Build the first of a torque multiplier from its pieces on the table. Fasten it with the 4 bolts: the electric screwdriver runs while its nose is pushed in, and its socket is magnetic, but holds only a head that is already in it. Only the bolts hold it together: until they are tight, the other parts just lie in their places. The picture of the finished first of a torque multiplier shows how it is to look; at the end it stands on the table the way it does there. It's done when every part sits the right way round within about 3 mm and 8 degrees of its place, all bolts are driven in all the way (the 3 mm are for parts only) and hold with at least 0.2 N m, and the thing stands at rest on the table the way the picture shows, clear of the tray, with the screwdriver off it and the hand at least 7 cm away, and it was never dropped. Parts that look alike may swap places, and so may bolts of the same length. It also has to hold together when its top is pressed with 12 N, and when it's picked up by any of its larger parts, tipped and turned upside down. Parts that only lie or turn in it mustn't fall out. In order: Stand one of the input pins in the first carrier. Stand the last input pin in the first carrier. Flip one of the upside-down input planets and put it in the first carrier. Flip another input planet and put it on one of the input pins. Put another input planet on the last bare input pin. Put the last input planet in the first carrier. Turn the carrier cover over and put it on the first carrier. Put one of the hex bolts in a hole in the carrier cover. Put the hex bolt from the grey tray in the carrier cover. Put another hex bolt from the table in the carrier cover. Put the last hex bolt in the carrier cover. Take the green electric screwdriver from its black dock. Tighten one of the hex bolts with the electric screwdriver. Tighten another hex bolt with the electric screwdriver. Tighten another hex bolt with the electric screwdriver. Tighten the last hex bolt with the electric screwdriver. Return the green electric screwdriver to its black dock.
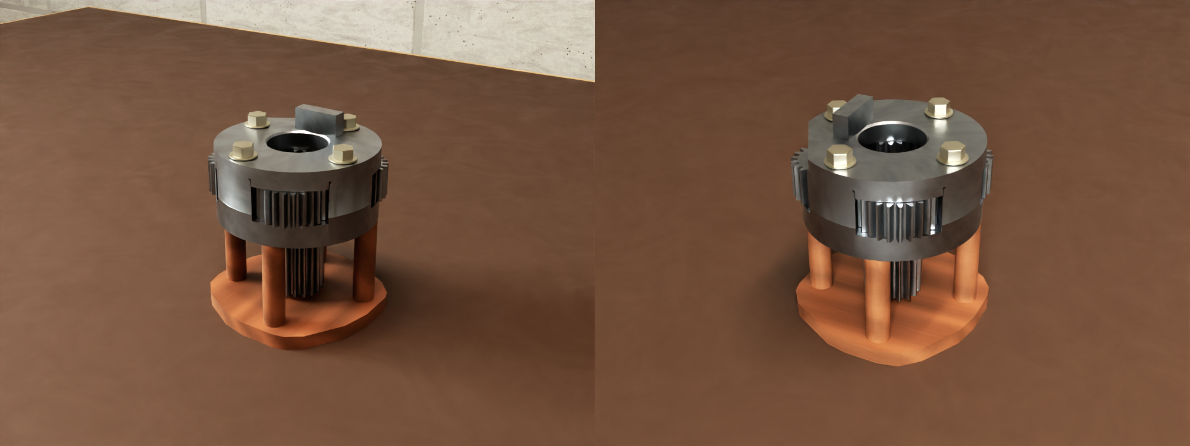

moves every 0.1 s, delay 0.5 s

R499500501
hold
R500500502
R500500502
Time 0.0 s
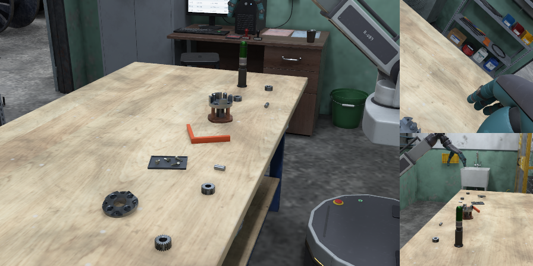C523 R540558638499600500406499534093t515490622i521603619m504605623r487605619l472601598e586524633

hold
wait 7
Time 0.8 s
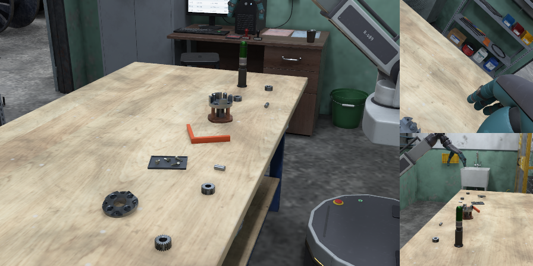C523 R540558638499600500406499534093t515490622i521603619m504605623r487605619l472601598e586524633

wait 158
B499502500
B498510500
B495522500
B492534500
B490543501
B489548501
B489549500
B490547500
B491542500
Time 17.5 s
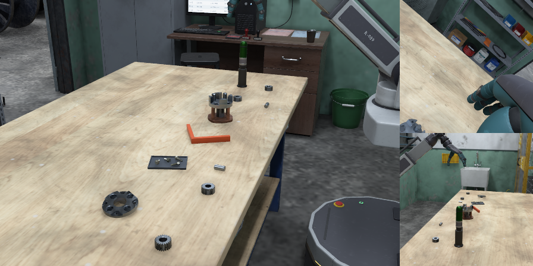C523 R539558630499600500406499534093t515490622i521603619m504605623r487605619l472601598e585524624

B492533500
B495523500
hold
hold
hold
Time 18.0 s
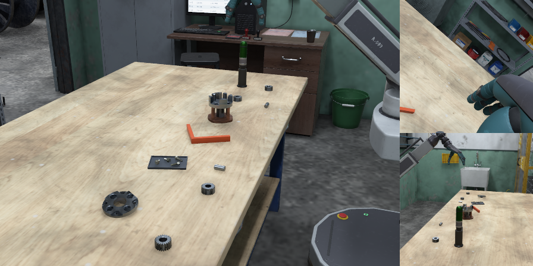C523 R535558604499600500406499534093t515490622i521603619m504605623r487605619l472601598e582524599

hold
hold
hold
hold
hold
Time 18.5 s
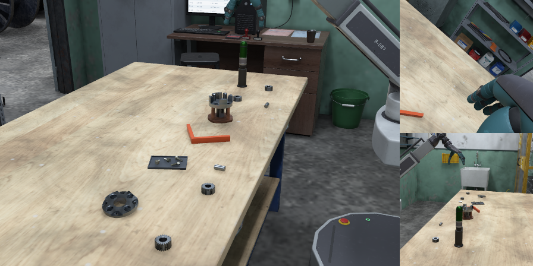C523 R535557599499600500406499534093t515490622i521603619m504605623r487605619l472601598e581524594

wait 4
Rm500499500
Ri498500500m500488501r500493502l500499501
Ri496500500m500458493r500469502l501484506
Ri495500500m501445481r502439484l505455503
Rm502448469r503436461l508439485
Rm502471474r501457457l508450470
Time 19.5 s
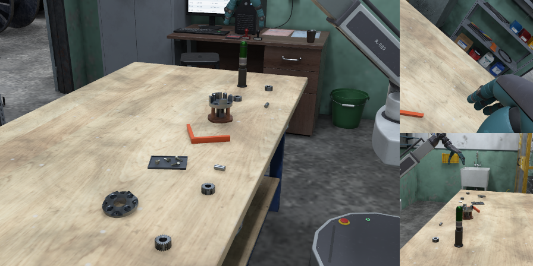C523 R535558599499600500406499534093t515490622i521603619m504605623r487605619l472601598e581524593

Ri499500500r501485472
Rm501495492r501498491l503491483
Rm500497493r501499497l502497492
Rm500498495l502498495
hold
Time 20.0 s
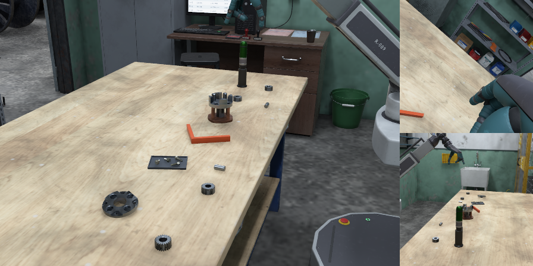C523 R535558598499600500406499534067t515490622i516603619m506540595r490532584l479537584e581524593

Rr500500499
hold
hold
hold
hold
hold
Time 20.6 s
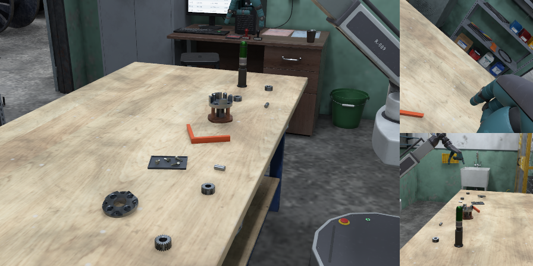C523 R535558598499600500406499534065t515490622i516603619m506536587r491531578l481532571e581524593

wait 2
R499500499t500504500i500497501
R498500495498500501500t500507500i500494502
R496508489497500501500t500510500i500491503
R494521483496501501500t500511500i500490503
R493532478494501502500t500510496i499490497
R494538474493501503500t500511489i499489491
R494541472493501503500t500510487i500489485
R493542472493501503500t501509489i502490486
R492543472492501503500t501509493i502490492
R493543472492501503500t501509495i501490497
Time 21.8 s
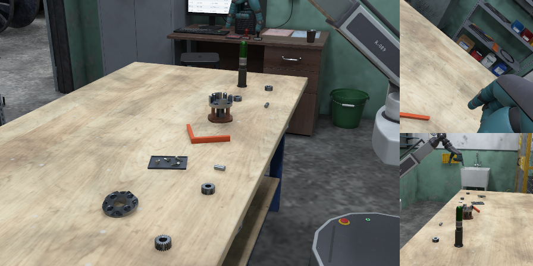C523 R533563592498600496406499535048t515502622i516593622m506536587r491531578l481532571e580531589

R493542472492501504500t501510496i501491499
R493542473492501504500t501509497
R493541474492501503500t501504499
R494540476493501503500t500503500i500498500
R494540475493501503500t500499500i501498499
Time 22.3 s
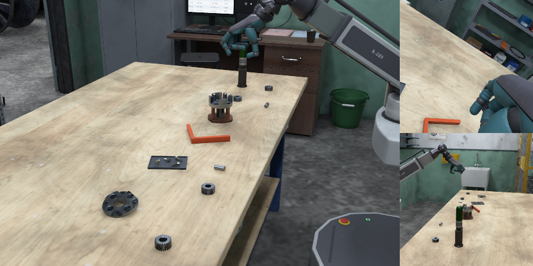C523 R529586576492598483407499537024t516517607i517576606m506536587r491531578l481532571e581552581

R493540473492501503500t500505498i501492497m500499497r500499497l502500497
R493540472492501503500t501511496i502486494m500498496r500499496l502499496
R495541474492501503500t501511496m500498496r500499496
R496541475493501503500t500497502i499506503m500501502r500501502l500501502
R496540475493501503500l500501502
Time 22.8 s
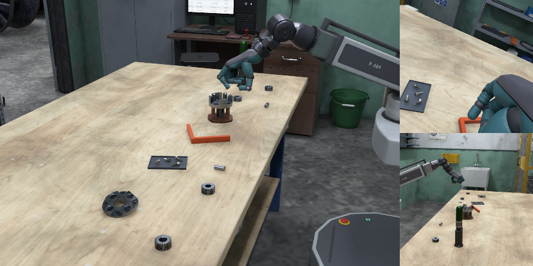C523 R525608561486595470408499538011t517527604i517569605m506536587r491531578l481532571e582572573

R495537476493501503500
R495531479494501503500i499504501l500501502
R496526484496500502500t500499500
R496522489497500501500
R496518494497500501500
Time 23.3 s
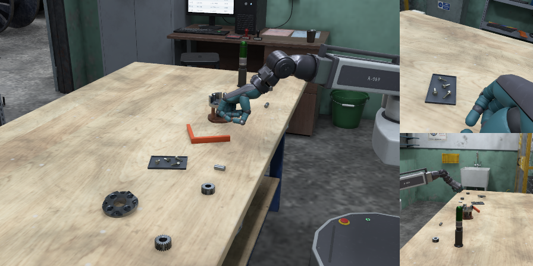C523 R522630545481589458408499540000t518533602i519561603m506535584r491531577l482532568e582592565

R498514499
R499509502
hold
hold
R500500501
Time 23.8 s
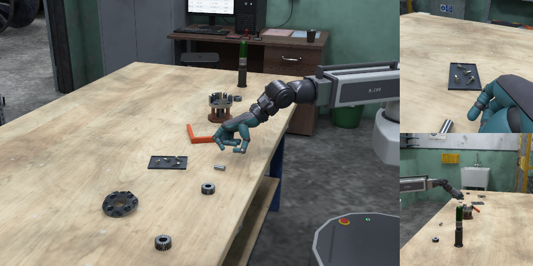C523 R520645535477584451409499541009t518528604i517568605m506536586r491532579l482533571e581605560

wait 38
R499496501500499500500
R499490501500497500500
R498490501500493500500
R496495501500489500500
R495500501500485499500
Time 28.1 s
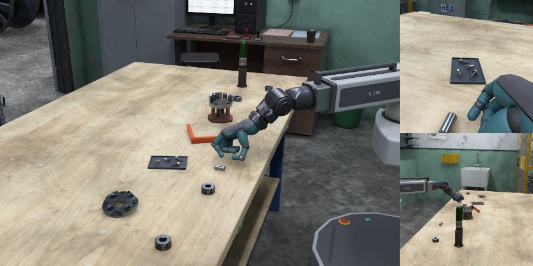C523 R520648535477584450409499541009t518528604i517568605m506536586r491532579l482533571e581607561

R494501502499483499500
R493500502499481500500
R493500502499481500500
R494500501500481500500
R494500501500481500500
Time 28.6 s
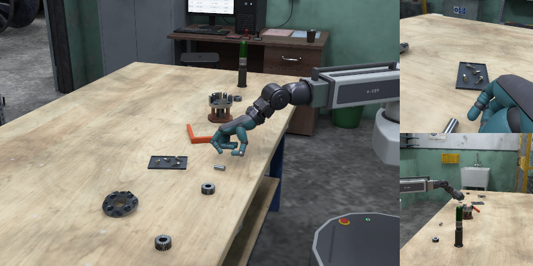C523 R519645535485584448403499526009t518528604i517568605m506536586r491532579l482533571e577605565

R493500501499481500500
R493501501499481500500
R494501501500481500500
R495500501500481500500
R494500501500481499500
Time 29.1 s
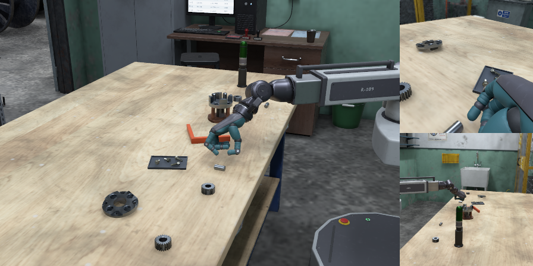C523 R516645535506584446401499488009t518528604i517568605m506536586r491532579l482533571e566605573

R494500501500481499500
R494500500500481500500
R494500500499481500500
R493500500499481499500
R494500500500481499500
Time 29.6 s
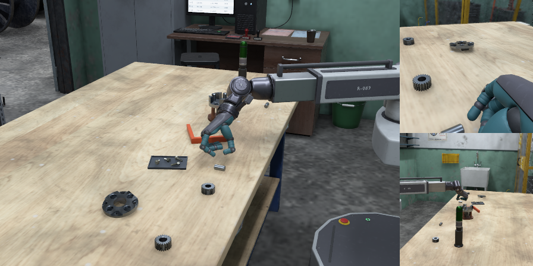C523 R514646535524584452411500455009t518528604i517568605m506536586r491532579l482533571e551605578

R495500500500481500500
R495500500500482500500
R495500500500484499500
R496500500500486499500
R497501500500488500500
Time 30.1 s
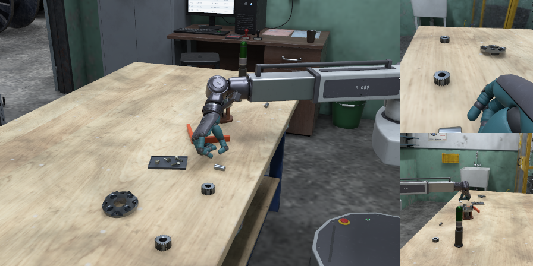C523 R512646535538584462430500429009t518528604i517568605m506536586r491532579l482533571e534605580

R497501500500491500500
R497504501500494500500
R498507501500496500500
R499506500
hold
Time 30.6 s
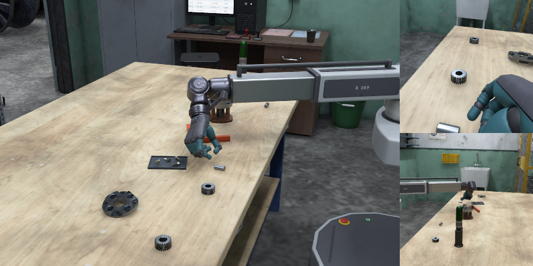C523 R510646535547584474452500412009t518528604i517568605m506536586r491532579l482533571e521606577

R500500501
hold
hold
hold
hold
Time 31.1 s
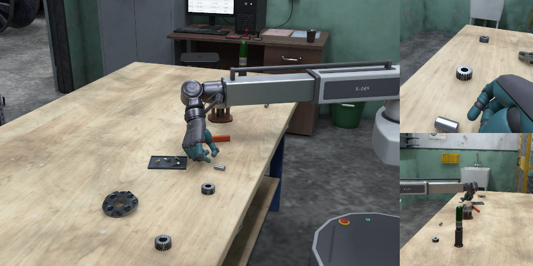C523 R509649535549584478458500409009t518528604i517568605m506536586r491532579l482533571e518608576

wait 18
R502501499
R505504494500499499500
R507507491
R507509491499499500500
R506509494
R504508497
R502506499
hold
hold
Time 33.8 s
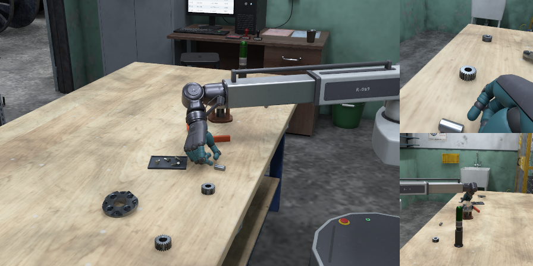C523 R511651532550584478459500409009t518528604i517568605m506536586r491532579l482533571e520610573

hold
hold
hold
R500500502i500501500
hold
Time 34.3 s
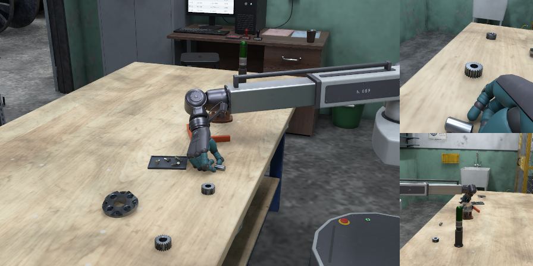C523 R513654531549584478459500409009t518528604i518567605m506536586r491532579l482533571e521613573

hold
R500501501
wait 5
Ri499500501
hold
hold
hold
Rt500501500i500499501
Rt500505500i501496500
Ri501495500
R500500501i501495499
Rt500502500i500495499
Ri500495499
R500500501t500502500i500498500
Rt500499499i500498499r500499499l501500500
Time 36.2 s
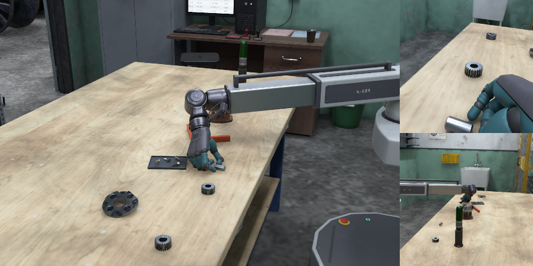C523 R513654531549584478460499409006t518530604i518566605m506536586r491532579l482533571e521613573

R500501501t500502498i501496498m500499497r500499496l501499497
Rt500505497i501494496m500498496l502499496
R500500501m500498496r500499496
Rt500507497i501493496m500498496r500499496l502499496
Ri501493497m500498496r500499496l501499496
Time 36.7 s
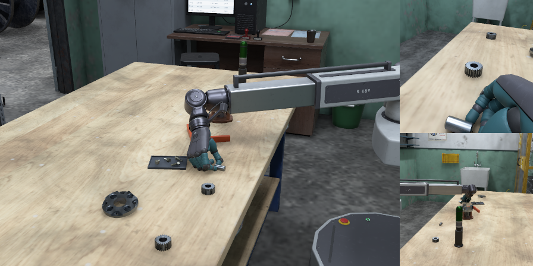C523 R513654531549584478459500409001t518533604i518561605m506536586r491532579l482533571e521613573

Rm500499496r500499496
Rm500499496r500499496l501499496
Rm500499496r500499496l501500496
R500501501m500499496r500499496
Rm501499496r500499496l500500498
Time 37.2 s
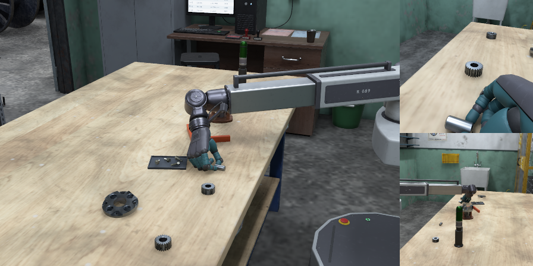C523 R513655531549584478460500409000t518534603i519560604m506534581r492530574l483531564e521613573

Rm501499496r500499496l500500498
R500500500r500500496
Rm500500497r500500496l500501499
Rt500505497
Rr500500497
Rm500501499
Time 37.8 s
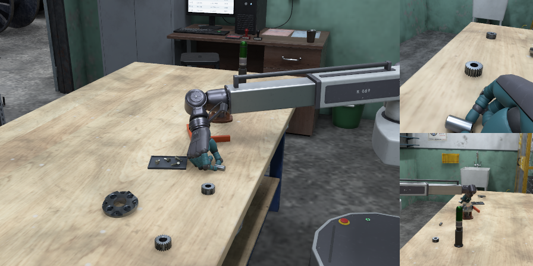C523 R513655531549584478459500409000t518535604i519560604m507531573r492528566l483530558e521613573

R500501501
Rl501500500
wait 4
Ri502492496
hold
hold
R500499501
R500495501
R500489500
R500484501
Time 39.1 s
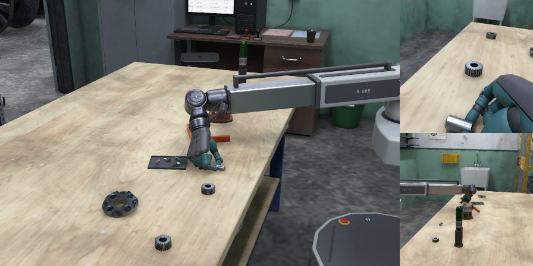C523 R513655531549584478459500409000t518535604i519560604m507533570r492528564l483531556e521613573

R500480501
R500476501e499475500
R500472501e499470499
R499470501e499467500
R499469501e499465500
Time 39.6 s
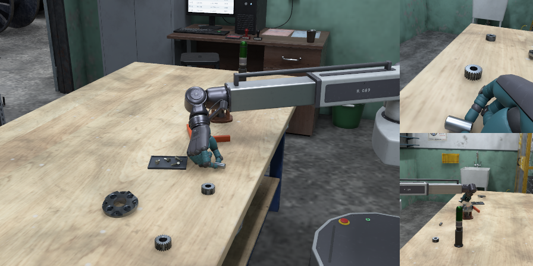C523 R513651531549584478459500409000t518535604i520560604m507533570r492528564l483531556e521610573

R500466501e499462499
R500464501e500459500
R500462501t501505497e499457500
R500461501e499456500
R500463501e499456500
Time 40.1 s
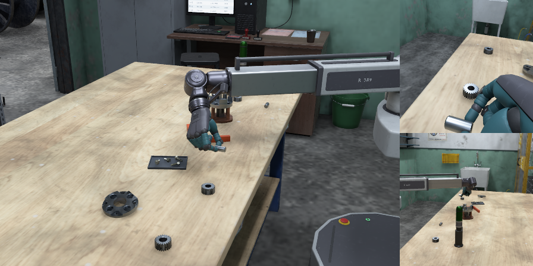C523 R513636531549584478459500409000t518535604i520560604m507533570r492528564l483531556e521595573

R500464501e499456500
R500465501e499456500
R500466501e499457500
R500469501e499459500
R500472501e499462500
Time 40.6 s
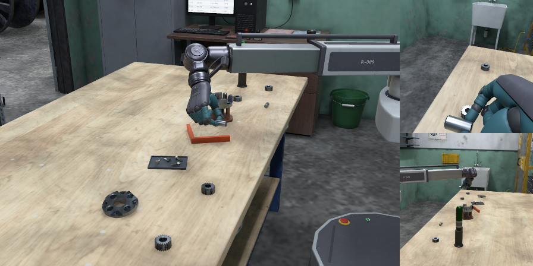C523 R513615531549584478459500409000t518535604i520560604m507533570r492528564l483531556e521576573

R499475501e499465500
R499480501e499469500
R500484501e499473500
R500488501e499477500
R500493501e499482500
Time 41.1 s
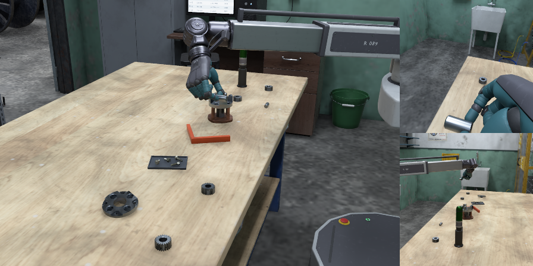C523 R513598531549584478459500409000t518535604i520560604m507533570r492528564l483531556e521559573

Re499488500
Re499491500
Re499492500
Re499493499
Re499494499
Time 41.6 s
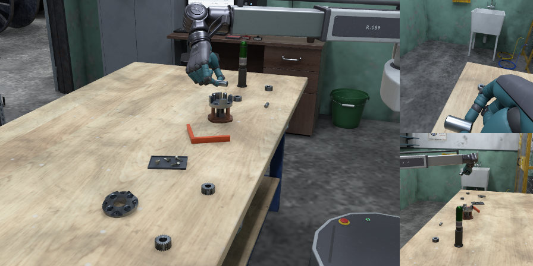C523 R513590531549584478460500409000t518535604i520560604m507533570r492528564l483531556e521551573

hold
hold
hold
hold
hold
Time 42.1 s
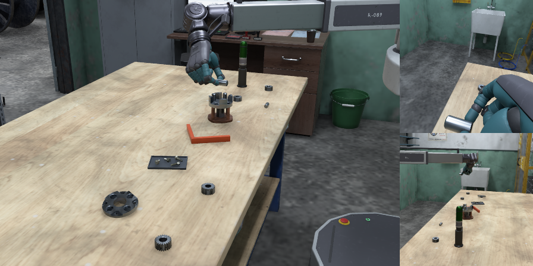C523 R513590531550584478460500409000t518535604i520560604m507533570r492528564l483531556e521549573

hold
hold
hold
hold
hold
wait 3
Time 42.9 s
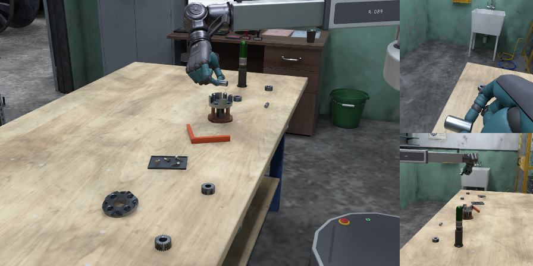C523 R513590531549584478459500409000t518535604i520560604m507533570r492528564l483531556e521549573

R500497503501500500500
R501494506502501501500
R502495511504503502500
R503499517506505503500
R503504523509507504500
R503506527511508506500
R504507530513509506500
R505508531513509506500
R505508531514509507500
R506509530514510507500
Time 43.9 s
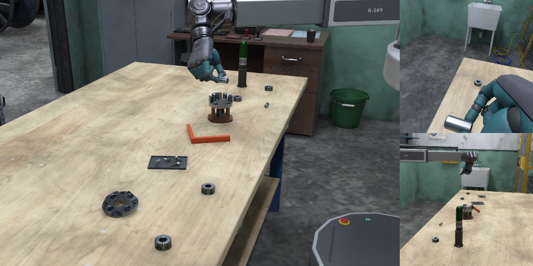C523 R514589536546587482454505411000t518535604i520560604m507533570r492528564l483531556e526545576

R506509530514510507500
R505508531514510507500
R504509532514510507500
R504510532514509507500
R504511531515509507500
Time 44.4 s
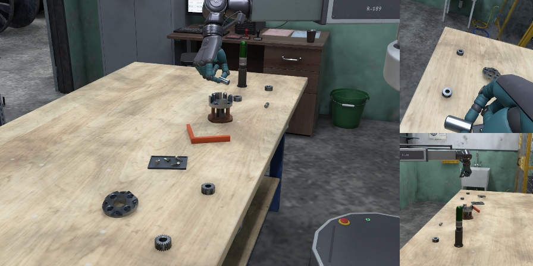C523 R516595554532595498437520425000t518535604i520560604m507533570r492528564l483531556e539543582

R504510531515510507500
R504509531514510507500
R503510532514509507500
R504510533515509507500
R505510532514510507500
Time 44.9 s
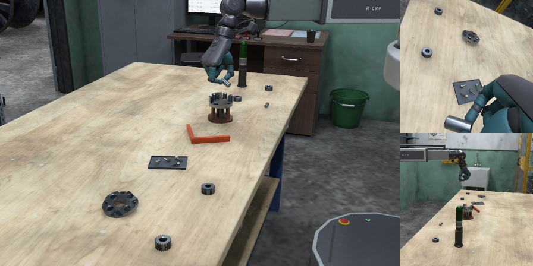C523 R518600571522596518422528444000t518535604i520560604m507533570r492528564l483531556e552544584

R505510531514510507500
R505511530515510506500
R505512530515510507500
R505512530514510507500
R506512531514510507500
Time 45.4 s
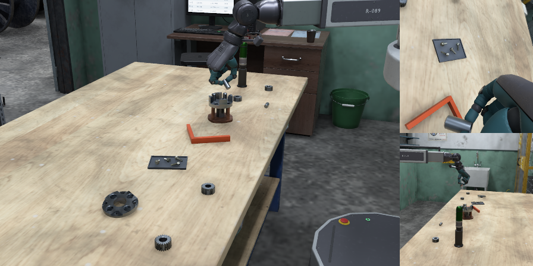C523 R520605587515592536411529464000t518535604i520560604m507533570r492528564l483531556e561549585

R505512531514510506500
R504512532515510506500
R503512533515510507500
R503512532514509507500
R503511531513509506500
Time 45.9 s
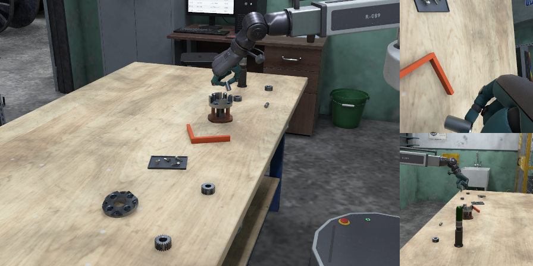C523 R523610603513582555403523488000t518535604i520560604m507533570r492528564l483531556e568559585

R502511528512508506500
R501510523511507505500
R501509519509507504500
R501508516507505503500
R500509512506504502500
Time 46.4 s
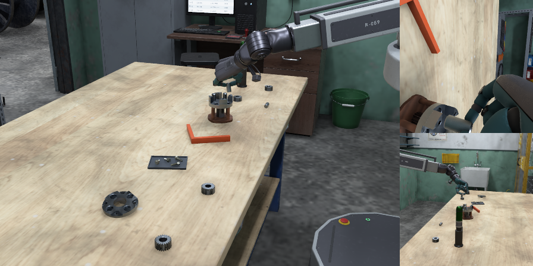C523 R526616621516568572401512510000t518535604i520560604m507533570r492528564l483531556e569571587

R500509508t501505497
R500508505502501501500
hold
R500501501
hold
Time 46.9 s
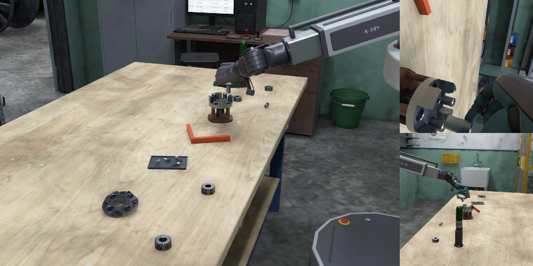C523 R527621632520557580403501523000t518535604i520560604m507533570r492528564l483531556e567581589

hold
hold
hold
hold
hold
hold
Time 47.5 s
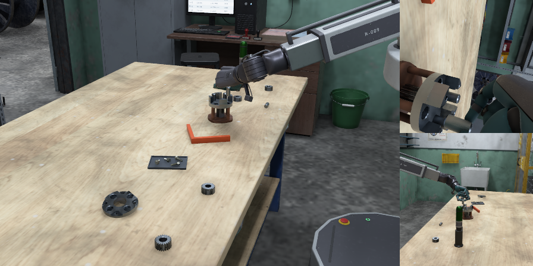C523 R527623633520555581403500525000t519535604i520560604m507533570r492528564l483531556e567584589

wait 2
Rt500505497
hold
R500501501
R499502502501501499500
R498503502501501498500
R498504502
R499505501
R500505501
R500505501
R500505501
R500505501
R500505501
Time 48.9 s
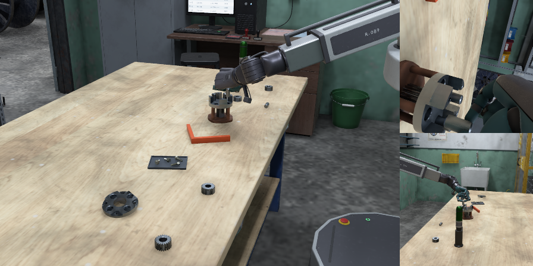C523 R526625633522553582403501526000t519535604i520560604m507533570r492528564l483531556e566586589

R499505502
R500505502
R500505501
R500506501
R499506501
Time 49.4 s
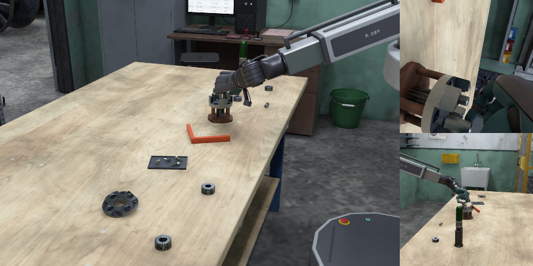C523 R527627633522553582403501526000t519535604i520560604m507533570r492528564l483531556e566588589

R499505501
R499504501
R499504501
R499503501
hold
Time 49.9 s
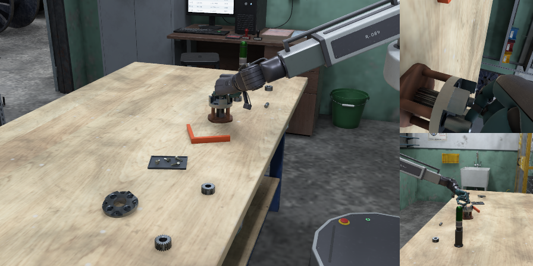C523 R527630633522553582403501526000t519535604i520560604m507533570r492528564l483531556e566591589

Rt500505497
hold
hold
hold
hold
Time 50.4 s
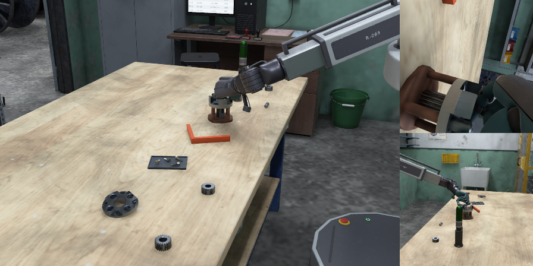C523 R526632633522553582403501526000t519535604i520560604m507533570r492528564l483531556e565592589

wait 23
Rt500503498i500495497
Rt500501500i500499500r500500499
Rt500499500i500501500r500501500
Rr499500500
Rt500498500i500501500r499500500
Rr500500499
R500501501t500496500i500503500r500500499
hold
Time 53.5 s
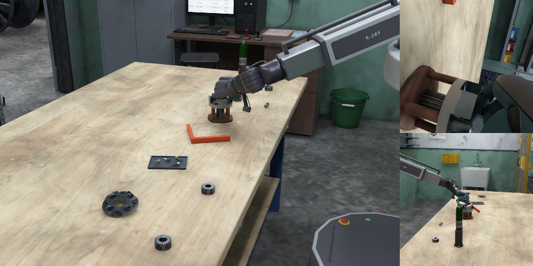C523 R526632633522553582403501526000t519534604i519562605m507533570r492528564l483531556e565592589

Ri500502500
Rt499500500i499501500m500501507r500500504l500500502
R500498502t499501500i499500500m499501511r499501509l499500508
R500494502m499502511l500499509
R500491502m499503510r499502508l499501509
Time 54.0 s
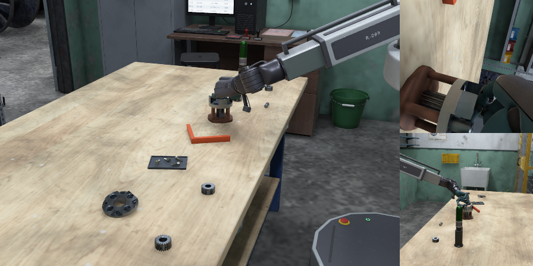C523 R526632633522553582403501526003t519530604i519564605m507533570r492529564l483531556e565592589

R500488501m500501503r500501503l500501503
R500488501m500501503r500501503l500501502
R500490501m500501503r500501502l500501502
R500493501l500501505
hold
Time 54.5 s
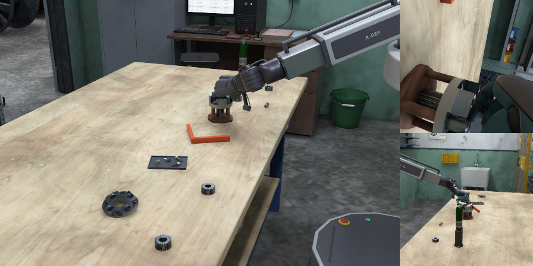C523 R526630634522553582403501526005t518530604i518565605m506534582r491530574l483530565e566590589

R500499501r500500501l500501502
Rl500500501
hold
Rl500500501
hold
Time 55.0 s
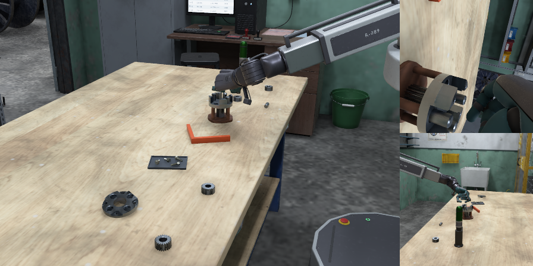C523 R527626634522554582403501526005t518530604i518565605m506536587r491531578l482532569e566586589

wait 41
R500499501t500498500i499502500
R502495503498500501500t500497500i499503500
R506493507494500502500
R510498511490500503500
R512504514487500504500
R515506518484501504500
R517506520482501505500
R519507521481501506500
R520508521481501506500
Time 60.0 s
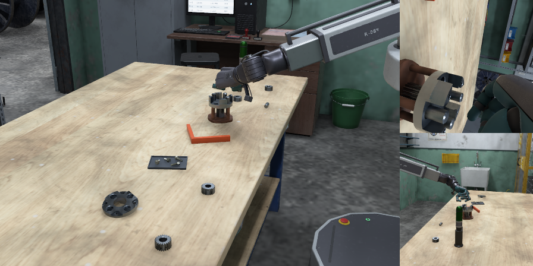C523 R528624635521558578403501525009t518528604i518568605m506536587r491531579l482532570e569582593

R520508522482501505500
R519507522482500505500
R517509523481500505500
R515510524481501505500
R513510524482501506500
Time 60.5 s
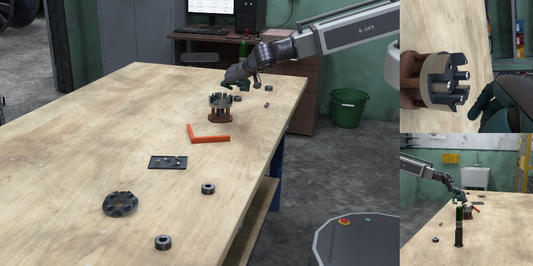C523 R538629645515583554404500527009t518528604i517568605m506536587r491531579l482532570e582577610

R514509523482501506500
R517509522481501506500
R520509521481501506500
R523510519481501505500
R523511518481501505500
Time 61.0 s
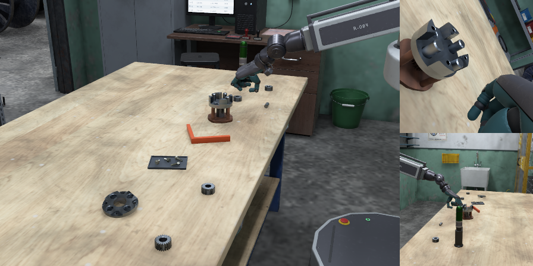C523 R547634656506597523404499528009t518528604i517568605m506536587r491531579l482532570e593576631

R522511519482501506500
R520511519482501505500
R517510518482501505500
R515509516483500505500
R514509515485500504500
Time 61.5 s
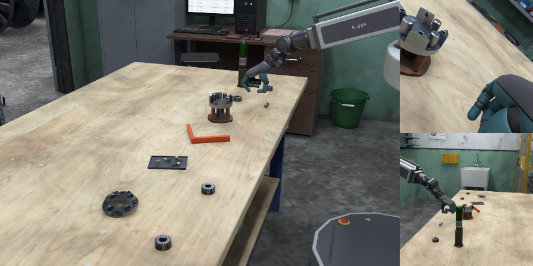C523 R557639664497600493405499530009t518528604i517568605m506536587r491531579l482532570e606581651

R513509514487500503500
R511508512490501503500
R508507509492501502500
R505508506495500501500
R503509504
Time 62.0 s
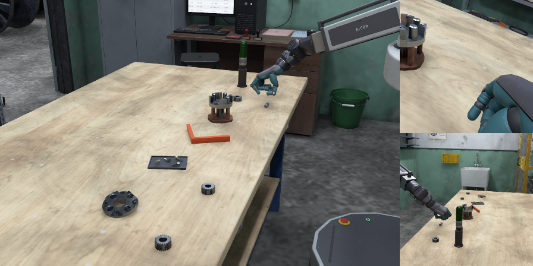C523 R566644672486591462405499531009t518528604i517568605m506536587r491531579l482532570e616590670

hold
hold
hold
hold
hold
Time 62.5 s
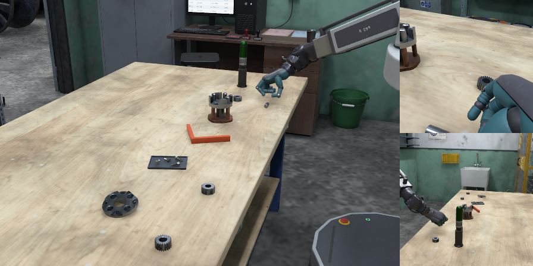C523 R571648677482584449405499532009t518528604i517568605m506536587r491531579l482532570e620596678

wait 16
R499501498
R497504493499501500500
R496507487
R494509483500501500500
R494510485500501500500
R496510491
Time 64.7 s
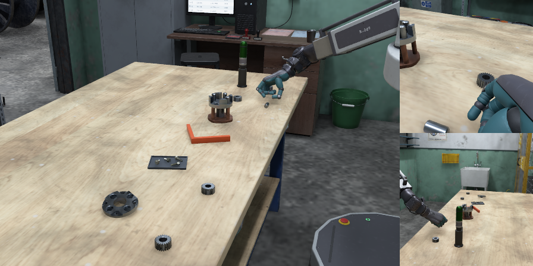C523 R571649676482584449405499532009t518528604i517568605m506536587r491531579l482532570e620597678

R498508497500501500500
hold
R500501500
hold
hold
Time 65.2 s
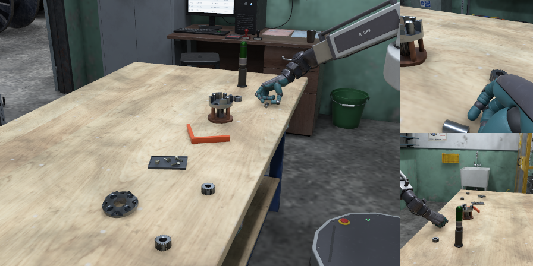C523 R569653670481584449406500534009t518528604i517568605m506536587r491531579l482532570e619600672

hold
R499501500
hold
R499501501
R500501501
R500502500
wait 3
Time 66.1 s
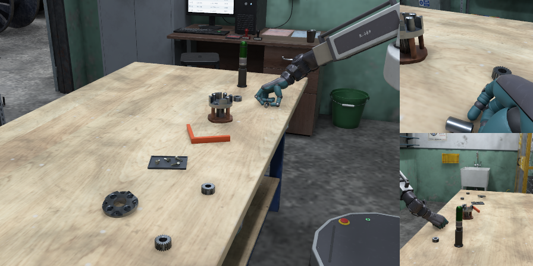C523 R569654669481584449406499534009t518528604i517568605m506536587r491531579l482532570e619601671

hold
Ri500500501
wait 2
R499502500
hold
Rt500503500i500497500
R499501500t500505500i501496500
hold
Ri501495500
Rt500502500i500495499
Ri500495499
Rt500499500i500499500
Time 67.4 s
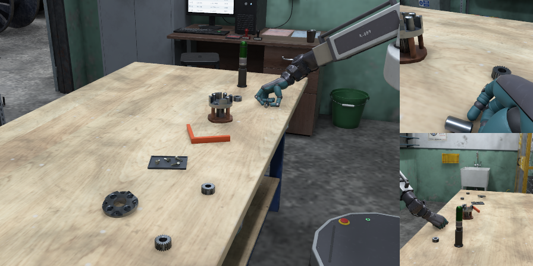C523 R569654670481584449406499534006t518530604i518566605m506536587r491531579l482532570e619602671

Rt499501498i500498498m500500499r500500498l501500500
R500501500t500504497i501495497m500498496r500499496l501499497
Rt500506497i501494496l502499496
R500501501m500498496r500499496
R499501501t500506498i501493497m500498496r500499496l502500496
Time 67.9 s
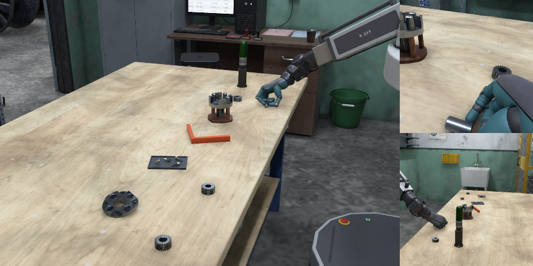C523 R569655669481584449406500534001t518532604i519561605m506536587r491531579l482532570e619602671

Rm500498496r500499496l501499496
Rm500499496r500499496l501499496
Rm500499496r500499496l501499496
Rm500499496r500499496
Rm500499496r500499496l500500497
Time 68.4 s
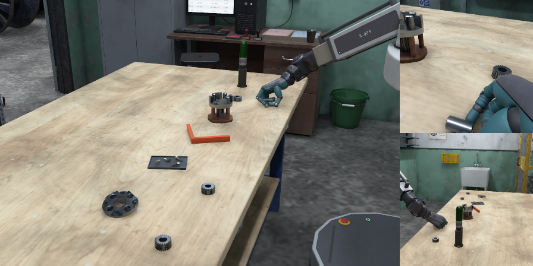C523 R569655670481584449406499534000t518534603i519560604m507534582r491530575l483531566e619602671

Rm500499496r500499496
Rm500500496r500499496
Rr500500496l500501499
Rm500500497l500501499
Rm500501498
Rm500501498r500500497
hold
Rr500501497
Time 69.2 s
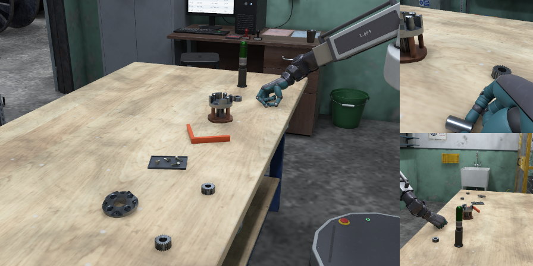C523 R569655670481584449406499534000t518534604i519560604m507532572r492528566l483531557e619602671

hold
hold
hold
hold
Ri502492496
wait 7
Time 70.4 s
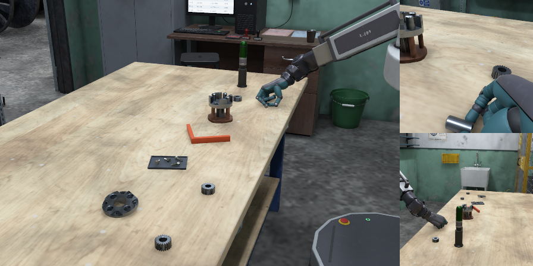C523 R569655670481584449406499534000t518534604i520560604m507533570r492529564l483531556e619602671

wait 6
R499501500
R499496500
R499490500t500505497
R499479500
R499469500
R498460497501499500500
R495454495503497501500
R491458492507495503500
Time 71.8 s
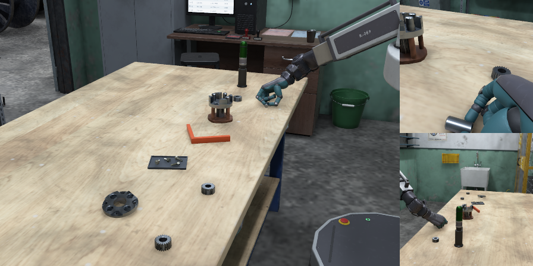C523 R569653670481584449406500534000t518534604i520560604m507533570r492529564l483531556e619600671

R485467489511492505500
R482478487514490505500
R481487487514490506500
R480493488514490506500
R479496489514490506500
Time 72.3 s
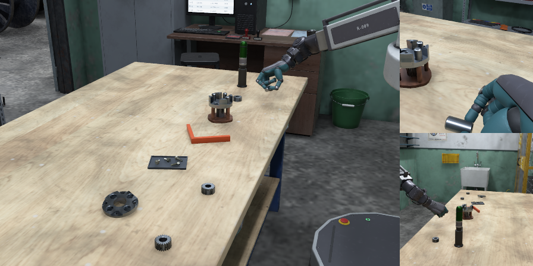C523 R567632668482586453405496531000t518534604i520560604m507533570r492529564l483531556e618582668

R478498489514490506500
R479498488514490506500
R480498488514490506500
R481498488514490506500
R481499487514490506500
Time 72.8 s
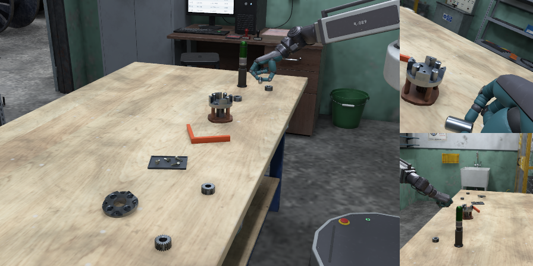C523 R557625662480594474402482509000t518534604i520560604m507533570r492529564l483531556e611576659

R481499486515490506500i500493496
R482498485515491506500
R483497484514491506500
R484497484514490506500
R484497485514490505500
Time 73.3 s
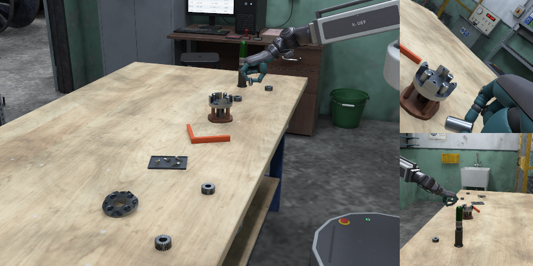C523 R546624656473596495405472485000t518534604i520560604m507533570r492529564l483531556e604576651

R485498486514490505500
R485498487514490506500
R484499487514490506500
R482499487514490506500
R482499487515489506500
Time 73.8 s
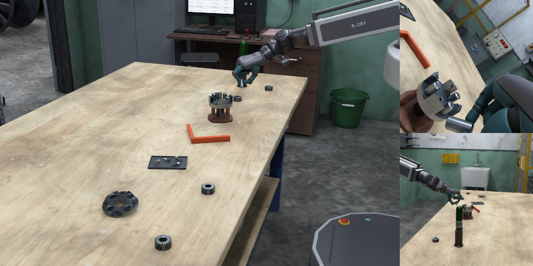C523 R537623648463591516413471460000t518534604i519560604m507533570r492529564l483531556e599576642

R483499487515489506500t500505496
R483500488514490506500
R483501488514490505500
R483501488514491505500
R484500488513491505500
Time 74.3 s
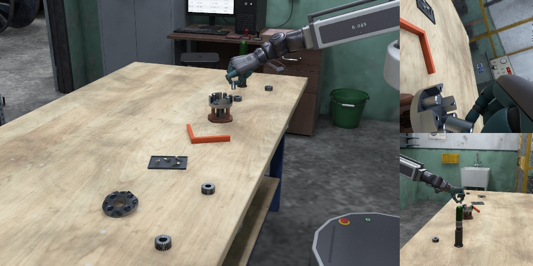C523 R528622641449580531425477437000t518534604i519560604m507533570r492529564l483531556e593577636

R486500490511491505500
R487500491510492504500
R490500493509494503500
R492501495507495503500
R495504497504496502500
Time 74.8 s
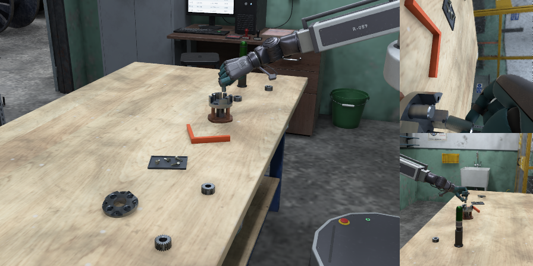C523 R518621634436565541440490421000t518535604i519560604m507533570r492529564l483531556e587580630

R497507498503498501500
R498506499502499501500
hold
hold
hold
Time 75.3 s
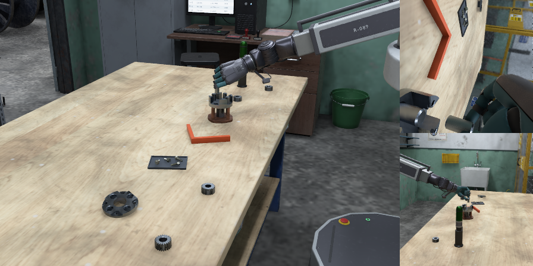C523 R513621631428555542449499414000t518535604i519560604m507533570r492529564l483531556e583582627

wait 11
R500501501499497499500
R500502501499492498500
R500503501499492498500
R500505501
R499506501
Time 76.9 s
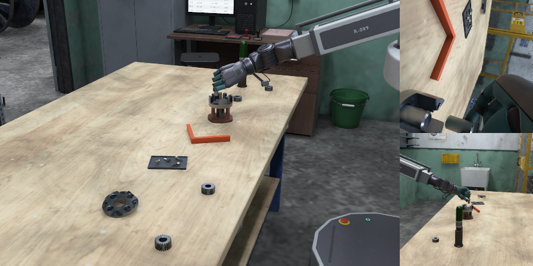C523 R513623630427554542450500414000t518535604i519560604m507533570r492529564l483531556e583583627

R499506501
R500506501
R500506500
R500505500
R500505500500499500500
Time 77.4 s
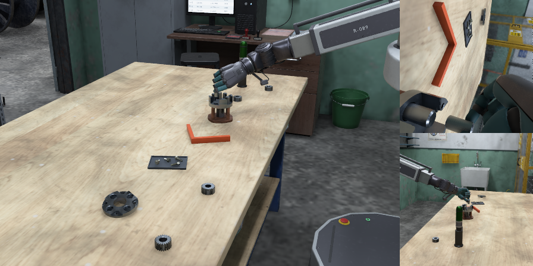C523 R513625630425556535457500409000t518535604i519560604m507533570r492529564l483531556e582584631

R500506501
R500506501
R499506501
R499505501
R499505501
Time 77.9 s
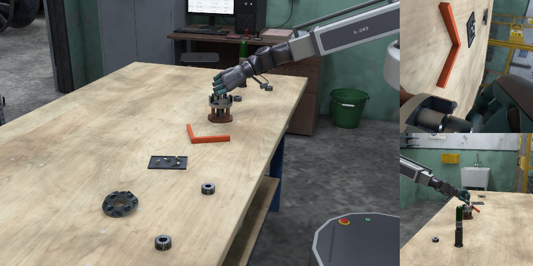C523 R513628630425556535457500409000t518535604i519560604m507533570r492529564l483531556e582587631

R500505500
R500505500
R500504501
R500503501
hold
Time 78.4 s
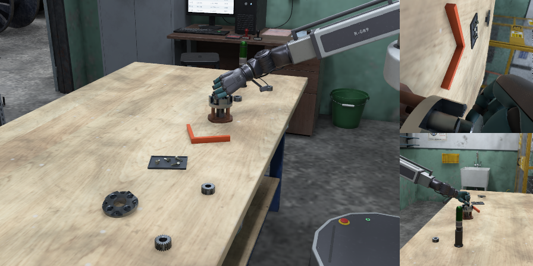C523 R512631630425556535458500409000t518535604i519560604m507533570r492529564l483531556e581589631

Rt499505497
hold
hold
hold
hold
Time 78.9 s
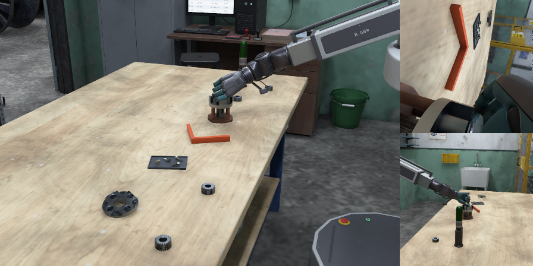C523 R513633630425556535458500409000t518535604i519560604m507533570r492529564l483531556e581591631

hold
hold
hold
hold
hold
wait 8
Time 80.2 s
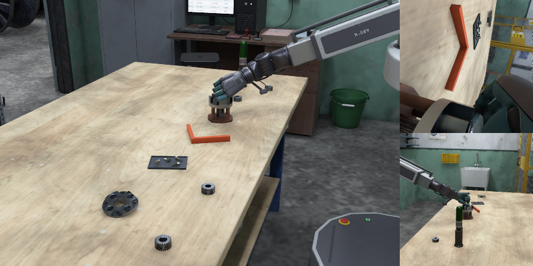C523 R513633630425556535458500409000t517535604i518560604m507533570r492529564l483531556e581591631

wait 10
Rt500503498i501496498r500500499
Rt500500499i500499500r500500501l500500501
Rt500499500i500501500r499500500l499500500
Rr500500499l500500499
Rt500499500i500501500r500500499l501500500
Rt500498500i500501500l501500500
Rt500496501i499503500
Rt500496501
Rt500498500m500500503r500500502l500500502
Rt500500499m500502506r500501507l500500505
R499498501m500502508r500501505l500501510
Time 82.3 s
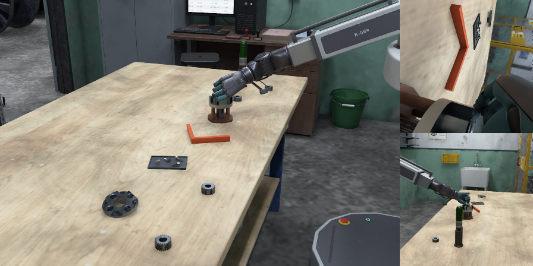C523 R513633630425556535458500409000t518533604i518563605m507533570r492529564l483531556e581591631

R499492501m500502511r499502510l500500506
R500487501i500499500r499501504l500500505
R500484501m500501504r499501503l500500502
R500484500m499501503r500501504l500501506
R500487500m499501503r500501503
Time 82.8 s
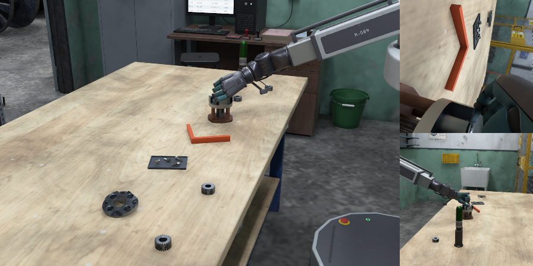C523 R513633630425556535458500409005t518530604i518566605m507534574r492529568l483531559e581591631

R500492500
Rm500501503r500500501l500501502
hold
hold
hold
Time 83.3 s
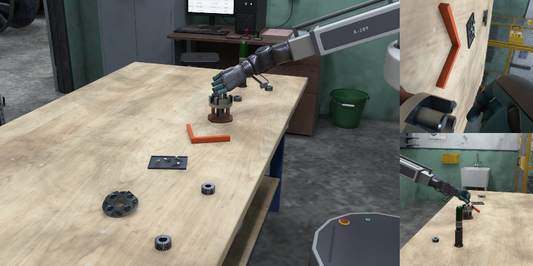C523 R513625630425556535458500409005t518530604i518565605m506535583r491531576l482531567e582584631

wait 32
Rt500498504i499504505
Rt501489512i498516513
Rt500474517i497530514
Rt499470514i498530508
Rt497471507i500523501
hold
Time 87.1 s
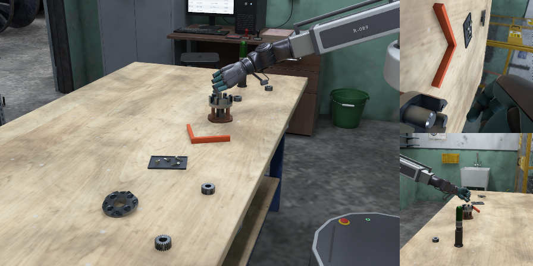C523 R513624630425556535458500409005t518530604i518565605m506536587r491531579l482532570e582584631

Rt499491500
Rt499497500
hold
hold
hold
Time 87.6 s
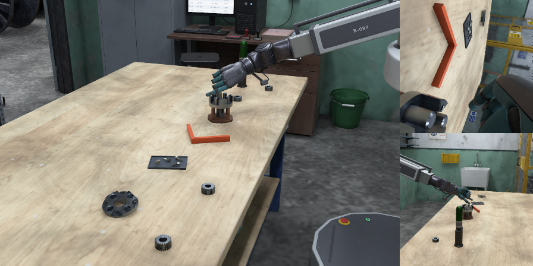C523 R513624630425556535458500409058t516496623i515601619m506536587r491531579l482532570e582584631

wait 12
R499499499t500502500i500498501
R499494494499501499500t500506500i500495502
R499492486498502497500t500509499i500492502
R500496476496503495500t500510499i500490502
R500502467494505494500t500510499i499490502
R498504459494506493500t500510500i499495501
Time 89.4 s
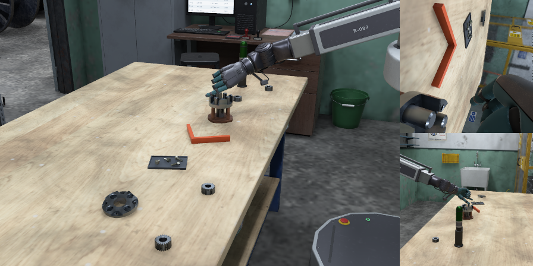C523 R513624629425556535458500409064t515491622i516603619m506536587r491531579l482532570e582584630

R497504453493506492500t500510500i500496501
R497504451492506492500t500509500i500495501
R497504452492506492500t500507500i500491501
R497504454492506492500t500505500i500489501
R496505455492506492500t500504500i500495500
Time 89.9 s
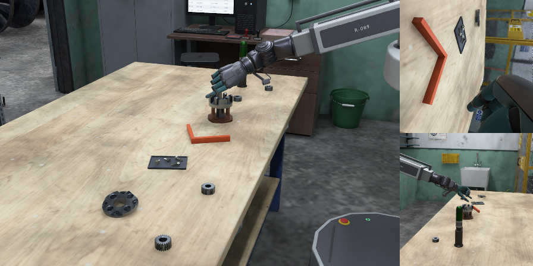C523 R512623615433565535451498413043t515505622i515590622m506536587r491531579l482532570e580580618

R496507453492506492500t500504500i500496500
R495507451492506492500t500498500i500498500
R496506452492507492500t500499500
R496506453491507491500t500501500
R496507453491506491500t500499500
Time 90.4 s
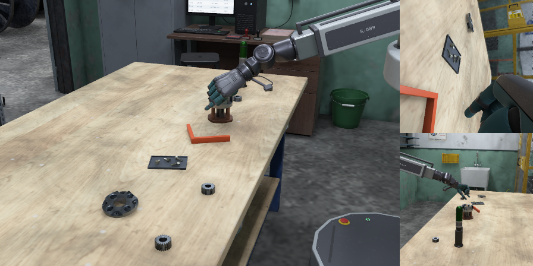C523 R511626589447578532441494419027t515516622i515579623m506536587r491531579l482532570e575578597

R496507453492506492500t500504500i500495500m500499498r500499498l500500499
R497507453492506492500t501508498i501490499m500498496r500499496l501499496
R497506452492507492500t500502500i499500500m500500499r500500499l501500500
R497506452492507492500m500501502l500500502
R497507452492506492500i499506500l500501502
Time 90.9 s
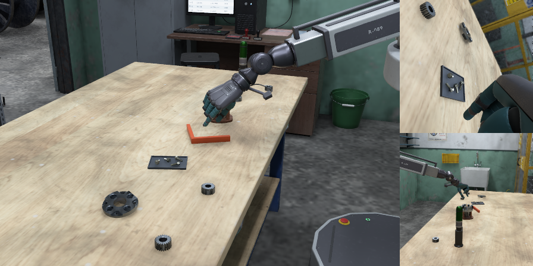C523 R509630562464590526431493428025t515517622i515578623m506536587r491531579l482532570e568578576

R497507451491506492500r500500501l500501502
R498507452492506492500t500499500
R497507454492506492500l500500501
R496506457493505493500
R496505463494504494500
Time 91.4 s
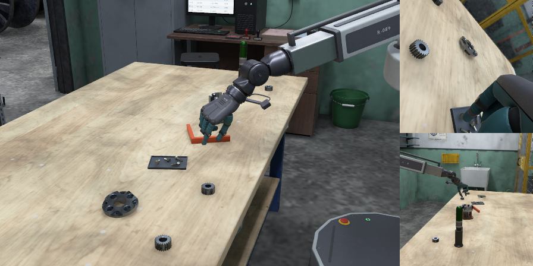C523 R508634535480597516422494438022t515519622i515576623m506536586r491531578l482532570e560579556

R497504469494504495500
R498505475495504495500
R499506481496503496500
R499508489
R499507496
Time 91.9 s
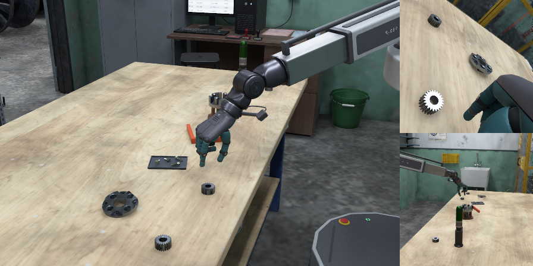C523 R507638511495600505415498447023t515518622i515577623m506536587r491531579l482532570e553582537

R499504500
hold
hold
hold
hold
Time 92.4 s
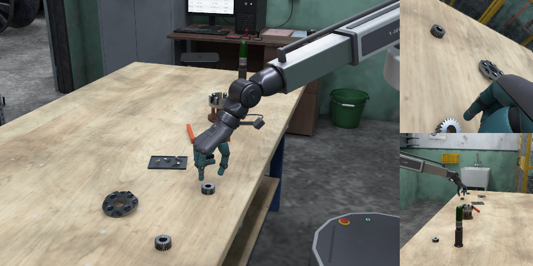C523 R507642501500600500413500451023t515518622i515577623m506536587r491531579l482532570e550585530

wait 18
R500500501502500501500
R500501500505499504500
R501502498509498507500
R501503497513497509500
R500504497515497510500
R499504497516496511500
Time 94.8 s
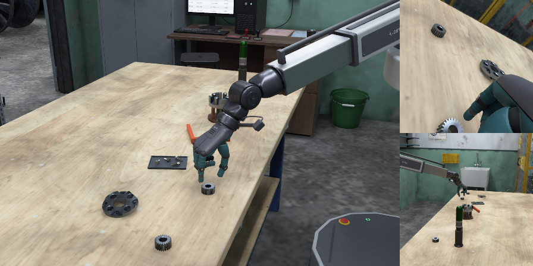C523 R507642502499600502413500450023t515518622i515577623m506536587r491531579l482532570e550585530

R500504496516496511500
R500504496515497511500
R500504497515497511500
R500505498515497511500
R501506498516497511500
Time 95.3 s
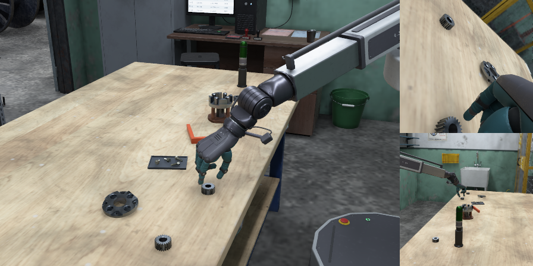C523 R506644500481595526417498445023t515518622i515577623m506536587r491531579l482532570e556588520

R501506497516496511500
R500506497515496511500
R499507498513497510500
R500507499510498507500t500503500i500497500
R501509500506499504500t500504500i500496500m500500499r500500499
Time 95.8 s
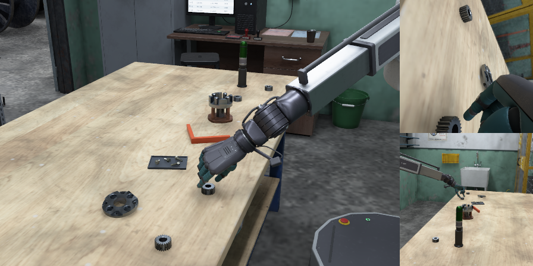C523 R506646499461578549420498440023t515518622i515577623m506536587r491531579l482532570e563595510

R500508501t501509499i501491500m500498496r500499496l501500497
R500504501t501511498i501489499l502499496
Rt500499500i500501500m500500501r499500500l500500501
Rt500499500i500499500r500501502
Rt500504499i500494499m500501501r500500501l500501502
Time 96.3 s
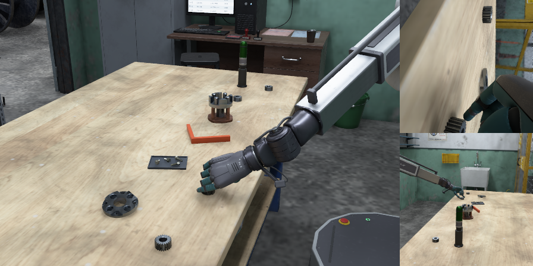C523 R506649498450562560423500436020t515520622i515575623m506536587r491531579l482532570e568605503

Rt501510498i501488498m500498496r500499496l501500497
Rt501510498i501488498l502499496
Rt501510498m500498496r500499496l502499496
Ri501491499m500498496r500499496l502500496
Rm500499496r500499496l501499496
Rm500499496r500499496l501499496
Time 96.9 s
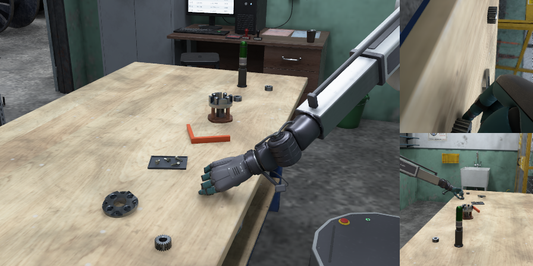C523 R506651498450562560423500436015t515523621i515571623m506536586r491531578l482532569e568606503

Rm500499496r500499496l500499496
Rm500499496r500499496
Rm500499496r500499496l500500498
Rm500499496r500500496l500501498
Rm500500496r500500496
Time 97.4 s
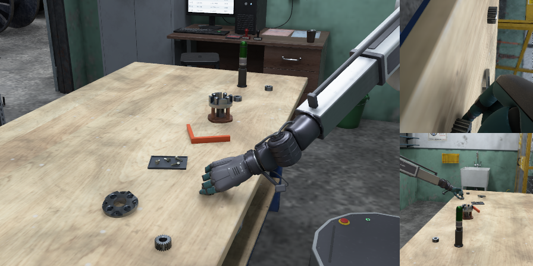C523 R506651498450562560423500436013t515523622i515570623m507533579r492529572l484530562e568606503

hold
Rm500501498r500500497
Rm500500498
hold
Rm500500499r500501498
hold
hold
Rr500500498
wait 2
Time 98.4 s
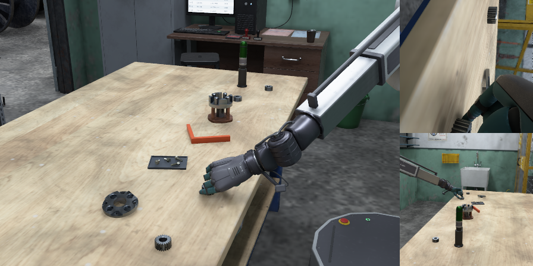C523 R506651498450562560423500436013t515523622i515570623m507532570r492529564l483531557e568606503

Rt500510498
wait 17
R499498501
R499492501
R500486502499500499500
R499482506497500497500
R498483511494500495500
R498490517490500492500
R498495520487500489500
R498498523486500488500
R498499523486500488500
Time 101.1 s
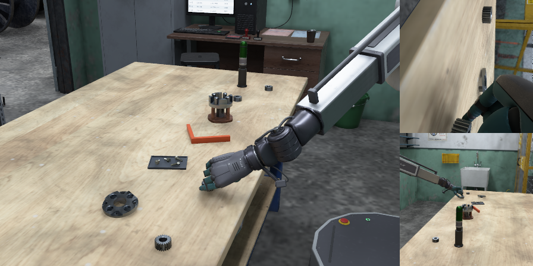C523 R506646499451564559423500436013t515523622i515570623m507532570r492529564l483531557e568601505

R498499524486500488500
R497500524486500488500
R497501525486500488500
R497501525485500488500
R497500524485500488500
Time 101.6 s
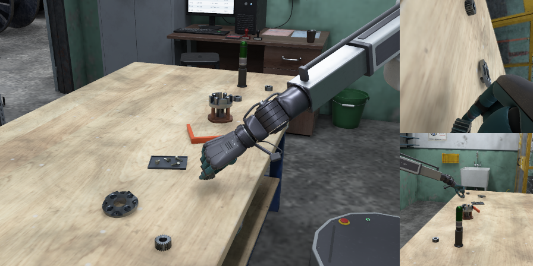C523 R506644509465583543423500436013t515523622i515570623m507532570r492529564l483531557e562591521

R497500523486500488500
R497500523486500488500t501510498
R498500524485500488500
R498500524485500488500
R498501524486500488500
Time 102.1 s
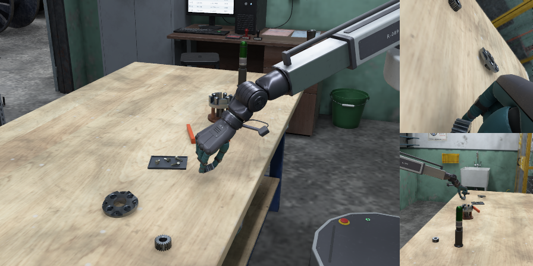C523 R505645521484597519423500436013t515523622i515570623m507532570r492529564l483531557e554587542

R498502524486500488500i501490498
R497501524486500487500
R497500524486500487500
R497500524486500488500
R497500523486500489500
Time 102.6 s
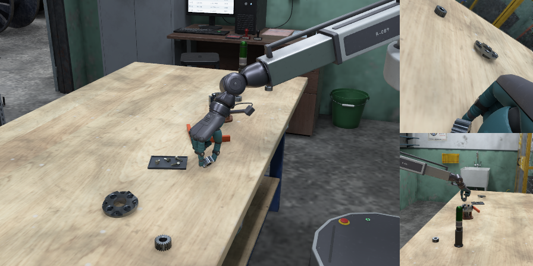C523 R505645532505600493423500436013t515523622i515570623m507532570r492529564l483531557e544588562

R497500522487500489500
R497500520489500490500
R498501517491500492500
R499501513492500493500
R500501510494500494500
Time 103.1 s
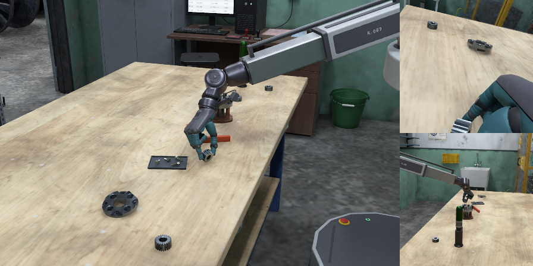C523 R504645543526591468423500436013t515523622i515569623m507532570r492529564l483531557e534593582

R500504507496500496500
R500507505497500498500
R500506503
hold
hold
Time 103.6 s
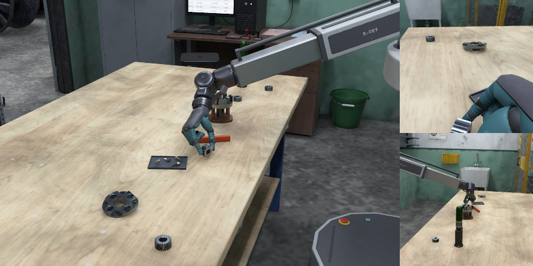C523 R504646551539580454423500436013t514523622i515569623m507532570r492529564l483531557e528599594

hold
hold
hold
Rt501507498i501494499r500500499
Rt500502500i500499500r500500499l501500500
Rt500499500i500501500r499500500l499500500
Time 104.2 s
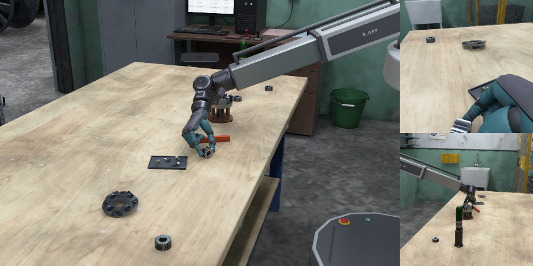C523 R504648551540578452423500436013t515523622i515570623m507532570r492529564l483531557e527602596

Rr499500500l500500501
Rt500499500r500500499l500500501
Rt500499500i500501500r501500500l501500500
Rt500496500i500503500
hold
Rm500500503r499500503l500500503
Rt501499500i500502500m500499507l500499506
R500499501501500500500i500502500m500502508r499501509l500501507
R500499501503500503500m500501506l500501510
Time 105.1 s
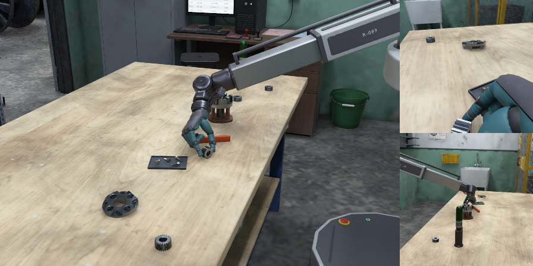C523 R504648551540578452423500436017t514521622i515572623m507532570r493529565l483531556e527602596

R500499500506500505500i500501500m499504507
R501499500509500507500m499503508r500501503
R502499499511500509500r500501503
R503499498513500511500m500501505l500501502
R502499498514500512500r500501502l500501502
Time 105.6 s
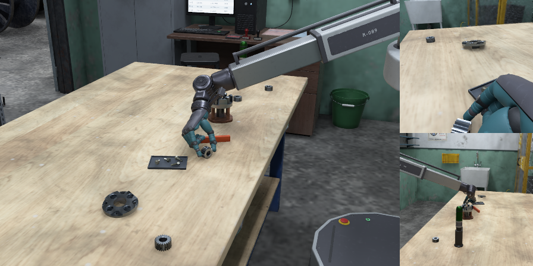C523 R504648552539579453423500436021t515518622i515576623m507533577r492529571l483531562e528601595

R502498498515500513500l500501502
R502498498515500513500
R502499498514500513500
R502500498514500512500l500500501
R503500498515500512500
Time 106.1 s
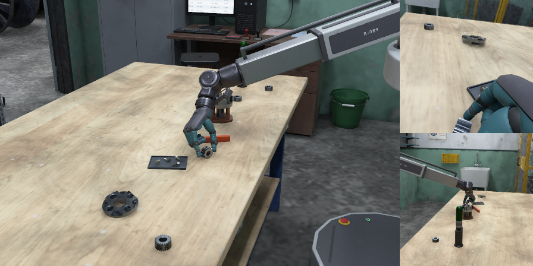C523 R505648551526592470423500436023t515518622i515577623m506536586r492531577l482532569e535594587

R503500498515500513500
R502500497515500513500
R502501497515500512500
R502501498515500512500
R503500499514500512500
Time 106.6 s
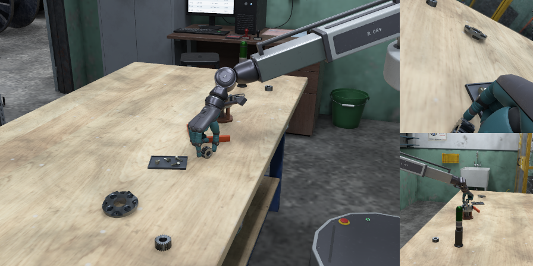C523 R505648551504600496423500436023t515518622i515577623m506536587r492531578l482532570e546589576

R502501499515500512500
R502502499515500513500
R502501498515500513500
R502501498515500513500
R501502499515500512500
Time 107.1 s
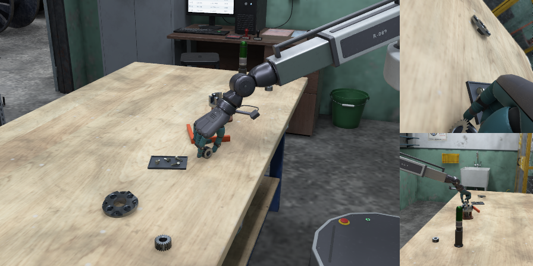C523 R505648550481595523423500436023t515518622i515577623m506536587r492531579l482532570e558590564

R501502499515500512500
R501502499514500512500
R501501499513500512500
R501502499512500511500
R500501500510500509500
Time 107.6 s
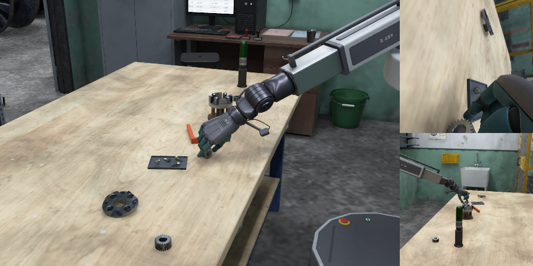C523 R506648550459577549423500436023t515518622i515577623m506536587r492531579l482532570e567597554

R500501500508500507500
R500501501507500506500t500502500i500498500
R500501501505500504500r500500499
R500501501503500502500t501507499i501493500m500500498r500499497l501500498
R500500501502500501500t501511498i501489499m500498496r500499496l501499496
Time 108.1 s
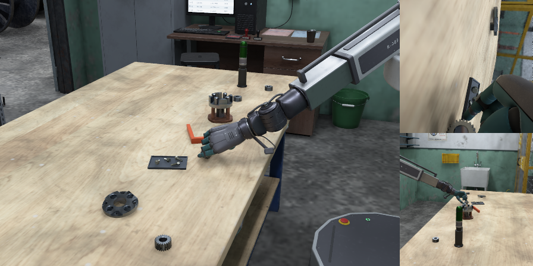C523 R506648549447557563423500436023t515518622i515577623m506536587r492531579l482532570e573606546

Ri501490499m500498496r500499496l502499496
R499500501t500508498i500492499m500498496r500499496l502499496
Rm500498496r500499496l502500496
Rt500508498i501492499m500499496r500499496l501499496
Rt500509498i501491499m500499496r500499496l501499496
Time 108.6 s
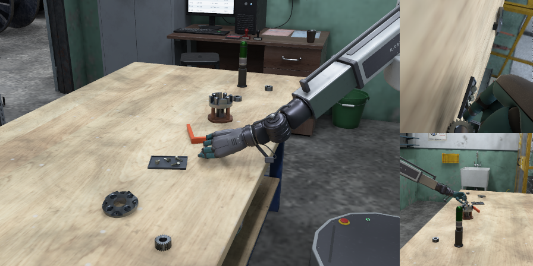C523 R506648549443546568423500436017t516522622i516572623m506536586r492531577l482532569e574610544

Rm500499496r500499496l500499496
Rm500499496r500499496
Rm500499496r500499496l500500498
Rm500499496r500499496l500501498
Rm500500496r500500496
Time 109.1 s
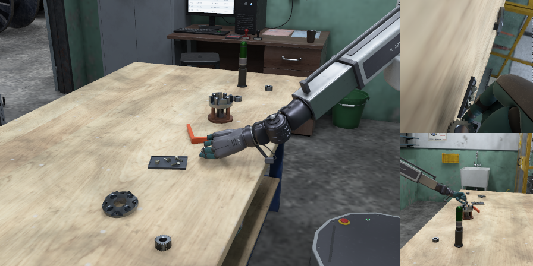C523 R506648549443546568423500436013t516524621i515571623m506533579r492530572l484531563e574610544

Rl500501499
Rm500501498r500500497
Rm500501498r500500497
hold
hold
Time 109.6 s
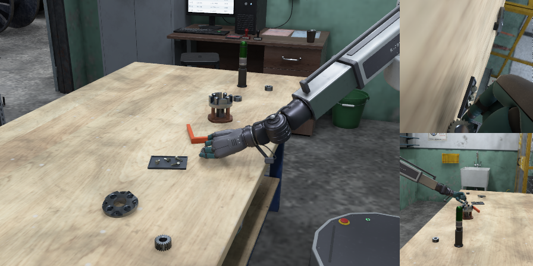C523 R506648549443546568423500436012t515524621i515570623m507532572r492528565l483531557e574610544

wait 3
Ri501491498
hold
hold
Rt501510498i501491499
hold
hold
Rt500509498
hold
hold
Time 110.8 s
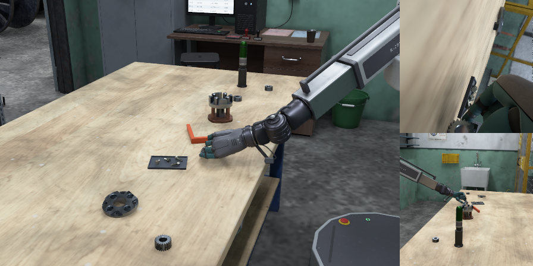C523 R506648549443546568423500436012t515524621i515570622m507533570r492528564l483531557e574610544

hold
Rt501509498
hold
hold
hold
hold
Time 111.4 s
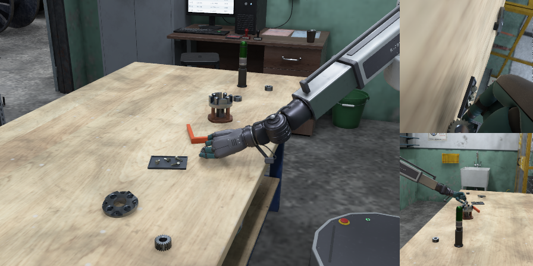C523 R506648549443546568423500436012t515524621i515570623m507533570r492528564l483531557e574610544

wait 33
R500499501
R500493502
R499485502499501500500
R500478507497503499500
R501475513495506498500
R500480519493509496500
R500488524490512495500
R501492528489514495500
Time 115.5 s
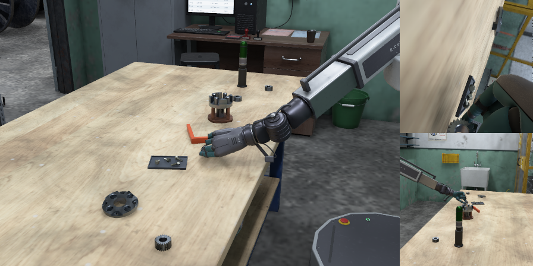C523 R506645549443546568423500436012t516524621i515570623m507533570r492528564l483531557e574607545

R501491529488514495500
R501492530488514496500
R500492531487514496500t500508498
R500492531487513496500
R501491530487513496500
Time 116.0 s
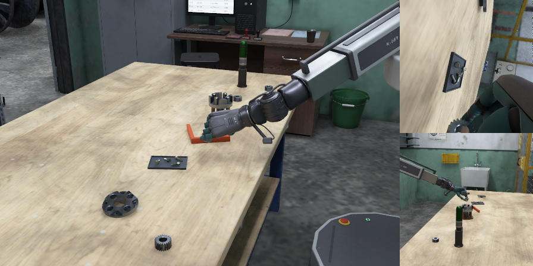C523 R507637560459560569413497451012t516524621i515570623m507533570r492528564l483531557e572595550

R502491530487513497500
R502491530487512497500
R503491530486512498500
R503491531486512498500
R503490533486512499500
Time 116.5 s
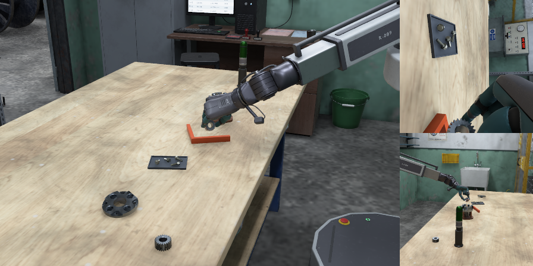C523 R509633575481578560403495475012t516524621i515570623m507533570r492528564l483531557e567585562

R502491534486512499500
R502493534486512500500
R503495534485512500500
R503494534485511501500
R503492534485511502500
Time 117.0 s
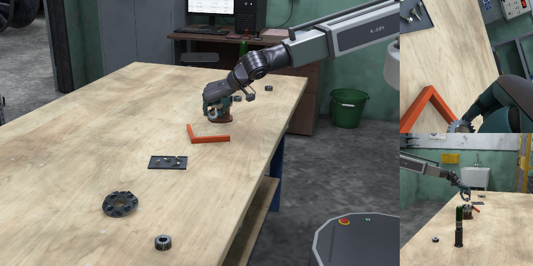C523 R511629592496592538400495501012t516524621i515570623m507533570r492528564l483531557e565576578

R503492532485511502500
R504493532485511503500
R504494533486511504500
R504494535485510504500
R505493536485510504500
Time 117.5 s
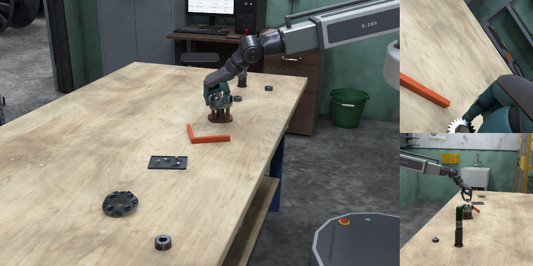C523 R513626607500599514402497521012t516524621i515570623m507533570r492528564l483531557e565571598

R506493535485510505500
R506493533486510506500
R505494531487509507500
R504496527489508506500
R503498523490507505500
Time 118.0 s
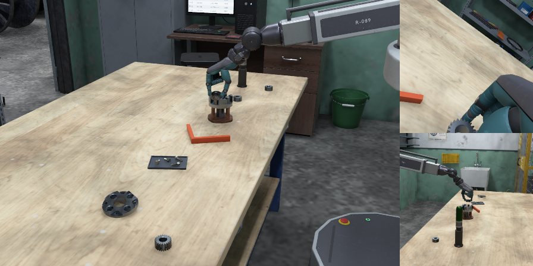C523 R515622624493599487408499540012t515524621i515570623m507533570r492528564l483531557e569568618

R503503518492505504500
R502508513495504503500
R501511508497503502500
R500511504
R500508502
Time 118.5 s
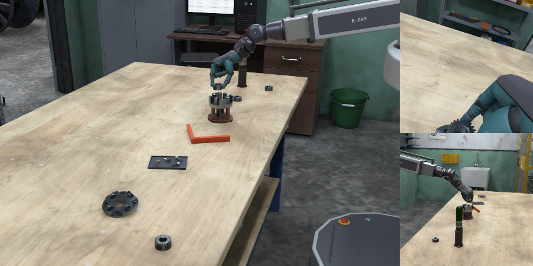C523 R517620639479592466416500554012t515524621i515570623m507533570r492528564l483531557e576569635

hold
hold
hold
hold
hold
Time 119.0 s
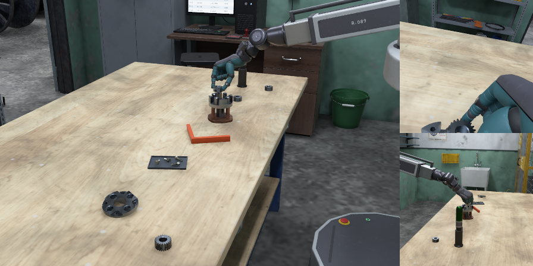C523 R518624642474589463418501557012t515524621i515570623m507533570r492528564l483531557e577574638

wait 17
R498499500
R497499499501500500500
R496499498502499499500
R495500498502499499500
R495500498502500499500
R495500498502500499500
R495500498502500499500
R495501498502500499500
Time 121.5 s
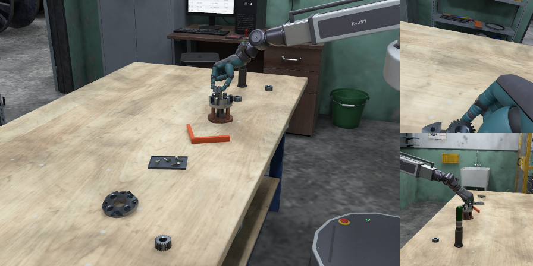C523 R517624642475590464418500557012t515524621i515570623m507533570r492528564l483531557e576574637

R496502499502500499500
R498504499
R499505500
R500505501
R500505501
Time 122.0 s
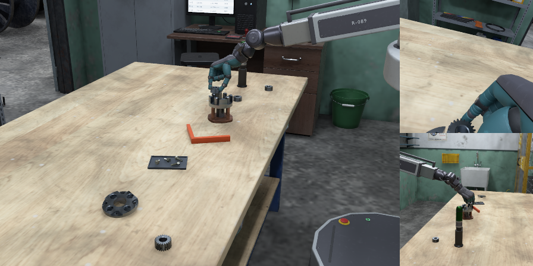C523 R514624640477592467418499557012t515524621i515570623m507533570r492528564l483531557e573574635

R499505501
R499505501t501508499
R500505501
R500505501
R499504500t501509498
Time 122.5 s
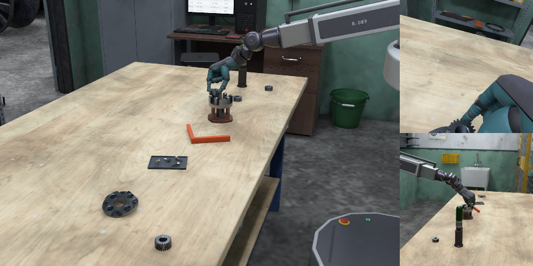C523 R514627640477592468418499557012t515524621i515570623m507533570r492528564l483531557e572576635

R499504500
R500505501
R500505501
R500505501
hold
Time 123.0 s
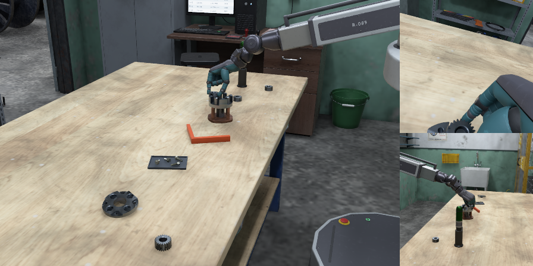C523 R514629640477592468418499557012t515524622i515570623m507533570r492528564l483531557e572578635

hold
hold
hold
hold
hold
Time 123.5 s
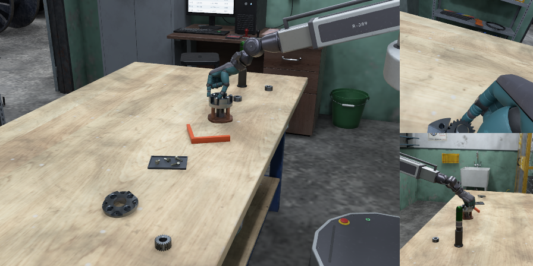C523 R514632640477592468418499557012t515524622i515570623m507533570r492528564l483531557e572580635

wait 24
R499501501t500505499i500495499r500500499
Rt500501500i500499500r500500499
Rt500499500i500501500r499500500l500500499
R500500501i500501500r499500500l500500499
Rt500499500i500501500r500500499l500500501
Rt500499500i500501500r501500500l500500501
Rt500498500i500502500
hold
R500499501i500501500m500500503r499500503l500500502
R499495501i500501500m500500506r499501506l500499506
R499491501m500502512l500499508
R499488501i500501500m500501507r499502509l500500506
R500488501l500501504
R500491501m500501503r499502506
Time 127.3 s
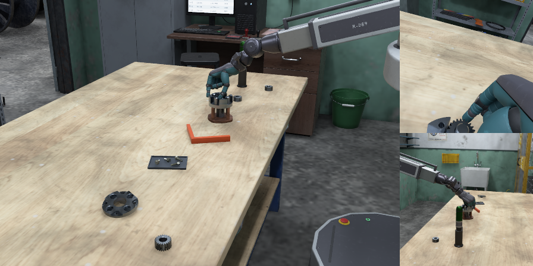C523 R514632640477592468418499557017t515521622i515573623m507533570r493528564l483531557e572580635

R500494501l500502506
Rm500501503r500501502
Rm500501503
Rm500501503
Rm499501503
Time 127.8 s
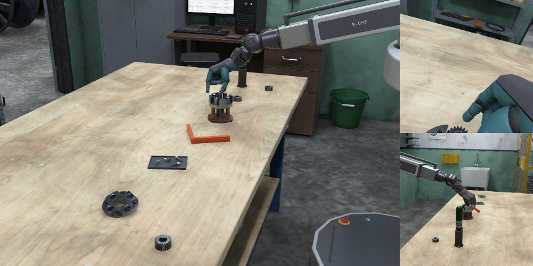C523 R513626640477592468418499557019t515520622i515574623m507534580r491530576l482531565e572575635

Rm499501503l500500501
hold
R499500500m500501501
hold
hold
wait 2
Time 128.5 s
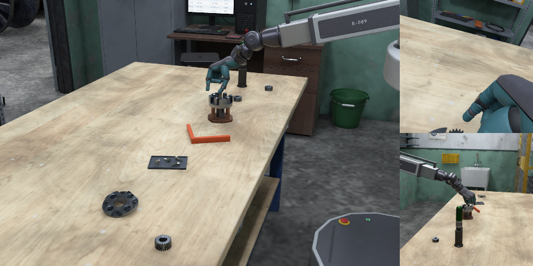C523 R513626640477592468418499557020t515520622i515575623m506536587r491531578l482532570e572575635

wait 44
R501499502t500498500i500503500
R503495505501500500500
R507491510502499499500
R512496518504497498500
R516502527506496497500
R520506535507495496500
R522507541508494495500
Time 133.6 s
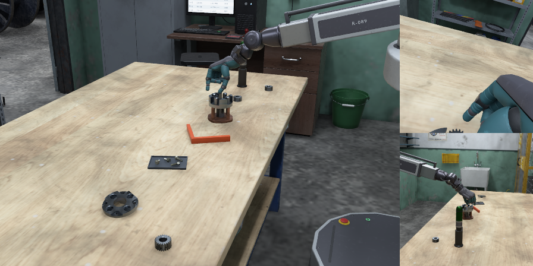C523 R514625641477592469418499557022t515519622i516576623m506537587r491531578l482532570e573574635

R523508543508494495500
R523508543509494495500
R524508542509494495500
R524509541509494495500
R523510538509494495500
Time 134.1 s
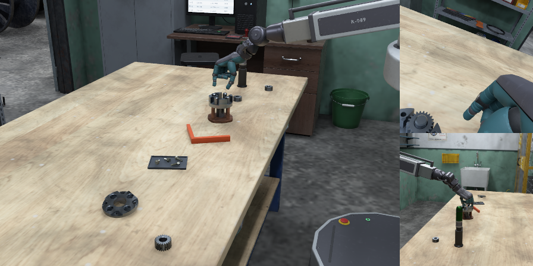C523 R524625656485596478413498550023t515518622i516577623m506537587r491531578l482532570e578573646

R521511534508495495500
R517514528506496496500
R512517523505497497500
R506518514503498498500
R502518505
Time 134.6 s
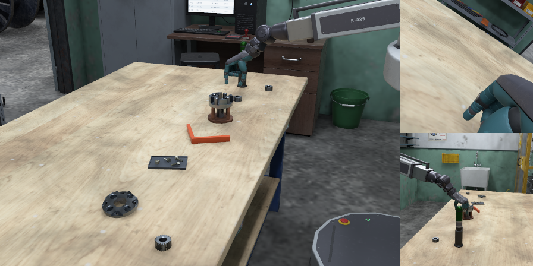C523 R537630679495600492408498539023t515518622i516577623m506537587r491531578l482532570e586575661

R500515501501500500500
R500510500
R500505500
hold
hold
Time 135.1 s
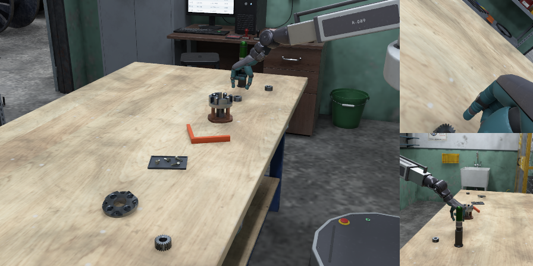C523 R543639689500600499406500535023t515518622i516577623m506537587r491531578l482532570e589581668

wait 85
R499501500502500499500
R499502499506500497500
R498503498511500496500
R497504498515500494500
R497505498517500494500
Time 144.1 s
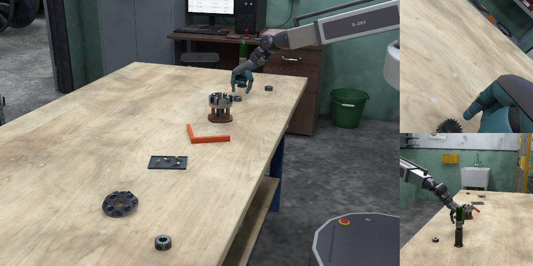C523 R543642689499600500406500535023t515518622i516577623m506537587r491531578l482532570e589583668

R496505497518500494500
R496504497519500493500
R496505497519500493500
R496505497518500493500
R497506497518500493500
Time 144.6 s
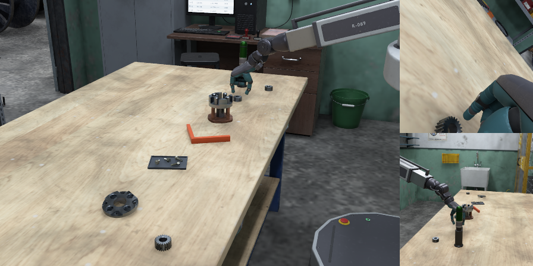C523 R542643688508597524406500535023t515518622i516577623m506537587r491531578l482532570e585585659

R497506498518500493500
R497506499518500494500
R497507499518500494500
R497507499516500494500
R497508499512500495500t500503500i500497500
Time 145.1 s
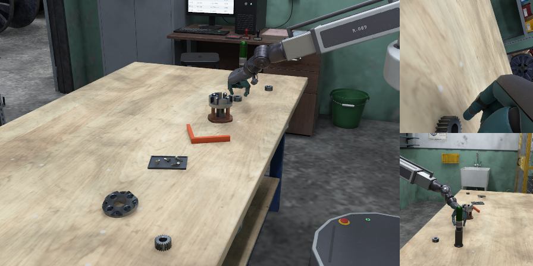C523 R541646687520582554406500535023t515518622i516577623m506537587r491531578l482532570e579591645

R498509500507500498500t500506499i500495500m500499499r500500499
R500508500t500510498i500491499m500498496r500499496l501499497
Rt500511498i500490499m500498496l502499496
R500501501t499498500i499501500m500501501r500500501l500501501
Rt500498500r500500502
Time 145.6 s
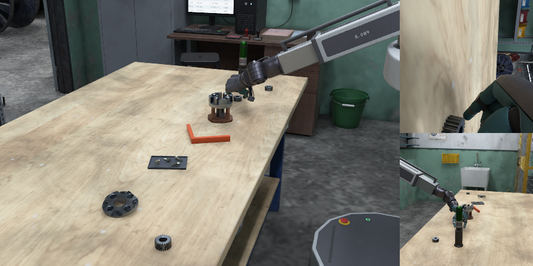C523 R540648687527564572406500535023t515519622i516577623m506537587r491531578l482532570e574602636

Rt501503500i501497500m500501501r500500501l500501502
Rt501509498i501491499m500498496r500499496l501499497
Rt501510498i501490499
Rt501510498i501490499m500498496r500499496l502499496
Rm500498496r500499496l502500496
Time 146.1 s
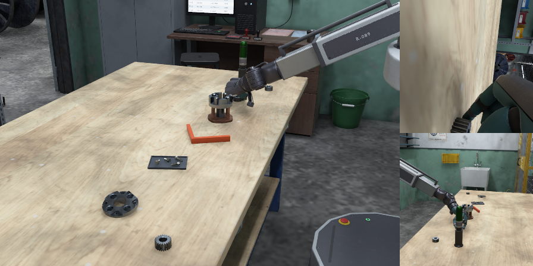C523 R540650687527562574406499535017t515523621i515573623m506536586r491531578l482532570e574605635

Rm500499496r500499496l501500496
Rm500499496r500499496l501499496
Rm500499496r500499496l500499496
Rm500499496r500499496
Rm501499496r500499496l500500498
Rm501499496r500500496l500501498
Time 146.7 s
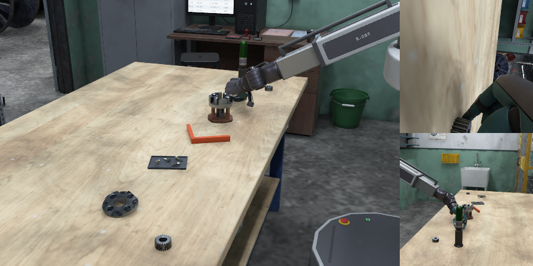C523 R540650687527562574406499535013t515525621i516571623m506533580r491530573l484531564e574604635

Rm500500496r500500496
hold
Rm500501498r500500497
hold
Rm500500499
Rr500501497
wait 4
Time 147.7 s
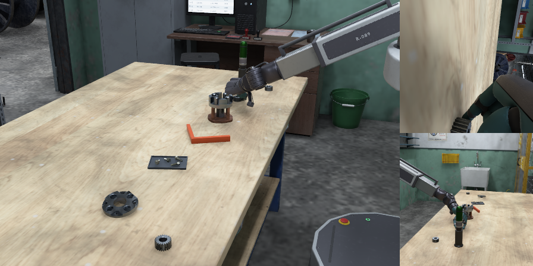C523 R540650687527562574406499535012t515525622i516571623m507532570r492529564l483531556e574604635

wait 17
R500499501
R500493501499500500500
R500488501497500500500
R501489500493500502500t500509498
R503494499490500504500
R504497498487500505500
R504498496484500505500
R504498496483500506500
R505498497483500506500
R505498497483500506500
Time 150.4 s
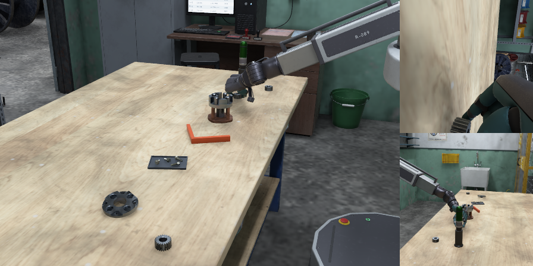C523 R540647687526567569406500535012t515525622i516571623m507532570r492529564l483531556e576598637

R505498496483500506500
R505498497483500507500
R504498497483500507500
R504499497482500506500
R504500497482500506500
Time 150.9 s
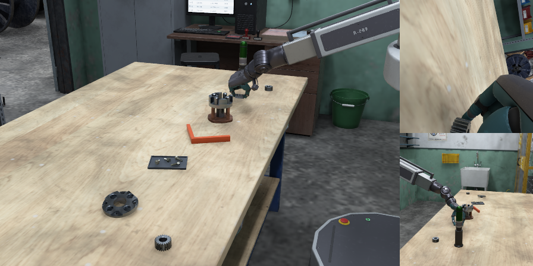C523 R543646684517588544406500535012t515525622i516571623m507532570r492529564l483531556e582590645

R505500498482500506500
R504500498483500506500
R504500497483500506500
R505500497482500506500t501509498
R505500498482500506500
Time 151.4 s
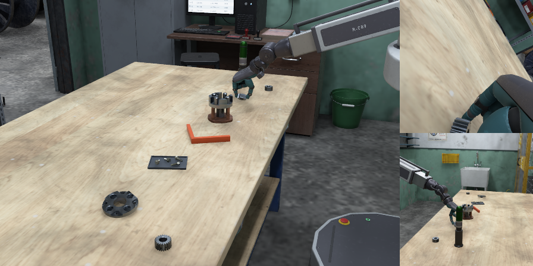C523 R545646681507598518406500535012t515525622i516571623m507532570r492529564l483531556e589586654

R505501498482500506500
R505501497482500506500
R505501497483500506500
R504500497484500506500
R503500497485500506500t502509498
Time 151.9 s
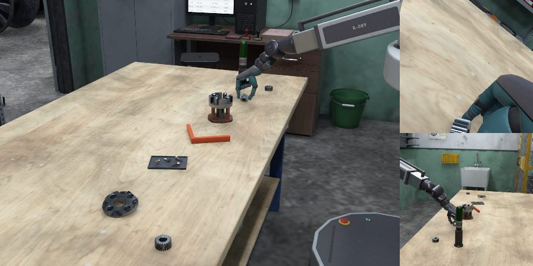C523 R547646679495599487406500535012t515525622i516571623m507532570r492529564l483531556e595587665

R503501498487500505500
R503501499489500504500
R503501499491500503500
R502502499493499502500
R500505500495499501500
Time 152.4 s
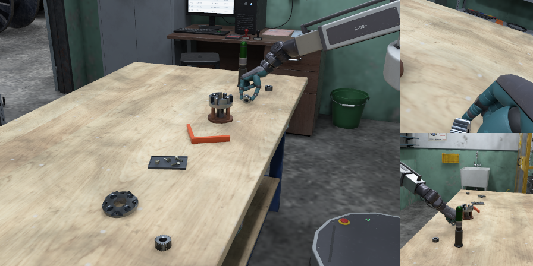C523 R549645676484589458406500535012t515525622i516571623m507532570r492529564l483531556e601593675

R500506501497500501500
R500504501
R500501500499500500500
Rt501511497i501489498
hold
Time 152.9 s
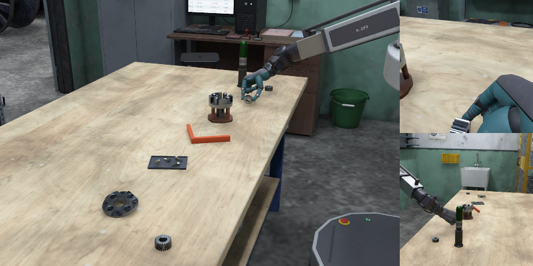C523 R551646674479580444406500534012t516525622i516571623m507532570r492529564l483531556e603598679

hold
Rt500509498i500491499r500500499
Rt500504499i500496499
Rt500499500i501500500r499500500l499500500
R499501501i501500500r499500500l500500499
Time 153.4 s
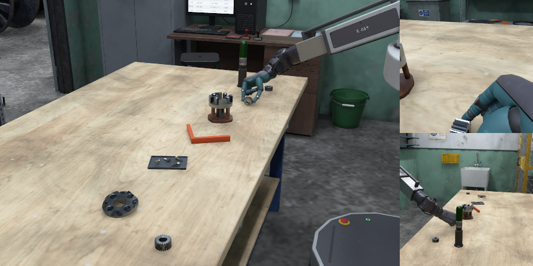C523 R551647674479578442406500534011t516525622i516570623m507532570r492529564l483531556e603599680

Rt500499500i500501500r500500499l501500500
Ri500501500r501500500l501500500
Rt500498500i500502500
Rt500496500i500504500
Ri500502500
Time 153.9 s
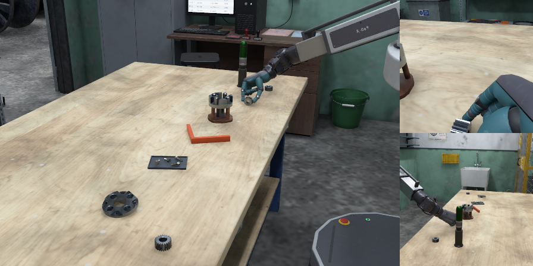C523 R551647674479578442406500534014t515523622i516572623m507532570r492529564l482531556e603599680

Rt500497500m500500505r499500503l500499504
Rt500498500i500501500m500502510r499501507l500500505
R499500499503500499500m500502511r499501505l500500509
R499499499506501498500m499503510l500500505
R498499498510500496500m500501503r500501503l500501508
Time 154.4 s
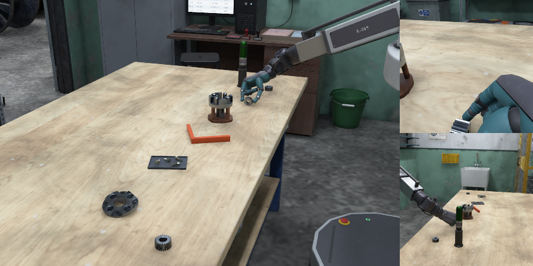C523 R551647675479578442406500534019t515520622i516575623m507532570r493529564l483531556e603599680

R498499498513500495500m500501503r500501503
R498499497515500495500m500501503r500501503
R498499497517500494500r499501503
R497499497518500494500m500501503l500501502
R498500497518500494500m500501502r500500502l500501502
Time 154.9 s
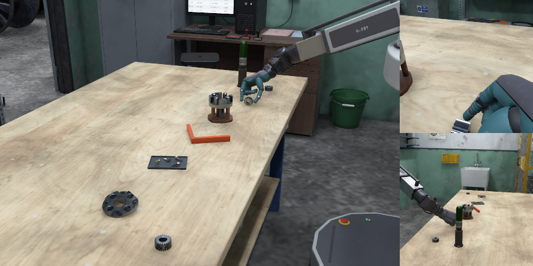C523 R550647674481584449406500534022t515518622i516576623m506535583r492530571l482531564e602597677

R499501496518500493500l500501502
R498500496518500493500r500500501
R498500496518500493500
R499500497518500493500
R499501497518500493500
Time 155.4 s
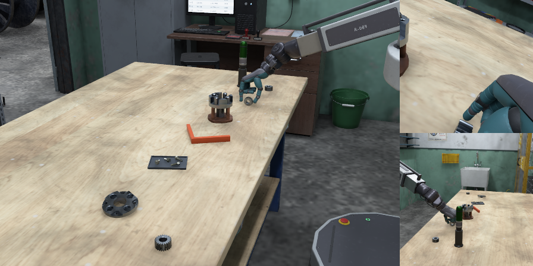C523 R550647674492598480406500534023t515518622i516576623m507536586r491532577l482532569e599590664

R498501497518500494500
R498501498518500494500
R499501498519500493500
R499501498519500493500
R498501497518500493500
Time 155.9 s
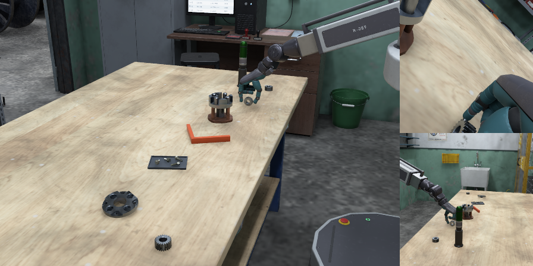C523 R550648673504600509406500535023t515518622i516576623m507536587r491532578l482532570e594587650

R498502497518500493500
R498502498519500493500
R499502499519500493500
R499502498518500494500
R499503498517500494500
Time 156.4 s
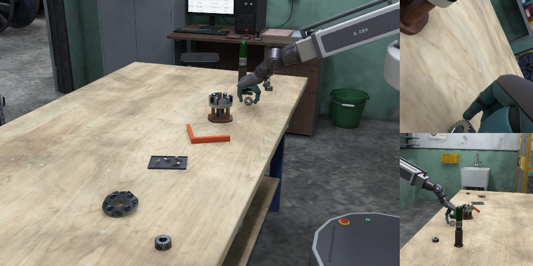C523 R549648672515590541406500534023t515518622i516576623m507536587r491532578l482532570e590590636

R498503498517500494500
R498503498516500494500
R499502499514500495500
R499502500511500496500
R499502501509500496500t500501500
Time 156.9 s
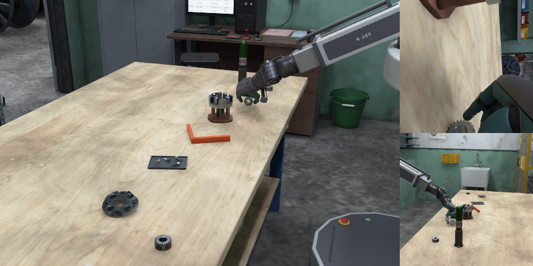C523 R549648671524570567406500534023t515518622i516576623m507536587r491532578l482532570e585598624

R499501500506500497500i500499500
R499501500504500498500t500506499i500494500m500499498r500499498l501500499
R500501501t500510498i500490499m500498496r500499496l501499496
R500501501501500500500t500510498i500490499m500498496l502499496
Rt500498501i500503500m500501502r500500501l500500502
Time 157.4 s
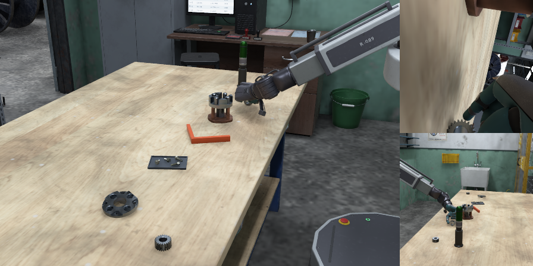C523 R549648671530549582406500534023t515518622i516576623m507536587r491532578l482532570e581607618

Ri500503500l500501502
Rl500501504
Rt500505499i500496500m499500500r500500499l500501501
Rt501510498i501490499m500498496r500499496l501499497
Rt501511498i501490499l502499496
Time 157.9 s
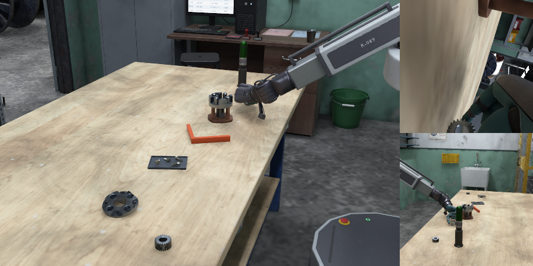C523 R549649671530545584406499534015t515523621i515572623m507535584r491531575l482531567e581609617

Ri501490499m500498496r500499496
Rm500498496r500499496l502500496
Rm500498496r500499496l501499496
Rt501510498i501490499m500499496r500499496l501499496
Rm500499496r500499496l500499496
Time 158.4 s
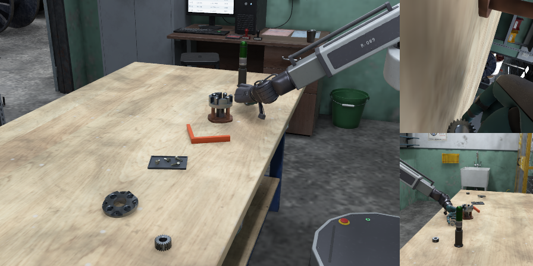C523 R549648671530546584406499534014t515525621i516571623m506535584r491530575l482531567e581609617

Rm500499496r500499496
Rm500499496r500499496l500500498
R500500501m500499496r500499496l501501498
Rm500500496r500500496
Rl500501499
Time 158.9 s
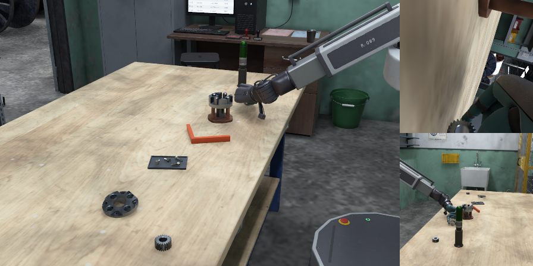C523 R549649671530546584406499534012t515525622i516570623m507532577r492529570l483530560e581609617

Rm500500497r500500497
Rm500501498r500500497
hold
Rr500501498
Rl501500500
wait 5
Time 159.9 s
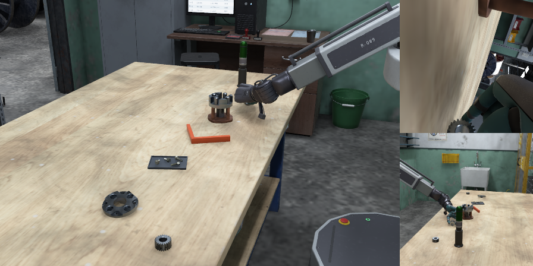C523 R549648671530546584406499534012t515525622i516570623m507533570r492529564l483531556e581609617

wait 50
R500495501
R500487501
R500478501
R499470501
R496465497496501502500
R493463491490501504500
R492470487485501506500
R492481486483502508500
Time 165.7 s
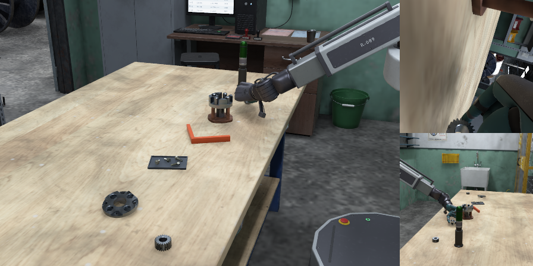C523 R549643671530546584406499534012t516525622i516570623m507533570r492529564l483531556e582604617

R492491485483502508500
R492494485483502508500
R491494485483501508500
R492495485483501508500
R492495486482502508500
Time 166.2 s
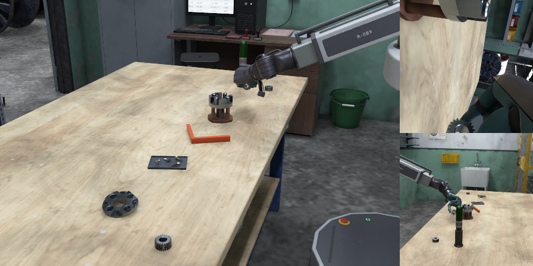C523 R546628667528561575407499536012t516525622i516570623m507533570r492529564l483531556e582584617

R493496487482502508500
R492496487482501508500
R492496487482501508500
R491496487482502508500
R491497486482502508500
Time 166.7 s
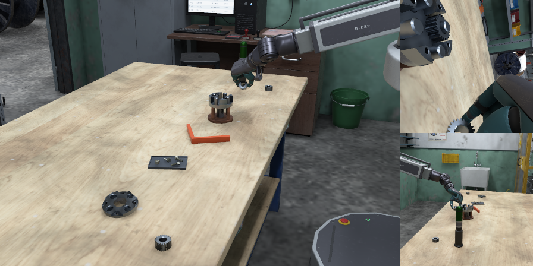C523 R542626657519584551408497540012t516525622i516570623m507533570r492529564l483531556e582574619

R491497486482501508500
R492497487482501508500
R492497487482502508500
R492497487482502508500
R492498488483502507500
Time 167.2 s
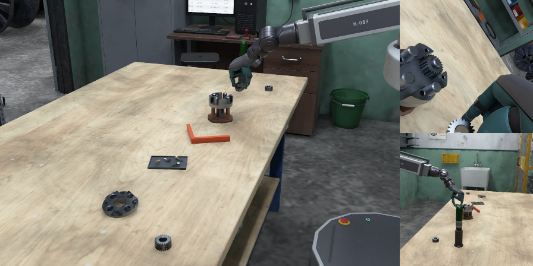C523 R537624647505598517410497544012t516525622i516570623m507533570r492529564l483531556e584569623

R492497488483501507500
R493497490485501507500
R494497491487501506500
R495499492488501505500
R495501494490501504500
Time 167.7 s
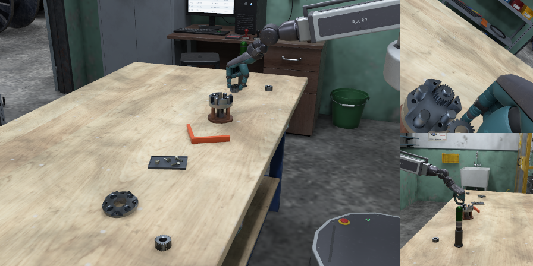C523 R532623640492599488412498547012t516525622i516570623m507533570r492529564l483531556e585568628

R496504497493501503500
R498507498496500502500t500509498
R499507499498500501500
hold
hold
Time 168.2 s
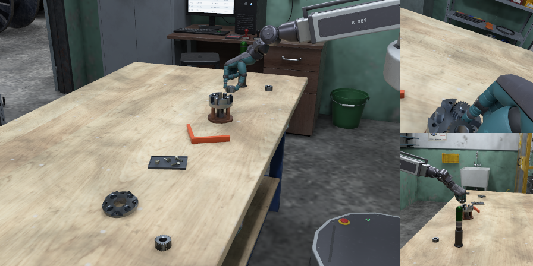C523 R528621633481592465413500549012t516525622i516570623m507533570r492529564l483531556e586570632

Rt502510497
hold
hold
Rt501509498
hold
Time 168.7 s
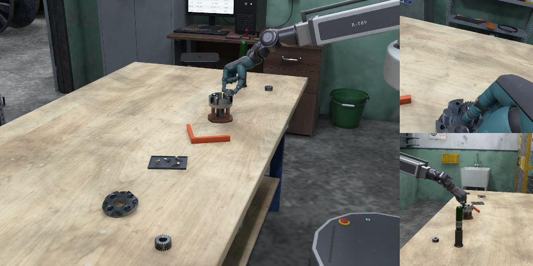C523 R528624632478589460413501550012t515525622i516570623m507533570r492529564l483531556e586573632

hold
hold
hold
hold
hold
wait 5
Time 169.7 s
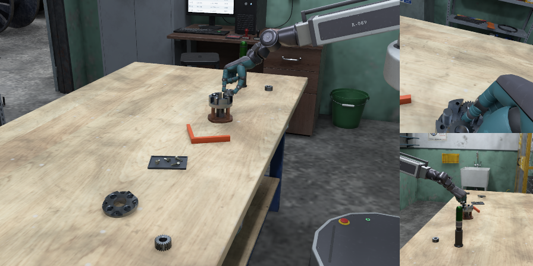C523 R528624632478589461413501550012t515525622i516570623m507533570r492529564l483531556e586573632

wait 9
R499500500
R497500499503500498500
R496500498506500496500
R496501498505500496500
R496503499503500498500
R497505500502500499500
R499507500
R500507500
R500506501
R500505501
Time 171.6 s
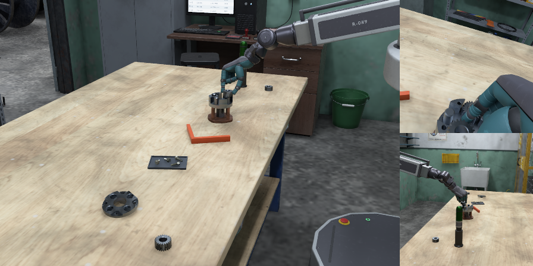C523 R526624631483593467413502550012t515525622i516570623m507533570r492529564l483531556e583572629

R500505501
R500506501
R500506501
R500505501
R499504501
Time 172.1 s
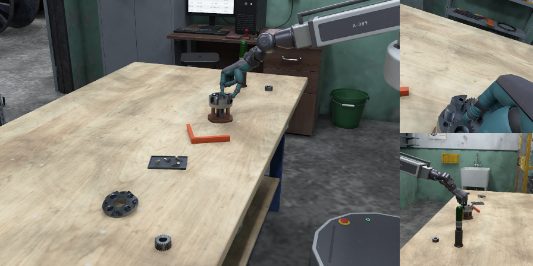C523 R526628631483593468413502550012t515525622i516570623m507533570r492529564l483531556e583575629

R499504501
R500504501
hold
hold
Rt501511498i500489498
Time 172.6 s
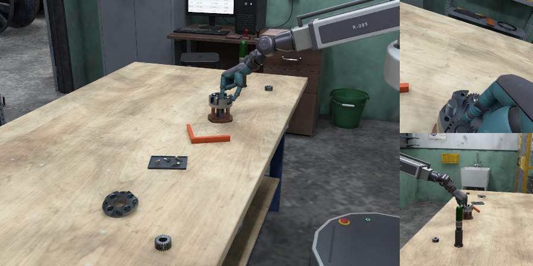C523 R526631631483593467413502550012t515525622i516570623m507533570r492529564l483531556e583577629

hold
Rt500511497
hold
hold
hold
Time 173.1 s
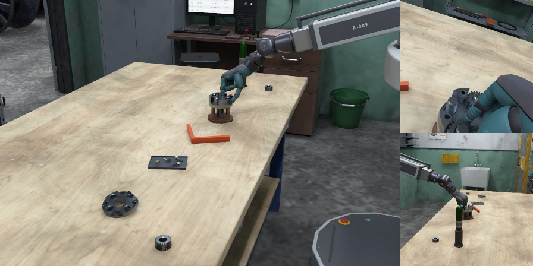C523 R526632631483593468413502550008t516527621i516567623m507533570r492529564l484531556e583578629

Rt500509498
hold
hold
hold
hold
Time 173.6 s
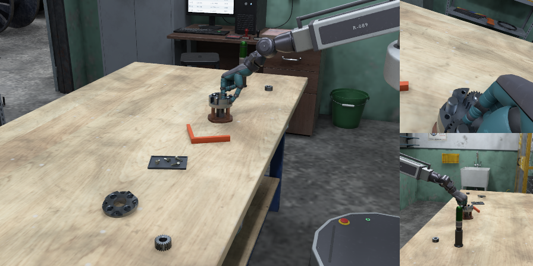C523 R526632631483593468413502550006t516529621i515566623m507533570r492529563l484531557e583578629

hold
Rt500509497
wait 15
Rt500504499i501496499
Rt500499500i500501500
hold
Rt500499500i500501500
Rt500499500
Rt500499500i500501500
Rt500494500i500505500m500500502r500500502l500500502
Rt500493500i500507500m500501508r500501508l499500507
Rt500495500m500501511r500501508
Ri500502500m500502511r499501509l499501507
R499498501m500503508r499501507l499501507
R499494501m500502505r499501506l499501506
R500491501m500501503l500501505
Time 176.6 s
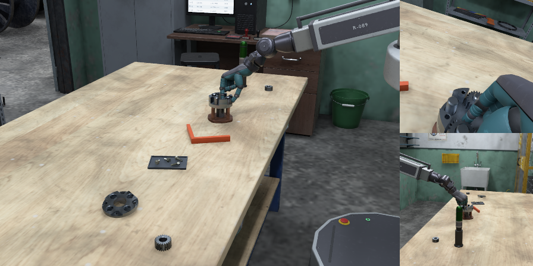C523 R526632631483593468413502550013t516524622i515571623m507533571r492529564l484531558e583578629

R500489500r500501502
R500489500m500501501
R499490500l500500501
R499494500
hold
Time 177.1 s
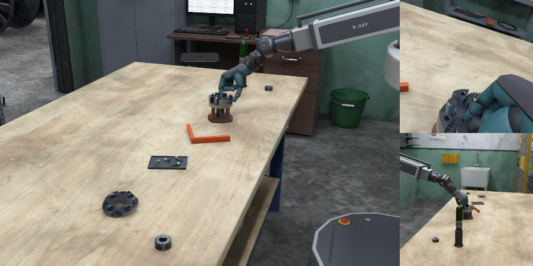C523 R526629631483593468413502550020t516520622i515574623m507536585r491531577l482532569e583576629

hold
hold
hold
R500500501
hold
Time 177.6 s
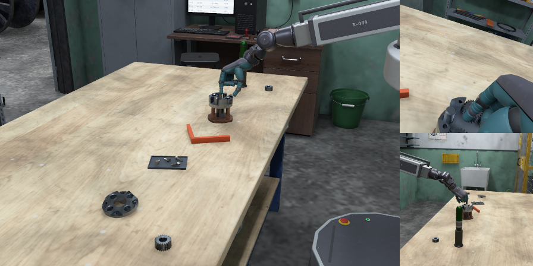C523 R526625631483593468413502550021t516520622i515574623m507537586r491532578l482532571e583573629

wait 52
R500499502t500498500i500503500
R503495506500501500500
R506492512501502499500i500502500
R512495521502504498500
R517502530502507497500
R520506537503508497500
R522507541503509496500
R524507543504510496500
R526507544504509496500
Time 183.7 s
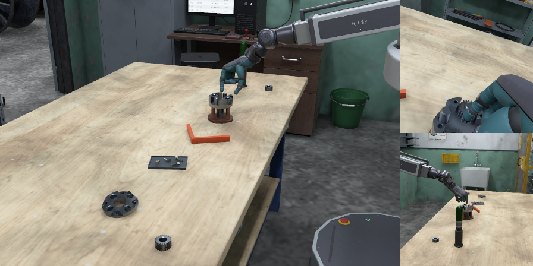C523 R528623634483594469414502551023t515518622i515577623m507537586r491532578l482532571e585570631

R527507544504509495500
R527508543504510495500
R528509543504510496500
R528509543504510496500
R526509543504510495500
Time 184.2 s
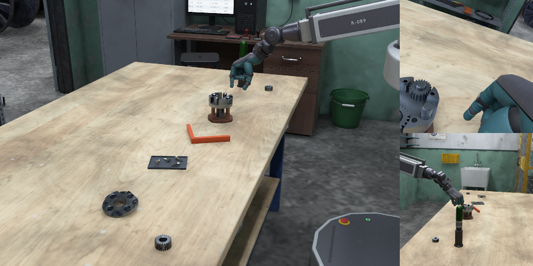C523 R540626655484596476424503564024t515518622i515577623m507537586r491532578l482532571e594571642

R525509544505509495500
R524509544505509496500
R523508544504510496500
R523509546504510495500
R523511546504510495500
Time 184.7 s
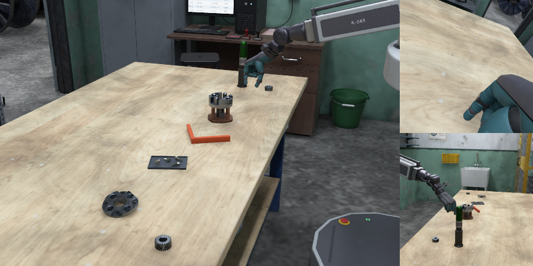C523 R555630678488598484436504577024t515518622i515577623m507537586r491532578l482532571e601574654

R522511543504509496500
R520510539504508496500
R518507534504507496500
R516504529504507497500
R514504524503506498500
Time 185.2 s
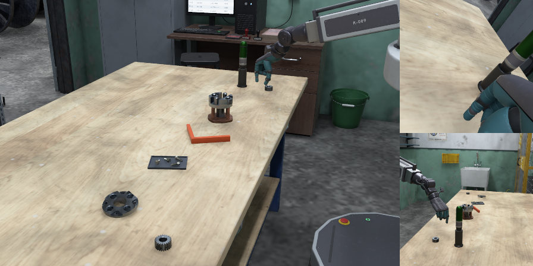C523 R569635702493599492451503587024t515518622i515577623m507537586r491532578l482532571e606577668

R511505518502504498500
R506507511501502498500
R501507505501501499500
R499505502
hold
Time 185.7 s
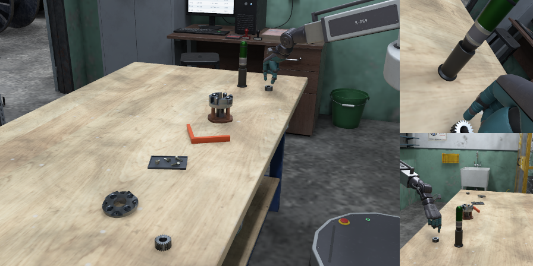C523 R579639720498600498463501593024t515518622i515577623m507537586r491532578l482532571e609581679

hold
hold
hold
hold
hold
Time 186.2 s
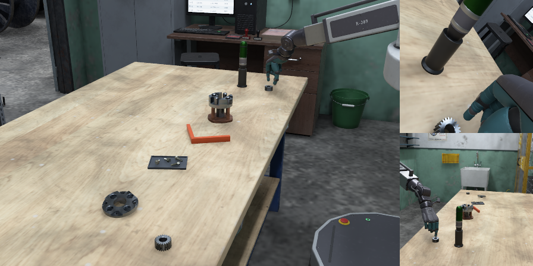C523 R582642724499600500466500594024t515518622i515577623m507537586r491532578l482532571e609583681

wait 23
R498503501500503500500
R496507502500507500500
R495511503500510499500
R494513504500511499500
R495513504500510500500
R497512502t500505499i500495500m500499499r500499499l500500499
R499508501t500510499i501490500m500498496r500499496l501499497
Rt500511498i501489499l501499496
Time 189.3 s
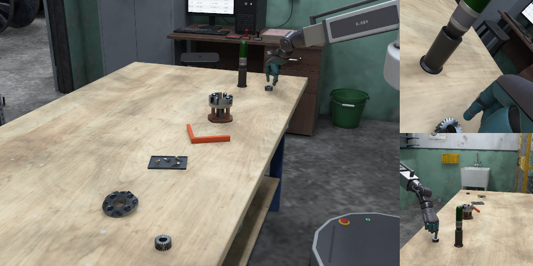C523 R581644725499600500472500596024t515518622i515577623m507537586r491532578l482532571e606585681

Rt500509499i501491499m500498496r500499496l502499496
Rt500499501i499500500m499501503r500501502l500501503
Rt500504500i500496500m500501502r500500501l500501503
Rt501509498i501491499m500500498r500499497l500500499
Rm500498496r500499496l501499496
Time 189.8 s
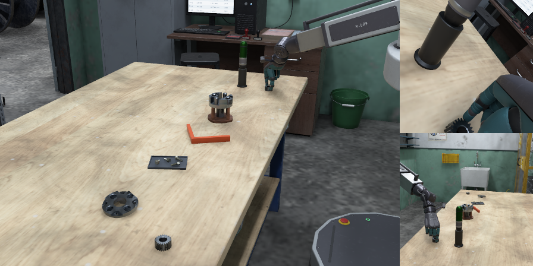C523 R579649726500600500483500599016t515523621i516571623m507535584r491531576l482532569e603590682

Rt501511497i501488498m500498496r500499496
Rm500499496r500499496l501500496
Rm500499496r500499496l501500496
Rm500499496r500499496
Rm500499496r500499496l501500496
Rm500499496r500499496
Rm500499496r500500496l500500497
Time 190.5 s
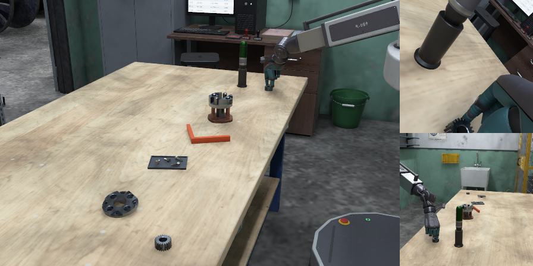C523 R579649726500600500483500599013t515523622i515570623m506534581r491530573l483531565e603590682

Rm500499496r500500496l500500498
Rm500500496
Rr500500497
Rt500511498
hold
hold
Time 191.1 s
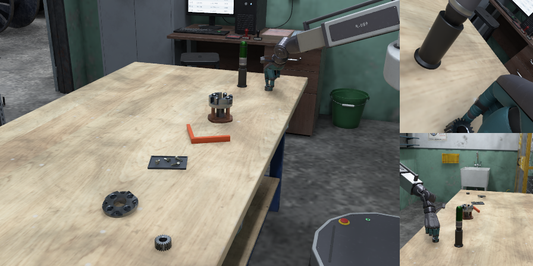C523 R579649726500600500483500599013t515523622i515570623m507532572r492528565l483531557e603590682

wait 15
Rt500511497
hold
hold
hold
hold
hold
hold
hold
R499500500
R499494500
R499486500
R498477496499501500500
R495471489499502500500
R486474477497504500500
R477480466495507500500
R472486461494509500500t501511497
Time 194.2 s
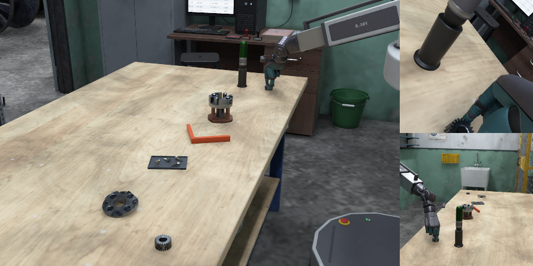C523 R579646726500600500483500599013t515523622i515570623m507532570r492528564l483531557e603587681

R470489459494509500500
R470490460495510500500
R470490460495510500500
R470490459496510499500
R470491458496510499500
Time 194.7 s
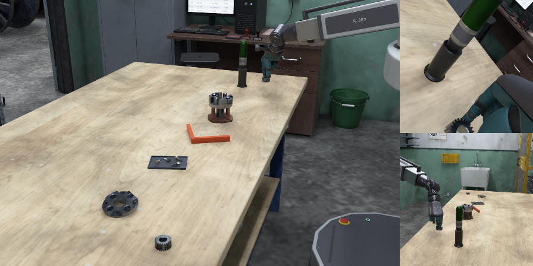C523 R569634710499600493494507600013t514524622i515570623m507532570r492528564l483531557e595576671

R470492457497510499500
R470492456498511499500
R469492455499511498500
R468492456500511498500
R468493455500511498500
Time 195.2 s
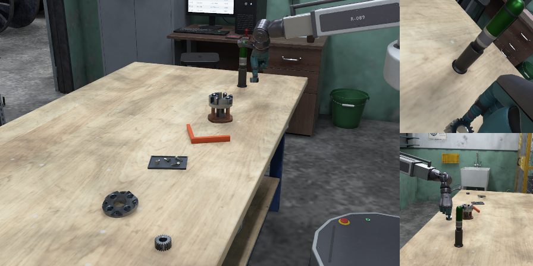C523 R555629690497599487511513599013t514524622i515570623m507532570r492528564l483531557e578570656

R469493453501511498500
R470493453502510498500
R469493453503510498500
R469493455503511498500
R470494458504510499500
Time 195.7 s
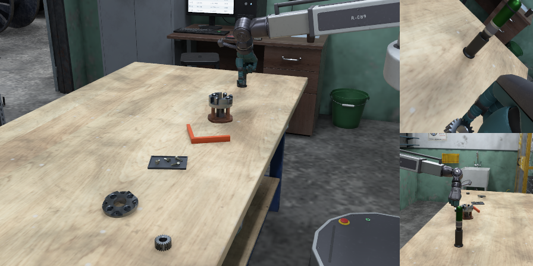C523 R539625666498599487531513594013t514524622i515570623m507532570r492528564l483531557e558567637

R474494462504509499500
R479493468504507499500
R484498476503506499500t502511497
R488506483502504500500
R493511490501502500500
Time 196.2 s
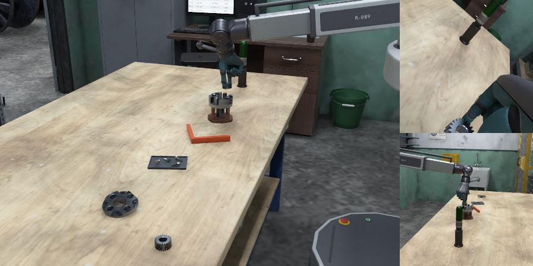C523 R523621641499600494549506587012t514524622i515570623m507532570r492528564l483531557e538566615

R498510497t501511497
R500506500
R500503501t500511497
hold
hold
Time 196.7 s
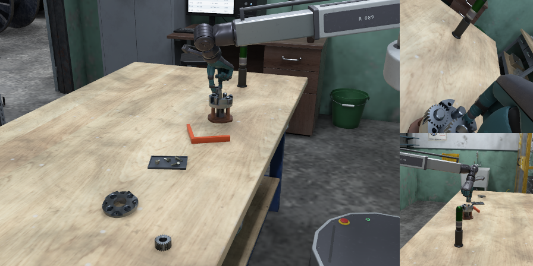C523 R515623629500600500557500582012t515524622i515570623m507532570r492528564l483531557e527568603

hold
hold
hold
hold
hold
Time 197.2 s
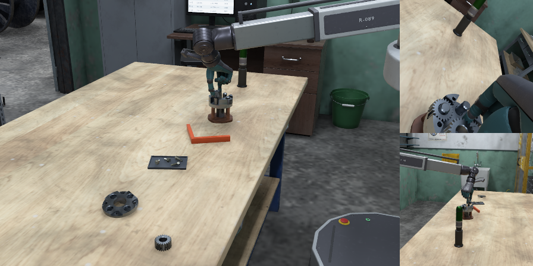C523 R515624629500600500557500582012t515524622i515570623m507532570r492528564l483531557e527570603

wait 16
R500500501500500501500
R501501500503500503500
R502503499505500505500
R502504500504500504500
R501504501
R501505501
R500505501
R500505500
R500506500
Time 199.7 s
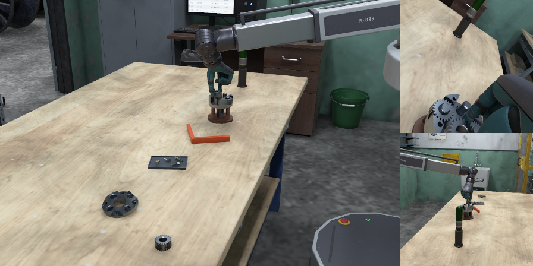C523 R516625628495600505557499582012t515524622i515570623m507532570r492528564l483531557e530571601

R500506501
R499504502
R499504501
R500504501
R500504501
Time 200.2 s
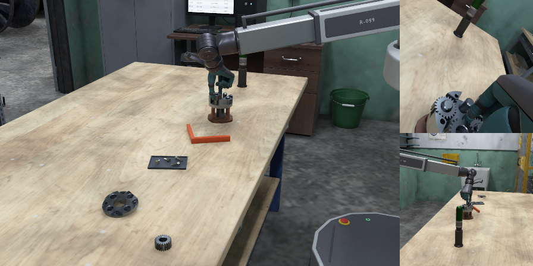C523 R516628628494600505557499582012t515524622i515570623m507532570r492528564l483531557e530574600

R500504501
R500504501
R500503501
R500502501
hold
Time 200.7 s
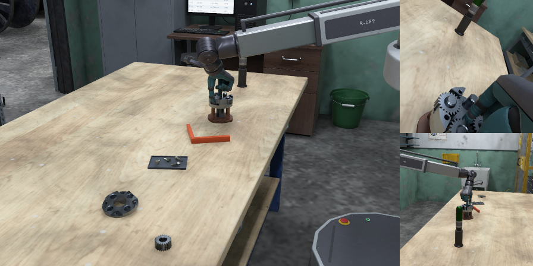C523 R516630628494600505557499582012t515524621i515570623m507532570r492528564l483531557e530576600

hold
hold
hold
hold
hold
hold
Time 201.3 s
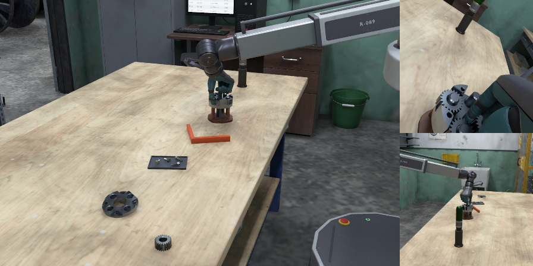C523 R516632628494600505557499582012t515524621i515570623m507532570r492528564l483531557e530577600

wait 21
Ri501490499
Rt501505499i501496500r500500499
Rt500499500i500500499r500500499
Ri500500499r499500500
Rt500499500i500501500r499500500
Rt500499500r500500499
Rt500498500i500502500r501500500
Rt500499500m500500504r501500503l500500503
Rt500499500i500502500m500501508r500501507l499500507
Rm500502509r499501509l499500507
Rm500503509r499502508l499501507
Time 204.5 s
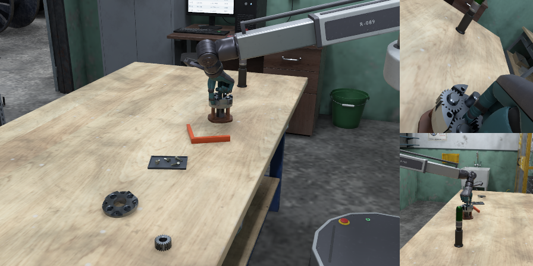C523 R516632628494600505557499582015t515522621i515572623m507532570r491528565l483531557e530577600

Rm499503508r500502506l499502507
Ri500501500m499502507r500502504
Rr500501503l500501504
hold
hold
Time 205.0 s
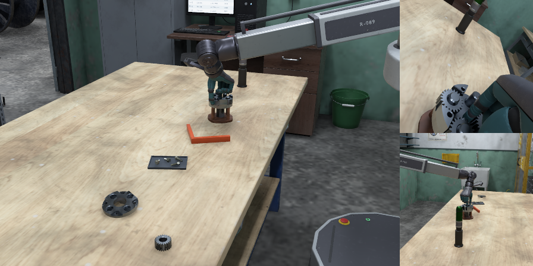C523 R516632628494600505557499582018t515521621i515574623m507534579r491529573l483531564e530577600

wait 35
R500496501
R501491501
R501486502
R500482502
R499481502
R500484501
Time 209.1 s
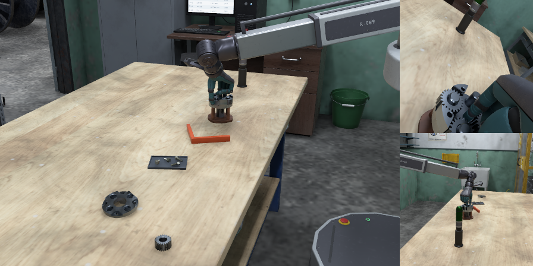C523 R516632628494600505557499582020t515521621i515575623m506536586r491531578l482532570e530577600

R500487501
R500491501
R500495501
hold
hold
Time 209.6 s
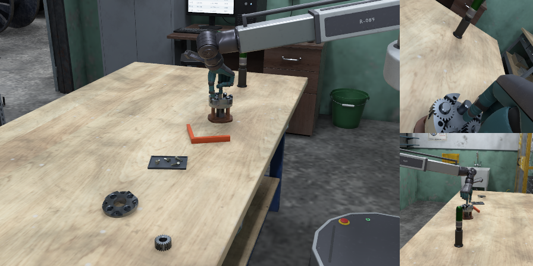C523 R516624629494600505557499582020t515521621i515575623m506536586r491531578l482532570e530569601

hold
hold
hold
hold
hold
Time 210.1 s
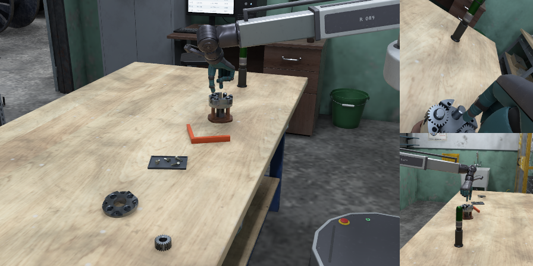C523 R516620629494600505557499582020t515521621i515575623m506536586r491531578l482532570e531567601

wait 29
B500501500
B500506500
B501514500
B502521500
R499500499 B502528500
B502536500
B503543500
B503548500
B504553500
B504558500
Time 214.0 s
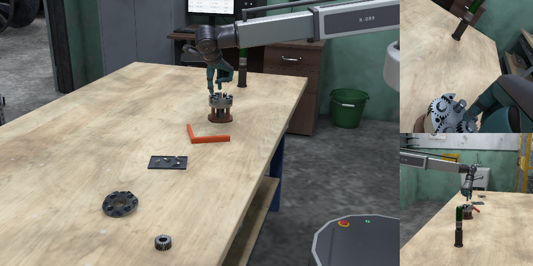C523 R513620621494600505557499582020t515521621i515575623m506536586r491531578l482532570e527567593

B504563500
B504565500
B505568500
B505569500
B505570500
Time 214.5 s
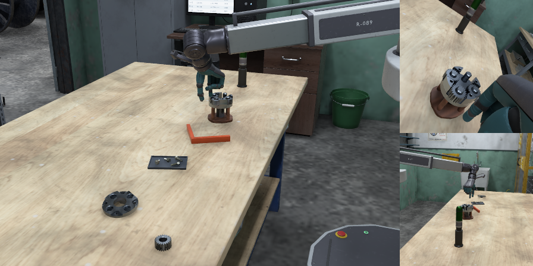C523 R503620600494600505557499582020t515521621i515575623m506536586r491531578l482532570e516567568

B504569500
B504567500
B504565500
B504562500
B504558500
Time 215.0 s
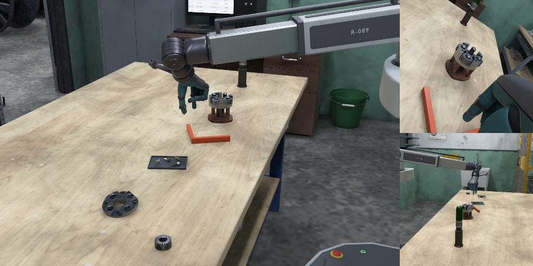C523 R487620563494600505557499582020t515521621i515575623m506536586r491531578l482532570e502567535

B504553500
B504548500
B503543500
B502536500
B502529500
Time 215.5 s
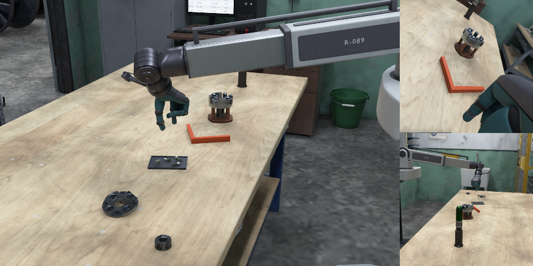C523 R475620535494600505557499582020t515521621i515575623m506536586r491531578l482532570e488567504

B501521500
B501513500
B501506500
hold
hold
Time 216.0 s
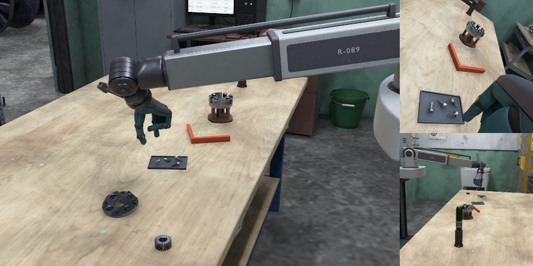C523 R465620514494600506557499582020t515521621i515575623m506536586r491531578l482532570e479567485

hold
hold
hold
hold
hold
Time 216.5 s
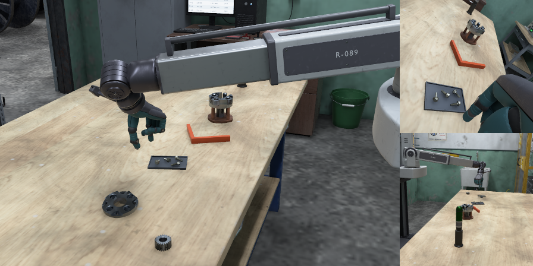C523 R463620510494600505557499582020t515521621i515575623m506536586r491531578l482532570e478567481

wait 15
R500499501t500501501i500498500
R501495498500498500500t500497501i500502500
R503492494500496500500t500497500
R505496487500492499500
R507502480500488499500
R509507474499486499500
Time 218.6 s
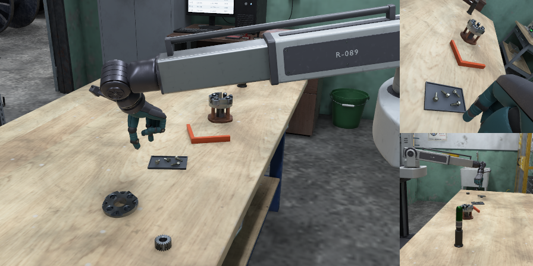C523 R463620509494600505557499582020t515521621i515575623m506536586r491531578l482532570e478567481

R510509472499484499500
R510509471500483499500
R511508471500482499500
R510508471499482499500
R510509471499483499500
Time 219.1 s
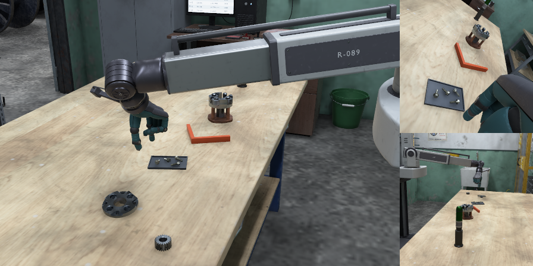C523 R466619502495600505545498589023t515518622i515577623m506536586r491531578l482532570e485566473

R510509469499483499500
R510508469499483499500
R510508469499482499500
R511509469499482499500
R511509470499483499500
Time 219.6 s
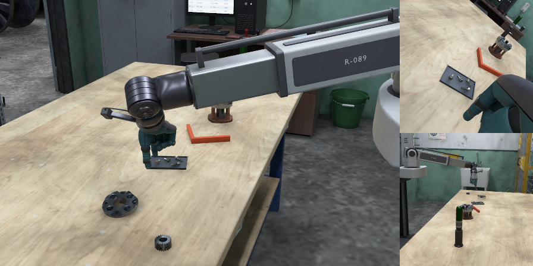C523 R472624484495600503511498599023t514518622i515577623m506536586r491531578l482532570e498570459

R510509471499483499500
R510509470500483498500
R510510470500483498500
R510510471499483499500
R509508474498485499500
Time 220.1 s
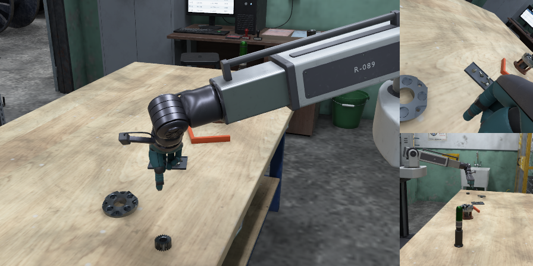C523 R477629468497600501482498598023t514518622i515577623m506536586r491531578l482532570e512574447

R508507477499487499500
R506507479499488499500
R505506483499490499500
R504506487499493500500
R502507493499496500500
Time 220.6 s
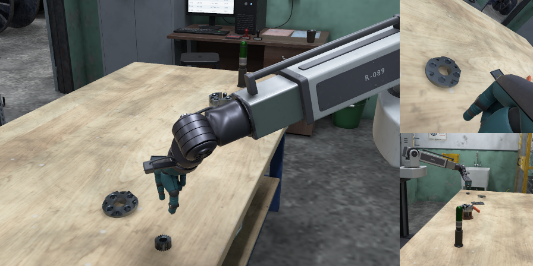C523 R482634452499600501452499588023t514518622i515577623m506536586r491531578l482532570e522577437

R500508498499498500500
R500506500
hold
hold
hold
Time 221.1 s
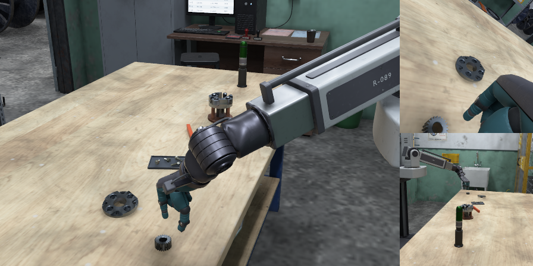C523 R485637442499600500437500578023t515518622i515577623m506536586r491531578l482532570e527580433

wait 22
R499500501
R497503502
R494506502
R490511502
R488515502500499499500
R488516502
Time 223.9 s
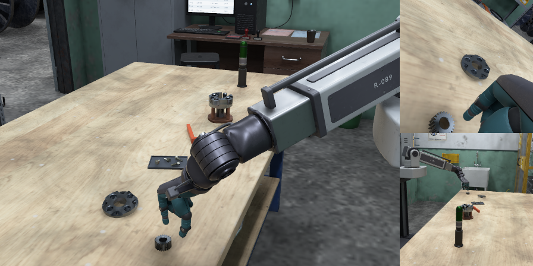C523 R486639441500600499436500577023t514518622i515577623m506536586r491531578l482532570e528581433

R491514502500500500500t501504500i500497499
R495510501t501503500
R498507500
R499505500t500501500
hold
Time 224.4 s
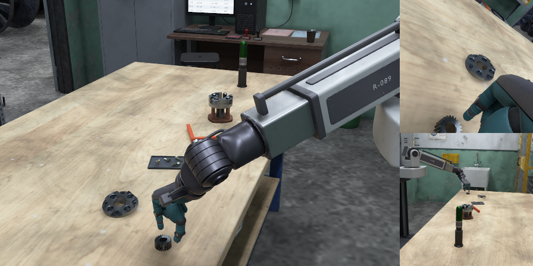C523 R481645442501600500436501577023t515518622i515577623m506536586r491531578l482532570e522586433

hold
Rt500501500i500501500
Rt500504500i500498500
hold
Rt500504500
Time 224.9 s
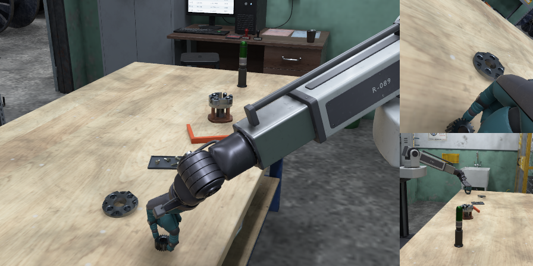C523 R479649442500600500436500577019t515521622i515574622m506536586r491531578l482532570e521590433

Rt499500500i500502501
Rt500505499i500497500m500500499r500500498l500500499
Rt501509497i501492499m501498496r500499496l501499496
Rt501510498
Rt501511498i501490499m500498496r500499496l502499496
Rm500498496r500499496l501499496
Rm500498496r500499496
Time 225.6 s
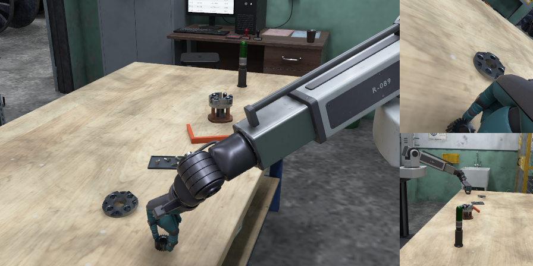C523 R480649442500600500436500577016t515524622i515574623m506536586r491531578l482532570e521590433

Rm500499496r500499496l501499496
Rm500499496r500499496l501500496
Rm500499496r500499496
Rm500499496r500499496l500500497
Rm500499496r500500496l500500498
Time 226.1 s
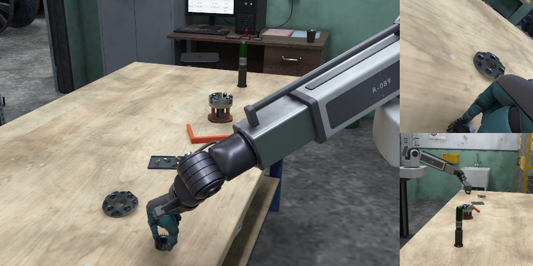C523 R480649442500600500436500577012t515526622i516572623m507533580r492529572l483531564e521590433

Rm500500496r500500496l500500498
hold
Rm500501498r500500497
Rm500501498
Rr500501498
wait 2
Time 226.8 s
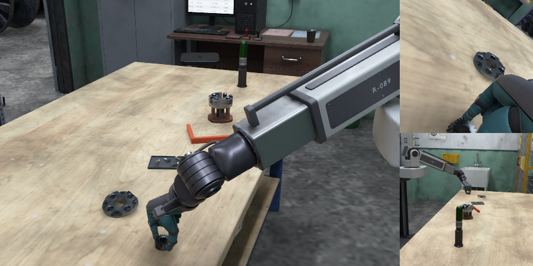C523 R480649442500600500436500577012t515526622i516572623m507533570r492529564l483531557e521590433

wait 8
Rt500510497
R500495502
R501488503
R502484510500502500500
R504484522500504500500
R506487534500506500500
R508491545500508500500t501509498
R509493551500510500500
R511493553500510500500
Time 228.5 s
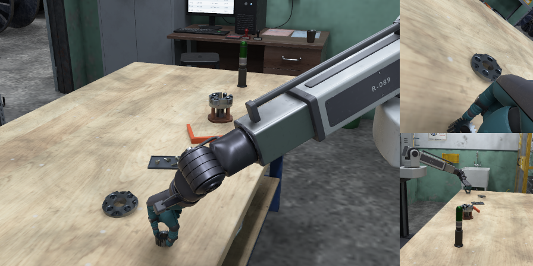C523 R480644445500600500437500578011t515526622i516573623m507533570r492529564l483531557e522586434

R511493553501510500500
R512492554501510500500
R511493554501510500500
R511494551501510500500
R510495550501510500500
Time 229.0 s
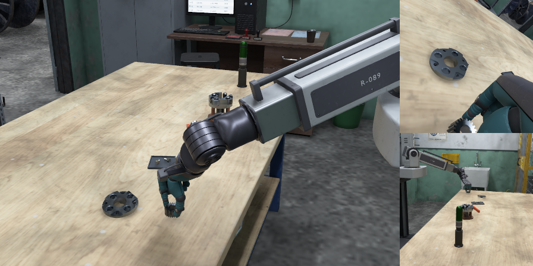C523 R485640467500600499449501586011t515526622i516572623m507533570r492529564l483531557e525581451

R510494552501510500500
R510494555501510500500
R509494554500510500500
R510495554500510499500
R511494553501510499500t502509498
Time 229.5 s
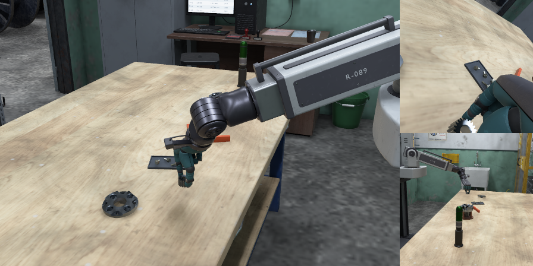C523 R491637494500600499465501594011t515526622i516572623m507533570r492529564l483531557e528578471

R512494553501510500500
R512494554501510500500
R511495553501510500500t501509497
R510496552501510500500
R510496552501510500500
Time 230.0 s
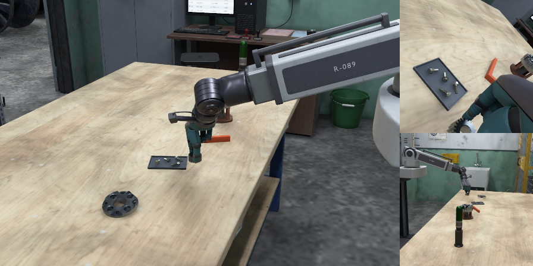C523 R497634522500600499483501599011t515526622i516572623m507533570r492529564l483531557e529576493

R509495552501510499500
R509494552501510499500t500509498
R509493552501510500500
R509493552501510500500
R509493553501510500500
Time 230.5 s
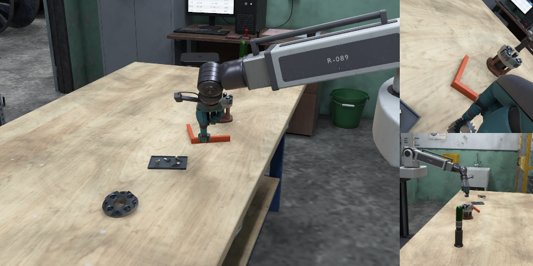C523 R504631550500600499501501600011t516526621i516572623m507533570r492529564l483531557e529574514

R509493554501510500500
R510492555501510499500
R510493553501510499500
R509494550501510500500
R509494549501510500500
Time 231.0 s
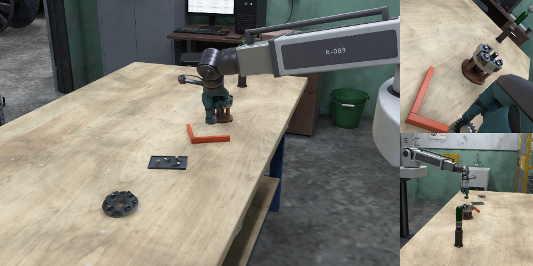C523 R509628578500600499520501598011t515526622i516572623m507533570r492529564l483531557e528571537

R510494551501510500500
R510493550501510500500
R509492548501509500500
R508493545501508499500
R507495540500507499500
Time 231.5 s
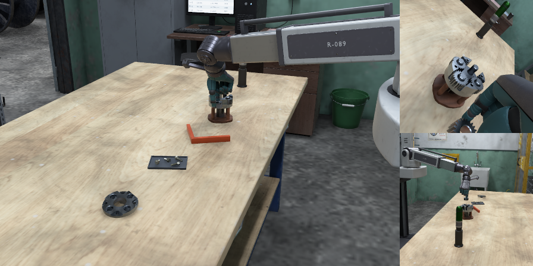C523 R515624605500600499537501593011t515526622i516572623m507533570r492529564l483531557e526569562

R506497534500506500500
R504500527501505500500
R502503520501504500500
R501505513
R501505507501501500500
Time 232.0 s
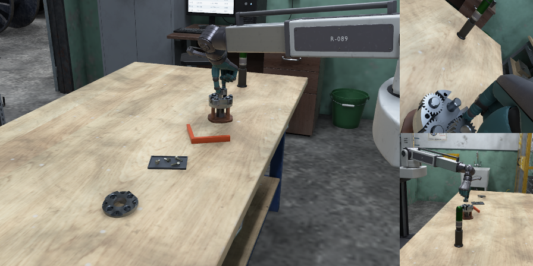C523 R521621632500600499553501585011t515526622i516572623m507533570r492529564l483531557e525567586

hold
hold
hold
hold
hold
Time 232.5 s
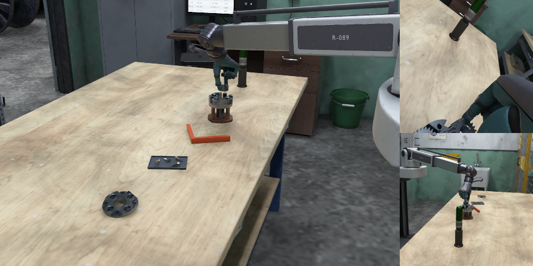C523 R522622640500600499557501582011t515526622i516572623m507533570r492529564l483531557e525568596

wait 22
R500500501
R502501502
R502503503
R502503503
R501504502501500500500
R501504501
R500505500
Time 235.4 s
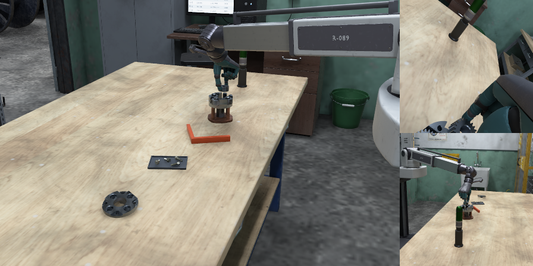C523 R522623640500600500557500582011t515526622i516572623m507533570r492529564l483531557e525569596

R500505501
R500506500
R500506500t501510498i500490499
R500506500t501510498
R499505500i501492499
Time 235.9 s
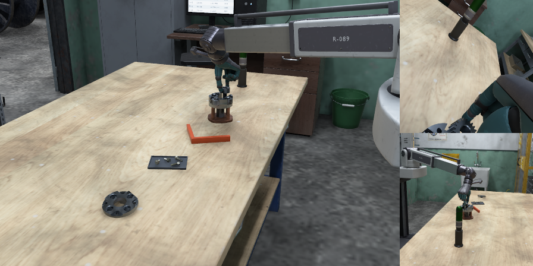C523 R523625641500600501557500582011t515526622i516572623m507533570r492529564l483531557e526571597

R500505500t501512497i501490498
R500505499i501490498
R500505499
R500505499
R500504500
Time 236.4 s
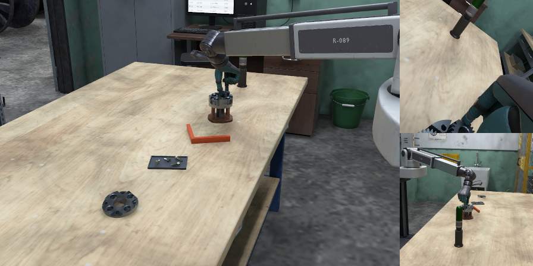C523 R523628641500600501557500582005t515530622i515567623m507533570r492529563l484531557e526574597

R500503500
hold
Rt500511497
hold
hold
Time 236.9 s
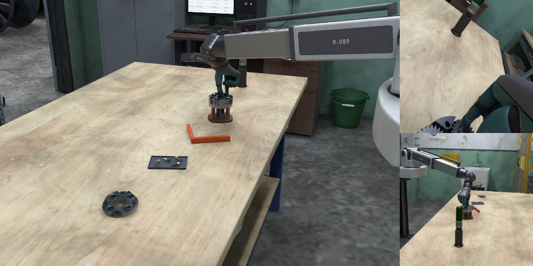C523 R523631641500600501557499582004t516530622i515567623m507533570r492529563l484531557e526576597

hold
hold
hold
hold
hold
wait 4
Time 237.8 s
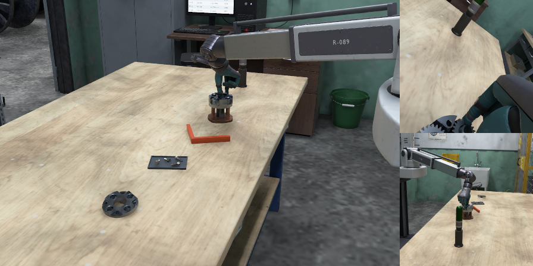C523 R523631641500600501557500582004t516531622i515567623m507533570r492529563l484531557e526576597

hold
hold
hold
hold
hold
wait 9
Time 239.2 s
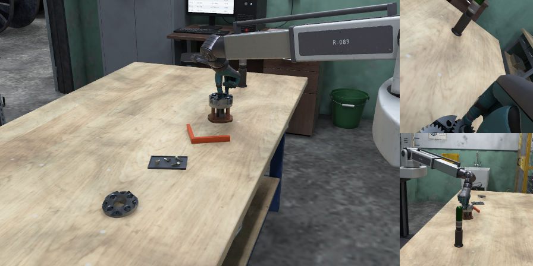C523 R523631641500600501557500582004t516531622i515567623m507533570r492529563l484531557e526576597

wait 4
Rt500505499i500496500m500500501r500500501l500500501
Rt500499500i500501500m500500502r500500502l500500502
Rt500499500
Rt500498500i500501500m500500502
Ri500501500r500500501
Rt500498500i500502500m500500502r500500501l500500501
Rt499493499i500506499m500501504r500500504l500500504
Ri500506500m500502508r499501507l499501507
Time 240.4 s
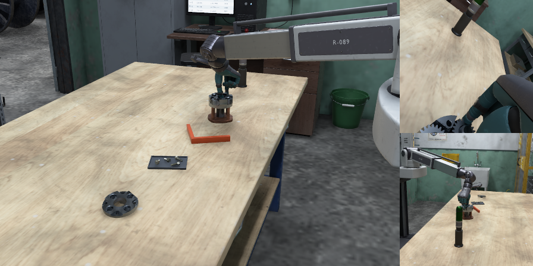C523 R523631641500600501557500582007t516529622i515568623m507533571r492529565l484530558e526576597

Rt499496500m499502510r499502508l499501507
Rm499502508r499502508l499501507
R500498500i500499500m499502506l500501505
R500494501l500501504
R499490501m500501502r500500502
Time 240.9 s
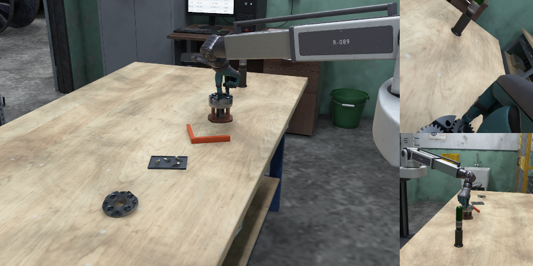C523 R524631641500600501557500582015t516523622i515573623m507533575r492529568l483530561e526576597

R499488501
R499489500
R500491500
R500494499
hold
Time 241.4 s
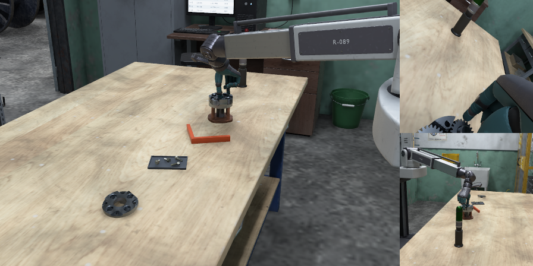C523 R524630641500600501557500582020t515520622i515575623m506536586r491531577l482532570e526574597

R499500500
hold
hold
hold
hold
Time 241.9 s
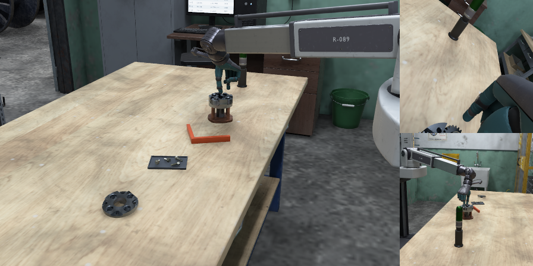C523 R524625641500600501557500582020t515520622i515575623m506536586r491531578l482532571e526571597

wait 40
R499494499t500496500i500504500
R499485497500499499500t500493500i500507500
R494485487500497497500t500490500i500510500
R488492474501494496500t500488499i500511499
R482498463501492495500t500488500i500511499
R479502455501491494500t500488500i500511498
R477505452501490493500t500489500i500510498
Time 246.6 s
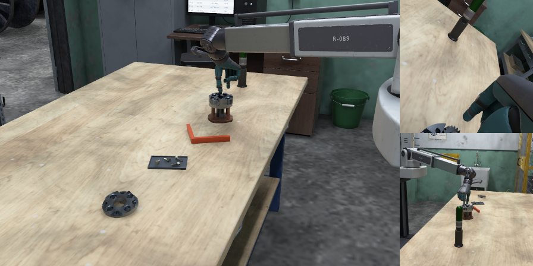C523 R523622641500600501556499583025t515518622i515578623m506536586r491531578l482532571e526568596

R476508452501490492500
R475508453501490493500
R476506454501490493500
R477506453500489493500
R476507452500489493500
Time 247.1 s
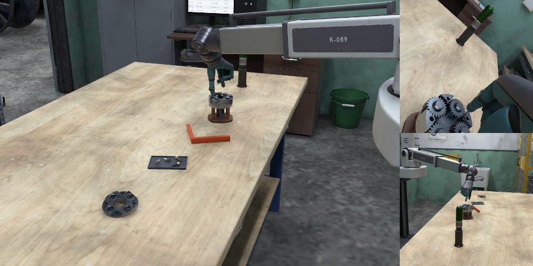C523 R515621621510599504543492590050t515500622i515595621m506536586r491531578l482532571e519569576

R475507453500490493500
R476505455501490493500
R477505455501490493500
R478505453500490493500
R478505453500490493500
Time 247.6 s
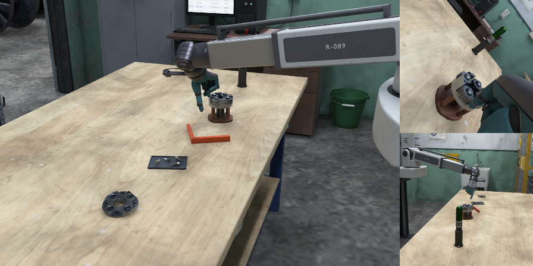C523 R502625596522597509523486596056t515496622i515598620m506536586r491531578l482532571e508574550

R479505453501490494500
R478505453501490494500
R477505452500490493500
R477506452500489493500
R477506452500489493500
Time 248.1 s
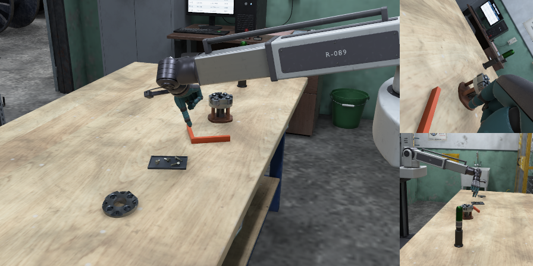C523 R490627571532593516503482598056t515496622i515598620m506536586r491531578l482532571e499578526

R478506451500490493500
R478506451501490493500
R479506452501490493500
R478505453500490493500
R478505452500490493500
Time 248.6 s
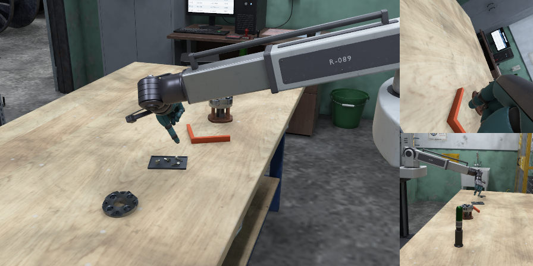C523 R478630545540588526481480596056t515496622i515598620m506536586r491531578l482532571e491583502

R478506451500490493500
R479507452500490493500
R479506454501490493500
R480506457501490494500
R481506460500490494500
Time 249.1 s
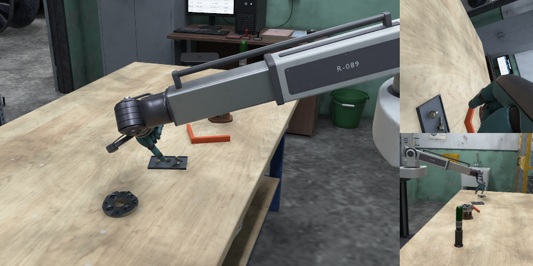C523 R467632519545582536461482590056t515496622i515598620m506536586r491531578l482532571e482587477

R483506463500491494500
R486505467500493495500
R488505473500494496500
R490505479500495497500
R493507486500497498500
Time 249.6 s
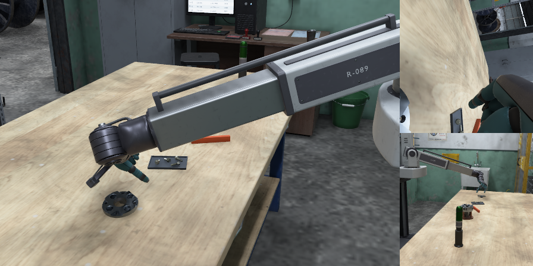C523 R456636495548575546443486581056t515496622i515598620m506536586r491531578l482532571e474592454

R496508492500498499500
R498506497
hold
R500500501499500500500
R500500501
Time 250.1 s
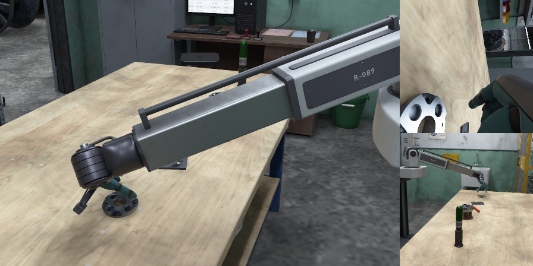C523 R450639481548571552434490574056t515496622i515598620m506536586r491531578l482532571e469595441

hold
hold
hold
hold
hold
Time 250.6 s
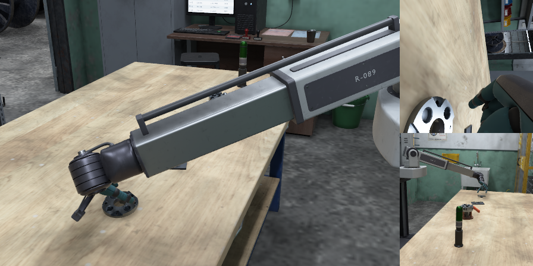C523 R449640480548571552433491574056t515496622i515598620m506536586r491531578l482532571e469597440

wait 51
R500501501t500497500i500503499
R500504500t500494500i500505498
R500507500
R500509500499500499500
R500511501
R499511501499501499500
R499510501
R500509500
R500508500
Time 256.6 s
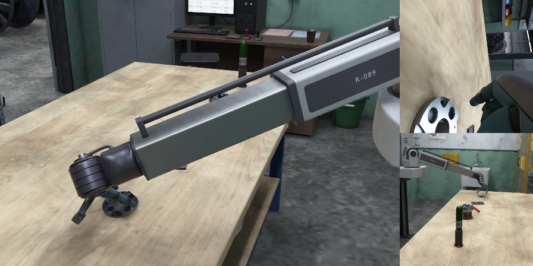C523 R449644479548571552433492574064t515490622i515603619m506536586r491531578l482532571e469599440

R500507500
R500505501
hold
hold
Rt500503500i500498501
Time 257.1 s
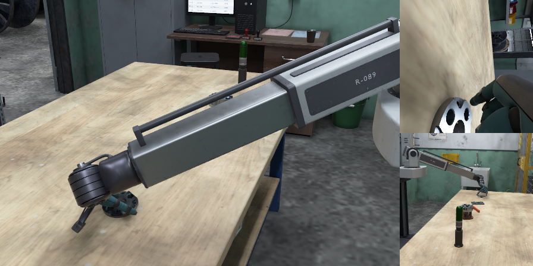C523 R449648479549571551434493574064t515490622i515603619m506536586r491531578l482532571e468603440

hold
Rt500509501i500492502m500499499r500500498l500500499
Rt500516502i500485503m500498496r501499496l501499496
Rt501521502i501480504
Rm500498496r500499496l501499496
R500500501t501519501i500482503m501498496r500499496l501499496
Rt501519500m501499496r500499496
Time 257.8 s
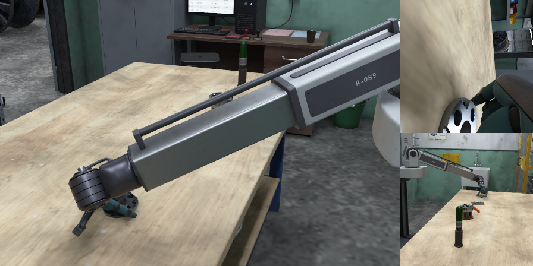C523 R449650479549571551434493574057t515496623i515599620m506536586r491531577l482532570e468604440

Rt501520500m501499496r500499496l501499496
Rm500499496r500499496l501500496
Rm500499496r500499496
Rm500499496r500499496l500500497
Rm500499496r500500496l500500498
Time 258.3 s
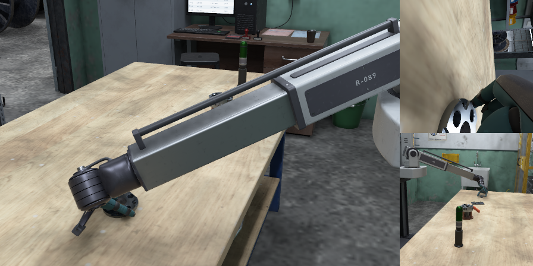C523 R449649479549571551434492574052t515497623i515596621m507533580r492530572l484531564e468604440

Rm500500496r500500496l500500498
hold
Rm500501498r500500497l500501499
Rm500500498
hold
Rm500500499
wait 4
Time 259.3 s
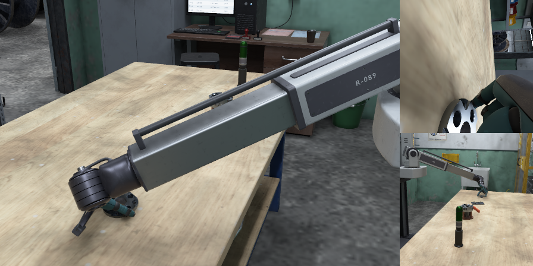C523 R449649479549571551434492574052t515497623i515596621m507532570r492528563l483531557e468604440

Rt500520501
hold
hold
hold
Ri501484502
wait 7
Rt501520500
hold
hold
hold
Rt501520501
hold
hold
hold
hold
R500497501
R501494500
R501489501499500501500
R500485501498499502500t499522501
R501485503496499503500i500486502
R503489505493499505500
R505493507490498507500
R506496507489497508500
R506497507487497509500
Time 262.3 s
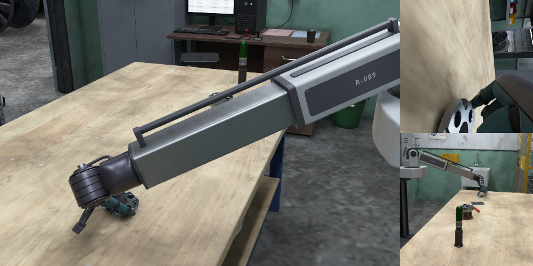C523 R449647479548572550433493574052t516496623i516595621m507532570r492528563l483531557e469601441

R505496508486497510500t499522500
R506495508485497511500
R507496508485497511500
R508497509485497511500
R507497509485497512500
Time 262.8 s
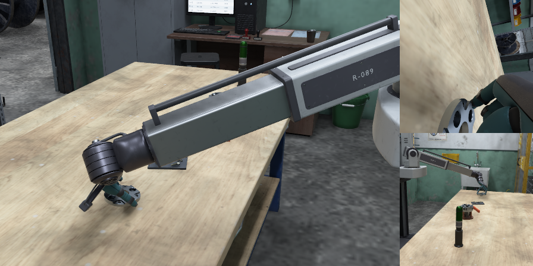C523 R451643481538584540431496572052t516497623i516595621m507532570r492528563l483531557e478592449

R507497509485497512500
R507497509484497511500
R507497509484496511500
R507497509485496511500t501522501
R508498509485497511500
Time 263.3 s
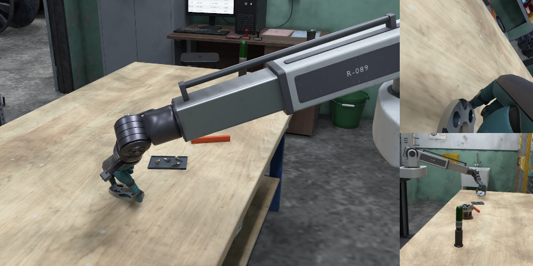C523 R454642485515598514427502568052t515497623i516595621m507532570r492528563l483531557e493585464

R508498509484497511500
R508498509484497511500i499486502
R507500509485497511500t500516496i500481500
R506501509485497511500t500511496i500484500
R498500498505501496500t500509496i501486499
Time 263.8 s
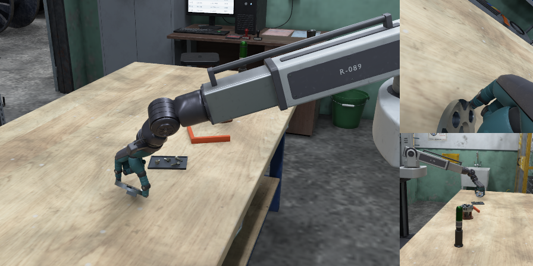C523 R457641488497599489422504563052t515497623i516595621m507532570r492528563l483531557e507583480

Rt501513496i502484497
Rt501513496i502486496
Rt501513497i501487496
Rt500508498i500492498
R499500501
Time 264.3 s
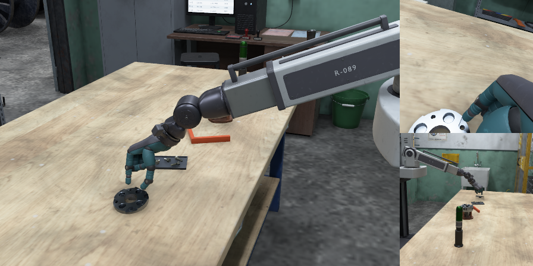C523 R460641491481592465418505558009t516527621i516569623m507532570r492528563l483531557e515585489

Rt500505499i500496499
Rt501506498i501494498
Rt500507498i501493498
hold
Rt501512497i502488496
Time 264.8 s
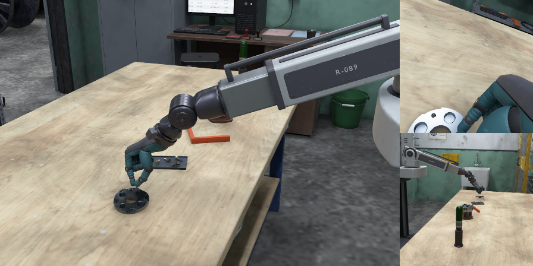C523 R459641489487596474420505560000t517541617i517553619m507532570r492528563l483531557e513584487

Rt501514496i502486494
Rt502515496i503485494
Rt502516495i503484493
hold
hold
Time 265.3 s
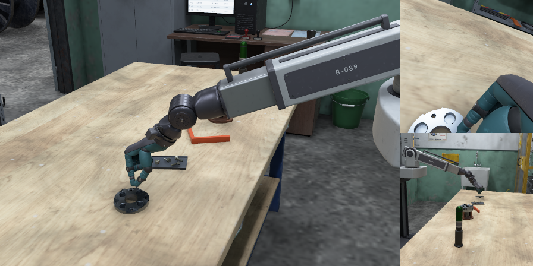C523 R459641489487596474420505560000t516543618i517552620m507532570r492528563l483531557e513584487

Rt502515493
Rt502515493
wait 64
Ri502486495
Rt501506498i501495498m500500507
Rt499485504i499517502m498508528r500500502l500500502
Rt498461506i502534502m498542551r500500503l501499504
Rt497451502i506544499m499563546r500501509l500501509
Rt500460498i506533497m501556526l499501507
Rt501477496i505519496m501532505l499501506
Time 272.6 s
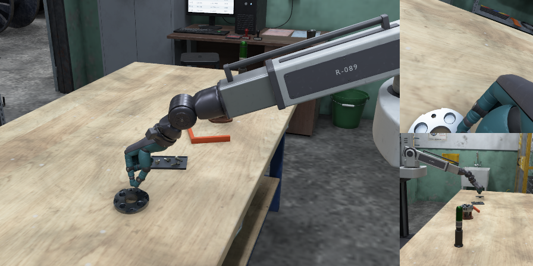C523 R459641489487596474420505560000t516545620i517554621m507533570r492528563l483531557e513584487

Rt503490498m501517500r499501503
Rt502496499m501511499r499502506l499501505
Rr499502504l500500504
Rt499499500r500501503l500501504
Rm500501500
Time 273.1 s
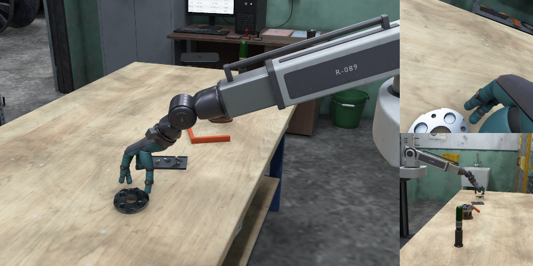C523 R459641489487596474420505560083t514497623i522599621m506592624r492529572l483532565e513584487

hold
R500498501499500500500t499503500i500498501m500497500
R499493502498501499500t499506500i500495502m500493500
R499490504496502497500t500509499i500492502m500490500
R498493506494504494500t500510499i500490502m500489500
R496498507492506491500t500510500i500490502m500489500
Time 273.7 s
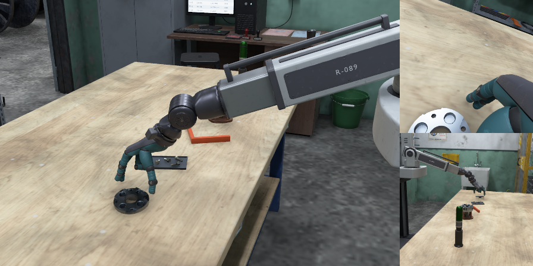C523 R459641489487596474420505560093t516490622i523604619m507605623r491531578l482532570e513584487

R495501508490507490500t500511500m500489500
R495501510489507489500t500511500i500493501m500489500
R496501511488508488500t500509500i500492501m500488500
R496501510488508488500t500507500i500489500m500488500
R496501509488507488500t500505500i500489500m500488500
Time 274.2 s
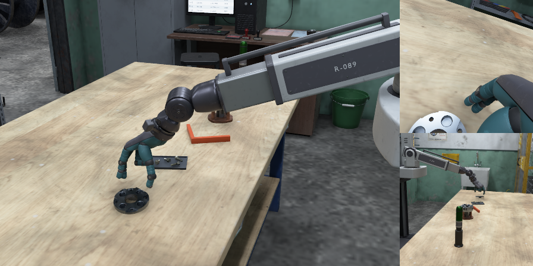C523 R458638491491594468423514563078t515500622i523594622m507594623r491531578l482533571e509580490

R496501509488507488500t500505500i500490500m500489500
R496501511488508488500t500506500i500490500
R496501511488508489500t500507500i500490500m500495500
R497501510488508489500t500508500i500494500m500496500
R496502510488508488500t500508500i500495500
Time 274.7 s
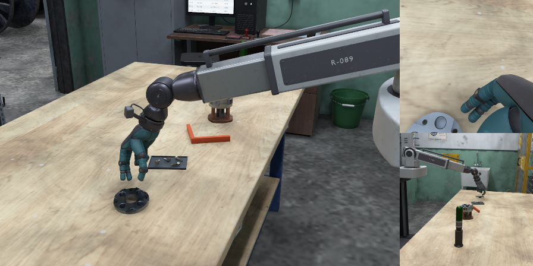C523 R457638494504586449438543566049t515514622i523580623m507576623r491531578l482533571e497578501

R496502510488507488500i500497500
R496501509489507488500t500504499i500496499m500497499r500500499l500500499
R498501509489507489500t501510497i500493499m499494498r500499496l501499497
R499501509490507490500t501516495i499491498m499492497l501499496
R499501508491506491500t501516494i499491498m499492497r500499496l501499496
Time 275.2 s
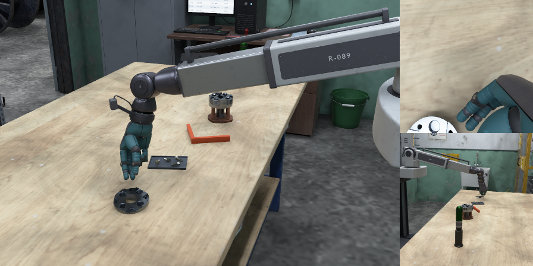C523 R455638498512570430460568561028t515523622i523567623m507565623r491531578l482533571e486579513

R498502506492505492500t499494502i501505501m501506502r500500499l501500500
R498503505493504494500t499490504i501508502m501508503r500501503l499501502
R499504504495503495500r500501503
R500506503497502497500r500501503l499501502
R499507502l500500503
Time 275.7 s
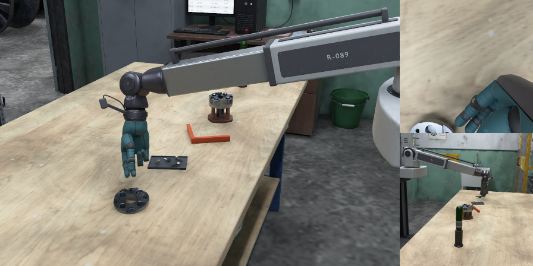C523 R454638502514552416483585550005t516538619i523558622m506558621r491530575l483532567e478583525

hold
hold
hold
hold
hold
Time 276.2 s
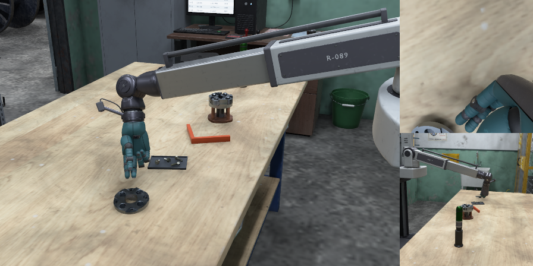C523 R453640504513543410494590542018t515531622i524564623m507564623r491531577l482533569e475588530

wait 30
R500502499499500499500
R501505498
R501507496
R501508495
R501508493
R501509492
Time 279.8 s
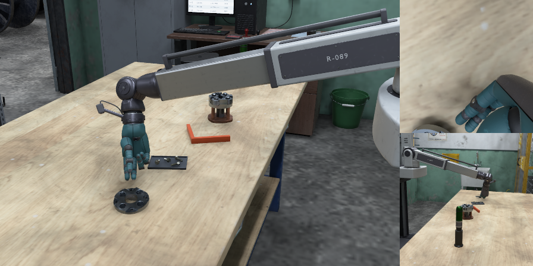C523 R453641504513542410494591542019t515530622i524564623m507564623r492532578l482532571e475588530

R502508491
R503506490
R503506488
R502505488m500504501
R502505489m500506501
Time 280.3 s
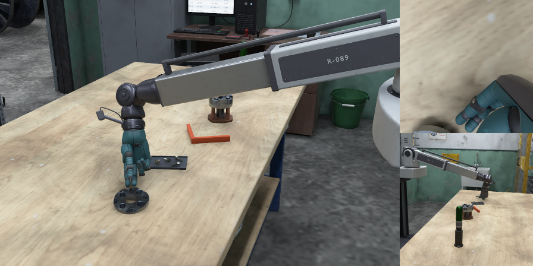C523 R454645501513542410494591542018t515531622i524564623m507564623r492532578l482532571e475592527

R501505490m500507501
R501505491m500508501
R502505491t500501500i500497499m500504501
R501504493t500504500i500496499m500500501
R500503495t500503500i500497500m500501501
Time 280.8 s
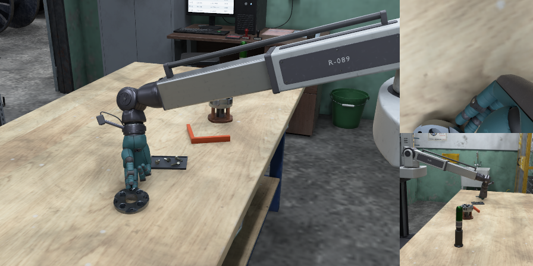C523 R455646496513544411494590543016t515531622i524564623m506560622r492532578l482532571e476592522

R499501496t500507498i499496500m500499500r500499497l501500498
R499499497r500499496l501499497
R500499497t500506498i499495499m500498499r500499496l501499496
Rr500499496l501499497
Rt500504499i500496499m500497499r500499496l501500497
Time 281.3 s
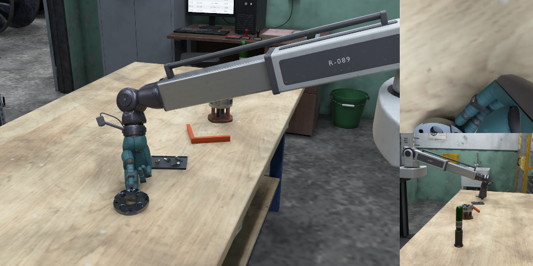C523 R455646494513544411494590544012t515533622i524562623m506559622r492532578l482532571e477592520

Rt501504499i500496499m500497499r500499496l501500497
Rt501505499i500496499m500497499r500499496l501500497
Rt501505498m500496499r500499496l501500497
Rt500504498i499497499r500499496l501500497
Rt500504498i499497499m499496498r500500496
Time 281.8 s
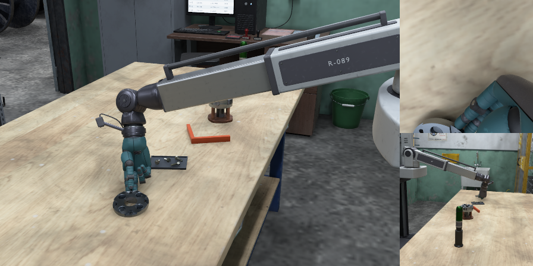C523 R455646493513542410494591542001t515541619i523557622m506557621r492530573l483531565e477592520

Rt501505498i499496499m499495498l501500498
Rt501506498r500500497l501500498
Ri499495499m500495498r500500496l500500498
Rl500500498
Rr499500497
Rt501505497
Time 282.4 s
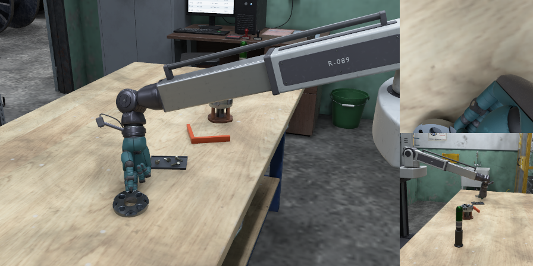C523 R455646493513542410494591542000t516545618i523555621m506556621r492529568l483531561e477592520

hold
Rl501500500
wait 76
R500500502500501500500t501503499i500498500m500497499r500501500l500500502
R500501503500502500500t500496502i501503501m500503500r500500504l501499505
R500502503t500488504i501508502m500508501r500501510l500500509
R500503502t500486504i501509502m500508502r500501508l500502512
Rm500510502
R500504501m501511503r500501503
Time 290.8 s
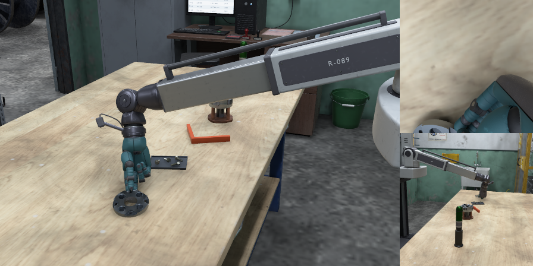C523 R455646493513542410494591542000t515546618i523554621m506555621r492529564l483531557e477592521

Rm501512502r499501503
R500504500m501514503r499501503
R500504498m501515503
R500505497m501516503
R500505495m500516503
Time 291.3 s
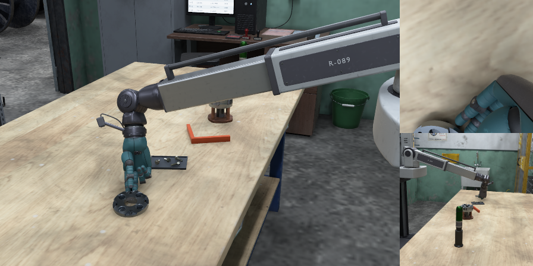C523 R455647494511543410495590542013t515532622i524563623m506556621r492530575l482532569e477593521

R501505494m500516502
R501506493
R501507492497500500500m500512501
R501507492
R501508492
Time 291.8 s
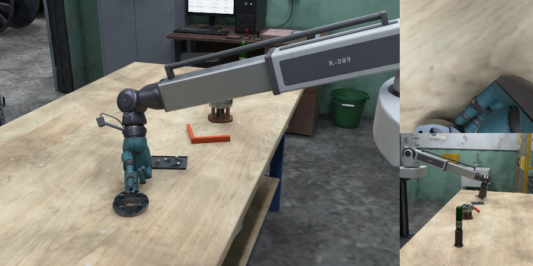C523 R455646493511544411495590544017t515531622i524564623m506562623r491531578l482532570e477592519

R501508492m500508501
R502508492m500507501
R502508492i499498499m500506501
Rm500505500
Rm500504500
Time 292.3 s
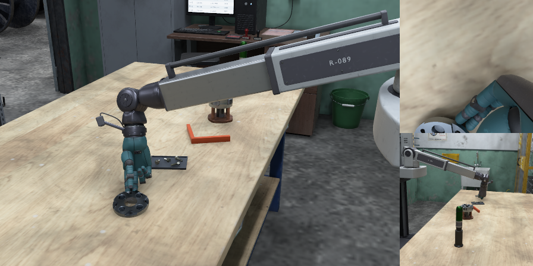C523 R455646492511546412494589546021t515531622i524565623m506568623r491531578l482532570e477591517

Rm500503500
Ri500497500m500503501
Rm500503501
Ri500496500m500503501
hold
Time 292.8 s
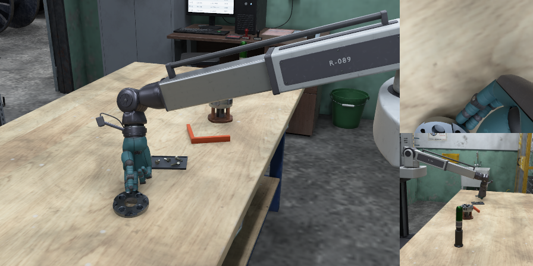C523 R455646491511547412494588546021t515531622i523565623m506568623r491531578l482532570e478591517

Rm500504500
Rm500504500
hold
hold
hold
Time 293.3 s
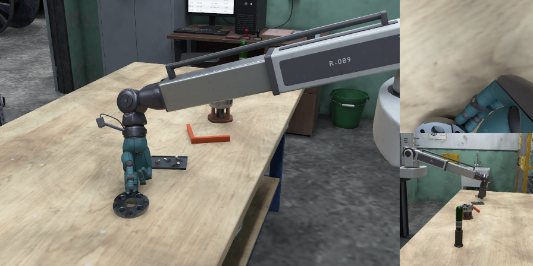C523 R455646491511546412494589546019t515531622i524564623m506565623r491531578l482532570e478591517

hold
Ri499499499
Ri499499499
hold
Ri500499499
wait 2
Rm500506501
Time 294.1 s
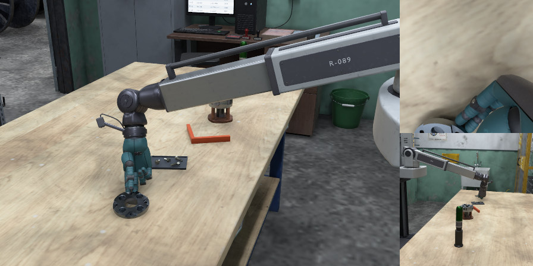C523 R455646491511546412494589545018t515531622i523564623m506564623r491531578l482532570e478591517

hold
hold
Ri501499501
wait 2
Rm499506501
hold
Ri499499500
hold
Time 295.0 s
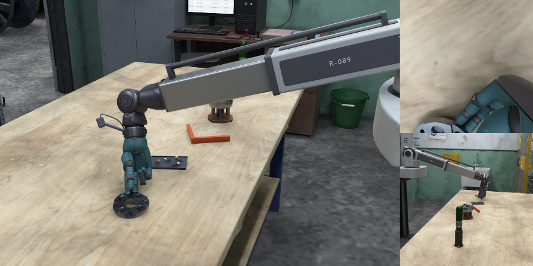C523 R455646491511546412494589545018t515531622i524564623m506564623r491531578l482532570e478591517

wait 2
R501503498
R500499503498501500500m500506500
R500498504502501500500m500505500
R500498503506500501500i500499499
R500499500509499501500t500496500i500504500m500503500
R501501499511500501500t500494500i500507500m500501500
R501502499510500501500
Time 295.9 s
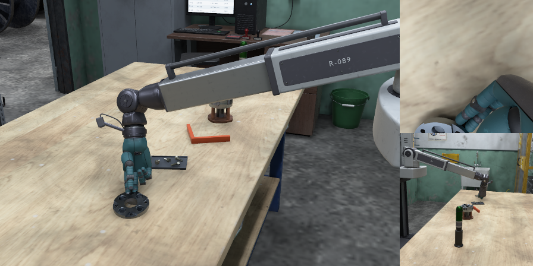C523 R455646491511545412494589545019t515531622i524564623m506566623r491531578l482532570e478591517

R500502499507500501500
R499501499504500501500
hold
hold
hold
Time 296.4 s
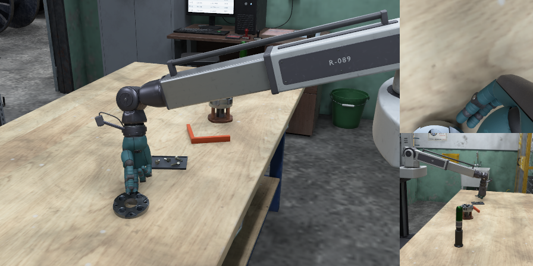C523 R456646492510559420493581559029t515526622i524569623m506571623r491531578l482532570e479587510

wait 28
R500500499501500498500
R500500496502500496500
R500501495
R500501495
R500501495500500499500
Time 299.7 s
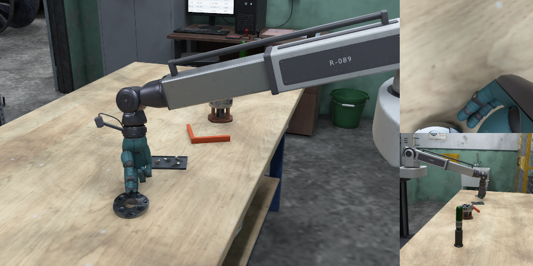C523 R455646491510562422492578562030t515525622i524570623m506571623r491531578l482532570e480586509

R500501494
R501500495
R501500496
R500500497i501502500
hold
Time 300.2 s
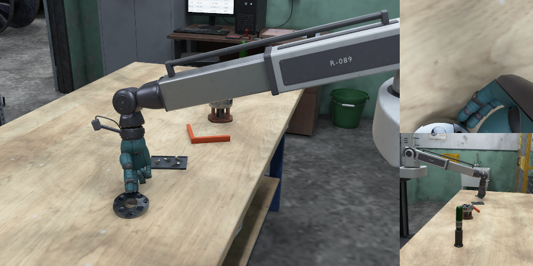C523 R456647488512563424495577563030t515525622i523569623m506570623r491531578l482532570e478586505

R500500500
R500500500
R500498500499500502500i500502501
R500496500499500504500
R501495500500500504500
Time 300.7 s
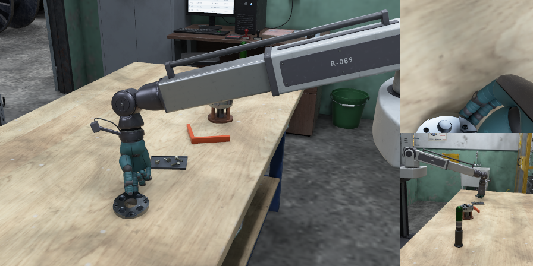C523 R456647487512563424496577563030t515525622i524569623m506570623r491531578l482532570e478586503

R501494499i500499500
R500493499i500497500
R500493500i500496499m500498499
R500493500
R500494499i499496499m501498499
R500495499
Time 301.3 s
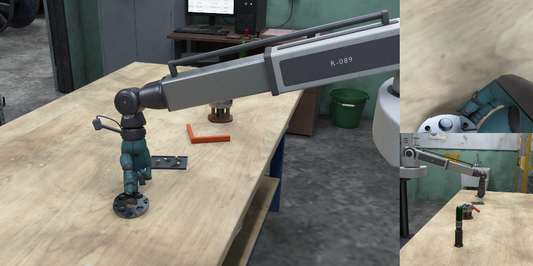C523 R456645486510563423492577563032t515525622i524573624m506571623r491531578l482532570e481585503

R500497499
R500498500
hold
hold
Rm499499500
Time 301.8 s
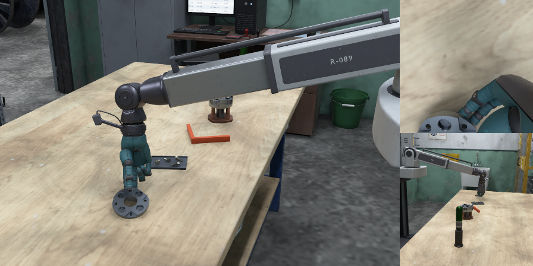C523 R456642485510564423492577563031t515525622i524571623m506570623r491531578l482532570e481582502

hold
Ri500498500
hold
hold
hold
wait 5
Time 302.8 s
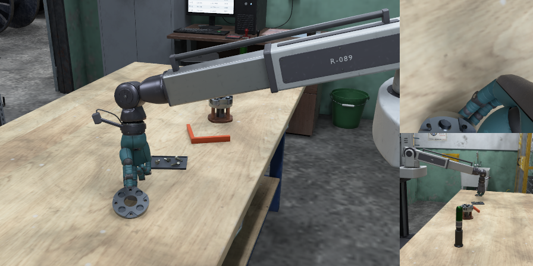C523 R456641485510563423492577563030t515525622i524570622m506570623r491531578l482532570e481582502

hold
Ri500498499
hold
Rm501498500
hold
hold
Rm500499500
Ri500499500
hold
Ri500499501m499499500
hold
Ri499498500
Rm500499499
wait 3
Ri500499500
hold
hold
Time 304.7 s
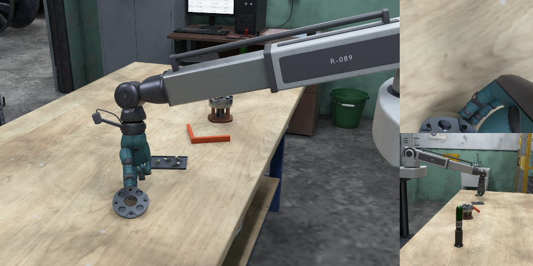C523 R456641485510563423492577563030t515525622i523570623m506570623r491531578l482532570e481582502

hold
hold
Ri501498500
hold
hold
Ri500498499
hold
hold
Ri499499500
Ri499499500
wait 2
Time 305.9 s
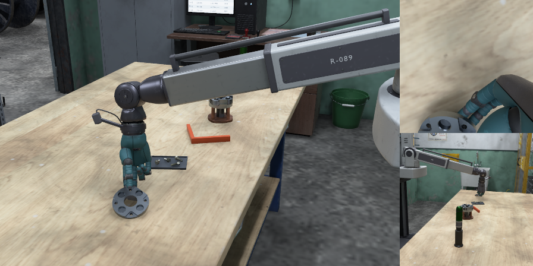C523 R456641485510563423492577563030t515525622i524570623m506570623r491531578l482532570e481582502

hold
hold
hold
Rm500498500
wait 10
Rm500499499
hold
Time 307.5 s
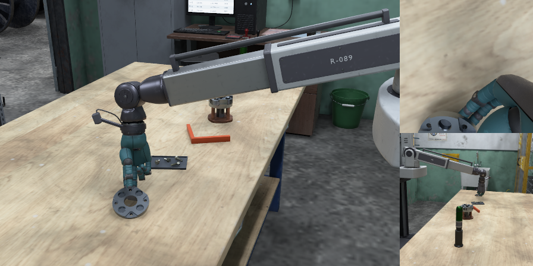C523 R456641485510563423492577563030t515525622i524570623m506570623r491531578l482532570e481582502

hold
hold
hold
hold
Ri500499500
hold
hold
hold
Ri500498500m500498500
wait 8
Rm500499500
hold
hold
hold
hold
hold
hold
Rm500499499
hold
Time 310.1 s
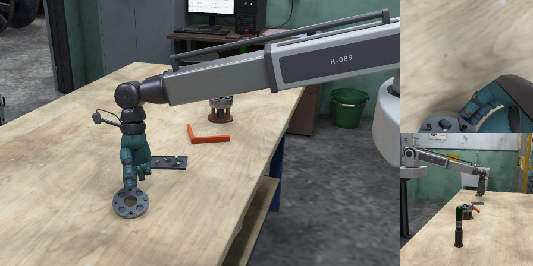C523 R456641485510564423492577563030t515525622i524570623m506570623r491531578l482532570e481582502

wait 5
Ri499499499
hold
hold
hold
Ri500499500m500498500
hold
hold
hold
hold
Rt500502500i500502501m500499500
R500499501t500503499i500501500m500498499
R500498501t501507498i500498500m500496499r500499497l501500498
Rt501510497i500495499m500494498r500499496l501499496
Rr500499496l502499496
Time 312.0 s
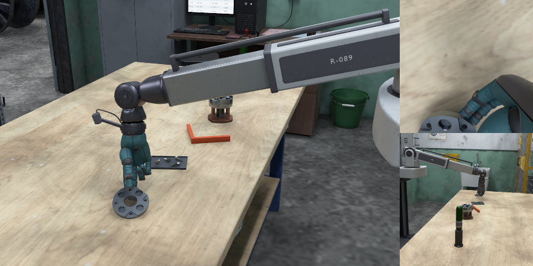C523 R456641485510564423492577563030t515525622i523570623m506570623r491531578l482532570e481582502

Rt500506499i500496500m500494499r500499496l502499496
Ri500497500r500499496l502500496
Rt500502500i500497500r500499496l501499496
Rt500500501r500499496l501499496
Rt500502500i500497500m499496499r500499496l500499496
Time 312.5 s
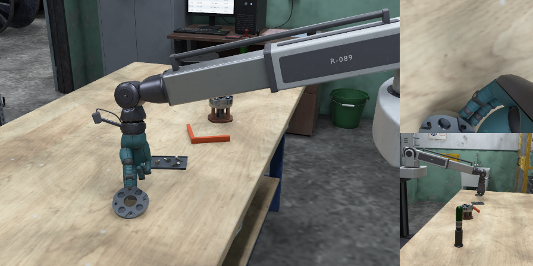C523 R456641485510563423492577563019t516534620i523569623m507568622r491530575l482531567e481581502

Rr500499496
Rt500504499i500496499m500494499r500499496l500500498
Rt500501500i500498499m500496499r500500496l501501498
R500499502t500502499i500497499m500496499r500500496
Rt500502500m500497499l500501499
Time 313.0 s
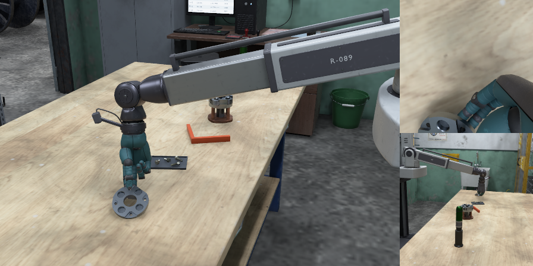C523 R456641485510564423492577563013t516537620i524566623m506565622r492529570l484530560e481581502

Rm500496499r500500497
Rt500502500i499498500
Rt500502499i499498500r500501497
Ri499497500m500496499
Rt500502500
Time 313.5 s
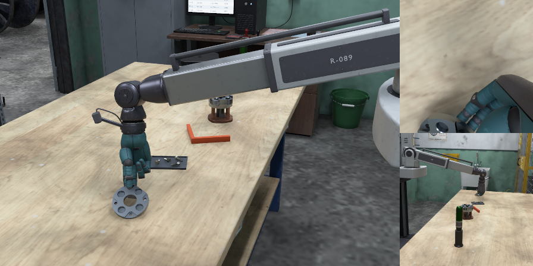C523 R456641485510564423492577563007t516540619i524563622m506561622r492528566l484531557e481581503

hold
Rr500500499
Rt500503499i500497500m500496499
hold
Rt500504499m499495499
Ri500496499m499495498
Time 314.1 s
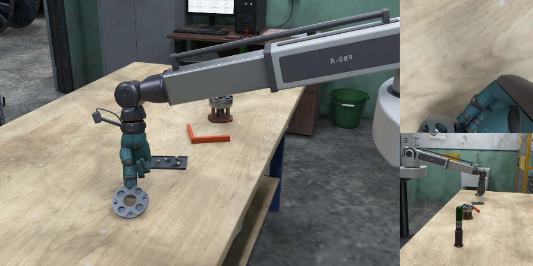C523 R456641485510564423492577563003t516542619i523561622m506559622r492529564l483531556e481581503

Rt500505498
Rm500495498
Rt500506498
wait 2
Rm500494498
hold
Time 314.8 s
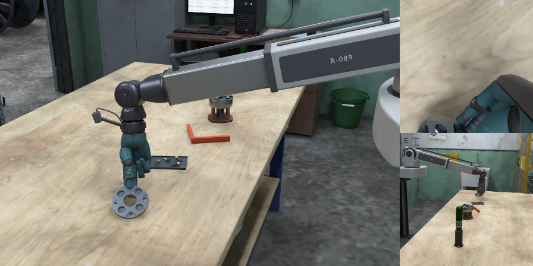C523 R456641485510564423492577563002t516542620i523560622m506559622r492529564l483531556e481581503

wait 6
Rt501506497
hold
hold
hold
hold
hold
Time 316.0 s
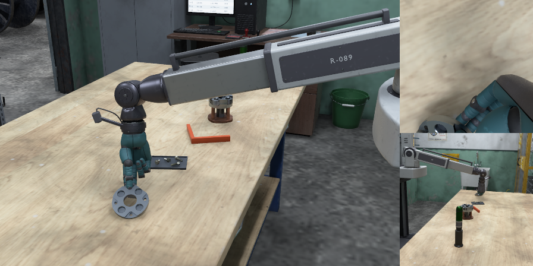C523 R456641486510563423492577563002t516543620i523560622m507559623r492529564l483531556e481581503

hold
hold
hold
hold
hold
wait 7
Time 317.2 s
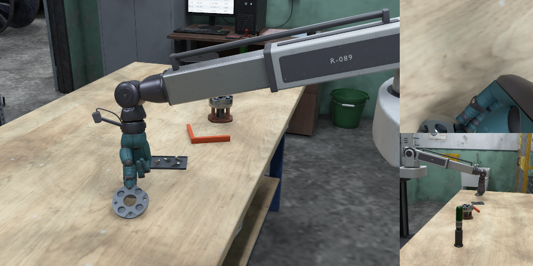C523 R456641485510563423492577563002t517542620i523560622m507559623r492529564l483531556e481581503

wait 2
R500499500
R500498499502499501500
R500496498505499501500
R501495497506499501500t501507497
R501495496507500502500i499497499
R502494495509500503500
R502493494510499504500m499494497
R502493493510499504500
R501493493511500505500i500498500
R501494493511500505500
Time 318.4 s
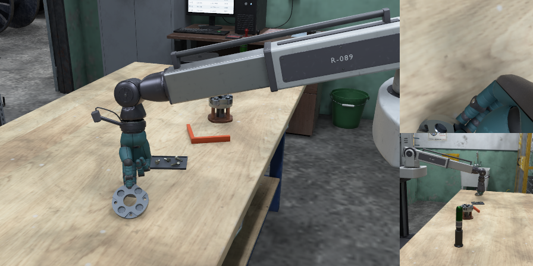C523 R456639484509570429490571569002t517542620i523560622m507559623r492529564l483531556e482578498

R501495493511500504500
R500494492511500503500i500497499
R500494492511499502500
R500495492511498502500
R500495492511496502500
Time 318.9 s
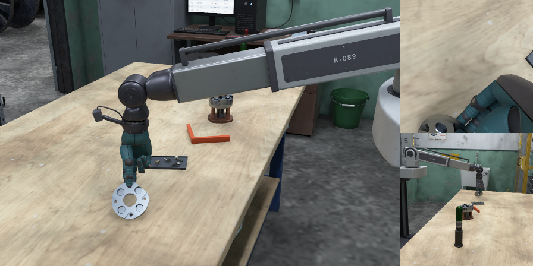C523 R457636481503584446484554583002t517542620i523561623m506558623r492529564l483531556e487574485

R499497493509493501500
R498498494507490501500
R498498496506488501500t500507497
R498498496505487502500
R498498496505487502500m500495498
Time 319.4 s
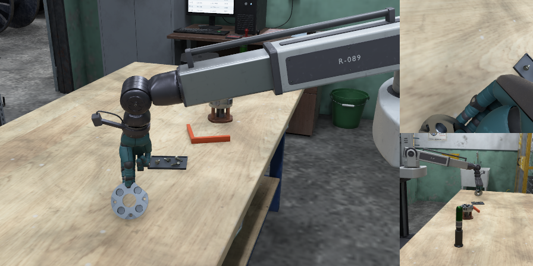C523 R457634477501593462479537591002t517542620i523561622m506558622r492529564l483531556e490572472

R498498497504487502500
R498499497504487502500
R498499497503487502500
R499499496503487502500
R500499497503487502500
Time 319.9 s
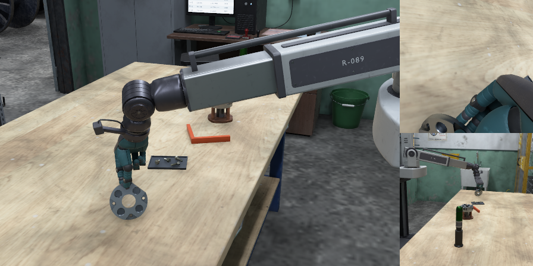C523 R456633474506596474459526587002t517542620i523561622m506558622r492529564l483531556e492572467

R500499497503487502500
R499499497503487502500
R499500497502486502500t499508497
R500500498502486503500
R501500498502487503500
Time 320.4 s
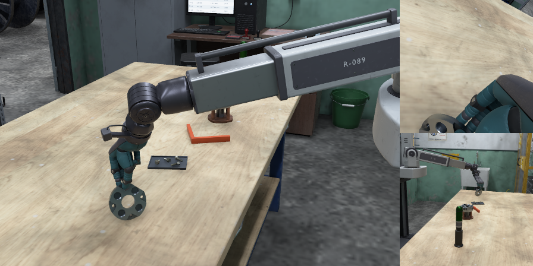C523 R455632472508598483438519576002t517542620i524561622m507558622r492529564l483531556e496573465

R501500498502487503500
R501500498502486502500
R501500498501486502500
R501500498501487503500
R502500498501487503500
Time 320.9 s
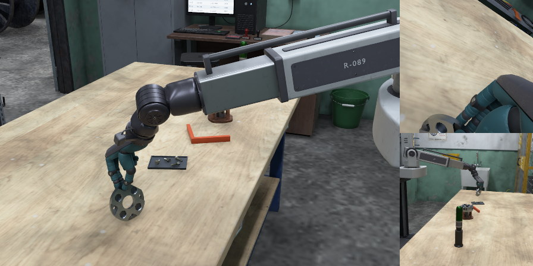C523 R455632470507599490419511557002t517543620i524561622m507558622r492529564l483531556e500573465

R502500499501486503500
R502500499501486503500
R502500500501486503500
R502500500500486503500
R502500500500486503500
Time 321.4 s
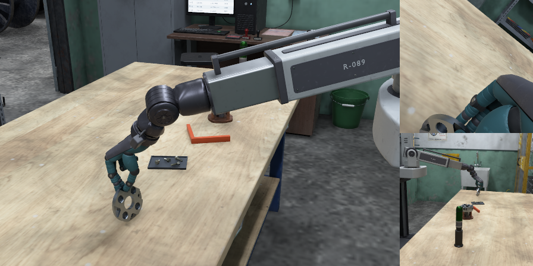C523 R456632469505600495408506538002t517542620i524561622m507558622r492529564l483531556e505574467

R502501500500486503500
R503500501500487503500
R503500501500487503500t500507497
R502500501499486504500
R502500501499486504500
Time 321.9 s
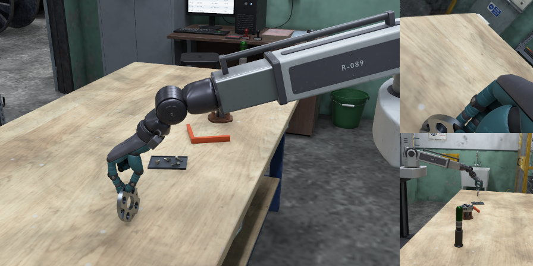C523 R457632468500600497401501512002t517542620i524561622m507558622r492529564l483531556e509575472

R502500501499486503500
R502500501499486503500
R503500502499486503500
R503500503499486503500
R502500503499486504500
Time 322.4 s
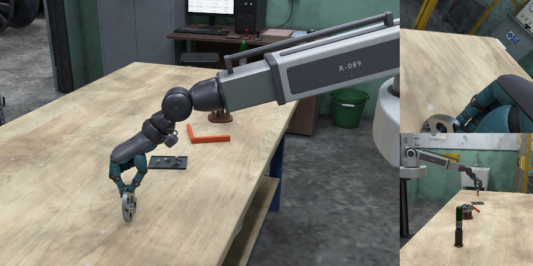C523 R458632468494600497401494487002t517542620i524561622m507558622r492529564l483531556e512577477

R502500503498487504500
R502500503498487503500
R502500503498486503500
R501500504498486503500
R501500504497487504500
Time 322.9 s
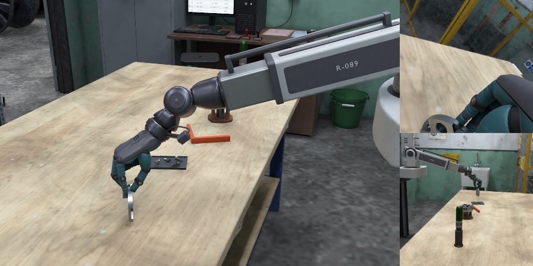C523 R459632469489599494408488462002t517542620i524561622m507558622r492529564l483531556e512578484

R501500505497487504500
R501500505497487504500
R501501505497487503500m499496499
R501501506496487503500
R501501506496488504500t499508496
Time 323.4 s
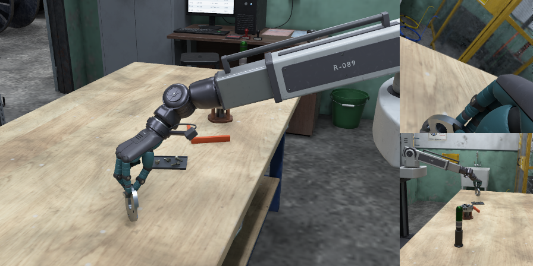C523 R460632470485598488421481441002t517542620i524561622m507558622r492529564l483531556e511580492

R501501507496490503500
R503501507498492501500
R503502508499494500500m500495498
R504502507
R504502506500499500500
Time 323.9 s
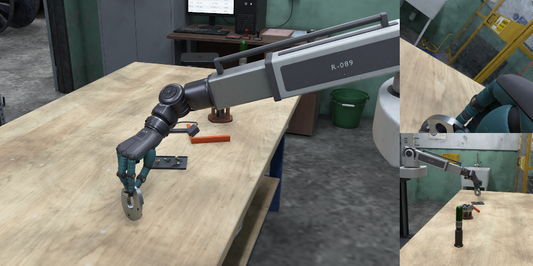C523 R461632472482596479439472426002t517542620i524561622m506558623r492529564l483531556e507584501

R504502505m500496498
R502501504
hold
R500500502
hold
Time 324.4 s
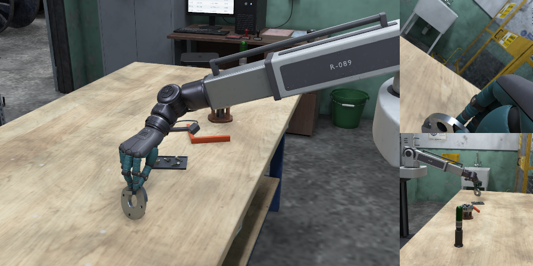C523 R463633475483595475446470421002t516542620i524561622m506558623r492529564l483531556e506586506

hold
hold
hold
hold
hold
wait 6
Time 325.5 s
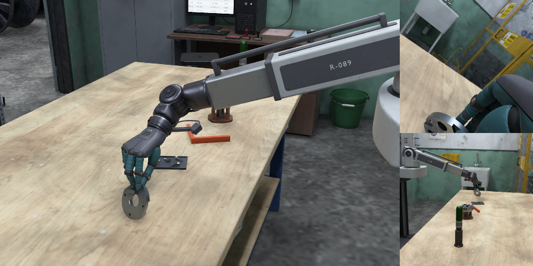C523 R464633476483595475446470421002t516542620i524561622m506558623r492529564l483531556e507586507

hold
hold
hold
Rt500508497
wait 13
R500501500t500507497
R500503500t500506498m500497499
R500503499t500503499i500499500m500499500
R500503499t500499500i500501500m500501500r500499500l499500500
R500503499r500500501l501500500
R500503499t500501500i500500499m500499500r500501500l501500500
Rt500501499i500501500m500501500r500501500l501500500
R499502499t500500499i500502501m500502501r500500499
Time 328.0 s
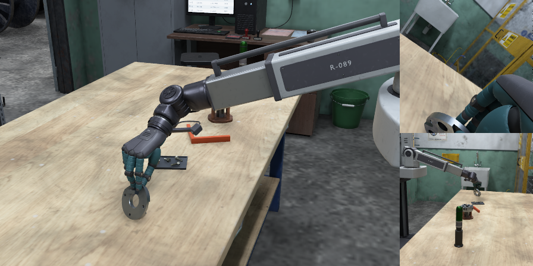C523 R464634475483595475446470421003t516541620i523560622m506558623r492529564l483531556e507586506

R499503499t500497499i500506501m500507501
R499503499t499496500i500507500m500508501r500500503l500499504
R500504499t499492501i500508500m500512502
R500504499t499495501r500500505l500500505
Rt499495501i500507499m500514503r499501504l500501504
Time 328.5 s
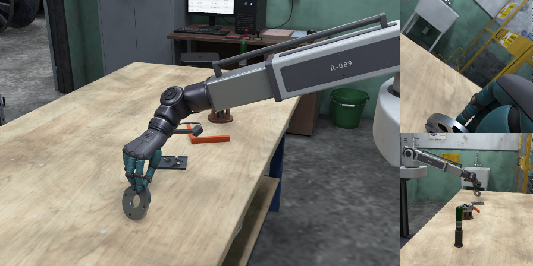C523 R464634475483595475446470421005t517539620i523561622m506557622r492529564l483531556e507587506

R499504499t499497501i500505499m501513503r499502505l500501504
R499505499t499494501i500505500m500516503r499502505l500501508
R500506500t500491501i500505500m500517502r500501503
Rt500489500i500508500m500519501r500501503l500501506
R500505501t500488500i500510500m500518500r500500502l500501502
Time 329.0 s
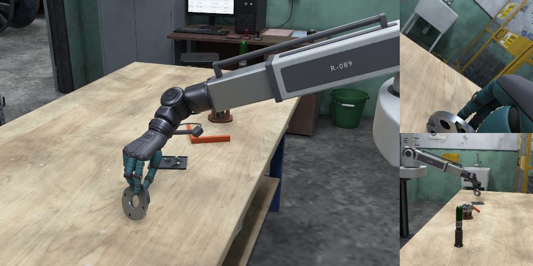C523 R464635474482595475446469422022t516532621i524573623m506565621r492529570l483531561e508587505

Ri500507500m500514500r500500502l500501502
R500503501i499505500m500501500l500501502
Rm500491500r500500501
Ri500498500m500488500
Ri500495500
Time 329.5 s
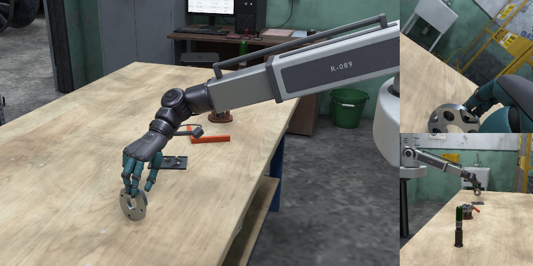C523 R465636474482595475446469422054t515519622i524586623m506589623r492531577l482532568e508588505

Ri500495500
Ri500496500
Rt500502500i500497500
Ri500497500
Rt500503499i500497500
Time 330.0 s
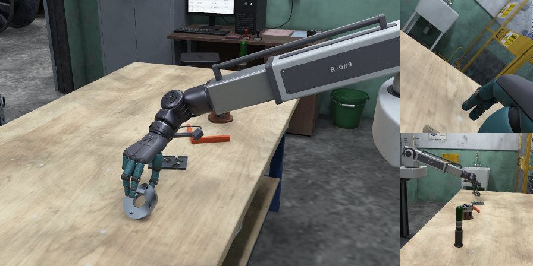C523 R465637474483595475446470421056t515513622i524587623m506582623r492532578l482532570e508588505

hold
hold
hold
hold
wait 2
Rt501502500
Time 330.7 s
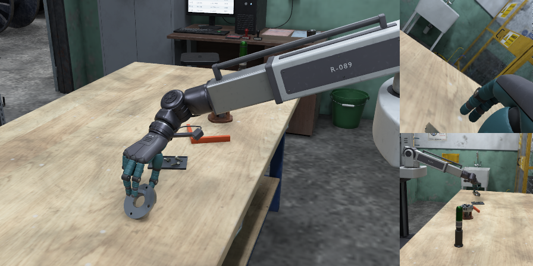C523 R465637474483595475446470421051t515515622i523580623m506581623r492532578l482532570e508588505

hold
hold
Rt501503500
hold
hold
hold
Rt500502500
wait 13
Rt500501499
hold
hold
hold
Rt499501500
hold
hold
Rt500502500
hold
hold
hold
hold
hold
hold
hold
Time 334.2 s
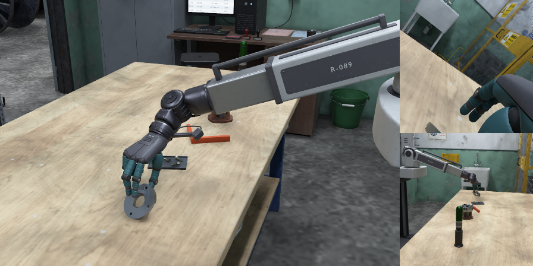C523 R465637474483595475446470421050t515515622i523580623m506581623r492532578l482532570e508588505

Rt500501500
hold
hold
hold
hold
hold
hold
hold
hold
hold
Rt500502500
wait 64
R501501501
R502502502
R502503503
R502504503
R502504504
R502504504
R502505503
R502505503
R502505503
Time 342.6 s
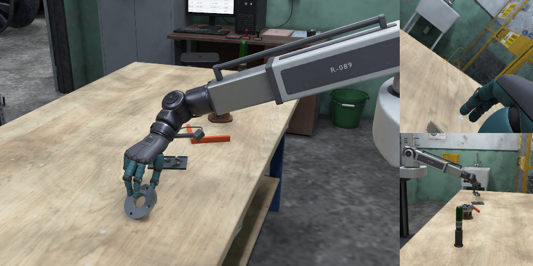C523 R466638475483595475446470421050t515515622i523580623m506581623r492532578l482532570e509590506

R502505503
R502505503
R502506503
R501506503
R501505503
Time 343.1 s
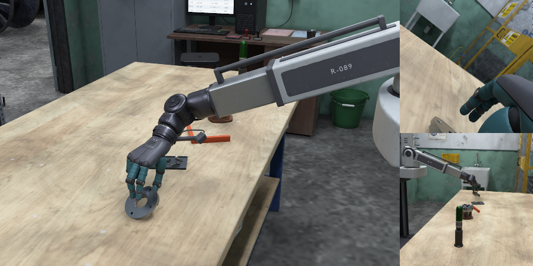C523 R467640476483595475446470421050t515515622i523580623m506581623r492532578l482532570e510592507

R501505503
R501505502
R501504502
R501504503
R501504503
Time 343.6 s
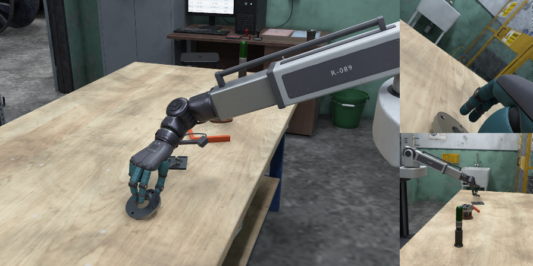C523 R468644478483595475446470421050t515515622i523580623m506581623r492532578l482532570e510594508

R500504502
R500503501
R501502501
R501500502
R501499503
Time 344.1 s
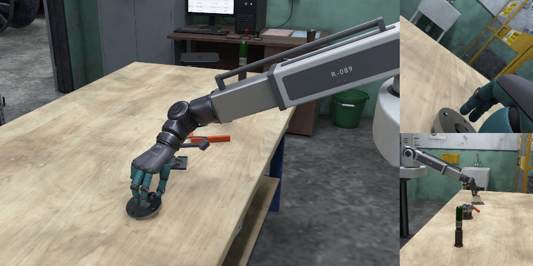C523 R469646479483595475446470421050t515515622i523580623m506581623r492532578l482532570e511597509

R502499503
R502500502
R501500502
R501500503
R502500503
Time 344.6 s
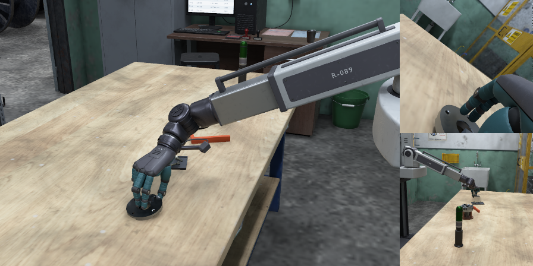C523 R469647479483595475446470421050t515515622i523580623m506581623r492532578l482532570e511598510

R502500503
R502500503t500501500
R502500503t500499500
R501499503t500498500
R501499503
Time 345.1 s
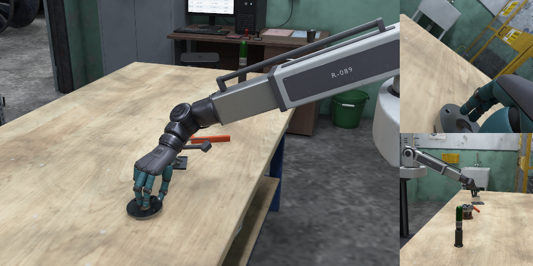C523 R470648480483595475446470421050t515515622i523580623m506581623r492532578l482532570e512598510

R502498503
R502497503
R502496503
R503494502
R503492502
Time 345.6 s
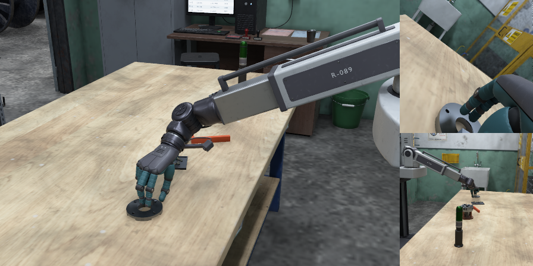C523 R471647482483595475446470421049t515516622i523580623m506581623r492532578l482533570e513597511

R501491502
R500490501
R499490501
R499492501
R500495501
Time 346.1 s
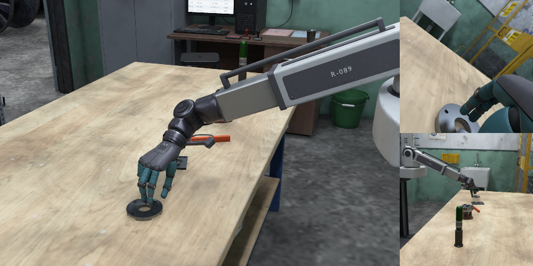C523 R473645482483595475446470421050t515515622i523580623m506581623r492532578l482533570e515595512

hold
hold
hold
hold
hold
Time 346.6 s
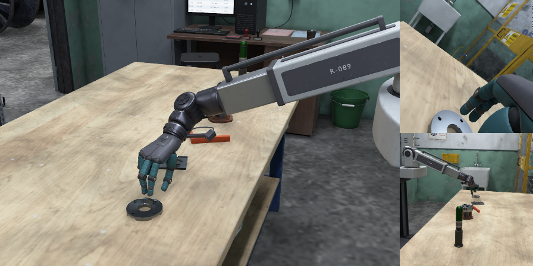C523 R473640483483595475446470421050t515515622i523580623m506581623r492532578l482533570e515591512

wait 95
Ri500498500
R499495501499500498500t500503500i500495500m500496500
R499489500499501495500t500507500i500492500m500493500
R499490500499502491500t500510500i500490500m500490500
R498496500498503488500t500509500i500490500m500489500
R497500500498504485500t500506500i500497500m500496500
R497501499499504483500t500502500i500497500m500496500
R498500499499505482500t500503500m500498500
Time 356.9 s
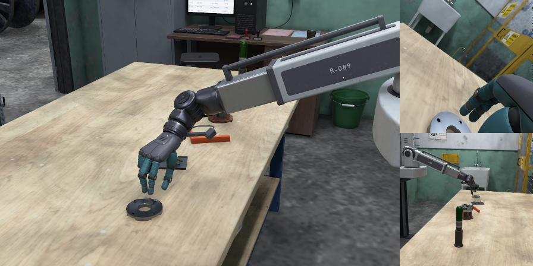C523 R473638483486596475445471422044t515517622i523576623m506577623r492532578l482533570e514589512

R498500499500506482500t500500499i500501500m500499500
R497500499501507482500t500506499i500498500m500497500r500499498l500500499
R497501499501507483500t501510497i500495499m500495498r500499496l501499496
R497501499502507483500
R498500499503508483500t501507498i500495499m500496498r500499496l502499496
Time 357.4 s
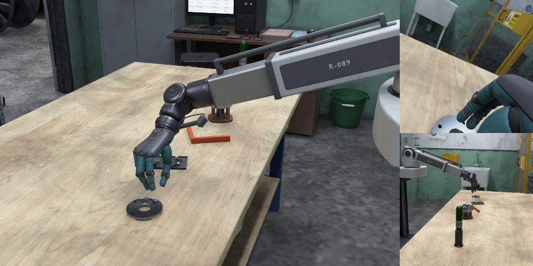C523 R473637482508596472434484426027t515526622i523568623m506568623r492532578l482533570e506586512

R498500499504509484500m500498500r500499496l501499496
R498501499504509484500r500499496
R498501499505509484500t499492503i500505501m500505502r500501503l499500503
R498500499505509485500r500501503
R498500499506510486500
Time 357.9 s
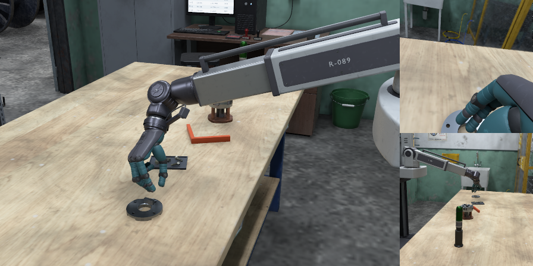C523 R472637481537588471423512437011t516536619i523562622m506562621r492530574l483532566e496584510

R499501500507510486500r499501503l500502504
R499501500507510486500l500501502
R499501499507511487500l500501502
R499501499508511487500l500500502
R499501499509511488500
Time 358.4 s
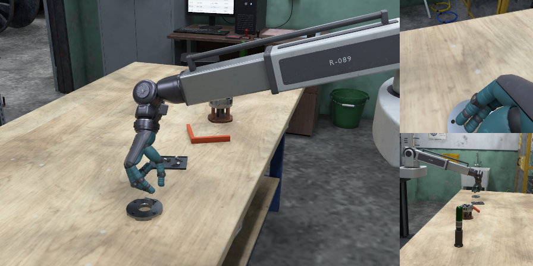C523 R472637480554578470421536451019t515531621i523565623m506565622r492531575l482531567e489583506

R499501500510512489500
R500500500510512489500
R500500499510512490500
R500500500510512491500
R500501500511512491500
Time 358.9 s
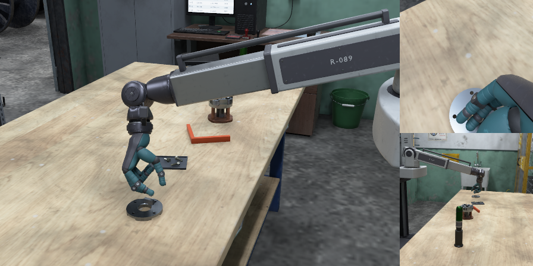C523 R472637479566567468425561474022t515529622i523566623m506566623r491532578l482532570e483582501

R499501499512512492500
R499500499512513493500
R500500500512513493500
R501500500512512494500
R500500499512513495500
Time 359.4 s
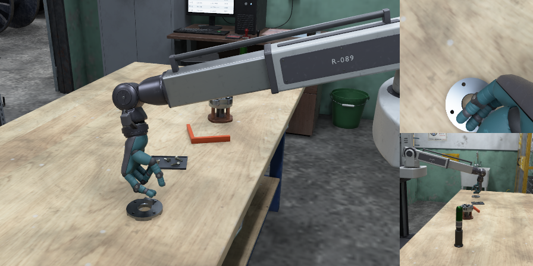C523 R473638478571561463436577503022t515529622i523566623m506566623r491532578l482532570e480580495

R500500500513513495500
R500500500513513496500
R501499499513513497500
R501499498513513497500
R501500498514512498500
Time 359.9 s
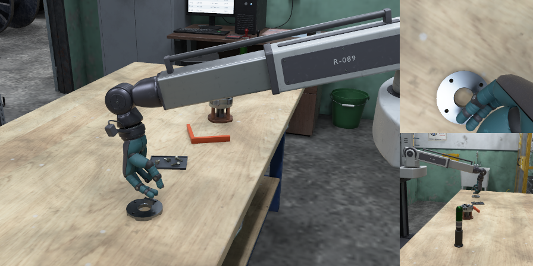C523 R472638477569560460451580535022t515529622i523566623m506566623r491532578l482532570e478579488

R500500498514512499500
R501499499513513500500
R501499499513513500500
R502500499514512501500
R501500499514512501500
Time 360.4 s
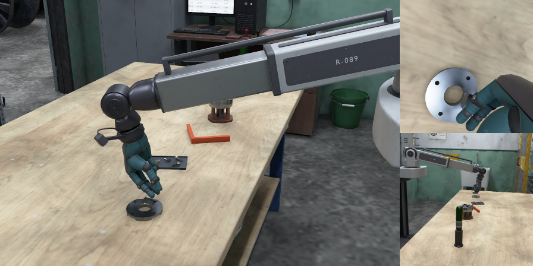C523 R473638476562567459470569566022t515529622i523566623m506566623r491532578l482532570e477578480

R501499499514512502500
R501498499514512503500
R502499499514512504500
R501499499514512504500
R501500499514512504500
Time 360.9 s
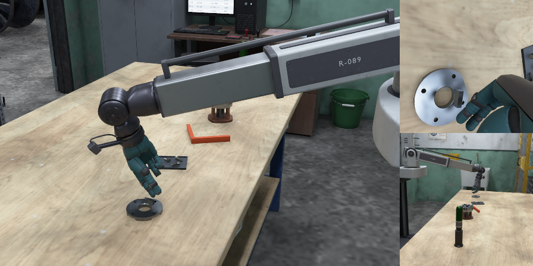C523 R473638475553576463486551585022t515529622i523566623m506566623r491532578l482532570e478578472

R501500498514512505500
R501500498514511506500
R501499498513511507500
R502499498513511507500
R502500498514511507500
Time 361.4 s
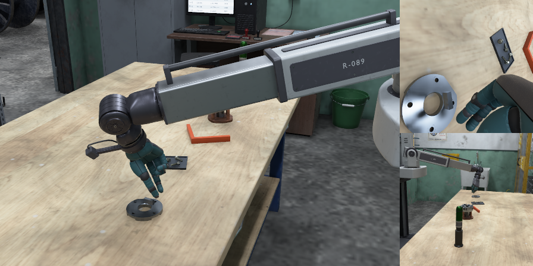C523 R473638475539589475506525597022t515529622i523566623m506566623r491532578l482532570e479579463

R501501498513510507500
R500501498512509508500
R501500498511508508500
R502500498510507507500
R501501499508506505500
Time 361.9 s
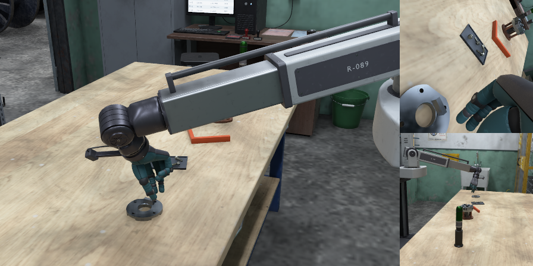C523 R473638474525596490524504597022t515529622i523566623m506566623r491532578l482532570e482582454

R500503499506505504500
R500504500505504504500
R500505501504502503500
R500505501502501501500
hold
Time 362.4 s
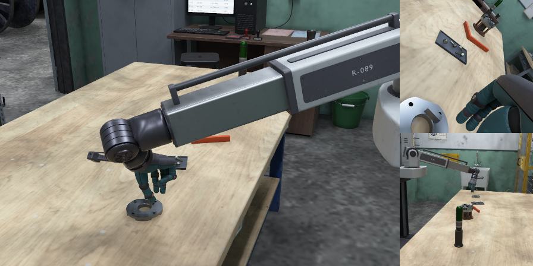C523 R473638473511599508539489591022t515529622i523566623m506566623r491532578l482532570e484585447

hold
hold
hold
hold
hold
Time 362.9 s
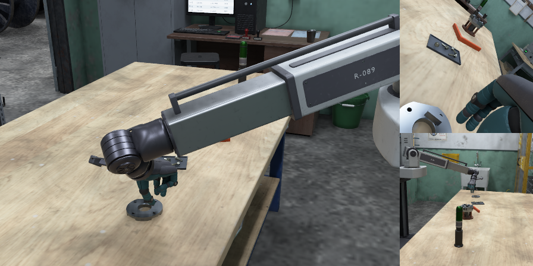C523 R473641473507599514544484588022t515529622i523566623m506566623r491532578l482532570e484588445

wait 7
R498501503
R496504508
R494507513
R491509516
R490510516
R491511514500501501500
R494510509
R497509505
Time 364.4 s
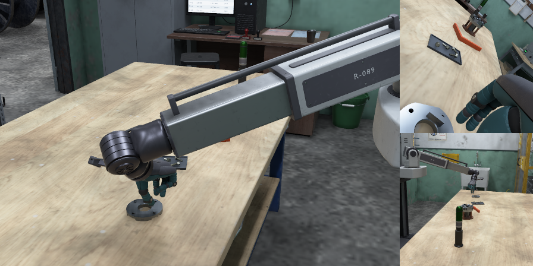C523 R472642475507599514544484588022t515529622i523566623m506566623r491532578l482532570e483590448

R499506502
hold
R500500501
hold
hold
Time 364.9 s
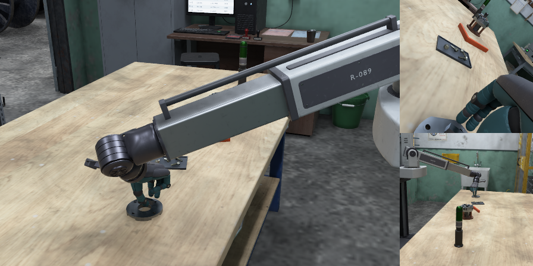C523 R468647481507599514545484588022t515529622i523566623m506566623r491532578l482532570e479594452

hold
R500501501
R500502501t500502500i500499500m500498500
Rt500505500i500497500m500496500
hold
Rt500504500i500497500m500496500
Rt500504500i500496500m500495500
Rm500495500
R499502500499500500500t500503500i500497499m500494499
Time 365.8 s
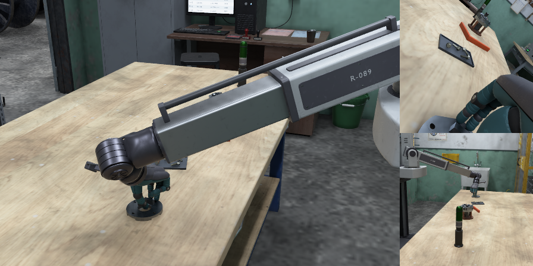C523 R468648481507599514545484588020t515530622i523565623m506566622r491532578l482532570e479595452

Rt500499500i500496499m500493499
Ri500498500m500493499
Ri500501500m500498499
Ri500501500
R499502501i500498500
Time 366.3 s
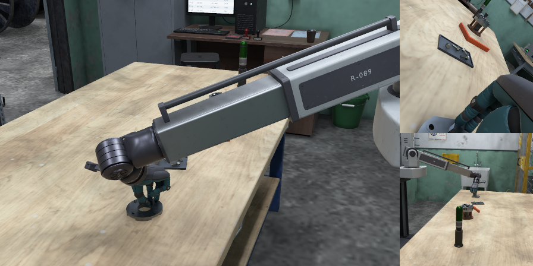C523 R468648481507599515545484588012t515535622i523560622m507564624r491532578l482532570e479595452

Ri500497499
Ri500501500m499499500
Rt500502499m499498499
Rt500508497i499498500m499495498r500499498l501500499
Rr501499496l501500497
R500500500
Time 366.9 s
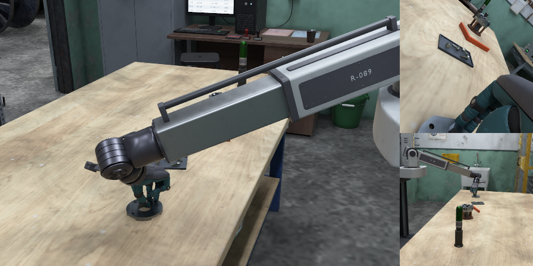C523 R468648481507599514545484588011t515534622i524557622m507563623r491532578l482532570e479595452

Rr500499496l501500497
Rt501506498r500499496
Rt501506498i500497499l501500498
Rt501507498i500496499m500498499r500499496
Rt501508497i499495499m500497499l501500499
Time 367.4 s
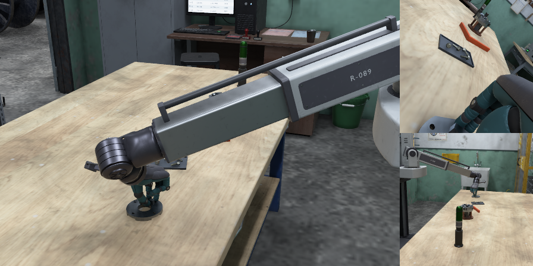C523 R468648481507599514545484588007t515537621i523557622m506562623r492531576l482532568e479595452

Rt501509497r500500497l501500499
Rt501511496i499493498m500496499r500500497l501500499
Rt501512495m500495498r500500497l501500498
Rt501514495i499492498r500500496
Rt501515494i498491497m500494497
Rt501516493m500493497r500500496l501500499
R500498501t502517493i498490497l501500499
R499496501t502518492m499492497r500500496l501500499
R499493501t502519491i498489496l500500499
R499491501t502521490i498489496m499491496r499500497l500500499
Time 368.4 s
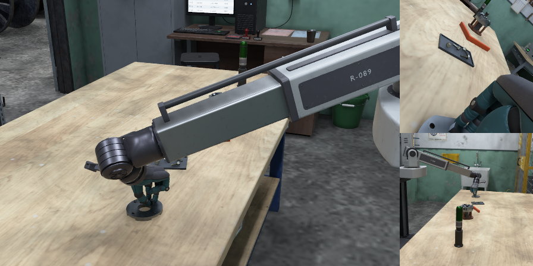C523 R468648481507599514545485588003t515539621i523557622m506558621r492530568l483531561e479595452

R500489501t503522490i498488496m500490496r499500497l500500499
R501488501t503523489l501500499
R501487501l501500499
R500488501t503524488r500500498
R500491501i498491497
R501493501t504525488
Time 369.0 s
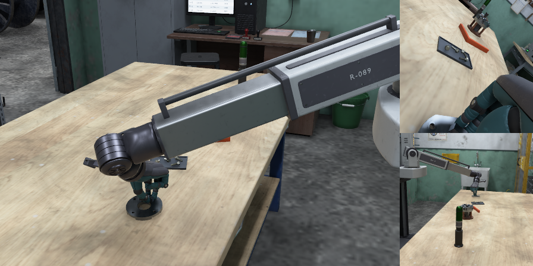C523 R468645481507599514545485588003t515539621i523556621m506557622r492529565l483531559e479592452

R501494501l501500500
hold
hold
hold
hold
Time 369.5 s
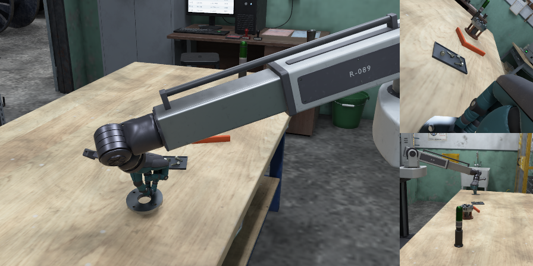C523 R468640481507599514545484588003t515538622i523555621m507556622r492529564l483531557e479588453

Rt504525487i499491497
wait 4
Rm498491495
hold
hold
Rt504526487m500492496
hold
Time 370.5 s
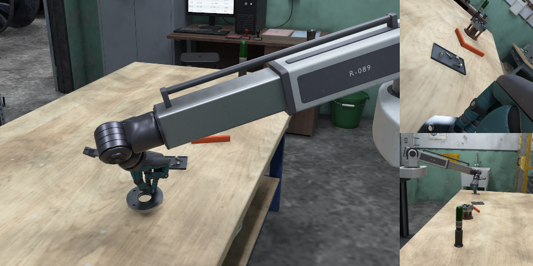C523 R468639481507599514545484588003t515538622i523555621m507556622r492529564l483531557e479587453

hold
hold
hold
hold
hold
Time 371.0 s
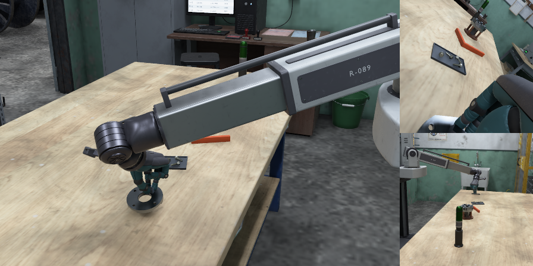C523 R468639481507599514545484588002t515538622i523555621m506556621r492529564l483531557e479587453

Rt504526486
Ri499492497
hold
hold
hold
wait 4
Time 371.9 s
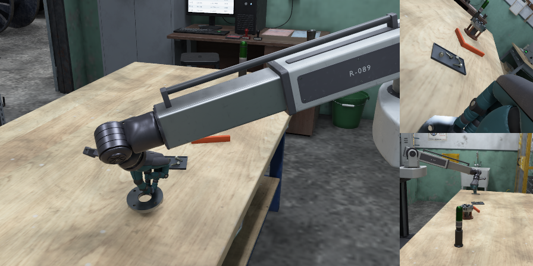C523 R468639481507599514545484588002t515538622i524555621m507556621r492529564l483531557e479587453

Rt504526486
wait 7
Rt505527486
hold
hold
R500498502
R501493506
R503489512499501500500
R507490522499503501500
R510493531498505501500
R514495540498506501500
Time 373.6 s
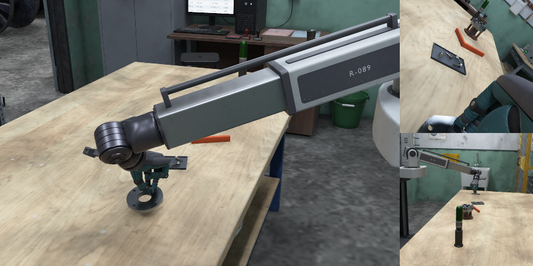C523 R468639482507599514545484588002t516538622i524555621m507556621r492529564l483531557e479587453

R517495546498506501500
R519493549498506501500
R519491550498506501500
R518492550499507501500
R517494551499507501500
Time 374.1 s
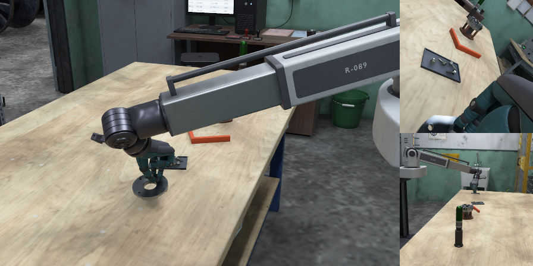C523 R473636494507599511551487585002t516538622i524555621m507556621r492529564l483531557e482583466

R517494553498507501500t504527485m499492496
R516492553498506501500
R517492553499506501500i498492497
R518493552499507501500
R519494553498507501500
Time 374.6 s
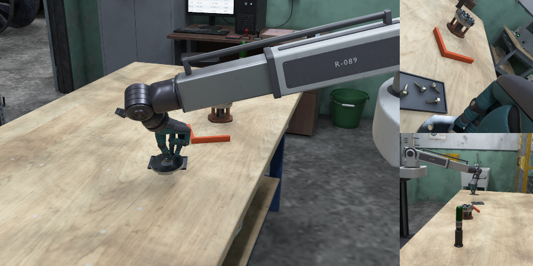C523 R483633521506600507561491579003t516538622i524555621m507556621r492529564l483531557e490579491

R519494553498506501500m499491496
R519495552499506501500
R520495552499507501500
R520493552498507501500
R520492552498507501500
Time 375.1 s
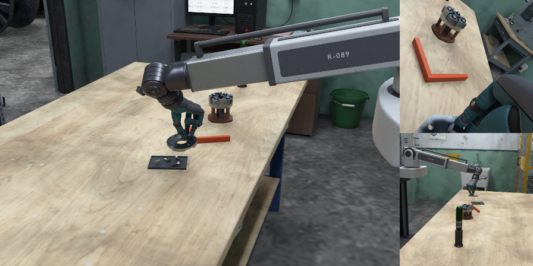C523 R492629549504600502570495571002t516539621i524556621m507557621r492529564l483531557e496575518

R520492552499507501500
R520493551499506501500
R519494551499506501500
R520495552499506501500
R520495552498507501500
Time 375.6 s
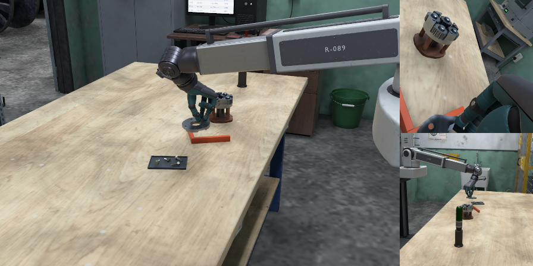C523 R503627576502600498579499562002t516539621i524556621m506557622r492529564l483531557e503572545

R519494551498507501500
R518493550499506501500
R518493547499506501500
R516493540499505501500
R513494534499504501500
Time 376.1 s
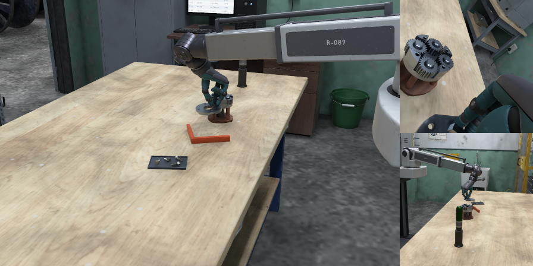C523 R514624604500600494586503552002t516539621i524556621m506557622r492529564l483531557e511569573

R510495528500504501500
R508498523500503501500
R504502515500502500500
R502505509
R500504503
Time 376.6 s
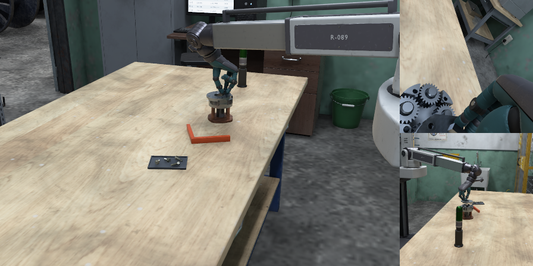C523 R523621627498600491590506543002t516539621i524556622m506557622r492529564l483531557e517566598

hold
hold
R500498500
hold
hold
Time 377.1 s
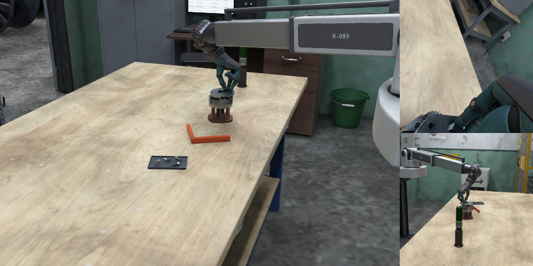C523 R526623635497600491592506539002t516539621i524556622m506557622r492529564l483531557e518567606

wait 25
R499499500500500501500
R499499502500500502500
R498498504500499502500
R498498505500499502500t504527485
R498499504500499502500
R499501502
R499503500500500501500
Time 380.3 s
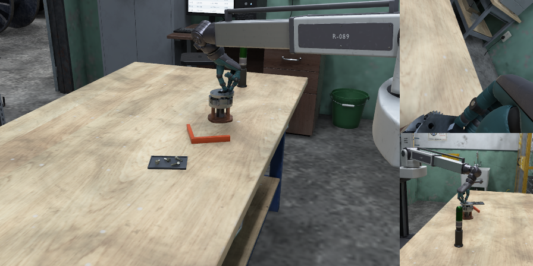C523 R526623635496600491592507539002t516539621i524556622m506557622r492529564l483531557e519567606

R499503500
R499503500
R499502500
R499502499
R500502500t502520490i497488495m499489495
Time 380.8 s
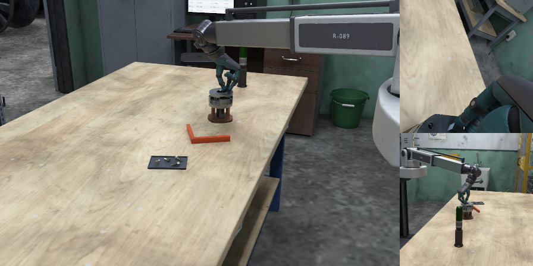C523 R525624637494599491591509541002t516539621i524556622m506557622r492529564l483531557e519567607

R501507500t501515493i498492497m499492497
R498501501500500500500t501503500i499496499m500495499r500500505l500500505
Rt500489506i501505501m501502502r500500511l499501510
Rt500482508i501508502m501505503r499502513
Rm501506503l499501507
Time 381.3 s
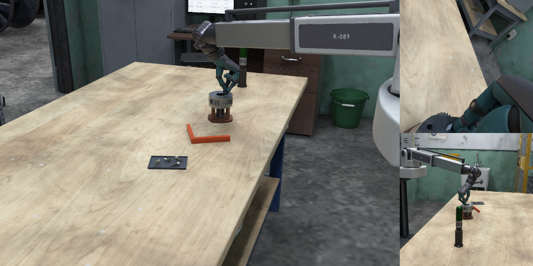C523 R525624637493599492591509540000t516551616i523552620m506554620r492529563l483531557e519568607

Rt500487505r499502505l500501505
Rt500489504r500501502
Ri500501500
Rt500498501l500500501
Rt500501500m500499500
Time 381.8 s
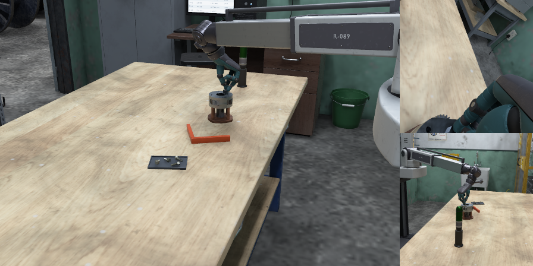C523 R525623637493599492591509540000t515548618i524555621m506554622r491530576l482532567e519567607

hold
hold
Rt500497498i500506501m500506499
Rt501501497i499504501m500504498r500499497l501499497
Rt501503497i499502500m500502498r500499496l501499496
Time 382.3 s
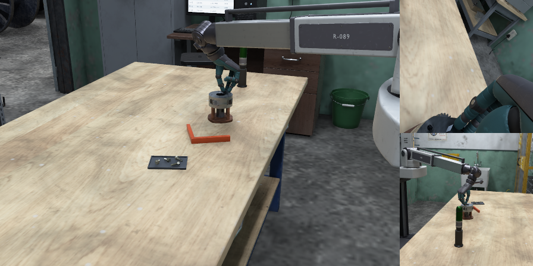C523 R524624637493599492591509540003t515538622i524557621m506556623r491531578l482532571e519568607

Rt501505497i499498499r500499496
Rt501504498m500498499r500499496l501499497
R500498500t500504498i500498499r500499496l501500497
Rt500504499i500498500m500498499r500499496l501500497
R500501500t500504499i500498500m500498499r500499496l500500497
Rt501504499i500498500r500500496l500500497
R500500500t501507499m500495500
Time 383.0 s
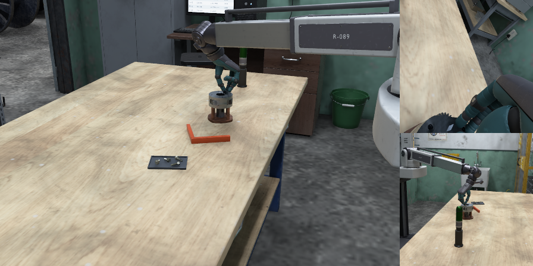C523 R524624637493599492591510540002t516542618i523559621m506559621r491530573l483531566e519568607

Rt500505501i500501501m500493501
Rt499501502i500503501m500496501r500500501l500500501
R499501500t499490502i500504501m500507501r500500502l500500502
Rt499500500i501500500m499498499
Rt500494500i500499499m500506499
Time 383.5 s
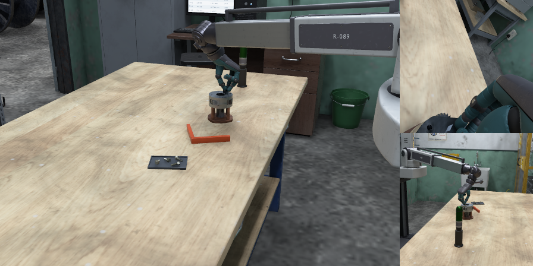C523 R524624637493599492591510540000t516546617i523556621m506556620r492529568l483531562e519568607

Rt500498499m500502499r500500499
Rt501506499i500498500m500495500r500500499
Rt500499500i500501500m500502500
Rt500501500i500499500m500499500
Rt501509498i499498500m500494499l500500499
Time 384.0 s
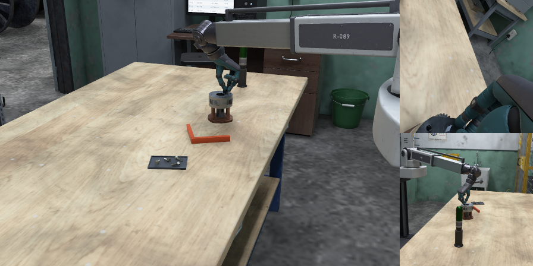C523 R524624637493599492591510540000t516544619i523559622m506555621r492530569l483531563e519568607

Rt500501499i500499500m500501500r500500499
Rt501511496i500497499m499492498
Rt501512496i500497499m499493498r500500498l501500499
Rt501510497l501500499
Rt500504499i499500500m500495499
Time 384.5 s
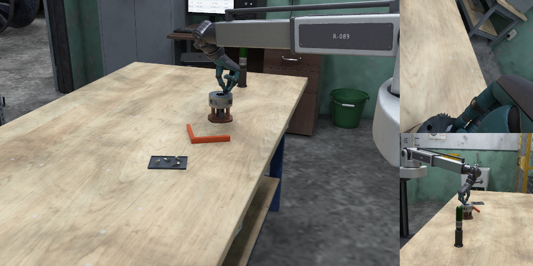C523 R524624637493599492591510540000t516545619i523557622m506554621r492530569l483531563e519568607

R498502499i499499500
Rt499486505i500499500m501506502r499502508l499501507
Rt499486505m501507502
Rt499486505r500502508l499501507
R498502499t498485506m500502501r500500505l500501504
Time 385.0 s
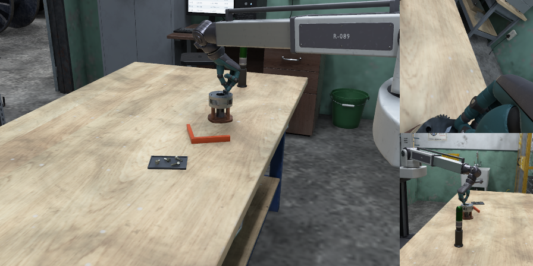C523 R525623637493599492591509540000t516553617i524557622m505551621r492530567l483531561e519567607

Rt498487505r500500503l500501503
Rt499492503m500499500
Rt500499500
Rt501503499
hold
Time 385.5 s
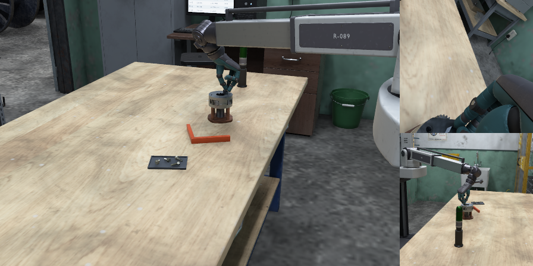C523 R524623637493599492591510540000t516543620i524557622m506557623r491531576l482532569e519567607

hold
hold
hold
hold
hold
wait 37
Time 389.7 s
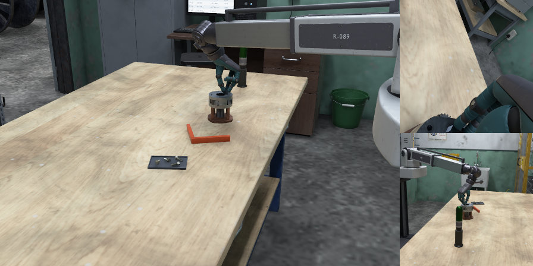C523 R524624637493599492591509540003t515538622i524557622m506556623r491531578l482533571e519568607

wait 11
Rm500499500
R500498500t500504500i500497499m500496500
R500493500t500503500m500497500
R500488500t500496500i500504501m500505500
R500486501t500491500i500509502m500510500
R500486501t500490500i500510502m500510500
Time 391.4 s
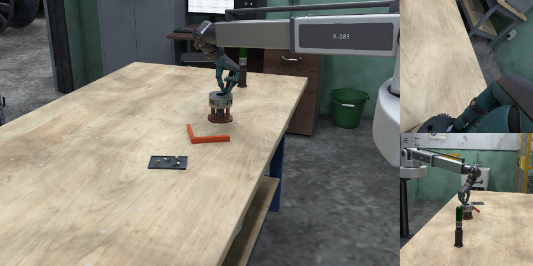C523 R524624637493599492591510540003t515538622i524557622m506556623r491531578l482533571e519568607

R500488500
R500493500
hold
hold
hold
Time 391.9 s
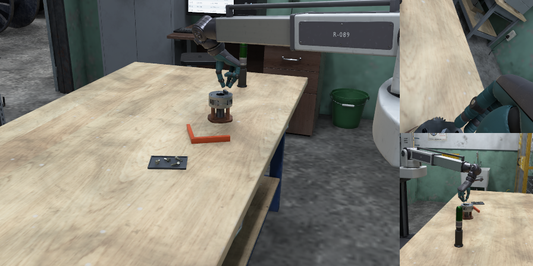C523 R525618637493599492591510541016t515532622i524563623m506563623r491531578l482533571e519563607

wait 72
Rt500499500i500501500
Rt500493501i500508500m499496497
Rt499481503i497522500m499488492
Rt500468501i496531497m499479478
Rt500467499i493530495m500478471
Rt500476497m501484474
Ri496509497
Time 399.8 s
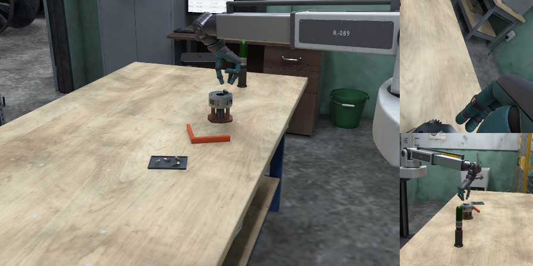C523 R525616637493599492591510540020t515530622i524565623m506564623r491531578l482533571e519561607

Rt500496499m501497492
hold
hold
hold
hold
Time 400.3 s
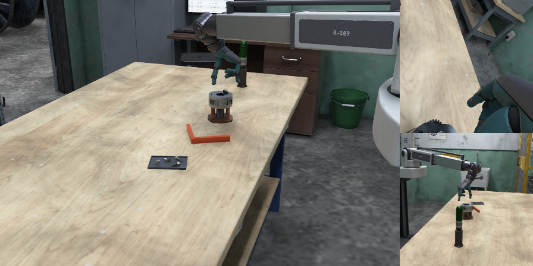C523 R525616637493599492591510540063t515492623i517602619m506538592r491531578l482533571e519561607

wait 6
R499499500i500499500
R498496496500499500500t501504500i500496501
R496492490501498500500t500508500i499493502
R493495479502496501500t500510500i499491503
R489503468503494502500t500510499i500491502
R487510460503493502500t500510495i500490496
R484513455504491502500t500512488i500489490
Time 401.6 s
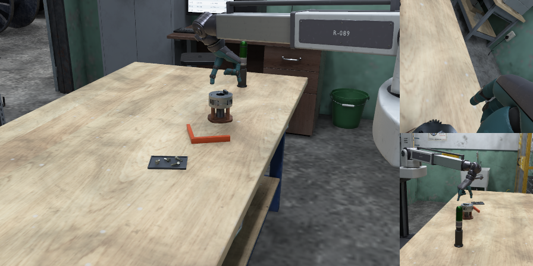C523 R524616637493599492591510541063t515491622i516602619m506536587r491531578l482533571e519561606

R484514452504490503500t500510487i500489485
R484514451504490503500t501509489i501490488
R483514452504491503500t501509493i502490493
R480514453504491503500t502510495i502490497
R482513453504491503500t501510497i501491499
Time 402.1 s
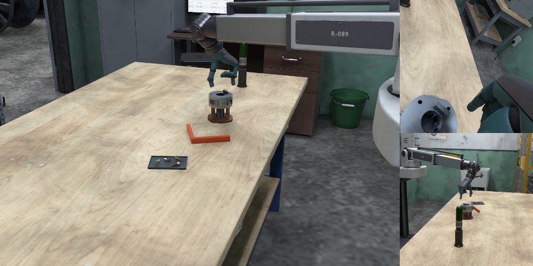C523 R519617622492600496586510550042t515506620i515589620m506536587r491531578l482533571e518563586

R485511453504490502500t501510498
R486509453504490503500i500495500
R485511453503490503500t500502500i500495500
R483511452503491503500i501496499
R482511451504491503500t500501500
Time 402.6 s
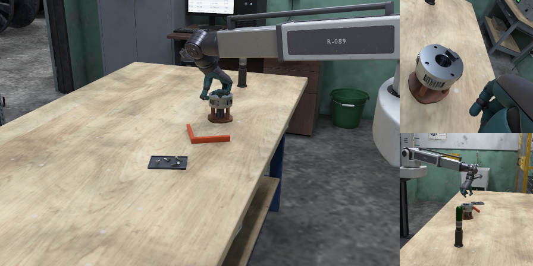C523 R510625596487599502575509565018t517521605i517572605m506536586r491531578l482533571e517569556

R481513451504490503500t500503500
R481515452504490502500t500501499i500498499
R482514453503491502500t501505498i501493498m500499497r500499497l501499497
R484512455503491503500t501509496i502489495m500498496r500499496l501499496
R487510458503492503500t500499501i499502501m500500499r500500499l500500499
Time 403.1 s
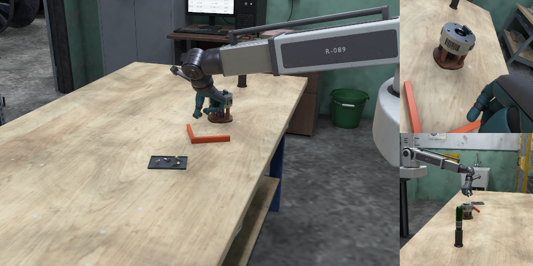C523 R501630571481598507562506578007t517528604i518565605m506536586r491531578l482533571e517575529

R489508463502493502500t500498501m500501503r500501502l499501502
R492508471501494501500m500501503
R494508478501495501500t500499501m500501502l500500502
R495509486501496501500r500500501
R497510493
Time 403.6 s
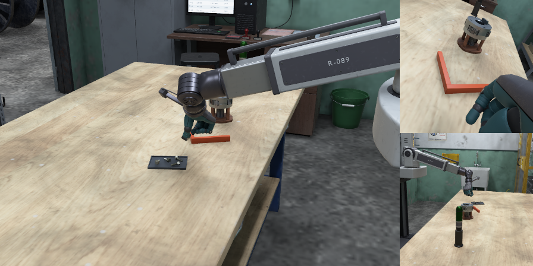C523 R491638543474596512546501589000t518536602i520557602m507535583r491531575l483532568e517582505

R498507498
hold
hold
hold
hold
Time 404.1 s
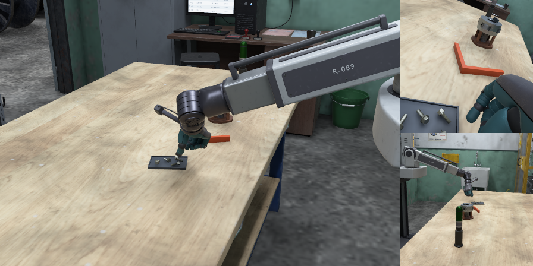C523 R488642532472595513539500592003t518532604i518564605m507536587r491532578l482532571e517587495

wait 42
R500499501
R498495502500502501500
R495492502500505501500
R491496501500510501500
R487502501499514501500
R485506501499516502500
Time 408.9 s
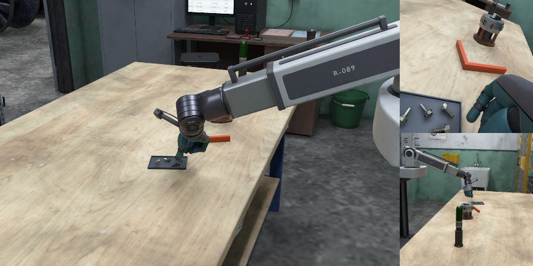C523 R488643532472595512539500592003t518532604i518564605m507537587r491532578l482532571e517587495

R485506502499518502500
R485506502499519502500
R484505502499519501500
R483505502499518502500
R483505502499518502500
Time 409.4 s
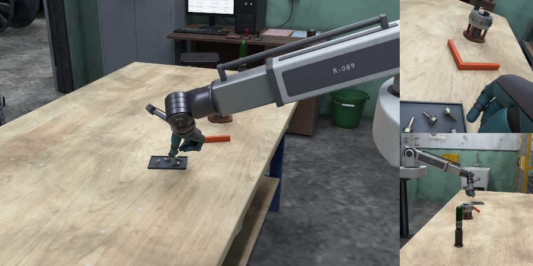C523 R483642532472595517556502583003t518532604i518564605m507537587r491532578l482532571e507587495

R484506502499518502500
R486506501499517501500
R487504501499515501500
R489503501499512501500
R491503502499510501500
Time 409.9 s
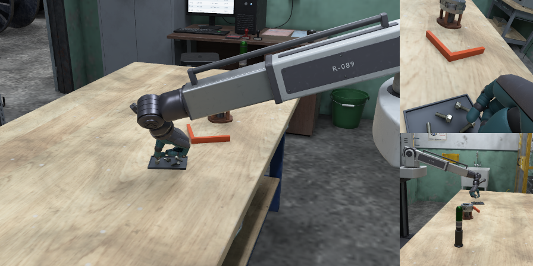C523 R474645533476594525581506558003t518532604i518564605m507537587r491532578l482532571e489589498

R493504502500508501500
R496507501
R498508501500502500500
R500505501
hold
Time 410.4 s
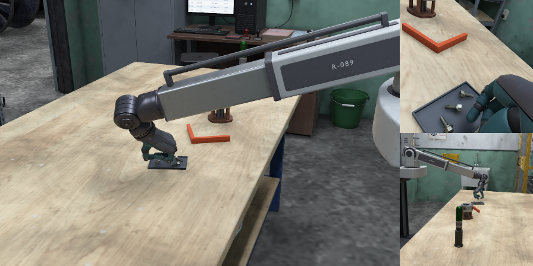C523 R468647534481594529593508535003t518532604i518564605m507537587r491532578l482532571e476591502

hold
hold
hold
hold
hold
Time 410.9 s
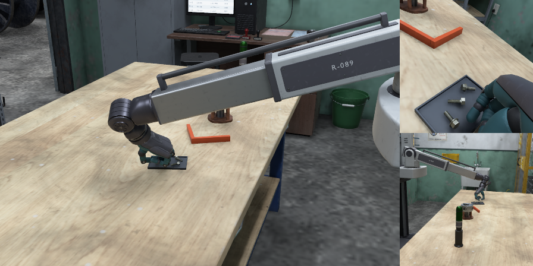C523 R467650534482594530595508530003t518532604i518564605m507537587r491532578l482532571e474594503

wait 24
R499501504500500501500
R499503508500500502500
R500505511499500502500
R500506511499500502500
R500507507
R500507503
R499504501
hold
hold
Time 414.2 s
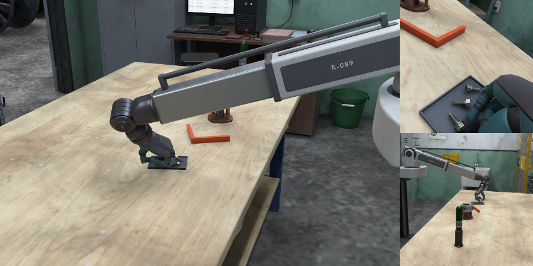C523 R467651537480593530595511530003t518532604i518564605m507537587r491532578l482532571e475595506

hold
hold
R500501501
R500502502
R500502502t500503500i501498500
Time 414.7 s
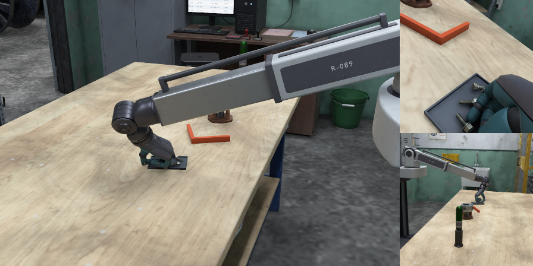C523 R467653538479593530595512531003t518532604i518564605m507537587r491532578l482532571e475597507

Rt500505500i501496500
hold
R500501501i500496500
Rt500498499i500499499
R500502501t500501498i500497498m500499498r500499498l500500498
Rt501504497i501496498m500498496r500499496l501499496
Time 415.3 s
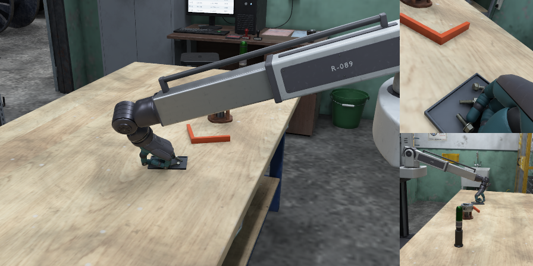C523 R467654539479593530595511531000t518534604i519562604m507537587r491532578l482532571e475597507

Rm500498496r500499496l502499496
R500502501t500506498i500496499m500498496r500499496l502499496
Ri500495498m500498496r500499496l501499496
Rm500498496r500499496l501499496
Rm500499496r500499496l501499496
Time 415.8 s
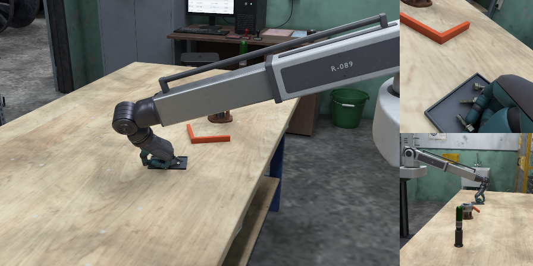C523 R467654539479593530595512531000t518535603i519559603m507536585r491531576l482532569e475597507

R499503501m500499496r500499496l501500496
Rm500499496r500499496
Rm500499496r500499496l500500498
Rm500499496r500500496l500500498
Rm500500496r500500496
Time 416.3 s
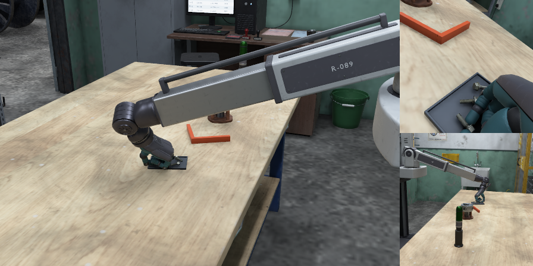C523 R467654539479593530595512531000t518536603i519558603m507533579r492529571l484530563e475597507

Rl500501499
Rm500500497r500500497l500501499
R500502501m500501498
hold
hold
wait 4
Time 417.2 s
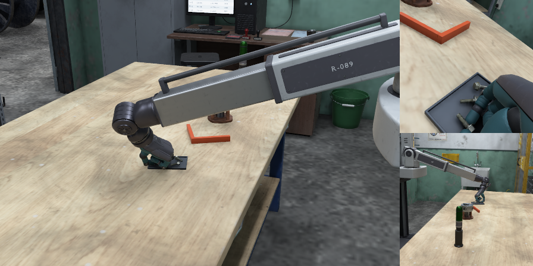C523 R467654539479593530595512531000t518537603i519558603m507532570r492529564l483531557e475597507

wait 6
Rt500505497
hold
Ri500496499
hold
hold
R500497501
R500490502i501496499
R503484509498502502500i501495498
R510482517496505505500
R517484526494507507500i501495497
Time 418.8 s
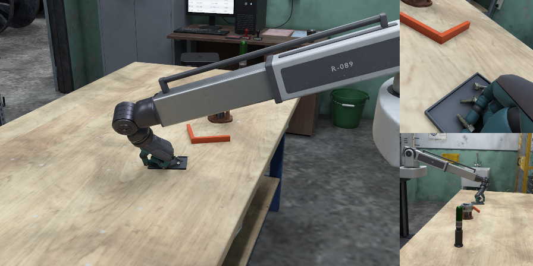C523 R467654539479593530595512531000t518537603i519558603m507533570r492529564l483531557e475597507

R522485533492508509500
R524487539491509509500
R524488541491510510500
R523488541491511510500
R523488541491510510500
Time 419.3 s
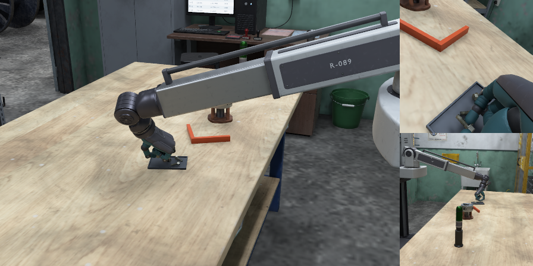C523 R469648543476593527595517526000t517537603i519559604m507533570r492529564l483531557e480589515

R523489540491510509500
R523489539491510509500
R523490539491510510500
R523489540491510510500
R524489540491510510500
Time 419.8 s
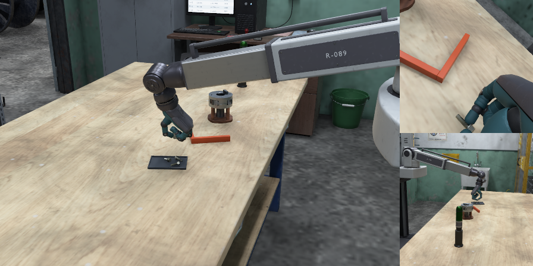C523 R482641563463591517593537504000t517537603i519558604m507533570r492529564l483531557e497578542

R523490538491510510500
R523490538491510510500
R523488539491510510500
R522486539491510509500t501504498
R521486537491510509500
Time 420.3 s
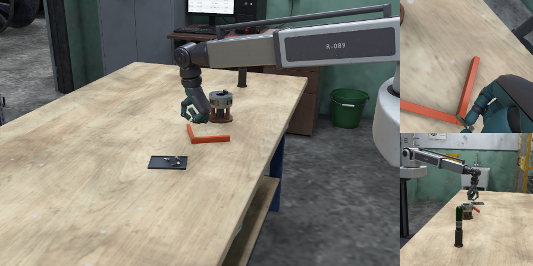C523 R494634584449586511583552480000t517537603i519558604m507533570r492529564l483531557e516572568

R519487535491510510500
R519489534492509510500
R518490532493508508500
R517492528494507507500
R514494523494506506500
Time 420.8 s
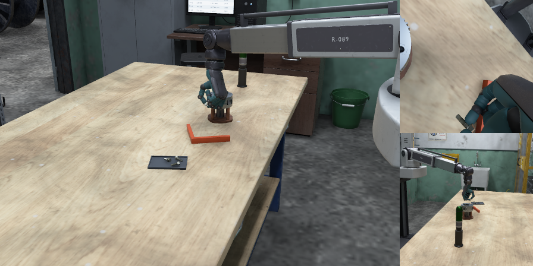C523 R507627607435576507565560453000t518537603i519558604m507533570r492529564l483531557e535567593

R511497519495505505500
R507501514497504503500
R504505508499502502500
R502505503500501501500
hold
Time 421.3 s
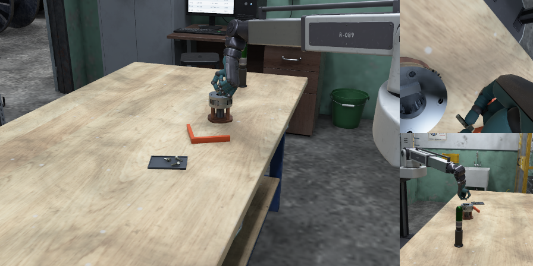C523 R516621622425566508548561437000t518537603i519558604m507533570r492529564l483531557e550566611

hold
hold
hold
hold
hold
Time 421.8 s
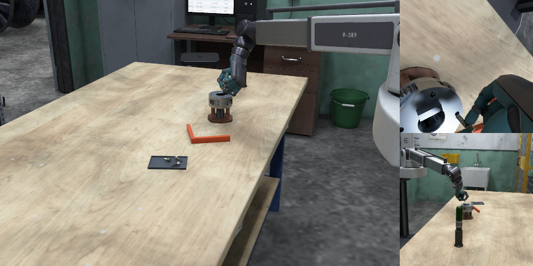C523 R519623627423564509543561433000t518537603i519558604m507533570r492529564l483531557e554568616

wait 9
R499500500499501501500
R499502499498503502500
R499503498498504503500
R498503498498504503500
R498503498497503503500
R498503498497503503500
R499503498498503503500
R499503498499503503500
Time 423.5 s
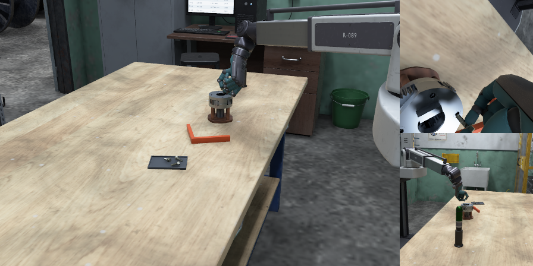C523 R518623626422562510540561431000t518537603i519558604m507533570r492529564l483531557e555569615

R498503499499502502500
R498502499499501501500
R498501499
R498501499i501495497
R498501499
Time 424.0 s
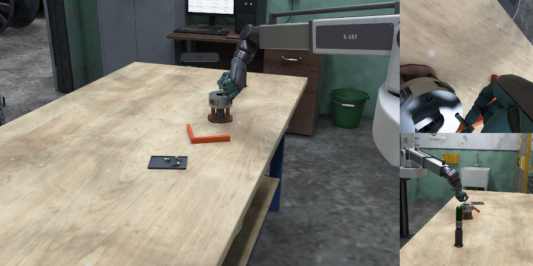C523 R518625626420558513532560427000t518537603i519558604m507533570r492529564l483531557e558572614

R499501499
R499501499
hold
hold
hold
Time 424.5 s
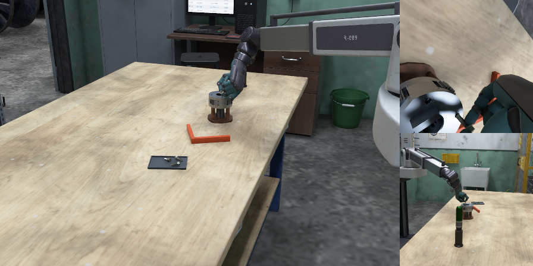C523 R517625625419557513530560426000t518537603i519558604m507533570r492529564l483531557e558573614

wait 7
Rt501504498
hold
hold
hold
hold
R500500500498500502500t500505497i501494497
R500500501495500505500t500505498i500496499
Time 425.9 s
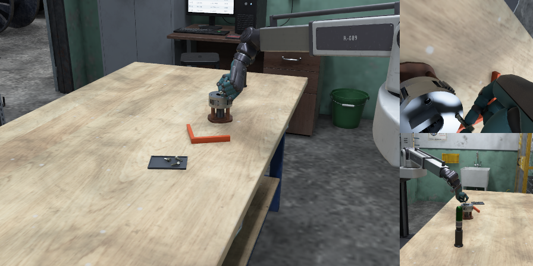C523 R517626625419557513530560426000t518537603i520558604m507533570r492529564l483531557e557574614

R500500502493500507500
R500500502492500507500t500506498
R501500502491500509500t501506497i501496498
R502501503489500511500
R502501503489500512500t501506496
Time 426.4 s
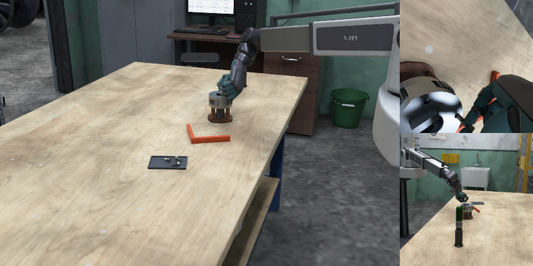C523 R517626625417555511528558424000t518538603i520555602m507533570r492529563l484531557e559575616

R502501502490500512500i501496498
R501501501492500509500t500505498i500497499
R500502501495500505500
hold
Ri501496497
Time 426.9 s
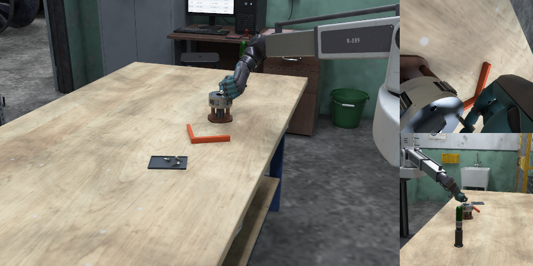C523 R518625626409541503518548414000t518541603i520553601m507533570r492529563l484531557e565583623

hold
hold
Ri501496498
hold
hold
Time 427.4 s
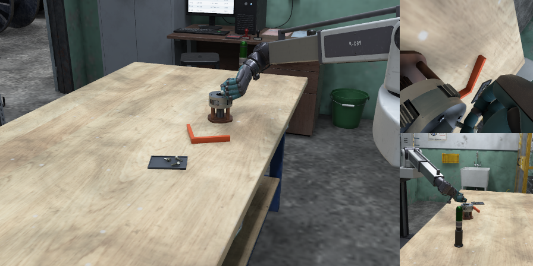C523 R518625626405532500514542410000t518542604i520553602m507533570r492529563l484531557e568588626

Rt501505497
Rt501503498i500498499m500500501r500501500l500500502
Rm500500503r500501502l500500503
Rm500500504l500500503
Rm500500504r500500503l500500503
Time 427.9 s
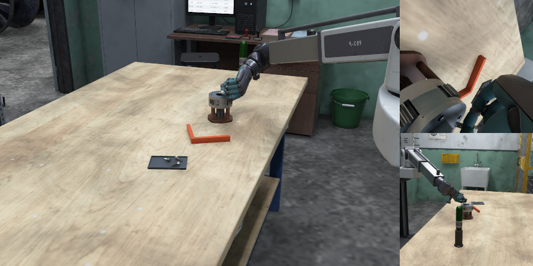C523 R518625626405532500514542410000t518542604i521552602m507533570r492529563l484531557e568588626

hold
hold
Rl500500501
Rm500500501
hold
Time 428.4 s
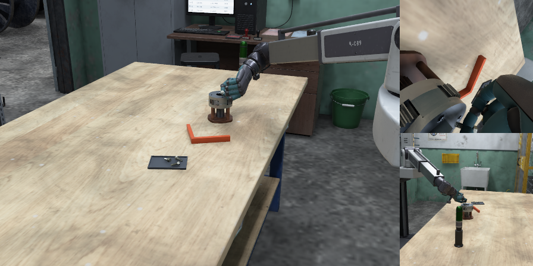C523 R518625626405532500514542411000t518542604i521552602m507533575r492529567l483531561e568588626

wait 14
Rt501502499i500499499
Rt500501500i500499500
Rt500499500i500501500
hold
Rt500498500i500501500
Ri500501500
Rt500496501i500504501
Rt500492500i499509502m500501504r500500503l500500502
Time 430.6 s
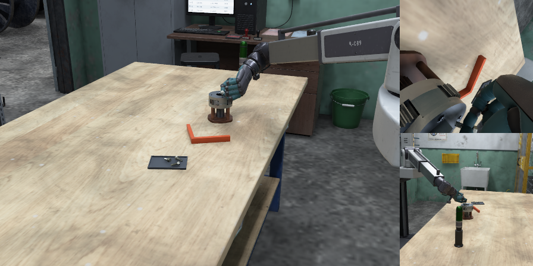C523 R518625626405532500514542411000t518541604i521553602m507533576r492529567l483531561e568588626

Rt500490501i498511503m500502507l499501504
Ri498508502m499503508r500502508l499501507
Rt500497500m499502507r499502508l499501506
Ri499501500l500501505
R500499499r500501504
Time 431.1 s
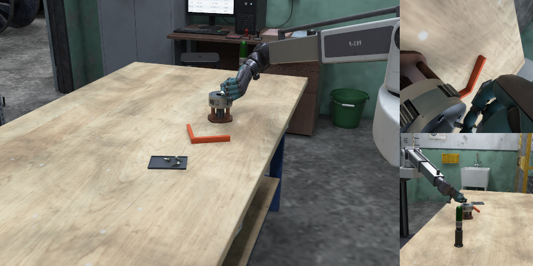C523 R518625626405532500514542411000t518535604i520560604m507533578r492529568l483531562e568588626

R499495499m500501501l500500502
R499491500r500500501
R499488501
R500488501
R500490500
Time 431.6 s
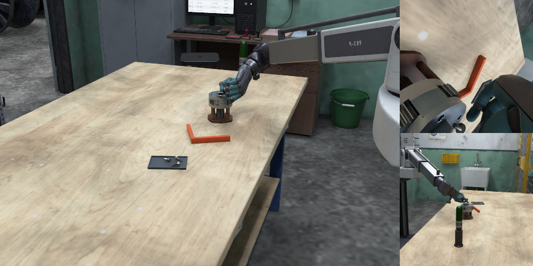C523 R518625626405532500514542411005t518530604i518565605m506535586r491531577l482533570e568587626

R499493499
hold
hold
hold
R499500500
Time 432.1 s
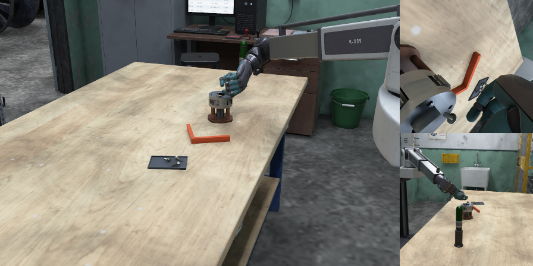C523 R518620626405532500514542410005t518530604i518565605m506536586r491531578l482532571e568583626

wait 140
R499498500t500501499i500499499
R499494500501499498500t500503498i501496498m500499499r500500498l500500499
R499491499503498495500t500506497i501494497m500498496r500499496l501499496
R499494498505496492500t500506498
R498498499506495490500t499499501i499502501m500501502r500500501l500500501
R496500499507494487500t500496502m500501503
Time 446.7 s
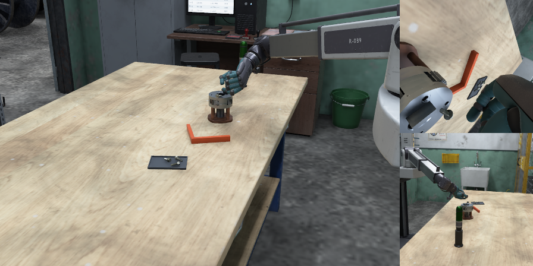C523 R518619626405532500514542411005t518530604i518565605m506536586r491531578l482532571e568582626

R496501499508493485500t500496502r500501503
R496501498509493485500m500501501
R497501498509493485500m500501501
R497501498509493485500
R496501498509494484500
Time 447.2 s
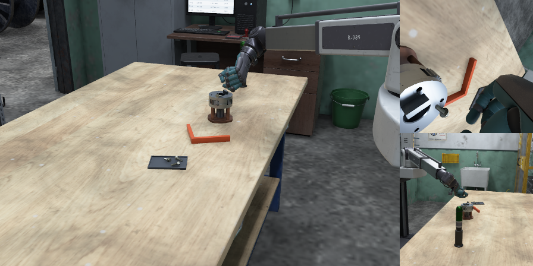C523 R518617626413549496530547417002t517533603i518563604m506536586r491531577l482532570e562573625

R496501497509494484500
R496501497509493485500
R496501497509493485500
R495502498509493485500
R495502498509494484500
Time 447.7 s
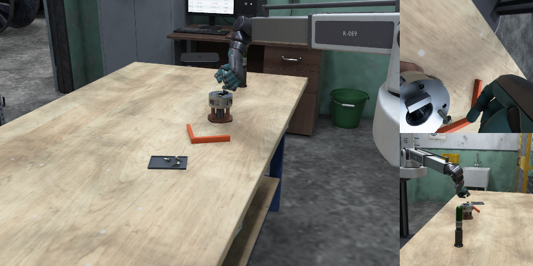C523 R517619625430572496553548431004t518532604i518564604m506536587r491531578l482532570e548565621

R495502497509494484500
R496503497509493485500
R496503498508493485500
R496503497508493485500
R496503497509493485500
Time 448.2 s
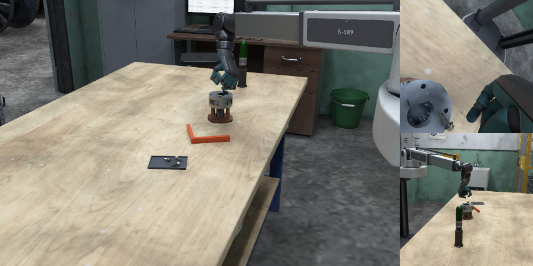C523 R516620624450587501572542445004t518532604i518564604m506536587r491531578l482532570e532561614

R497503497509494485500
R497502497509494485500
R496502497509494485500
R496503497508494486500
R496503498507495488500
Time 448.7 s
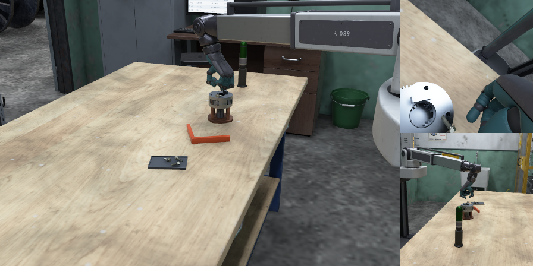C523 R515622623475596511588527461004t518532604i518564604m506536587r491531578l482532570e517563605

R498503498506495490500
R498503498505496492500
R499504499504497494500
R499507500502499496500
R499509500501499498500
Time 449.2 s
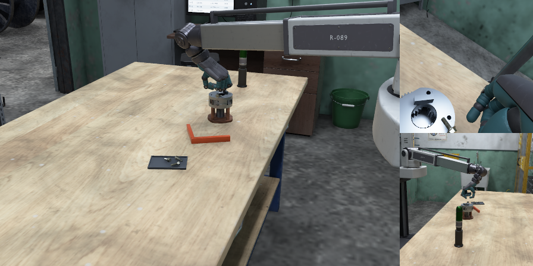C523 R515623622498597524596508474004t518532604i518564604m506536587r491531578l482532570e505569596

hold
hold
hold
R500500500
hold
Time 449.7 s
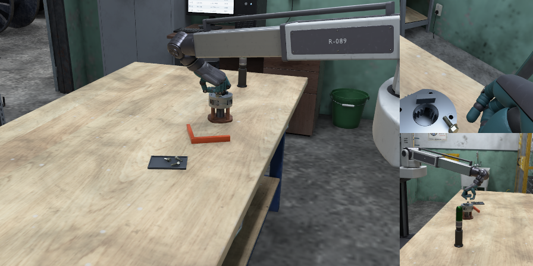C523 R514626622506595529598500479004t518532604i518564604m506536587r491531578l482532570e501575592

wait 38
R501501502
R503503506500498499500
R504505509500497499500
R504507509500497500500
R503507506501498500500
R501506503
R500505501500499500500
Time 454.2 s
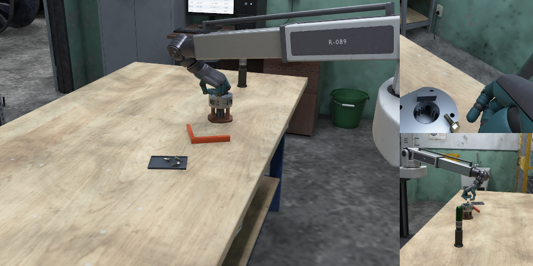C523 R515626622506595530598500479004t518532604i518564604m506536587r491531578l482532570e501576593

hold
hold
Rt500501500i500499500
Rt500505500i501496500
hold
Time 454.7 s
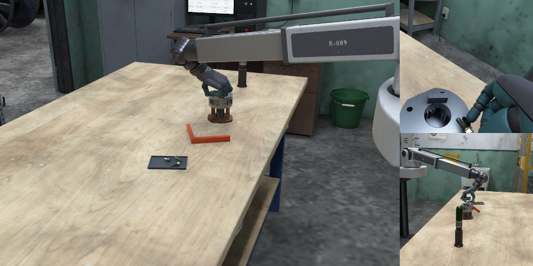C523 R516630625506595531599500483004t518532604i518564604m506536587r491531578l482532570e503579594

Ri501496499
Ri501495499
Ri500495499
Rt500502500
Rt500500499i500499499
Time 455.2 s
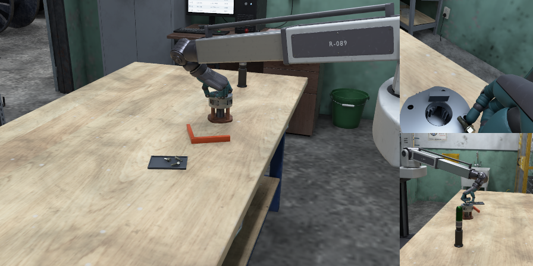C523 R516630625505595530599500483000t518535604i519561604m506536587r491531578l482532570e503579594

Rt500503498i501497498m500499498r500499498l500500499
Rt500506497i501495497m500498496r500499496l501499496
Rm500498496r500499496l502499496
Ri501495498m500498496r500499496l502499496
Rt501506497m500498496r500499496l501499496
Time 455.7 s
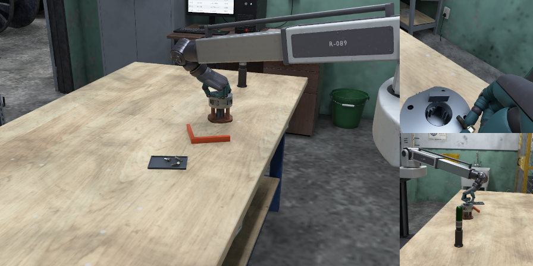C523 R516630625505595530599500483000t518537604i519556603m506537587r491531578l482532570e503579594

Rm500498496r500499496l501499496
Rt501502500m500499496r500499496
Rt500501500i500499500m500500499r500500499l501500500
Rt500499500i500501500m500501503r500501503l500500502
Rt500498500r500501503l499501503
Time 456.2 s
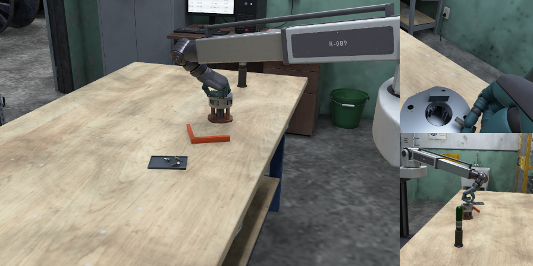C523 R516630625505595530599500483000t517541602i520551601m506534582r491530573l484531565e503579594

Rt500498500
Rt500498500i500502500
Rt500495501i499506502m500501502r500500502l500501502
Rt500491501i498510503m500502503r500501503l499501503
Rt500491502i498510503m500502504r500501504l499501504
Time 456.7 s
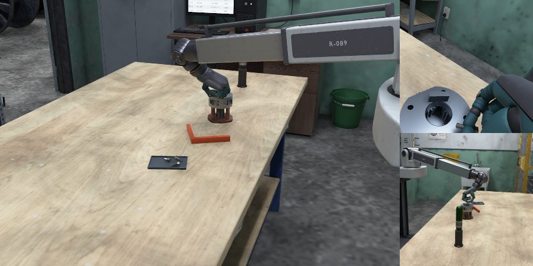C523 R516630625505595530599500483000t517541602i521552601m506534581r491530573l484530564e503579594

hold
Rt500499501i499503501l500501502
R500497500t500501500
R500493499l500500501
R500491499
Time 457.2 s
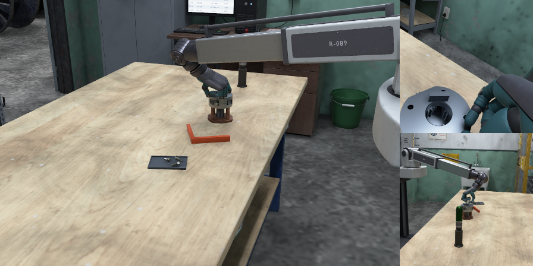C523 R516630625505595530599500483003t517531604i519562604m506536585r491531576l482532569e503579594

R499491499
R499494500
hold
hold
hold
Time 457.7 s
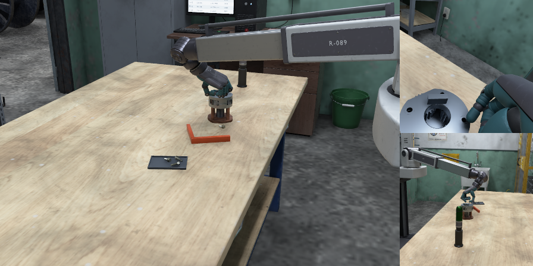C523 R517628625505595530599500483004t517531604i518564605m506536586r491531578l482532570e503577594

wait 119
R500497499500499500500
R501494498500497500500
R502496497500493500500
R503502495500489500500
R504507493500486500500
R504509492500484500500
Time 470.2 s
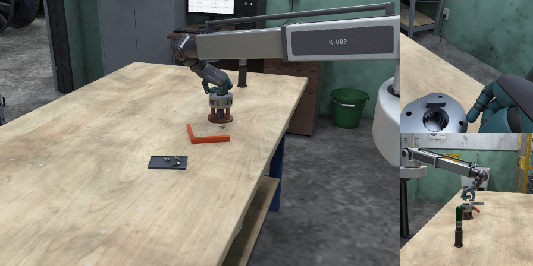C523 R516626625505595530599500484004t517531604i518564605m506536586r491531578l482532570e503575593

R504510491500483500500
R504510491500482500500
R504510491500482500500
R505511491500482500500
R504512491500482500500
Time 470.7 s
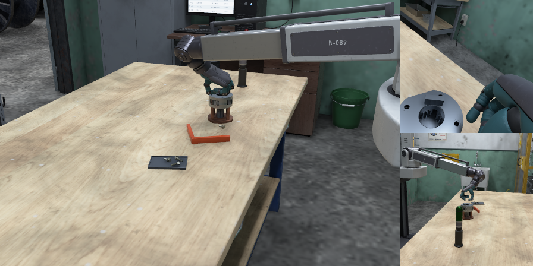C523 R518627622499595531600500505004t517531604i518564605m506536586r491531578l482532570e509576585

R504510491500482500500
R504510491500482501500
R505512492500482501500
R505512493500483500500
R505511492500482500500
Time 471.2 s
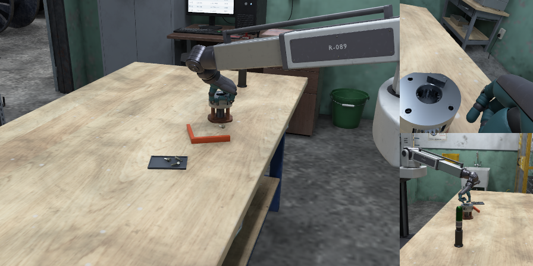C523 R520633617489595528593500538004t517531604i518564605m506536586r491531578l482532570e519580573

R505512491500482500500
R505512491500482501500
R504512492500483501500
R503511492500484500500
R502510493500485500500
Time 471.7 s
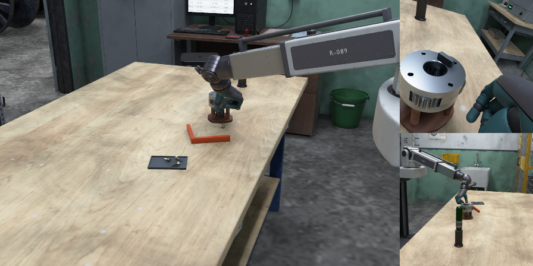C523 R522640612479595522573500569004t517531604i518564605m506536586r491531578l482532570e531585564

R502509495500487500500
R502508496500489500500
R503507496500491500500
R502507498500494501500
R500508500
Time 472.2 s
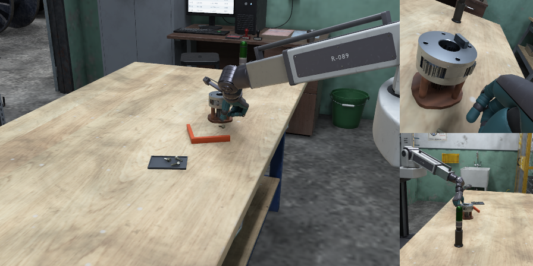C523 R524645608474595516551500586004t517531604i518564605m506536586r491531578l482532570e542589558

R499507501500499500500
hold
R500501500
hold
hold
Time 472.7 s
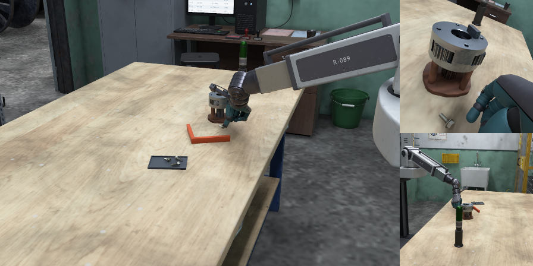C523 R525649606471595512539500592004t517531604i518564605m506536586r491531578l482532570e547593556

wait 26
R497502503500499500500
R494504507500497500500
R491506510499495500500
R490508510499494500500
R491508508500495500500
R495509504
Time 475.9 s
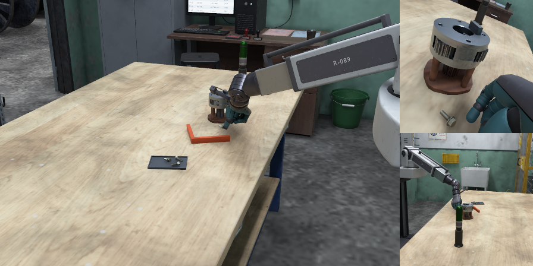C523 R524651607471595512537500593004t517531604i518564605m506536586r491531578l482532570e547594557

R498507501
hold
hold
hold
Rt500501500
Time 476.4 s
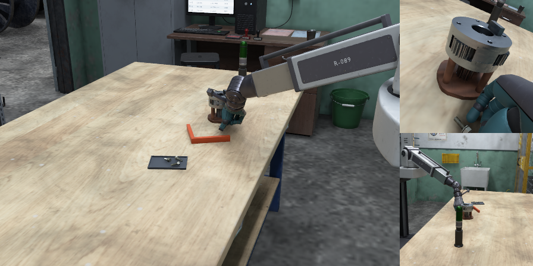C523 R521654611470595509530500595004t517531604i518564605m506536586r491531578l482532570e546597562

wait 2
R499502500t500502500i500498500
R499503500t500505500i500496500
hold
Ri501496500
Ri501496499
Rt500498500i500499499
Rt500501499i500497498m500499498r500500498l500500498
Rt500503498i500496497m500498496r500499496l501499496
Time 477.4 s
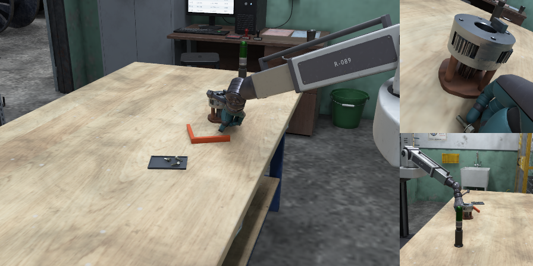C523 R520655610470595509530500595000t518535603i519561604m506536586r491531578l482532570e545598561

Ri501496498m500498496r500499496
Rt500504499i501495498m500498496r500499496l502499496
Rm500498496r500499496l501499496
Rm500499496r500499496
Ri501495498m500499496r500499496l501499496
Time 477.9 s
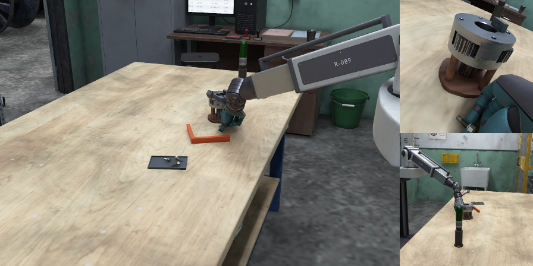C523 R520655610470595509530500595000t518535603i519559603m506535585r491531577l482532569e545598562

Rm500499496r500499496l501500496
Rm500499496r500499496
Rm500499496r500499496l500500498
Rm500500496r500500496l500500498
hold
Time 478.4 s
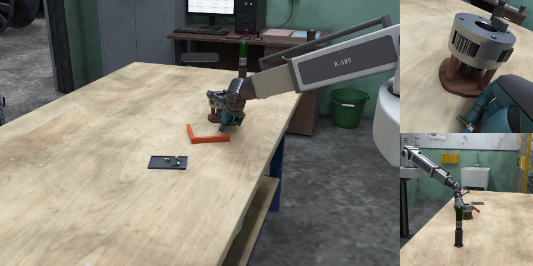C523 R520655610470595509530500595000t518537603i519559603m506533579r492529571l483530563e545598561

Rm500500497r500500497l500501499
Rm500500497r500500497l500501499
hold
Rm500501499
hold
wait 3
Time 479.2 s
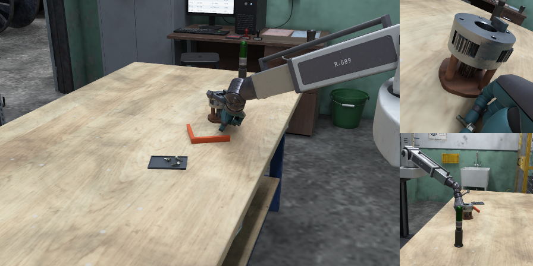C523 R521655610470595509530500595000t518537603i519559603m507533570r492528563l483531556e545598561

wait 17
R499499501
R499493501
R499483501t500503498
R500473501
R500465501
R499458501498502500500
R499458502496506501500
R499465504493510503500
R499474506491513504500
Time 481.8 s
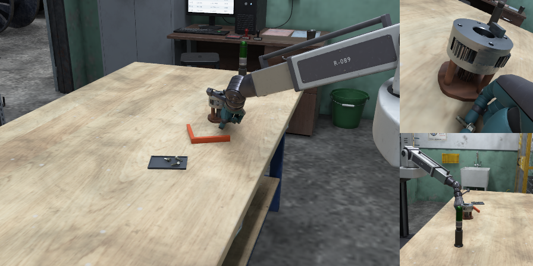C523 R520650611470595509530500595000t518537603i519559604m507533570r492528563l483531556e546592561

R499484507490515505500
R499490506490515505500i501494497
R500495505490515504500
R500497505490514504500
R499498505490514504500
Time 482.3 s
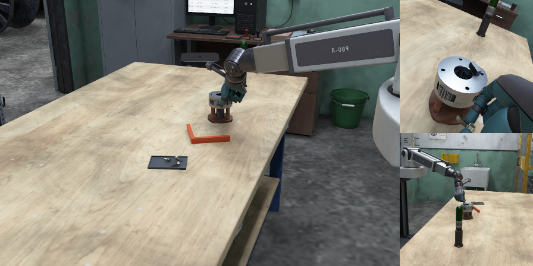C523 R520630612468595505540508591000t518537603i519559604m507533570r492528563l483531556e544574565

R499498505490515504500
R499498506490515504500
R500498506490514505500t501503499
R500499506490514505500
R499499505490515504500
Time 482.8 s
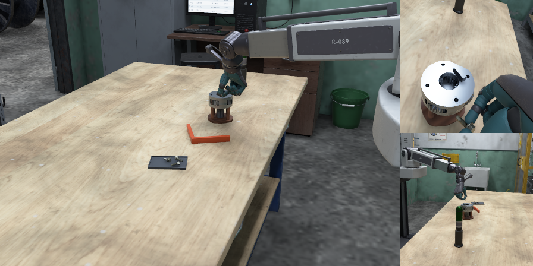C523 R520626614459591497563530571000t518537603i520559604m507533570r492528563l483531556e541568574

R499498505490515504500
R500498506490514504500
R500498505490514505500
R499498505490514505500
R500498505490514504500
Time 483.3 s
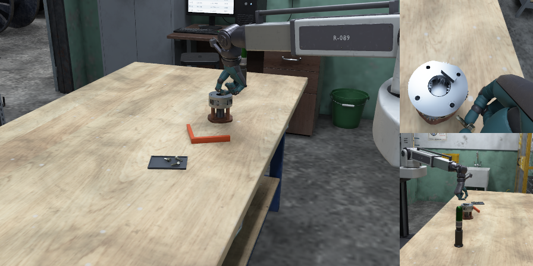C523 R520625617451587494575546548000t519537603i520558604m507533570r492528563l483531556e540565585

R500498505490515504500
R499498505490515505500
R499498505490514505500
R499499505490514504500
R500499505490514504500
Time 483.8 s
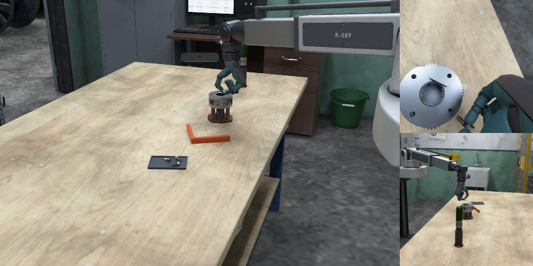C523 R520623620442581493579558517000t519537603i520558604m507533570r492528563l483531556e541563595

R500498505490515505500
R500498504490515505500
R500498505490514505500
R500498505490514504500
R499498504491513504500
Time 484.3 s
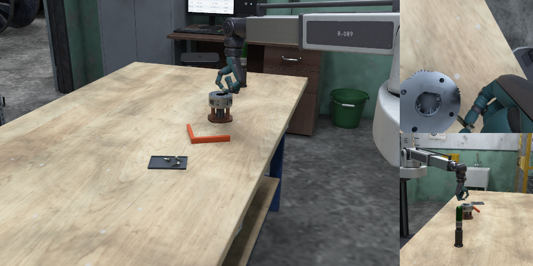C523 R519622622434575496574565484000t519537603i520558604m507533570r492528563l483531556e545563605

R500498503492512504500
R500499503493511504500t500504498
R500500503493510503500
R499500502494508503500
R499502502496506502500
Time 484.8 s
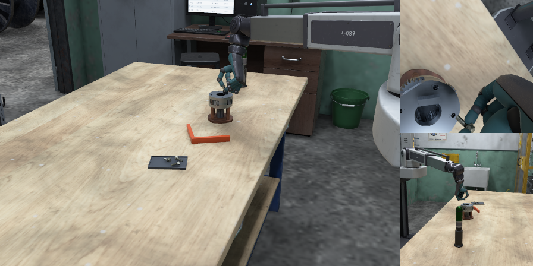C523 R519621625427568502558565451000t519537603i520558604m507533570r492528563l483531556e550564612

R499505501498504501500
R499507500499502501500
hold
hold
hold
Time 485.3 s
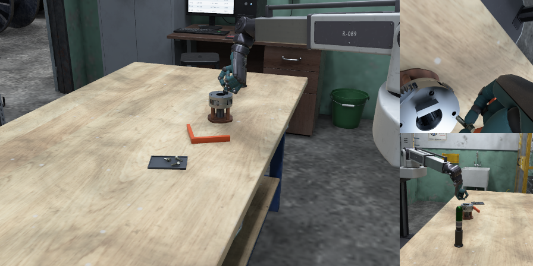C523 R519620627424564507546561435000t519537603i520558604m507533570r492528563l483531556e554566616

hold
hold
hold
hold
hold
Ri500495497
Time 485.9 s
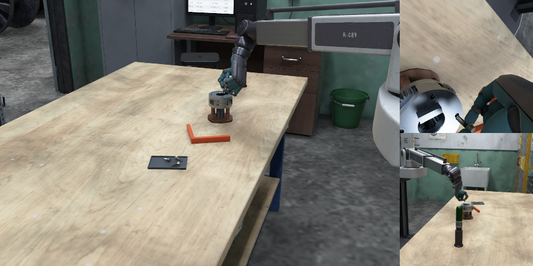C523 R519622627423564508543561433000t519537603i520558604m507533570r492528563l483531556e554568616

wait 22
R499501499500501499500
R498502498500502498500
R497503498500502497500
R497503499501502497500
R498502499501502498500
R499502498500502498500
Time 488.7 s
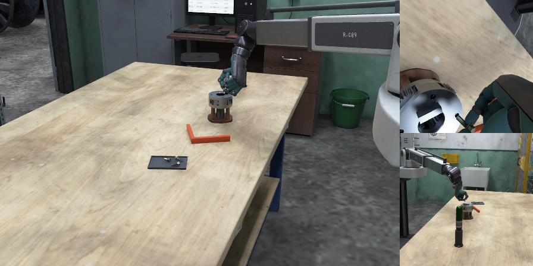C523 R519623627424564509543561433000t519537603i519558604m507533570r492528563l483531556e554568616

R499502498500502497500
R498503498501502497500
R497503498501502498500
R498503498
R498502499500501499500
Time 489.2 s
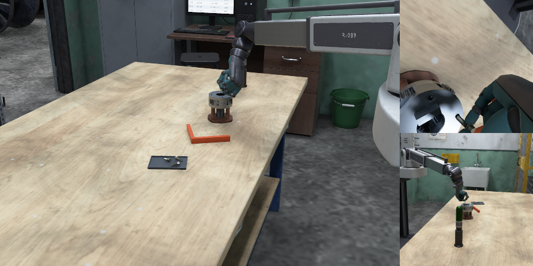C523 R518624626427567512543559432000t519537603i519558604m507533570r492528563l483531556e552568614

R498502499
R498501498
R498501498
hold
R498501499
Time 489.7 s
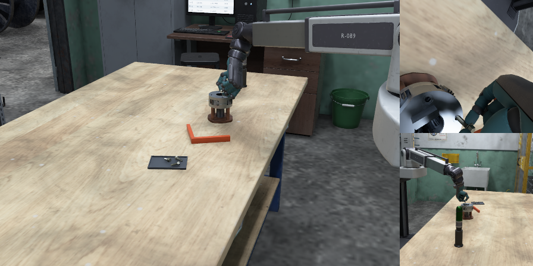C523 R518625625430569515543558431000t519537603i519558604m507533570r492528563l483531556e550569612

Rt499505498i501495498
hold
Rt500505498
Ri501495497
Rt501505497
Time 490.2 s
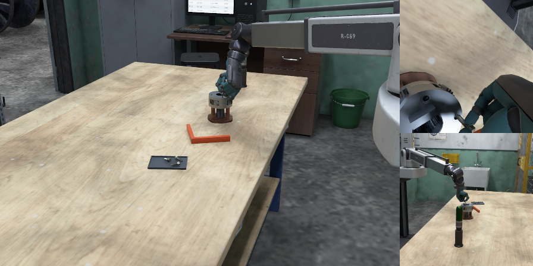C523 R517626624430570515543558431000t519538603i519556603m507533570r492528563l483531557e550569612

hold
hold
hold
hold
hold
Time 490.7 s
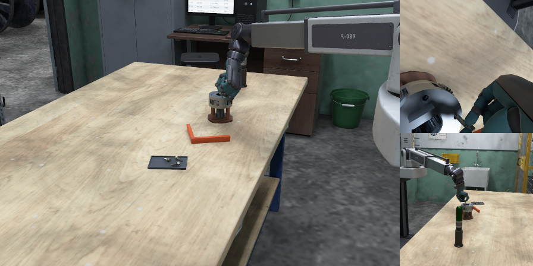C523 R517626624430570515543558431000t518538604i519556603m507533570r492528563l483531557e550569612

hold
Ri501496498
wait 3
R500499501500499500500
R500498501500498501500
R500498501501496501500
R501499501501495501500
R500500500t501505497
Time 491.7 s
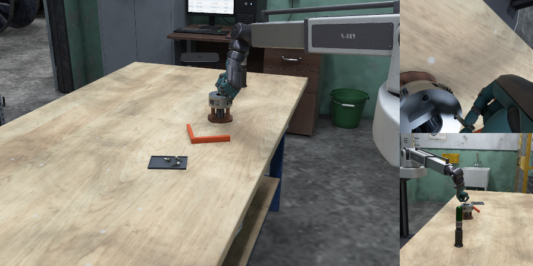C523 R517626624430570515543558431000t518538603i520556603m507533570r492528563l483531557e550569612

R499501499
R498502499
R498502499
R499501498
R499501498
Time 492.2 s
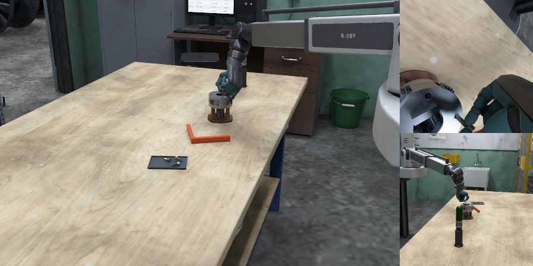C523 R518625625428568512546560434000t518538603i520556603m507533570r492528563l483531557e550569613

Rt501506497
hold
Rt501506497i500496499
hold
hold
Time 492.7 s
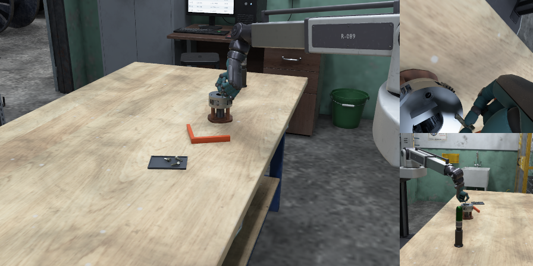C523 R517626624428568511546560434000t518538603i520556603m507533570r492528563l483531557e550570612

Ri500497499
Rt501505497i500498499m500500502r500501501l500500502
Rm500500504r500501502l500500503
Rm500500504r500501503l500500504
Rm500500503
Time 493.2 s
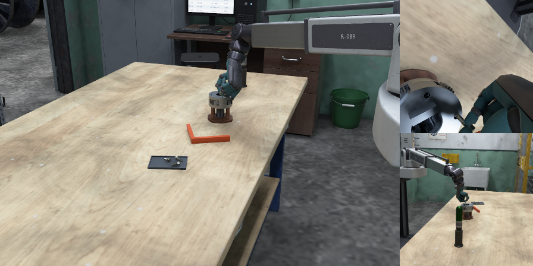C523 R517626624428568511546560434000t518540603i520554603m507533570r492528563l483531557e550570612

Rm500500502r500500502
hold
Rl500500501
hold
hold
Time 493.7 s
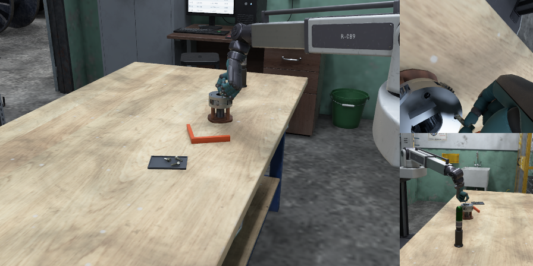C523 R517626624428568511546560434000t519540604i519554603m507533574r492529565l483531560e550570612

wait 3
R500499501499499501500
R501497502498498503500
R501497502496496505500
R500498501494495506500
R500500501494496506500
R501500502495496506500
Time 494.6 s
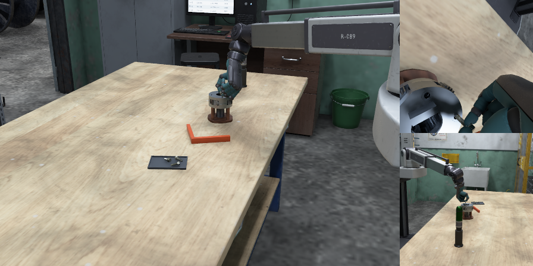C523 R517626624427568511546560434000t519540604i519554603m507533575r492529567l483531561e550570612

R500500500497497504500
R498501499
R497501498
R497501498
R498501498
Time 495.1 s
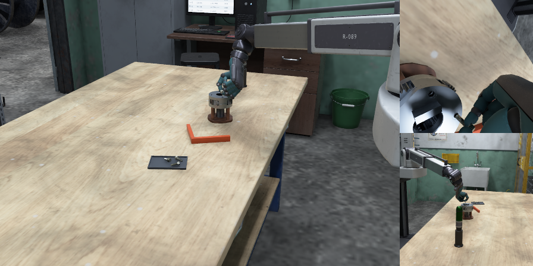C523 R518625625421561499545558432000t519540604i519554603m507533575r492529567l483531561e554572619

R499502499
hold
hold
Rt499503499i501496497
Ri501495497m500500498r500500498l501500498
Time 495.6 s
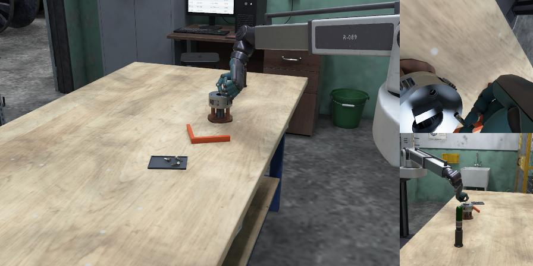C523 R517625624420560498545558432000t519540604i519554603m507533575r492529567l483531561e554573619

Rt499504498m500500497r500500497l501500497
Rm500500496r500500497
Rm500500497l500500498
Rr500500498
Rm500500498l500500499
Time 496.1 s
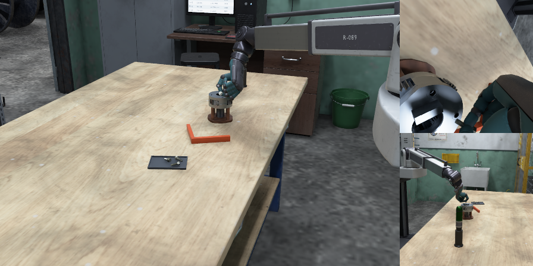C523 R517626624420560498545558432000t519542603i520553603m507533575r492529567l483531561e554573618

hold
hold
hold
hold
Rt500505497
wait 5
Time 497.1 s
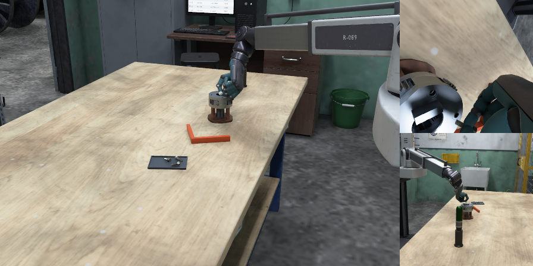C523 R517626624420560498545558432000t518542603i520553603m507533570r492529563l484531557e554573618

hold
Rt501505497
hold
hold
hold
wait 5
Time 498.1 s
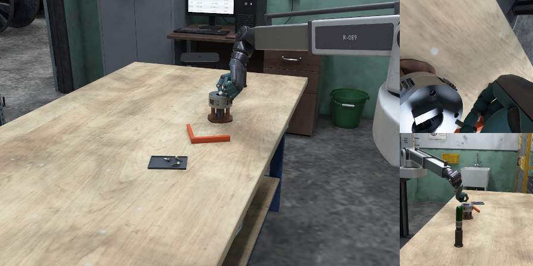C523 R517626624420560498545558432000t519542603i520553603m507533570r492529563l484531557e554573618

hold
hold
hold
hold
hold
hold
Ri501496498
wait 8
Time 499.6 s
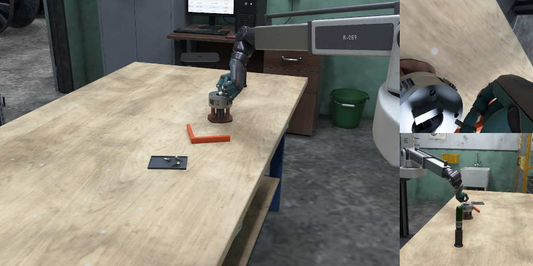C523 R517626624420560498545558432000t519542603i520553603m507533570r492529563l484531557e554573618

hold
hold
hold
hold
hold
hold
hold
Rt501505496
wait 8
Rt500503498i500498499m500500502r500500501l500500501
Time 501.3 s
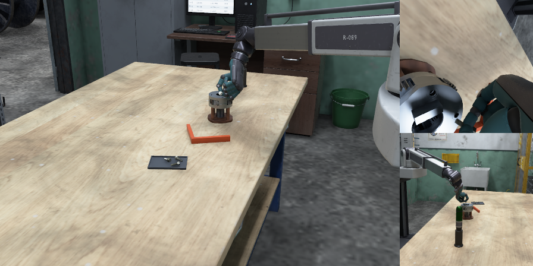C523 R517626624420560498545558432000t519542603i520553603m507533570r492529563l484531557e554573618

Rm500500503r499500502l500500502
Rm500500504r499500503l500500503
Rm500500504l500500503
Rr500500502
hold
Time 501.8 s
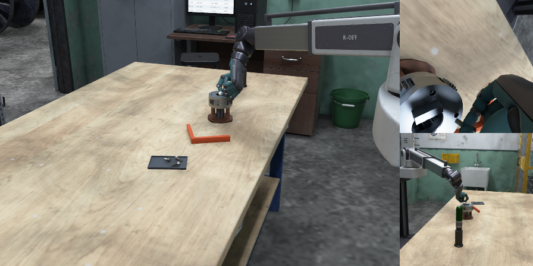C523 R517626624420560498545558432000t519542603i520553603m507533570r492529563l484531557e554573618

hold
Rl500500501
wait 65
R499496499501499501500
R498491499502496502500
R498491499503493504500
R498494499504491505500
R498497498506489506500
R497498498507487507500
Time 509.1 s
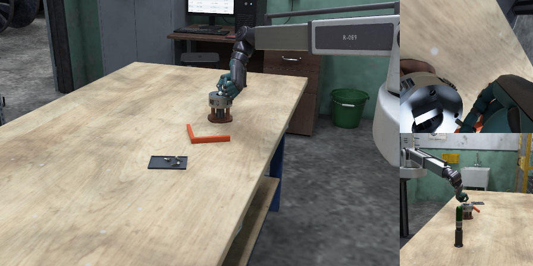C523 R517626624420559498545558432000t519542603i520553603m507533575r492529567l483531561e554573618

R497498497507485508500
R498498497508485509500
R499499496508485508500
R498499495508485508500
R497498494508485508500
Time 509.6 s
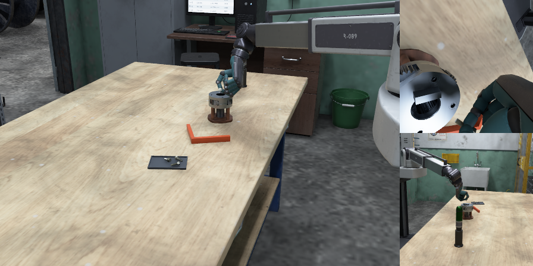C523 R516622623416553490549568445000t519542603i520553603m507533575r492529567l483531561e554571618

R498498494508485508500
R499498495508485508500
R499498495508485508500
R499498495508485508500
R500498495508485508500
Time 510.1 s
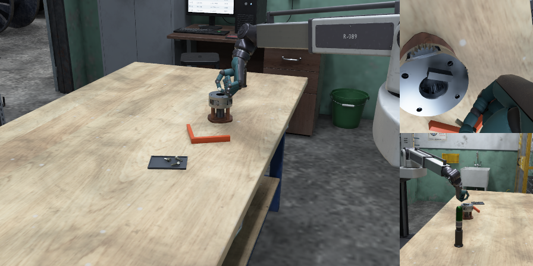C523 R515621620414542472550581470000t519542603i520553603m507533575r492529567l483531561e555571616

R500499495508485507500
R501500495508485507500
R501500494508485508500
R501499494508485508500
R501499494509484507500
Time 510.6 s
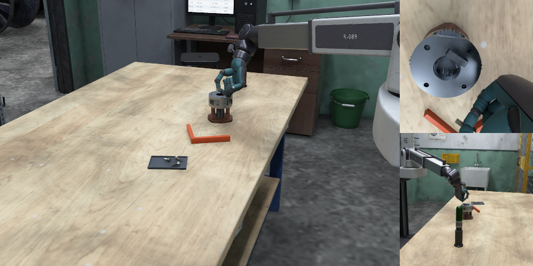C523 R515619617419536454542591497000t519542603i520553603m507533575r492529567l483531561e556571615

R501500495509485507500
R502500495508485507500
R503500495508485507500
R502500495508485507500
R502499494509485508500
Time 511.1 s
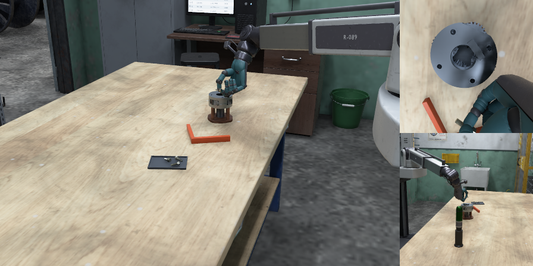C523 R516619613431534436524594523000t519542603i520553603m507533575r492529567l483531561e557572613

R502500494509484507500
R503501495508484507500
R503501496508485507500
R503501495509485507500
R503502495509485507500
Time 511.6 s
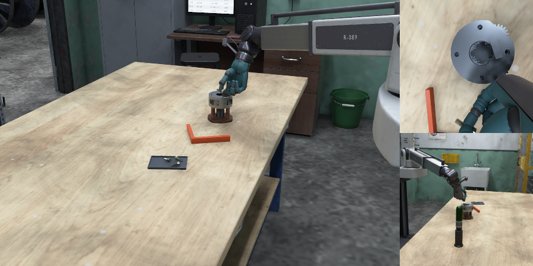C523 R518619610445536425505591540000t519542603i520553603m507533575r492529567l483531561e558572611

R503502496508485507500
R504502497508485507500
R504502497509485506500
R504502497509484506500
R505501496509484507500
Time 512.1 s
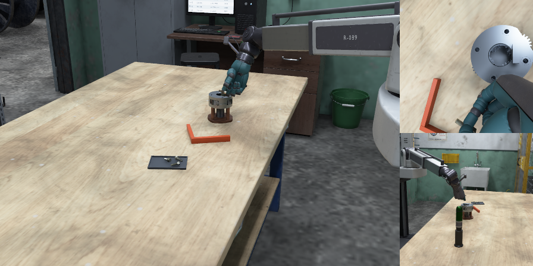C523 R521620607463543418479582553000t519542603i520553603m507533575r492529567l483531561e559572610

R505502497509485507500
R505503497509485506500
R504503497509485506500
R503503498509485506500
R504503498509484506500t500504497
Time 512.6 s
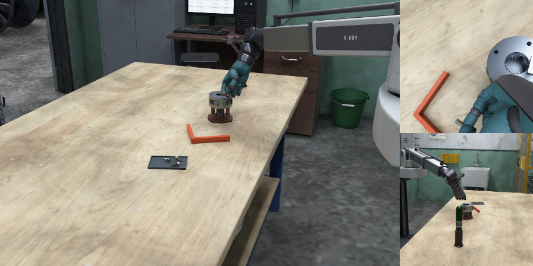C523 R524621605481553418454569555000t519542603i520553603m507533575r492529567l483531561e560572609

R505503498509484506500
R505502499508485506500
R504502499508485506500
R504503499509484506500
R504503499509484506500
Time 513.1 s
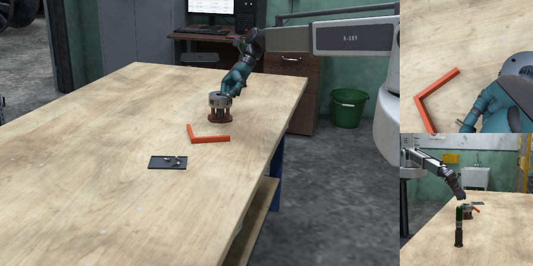C523 R527623604496566425432553550000t519542603i520553603m507533575r492529567l483531561e561573607

R504503499509485506500
R504504500509485506500
R503504501510485506500
R503503501510485506500
R503503501509484505500
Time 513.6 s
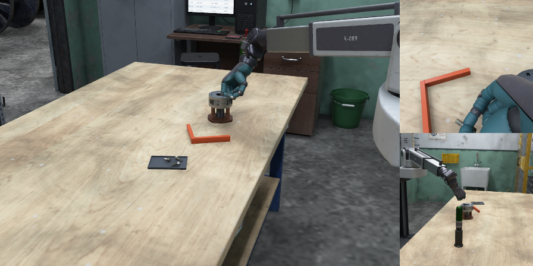C523 R530625604509578437414538534000t519542603i520553603m507533575r492529567l483531561e562573605

R503503502509484505500
R503503502509485505500
R503503502509485506500
R503503502509484506500
R503503501509484505500
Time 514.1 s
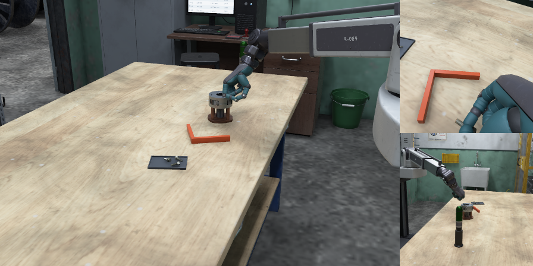C523 R533627604515589456404523513000t519542603i520553603m507533575r492529567l483531561e563573604

R503503499508484505500
R503503498507484505500
R504501496506483504500
R505500494505482504500
R505499492504482504500
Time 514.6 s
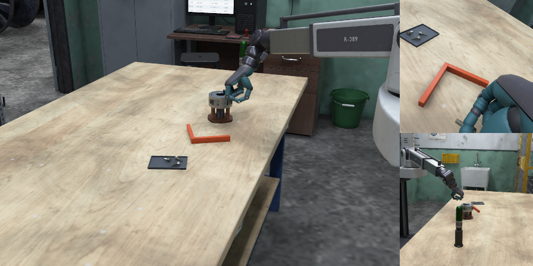C523 R535629606516596477402513487000t519542603i520553603m507533575r492529567l483531561e564573602

R506499491503482504500
R506500490502482504500
R506501491501482505500
R505503491501482505500
R505507491502482505500
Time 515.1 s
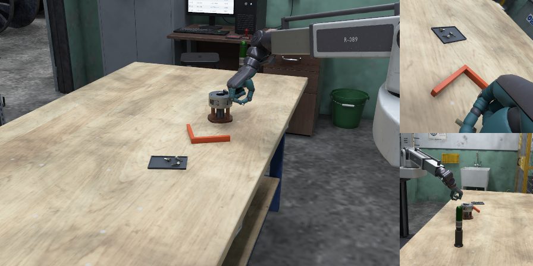C523 R537630605512599493409508458000t519542603i520553603m507533575r492529567l483531561e565573601

R505516491502483505500
R505526493501486505500
R502533496500490503500
R499534498500495502500
R498531499
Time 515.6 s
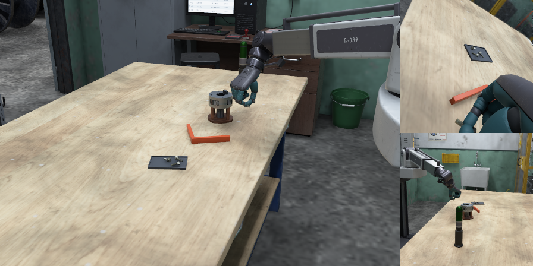C523 R540631600504600500428503431000t519542603i520553603m507533575r492529567l483531561e566575599

R499527498
R500521499
R500515500
R500508501
hold
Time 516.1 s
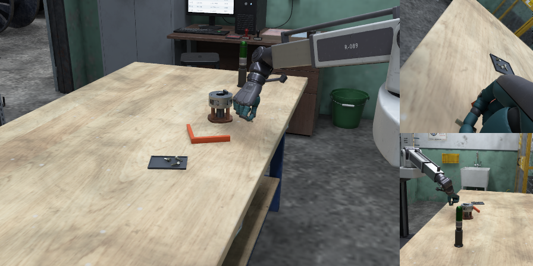C523 R542647597497600502442500418000t519542603i520553603m507533575r492529567l483531561e566589599

hold
hold
hold
hold
hold
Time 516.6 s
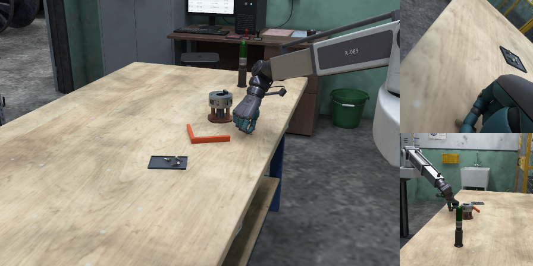C523 R542654597497600502442500418000t519542603i520553603m507533575r492529567l483531561e566595600

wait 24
Rt500503498i500499499
Rt500501500i500499500
Rt500499500i500501500
hold
Rt500498500i500501500
Ri500501500
Rt500496500i499503501
Rt500492502i499508502m500501505r500500503l500500502
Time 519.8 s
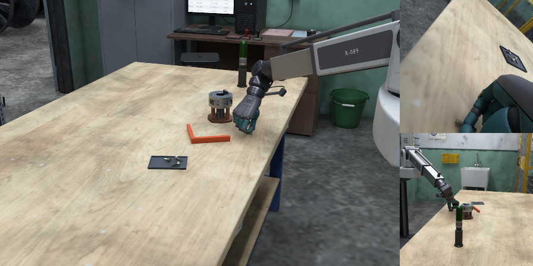C523 R542654597497600502442500419000t519542603i520554603m507533575r492529567l483531561e566595600

Rt499491501i499509501m500502508r500501507
Rt499494501l500500502
Rm499502506r500502507l499501507
hold
Rt499500500m500501503r500501503l499501506
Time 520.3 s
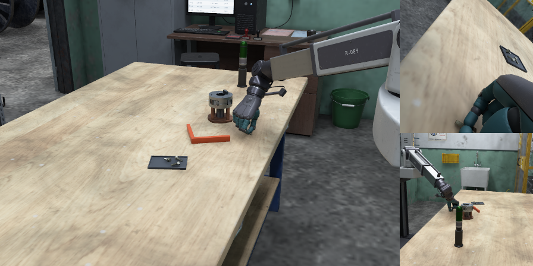C523 R542654597497600502442500419000t519539603i519556604m507533575r492529567l483531561e566595600

Rm500501502r500500502
R499499500
R499494500500499500500
R499490500500498499500
R497492501499493496500
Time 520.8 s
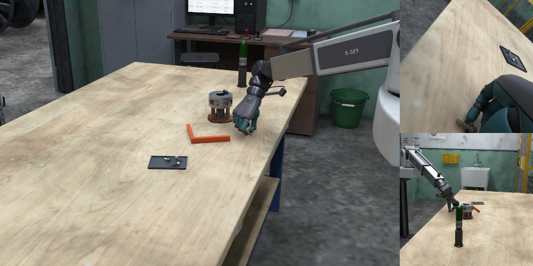C523 R542654597497600502442500419003t518532604i519564604m506535585r492531577l482532569e566595600

R495497503497488493500
R494499505496486492500
R493499504497485492500
R494500504497485492500
R494500503497485491500
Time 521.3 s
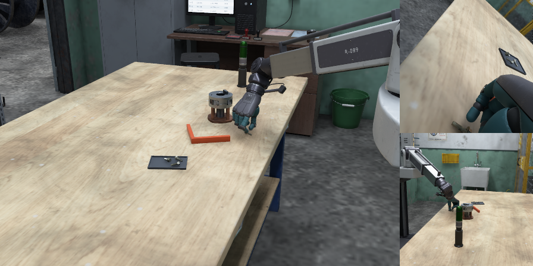C523 R541651597500600501448501414003t517532604i519564605m506536586r492531578l482532570e564593600

R494500503497486492500
R494500502497488494500
R496500501498491495500
R497500500499494496500
hold
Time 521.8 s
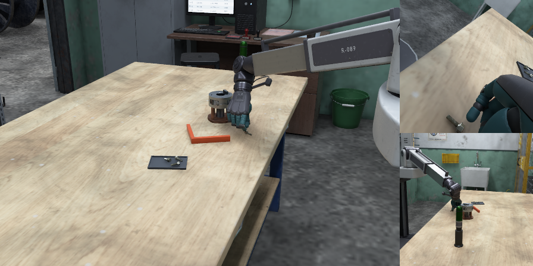C523 R539651599515599497474501404003t517532604i519564605m506536586r492531578l482532570e548594607

hold
hold
hold
hold
hold
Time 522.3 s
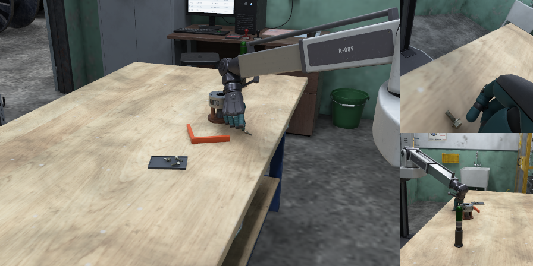C523 R538651600522597497485500401003t517532604i519564605m506536586r492531578l482532570e539595609

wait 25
R502501498500499500500
R505503496500497500500
R506505494500496500500
R506507494500497500500
R504507495500498500500
R502506498
R500504500
hold
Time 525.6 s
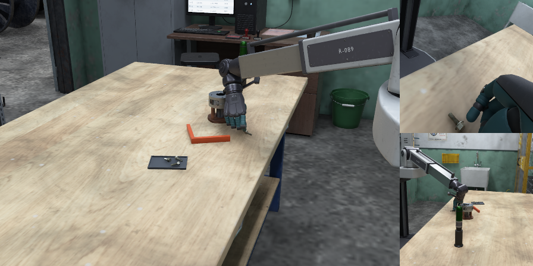C523 R540652598522597498489500401003t517532604i519564605m506536586r492531578l482532570e540596607

hold
hold
hold
hold
R499501500
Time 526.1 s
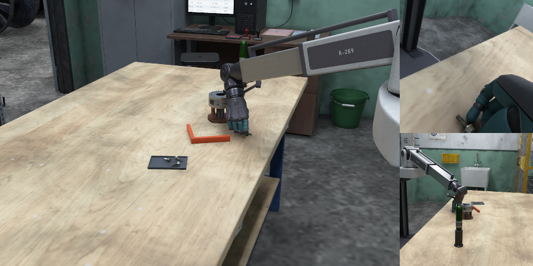C523 R541655597522598498491500400003t517532604i519564604m506536586r492531578l482532570e541598606

R499502500t500502500i500498500
Rt500505500i500496500
Ri500496500
R500502500i500496499
Ri501495499
R499503500t500497500i500499500
Rt500500499i500498499m500500499r500500498l501500499
Rt501503498i501496497m500498496r500499496l502499496
R500502500i501496498
Rt500505499i501495498m500498496r500499496l502499496
R500502500m500498496r500499496l501499496
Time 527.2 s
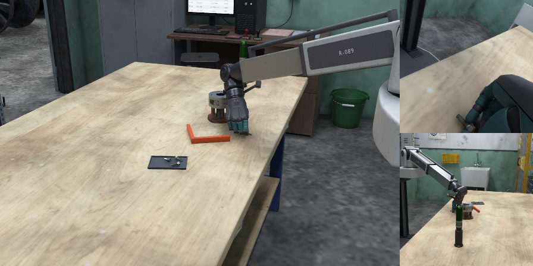C523 R541655597522598498491500400000t517536603i519560604m506536586r492531578l482532570e541599606

Rm501499496r500499496l501499496
R499503500m501499496r500499496l501499496
Rm500499496r500499496l501500497
Rm500499496r500499496l501500497
Rm500499496r500499496
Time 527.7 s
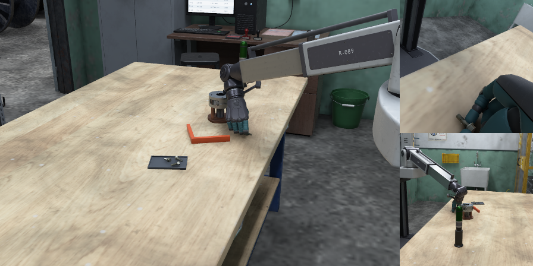C523 R541655597522598498491500400000t518537602i519559603m506534582r492530574l483531566e541599606

Rm500499496r500499496
Rm500500496r500500496l500501499
hold
Rm500501498l500501499
Rm500501498r500500497l500501499
hold
Rm500500499
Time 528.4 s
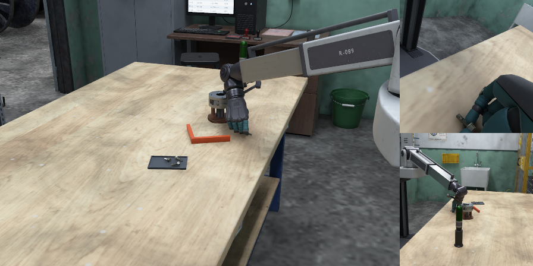C523 R541655597522598498491500400000t518537603i519559603m507532572r492528566l484530558e541599606

Rr499501498
hold
hold
Rr500500499
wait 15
R500497499t500502499
R500489499i500496499m500500501l501500502
R499478500t500501499i500497498m500500502r500501500l501500503
R498469500m500500503r500501501
R494465504504502502500m500500504r500501501l500500504
R488464511509504504500m500501504r499500501l500500504
R484470517512505506500t499500500i501497499r499500501
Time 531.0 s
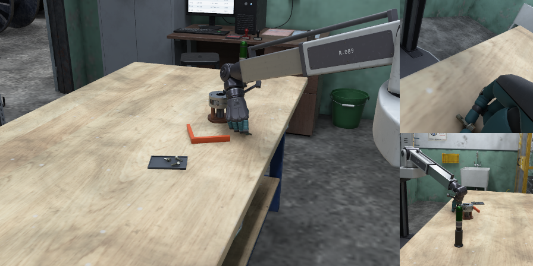C523 R541653597522598498491500400000t518537603i519559604m507533570r492529564l483531556e541597606

R482479520514506507500m500501503r499500501l500500503
R482485521516506508500r500500501
R482488522516506509500t500500499
R483490521516506509500m500500501l501500502
R483491521516507508500
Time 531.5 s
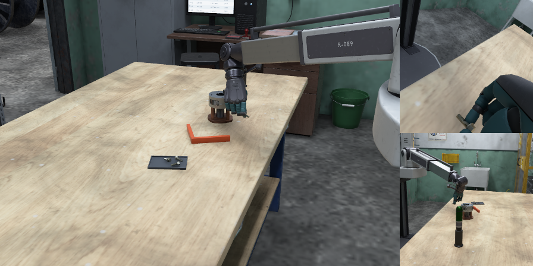C523 R536636601517598508485510402000t518537603i519559604m507533575r492529567l483531560e541579605

R483492520516507508500
R483492520516506509500i500498499m500500501r499500500
R483491520517506509500
R483491520517506508500
R484491520516506508500t501501500r500500499
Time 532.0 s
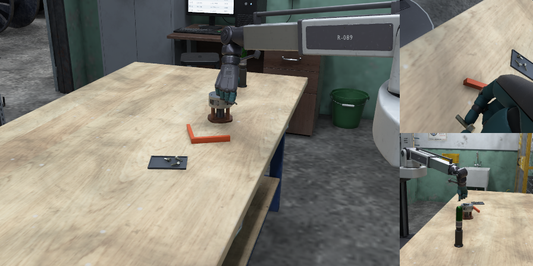C523 R527629614506594534471534411000t517536603i519559604m507533577r492529569l483531562e542568602

R485492520515505508500l501500501
R486494518514505507500
R487495516512505506500t500501499
R489497512510504505500
R491499510508503504500
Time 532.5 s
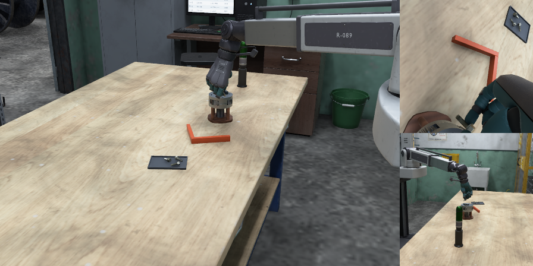C523 R518623626498581559454552428000t518536603i519559604m507533578r491530570l483531562e542564597

R493503506506501503500
R496507503504500502500
R498506501
hold
R499501500
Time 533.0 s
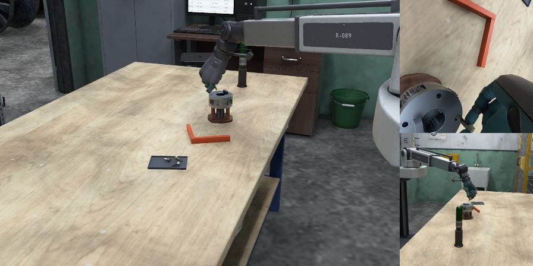C523 R512620634496567574443560443000t518536603i519559604m507533578r492530570l483531563e541565594

hold
hold
hold
hold
hold
hold
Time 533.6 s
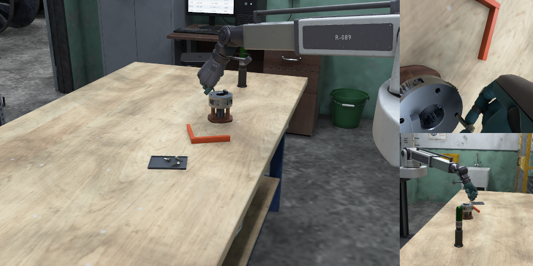C523 R511622635495564576442561445000t518536603i519559604m507533578r492530570l483531563e540567593

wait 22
R499500500500501500500
R499501501501503501500
R498503501501505501500
R497504501501505501500
R497504501501505501500
R497504501501505501500
R498503501502505501500
R498503501502504500500
R498502501501504500500
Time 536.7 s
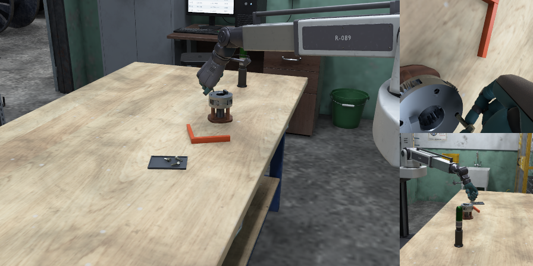C523 R510623636499563577438560450000t518536603i519559604m507533578r492530570l483531563e539569592

R497502501
R497502501
R498502502
R499502502
R499501502
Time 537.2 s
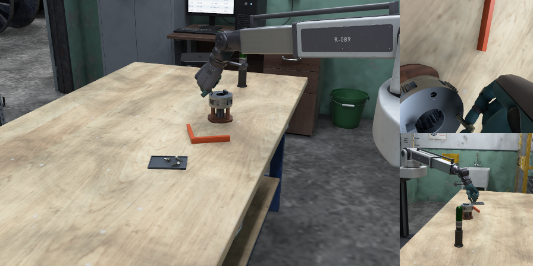C523 R510625636505562579434561456000t518536603i519559604m507533578r492530570l483531563e538571591

R499501501
hold
R499501500t499502500i500497499
hold
Rt500502500
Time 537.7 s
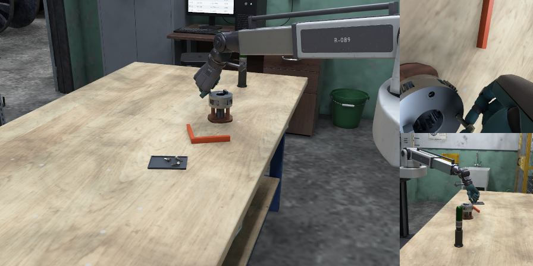C523 R509626637505562579433561457000t518536603i519559604m507533578r492530570l483531563e537571592

hold
Rt501503499i501498499
hold
hold
Ri500497499
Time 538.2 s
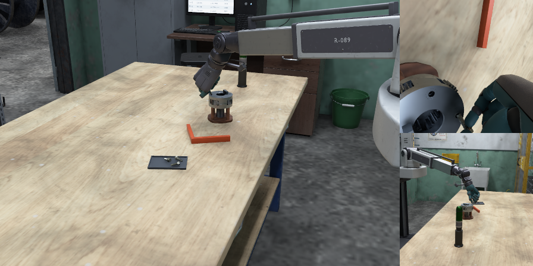C523 R509626637505562579433561457000t517537604i519557603m507533578r492530570l483531563e537572592

hold
hold
hold
hold
hold
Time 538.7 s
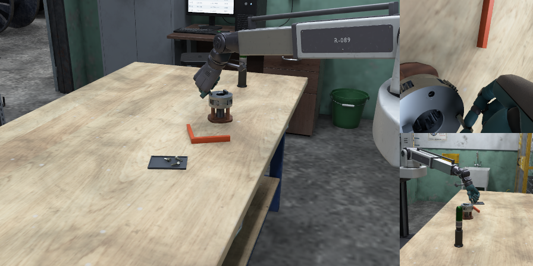C523 R509626637505562579433561457000t518538604i520556604m507533578r492530570l483531563e537572592

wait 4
Rt500503498
hold
hold
Rt501503498
hold
hold
hold
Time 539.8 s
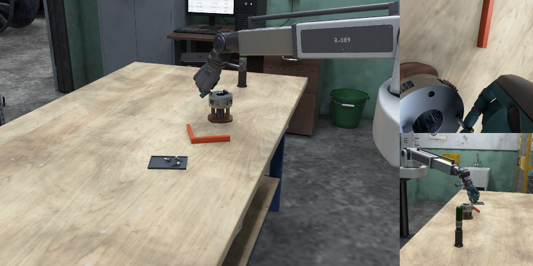C523 R509626637505562579433561457000t518538604i519556604m507533578r492530570l483531563e537572592

hold
hold
hold
hold
hold
hold
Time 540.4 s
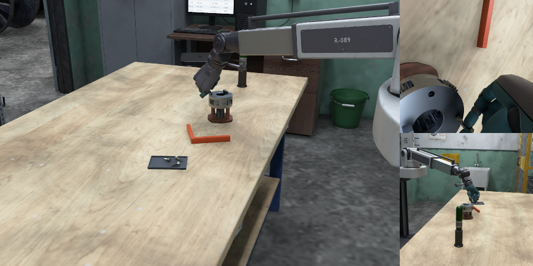C523 R509626637505562579433561457000t518538604i519556604m507533578r492530570l483531563e537572592

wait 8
Ri500498499
hold
hold
Rt500503498
hold
hold
hold
hold
hold
hold
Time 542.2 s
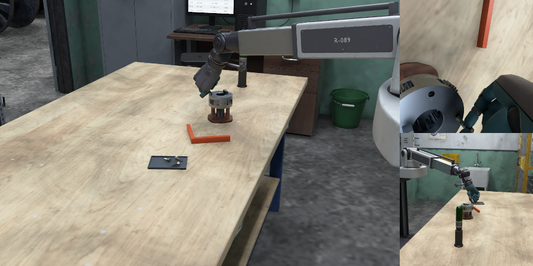C523 R509626637505562579433561457000t518538604i519556604m507533578r492530570l483531563e537572592

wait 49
R500498499500501501500
R500493497499501501500
R500492493497503502500
R500496487493505505500
R501500480491508507500
R503501476489509508500
R503502474488510509500
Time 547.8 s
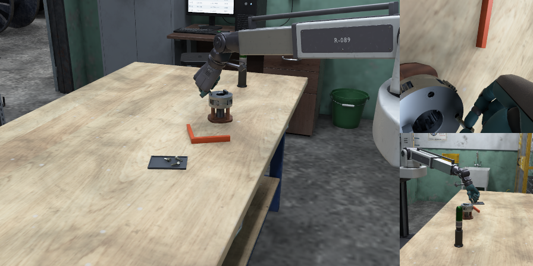C523 R509625637505562578432560457000t518538604i519556604m507533578r492530570l483531563e537571591

R503503474487510509500
R502504473487510509500
R502503474487511509500
R503503474487511509500
R504503475487510509500
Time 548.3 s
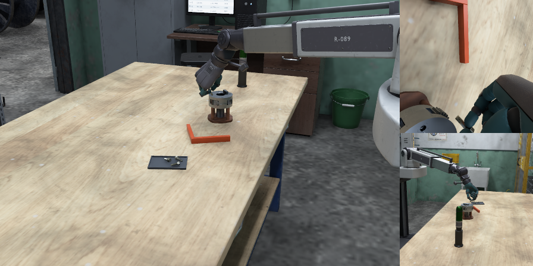C523 R510625626507575566420543459000t518538604i519556604m507533578r492530570l483531563e541569587

R504505475488510509500
R503509475488510509500
R503516477488509509500
R503526481490508508500
R502533486493506505500
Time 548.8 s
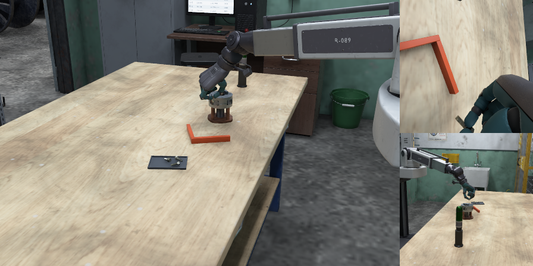C523 R512627611504589545407520469000t518538604i519556604m507533578r492530570l483531563e548570580

R501535493496503503500
R500533497498501501500
R501529499
R500523500
R500516500
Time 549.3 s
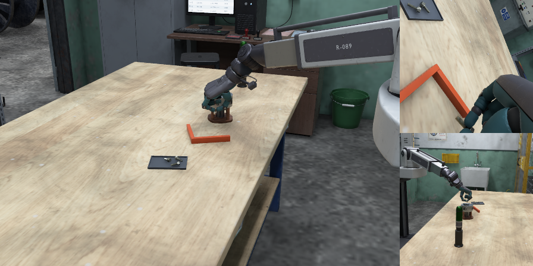C523 R513640598496596528402501482000t518538604i519556604m507533578r492530570l483531563e555581574

R499511500
hold
hold
hold
hold
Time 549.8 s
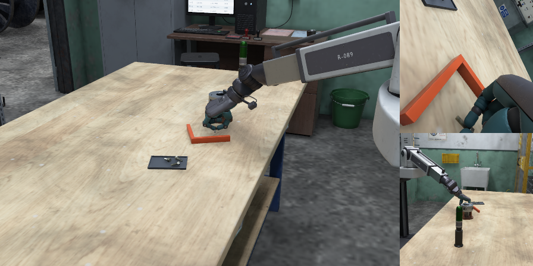C523 R514652598495596527401500483000t518538604i519556604m507533578r492530570l483531563e556593574

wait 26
Rt500502499
Rt500501500i500499500
Rt500499500i500501500
hold
Rt500499500i500502500
Rt500497500i499504501m500501502r500500502l500500502
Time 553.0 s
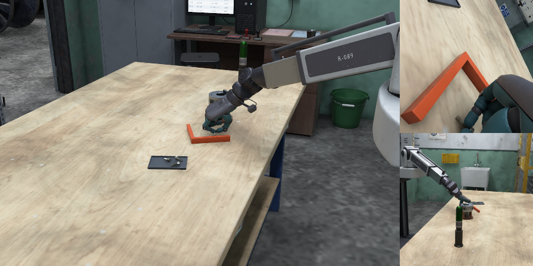C523 R514653598495596527401500483000t518538604i519556604m507533578r492530570l483531563e556594574

Rt500494500i499506501m500501503r500500504l499501505
Ri499506501m499502504r500501506l499501505
Rt500497500l499501505
Rm499501503r500501504
Rm500501503l500501502
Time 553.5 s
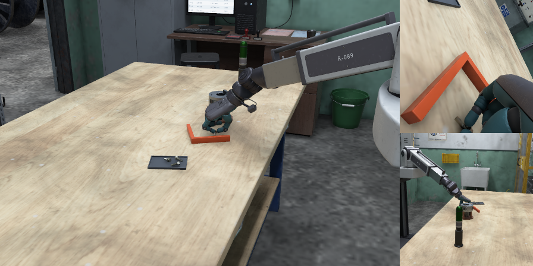C523 R514653598495596527401500483000t518536604i519558604m507534578r492530570l483531563e556594574

Rr500501502
Rm500501502l500501501
R500496501m500500502
R500492502499501500500m500500502
R499493503495506500500
R499498503491510500500
R500500504490512501500
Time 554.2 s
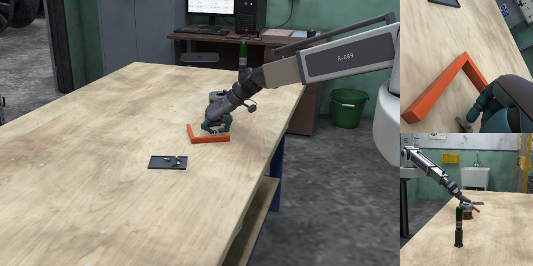C523 R514653598495596527401500483004t518531604i518564605m506536584r492531578l482532570e556594574

R501501505489512501500
R501501505489512501500
R501500505489513500500
R501500504489513500500
R500500504489512500500
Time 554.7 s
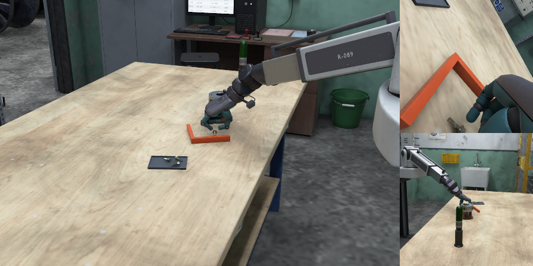C523 R514651599497599517400498495004t518531604i518565605m506536586r492531578l482533571e556592576

R500501504490511501500
R500501504492509501500
R501500503494507500500
R500500503496505500500
R500500502498503500500
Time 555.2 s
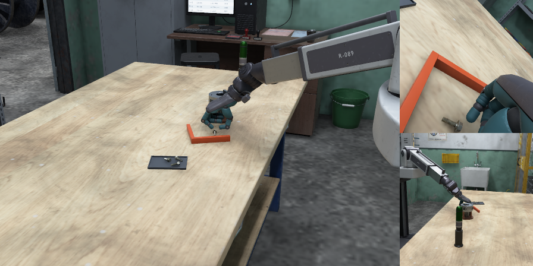C523 R515651601498600496402498519004t518531604i518565605m506536586r492531578l482533571e556592581

hold
hold
hold
hold
hold
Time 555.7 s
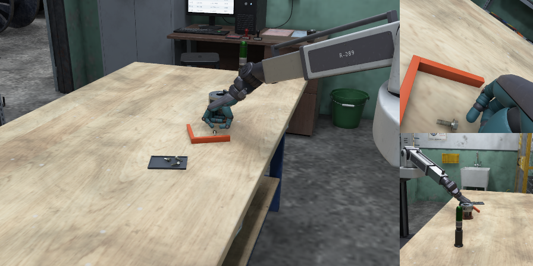C523 R515651602496599487405500531004t518531604i518565605m506536586r492531578l482533571e557593584

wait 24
R499500500500499500500
R498501497500496500500
R498502495500492500500
R497502493500487500500
R496503492500484500500
R495504491499485500500
R495505492499487500500
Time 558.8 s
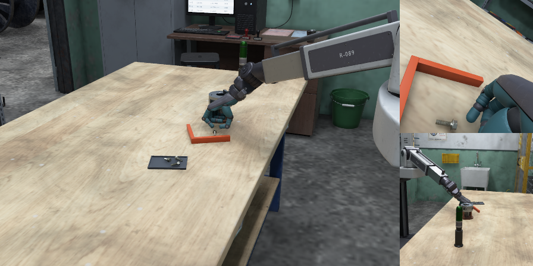C523 R515651601496599487404500528004t518531604i518565605m506536586r492531578l482533571e557593584

R497507495500492500500
R499508498500497500500
hold
R499502500
hold
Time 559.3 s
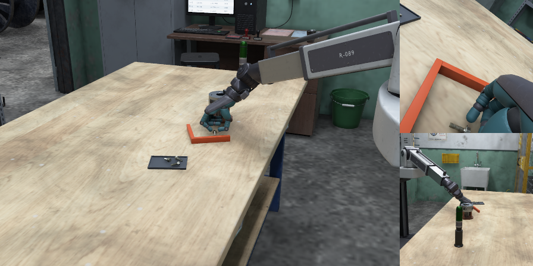C523 R513653597499599486400500503004t518531604i518565605m506536586r492531578l482533571e553595587

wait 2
R500501500
R501501500i500499500
Rt500504500i501496499
Rt500505500i501495499
Ri501495499
R499501501i500496499
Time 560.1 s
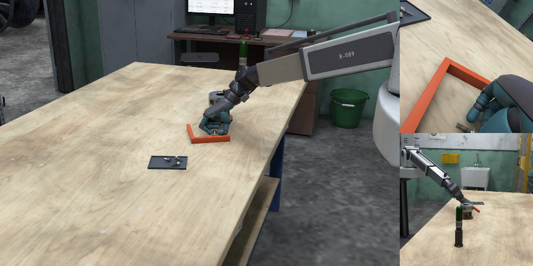C523 R513655597500599486400500501004t518531604i518564605m506536586r492531578l482533571e553596587

Ri500496499
Rt499501500i500496499
Rt500502500i501496499
Rt500503500i501496499
R500502500t500501500i500499500
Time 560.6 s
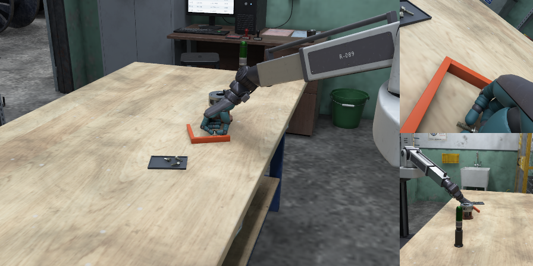C523 R513655597500599486400500501000t518536603i519559604m506536586r492531578l482533571e553597587

Rt500502499i500498499m500500499r500500499l500499499
Rt500504498i500496498m500498496r500499496l501499496
R499501500i501495497
Rt500505498i501495497m500498496r500499496l502499496
R499502500i501495497m500498496r500499496l502499496
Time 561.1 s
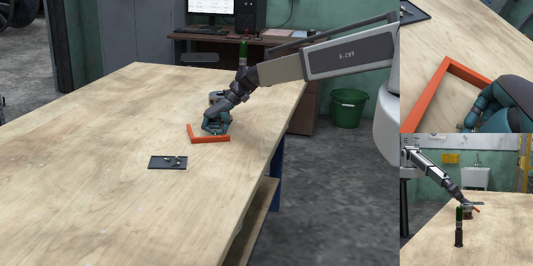C523 R513655597500599486400500501000t518538603i520555603m506536586r492531578l482533571e553597587

Rt501506498m500498496r500499496
Rm500499496r500499496l501499496
Rm500499496r500499496l501499496
Rm500499496r500499496
Rm500499496r500499496l500500497
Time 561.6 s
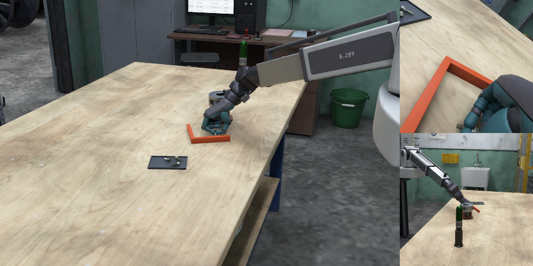C523 R513655597500599486400500501000t518539603i520554602m507533581r492530573l484531565e553597587

Rm500499496r500499496
Rm500500496r500500496
Rl500501499
Rm500501498r500500497l500501499
Rm500501498r500500497
hold
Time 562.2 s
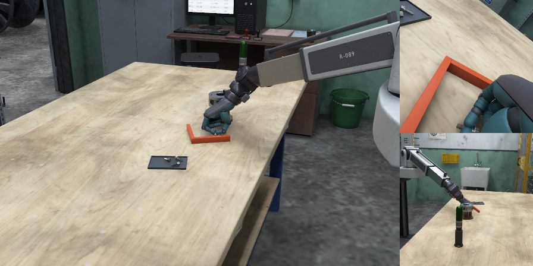C523 R513655597500599486400500501000t518539603i520554602m507532574r492528567l484530558e553597587

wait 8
Rt501506497
Ri501496498
hold
R499501500
R499495500
R499488499
R500477499i501495497
R501468500
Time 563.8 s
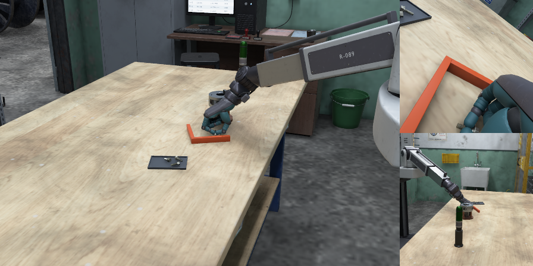C523 R513655597500599486400500501000t518539603i520554602m507533570r492528564l483531557e553597587

R501461503501500498500i500495497
R501456507502502497500
R500460512505506494500
R500469517508509491500t501506496
R499480520510510489500
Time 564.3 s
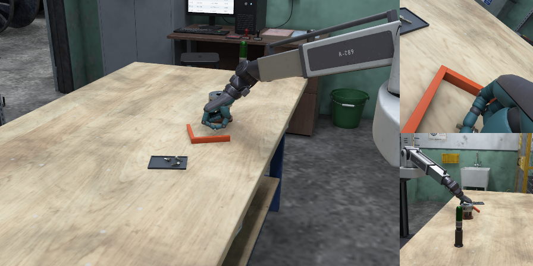C523 R513646596500599486400500501000t518540603i521553603m507533570r492528564l483531557e554589587

R499488522510510488500
R500494523510510488500
R501498523511510488500i501496498
R501499522511511488500t500506496
R501499522511511488500
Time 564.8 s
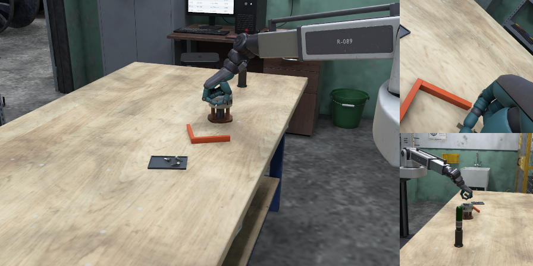C523 R514628604511599496401511513000t518540604i520553602m507533570r492528564l483531557e550570585

R501498522511510488500
R500498523511510488500
R500498523511510488500
R500499522511510488500
R501499522511511488500
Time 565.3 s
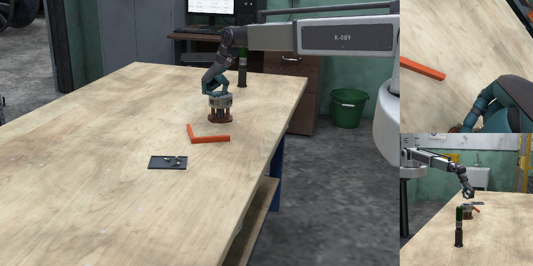C523 R516625616533594509411528535000t518540604i520553603m507533570r492528564l483531557e540566586

R501499522511511488500
R500499521510510488500
R500498520510509489500
R500498519509508490500
R501500517508507491500
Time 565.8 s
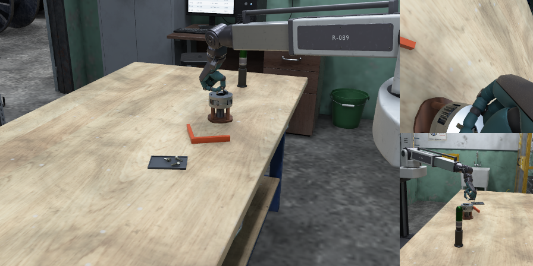C523 R518624629554582517426536557000t518540604i520553603m507533570r492528564l483531557e528567588

R501501514507506492500
R501502512505505494500
R500505508503503496500
R500508504502502497500
R500506502
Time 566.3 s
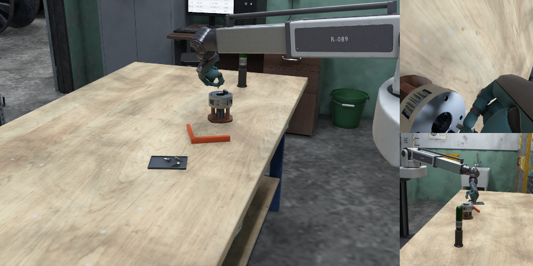C523 R519622639571568519444537574000t518540604i520553603m507533570r492528564l483531557e517571593

hold
hold
hold
hold
hold
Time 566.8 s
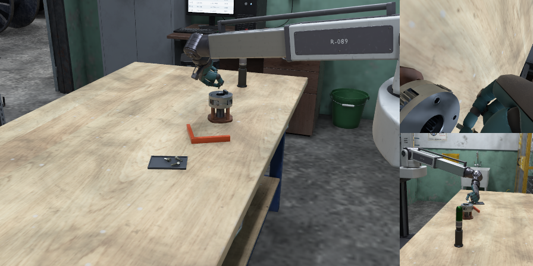C523 R520624643577561518451537579000t518540604i520553603m507533570r492528564l483531557e513576596

hold
hold
Rt501507496
hold
hold
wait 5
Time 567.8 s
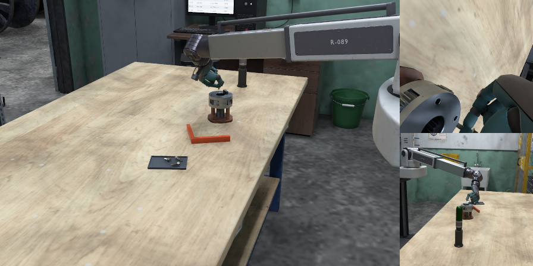C523 R520624643577561519451537579000t518540604i520553603m507533570r492528564l483531557e513576596

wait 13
Rt501507495
hold
hold
Ri500497498
hold
hold
hold
hold
hold
hold
hold
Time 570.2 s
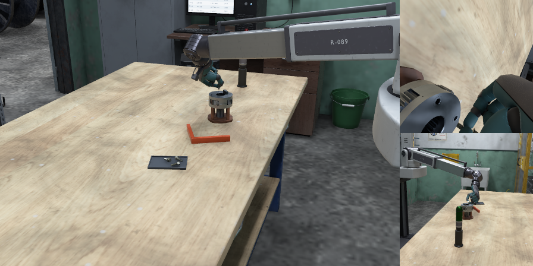C523 R520624643577561519451537579000t518540604i520554603m507533570r492528564l483531557e513576596

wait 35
Ri501496499
hold
hold
Ri500496498
Ri500496497
hold
Rt500506496
Ri501495497
hold
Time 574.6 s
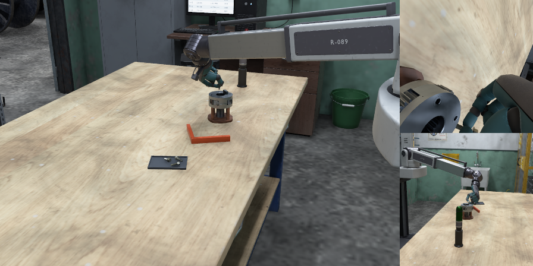C523 R520624643577561519451537579000t518541603i520554604m507533570r492528564l483531557e513576596

hold
Rt501505496
R499502501499500502500i501495496
R499503502498501503500
R500503503498501503500
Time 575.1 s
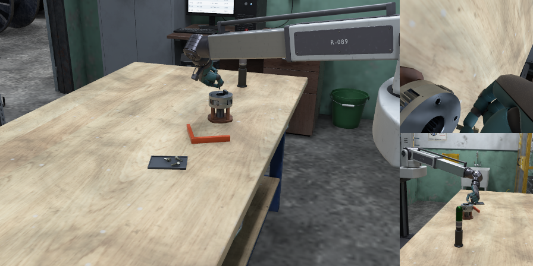C523 R520624643577561519451537579000t518541603i519554604m507533570r492528564l483531557e513576596

R500502503498501502500t500505497
R500502502498501502500
R500502502498501502500
R500502502499501503500
R500502502499500502500
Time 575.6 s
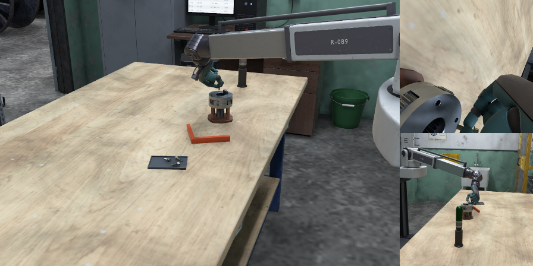C523 R520625643575564517451537579000t518540603i519554604m507533570r492528564l483531557e514576597

R501501502499500501500
R501501501
R500501501
R500502501
R500502502
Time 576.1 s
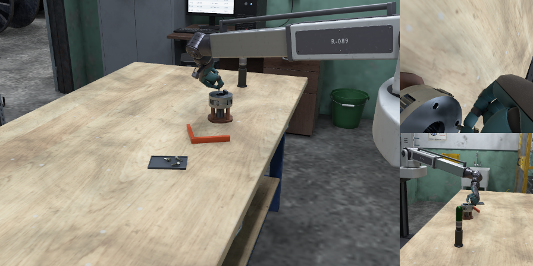C523 R520627645572568514451537579000t518540603i519554603m507533570r492528564l483531557e515575600

Ri501495497
Rt500504498i501494496
R500500500
hold
hold
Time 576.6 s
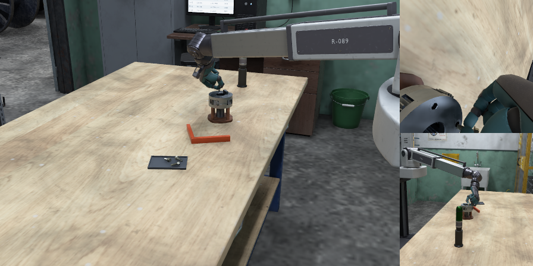C523 R520627645572568513450537578000t518541602i520554603m507533570r492528563l483531557e516576601

hold
Rt501505498
hold
hold
hold
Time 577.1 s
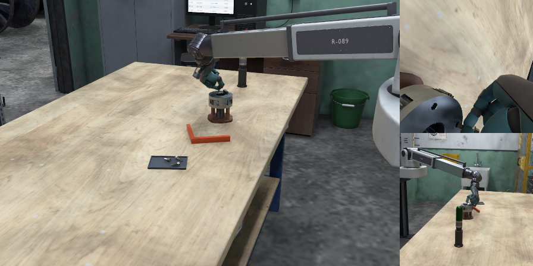C523 R520628646572568513450537578000t518541603i520553603m507533570r492528563l483531557e516576601

hold
hold
hold
hold
Ri501495497
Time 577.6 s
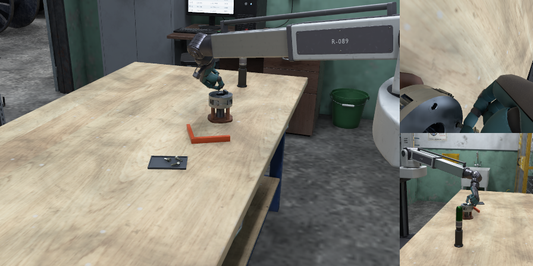C523 R520628646572568513450537578000t518541603i520553603m507533570r492528563l483531557e516576601

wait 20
R500501500
R501502500
Rt500504498
Rt500503499i500499499m500500501r500501501l500500501
Ri500498499m500500502l500500502
Ri500499499m500500503r500501502l500500503
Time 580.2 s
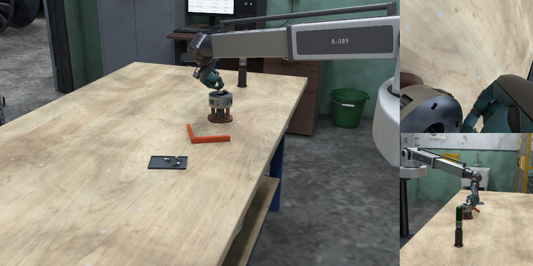C523 R520628646572568513450537578000t518542603i520552602m507533570r492528563l483531557e516576601

Rt501504498i501498499
Ri501497498m500500501r499500500l501500500
Rm500500498
Ri500497498r500500498l500500498
Rt501504498l500500498
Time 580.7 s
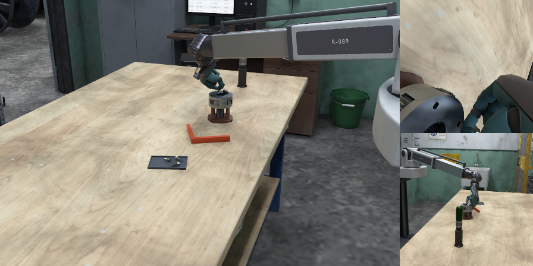C523 R521628646572568513450537578000t518542603i520550601m507533572r492529564l483531558e516576601

Rm500500498
Ri499499499
hold
hold
Rt501504498i500497499
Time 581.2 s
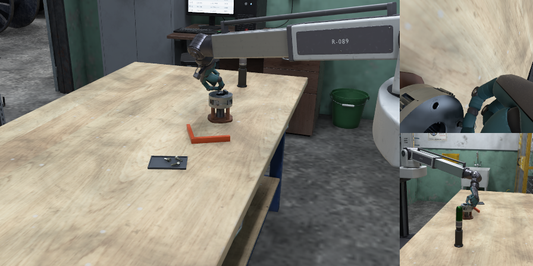C523 R521628646572568513450537578000t517543603i522549600m507533571r492529563l483531558e516576601

hold
hold
hold
Rt501503498i500498498
Rm500500501
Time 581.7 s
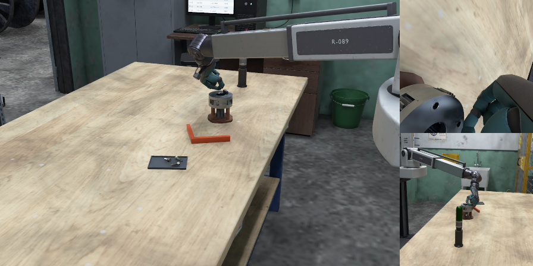C523 R521628646572568513450537578000t517543603i520550601m507533570r492529563l484531557e516576601

Rl500500501
Rt502504498i501497498
Rm500500499l501500500
Rt501504498m500500499l500500499
hold
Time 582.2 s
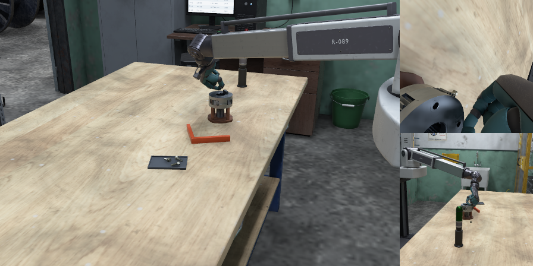C523 R521628646572568513450537578000t517543603i520550601m507533570r492529563l484531557e516576601

Rt501502499i499499499m500500502r499500500l500500501
Rm500500504r500500502l500500503
Rt501502499m500500505r500500504l500500504
Rt501503498i500498498r500500502
Rt501504498i500497498m499500500r500500499l500500501
Rm500500498r500500497l500500498
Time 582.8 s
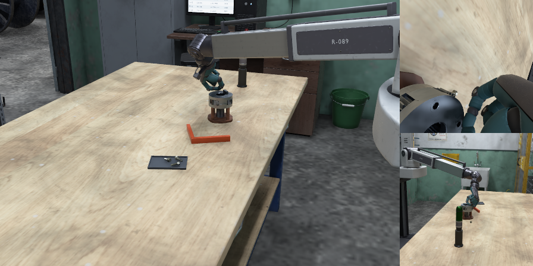C523 R521628646572568513450537578000t517544603i522550601m507533570r492529563l484531557e516576601

Rm500500497
Rm500500497r500500498l500500498
hold
hold
Rm500500499
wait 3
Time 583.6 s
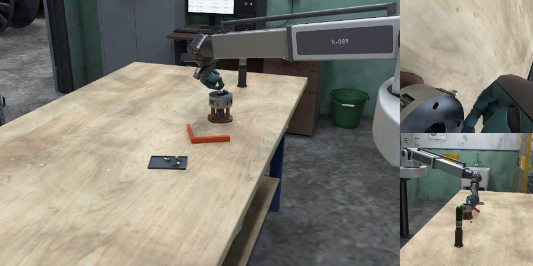C523 R521628646572568513450537578000t517544603i520551601m507533570r492529563l483531558e516576601

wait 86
R499498500
R499492500
R500501500
hold
hold
hold
hold
hold
hold
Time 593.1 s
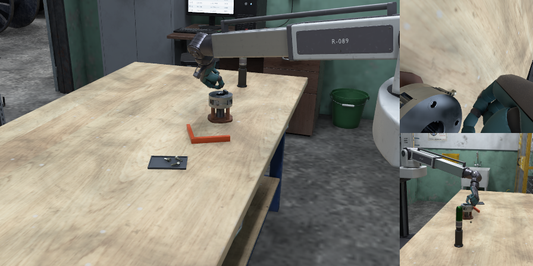C523 R521628646572568513450537578000t517544603i520551601m507533570r492529563l483531558e516576601

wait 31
R499498500
R499493500t501499499i500501500m500500504r500500503l500500502
R499487498t501493501i499508502m500502507r500501506l500501509
R498484490500500502500t500489503i498513504m500503514r499502512l499500508
R495485479501500505500t500490501r499502512l499501506
R491494466501500508500
R488502457501501510500m499501504l500501505
R487506453500501511500
R488507452500501511500
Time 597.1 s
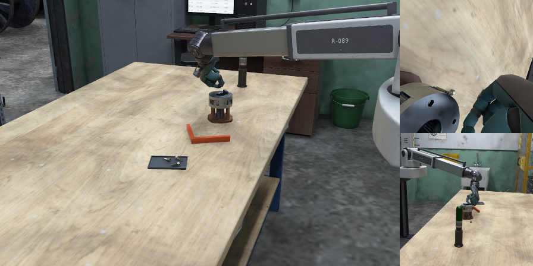C523 R520624645572568513450537578000t518540603i520555602m507534575r492530568l483531563e516572599

R488508451499501511500
R488508451499501511500
R487507452498502512500
R486506452498502512500
R487506452497502511500
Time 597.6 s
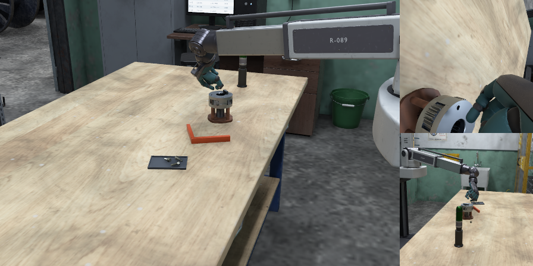C523 R515624625560579514445527579003t517532604i518564605m506536586r491531579l482532570e520570578

R487505451497502511500
R487505452496502511500
R487506453496502511500
R488508453495502510500
R488509452495502510500
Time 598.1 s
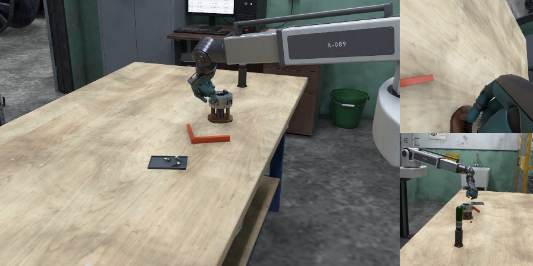C523 R506628596540591511443516580003t517532604i518564605m506536587r491531579l482532570e524572555

R487508453495502511500
R488508454494503511500
R489508457494502509500
R490508460494502508500
R489507464494502507500
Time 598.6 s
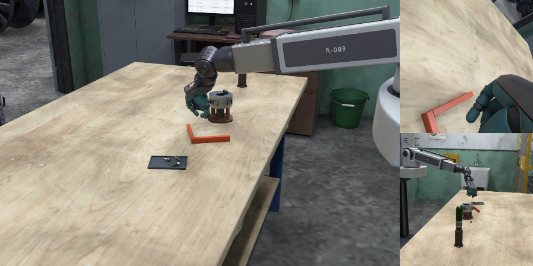C523 R499632569522597504443510582003t517532604i518564605m506536587r491531579l482532570e527573534

R489508470495502506500
R491510480496501505500
R495513488497501503500
R498513495
R500510500
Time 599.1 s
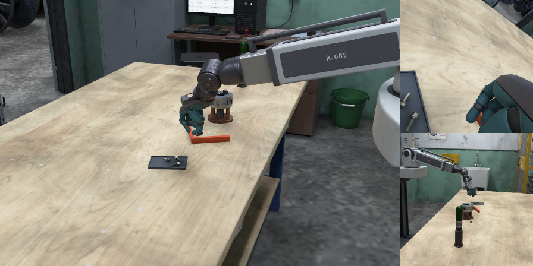C523 R493636548507600495445508583003t517532604i518564605m506536587r491531579l482532570e530576518

R500505502
hold
hold
hold
hold
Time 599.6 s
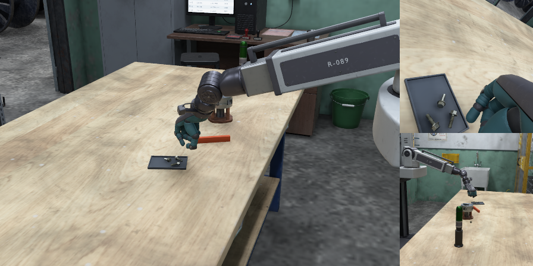C523 R490641539501599490446509584003t517532604i518564605m506536587r491531579l482532570e529581515

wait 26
R498502500500502500500
R496503501501507500500
R494505501502512500500
R492506501502515500500
R490507501502517500500
R489507502502518499500
R489507502502518499500
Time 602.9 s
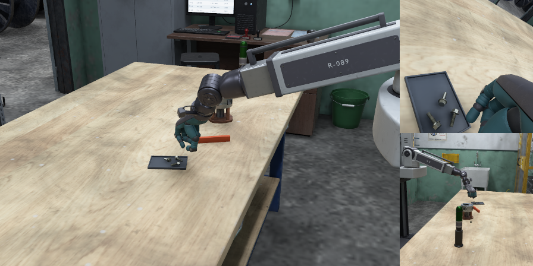C523 R490642540500599490448509585003t517532604i518564605m506536587r491531579l482532570e528582514

R490507502502517499500
R490507503502517499500
R490507503502518499500
R490507503503518499500
R490507502503517500500
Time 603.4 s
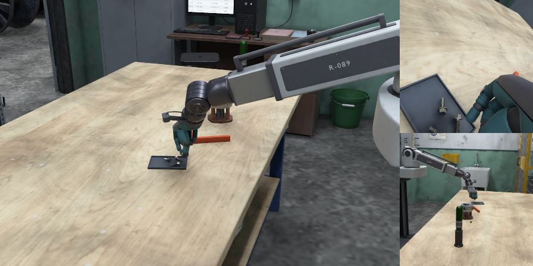C523 R485646540498600494475506597003t517532604i518564605m506536587r491531579l482532570e517586510

R491507502502516500500
R492508502501515499500
R493508502501510499500
R496508501501505500500
R499506501
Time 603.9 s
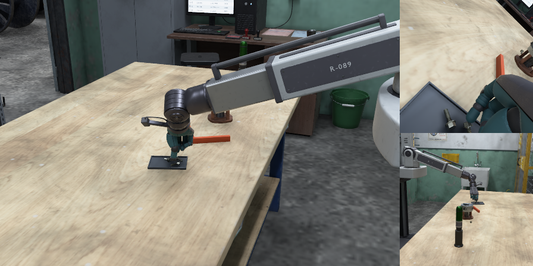C523 R480650541498600498508502600003t517532604i518564605m506536587r491531579l482532570e503591508

R500503501
hold
hold
hold
Rt500500501
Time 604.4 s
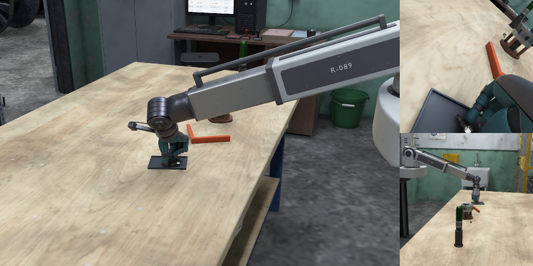C523 R477654542498600501527499596003t517532604i518564605m506536587r491531579l482532570e496595508

R500502501
R500503501
hold
Rt500503500i500497499
Rt500505500i500495499
R500503501500500499500
Rt500504500i501495499
R500499501t500498500i500499500
Rt500500498i500497498m500500498r500499497l500500499
R500502501t501503497i501495497m501498496r500499496l501499497
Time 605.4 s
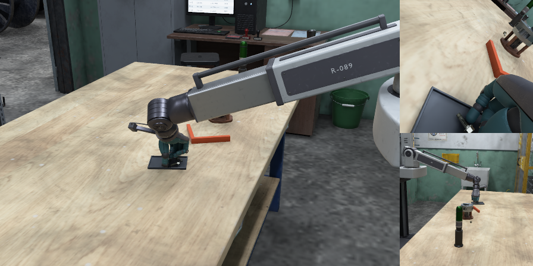C523 R477654542498600501527500596000t518534604i518562604m506536587r491531579l482532570e496595509

Rt501505497m501498496l502499496
Rt501506498i501495498m500498496r500499496l502499496
Rt500505498m500498496r500499496l502499496
R499500501m500498496r500499496l501499496
R499492500m500499496r500499496l501499496
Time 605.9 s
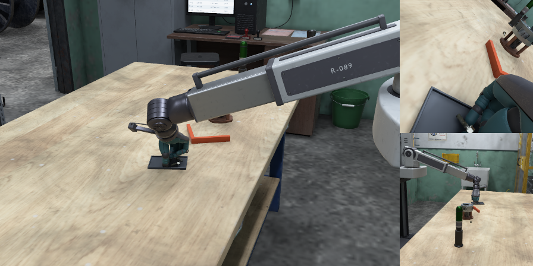C523 R477654542499600501527500596000t518535603i519558603m506536585r491531577l482532569e496595509

R499482501499499500500m500499496r500499496
R502473508499497499500m500499496r500499496l500500498
R506470516498494496500i501494497m500499496r500499496
R509475526497491493500m500499496r500499496l500501499
R511484533496488491500m500500497r500500496l500501499
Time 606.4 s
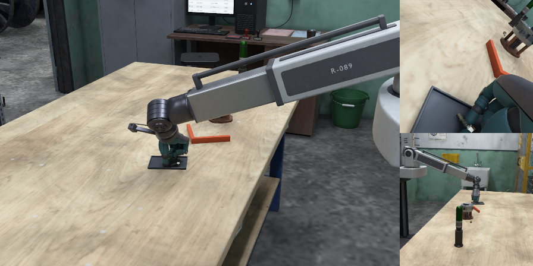C523 R477653542499600501527500596000t518537603i519558604m507533579r491530572l484530562e496594508

R513490537495486490500m500500497r500500496l500501499
R514492538495486489500m500501498r500500496l500501499
R515494538496486489500m500501498
R516495539496486490500r500500497
R517494539496486490500
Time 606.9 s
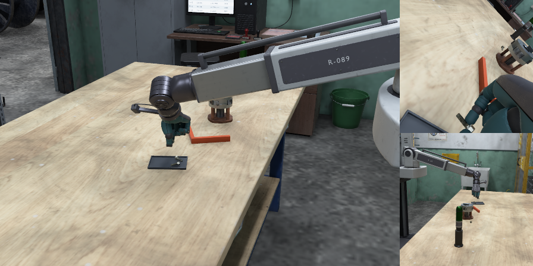C523 R481640554510599496512503599000t518537603i519558604m507532573r492528568l484530558e499582518

R516492539496486489500r500501497
R515491538496486489500
R514491537496486490500
R514491537496486490500
R514492537495486490500
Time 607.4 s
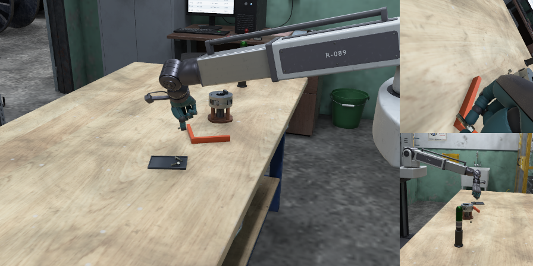C523 R490636572528596493489511599000t518537603i519558604m507532570r492528565l483531557e504578538

R514492537495486489500
R514493536496486489500
R514494535496486490500
R513494535496486490500
R513494535496486489500
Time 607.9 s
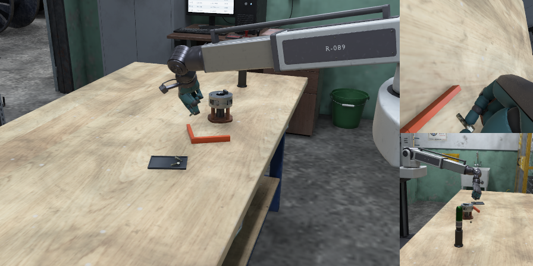C523 R499631594550587495465525590000t518537603i519558604m507533570r492529564l483531556e507574557

R513494535496486489500t500504498
R513494534496486490500
R514495535496486490500
R514494535496486489500
R515493535496486489500
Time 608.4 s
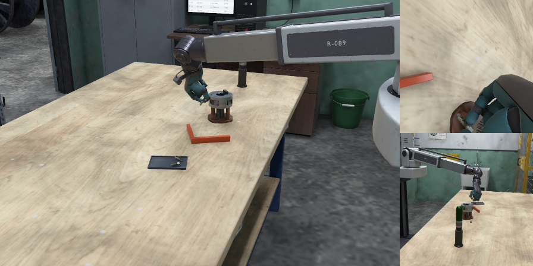C523 R508627614566575504450541576000t518537603i519558604m507533570r492529564l483531556e509572575

R514492533496487490500
R514492532496488491500
R511495527497489492500
R508499521498491494500
R504505513498495496500
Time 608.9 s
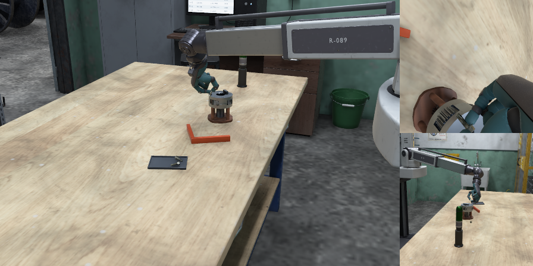C523 R515624631576563515442555560000t518537604i519558604m507533570r492529564l483531556e511571592

R501510506499498498500t501504498
R499508501
hold
R500500500
R500500500
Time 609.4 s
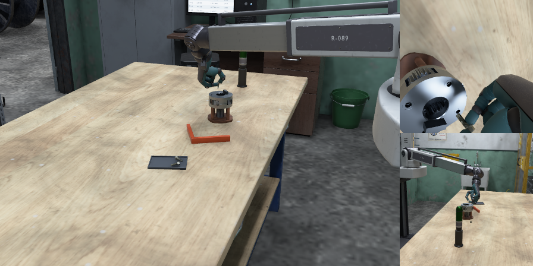C523 R521622644580554525441566546000t518537604i519558604m507533570r492529564l483531556e513571603

hold
hold
hold
hold
hold
R500501501501500501500
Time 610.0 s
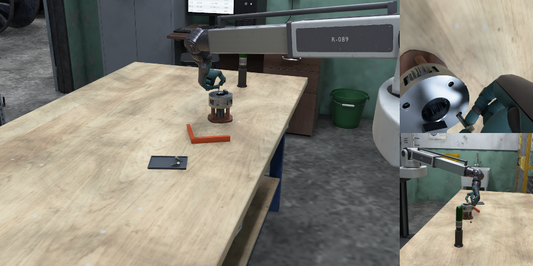C523 R521624644580554526441566546000t518537604i519558604m507533570r492529564l483531556e513573603

R500502503
R501503503501500501500
R501503503501501501500
R501503503
R501502503501500500500
R501502503t500505498i501495498
Rt500506498
Rt500506497
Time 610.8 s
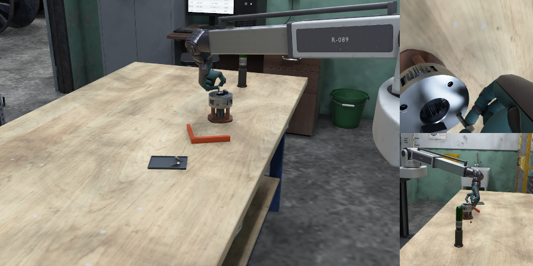C523 R521625646580555526440564548000t518537604i519558604m507533570r492529564l483531556e514574604

R499500501t500505498i500497498
Rt500503499i500498499m500500501
Rm500500503r500500501l500500502
Rm500500504r500500503l500500503
Ri501497498l500500503
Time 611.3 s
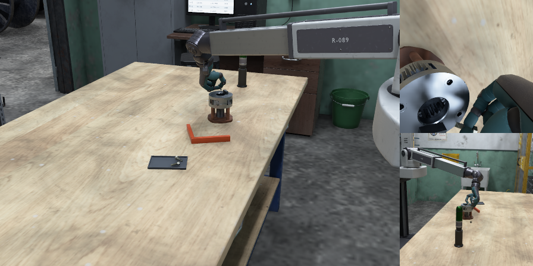C523 R522626647580554526440564548000t518541603i520553602m507533570r492529563l483531557e515575604

Rm500501502r500500503l500500503
Rm500501502
hold
Rm500500501
hold
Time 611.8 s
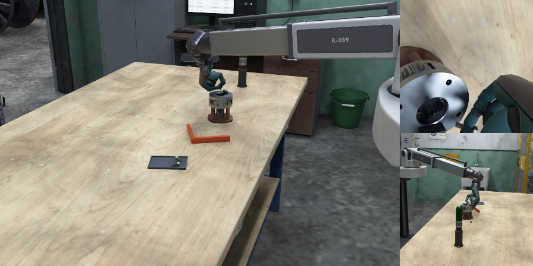C523 R522626647580554527440564548000t518541603i520553602m507533574r492529565l483531560e514575605

hold
hold
hold
hold
hold
hold
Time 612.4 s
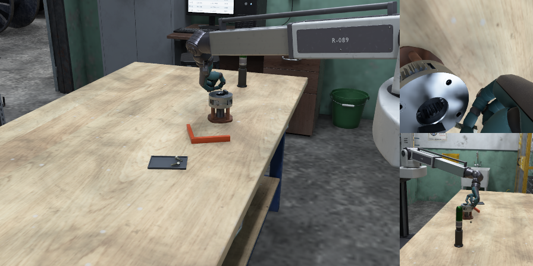C523 R521626647580554527440564548000t518541603i521553602m507533576r492529567l483531562e514575605

hold
Rt501503499i500497498
hold
hold
hold
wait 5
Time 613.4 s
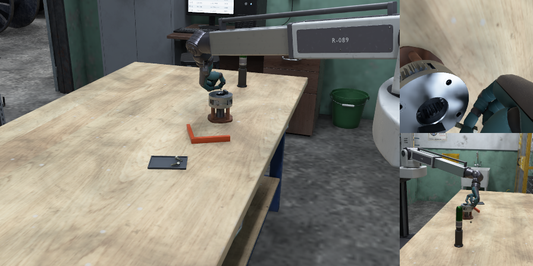C523 R521626647580554527440564548000t518541604i520553602m507533576r492529567l483531562e514575605

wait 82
R500497499500501500500
R500495499501502501500
R499496500503505503500
R498498500505507505500
R498500499507509506500
R499500498508511506500
R499500498508512507500
R499501499509513508500
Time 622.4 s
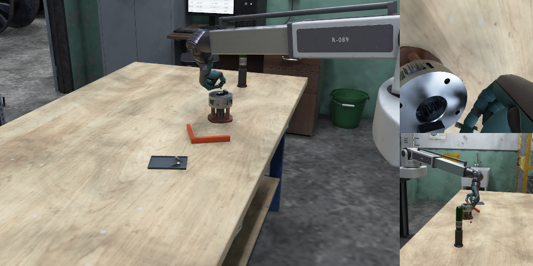C523 R522625647579556525441562551000t518541604i520553602m507533576r492529567l483531562e515573604

R499501499509513508500
R498500499509513508500
R498500498508512508500
R499500498508511507500
R500500498507510506500
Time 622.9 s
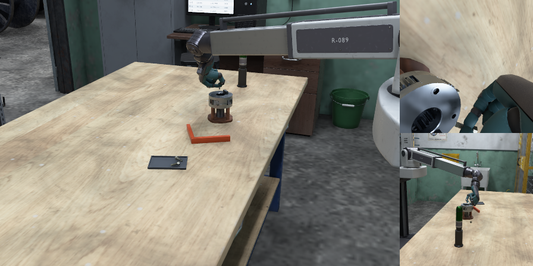C523 R521625646576563516448544573000t518541604i520553602m507533576r492529567l483531562e515574601

R500500499506509505500
R500500499505507504500
R499500498504506503500
R499500498503505503500
R499501499502503502500
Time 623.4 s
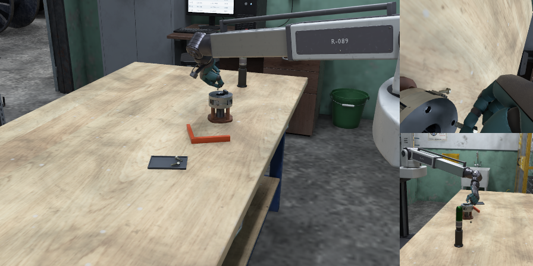C523 R520626645569571510460526588000t518541604i520553602m507533576r492529567l483531562e515575598

R500501500501502501500
R500501500
hold
hold
hold
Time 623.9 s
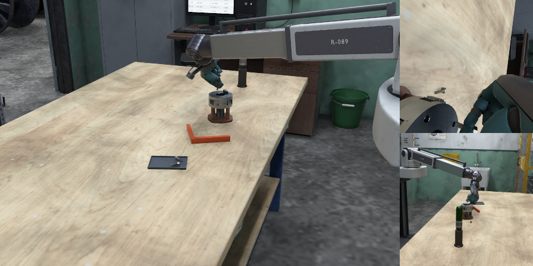C523 R520626644566574509467519592000t518541604i520553602m507533576r492529567l483531562e515576597

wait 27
R500501501
R501502502
R501502502
R501501501
hold
hold
hold
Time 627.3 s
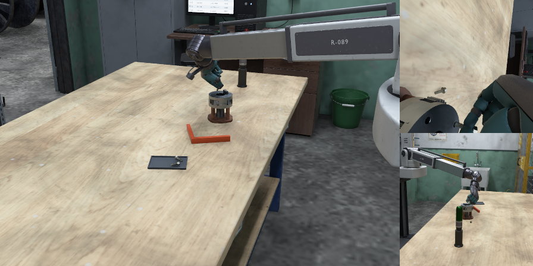C523 R520627644566575508467519593000t518541604i520553602m507533576r492529567l483531562e515577597

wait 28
R500501500
R500501501
R501501502
hold
hold
hold
hold
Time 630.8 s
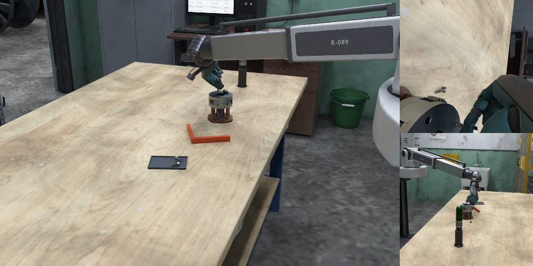C523 R521627645566575508467519593000t518541604i520553602m507533576r492529567l483531562e515577598

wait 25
Rt500503498
hold
hold
hold
R500501500
hold
hold
Rt500503499i500498499
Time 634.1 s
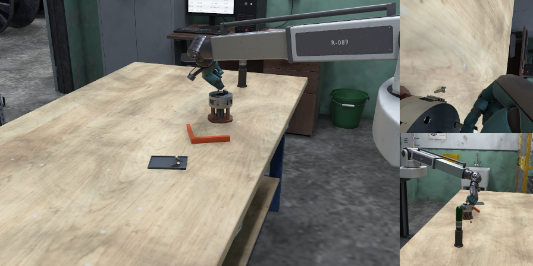C523 R521627645566575508467518593000t518541603i520553602m507533576r492529567l483531562e516577598

hold
hold
hold
hold
hold
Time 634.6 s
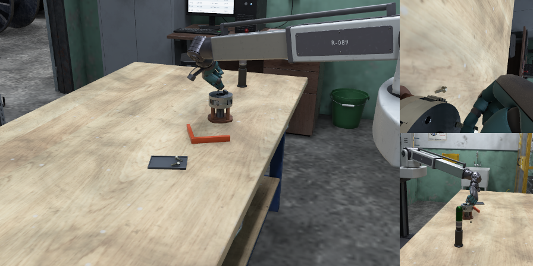C523 R521628645566575508467518593000t518542603i520552601m507533576r492529567l483531562e516578598

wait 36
Rt501502499
hold
hold
hold
hold
hold
hold
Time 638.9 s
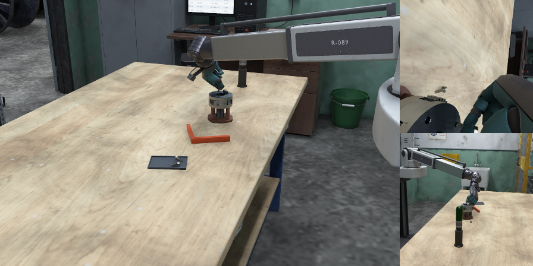C523 R521628645566575508467518593000t518542603i520552602m507533576r492529567l483531562e516578598

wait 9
R499500500502499499500
R499500500505499496500
R498500499507500494500
R498499499507500494500
R498500499507500494500
R499500499507500494500t500503498
R499500499508500494500
R499500499508500494500
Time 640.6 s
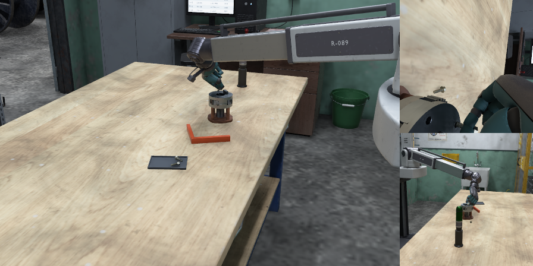C523 R521627645570571513468514594000t518542603i520551601m507533576r492529567l483531562e514580596

R499500499505500495500i500498499
R499500499502500497500t500503498i500497499m500500498r500500498l500500499
Rt501504498i501497498m500499496r500500497l501500497
Rm500499496r500500497
Ri501497498m500499497r500500497l501500497
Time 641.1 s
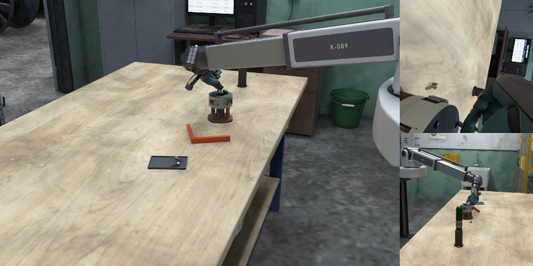C523 R521627645576562521469506595000t518543603i520551601m507533576r492529567l483531562e510586591

Rm500500498l500500498
Rm500500498
hold
hold
hold
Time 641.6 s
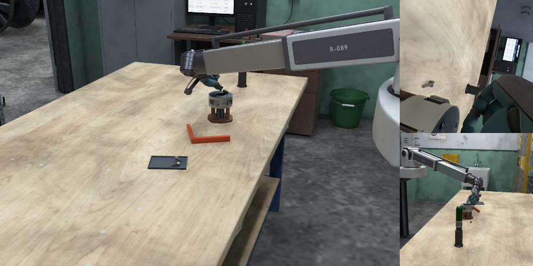C523 R521627645578558523469504595000t518543603i521551601m507532572r492529564l484531559e509587591

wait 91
R499498500m500500501r500500501l500500501
R499494500t500500499i499500500m500501507r500500503l500501504
R499489500t500497501i499504502m500502509r500501510l499501511
R499484500t500493501i498509503m499502512r500501508l499500508
R499482500t500490502i498511503m499503511l499500505
R500482500t500491501i498510502r499502507l499501505
R500485499m500501503
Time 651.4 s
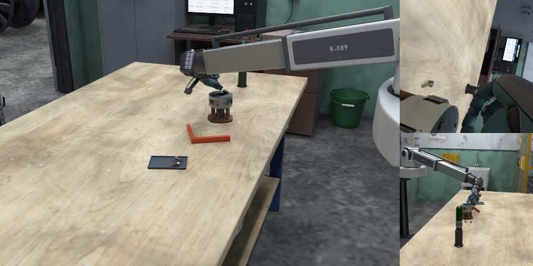C523 R521626645578558523469504595000t518543603i521551601m507532572r492529564l483531558e509586591

R500489500m500501501
R499493500
hold
hold
R500500500
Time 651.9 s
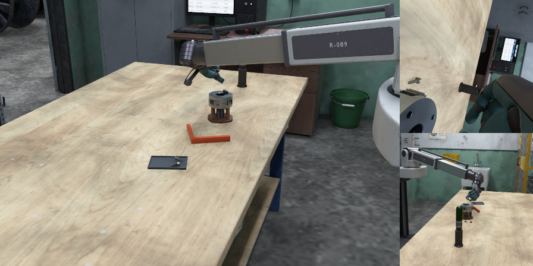C523 R521617645578558523469504595002t518532604i519563605m506536586r491531576l482532569e509579590

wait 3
R499500499 B500499500
R499500498 B500497500
R498500497 B500496500
R498501496 B500496500
R498500495 B500495500
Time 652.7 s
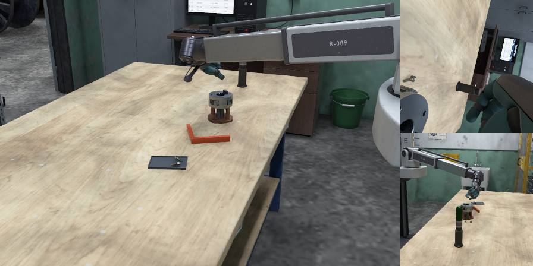C523 R521615645578558523469504595003t518532604i518564605m506536586r491532578l482532571e509577590

R497500494 B500494500
R497500494 B500493500
R497500493 B500492500
R497500492 B500491500
R496500491 B500490500
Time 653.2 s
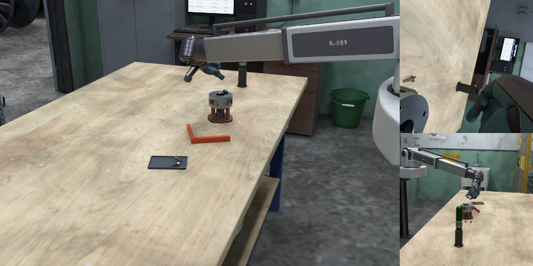C523 R521615645578558523469504595003t518532604i518564605m506536586r491532578l482532571e509577590

R496500490 B500490500
R496500490 B500489500
R496500489 B500488500
R495500489 B499487500
R495500488 B499487500
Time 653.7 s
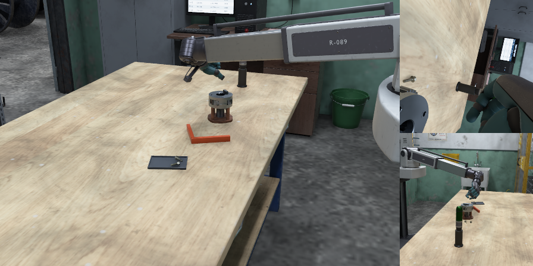C523 R520615645578558523469504595003t518532604i518564605m506536586r491532578l482532571e510577591

R495500488 B500486500
R494500487 B500486500
R494500487 B500485500
R495500485 B500485500
R495500486 B500484500
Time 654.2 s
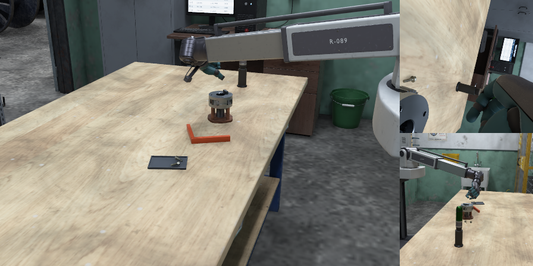C523 R521615645578558523469504595003t518532604i518564605m506536586r491532578l482532571e510577591

R494500485 B500484500
R493500485 B500483500
R493500485 B500483500
R494500485 B499483500
R494500484 B499483500
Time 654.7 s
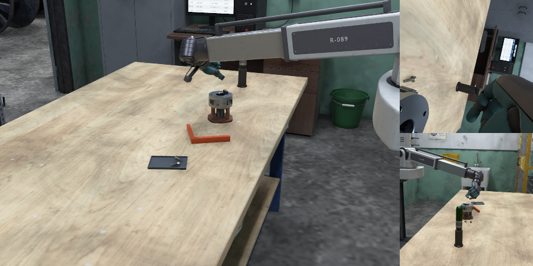C523 R521615645578558523469504595003t518532604i518564605m506536586r491532578l482532571e511577592

R494500484 B500482501
R494500484 B500482501
R493500484 B500482500
R494500484 B500482500
R494500484 B500482500
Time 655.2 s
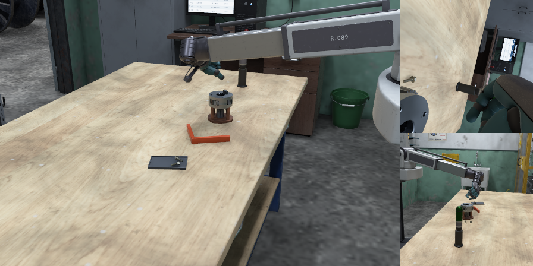C523 R521615645578558523469504595003t518532604i518564605m506536586r491532578l482532571e512577593

R494500484 B500483500
R493500484 B500483500
R493500485 B500483500
R494500485 B499483500
R494500485 B499483500
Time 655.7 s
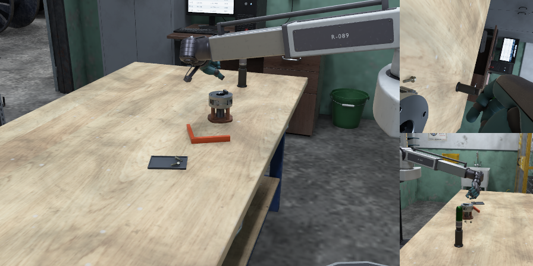C523 R520615645578558523469504595003t518532604i518564605m506536586r491532578l482532571e512577594

R495500485 B500484500
R495501487 B500485500
R494501486 B500485500
R495500487 B500485500
R495500487 B500485500
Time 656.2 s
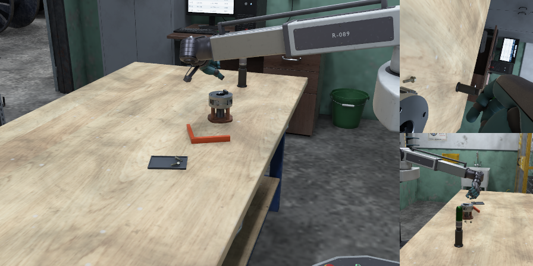C523 R520615645578558523469504595003t518532604i518564605m506536586r491532578l482532571e513577595

R495500488 B500486500
R495500489 B500487500
R495500489 B500488500
R496500490 B500489500
R496500490 B500489500
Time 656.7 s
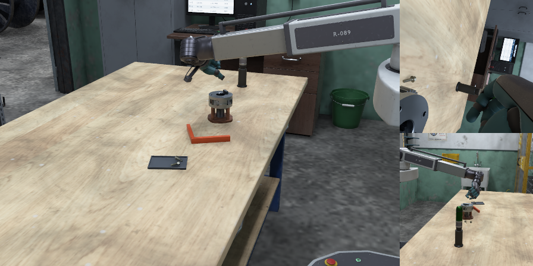C523 R520615645578558523469504595003t518532604i518564605m506536586r491532578l482532571e514577597

R496500491 B500490500
R497500492 B499491500
R497500493 B499491500
R497500493 B500492500
R497500495 B500493500
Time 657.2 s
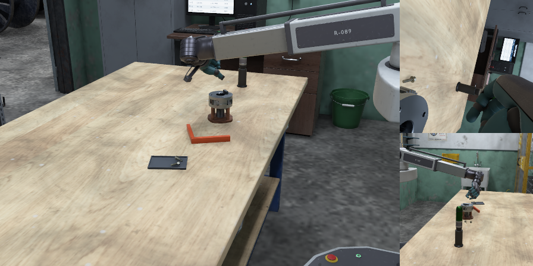C523 R520615645578558523469504595003t518532604i518564605m506536586r491532578l482532571e514577597

R497500495 B500494500
R498500496 B500495500
R499500497 B500496500
R499500498
R499500499 B500498500
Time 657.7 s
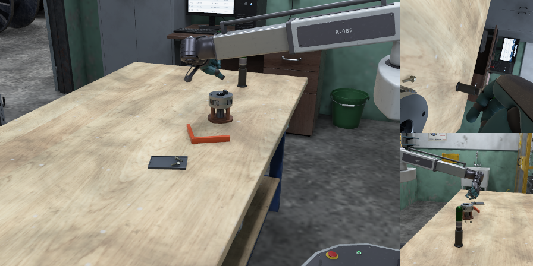C523 R520615645578558523469504595003t518532604i518564605m506536586r491532578l482532571e514577598

R499500499
hold
hold
hold
hold
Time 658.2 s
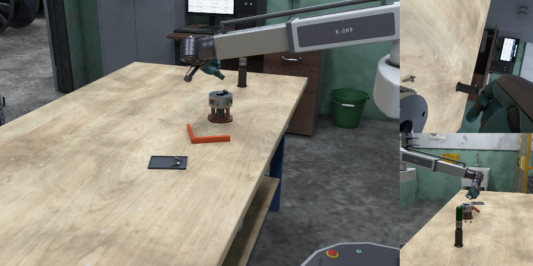C523 R520615645578558523469504595003t518532604i518564605m506536586r491532578l482532571e514577598

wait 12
R499497501499499501500
R499493502498498501500
R499495504496496503500
R500501505493493505500
R501507507491490506500
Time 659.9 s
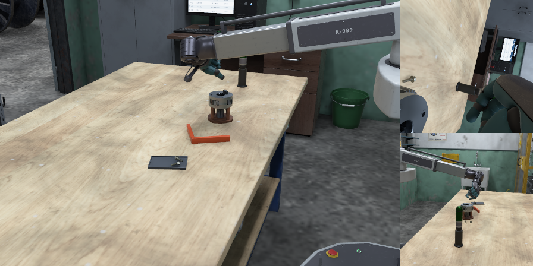C523 R521615645578558523469504595003t518532604i518564605m506536586r491532578l482532571e514577599

R501510508489489507500
R501510509488489508500
R500510509488488508500
R500510508488488508500
R500510508488488509500
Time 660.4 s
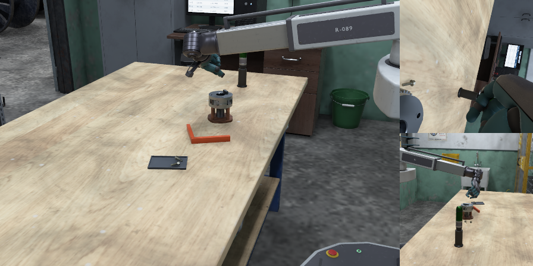C523 R520615647573564524461510592003t518532604i518564605m506536586r491532578l482532571e520572601

R500510509489488509500
R500510509489488508500
R500510509488489508500
R501510510488489509500
R501510510488488509500
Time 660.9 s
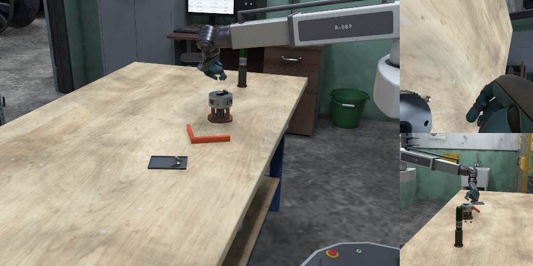C523 R520621651558578523441521578003t518532604i518564605m506536586r491532578l482532571e532569609

R501510509488488508500
R500511509488488508500
R500512510488488508500
R500513510488489508500
R500512510488489508500
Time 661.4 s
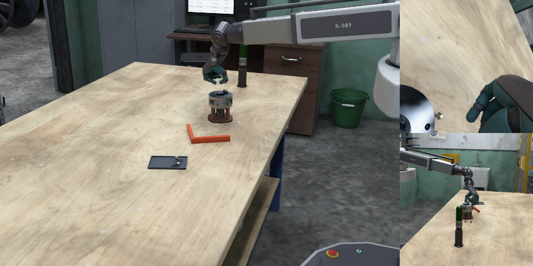C523 R519627656539591515420525555003t518532604i518564605m506536586r491532578l482532571e543569621

R500511510488488508500
R500511509488488508500
R500512510487488508500
R500512510487489508500
R500511510488489508500
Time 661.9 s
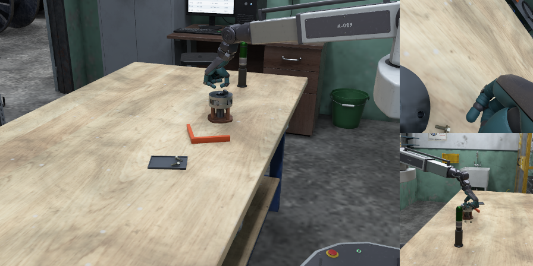C523 R519633660525597504409523534003t518532604i518564605m506536586r491532578l482532571e551573637

R500510509489489508500
R499510508490490507500
R499510507491492506500
R500509506492493504500
R500507505494494504500
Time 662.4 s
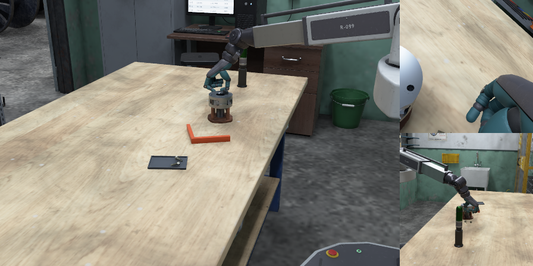C523 R519639664512598486401513509003t518532604i518564605m506536586r491532578l482532571e556581655

R500508504496496503500
R500509502498498501500
R500507500499499500500
R500504500
R499501500
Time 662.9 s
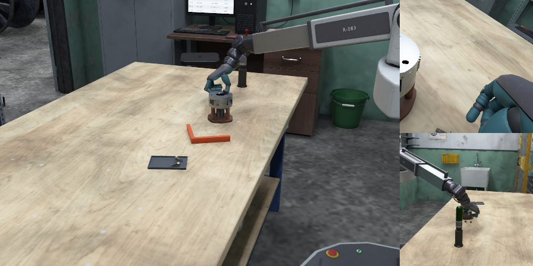C523 R518644668504596471400501490003t518532604i518564605m506536586r491532578l482532571e557589669

hold
hold
R500500500
hold
hold
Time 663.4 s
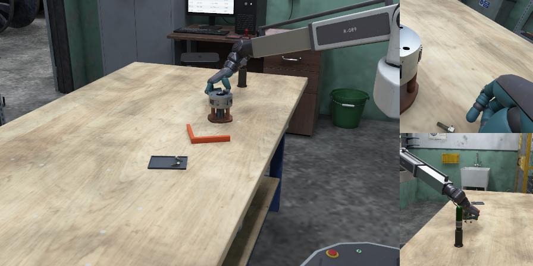C523 R519647668504595469401500488003t518532604i518564605m506536586r491532578l482532571e557593671

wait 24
R501501498501500500500
R503502495504498501500
R507504491508497502500
R510507488512496502500
R511508486513496502500
R511508487513495502500
R511508489512496502500
R509508490510497502500
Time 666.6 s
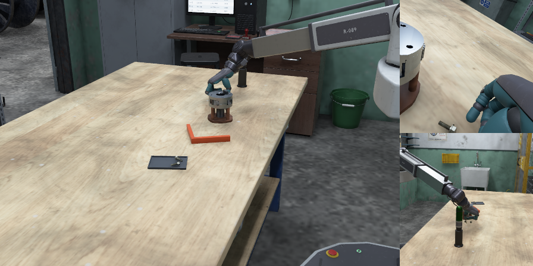C523 R519647667503596473401499486003t518532604i518564605m506536586r491532578l482532571e559592667

R506508493506498501500
R502508497
R500506499
R499503500
hold
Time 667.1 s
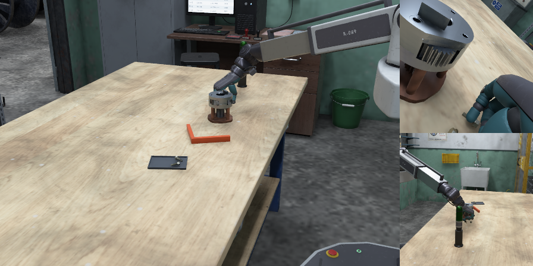C523 R525651661500600496402500479003t518532604i518564605m506536586r491532578l482532571e566593653

hold
hold
hold
hold
hold
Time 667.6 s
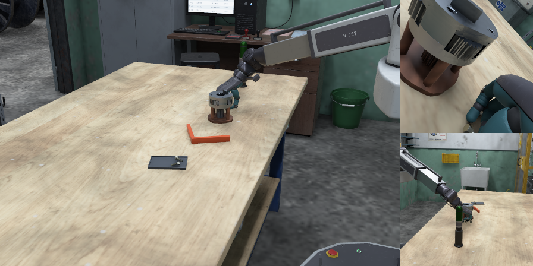C523 R526654660500600500402500478003t518532604i518564605m506536586r491532578l482532571e566595651

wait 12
R499501500
R499502500
R500502500
R500502500
R500503500
Rt500503500i500498500
Rt500505500i500496500
hold
Ri500496500
Rt500502500i501496500
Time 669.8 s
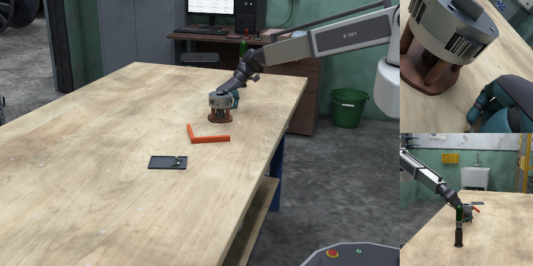C523 R526655660500600499402500478003t518532604i518564604m506536586r491532578l482532571e566596651

Rt500499500i500500501
Rt500499499i500499500r500499499l501500499
Rt500502497i500497498m500498496r500499496l501499496
Rt500504497l502499496
Rt501506498i501495498m500498496r501499496l502499496
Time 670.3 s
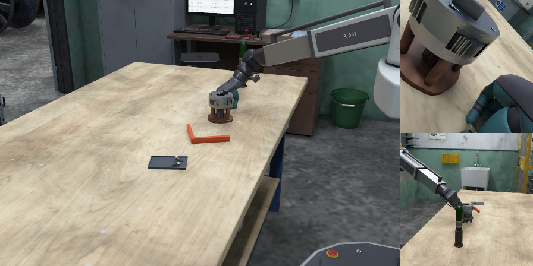C523 R526655660500600499402500478000t518536604i519560604m506536586r491532578l482532571e566596651

Rm500498496r501499496l501499496
Rm500498496r500499496l501499496
Ri501495498m501499496r500499496l501499496
R499499501m501499496r500499496l501500496
R499497501m500499496r500499496
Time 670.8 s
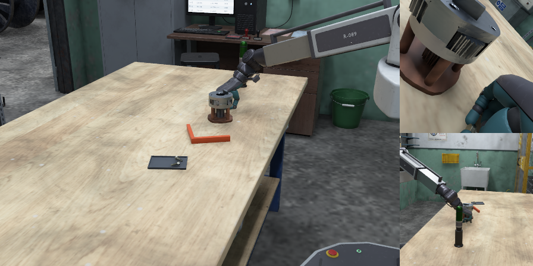C523 R526655660500600499402500478000t518537602i519558603m506535583r491531575l483531567e566596651

R499495501m500499496r500499496l500500497
R500495500t500505497m500499496r500500496
R500497500m500499496r500500496l500500498
Rm500500497
R499500500m500500497r500500497l500501499
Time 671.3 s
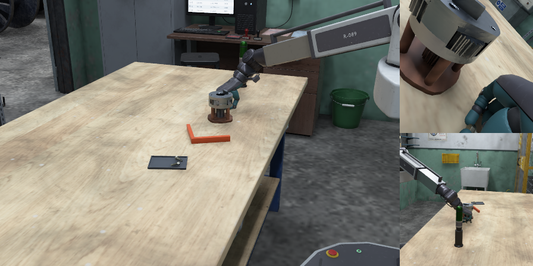C523 R526655660500600499402500478000t518537604i519558603m507533577r492529569l484530561e566596651

Rm500501498
hold
hold
hold
hold
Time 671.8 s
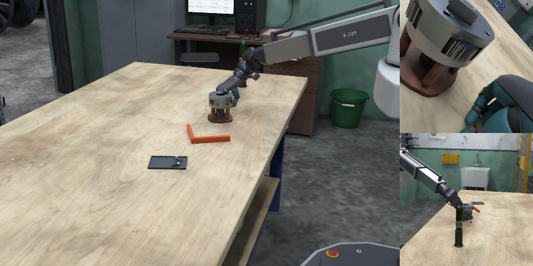C523 R526653660500600499402500478000t518537603i519558603m507532571r492529564l484531557e566594651

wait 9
Rt501505498
hold
hold
Rt501505497
hold
hold
hold
hold
hold
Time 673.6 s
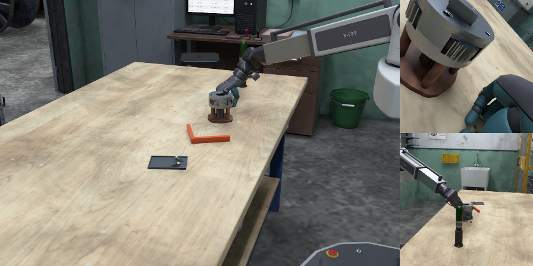C523 R526653660500600499402500478000t518537604i519558603m507532570r492529564l483531557e566594651

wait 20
Ri500496498
hold
hold
hold
hold
hold
hold
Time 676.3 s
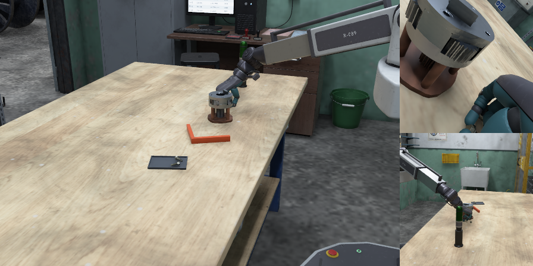C523 R526653660500600499402500478000t518537604i519558603m507532570r492529564l483531557e566594651

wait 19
R500499500500499500500
R502498502500496500500
R504498505500493500500
R506499508500489500500
R509500509500486500500
R510500511500484500500
R510500513500482500500
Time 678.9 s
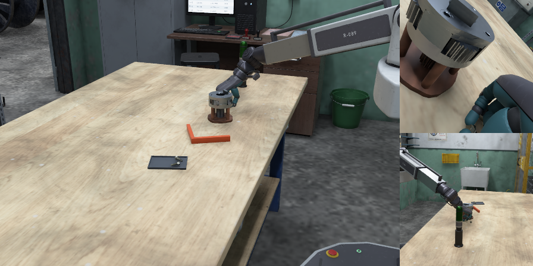C523 R527653660500600500403500475000t518537604i519558603m507532570r492529564l483531557e567594652

R510500514500482500500
R511502513500482500500
R510502511500483499500
R509502511500485499500
R507501509500488499500
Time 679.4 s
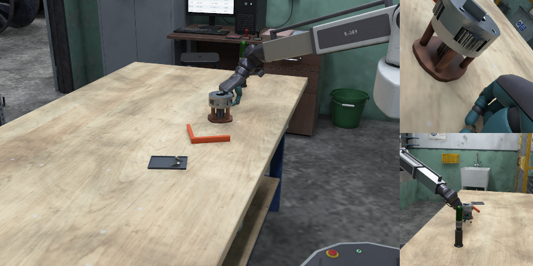C523 R532652666499600500413500451000t518537604i519558603m507532570r492529564l483531557e567594663

R506501507500490500500
R504502505500493500500
R502504504500496500500
R501503502
R500502500500500499500
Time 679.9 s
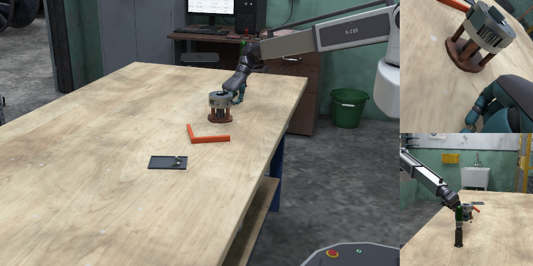C523 R537653672500600500431500428000t518537604i519558603m507532570r492529564l483531557e566595674

hold
R499500500
hold
hold
hold
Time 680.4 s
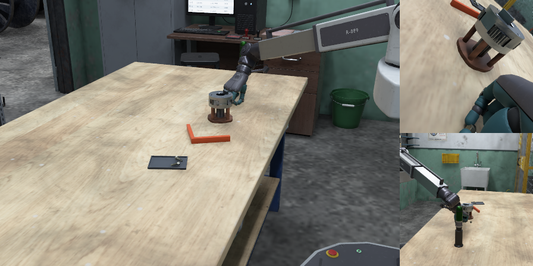C523 R538654673500600500436500423000t518537604i519558603m507532570r492529564l483531557e566596676

Rt500504497
Rt500502499i500498499
Rt500499500i500501500r500500499
Rr500500499
Rt500499500i500501500r499500500
Rt500499500r500500501
Rt500497501i499502500r501500500
Rt500494501i499504501r500500499
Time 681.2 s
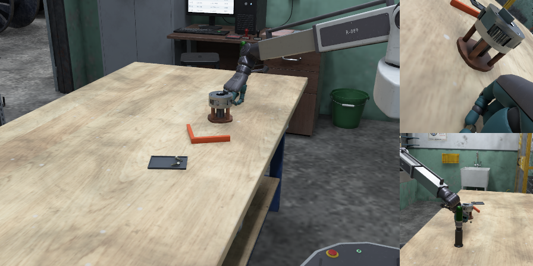C523 R538654673500600500436500423000t518537604i519559604m507532570r492529564l483531557e565596676

Rt500496500i499504501m500500501r500500501
Rm500502505r499501505l499501504
Rm500501510l499500506
R500496500t499501500m500501507r499503507l499500510
R500490500m499502510r500501505l500500506
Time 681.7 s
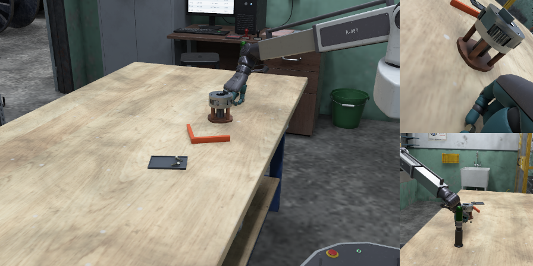C523 R538654673500600500436500423000t518533605i518561604m507532570r493529564l483531557e565596676

R499488500m499502507
R499489500m499502507r500501503l500501502
R499493500m500501503r500501503l500501502
Rm500501502l500501502
Rr500500503l500500504
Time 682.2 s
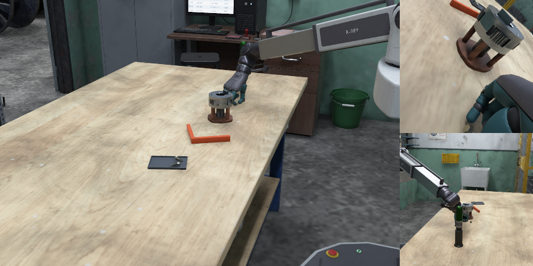C523 R538653673500600500436500423002t518531604i518564605m507534580r491531572l482531565e566595676

hold
hold
hold
hold
hold
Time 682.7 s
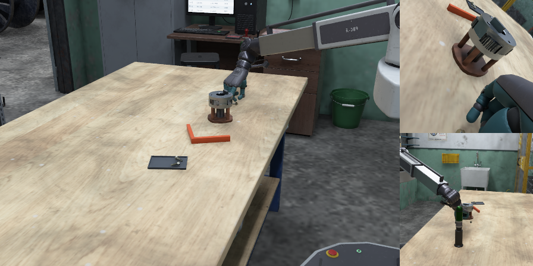C523 R538649673500600500436500423003t517532604i518564605m506536586r492531576l482532568e565592676

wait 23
R499499500
R498494500499501500500
R497490500499504500500
R494493499498508499500
R491498499496511498500
R488501498495513498500
R487501498495515497500
R486501497495517497500
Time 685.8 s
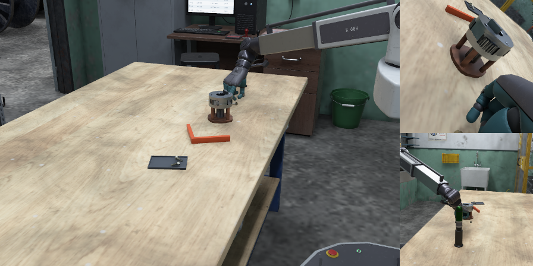C523 R538647673500600499434500425003t517532604i518564605m506536586r492531578l482532570e565590676

R486502497494517498500
R486502497494517498500
R486502497495517497500
R486501496495517497500
R486500496495516498500
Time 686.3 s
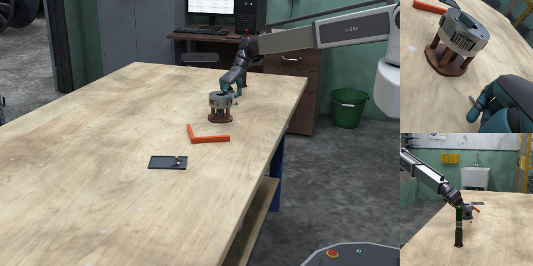C523 R532647672503599490417497444003t517532604i518564605m506536586r492531578l482532570e564591675

R486500496495515498500
R486501497495515498500
R489502497496513498500
R491502497496511499500
R493501498497509499500
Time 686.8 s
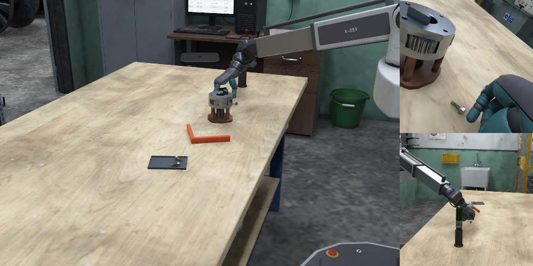C523 R525648670503598479404497472003t517532604i518564605m506536586r492531578l482532570e562593671

R494502499498507499500
R496506499499505499500
R498508499
R499506499
hold
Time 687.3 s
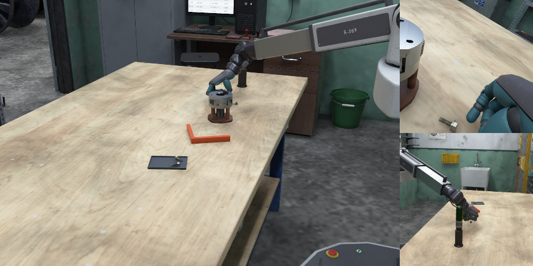C523 R519648668501595470400499495003t517532604i518564605m506536586r492531578l482532570e560594668

hold
hold
hold
hold
hold
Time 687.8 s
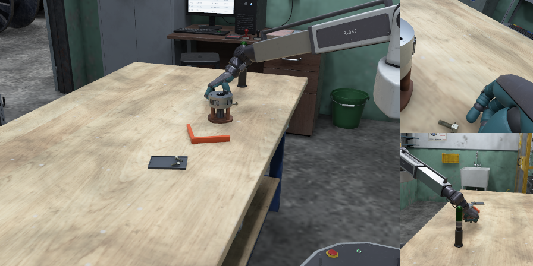C523 R518651668500595469400500499003t517532604i518564605m506536586r492531578l482532570e559596667

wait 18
R499501499
R497504495500501500500
R496508492
R498509494
R500508498
R500505500
hold
hold
Rt500499500
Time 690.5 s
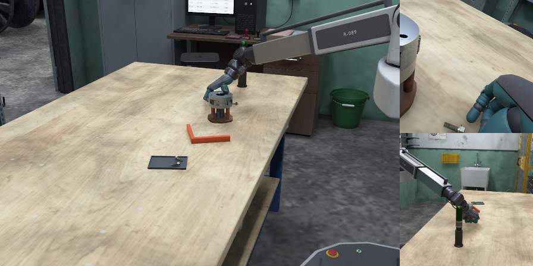C523 R517653665500595469400500500003t517532604i518564605m506536586r492531578l482532570e558598665

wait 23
R500501500
R501501499
R501502499
hold
R500501500499500500500
hold
R500502500t500503500i500498500
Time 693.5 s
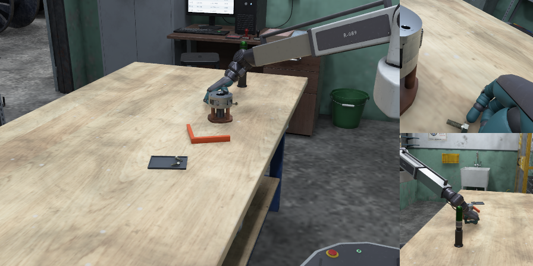C523 R517655665500595469400500500004t517531604i518564605m506536586r492531578l482532570e559599665

Rt500505500i501496499
hold
Ri501496499
Ri501496499
Rt500500501i499500500
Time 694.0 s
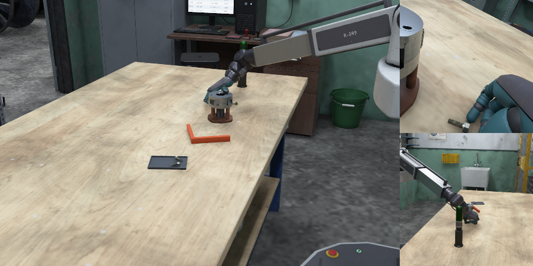C523 R518655665500595469400500500003t517532604i518564605m506536586r492531578l482532570e559600665

Rt500499499i500499499m500500499r500500499l500500499
Rt500502498i500497498m500499496r500499496l501500497
Rt500503498i501495498m500498496l502499496
Rt500505498i501495498m500498496r500499496l502499496
Ri501495498m500498496r500499496l501499496
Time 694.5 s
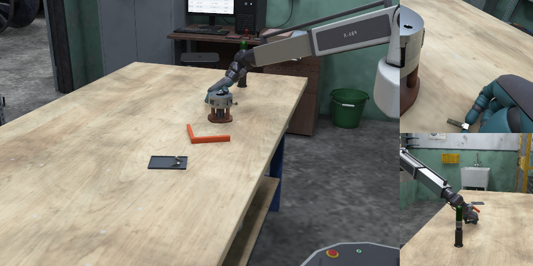C523 R518655665500595469400500500000t518536604i519559604m506536586r492531578l482532570e559600665

Rt500505498m500499496r500499496l501499496
Rm500499496r500499496l501499496
Rm500499496r500499496l501500496
Rm500499496r500499496l501500497
Rm501499496r500499496l500500498
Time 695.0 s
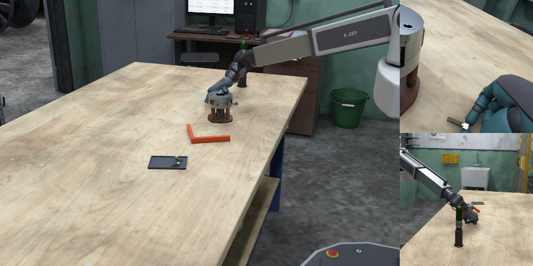C523 R518655665500595469400500500000t518536603i519558603m506534581r492530573l483531565e559600665

R499500500m501499496r500499496l500500498
R498498499m500499496r500500496
R498495499t500505497l500501499
R499493500m500500497r500500497l500501499
R500493500m500501498r500500497
hold
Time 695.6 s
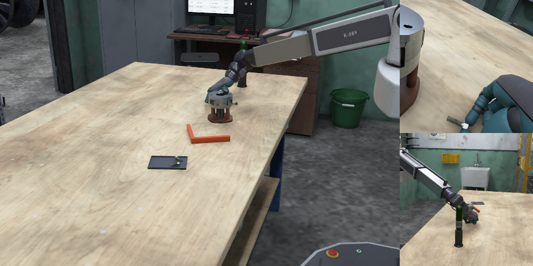C523 R518655665500595469400500500000t518537604i519558603m507532575r492528568l484530559e559600665

hold
hold
hold
Ri500496499
hold
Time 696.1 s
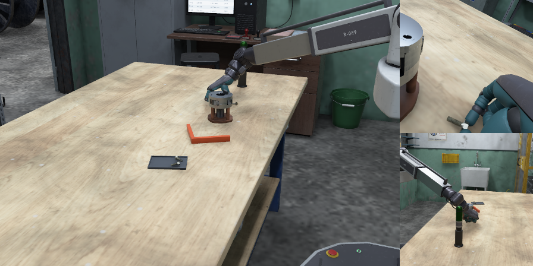C523 R517652664500595469400500500000t518537604i519558603m507532570r492528564l483531557e559597664

hold
Ri501495498
hold
hold
hold
hold
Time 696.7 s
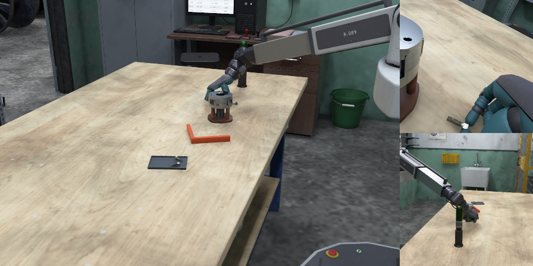C523 R517652665500595469400500500000t518537604i519558604m507533570r492528564l483531557e559597664

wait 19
R499498500i501496498
R499491500
R499482500
R500474501t500505496
R501469500502500499500
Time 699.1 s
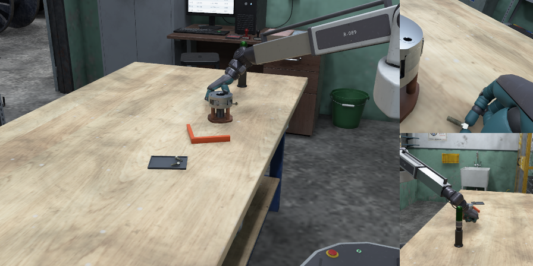C523 R517652665500595469400500500000t518537604i519558604m507533570r492528564l483531557e559597664

R500466496507499499500
R499469491512498498500
R500476488516498497500
R500485487518498496500
R501490487518498496500
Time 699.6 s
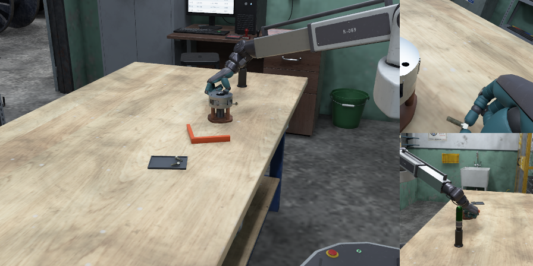C523 R518640665500596471400501500000t518537604i519558604m507533570r492528564l483531557e559588664

R500492487518498497500
R499492487518497497500
R499492488518497496500
R499493487518498496500
R500494487518498497500
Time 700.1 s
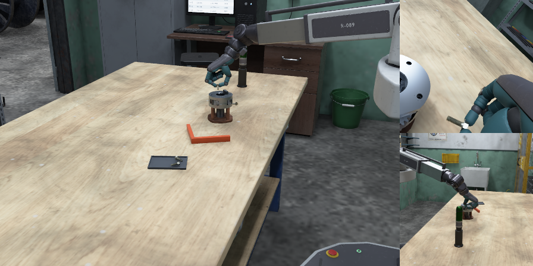C523 R518630660506600498400506498000t518537604i519558604m507533570r492528564l483531557e558574647

R500496487518498497500t501504499i501494497
R499496487517498496500t500503501
R499500502498500500500
R500502508t500503500i500496498
Rt500503499
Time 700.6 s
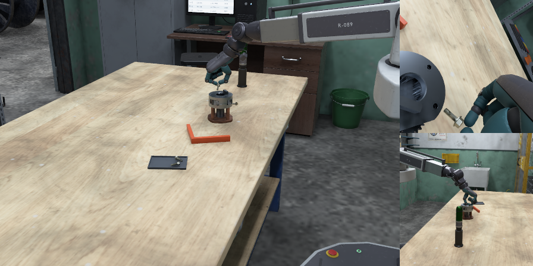C523 R518626654511594531401513497000t518541601i520555602m507533570r492528564l483531557e557569627

Rt501504499
hold
hold
hold
Ri501495497
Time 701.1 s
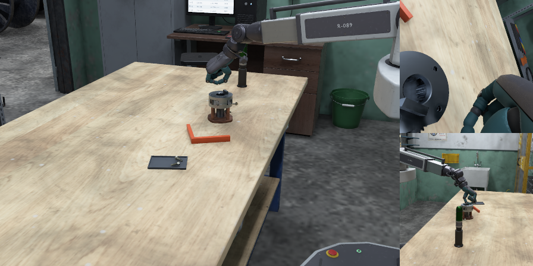C523 R518626654512593536401514497000t518542602i520553602m507533570r492528564l483531557e557569624

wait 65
R499498500t500501499i500499498m500500503r499501502l500500502
R500495500t500495501i499505501m500499507r500500503l500500505
R500494501t499490503i498510502m499503514r499501508l500501509
R499495501t499490501i498510502m500502509l500500507
Rt500493501m500502505
Rm500501503r500501503l500500502
Rr500501503l500501502
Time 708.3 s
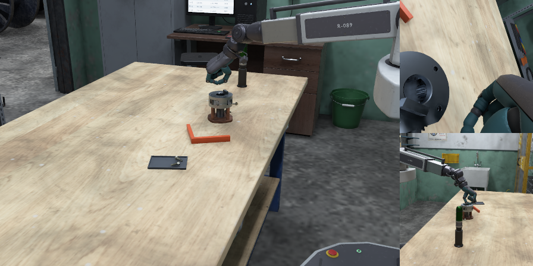C523 R518625653512593536401514497000t518542602i520554603m507532571r492529565l483531557e557568624

Rm500501503r500501503l500501502
Rm500501503r500501504l500501505
hold
hold
R500499501
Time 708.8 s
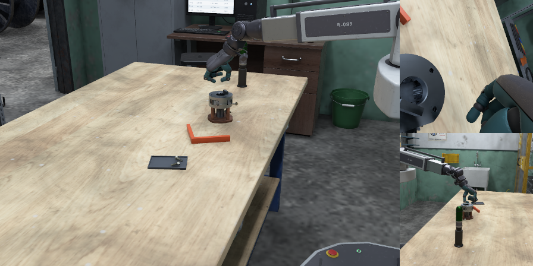C523 R518623654512593536401514497003t518532604i518564605m507535584r491530574l482531566e557567624

R501496502499502501500
R502493502499505502500
R503496503499508503500
R505503505499512503500
R506508507498515504500
R506509508498517505500
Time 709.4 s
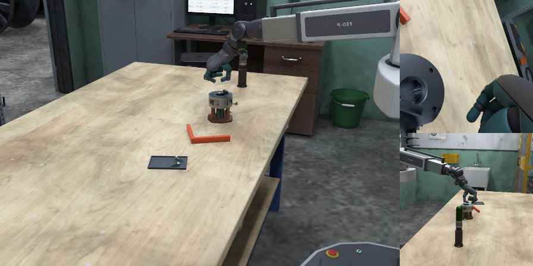C523 R518623654512593535401514498004t518531604i518565605m507536586r491531578l482532570e558566624

R507510507497518505500
R508510507497518505500
R508510507498518505500
R508510508498518505500
R507510508498518505500
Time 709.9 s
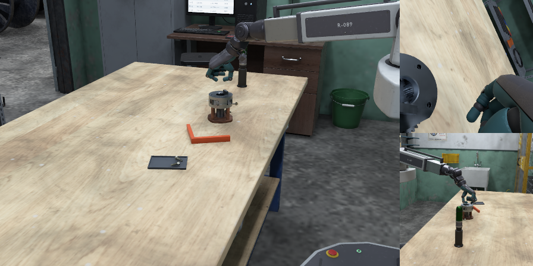C523 R521624656513595529402507520004t518531604i518565605m507536586r491531578l482532570e560568623

R507510508498518505500
R507510507498518505500
R509510507498518505500
R509510507498518505500
R508510507498518505500
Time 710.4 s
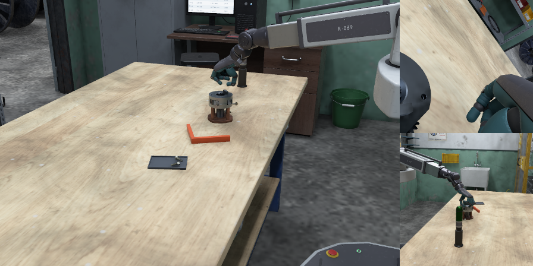C523 R526629660511597520414499552004t518531604i518565605m507536586r491531578l482532570e563574622

R507510508498519505500
R507510508498519505500
R508510508498518505500
R508509508498518505500
R508510507498518505500
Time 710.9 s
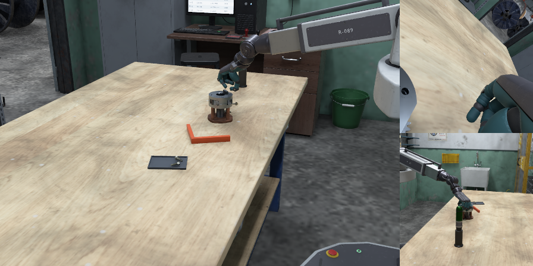C523 R530635664506599512439495579004t518531604i518565605m507536586r491531578l482532570e564579622

R508511507498518505500
R508510506498518505500
R508509506498518505500
R507509507497518505500
R507509507497517505500
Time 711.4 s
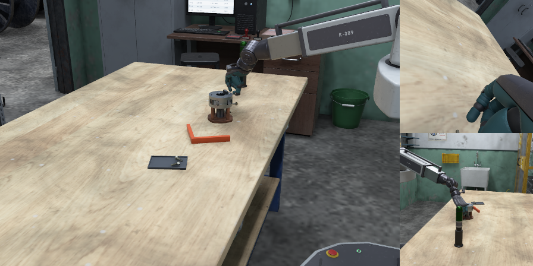C523 R535641668499600506470494595004t518531604i518565605m507536586r491531578l482532570e564584623

R507508507498515504500
R506507506499513503500
R504507505499511503500
R504507504499509503500
R503508503499506501500
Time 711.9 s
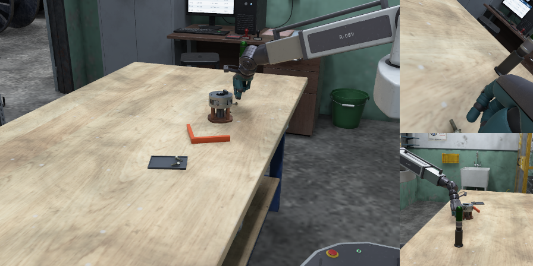C523 R538645671491600503499497600004t518531604i518565605m507536586r491531578l482532570e563588625

R501510502499503500500
R500508501
R500503501500501500500
hold
R499500500
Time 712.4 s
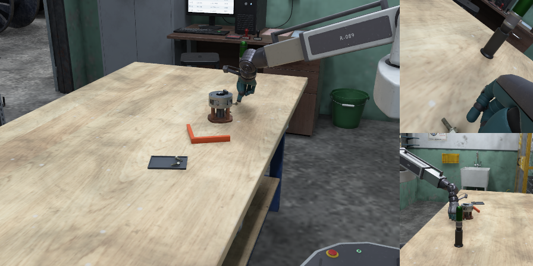C523 R541649673486599503518500598004t518531604i518565605m507536586r491531578l482532570e563591627

hold
hold
hold
hold
hold
hold
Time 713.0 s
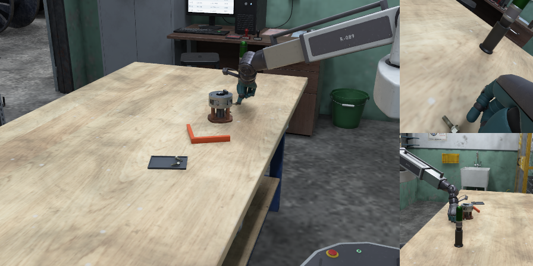C523 R541651673486599503520500598004t518531604i518565605m507536586r491531578l482532570e562593627

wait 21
R496503501500498500500
R491506501500496500500
R491508501500496500500
R495509501
R498507500
hold
hold
hold
hold
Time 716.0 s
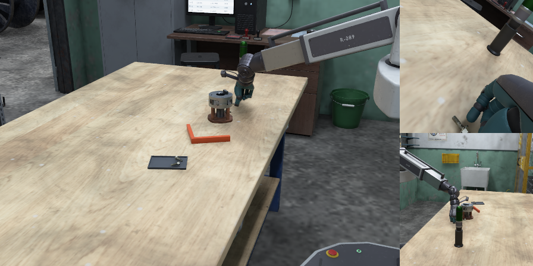C523 R538655673486599502516500599004t518531604i518565605m507536586r491531578l482532570e561595628

Ri500499500
hold
hold
hold
Rt500499500
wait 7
Ri500501500
hold
hold
hold
Rt500501500
Ri500499500
hold
hold
hold
hold
hold
Rt500499500
hold
hold
hold
R500501501
hold
R499502500i500501500
R499502500t500501500
Ri500500501
Rt500504501i500496500
Rt500505501
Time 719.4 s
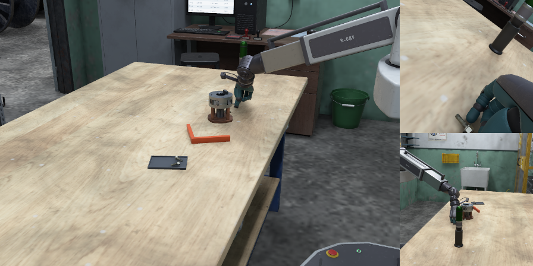C523 R538655673486599502516500599003t517531603i518564604m507536586r491531578l482532570e561596628

Ri501496499
Rt500503500i501495499
R500501501t500498500i500499500
Rt500500499i500497499m500500498r500500497l500500499
Rt500501498i500498498m500498496r500499496l501499496
Rt500504499i501496498m500498496r500499496
Rm500498496r500499496l501499496
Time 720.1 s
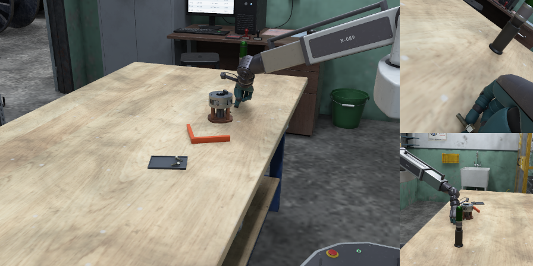C523 R538655673486599502516500599000t518535604i519560604m507536586r491531578l482532570e561596628

Rm500498496r500499496l501499496
Rm500498496r500499496
Rm500499496r500499496l501500497
Rr500499496
Rm500500497r500499496l500501498
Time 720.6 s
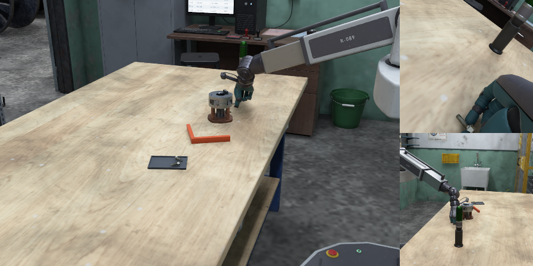C523 R538655673486599502516500599000t518535603i519558604m507534582r492530574l483531566e561596628

Rm500500497
Rr500500497
Rm500500498
hold
Rr500501498
R499500500
Rm500501501r500501499l501500501
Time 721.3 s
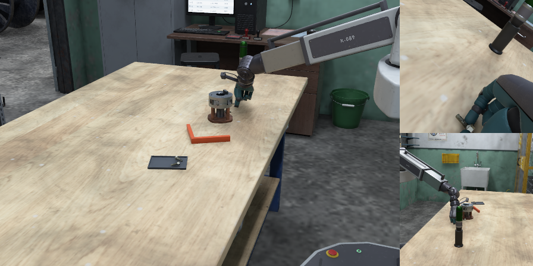C523 R538655673486599502516500599000t518536604i519558604m507532574r492529567l483531560e561596628

R499499500l501500502
R499498500
R499497500m500500501r499500500
R499497500
R500497500l500500502
R500497500m500500501
R500498501
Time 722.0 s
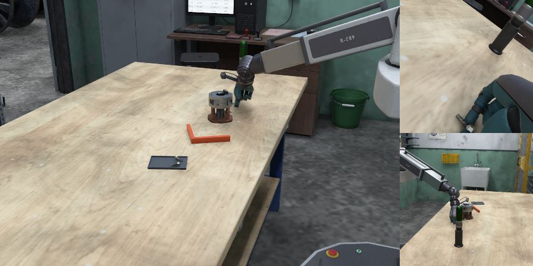C523 R538654673486599502516500599000t518536604i519559604m507533575r492530568l483531560e561596628

R500499501
hold
hold
R499500500
hold
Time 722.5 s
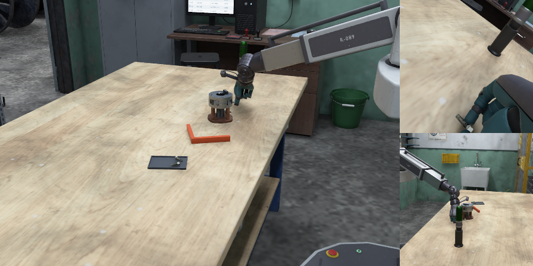C523 R538653673486599502515500599000t518536604i519559604m507533576r491530569l483531561e561594628

Ri500497499
hold
hold
Rt501502499r500500499
Ri501497498
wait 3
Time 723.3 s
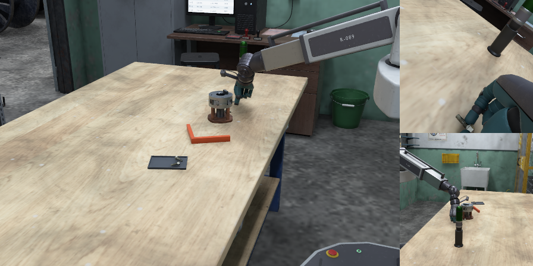C523 R538653673486599502516500599000t518536604i519559605m507533576r491530569l483531561e561594628

hold
hold
hold
hold
hold
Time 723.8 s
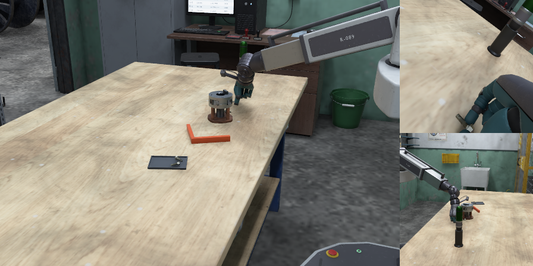C523 R538653673486599502516500599000t518536604i519559604m507533577r492530569l483531561e561594628

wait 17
R500498500
R499497500
R499495500
R500493500
R500491500
R500489500
R499487500500499499500
R498486499500498498500
R497489498499498496500
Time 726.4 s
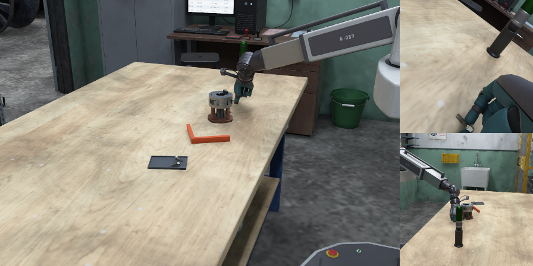C523 R538650673486599502516500599000t518536604i519559604m507533577r492530569l483531561e561592628

R497491497499498495500
R496493497499497494500
R496494497499496494500
R496496497499496494500
R496497496500497494500
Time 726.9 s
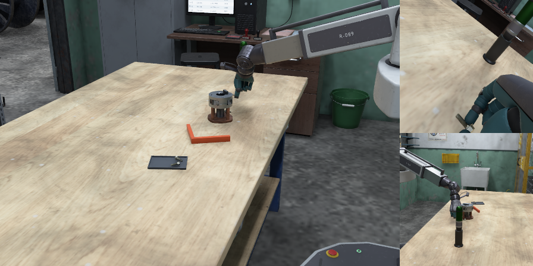C523 R538644673489599502514500599000t518536604i519559604m507533577r492530569l483531561e560586627

R496498496500497494500
R495497496499497494500
R495497496499497494500
R495497496499497494500
R496498496499497494500
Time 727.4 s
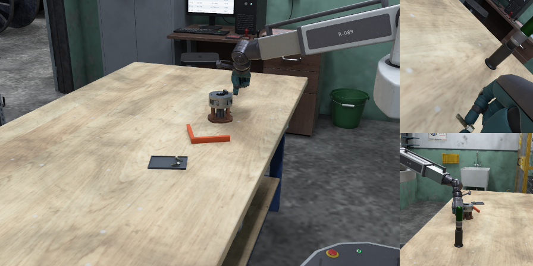C523 R537641671500600500508500600000t518536604i519559604m507533577r492530569l483531561e556584626

R496498497499496494500
R497497497499496494500
R497496496499497494500
R497497496499497494500
R496497496499497495500
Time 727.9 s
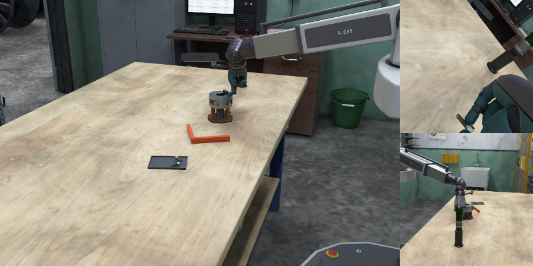C523 R535640668511599499502501600000t518536604i519559604m507533577r492530569l483531561e550582625

R496497496499497494500
R497497496499497494500
R497498495499496494500
R496498495500496494500
R496497496500497494500
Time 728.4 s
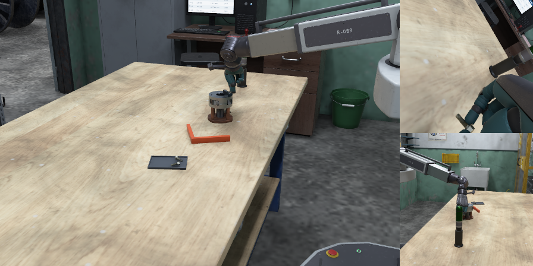C523 R534638666521598498496503600000t518536604i519559604m507533577r492530569l483531561e546581624

R496497497499497494500
R496497496499497494500
R497497496499497494500
R497497496499497494500
R497497497499497494500
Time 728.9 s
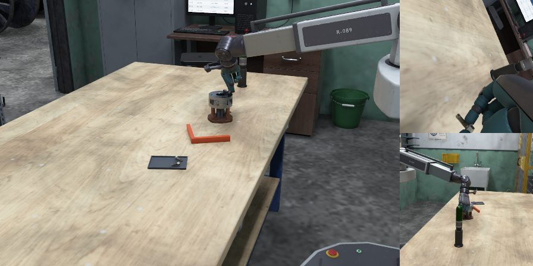C523 R532636664532595499490504599000t518536604i519559604m507533577r492530569l483531561e542580622

R496498497499497495500
R497498497499497496500
R497498497500497496500t500502498
R498498498500498497500
R498499499500499497500
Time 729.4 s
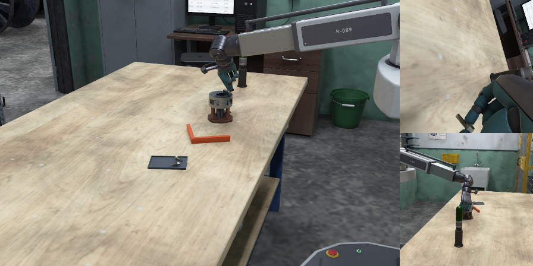C523 R531634662542591500485507599000t518536604i519559604m507533577r492530569l483531561e537579621

R499499499t500501499
hold
hold
hold
hold
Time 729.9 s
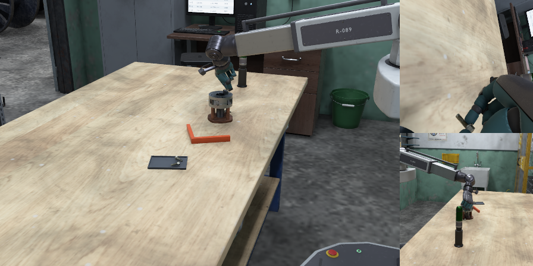C523 R530633660548588501481509598000t518537603i519559604m507533577r492530569l483531561e534579620

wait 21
Ri500496498
hold
hold
hold
hold
hold
hold
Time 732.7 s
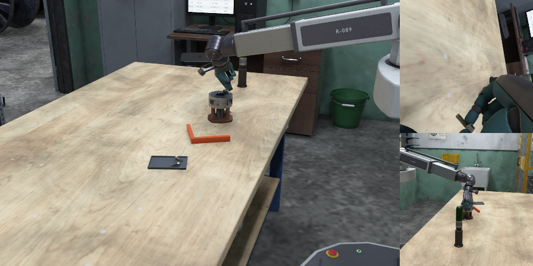C523 R530633660549587501481509598000t518537603i519559604m507533577r492530569l483531561e534579619

R499500500499499499500
hold
R498499499500499499500
R498499499500499498500
R498499498500498497500
R498499497499498496500
R498498496499498495500
R497497497499497495500
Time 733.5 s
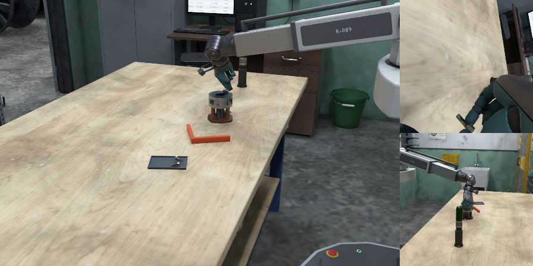C523 R530633660550587501480510598000t518537603i519559604m507533577r492530569l483531561e533579619

R496497496499497495500
R496497496499497494500
R496497496499497494500t499500500
R496497496499496494500
R497497496499496494500
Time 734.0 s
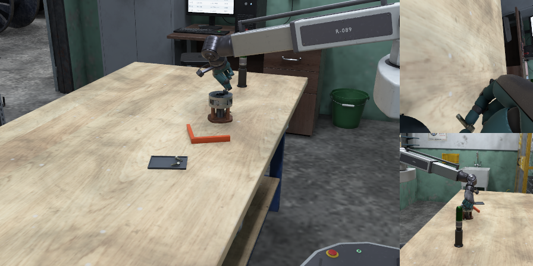C523 R529632658556583503477512597000t518537603i519559604m507533577r492530569l483531561e531579618

R497497496499497494500t500501499
R496498495499497494500
R496498495499497494500
R497498496499497494500
R498498496499497494500
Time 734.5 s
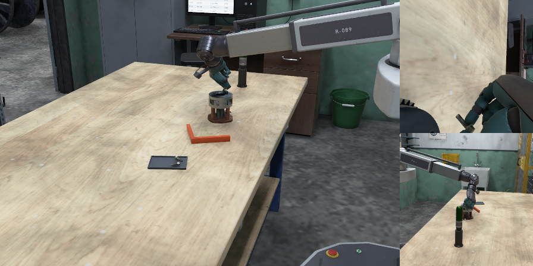C523 R527630656565576505472517594000t518536604i519558604m507533577r492530569l483531561e526579616

R497498496499496494500
R497498496499496494500
R497498496499497494500
R497497497499497494500
R497497497499497494500
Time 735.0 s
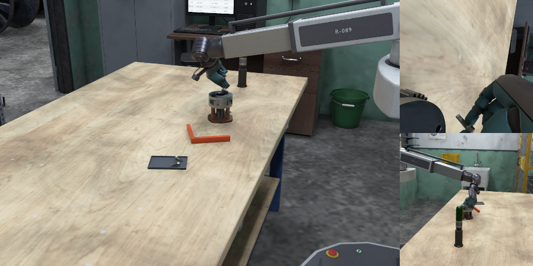C523 R526629653572569508469521593000t518536604i519558604m507533577r492530569l483531561e522579613

R497497496499496494500
R497497495499496494500
R497497495499497494500
R497497496499497494500
R497497496499497494500
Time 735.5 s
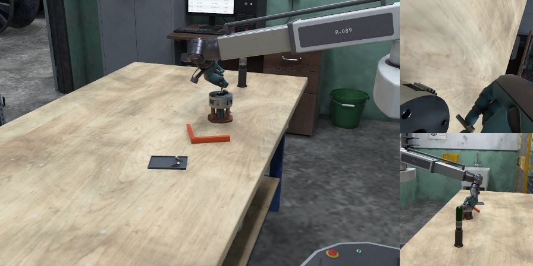C523 R525627651579560512466527590000t518536604i519558604m507533577r492530569l483531561e518580611

R497497496499497494500
R497497495499496494500
R497497495499496494500
R497498495499497494500
R496498496499497494500
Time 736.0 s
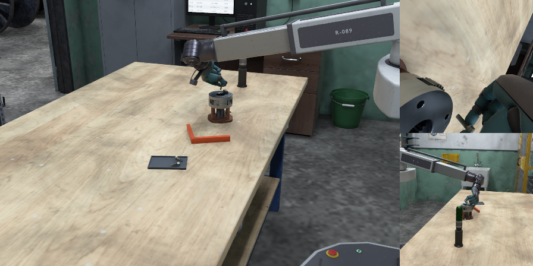C523 R523625649584551516463533587000t518536604i519558604m507533577r492530569l483531561e515581608

R497498496500497494500
R498498496499497494500
R498498496499497495500
R498499497499497496500
R498501497500498496500
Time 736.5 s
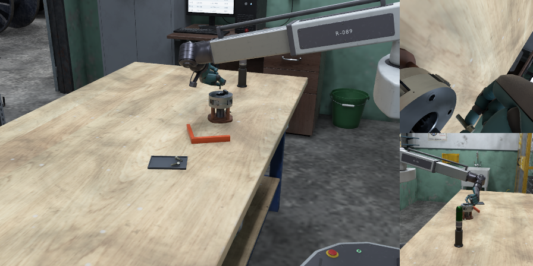C523 R522623646588543521462538584000t518536604i519558604m507533577r492530569l483531561e512582604

R498502498500499497500
R499503499
R500503500499499499500
hold
R500501500500500500500
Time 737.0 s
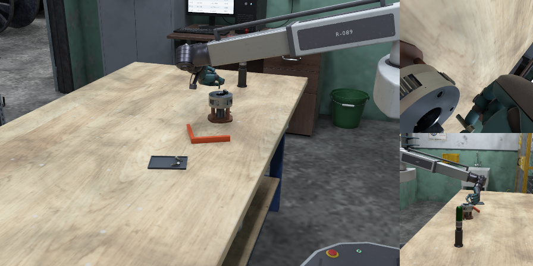C523 R521622644590535525461542582000t518536604i519558604m507533577r492530569l483531561e510583601

hold
R500500501
hold
hold
hold
hold
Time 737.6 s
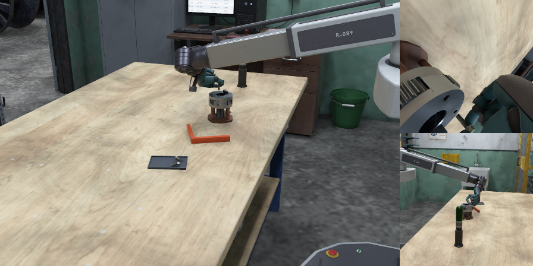C523 R521623644591534526461543581000t518536604i519558604m507533577r492530569l483531561e509585601

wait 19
Ri501497498
hold
hold
hold
Rt500502499
hold
R500501501
R499502501
R499502501i500497499
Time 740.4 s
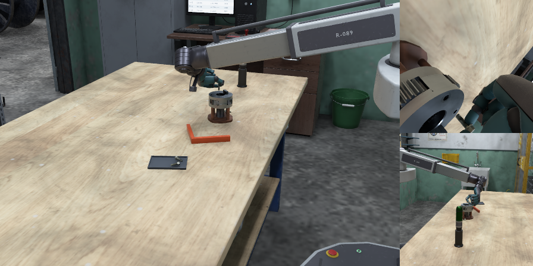C523 R521623644591534526461543581000t518536604i519558604m507533577r492530569l483531561e509585601

R499501501
hold
Rt500502498
hold
hold
Rt500501499
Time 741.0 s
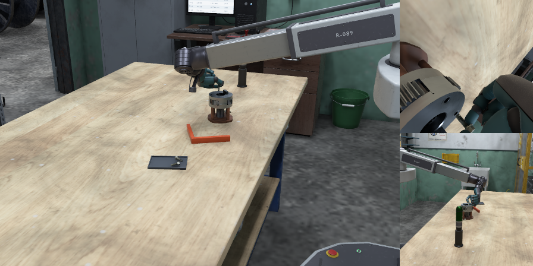C523 R521624644591534526461543581000t518536604i519559604m507533577r492530569l483531561e509585601

hold
hold
hold
hold
R500500501
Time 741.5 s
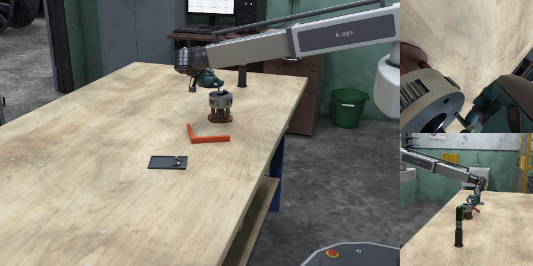C523 R521624644591534526461543581000t518537603i519559604m507533577r492530569l483531561e509585601

hold
hold
R500500501
hold
hold
hold
hold
hold
hold
hold
Ri501496498
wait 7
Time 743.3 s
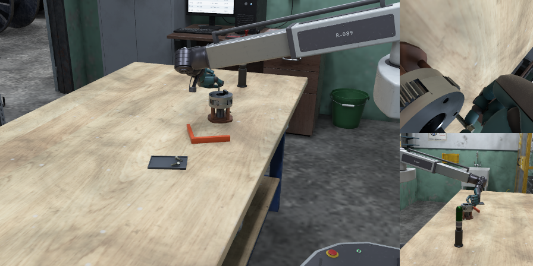C523 R521624645591534526461543581000t518537603i519559604m507533577r492530569l483531561e509585601

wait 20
R500501501
R500502501
hold
hold
R500500500
hold
hold
Ri501496497
hold
hold
hold
hold
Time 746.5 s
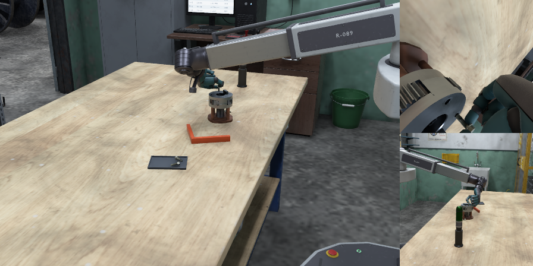C523 R521624644591534526461543581000t518537604i519559604m507533577r492530569l483531561e509586601

Ri500497498
hold
hold
hold
R500501501
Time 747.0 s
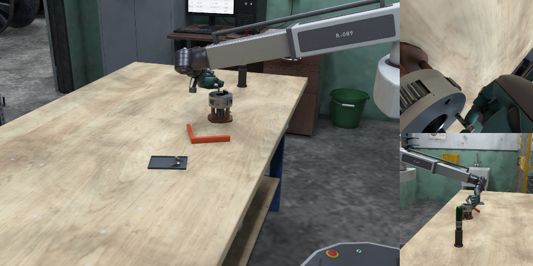C523 R521624644591534526461543581000t518536604i520558604m507533577r492530569l483531561e509586601

hold
Rt500501500
Rt500502500i500497500
Ri500498500
Rt500503499
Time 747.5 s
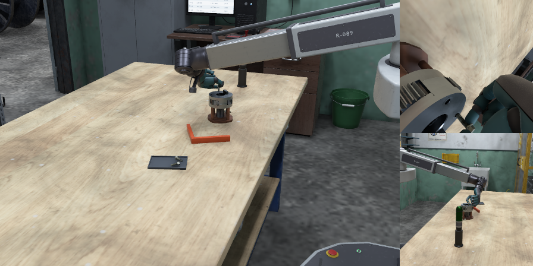C523 R521624645591534526461543581000t518537603i519559604m507533577r492530569l483531561e509586602

Rt500503498i500498499
Rt500503498
hold
hold
hold
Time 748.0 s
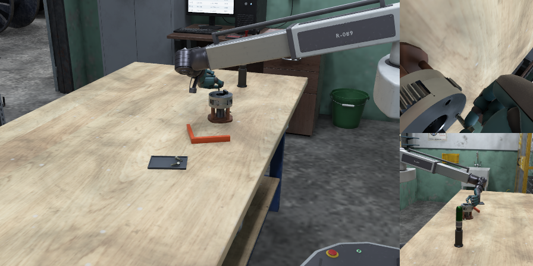C523 R521625645591534526461543581000t518537604i519556603m507533577r492530568l483531562e509586602

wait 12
Rt500503498
hold
hold
hold
hold
hold
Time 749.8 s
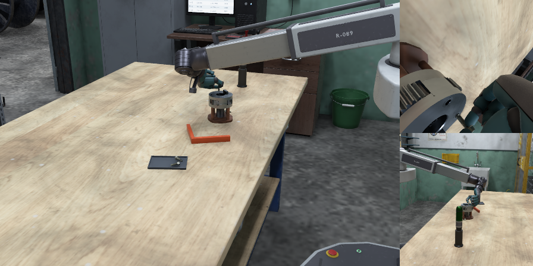C523 R521625645591534526461543581000t518538604i519556603m507533577r492530568l483531562e509586602

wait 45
Ri500498500
hold
Rt500503499i500497499
hold
hold
Ri501498498
hold
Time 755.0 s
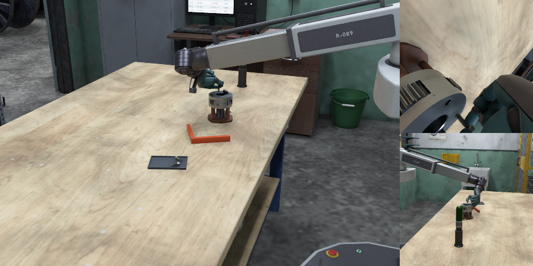C523 R521625645591534526461543581000t518538603i519555603m507533577r492530568l483531562e509586602

hold
hold
Ri500498499
hold
hold
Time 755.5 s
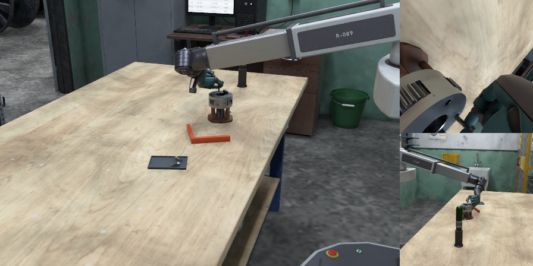C523 R521625645591534526461543581000t517539604i520554602m507533577r492530568l483531562e509586602

Rt500502499
hold
hold
hold
hold
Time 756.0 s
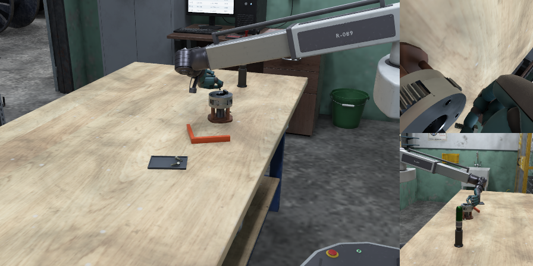C523 R521625645591534526461543581000t517540603i520553602m507533577r492530568l483531562e509586602

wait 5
R500499500
R499499500
R499500500
hold
hold
hold
hold
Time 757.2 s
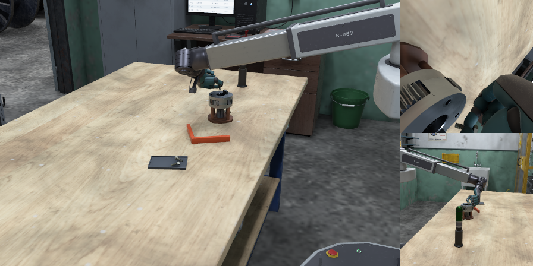C523 R521624644591534526461543581000t517540603i520553602m507533577r492530568l483531562e509586601

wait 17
Ri500498499
hold
hold
hold
hold
hold
hold
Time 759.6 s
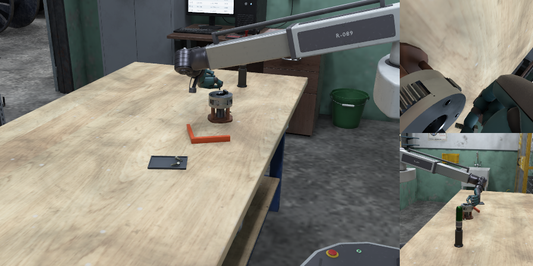C523 R521624644591534526461543581000t517540603i520553602m507533577r492530568l483531562e509586601

hold
hold
Rt500502500
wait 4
Rr500500501
R499499500t500501500m500500501l500500501
R499498500
R499498500m500501502r500500501l500500502
R500498501r500500501
R500498501m500501502r500500502
R501498501l500500501
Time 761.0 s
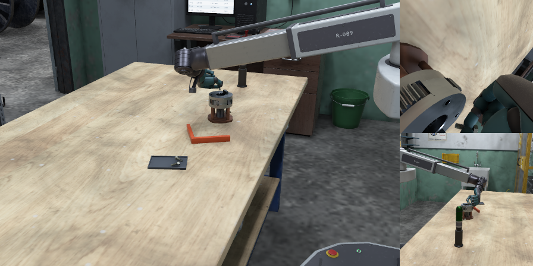C523 R521624644591534526461543581000t517540604i520553602m507533577r492530568l483531562e509586601

hold
Rl500500501
Rm500500501
hold
hold
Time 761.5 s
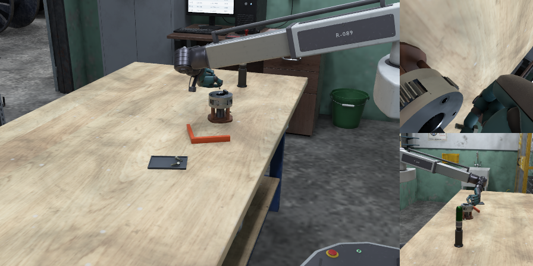C523 R520623644590534526461543581000t517540604i520553602m507534579r492530570l483531564e509585601

hold
hold
hold
Rr500500501
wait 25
Ri500499499
hold
hold
hold
hold
R500499500500500501500
hold
R500499500501501501500
R500500500501502502500
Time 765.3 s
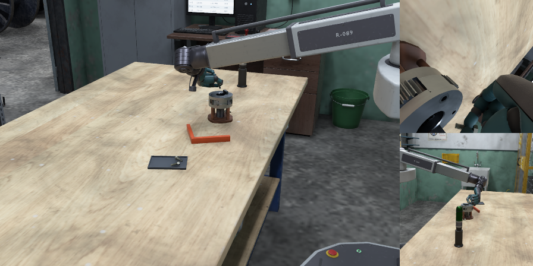C523 R521623644591534526461543581000t517540604i520554602m507534580r492530572l483531565e509585601

R499500500501502503500
R500500501501502503500
R500501501502502503500
R500501501502502503500
R500501500501502503500
R500501500501502504500
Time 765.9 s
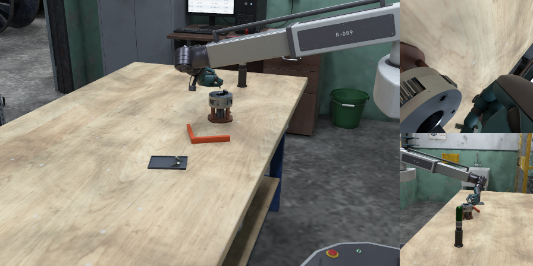C523 R521623644590536524461541583000t517540604i520554602m507534580r492530572l483531565e509584601

R500500500502502504500t500501499
R499500501502502503500
R499500501502502503500
R500500501502502504500
R500501500501502504500
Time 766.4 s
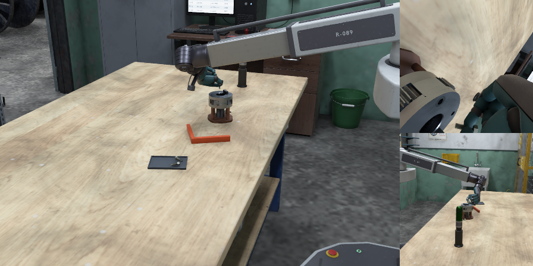C523 R521623644589541522462536585000t517540604i520554602m507534580r492530572l483531565e510583601

R500501501501503503500
R500500501502503503500
R500500501502502504500
R499499500501502504500
R499499500501502503500
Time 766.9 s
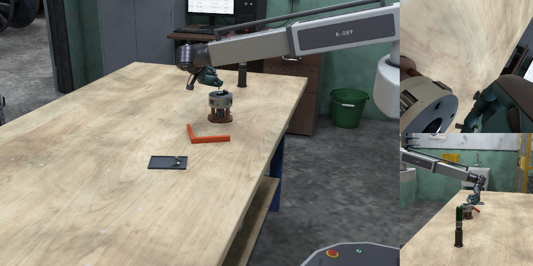C523 R520624644586546520463530588000t517540604i520554602m507534580r492530572l483531565e511583601

R500500501502502503500
R500501501502502504500
R500500500501502504500
R500500500501502503500
R499501501502502503500
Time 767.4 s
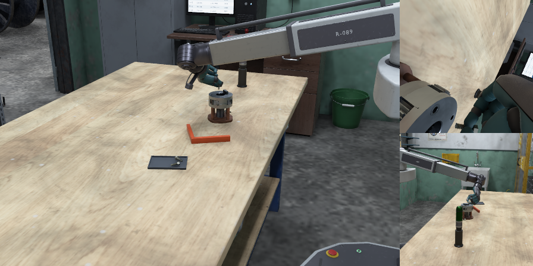C523 R520624644584551518465526590000t517540604i520554602m507534580r492530572l483531565e511582602

R499501501502503503500
R500501500502503504500
R500500500501502504500
R500500501501502503500
R501500501502502503500
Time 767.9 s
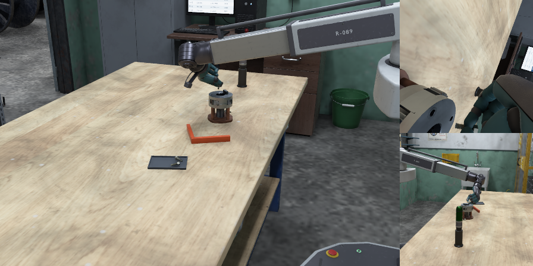C523 R520624644581556516467521592000t517540604i520554602m507534580r492530572l483531565e512581602

R501500501502502503500
R501500500502502504500
R500500500501502504500
R499500500501502503500
R499500500502502503500
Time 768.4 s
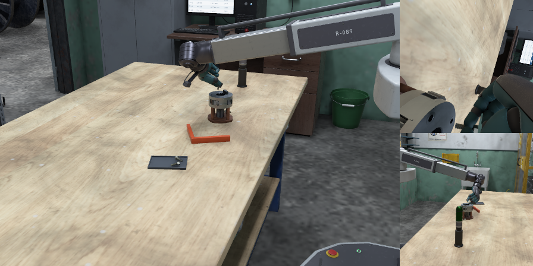C523 R520625644578560514471516594000t517540604i520554602m507534580r492530572l483531565e513581602

R500501500502503504500
R500501501502503504500
R500501501501502503500
R499500500501502503500
R499500501502502504500
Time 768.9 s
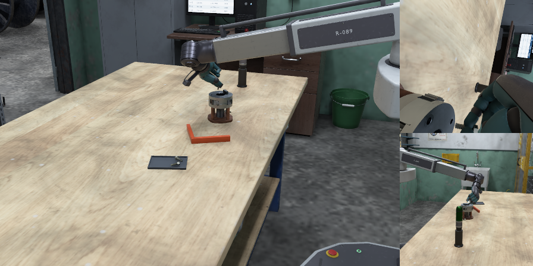C523 R520625644575565513473511596000t517540604i520554602m507534580r492530572l483531565e514580602

R500500501502502504500
R500501501502502503500
R500500500501502503500
R500500500501502503500
R500500500501502503500
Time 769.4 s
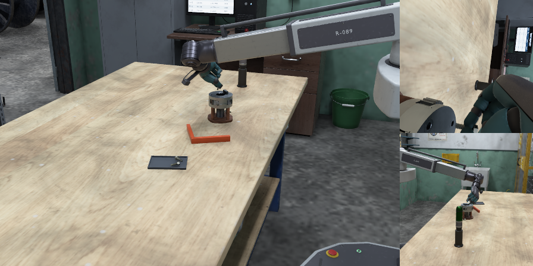C523 R520625644571569512477507597000t517540604i520554602m507534580r492530572l483531565e515580601

R500501501501502502500
R500502501501501502500
hold
R500501500
R500501500500501500500
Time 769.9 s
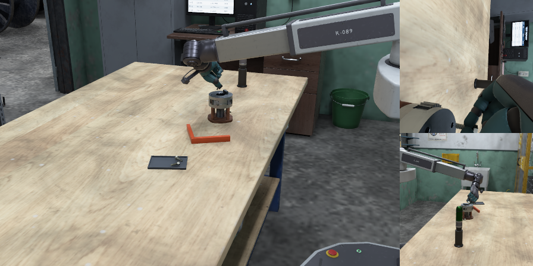C523 R520625644567573512480502598000t517540604i520554602m507534580r492530572l483531565e517579601

Ri500498499
R500500500500500500500
hold
hold
hold
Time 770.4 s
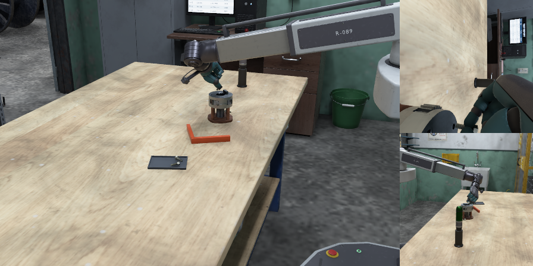C523 R520626644565575511482501598000t517540604i520554602m507534580r492530572l483531565e517580601

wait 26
R500500501
hold
R501501501
hold
R500501501
R500501501
hold
hold
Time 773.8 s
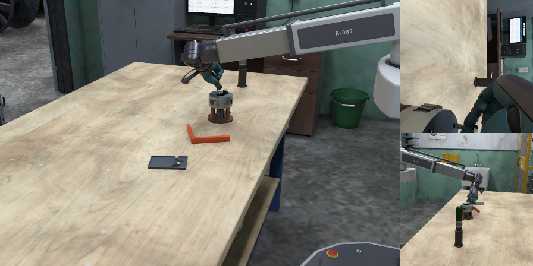C523 R520626644565575511482501598000t517540604i520553602m507534580r492530572l483531565e517580601

R500500501
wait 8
R500501501
hold
hold
R500500501
R501500501
hold
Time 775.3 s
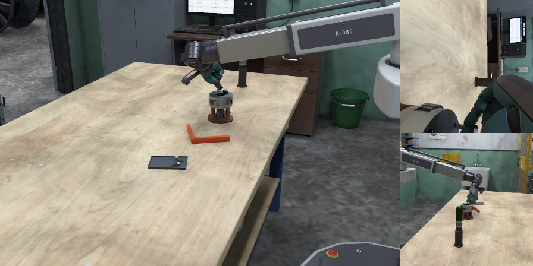C523 R520627644565575511482501598000t517540604i520553602m507534580r492530572l483531565e517580601

hold
hold
Rt501500500
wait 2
Rt500501500
hold
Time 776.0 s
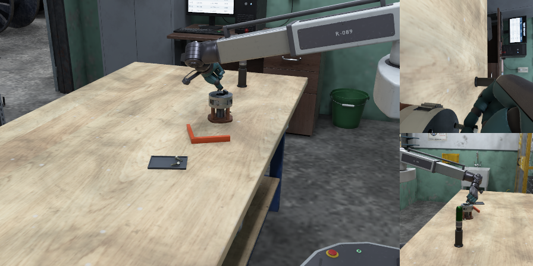C523 R521627644565575511482501598000t517540604i520553602m507534580r492530572l483531565e518581602

hold
hold
hold
hold
hold
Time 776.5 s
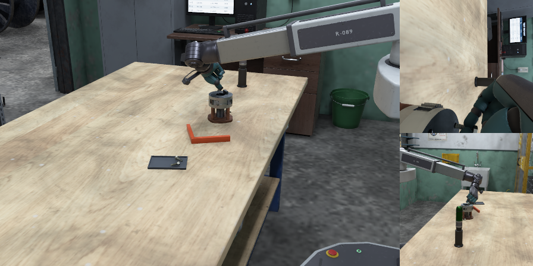C523 R521627644565575511482501598000t517540604i520553602m507534580r492530572l483531565e518581602

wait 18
R500500501
hold
R500501502
hold
hold
hold
Rt500501499
hold
hold
hold
hold
hold
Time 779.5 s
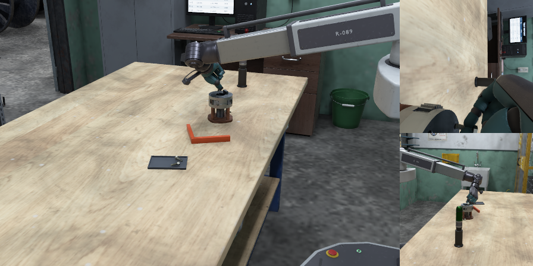C523 R521627645565575511482501598000t517540604i520553602m507534580r492530572l483531565e518581602

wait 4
R500501501
hold
hold
Rt500501500
hold
hold
hold
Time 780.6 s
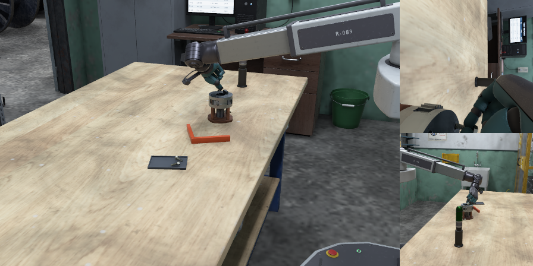C523 R521627645565575511482501598000t517540603i520553602m507534580r492530572l483531565e518581602

Ri500499500
hold
hold
Rt500502499
hold
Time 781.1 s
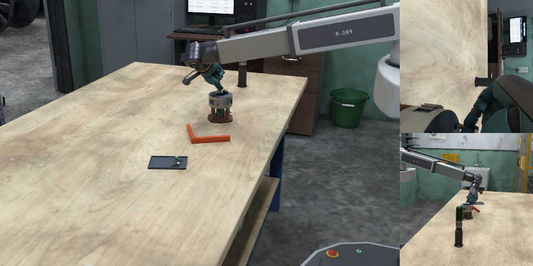C523 R521627645565575511482501598000t517540603i520553602m507534580r492530572l483531565e518581602

hold
hold
hold
hold
hold
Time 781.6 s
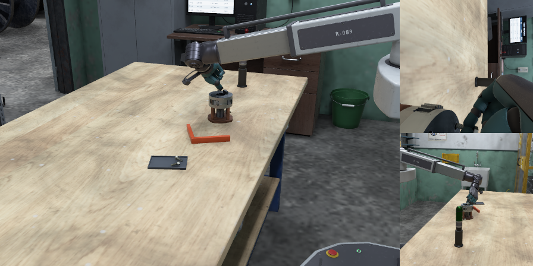C523 R521627645565575511482501598000t517541603i520552602m507534580r492530572l483531565e518581602

Ri500499499
hold
hold
hold
hold
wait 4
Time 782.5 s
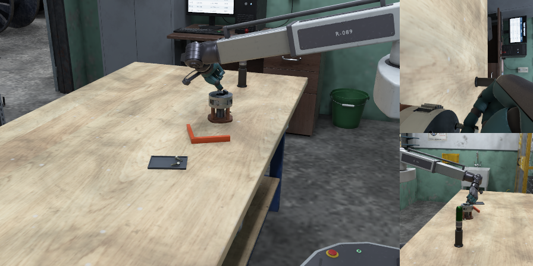C523 R521627645565575511482501598000t517541603i520552602m507534580r492530572l483531565e518581602

hold
hold
hold
hold
Rt501501500
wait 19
Rt500501499
hold
hold
Rt500501500
hold
hold
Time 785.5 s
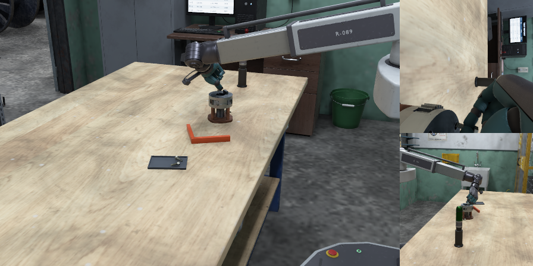C523 R521627645565575511482501598000t518541604i520553602m507534580r492530572l483531565e518581602

hold
hold
hold
hold
hold
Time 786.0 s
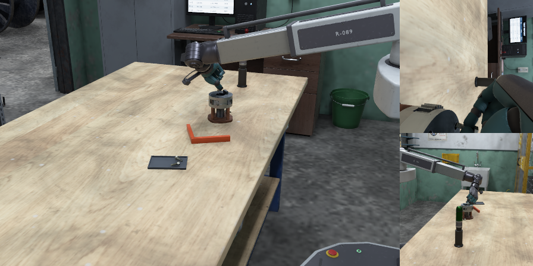C523 R521627645565575511482501598000t518541604i520553602m507534580r492530572l483531565e518581602

hold
R501501500
hold
hold
R500500500
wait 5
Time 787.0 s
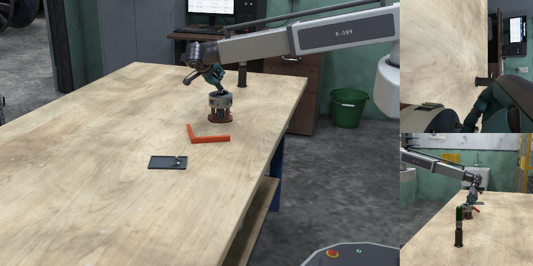C523 R521628644565575511482501598000t518541604i520552602m507534580r492530572l483531565e518581602

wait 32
R501500500
hold
R501500501
hold
hold
hold
hold
hold
hold
hold
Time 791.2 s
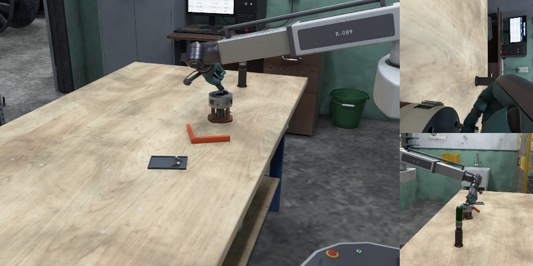C523 R522628645565575511482501598000t518541604i520552602m507534580r492530572l483531565e519581602

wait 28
R500501501
hold
hold
hold
hold
hold
hold
hold
hold
hold
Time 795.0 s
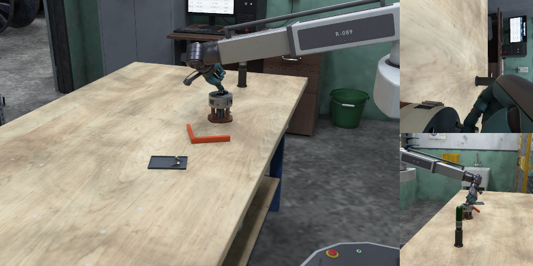C523 R522628645565575511482501598000t518541604i520552602m507534580r492530572l483531565e519581602

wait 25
R499500501500500499500
R499500501500500498500
R499500501500500498500
R500500500500500498500
R500500500500500498500
hold
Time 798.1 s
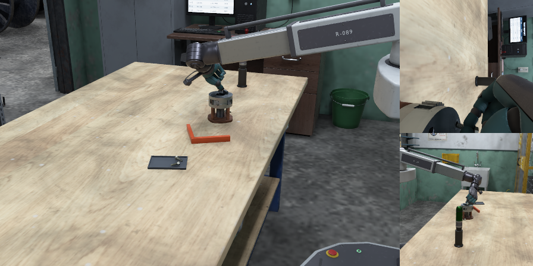C523 R522628645565575511482501598000t518541604i520552602m507534580r492530572l483531565e518581602

R499500501500500498500
R499499501
R499499500500500498500
R500500500500500498500
R500500500500500498500
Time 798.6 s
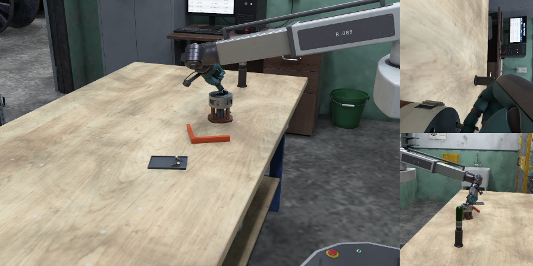C523 R522628645568572511482501598000t518541604i520552602m507534580r492530572l483531565e517582602

R500500500500500498500
hold
R499501501500500498500
hold
R499500501500500498500
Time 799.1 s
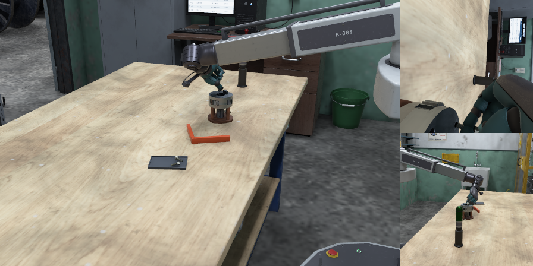C523 R522627645570570511482502598000t518541604i520552602m507534580r492530572l483531565e516583602

hold
R500500500500499498500
R500500500
R499500501500500498500
hold
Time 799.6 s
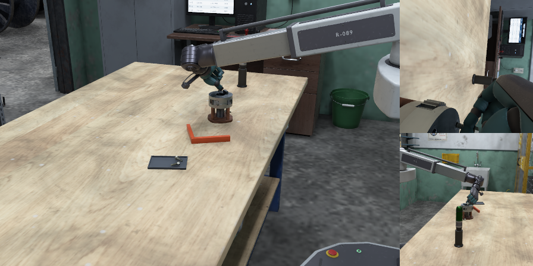C523 R522627645573568511482502598000t518541604i520552602m507534580r492530572l483531565e514584602

R499500500501500498500
R499500500501500498500
R499500500500500498500
hold
R500500501500500498500
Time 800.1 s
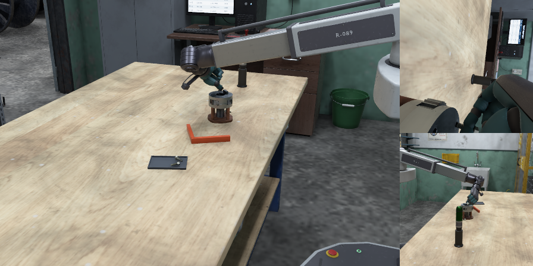C523 R521627645575565512482503598000t518541604i520552602m507534580r492530572l483531565e513584602

R500500501500500498500
R500500501500500498500
R500499501500500498500
R499499501500500498500
R499500500
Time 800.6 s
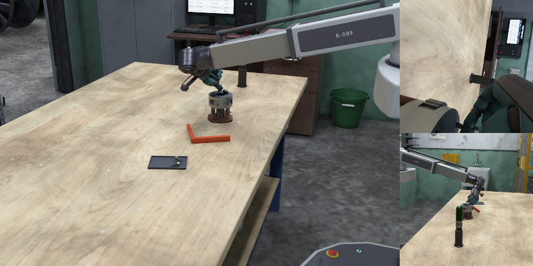C523 R521627645577563512482503598000t518541604i520552602m507534580r492530572l483531565e512585602

R500501500500500498500
R500500500
R499500501500500499500
hold
hold
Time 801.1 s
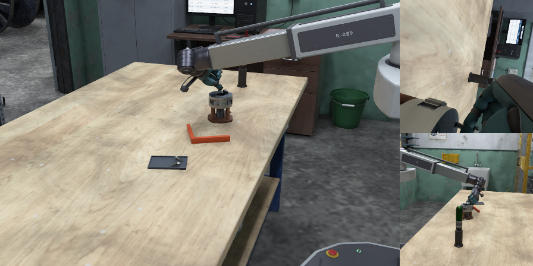C523 R521627645579560513482503598000t518541604i520552602m507534580r492530572l483531565e511586602

hold
R500500500
hold
hold
hold
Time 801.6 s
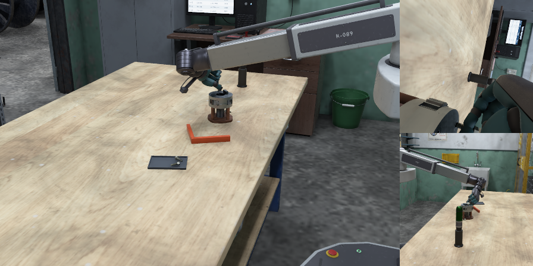C523 R521627645580559513482503598000t518541604i520552602m507534580r492530572l483531565e510587602

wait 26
R500500500500500499500
R500500500501500499500
R500500500501500499500
R500500501501500499500
R500500501501500498500
hold
R499501500501500499500
R499501501501500499500
R499500501501500498500
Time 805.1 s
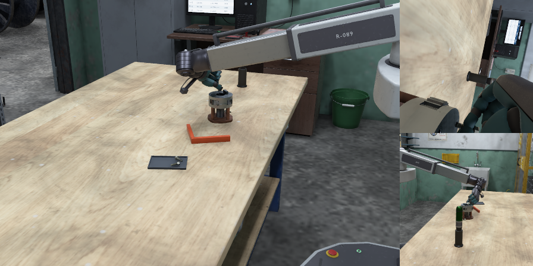C523 R521627645581557513482502598000t518541604i520552602m507534580r492530572l483531565e510587602

R500500500
R500500500501499499500
R500500501501500499500
hold
R500501500
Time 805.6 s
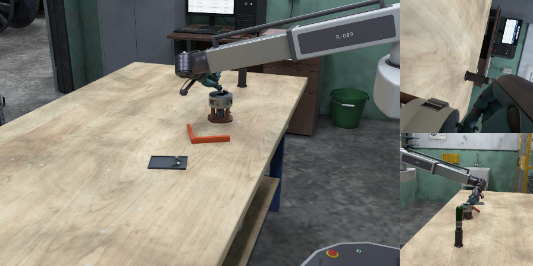C523 R521627645582555514482501598000t518541604i520552602m507534580r492530572l483531565e509589601

hold
hold
hold
hold
hold
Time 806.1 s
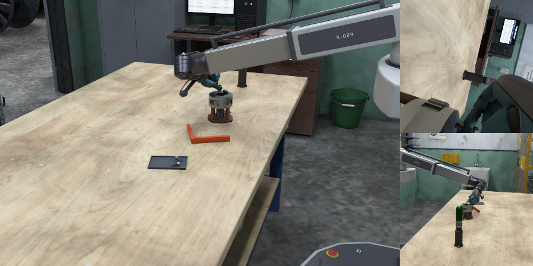C523 R521627645583553515482500598000t518541604i520552602m507534580r492530572l483531565e508590601

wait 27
R500500500501499499500
hold
R500500500501500499500
hold
R499501500501500498500
hold
hold
R500500500501500499500
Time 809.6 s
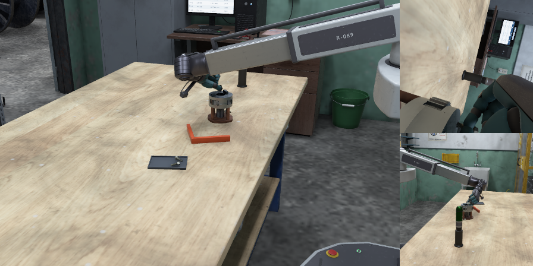C523 R521627645584552516482499598000t518541604i520552602m507534580r492530572l483531565e508590600

R500501501501500498500
hold
R500500501501500499500
R500499500501500499500
R500500501501500498500
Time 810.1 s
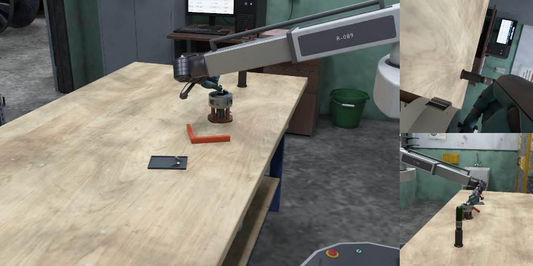C523 R521627644585550517482498598000t518541604i520552602m507534580r492530572l483531565e508592600

R499500501
R499500500500500499500
R500500500500500499500
Rt500501499
hold
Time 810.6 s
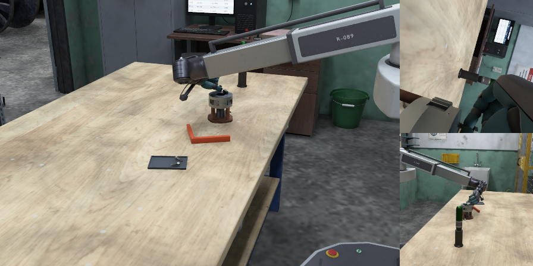C523 R521627645586547518481497598000t518541604i520552602m507534580r492530572l483531565e507593600

hold
hold
hold
hold
hold
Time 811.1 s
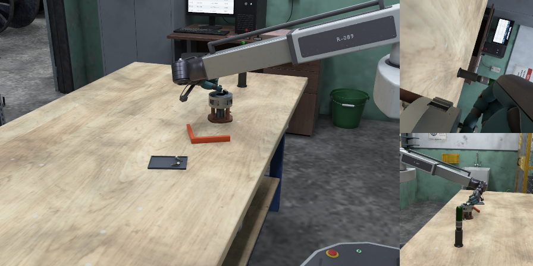C523 R521627645587546518481497598000t517541603i520552602m507534580r492530572l483531565e507594600

hold
hold
hold
hold
hold
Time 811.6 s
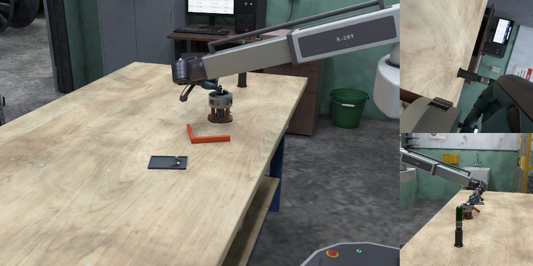C523 R521627645587546518481497598000t517541603i520552602m507534580r492530572l483531565e507594600

hold
hold
hold
hold
hold
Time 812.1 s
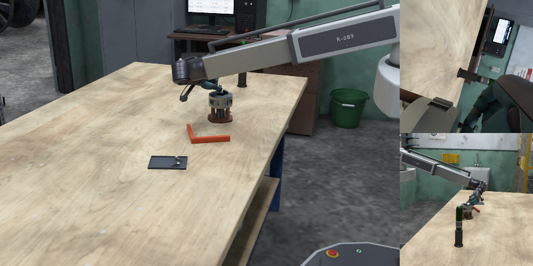C523 R521627645587546518481497598000t517541603i520552602m507534580r492530572l483531565e507594600

hold
hold
hold
hold
hold
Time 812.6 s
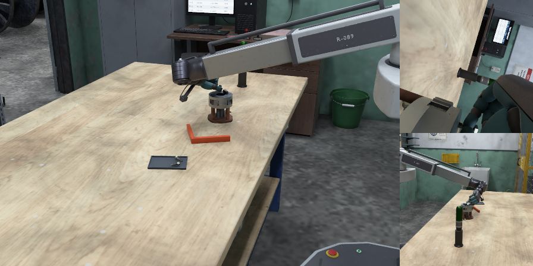C523 R521627645587546518481497598000t517541603i520552602m507534580r492530572l483531565e507594600

hold
hold
hold
hold
hold
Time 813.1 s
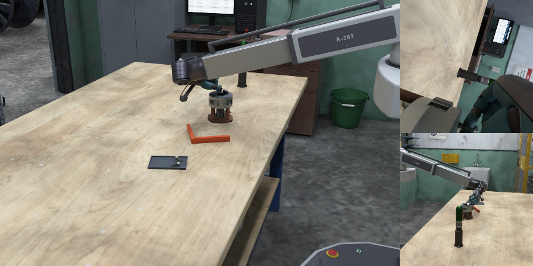C523 R521627645587546518481497598000t517541603i520552602m507534580r492530572l483531565e507594600

hold
hold
hold
hold
hold
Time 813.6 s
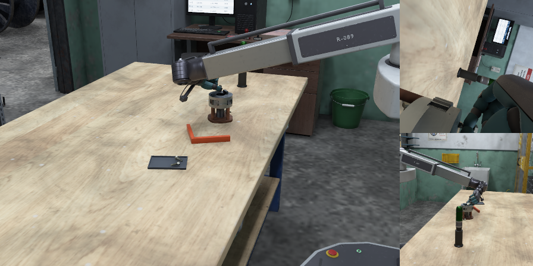C523 R521627645587546518481497598000t517541603i520552602m507534580r492530572l483531565e507594600

hold
hold
Rt500498500i499503501m499500502r500501501l500501502
Rt500493502i498509503m499501505r500501504l500501504
Rt500489501i498513503m499502506r500502505l499501505
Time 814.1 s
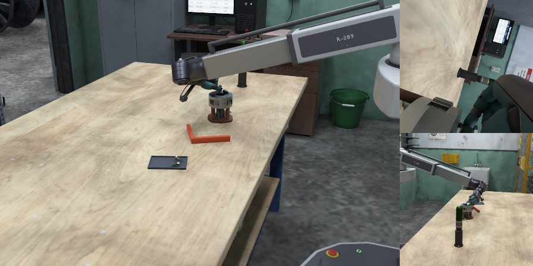C523 R521627645587546518481497598000t517541603i520552602m507534580r492530572l483531565e507594600

hold
hold
Rr500500501
hold
hold
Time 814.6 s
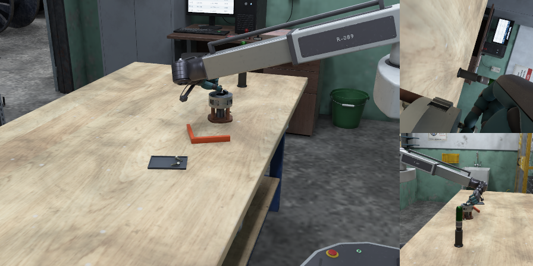C523 R521627645587546518481497598000t517535604i519560604m506535584r492531575l482532569e507594600

hold
hold
R500498500500500501500
R500495499499500502500
R499493499496500504500
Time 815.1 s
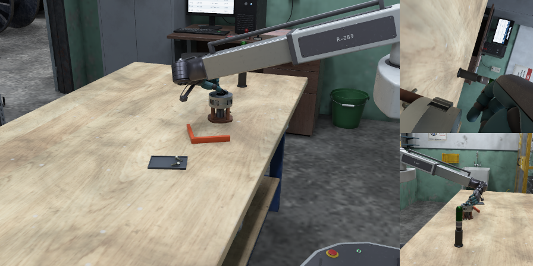C523 R521627645587546518481497598005t517530604i518565605m506536586r492531578l482532570e507594600

R498492500493500507500
R498492501492500509500
R499491501492500510500
R499491500491500510500
R498492499492500509500
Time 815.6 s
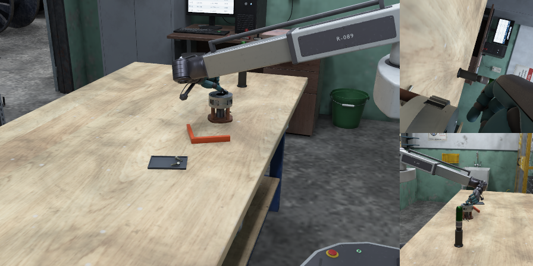C523 R521625644585549517481499598005t517530604i518565605m506536586r492531578l482532570e507590600

R498493500493500508500
R499494500494500507500
R499495500496500505500
R499496500497500504500
hold
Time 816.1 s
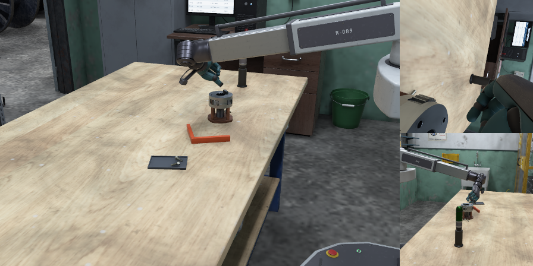C523 R520621643575566508480511597005t517530604i518565605m506536586r492531578l482532570e512578603

hold
hold
hold
hold
hold
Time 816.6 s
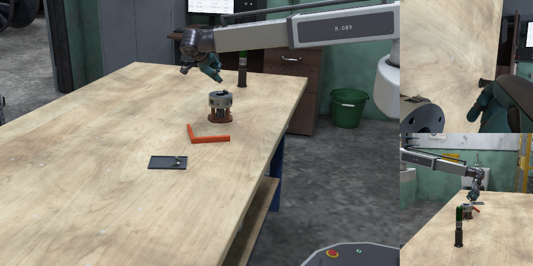C523 R519619643569572503479515597005t517530604i518565605m506536586r492531578l482532570e515572605

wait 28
R501497501499499500500t500501500i500499500
R502493501498497501500t500502499i500498499m501499498r500499497l501500498
R502495502497494503500m501499496r500499496l501500497
R503501504495491505500r500499496
R504505506494489506500t500500501i500500501m500501502r500501502l500500502
R504507506493487507500l500501502
R505509507492485507500
R506509507491485508500l500500501
R506509507491485508500l500500501
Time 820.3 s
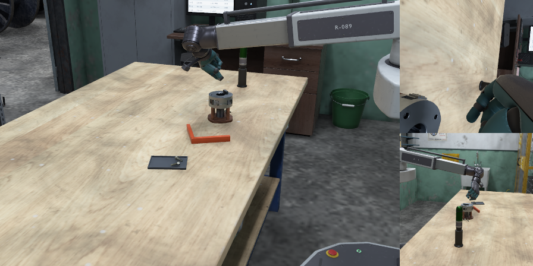C523 R520618644567574505473518595002t517532603i518563604m507535584r492531575l482532568e519569605

R505508507492485508500
R505509509492485508500
R505509509492485508500
R506509509492485508500
R506510509492485508500
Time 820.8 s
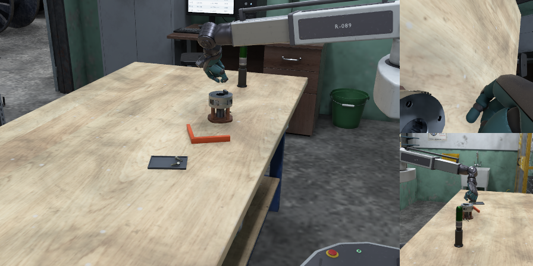C523 R522622647555583510447526581003t517532604i518564605m507536587r492532578l482532570e534567610

R506510509491485508500
R507510508491485508500
R506510507491485508500
R506510507492486508500
R505509508492486508500
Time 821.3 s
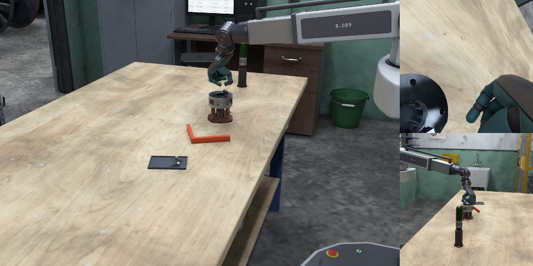C523 R524627651540591511424527559003t517532604i518564605m507536587r492532578l482532570e548569619

R505510509491485508500
R506510509491485508500
R506509508492485508500
R505508508492486507500
R504507509492486507500
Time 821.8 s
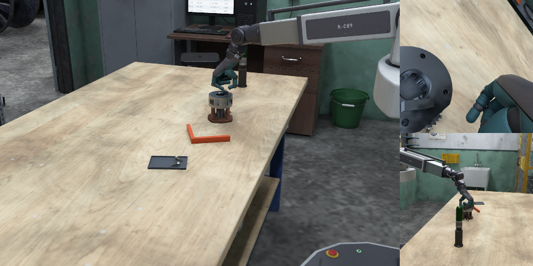C523 R527632655525597506408522532003t517532604i518564605m507536587r492532578l482532570e560573631

R504507508493487507500
R504507506493489506500
R503507505494491504500
R503507505496492503500
R502508503497495502500
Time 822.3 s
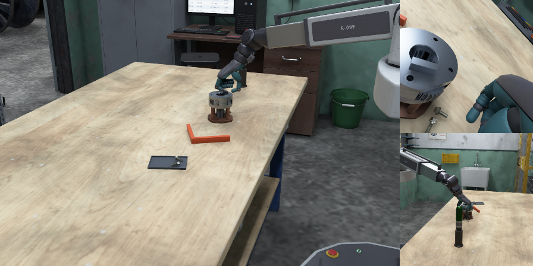C523 R530637659511599496401511503003t517532604i518564605m507536587r492532578l482532570e567579647

R501509501498497501500
R501507500
R500504500
hold
hold
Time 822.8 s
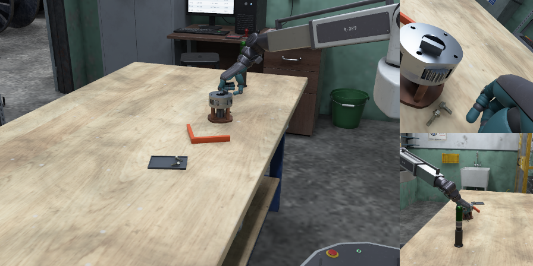C523 R531641662503599487401501484003t517532604i518564605m507536587r492532578l482532570e570585657

hold
hold
hold
hold
hold
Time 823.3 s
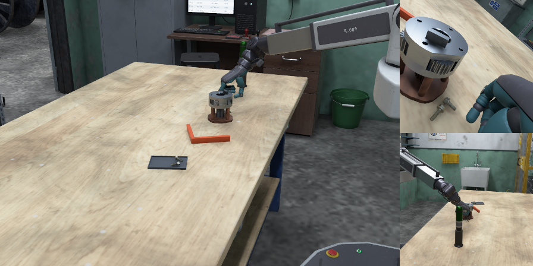C523 R532643662503599487402500482003t517532604i518564605m507536587r492532578l482532570e570587657

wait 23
R497500499499499500500t500501499i500499499
R492501496498497500500t500502499i500498499m500499498r500499498l501500499
R487504492496495499500m500499496r500499496l501499497
R482510488495494499500m500498496
R480513486495493499500t500501500i500499500m500499497r500499496l501499497
R481512487495493499500t500501500m500499498
R486510491496495499500t500501500i500499500
R491510495498497499500i500500501m500502505r499501503l500501502
R496508497i500501500
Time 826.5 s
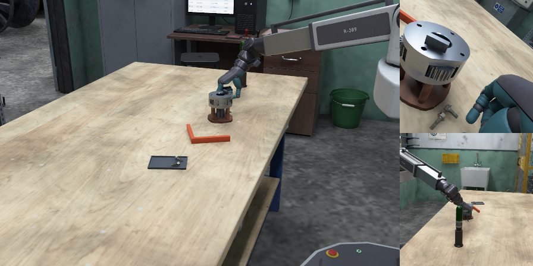C523 R527645659505598482403500476000t517533603i518562604m507535583r492531575l482532568e564589658

R499504499t500499501
Rr500500502l500501502
Rl500500502
hold
Rl500500502
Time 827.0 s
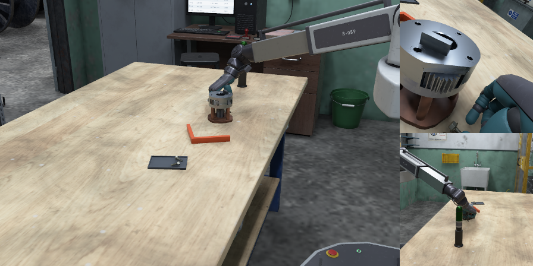C523 R521651654508597477405500468000t517535603i518561605m507536586r491531576l482532567e556595659

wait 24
R499503499500499500500
R500507499
R500509499
R500508499i500499500
R499505500
hold
R500501500
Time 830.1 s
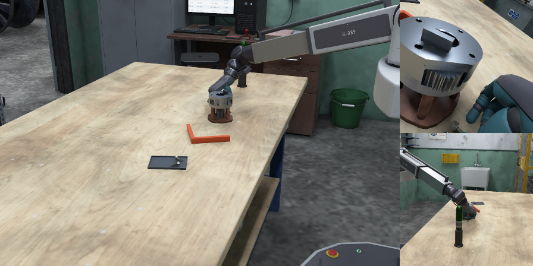C523 R521652654508597477405500468001t517534604i518562604m507537587r491531578l482532570e556596659

hold
hold
hold
hold
hold
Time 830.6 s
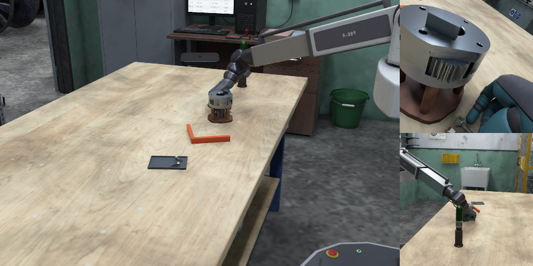C523 R521655654508597477405500468000t517534604i518561604m507537587r491531578l482532570e556598659

R499501500t500500499
Rt500503500i500498500
Rt500505500i501496499
R500501500i501496499
Ri501495499
Rt500502500i500496499
Ri500496499
Rt500499499i500499499m500499499r500500499
Rt500500499i500499499m500498496r500499496l501500497
Rt500501499i500498499l501499496
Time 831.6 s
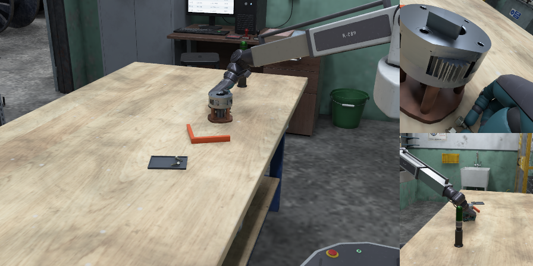C523 R521655654508597477405500468000t517538604i519558603m507537587r491531578l482532570e556598659

Rt500503499m500498496r500499496
Rm500498496r500499496l501499496
Ri500498499m500499496r500499496
Rm500499496r500499496l501500497
Rr500500496
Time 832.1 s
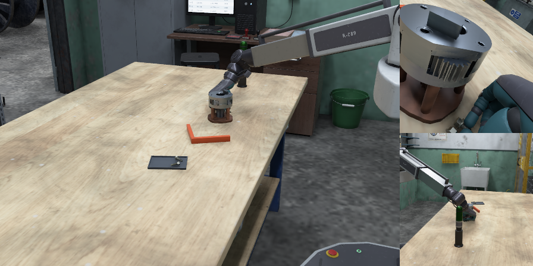C523 R521655653508597477405500468000t518538603i519555603m507535585r491531577l482532569e556599659

Rm500500497
hold
Rr500500498
hold
hold
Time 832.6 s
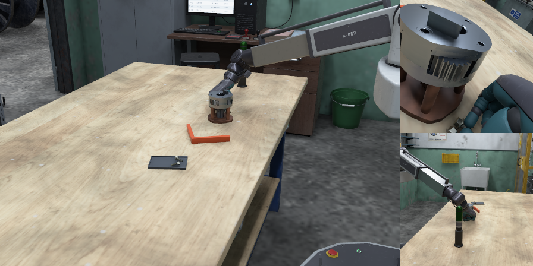C523 R521655653508597477405500468000t518539603i520554603m507533578r492529570l483531562e556598659

R499500501
R500499503
R500499505t500503499
R500499508
R500499510499498500500
R499499511499496500500
R498500510500494500500i500498499
R498500508500491500500
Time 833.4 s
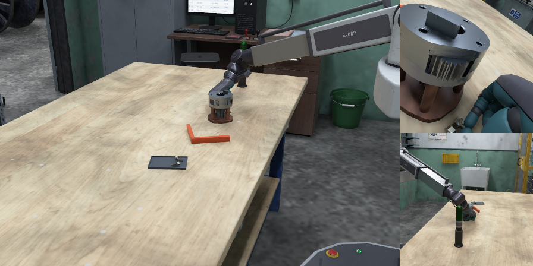C523 R521655655508597477405500468000t518539603i520554602m507534577r492529570l483531562e556598660

R499500507500490500500
R499500507500490500500
R499500507500490500500
R498500507500489500500
R497500507500489500500
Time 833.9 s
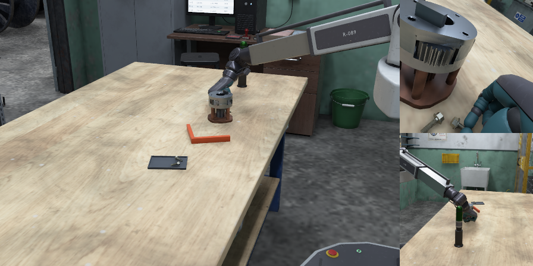C523 R521654660510597477409500459000t517539604i520554602m507534577r492529570l483531562e554598666

R497501506500490500500
R499500504500490500500
R502500500500490500500i500498500
R505500496500490500500
R507500494500490500500t500503498
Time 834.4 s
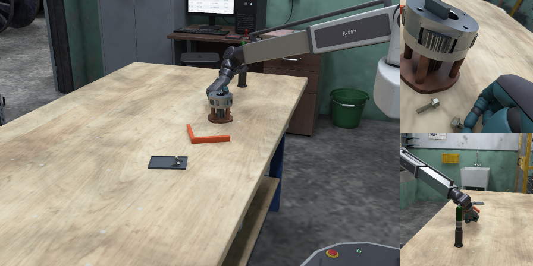C523 R520654663514597480418500442000t517539604i520554602m507533577r492529570l483531562e548599673

R508500495500490500500t501503498
R508500495500490499500
R507500495499490499500
R506500495499490500500
R506501496500490500500
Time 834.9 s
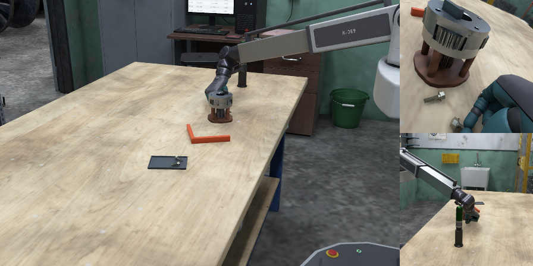C523 R522654663517597483431499428000t517539604i520554603m507533577r492529570l483531562e545599675

R506501496500490500500
R507500496500489499500t500503498
R507500496500489499500
R505501498500491500500
R501501502500493500500
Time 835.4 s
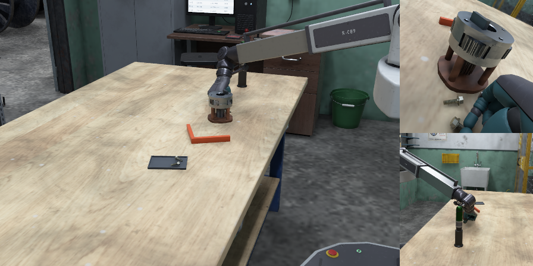C523 R526654661520597486445499416000t518539604i520554603m507533577r492529570l483531562e543599674

R499501504500495500500
hold
R499500501
hold
hold
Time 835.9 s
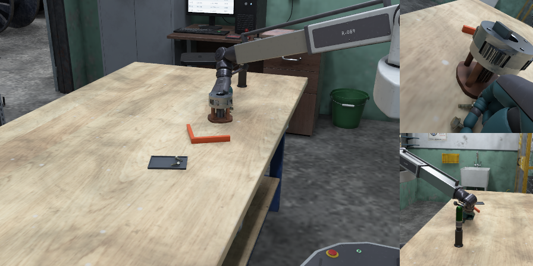C523 R529654660522597490461500408000t518539604i519554603m507533577r492529570l483531562e540599673

hold
hold
hold
hold
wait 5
Ri500498498
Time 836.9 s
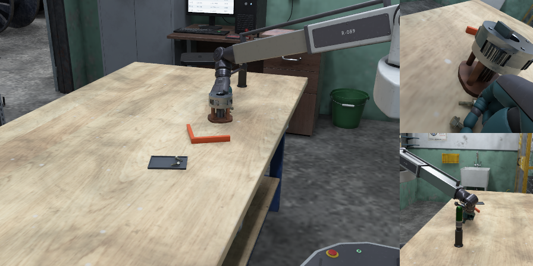C523 R529655660522597491462500407000t518539604i519554603m507533577r492529570l483531562e540599674

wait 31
Ri500498499
hold
hold
hold
hold
hold
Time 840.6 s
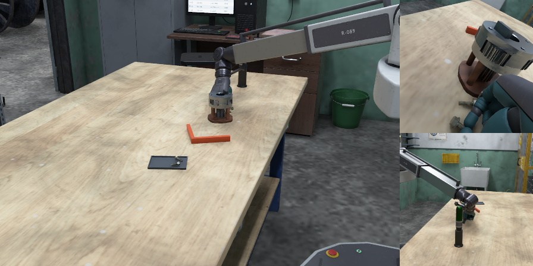C523 R529655660522597491462500407000t518539603i520554603m507533577r492529570l483531562e540599674

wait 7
R501500499
R503500499
R505500499
R506499499
R507499502
R509500506
R509501508
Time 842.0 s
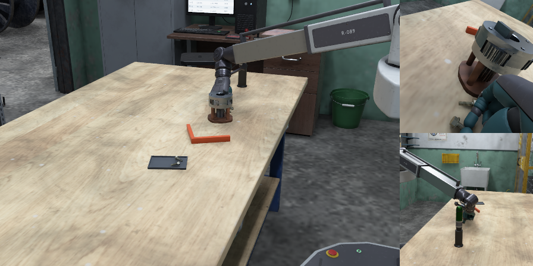C523 R529655660522597491462500407000t518539603i520554603m507533577r492529570l483531562e540599673

R509501508
R509501507
R510500506
R510500506
R510500506
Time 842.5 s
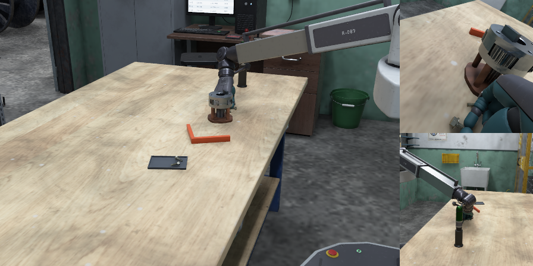C523 R534654662522597490462499407000t518539603i520554603m507533577r492529570l483531562e544599675

R509500505
R508500504
R506500503
R504500502
hold
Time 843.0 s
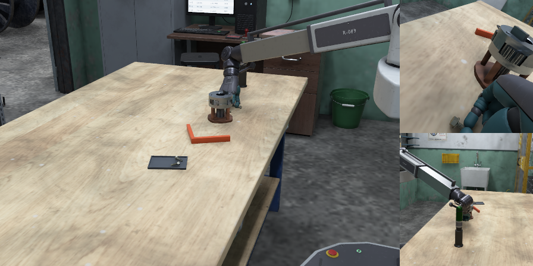C523 R538655665522597490462499407000t518539603i520554603m507533577r492529570l483531562e549599678

hold
R500500500
hold
hold
Rt500502499r500500499
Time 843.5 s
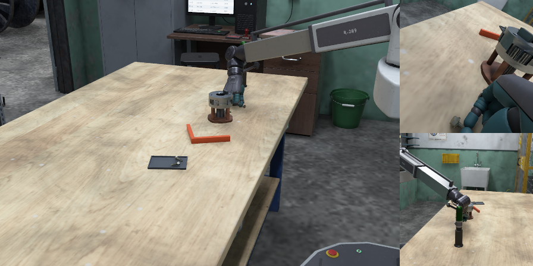C523 R542654667522597490462500407000t518539603i520554603m507533577r492529570l483531562e551599679

Rt500501500i500499500
Rt500499500i500501500r499500500
Rr499500500
Rt500498500i500502500r500500499
Rr500500499
Rt500496500i499504501
Rt500493501i498508502m500501503r500500502l500500502
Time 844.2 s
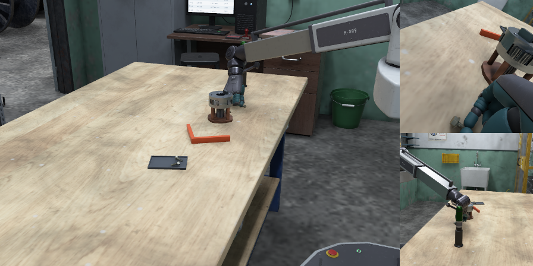C523 R542654667522597491462500407000t518539604i520554603m507533577r492529570l483531562e552599679

Rt500494500m500501505r500501503l499501506
Ri499505501m500502507
Rt500499500m500501506r500501503l500501506
Ri500501500m499501504r500501503
R499499500m499501503r500501503
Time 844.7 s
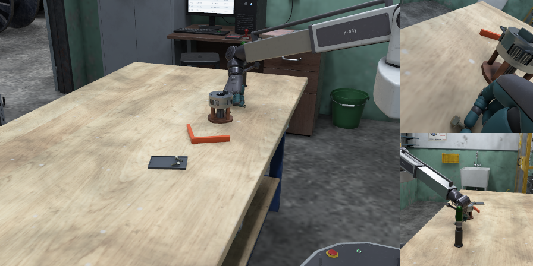C523 R542654667522597491462500407000t518536604i519557603m507533577r492529570l483531562e552599679

R499494499l500501502
R500489498r500500501
R500488499
R499489500
hold
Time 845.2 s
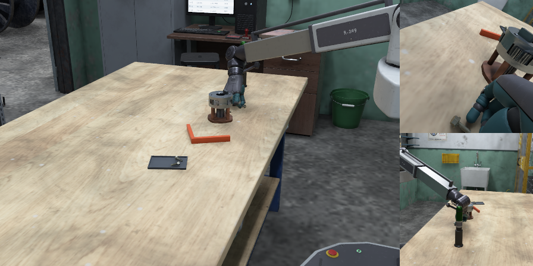C523 R542654667522597491462500407003t518531604i518564605m506535585r492531576l482532569e551599679

hold
hold
hold
hold
hold
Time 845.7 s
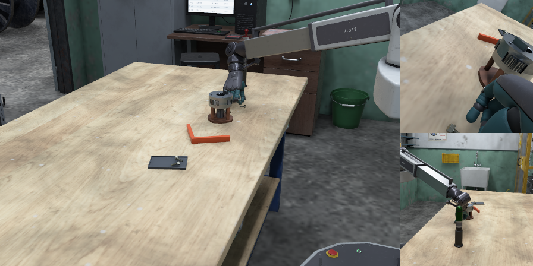C523 R542649666522597491462500407004t518531604i518564605m506536586r492531578l482532571e552594678

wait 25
R499498500500501500500
R499493501500503500500
R500490501500506500500
R501493500501510500500
R501497500501514499500
R501499501501517499500
R502500501501518500500
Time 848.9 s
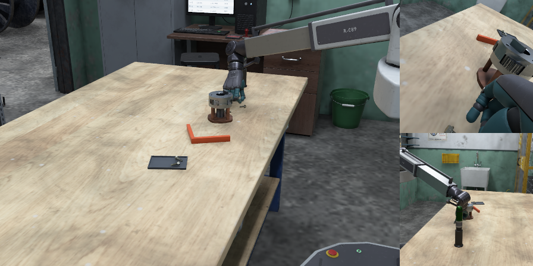C523 R542648667522597490460500409004t518531604i518564605m506536586r492531578l482532571e552593679

R502500500501518500500
R502501499501518500500
R502501499501519500500
R502501500501519500500
R502500500501518500500
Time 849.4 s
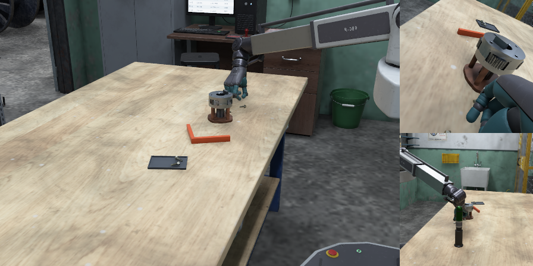C523 R543646667520597486438501421004t518531604i518564605m506536586r492531578l482532571e560591677

R502500500502518500500
R502500500502519500500
R502501500501519500500
R502501501501519500500
R502501501501518500500
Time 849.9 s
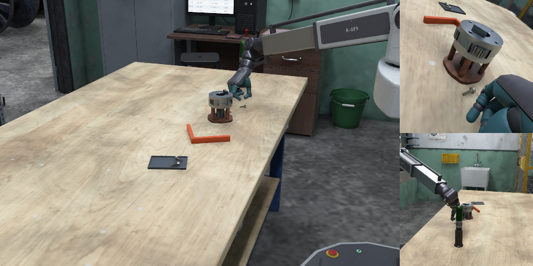C523 R544646666514597482415503447004t518531604i518564605m506536586r492531578l482532571e570591673

R502500499501518500500
R501500499502518500500
R502500499502519500500
R502501499502519500500
R502502499501518499500
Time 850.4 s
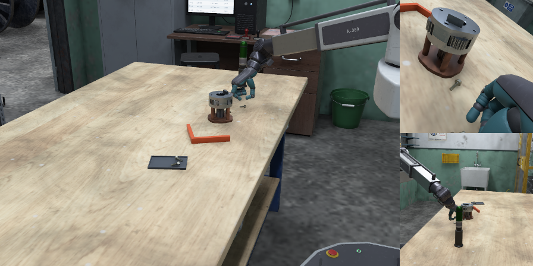C523 R545647667508598479402504479004t518531604i518564605m506536586r492531578l482532571e579590665

R501501499501518499500
R501500500502518500500
R501500500502519500500
R501501500501519500500
R501501500501519500500
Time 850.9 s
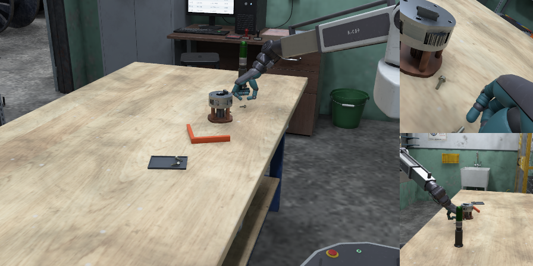C523 R546647666501598480402505517004t518531604i518564605m506536586r492531578l482532571e584589655

R502501499502518499500
R502500499502518499500
R501500499501518500500
R501501500501519500500
R501501500501519499500
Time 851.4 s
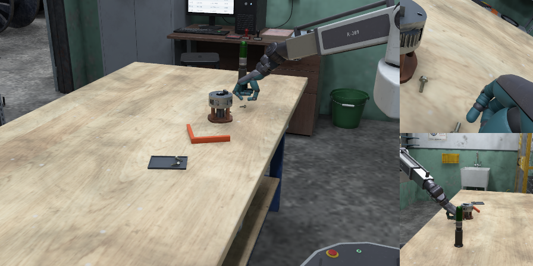C523 R546647666495598482412504547004t518531604i518564605m506536586r492531578l482532571e587589645

R501501499501518499500
R501501499502518499500
R501501499502519499500
R501501499501519500500
R501501500501518500500
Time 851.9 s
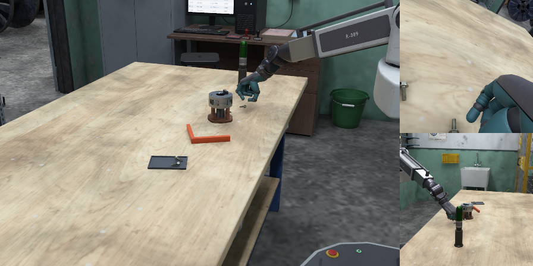C523 R548647666490599487436503576004t518531604i518564605m506536586r492531578l482532571e586589635

R501501500501518499500
R501501499501517499500
R501501499501515499500
R500501500501513500500
R500502500501510500500
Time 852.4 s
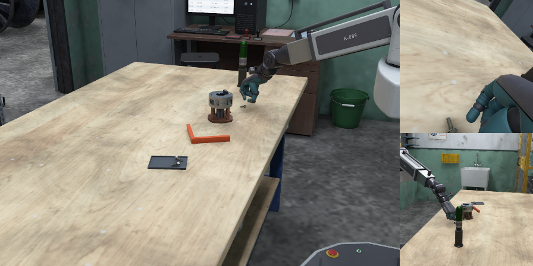C523 R548648666486599493462502592004t518531604i518564605m506536586r492531578l482532571e583589627

R500504500501508499500
R500507500500506499500
R500508500500504500500
R500505500
hold
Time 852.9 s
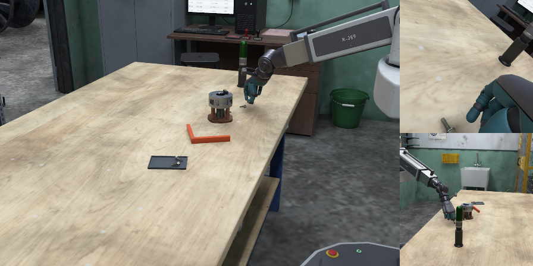C523 R549648666485599498486500599004t518531604i518564605m506536586r492531578l482532571e578589622

hold
hold
hold
hold
hold
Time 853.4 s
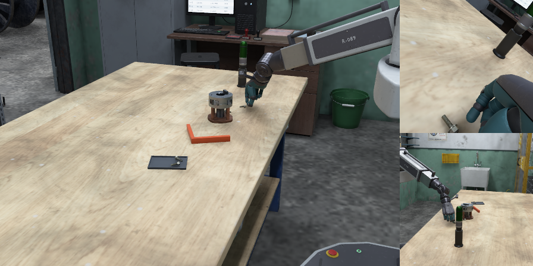C523 R549651666486599499492500600004t518531604i518564605m506536586r492531578l482532571e577592621

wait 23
R498501500
R494504499500498500500
R490507498500497499500
R491508499
R494508500500499500500
R497505500
R499502500
hold
hold
hold
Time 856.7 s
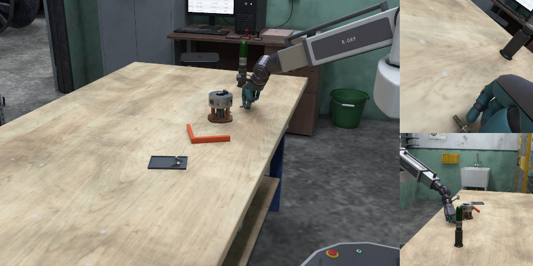C523 R546654665486599499490500599004t518531604i518564605m506536586r492531578l482532571e574594622

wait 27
R499501500
R499502500
hold
R500502500
hold
Rt500504500i500496500
Rt500505500
Ri501496499
R499501501i501495499
Rt500498500i500499500
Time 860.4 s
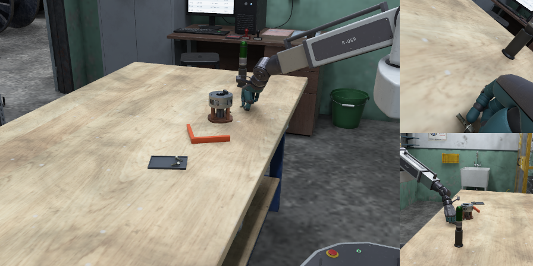C523 R546655665486599499489500599003t518532604i518564605m506536586r492531578l482532571e574595622

Rt500500499i500498499m500500499r500499498l501500499
Ri500498498m501498496r500499496l501499496
R500501500t500503499i500497498l502499496
Rm500498496r500499496l502499496
Rt500503499m500498496r500499496l501499496
R499501500i500497499m500499496r500499496l501499496
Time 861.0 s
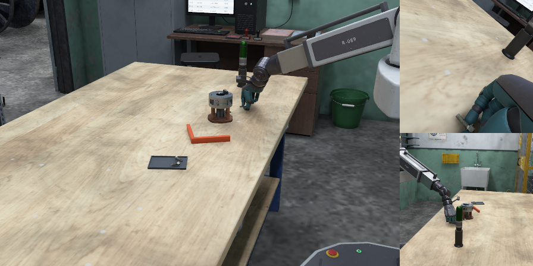C523 R546655665486599499489500599000t518535604i519560604m506536586r492531578l482532571e574595622

Rm500499496r500499496
Rm500499496r500499496l501500498
Rr500499496l500501498
Rm500500497
Rr500500497
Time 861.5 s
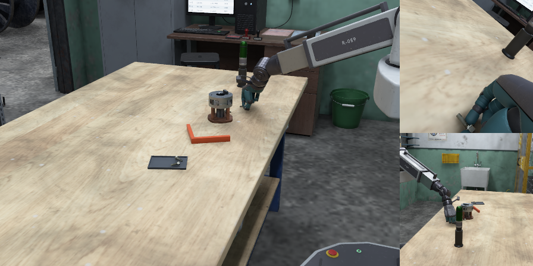C523 R546655665486599499489500599000t518536603i519559603m507533580r492530573l483531564e574595622

hold
Rm500500499
Rr500501498
hold
R500500501
R500499501m500500501r499500499l501500501
R499498501r499500500l501500502
R499497500
R499497500m500501501
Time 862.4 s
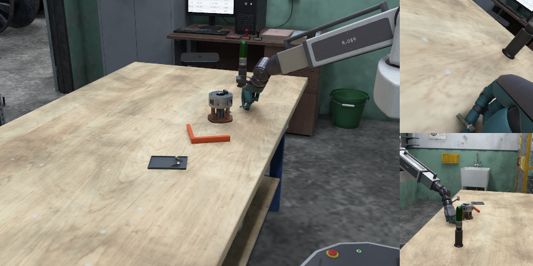C523 R546655665486599499489500599000t518537603i519559604m507533574r492529567l483531560e574595622

R499497500
R499497500
Rm500500501r500500499
R500499500
Rr499500500l501500502
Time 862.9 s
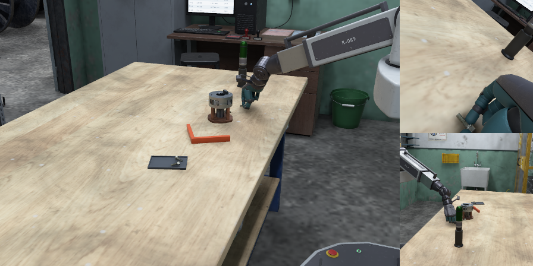C523 R546654665486599499489500599000t518537603i519559604m507533575r492529568l483531561e575594622

hold
hold
Rr500500499
hold
hold
hold
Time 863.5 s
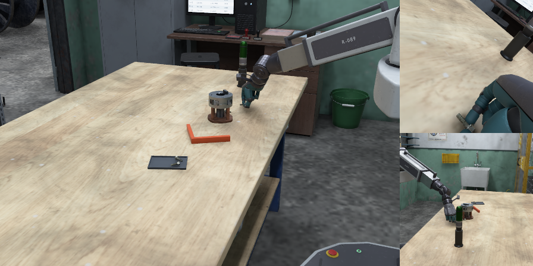C523 R546653665486599499489500599000t518537603i519559604m507533576r492529569l483531562e575593621

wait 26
R499499500
R499497500
R500495500
R500493500
R500490500
R500489500
R499487499500499498500
R497485499500499497500
R496486498499499496500
R494489498499498495500
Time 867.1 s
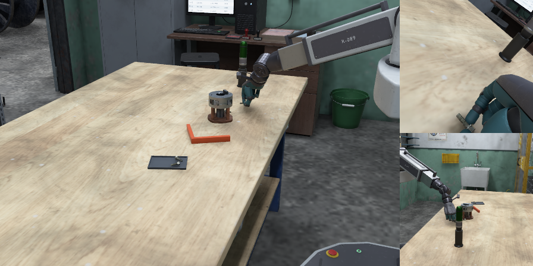C523 R546650665486599499489500599000t518537603i519559604m507533576r492529569l483531562e575591621

R494492498499497494500
R494496498500497493500
R494497497500497493500
R495497497499498493500
R495497497499498494500
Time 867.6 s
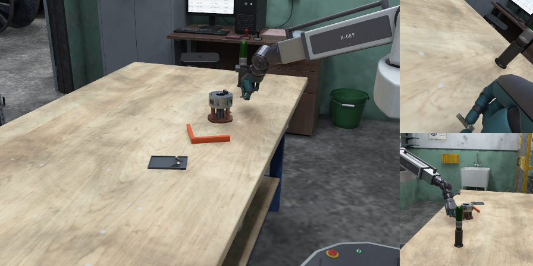C523 R545643664491600498488501599000t518537603i519559604m507533576r492529569l483531562e572584621

R494497497499497494500
R494496497499497493500
R495495498500497493500
R494496498500498494500
R494497496499498494500t501501500
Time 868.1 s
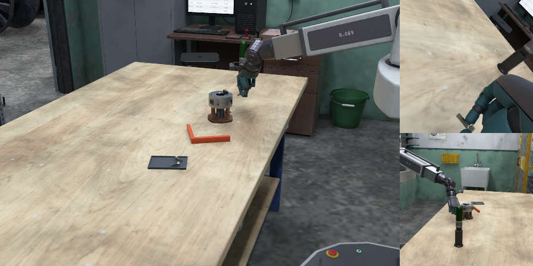C523 R543641662503600497483504599000t518537603i519559604m507533576r492529569l483531562e566581621

R494497496499497493500
R495497497500497493500
R495497498500497494500t500501499
R494497498499498494500
R494496497499498493500
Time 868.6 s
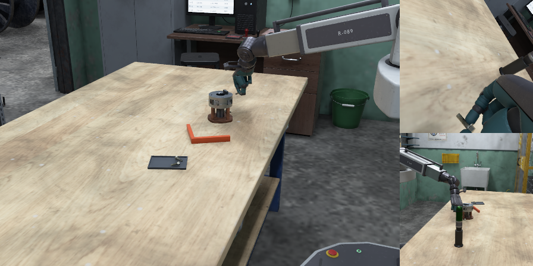C523 R540638661515599496479507598000t518537603i519559604m507533576r492529569l483531562e559579620

R495496497499497493500
R495496496499497493500
R495497496500498494500
R494498497500498494500
R494498497499497493500
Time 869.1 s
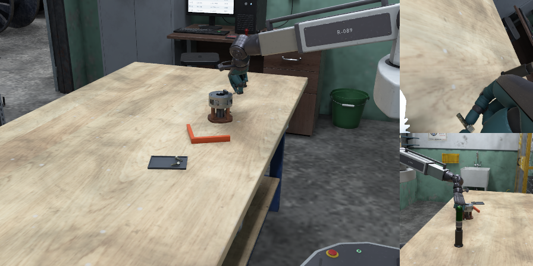C523 R538636659528596496475511596000t518536604i519559604m507533576r492529569l483531562e553578619

R494497497499497493500
R494496497499497494500
R494496497499498494500
R494497497500498493500
R495497497500497493500
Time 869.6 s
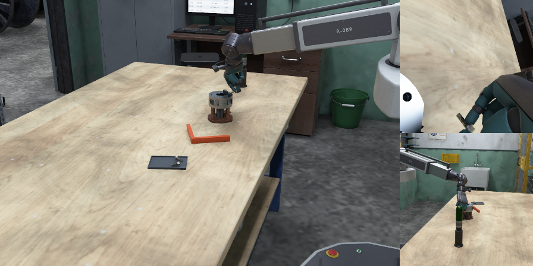C523 R536635657538592497473514595000t518536604i519559604m507533576r492529569l483531562e546577618

R495497497499497494500
R495497497499498494500
R495497496500498493500
R495497496500497493500
R495497497499497494500t500502498
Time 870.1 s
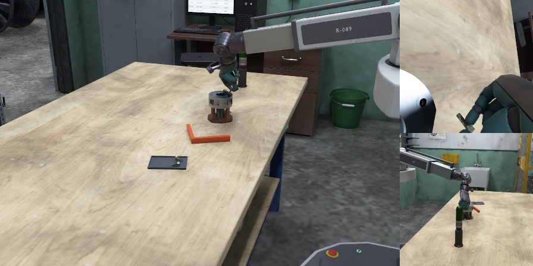C523 R534633655550587498470519594000t518536604i519559604m507533576r492529569l483531562e539576617

R494497497499498494500
R495497497499498493500
R495497498499497493500i500497499
R496498498500497494500
R496498497500498494500
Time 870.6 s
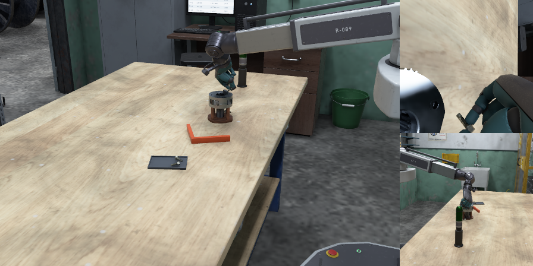C523 R532631653559580501468523592000t518536604i519559604m507533576r492529569l483531562e533576616

R496497496499498493500
R495496496499497493500
R495497497500497494500
R495497497500497494500
R494497496499498493500
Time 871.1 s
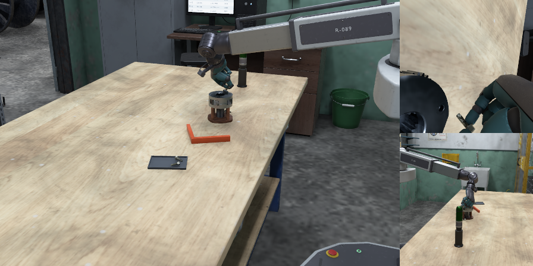C523 R529629651569572503467528590000t518537603i519559604m507533576r492529569l483531562e527577614

R494497496499498493500i501497498
R495497497499497494500
R495497497499497494500
R495497497500498493500t499501500
R495498497500498493500
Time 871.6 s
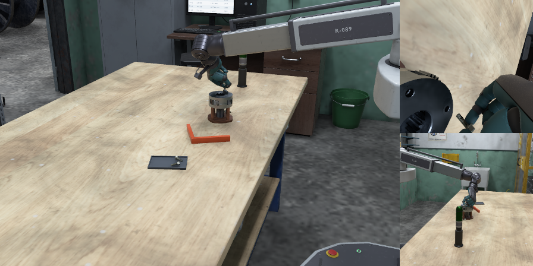C523 R527627650576564506466533588000t518537603i519559604m507533576r492529569l483531562e521577612

R496498497499497494500
R496497497499497494500t500501499
R496497497500498493500
R496498497500498493500
R496498496499497493500
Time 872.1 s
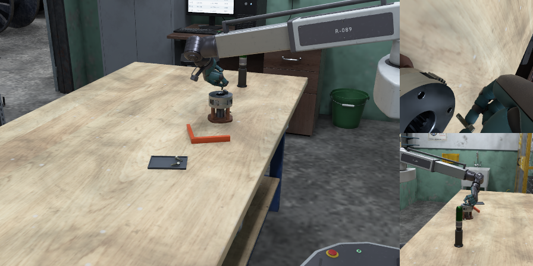C523 R525625648583555509466538586000t518537603i519559604m507533576r492529569l483531562e515579610

R495497496499497494500
R495497497500498494500
R496497498500498494500
R496498498499498495500
R497500497499498496500
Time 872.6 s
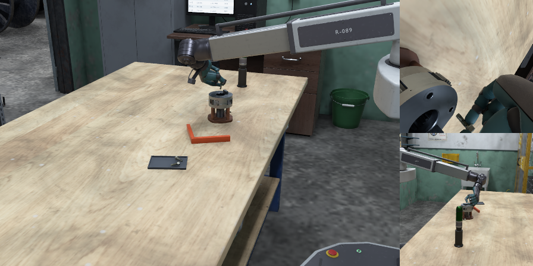C523 R523623646589544512467543584000t518537603i519559604m507533576r492529569l483531562e510581608

R498503498500499497500
R499504499500499498500
R500504500i500497499
R500502500500500499500
R500501500
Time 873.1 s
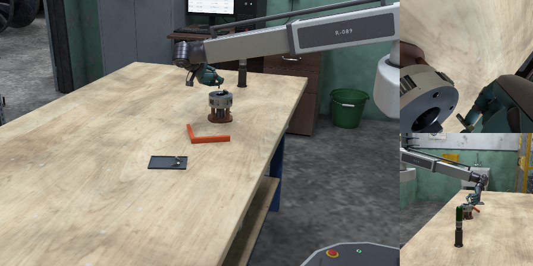C523 R521622644592535516468547582000t518537603i519559604m507533576r492529569l483531562e506582605

hold
hold
hold
hold
hold
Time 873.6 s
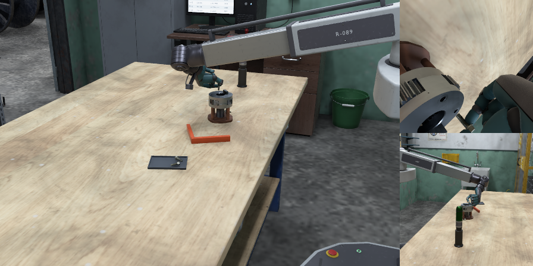C523 R521623644593532517469548582000t518537603i519559604m507533576r492529569l483531562e505584605

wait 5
R500501501
R499502501
hold
R500501501
hold
R500500501
hold
hold
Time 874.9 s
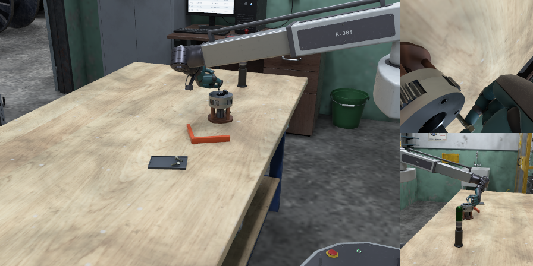C523 R521624644593532517469548582000t518537603i519559604m507533576r492529569l483531562e505585605

hold
hold
hold
hold
hold
hold
R500500501
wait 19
Rt501501499
hold
hold
Rt500501499
hold
hold
hold
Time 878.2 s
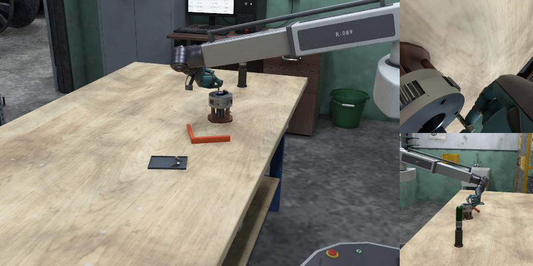C523 R521624644593532517469548582000t518536603i519559604m507533576r492529569l483531562e505585605

hold
hold
hold
hold
hold
hold
Rt499501499
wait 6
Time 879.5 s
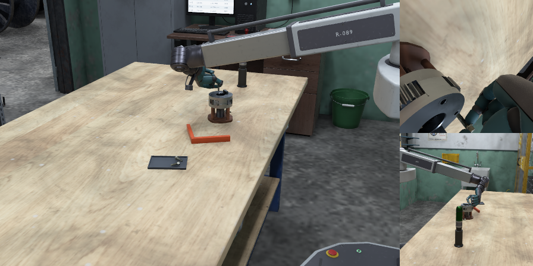C523 R521624644593532517469548582000t518537603i519559604m507533576r492529569l483531562e505585605

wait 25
R500502501i501497498
R500504501
R500504500
R500504500
Rt500502500i500497499
hold
hold
Rt500502499i500498499
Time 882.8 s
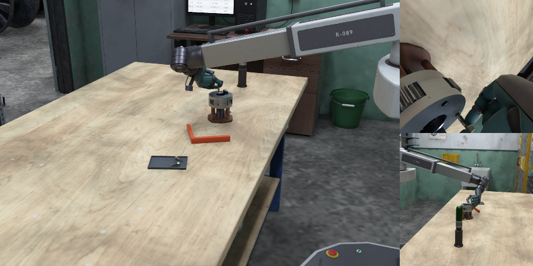C523 R521625644593532517469548582000t518537603i519558603m507533576r492529569l483531562e505586605

Rt500503499
Ri500498499
hold
hold
Rt500502500i500498500
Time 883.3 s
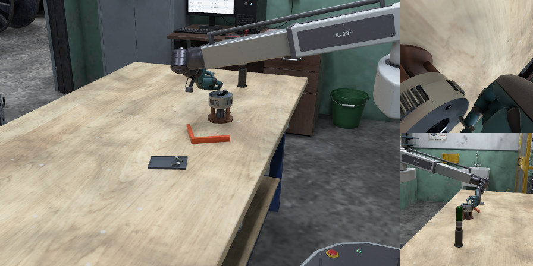C523 R521626644593532517469548582000t518538603i519555602m507533577r492529568l484531563e505586605

Ri500499500
Rt500502500
Rt500503499i500499500
hold
hold
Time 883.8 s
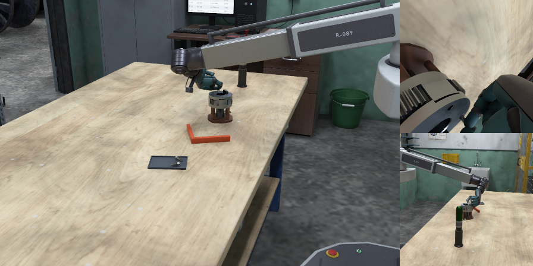C523 R521625644593532517469548582000t518540603i520553601m507533576r492529569l483531563e505586605

hold
Ri500499499
hold
hold
hold
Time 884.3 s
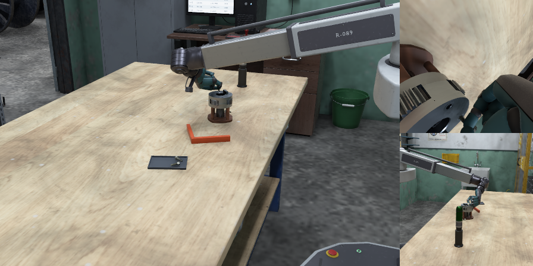C523 R521625644593532517469548582000t517542603i520552602m507533577r492529568l484531563e505586605

hold
hold
hold
hold
hold
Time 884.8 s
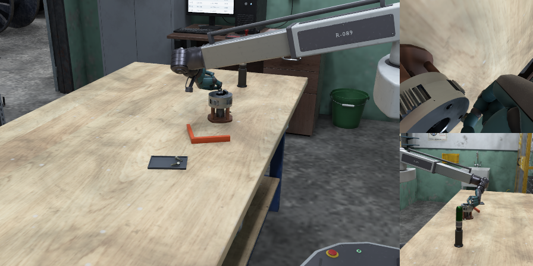C523 R521625644593532517469548582000t517542603i520551601m507533577r492529568l484531563e505586605

hold
hold
hold
hold
hold
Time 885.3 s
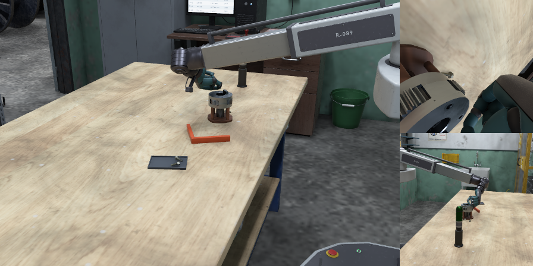C523 R521625644593532517469548582000t517542603i520551601m507533577r492529568l484531563e505586605

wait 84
R500497501498500500500t501500500i500501500m500500501r500500501l500500501
R499493501496499500500t500496502i499505502m500501505r500501504l499501504
R499494502493499500500t500491502i498510503m499503508r500501507l499501505
R499499504490498499500t500490501i498511503m499503508r500502508l499501507
R499503505486498499500m500502506l499501505
R499506506483497500500m500501502
R499507506483496501500m500500501
R498507506482496502500
R498507506482496502500
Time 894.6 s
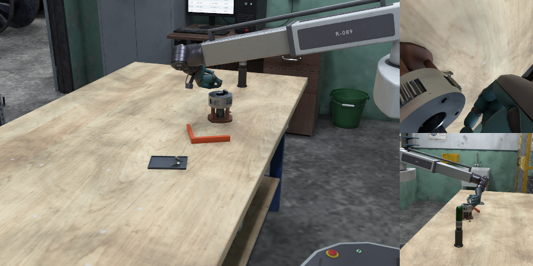C523 R521624644593533515468554578000t517537604i519558604m506535582r492530573l483532567e505583608

R499507506482495503500
R500506507483495504500
R499506506483495505500
R499506506483495506500
R500506506484495507500
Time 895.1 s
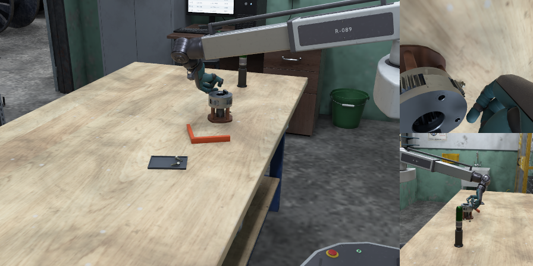C523 R520627647592538511463575555003t518532604i518564605m506536586r492531577l482532571e506580619

R500506506484494507500
R499506506485494508500
R498506506485494509500
R499507506486494510500
R500507506487494511500
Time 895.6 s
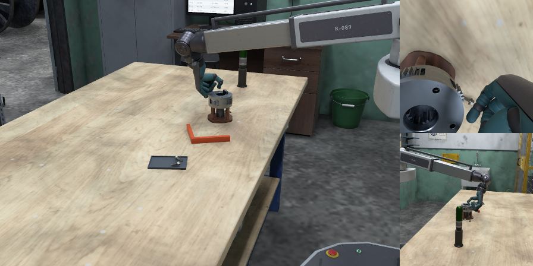C523 R519631650587548506452584526003t518532604i518564605m506536586r492531577l482532571e510577631

R500508506487494512500
R500508506487494513500
R500508507488494513500
R501507507490494514500
R501507507491494515500
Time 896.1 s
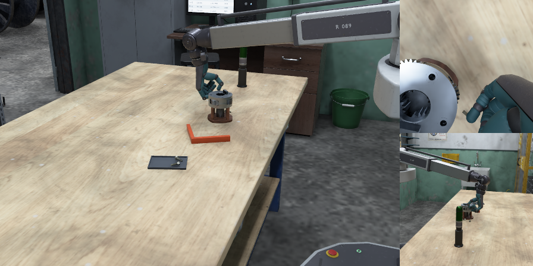C523 R518635653578563502437578497003t518532604i518564605m506536586r492531577l482532571e517577643

R501506507492494516500
R501506508492495516500
R501507507493495516500
R501508507494496517500
R501508506495496517500
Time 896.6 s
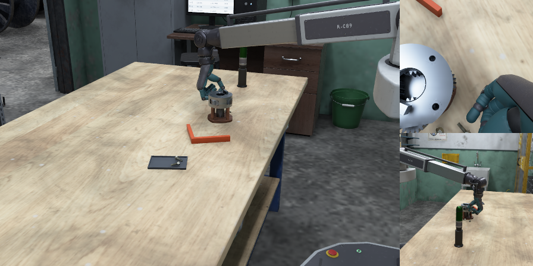C523 R518639656561579495423558474003t518532604i518564605m506536586r492531577l482532571e527580654

R501507507497497517500
R501507505498498515500
R501507504498498513500
R500507503499498512500
R500506503500499510500
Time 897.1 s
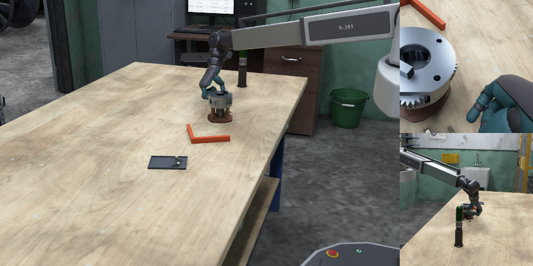C523 R517644659535593489413528460003t518532604i518564605m506536586r492531577l482532571e540585662

R501507502500500507500
R501509501500500504500
R500508501
hold
hold
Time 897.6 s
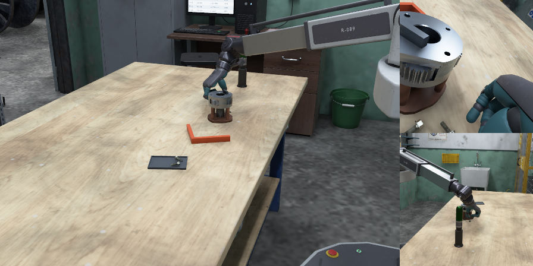C523 R517647662511599487411505455003t518532604i518564605m506536586r492531577l482532571e550591665

R500500500
hold
hold
hold
hold
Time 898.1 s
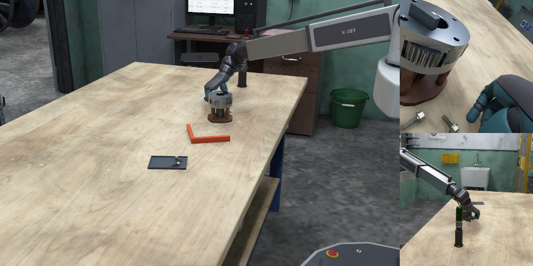C523 R517650662506599487411500455003t518532604i518564605m506536586r492531577l482532571e551594665

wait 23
R500501498500498500500
R501502495500496500500
R502504493500494500500
R503507493500494500500
R503509494500496500500
R501508497500498500500
R500505499
hold
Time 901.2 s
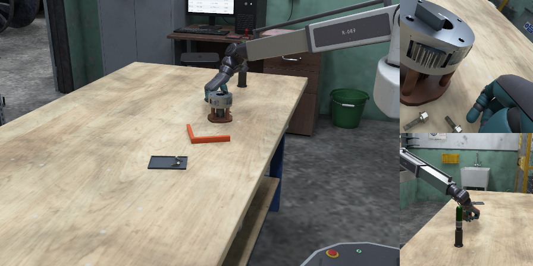C523 R518651661507599488413500451003t518532604i518564605m506536586r492531577l482532571e551595665

R500501500
hold
hold
hold
hold
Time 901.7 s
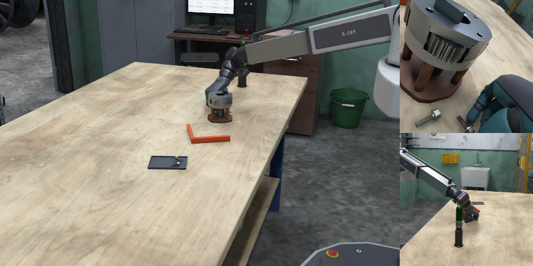C523 R519655659507599488415500447003t518532604i518564605m506536586r492531577l482532571e551597664

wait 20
R499500501
R499501502
R499501501
R499502500
hold
Rt500503500i501498500
Rt500505500i501496499
hold
Ri500496499
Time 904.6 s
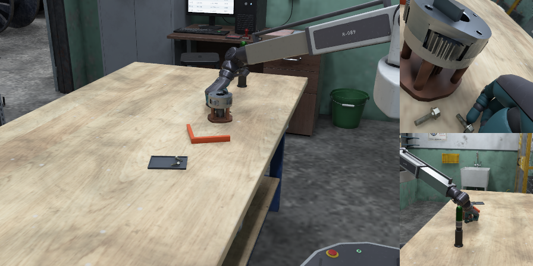C523 R518655659507599488415500447003t518532604i518564605m506536586r492531577l482532571e551598664

Ri500498500
Rt500499499i500498499m500500499l500500499
Rt500501499i500497499m500498496r500499496l501499496
hold
Rt500503500i501497499m500498496r500499496l501499496
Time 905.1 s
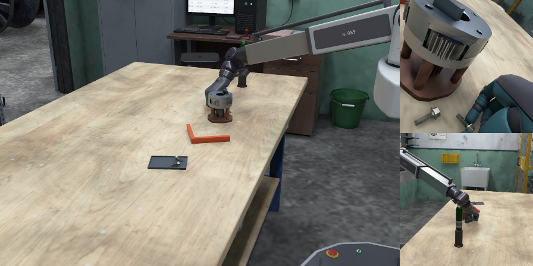C523 R518655659507599488415500447000t518535604i519560604m506536586r492531577l482532571e551598664

Rt500503499i501496498m500498496r500499496l501499496
Rm500499496r500499496
Rm501499496r500499496l501500496
Rm501499496r500499496l501500497
Rm500499496r500499496l501500497
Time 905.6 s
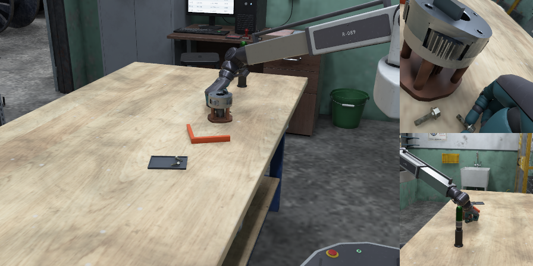C523 R518655659507599488415500447000t518536603i519559604m506535583r492531574l483532567e551598664

Rm500500497
Rm500500498r500500497
hold
Rm500500499
hold
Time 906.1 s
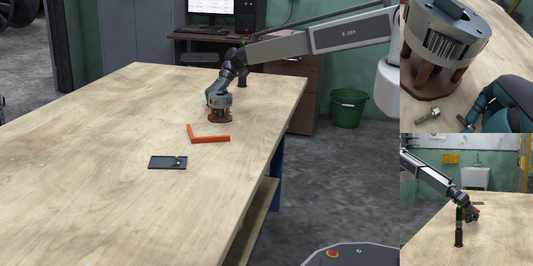C523 R518655659507599488415500447000t518537603i519559604m507533577r492529569l483531562e551598664

Rt500501500m500501500r500501500l500500501
R500500500i500497499m500500502l500500502
R500499500r499500501
Rt500501500m500500503r499500502l500500503
R499499500t500500499m500501503
R499498500r500500502l500501503
R500498500m500501502
R500498500r500500501
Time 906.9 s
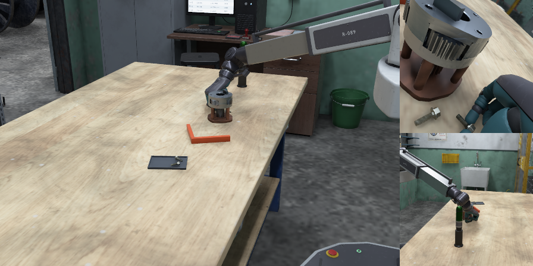C523 R518655659507599488415500447000t518537604i519559604m507533576r492530567l483531561e551598664

Rt500501500m500500501
Rl501500501
Ri501498499m500500501r500500501
hold
hold
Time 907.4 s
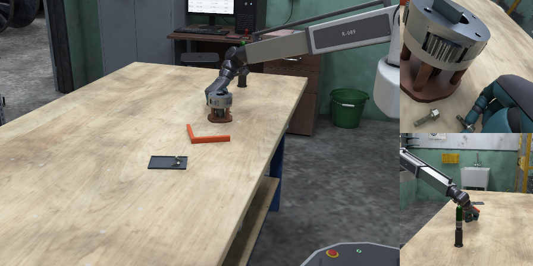C523 R518654659507599488415500447000t518536603i519559604m507534579r492530571l482531564e551597664

hold
hold
Rl500500501
hold
hold
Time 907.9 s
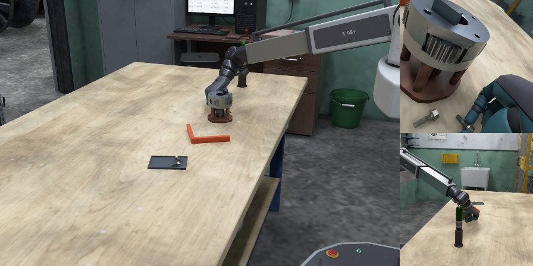C523 R518654659507599488415500447000t518536604i519559604m507534580r492530572l483531565e551597664

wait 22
Ri500499500
R500500501t500501500
R500499501
Ri500499499
hold
hold
hold
hold
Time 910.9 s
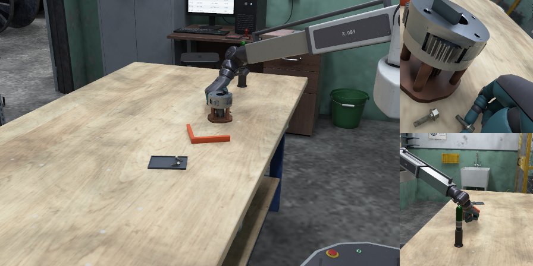C523 R518654660507599488415500447000t518536604i519559605m507534580r492530572l482531565e551597664

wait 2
Rt500501499
Ri500498499
Ri501498499
hold
Rt500502499i501498499
hold
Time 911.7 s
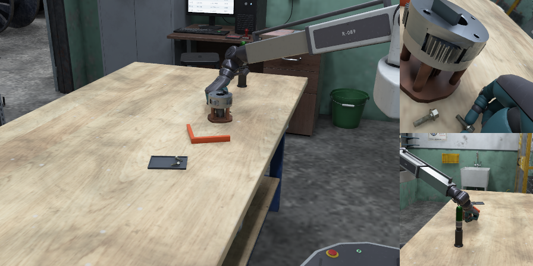C523 R518654660507599488415500447000t518536605i519559605m507534580r492530572l482531565e551597664

hold
Ri500497499
hold
hold
Rt501502499
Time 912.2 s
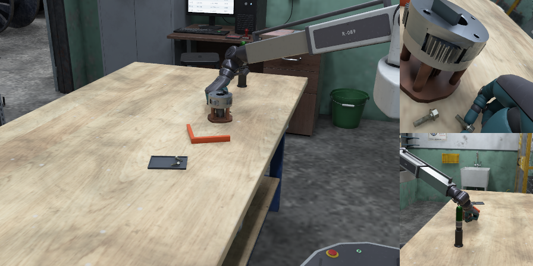C523 R518654660507599488415500447000t518536604i520559605m507534580r492530572l482531565e551597664

hold
hold
Ri500497498
hold
hold
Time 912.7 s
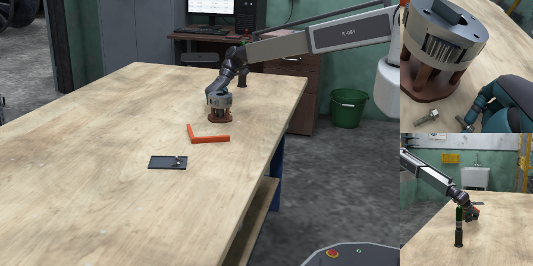C523 R518654660507599488415500447000t518536604i520559605m507534580r492530572l482531565e551597664

hold
hold
hold
hold
Rt499502500
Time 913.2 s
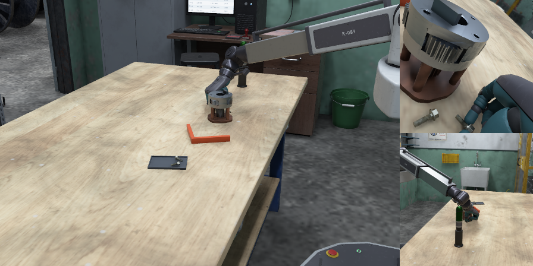C523 R518654660507599488415500447000t518536604i519559604m507534580r492530572l482531565e551597664

hold
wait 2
Rt500503498i500497498m499502506r500501505l500501505
R499498499m499501504r500501503l500501503
R499495499i500498499m500501502r500501500l500501501
R499493499m500500498r500500497l501500498
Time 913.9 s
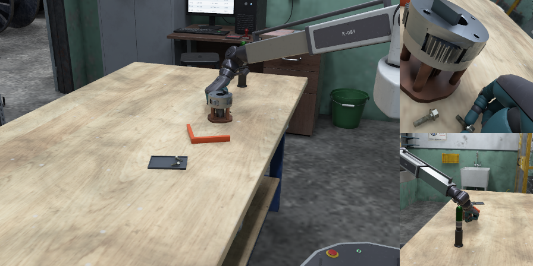C523 R518654660507599488415500447000t517536605i519558604m507534580r492530572l482531565e551597664

R500491500
R500489501m500499498
R500487501l500500499
R500486500r500500499
R500485499
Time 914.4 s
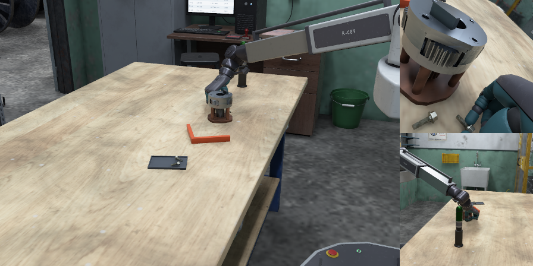C523 R518652659507599488415500447000t517536604i519559604m507535583r492531574l482532567e551595664

R499485499
R498484500
R498484500
R499484500
R500484500500501499500
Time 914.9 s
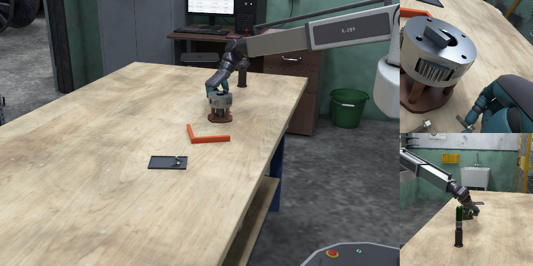C523 R518645659507599488415500447000t517536604i519559604m507534581r492530573l482531566e551589664

R500483501501501499500
R499484500502502499500
R499486499503502498500
R500487498504503498500t501502499
R500489497505504498500
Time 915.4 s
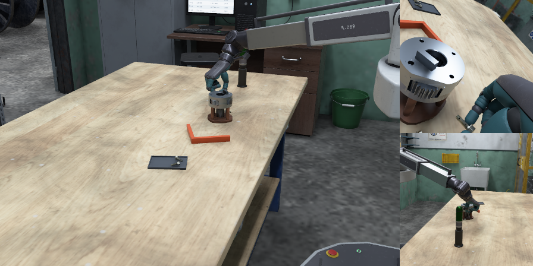C523 R518635659508599489415501448000t517536604i519559604m507534581r492530573l482532566e551581663

R500490497505504497500
R500491497505504497500t500502499i501497498
R500492498505504498500
R500494497505503498500
R499496497505504497500
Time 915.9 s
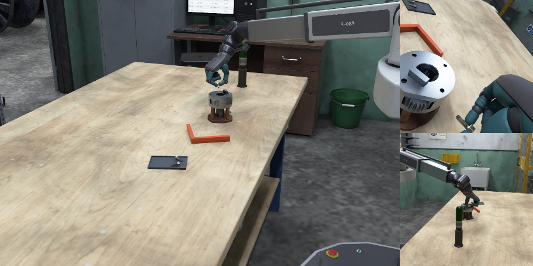C523 R518628659511599495412507453000t518536604i519559604m507534581r492530573l482532566e551573659

R499497497505504497500
R500498498505504497500
R500498498505504497500
R499498498505504497500
R499498497505504498500
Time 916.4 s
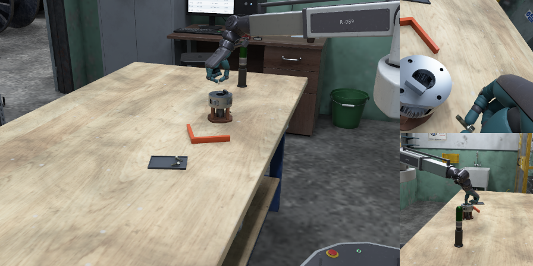C523 R519625657515599503409515461000t518536604i519559604m507534581r492530573l482532566e551568652

R499499497505504498500
R500500498506504497500
R500500498506504497500
R499500498505504497500
R499499497505504497500
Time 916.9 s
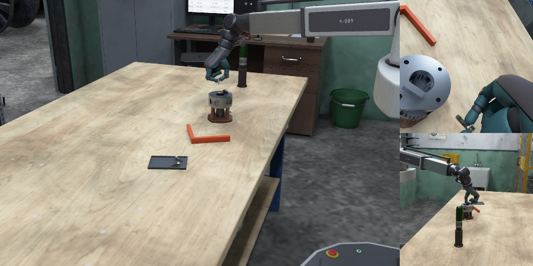C523 R519624656520597510408522468000t518536604i519559604m507534581r492530573l482532566e550565646

R499499498505504498500
R499500498505504498500
R499500498505504497500
R499500498505504497500
R500499498505504497500
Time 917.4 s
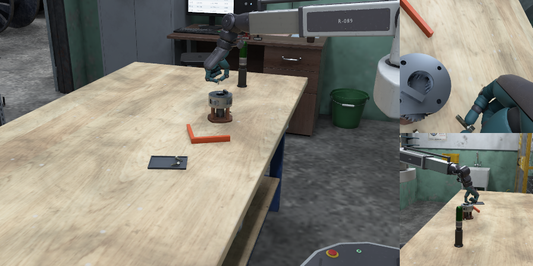C523 R519624656526595517407530478000t518536604i519559604m507534581r492530573l482532566e548564639

R500499498505504497500
R499499498505504497500
R499500498505504497500
R499500497505503498500
R500500497505503498500
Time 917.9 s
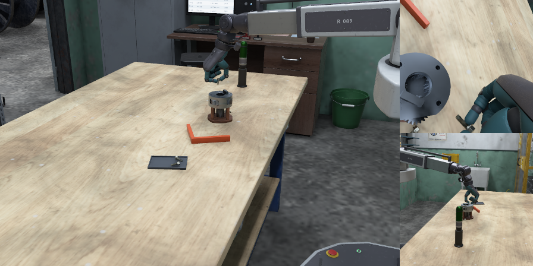C523 R519623655532592524407536488000t518536604i519559604m507534581r492530573l482532566e546563633

R500500497505504497500
R500500498505504497500
R499500498505504497500
R499500498505504497500
R499500498506504497500
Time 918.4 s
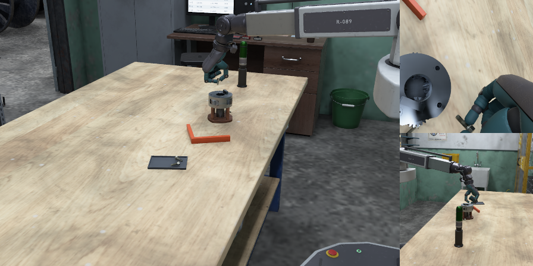C523 R519623653538588529409540498000t518536604i519559604m507534581r492530573l482532566e544563627

R499500498506504497500
R499500498505504497500
R499499498505504497500
R499499498505504498500
R499500498505504498500
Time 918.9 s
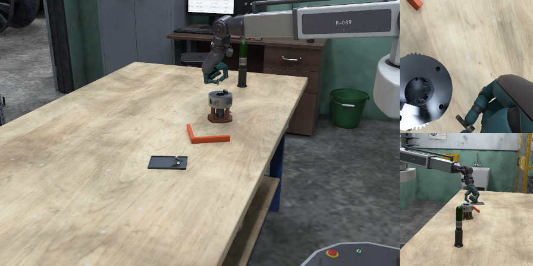C523 R519623652546582535411545510000t518536604i519559604m507534581r492530573l482532566e541564621

R500501498505504497500
R500501498505504497500
R500500498505504497500
R500500498505504497500
R500500498505504497500
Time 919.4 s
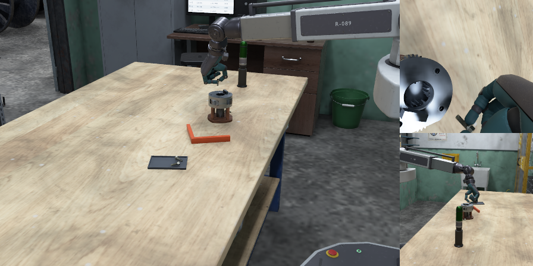C523 R519622651552577538414547520000t518536604i519558604m507534581r492530573l482532566e537565616

R499500498505504497500
R499500499505504497500
R499500499505504497500
R499501499505504497500
R499501498505504497500
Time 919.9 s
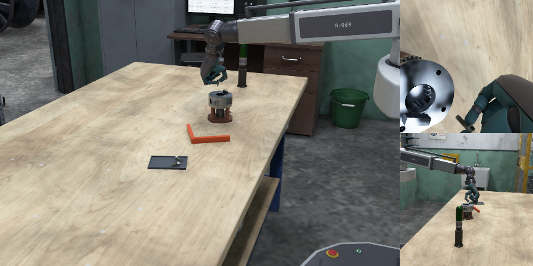C523 R520622650558570540419550531000t518536604i519558604m507534581r492530573l482532566e534567612

R500500498505504497500
R500500499505504497500
R500501499505504497500
R499501498505504498500
R499500497505504497500
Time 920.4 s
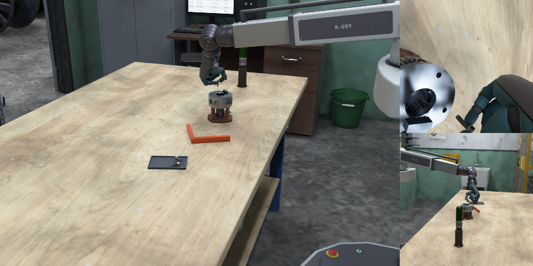C523 R520622649565563542424550542000t518536604i519558604m507534581r492530573l482532566e530570608

R500500498505504497500
R500500499505504497500
R499500499505504497500
R498500499505504497500
R499500499505504497500
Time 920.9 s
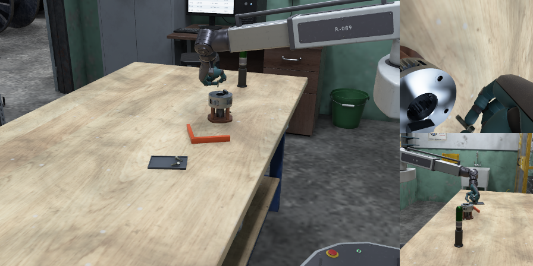C523 R520622648571556542430550552000t518536604i519558604m507534581r492530573l482532566e526573604

R499500499505504497500
R499500499505504498500
R500500498505504497500
R500500498505504497500
R499500498505504497500
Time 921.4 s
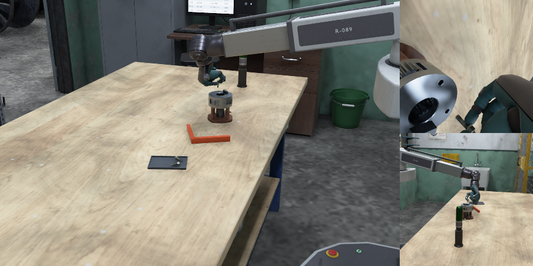C523 R520622647577548541437548561000t518536604i519558604m507534581r492530573l482532566e521576601

R499500499505504497500
R500500499504503498500
hold
hold
hold
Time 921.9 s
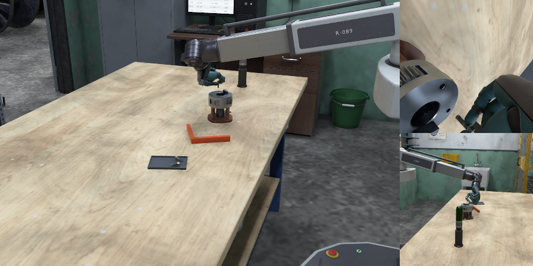C523 R520621646583540539445544571000t518536604i519558604m507534581r492530573l482532566e517580599

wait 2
R500500500501502499500
R499500500504503498500
R499500499505504497500
R500501499505504497500
R500501499504504497500
R500501499504503498500
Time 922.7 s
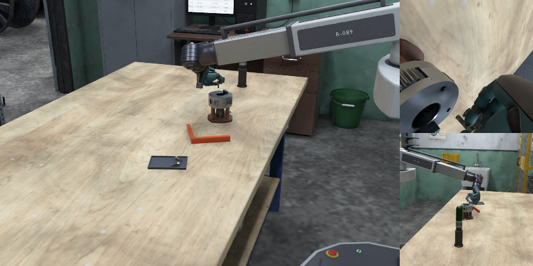C523 R520621645585537538448543574000t518536604i519558604m507534581r492530573l482532566e515581598

R500502499503502498500
R500504500502502498500
R499505500502502499500
R499504500
R500502500
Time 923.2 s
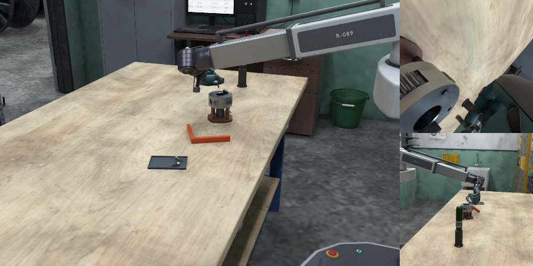C523 R520621645589531535455539580000t518536604i519558604m507534581r492530573l482532566e511585597

hold
hold
hold
hold
hold
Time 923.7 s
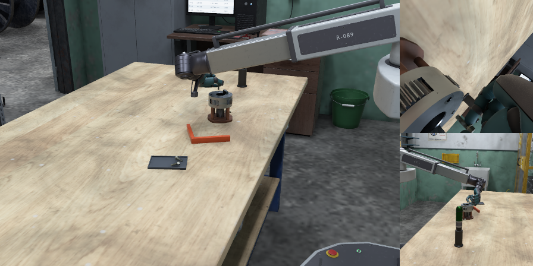C523 R520623644590528534458537583000t518536604i519558604m507534581r492530573l482532566e509588597

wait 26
R500501501
R500502501
R500502502
R500502502
R501502501
hold
R500501501
hold
hold
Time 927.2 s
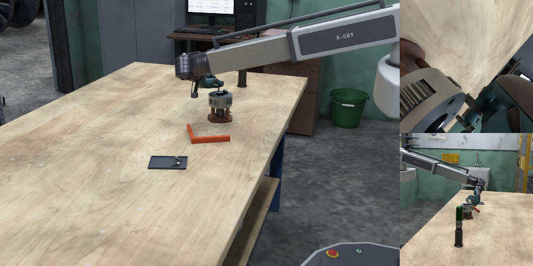C523 R520624645590528534458537583000t518536604i519558604m507534581r492530573l482532566e510589598

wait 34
Rt500501500i500499499
R500502500t500501500i500499500
R500503500
R500503500
R500503500i500501500m500500501r500500501l500500501
Rm500501503r500500502l500500502
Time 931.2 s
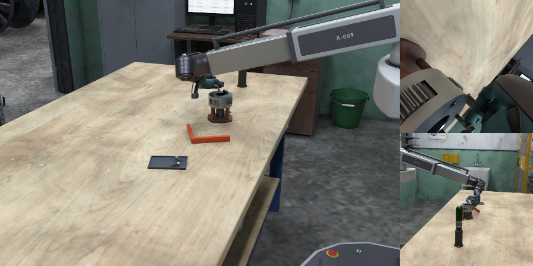C523 R521624645590528534458537583000t518536604i519559604m507534581r492530573l482532566e510589598

R499500501m500502504r500501504l500501503
Rm500502504l500501504
R500500501r499501503
Rm500501502
hold
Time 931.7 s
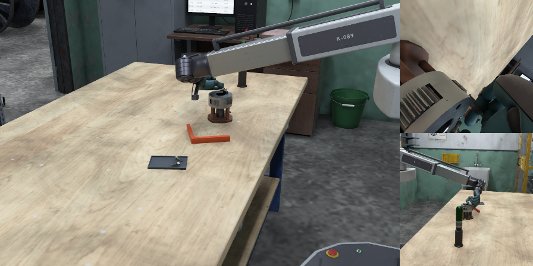C523 R521626644590528534458537583000t518537604i519558604m507534582r492530573l483531566e510591597

hold
hold
hold
hold
hold
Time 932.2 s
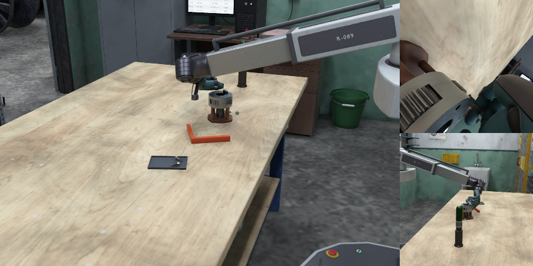C523 R521626645590528534458537583000t518537604i519559604m507536586r491532577l482532570e510591598

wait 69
Ri499500500
R500494500t500496501i499504501
R500485499t500495501i499505501
R497483495497498501500
R493487488493496502500t500498499
R490493481489493503500
R488501476487492503500
R488506473486491504500
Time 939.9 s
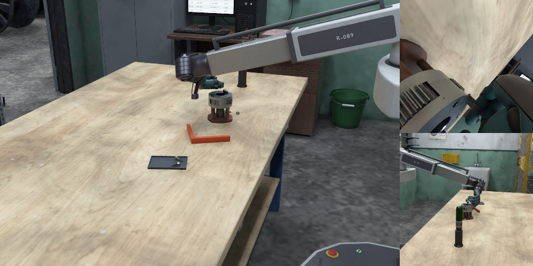C523 R521623644590528534458537583000t518534605i518562604m507537587r491532578l482532570e510588597

R488507472485491505500
R489506472484491505500
R489506473484491504500
R488505474484491504500
R488504474484491505500
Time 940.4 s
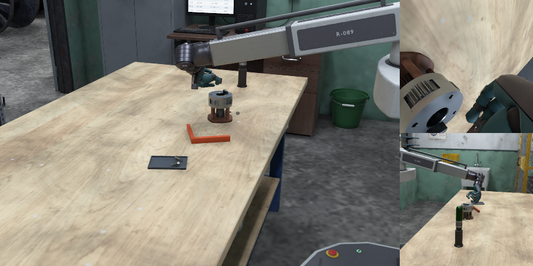C523 R515621634584539538446549568003t518532604i518564605m507537587r491532578l482532570e511579590

R488505475485491505500
R487507475485491505500
R487508475484491505500
R486508474484491505500
R487508474484491504500
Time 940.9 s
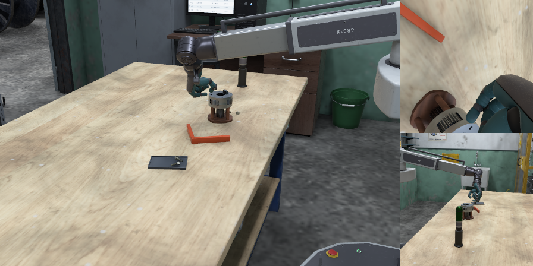C523 R508624617572558538430560539003t518532604i518564605m507537587r491532578l482532570e514572584

R488508474484490504500
R489507474484490505500
R488506475484491505500
R487506475484491505500
R486506475484491505500
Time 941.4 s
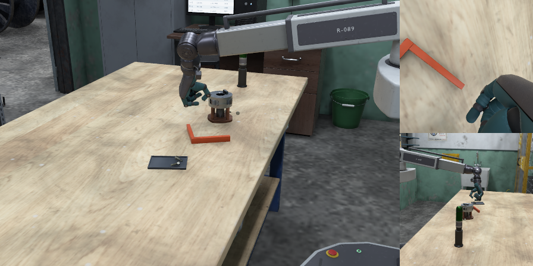C523 R501628604562572533422561512003t518532604i518564605m507537587r491532578l482532570e515570581

R487507475484491504500
R488507476484491504500
R488508476484491505500
R489509477484491505500
R488510477484491504500
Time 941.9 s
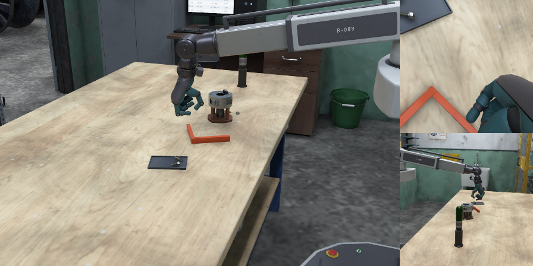C523 R493633588549585520418552478003t518532604i518564605m507537587r491532578l482532570e514570581

R487509477484491504500
R486509476484491504500
R487509475483491504500
R488509476484491504500
R488508477485492504500
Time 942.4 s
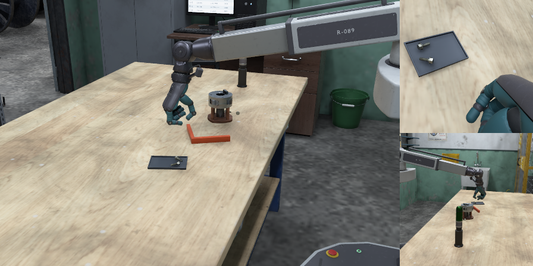C523 R487637576541591505420538454003t518532604i518564605m507537587r491532578l482532570e510576583

R489508479486493504500
R490508482488493503500
R492507485490494503500
R494507489492496502500
R496508493494497501500
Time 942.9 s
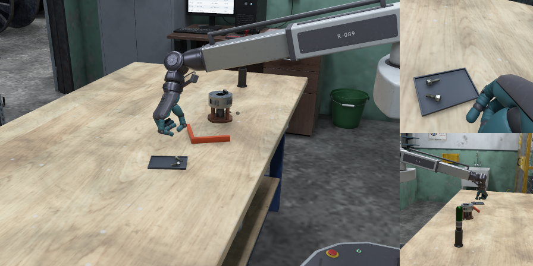C523 R479641560534593484429515432003t518532604i518564605m507537587r491532578l482532570e503584584

R498509496496498501500
R499507498
hold
hold
hold
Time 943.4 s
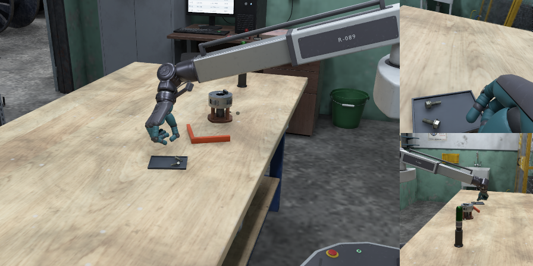C523 R476645554533591474434502425003t518532604i518564605m507537587r491532578l482532570e498593583

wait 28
R502501499t500501500i500499500
R505503496501500499500t500502499i500498499m500499498r500499498l500500499
R509506491m500498496r501499497l501499497
R512508487502500498500m500498496r501499496
R513509487502499498500t500500501m500501502r500500502l500500502
R511509490i500500501l499501502
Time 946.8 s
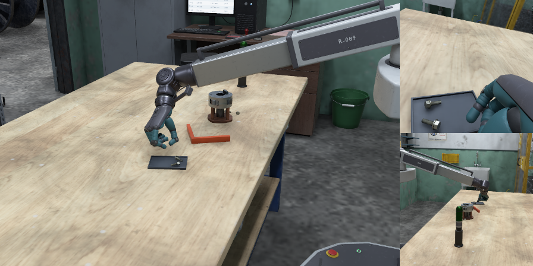C523 R475647553532591473435500424003t518532604i518564605m507537587r491532578l482532570e498595583

R507509493501500499500
R503508496l500501501
R501507498
hold
hold
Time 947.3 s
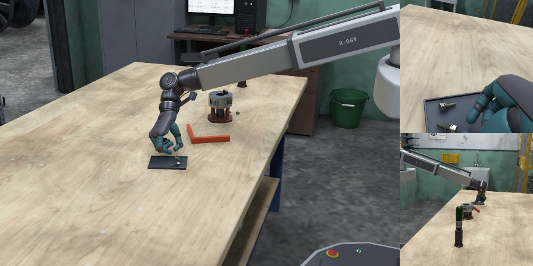C523 R481651547535591476436504424000t518534603i518562604m507535585r492531576l482532569e502598577

hold
hold
hold
Rt500499500i500501499
hold
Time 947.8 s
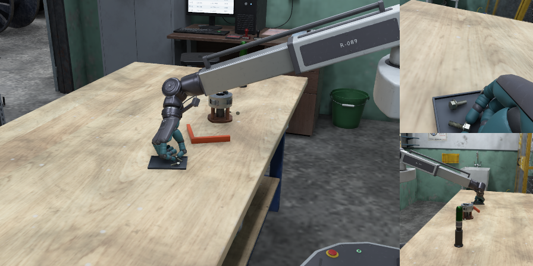C523 R482654545535591477435505424000t518534604i518562604m507537587r491531578l482533570e503600575

hold
Rt499499501
Ri500500501
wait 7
Ri499499500
hold
hold
hold
Ri500500499
Rt499498501
hold
hold
Ri500500501
hold
Rt499499501
hold
hold
Rt499501500i500497499
Rt500504500i501495498
Ri501495499
Ri500498499
R500501501t500501499m500499499r500500498l500499499
Rt500502498i500498498m500498496r500499496l501499497
Rt500502498i501497498l501499496
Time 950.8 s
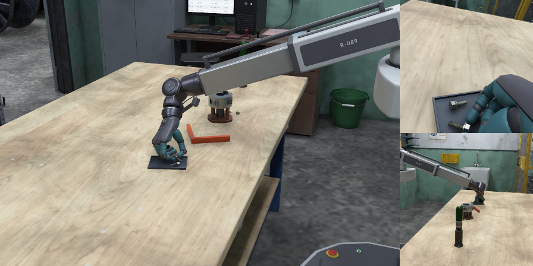C523 R482654545535591477435506424000t518534604i518561604m507537587r491531578l482533570e503600575

Rm500498496r500499496l501499496
Rm500498496r500499496l501499496
Ri500497499m500498496r500499496
Rm500499496r500499496l501500498
hold
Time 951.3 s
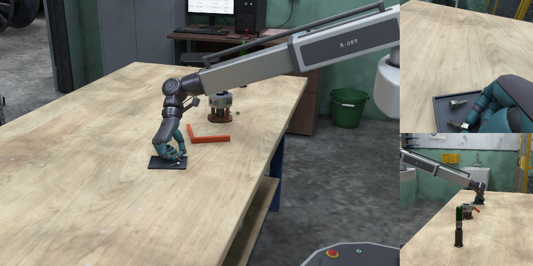C523 R482654545535591477435506424000t518536604i519559604m507535585r491531576l482532568e503600576

Rm500500498r500500497
hold
Rm500500499
hold
hold
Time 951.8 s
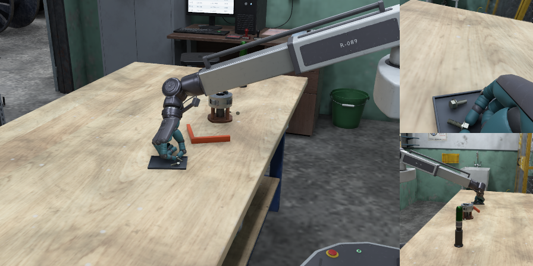C523 R482654545535591476435505424000t518536604i519559604m507533579r491529571l483531563e503600576

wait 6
R499500501t499501499
R499499501i501498500m500500501r500500499l500500501
R500498501
Ri500498499r500501500l500500502
R500497500m500501501
R500497500r500501501
R500498501m500501502
Rl500501502
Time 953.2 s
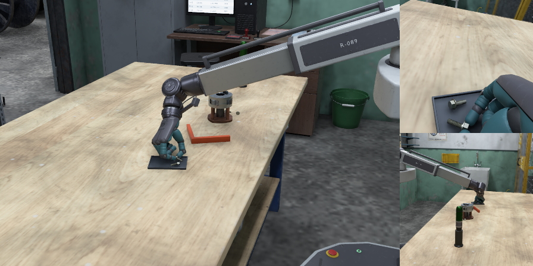C523 R482654546535591476435505424000t518536604i519559604m507533578r492529570l483531563e503599576

R500499501
hold
hold
hold
hold
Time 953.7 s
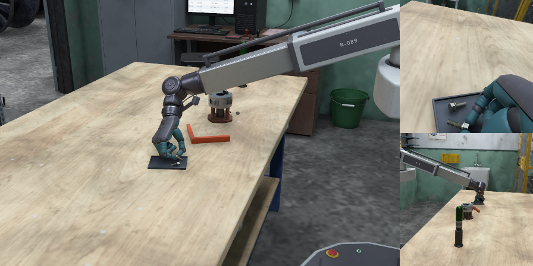C523 R482652545535591476435505424000t518536604i519559604m507534580r492530572l483531565e503599576

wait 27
R498500501
R496500500
R495500498
R495500497499501500500
R493500497499501501500
R492500496499501501500
R491500496
R490501496498500501500
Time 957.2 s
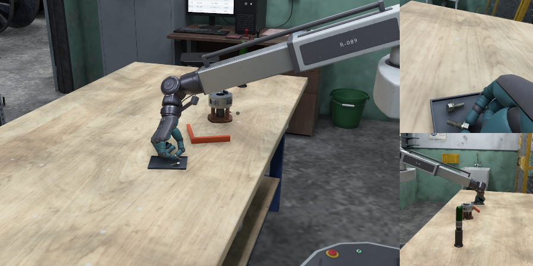C523 R481652545535590476435505424000t518536604i519559604m507534580r492530572l482532565e502599575

R490501496
R490500496499501501500
R490500496499502501500
R490500495499501501500
R492501495499500501500
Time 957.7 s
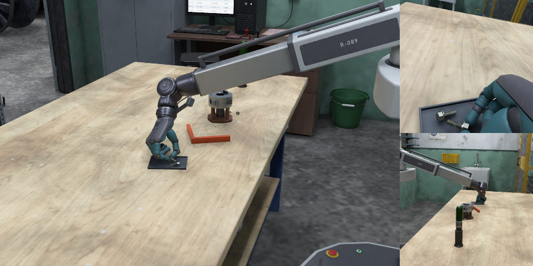C523 R477653542534590474434503425000t518536604i519559604m507534580r492530572l482532565e498600574

R493502497499501501500
R496502499
R498502501
R500502501
hold
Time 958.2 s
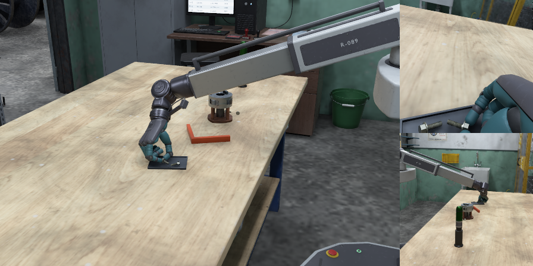C523 R471653540532590472434501425000t518536604i519559604m507534580r492530572l482532565e494601572

hold
hold
hold
Ri500499500
Rt500500499i500499500
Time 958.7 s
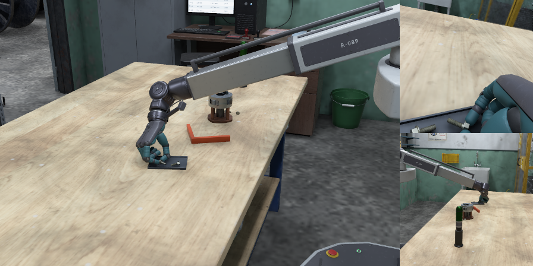C523 R470654539532590471433500426000t518536604i519559604m507534580r492530572l482532565e493602572

Rt500499500i500501500
hold
Rt500498500i500501500
Ri500502500
Rt500497501i499503501
hold
Rt500497501
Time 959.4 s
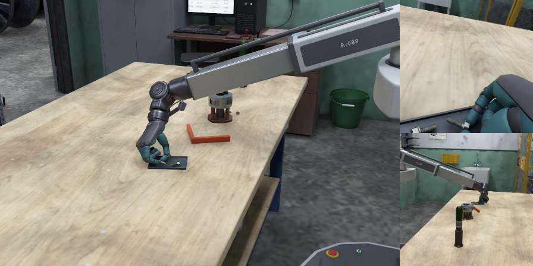C523 R470654539532590472433500426000t518536603i519560604m507534580r492530572l482532565e493602572

hold
hold
Ri499502501
hold
Rt499500501
Ri499502501
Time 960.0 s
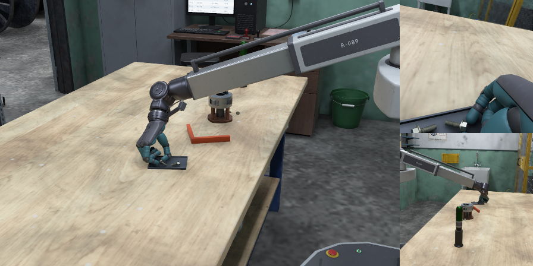C523 R470654539532591472433500426001t518533604i518562604m507534580r492530572l482532565e494602572

hold
hold
Rt499500500
hold
hold
hold
hold
Rt499501500
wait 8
Rt500499500
hold
hold
hold
hold
Ri500501502
Rt501500501
hold
Rt500501500i499501501
hold
hold
R500501500500498500500t500498500i499503501
R500500499500495500500t500498500
R501500498500492500500i499504501
R500500498500491500500
R500500498500491500500
hold
hold
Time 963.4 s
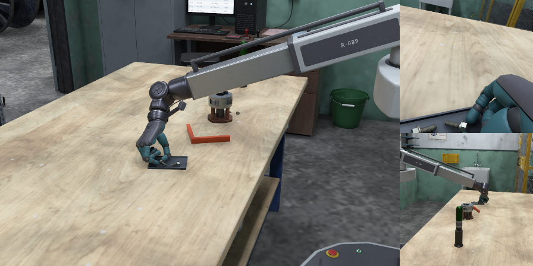C523 R470654539533591473436500423002t518532604i518563605m507534580r492530572l482532565e492601572

hold
hold
hold
R500501500i499501501
hold
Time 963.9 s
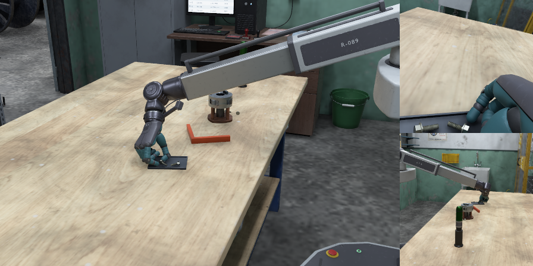C523 R471654538535591476444500417003t518532604i518564605m507534580r492530572l482532565e489601571

R500502501
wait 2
Rm499501504r500501504l500500503
Rt500504500i501497499m499502507r500501506l500501506
Rt500505500i501495499
Rl500501503
Ri500496500
R500501500t499498500i500499500
Rt499500499i500497499m500499497r500499497l500500498
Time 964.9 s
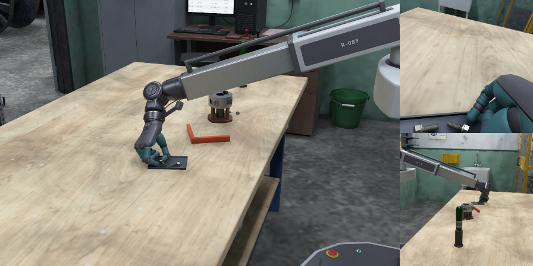C523 R470654538535591476444500417002t518532604i518564605m506535583r492531575l482532568e489602571

Rm500498496r500499496l501499496
R500502501t500503499m500498496r500499496
Ri501497499m500498496r500499496l501499496
Rm501498496r500499496l501499496
Rm501499496r500499496
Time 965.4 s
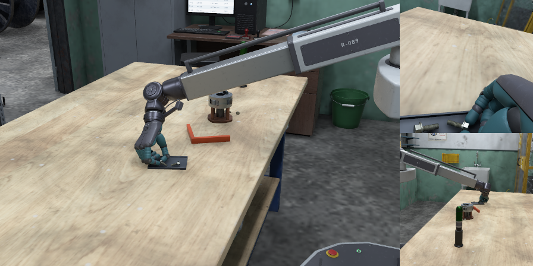C523 R470654538535591477444500417000t518535603i519559604m506536587r492531578l482532570e489602571

Rm500499496r500499496l501500497
Rr500499496
Rm500500497r500500497
Rr500500497
Ri500497498
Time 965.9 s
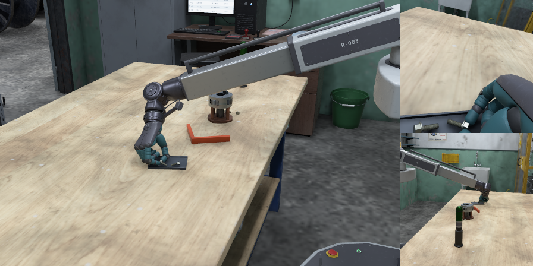C523 R470654538535591477444500417000t519536603i519559604m507533580r492530572l483531564e489602571

Rm500500499
hold
hold
hold
hold
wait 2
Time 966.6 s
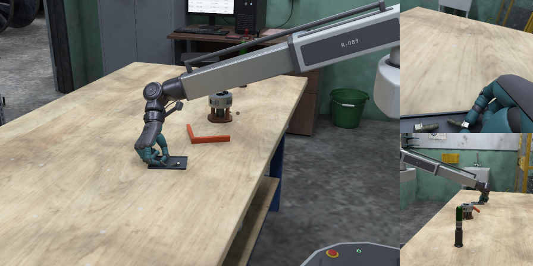C523 R470654538535591477444500417000t519536603i519559604m507533576r492529568l483531561e489602571

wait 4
R500501500m500500501r500500499
R500500500i501497499r499500500l500500502
R500499500t499500500m500501502
R500498500i500498499m500501502r500501501l500500503
R500497500i500498499m500501503r500501501
Rr500501501l500501503
R500498501r500500501
Rm500500501
hold
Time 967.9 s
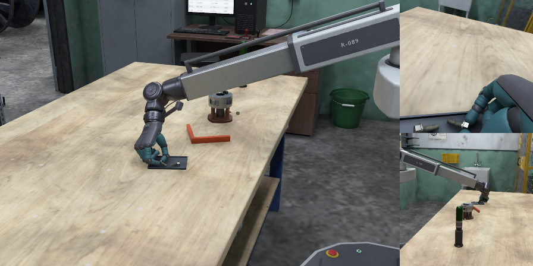C523 R470654538535591477444500417000t518536604i519559604m507534577r492529570l483531562e489602570

hold
hold
hold
hold
hold
Rt500501499
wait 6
Ri500499500
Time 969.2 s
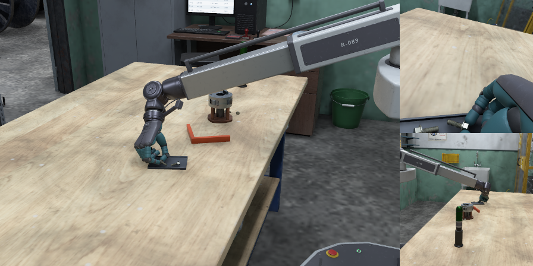C523 R470653538535591476444500417000t518536604i519559604m507534580r492530572l482532565e489601571

hold
hold
Ri500498499
hold
hold
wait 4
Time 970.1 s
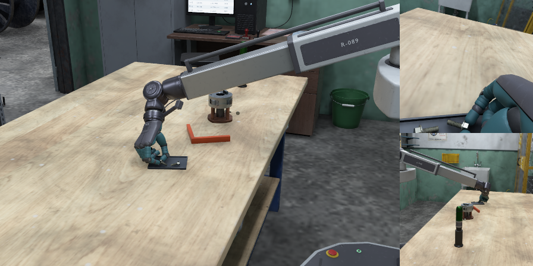C523 R470653538535591476444500417000t518536604i519559604m507534580r492530572l482532565e489601571

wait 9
R501499501
R501498501
R500496501
R500495502
R500495503501500501500
R500496503502499502500
R500496503504499503500
R501496504504499504500
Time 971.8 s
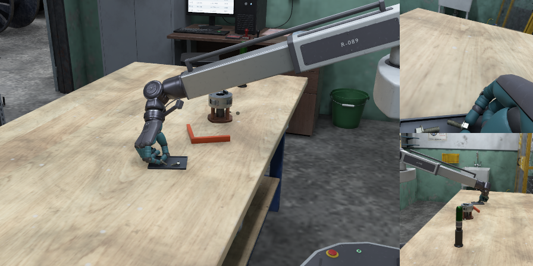C523 R471652538535591477444500417000t518536604i519559604m507534580r492530572l482532565e489600571

R502497505505499505500
R502497505505499505500
R501496505505500505500
R500496505505500505500
R500496504505499505500
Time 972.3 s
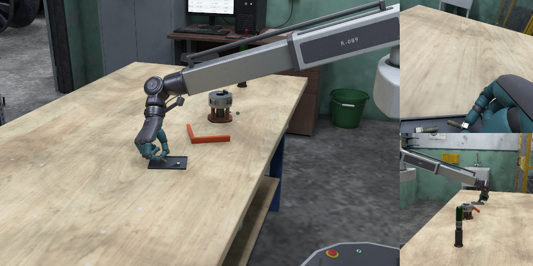C523 R471650540530594482445502416000t518536604i519559604m507534580r492530572l482532565e491597570

R500496505505499505500
R500496506505499505500
R501497505505499505500
R501498505505499505500
R502497505505499504500
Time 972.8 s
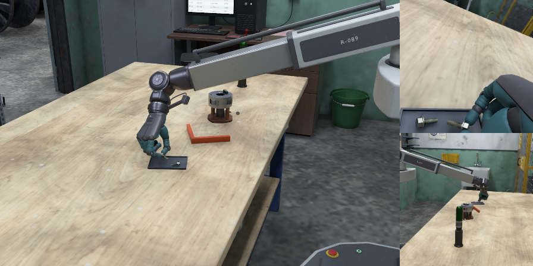C523 R471649542522597492446505416000t518536604i519559604m507534580r492530572l482532565e495592568

R501497505505499504500
R501497505505500505500
R500496506504500505500
R501496506504499505500
R501496505505499505500
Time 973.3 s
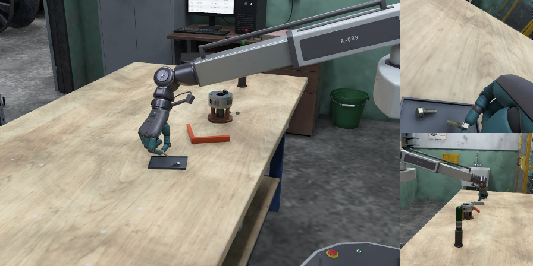C523 R471647545514599500447508416000t518536604i519559604m507534580r492530572l482532565e499589566

R501497505505499505500
R501497506505499505500
R501497506505499505500
R501497505505500505500
R501498505505500505500
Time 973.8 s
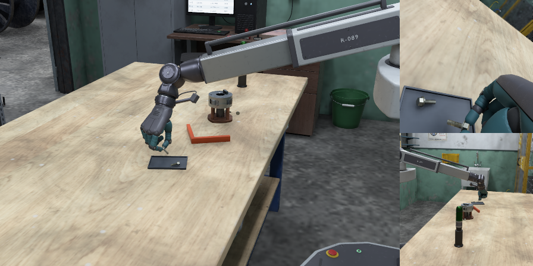C523 R471645547505599509447510416000t518536604i519559604m507534580r492530572l482532565e504586565

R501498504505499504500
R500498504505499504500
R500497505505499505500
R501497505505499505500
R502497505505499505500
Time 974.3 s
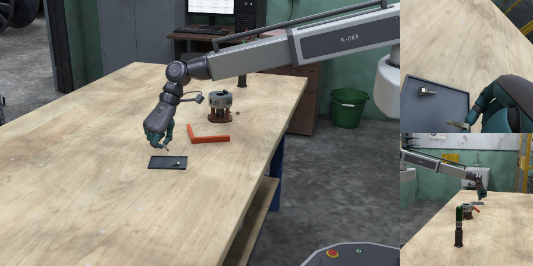C523 R471644550496598518446513417000t518536604i519559604m507534580r492530572l482532565e509584563

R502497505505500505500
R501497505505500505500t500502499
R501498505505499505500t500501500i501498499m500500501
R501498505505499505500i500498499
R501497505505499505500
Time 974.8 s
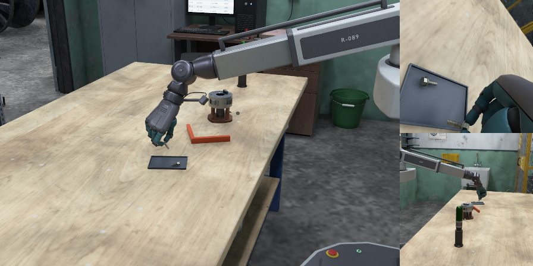C523 R471643553487595527447517417000t518536604i519559604m507534580r492530572l482532565e513582561

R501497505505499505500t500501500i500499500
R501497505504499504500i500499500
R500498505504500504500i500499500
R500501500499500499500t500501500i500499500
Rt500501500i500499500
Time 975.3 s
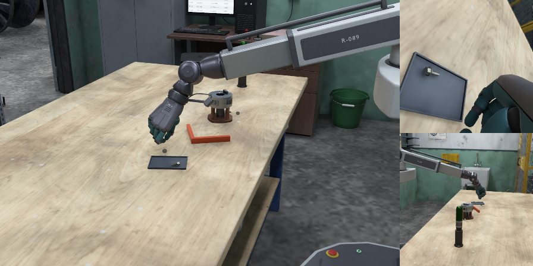C523 R472641555478591536446519418000t518538603i519556603m507534581r492530572l482532565e518582559

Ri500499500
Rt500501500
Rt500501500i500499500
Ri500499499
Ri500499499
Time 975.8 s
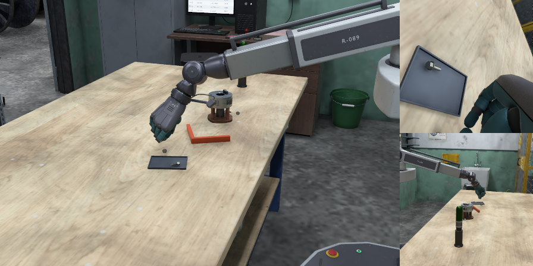C523 R472641556476589538446520418000t518539603i519555603m507534581r492530572l482532565e519582559

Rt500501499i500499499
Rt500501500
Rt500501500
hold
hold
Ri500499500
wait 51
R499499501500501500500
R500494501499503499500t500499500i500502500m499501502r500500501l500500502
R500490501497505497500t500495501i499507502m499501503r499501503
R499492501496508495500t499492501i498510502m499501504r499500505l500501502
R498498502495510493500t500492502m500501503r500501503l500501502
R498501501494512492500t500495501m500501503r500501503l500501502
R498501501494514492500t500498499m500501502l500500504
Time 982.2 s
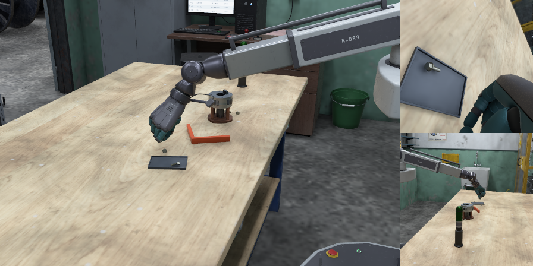C523 R472640556477590538445520419000t518540603i520554602m507534581r492530572l482532565e519581559

R497501501494515492500
R497501501494516491500t500500499
R498501501495516491500
R499501501496516492500
R499501502496516492500
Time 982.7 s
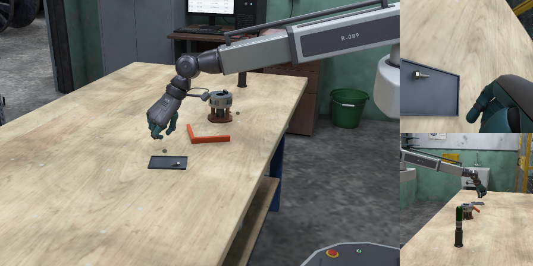C523 R472638556495595531432520429003t518532605i518564605m506536586r491531577l482532569e514578559

R499501502496516492500
R499502502496516492500
R499502502497517492500
R499502503498517493500
R499502503498517493500
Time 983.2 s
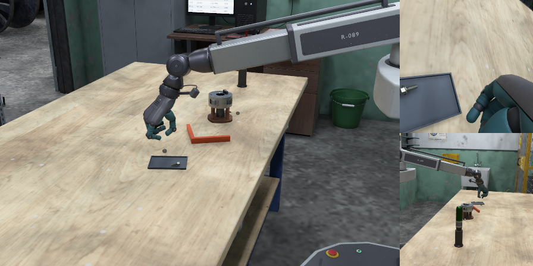C523 R472639556520596519416527452003t518532604i518564605m506536586r491532578l482532570e508578560

R498502502498517493500
R498502502499517493500
R498503502500517493500
R499503502500517494500
R499502502500517494500
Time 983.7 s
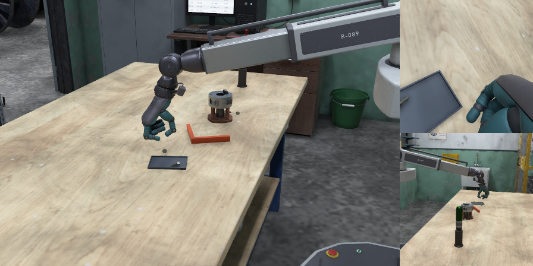C523 R472640556536593506410536476003t518532604i518564605m506536586r491532578l482532570e502578561

R500502502501517494500
R499502502501518495500
R499501502501518495500
R500501502502517495500
R501501502503517495500
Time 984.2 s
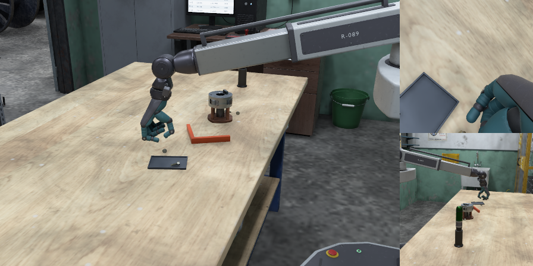C523 R472641556547588491412547504003t518532604i518564605m506536586r491532578l482532570e497579560

R501502502503518496500
R500502502503518496500
R500502502503518496500
R500501502503517497500
R501501501504517497500
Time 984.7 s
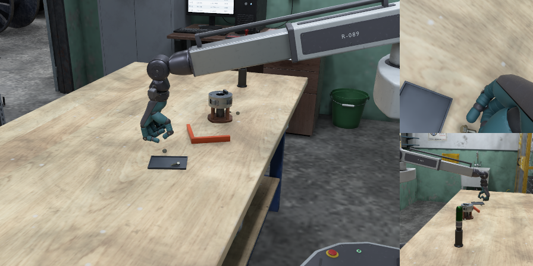C523 R472642556550584478423554533003t518532604i518564605m506536586r491532578l482532570e494579559

R501501501505518497500
R501502501505518498500
R501502501505517498500
R501501501505517498500
R501501501505518498500
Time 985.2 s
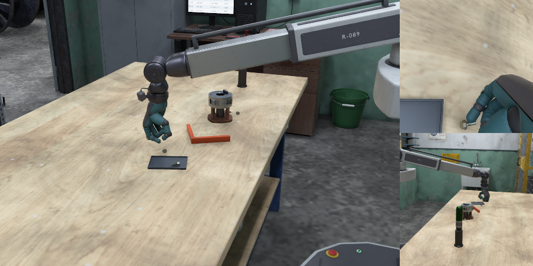C523 R472643556545583466442556559003t518532604i518564605m506536586r491532578l482532570e492580557

R501501501506518499500
R501501501506517499500
R501501500506517499500
R501501500507517499500
R500501501507517500500
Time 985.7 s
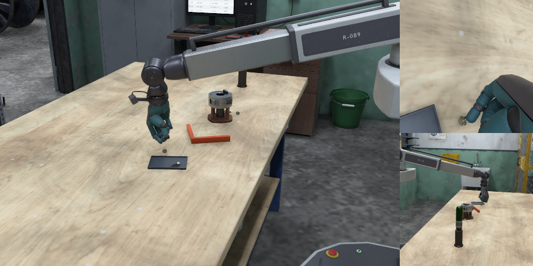C523 R472644556536584460468551580003t518532604i518564605m506536586r491532578l482532570e490581554

R501501501508517500500
R501501500508516501500
R502500500508516501500
R501500500508516501500
R501501500508517501500
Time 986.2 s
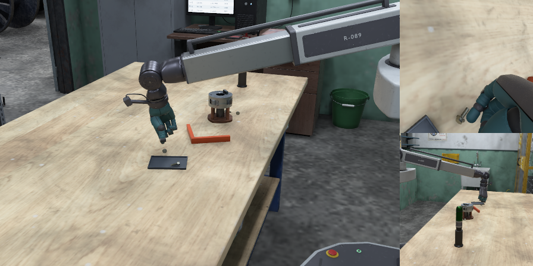C523 R472645556524589461497541591003t518532604i518564605m506536586r491532578l482532570e489582550

R501501499508517502500
R501501499509516502500
R501501500509515502500
R501501500509515503500
R501501500510516503500
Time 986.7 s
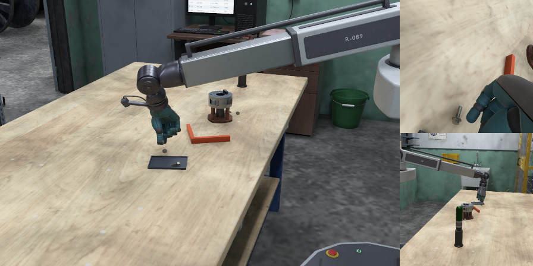C523 R472646556511595469525527593003t518532604i518564605m506536586r491532578l482532570e487584545

R501501499510516503500
R501501499510515504500
R501502500510514504500
R501502500510515504500
R501502499510515504500
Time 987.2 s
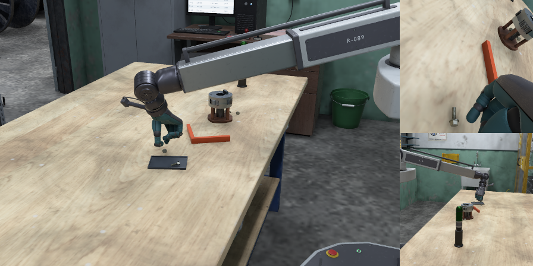C523 R472646556498599486553513584003t518532604i518564605m506536586r491532578l482532570e486586539

R500502499510514504500
R500501499510513504500
R500501498509511504500
R501502499507509504500
R500503500506508503500
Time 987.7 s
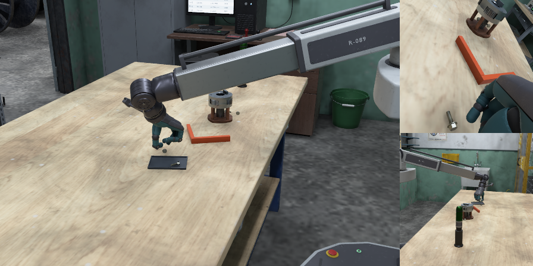C523 R473647556490599505572504569003t518532604i518564605m506536586r491532578l482532570e484590533

R500505500505506503500
R500506499504504502500
R501507499502503501500
R500504500501502500500
R500501501
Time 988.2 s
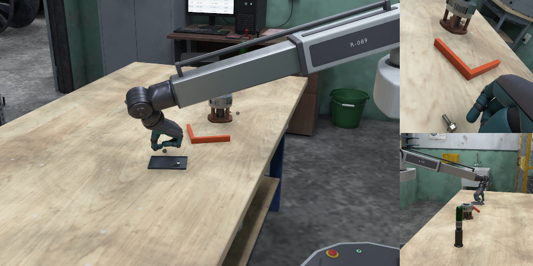C523 R473648556485596522584500554003t518532604i518564605m506536586r491532578l482532570e482594529

hold
hold
hold
hold
hold
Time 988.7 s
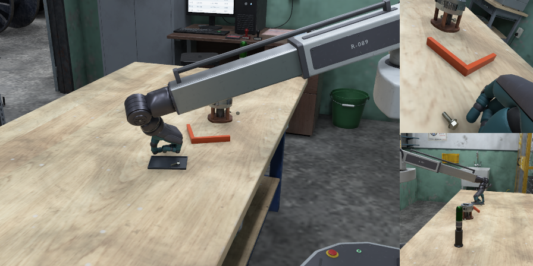C523 R473651555485595527587500550003t518532604i518564605m506536586r491532578l482532570e481597527

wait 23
R500500501
R499501505
R498503509500499501500
R498505511
R499506511500499500500
R499506508
R499506504
R500504502
hold
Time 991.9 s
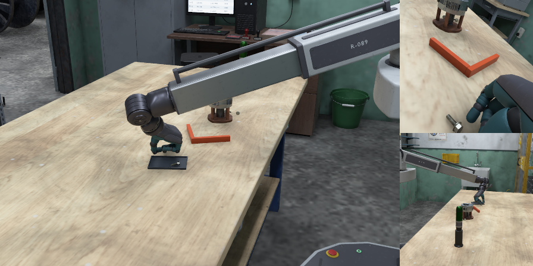C523 R472652558484595527586500550003t518532604i518564605m506536586r491532578l482532570e482598529

hold
hold
hold
hold
hold
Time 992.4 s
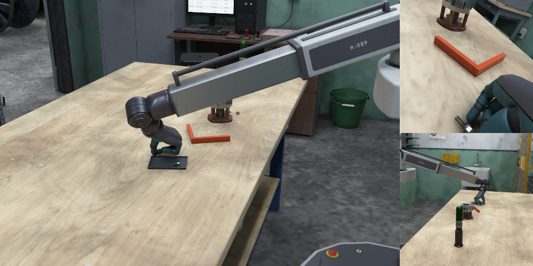C523 R472654560484595527586500551003t518532604i518564605m506536586r491532578l482532570e481600531

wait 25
R500501501
hold
R500501501
hold
R500501500
Rt500502500i500498500
R500502501t500505500i501496499
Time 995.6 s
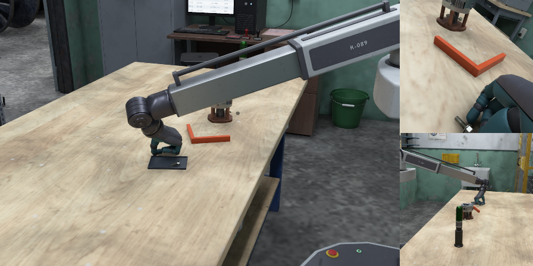C523 R472655560484595527586500551003t518532604i518564605m506536586r491532578l482532570e481600531

Ri501496500
R500501501i501496500
Rt499500500i499500500
Ri500498499m500500499r500499498l501500499
Rt500501499i500497498m500498496r500499496l501499496
Rt500502499i501496498
Rt500503499m500498496r500499496l501499496
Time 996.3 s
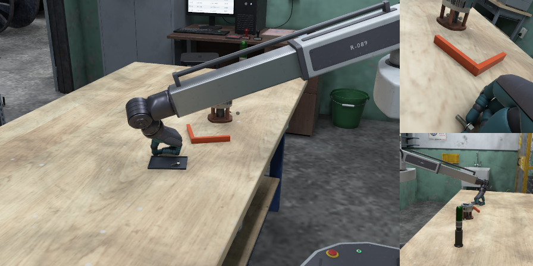C523 R472655560484595527586500551000t518535604i519560604m506536586r491532578l482532570e481600531

Rt500503499m500498496r500499496l501499496
Rm500499496r500499496
Ri500497499m501499496r500499496l501500497
Rm500499496r500499496l501500498
Rm500499496r500499496l501501498
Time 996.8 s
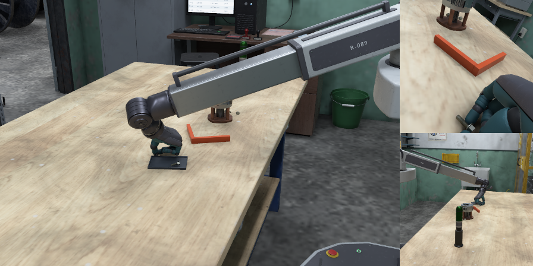C523 R472655560484595527586500551000t518536603i519559603m506534583r491531575l482531567e481600531

Ri501496498m500500497r500500496
hold
Rm500501499r500500497
Rr500500497
Rm500500499
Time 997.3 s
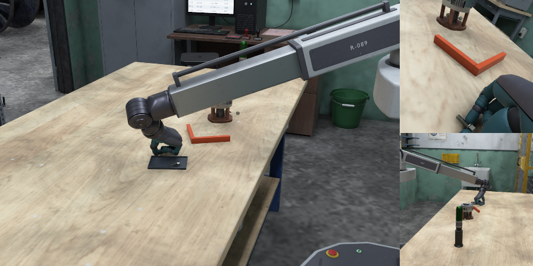C523 R472655560484595527586500551000t518537603i519559604m507533577r492529570l483530562e481600531

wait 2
R500500501i500497499r500500498
Rt499501500m500500501r500500499
R500499501m500500502r499500500l500500502
R500498501m500501503r499500501l500500503
R500498501t500500499m500501503r500500501l500500504
R500498501i500498499m500501503r500500501
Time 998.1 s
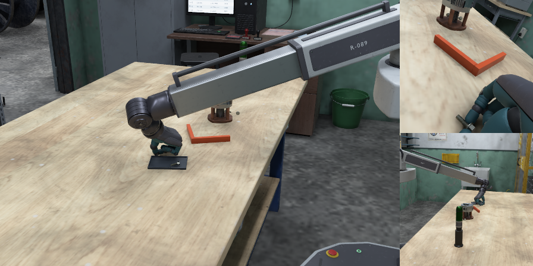C523 R472655560484595527586500551000t518537603i519559604m507533574r492529568l483531560e481600531

R500498501r500500501
R500498501m500500502l500500502
R500498501t500501500
Rm500500502l501501502
Rr500501500
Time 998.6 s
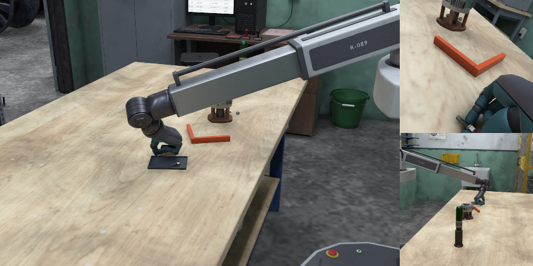C523 R472654560484595527586500551000t518536604i519559604m507534577r492529570l483531562e481600531

hold
hold
Rl500500501
hold
hold
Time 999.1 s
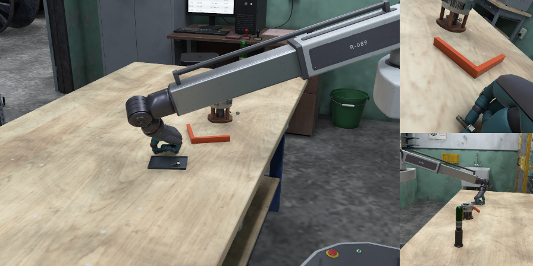C523 R472654560484595527586500551000t518536604i519559604m507534580r492530572l483531564e481599531

Rt500501499
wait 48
R500499500
R500497500
R500495501
R500493501
R500491502
R500489503499500501500
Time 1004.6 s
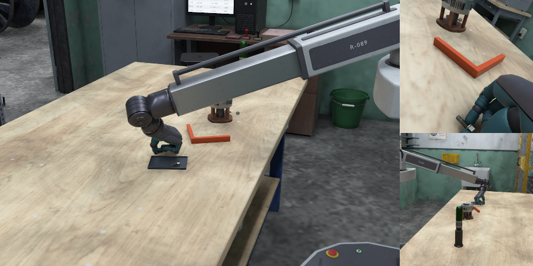C523 R472654560484595527586500551000t518536604i519559604m507534580r492530572l483531564e481599531

R501489505498501501500
R503490506497503502500
R505492507496503502500
R506495508495503503500
R506496509495504503500
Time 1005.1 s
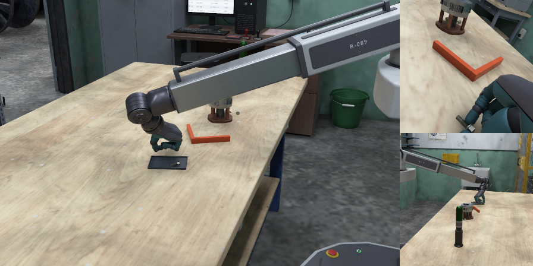C523 R472650560484595527586500551000t518536604i519559604m507534580r492530572l483531564e482595532

R506496509495504503500
R506496509495504503500
R506497510495504502500
R506497510495503502500
R506497508495503503500
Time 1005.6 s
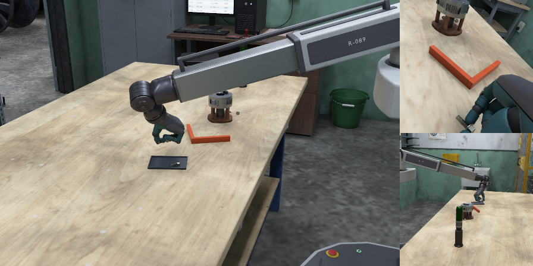C523 R474646563481596521588507546000t518536604i519559604m507534580r492530572l483531564e485590538

R506497508495504503500
R505497510495504503500
R505497510495503503500
R506496509495503503500
R506496510495504502500
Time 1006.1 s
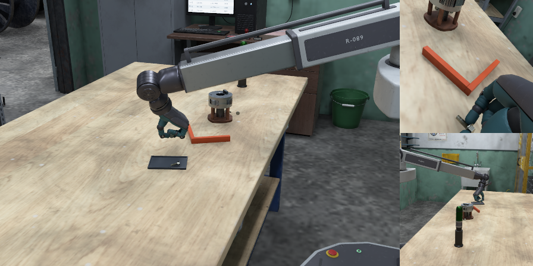C523 R477644567477596514591516539000t518536604i519559604m507534580r492530572l483531564e489586546

R506496510495504502500
R506497510495504503500
R506497509495504503500
R505496509496503503500
R505496509496503503500
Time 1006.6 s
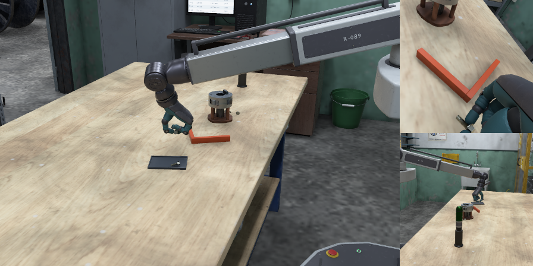C523 R480643571473596507592524531000t518536604i519559604m507534580r492530572l483531564e494582555

R505497509495504503500
R506497509495504503500
R506497509495503502500
R506498509495503502500
R506498510495504503500
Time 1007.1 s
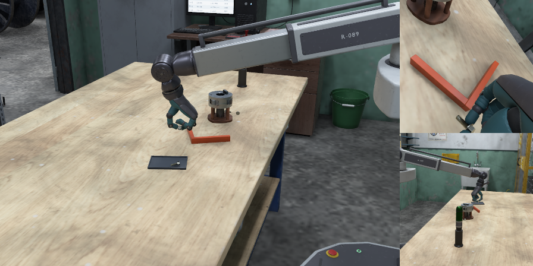C523 R483641576468595501592531523000t518536604i519559604m507534580r492530572l483531564e499579563

R506497510495504503500
R506497509495504503500
R505497509495504503500
R505497509495503503500
R506497509495503503500
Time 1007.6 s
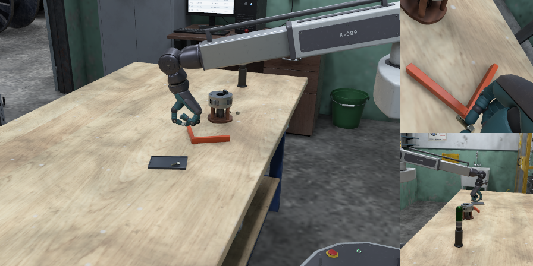C523 R486639580463593495592537513000t518536604i519559604m507534580r492530572l483531564e504577572

R507497508495504503500
R506497508496504502500
R505497509496503502500
R505497509495503503500
R505497509495504503500
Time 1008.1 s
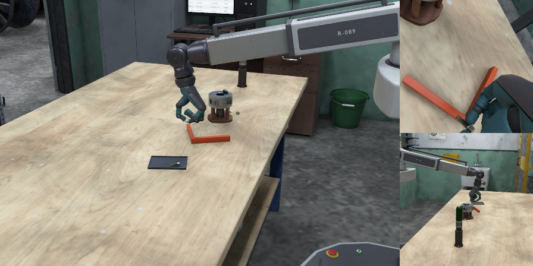C523 R489637585457589489590544502000t518536604i519559604m507534580r492530572l483531564e509575580

R505497509495504503500
R505497509495503503500
R506497510495503503500
R506497509495504503500
R506497509495504503500
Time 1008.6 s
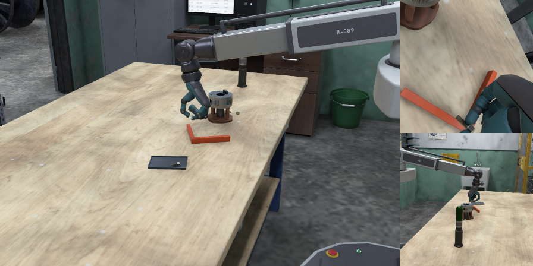C523 R492636588452586485588548493000t518536604i519559604m507534580r492530572l483531564e515573587

R506497509495503502500
R506497508495503502500
R506498508496504503500
R506498508496504503500
R506498509495504503500t500501499
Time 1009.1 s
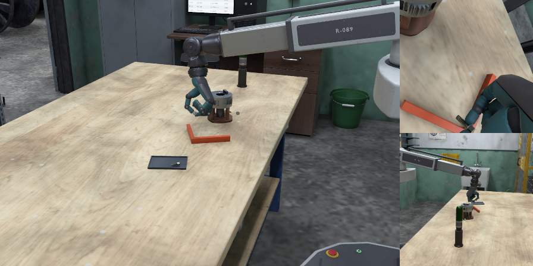C523 R495634593446582481584551483000t518536604i519559604m507534580r492530572l483531564e521573595

R505498509495504503500
R505498508495503503500
R505497508495503503500
R505497509495503503500
R506497510495504503500
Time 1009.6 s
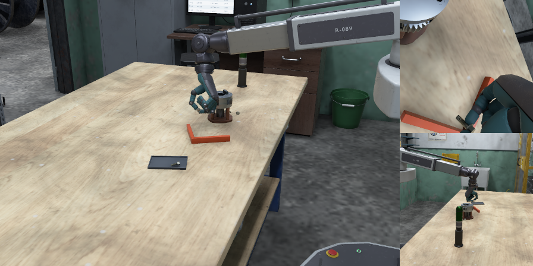C523 R498632597441577478580554473000t518536604i519559604m507534580r492530572l483531564e527572602

R506498509495504502500
R506497509495504502500
R506497509495503503500
R506497508496503503500
R505497508496504503500
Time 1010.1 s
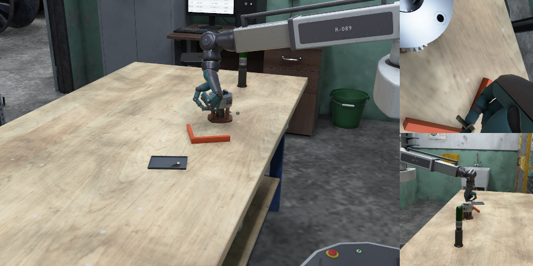C523 R500631601435572475575555463000t518536604i519559604m507534580r492530572l483531564e533573609

R505497508495504503500
R505498508495504503500
R505497508495503503500
R506497509495503503500
R506497509495504503500
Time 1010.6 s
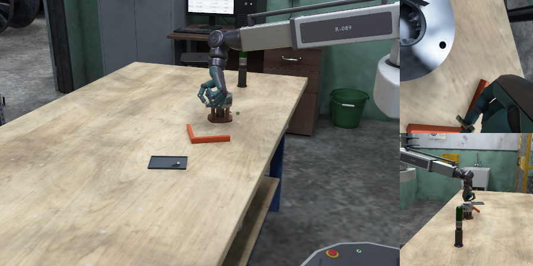C523 R504629605430566474569555453000t518536604i519559604m507534580r492530572l483531564e540573615

R506498508495504503500
R506498508496504502500
R505498508496503502500
R505498508495503503500
R505498508495503503500
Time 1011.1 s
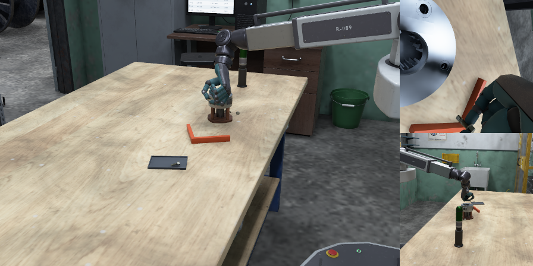C523 R507627610424560473563554444000t518536604i519559604m507534580r492530572l483531564e546574622

R506498508495504503500
R506498509495504503500
R505498508495504503500
R505499508495504503500
R505499508496503503500
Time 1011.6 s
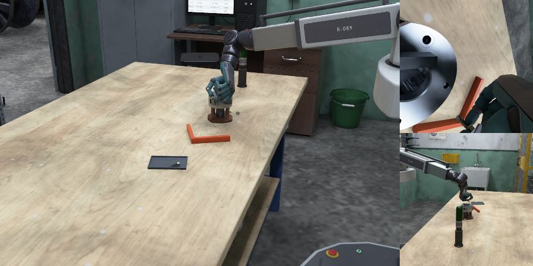C523 R510626614419553474555551434000t518536604i519559604m507534580r492530572l483531564e552576627

R505498508496503502500
R505497507495504502500
R505497507495504503500
R505498508495504503500
R503499507496503502500
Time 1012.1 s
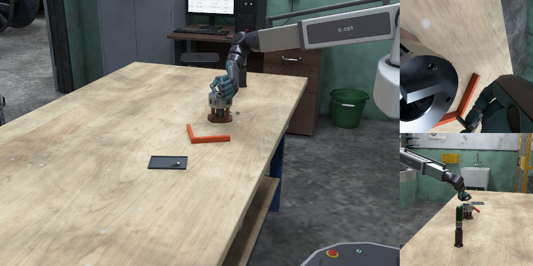C523 R513625618415546475548548427000t518536604i519559604m507534580r492530572l483531564e558579632

R501500503
hold
hold
hold
hold
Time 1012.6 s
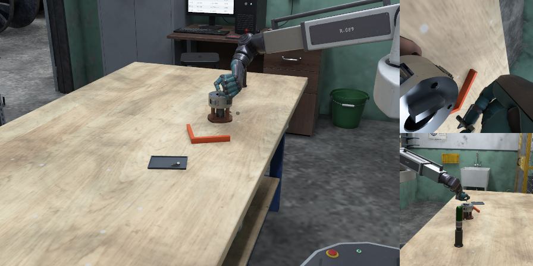C523 R515623622411540477541544420000t518536604i519559604m507534580r492530572l483531564e564581636

R502499503498501501500
R504498507496502503500
R505499508496503503500
R504499507497503502500
R503501505497503502500
R502503504
R501504503498501501500
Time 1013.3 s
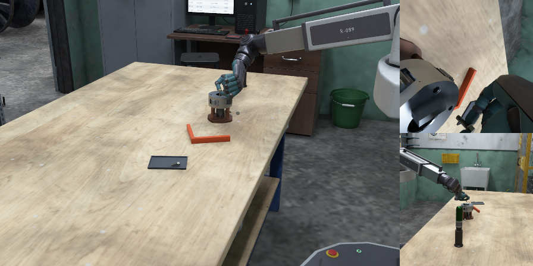C523 R516623623410538478539542418000t518536604i519559604m507534580r492530572l483531564e566582638

R501503502
hold
hold
hold
hold
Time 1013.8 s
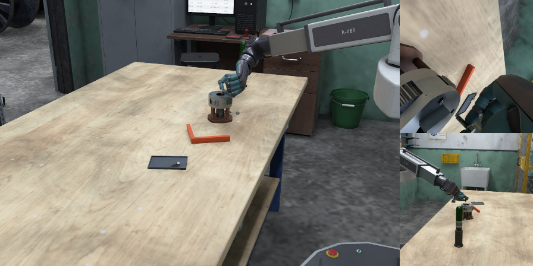C523 R518623626408534480533539414000t518536604i519559604m507534580r492530572l483531564e569584640

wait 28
R499500501499500500500
R500500501498500501500
R500501501497500502500
R500501500497500503500
R500501500497500503500
R500501501497500503500
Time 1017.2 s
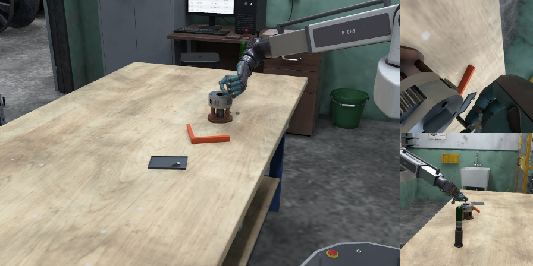C523 R518623627408533479533538414000t518536604i519559604m507534580r492530572l483531564e569585640

R499501501497500502500
R499501501497501502500
R500501500497500503500
R501501500497500503500
R500501500497500502500
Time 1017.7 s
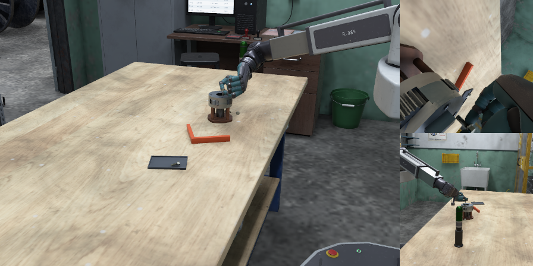C523 R519623627406527478531535412000t518536604i519559604m507534580r492530572l483531564e570588642

R500501500496500502500
R499500500497500502500
hold
hold
hold
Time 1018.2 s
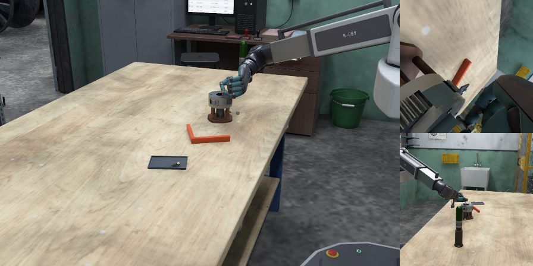C523 R519624627405522477529532410000t518536604i519559604m507534580r492530572l483531564e572591643

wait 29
R500501501
hold
hold
R499501501
hold
hold
R500501501
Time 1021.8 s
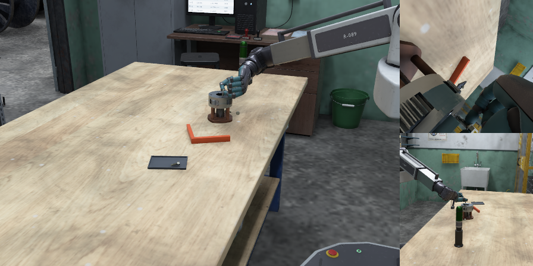C523 R519624627405520476529530409000t518536604i519559604m507534580r492530572l483531564e572593644

hold
hold
hold
hold
hold
hold
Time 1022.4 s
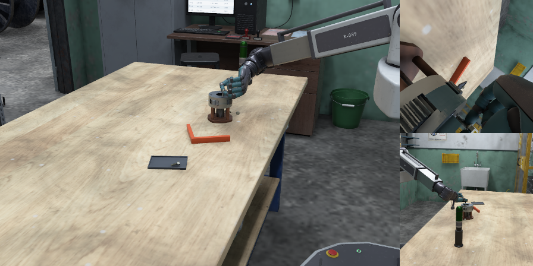C523 R519624627405520476529530409000t518536604i519559604m507534580r492530572l483531564e572593644

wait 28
R499500500
R499501499
hold
R500501499
Rt500501500
Ri501498499l500500501
Ri500499500m500501501r500500501
Rr500500502l500500502
Rm499501502
Rr500500502
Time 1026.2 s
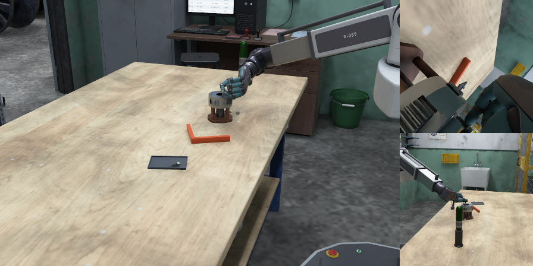C523 R519624627405520476529530409000t518537603i519558603m507534580r492530572l483531565e572594644

Ri500499499m500500502
Ri500501500l500501501
Rt500500501i500502501m500502504r499501504l500501504
Ri500502501
hold
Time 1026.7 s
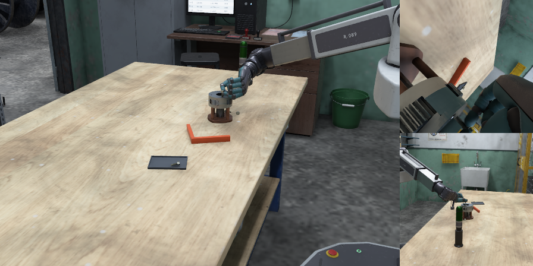C523 R519624627405520476529530409000t518537604i519557604m507535582r492530573l483531567e572594644

Rr500500501
hold
hold
hold
hold
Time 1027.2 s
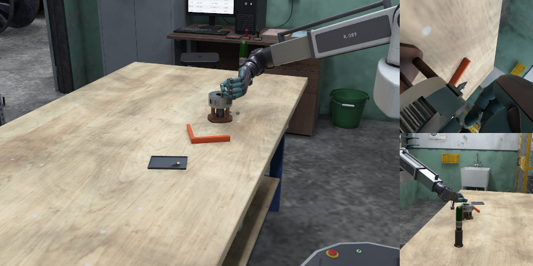C523 R519624627405520476529530409000t518537604i519559604m506537586r491531578l482532571e572594644

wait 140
Rt499498500i499502500
Rt500495500i499505501
Rt500492501i499508501
Rt500491500i499508501
hold
hold
hold
hold
hold
R500498501501500499500
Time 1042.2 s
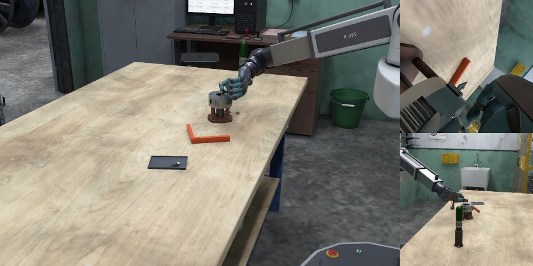C523 R519624627405520476529530409009t518528604i518568605m506537586r491531578l482532571e572594644

R501497502502500498500
R501497502505500497500
R500497502507500494500
R500496502510500492500
R500496502512500491500
R501496501513500489500
R501496501514500489500
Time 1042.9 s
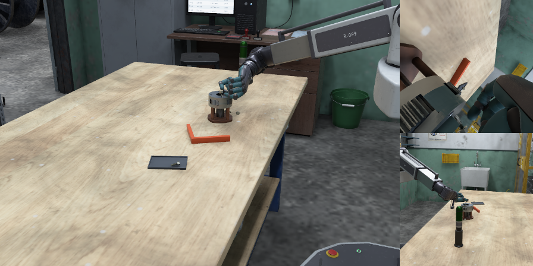C523 R520624627405522477529532410011t518527604i518568605m506537586r491531578l482532571e572591643

R500496501514500489500
R499496500513500490500
R499497499511500491500
R499497500510501492500
R499498500509501493500
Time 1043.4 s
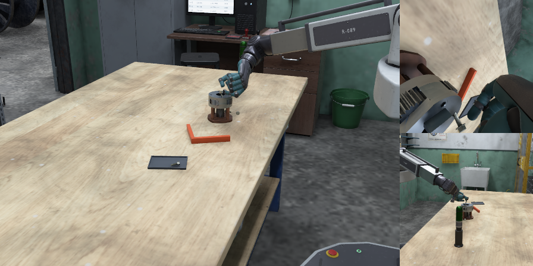C523 R520622628410541483536544418011t518527604i518568605m506537586r491531578l482532571e569578638

R499498500507500494500
R499498500505500496500
R499499500504500497500
hold
R499500500501500499500
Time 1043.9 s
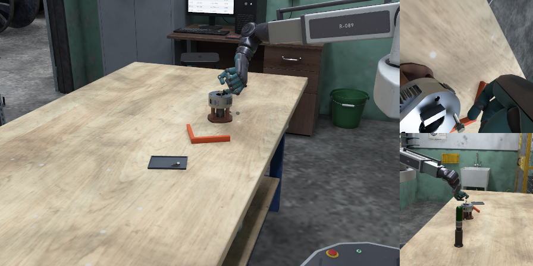C523 R520621629418558494543554428011t518527604i518568605m506537586r491531578l482532571e564569630

hold
hold
hold
hold
hold
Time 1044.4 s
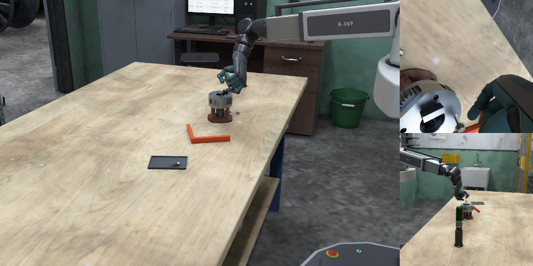C523 R520621629422563499547557432011t518527604i518568605m506537586r491531578l482532571e562567628

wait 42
R499500500498499499500
R498501499496498497500
R497503497494496495500
R495504495493495494500
R494504494492494493500
R493503494491494492500
R493503494490494491500
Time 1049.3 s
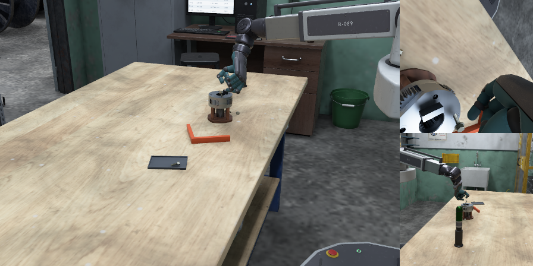C523 R520621628423564496549554432011t518527604i518568605m506537586r491531578l482532571e560567629

R494503494491494492500
R496505496493495494500
R497508497494497495500
R497509499496498497500
R498508500
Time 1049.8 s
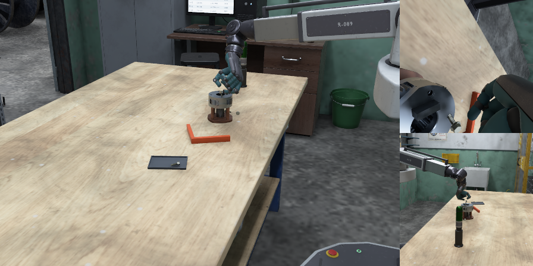C523 R518623624434572478562536430011t518527604i518568605m506537586r491531578l482532571e550570635

R499506501
R499505501
hold
R500501500
hold
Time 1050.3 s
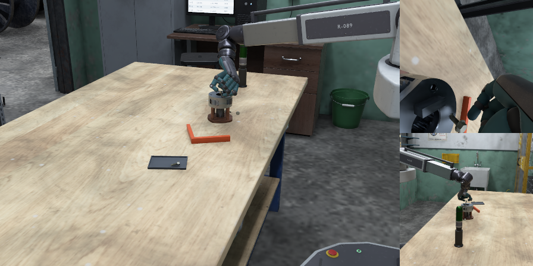C523 R516626622441574468568525431011t518527604i518568605m506537586r491531578l482532571e543575638

hold
hold
hold
hold
hold
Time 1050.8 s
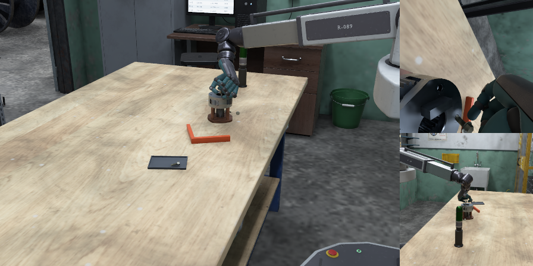C523 R516628622441574468568525431011t518527604i518568605m506537586r491531578l482532571e543576638

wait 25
R501500500
R502500500
R503500500
R503500500
hold
R501500500
hold
R501499500
R501500500
R501500500
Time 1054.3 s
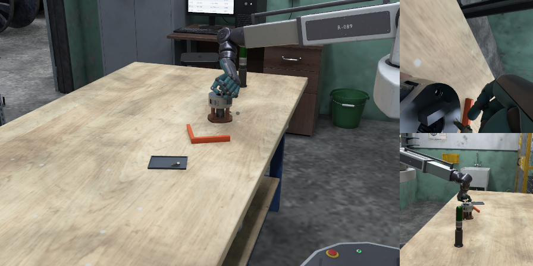C523 R518628622441574468568525431011t518527604i518568605m506537586r491531578l482532571e545576638

R501501500
R501500500
R501500500
hold
hold
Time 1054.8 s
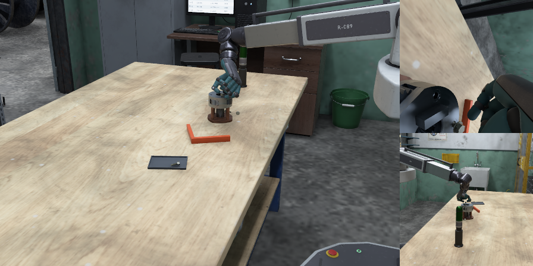C523 R518628622441574468568525431011t518527604i518568605m506537586r491531578l482532571e545576638

hold
hold
hold
hold
hold
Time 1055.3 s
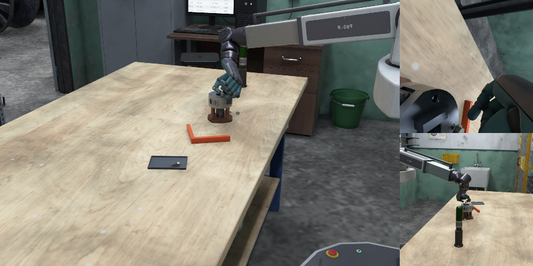C523 R519628622441574468568525431011t518527604i518568605m506537586r491531578l482532571e546576638

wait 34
R500496500t500503500i500497500
R500486500t500502499i500498499
R499481497501498501500t500502499i500498499m500499498r500500497l500500498
R497484492503493502500t500502499i500499499m500498496r500499496l500499497
R494492487505489503500t500501500
R491500483507486504500i500499500m500499497r500499497l501499497
R491505482508484505500t500501500i500499500m500499498r500500497
R492506481508483505500i500499500
R492506481508483505500t500501500i500499500
R491507481508484505500t500501500i500499500m500500499
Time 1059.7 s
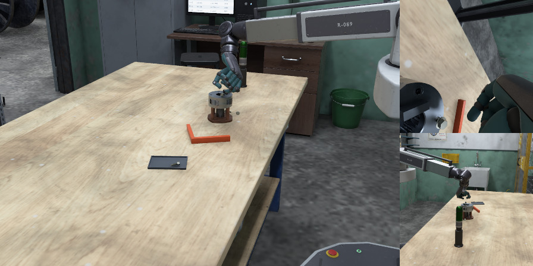C523 R519621620441574467572529437006t518530603i518566604m506535584r491531575l482532569e544569634

R491507482508484505500t500501500i500499500
R492507481508484505500t500501500i500499500
R493507481508484506500m500502506r500501503l499501503
R493506481508484506500
R493506481508483505500t500499500r500501503
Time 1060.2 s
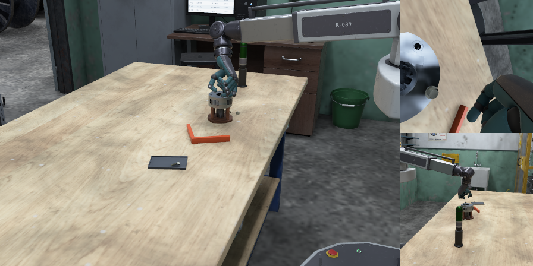C523 R514623609446574460584543466003t517531603i518564604m506534581r491530573l483531566e537568620

R493507482508483505500r500500503l500501503
R492507482508484505500
R491506482508484505500i500501500
R491506482508484505500
R491506482508484505500
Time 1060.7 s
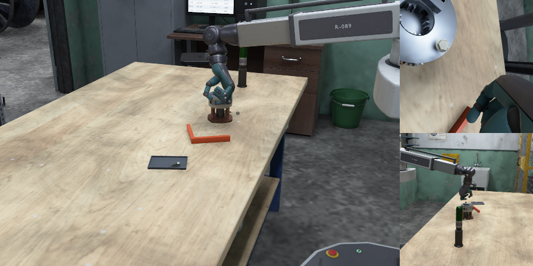C523 R510627599451575456584555499002t517532603i518563604m506536586r491531575l482532569e533569604

R491506481509484505500
R492506482508484506500
R493506482508484506500
R492506481508484505500
R491506480508484505500
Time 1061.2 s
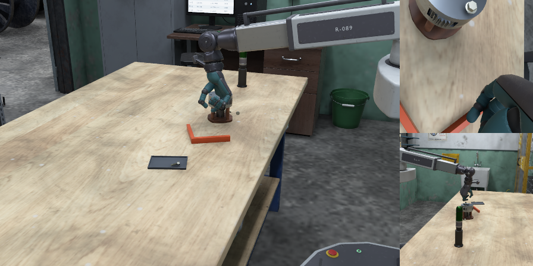C523 R506631589458578453574559533004t517531603i518564604m506536587r491531578l482532571e531570589

R492507480508483506500
R493507481508483506500
R493507482508484505500
R493506482508484505500
R493505482508484505500
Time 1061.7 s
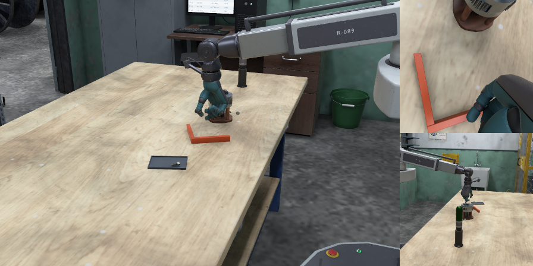C523 R502634578465581454553558562004t517531603i518564604m506536587r491531578l482532571e531572574

R493504482508484506500
R493505481508484506500
R493505480508484505500
R492505480508484505500
R491506479507483505500
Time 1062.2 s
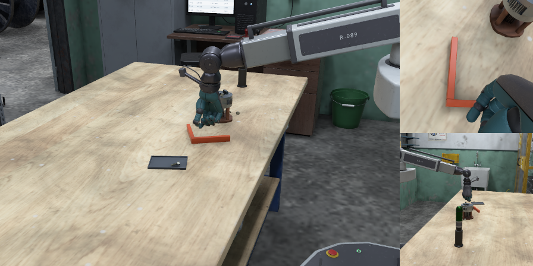C523 R498638568471585457525551582004t517531603i518564604m506536587r491531578l482532571e533575560

R492507479507483506500
R493507479508484506500
R494507480508484506500
R493507481507484505500
R492506482507485505500
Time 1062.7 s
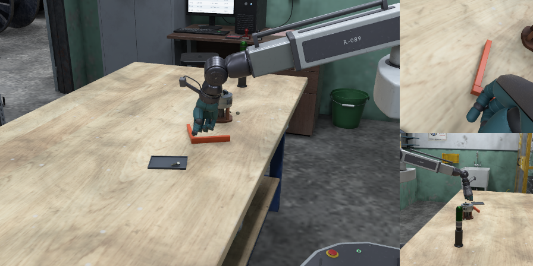C523 R494641557475589462494538592004t517531603i518564604m506536587r491531578l482532571e536579548

R492505484507486505500
R494505486506487504500
R495504488505489504500
R496504490504491503500
R497506494503493502500
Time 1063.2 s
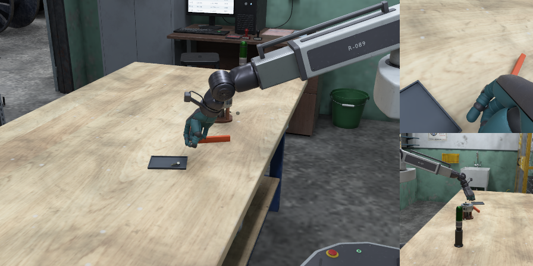C523 R490644546477592468463523590004t517531603i518564604m506536587r491531578l482532571e539585538

R498508496501496502500
R499508498500498501500
R499504500500499500500
R500501501
hold
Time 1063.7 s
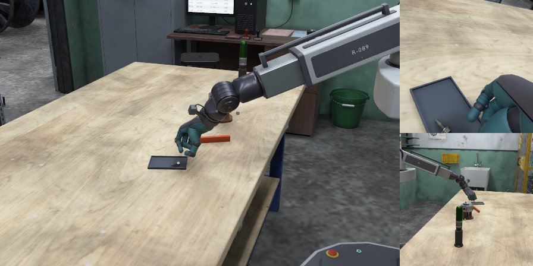C523 R488647539478594473444510582004t517531603i518564604m506536587r491531578l482532571e540589533

hold
hold
hold
hold
hold
hold
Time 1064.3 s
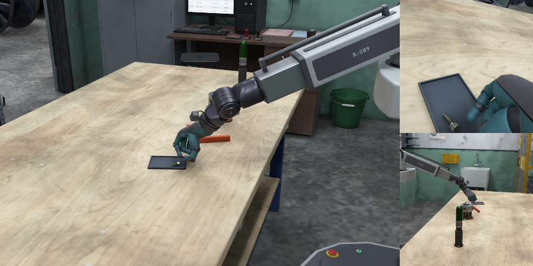C523 R487650538477594473441509580004t517531603i518564604m506536587r491531578l482532571e541591533

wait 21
R499500500
R495501499500498500500
R491503497500496500500
R490506497500495500500
R491508498500496500500
R494508500
R498507501
R500504501
hold
Ri500500501
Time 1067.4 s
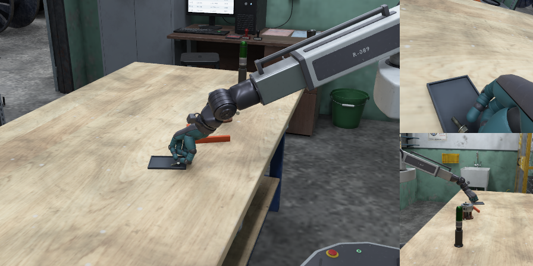C523 R483652536479594472436509577004t517531603i518564604m506536587r491531578l482532571e537594533

hold
hold
hold
hold
hold
hold
hold
Ri499500500
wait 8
Ri499500501
hold
hold
hold
hold
hold
hold
hold
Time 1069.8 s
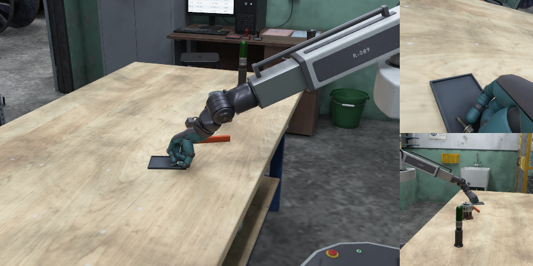C523 R483654536479594472436509577004t517531603i518564604m506536587r491531578l482532571e537595533

hold
hold
Ri500501500
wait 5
Ri499501500
hold
R500501501t500503501i500497500
Rt500504501i501496500
Rt500504500
Rt500503500i501495499
Ri500495499
Rt500499499i500499499
R499501501t500500498i500499499m500499497r500499497l501499497
Rm500498496r500499496l501499496
Rt500504499i500497499m500498496r500499496
Rm500498496r500499496l501499496
R500501501m500498496r500499496
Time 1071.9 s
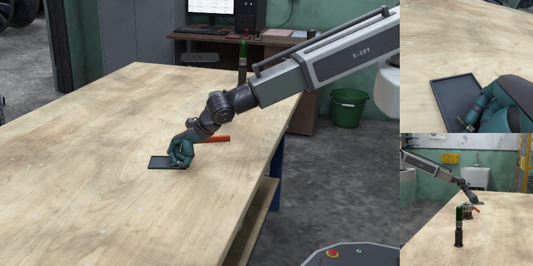C523 R483654536479594472436509577000t517535605i519558604m506536587r491531578l482532571e537595533

Rt500502499m500499496r500499496l501500497
Rr500500497
Rm500500497r500500497l500500498
hold
Rt500501499
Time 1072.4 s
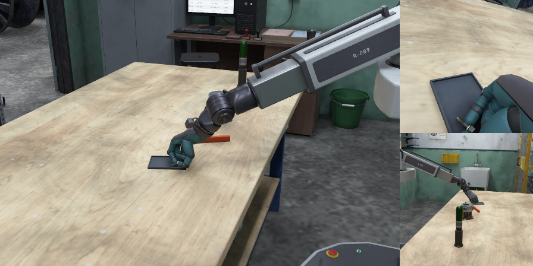C523 R483654536479594472436509577000t517536604i519558604m506534582r491530573l483531566e536596533

hold
hold
hold
hold
hold
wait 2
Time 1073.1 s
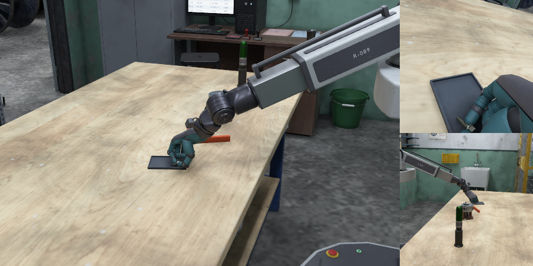C523 R483654536479594472436509577000t518536603i519558604m507533577r492529569l483531562e536596533

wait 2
R499500502
R498499502m500500501l501500501
R497499503
R495500504501500501500r500500501
R494500505502500501500l500501501
R494499506m500501501
R493499506502500501500l500500501
R492499506502500501500
R492500506502500501500m500500501
R492500506502500501500r500501500l501500501
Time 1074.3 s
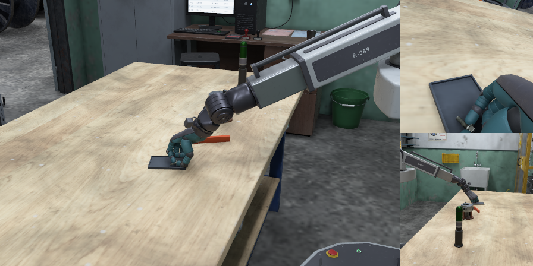C523 R481654537478594473436507577000t518536604i519558604m507533578r492529570l483531563e535596533

R492500506502500501500
R492500507502500500500
R493500507502500500500
R494499505
R496500503501500501500t500500499
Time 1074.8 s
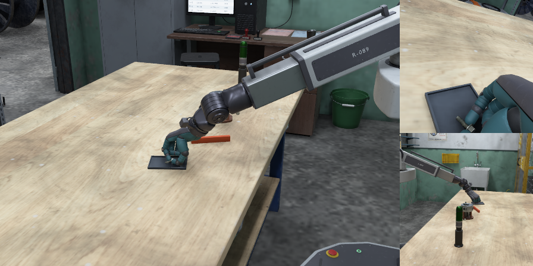C523 R478654540477594476436504577000t518536604i519558604m507534579r492529570l483531564e532596534

R498502502t499500500
Rt500501500i500499499
Rt500501500i500501500
Rt500499500
Ri500501500
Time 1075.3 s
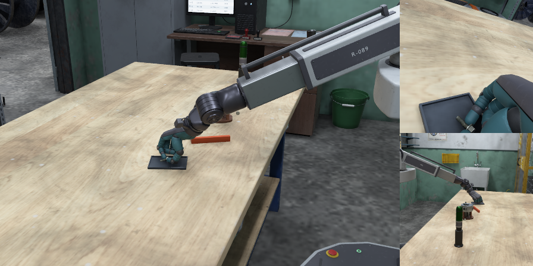C523 R474653543477595479436501577000t518536604i519558604m507534579r492530571l483531564e529597535

Rt500498500i500501500
Rt500497500i499502501
Rt500496500i499504501
Rt500497500m500501502r500500502l500500502
Rt500499500m500501503r500501503
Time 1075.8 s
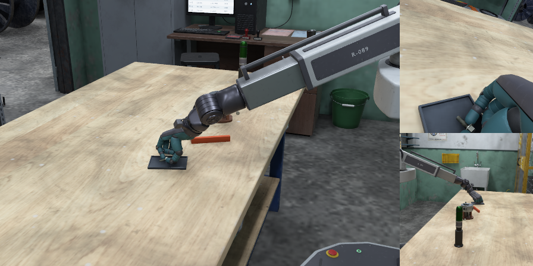C523 R474654543476595480436500577000t518535604i519560604m507534579r492530571l483531564e529597535

Ri500502500l500500502
Ri500502500l500501502
Rm500500501r500500501
hold
hold
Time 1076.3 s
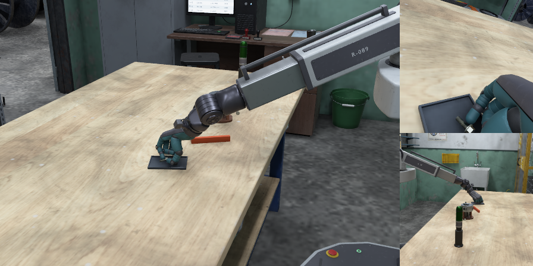C523 R474654543476595480436500577003t518531604i518563605m507535581r492531573l483531566e529597535

hold
hold
Ri499500501
hold
hold
hold
hold
hold
hold
hold
hold
hold
hold
hold
Ri500500499
hold
hold
hold
Ri500500501
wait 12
R500501501
R501501501
hold
hold
hold
Rt500503500i500497499m500502504r499500503l499501503
Rt500505500i501495499
hold
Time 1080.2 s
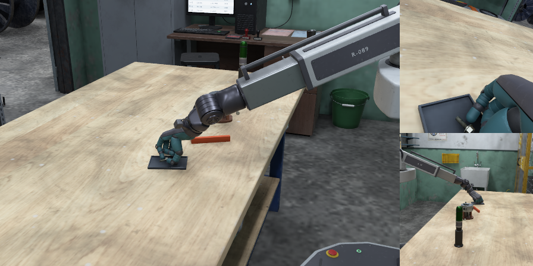C523 R474654543476595480436500577003t518531604i518564605m507535583r492531575l483532567e529597535

Ri501496499
R499501501i500498500
Rt500499499i500498499m500499499r500500499l501500500
Rt500500499i500497499m500498496r501499496l501499497
R500501501t500501499i500496498
R500501501t500503499m500498496r501499496l501499496
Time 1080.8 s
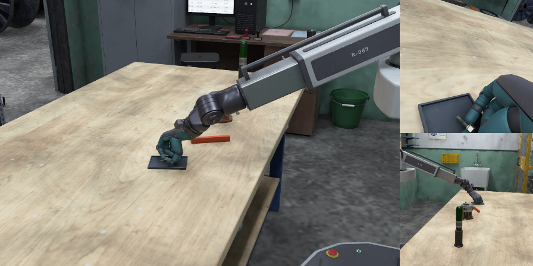C523 R474654543476595480436500577000t518535604i519560604m507537587r491531578l482532570e529597535

Rm500498496r500499496l501499496
Rt500502500m500498496r500499496
Rm500499496r500499496l501500497
Rm500499497r500500496l501500497
Rm500500497
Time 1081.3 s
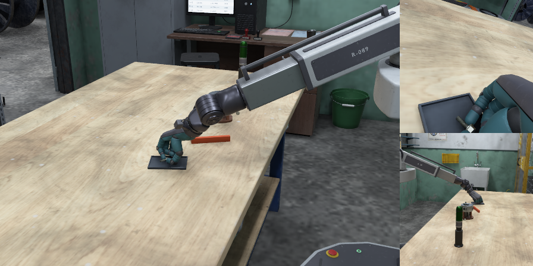C523 R474654543476595480436500577000t518536603i519558604m507535583r492530574l482531567e529597535

Rm500500497
Ri501496498r500500498
hold
hold
hold
hold
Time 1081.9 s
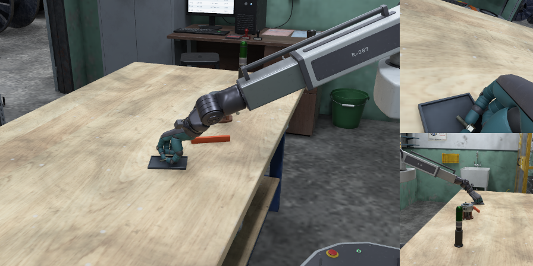C523 R474654543476595480436500577000t518537603i519558604m507533576r492529568l483531561e529597535

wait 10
Ri500497498
Ri500497499m500500501r499500500l500500501
R499500501t499500500m500500502r499500501l500500502
R499499501
R500498500m500501502r500501501l500500502
R500497500m500501502r500501501l500501502
R500497501i500498499
R500498502m500500502r500500501l501500502
hold
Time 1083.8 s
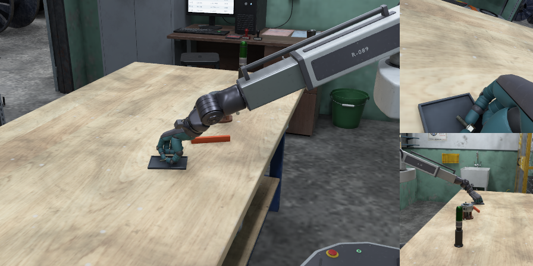C523 R474654543476595480436500577000t518536604i519559604m507533577r492529569l483531562e529597535

R500499501
hold
hold
Rl500501501
hold
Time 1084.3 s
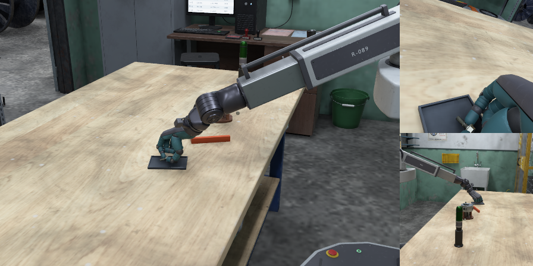C523 R474653543476595480436500577000t517536604i519559604m507534579r492530571l483531564e529596535

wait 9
Rm500501501
hold
Rt500500499
hold
hold
hold
hold
hold
hold
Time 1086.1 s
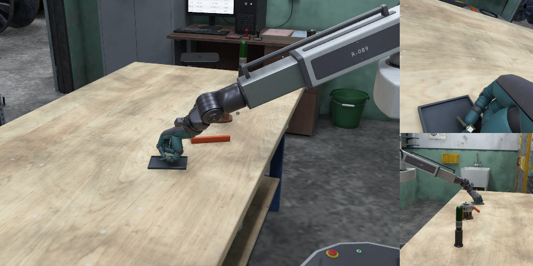C523 R474653543476595480436500577000t517536604i519558604m507534581r492530572l483531565e529596535

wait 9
R500499501
R499498501
R499495501t501501500
R499493501
R500491501
R500490501
R501488502
R501486502
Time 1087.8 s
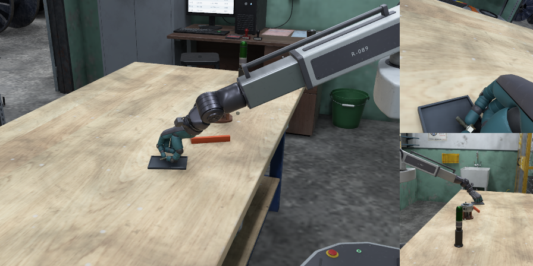C523 R474652543476595480436500577000t517535604i519558604m507534581r492530572l483531565e529595535

R502485504501500499500
R502485507501500497500t499500499
R503488510501500496500
R503490511502499496500
R503492512502499496500
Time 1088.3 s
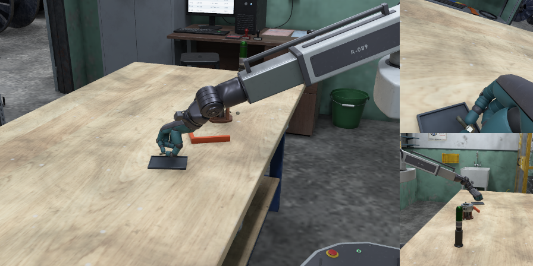C523 R474647543476595480436500577000t518536604i519559604m507534581r492530572l483531565e530590536

R504494513502500495500
R505495513502500495500t500501500
R505495512502500495500
R505495512502500495500
R504496514502500495500
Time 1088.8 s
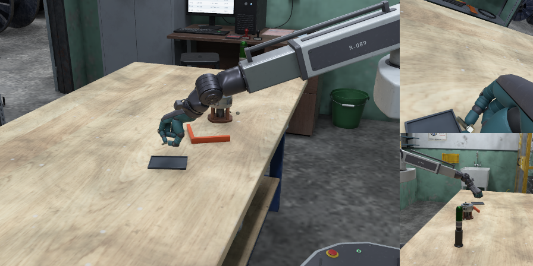C523 R476640547482597482435502576000t517535604i519558604m507534581r492530572l483531565e529584538

R504497514502500495500
R504497514503500495500
R505497513503499495500
R505496513502499495500
R505496513502500495500
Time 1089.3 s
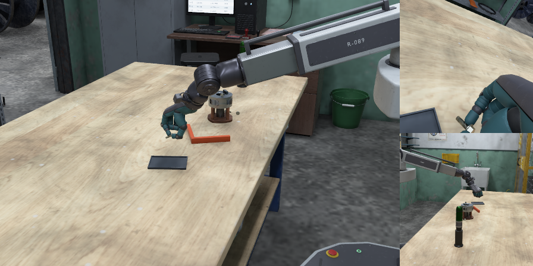C523 R479637554491599486436505576000t517536604i519558604m507534581r492530572l483531565e528580542

R504496513502500495500
R504497513502500494500
R505498513502500494500
R505498513503500495500
R505498514503500495500
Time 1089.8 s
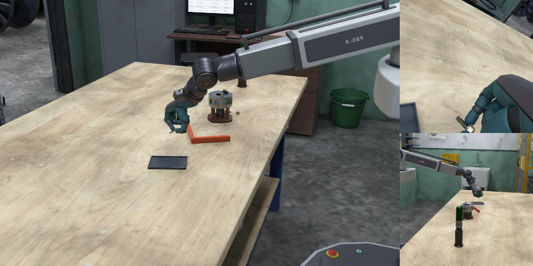C523 R482636560500600490435507576000t517536604i519558604m507534581r492530572l483531565e527577546

R505497514502499495500
R505497514502499495500t500501499
R504497513503500495500
R504497513503500495500
R505497513502500495500
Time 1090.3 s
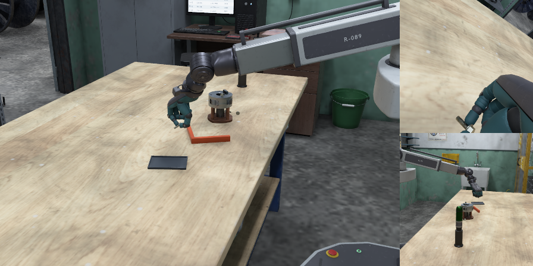C523 R485634567509599495436510576000t517536604i519558604m507534581r492530572l483531565e525575550

R506498513502500494500
R505499512502500494500
R505499512502499495500
R505498513502499495500
R505497513503500495500
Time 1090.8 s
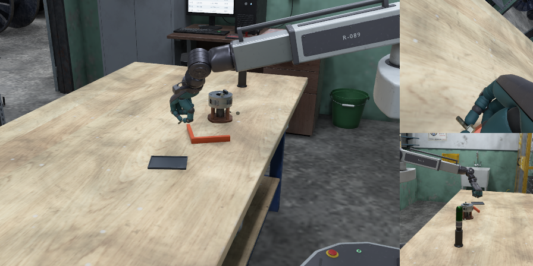C523 R488633574518598499437512576000t518536604i519558604m507534581r492530572l483531565e523574554

R504497513503500495500
R504497513502500495500
R505498514502500495500
R505498513502500495500
R505497513502499495500
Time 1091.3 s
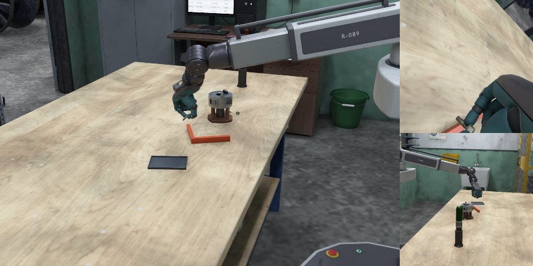C523 R492631581529596504438516577000t518536604i519558604m507534581r492530572l483531565e521573558

R504497513503499495500
R504498514503500494500
R504498513502500494500
R505498513502500495500
R505498513502500495500
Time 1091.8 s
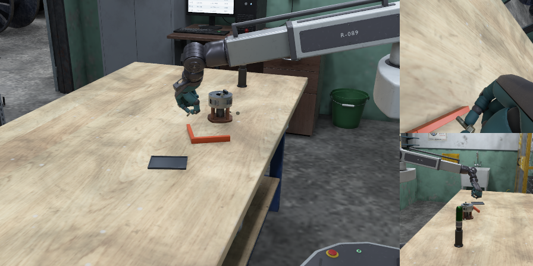C523 R494630587536593507439518577000t518536604i519558604m507534581r492530572l483531565e520572562

R505498512502500495500
R505497512503499495500
R505497513503499495500
R505497514502500495500
R505497514502500495500
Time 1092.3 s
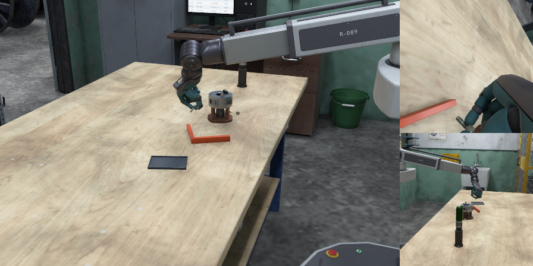C523 R497629594545589511440521578000t518536604i519558604m507534581r492530572l483531565e517572566

R506498513502500494500
R506498513502500495500
R505498514503499495500
R505498514503499495500
R504498514502500495500
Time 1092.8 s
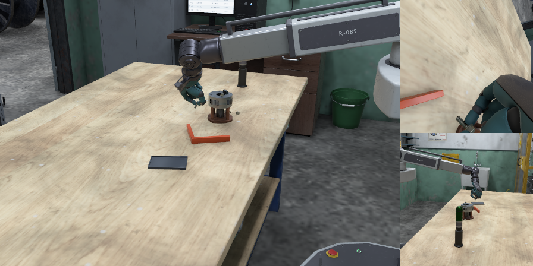C523 R501627602554583515442523578000t518536604i519558604m507534581r492530572l483531565e516572570

R504498514502500495500
R504498513503500495500
R505499512503499495500
R504499513502499495500
R504498513502500494500
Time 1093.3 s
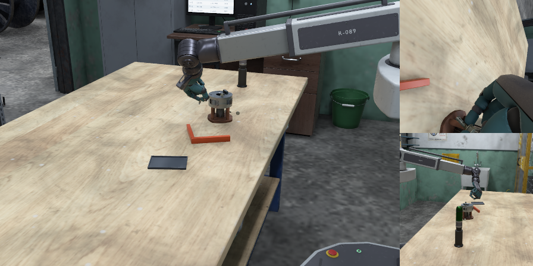C523 R504626608560577519444525579000t518536604i519558604m507534581r492530572l483531565e515573574

R505497513502500494500
R505497512502500495500
R505498513502499495500
R504499513503499495500
R504499514503500495500
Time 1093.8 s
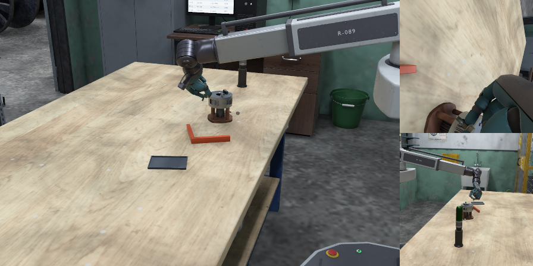C523 R506625615567571522445527579000t518536604i519558604m507534581r492530572l483531565e513574578

R505499514502500495500
R505498513502500495500
R505498512502499495500
R506498513503499495500
R506498513503500495500
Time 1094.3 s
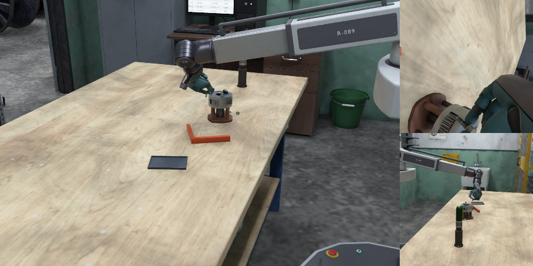C523 R509623621573563526448528580000t518536604i519558604m507534581r492530572l483531565e512576582

R506497513502500495500
R506497513502500495500
R505498513502499494500
R505498513502499494500
R505498513503500495500
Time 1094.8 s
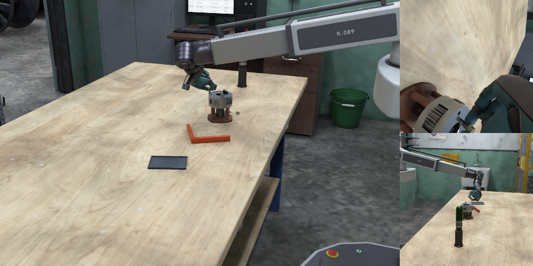C523 R512622628579555529450530581000t518536604i519558604m507534581r492530572l483531565e511578586

R505498513503500495500
R506498513502500495500
R505499511502499496500
hold
hold
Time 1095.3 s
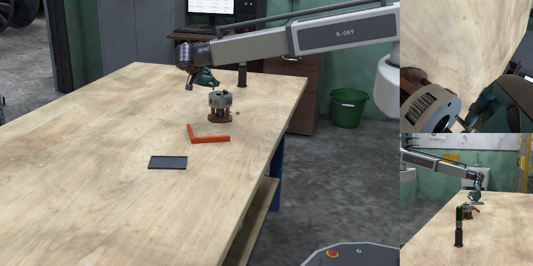C523 R516620635584545531452531582000t518536604i519558604m507534581r492530572l483531565e511580591

hold
hold
R500500501
R502500505500500498500
R504500510501501496500
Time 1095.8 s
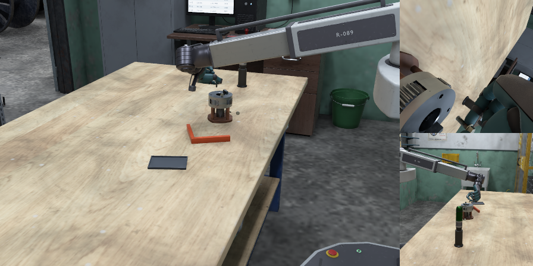C523 R518619640586539533454531583000t518536604i519558604m507534581r492530572l483531565e511582593

R504503511502500496500
R503506509501500497500
R501508505501500498500
R500508502
R499506501
R500504501
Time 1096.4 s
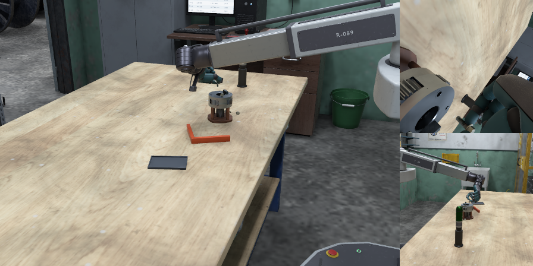C523 R519620643588535533455532584000t518536604i519558604m507534581r492530572l483531565e511583596

hold
R500501501
hold
hold
hold
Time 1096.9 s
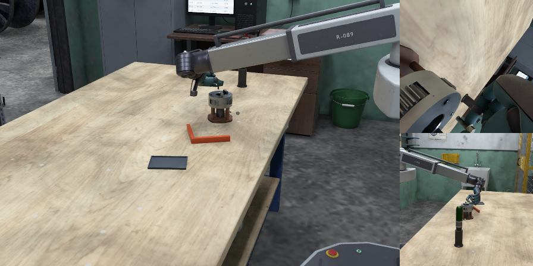C523 R520623644588533534456532584000t518536604i519558604m507534581r492530572l483531565e511587597

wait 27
R499500500500500499500
R499501500502500498500
R499501500503500498500
R500501500503500498500
R500501499503500498500
R500501499503500498500
R500501500503500497500
R500502500503500497500
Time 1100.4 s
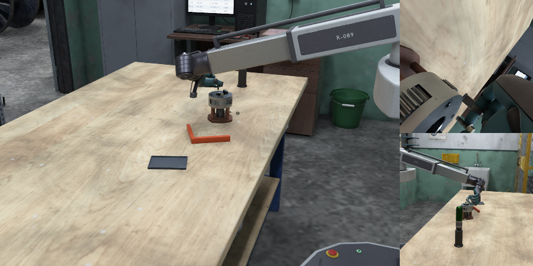C523 R519623644589530535457531585000t518536604i519558604m507534581r492530572l483531565e510589596

R499502500503500498500
R499501500503501498500
R500501500
R500501500501500499500
hold
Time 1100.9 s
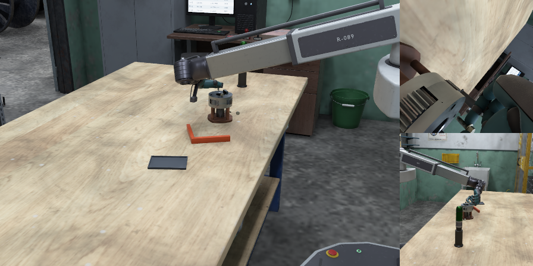C523 R520624644590524536458528586000t518536604i519558604m507534581r492530572l483531565e509593595

hold
hold
hold
hold
hold
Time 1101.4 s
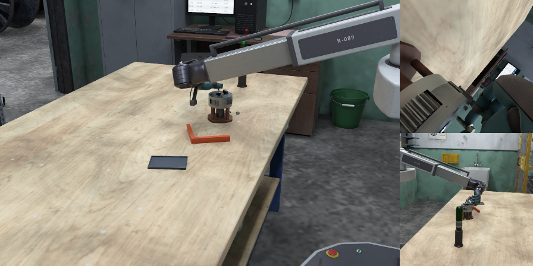C523 R520624643591521536459526587000t518536604i519559604m507534581r492530572l483531565e508595594

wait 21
Ri500499499
hold
hold
hold
hold
hold
R501501501
R501502501499500501500
R501502501498500501500
R501501501498500502500
R501501501498500501500i500498499
Rt500501500
hold
Ri500498499
Rr500500501
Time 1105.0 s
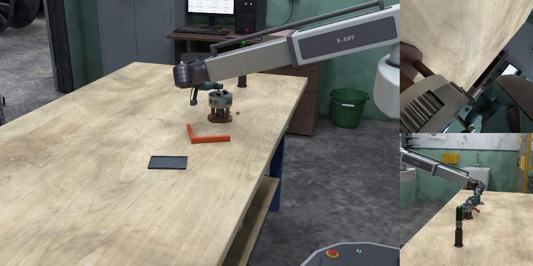C523 R520625643590524536459527587000t518536603i519558604m507534581r492530571l483532565e509594594

Rm499500501l500500501
Rr500500502
hold
Ri500502501m500502505r500502505l499501505
Rm500502505
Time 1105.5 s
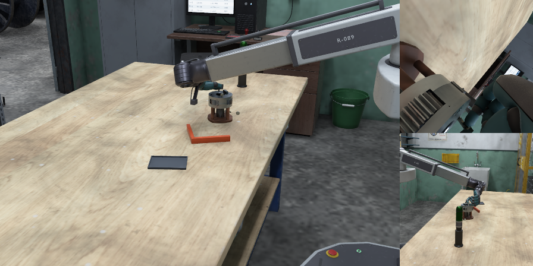C523 R520625644590524536459528587000t518537604i519557603m507535581r492530572l483532565e509594595

hold
hold
hold
hold
hold
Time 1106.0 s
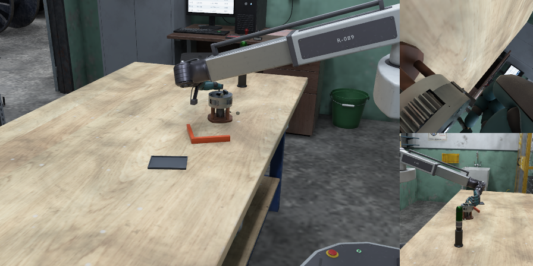C523 R520625644590524536459528587000t518537604i519557603m506536585r492531576l482532570e509594595

hold
hold
hold
hold
hold
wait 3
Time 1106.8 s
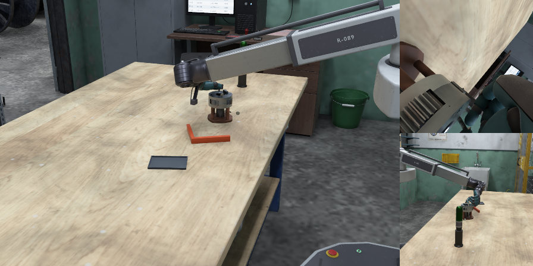C523 R520625644590524536459528587000t518537604i519558604m506536587r492532577l482533571e509594595

hold
hold
hold
hold
hold
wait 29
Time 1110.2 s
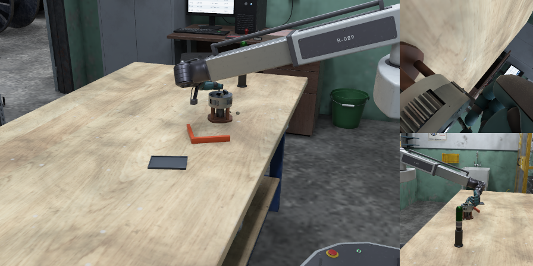C523 R520625644590524536459528587000t518537604i519558604m506536587r492532577l482533571e509594595

hold
hold
hold
hold
hold
hold
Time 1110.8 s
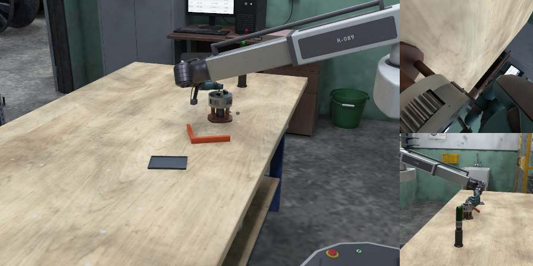C523 R520625644590524536459528587000t518537604i519558604m506536587r492532577l482533571e509594595

hold
hold
hold
hold
hold
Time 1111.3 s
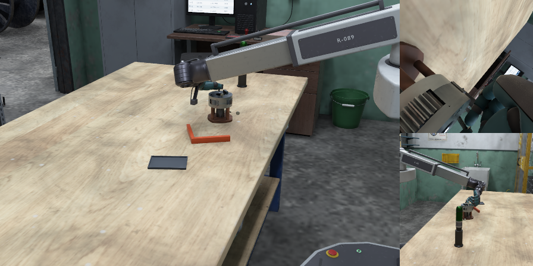C523 R520625644590524536459528587000t518537604i519558604m506536587r492532577l482533571e509594595

hold
hold
hold
hold
hold
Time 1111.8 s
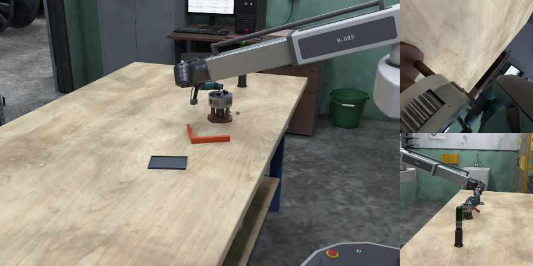C523 R520625644590524536459528587000t518537604i519558604m506536587r492532577l482532571e509594595

hold
hold
hold
hold
hold
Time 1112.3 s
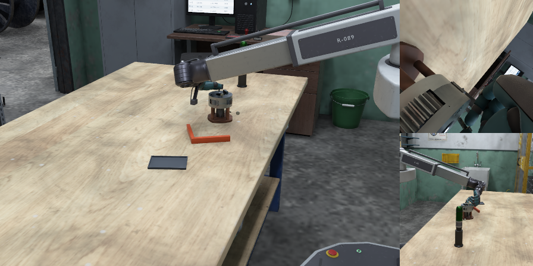C523 R520625644590524536459528587000t518537604i519558604m506536587r492532577l482533571e509594595

hold
hold
hold
hold
hold
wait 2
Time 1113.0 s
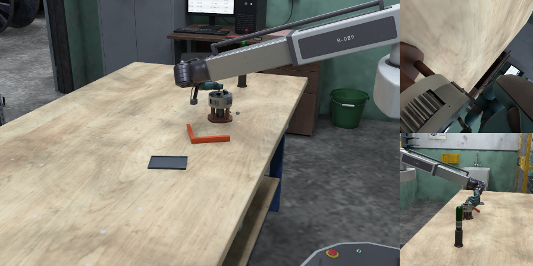C523 R520625644590524536459528587000t518537604i519558604m506537587r492532577l482533571e509594595

hold
hold
hold
hold
hold
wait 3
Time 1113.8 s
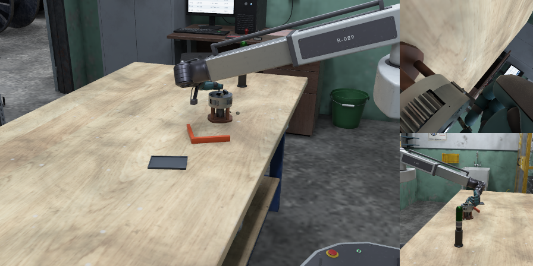C523 R520625644590524536459528587000t518537604i519558604m506537587r492532577l482533571e509594595

hold
hold
hold
hold
hold
hold
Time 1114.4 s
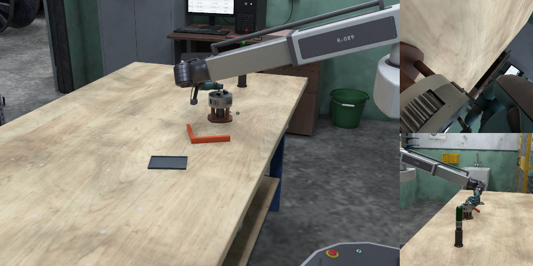C523 R520625644590524536459528587000t518537604i519558604m506537587r492532577l482533571e509594595

hold
hold
hold
hold
hold
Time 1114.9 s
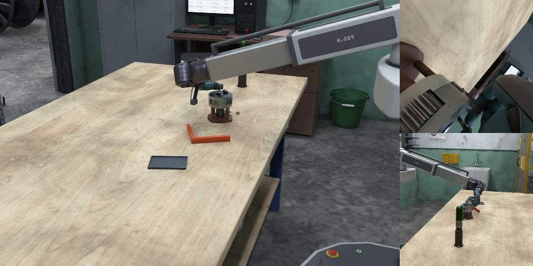C523 R520625644590524536459528587000t518537604i519558604m506537587r492532577l482532571e509594595

hold
hold
hold
hold
hold
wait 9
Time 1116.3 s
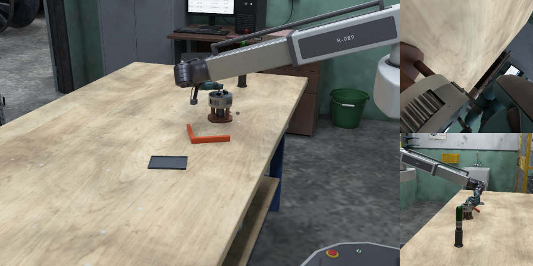C523 R520625644590524536459528587000t518537604i519558604m506537587r492532577l482533571e509594595

hold
hold
hold
hold
hold
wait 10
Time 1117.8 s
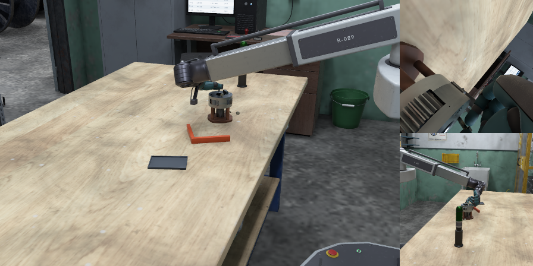C523 R520625644590524536459528587000t518537604i519558604m506537587r492532577l482533571e509594595

hold
hold
hold
hold
hold
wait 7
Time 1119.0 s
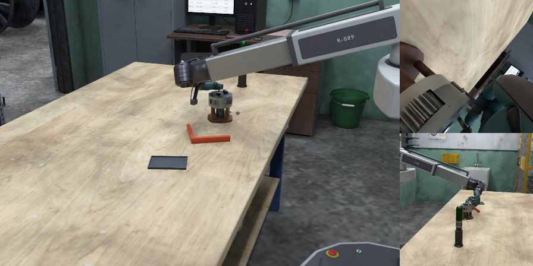C523 R520625644590524536459528587000t518537604i519558604m506537587r492532577l482533571e509594595

hold
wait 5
Rt500498500i499502500
Rt500494501i499506501
Rt500491501i498509501
Rt500492501i499508501
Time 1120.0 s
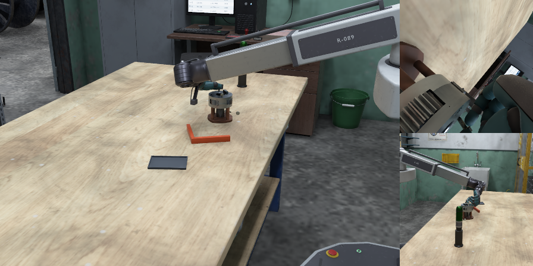C523 R520625644590524536459528587000t518537604i519558604m506537587r492532577l482533571e509594595

Rt500495500
hold
hold
hold
hold
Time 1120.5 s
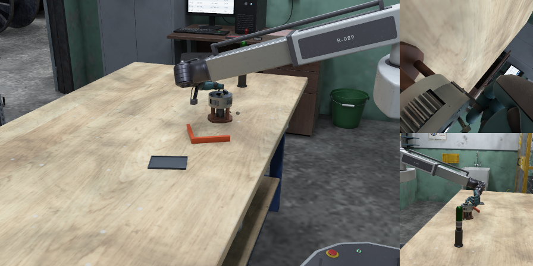C523 R520625644590524536459528587005t517530604i518565605m506537587r492532577l482533571e509594595

R500498501499500501500
R499497500497500502500
R499496500493500504500
R499496500491500505500
R499496500489500507500
R499496499487500508500
R499495499485500508500
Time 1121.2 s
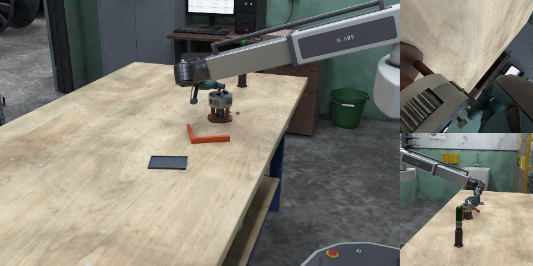C523 R520625643590526535458529586010t518527604i518568605m506537587r492532577l482533571e509592595

R499496499485500509500
R499496500485500509500
R499496500486500508500
R499496500488500507500
R500497500489501506500
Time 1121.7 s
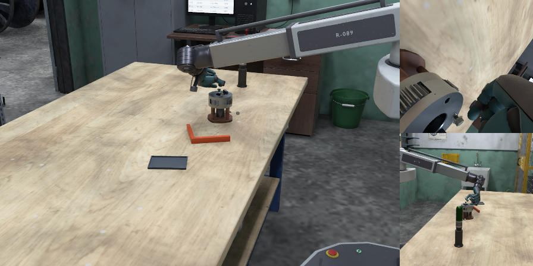C523 R519623642586544528454541578010t518527604i518568605m506537587r492532577l482533571e512581599

R499498500491500505500
R499498501493500505500
R500498501494500504500
R500499500495500502500
hold
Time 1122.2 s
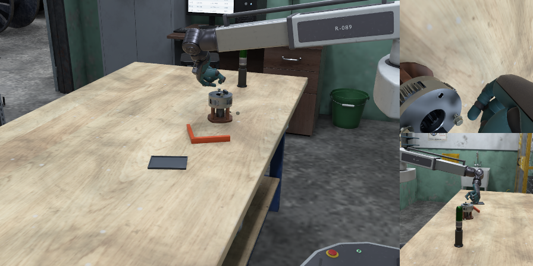C523 R519622642578560515447552567010t518527604i518568605m506537587r492532577l482533571e517570607

hold
hold
hold
hold
hold
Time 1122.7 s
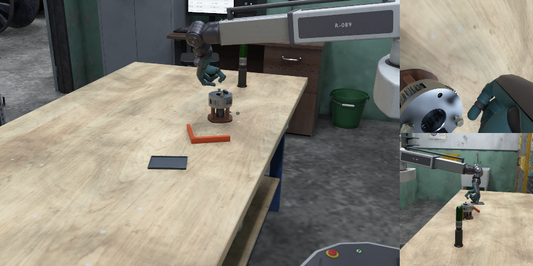C523 R518621641575566509444555562010t518527604i518568605m506537587r492532577l482533571e519567611

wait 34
R500499501500500501500t500499500i500501500
R501495501499500501500t499496500i499504500
R502489501498499502500
R502490502496498505500
R503496503493497508500
R504502504491495510500
R505503506490494511500
R506504506489494512500
R506505506489495513500
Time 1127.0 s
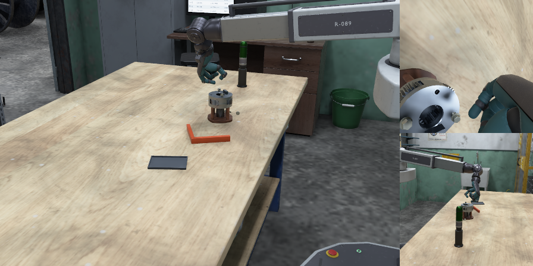C523 R519618642572569508441555559016t517523604i517572605m506537587r492532577l482533571e522563612

R506505505489494513500
R507504505488494513500
R506504506488494513500
R505504506489494513500
R505504506489495513500
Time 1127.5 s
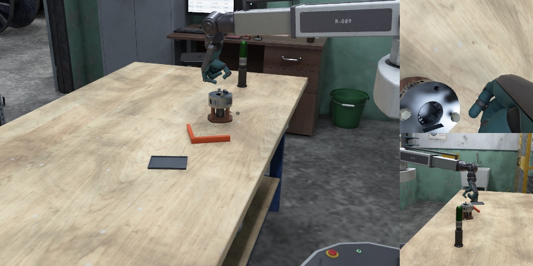C523 R521620644556583501425550543016t517523604i517572605m506537587r492532577l482533571e535561621

R505504506489495513500
R505505506489494513500
R506505506488494513500
R507506506488494513500
R507507506489494513500
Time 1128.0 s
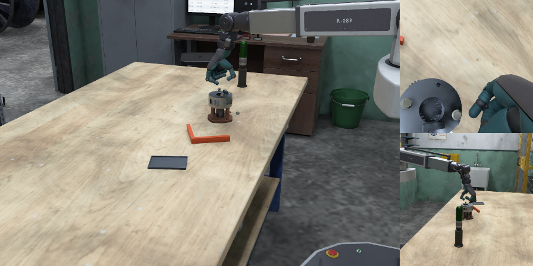C523 R523622646535593488410537524016t517523604i517572605m506537587r492532577l482533571e550562632

R506511506489494512500
R505515506489494512500
R505525505490495511500
R505534505491496509500
R503536503494498506500
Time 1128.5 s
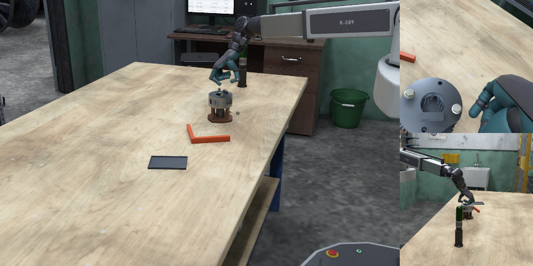C523 R526625648515595472402518508016t517523604i517572605m506537587r492532577l482533571e562569645

R500533502
R499529501
R499525501
R499518501
R499512500
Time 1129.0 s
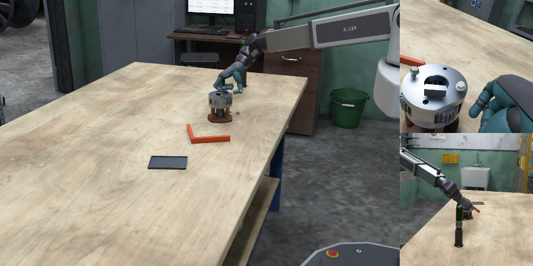C523 R528639650501590457400500498016t517523604i517572605m506537587r492532577l482533571e569588656

R499506500
hold
hold
hold
hold
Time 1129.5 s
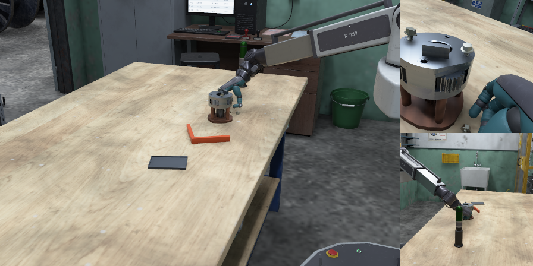C523 R528651651501590457400500498016t517523604i517572605m506537587r492532577l482533571e568598657

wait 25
R500502500
R499505500
R499507500
R499507499
R499506499
hold
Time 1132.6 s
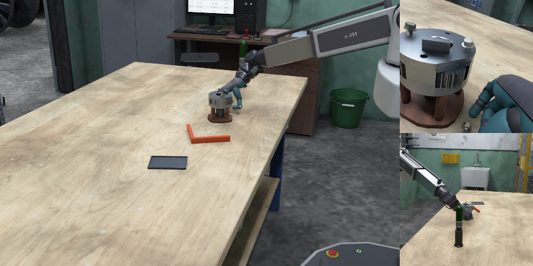C523 R528652651501590457400500498016t517523604i517572605m506537587r492532577l482533571e568599657

hold
Ri500501500
hold
hold
Ri500501501
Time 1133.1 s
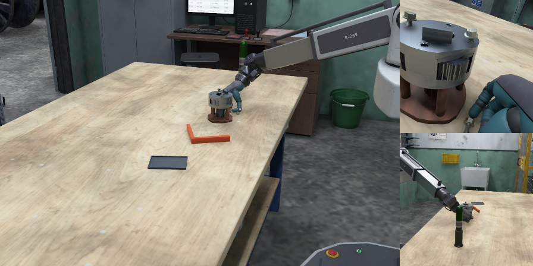C523 R528654651501590457400500498016t517523604i517572605m506537587r492532577l482533571e568601657

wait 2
R500501500t501502500i500499501
Rt501505500i500495500
hold
Ri500495500
Rt500502500i501495500
Rt500502500i501495500
R499501500t500501500i500499500
Rt500500499i500498499m500499499r500499499l501500499
Rt500501499m500498496r500499496l501499496
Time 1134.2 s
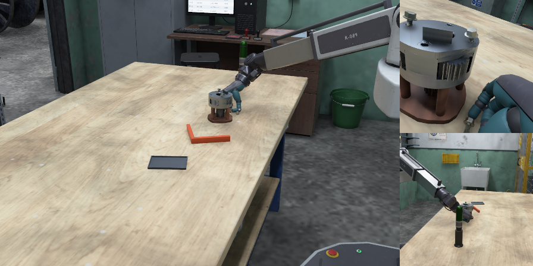C523 R528654651501590457400500498010t518527604i517569605m506537587r492532577l482533571e568601657

Rt500503499i500496499
Rm500498496r500499496l501499496
Rm500498496r500499496l501499496
Rt500502499m500499496r500499496
Rr500499496l501500497
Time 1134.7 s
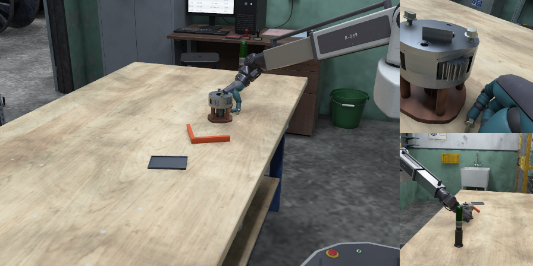C523 R528654651501590457400500498008t518528604i518566605m506536586r492531577l482532570e568601657

Rm500500497
hold
hold
hold
hold
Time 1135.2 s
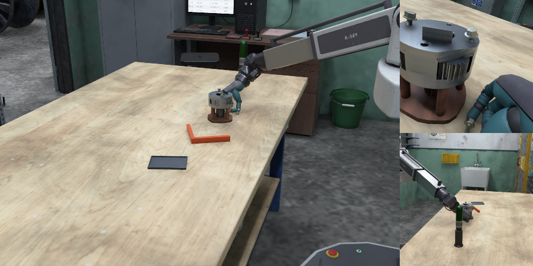C523 R528654651501590457400500498006t518528604i518566605m506534579r492530570l483531563e568601657

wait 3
R501500502
R502500504
R503500506i501496498
R504499508
R505499508500503500500
R504500506500506500500
R503500504500508500500
R502500503500509499500i500497499
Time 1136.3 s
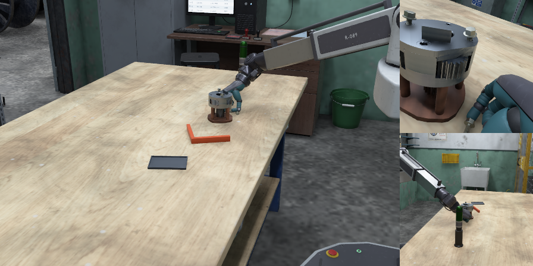C523 R529654652501590457400500498006t518528604i518566605m506533577r492529569l483531563e569601658

R501500503501510499500
R501500503501510500500
R501499503500510500500
R502500503500510500500
R502500503500511500500
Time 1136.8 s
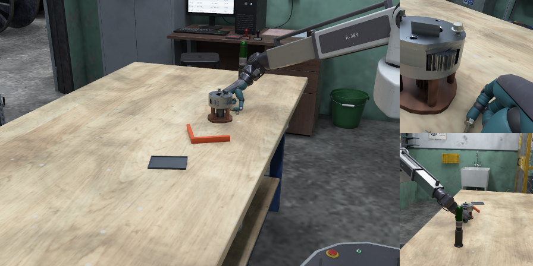C523 R531654655497590457400500509006t518528604i518565605m506533577r492529569l483531563e573601658

R502500503500511500500
R502500503500510500500
R502500502501510500500
R502500502501510500500
R502500502500510500500
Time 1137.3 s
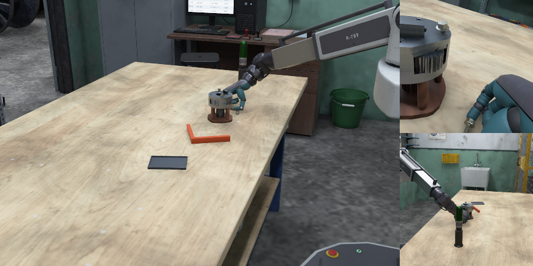C523 R532654657489590459404500528006t518528605i518566605m506533577r492529569l483531563e577600653

R502500503500510500500
R502500502500510500500
R501501502500510500500
R501501502500511499500
R501501502501511499500
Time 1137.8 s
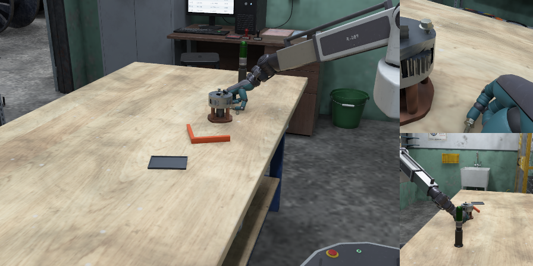C523 R533654658482591462410500544006t518528605i518566605m506533577r492529569l483531563e581600648

R502500502501510500500
R502500502500510500500
R502500502500510500500t499502498
R501500502500510500500
R501500502500510500500
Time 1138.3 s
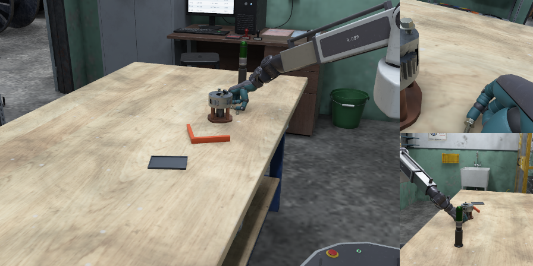C523 R533654659475590466420501560006t518528605i518566605m506533577r492529569l483531563e582599643

R501500502500510500500
R502500502501510499500
R502500502501511499500
R501500502500510500500
R501500502500510500500
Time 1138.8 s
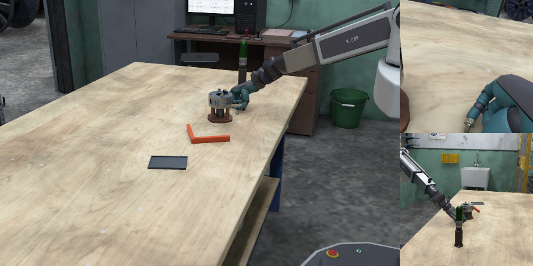C523 R535654661468590472434500575006t518529604i518566605m506533577r492529569l483531563e584599637

R501500502500510500500
R501500502500510500500
R501500502500510500500
R501500502501510499500
R501501502500511499500
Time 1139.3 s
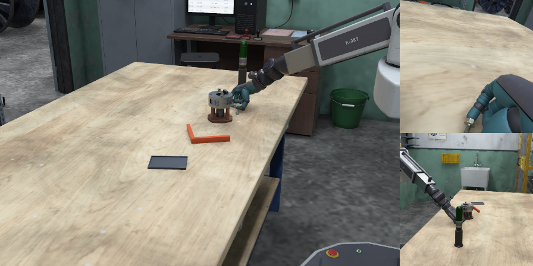C523 R535654662464591478448500585006t518529604i518566605m506533577r492529569l483531563e584599632

R501500502500511500500
R501500502500510500500
R502500502500510500500
R502501501500510500500
R501501501501510499500
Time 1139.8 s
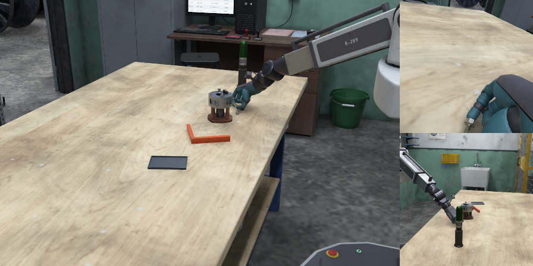C523 R536654663460591486467500594006t518529604i518566605m506533577r492529569l483531563e582598627

R501501502501511499500
R501500503500511500500
R501500502500510500500
R501501502500510500500
R501501502500511500500
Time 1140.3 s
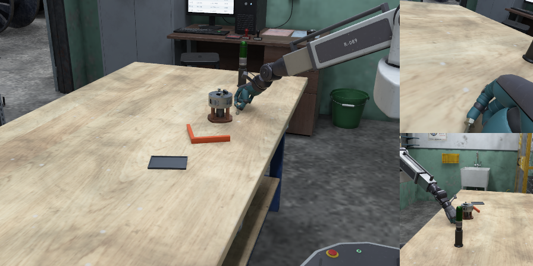C523 R537654664458590493483500599006t518529604i518566605m506533577r492529569l483531563e580598623

R500500502500511500500
R500500502500510499500
R501500502500510499500
R501500502500510500500
R501500502500510500500
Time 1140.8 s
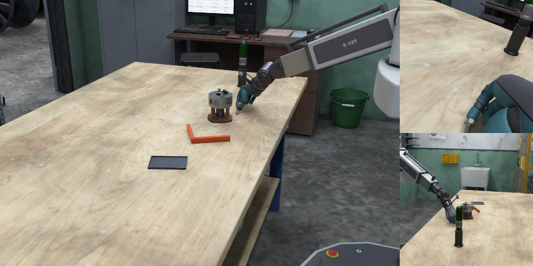C523 R538654665457590501502500600006t518529604i518566605m506533577r492529569l483531563e576599620

R501500503500510500500
R500500503500510500500
R500500503500511499500
R501501503500511499500
R501501502500510500500
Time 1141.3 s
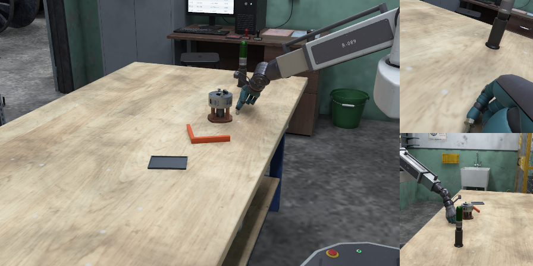C523 R539654667458590509521500598006t518529604i518566605m506533577r492529569l483531563e572598618

R501500502500510500500
R500499502500510500500
R500500502500510499500
R501501502500510499500
R501501502500509500500
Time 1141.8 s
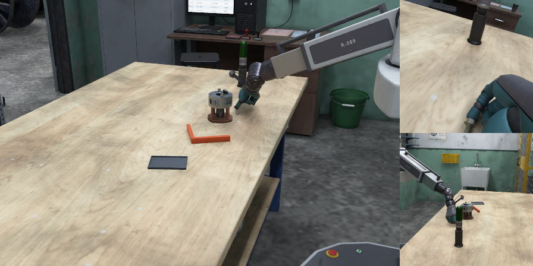C523 R540654668461591517541500591006t518529604i518566605m506533577r492529569l483531563e567599618

R501500502500507500500
R501501501500506499500
R500502501500504500500
R500501501500502500500
hold
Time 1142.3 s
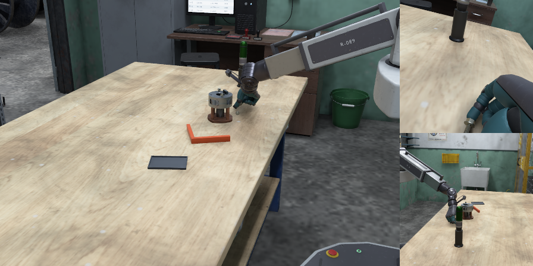C523 R540654669465591523556500583006t518529604i518566605m506533577r492529569l483531563e562599618

hold
hold
hold
hold
hold
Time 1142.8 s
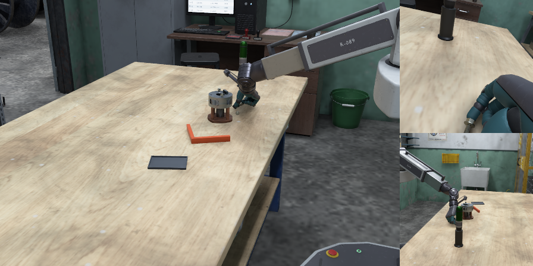C523 R541654670467591526562500579006t518529604i518566605m506533577r492529569l483531563e560599618

Rt500501499i500499499
Rt500499500i500501500
hold
Ri500501500
Rt500498500i500501500
Rt500497500i500502500
Rt499495500i499506500m500501503r500501503l500500502
Ri499505500m500502506l499501504
Rm500502507r499502505l499501504
Rm500502506r499501503l499501504
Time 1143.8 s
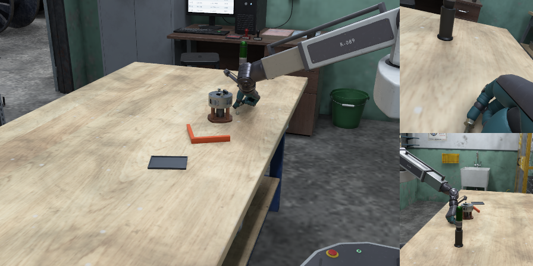C523 R541654670467591526562500579007t518528604i518567605m506533577r492529569l483531563e560599618

R499496500m500501503r499501503
R499491500m500501502r500500502l500501502
R499488500r500500502l501501502
R500488500r500500503l501500503
R500492500m500500501r500500502l500500501
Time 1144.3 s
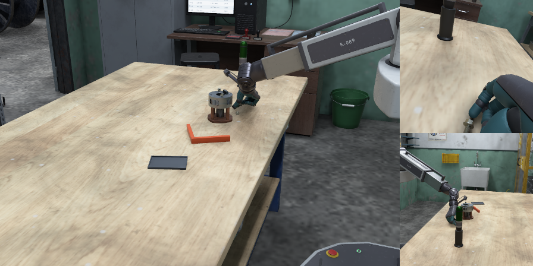C523 R541654670467591526562500579016t517523604i517573605m506535583r492531573l482532566e560599618

R500497500l500500501
hold
hold
hold
hold
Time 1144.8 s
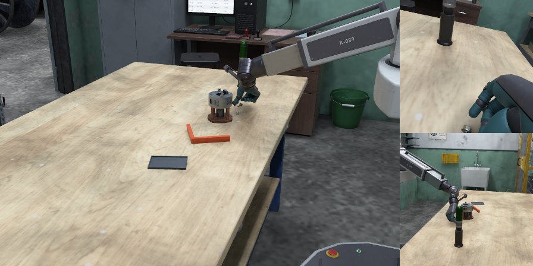C523 R541649670467591526562500579017t517522604i517573605m506536586r491531578l482532570e560595618

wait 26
R499496500500498500500t500504500i500496500
R499491501500496500500t501505500i501495500
R499491502500493499500i501495500
R500495502500489499500i501495500
R501499502500486499500t500502500i500495500
R501501502501483499500t500502500
R501501502501482499500t500503500
R502501502500481499500t500501499i500499499
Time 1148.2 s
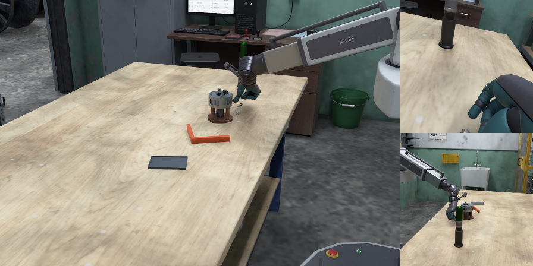C523 R541646670466591525559500581012t517526604i517569605m506536587r491531578l482532570e562592618

R502502502500481499500t500501499i501497498m500500498r500500498l501500499
R502502503500481499500t500501499m500498496r500499496l501499496
R501501502500482499500m500498496r500499496
R500501502500482500500t500501501i499502501m500501502r500500501l500500502
R500502502500481499500m500501503l500501502
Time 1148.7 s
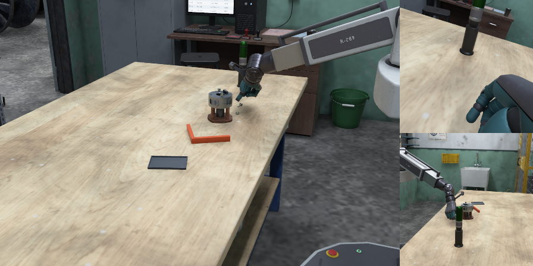C523 R541646670462591515533498594005t518530604i518564605m506536587r491531578l482532570e571592620

R501502503500481499500r500501503
R501501503501481499500m500501501l500501502
R500500503501481499500l500500502
R500500503500481499500
R500501503500481499500
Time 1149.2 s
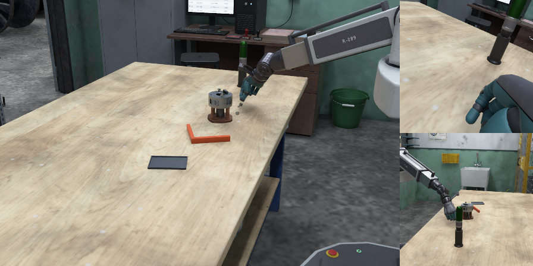C523 R542646671461592502499497600002t518531604i518562604m507535585r491531576l482532568e580592625

R500501502500481499500
R500501502500481499500
R499500502500481499500
R499500503501481499500
R500500503501481499500
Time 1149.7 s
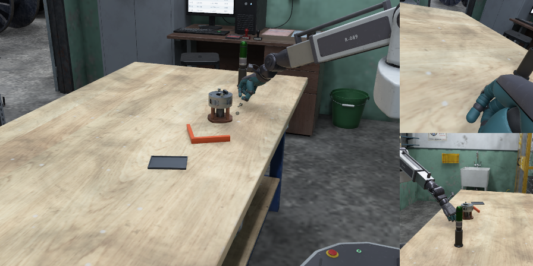C523 R543647672465593490466497594004t518531604i518564605m507536586r491532578l482532571e586593634

R501501503500481499500
R500501502500481499500
R500501502500481499500
R499501502500481499500
R499501503500481499500
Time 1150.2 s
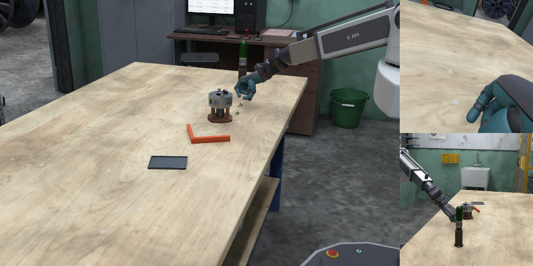C523 R543647673472594480436497576004t518531604i518564605m507536586r491532578l482532571e589593645

R500501503500482499500
R500501502500483499500
R499501501500485499500
R499501501500486499500
R500501501500488499500
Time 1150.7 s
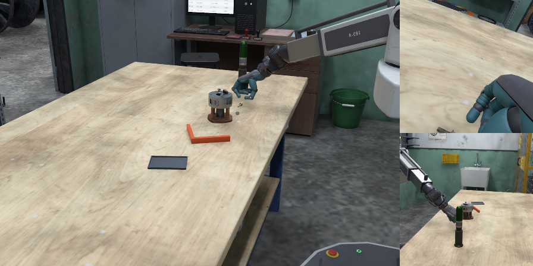C523 R544648674483595473411498546004t518531604i518564605m507536586r491532578l482532571e589593657

R500501501500491499500
R499504500500494499500
R498508500500496499500
R498507500
R499503500500499500500
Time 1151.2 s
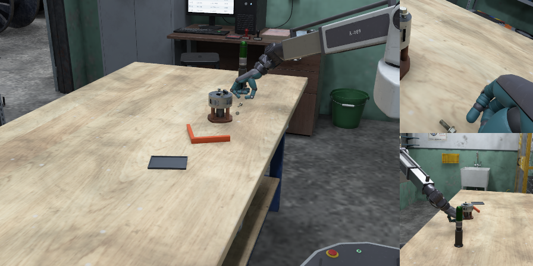C523 R544648675492595470403499522004t518531604i518564605m507536586r491532578l482532571e586593666

R500501500
hold
hold
hold
hold
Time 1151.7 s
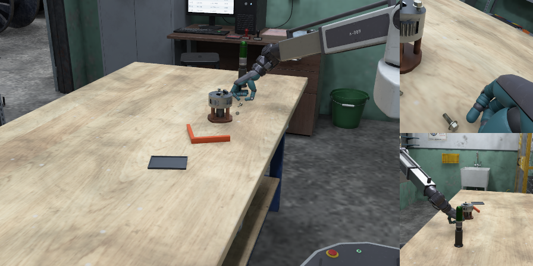C523 R544651675496595470401500514004t518531604i518564605m507536586r491532578l482532571e584595668

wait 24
R498501498
R496502494500501500500
R495504491
R495505490499501500500
R496506492499501500500
R498507496
R499505500
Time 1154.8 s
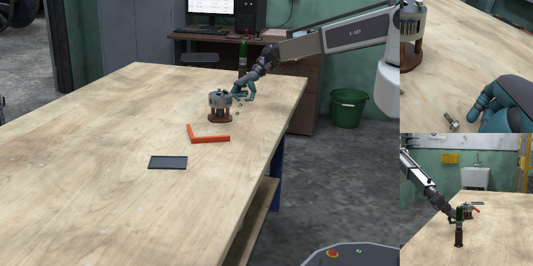C523 R543651673496595470401500514004t518531604i518564605m507536586r491532578l482532571e584596667

R499503501
hold
hold
hold
hold
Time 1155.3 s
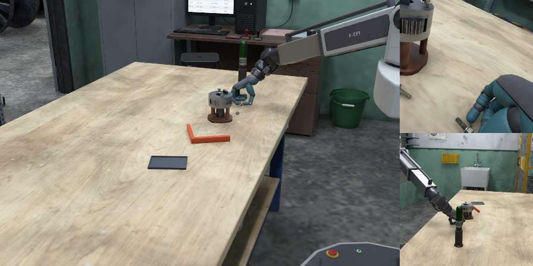C523 R542654671495595469401500515004t518531604i518564605m507536586r491532578l482532571e583599665

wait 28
R500501500
hold
R499501500
R499502500t500501500i500499500
Rt500505499i501496499
Rt500505500i501495499
hold
Ri500496499
Rt500499499i500499499r500500499
Rt500501498i501497498m500498496r500499496l501499497
Rl501499496
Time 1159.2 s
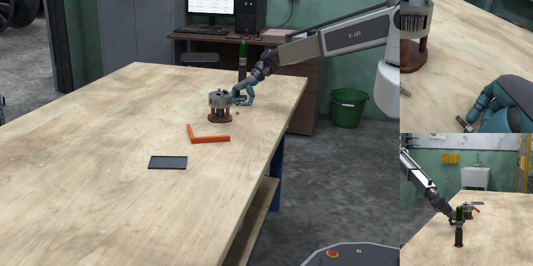C523 R542655671495595469401500515000t518535604i519561604m507536586r491532578l482532571e583599665

Rt500503499i501497499m500498496r500499496
Ri500497499m500498496r500499496l501499496
Rm500498496r500499496l501499496
Rm500499496r500499496
Rm500499496r500499496l501500497
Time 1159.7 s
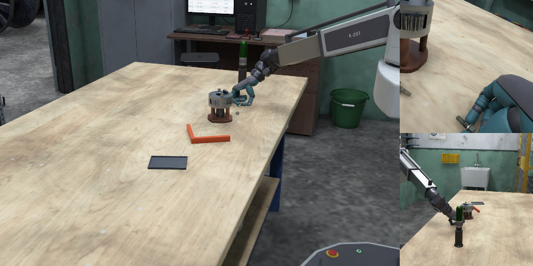C523 R542655671496595469401500515000t518535603i519559603m507535584r491531576l482531568e583599665

Ri501496498m500499496r500499496
Rr500499496l501501498
Rm500500497r500500497
Rr500500497
hold
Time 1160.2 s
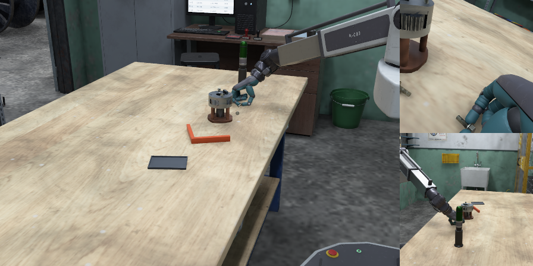C523 R542655671495595469401500515000t518537603i519559604m507533578r492529571l483530563e583599665

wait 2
R499500500t499501500i500497499m500500501l500500501
R500499500t499500500m500500502r500501500l500500502
R500498501m500501503r500501501l500500503
R499498501m500501503
R498498500i500498499m500501503r500500501l500500503
R498497500
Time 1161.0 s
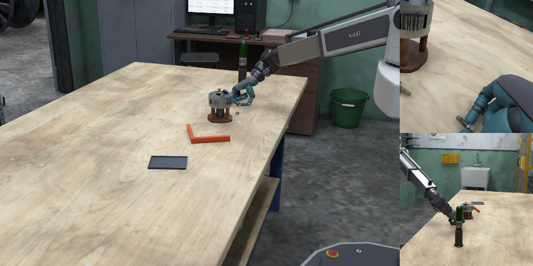C523 R542655671495595469401500515000t518536603i519559604m507533574r492529568l483531560e583599665

Rm500500502r499500501l500500502
R500498500l500500502
R500499500
Rm500501501
hold
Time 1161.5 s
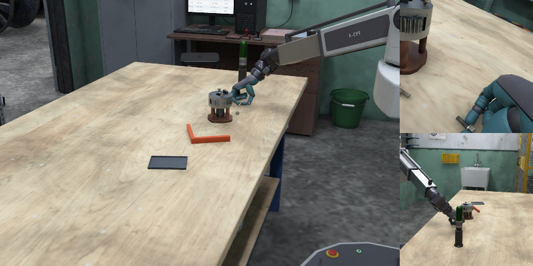C523 R542654671495595469401500515000t518536604i519559604m507534578r492530570l483531563e583598665

Rr500500501l501501501
hold
hold
Rr500500499
hold
hold
hold
hold
hold
Rm500500501
Rl500500501
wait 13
Rt501500499
hold
hold
hold
hold
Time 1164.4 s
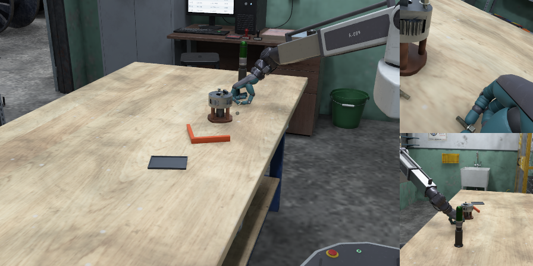C523 R542653671495595469401500515000t518536604i519559604m507534581r492530572l482531565e583598665

hold
R499500499
B500499500
R498500498 B500497500
R498500497 B500496500
R498500496t499501500 B500496500
R498500496 B499496500
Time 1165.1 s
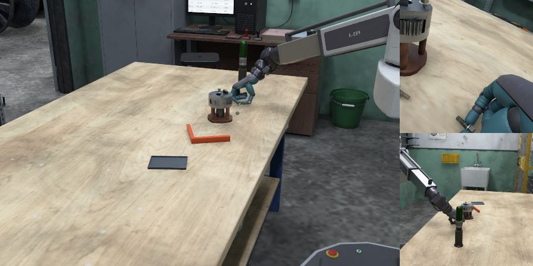C523 R542653671495595469401500515000t518535603i519559604m507534581r492530572l482531565e583598665

R497500495 B499495500
R497500494 B500494500
R496501494 B500493500
R496501493 B499492500
R496500492 B499491500
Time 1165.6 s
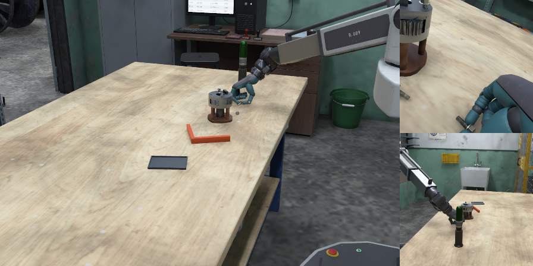C523 R542653671495595469401500515000t518535604i519559604m507534581r492530572l482531565e583598665

R496500491 B500491500
R495500491 B500490500
R495500490 B499489500
R495500490 B499488500
R495500489 B499488500
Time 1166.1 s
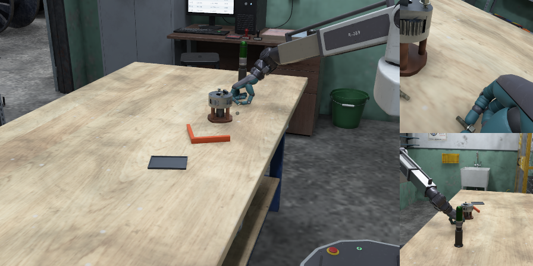C523 R542653671496595469401500515000t518536604i519559604m507534581r492530572l482531565e584598665

R495501489 B499488500
R494500488 B499487501
R494500487 B499486501
R494500487 B499486500
R494500487 B499485500
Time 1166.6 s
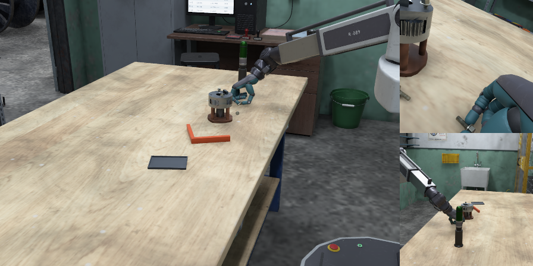C523 R542653671495595469401500515000t518536604i519559604m507534581r492530572l482531565e584597665

R493500486 B499484500
R493500486 B499484500
R493500485 B499484500
R493500485 B499484500
R493500485 B499484500
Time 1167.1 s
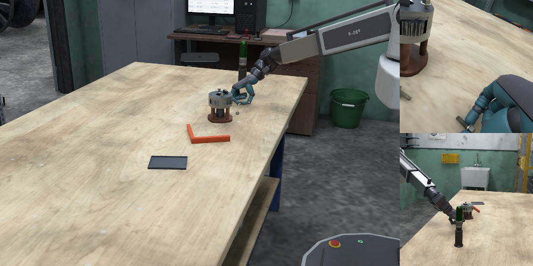C523 R542653670496595469401500515000t518536604i519559604m507534581r492530572l482531565e585597666

R493500485 B499483500
R493500485 B499483500
R492500484 B499483500
R492500484 B499482500
R493500484 B499482501
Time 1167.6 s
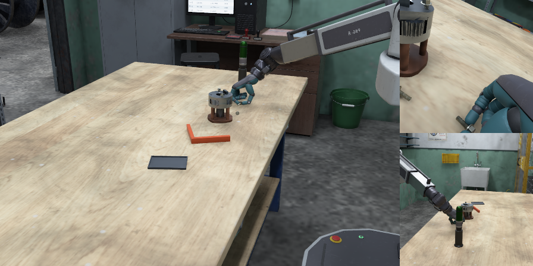C523 R542653670496595469401500515000t518536604i519559604m507534581r492530572l482531565e585597666

R493501484 B499482501
R492501483 B499482500
R492500484t500501499 B499482500
R493500484 B499483500
R493500484 B498483500
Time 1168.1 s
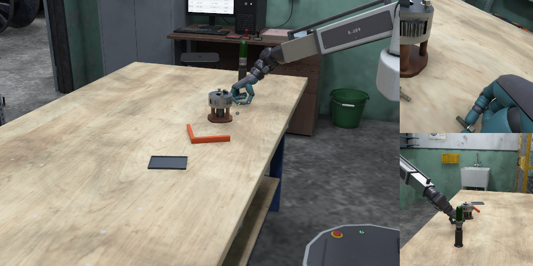C523 R542653670496595469401500515000t518536604i519559604m507534581r492530572l482531565e586597667

R492500484 B498482500
R493500485 B499482500
R493500485 B499483500
R492500485 B499483500
R493500484 B499483500
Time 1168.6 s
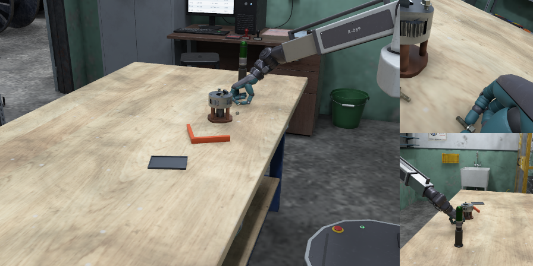C523 R542653670496595469401500515000t518536604i519559604m507534581r492530572l482531565e587596668

R493500485 B499484500
R493500486 B499484501
R493500485i500499500 B499484501
R494500486 B499485500
R494500487 B499485500
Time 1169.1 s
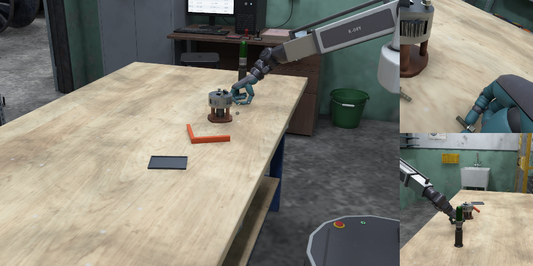C523 R541653670496595469401500515000t518536604i519559604m507534581r492530572l482531565e588596669

R494500487i500498499 B499485500
R494501488 B499486500
R495501488 B499487500
R494500488 B499487500
R495500489 B499488500
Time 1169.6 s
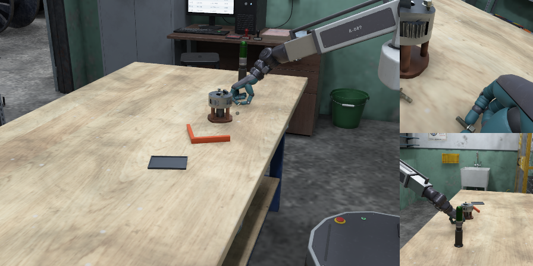C523 R541653670496595469401500515000t518536604i519559605m507534581r492530572l482531565e589596670

R495500490 B499489500
R495500490 B499489500
R496500491 B500489500
R496500492 B500490500
R496501493 B499492500
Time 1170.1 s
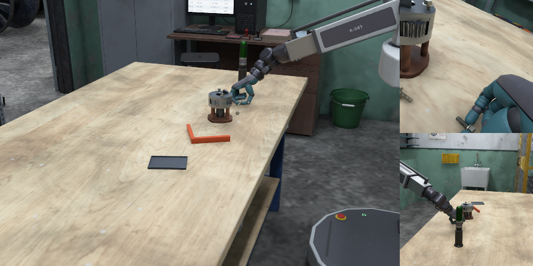C523 R541653670496595469401500515000t518536604i519559605m507534581r492530572l482531565e590596671

R496500493 B499492500
R497500493 B500493500
R497500495 B500493500
R497501495 B499494500
R498500496 B499495500
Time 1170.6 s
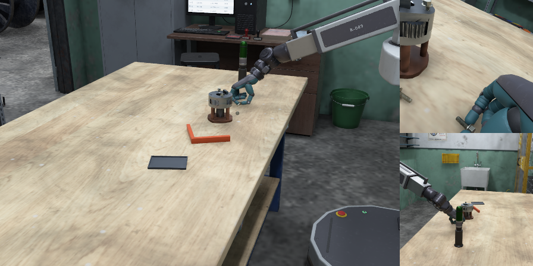C523 R541653670496595469401500515000t518536604i519559605m507534581r492530572l482531565e590596672

R498500497 B500496500
R498500497 B500497500
B500497500
R499500499
R499500500
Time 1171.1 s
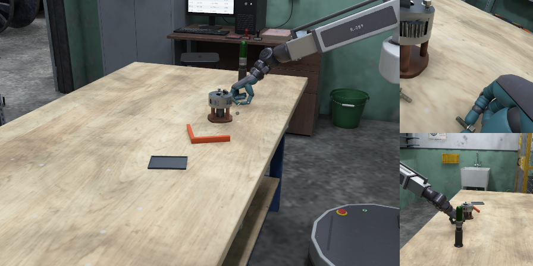C523 R542653670496595469401500515000t518536604i519559605m507534581r492530572l482531565e590596672

hold
hold
hold
hold
hold
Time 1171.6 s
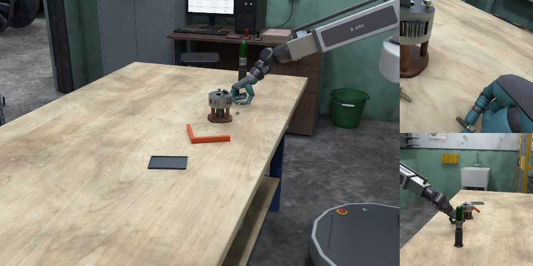C523 R541653670495595469401500515000t518536604i519559605m507534581r492530572l482531565e590596673

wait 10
Ri501498498
hold
hold
Ri500498499
hold
hold
hold
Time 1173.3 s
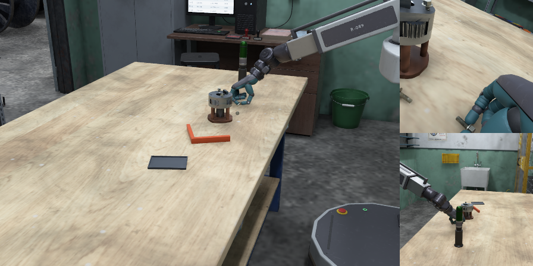C523 R541653670495595469401500515000t518536604i519559604m507534581r492530572l482531565e590596673

hold
hold
hold
hold
Rt501500499
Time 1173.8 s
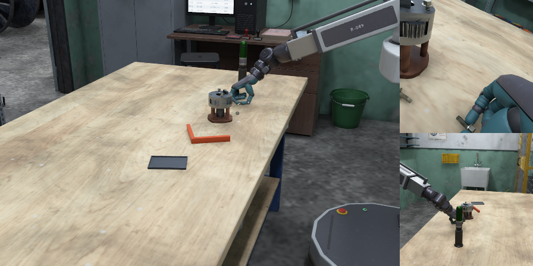C523 R541653670495595469401500515000t518536604i519559604m507534581r492530572l482531565e590596673

hold
hold
hold
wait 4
Rt499501500
hold
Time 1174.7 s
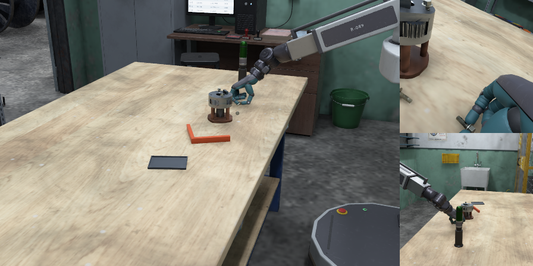C523 R541653670495595469401500515000t519536603i519559604m507534581r492530572l482531565e590596673

hold
hold
hold
hold
hold
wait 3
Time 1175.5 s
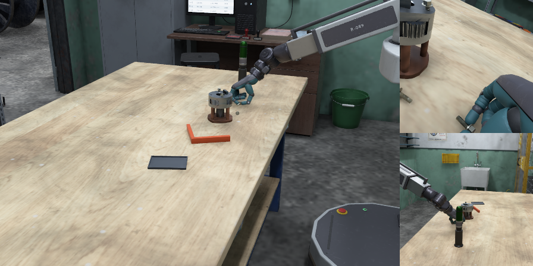C523 R541653670495595469401500515000t518536604i519559604m507534581r492530572l482531565e590596673

R500498501
R500495501
R500493500
R499492500
R499490500
R499488500
R499486500
R500486500
R500485500
R500484501
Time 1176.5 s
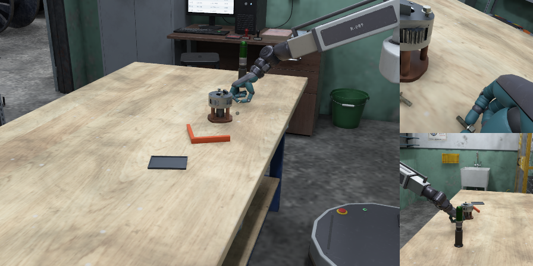C523 R541650670495595469401500515000t518536604i519559604m507534581r492530572l482531565e591593673

R500483501
R500483501
R498484501501499500500i500499500
R497485500502499500500
R497484498502499500500
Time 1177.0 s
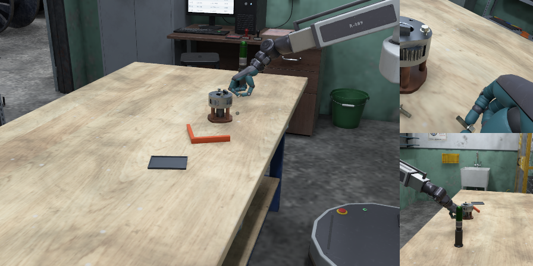C523 R541642669495595469401500515000t518536604i519559604m507534581r492530572l482531565e591586672

R498485497503498500500i500498499
R497487497504498500500
R496488496505498500500
R496489496506498500500
R495490496506497501500
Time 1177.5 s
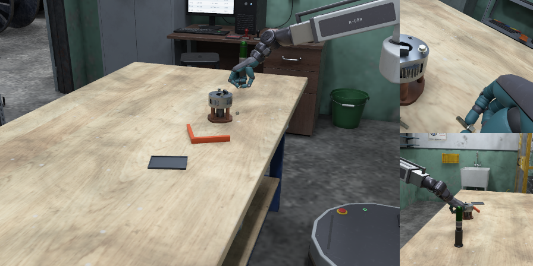C523 R541633669496596471401500514000t518536604i519559604m507534581r492530572l482531565e591578671

R495492496506497501500
R495494495506497500500
R495494495506497500500
R495494495506497500500
R496496495506497500500
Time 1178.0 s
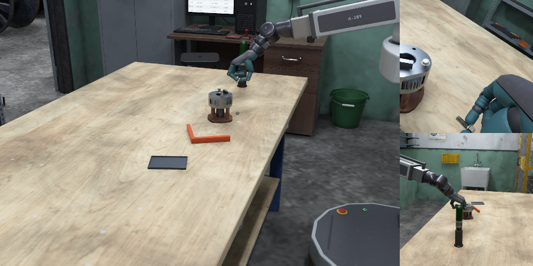C523 R539626667496598480400498509000t518536604i519559604m507534581r492530572l482531565e590572667

R496497495506497500500
R495497495506497500500
R495497494506498500500
R495498495506498500500
R495499495506497501500
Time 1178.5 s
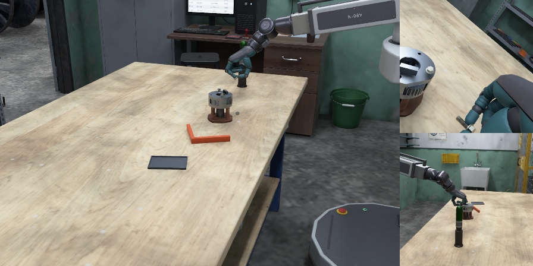C523 R537623665497600491400497504000t518536604i519559604m507534581r492530572l482531565e588568661

R495498495506497501500
R496498495506497500500
R495498495506497500500
R495499496507497500500
R495499496507497500500
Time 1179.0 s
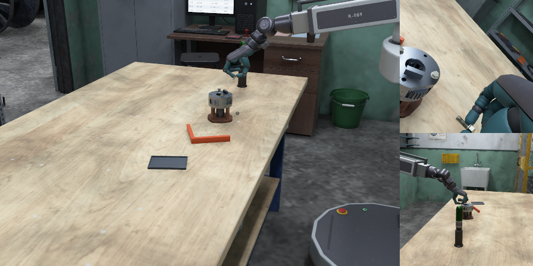C523 R534622662497600502400497499000t518536604i519559604m507534581r492530572l482531565e586567656

R495499495506497500500
R496499495506497500500
R496499495506497500500
R496499496506497501500
R496499496506497501500
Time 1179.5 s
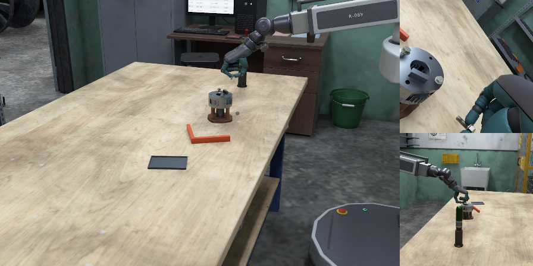C523 R532621660496599514400497493000t518536604i519559604m507534581r492530572l482531565e584566650

R496499495506497500500
R496499494506497500500
R496499495506498500500
R496500495506498500500
R495499495506497500500
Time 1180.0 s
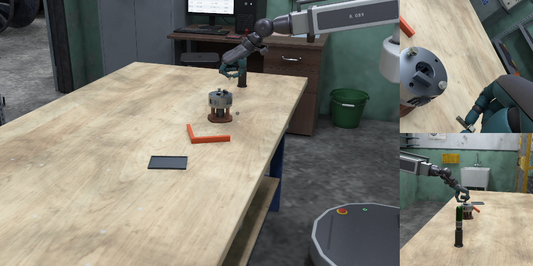C523 R530620657495597525401498487000t518536604i519559604m507534581r492530572l482531565e583566645

R495499496506497500500
R496499496506497500500
R496499496507497500500
R495499496507497500500
R494499495506497500500
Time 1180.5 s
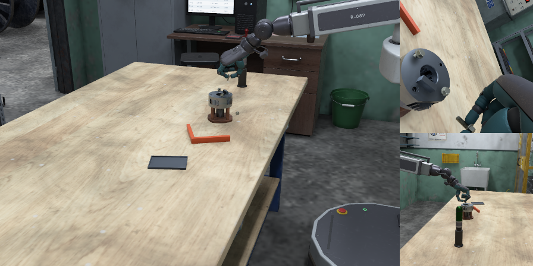C523 R528620654493593535402500482000t518536604i519559604m507534581r492530572l482531565e581566639

R494499496506497501500
R495499496506497501500
R496499496506497500500
R497499496506497500500
R497500497506497500500
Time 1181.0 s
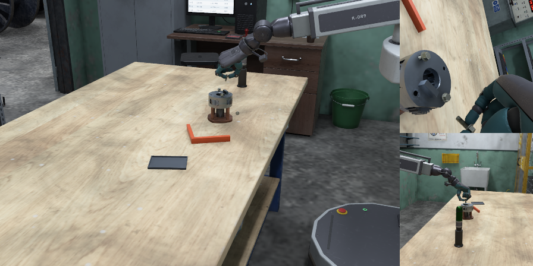C523 R525619652491588546403502477000t518536604i519559604m507534581r492530572l482531565e579567634

R497500496506497500500
R496500496506497500500
R496499496506498500500
R495499496506498500500
R495499496506497500500
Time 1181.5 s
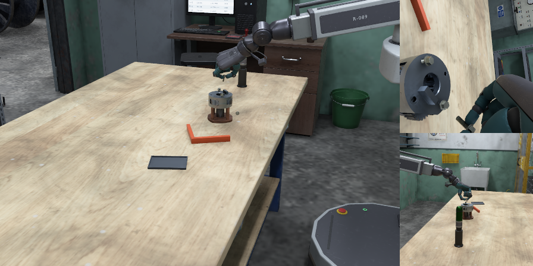C523 R523618650488583555404504472000t518536604i519559604m507534581r492530572l482531565e579568630

R496499496506497500500
R496498496506497500500
R496498495506497501500
R496499495506497501500
R496500496507497500500
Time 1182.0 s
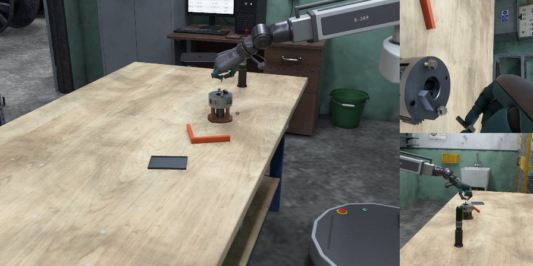C523 R520617647485575564406509467000t518536604i519559604m507534581r492530572l482531565e577569625

R496500496507497500500
R496499495506497500500
R496499496506497500500
R496499497506497500500
R496499496506497500500
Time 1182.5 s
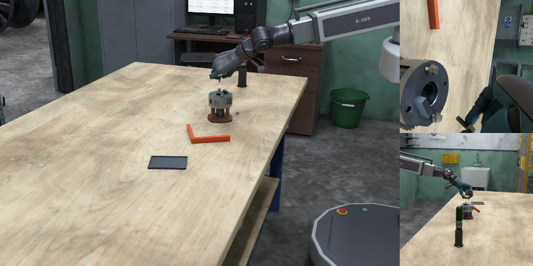C523 R518616645480567572408512464000t518536604i519559604m507534581r492530572l482531565e577571620

R496500496506497500500
R496500496506497500500
R495499496506497501500
R495499496506497501500
R495500496506498500500
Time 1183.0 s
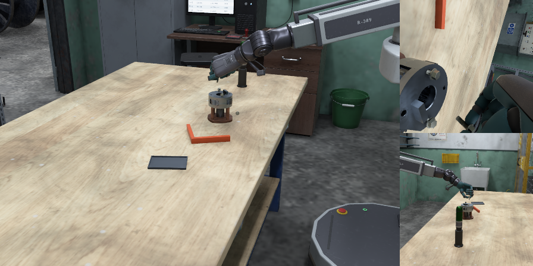C523 R516615642477559577410516460000t518536604i519559604m507534581r492530572l482531565e576572616

R496500496506498500500
R496499497506497500500
R496499497506497500500
R496500497506497500500
R496500498505497500500
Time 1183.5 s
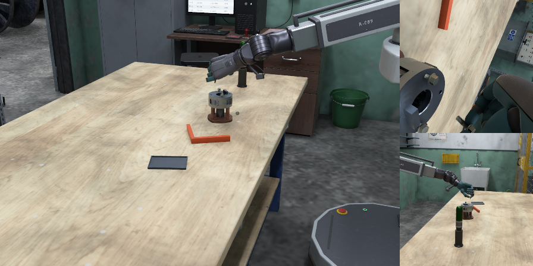C523 R514615639472548583412521458000t518536604i519559604m507534581r492530572l482531565e575575612

R498500499503498500500
hold
hold
hold
R499500502
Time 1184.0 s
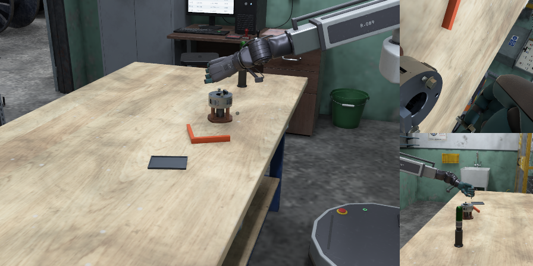C523 R512614637468540586414525456000t518536604i519559604m507534581r492530572l482531565e574577609

R498501501502500500500
R497503498504499500500
R496506497505498500500
R497509498505497500500
R498511499503498500500
R499512500
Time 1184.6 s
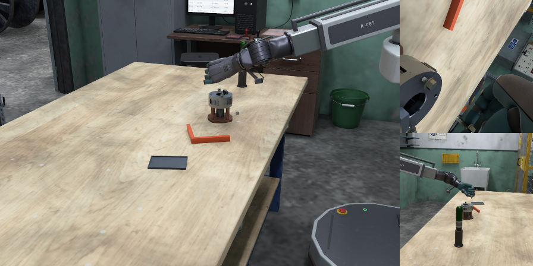C523 R511614637467537587414527456000t518536604i519559604m507534581r492530572l482531565e574577609

R499510501501500500500
R499509501
R500508501
R500506501
R500504501
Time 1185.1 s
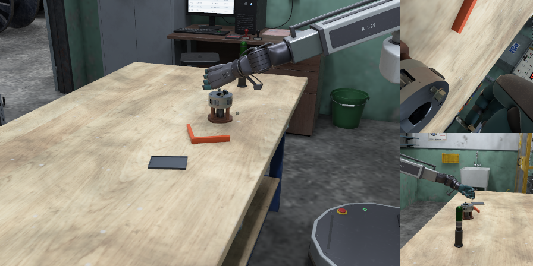C523 R510619636464531588416530455000t518536604i519559604m507534581r492530572l482531565e573583607

hold
R500500501
hold
hold
hold
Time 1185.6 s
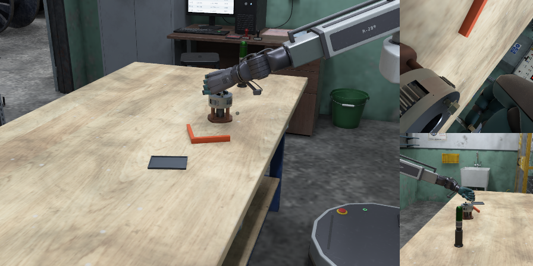C523 R510623636464530588416530455000t518536604i519559604m507534581r492530572l482531565e573586607

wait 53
R500500501
R500501501500500501500
R501502501501500502500
R501501501502500503500
R501501501502500503500
R501502501502500503500
R500502501502500503500
R500501500502500504500
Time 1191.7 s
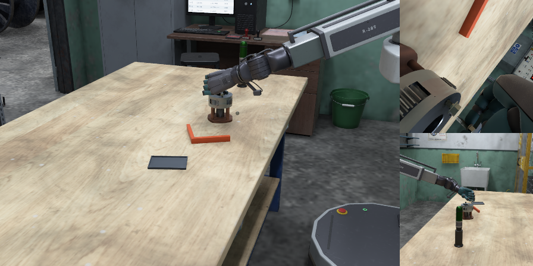C523 R510623636464530588415529456000t518536604i519559604m507534581r492530572l482531565e573587607

R501501500502500504500
R501502500502500503500
R501502501502500503500
R501501501
hold
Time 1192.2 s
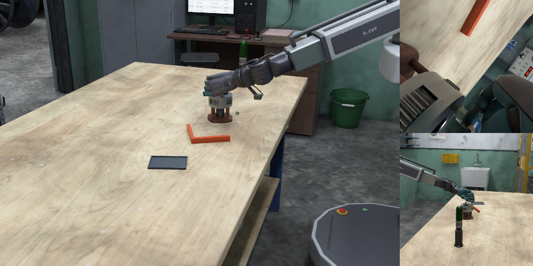C523 R510623635462524589414526457000t518536604i519559604m507534581r492530572l482531565e575591606

hold
hold
hold
hold
hold
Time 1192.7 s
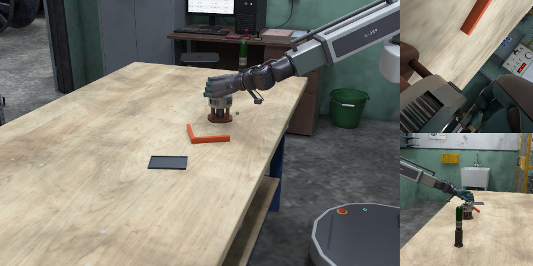C523 R511624635461520590413523457000t518536604i519559604m507534581r492530572l482531565e576593605

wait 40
R499500501501500500500
hold
R500500501
hold
hold
hold
hold
hold
hold
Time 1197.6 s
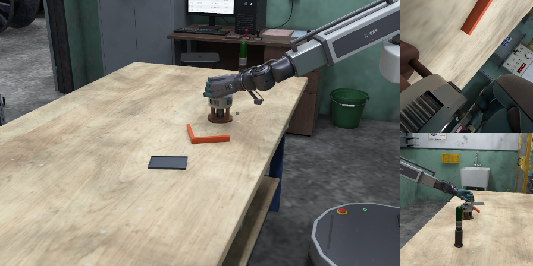C523 R511624635461519590413523458000t518536604i519559604m507534581r492530572l482531565e576594605

hold
hold
hold
hold
hold
hold
hold
hold
hold
hold
hold
hold
hold
hold
hold
hold
hold
hold
hold
hold
hold
hold
hold
hold
hold
hold
R500500502
R500501503499500499500
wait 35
R499501502500500501500
R499502502
hold
R500501502
R499501502499500498500
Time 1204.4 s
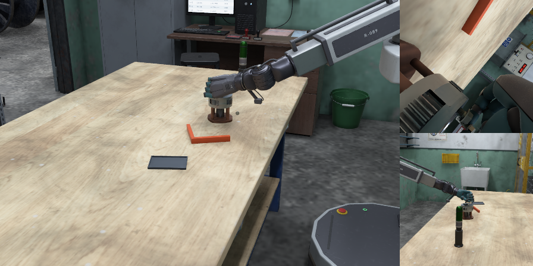C523 R511624635461520590413524457000t518536604i519559604m507534581r492530572l482531565e576593605

R499502502498500497500
Rt500501500
R499500501499500499500r500500501
Ri500499499m499500501l500500501
R500500501i500501500m499500502r500500502l500500502
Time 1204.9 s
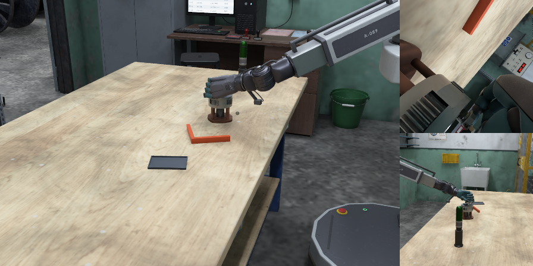C523 R511625636462520590413524457000t518536603i519558604m507534581r491530572l482531565e576594606

Ri500499500
Rm500501502r500501502
Ri500501501m500502505r500501504l500501504
Rm500502504r500501504
hold
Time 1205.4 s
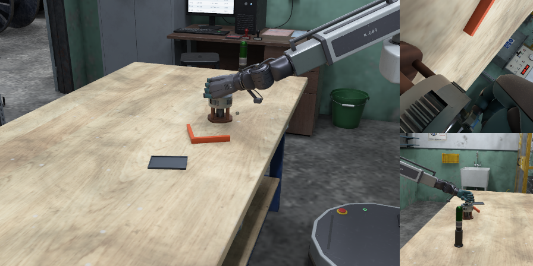C523 R511625636462522590413525457000t518537604i519557603m506534582r492530573l482531566e575593606

hold
hold
hold
hold
hold
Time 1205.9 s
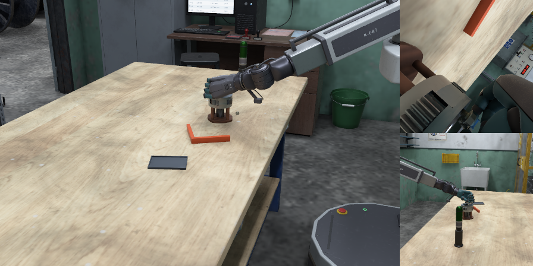C523 R511625636462522590413525457000t518537603i519559604m506536586r492531577l482532571e575593606

hold
hold
hold
hold
hold
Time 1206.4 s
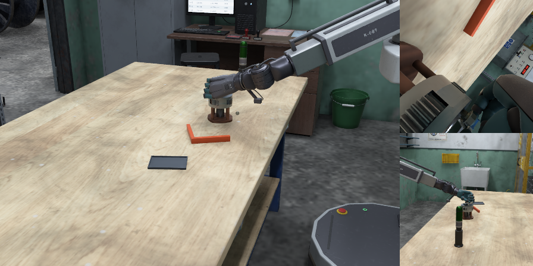C523 R511625636462522590413525457000t518537603i519559604m506536587r492531578l482532571e575593606

hold
hold
hold
hold
hold
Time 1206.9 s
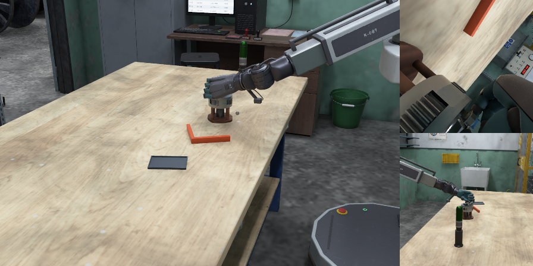C523 R511625636462522590413525457000t518537603i519559604m506536587r492531578l482532571e575593606

hold
hold
hold
hold
hold
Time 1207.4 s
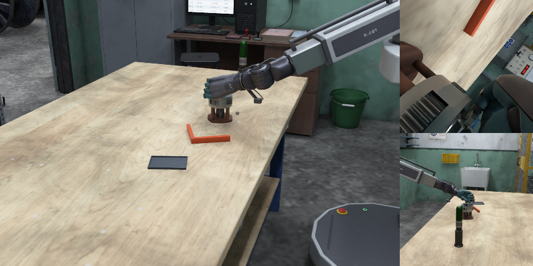C523 R511625636462522590413525457000t518537603i519559604m506536587r492531578l482532571e575593606

hold
hold
hold
hold
hold
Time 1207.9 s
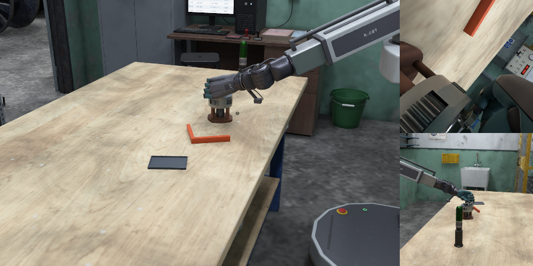C523 R511625636462522590413525457000t518537603i519559604m506536587r492531578l482532571e575593606

hold
hold
hold
hold
hold
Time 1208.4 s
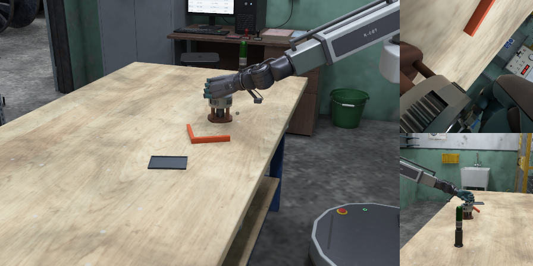C523 R511625636462522590413525457000t518537603i519559604m506536587r492531578l482532571e575593606

hold
hold
hold
hold
hold
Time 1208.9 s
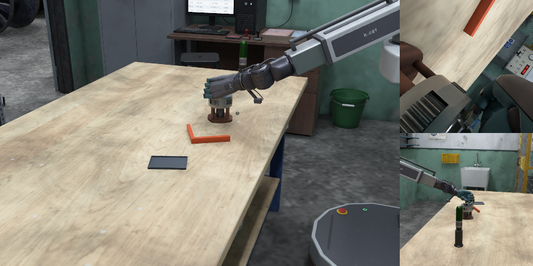C523 R511625636462522590413525457000t518537603i519559604m506536587r492531578l482532571e575593606

hold
hold
hold
hold
hold
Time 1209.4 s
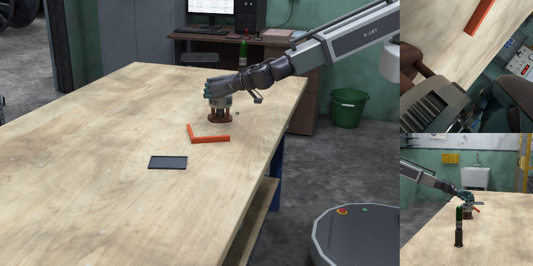C523 R511625636462522590413525457000t518537603i519559604m506536587r492531578l482532571e575593606

hold
hold
hold
hold
hold
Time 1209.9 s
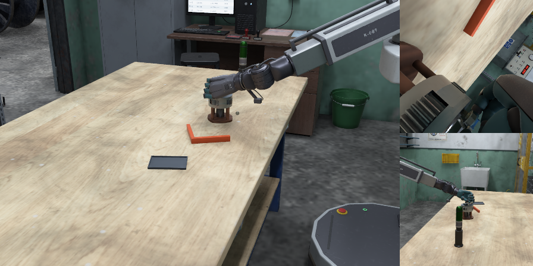C523 R511625636462522590413525457000t518537603i519559604m506536587r492531578l482532571e575593606

hold
hold
hold
hold
hold
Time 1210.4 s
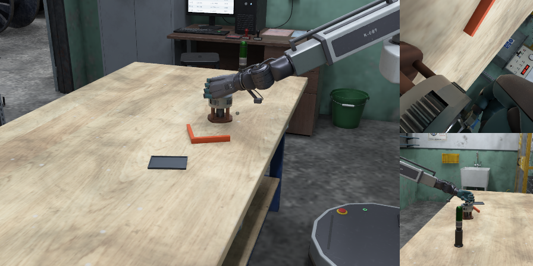C523 R511625636462522590413525457000t518537603i519559604m506536587r492531578l482532571e575593606

hold
hold
hold
hold
hold
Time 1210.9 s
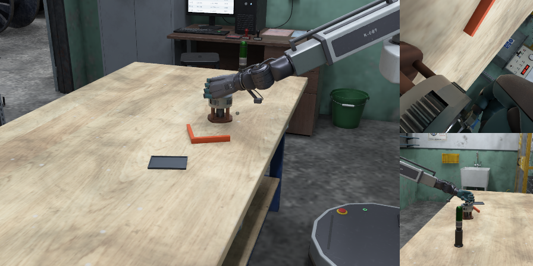C523 R511625636462522590413525457000t518537603i519559604m506536587r492531578l482532571e575593606

hold
hold
hold
hold
hold
hold
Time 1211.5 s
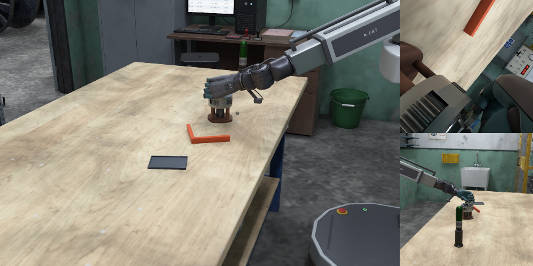C523 R511625636462522590413525457000t518537603i519559604m506536587r492531578l482532571e575593606

hold
hold
hold
hold
hold
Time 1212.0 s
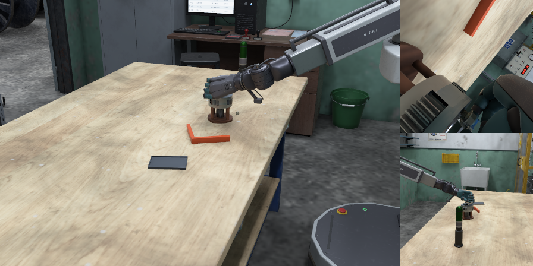C523 R511625636462522590413525457000t518537603i519559604m506536587r492531578l482532571e575593606

hold
hold
hold
hold
hold
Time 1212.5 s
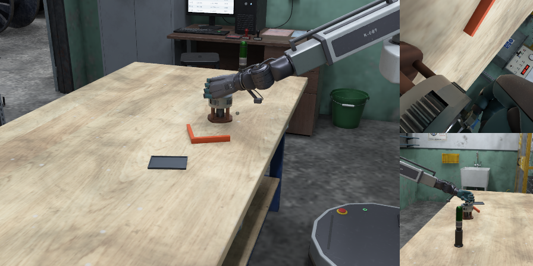C523 R511625636462522590413525457000t518537603i519559604m506536587r492531578l482532571e575593606

hold
hold
hold
hold
hold
hold
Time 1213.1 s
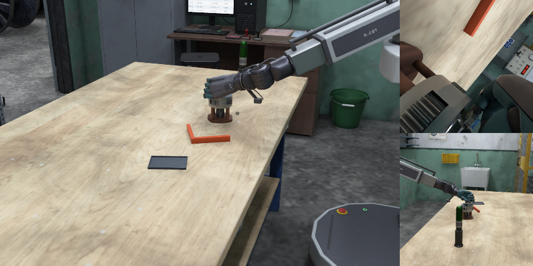C523 R511625636462522590413525457000t518537603i519559604m506536587r492531578l482532571e575593606

hold
hold
Rt500497501i500502500
Rt500494502i499505501
Rt500491501i499509501
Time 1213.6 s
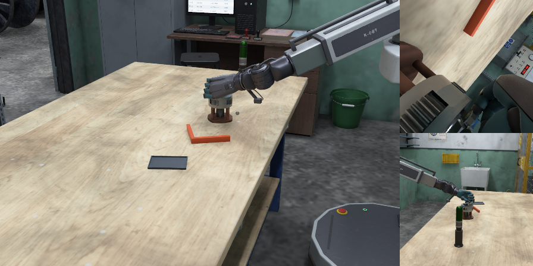C523 R511625636462522590413525457000t518537603i519559604m506536587r492531578l482532571e575593606

Rt500492501i499508501
Ri499505500
Rt500498499
hold
hold
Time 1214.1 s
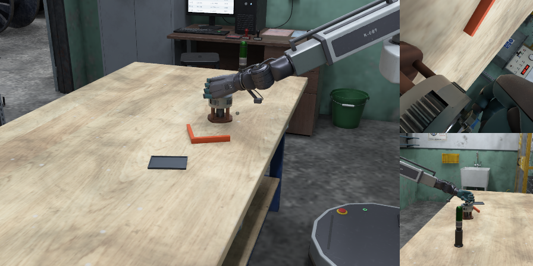C523 R511625636462522590413525457003t518532605i518564605m506536587r492531578l482532571e575593606

hold
R500498501499500498500
R501497501498500496500
R501496501497500494500
R500497500495500491500
R500496500493501488500
R500496501492501486500
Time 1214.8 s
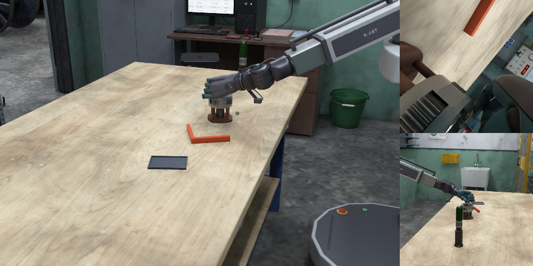C523 R511625636462523590413526457011t518527604i517569605m506536587r492531578l482532571e575592606

R501496501492500485500
R501496501491500485500
R501496501491500485500
R500496501492500486500
R500496500493500488500
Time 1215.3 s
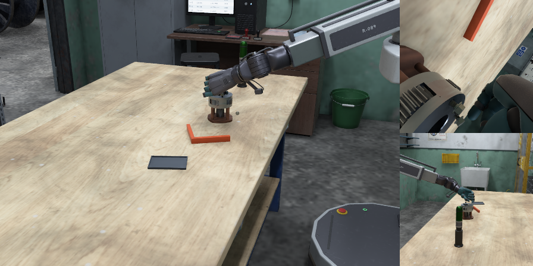C523 R511623636468538587419536455011t518527604i517569605m506536587r492531578l482532571e571583608

R500497500493500489500
R500498501494500491500
R500498501496500493500
R501498501497500494500
R501499501497500495500
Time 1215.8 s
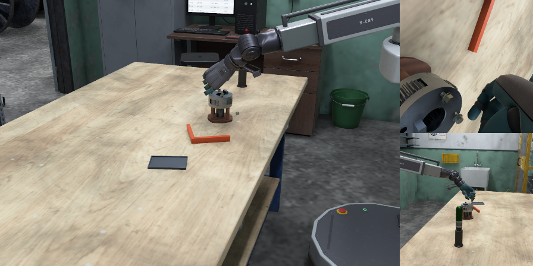C523 R512622635480556580430549448011t518527604i517569605m506536587r492531578l482532571e563572612

hold
hold
hold
hold
hold
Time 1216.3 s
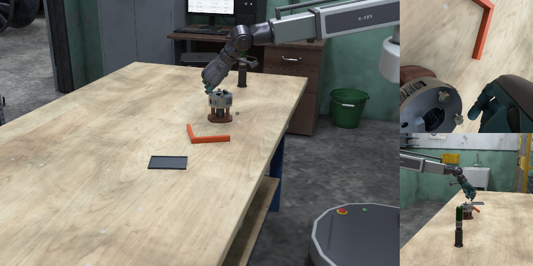C523 R513621635487564576437554444011t518527604i517569605m506536587r492531578l482532571e558567614

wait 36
R499499501t500499500i500501500
R500494501499502501500t499496500i499505500
R500489502499504502500t499496501
R501490503498507503500
R502496503496510505500i500501500
R503500504495512506500t500499500
R504501504494514507500
R504501504494515508500
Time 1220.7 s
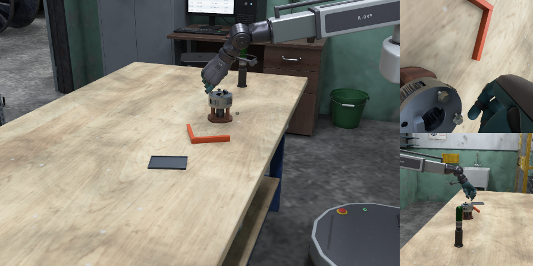C523 R513620635489565575435553445014t517525604i517571605m506536587r492531578l482532571e558565614

R505502504494516508500
R505502504494516508500
R505502504494515508500
R505502505494515509500
R505502505494515508500
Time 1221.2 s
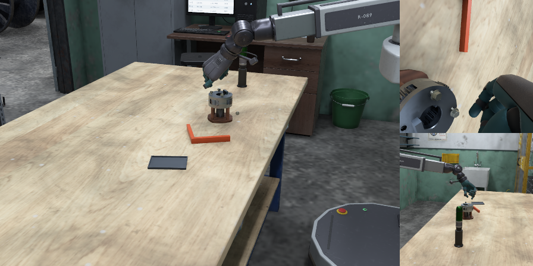C523 R515618636497570571420541456018t517522604i517573605m506536587r492531578l482532571e561565615

R504501504493515508500
R504501504494515508500
R505502504494516508500
R505502504494516508500
R505502505494515508500
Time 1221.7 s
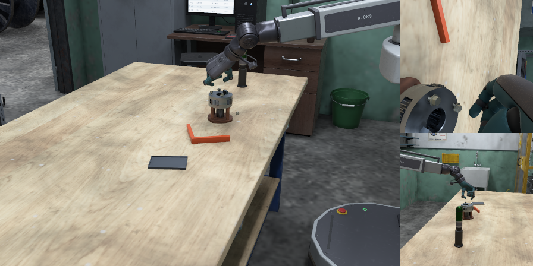C523 R518620637505578562405523478018t517522604i517573605m506536587r492531578l482532571e565567616

R505502505494515508500
R506502505494516508500
R506502505494516508500
R506502506494515508500
R505502506494515507500
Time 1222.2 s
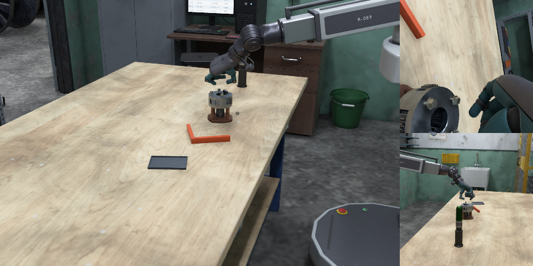C523 R521621638509586550400508505018t517522604i517573605m506536587r492531578l482532571e569568616

R506501505494515507500
R506501504494515508500
R506502504494516508500
R505503504494516508500
R505503504494515508500
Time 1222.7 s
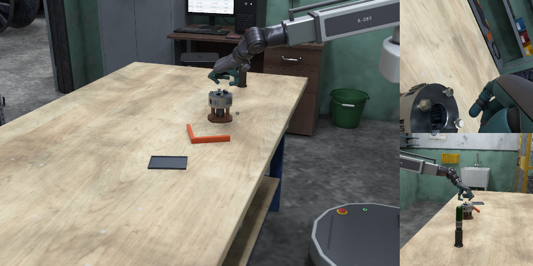C523 R524622640508593537406495533018t517522604i517573605m506536587r492531578l482532571e572570616

R505502505494515508500
R506502505494516508500
R507502504494516508500
R506502504494515507500
R506502505494515507500
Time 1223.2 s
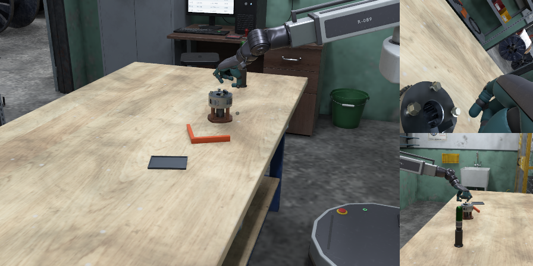C523 R527623642502597523422487561018t517522604i517573605m506536587r492531578l482532571e574571616

R506502505493515508500
R506502505493515508500
R506502504494516508500
R506503504494516508500
R506503504494515507500
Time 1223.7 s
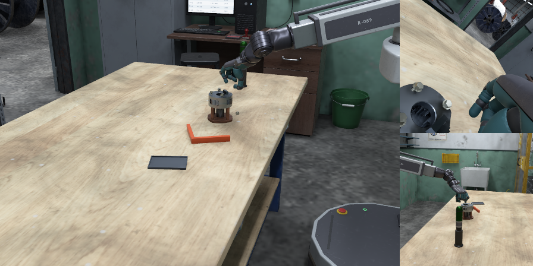C523 R530624643492599512445485582018t517522604i517573605m506536587r492531578l482532571e576572617

R507503505494515507500
R507507504494515508500
R506511504494516508500
R505520503494514507500
R504530503495512506500
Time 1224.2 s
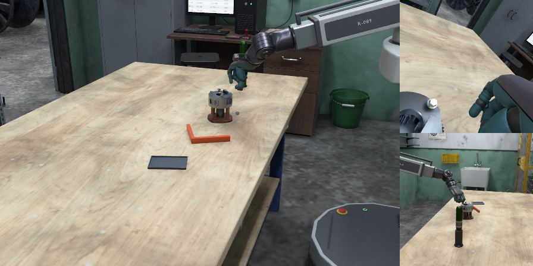C523 R533626645481598505471489595018t517522604i517573605m506536587r492531578l482532571e578573617

R502534502497508504500
R501534502498504501500
R500531501499501500500
R500525501
R499518501
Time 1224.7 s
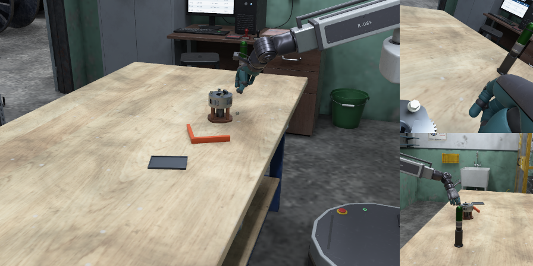C523 R536632646468595501498498600018t517522604i517573605m506536587r492531578l482532571e579580618

R499513501
R500508501
hold
hold
hold
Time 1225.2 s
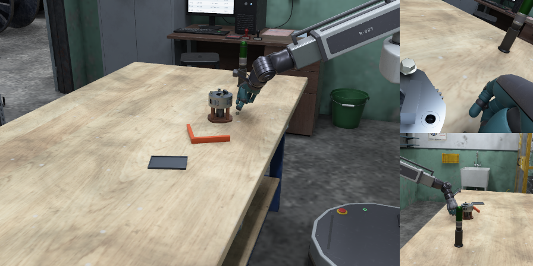C523 R536649646465594501504500600018t517522604i517573605m506536587r492531578l482532571e578593618

hold
hold
hold
hold
hold
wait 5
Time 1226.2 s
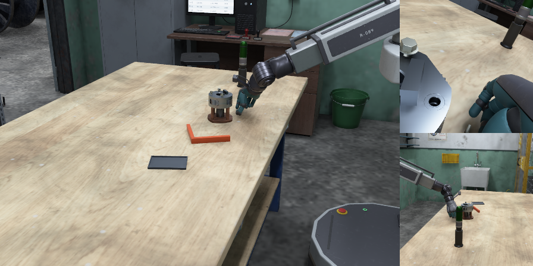C523 R536651646466594501504500600018t517522604i517573605m506536587r492531578l482532571e578594618

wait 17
R500501501500502500500
R501504502500508500500
R501507502500510500500
R500508501500507500500
R500506501
R500503501
hold
hold
hold
hold
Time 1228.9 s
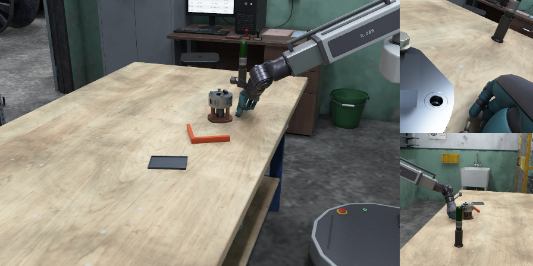C523 R537654647466594505515500599018t517522604i517573605m506536587r492531578l482532571e575597616

R499501501
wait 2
R500501501t500502499i500498500
Rt500505499i500495500
hold
Rt501504500i501495500
Ri501496500
Rt500502500i500496500
R499501501t500502500i500496500
Rt500499500i500499500
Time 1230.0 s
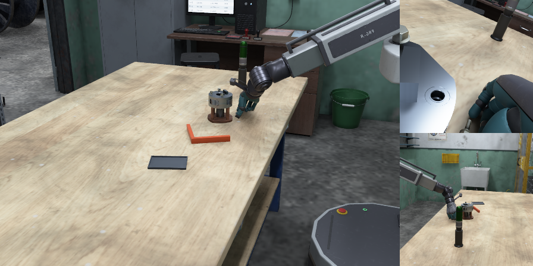C523 R537655647466594505515500599012t517526604i517570605m506536587r492531578l482532571e575597617

Rt500501499i500498499m500499497r500500497l500500498
Rm500498496r500499496l501499496
Rt500503499i500497499m500498496r500499496
Rm500498496r500499496l501499496
Rm500498496r500499496l501499497
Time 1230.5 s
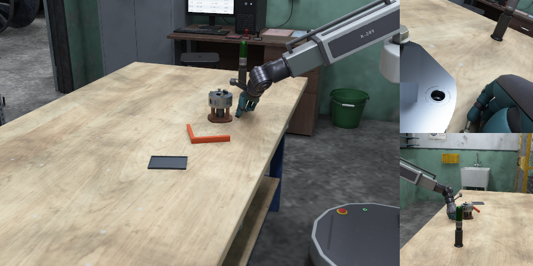C523 R537655647466594505515500599009t518527604i518566605m506536586r492531577l482532570e575597617

Rm500499496r500499496l501500497
Rr500500496
Rm500500497l500500498
Rl500500499
hold
hold
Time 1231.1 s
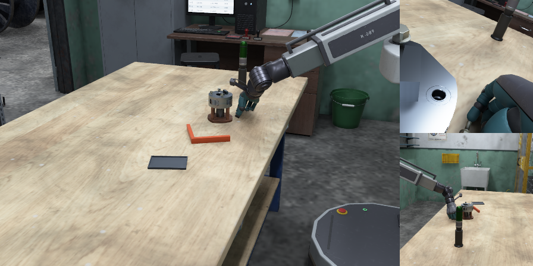C523 R537655647466594505515500599006t518528604i518566605m506533579r492529571l483531564e575598617

hold
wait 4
R501501501
R502500502
R504500505
R506500507
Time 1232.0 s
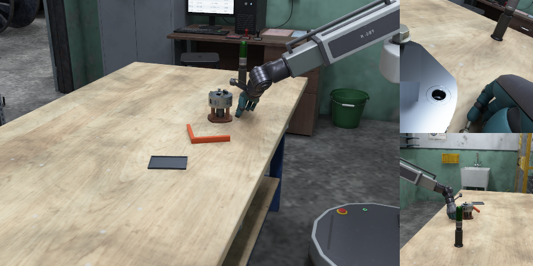C523 R537655647466594505515500599006t518529604i518566605m506533577r492530569l483531563e575598617

R509500507
R510500507500498500500t500502500i500497499
R511499506500495500500
R499500500500500500500t500502500
Rt500502500i500498500
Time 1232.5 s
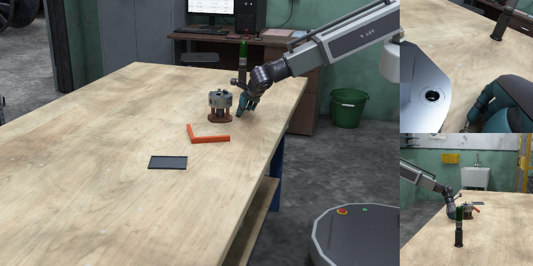C523 R538654648466594505515500599004t518529603i518564604m506533577r492530569l483531563e577597618

Rt500502500i500498500
Rt500502500i500497500
Rt500502499i500497499
Rt500502499
Rt500503500i500497499
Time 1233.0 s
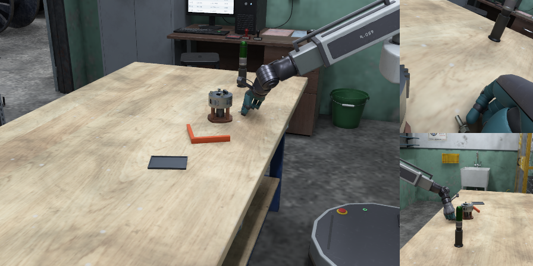C523 R541654649465594505513500599000t518532603i519561604m506533577r492530569l483531563e579597619

Rt500502500
hold
Ri500498499
Rt500500499i500500499
Rt500499500i500501500
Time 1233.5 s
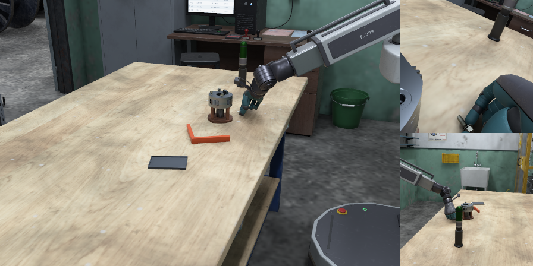C523 R540654649466594505514500599000t518535603i519559603m506533577r492530569l483531563e579597619

Rt500498500
Ri500501500
Rt500498500i500502500
Rt500495501i499504501
Rt500492501i499508501m500501503r500501503l500500502
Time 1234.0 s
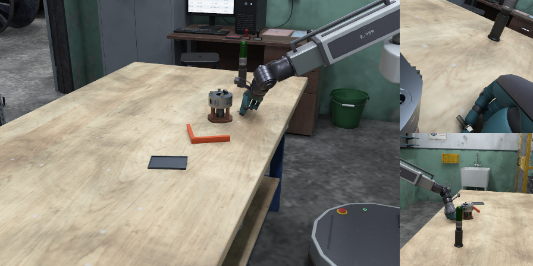C523 R540654649466594505514500599000t518535603i519559604m506533577r492530569l483531563e579597619

Rt499490501i498510501m500501505l499501506
Ri499510501m500501506r499501504
Rm500501505r500501503l500501505
Rm500501503r500501503
R500498501m500502504l500501502
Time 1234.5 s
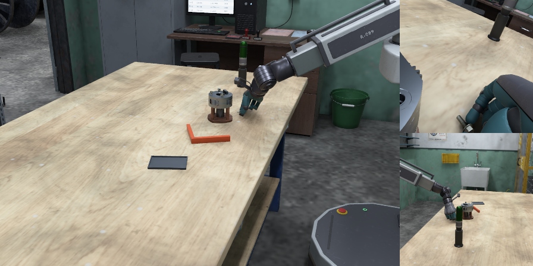C523 R540654649466594505514500599002t518531604i518562604m506533577r492530569l483531563e579597619

R500493501r500500502l500501502
R500489501
R500488501
R500489501r500500501
hold
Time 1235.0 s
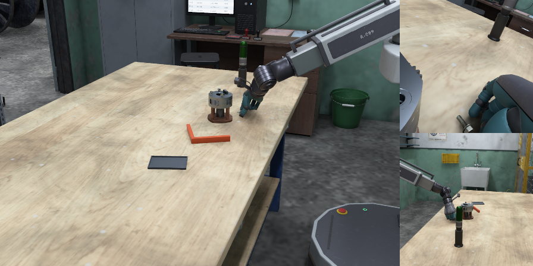C523 R540654649466594505514500599017t517522604i517573605m506535584r492532575l482532569e579597619

hold
hold
hold
hold
hold
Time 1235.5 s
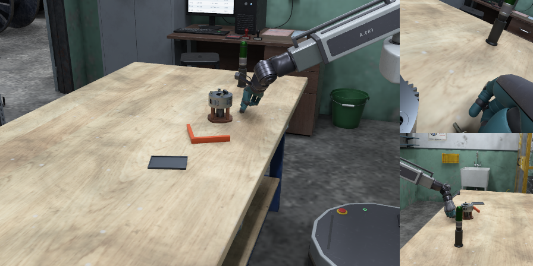C523 R541649649466594505514500599018t517522604i517574605m506536586r492532577l482532571e580592619

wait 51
R499499500t500502500i500498500
R500495500500501500500t501505500i500495500
R502492499500503499500
R505495497499505498500i500495500
R507501496499506498500t500502500i501495500
R507506497500506498500i501495499
R505508497500505498500t500502499
R503508499t500503500
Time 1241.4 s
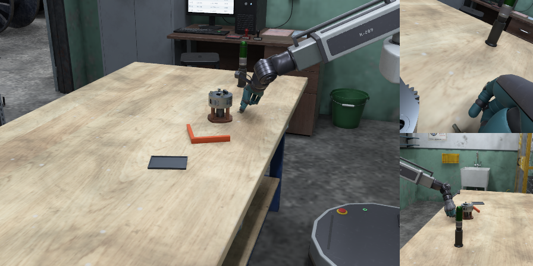C523 R541648649466594505515500599013t517525604i517571605m506536586r492532577l482533571e580591618

R501507500499501499500t500500499
R500504501t500501499i500497499m500499498r500499498l501499498
Rt500501499m500498496r500499496l501499496
Rm500498496r500499496
Rt500501501i500502501m500501502r500500502l500501502
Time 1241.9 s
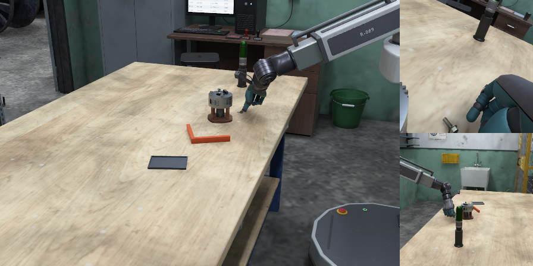C523 R544649647470595508524500597006t518529604i518564605m507536586r492532577l482533571e579593616

Rt500501501r499501503l500501502
hold
Rr500500501l500500502
Rr500500501
Rl500500501
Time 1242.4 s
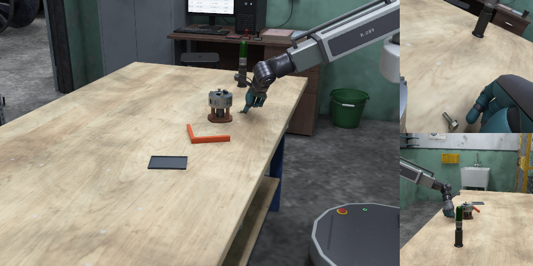C523 R545651647470595507525500597002t517531603i518562604m507535583r492531574l482532567e578593616

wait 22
R498501502
R494502504
R491504505500501500500
R490506506
R492506506
R496506504
R498506501
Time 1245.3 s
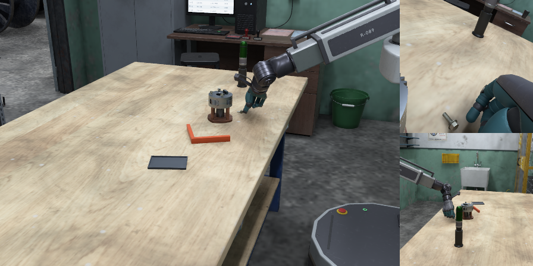C523 R544651647470595507525500597003t517532604i518564605m507536587r491531578l482532570e577594616

hold
hold
hold
hold
R500500501
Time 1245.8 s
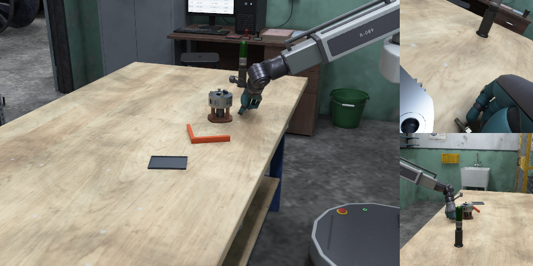C523 R540654649470595508526500597003t517532604i518564605m507536587r491531578l482532570e574596618

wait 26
R500500502
R501501502
hold
R500501501
R500501501
R500502501t500501500i500499500
Rt500504500i500496499
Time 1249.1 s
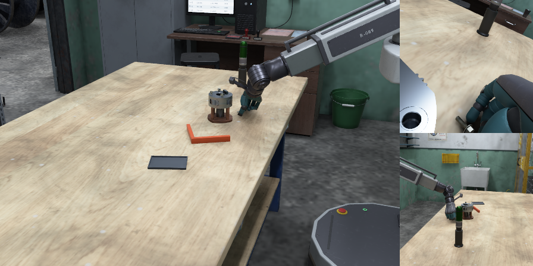C523 R541654649470595508525500597003t517532604i518564605m507536587r491531578l482532570e574597618

Rt500505500i500495499
hold
Ri501496499
Rt500499499i500499499r500500499
Rt500501498i501497498m500499496r500499496l501499497
Ri500498499m500498496l501499496
R499500501t500503499i501497499m500498496r500499496
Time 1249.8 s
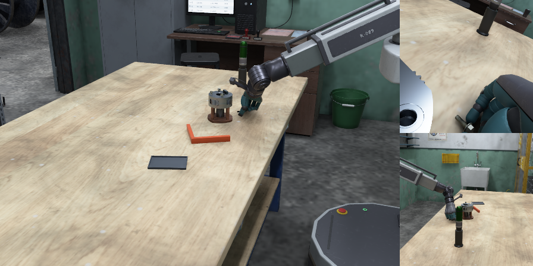C523 R541655649470595508525500597000t518535604i519560604m507536587r491531578l482532570e574597618

Ri500497499m500498496r500499496l501499496
Rm500498496r500499496l501499496
Rt500502499i500496498m500499496r500499496
Rm500499496r500499496l501500497
Rm500499496r500499496
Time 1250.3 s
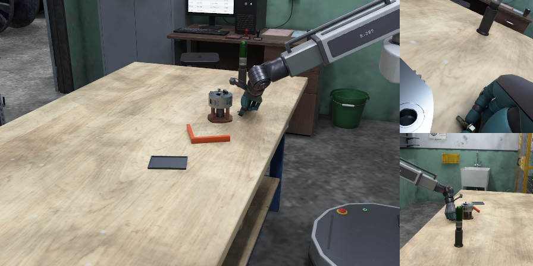C523 R541655649470595508526500597000t518535603i519559603m507535583r491531575l483531567e574597618

Rt500502499r500500496l501501498
Rm500500497
Rr500500497
hold
Rr500500498
hold
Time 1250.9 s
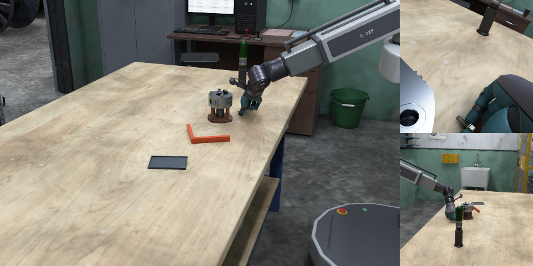C523 R541655649470595508526500597000t518537603i519559604m507532576r492529569l483530561e574597618

R500500501t500501499i501497499m500500501l500500501
R500499501r500501500l500500502
Rm500501502r500500501l500500503
R500498501t499500500i500497499m500501503r500500502
R500498501l500500503
R500498501m500500503r500500501
R500498501r500500501l500500502
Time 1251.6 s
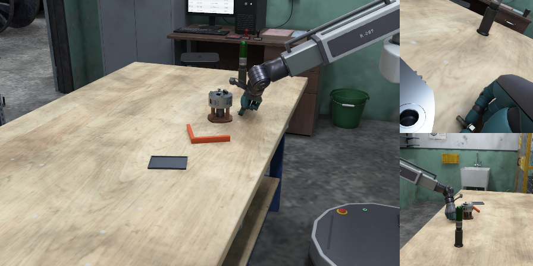C523 R541655649470595508526500597000t518537603i519559604m507533575r492529567l483531560e574597618

Rt500501499i500498499
Rm500501501l501501502
Rm500501501r500500501
hold
Rl500500501
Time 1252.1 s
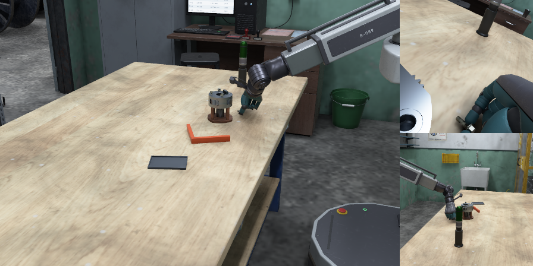C523 R541654649470595508526500597000t517536604i519559604m507533578r492529570l483531563e574596618

Rm500500501
hold
hold
hold
hold
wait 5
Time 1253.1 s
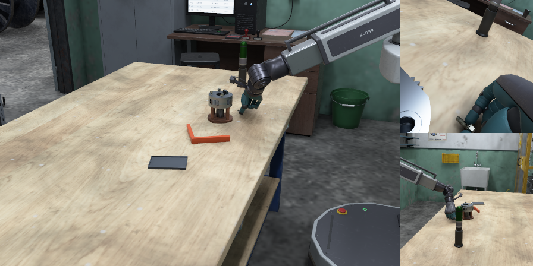C523 R541654649470595508526500597000t518536604i519559604m507534580r492529572l483531565e574596618

Rt501500499
hold
hold
hold
hold
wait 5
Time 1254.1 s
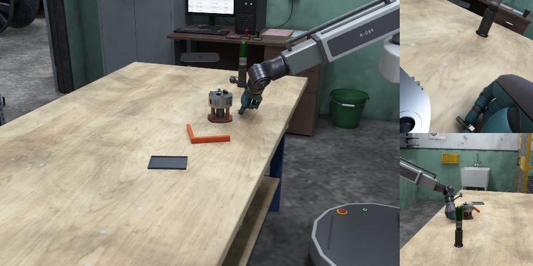C523 R541654649470595508526500597000t518535604i519559604m507534580r492529572l483531565e574596618

hold
Rt499501500
hold
hold
hold
Rt500501499
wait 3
R500498501
R499496501
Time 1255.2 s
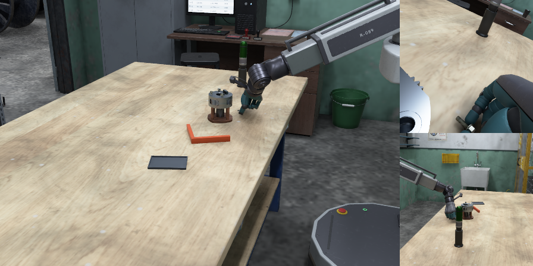C523 R541654649470595508526500597000t518536604i519559604m507534580r492529572l483531565e574596618

R499494501
R499493500
R499491500
R499489501
R499486501
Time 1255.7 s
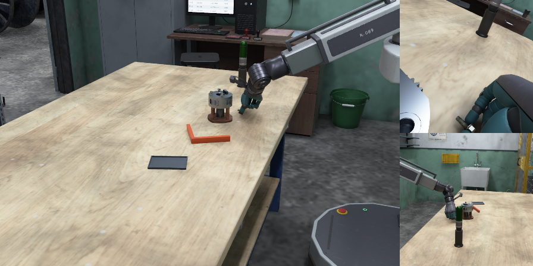C523 R541653650470595508526500597000t518536604i519559604m507534580r492529572l483531565e574595618

R500484502499501500500
R499485501498502501500
R498486501497502501500
R499489500496503501500
R499491500496504501500
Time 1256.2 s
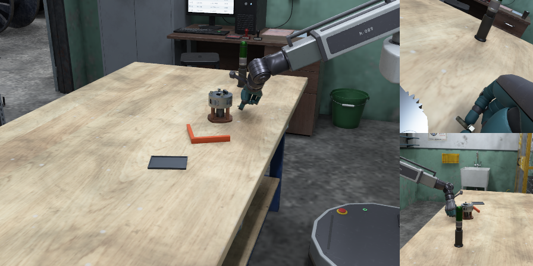C523 R541647649470595508526500597000t518536604i519559604m507534580r492529572l483531565e575590618

R499494500495504501500
R499496500494504501500
R498497500495504501500
R498497500495504501500
R498498501495505501500
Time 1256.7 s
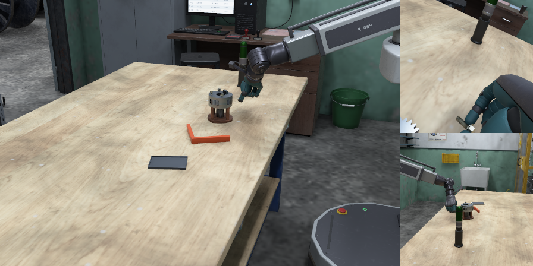C523 R540640649469595504530506595000t518536604i519559604m507534580r492529572l483531565e574583619

R498498501495505501500
R498499501494504501500
R498499500494504501500
R499498500495504501500
R499497500495505502500
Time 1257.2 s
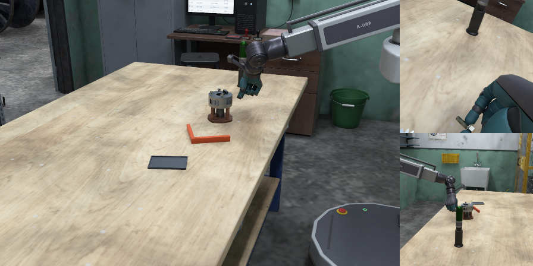C523 R539638648467594498538516591000t518536604i519559604m507534580r492529572l483531565e572580622

R499498500495505502500
R499498500495504501500
R499499501494504501500
R498498501494505501500t501500499
R498498501495505501500
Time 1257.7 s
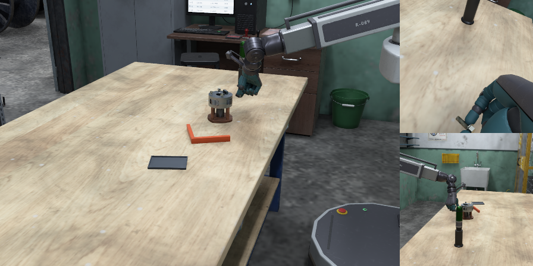C523 R539637648464593491545525586000t518536604i519559604m507534580r492529572l483531565e571577625

R499498500495504501500
R499498500495504501500t500501500
R498499500495504501500
R498499501495505501500
R498499501495505501500
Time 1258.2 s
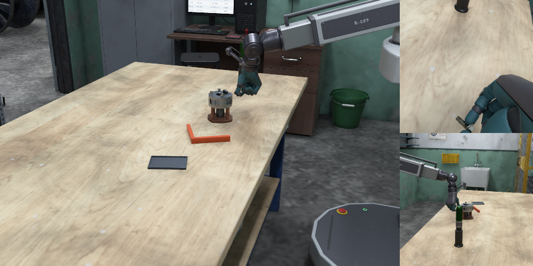C523 R538636647461591486551534579000t518536604i519559604m507534580r492529572l483531565e570575628

R499499500494504501500
R499498500494504501500
R499498501495505501500
R499498501495505501500
R499498500495505501500
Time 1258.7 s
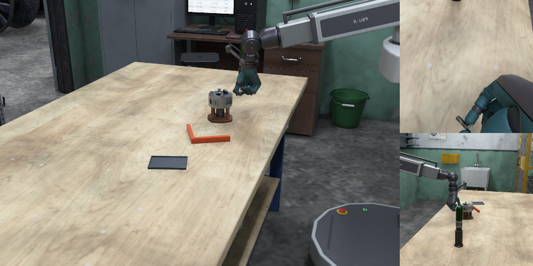C523 R537635647457588481557542571000t519536604i519559604m507534580r492529572l483531565e569574631

R498499500495504501500
R498499500495504501500
R498498500495505501500
R499498500495505501500
R499498500495504501500
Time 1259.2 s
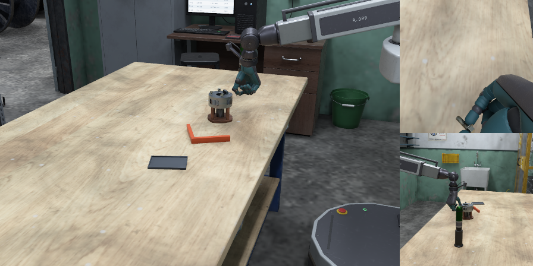C523 R537634646454586477561550561000t519536604i519559604m507534580r492529572l483531565e569572635

R499498499495504501500
R499499499495505501500
R499499499495505501500t499501499
R498498500494504501500
R498498500494504501500
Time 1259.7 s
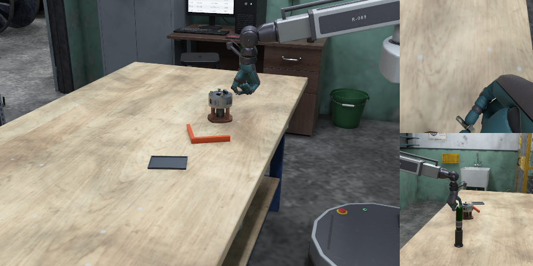C523 R536633646450582473565556551000t519536604i519559604m507534580r492529572l483531565e568571638

R499498500495505501500
R499499500495505501500
R499499500495505501500
R499499500495504501500
R499499500495504501500
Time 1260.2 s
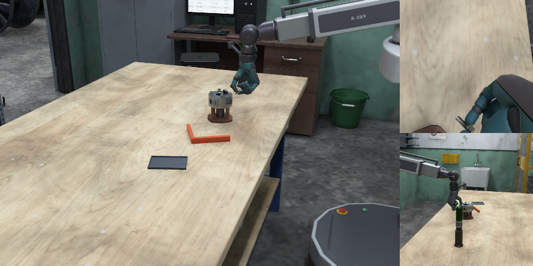C523 R535632645446578470568562539000t518536604i519559604m507534580r492529572l483531565e569570641

R498499500495505501500
R498499500495505501500
R499499500495504501500
R499499500495504500500
R499499499494505500500
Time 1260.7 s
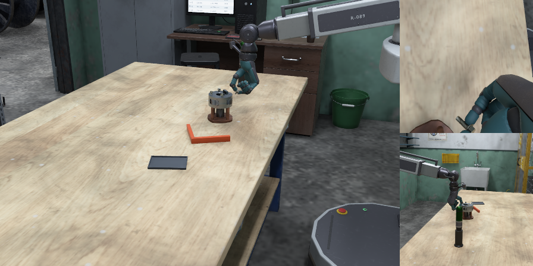C523 R534632644442575468569566528000t518536604i519559604m507534580r492529572l483531565e569570644

R499499499495505501500
R499498500495505501500
R499498500495505501500
R498498500495504501500
R498499499495504501500
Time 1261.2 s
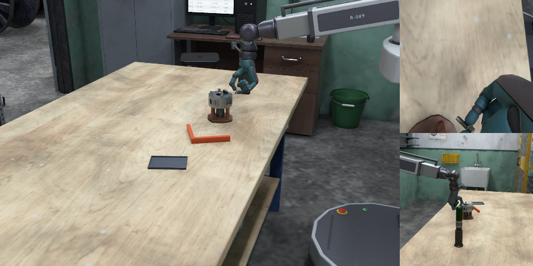C523 R534631644438571466571569515000t518536604i519559604m507534580r492529572l483531565e570570647

R499499500494505501500
R499498500494505501500t500501499
R498498500495504501500
R498499500495504501500
R498500500495505501500
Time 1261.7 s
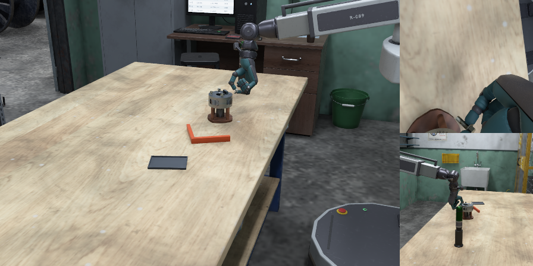C523 R533630643434566466570571503000t518536604i519559604m507534580r492529572l483531565e571570649

R498499500495505500500
R499498499495504500500
R499498499495504501500
R499499499495505501500
R498499499494505501500
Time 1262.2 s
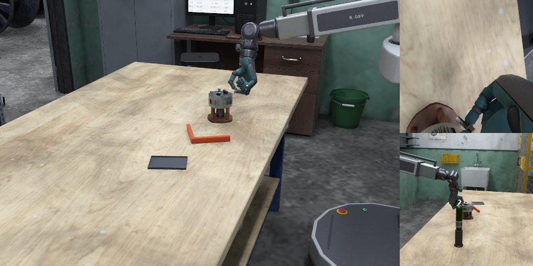C523 R532629642429562466568572489000t518536604i519559604m507534580r492529572l483531565e572571652

R499498499494504501500
R499498500495504501500
R499498500495505501500
R499499500495505501500
R499498500495504500500
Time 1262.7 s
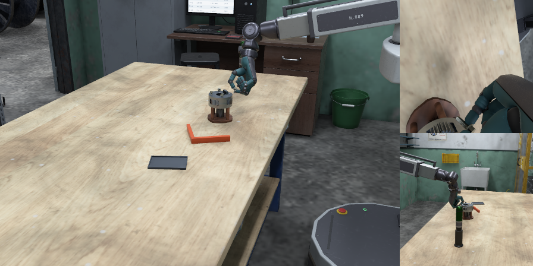C523 R531628641426558466566571476000t518536604i519559604m507534580r492529572l483531565e573572654

R499498500495504500500
R498498499494504501500
R498499499494504501500
R499499500497503501500
hold
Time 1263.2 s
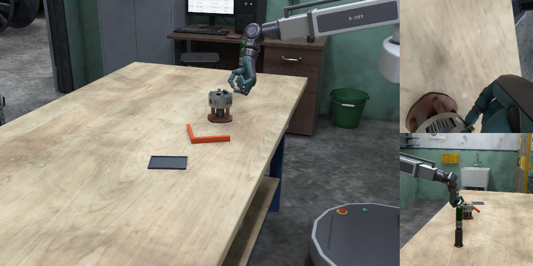C523 R531627641422554468563569464000t518536604i519559604m507534580r492529572l483531565e575573656

hold
hold
hold
R500500501499500500500
R499500501497502500500
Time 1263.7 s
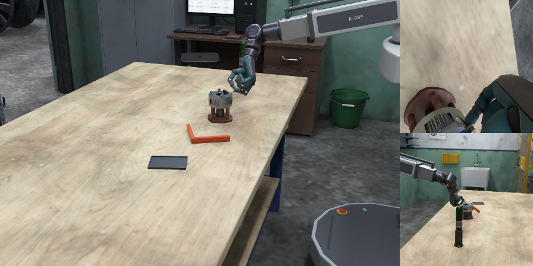C523 R530626640420550469559568456000t518536604i519559604m507534580r492529572l483531565e576574657

R498499500495504500500
R498499499495505500500
R499499499495504500500
R499499499495504501500
R499498499494504501500
R499498499494504501500
R498497499495504501500
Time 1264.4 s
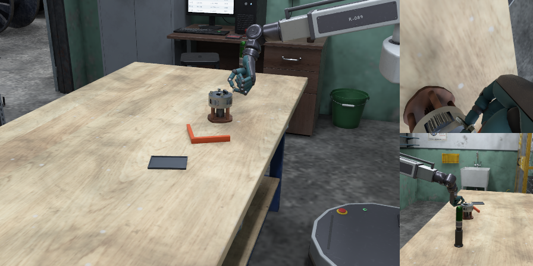C523 R530626640418549469557565451000t518536604i519559604m507534580r492529572l483531565e577574658

R498498499495505501500
R499498499494505501500
R499499499494504501500
R498499499495504501500
R498499499495504500500
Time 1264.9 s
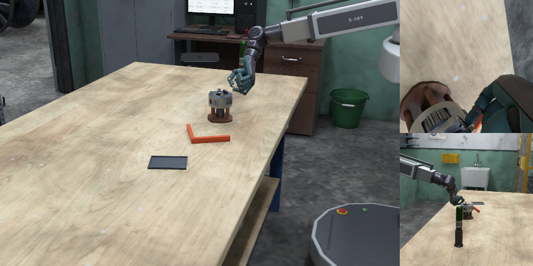C523 R529625640415545471552561440000t518536604i519559604m507534580r492529572l483531565e579576659

R499499499494504500500
R499499500494504501500
R499498500495504501500
R498498499495504501500
R498498499494504501500
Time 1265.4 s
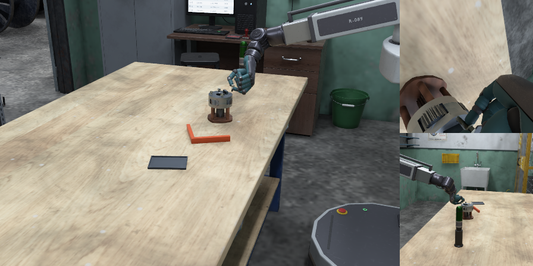C523 R528624639412541474546555431000t518536604i519559604m507534580r492529572l483531565e580578659

R498498500494504501500
R498498500494504501500
R498499499494504501500
R499499499495504501500
R499499499495504501500
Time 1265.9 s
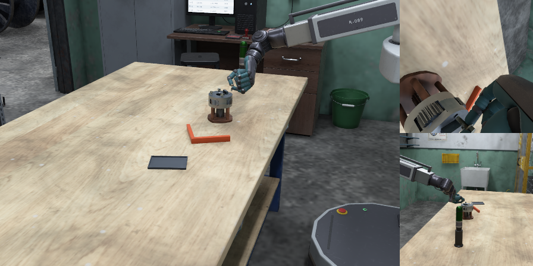C523 R527623638410537477539547421000t518536604i519559604m507534580r492529572l483531565e582580660

R498499500494504501500
R498500500495504500500
R499500499496503500500
R500502499496503501500
R500504500497502501500
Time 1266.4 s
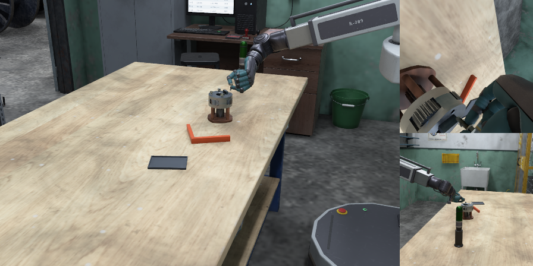C523 R527622637408534481533541415000t518536604i519559604m507534580r492529572l483531565e584582660

R499504500498501500500
R499503501499501500500
hold
hold
hold
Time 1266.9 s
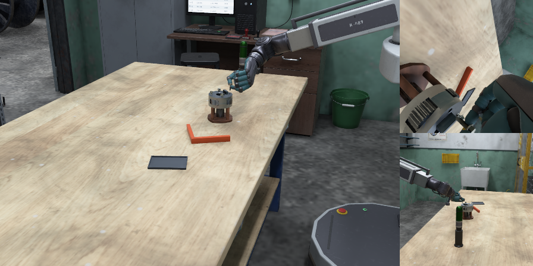C523 R526622637406531484527533410000t518536604i519559604m507534580r492529572l483531565e586585659

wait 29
R500501501499500501500
R500501501497500502500
R500501501497500502500
R500502502497500502500
R500502502497500503500
R500501501497500503500
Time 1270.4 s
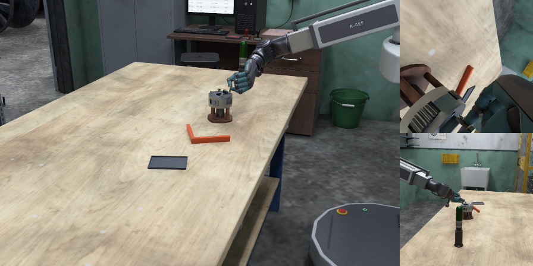C523 R526623637406531484526532409000t518536604i519559604m507534580r492529572l483531565e586586659

R501501501497500503500
R501502501497500503500
R500502501497500503500
R499501501497500503500
hold
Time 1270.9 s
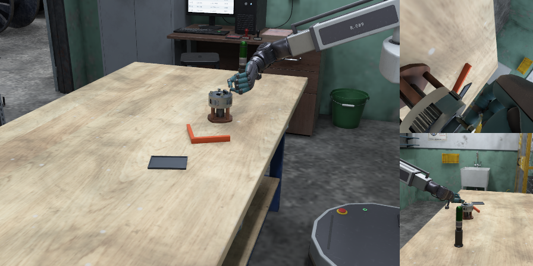C523 R526624637405525483524528407000t518536604i519559604m507534580r492529572l483531565e587590661

hold
R500500501
hold
hold
hold
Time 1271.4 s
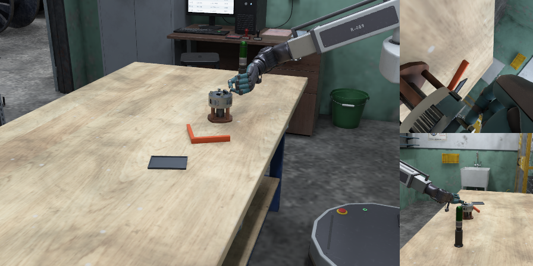C523 R527624637404519482523525406000t518536604i519559604m507534580r492529572l483531565e588593662

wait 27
R500501501
R499502500
hold
R499501500
R500502500
R500502501500500499500
R500502501501500498500
R499501501502500498500t500501500i500498499l500500501
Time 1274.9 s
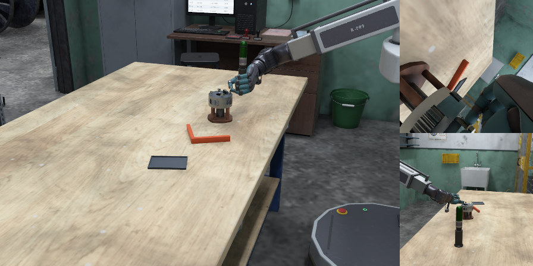C523 R526624637404519482523525406000t518536604i519559604m507534580r492529572l483531565e588593662

R499501500502500499500m499500501r500501500
Rr499501501
Rm500501502r499501502l500501502
Rm500501502
Rm500501502r500500502
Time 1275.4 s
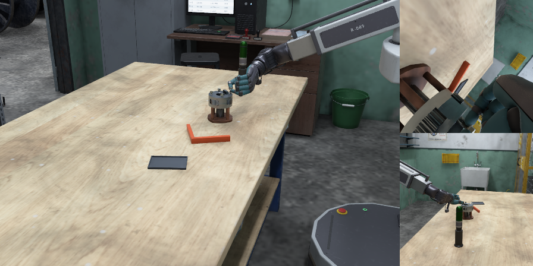C523 R527625637404521482523526406000t518537603i519557604m507534580r492529572l483531565e588593661

Rl500500501
Ri500501500m500500501l500500501
Rm500500501r500500501
Rl500500501
Rt500500501i500502501m500501503r500501503l500501503
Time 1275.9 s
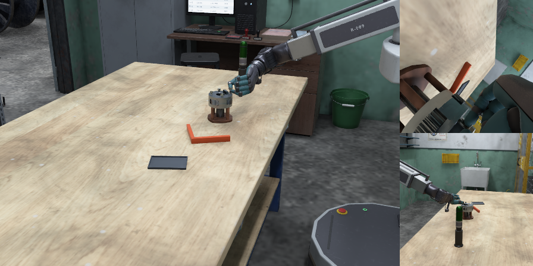C523 R527626637404522482523527406000t518537604i519557603m506535583r491531574l483532567e588593661

hold
hold
hold
hold
hold
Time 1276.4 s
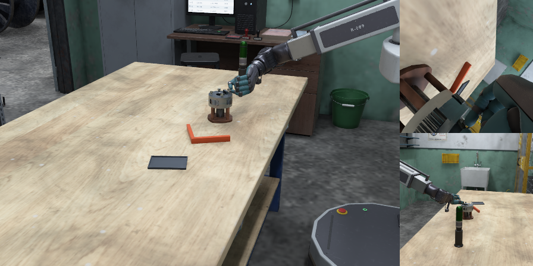C523 R527626637404522482523527406000t518537604i519558603m506535585r491531576l482532569e588593661

hold
hold
hold
hold
hold
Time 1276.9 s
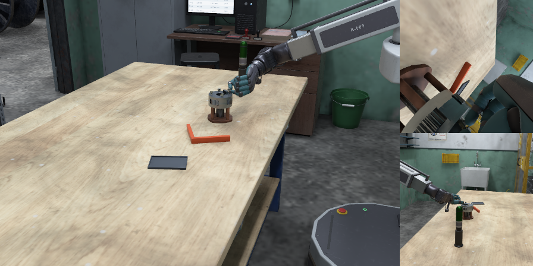C523 R527626637404522482523527406000t518537604i519559604m506536587r491531578l482533571e588593661

hold
hold
hold
hold
hold
hold
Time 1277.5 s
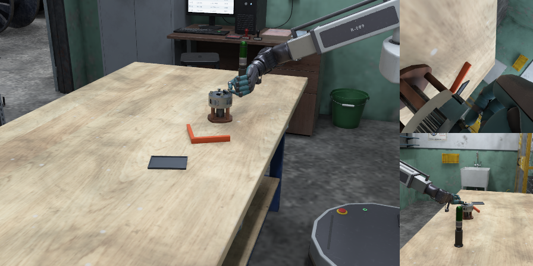C523 R527626637404522482523527406000t518537604i519559604m506536587r491531578l482533571e588593661

hold
hold
hold
hold
hold
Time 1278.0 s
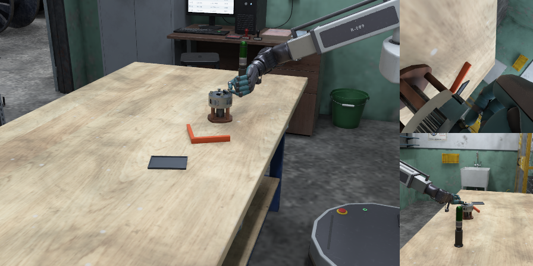C523 R527626637404522482523527406000t518537604i519559604m506536587r491531578l482533571e588593661

hold
hold
hold
hold
hold
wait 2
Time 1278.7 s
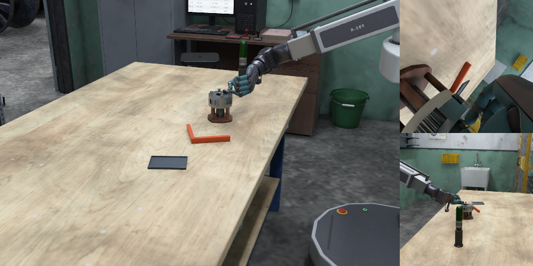C523 R527626637404522482523527406000t518537604i519559604m506536587r491531578l482533571e588593661

hold
hold
hold
hold
hold
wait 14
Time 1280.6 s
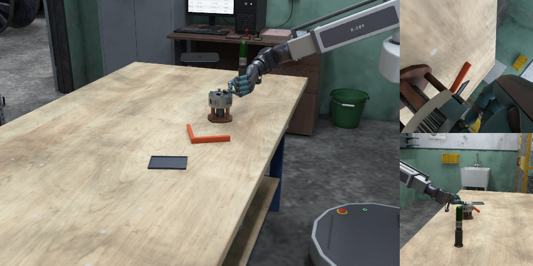C523 R527626637404522482523527406000t518537604i519559604m506536587r491531578l482533571e588593661

hold
hold
hold
hold
hold
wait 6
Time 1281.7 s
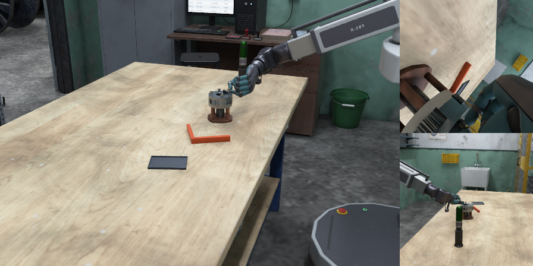C523 R527626637404522482523527406000t518537604i519559604m506536587r491531578l482533571e588593661

hold
hold
hold
hold
hold
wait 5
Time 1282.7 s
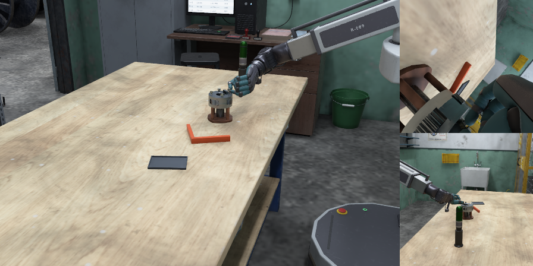C523 R527626637404522482523527406000t518537604i519559604m506536587r491531578l482533571e588593661

hold
hold
hold
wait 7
Rt500498500i499502500
Rt500495500i499505501
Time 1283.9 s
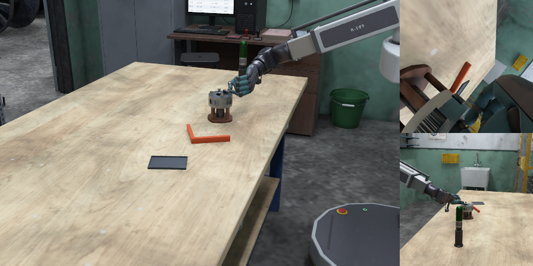C523 R527626637404522482523527406000t518537604i519559604m506536587r491531578l482533571e588593661

Rt500491500i499508501
Rt500491501i499508501
Ri499505500
Rt500498500
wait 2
R500499501
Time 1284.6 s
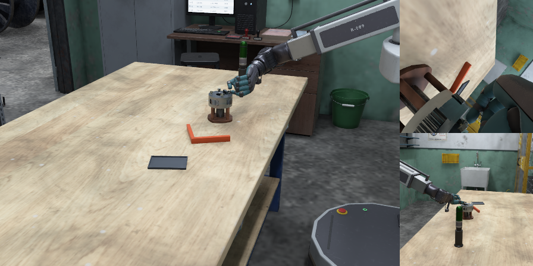C523 R527625637404522482523527406007t518529604i518566605m506536587r491531578l482533571e588593661

R500498501502499499500
R500496502504498499500
R500496502506496499500
R501496502508494498500
R501495502511491498500
R500493502514490498500
R500494502515490497500
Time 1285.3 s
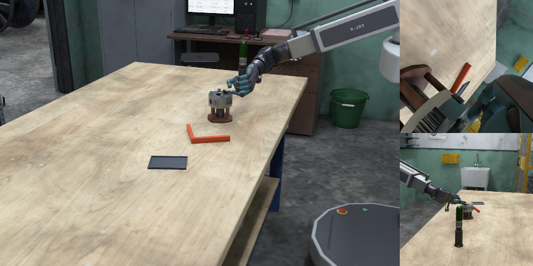C523 R527625637404523481525529408010t518527604i517568605m506536587r491531578l482533571e587591661

R500494502514491497500
R500494502512491498500
R501495502511492498500
R500496502509494498500
R500497501508495498500
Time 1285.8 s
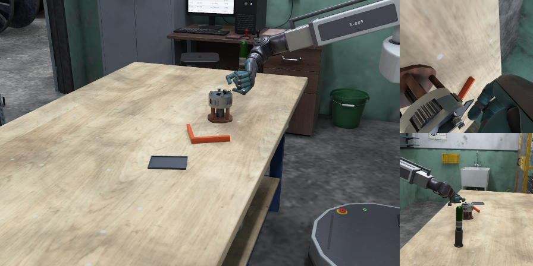C523 R527622637409531473540547421010t518527604i517568605m506536587r491531578l482533571e583582661

R500497501506496499500
R500498501504497499500
hold
hold
R499500500500500500500
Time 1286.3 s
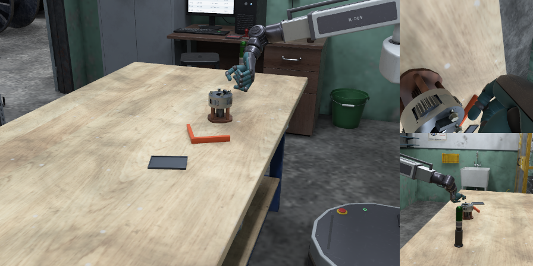C523 R528620638414540468551559437010t518527604i517568605m506536587r491531578l482533571e578574659

hold
hold
hold
hold
hold
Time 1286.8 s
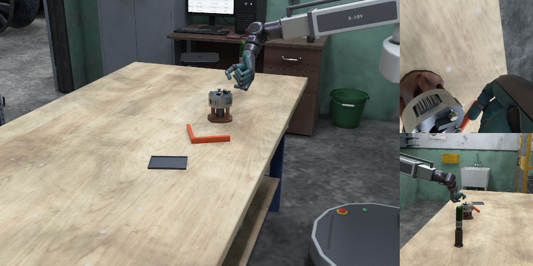C523 R528619638416542467553561441010t518527604i517568605m506536587r491531578l482533571e578573659

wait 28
Rt500499500i500501502m500501501
Rt500494507i500509510m499506511
Rt500482515i501522515m498525529
Rt498470516i504530511m499547534
Rt498470510i504523505m501556524
Rt500480504i505512501m502544510
Rt501490500i504506499m501527501
Rt501496500
Rt498498500m500505499
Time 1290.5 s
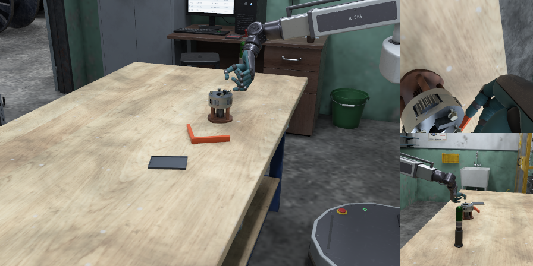C523 R528619638416542467553561441047t518511618i518589620m505558614r491531578l482533571e577573659

hold
hold
hold
hold
hold
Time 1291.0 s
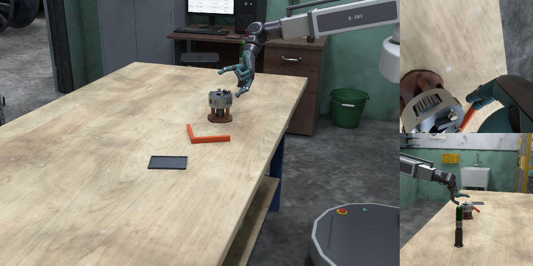C523 R528619638416542467553561441093t515490622i524603619m506605623r491531578l482533571e577573659

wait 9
Rt500501500m500499500
R500496504501499499500t500504500i500497501m500496500
R501489508502498499500t500508500i500494502m500492500
R503487516504496497500t500510500i500491503m500490500
R505490525506493495500t500511500i500489503m500489500
R505491533509491494500t500510500i500489502m500489500
R505490537511490493500t500511500i500489501m500489500
R505489540511489492500t499510499i500494500m500494500
R504489540511489492500t499508500i500495500m500495500
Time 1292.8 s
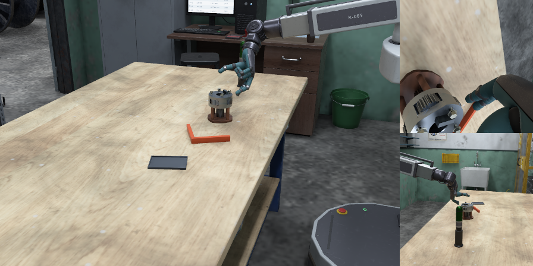C523 R529616640417544466555561444089t515495622i524599620m506600623r491531578l482533571e577568661

R504490540512489492500t499500500i500499500m500499500
R505490540512489492500t500497500i500497500m500497500r500499498l500499498
R506490539512489492500t500497500i500496500m500497500r500499496l500499497
R506490539512489492500t501500500m500496500r500499496l501499496
R507490539512489492500t500502500m500497500r500499497
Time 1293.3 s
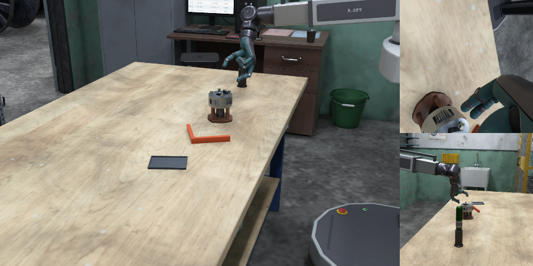C523 R532611658430560461571561466059t515511622i524584623m506585623r491531578l482533571e569558674

R508490539512489492500t500503500r500500497l501500498
R508490539513489492500t500503500i500501500m500501500r500501503l499501502
R507490539513489492500r500501503
R506490540512488491500l499500504
R505490541512488491500r500500502l500500503
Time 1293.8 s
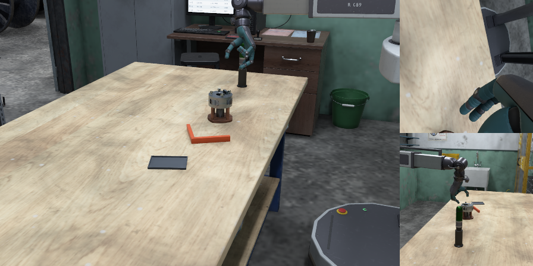C523 R537606679447577463583555494055t515511622i524580623m506581623r491530575l483532568e561550684

R506490540512489492500
R508489539513489492500
R509489539513489492500
R509489539512489492500
R508490538512489492500
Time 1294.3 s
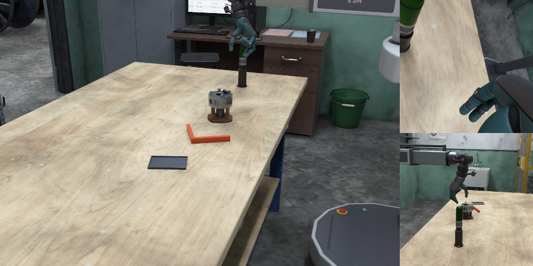C523 R542601700467590472589540523052t515514622i524580623m506581623r491531577l482532570e555544692

R507493537512489493500
R506494534511490494500
R505495530510491494500
R503499524508493495500
R502505518506495496500
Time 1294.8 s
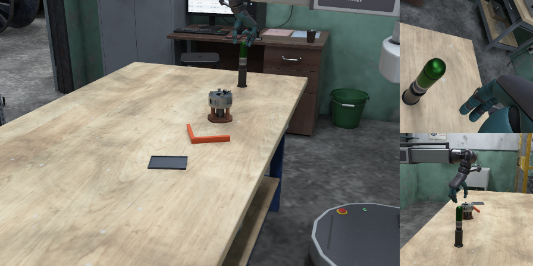C523 R547595723486598488585518550052t515514622i524580623m506581623r491531578l482532571e553541698

R502509511504497498500
R501510505
R500508501
R499504500
hold
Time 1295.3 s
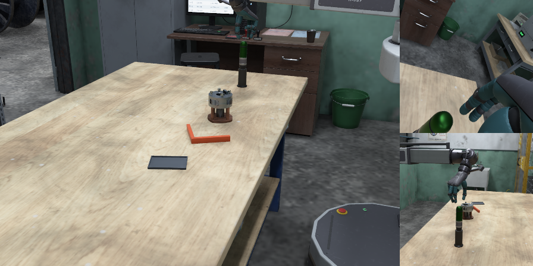C523 R550593737496600501578502563052t515514622i524580623m506581623r491531578l482532571e553544702

hold
hold
hold
hold
hold
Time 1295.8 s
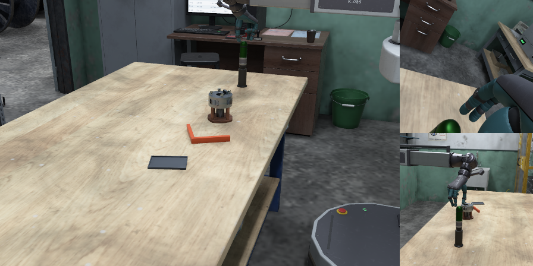C523 R551597739497600504577500564052t515514622i524580623m506581623r491531578l482532571e553547702

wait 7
R500503501500499499500
R500509502500497499500
R499517504500495498500
R498524505500494498500
R497528505500493498500
R498528505500493497500
R499527505500493497500
R498523504500494498500
R499518502
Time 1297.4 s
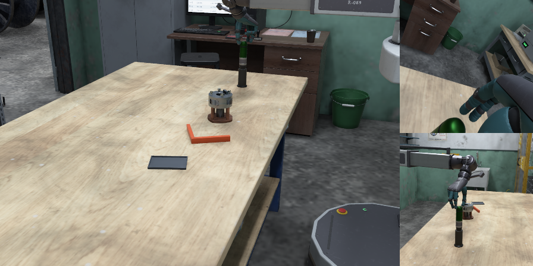C523 R550602740499600504573498568052t515514622i524580623m506581623r491531578l482532571e553553702

R499512501500499500500
R500507501
hold
hold
Rt500502500i500498500m500498500
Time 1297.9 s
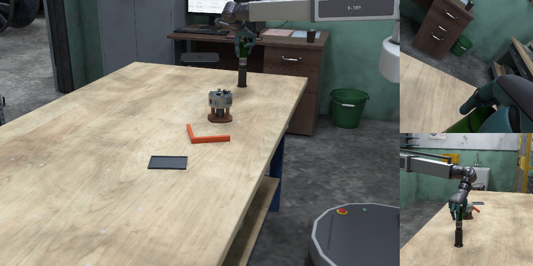C523 R550616742503600504565495576052t515514622i524580623m506581623r491531578l482532571e553565703

Rt500505500i500494500m500495500
hold
Ri500495500m500495500
Ri500495500m500495500
Ri500495500m500495500
Rt500502500i500496500m500495500
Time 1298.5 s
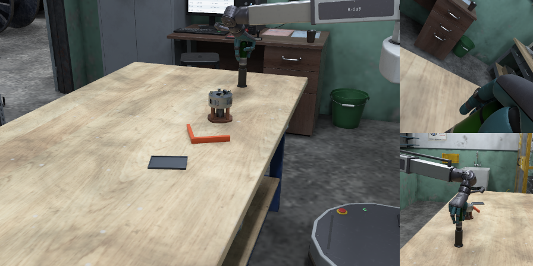C523 R550618742503600504565495576049t515515622i524578623m506579623r491531578l482532571e553566703

Rt500504500i500495500m500495500
Rt500505500i500496500m500495500
Rt500505500i500495500m500495500
Rt500506500i500495500m500495500
Rt500501500i500495500m501500500
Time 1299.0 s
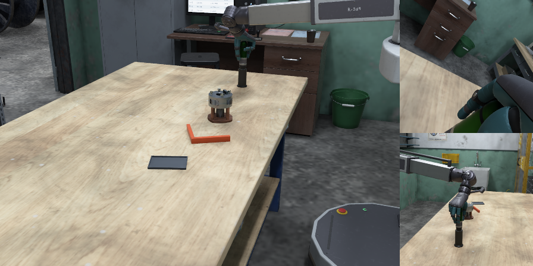C523 R550618742503600504565495576038t515519622i524571623m506572623r491531578l482532571e553566703

Rt500502499i500498500m500498499
Rt501514496i499494499m500492497r500500498l501500498
Rt502526491i498489497m499486495r500499496l501499496
Rt503534486i497484495m499483493r500499496l502499496
Rt503533487r500499496l502499496
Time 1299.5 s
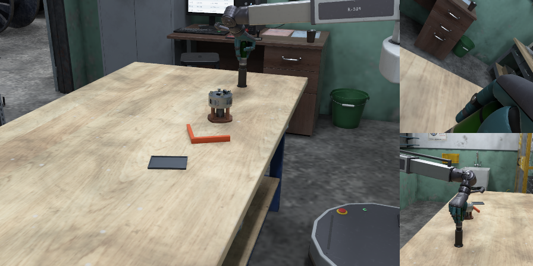C523 R550618742503600504565495576028t515523623i524565623m506568624r491531578l482532571e553566703

Rm500483493r500499496l502499496
Rr500499496l501499496
Rr500499496l501499496
Rr500499496l500499496
Rm498483493r500499496
Rr500499496l500500498
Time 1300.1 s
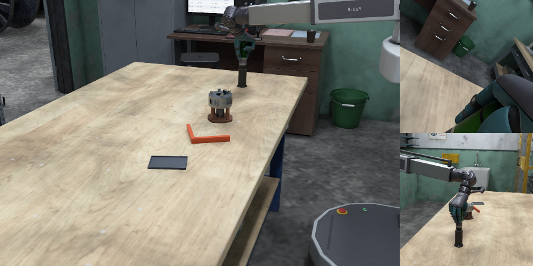C523 R550618742503600504565495576025t516525622i524563623m506566623r492530573l484531565e553566703

Rr500500496
Rr500500496l500501499
Rl500501499
Rr500500497l500501499
Rr500500497l500501499
hold
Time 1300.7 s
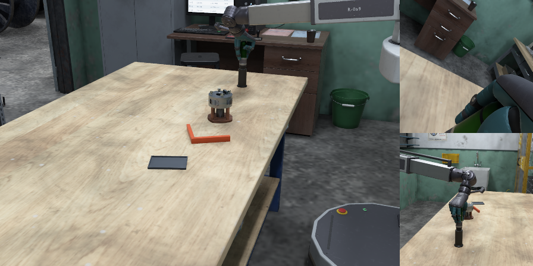C523 R550618742503600504565495576025t516525622i524563623m505566623r492528568l484530559e553566703

hold
hold
hold
hold
Rt502532487
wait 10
R500499500
R500496500
R501491500
R501486500
R501482501r500501499
R500484500
R500489500
R499494500
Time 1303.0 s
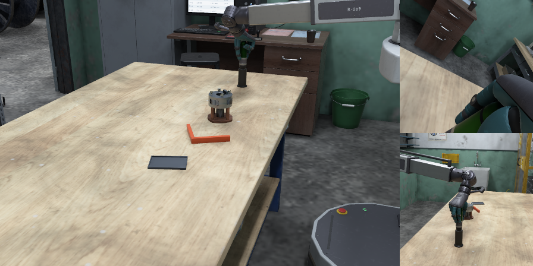C523 R550618742503600504565495576025t515525622i524563623m505566623r492528564l483531557e554565703

hold
R500499500
hold
R500499500
hold
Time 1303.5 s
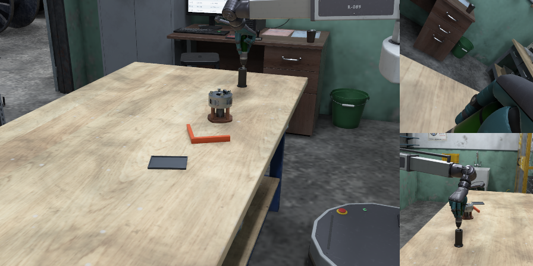C523 R550611742503600504565495576025t515525622i524563623m505566623r492529564l483531557e554559703

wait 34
R500497500
R500490499
R499482499
R499473499
R500466498
R500460497
R498460491501499500500
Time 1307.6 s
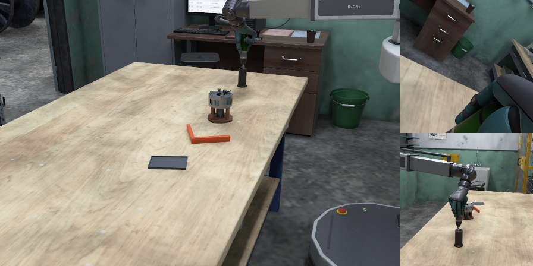C523 R550610742503600504565495576025t515525622i524563623m505566623r492529564l483531557e554558703

R495474473502497500500
R493488457503495500500
R491496450503495501500
R491499449503495501500
R491501448503495500500
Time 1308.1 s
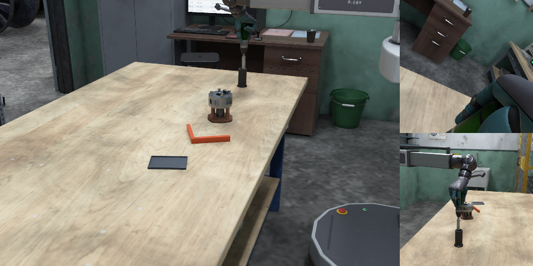C523 R550593741503600504564495576025t515525622i524563623m505566623r492529564l483531557e554543700

R491500447503495500500
R492499447503495501500
R492498447503495501500
R492498448503495501500
R492498448503495501500
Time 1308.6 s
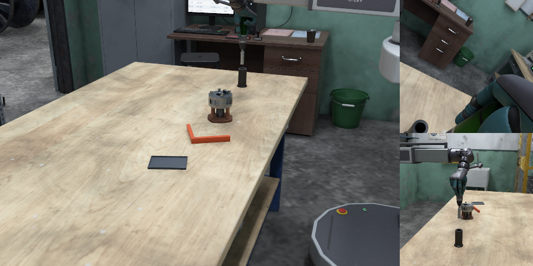C523 R545589717501599510558491581024t515525622i524562623m505566623r492529564l483531557e554542674

R492499447503494500500
R492499448502494500500
R491500448502495501500
R491500449503495501500
R492501448503495500500
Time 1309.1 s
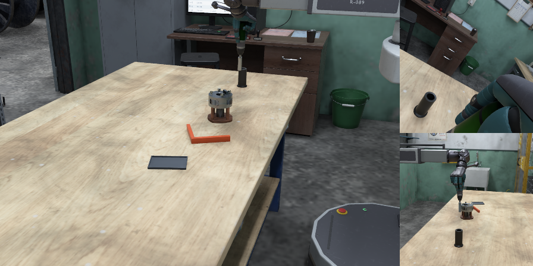C523 R541588689498599517550486586024t515525622i524562623m505566623r492529564l483531557e555544646

R494501450502495500500
R494500451502495501500
R494498454502495501500
R495498461502496500500
R495499468502497500500
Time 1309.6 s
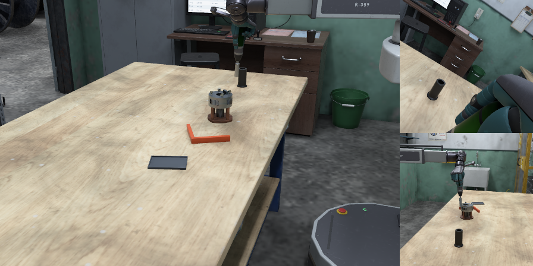C523 R536588660495597523541481589024t515525622i524562623m505566623r492529564l483531557e555546619

R495500474501497500500
R495500479501498500500
R496501485
R497501491500499500500
R499501496
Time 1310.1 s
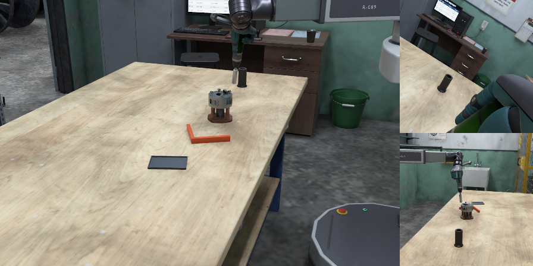C523 R533589636492596528534476591024t515525622i524562623m505566623r492529564l483531557e556547598

hold
hold
hold
hold
hold
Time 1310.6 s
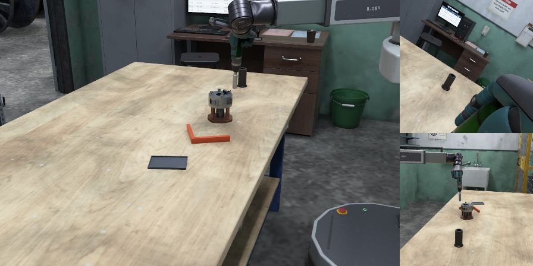C523 R531589627491595530531474592023t515525622i524561622m505566623r492529564l483531557e555549591

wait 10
Rm501482492
hold
hold
hold
hold
hold
hold
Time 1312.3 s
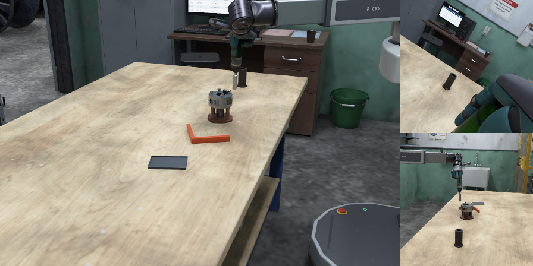C523 R531590627491595529531475592023t515525622i524561622m506567623r492529564l483531557e555549591

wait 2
Rt504532487
hold
Ri498488496
hold
Rm498482492
Ri497489497
R500500502500499502500
R500503503500499505500
R499505504500498506500i497488496
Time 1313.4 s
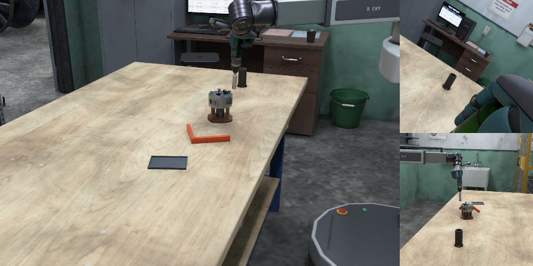C523 R531590627491595529531475592023t515525622i524560622m507567623r492529564l483531557e555549591

R499505504500498505500
R499503504500499504500
R499501503
R499500503
R498500504
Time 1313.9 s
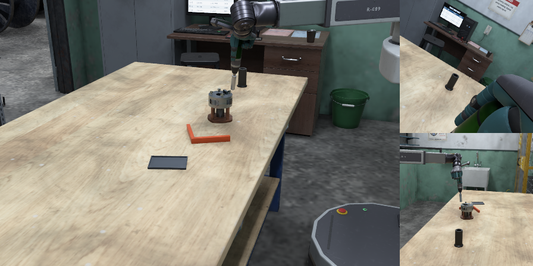C523 R531591627485594529531476592023t515525622i524561622m506567623r492529564l483531557e557550591

R498500505500498499500
R499499505501495499500
R500499504501492498500
R500499503501489497500
R500500502502486497500
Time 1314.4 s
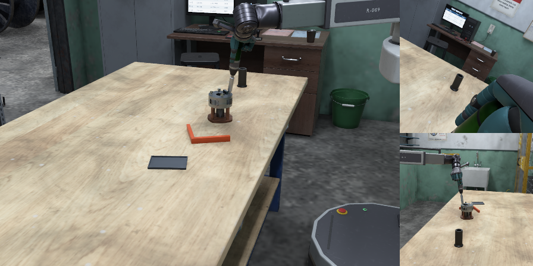C523 R530592629482594529531477592023t515525622i523561622m506567623r492529564l483531557e559551593

R500500502502484497500
R499499502501484496500
R499499503500484495500
R498499505499485495500
R496499508497486495500t502531487
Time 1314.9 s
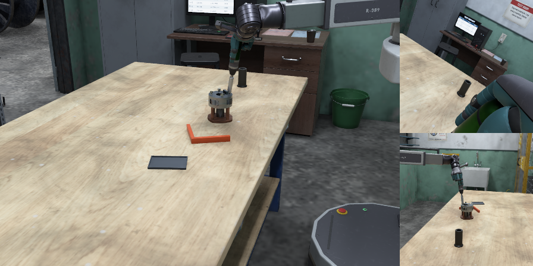C523 R530593630481594528514474596023t516525622i523561622m506566623r492529564l483531557e563552594

R495498510494488495500t501531487
R495499512493489495500
R494499514492491495500
R493500515490494495500
R493500515489497495500t500531487
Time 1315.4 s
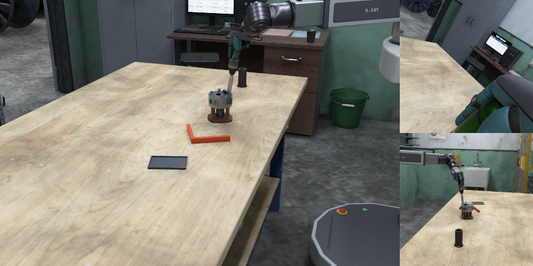C523 R529592631482596521484476596023t517526622i523561622m505566623r492529564l483531557e570550599

R494501515490499495500
R494501514491500496500m500481492
R495502512491500496500
R496502510493500497500
R497500507496500498500
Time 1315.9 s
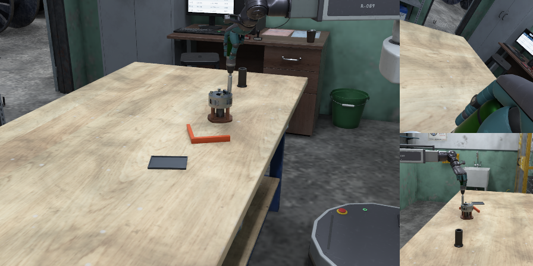C523 R526592637489599502470495595023t516526622i523561622m506567623r492529564l483531557e568544612

R499498502
R502498497502500500500
R504498493505500502500
R505497491506500503500
R505497491507500503500
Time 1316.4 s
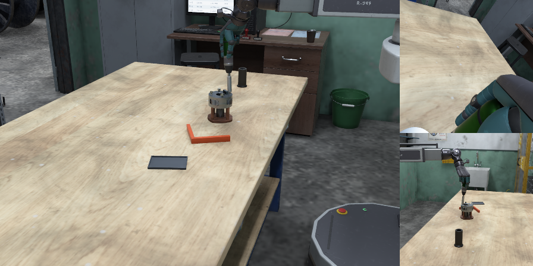C523 R524593642496599488470510595023t515526622i523561622m506567623r492529564l483531557e563541622

R504498491507500503500m499480491
R503499493505500502500i499488497
R502501497502500501500
hold
R500500501
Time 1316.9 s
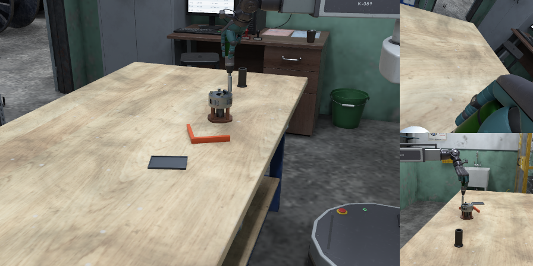C523 R526592638492600496469501595023t515526622i523561622m506567623r492529564l483531557e566543615

hold
hold
hold
hold
hold
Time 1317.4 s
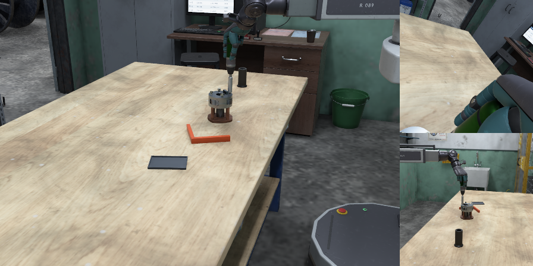C523 R527593636490600501469496595023t515526622i524561622m506567623r492529564l483531557e568544612

hold
Rt503531488
hold
hold
Rt503531487
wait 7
Rt504531487
hold
hold
hold
hold
hold
hold
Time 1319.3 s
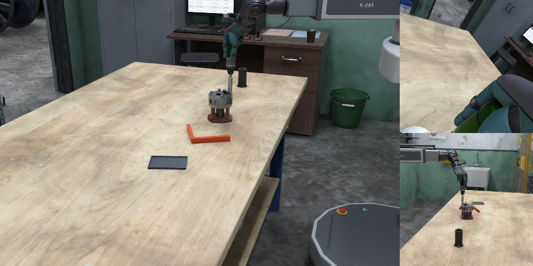C523 R527593636490600501469496595023t515525622i524560622m506567623r492529564l483531557e568544612

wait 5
R500500501
R500502502
R500504502
R499505501t502531487
R499504501
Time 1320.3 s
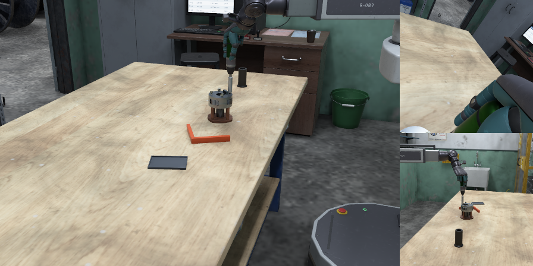C523 R527593636490600501469496595023t516526622i524560622m506567623r492529564l483531557e568544612

hold
R500504501
hold
hold
hold
R500504502
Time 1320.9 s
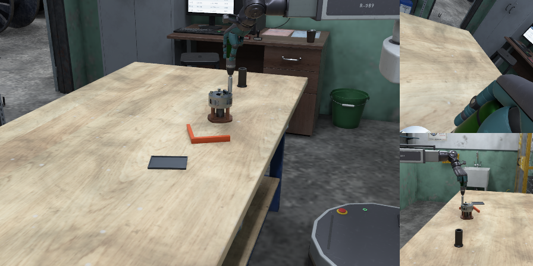C523 R527594636490600501469496595023t516526622i524560622m506567623r492529564l483531557e568545612

R500505502
R499504501
hold
R499504501
hold
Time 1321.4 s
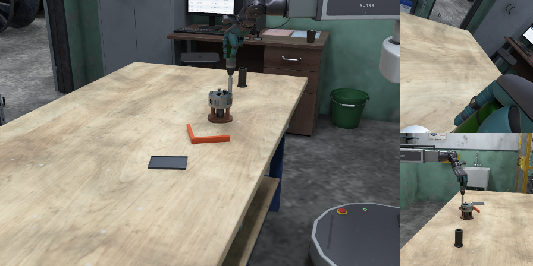C523 R527594636490600501469496595023t516526622i524560622m506567623r492529564l483531557e568545612

R500504501
hold
R500504501
hold
R499504501
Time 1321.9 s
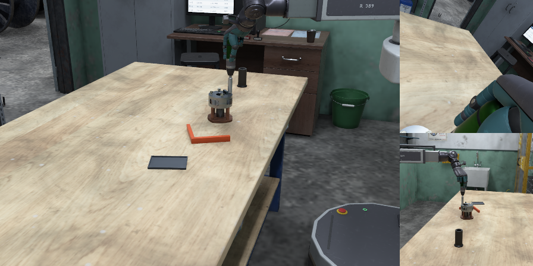C523 R527594636490600501469496595023t516526622i524560622m506567623r492529564l483531557e568546612

hold
R499504501
hold
R500504502
hold
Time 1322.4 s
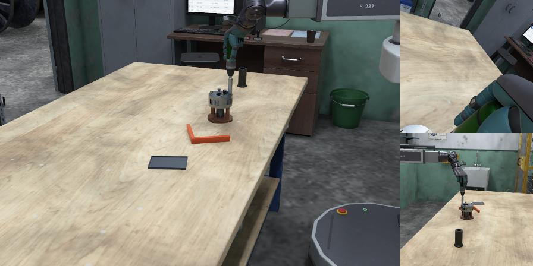C523 R527595636490600501469496595023t516526622i524560622m506567623r492529564l483531557e568546612

R499504501
hold
R499504501
Ri497492497m499479490
hold
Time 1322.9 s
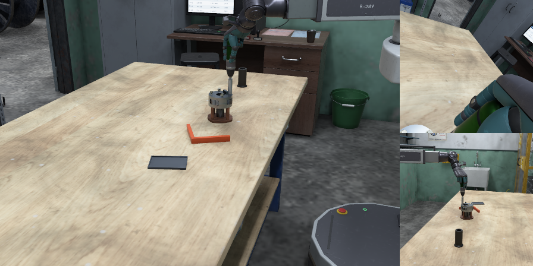C523 R527595636490600501469496595023t516526622i524560622m506567623r492529564l483531557e568546612

R500504501i497490497
Ri498490497
hold
R500504501
hold
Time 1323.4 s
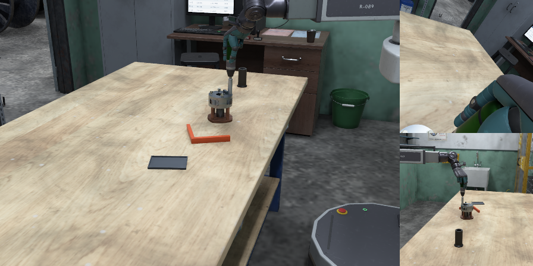C523 R527596636490599501469496595022t515526622i524560622m507567623r492529563l483531557e568547612

hold
hold
hold
hold
Rt503530488
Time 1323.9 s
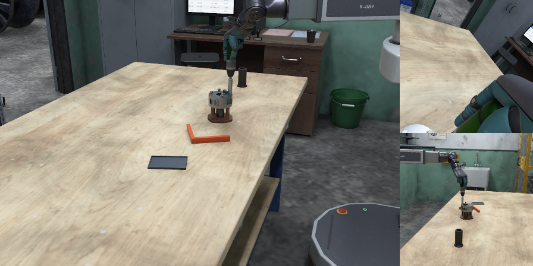C523 R527596636490599501469496595022t515526622i524560622m508567623r492529563l483531557e568547612

hold
hold
hold
hold
R499504501
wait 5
Ri498491497
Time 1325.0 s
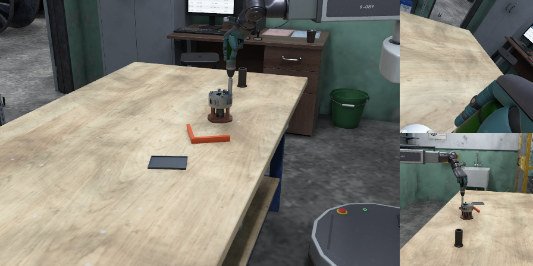C523 R527596636490599501469496595022t516526622i524560622m508567623r492529563l483531557e568547612

hold
hold
hold
hold
hold
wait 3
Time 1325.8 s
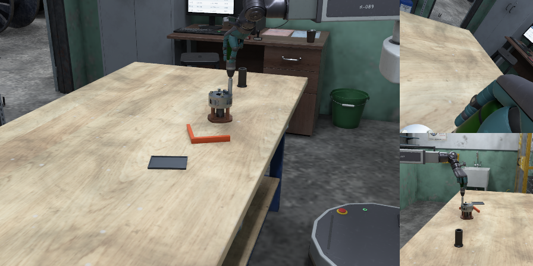C523 R527596636490599501469496595022t516526622i524560622m508567623r492529563l483531557e568547612

Rm498479490
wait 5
Rm497478490
hold
hold
R500504501m500479490
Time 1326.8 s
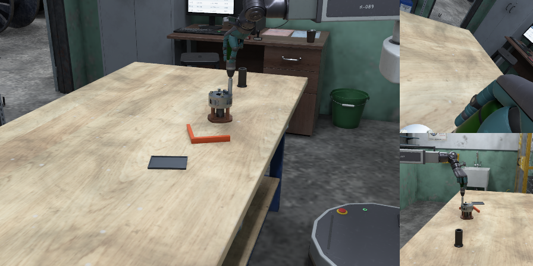C523 R527596636490599501469496595022t516526622i524560622m508567623r492529563l483531557e568547612

Rm500479490
hold
Rt501529488
hold
Rt500529488
hold
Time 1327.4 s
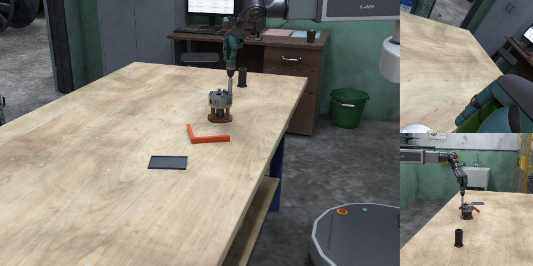C523 R527596636490599501469496595022t517527622i523561622m506567623r492529563l483531557e568547612

hold
hold
R500502501
R500495502t499529488
R497489501500500499500
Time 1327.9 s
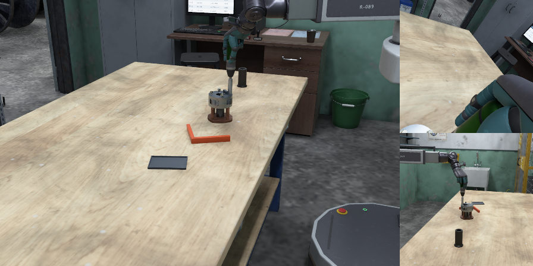C523 R527596636490599501469496595022t517527622i523561622m505567623r492529563l483531557e568547612

R489487497502500497500
R481485492505500495500
R471490487507501494500
R466496484509501494500
R466499485509501494500
R470499487507500495500t499529488
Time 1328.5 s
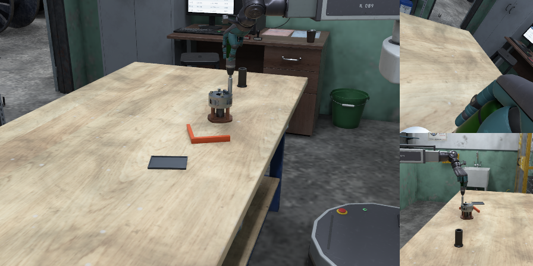C523 R525592636491600502469495595022t516527622i523561622m504567623r492529564l483531557e566544611

R475499489505500496500
R481499491504500497500
R488501494503500498500
R493503497502500499500
R497502499
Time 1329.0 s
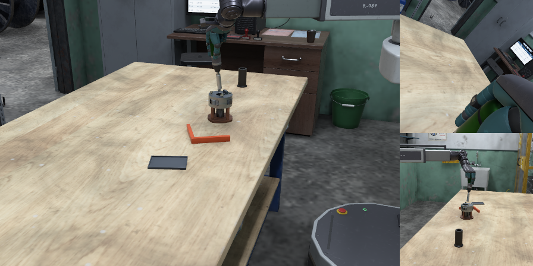C523 R509590629502599516470485594022t516527622i523560622m504567623r492529563l483531557e545544599

hold
hold
Rt499529488
hold
hold
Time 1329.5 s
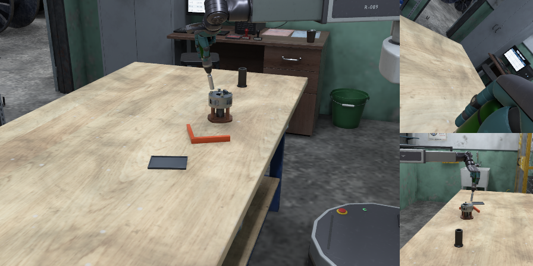C523 R503591625506597522469481593022t515527622i523560622m504567623r492529563l483531557e537547594

Ri499491498
hold
Rt499529488
hold
Ri499493498
hold
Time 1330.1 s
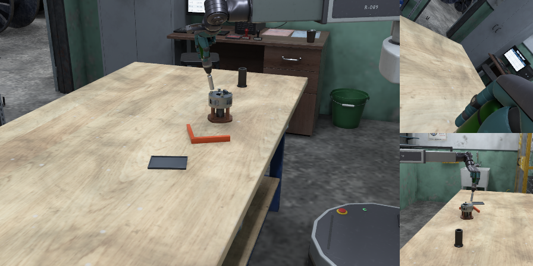C523 R503591625506598521469481593022t515527622i523560622m504567623r492529563l483531557e537546594

hold
hold
hold
Rt501530488
hold
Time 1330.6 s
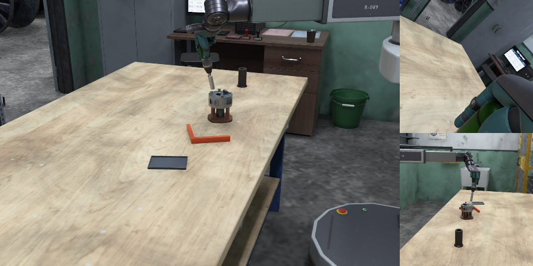C523 R503591625506598521469481593021t514526622i524559622m504567623r492529563l483531557e537546594

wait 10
Rt502530488
hold
hold
hold
R500500501
R500502501500500502500
R500503501501499503500
R500502501
R500501501500500501500
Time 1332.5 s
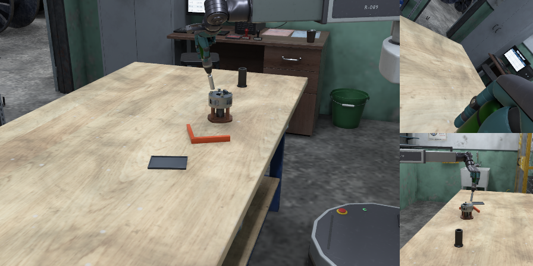C523 R503591625506598521469481593021t514526622i524559622m504567623r492529563l483531557e537547594

R500501502
R501501503
R502500504i498493498
R502499504500502500500
R502499504501504501500
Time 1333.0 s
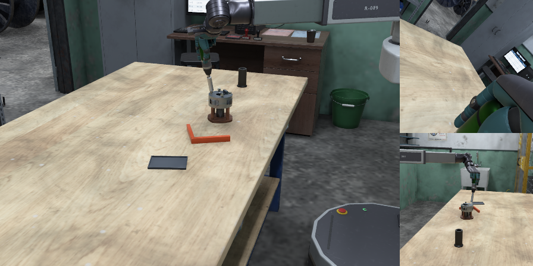C523 R503593625502597522469480593021t514526622i524559622m504567623r492529563l483531557e538548594

R501499504502508502500
R501499503502512502500m501479490
R501500503502514502500
R501500502503515503500
R501499503502516503500
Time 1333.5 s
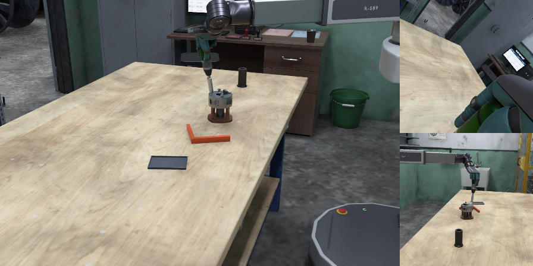C523 R503593627502597522472479594022t515526622i523559622m504567623r492529564l483531557e538549595

R501498504501516504500
R502497506500515504500
R504497508498514505500
R506497510496512506500
R508497511494511506500
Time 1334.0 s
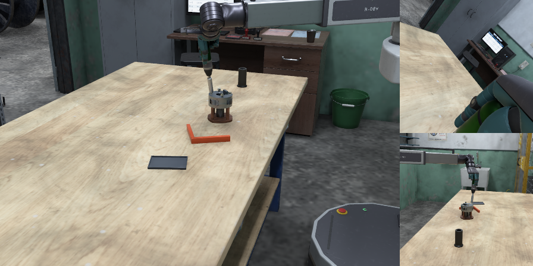C523 R504593628502597525498475597022t515526622i523559622m507566623r492529564l483531557e532550593

R509498512493508506500
R509499513492506506500
R509499514491504506500
R508500514491501506500
R507501513491500506500
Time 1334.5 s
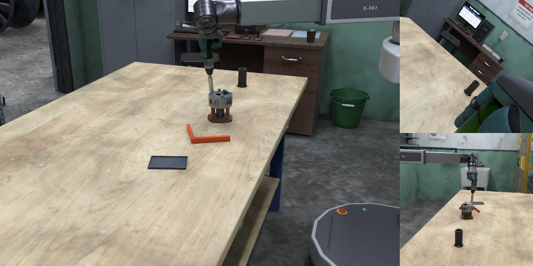C523 R506592631498598519525482595022t515526622i523559622m507566623r492529564l483531557e529548598

R507501512492500505500
R505501509494500504500
R503501505496500503500
R501499501499500501500
R500497499502500499500
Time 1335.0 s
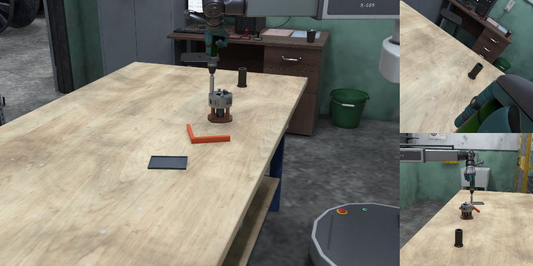C523 R510592637486599503531502595022t515526622i523559622m507566623r492529564l483531557e537543610

R497497495504500497500
R494498493506500495500
R493499491506500495500i499493498
R493499492506500495500
R495500495504499496500
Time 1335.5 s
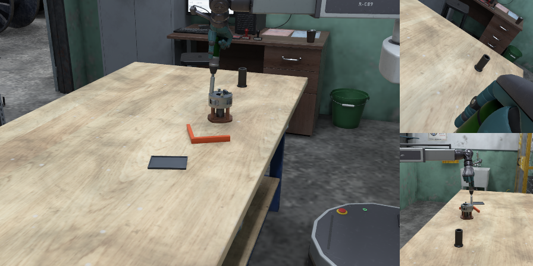C523 R512593638482598498531508595022t515526622i523559622m507567623r492529564l483531557e540542613

R498501497502500498500
Rt502530488
hold
R500499501
hold
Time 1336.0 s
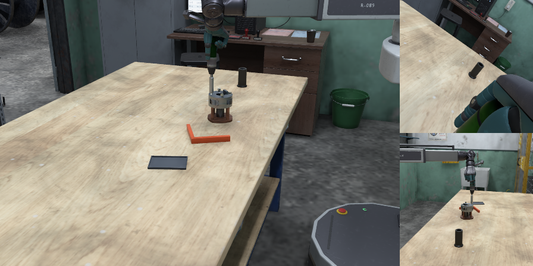C523 R509593634490599508531496595022t515526622i524559622m507567623r492529564l483531557e533544605

hold
hold
hold
hold
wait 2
Ri499494498
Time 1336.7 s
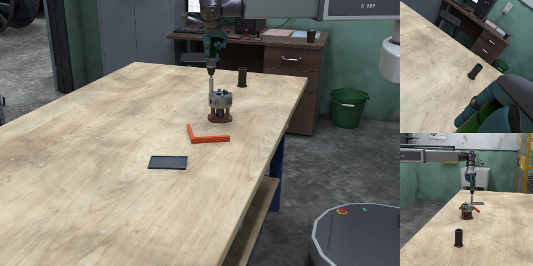C523 R508593634490599508531495595021t515526622i524559622m507567623r492529564l483531557e533545605

hold
hold
Rm498478490
Ri498495499
hold
hold
Ri499493498
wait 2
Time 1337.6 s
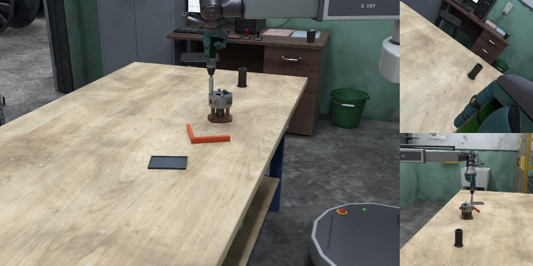C523 R508593634490599508531495595021t515527622i524559622m507567623r492529564l483531557e533545605

Rt502530487
Ri498494498
hold
hold
hold
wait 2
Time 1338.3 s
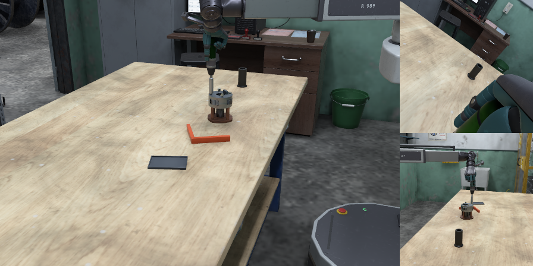C523 R508593634490599508531495595021t516527622i524559622m507567623r492529564l483531557e533545605

hold
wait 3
R500501501
R500503501
R500505501
R500505501
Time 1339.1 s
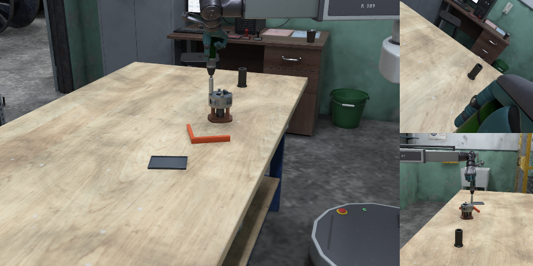C523 R508593634490599508531495595021t516527622i524559622m507567623r492529564l483531557e533545605

hold
Rt501529488i499494499m499478489
R499504501
hold
R499504502m496477489
R500504502t503531487i498495498
Rm494477489
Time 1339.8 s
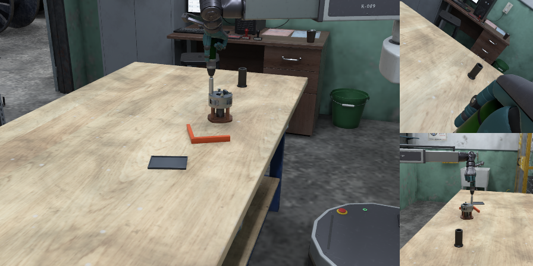C523 R509594634490599509531495595021t516527622i524559622m507567623r492529563l483531557e533546605

hold
R499504501t504531487m493477488
hold
R500504501i499495498
Rt504531487
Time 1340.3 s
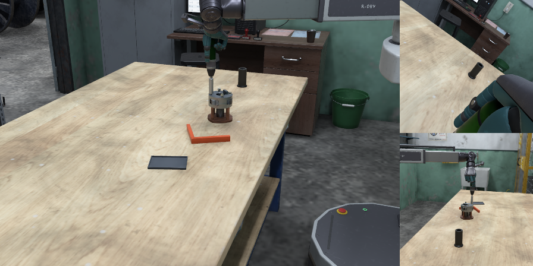C523 R509594634490599508531496595021t515526622i524559622m512566622r492529563l483531557e533546605

hold
R500504501
hold
hold
R499504501i499496499m494477489
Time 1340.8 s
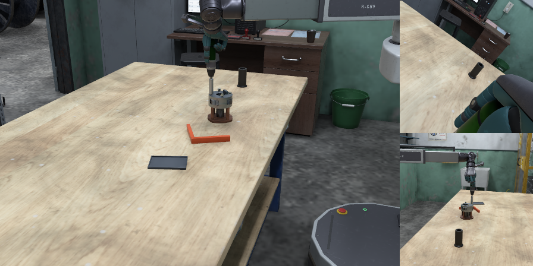C523 R509595634490599508531495595021t516526622i524559622m511566622r492529563l483531557e533547605

hold
Rt503531487
R500504501i500496499
hold
hold
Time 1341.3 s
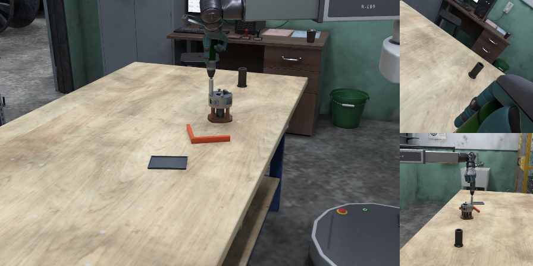C523 R509595634490599508531495595021t517526622i524559622m511565622r492529563l483531557e533547605

Ri499497499
R500504501t505530487i499498499
R501504501
Rt502528488i499497499
R500504501
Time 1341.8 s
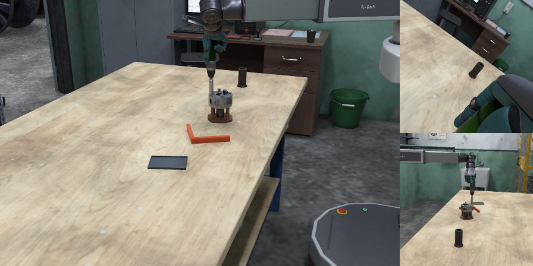C523 R509596634490599508531495595021t516526622i525559622m512566622r492529564l483531557e533547605

Ri499496499
hold
R500504501
hold
hold
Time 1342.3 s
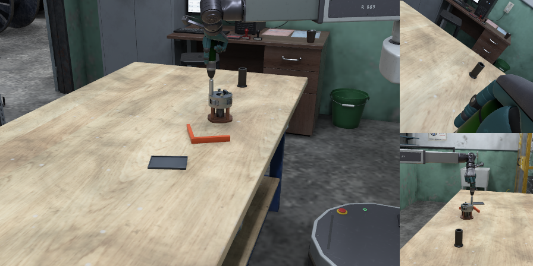C523 R509596634489599508531495595019t519529621i524559622m512566622r492529563l483531557e533548605

hold
hold
hold
hold
hold
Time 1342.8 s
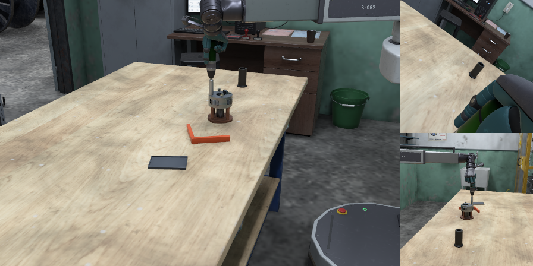C523 R509596634490599509531495595019t519529621i524559622m512566622r492529563l483531557e533548605

Rt500527489
hold
hold
hold
hold
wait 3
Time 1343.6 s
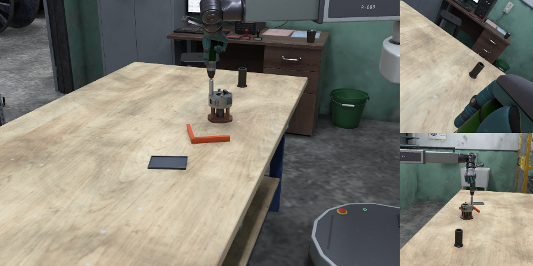C523 R509596634490599509531495595019t519528621i524559622m512566622r492529563l483531557e533548605

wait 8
Rt499527488
hold
hold
Ri499495499
hold
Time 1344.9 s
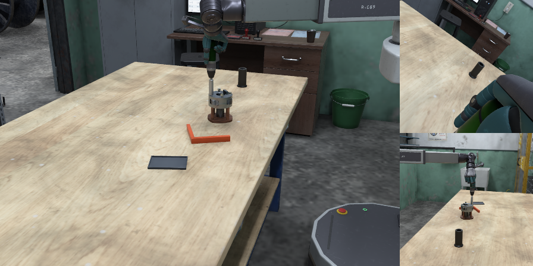C523 R509596634490599509531495595019t519528621i524559622m512566622r492529563l483531557e533548605

hold
hold
hold
Rm493478489
hold
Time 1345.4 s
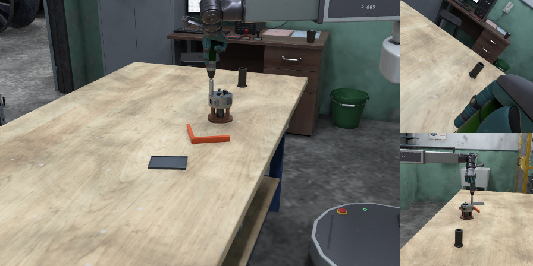C523 R508596634489599509531495595019t519528621i524559622m512566622r492529563l483531557e533548605

Rt499527489m497479491
Rt494523491m505485495
Rt492521491
Rt491522490m501481492
R500504501t490522490
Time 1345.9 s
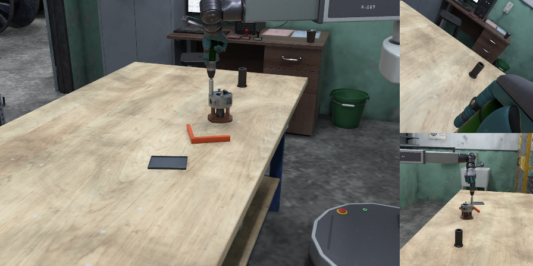C523 R508596634489599509531495595017t520530621i524558622m503566622r492529563l483531556e533548605

hold
Rt489522490
hold
Rt488522490
R500504501
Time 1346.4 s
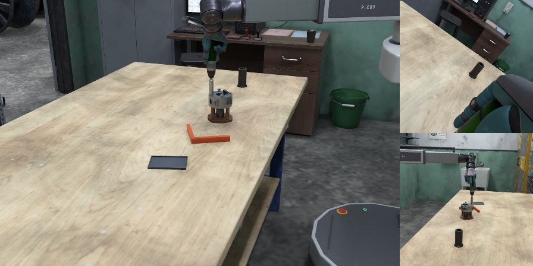C523 R508596634489599509531495595015t523532621i524557622m504566622r492529563l483531557e533548605

Rt488522490
Rt487523489m501480491
Ri499497499
Rt486523489
Ri499498499
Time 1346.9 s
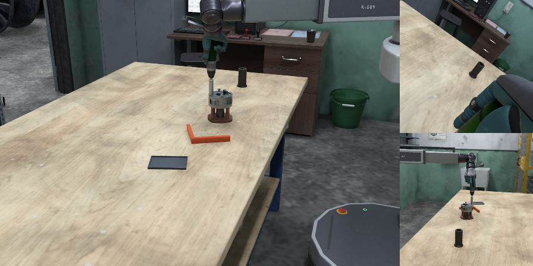C523 R508596634489599508531495595015t522532621i524557622m504566622r492529563l483531557e533548605

hold
hold
hold
hold
hold
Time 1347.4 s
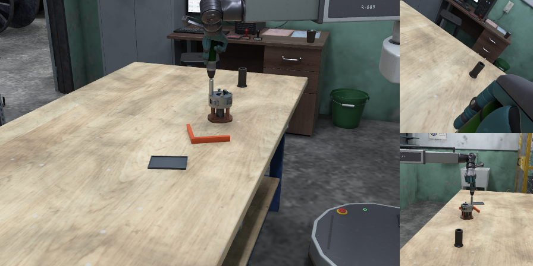C523 R508596634489599508531496595016t520530621i524556621m506566622r492529564l483531557e533548605

Rt487525488
hold
hold
hold
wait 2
Ri500499500
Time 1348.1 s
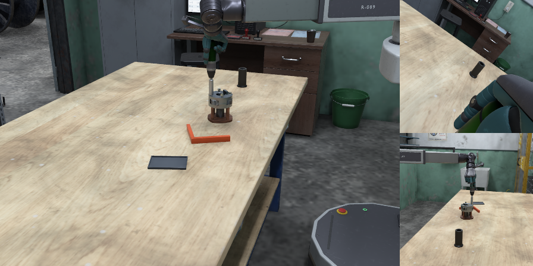C523 R508596634489599508532496595016t520530621i524556621m507566622r492529564l483531557e533548605

hold
hold
hold
hold
hold
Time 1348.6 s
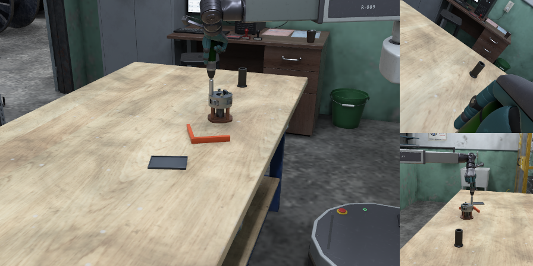C523 R508596634489599508532496595016t520530621i524556621m507566622r492529564l483531557e533548605

hold
hold
hold
hold
hold
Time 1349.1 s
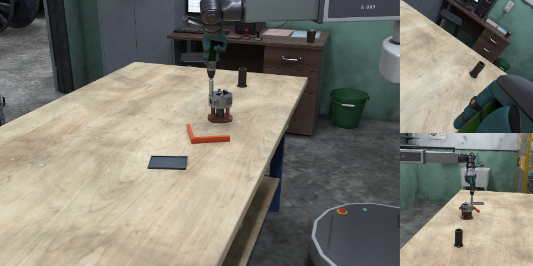C523 R508596634489599508532496595016t520530621i524556621m507566622r492529564l483531557e533548605

hold
hold
hold
hold
hold
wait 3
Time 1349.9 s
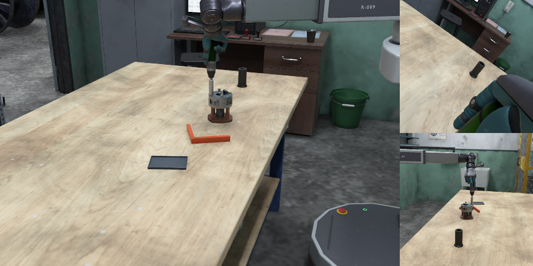C523 R508596634489599508532496595016t520530621i524556621m507566622r492529564l483531557e533548605

hold
hold
hold
hold
hold
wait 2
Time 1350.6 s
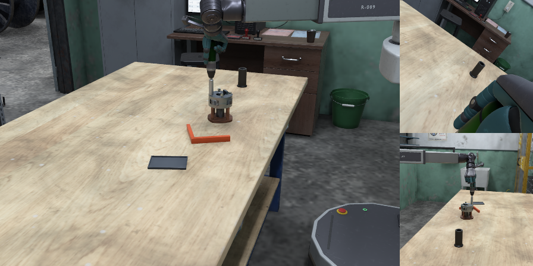C523 R508596634489599508532496595016t520530621i524556621m507566622r492529564l483531557e533548605

hold
hold
hold
hold
hold
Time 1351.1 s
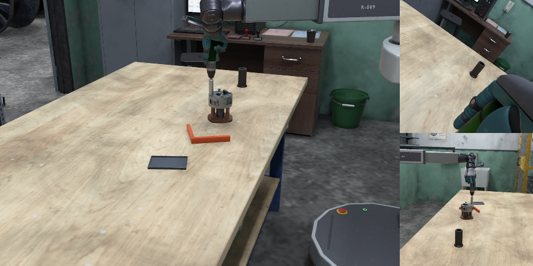C523 R508596634489599508532496595016t520530621i524556621m507566622r492529564l483531557e533548605

hold
hold
hold
hold
hold
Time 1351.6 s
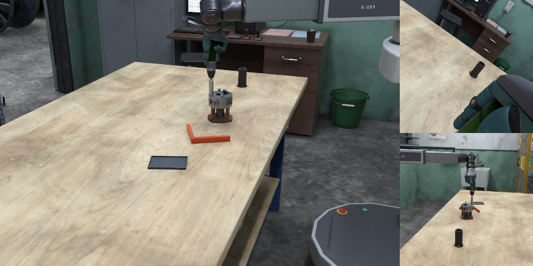C523 R508596634489599508532496595016t520530621i524556621m507566622r492529564l483531557e533548605

hold
hold
hold
hold
hold
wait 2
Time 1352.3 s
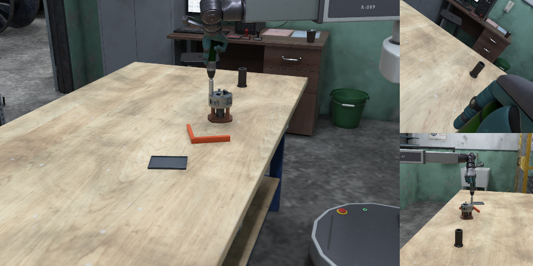C523 R508596634489599508532496595016t520530621i524556621m507566622r492529564l483531557e533548605

R501503501
hold
R501502501
R500503501t494513496i500499500m499490496
R500502501t501500500i500499500m500499500
R500501501t500499500i500501500m500501500
R500501501i500501500
Rt498500500i500502500m500501500
R500501501t498499500i500502500m500501500
Rt497495500i500507500m500505500r500500501l500500501
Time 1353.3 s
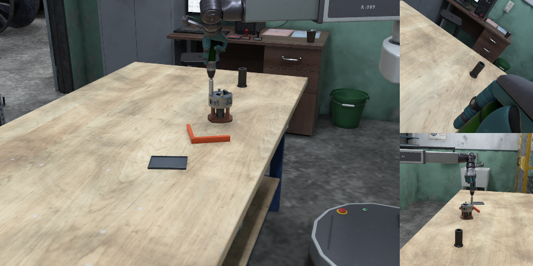C523 R508596634489599508532496595017t521529621i525557622m506566622r492529564l483531557e533548605

Rt494492500i500516500m500507500r500501508l500500502
Rt493492500i499513500l500500505
Rt494495500i499508500m500502500r500501508l500500510
Rt498500500r500501511l500501507
Ri500501501r499502511l500501505
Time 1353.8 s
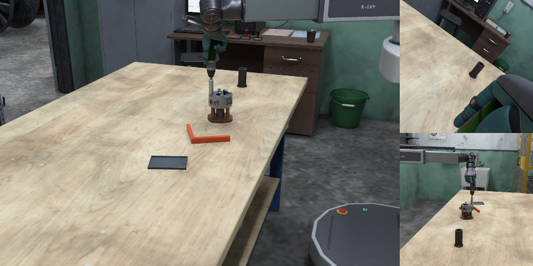C523 R508596634490599508531495595023t522526621i525560622m507569623r492529564l483531557e533547605

Rr499503511l500502504
Rr499504508l500501505
hold
Rr500502504
hold
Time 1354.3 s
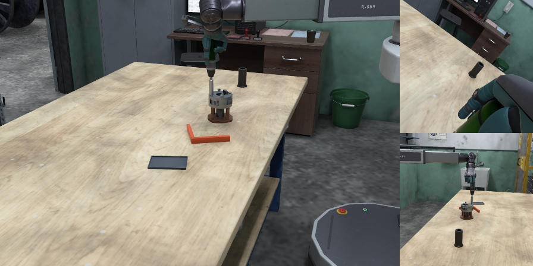C523 R509596634490599508531495595038t515520621i524573622m507574623r491530577l482532566e533547605

Rr500501501
Rr500501500
Rr500501499
Rr500500499
hold
Rr501498497
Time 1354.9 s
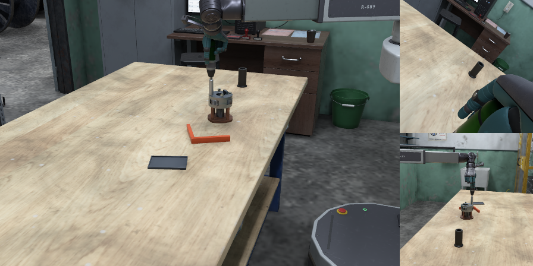C523 R509596634490599508531495595038t515521621i524574623m507574623r491533584l482533571e533547605

Rr501499498
Rr501499498
Rr500499497
Rr500499496
Rr500498496
Rr500498496
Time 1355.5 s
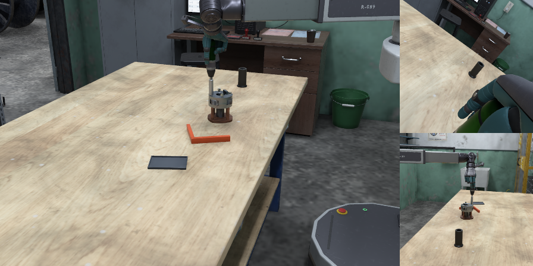C523 R509596634490599508531495595038t515521621i524574623m507574623r491533581l482533571e533547605

hold
Rr500499497
hold
hold
hold
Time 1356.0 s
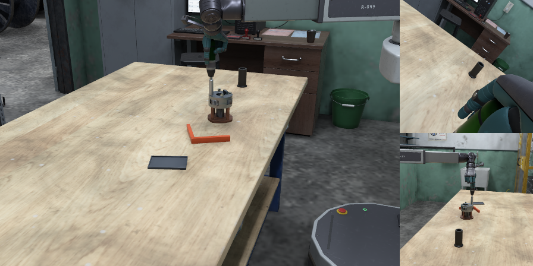C523 R509596634490599508531495595038t515521621i524574623m507574623r491532579l482533570e533547605

hold
Rr500499497
hold
hold
hold
hold
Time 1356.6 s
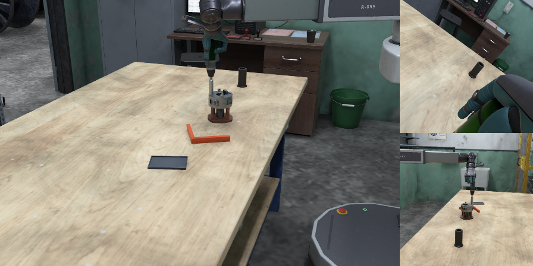C523 R509596634490599508531495595038t515521621i524574623m507574623r491531578l482532570e533547605

hold
hold
Rr500500498
hold
hold
hold
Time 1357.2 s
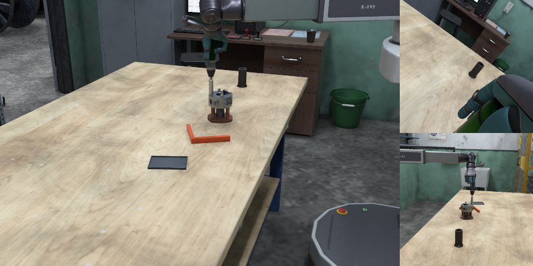C523 R509596634490599508531495595038t515521621i524574623m507574623r491531578l482532570e533547605

hold
hold
hold
Rr501499499
hold
hold
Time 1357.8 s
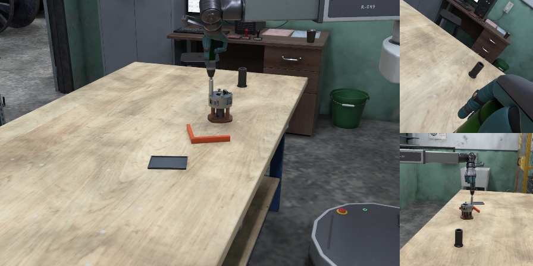C523 R509596634490599508531495595038t515521621i524574623m507574623r491531578l482532570e533547605

hold
Rr500500499
hold
Rr499500499
hold
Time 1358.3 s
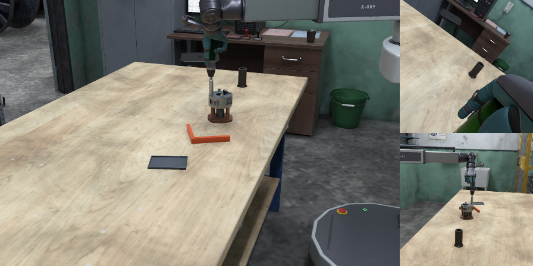C523 R509596634490599508531495595038t515521621i524574623m507574623r492531578l482532570e533547605

hold
hold
hold
hold
hold
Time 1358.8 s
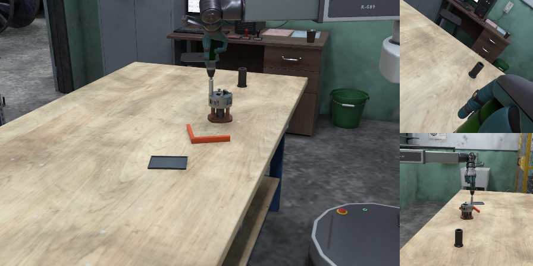C523 R509596634490599508531495595038t515521621i524574623m507574623r491531578l482532570e533547605

hold
hold
hold
hold
hold
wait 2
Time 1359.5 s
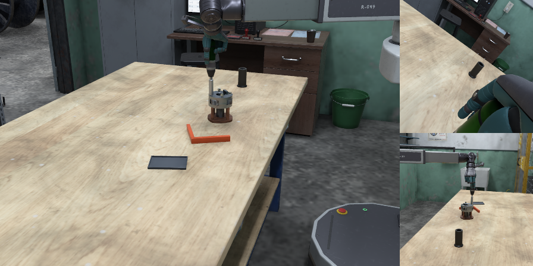C523 R509596634490599508531495595038t515521621i524574623m507574623r491531578l482532570e533547605

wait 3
R499500501
R500499501
R500499501499500499500
R501499500498500497500
R501499500498500496500
R502499500499500497500
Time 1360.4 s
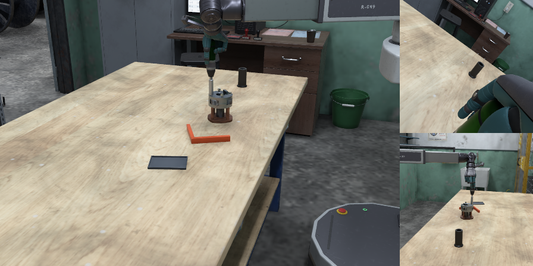C523 R509596634490599508531495595038t515521621i524574623m507574623r491531578l482532570e533547605

R502499501499500497500r501500500
R501500501498500497500r501500500
Rr500500501
R500500501r499500500
hold
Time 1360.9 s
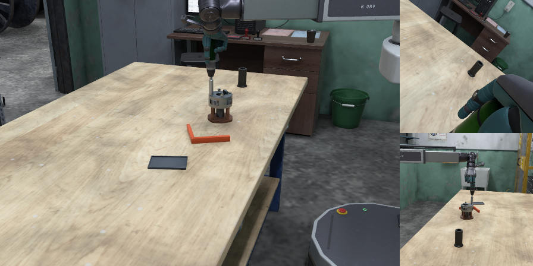C523 R509595633494600506531496595038t515521621i524574623m507574623r491531578l482532570e532546605

hold
hold
hold
hold
hold
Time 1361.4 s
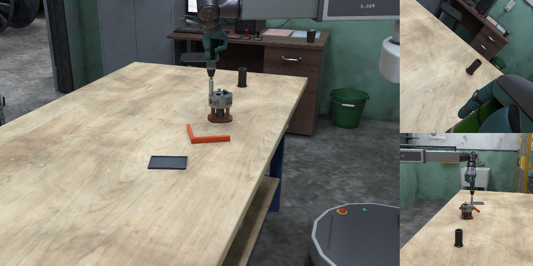C523 R510595633497600504531497595038t515521621i524574623m507574623r491531579l482532570e531546606

hold
hold
hold
hold
hold
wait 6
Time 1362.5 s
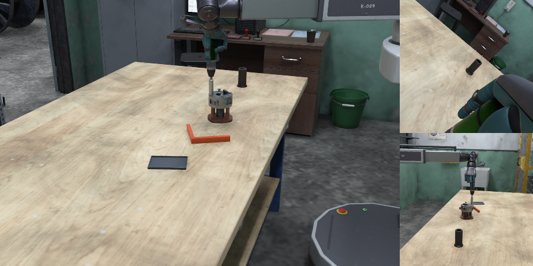C523 R510595633497600504531497595038t515521621i524574623m507574623r491531579l482532570e531546606

hold
hold
hold
hold
hold
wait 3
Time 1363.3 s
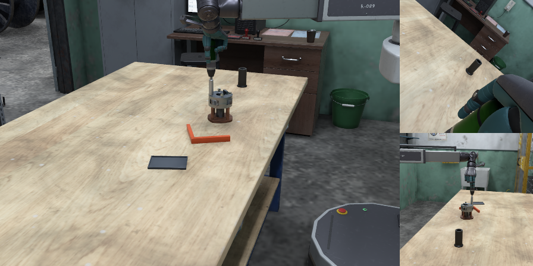C523 R510595633497600504531497595038t515521621i524574623m507574623r491531579l482532570e531546606

hold
hold
hold
hold
hold
hold
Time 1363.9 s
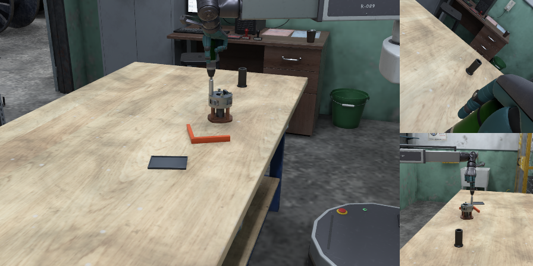C523 R510595633497600504531497595038t515521621i524574623m507574623r491531579l482532570e531546606

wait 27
Rt500503500i500495500m500497500
Rt500504500i500494500m500496500
Ri500494500m500496501
Rt500499500i500493499m500496500
Ri500494499m500495500
Ri500495500m500494500
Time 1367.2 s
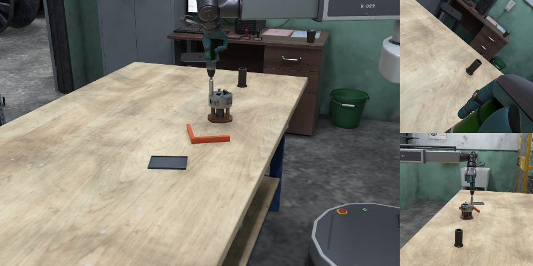C523 R510595633497600504531497595038t515521621i524574623m507574623r491531579l482532570e531546606

Rt500501500i499501500m500499500
Rt501514497i499496499m499495498r500499497l501500499
Rt503526492i498490497m499490495r500499496l501499496
Rt504531488i498485495m499485493l502499496
Rt503529489m499484493r500499496l502499496
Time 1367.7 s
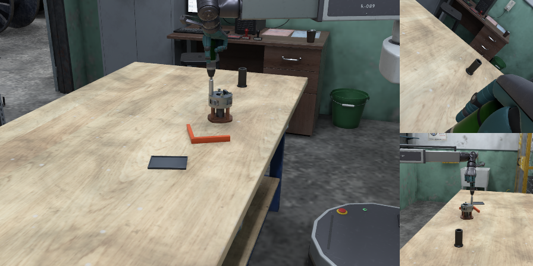C523 R510595633497600504531497595030t515522622i524565623m507568623r491531579l482532570e531546606

Rt503530488i498484495m499483493r500499496l502500496
Rt503530489r500499496l501499496
Rr500499496l501499496
Ri497485496r500499496l501499496
Rr500499496
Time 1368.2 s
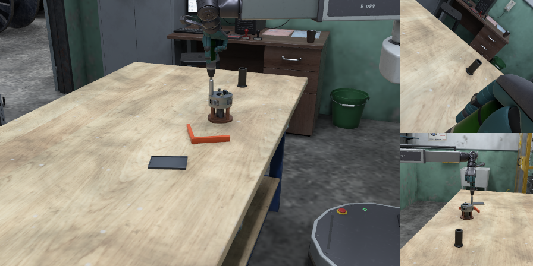C523 R510595633497600504531497595026t515525621i524564623m506567623r491530575l483531567e531546606

Rr500499496l500500498
Rr500499496l500500498
Rr500500496
Rr500500496l500501499
Rl500501499
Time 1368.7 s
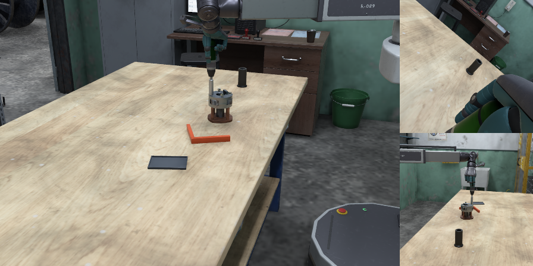C523 R510595633497600504531497595025t515525621i524563623m505567623r491529569l484530559e531546606

Rr500500497
hold
Rr500501497
hold
Rt502530488i497484495
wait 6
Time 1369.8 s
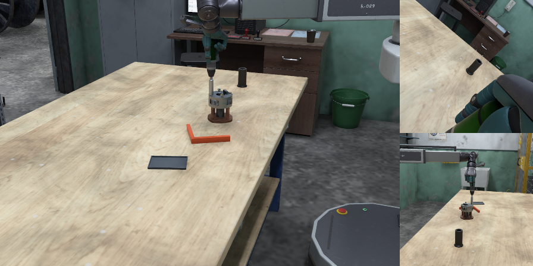C523 R510595633497600504531497595025t515525621i524563623m505567623r492529564l483531556e531546606

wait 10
R500497501m501484494
R500492502
R504487500501500501500
R511485494502500503500
R518488487503500506500
R524493482505499508500
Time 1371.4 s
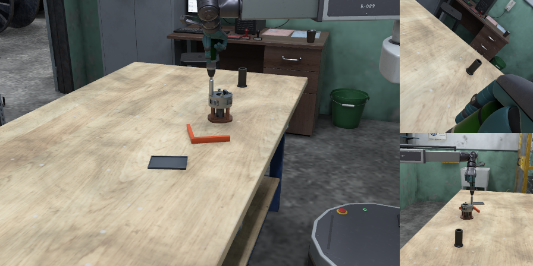C523 R510595633497600504531497595025t514525621i524563623m505567623r492529564l483531556e531546606

R526497481506499508500
R524500483505499508500
R521501486504499507500
R518500489503500505500
R514500493502500504500
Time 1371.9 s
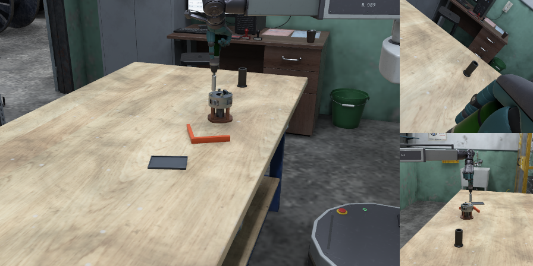C523 R515590630490599508531496595025t514525621i524563623m506567623r492529564l483531556e541542600

R510502495501500503500
R506503498
hold
hold
Rt504530488
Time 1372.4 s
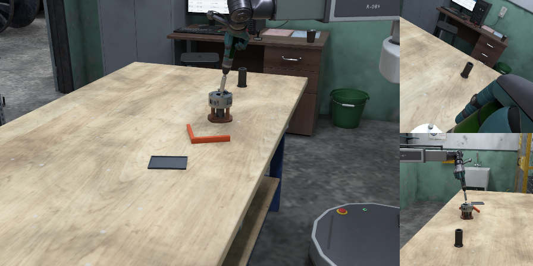C523 R526590621478596516531491595025t514525621i524563623m506567623r492529564l483531556e557545591

hold
hold
hold
hold
hold
hold
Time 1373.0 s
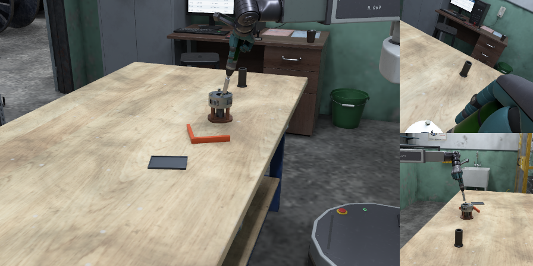C523 R528591620476596516531491595025t514525621i524563623m506567623r492529564l483531556e559546590

hold
hold
Rt505530488
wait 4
Rt503530488
hold
hold
hold
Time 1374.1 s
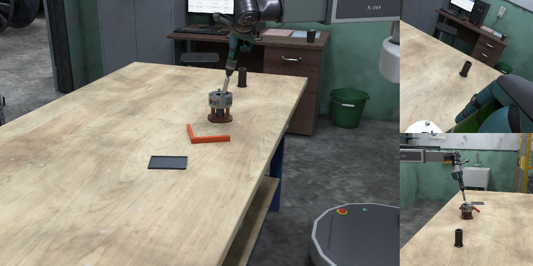C523 R528591620476596516531491595025t515525622i524563623m506567623r492529564l483531556e559546590

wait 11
R499501502500500501500
R499502503
R499503503500499501500
R499502503
R499501502
R498500502
R498500502
R498499503
R498499503501497500500
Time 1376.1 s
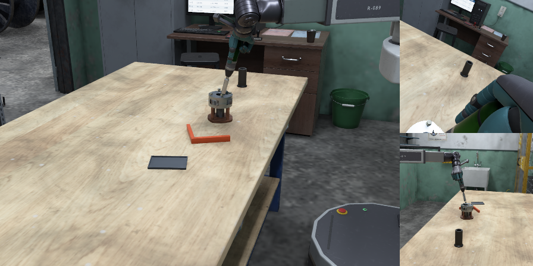C523 R527593621474595516530492595025t515525622i524563623m506567623r492529564l483531556e560548591

R498500503501493499500
R498500503502490499500
R499499503503487498500
R499499502503485498500
R499499501503485498500
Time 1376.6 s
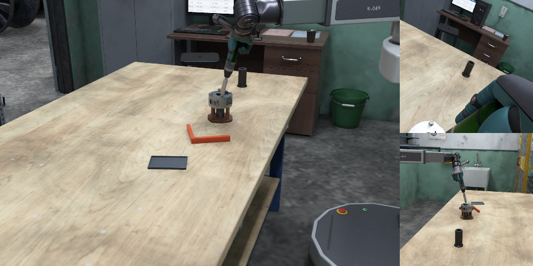C523 R527593622474595516530492595025t515525622i524563623m506567623r492529564l483531556e559548591

R499500502503485497500
R497500503502484496500
R495499504500485494500
R493499506498487493500
R491498507497489492500
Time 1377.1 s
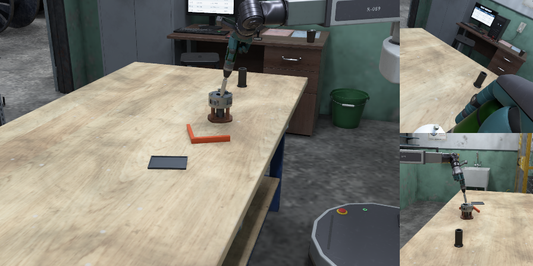C523 R526593622474595515508487599025t515525622i524563623m506567623r492529564l483531556e565549593

R489498508496490492500
R488499509495493492500
R488501509494495491500
R488501509493497491500
R488501509493499491500t502530488
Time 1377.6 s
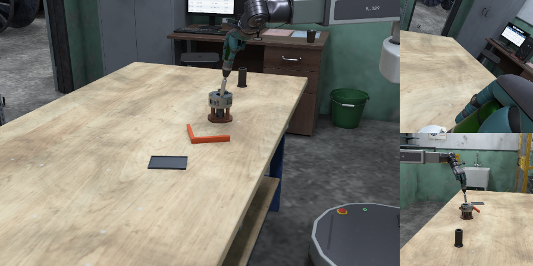C523 R524593623481598509480487597025t515525622i524563623m506567623r492529564l483531556e566547598

R489502508494500491500
R491501507495501493500
R494499506496500495500t503530488
hold
R501498502500500500500
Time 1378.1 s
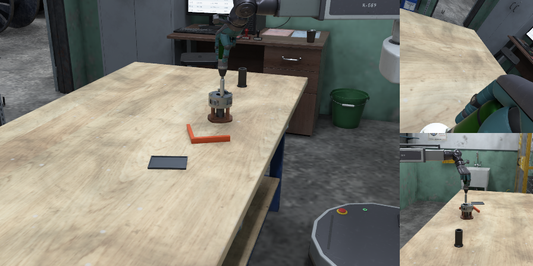C523 R518593627497600497469502595025t515525622i524563623m506567623r492529564l483531556e555542607

R504498499501501503500
R507497497503500505500
R509496495504500506500
R510497494504500506500
R508499495504500505500
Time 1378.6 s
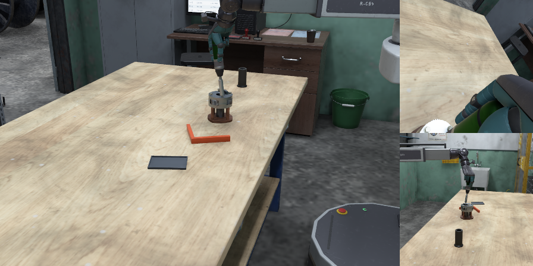C523 R515594629506599490470512595025t514525622i524563623m506567623r492529564l483531556e549541610

R505501498503500503500
R502501500
hold
R500499501
hold
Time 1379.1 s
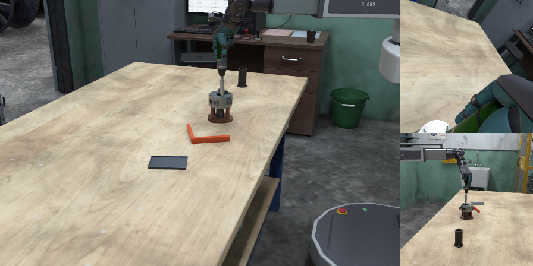C523 R519593626496600497469502595025t514525622i524563623m506567623r492529564l483531556e558543605

hold
hold
Rt504530488
hold
hold
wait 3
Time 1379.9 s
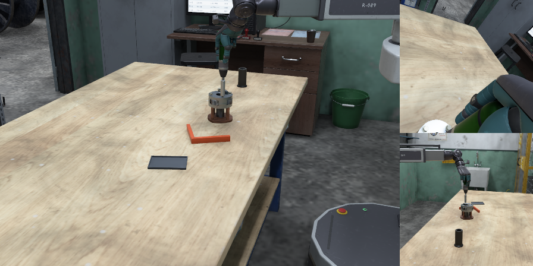C523 R520593626495600498469500595025t514525622i524563623m506567623r492529564l483531556e559543605

Rt503530488
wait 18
R500500501
R500502501
R500503502
R500505502
hold
hold
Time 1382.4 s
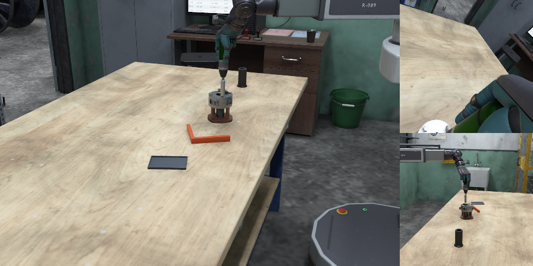C523 R520593626495600498469500595025t515525622i524563623m506567623r492529564l483531556e559544605

R500504501
hold
hold
R500504501
hold
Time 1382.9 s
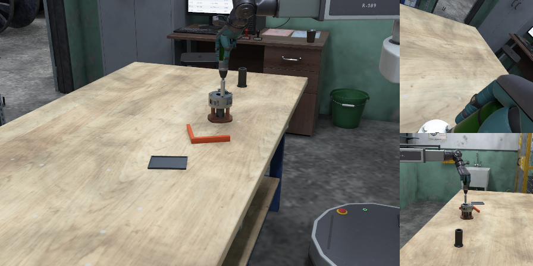C523 R520594626495600498469500595025t515525622i524563623m506567623r492529564l483531556e559544605

R500504501
hold
R500504501
R500505501m499483493
hold
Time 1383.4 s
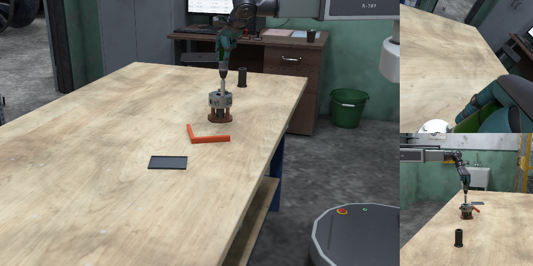C523 R520595626495600498469500595025t515525622i524563623m506567623r492529564l483531556e559545605

hold
hold
R500504501
R500505501
hold
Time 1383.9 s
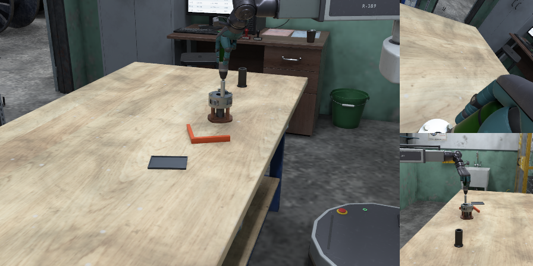C523 R520595626495600498469500595025t515525622i524563623m506567623r492529564l483531556e559545605

hold
hold
R500504501t502530488
R500505501
hold
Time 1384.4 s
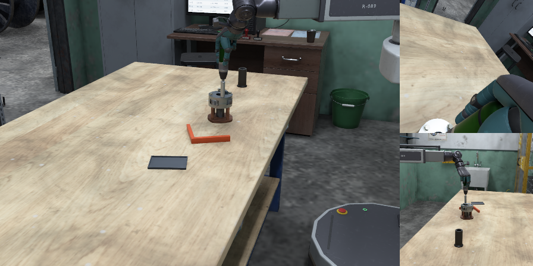C523 R520596626495600498469500595025t515525622i524563623m506567623r492529564l483531556e559545605

Rt503530488
hold
R501504502t510530488i497488496
R501504502i497487496
Rt507530488
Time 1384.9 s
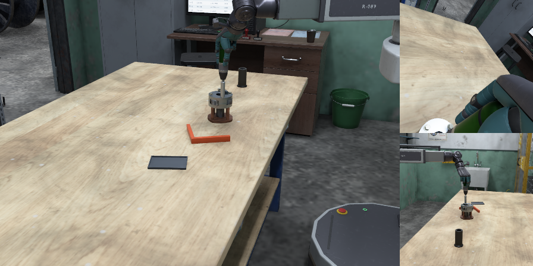C523 R520596626495600498469500595025t514525621i524563623m506567623r492529564l483531556e559546605

R501505501i497485495
hold
hold
hold
hold
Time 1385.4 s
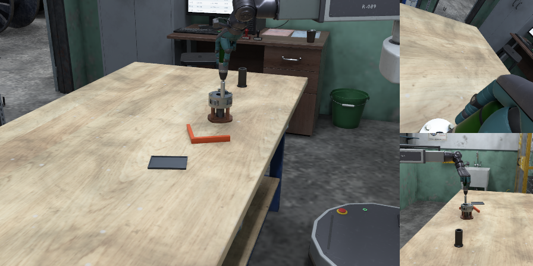C523 R520596626495600498469500595025t514525621i524563623m506567623r492529564l483531556e559546605

R500505502
hold
hold
hold
hold
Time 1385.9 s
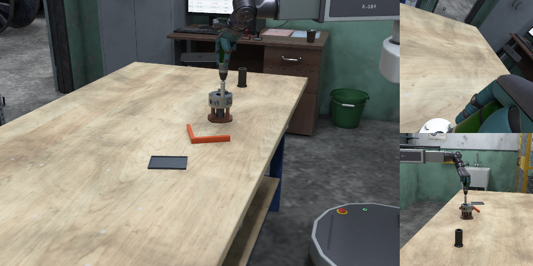C523 R520596626495600498469500595025t514525621i524563622m506567623r492529564l483531556e559546605

hold
hold
hold
hold
hold
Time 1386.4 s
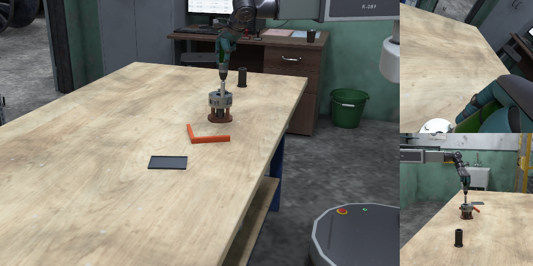C523 R520596626495600498469500595025t514525621i523563622m506567623r492529564l483531556e559546605

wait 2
R500502501
R500495501
R498490504
R494488512499501496500
R488486521497501493500t505530488
R483490528496501490500
R481495531497500489500
R481498530497500490500
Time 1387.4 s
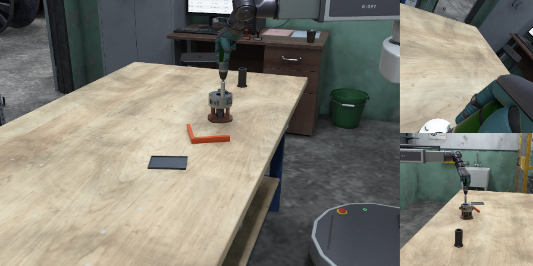C523 R520595626495600498469501595025t514525621i523563622m506567623r492529564l483531556e559545605

R484498527497501492500
R488497523498501493500
R491498518499500495500
R494501512499500497500
R497502507
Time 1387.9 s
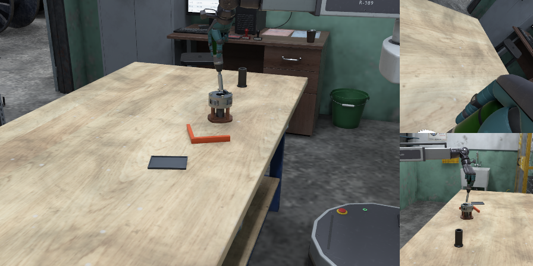C523 R513591638510599493471510595025t515525621i523563622m506567623r492529564l483531556e542539618

R499501503
hold
hold
hold
hold
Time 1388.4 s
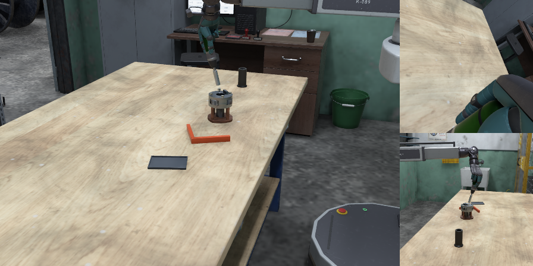C523 R508591648520597489473516595025t515525621i523563622m506567623r492529564l483531556e534538626

Rt503530488
hold
hold
hold
hold
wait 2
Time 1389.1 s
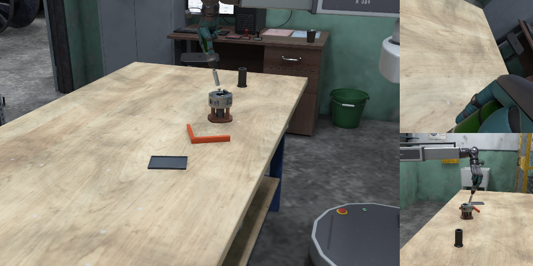C523 R508591648520597489473516595025t514525621i523563622m506567623r492529564l483531556e534539626

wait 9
Rm500483492
hold
hold
Rm500483493
hold
hold
hold
hold
hold
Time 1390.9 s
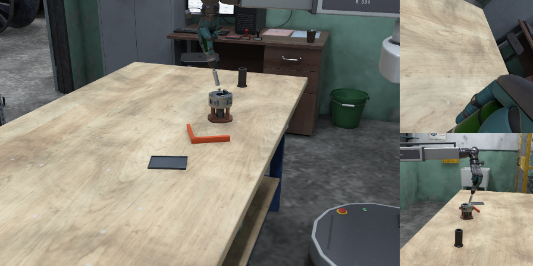C523 R508591648520597489473516595025t514525621i523563622m506567623r492529564l483531556e534539626

hold
R500501501i498485496
R500503500
R500503500
R501503500i497485495
R502502500
hold
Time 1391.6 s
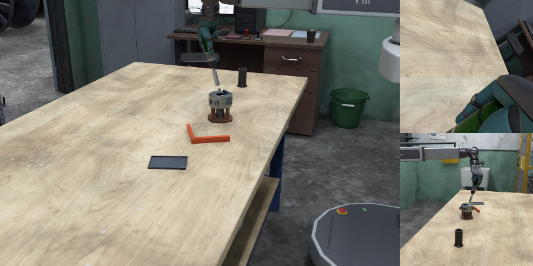C523 R508592648520597489473516595025t514525621i524563622m507567623r492529564l483531556e534539626

R502499500
R503499499t504530488
R503499499501503500500
R503499500502506500500t505530488
R502499501503510499500
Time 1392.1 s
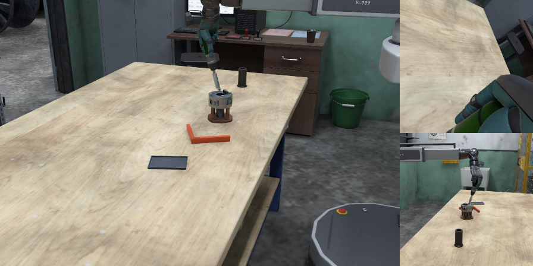C523 R508594647520597489473516595025t514525621i524562622m508567623r492529564l483531556e534540626

R502499501503512498500
R501499501503514498500
R501498501504515499500
R502498501504516499500
R503498500504516500500
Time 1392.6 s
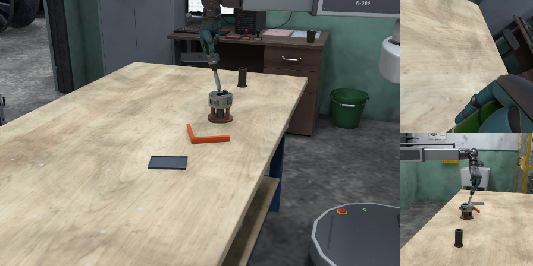C523 R510594646519598490481513597025t515525621i524563622m508567623r492529564l483531556e534541624

R505498499505515502500
R508497498505513505500
R510497498505512506500
R511497497504510507500
R512497497504507509500
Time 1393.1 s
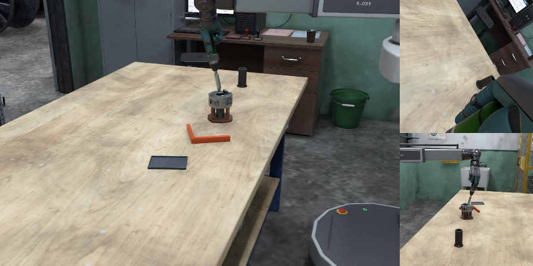C523 R511594646518598492509506599025t515525621i524563623m508567623r492529564l483531556e528542622

R513497497504505510500
R513498497504503510500
R513499496504501510500
R513500497503500510500m498483492
R511501498503500509500
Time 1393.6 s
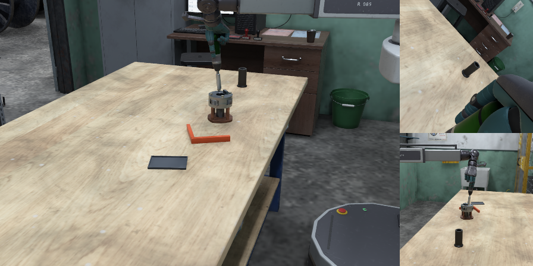C523 R515593645504600499529500596025t515525621i524563622m508567623r492529564l483531556e534543618

R507501498502500506500
R504500499501500504500
R500499501500500501500
R497498503499500497500
R492498504498500495500
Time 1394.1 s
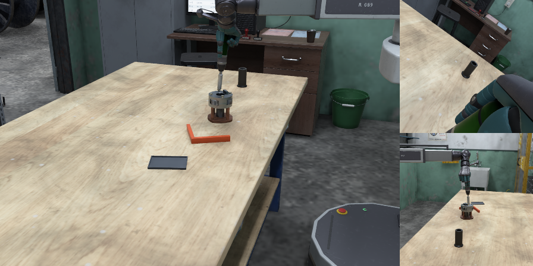C523 R521593643485599506532499595025t515525621i524563622m507567623r492529564l483531556e548544613

R489498505497500493500
R489498505497500493500i497486496
R491499505497500494500
R494500504498500496500
R497500503499500498500
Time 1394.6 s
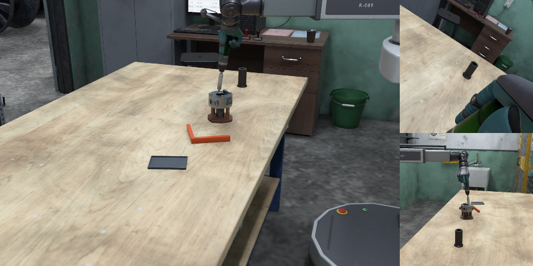C523 R521593643486599506532499595025t515525621i524563622m507567623r492529564l483531556e547544613

hold
Rt503530488
hold
R500499501
hold
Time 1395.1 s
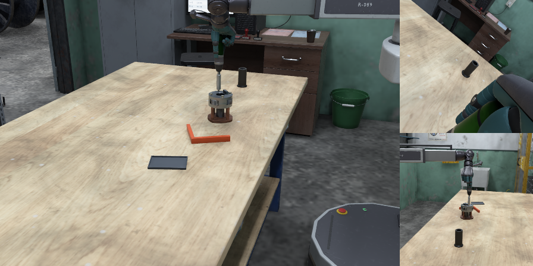C523 R517593644495600502532500595025t515525621i523563623m506567623r492529564l483531556e539544616

hold
hold
Rm499483493
hold
hold
Rt502530488
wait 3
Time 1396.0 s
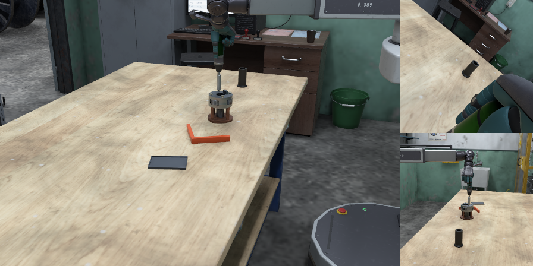C523 R517593644495600502531500595025t515525621i523563623m506567623r492529564l483531556e539544616

hold
hold
hold
hold
hold
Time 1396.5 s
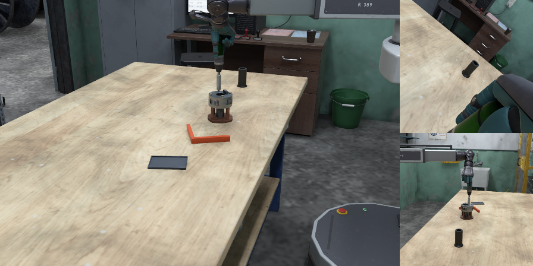C523 R517593644495600502531500595025t514525621i523563623m506567623r492529564l483531556e539544616

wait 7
Rt502530489
hold
hold
R501499501500500499500t503530488
hold
R500501502
R500504502
R501505502
R501505501
R500504501
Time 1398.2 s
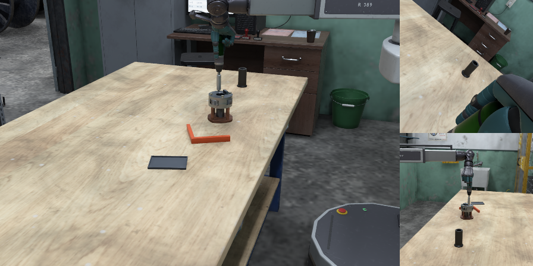C523 R517593644495600502531500595025t514525622i523563623m506567623r492529564l483531556e539544616

hold
R500504501
hold
R500504501
hold
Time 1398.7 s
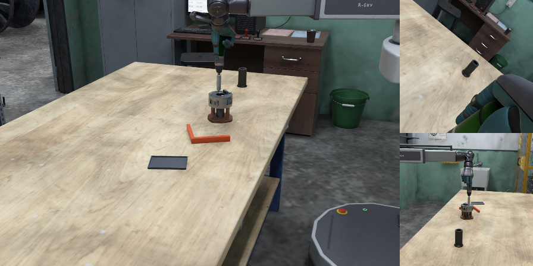C523 R517594644495600502531500595025t514525622i523563623m506567623r492529564l483531556e539545616

R500504502
R500505501
hold
hold
hold
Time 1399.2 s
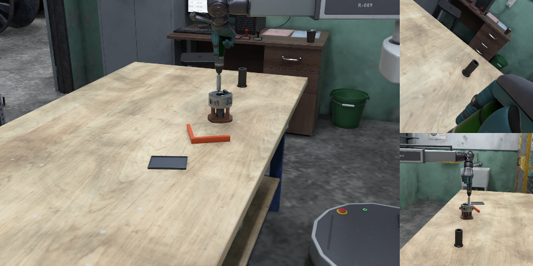C523 R517595644495600502531500595025t514525622i523563623m506567623r492529564l483531556e539545616

R500504502
hold
R500505501
hold
hold
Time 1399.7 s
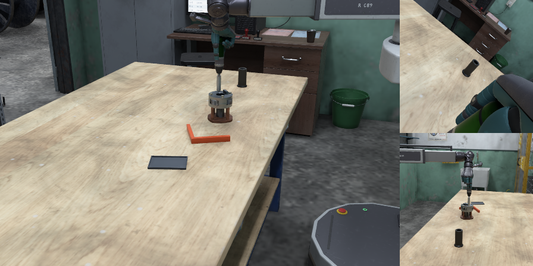C523 R517595644495600502531500595025t514525622i523563623m506567623r492529564l483531556e539545616

hold
R500504501
Rt502530488
R500505501
hold
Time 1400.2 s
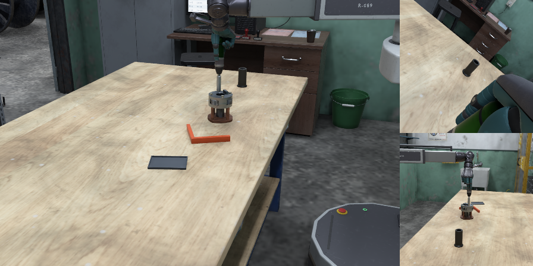C523 R517596644495600502531500595025t514525622i523563623m506567623r492529564l483531556e539546616

hold
hold
R500504501
Rt504530488
R501505501t509530488i498489496
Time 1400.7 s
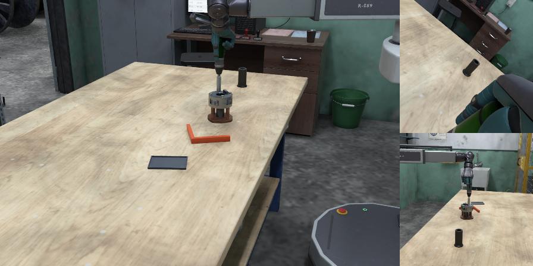C523 R517596644495600502531500595025t514525622i523563623m506567623r492529564l483531556e539546616

hold
Ri498487496
hold
Rt505530489
hold
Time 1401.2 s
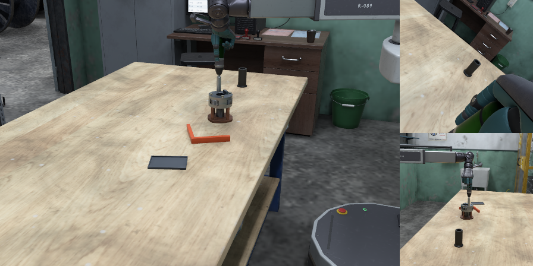C523 R517596645494600502531500595025t512525621i523562622m506567623r492529563l483531556e539546616

R500505501
hold
hold
hold
hold
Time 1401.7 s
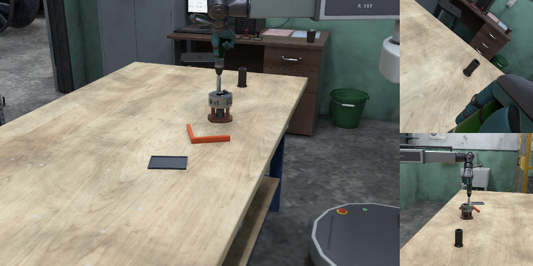C523 R517596645495600502531500595025t513525621i523563622m506567623r492529563l483531556e539546616

hold
hold
hold
hold
hold
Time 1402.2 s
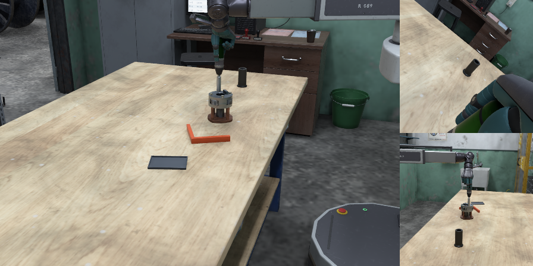C523 R517596645495600502531500595025t513525621i523563622m506567623r492529563l483531556e539546616

hold
hold
hold
Rt505530489
hold
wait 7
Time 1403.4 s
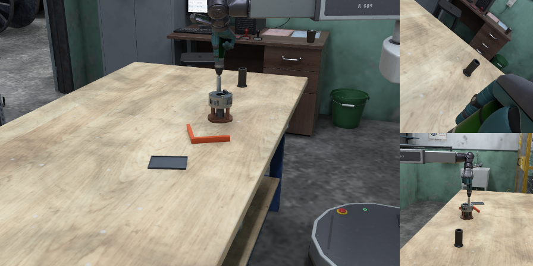C523 R517596645495600502531500595025t514525621i523563622m506567623r492529563l483531556e539546616

hold
hold
hold
hold
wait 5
R500504501
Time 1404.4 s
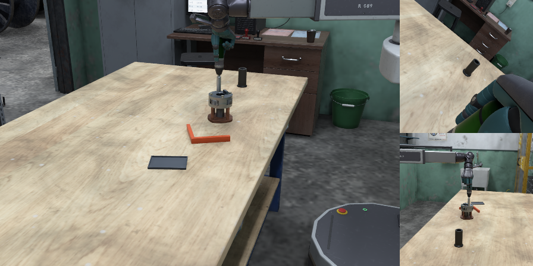C523 R517596645495600502531500595025t514525621i523563622m506567623r492529563l483531556e539546616

R500500500
R500495500
R500491501
R500488502
R501485502m500482492
R501488501
hold
R500498501
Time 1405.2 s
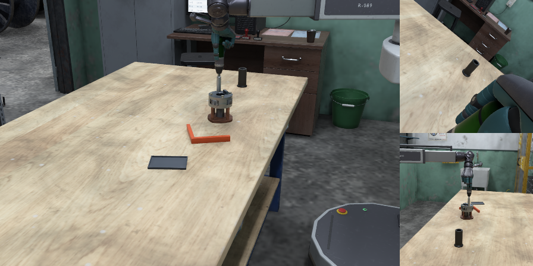C523 R517595644495600502531500595025t514525622i523563623m506567623r492529564l483531556e539545616

hold
hold
hold
hold
hold
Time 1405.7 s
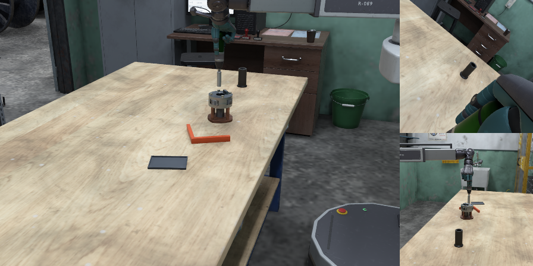C523 R517590645496600502531500595025t515525622i524563623m507567623r492529564l483531556e539541616

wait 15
Ri498486496
hold
hold
Rm498482492
hold
hold
hold
Rt503529488
hold
hold
hold
hold
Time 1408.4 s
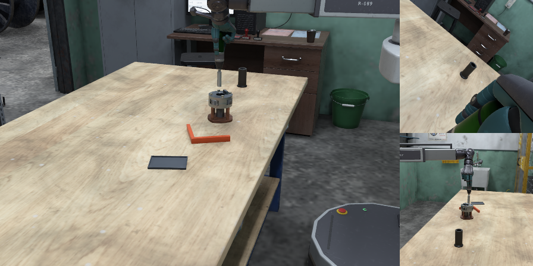C523 R517590645496600502531500595025t515526622i524563623m505567623r492529564l483531556e539541616

hold
Rt502529488
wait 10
R501497503
R502492508t502529488
R505489516
R508493527
R511498537
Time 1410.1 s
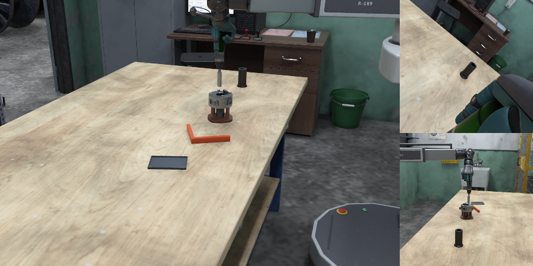C523 R517591645496600502531500595025t515525622i524563623m505567623r492529564l483531556e539541616

R514501545500501501500
R515501549
R516501551
R517502552
R518503552
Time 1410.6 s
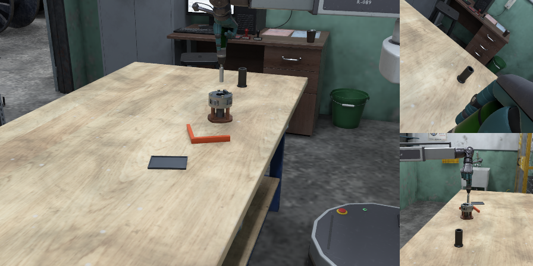C523 R521588655496600502531500595024t514525622i524563623m505567623r492529564l483531556e542539625

R517503551
R515502551500501500500
R515502551
R516502551
R518502550
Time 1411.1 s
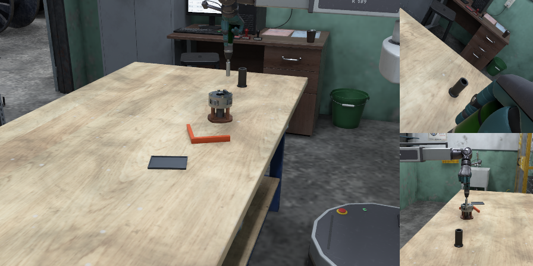C523 R530590684495600501532500595024t514525622i524563623m505567623r492529564l483531556e551540648

R517501549501501501500
R516501548
R516501547
R515501544
R513501539500501500500
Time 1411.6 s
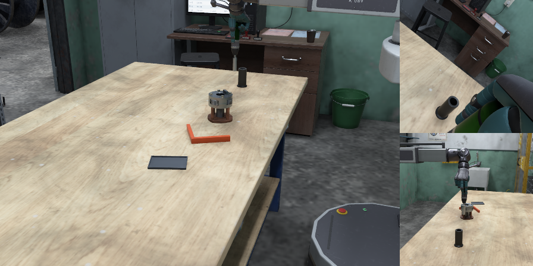C523 R538591709495600501533501594024t514526622i524563623m505567623r492529564l483531556e558542671

R511501533
R509501527
R506503520
R503505511
R501506505
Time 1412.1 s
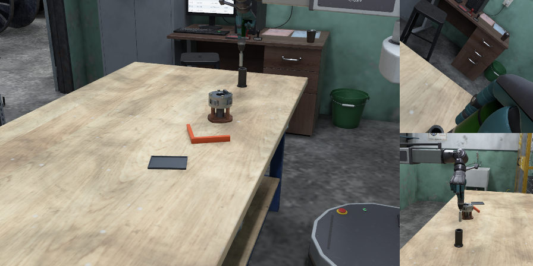C523 R547592733494600501534501594024t514526622i524563623m505567623r492529564l483531556e565543691

Rt502529488
hold
hold
hold
hold
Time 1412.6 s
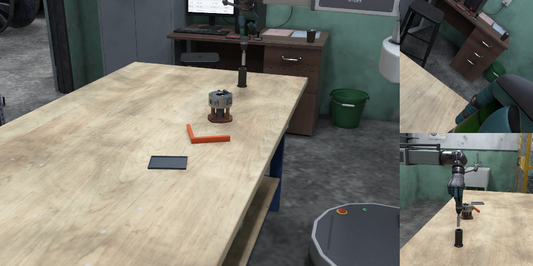C523 R550595742494600501534501594024t514526622i524563623m505567623r492529564l483531556e567545699

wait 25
R500500501
R500505501
R499510501501500501500
R499515501t503529488
R500517500i498486496
R500520499
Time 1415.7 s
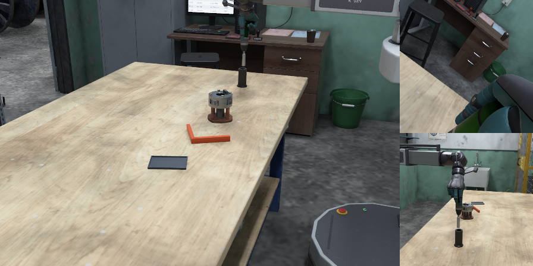C523 R550595742494600502535501594024t514526622i523563623m505567623r492529564l483531556e567545699

R500521499
R499521500
R499520500
R499517501
R500515501
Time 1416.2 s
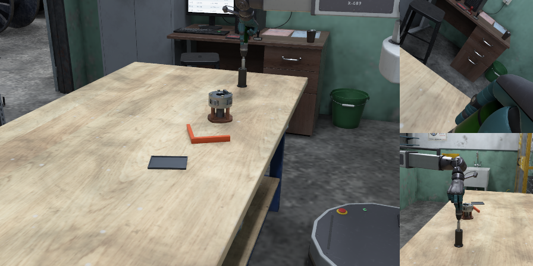C523 R550604742493600502534500594024t514525622i524562623m505567623r492529564l483531556e567553699

R500511500
R500509500
R500507500
R500505501
R500502501
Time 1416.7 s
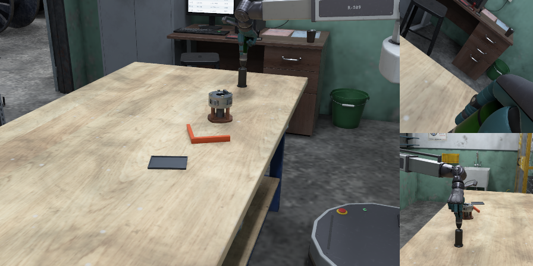C523 R549615742493600502534500594024t514525622i524562623m505567623r492529564l483531556e567562699

hold
Rt503530488
hold
hold
R500501500t502520493i498491497m500488495r500500499
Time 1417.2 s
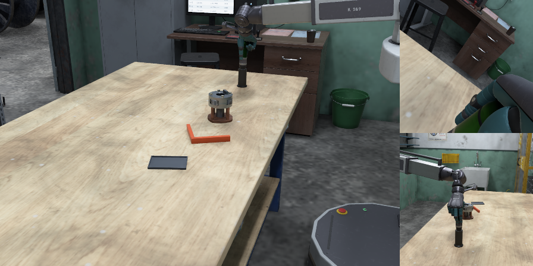C523 R549619742493600502535500594024t514525622i524562623m505567623r492529564l483531556e566565699

Rt500505499i499498500m500497499r500500499
Rt500499500i500501500m500501500r499500500l499500500
Rr499500500l499500500
Ri500501500m500501500r500500499l501500500
Rt500500499m500501500r501500500l501500500
Rt500497500i500504500m500504500
Rt500494500i500512499m500507500r500500505l500500502
Rt501491500i500515499m501509500r500499508l500500506
Rt501492500i500513499m501509500r499502512l500500510
Rt501496500i500507500r499503511l500501509
Rr499503509l500501507
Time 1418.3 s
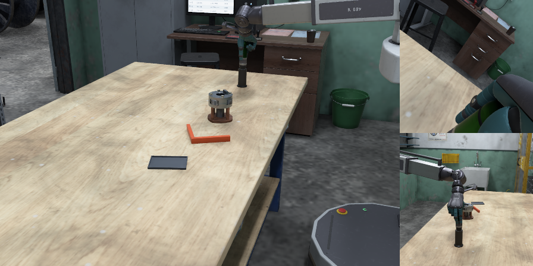C523 R549619742493600502535500594030t514522621i524565623m505570623r492529564l482531556e567565699

R499498500r499504508l500501506
R499493500r500503506
R498486500r500501502
R499477500r501499497
R500471500r500498495
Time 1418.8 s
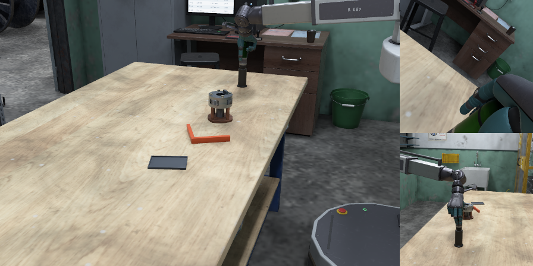C523 R549619742493600502535500594052t515514622i524581623m506581623r491531578l482532566e566565699

R500468501
R500470501r500499498
R500473502
R500478502
R499484501
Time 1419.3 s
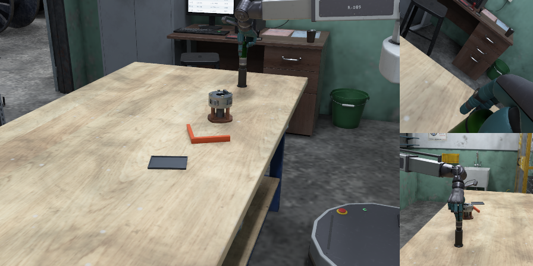C523 R549609742493600503535500594052t515514622i524581623m506581623r491532580l482532570e566557699

R499489500
R499494500
hold
hold
hold
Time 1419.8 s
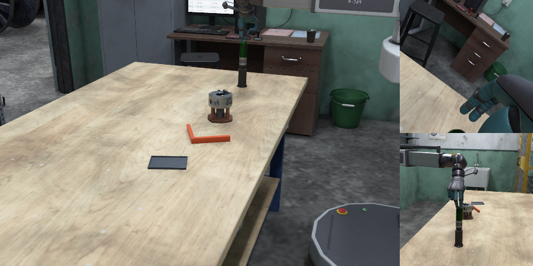C523 R549596742493600502535500594052t515514622i524581623m506581623r491532579l482532570e567546699

hold
hold
hold
hold
hold
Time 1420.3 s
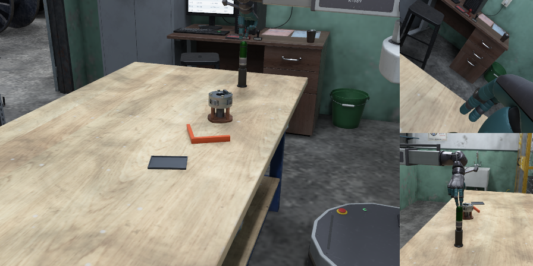C523 R549594742493600502535500594052t515514622i524581623m506581623r491532579l482532570e566545699

hold
hold
hold
hold
hold
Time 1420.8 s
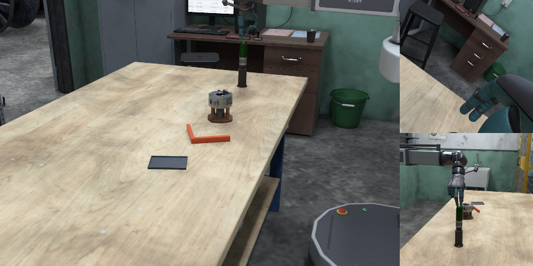C523 R549595742493600502535500594052t515514622i524581623m506581623r491532579l482532570e566545699

done
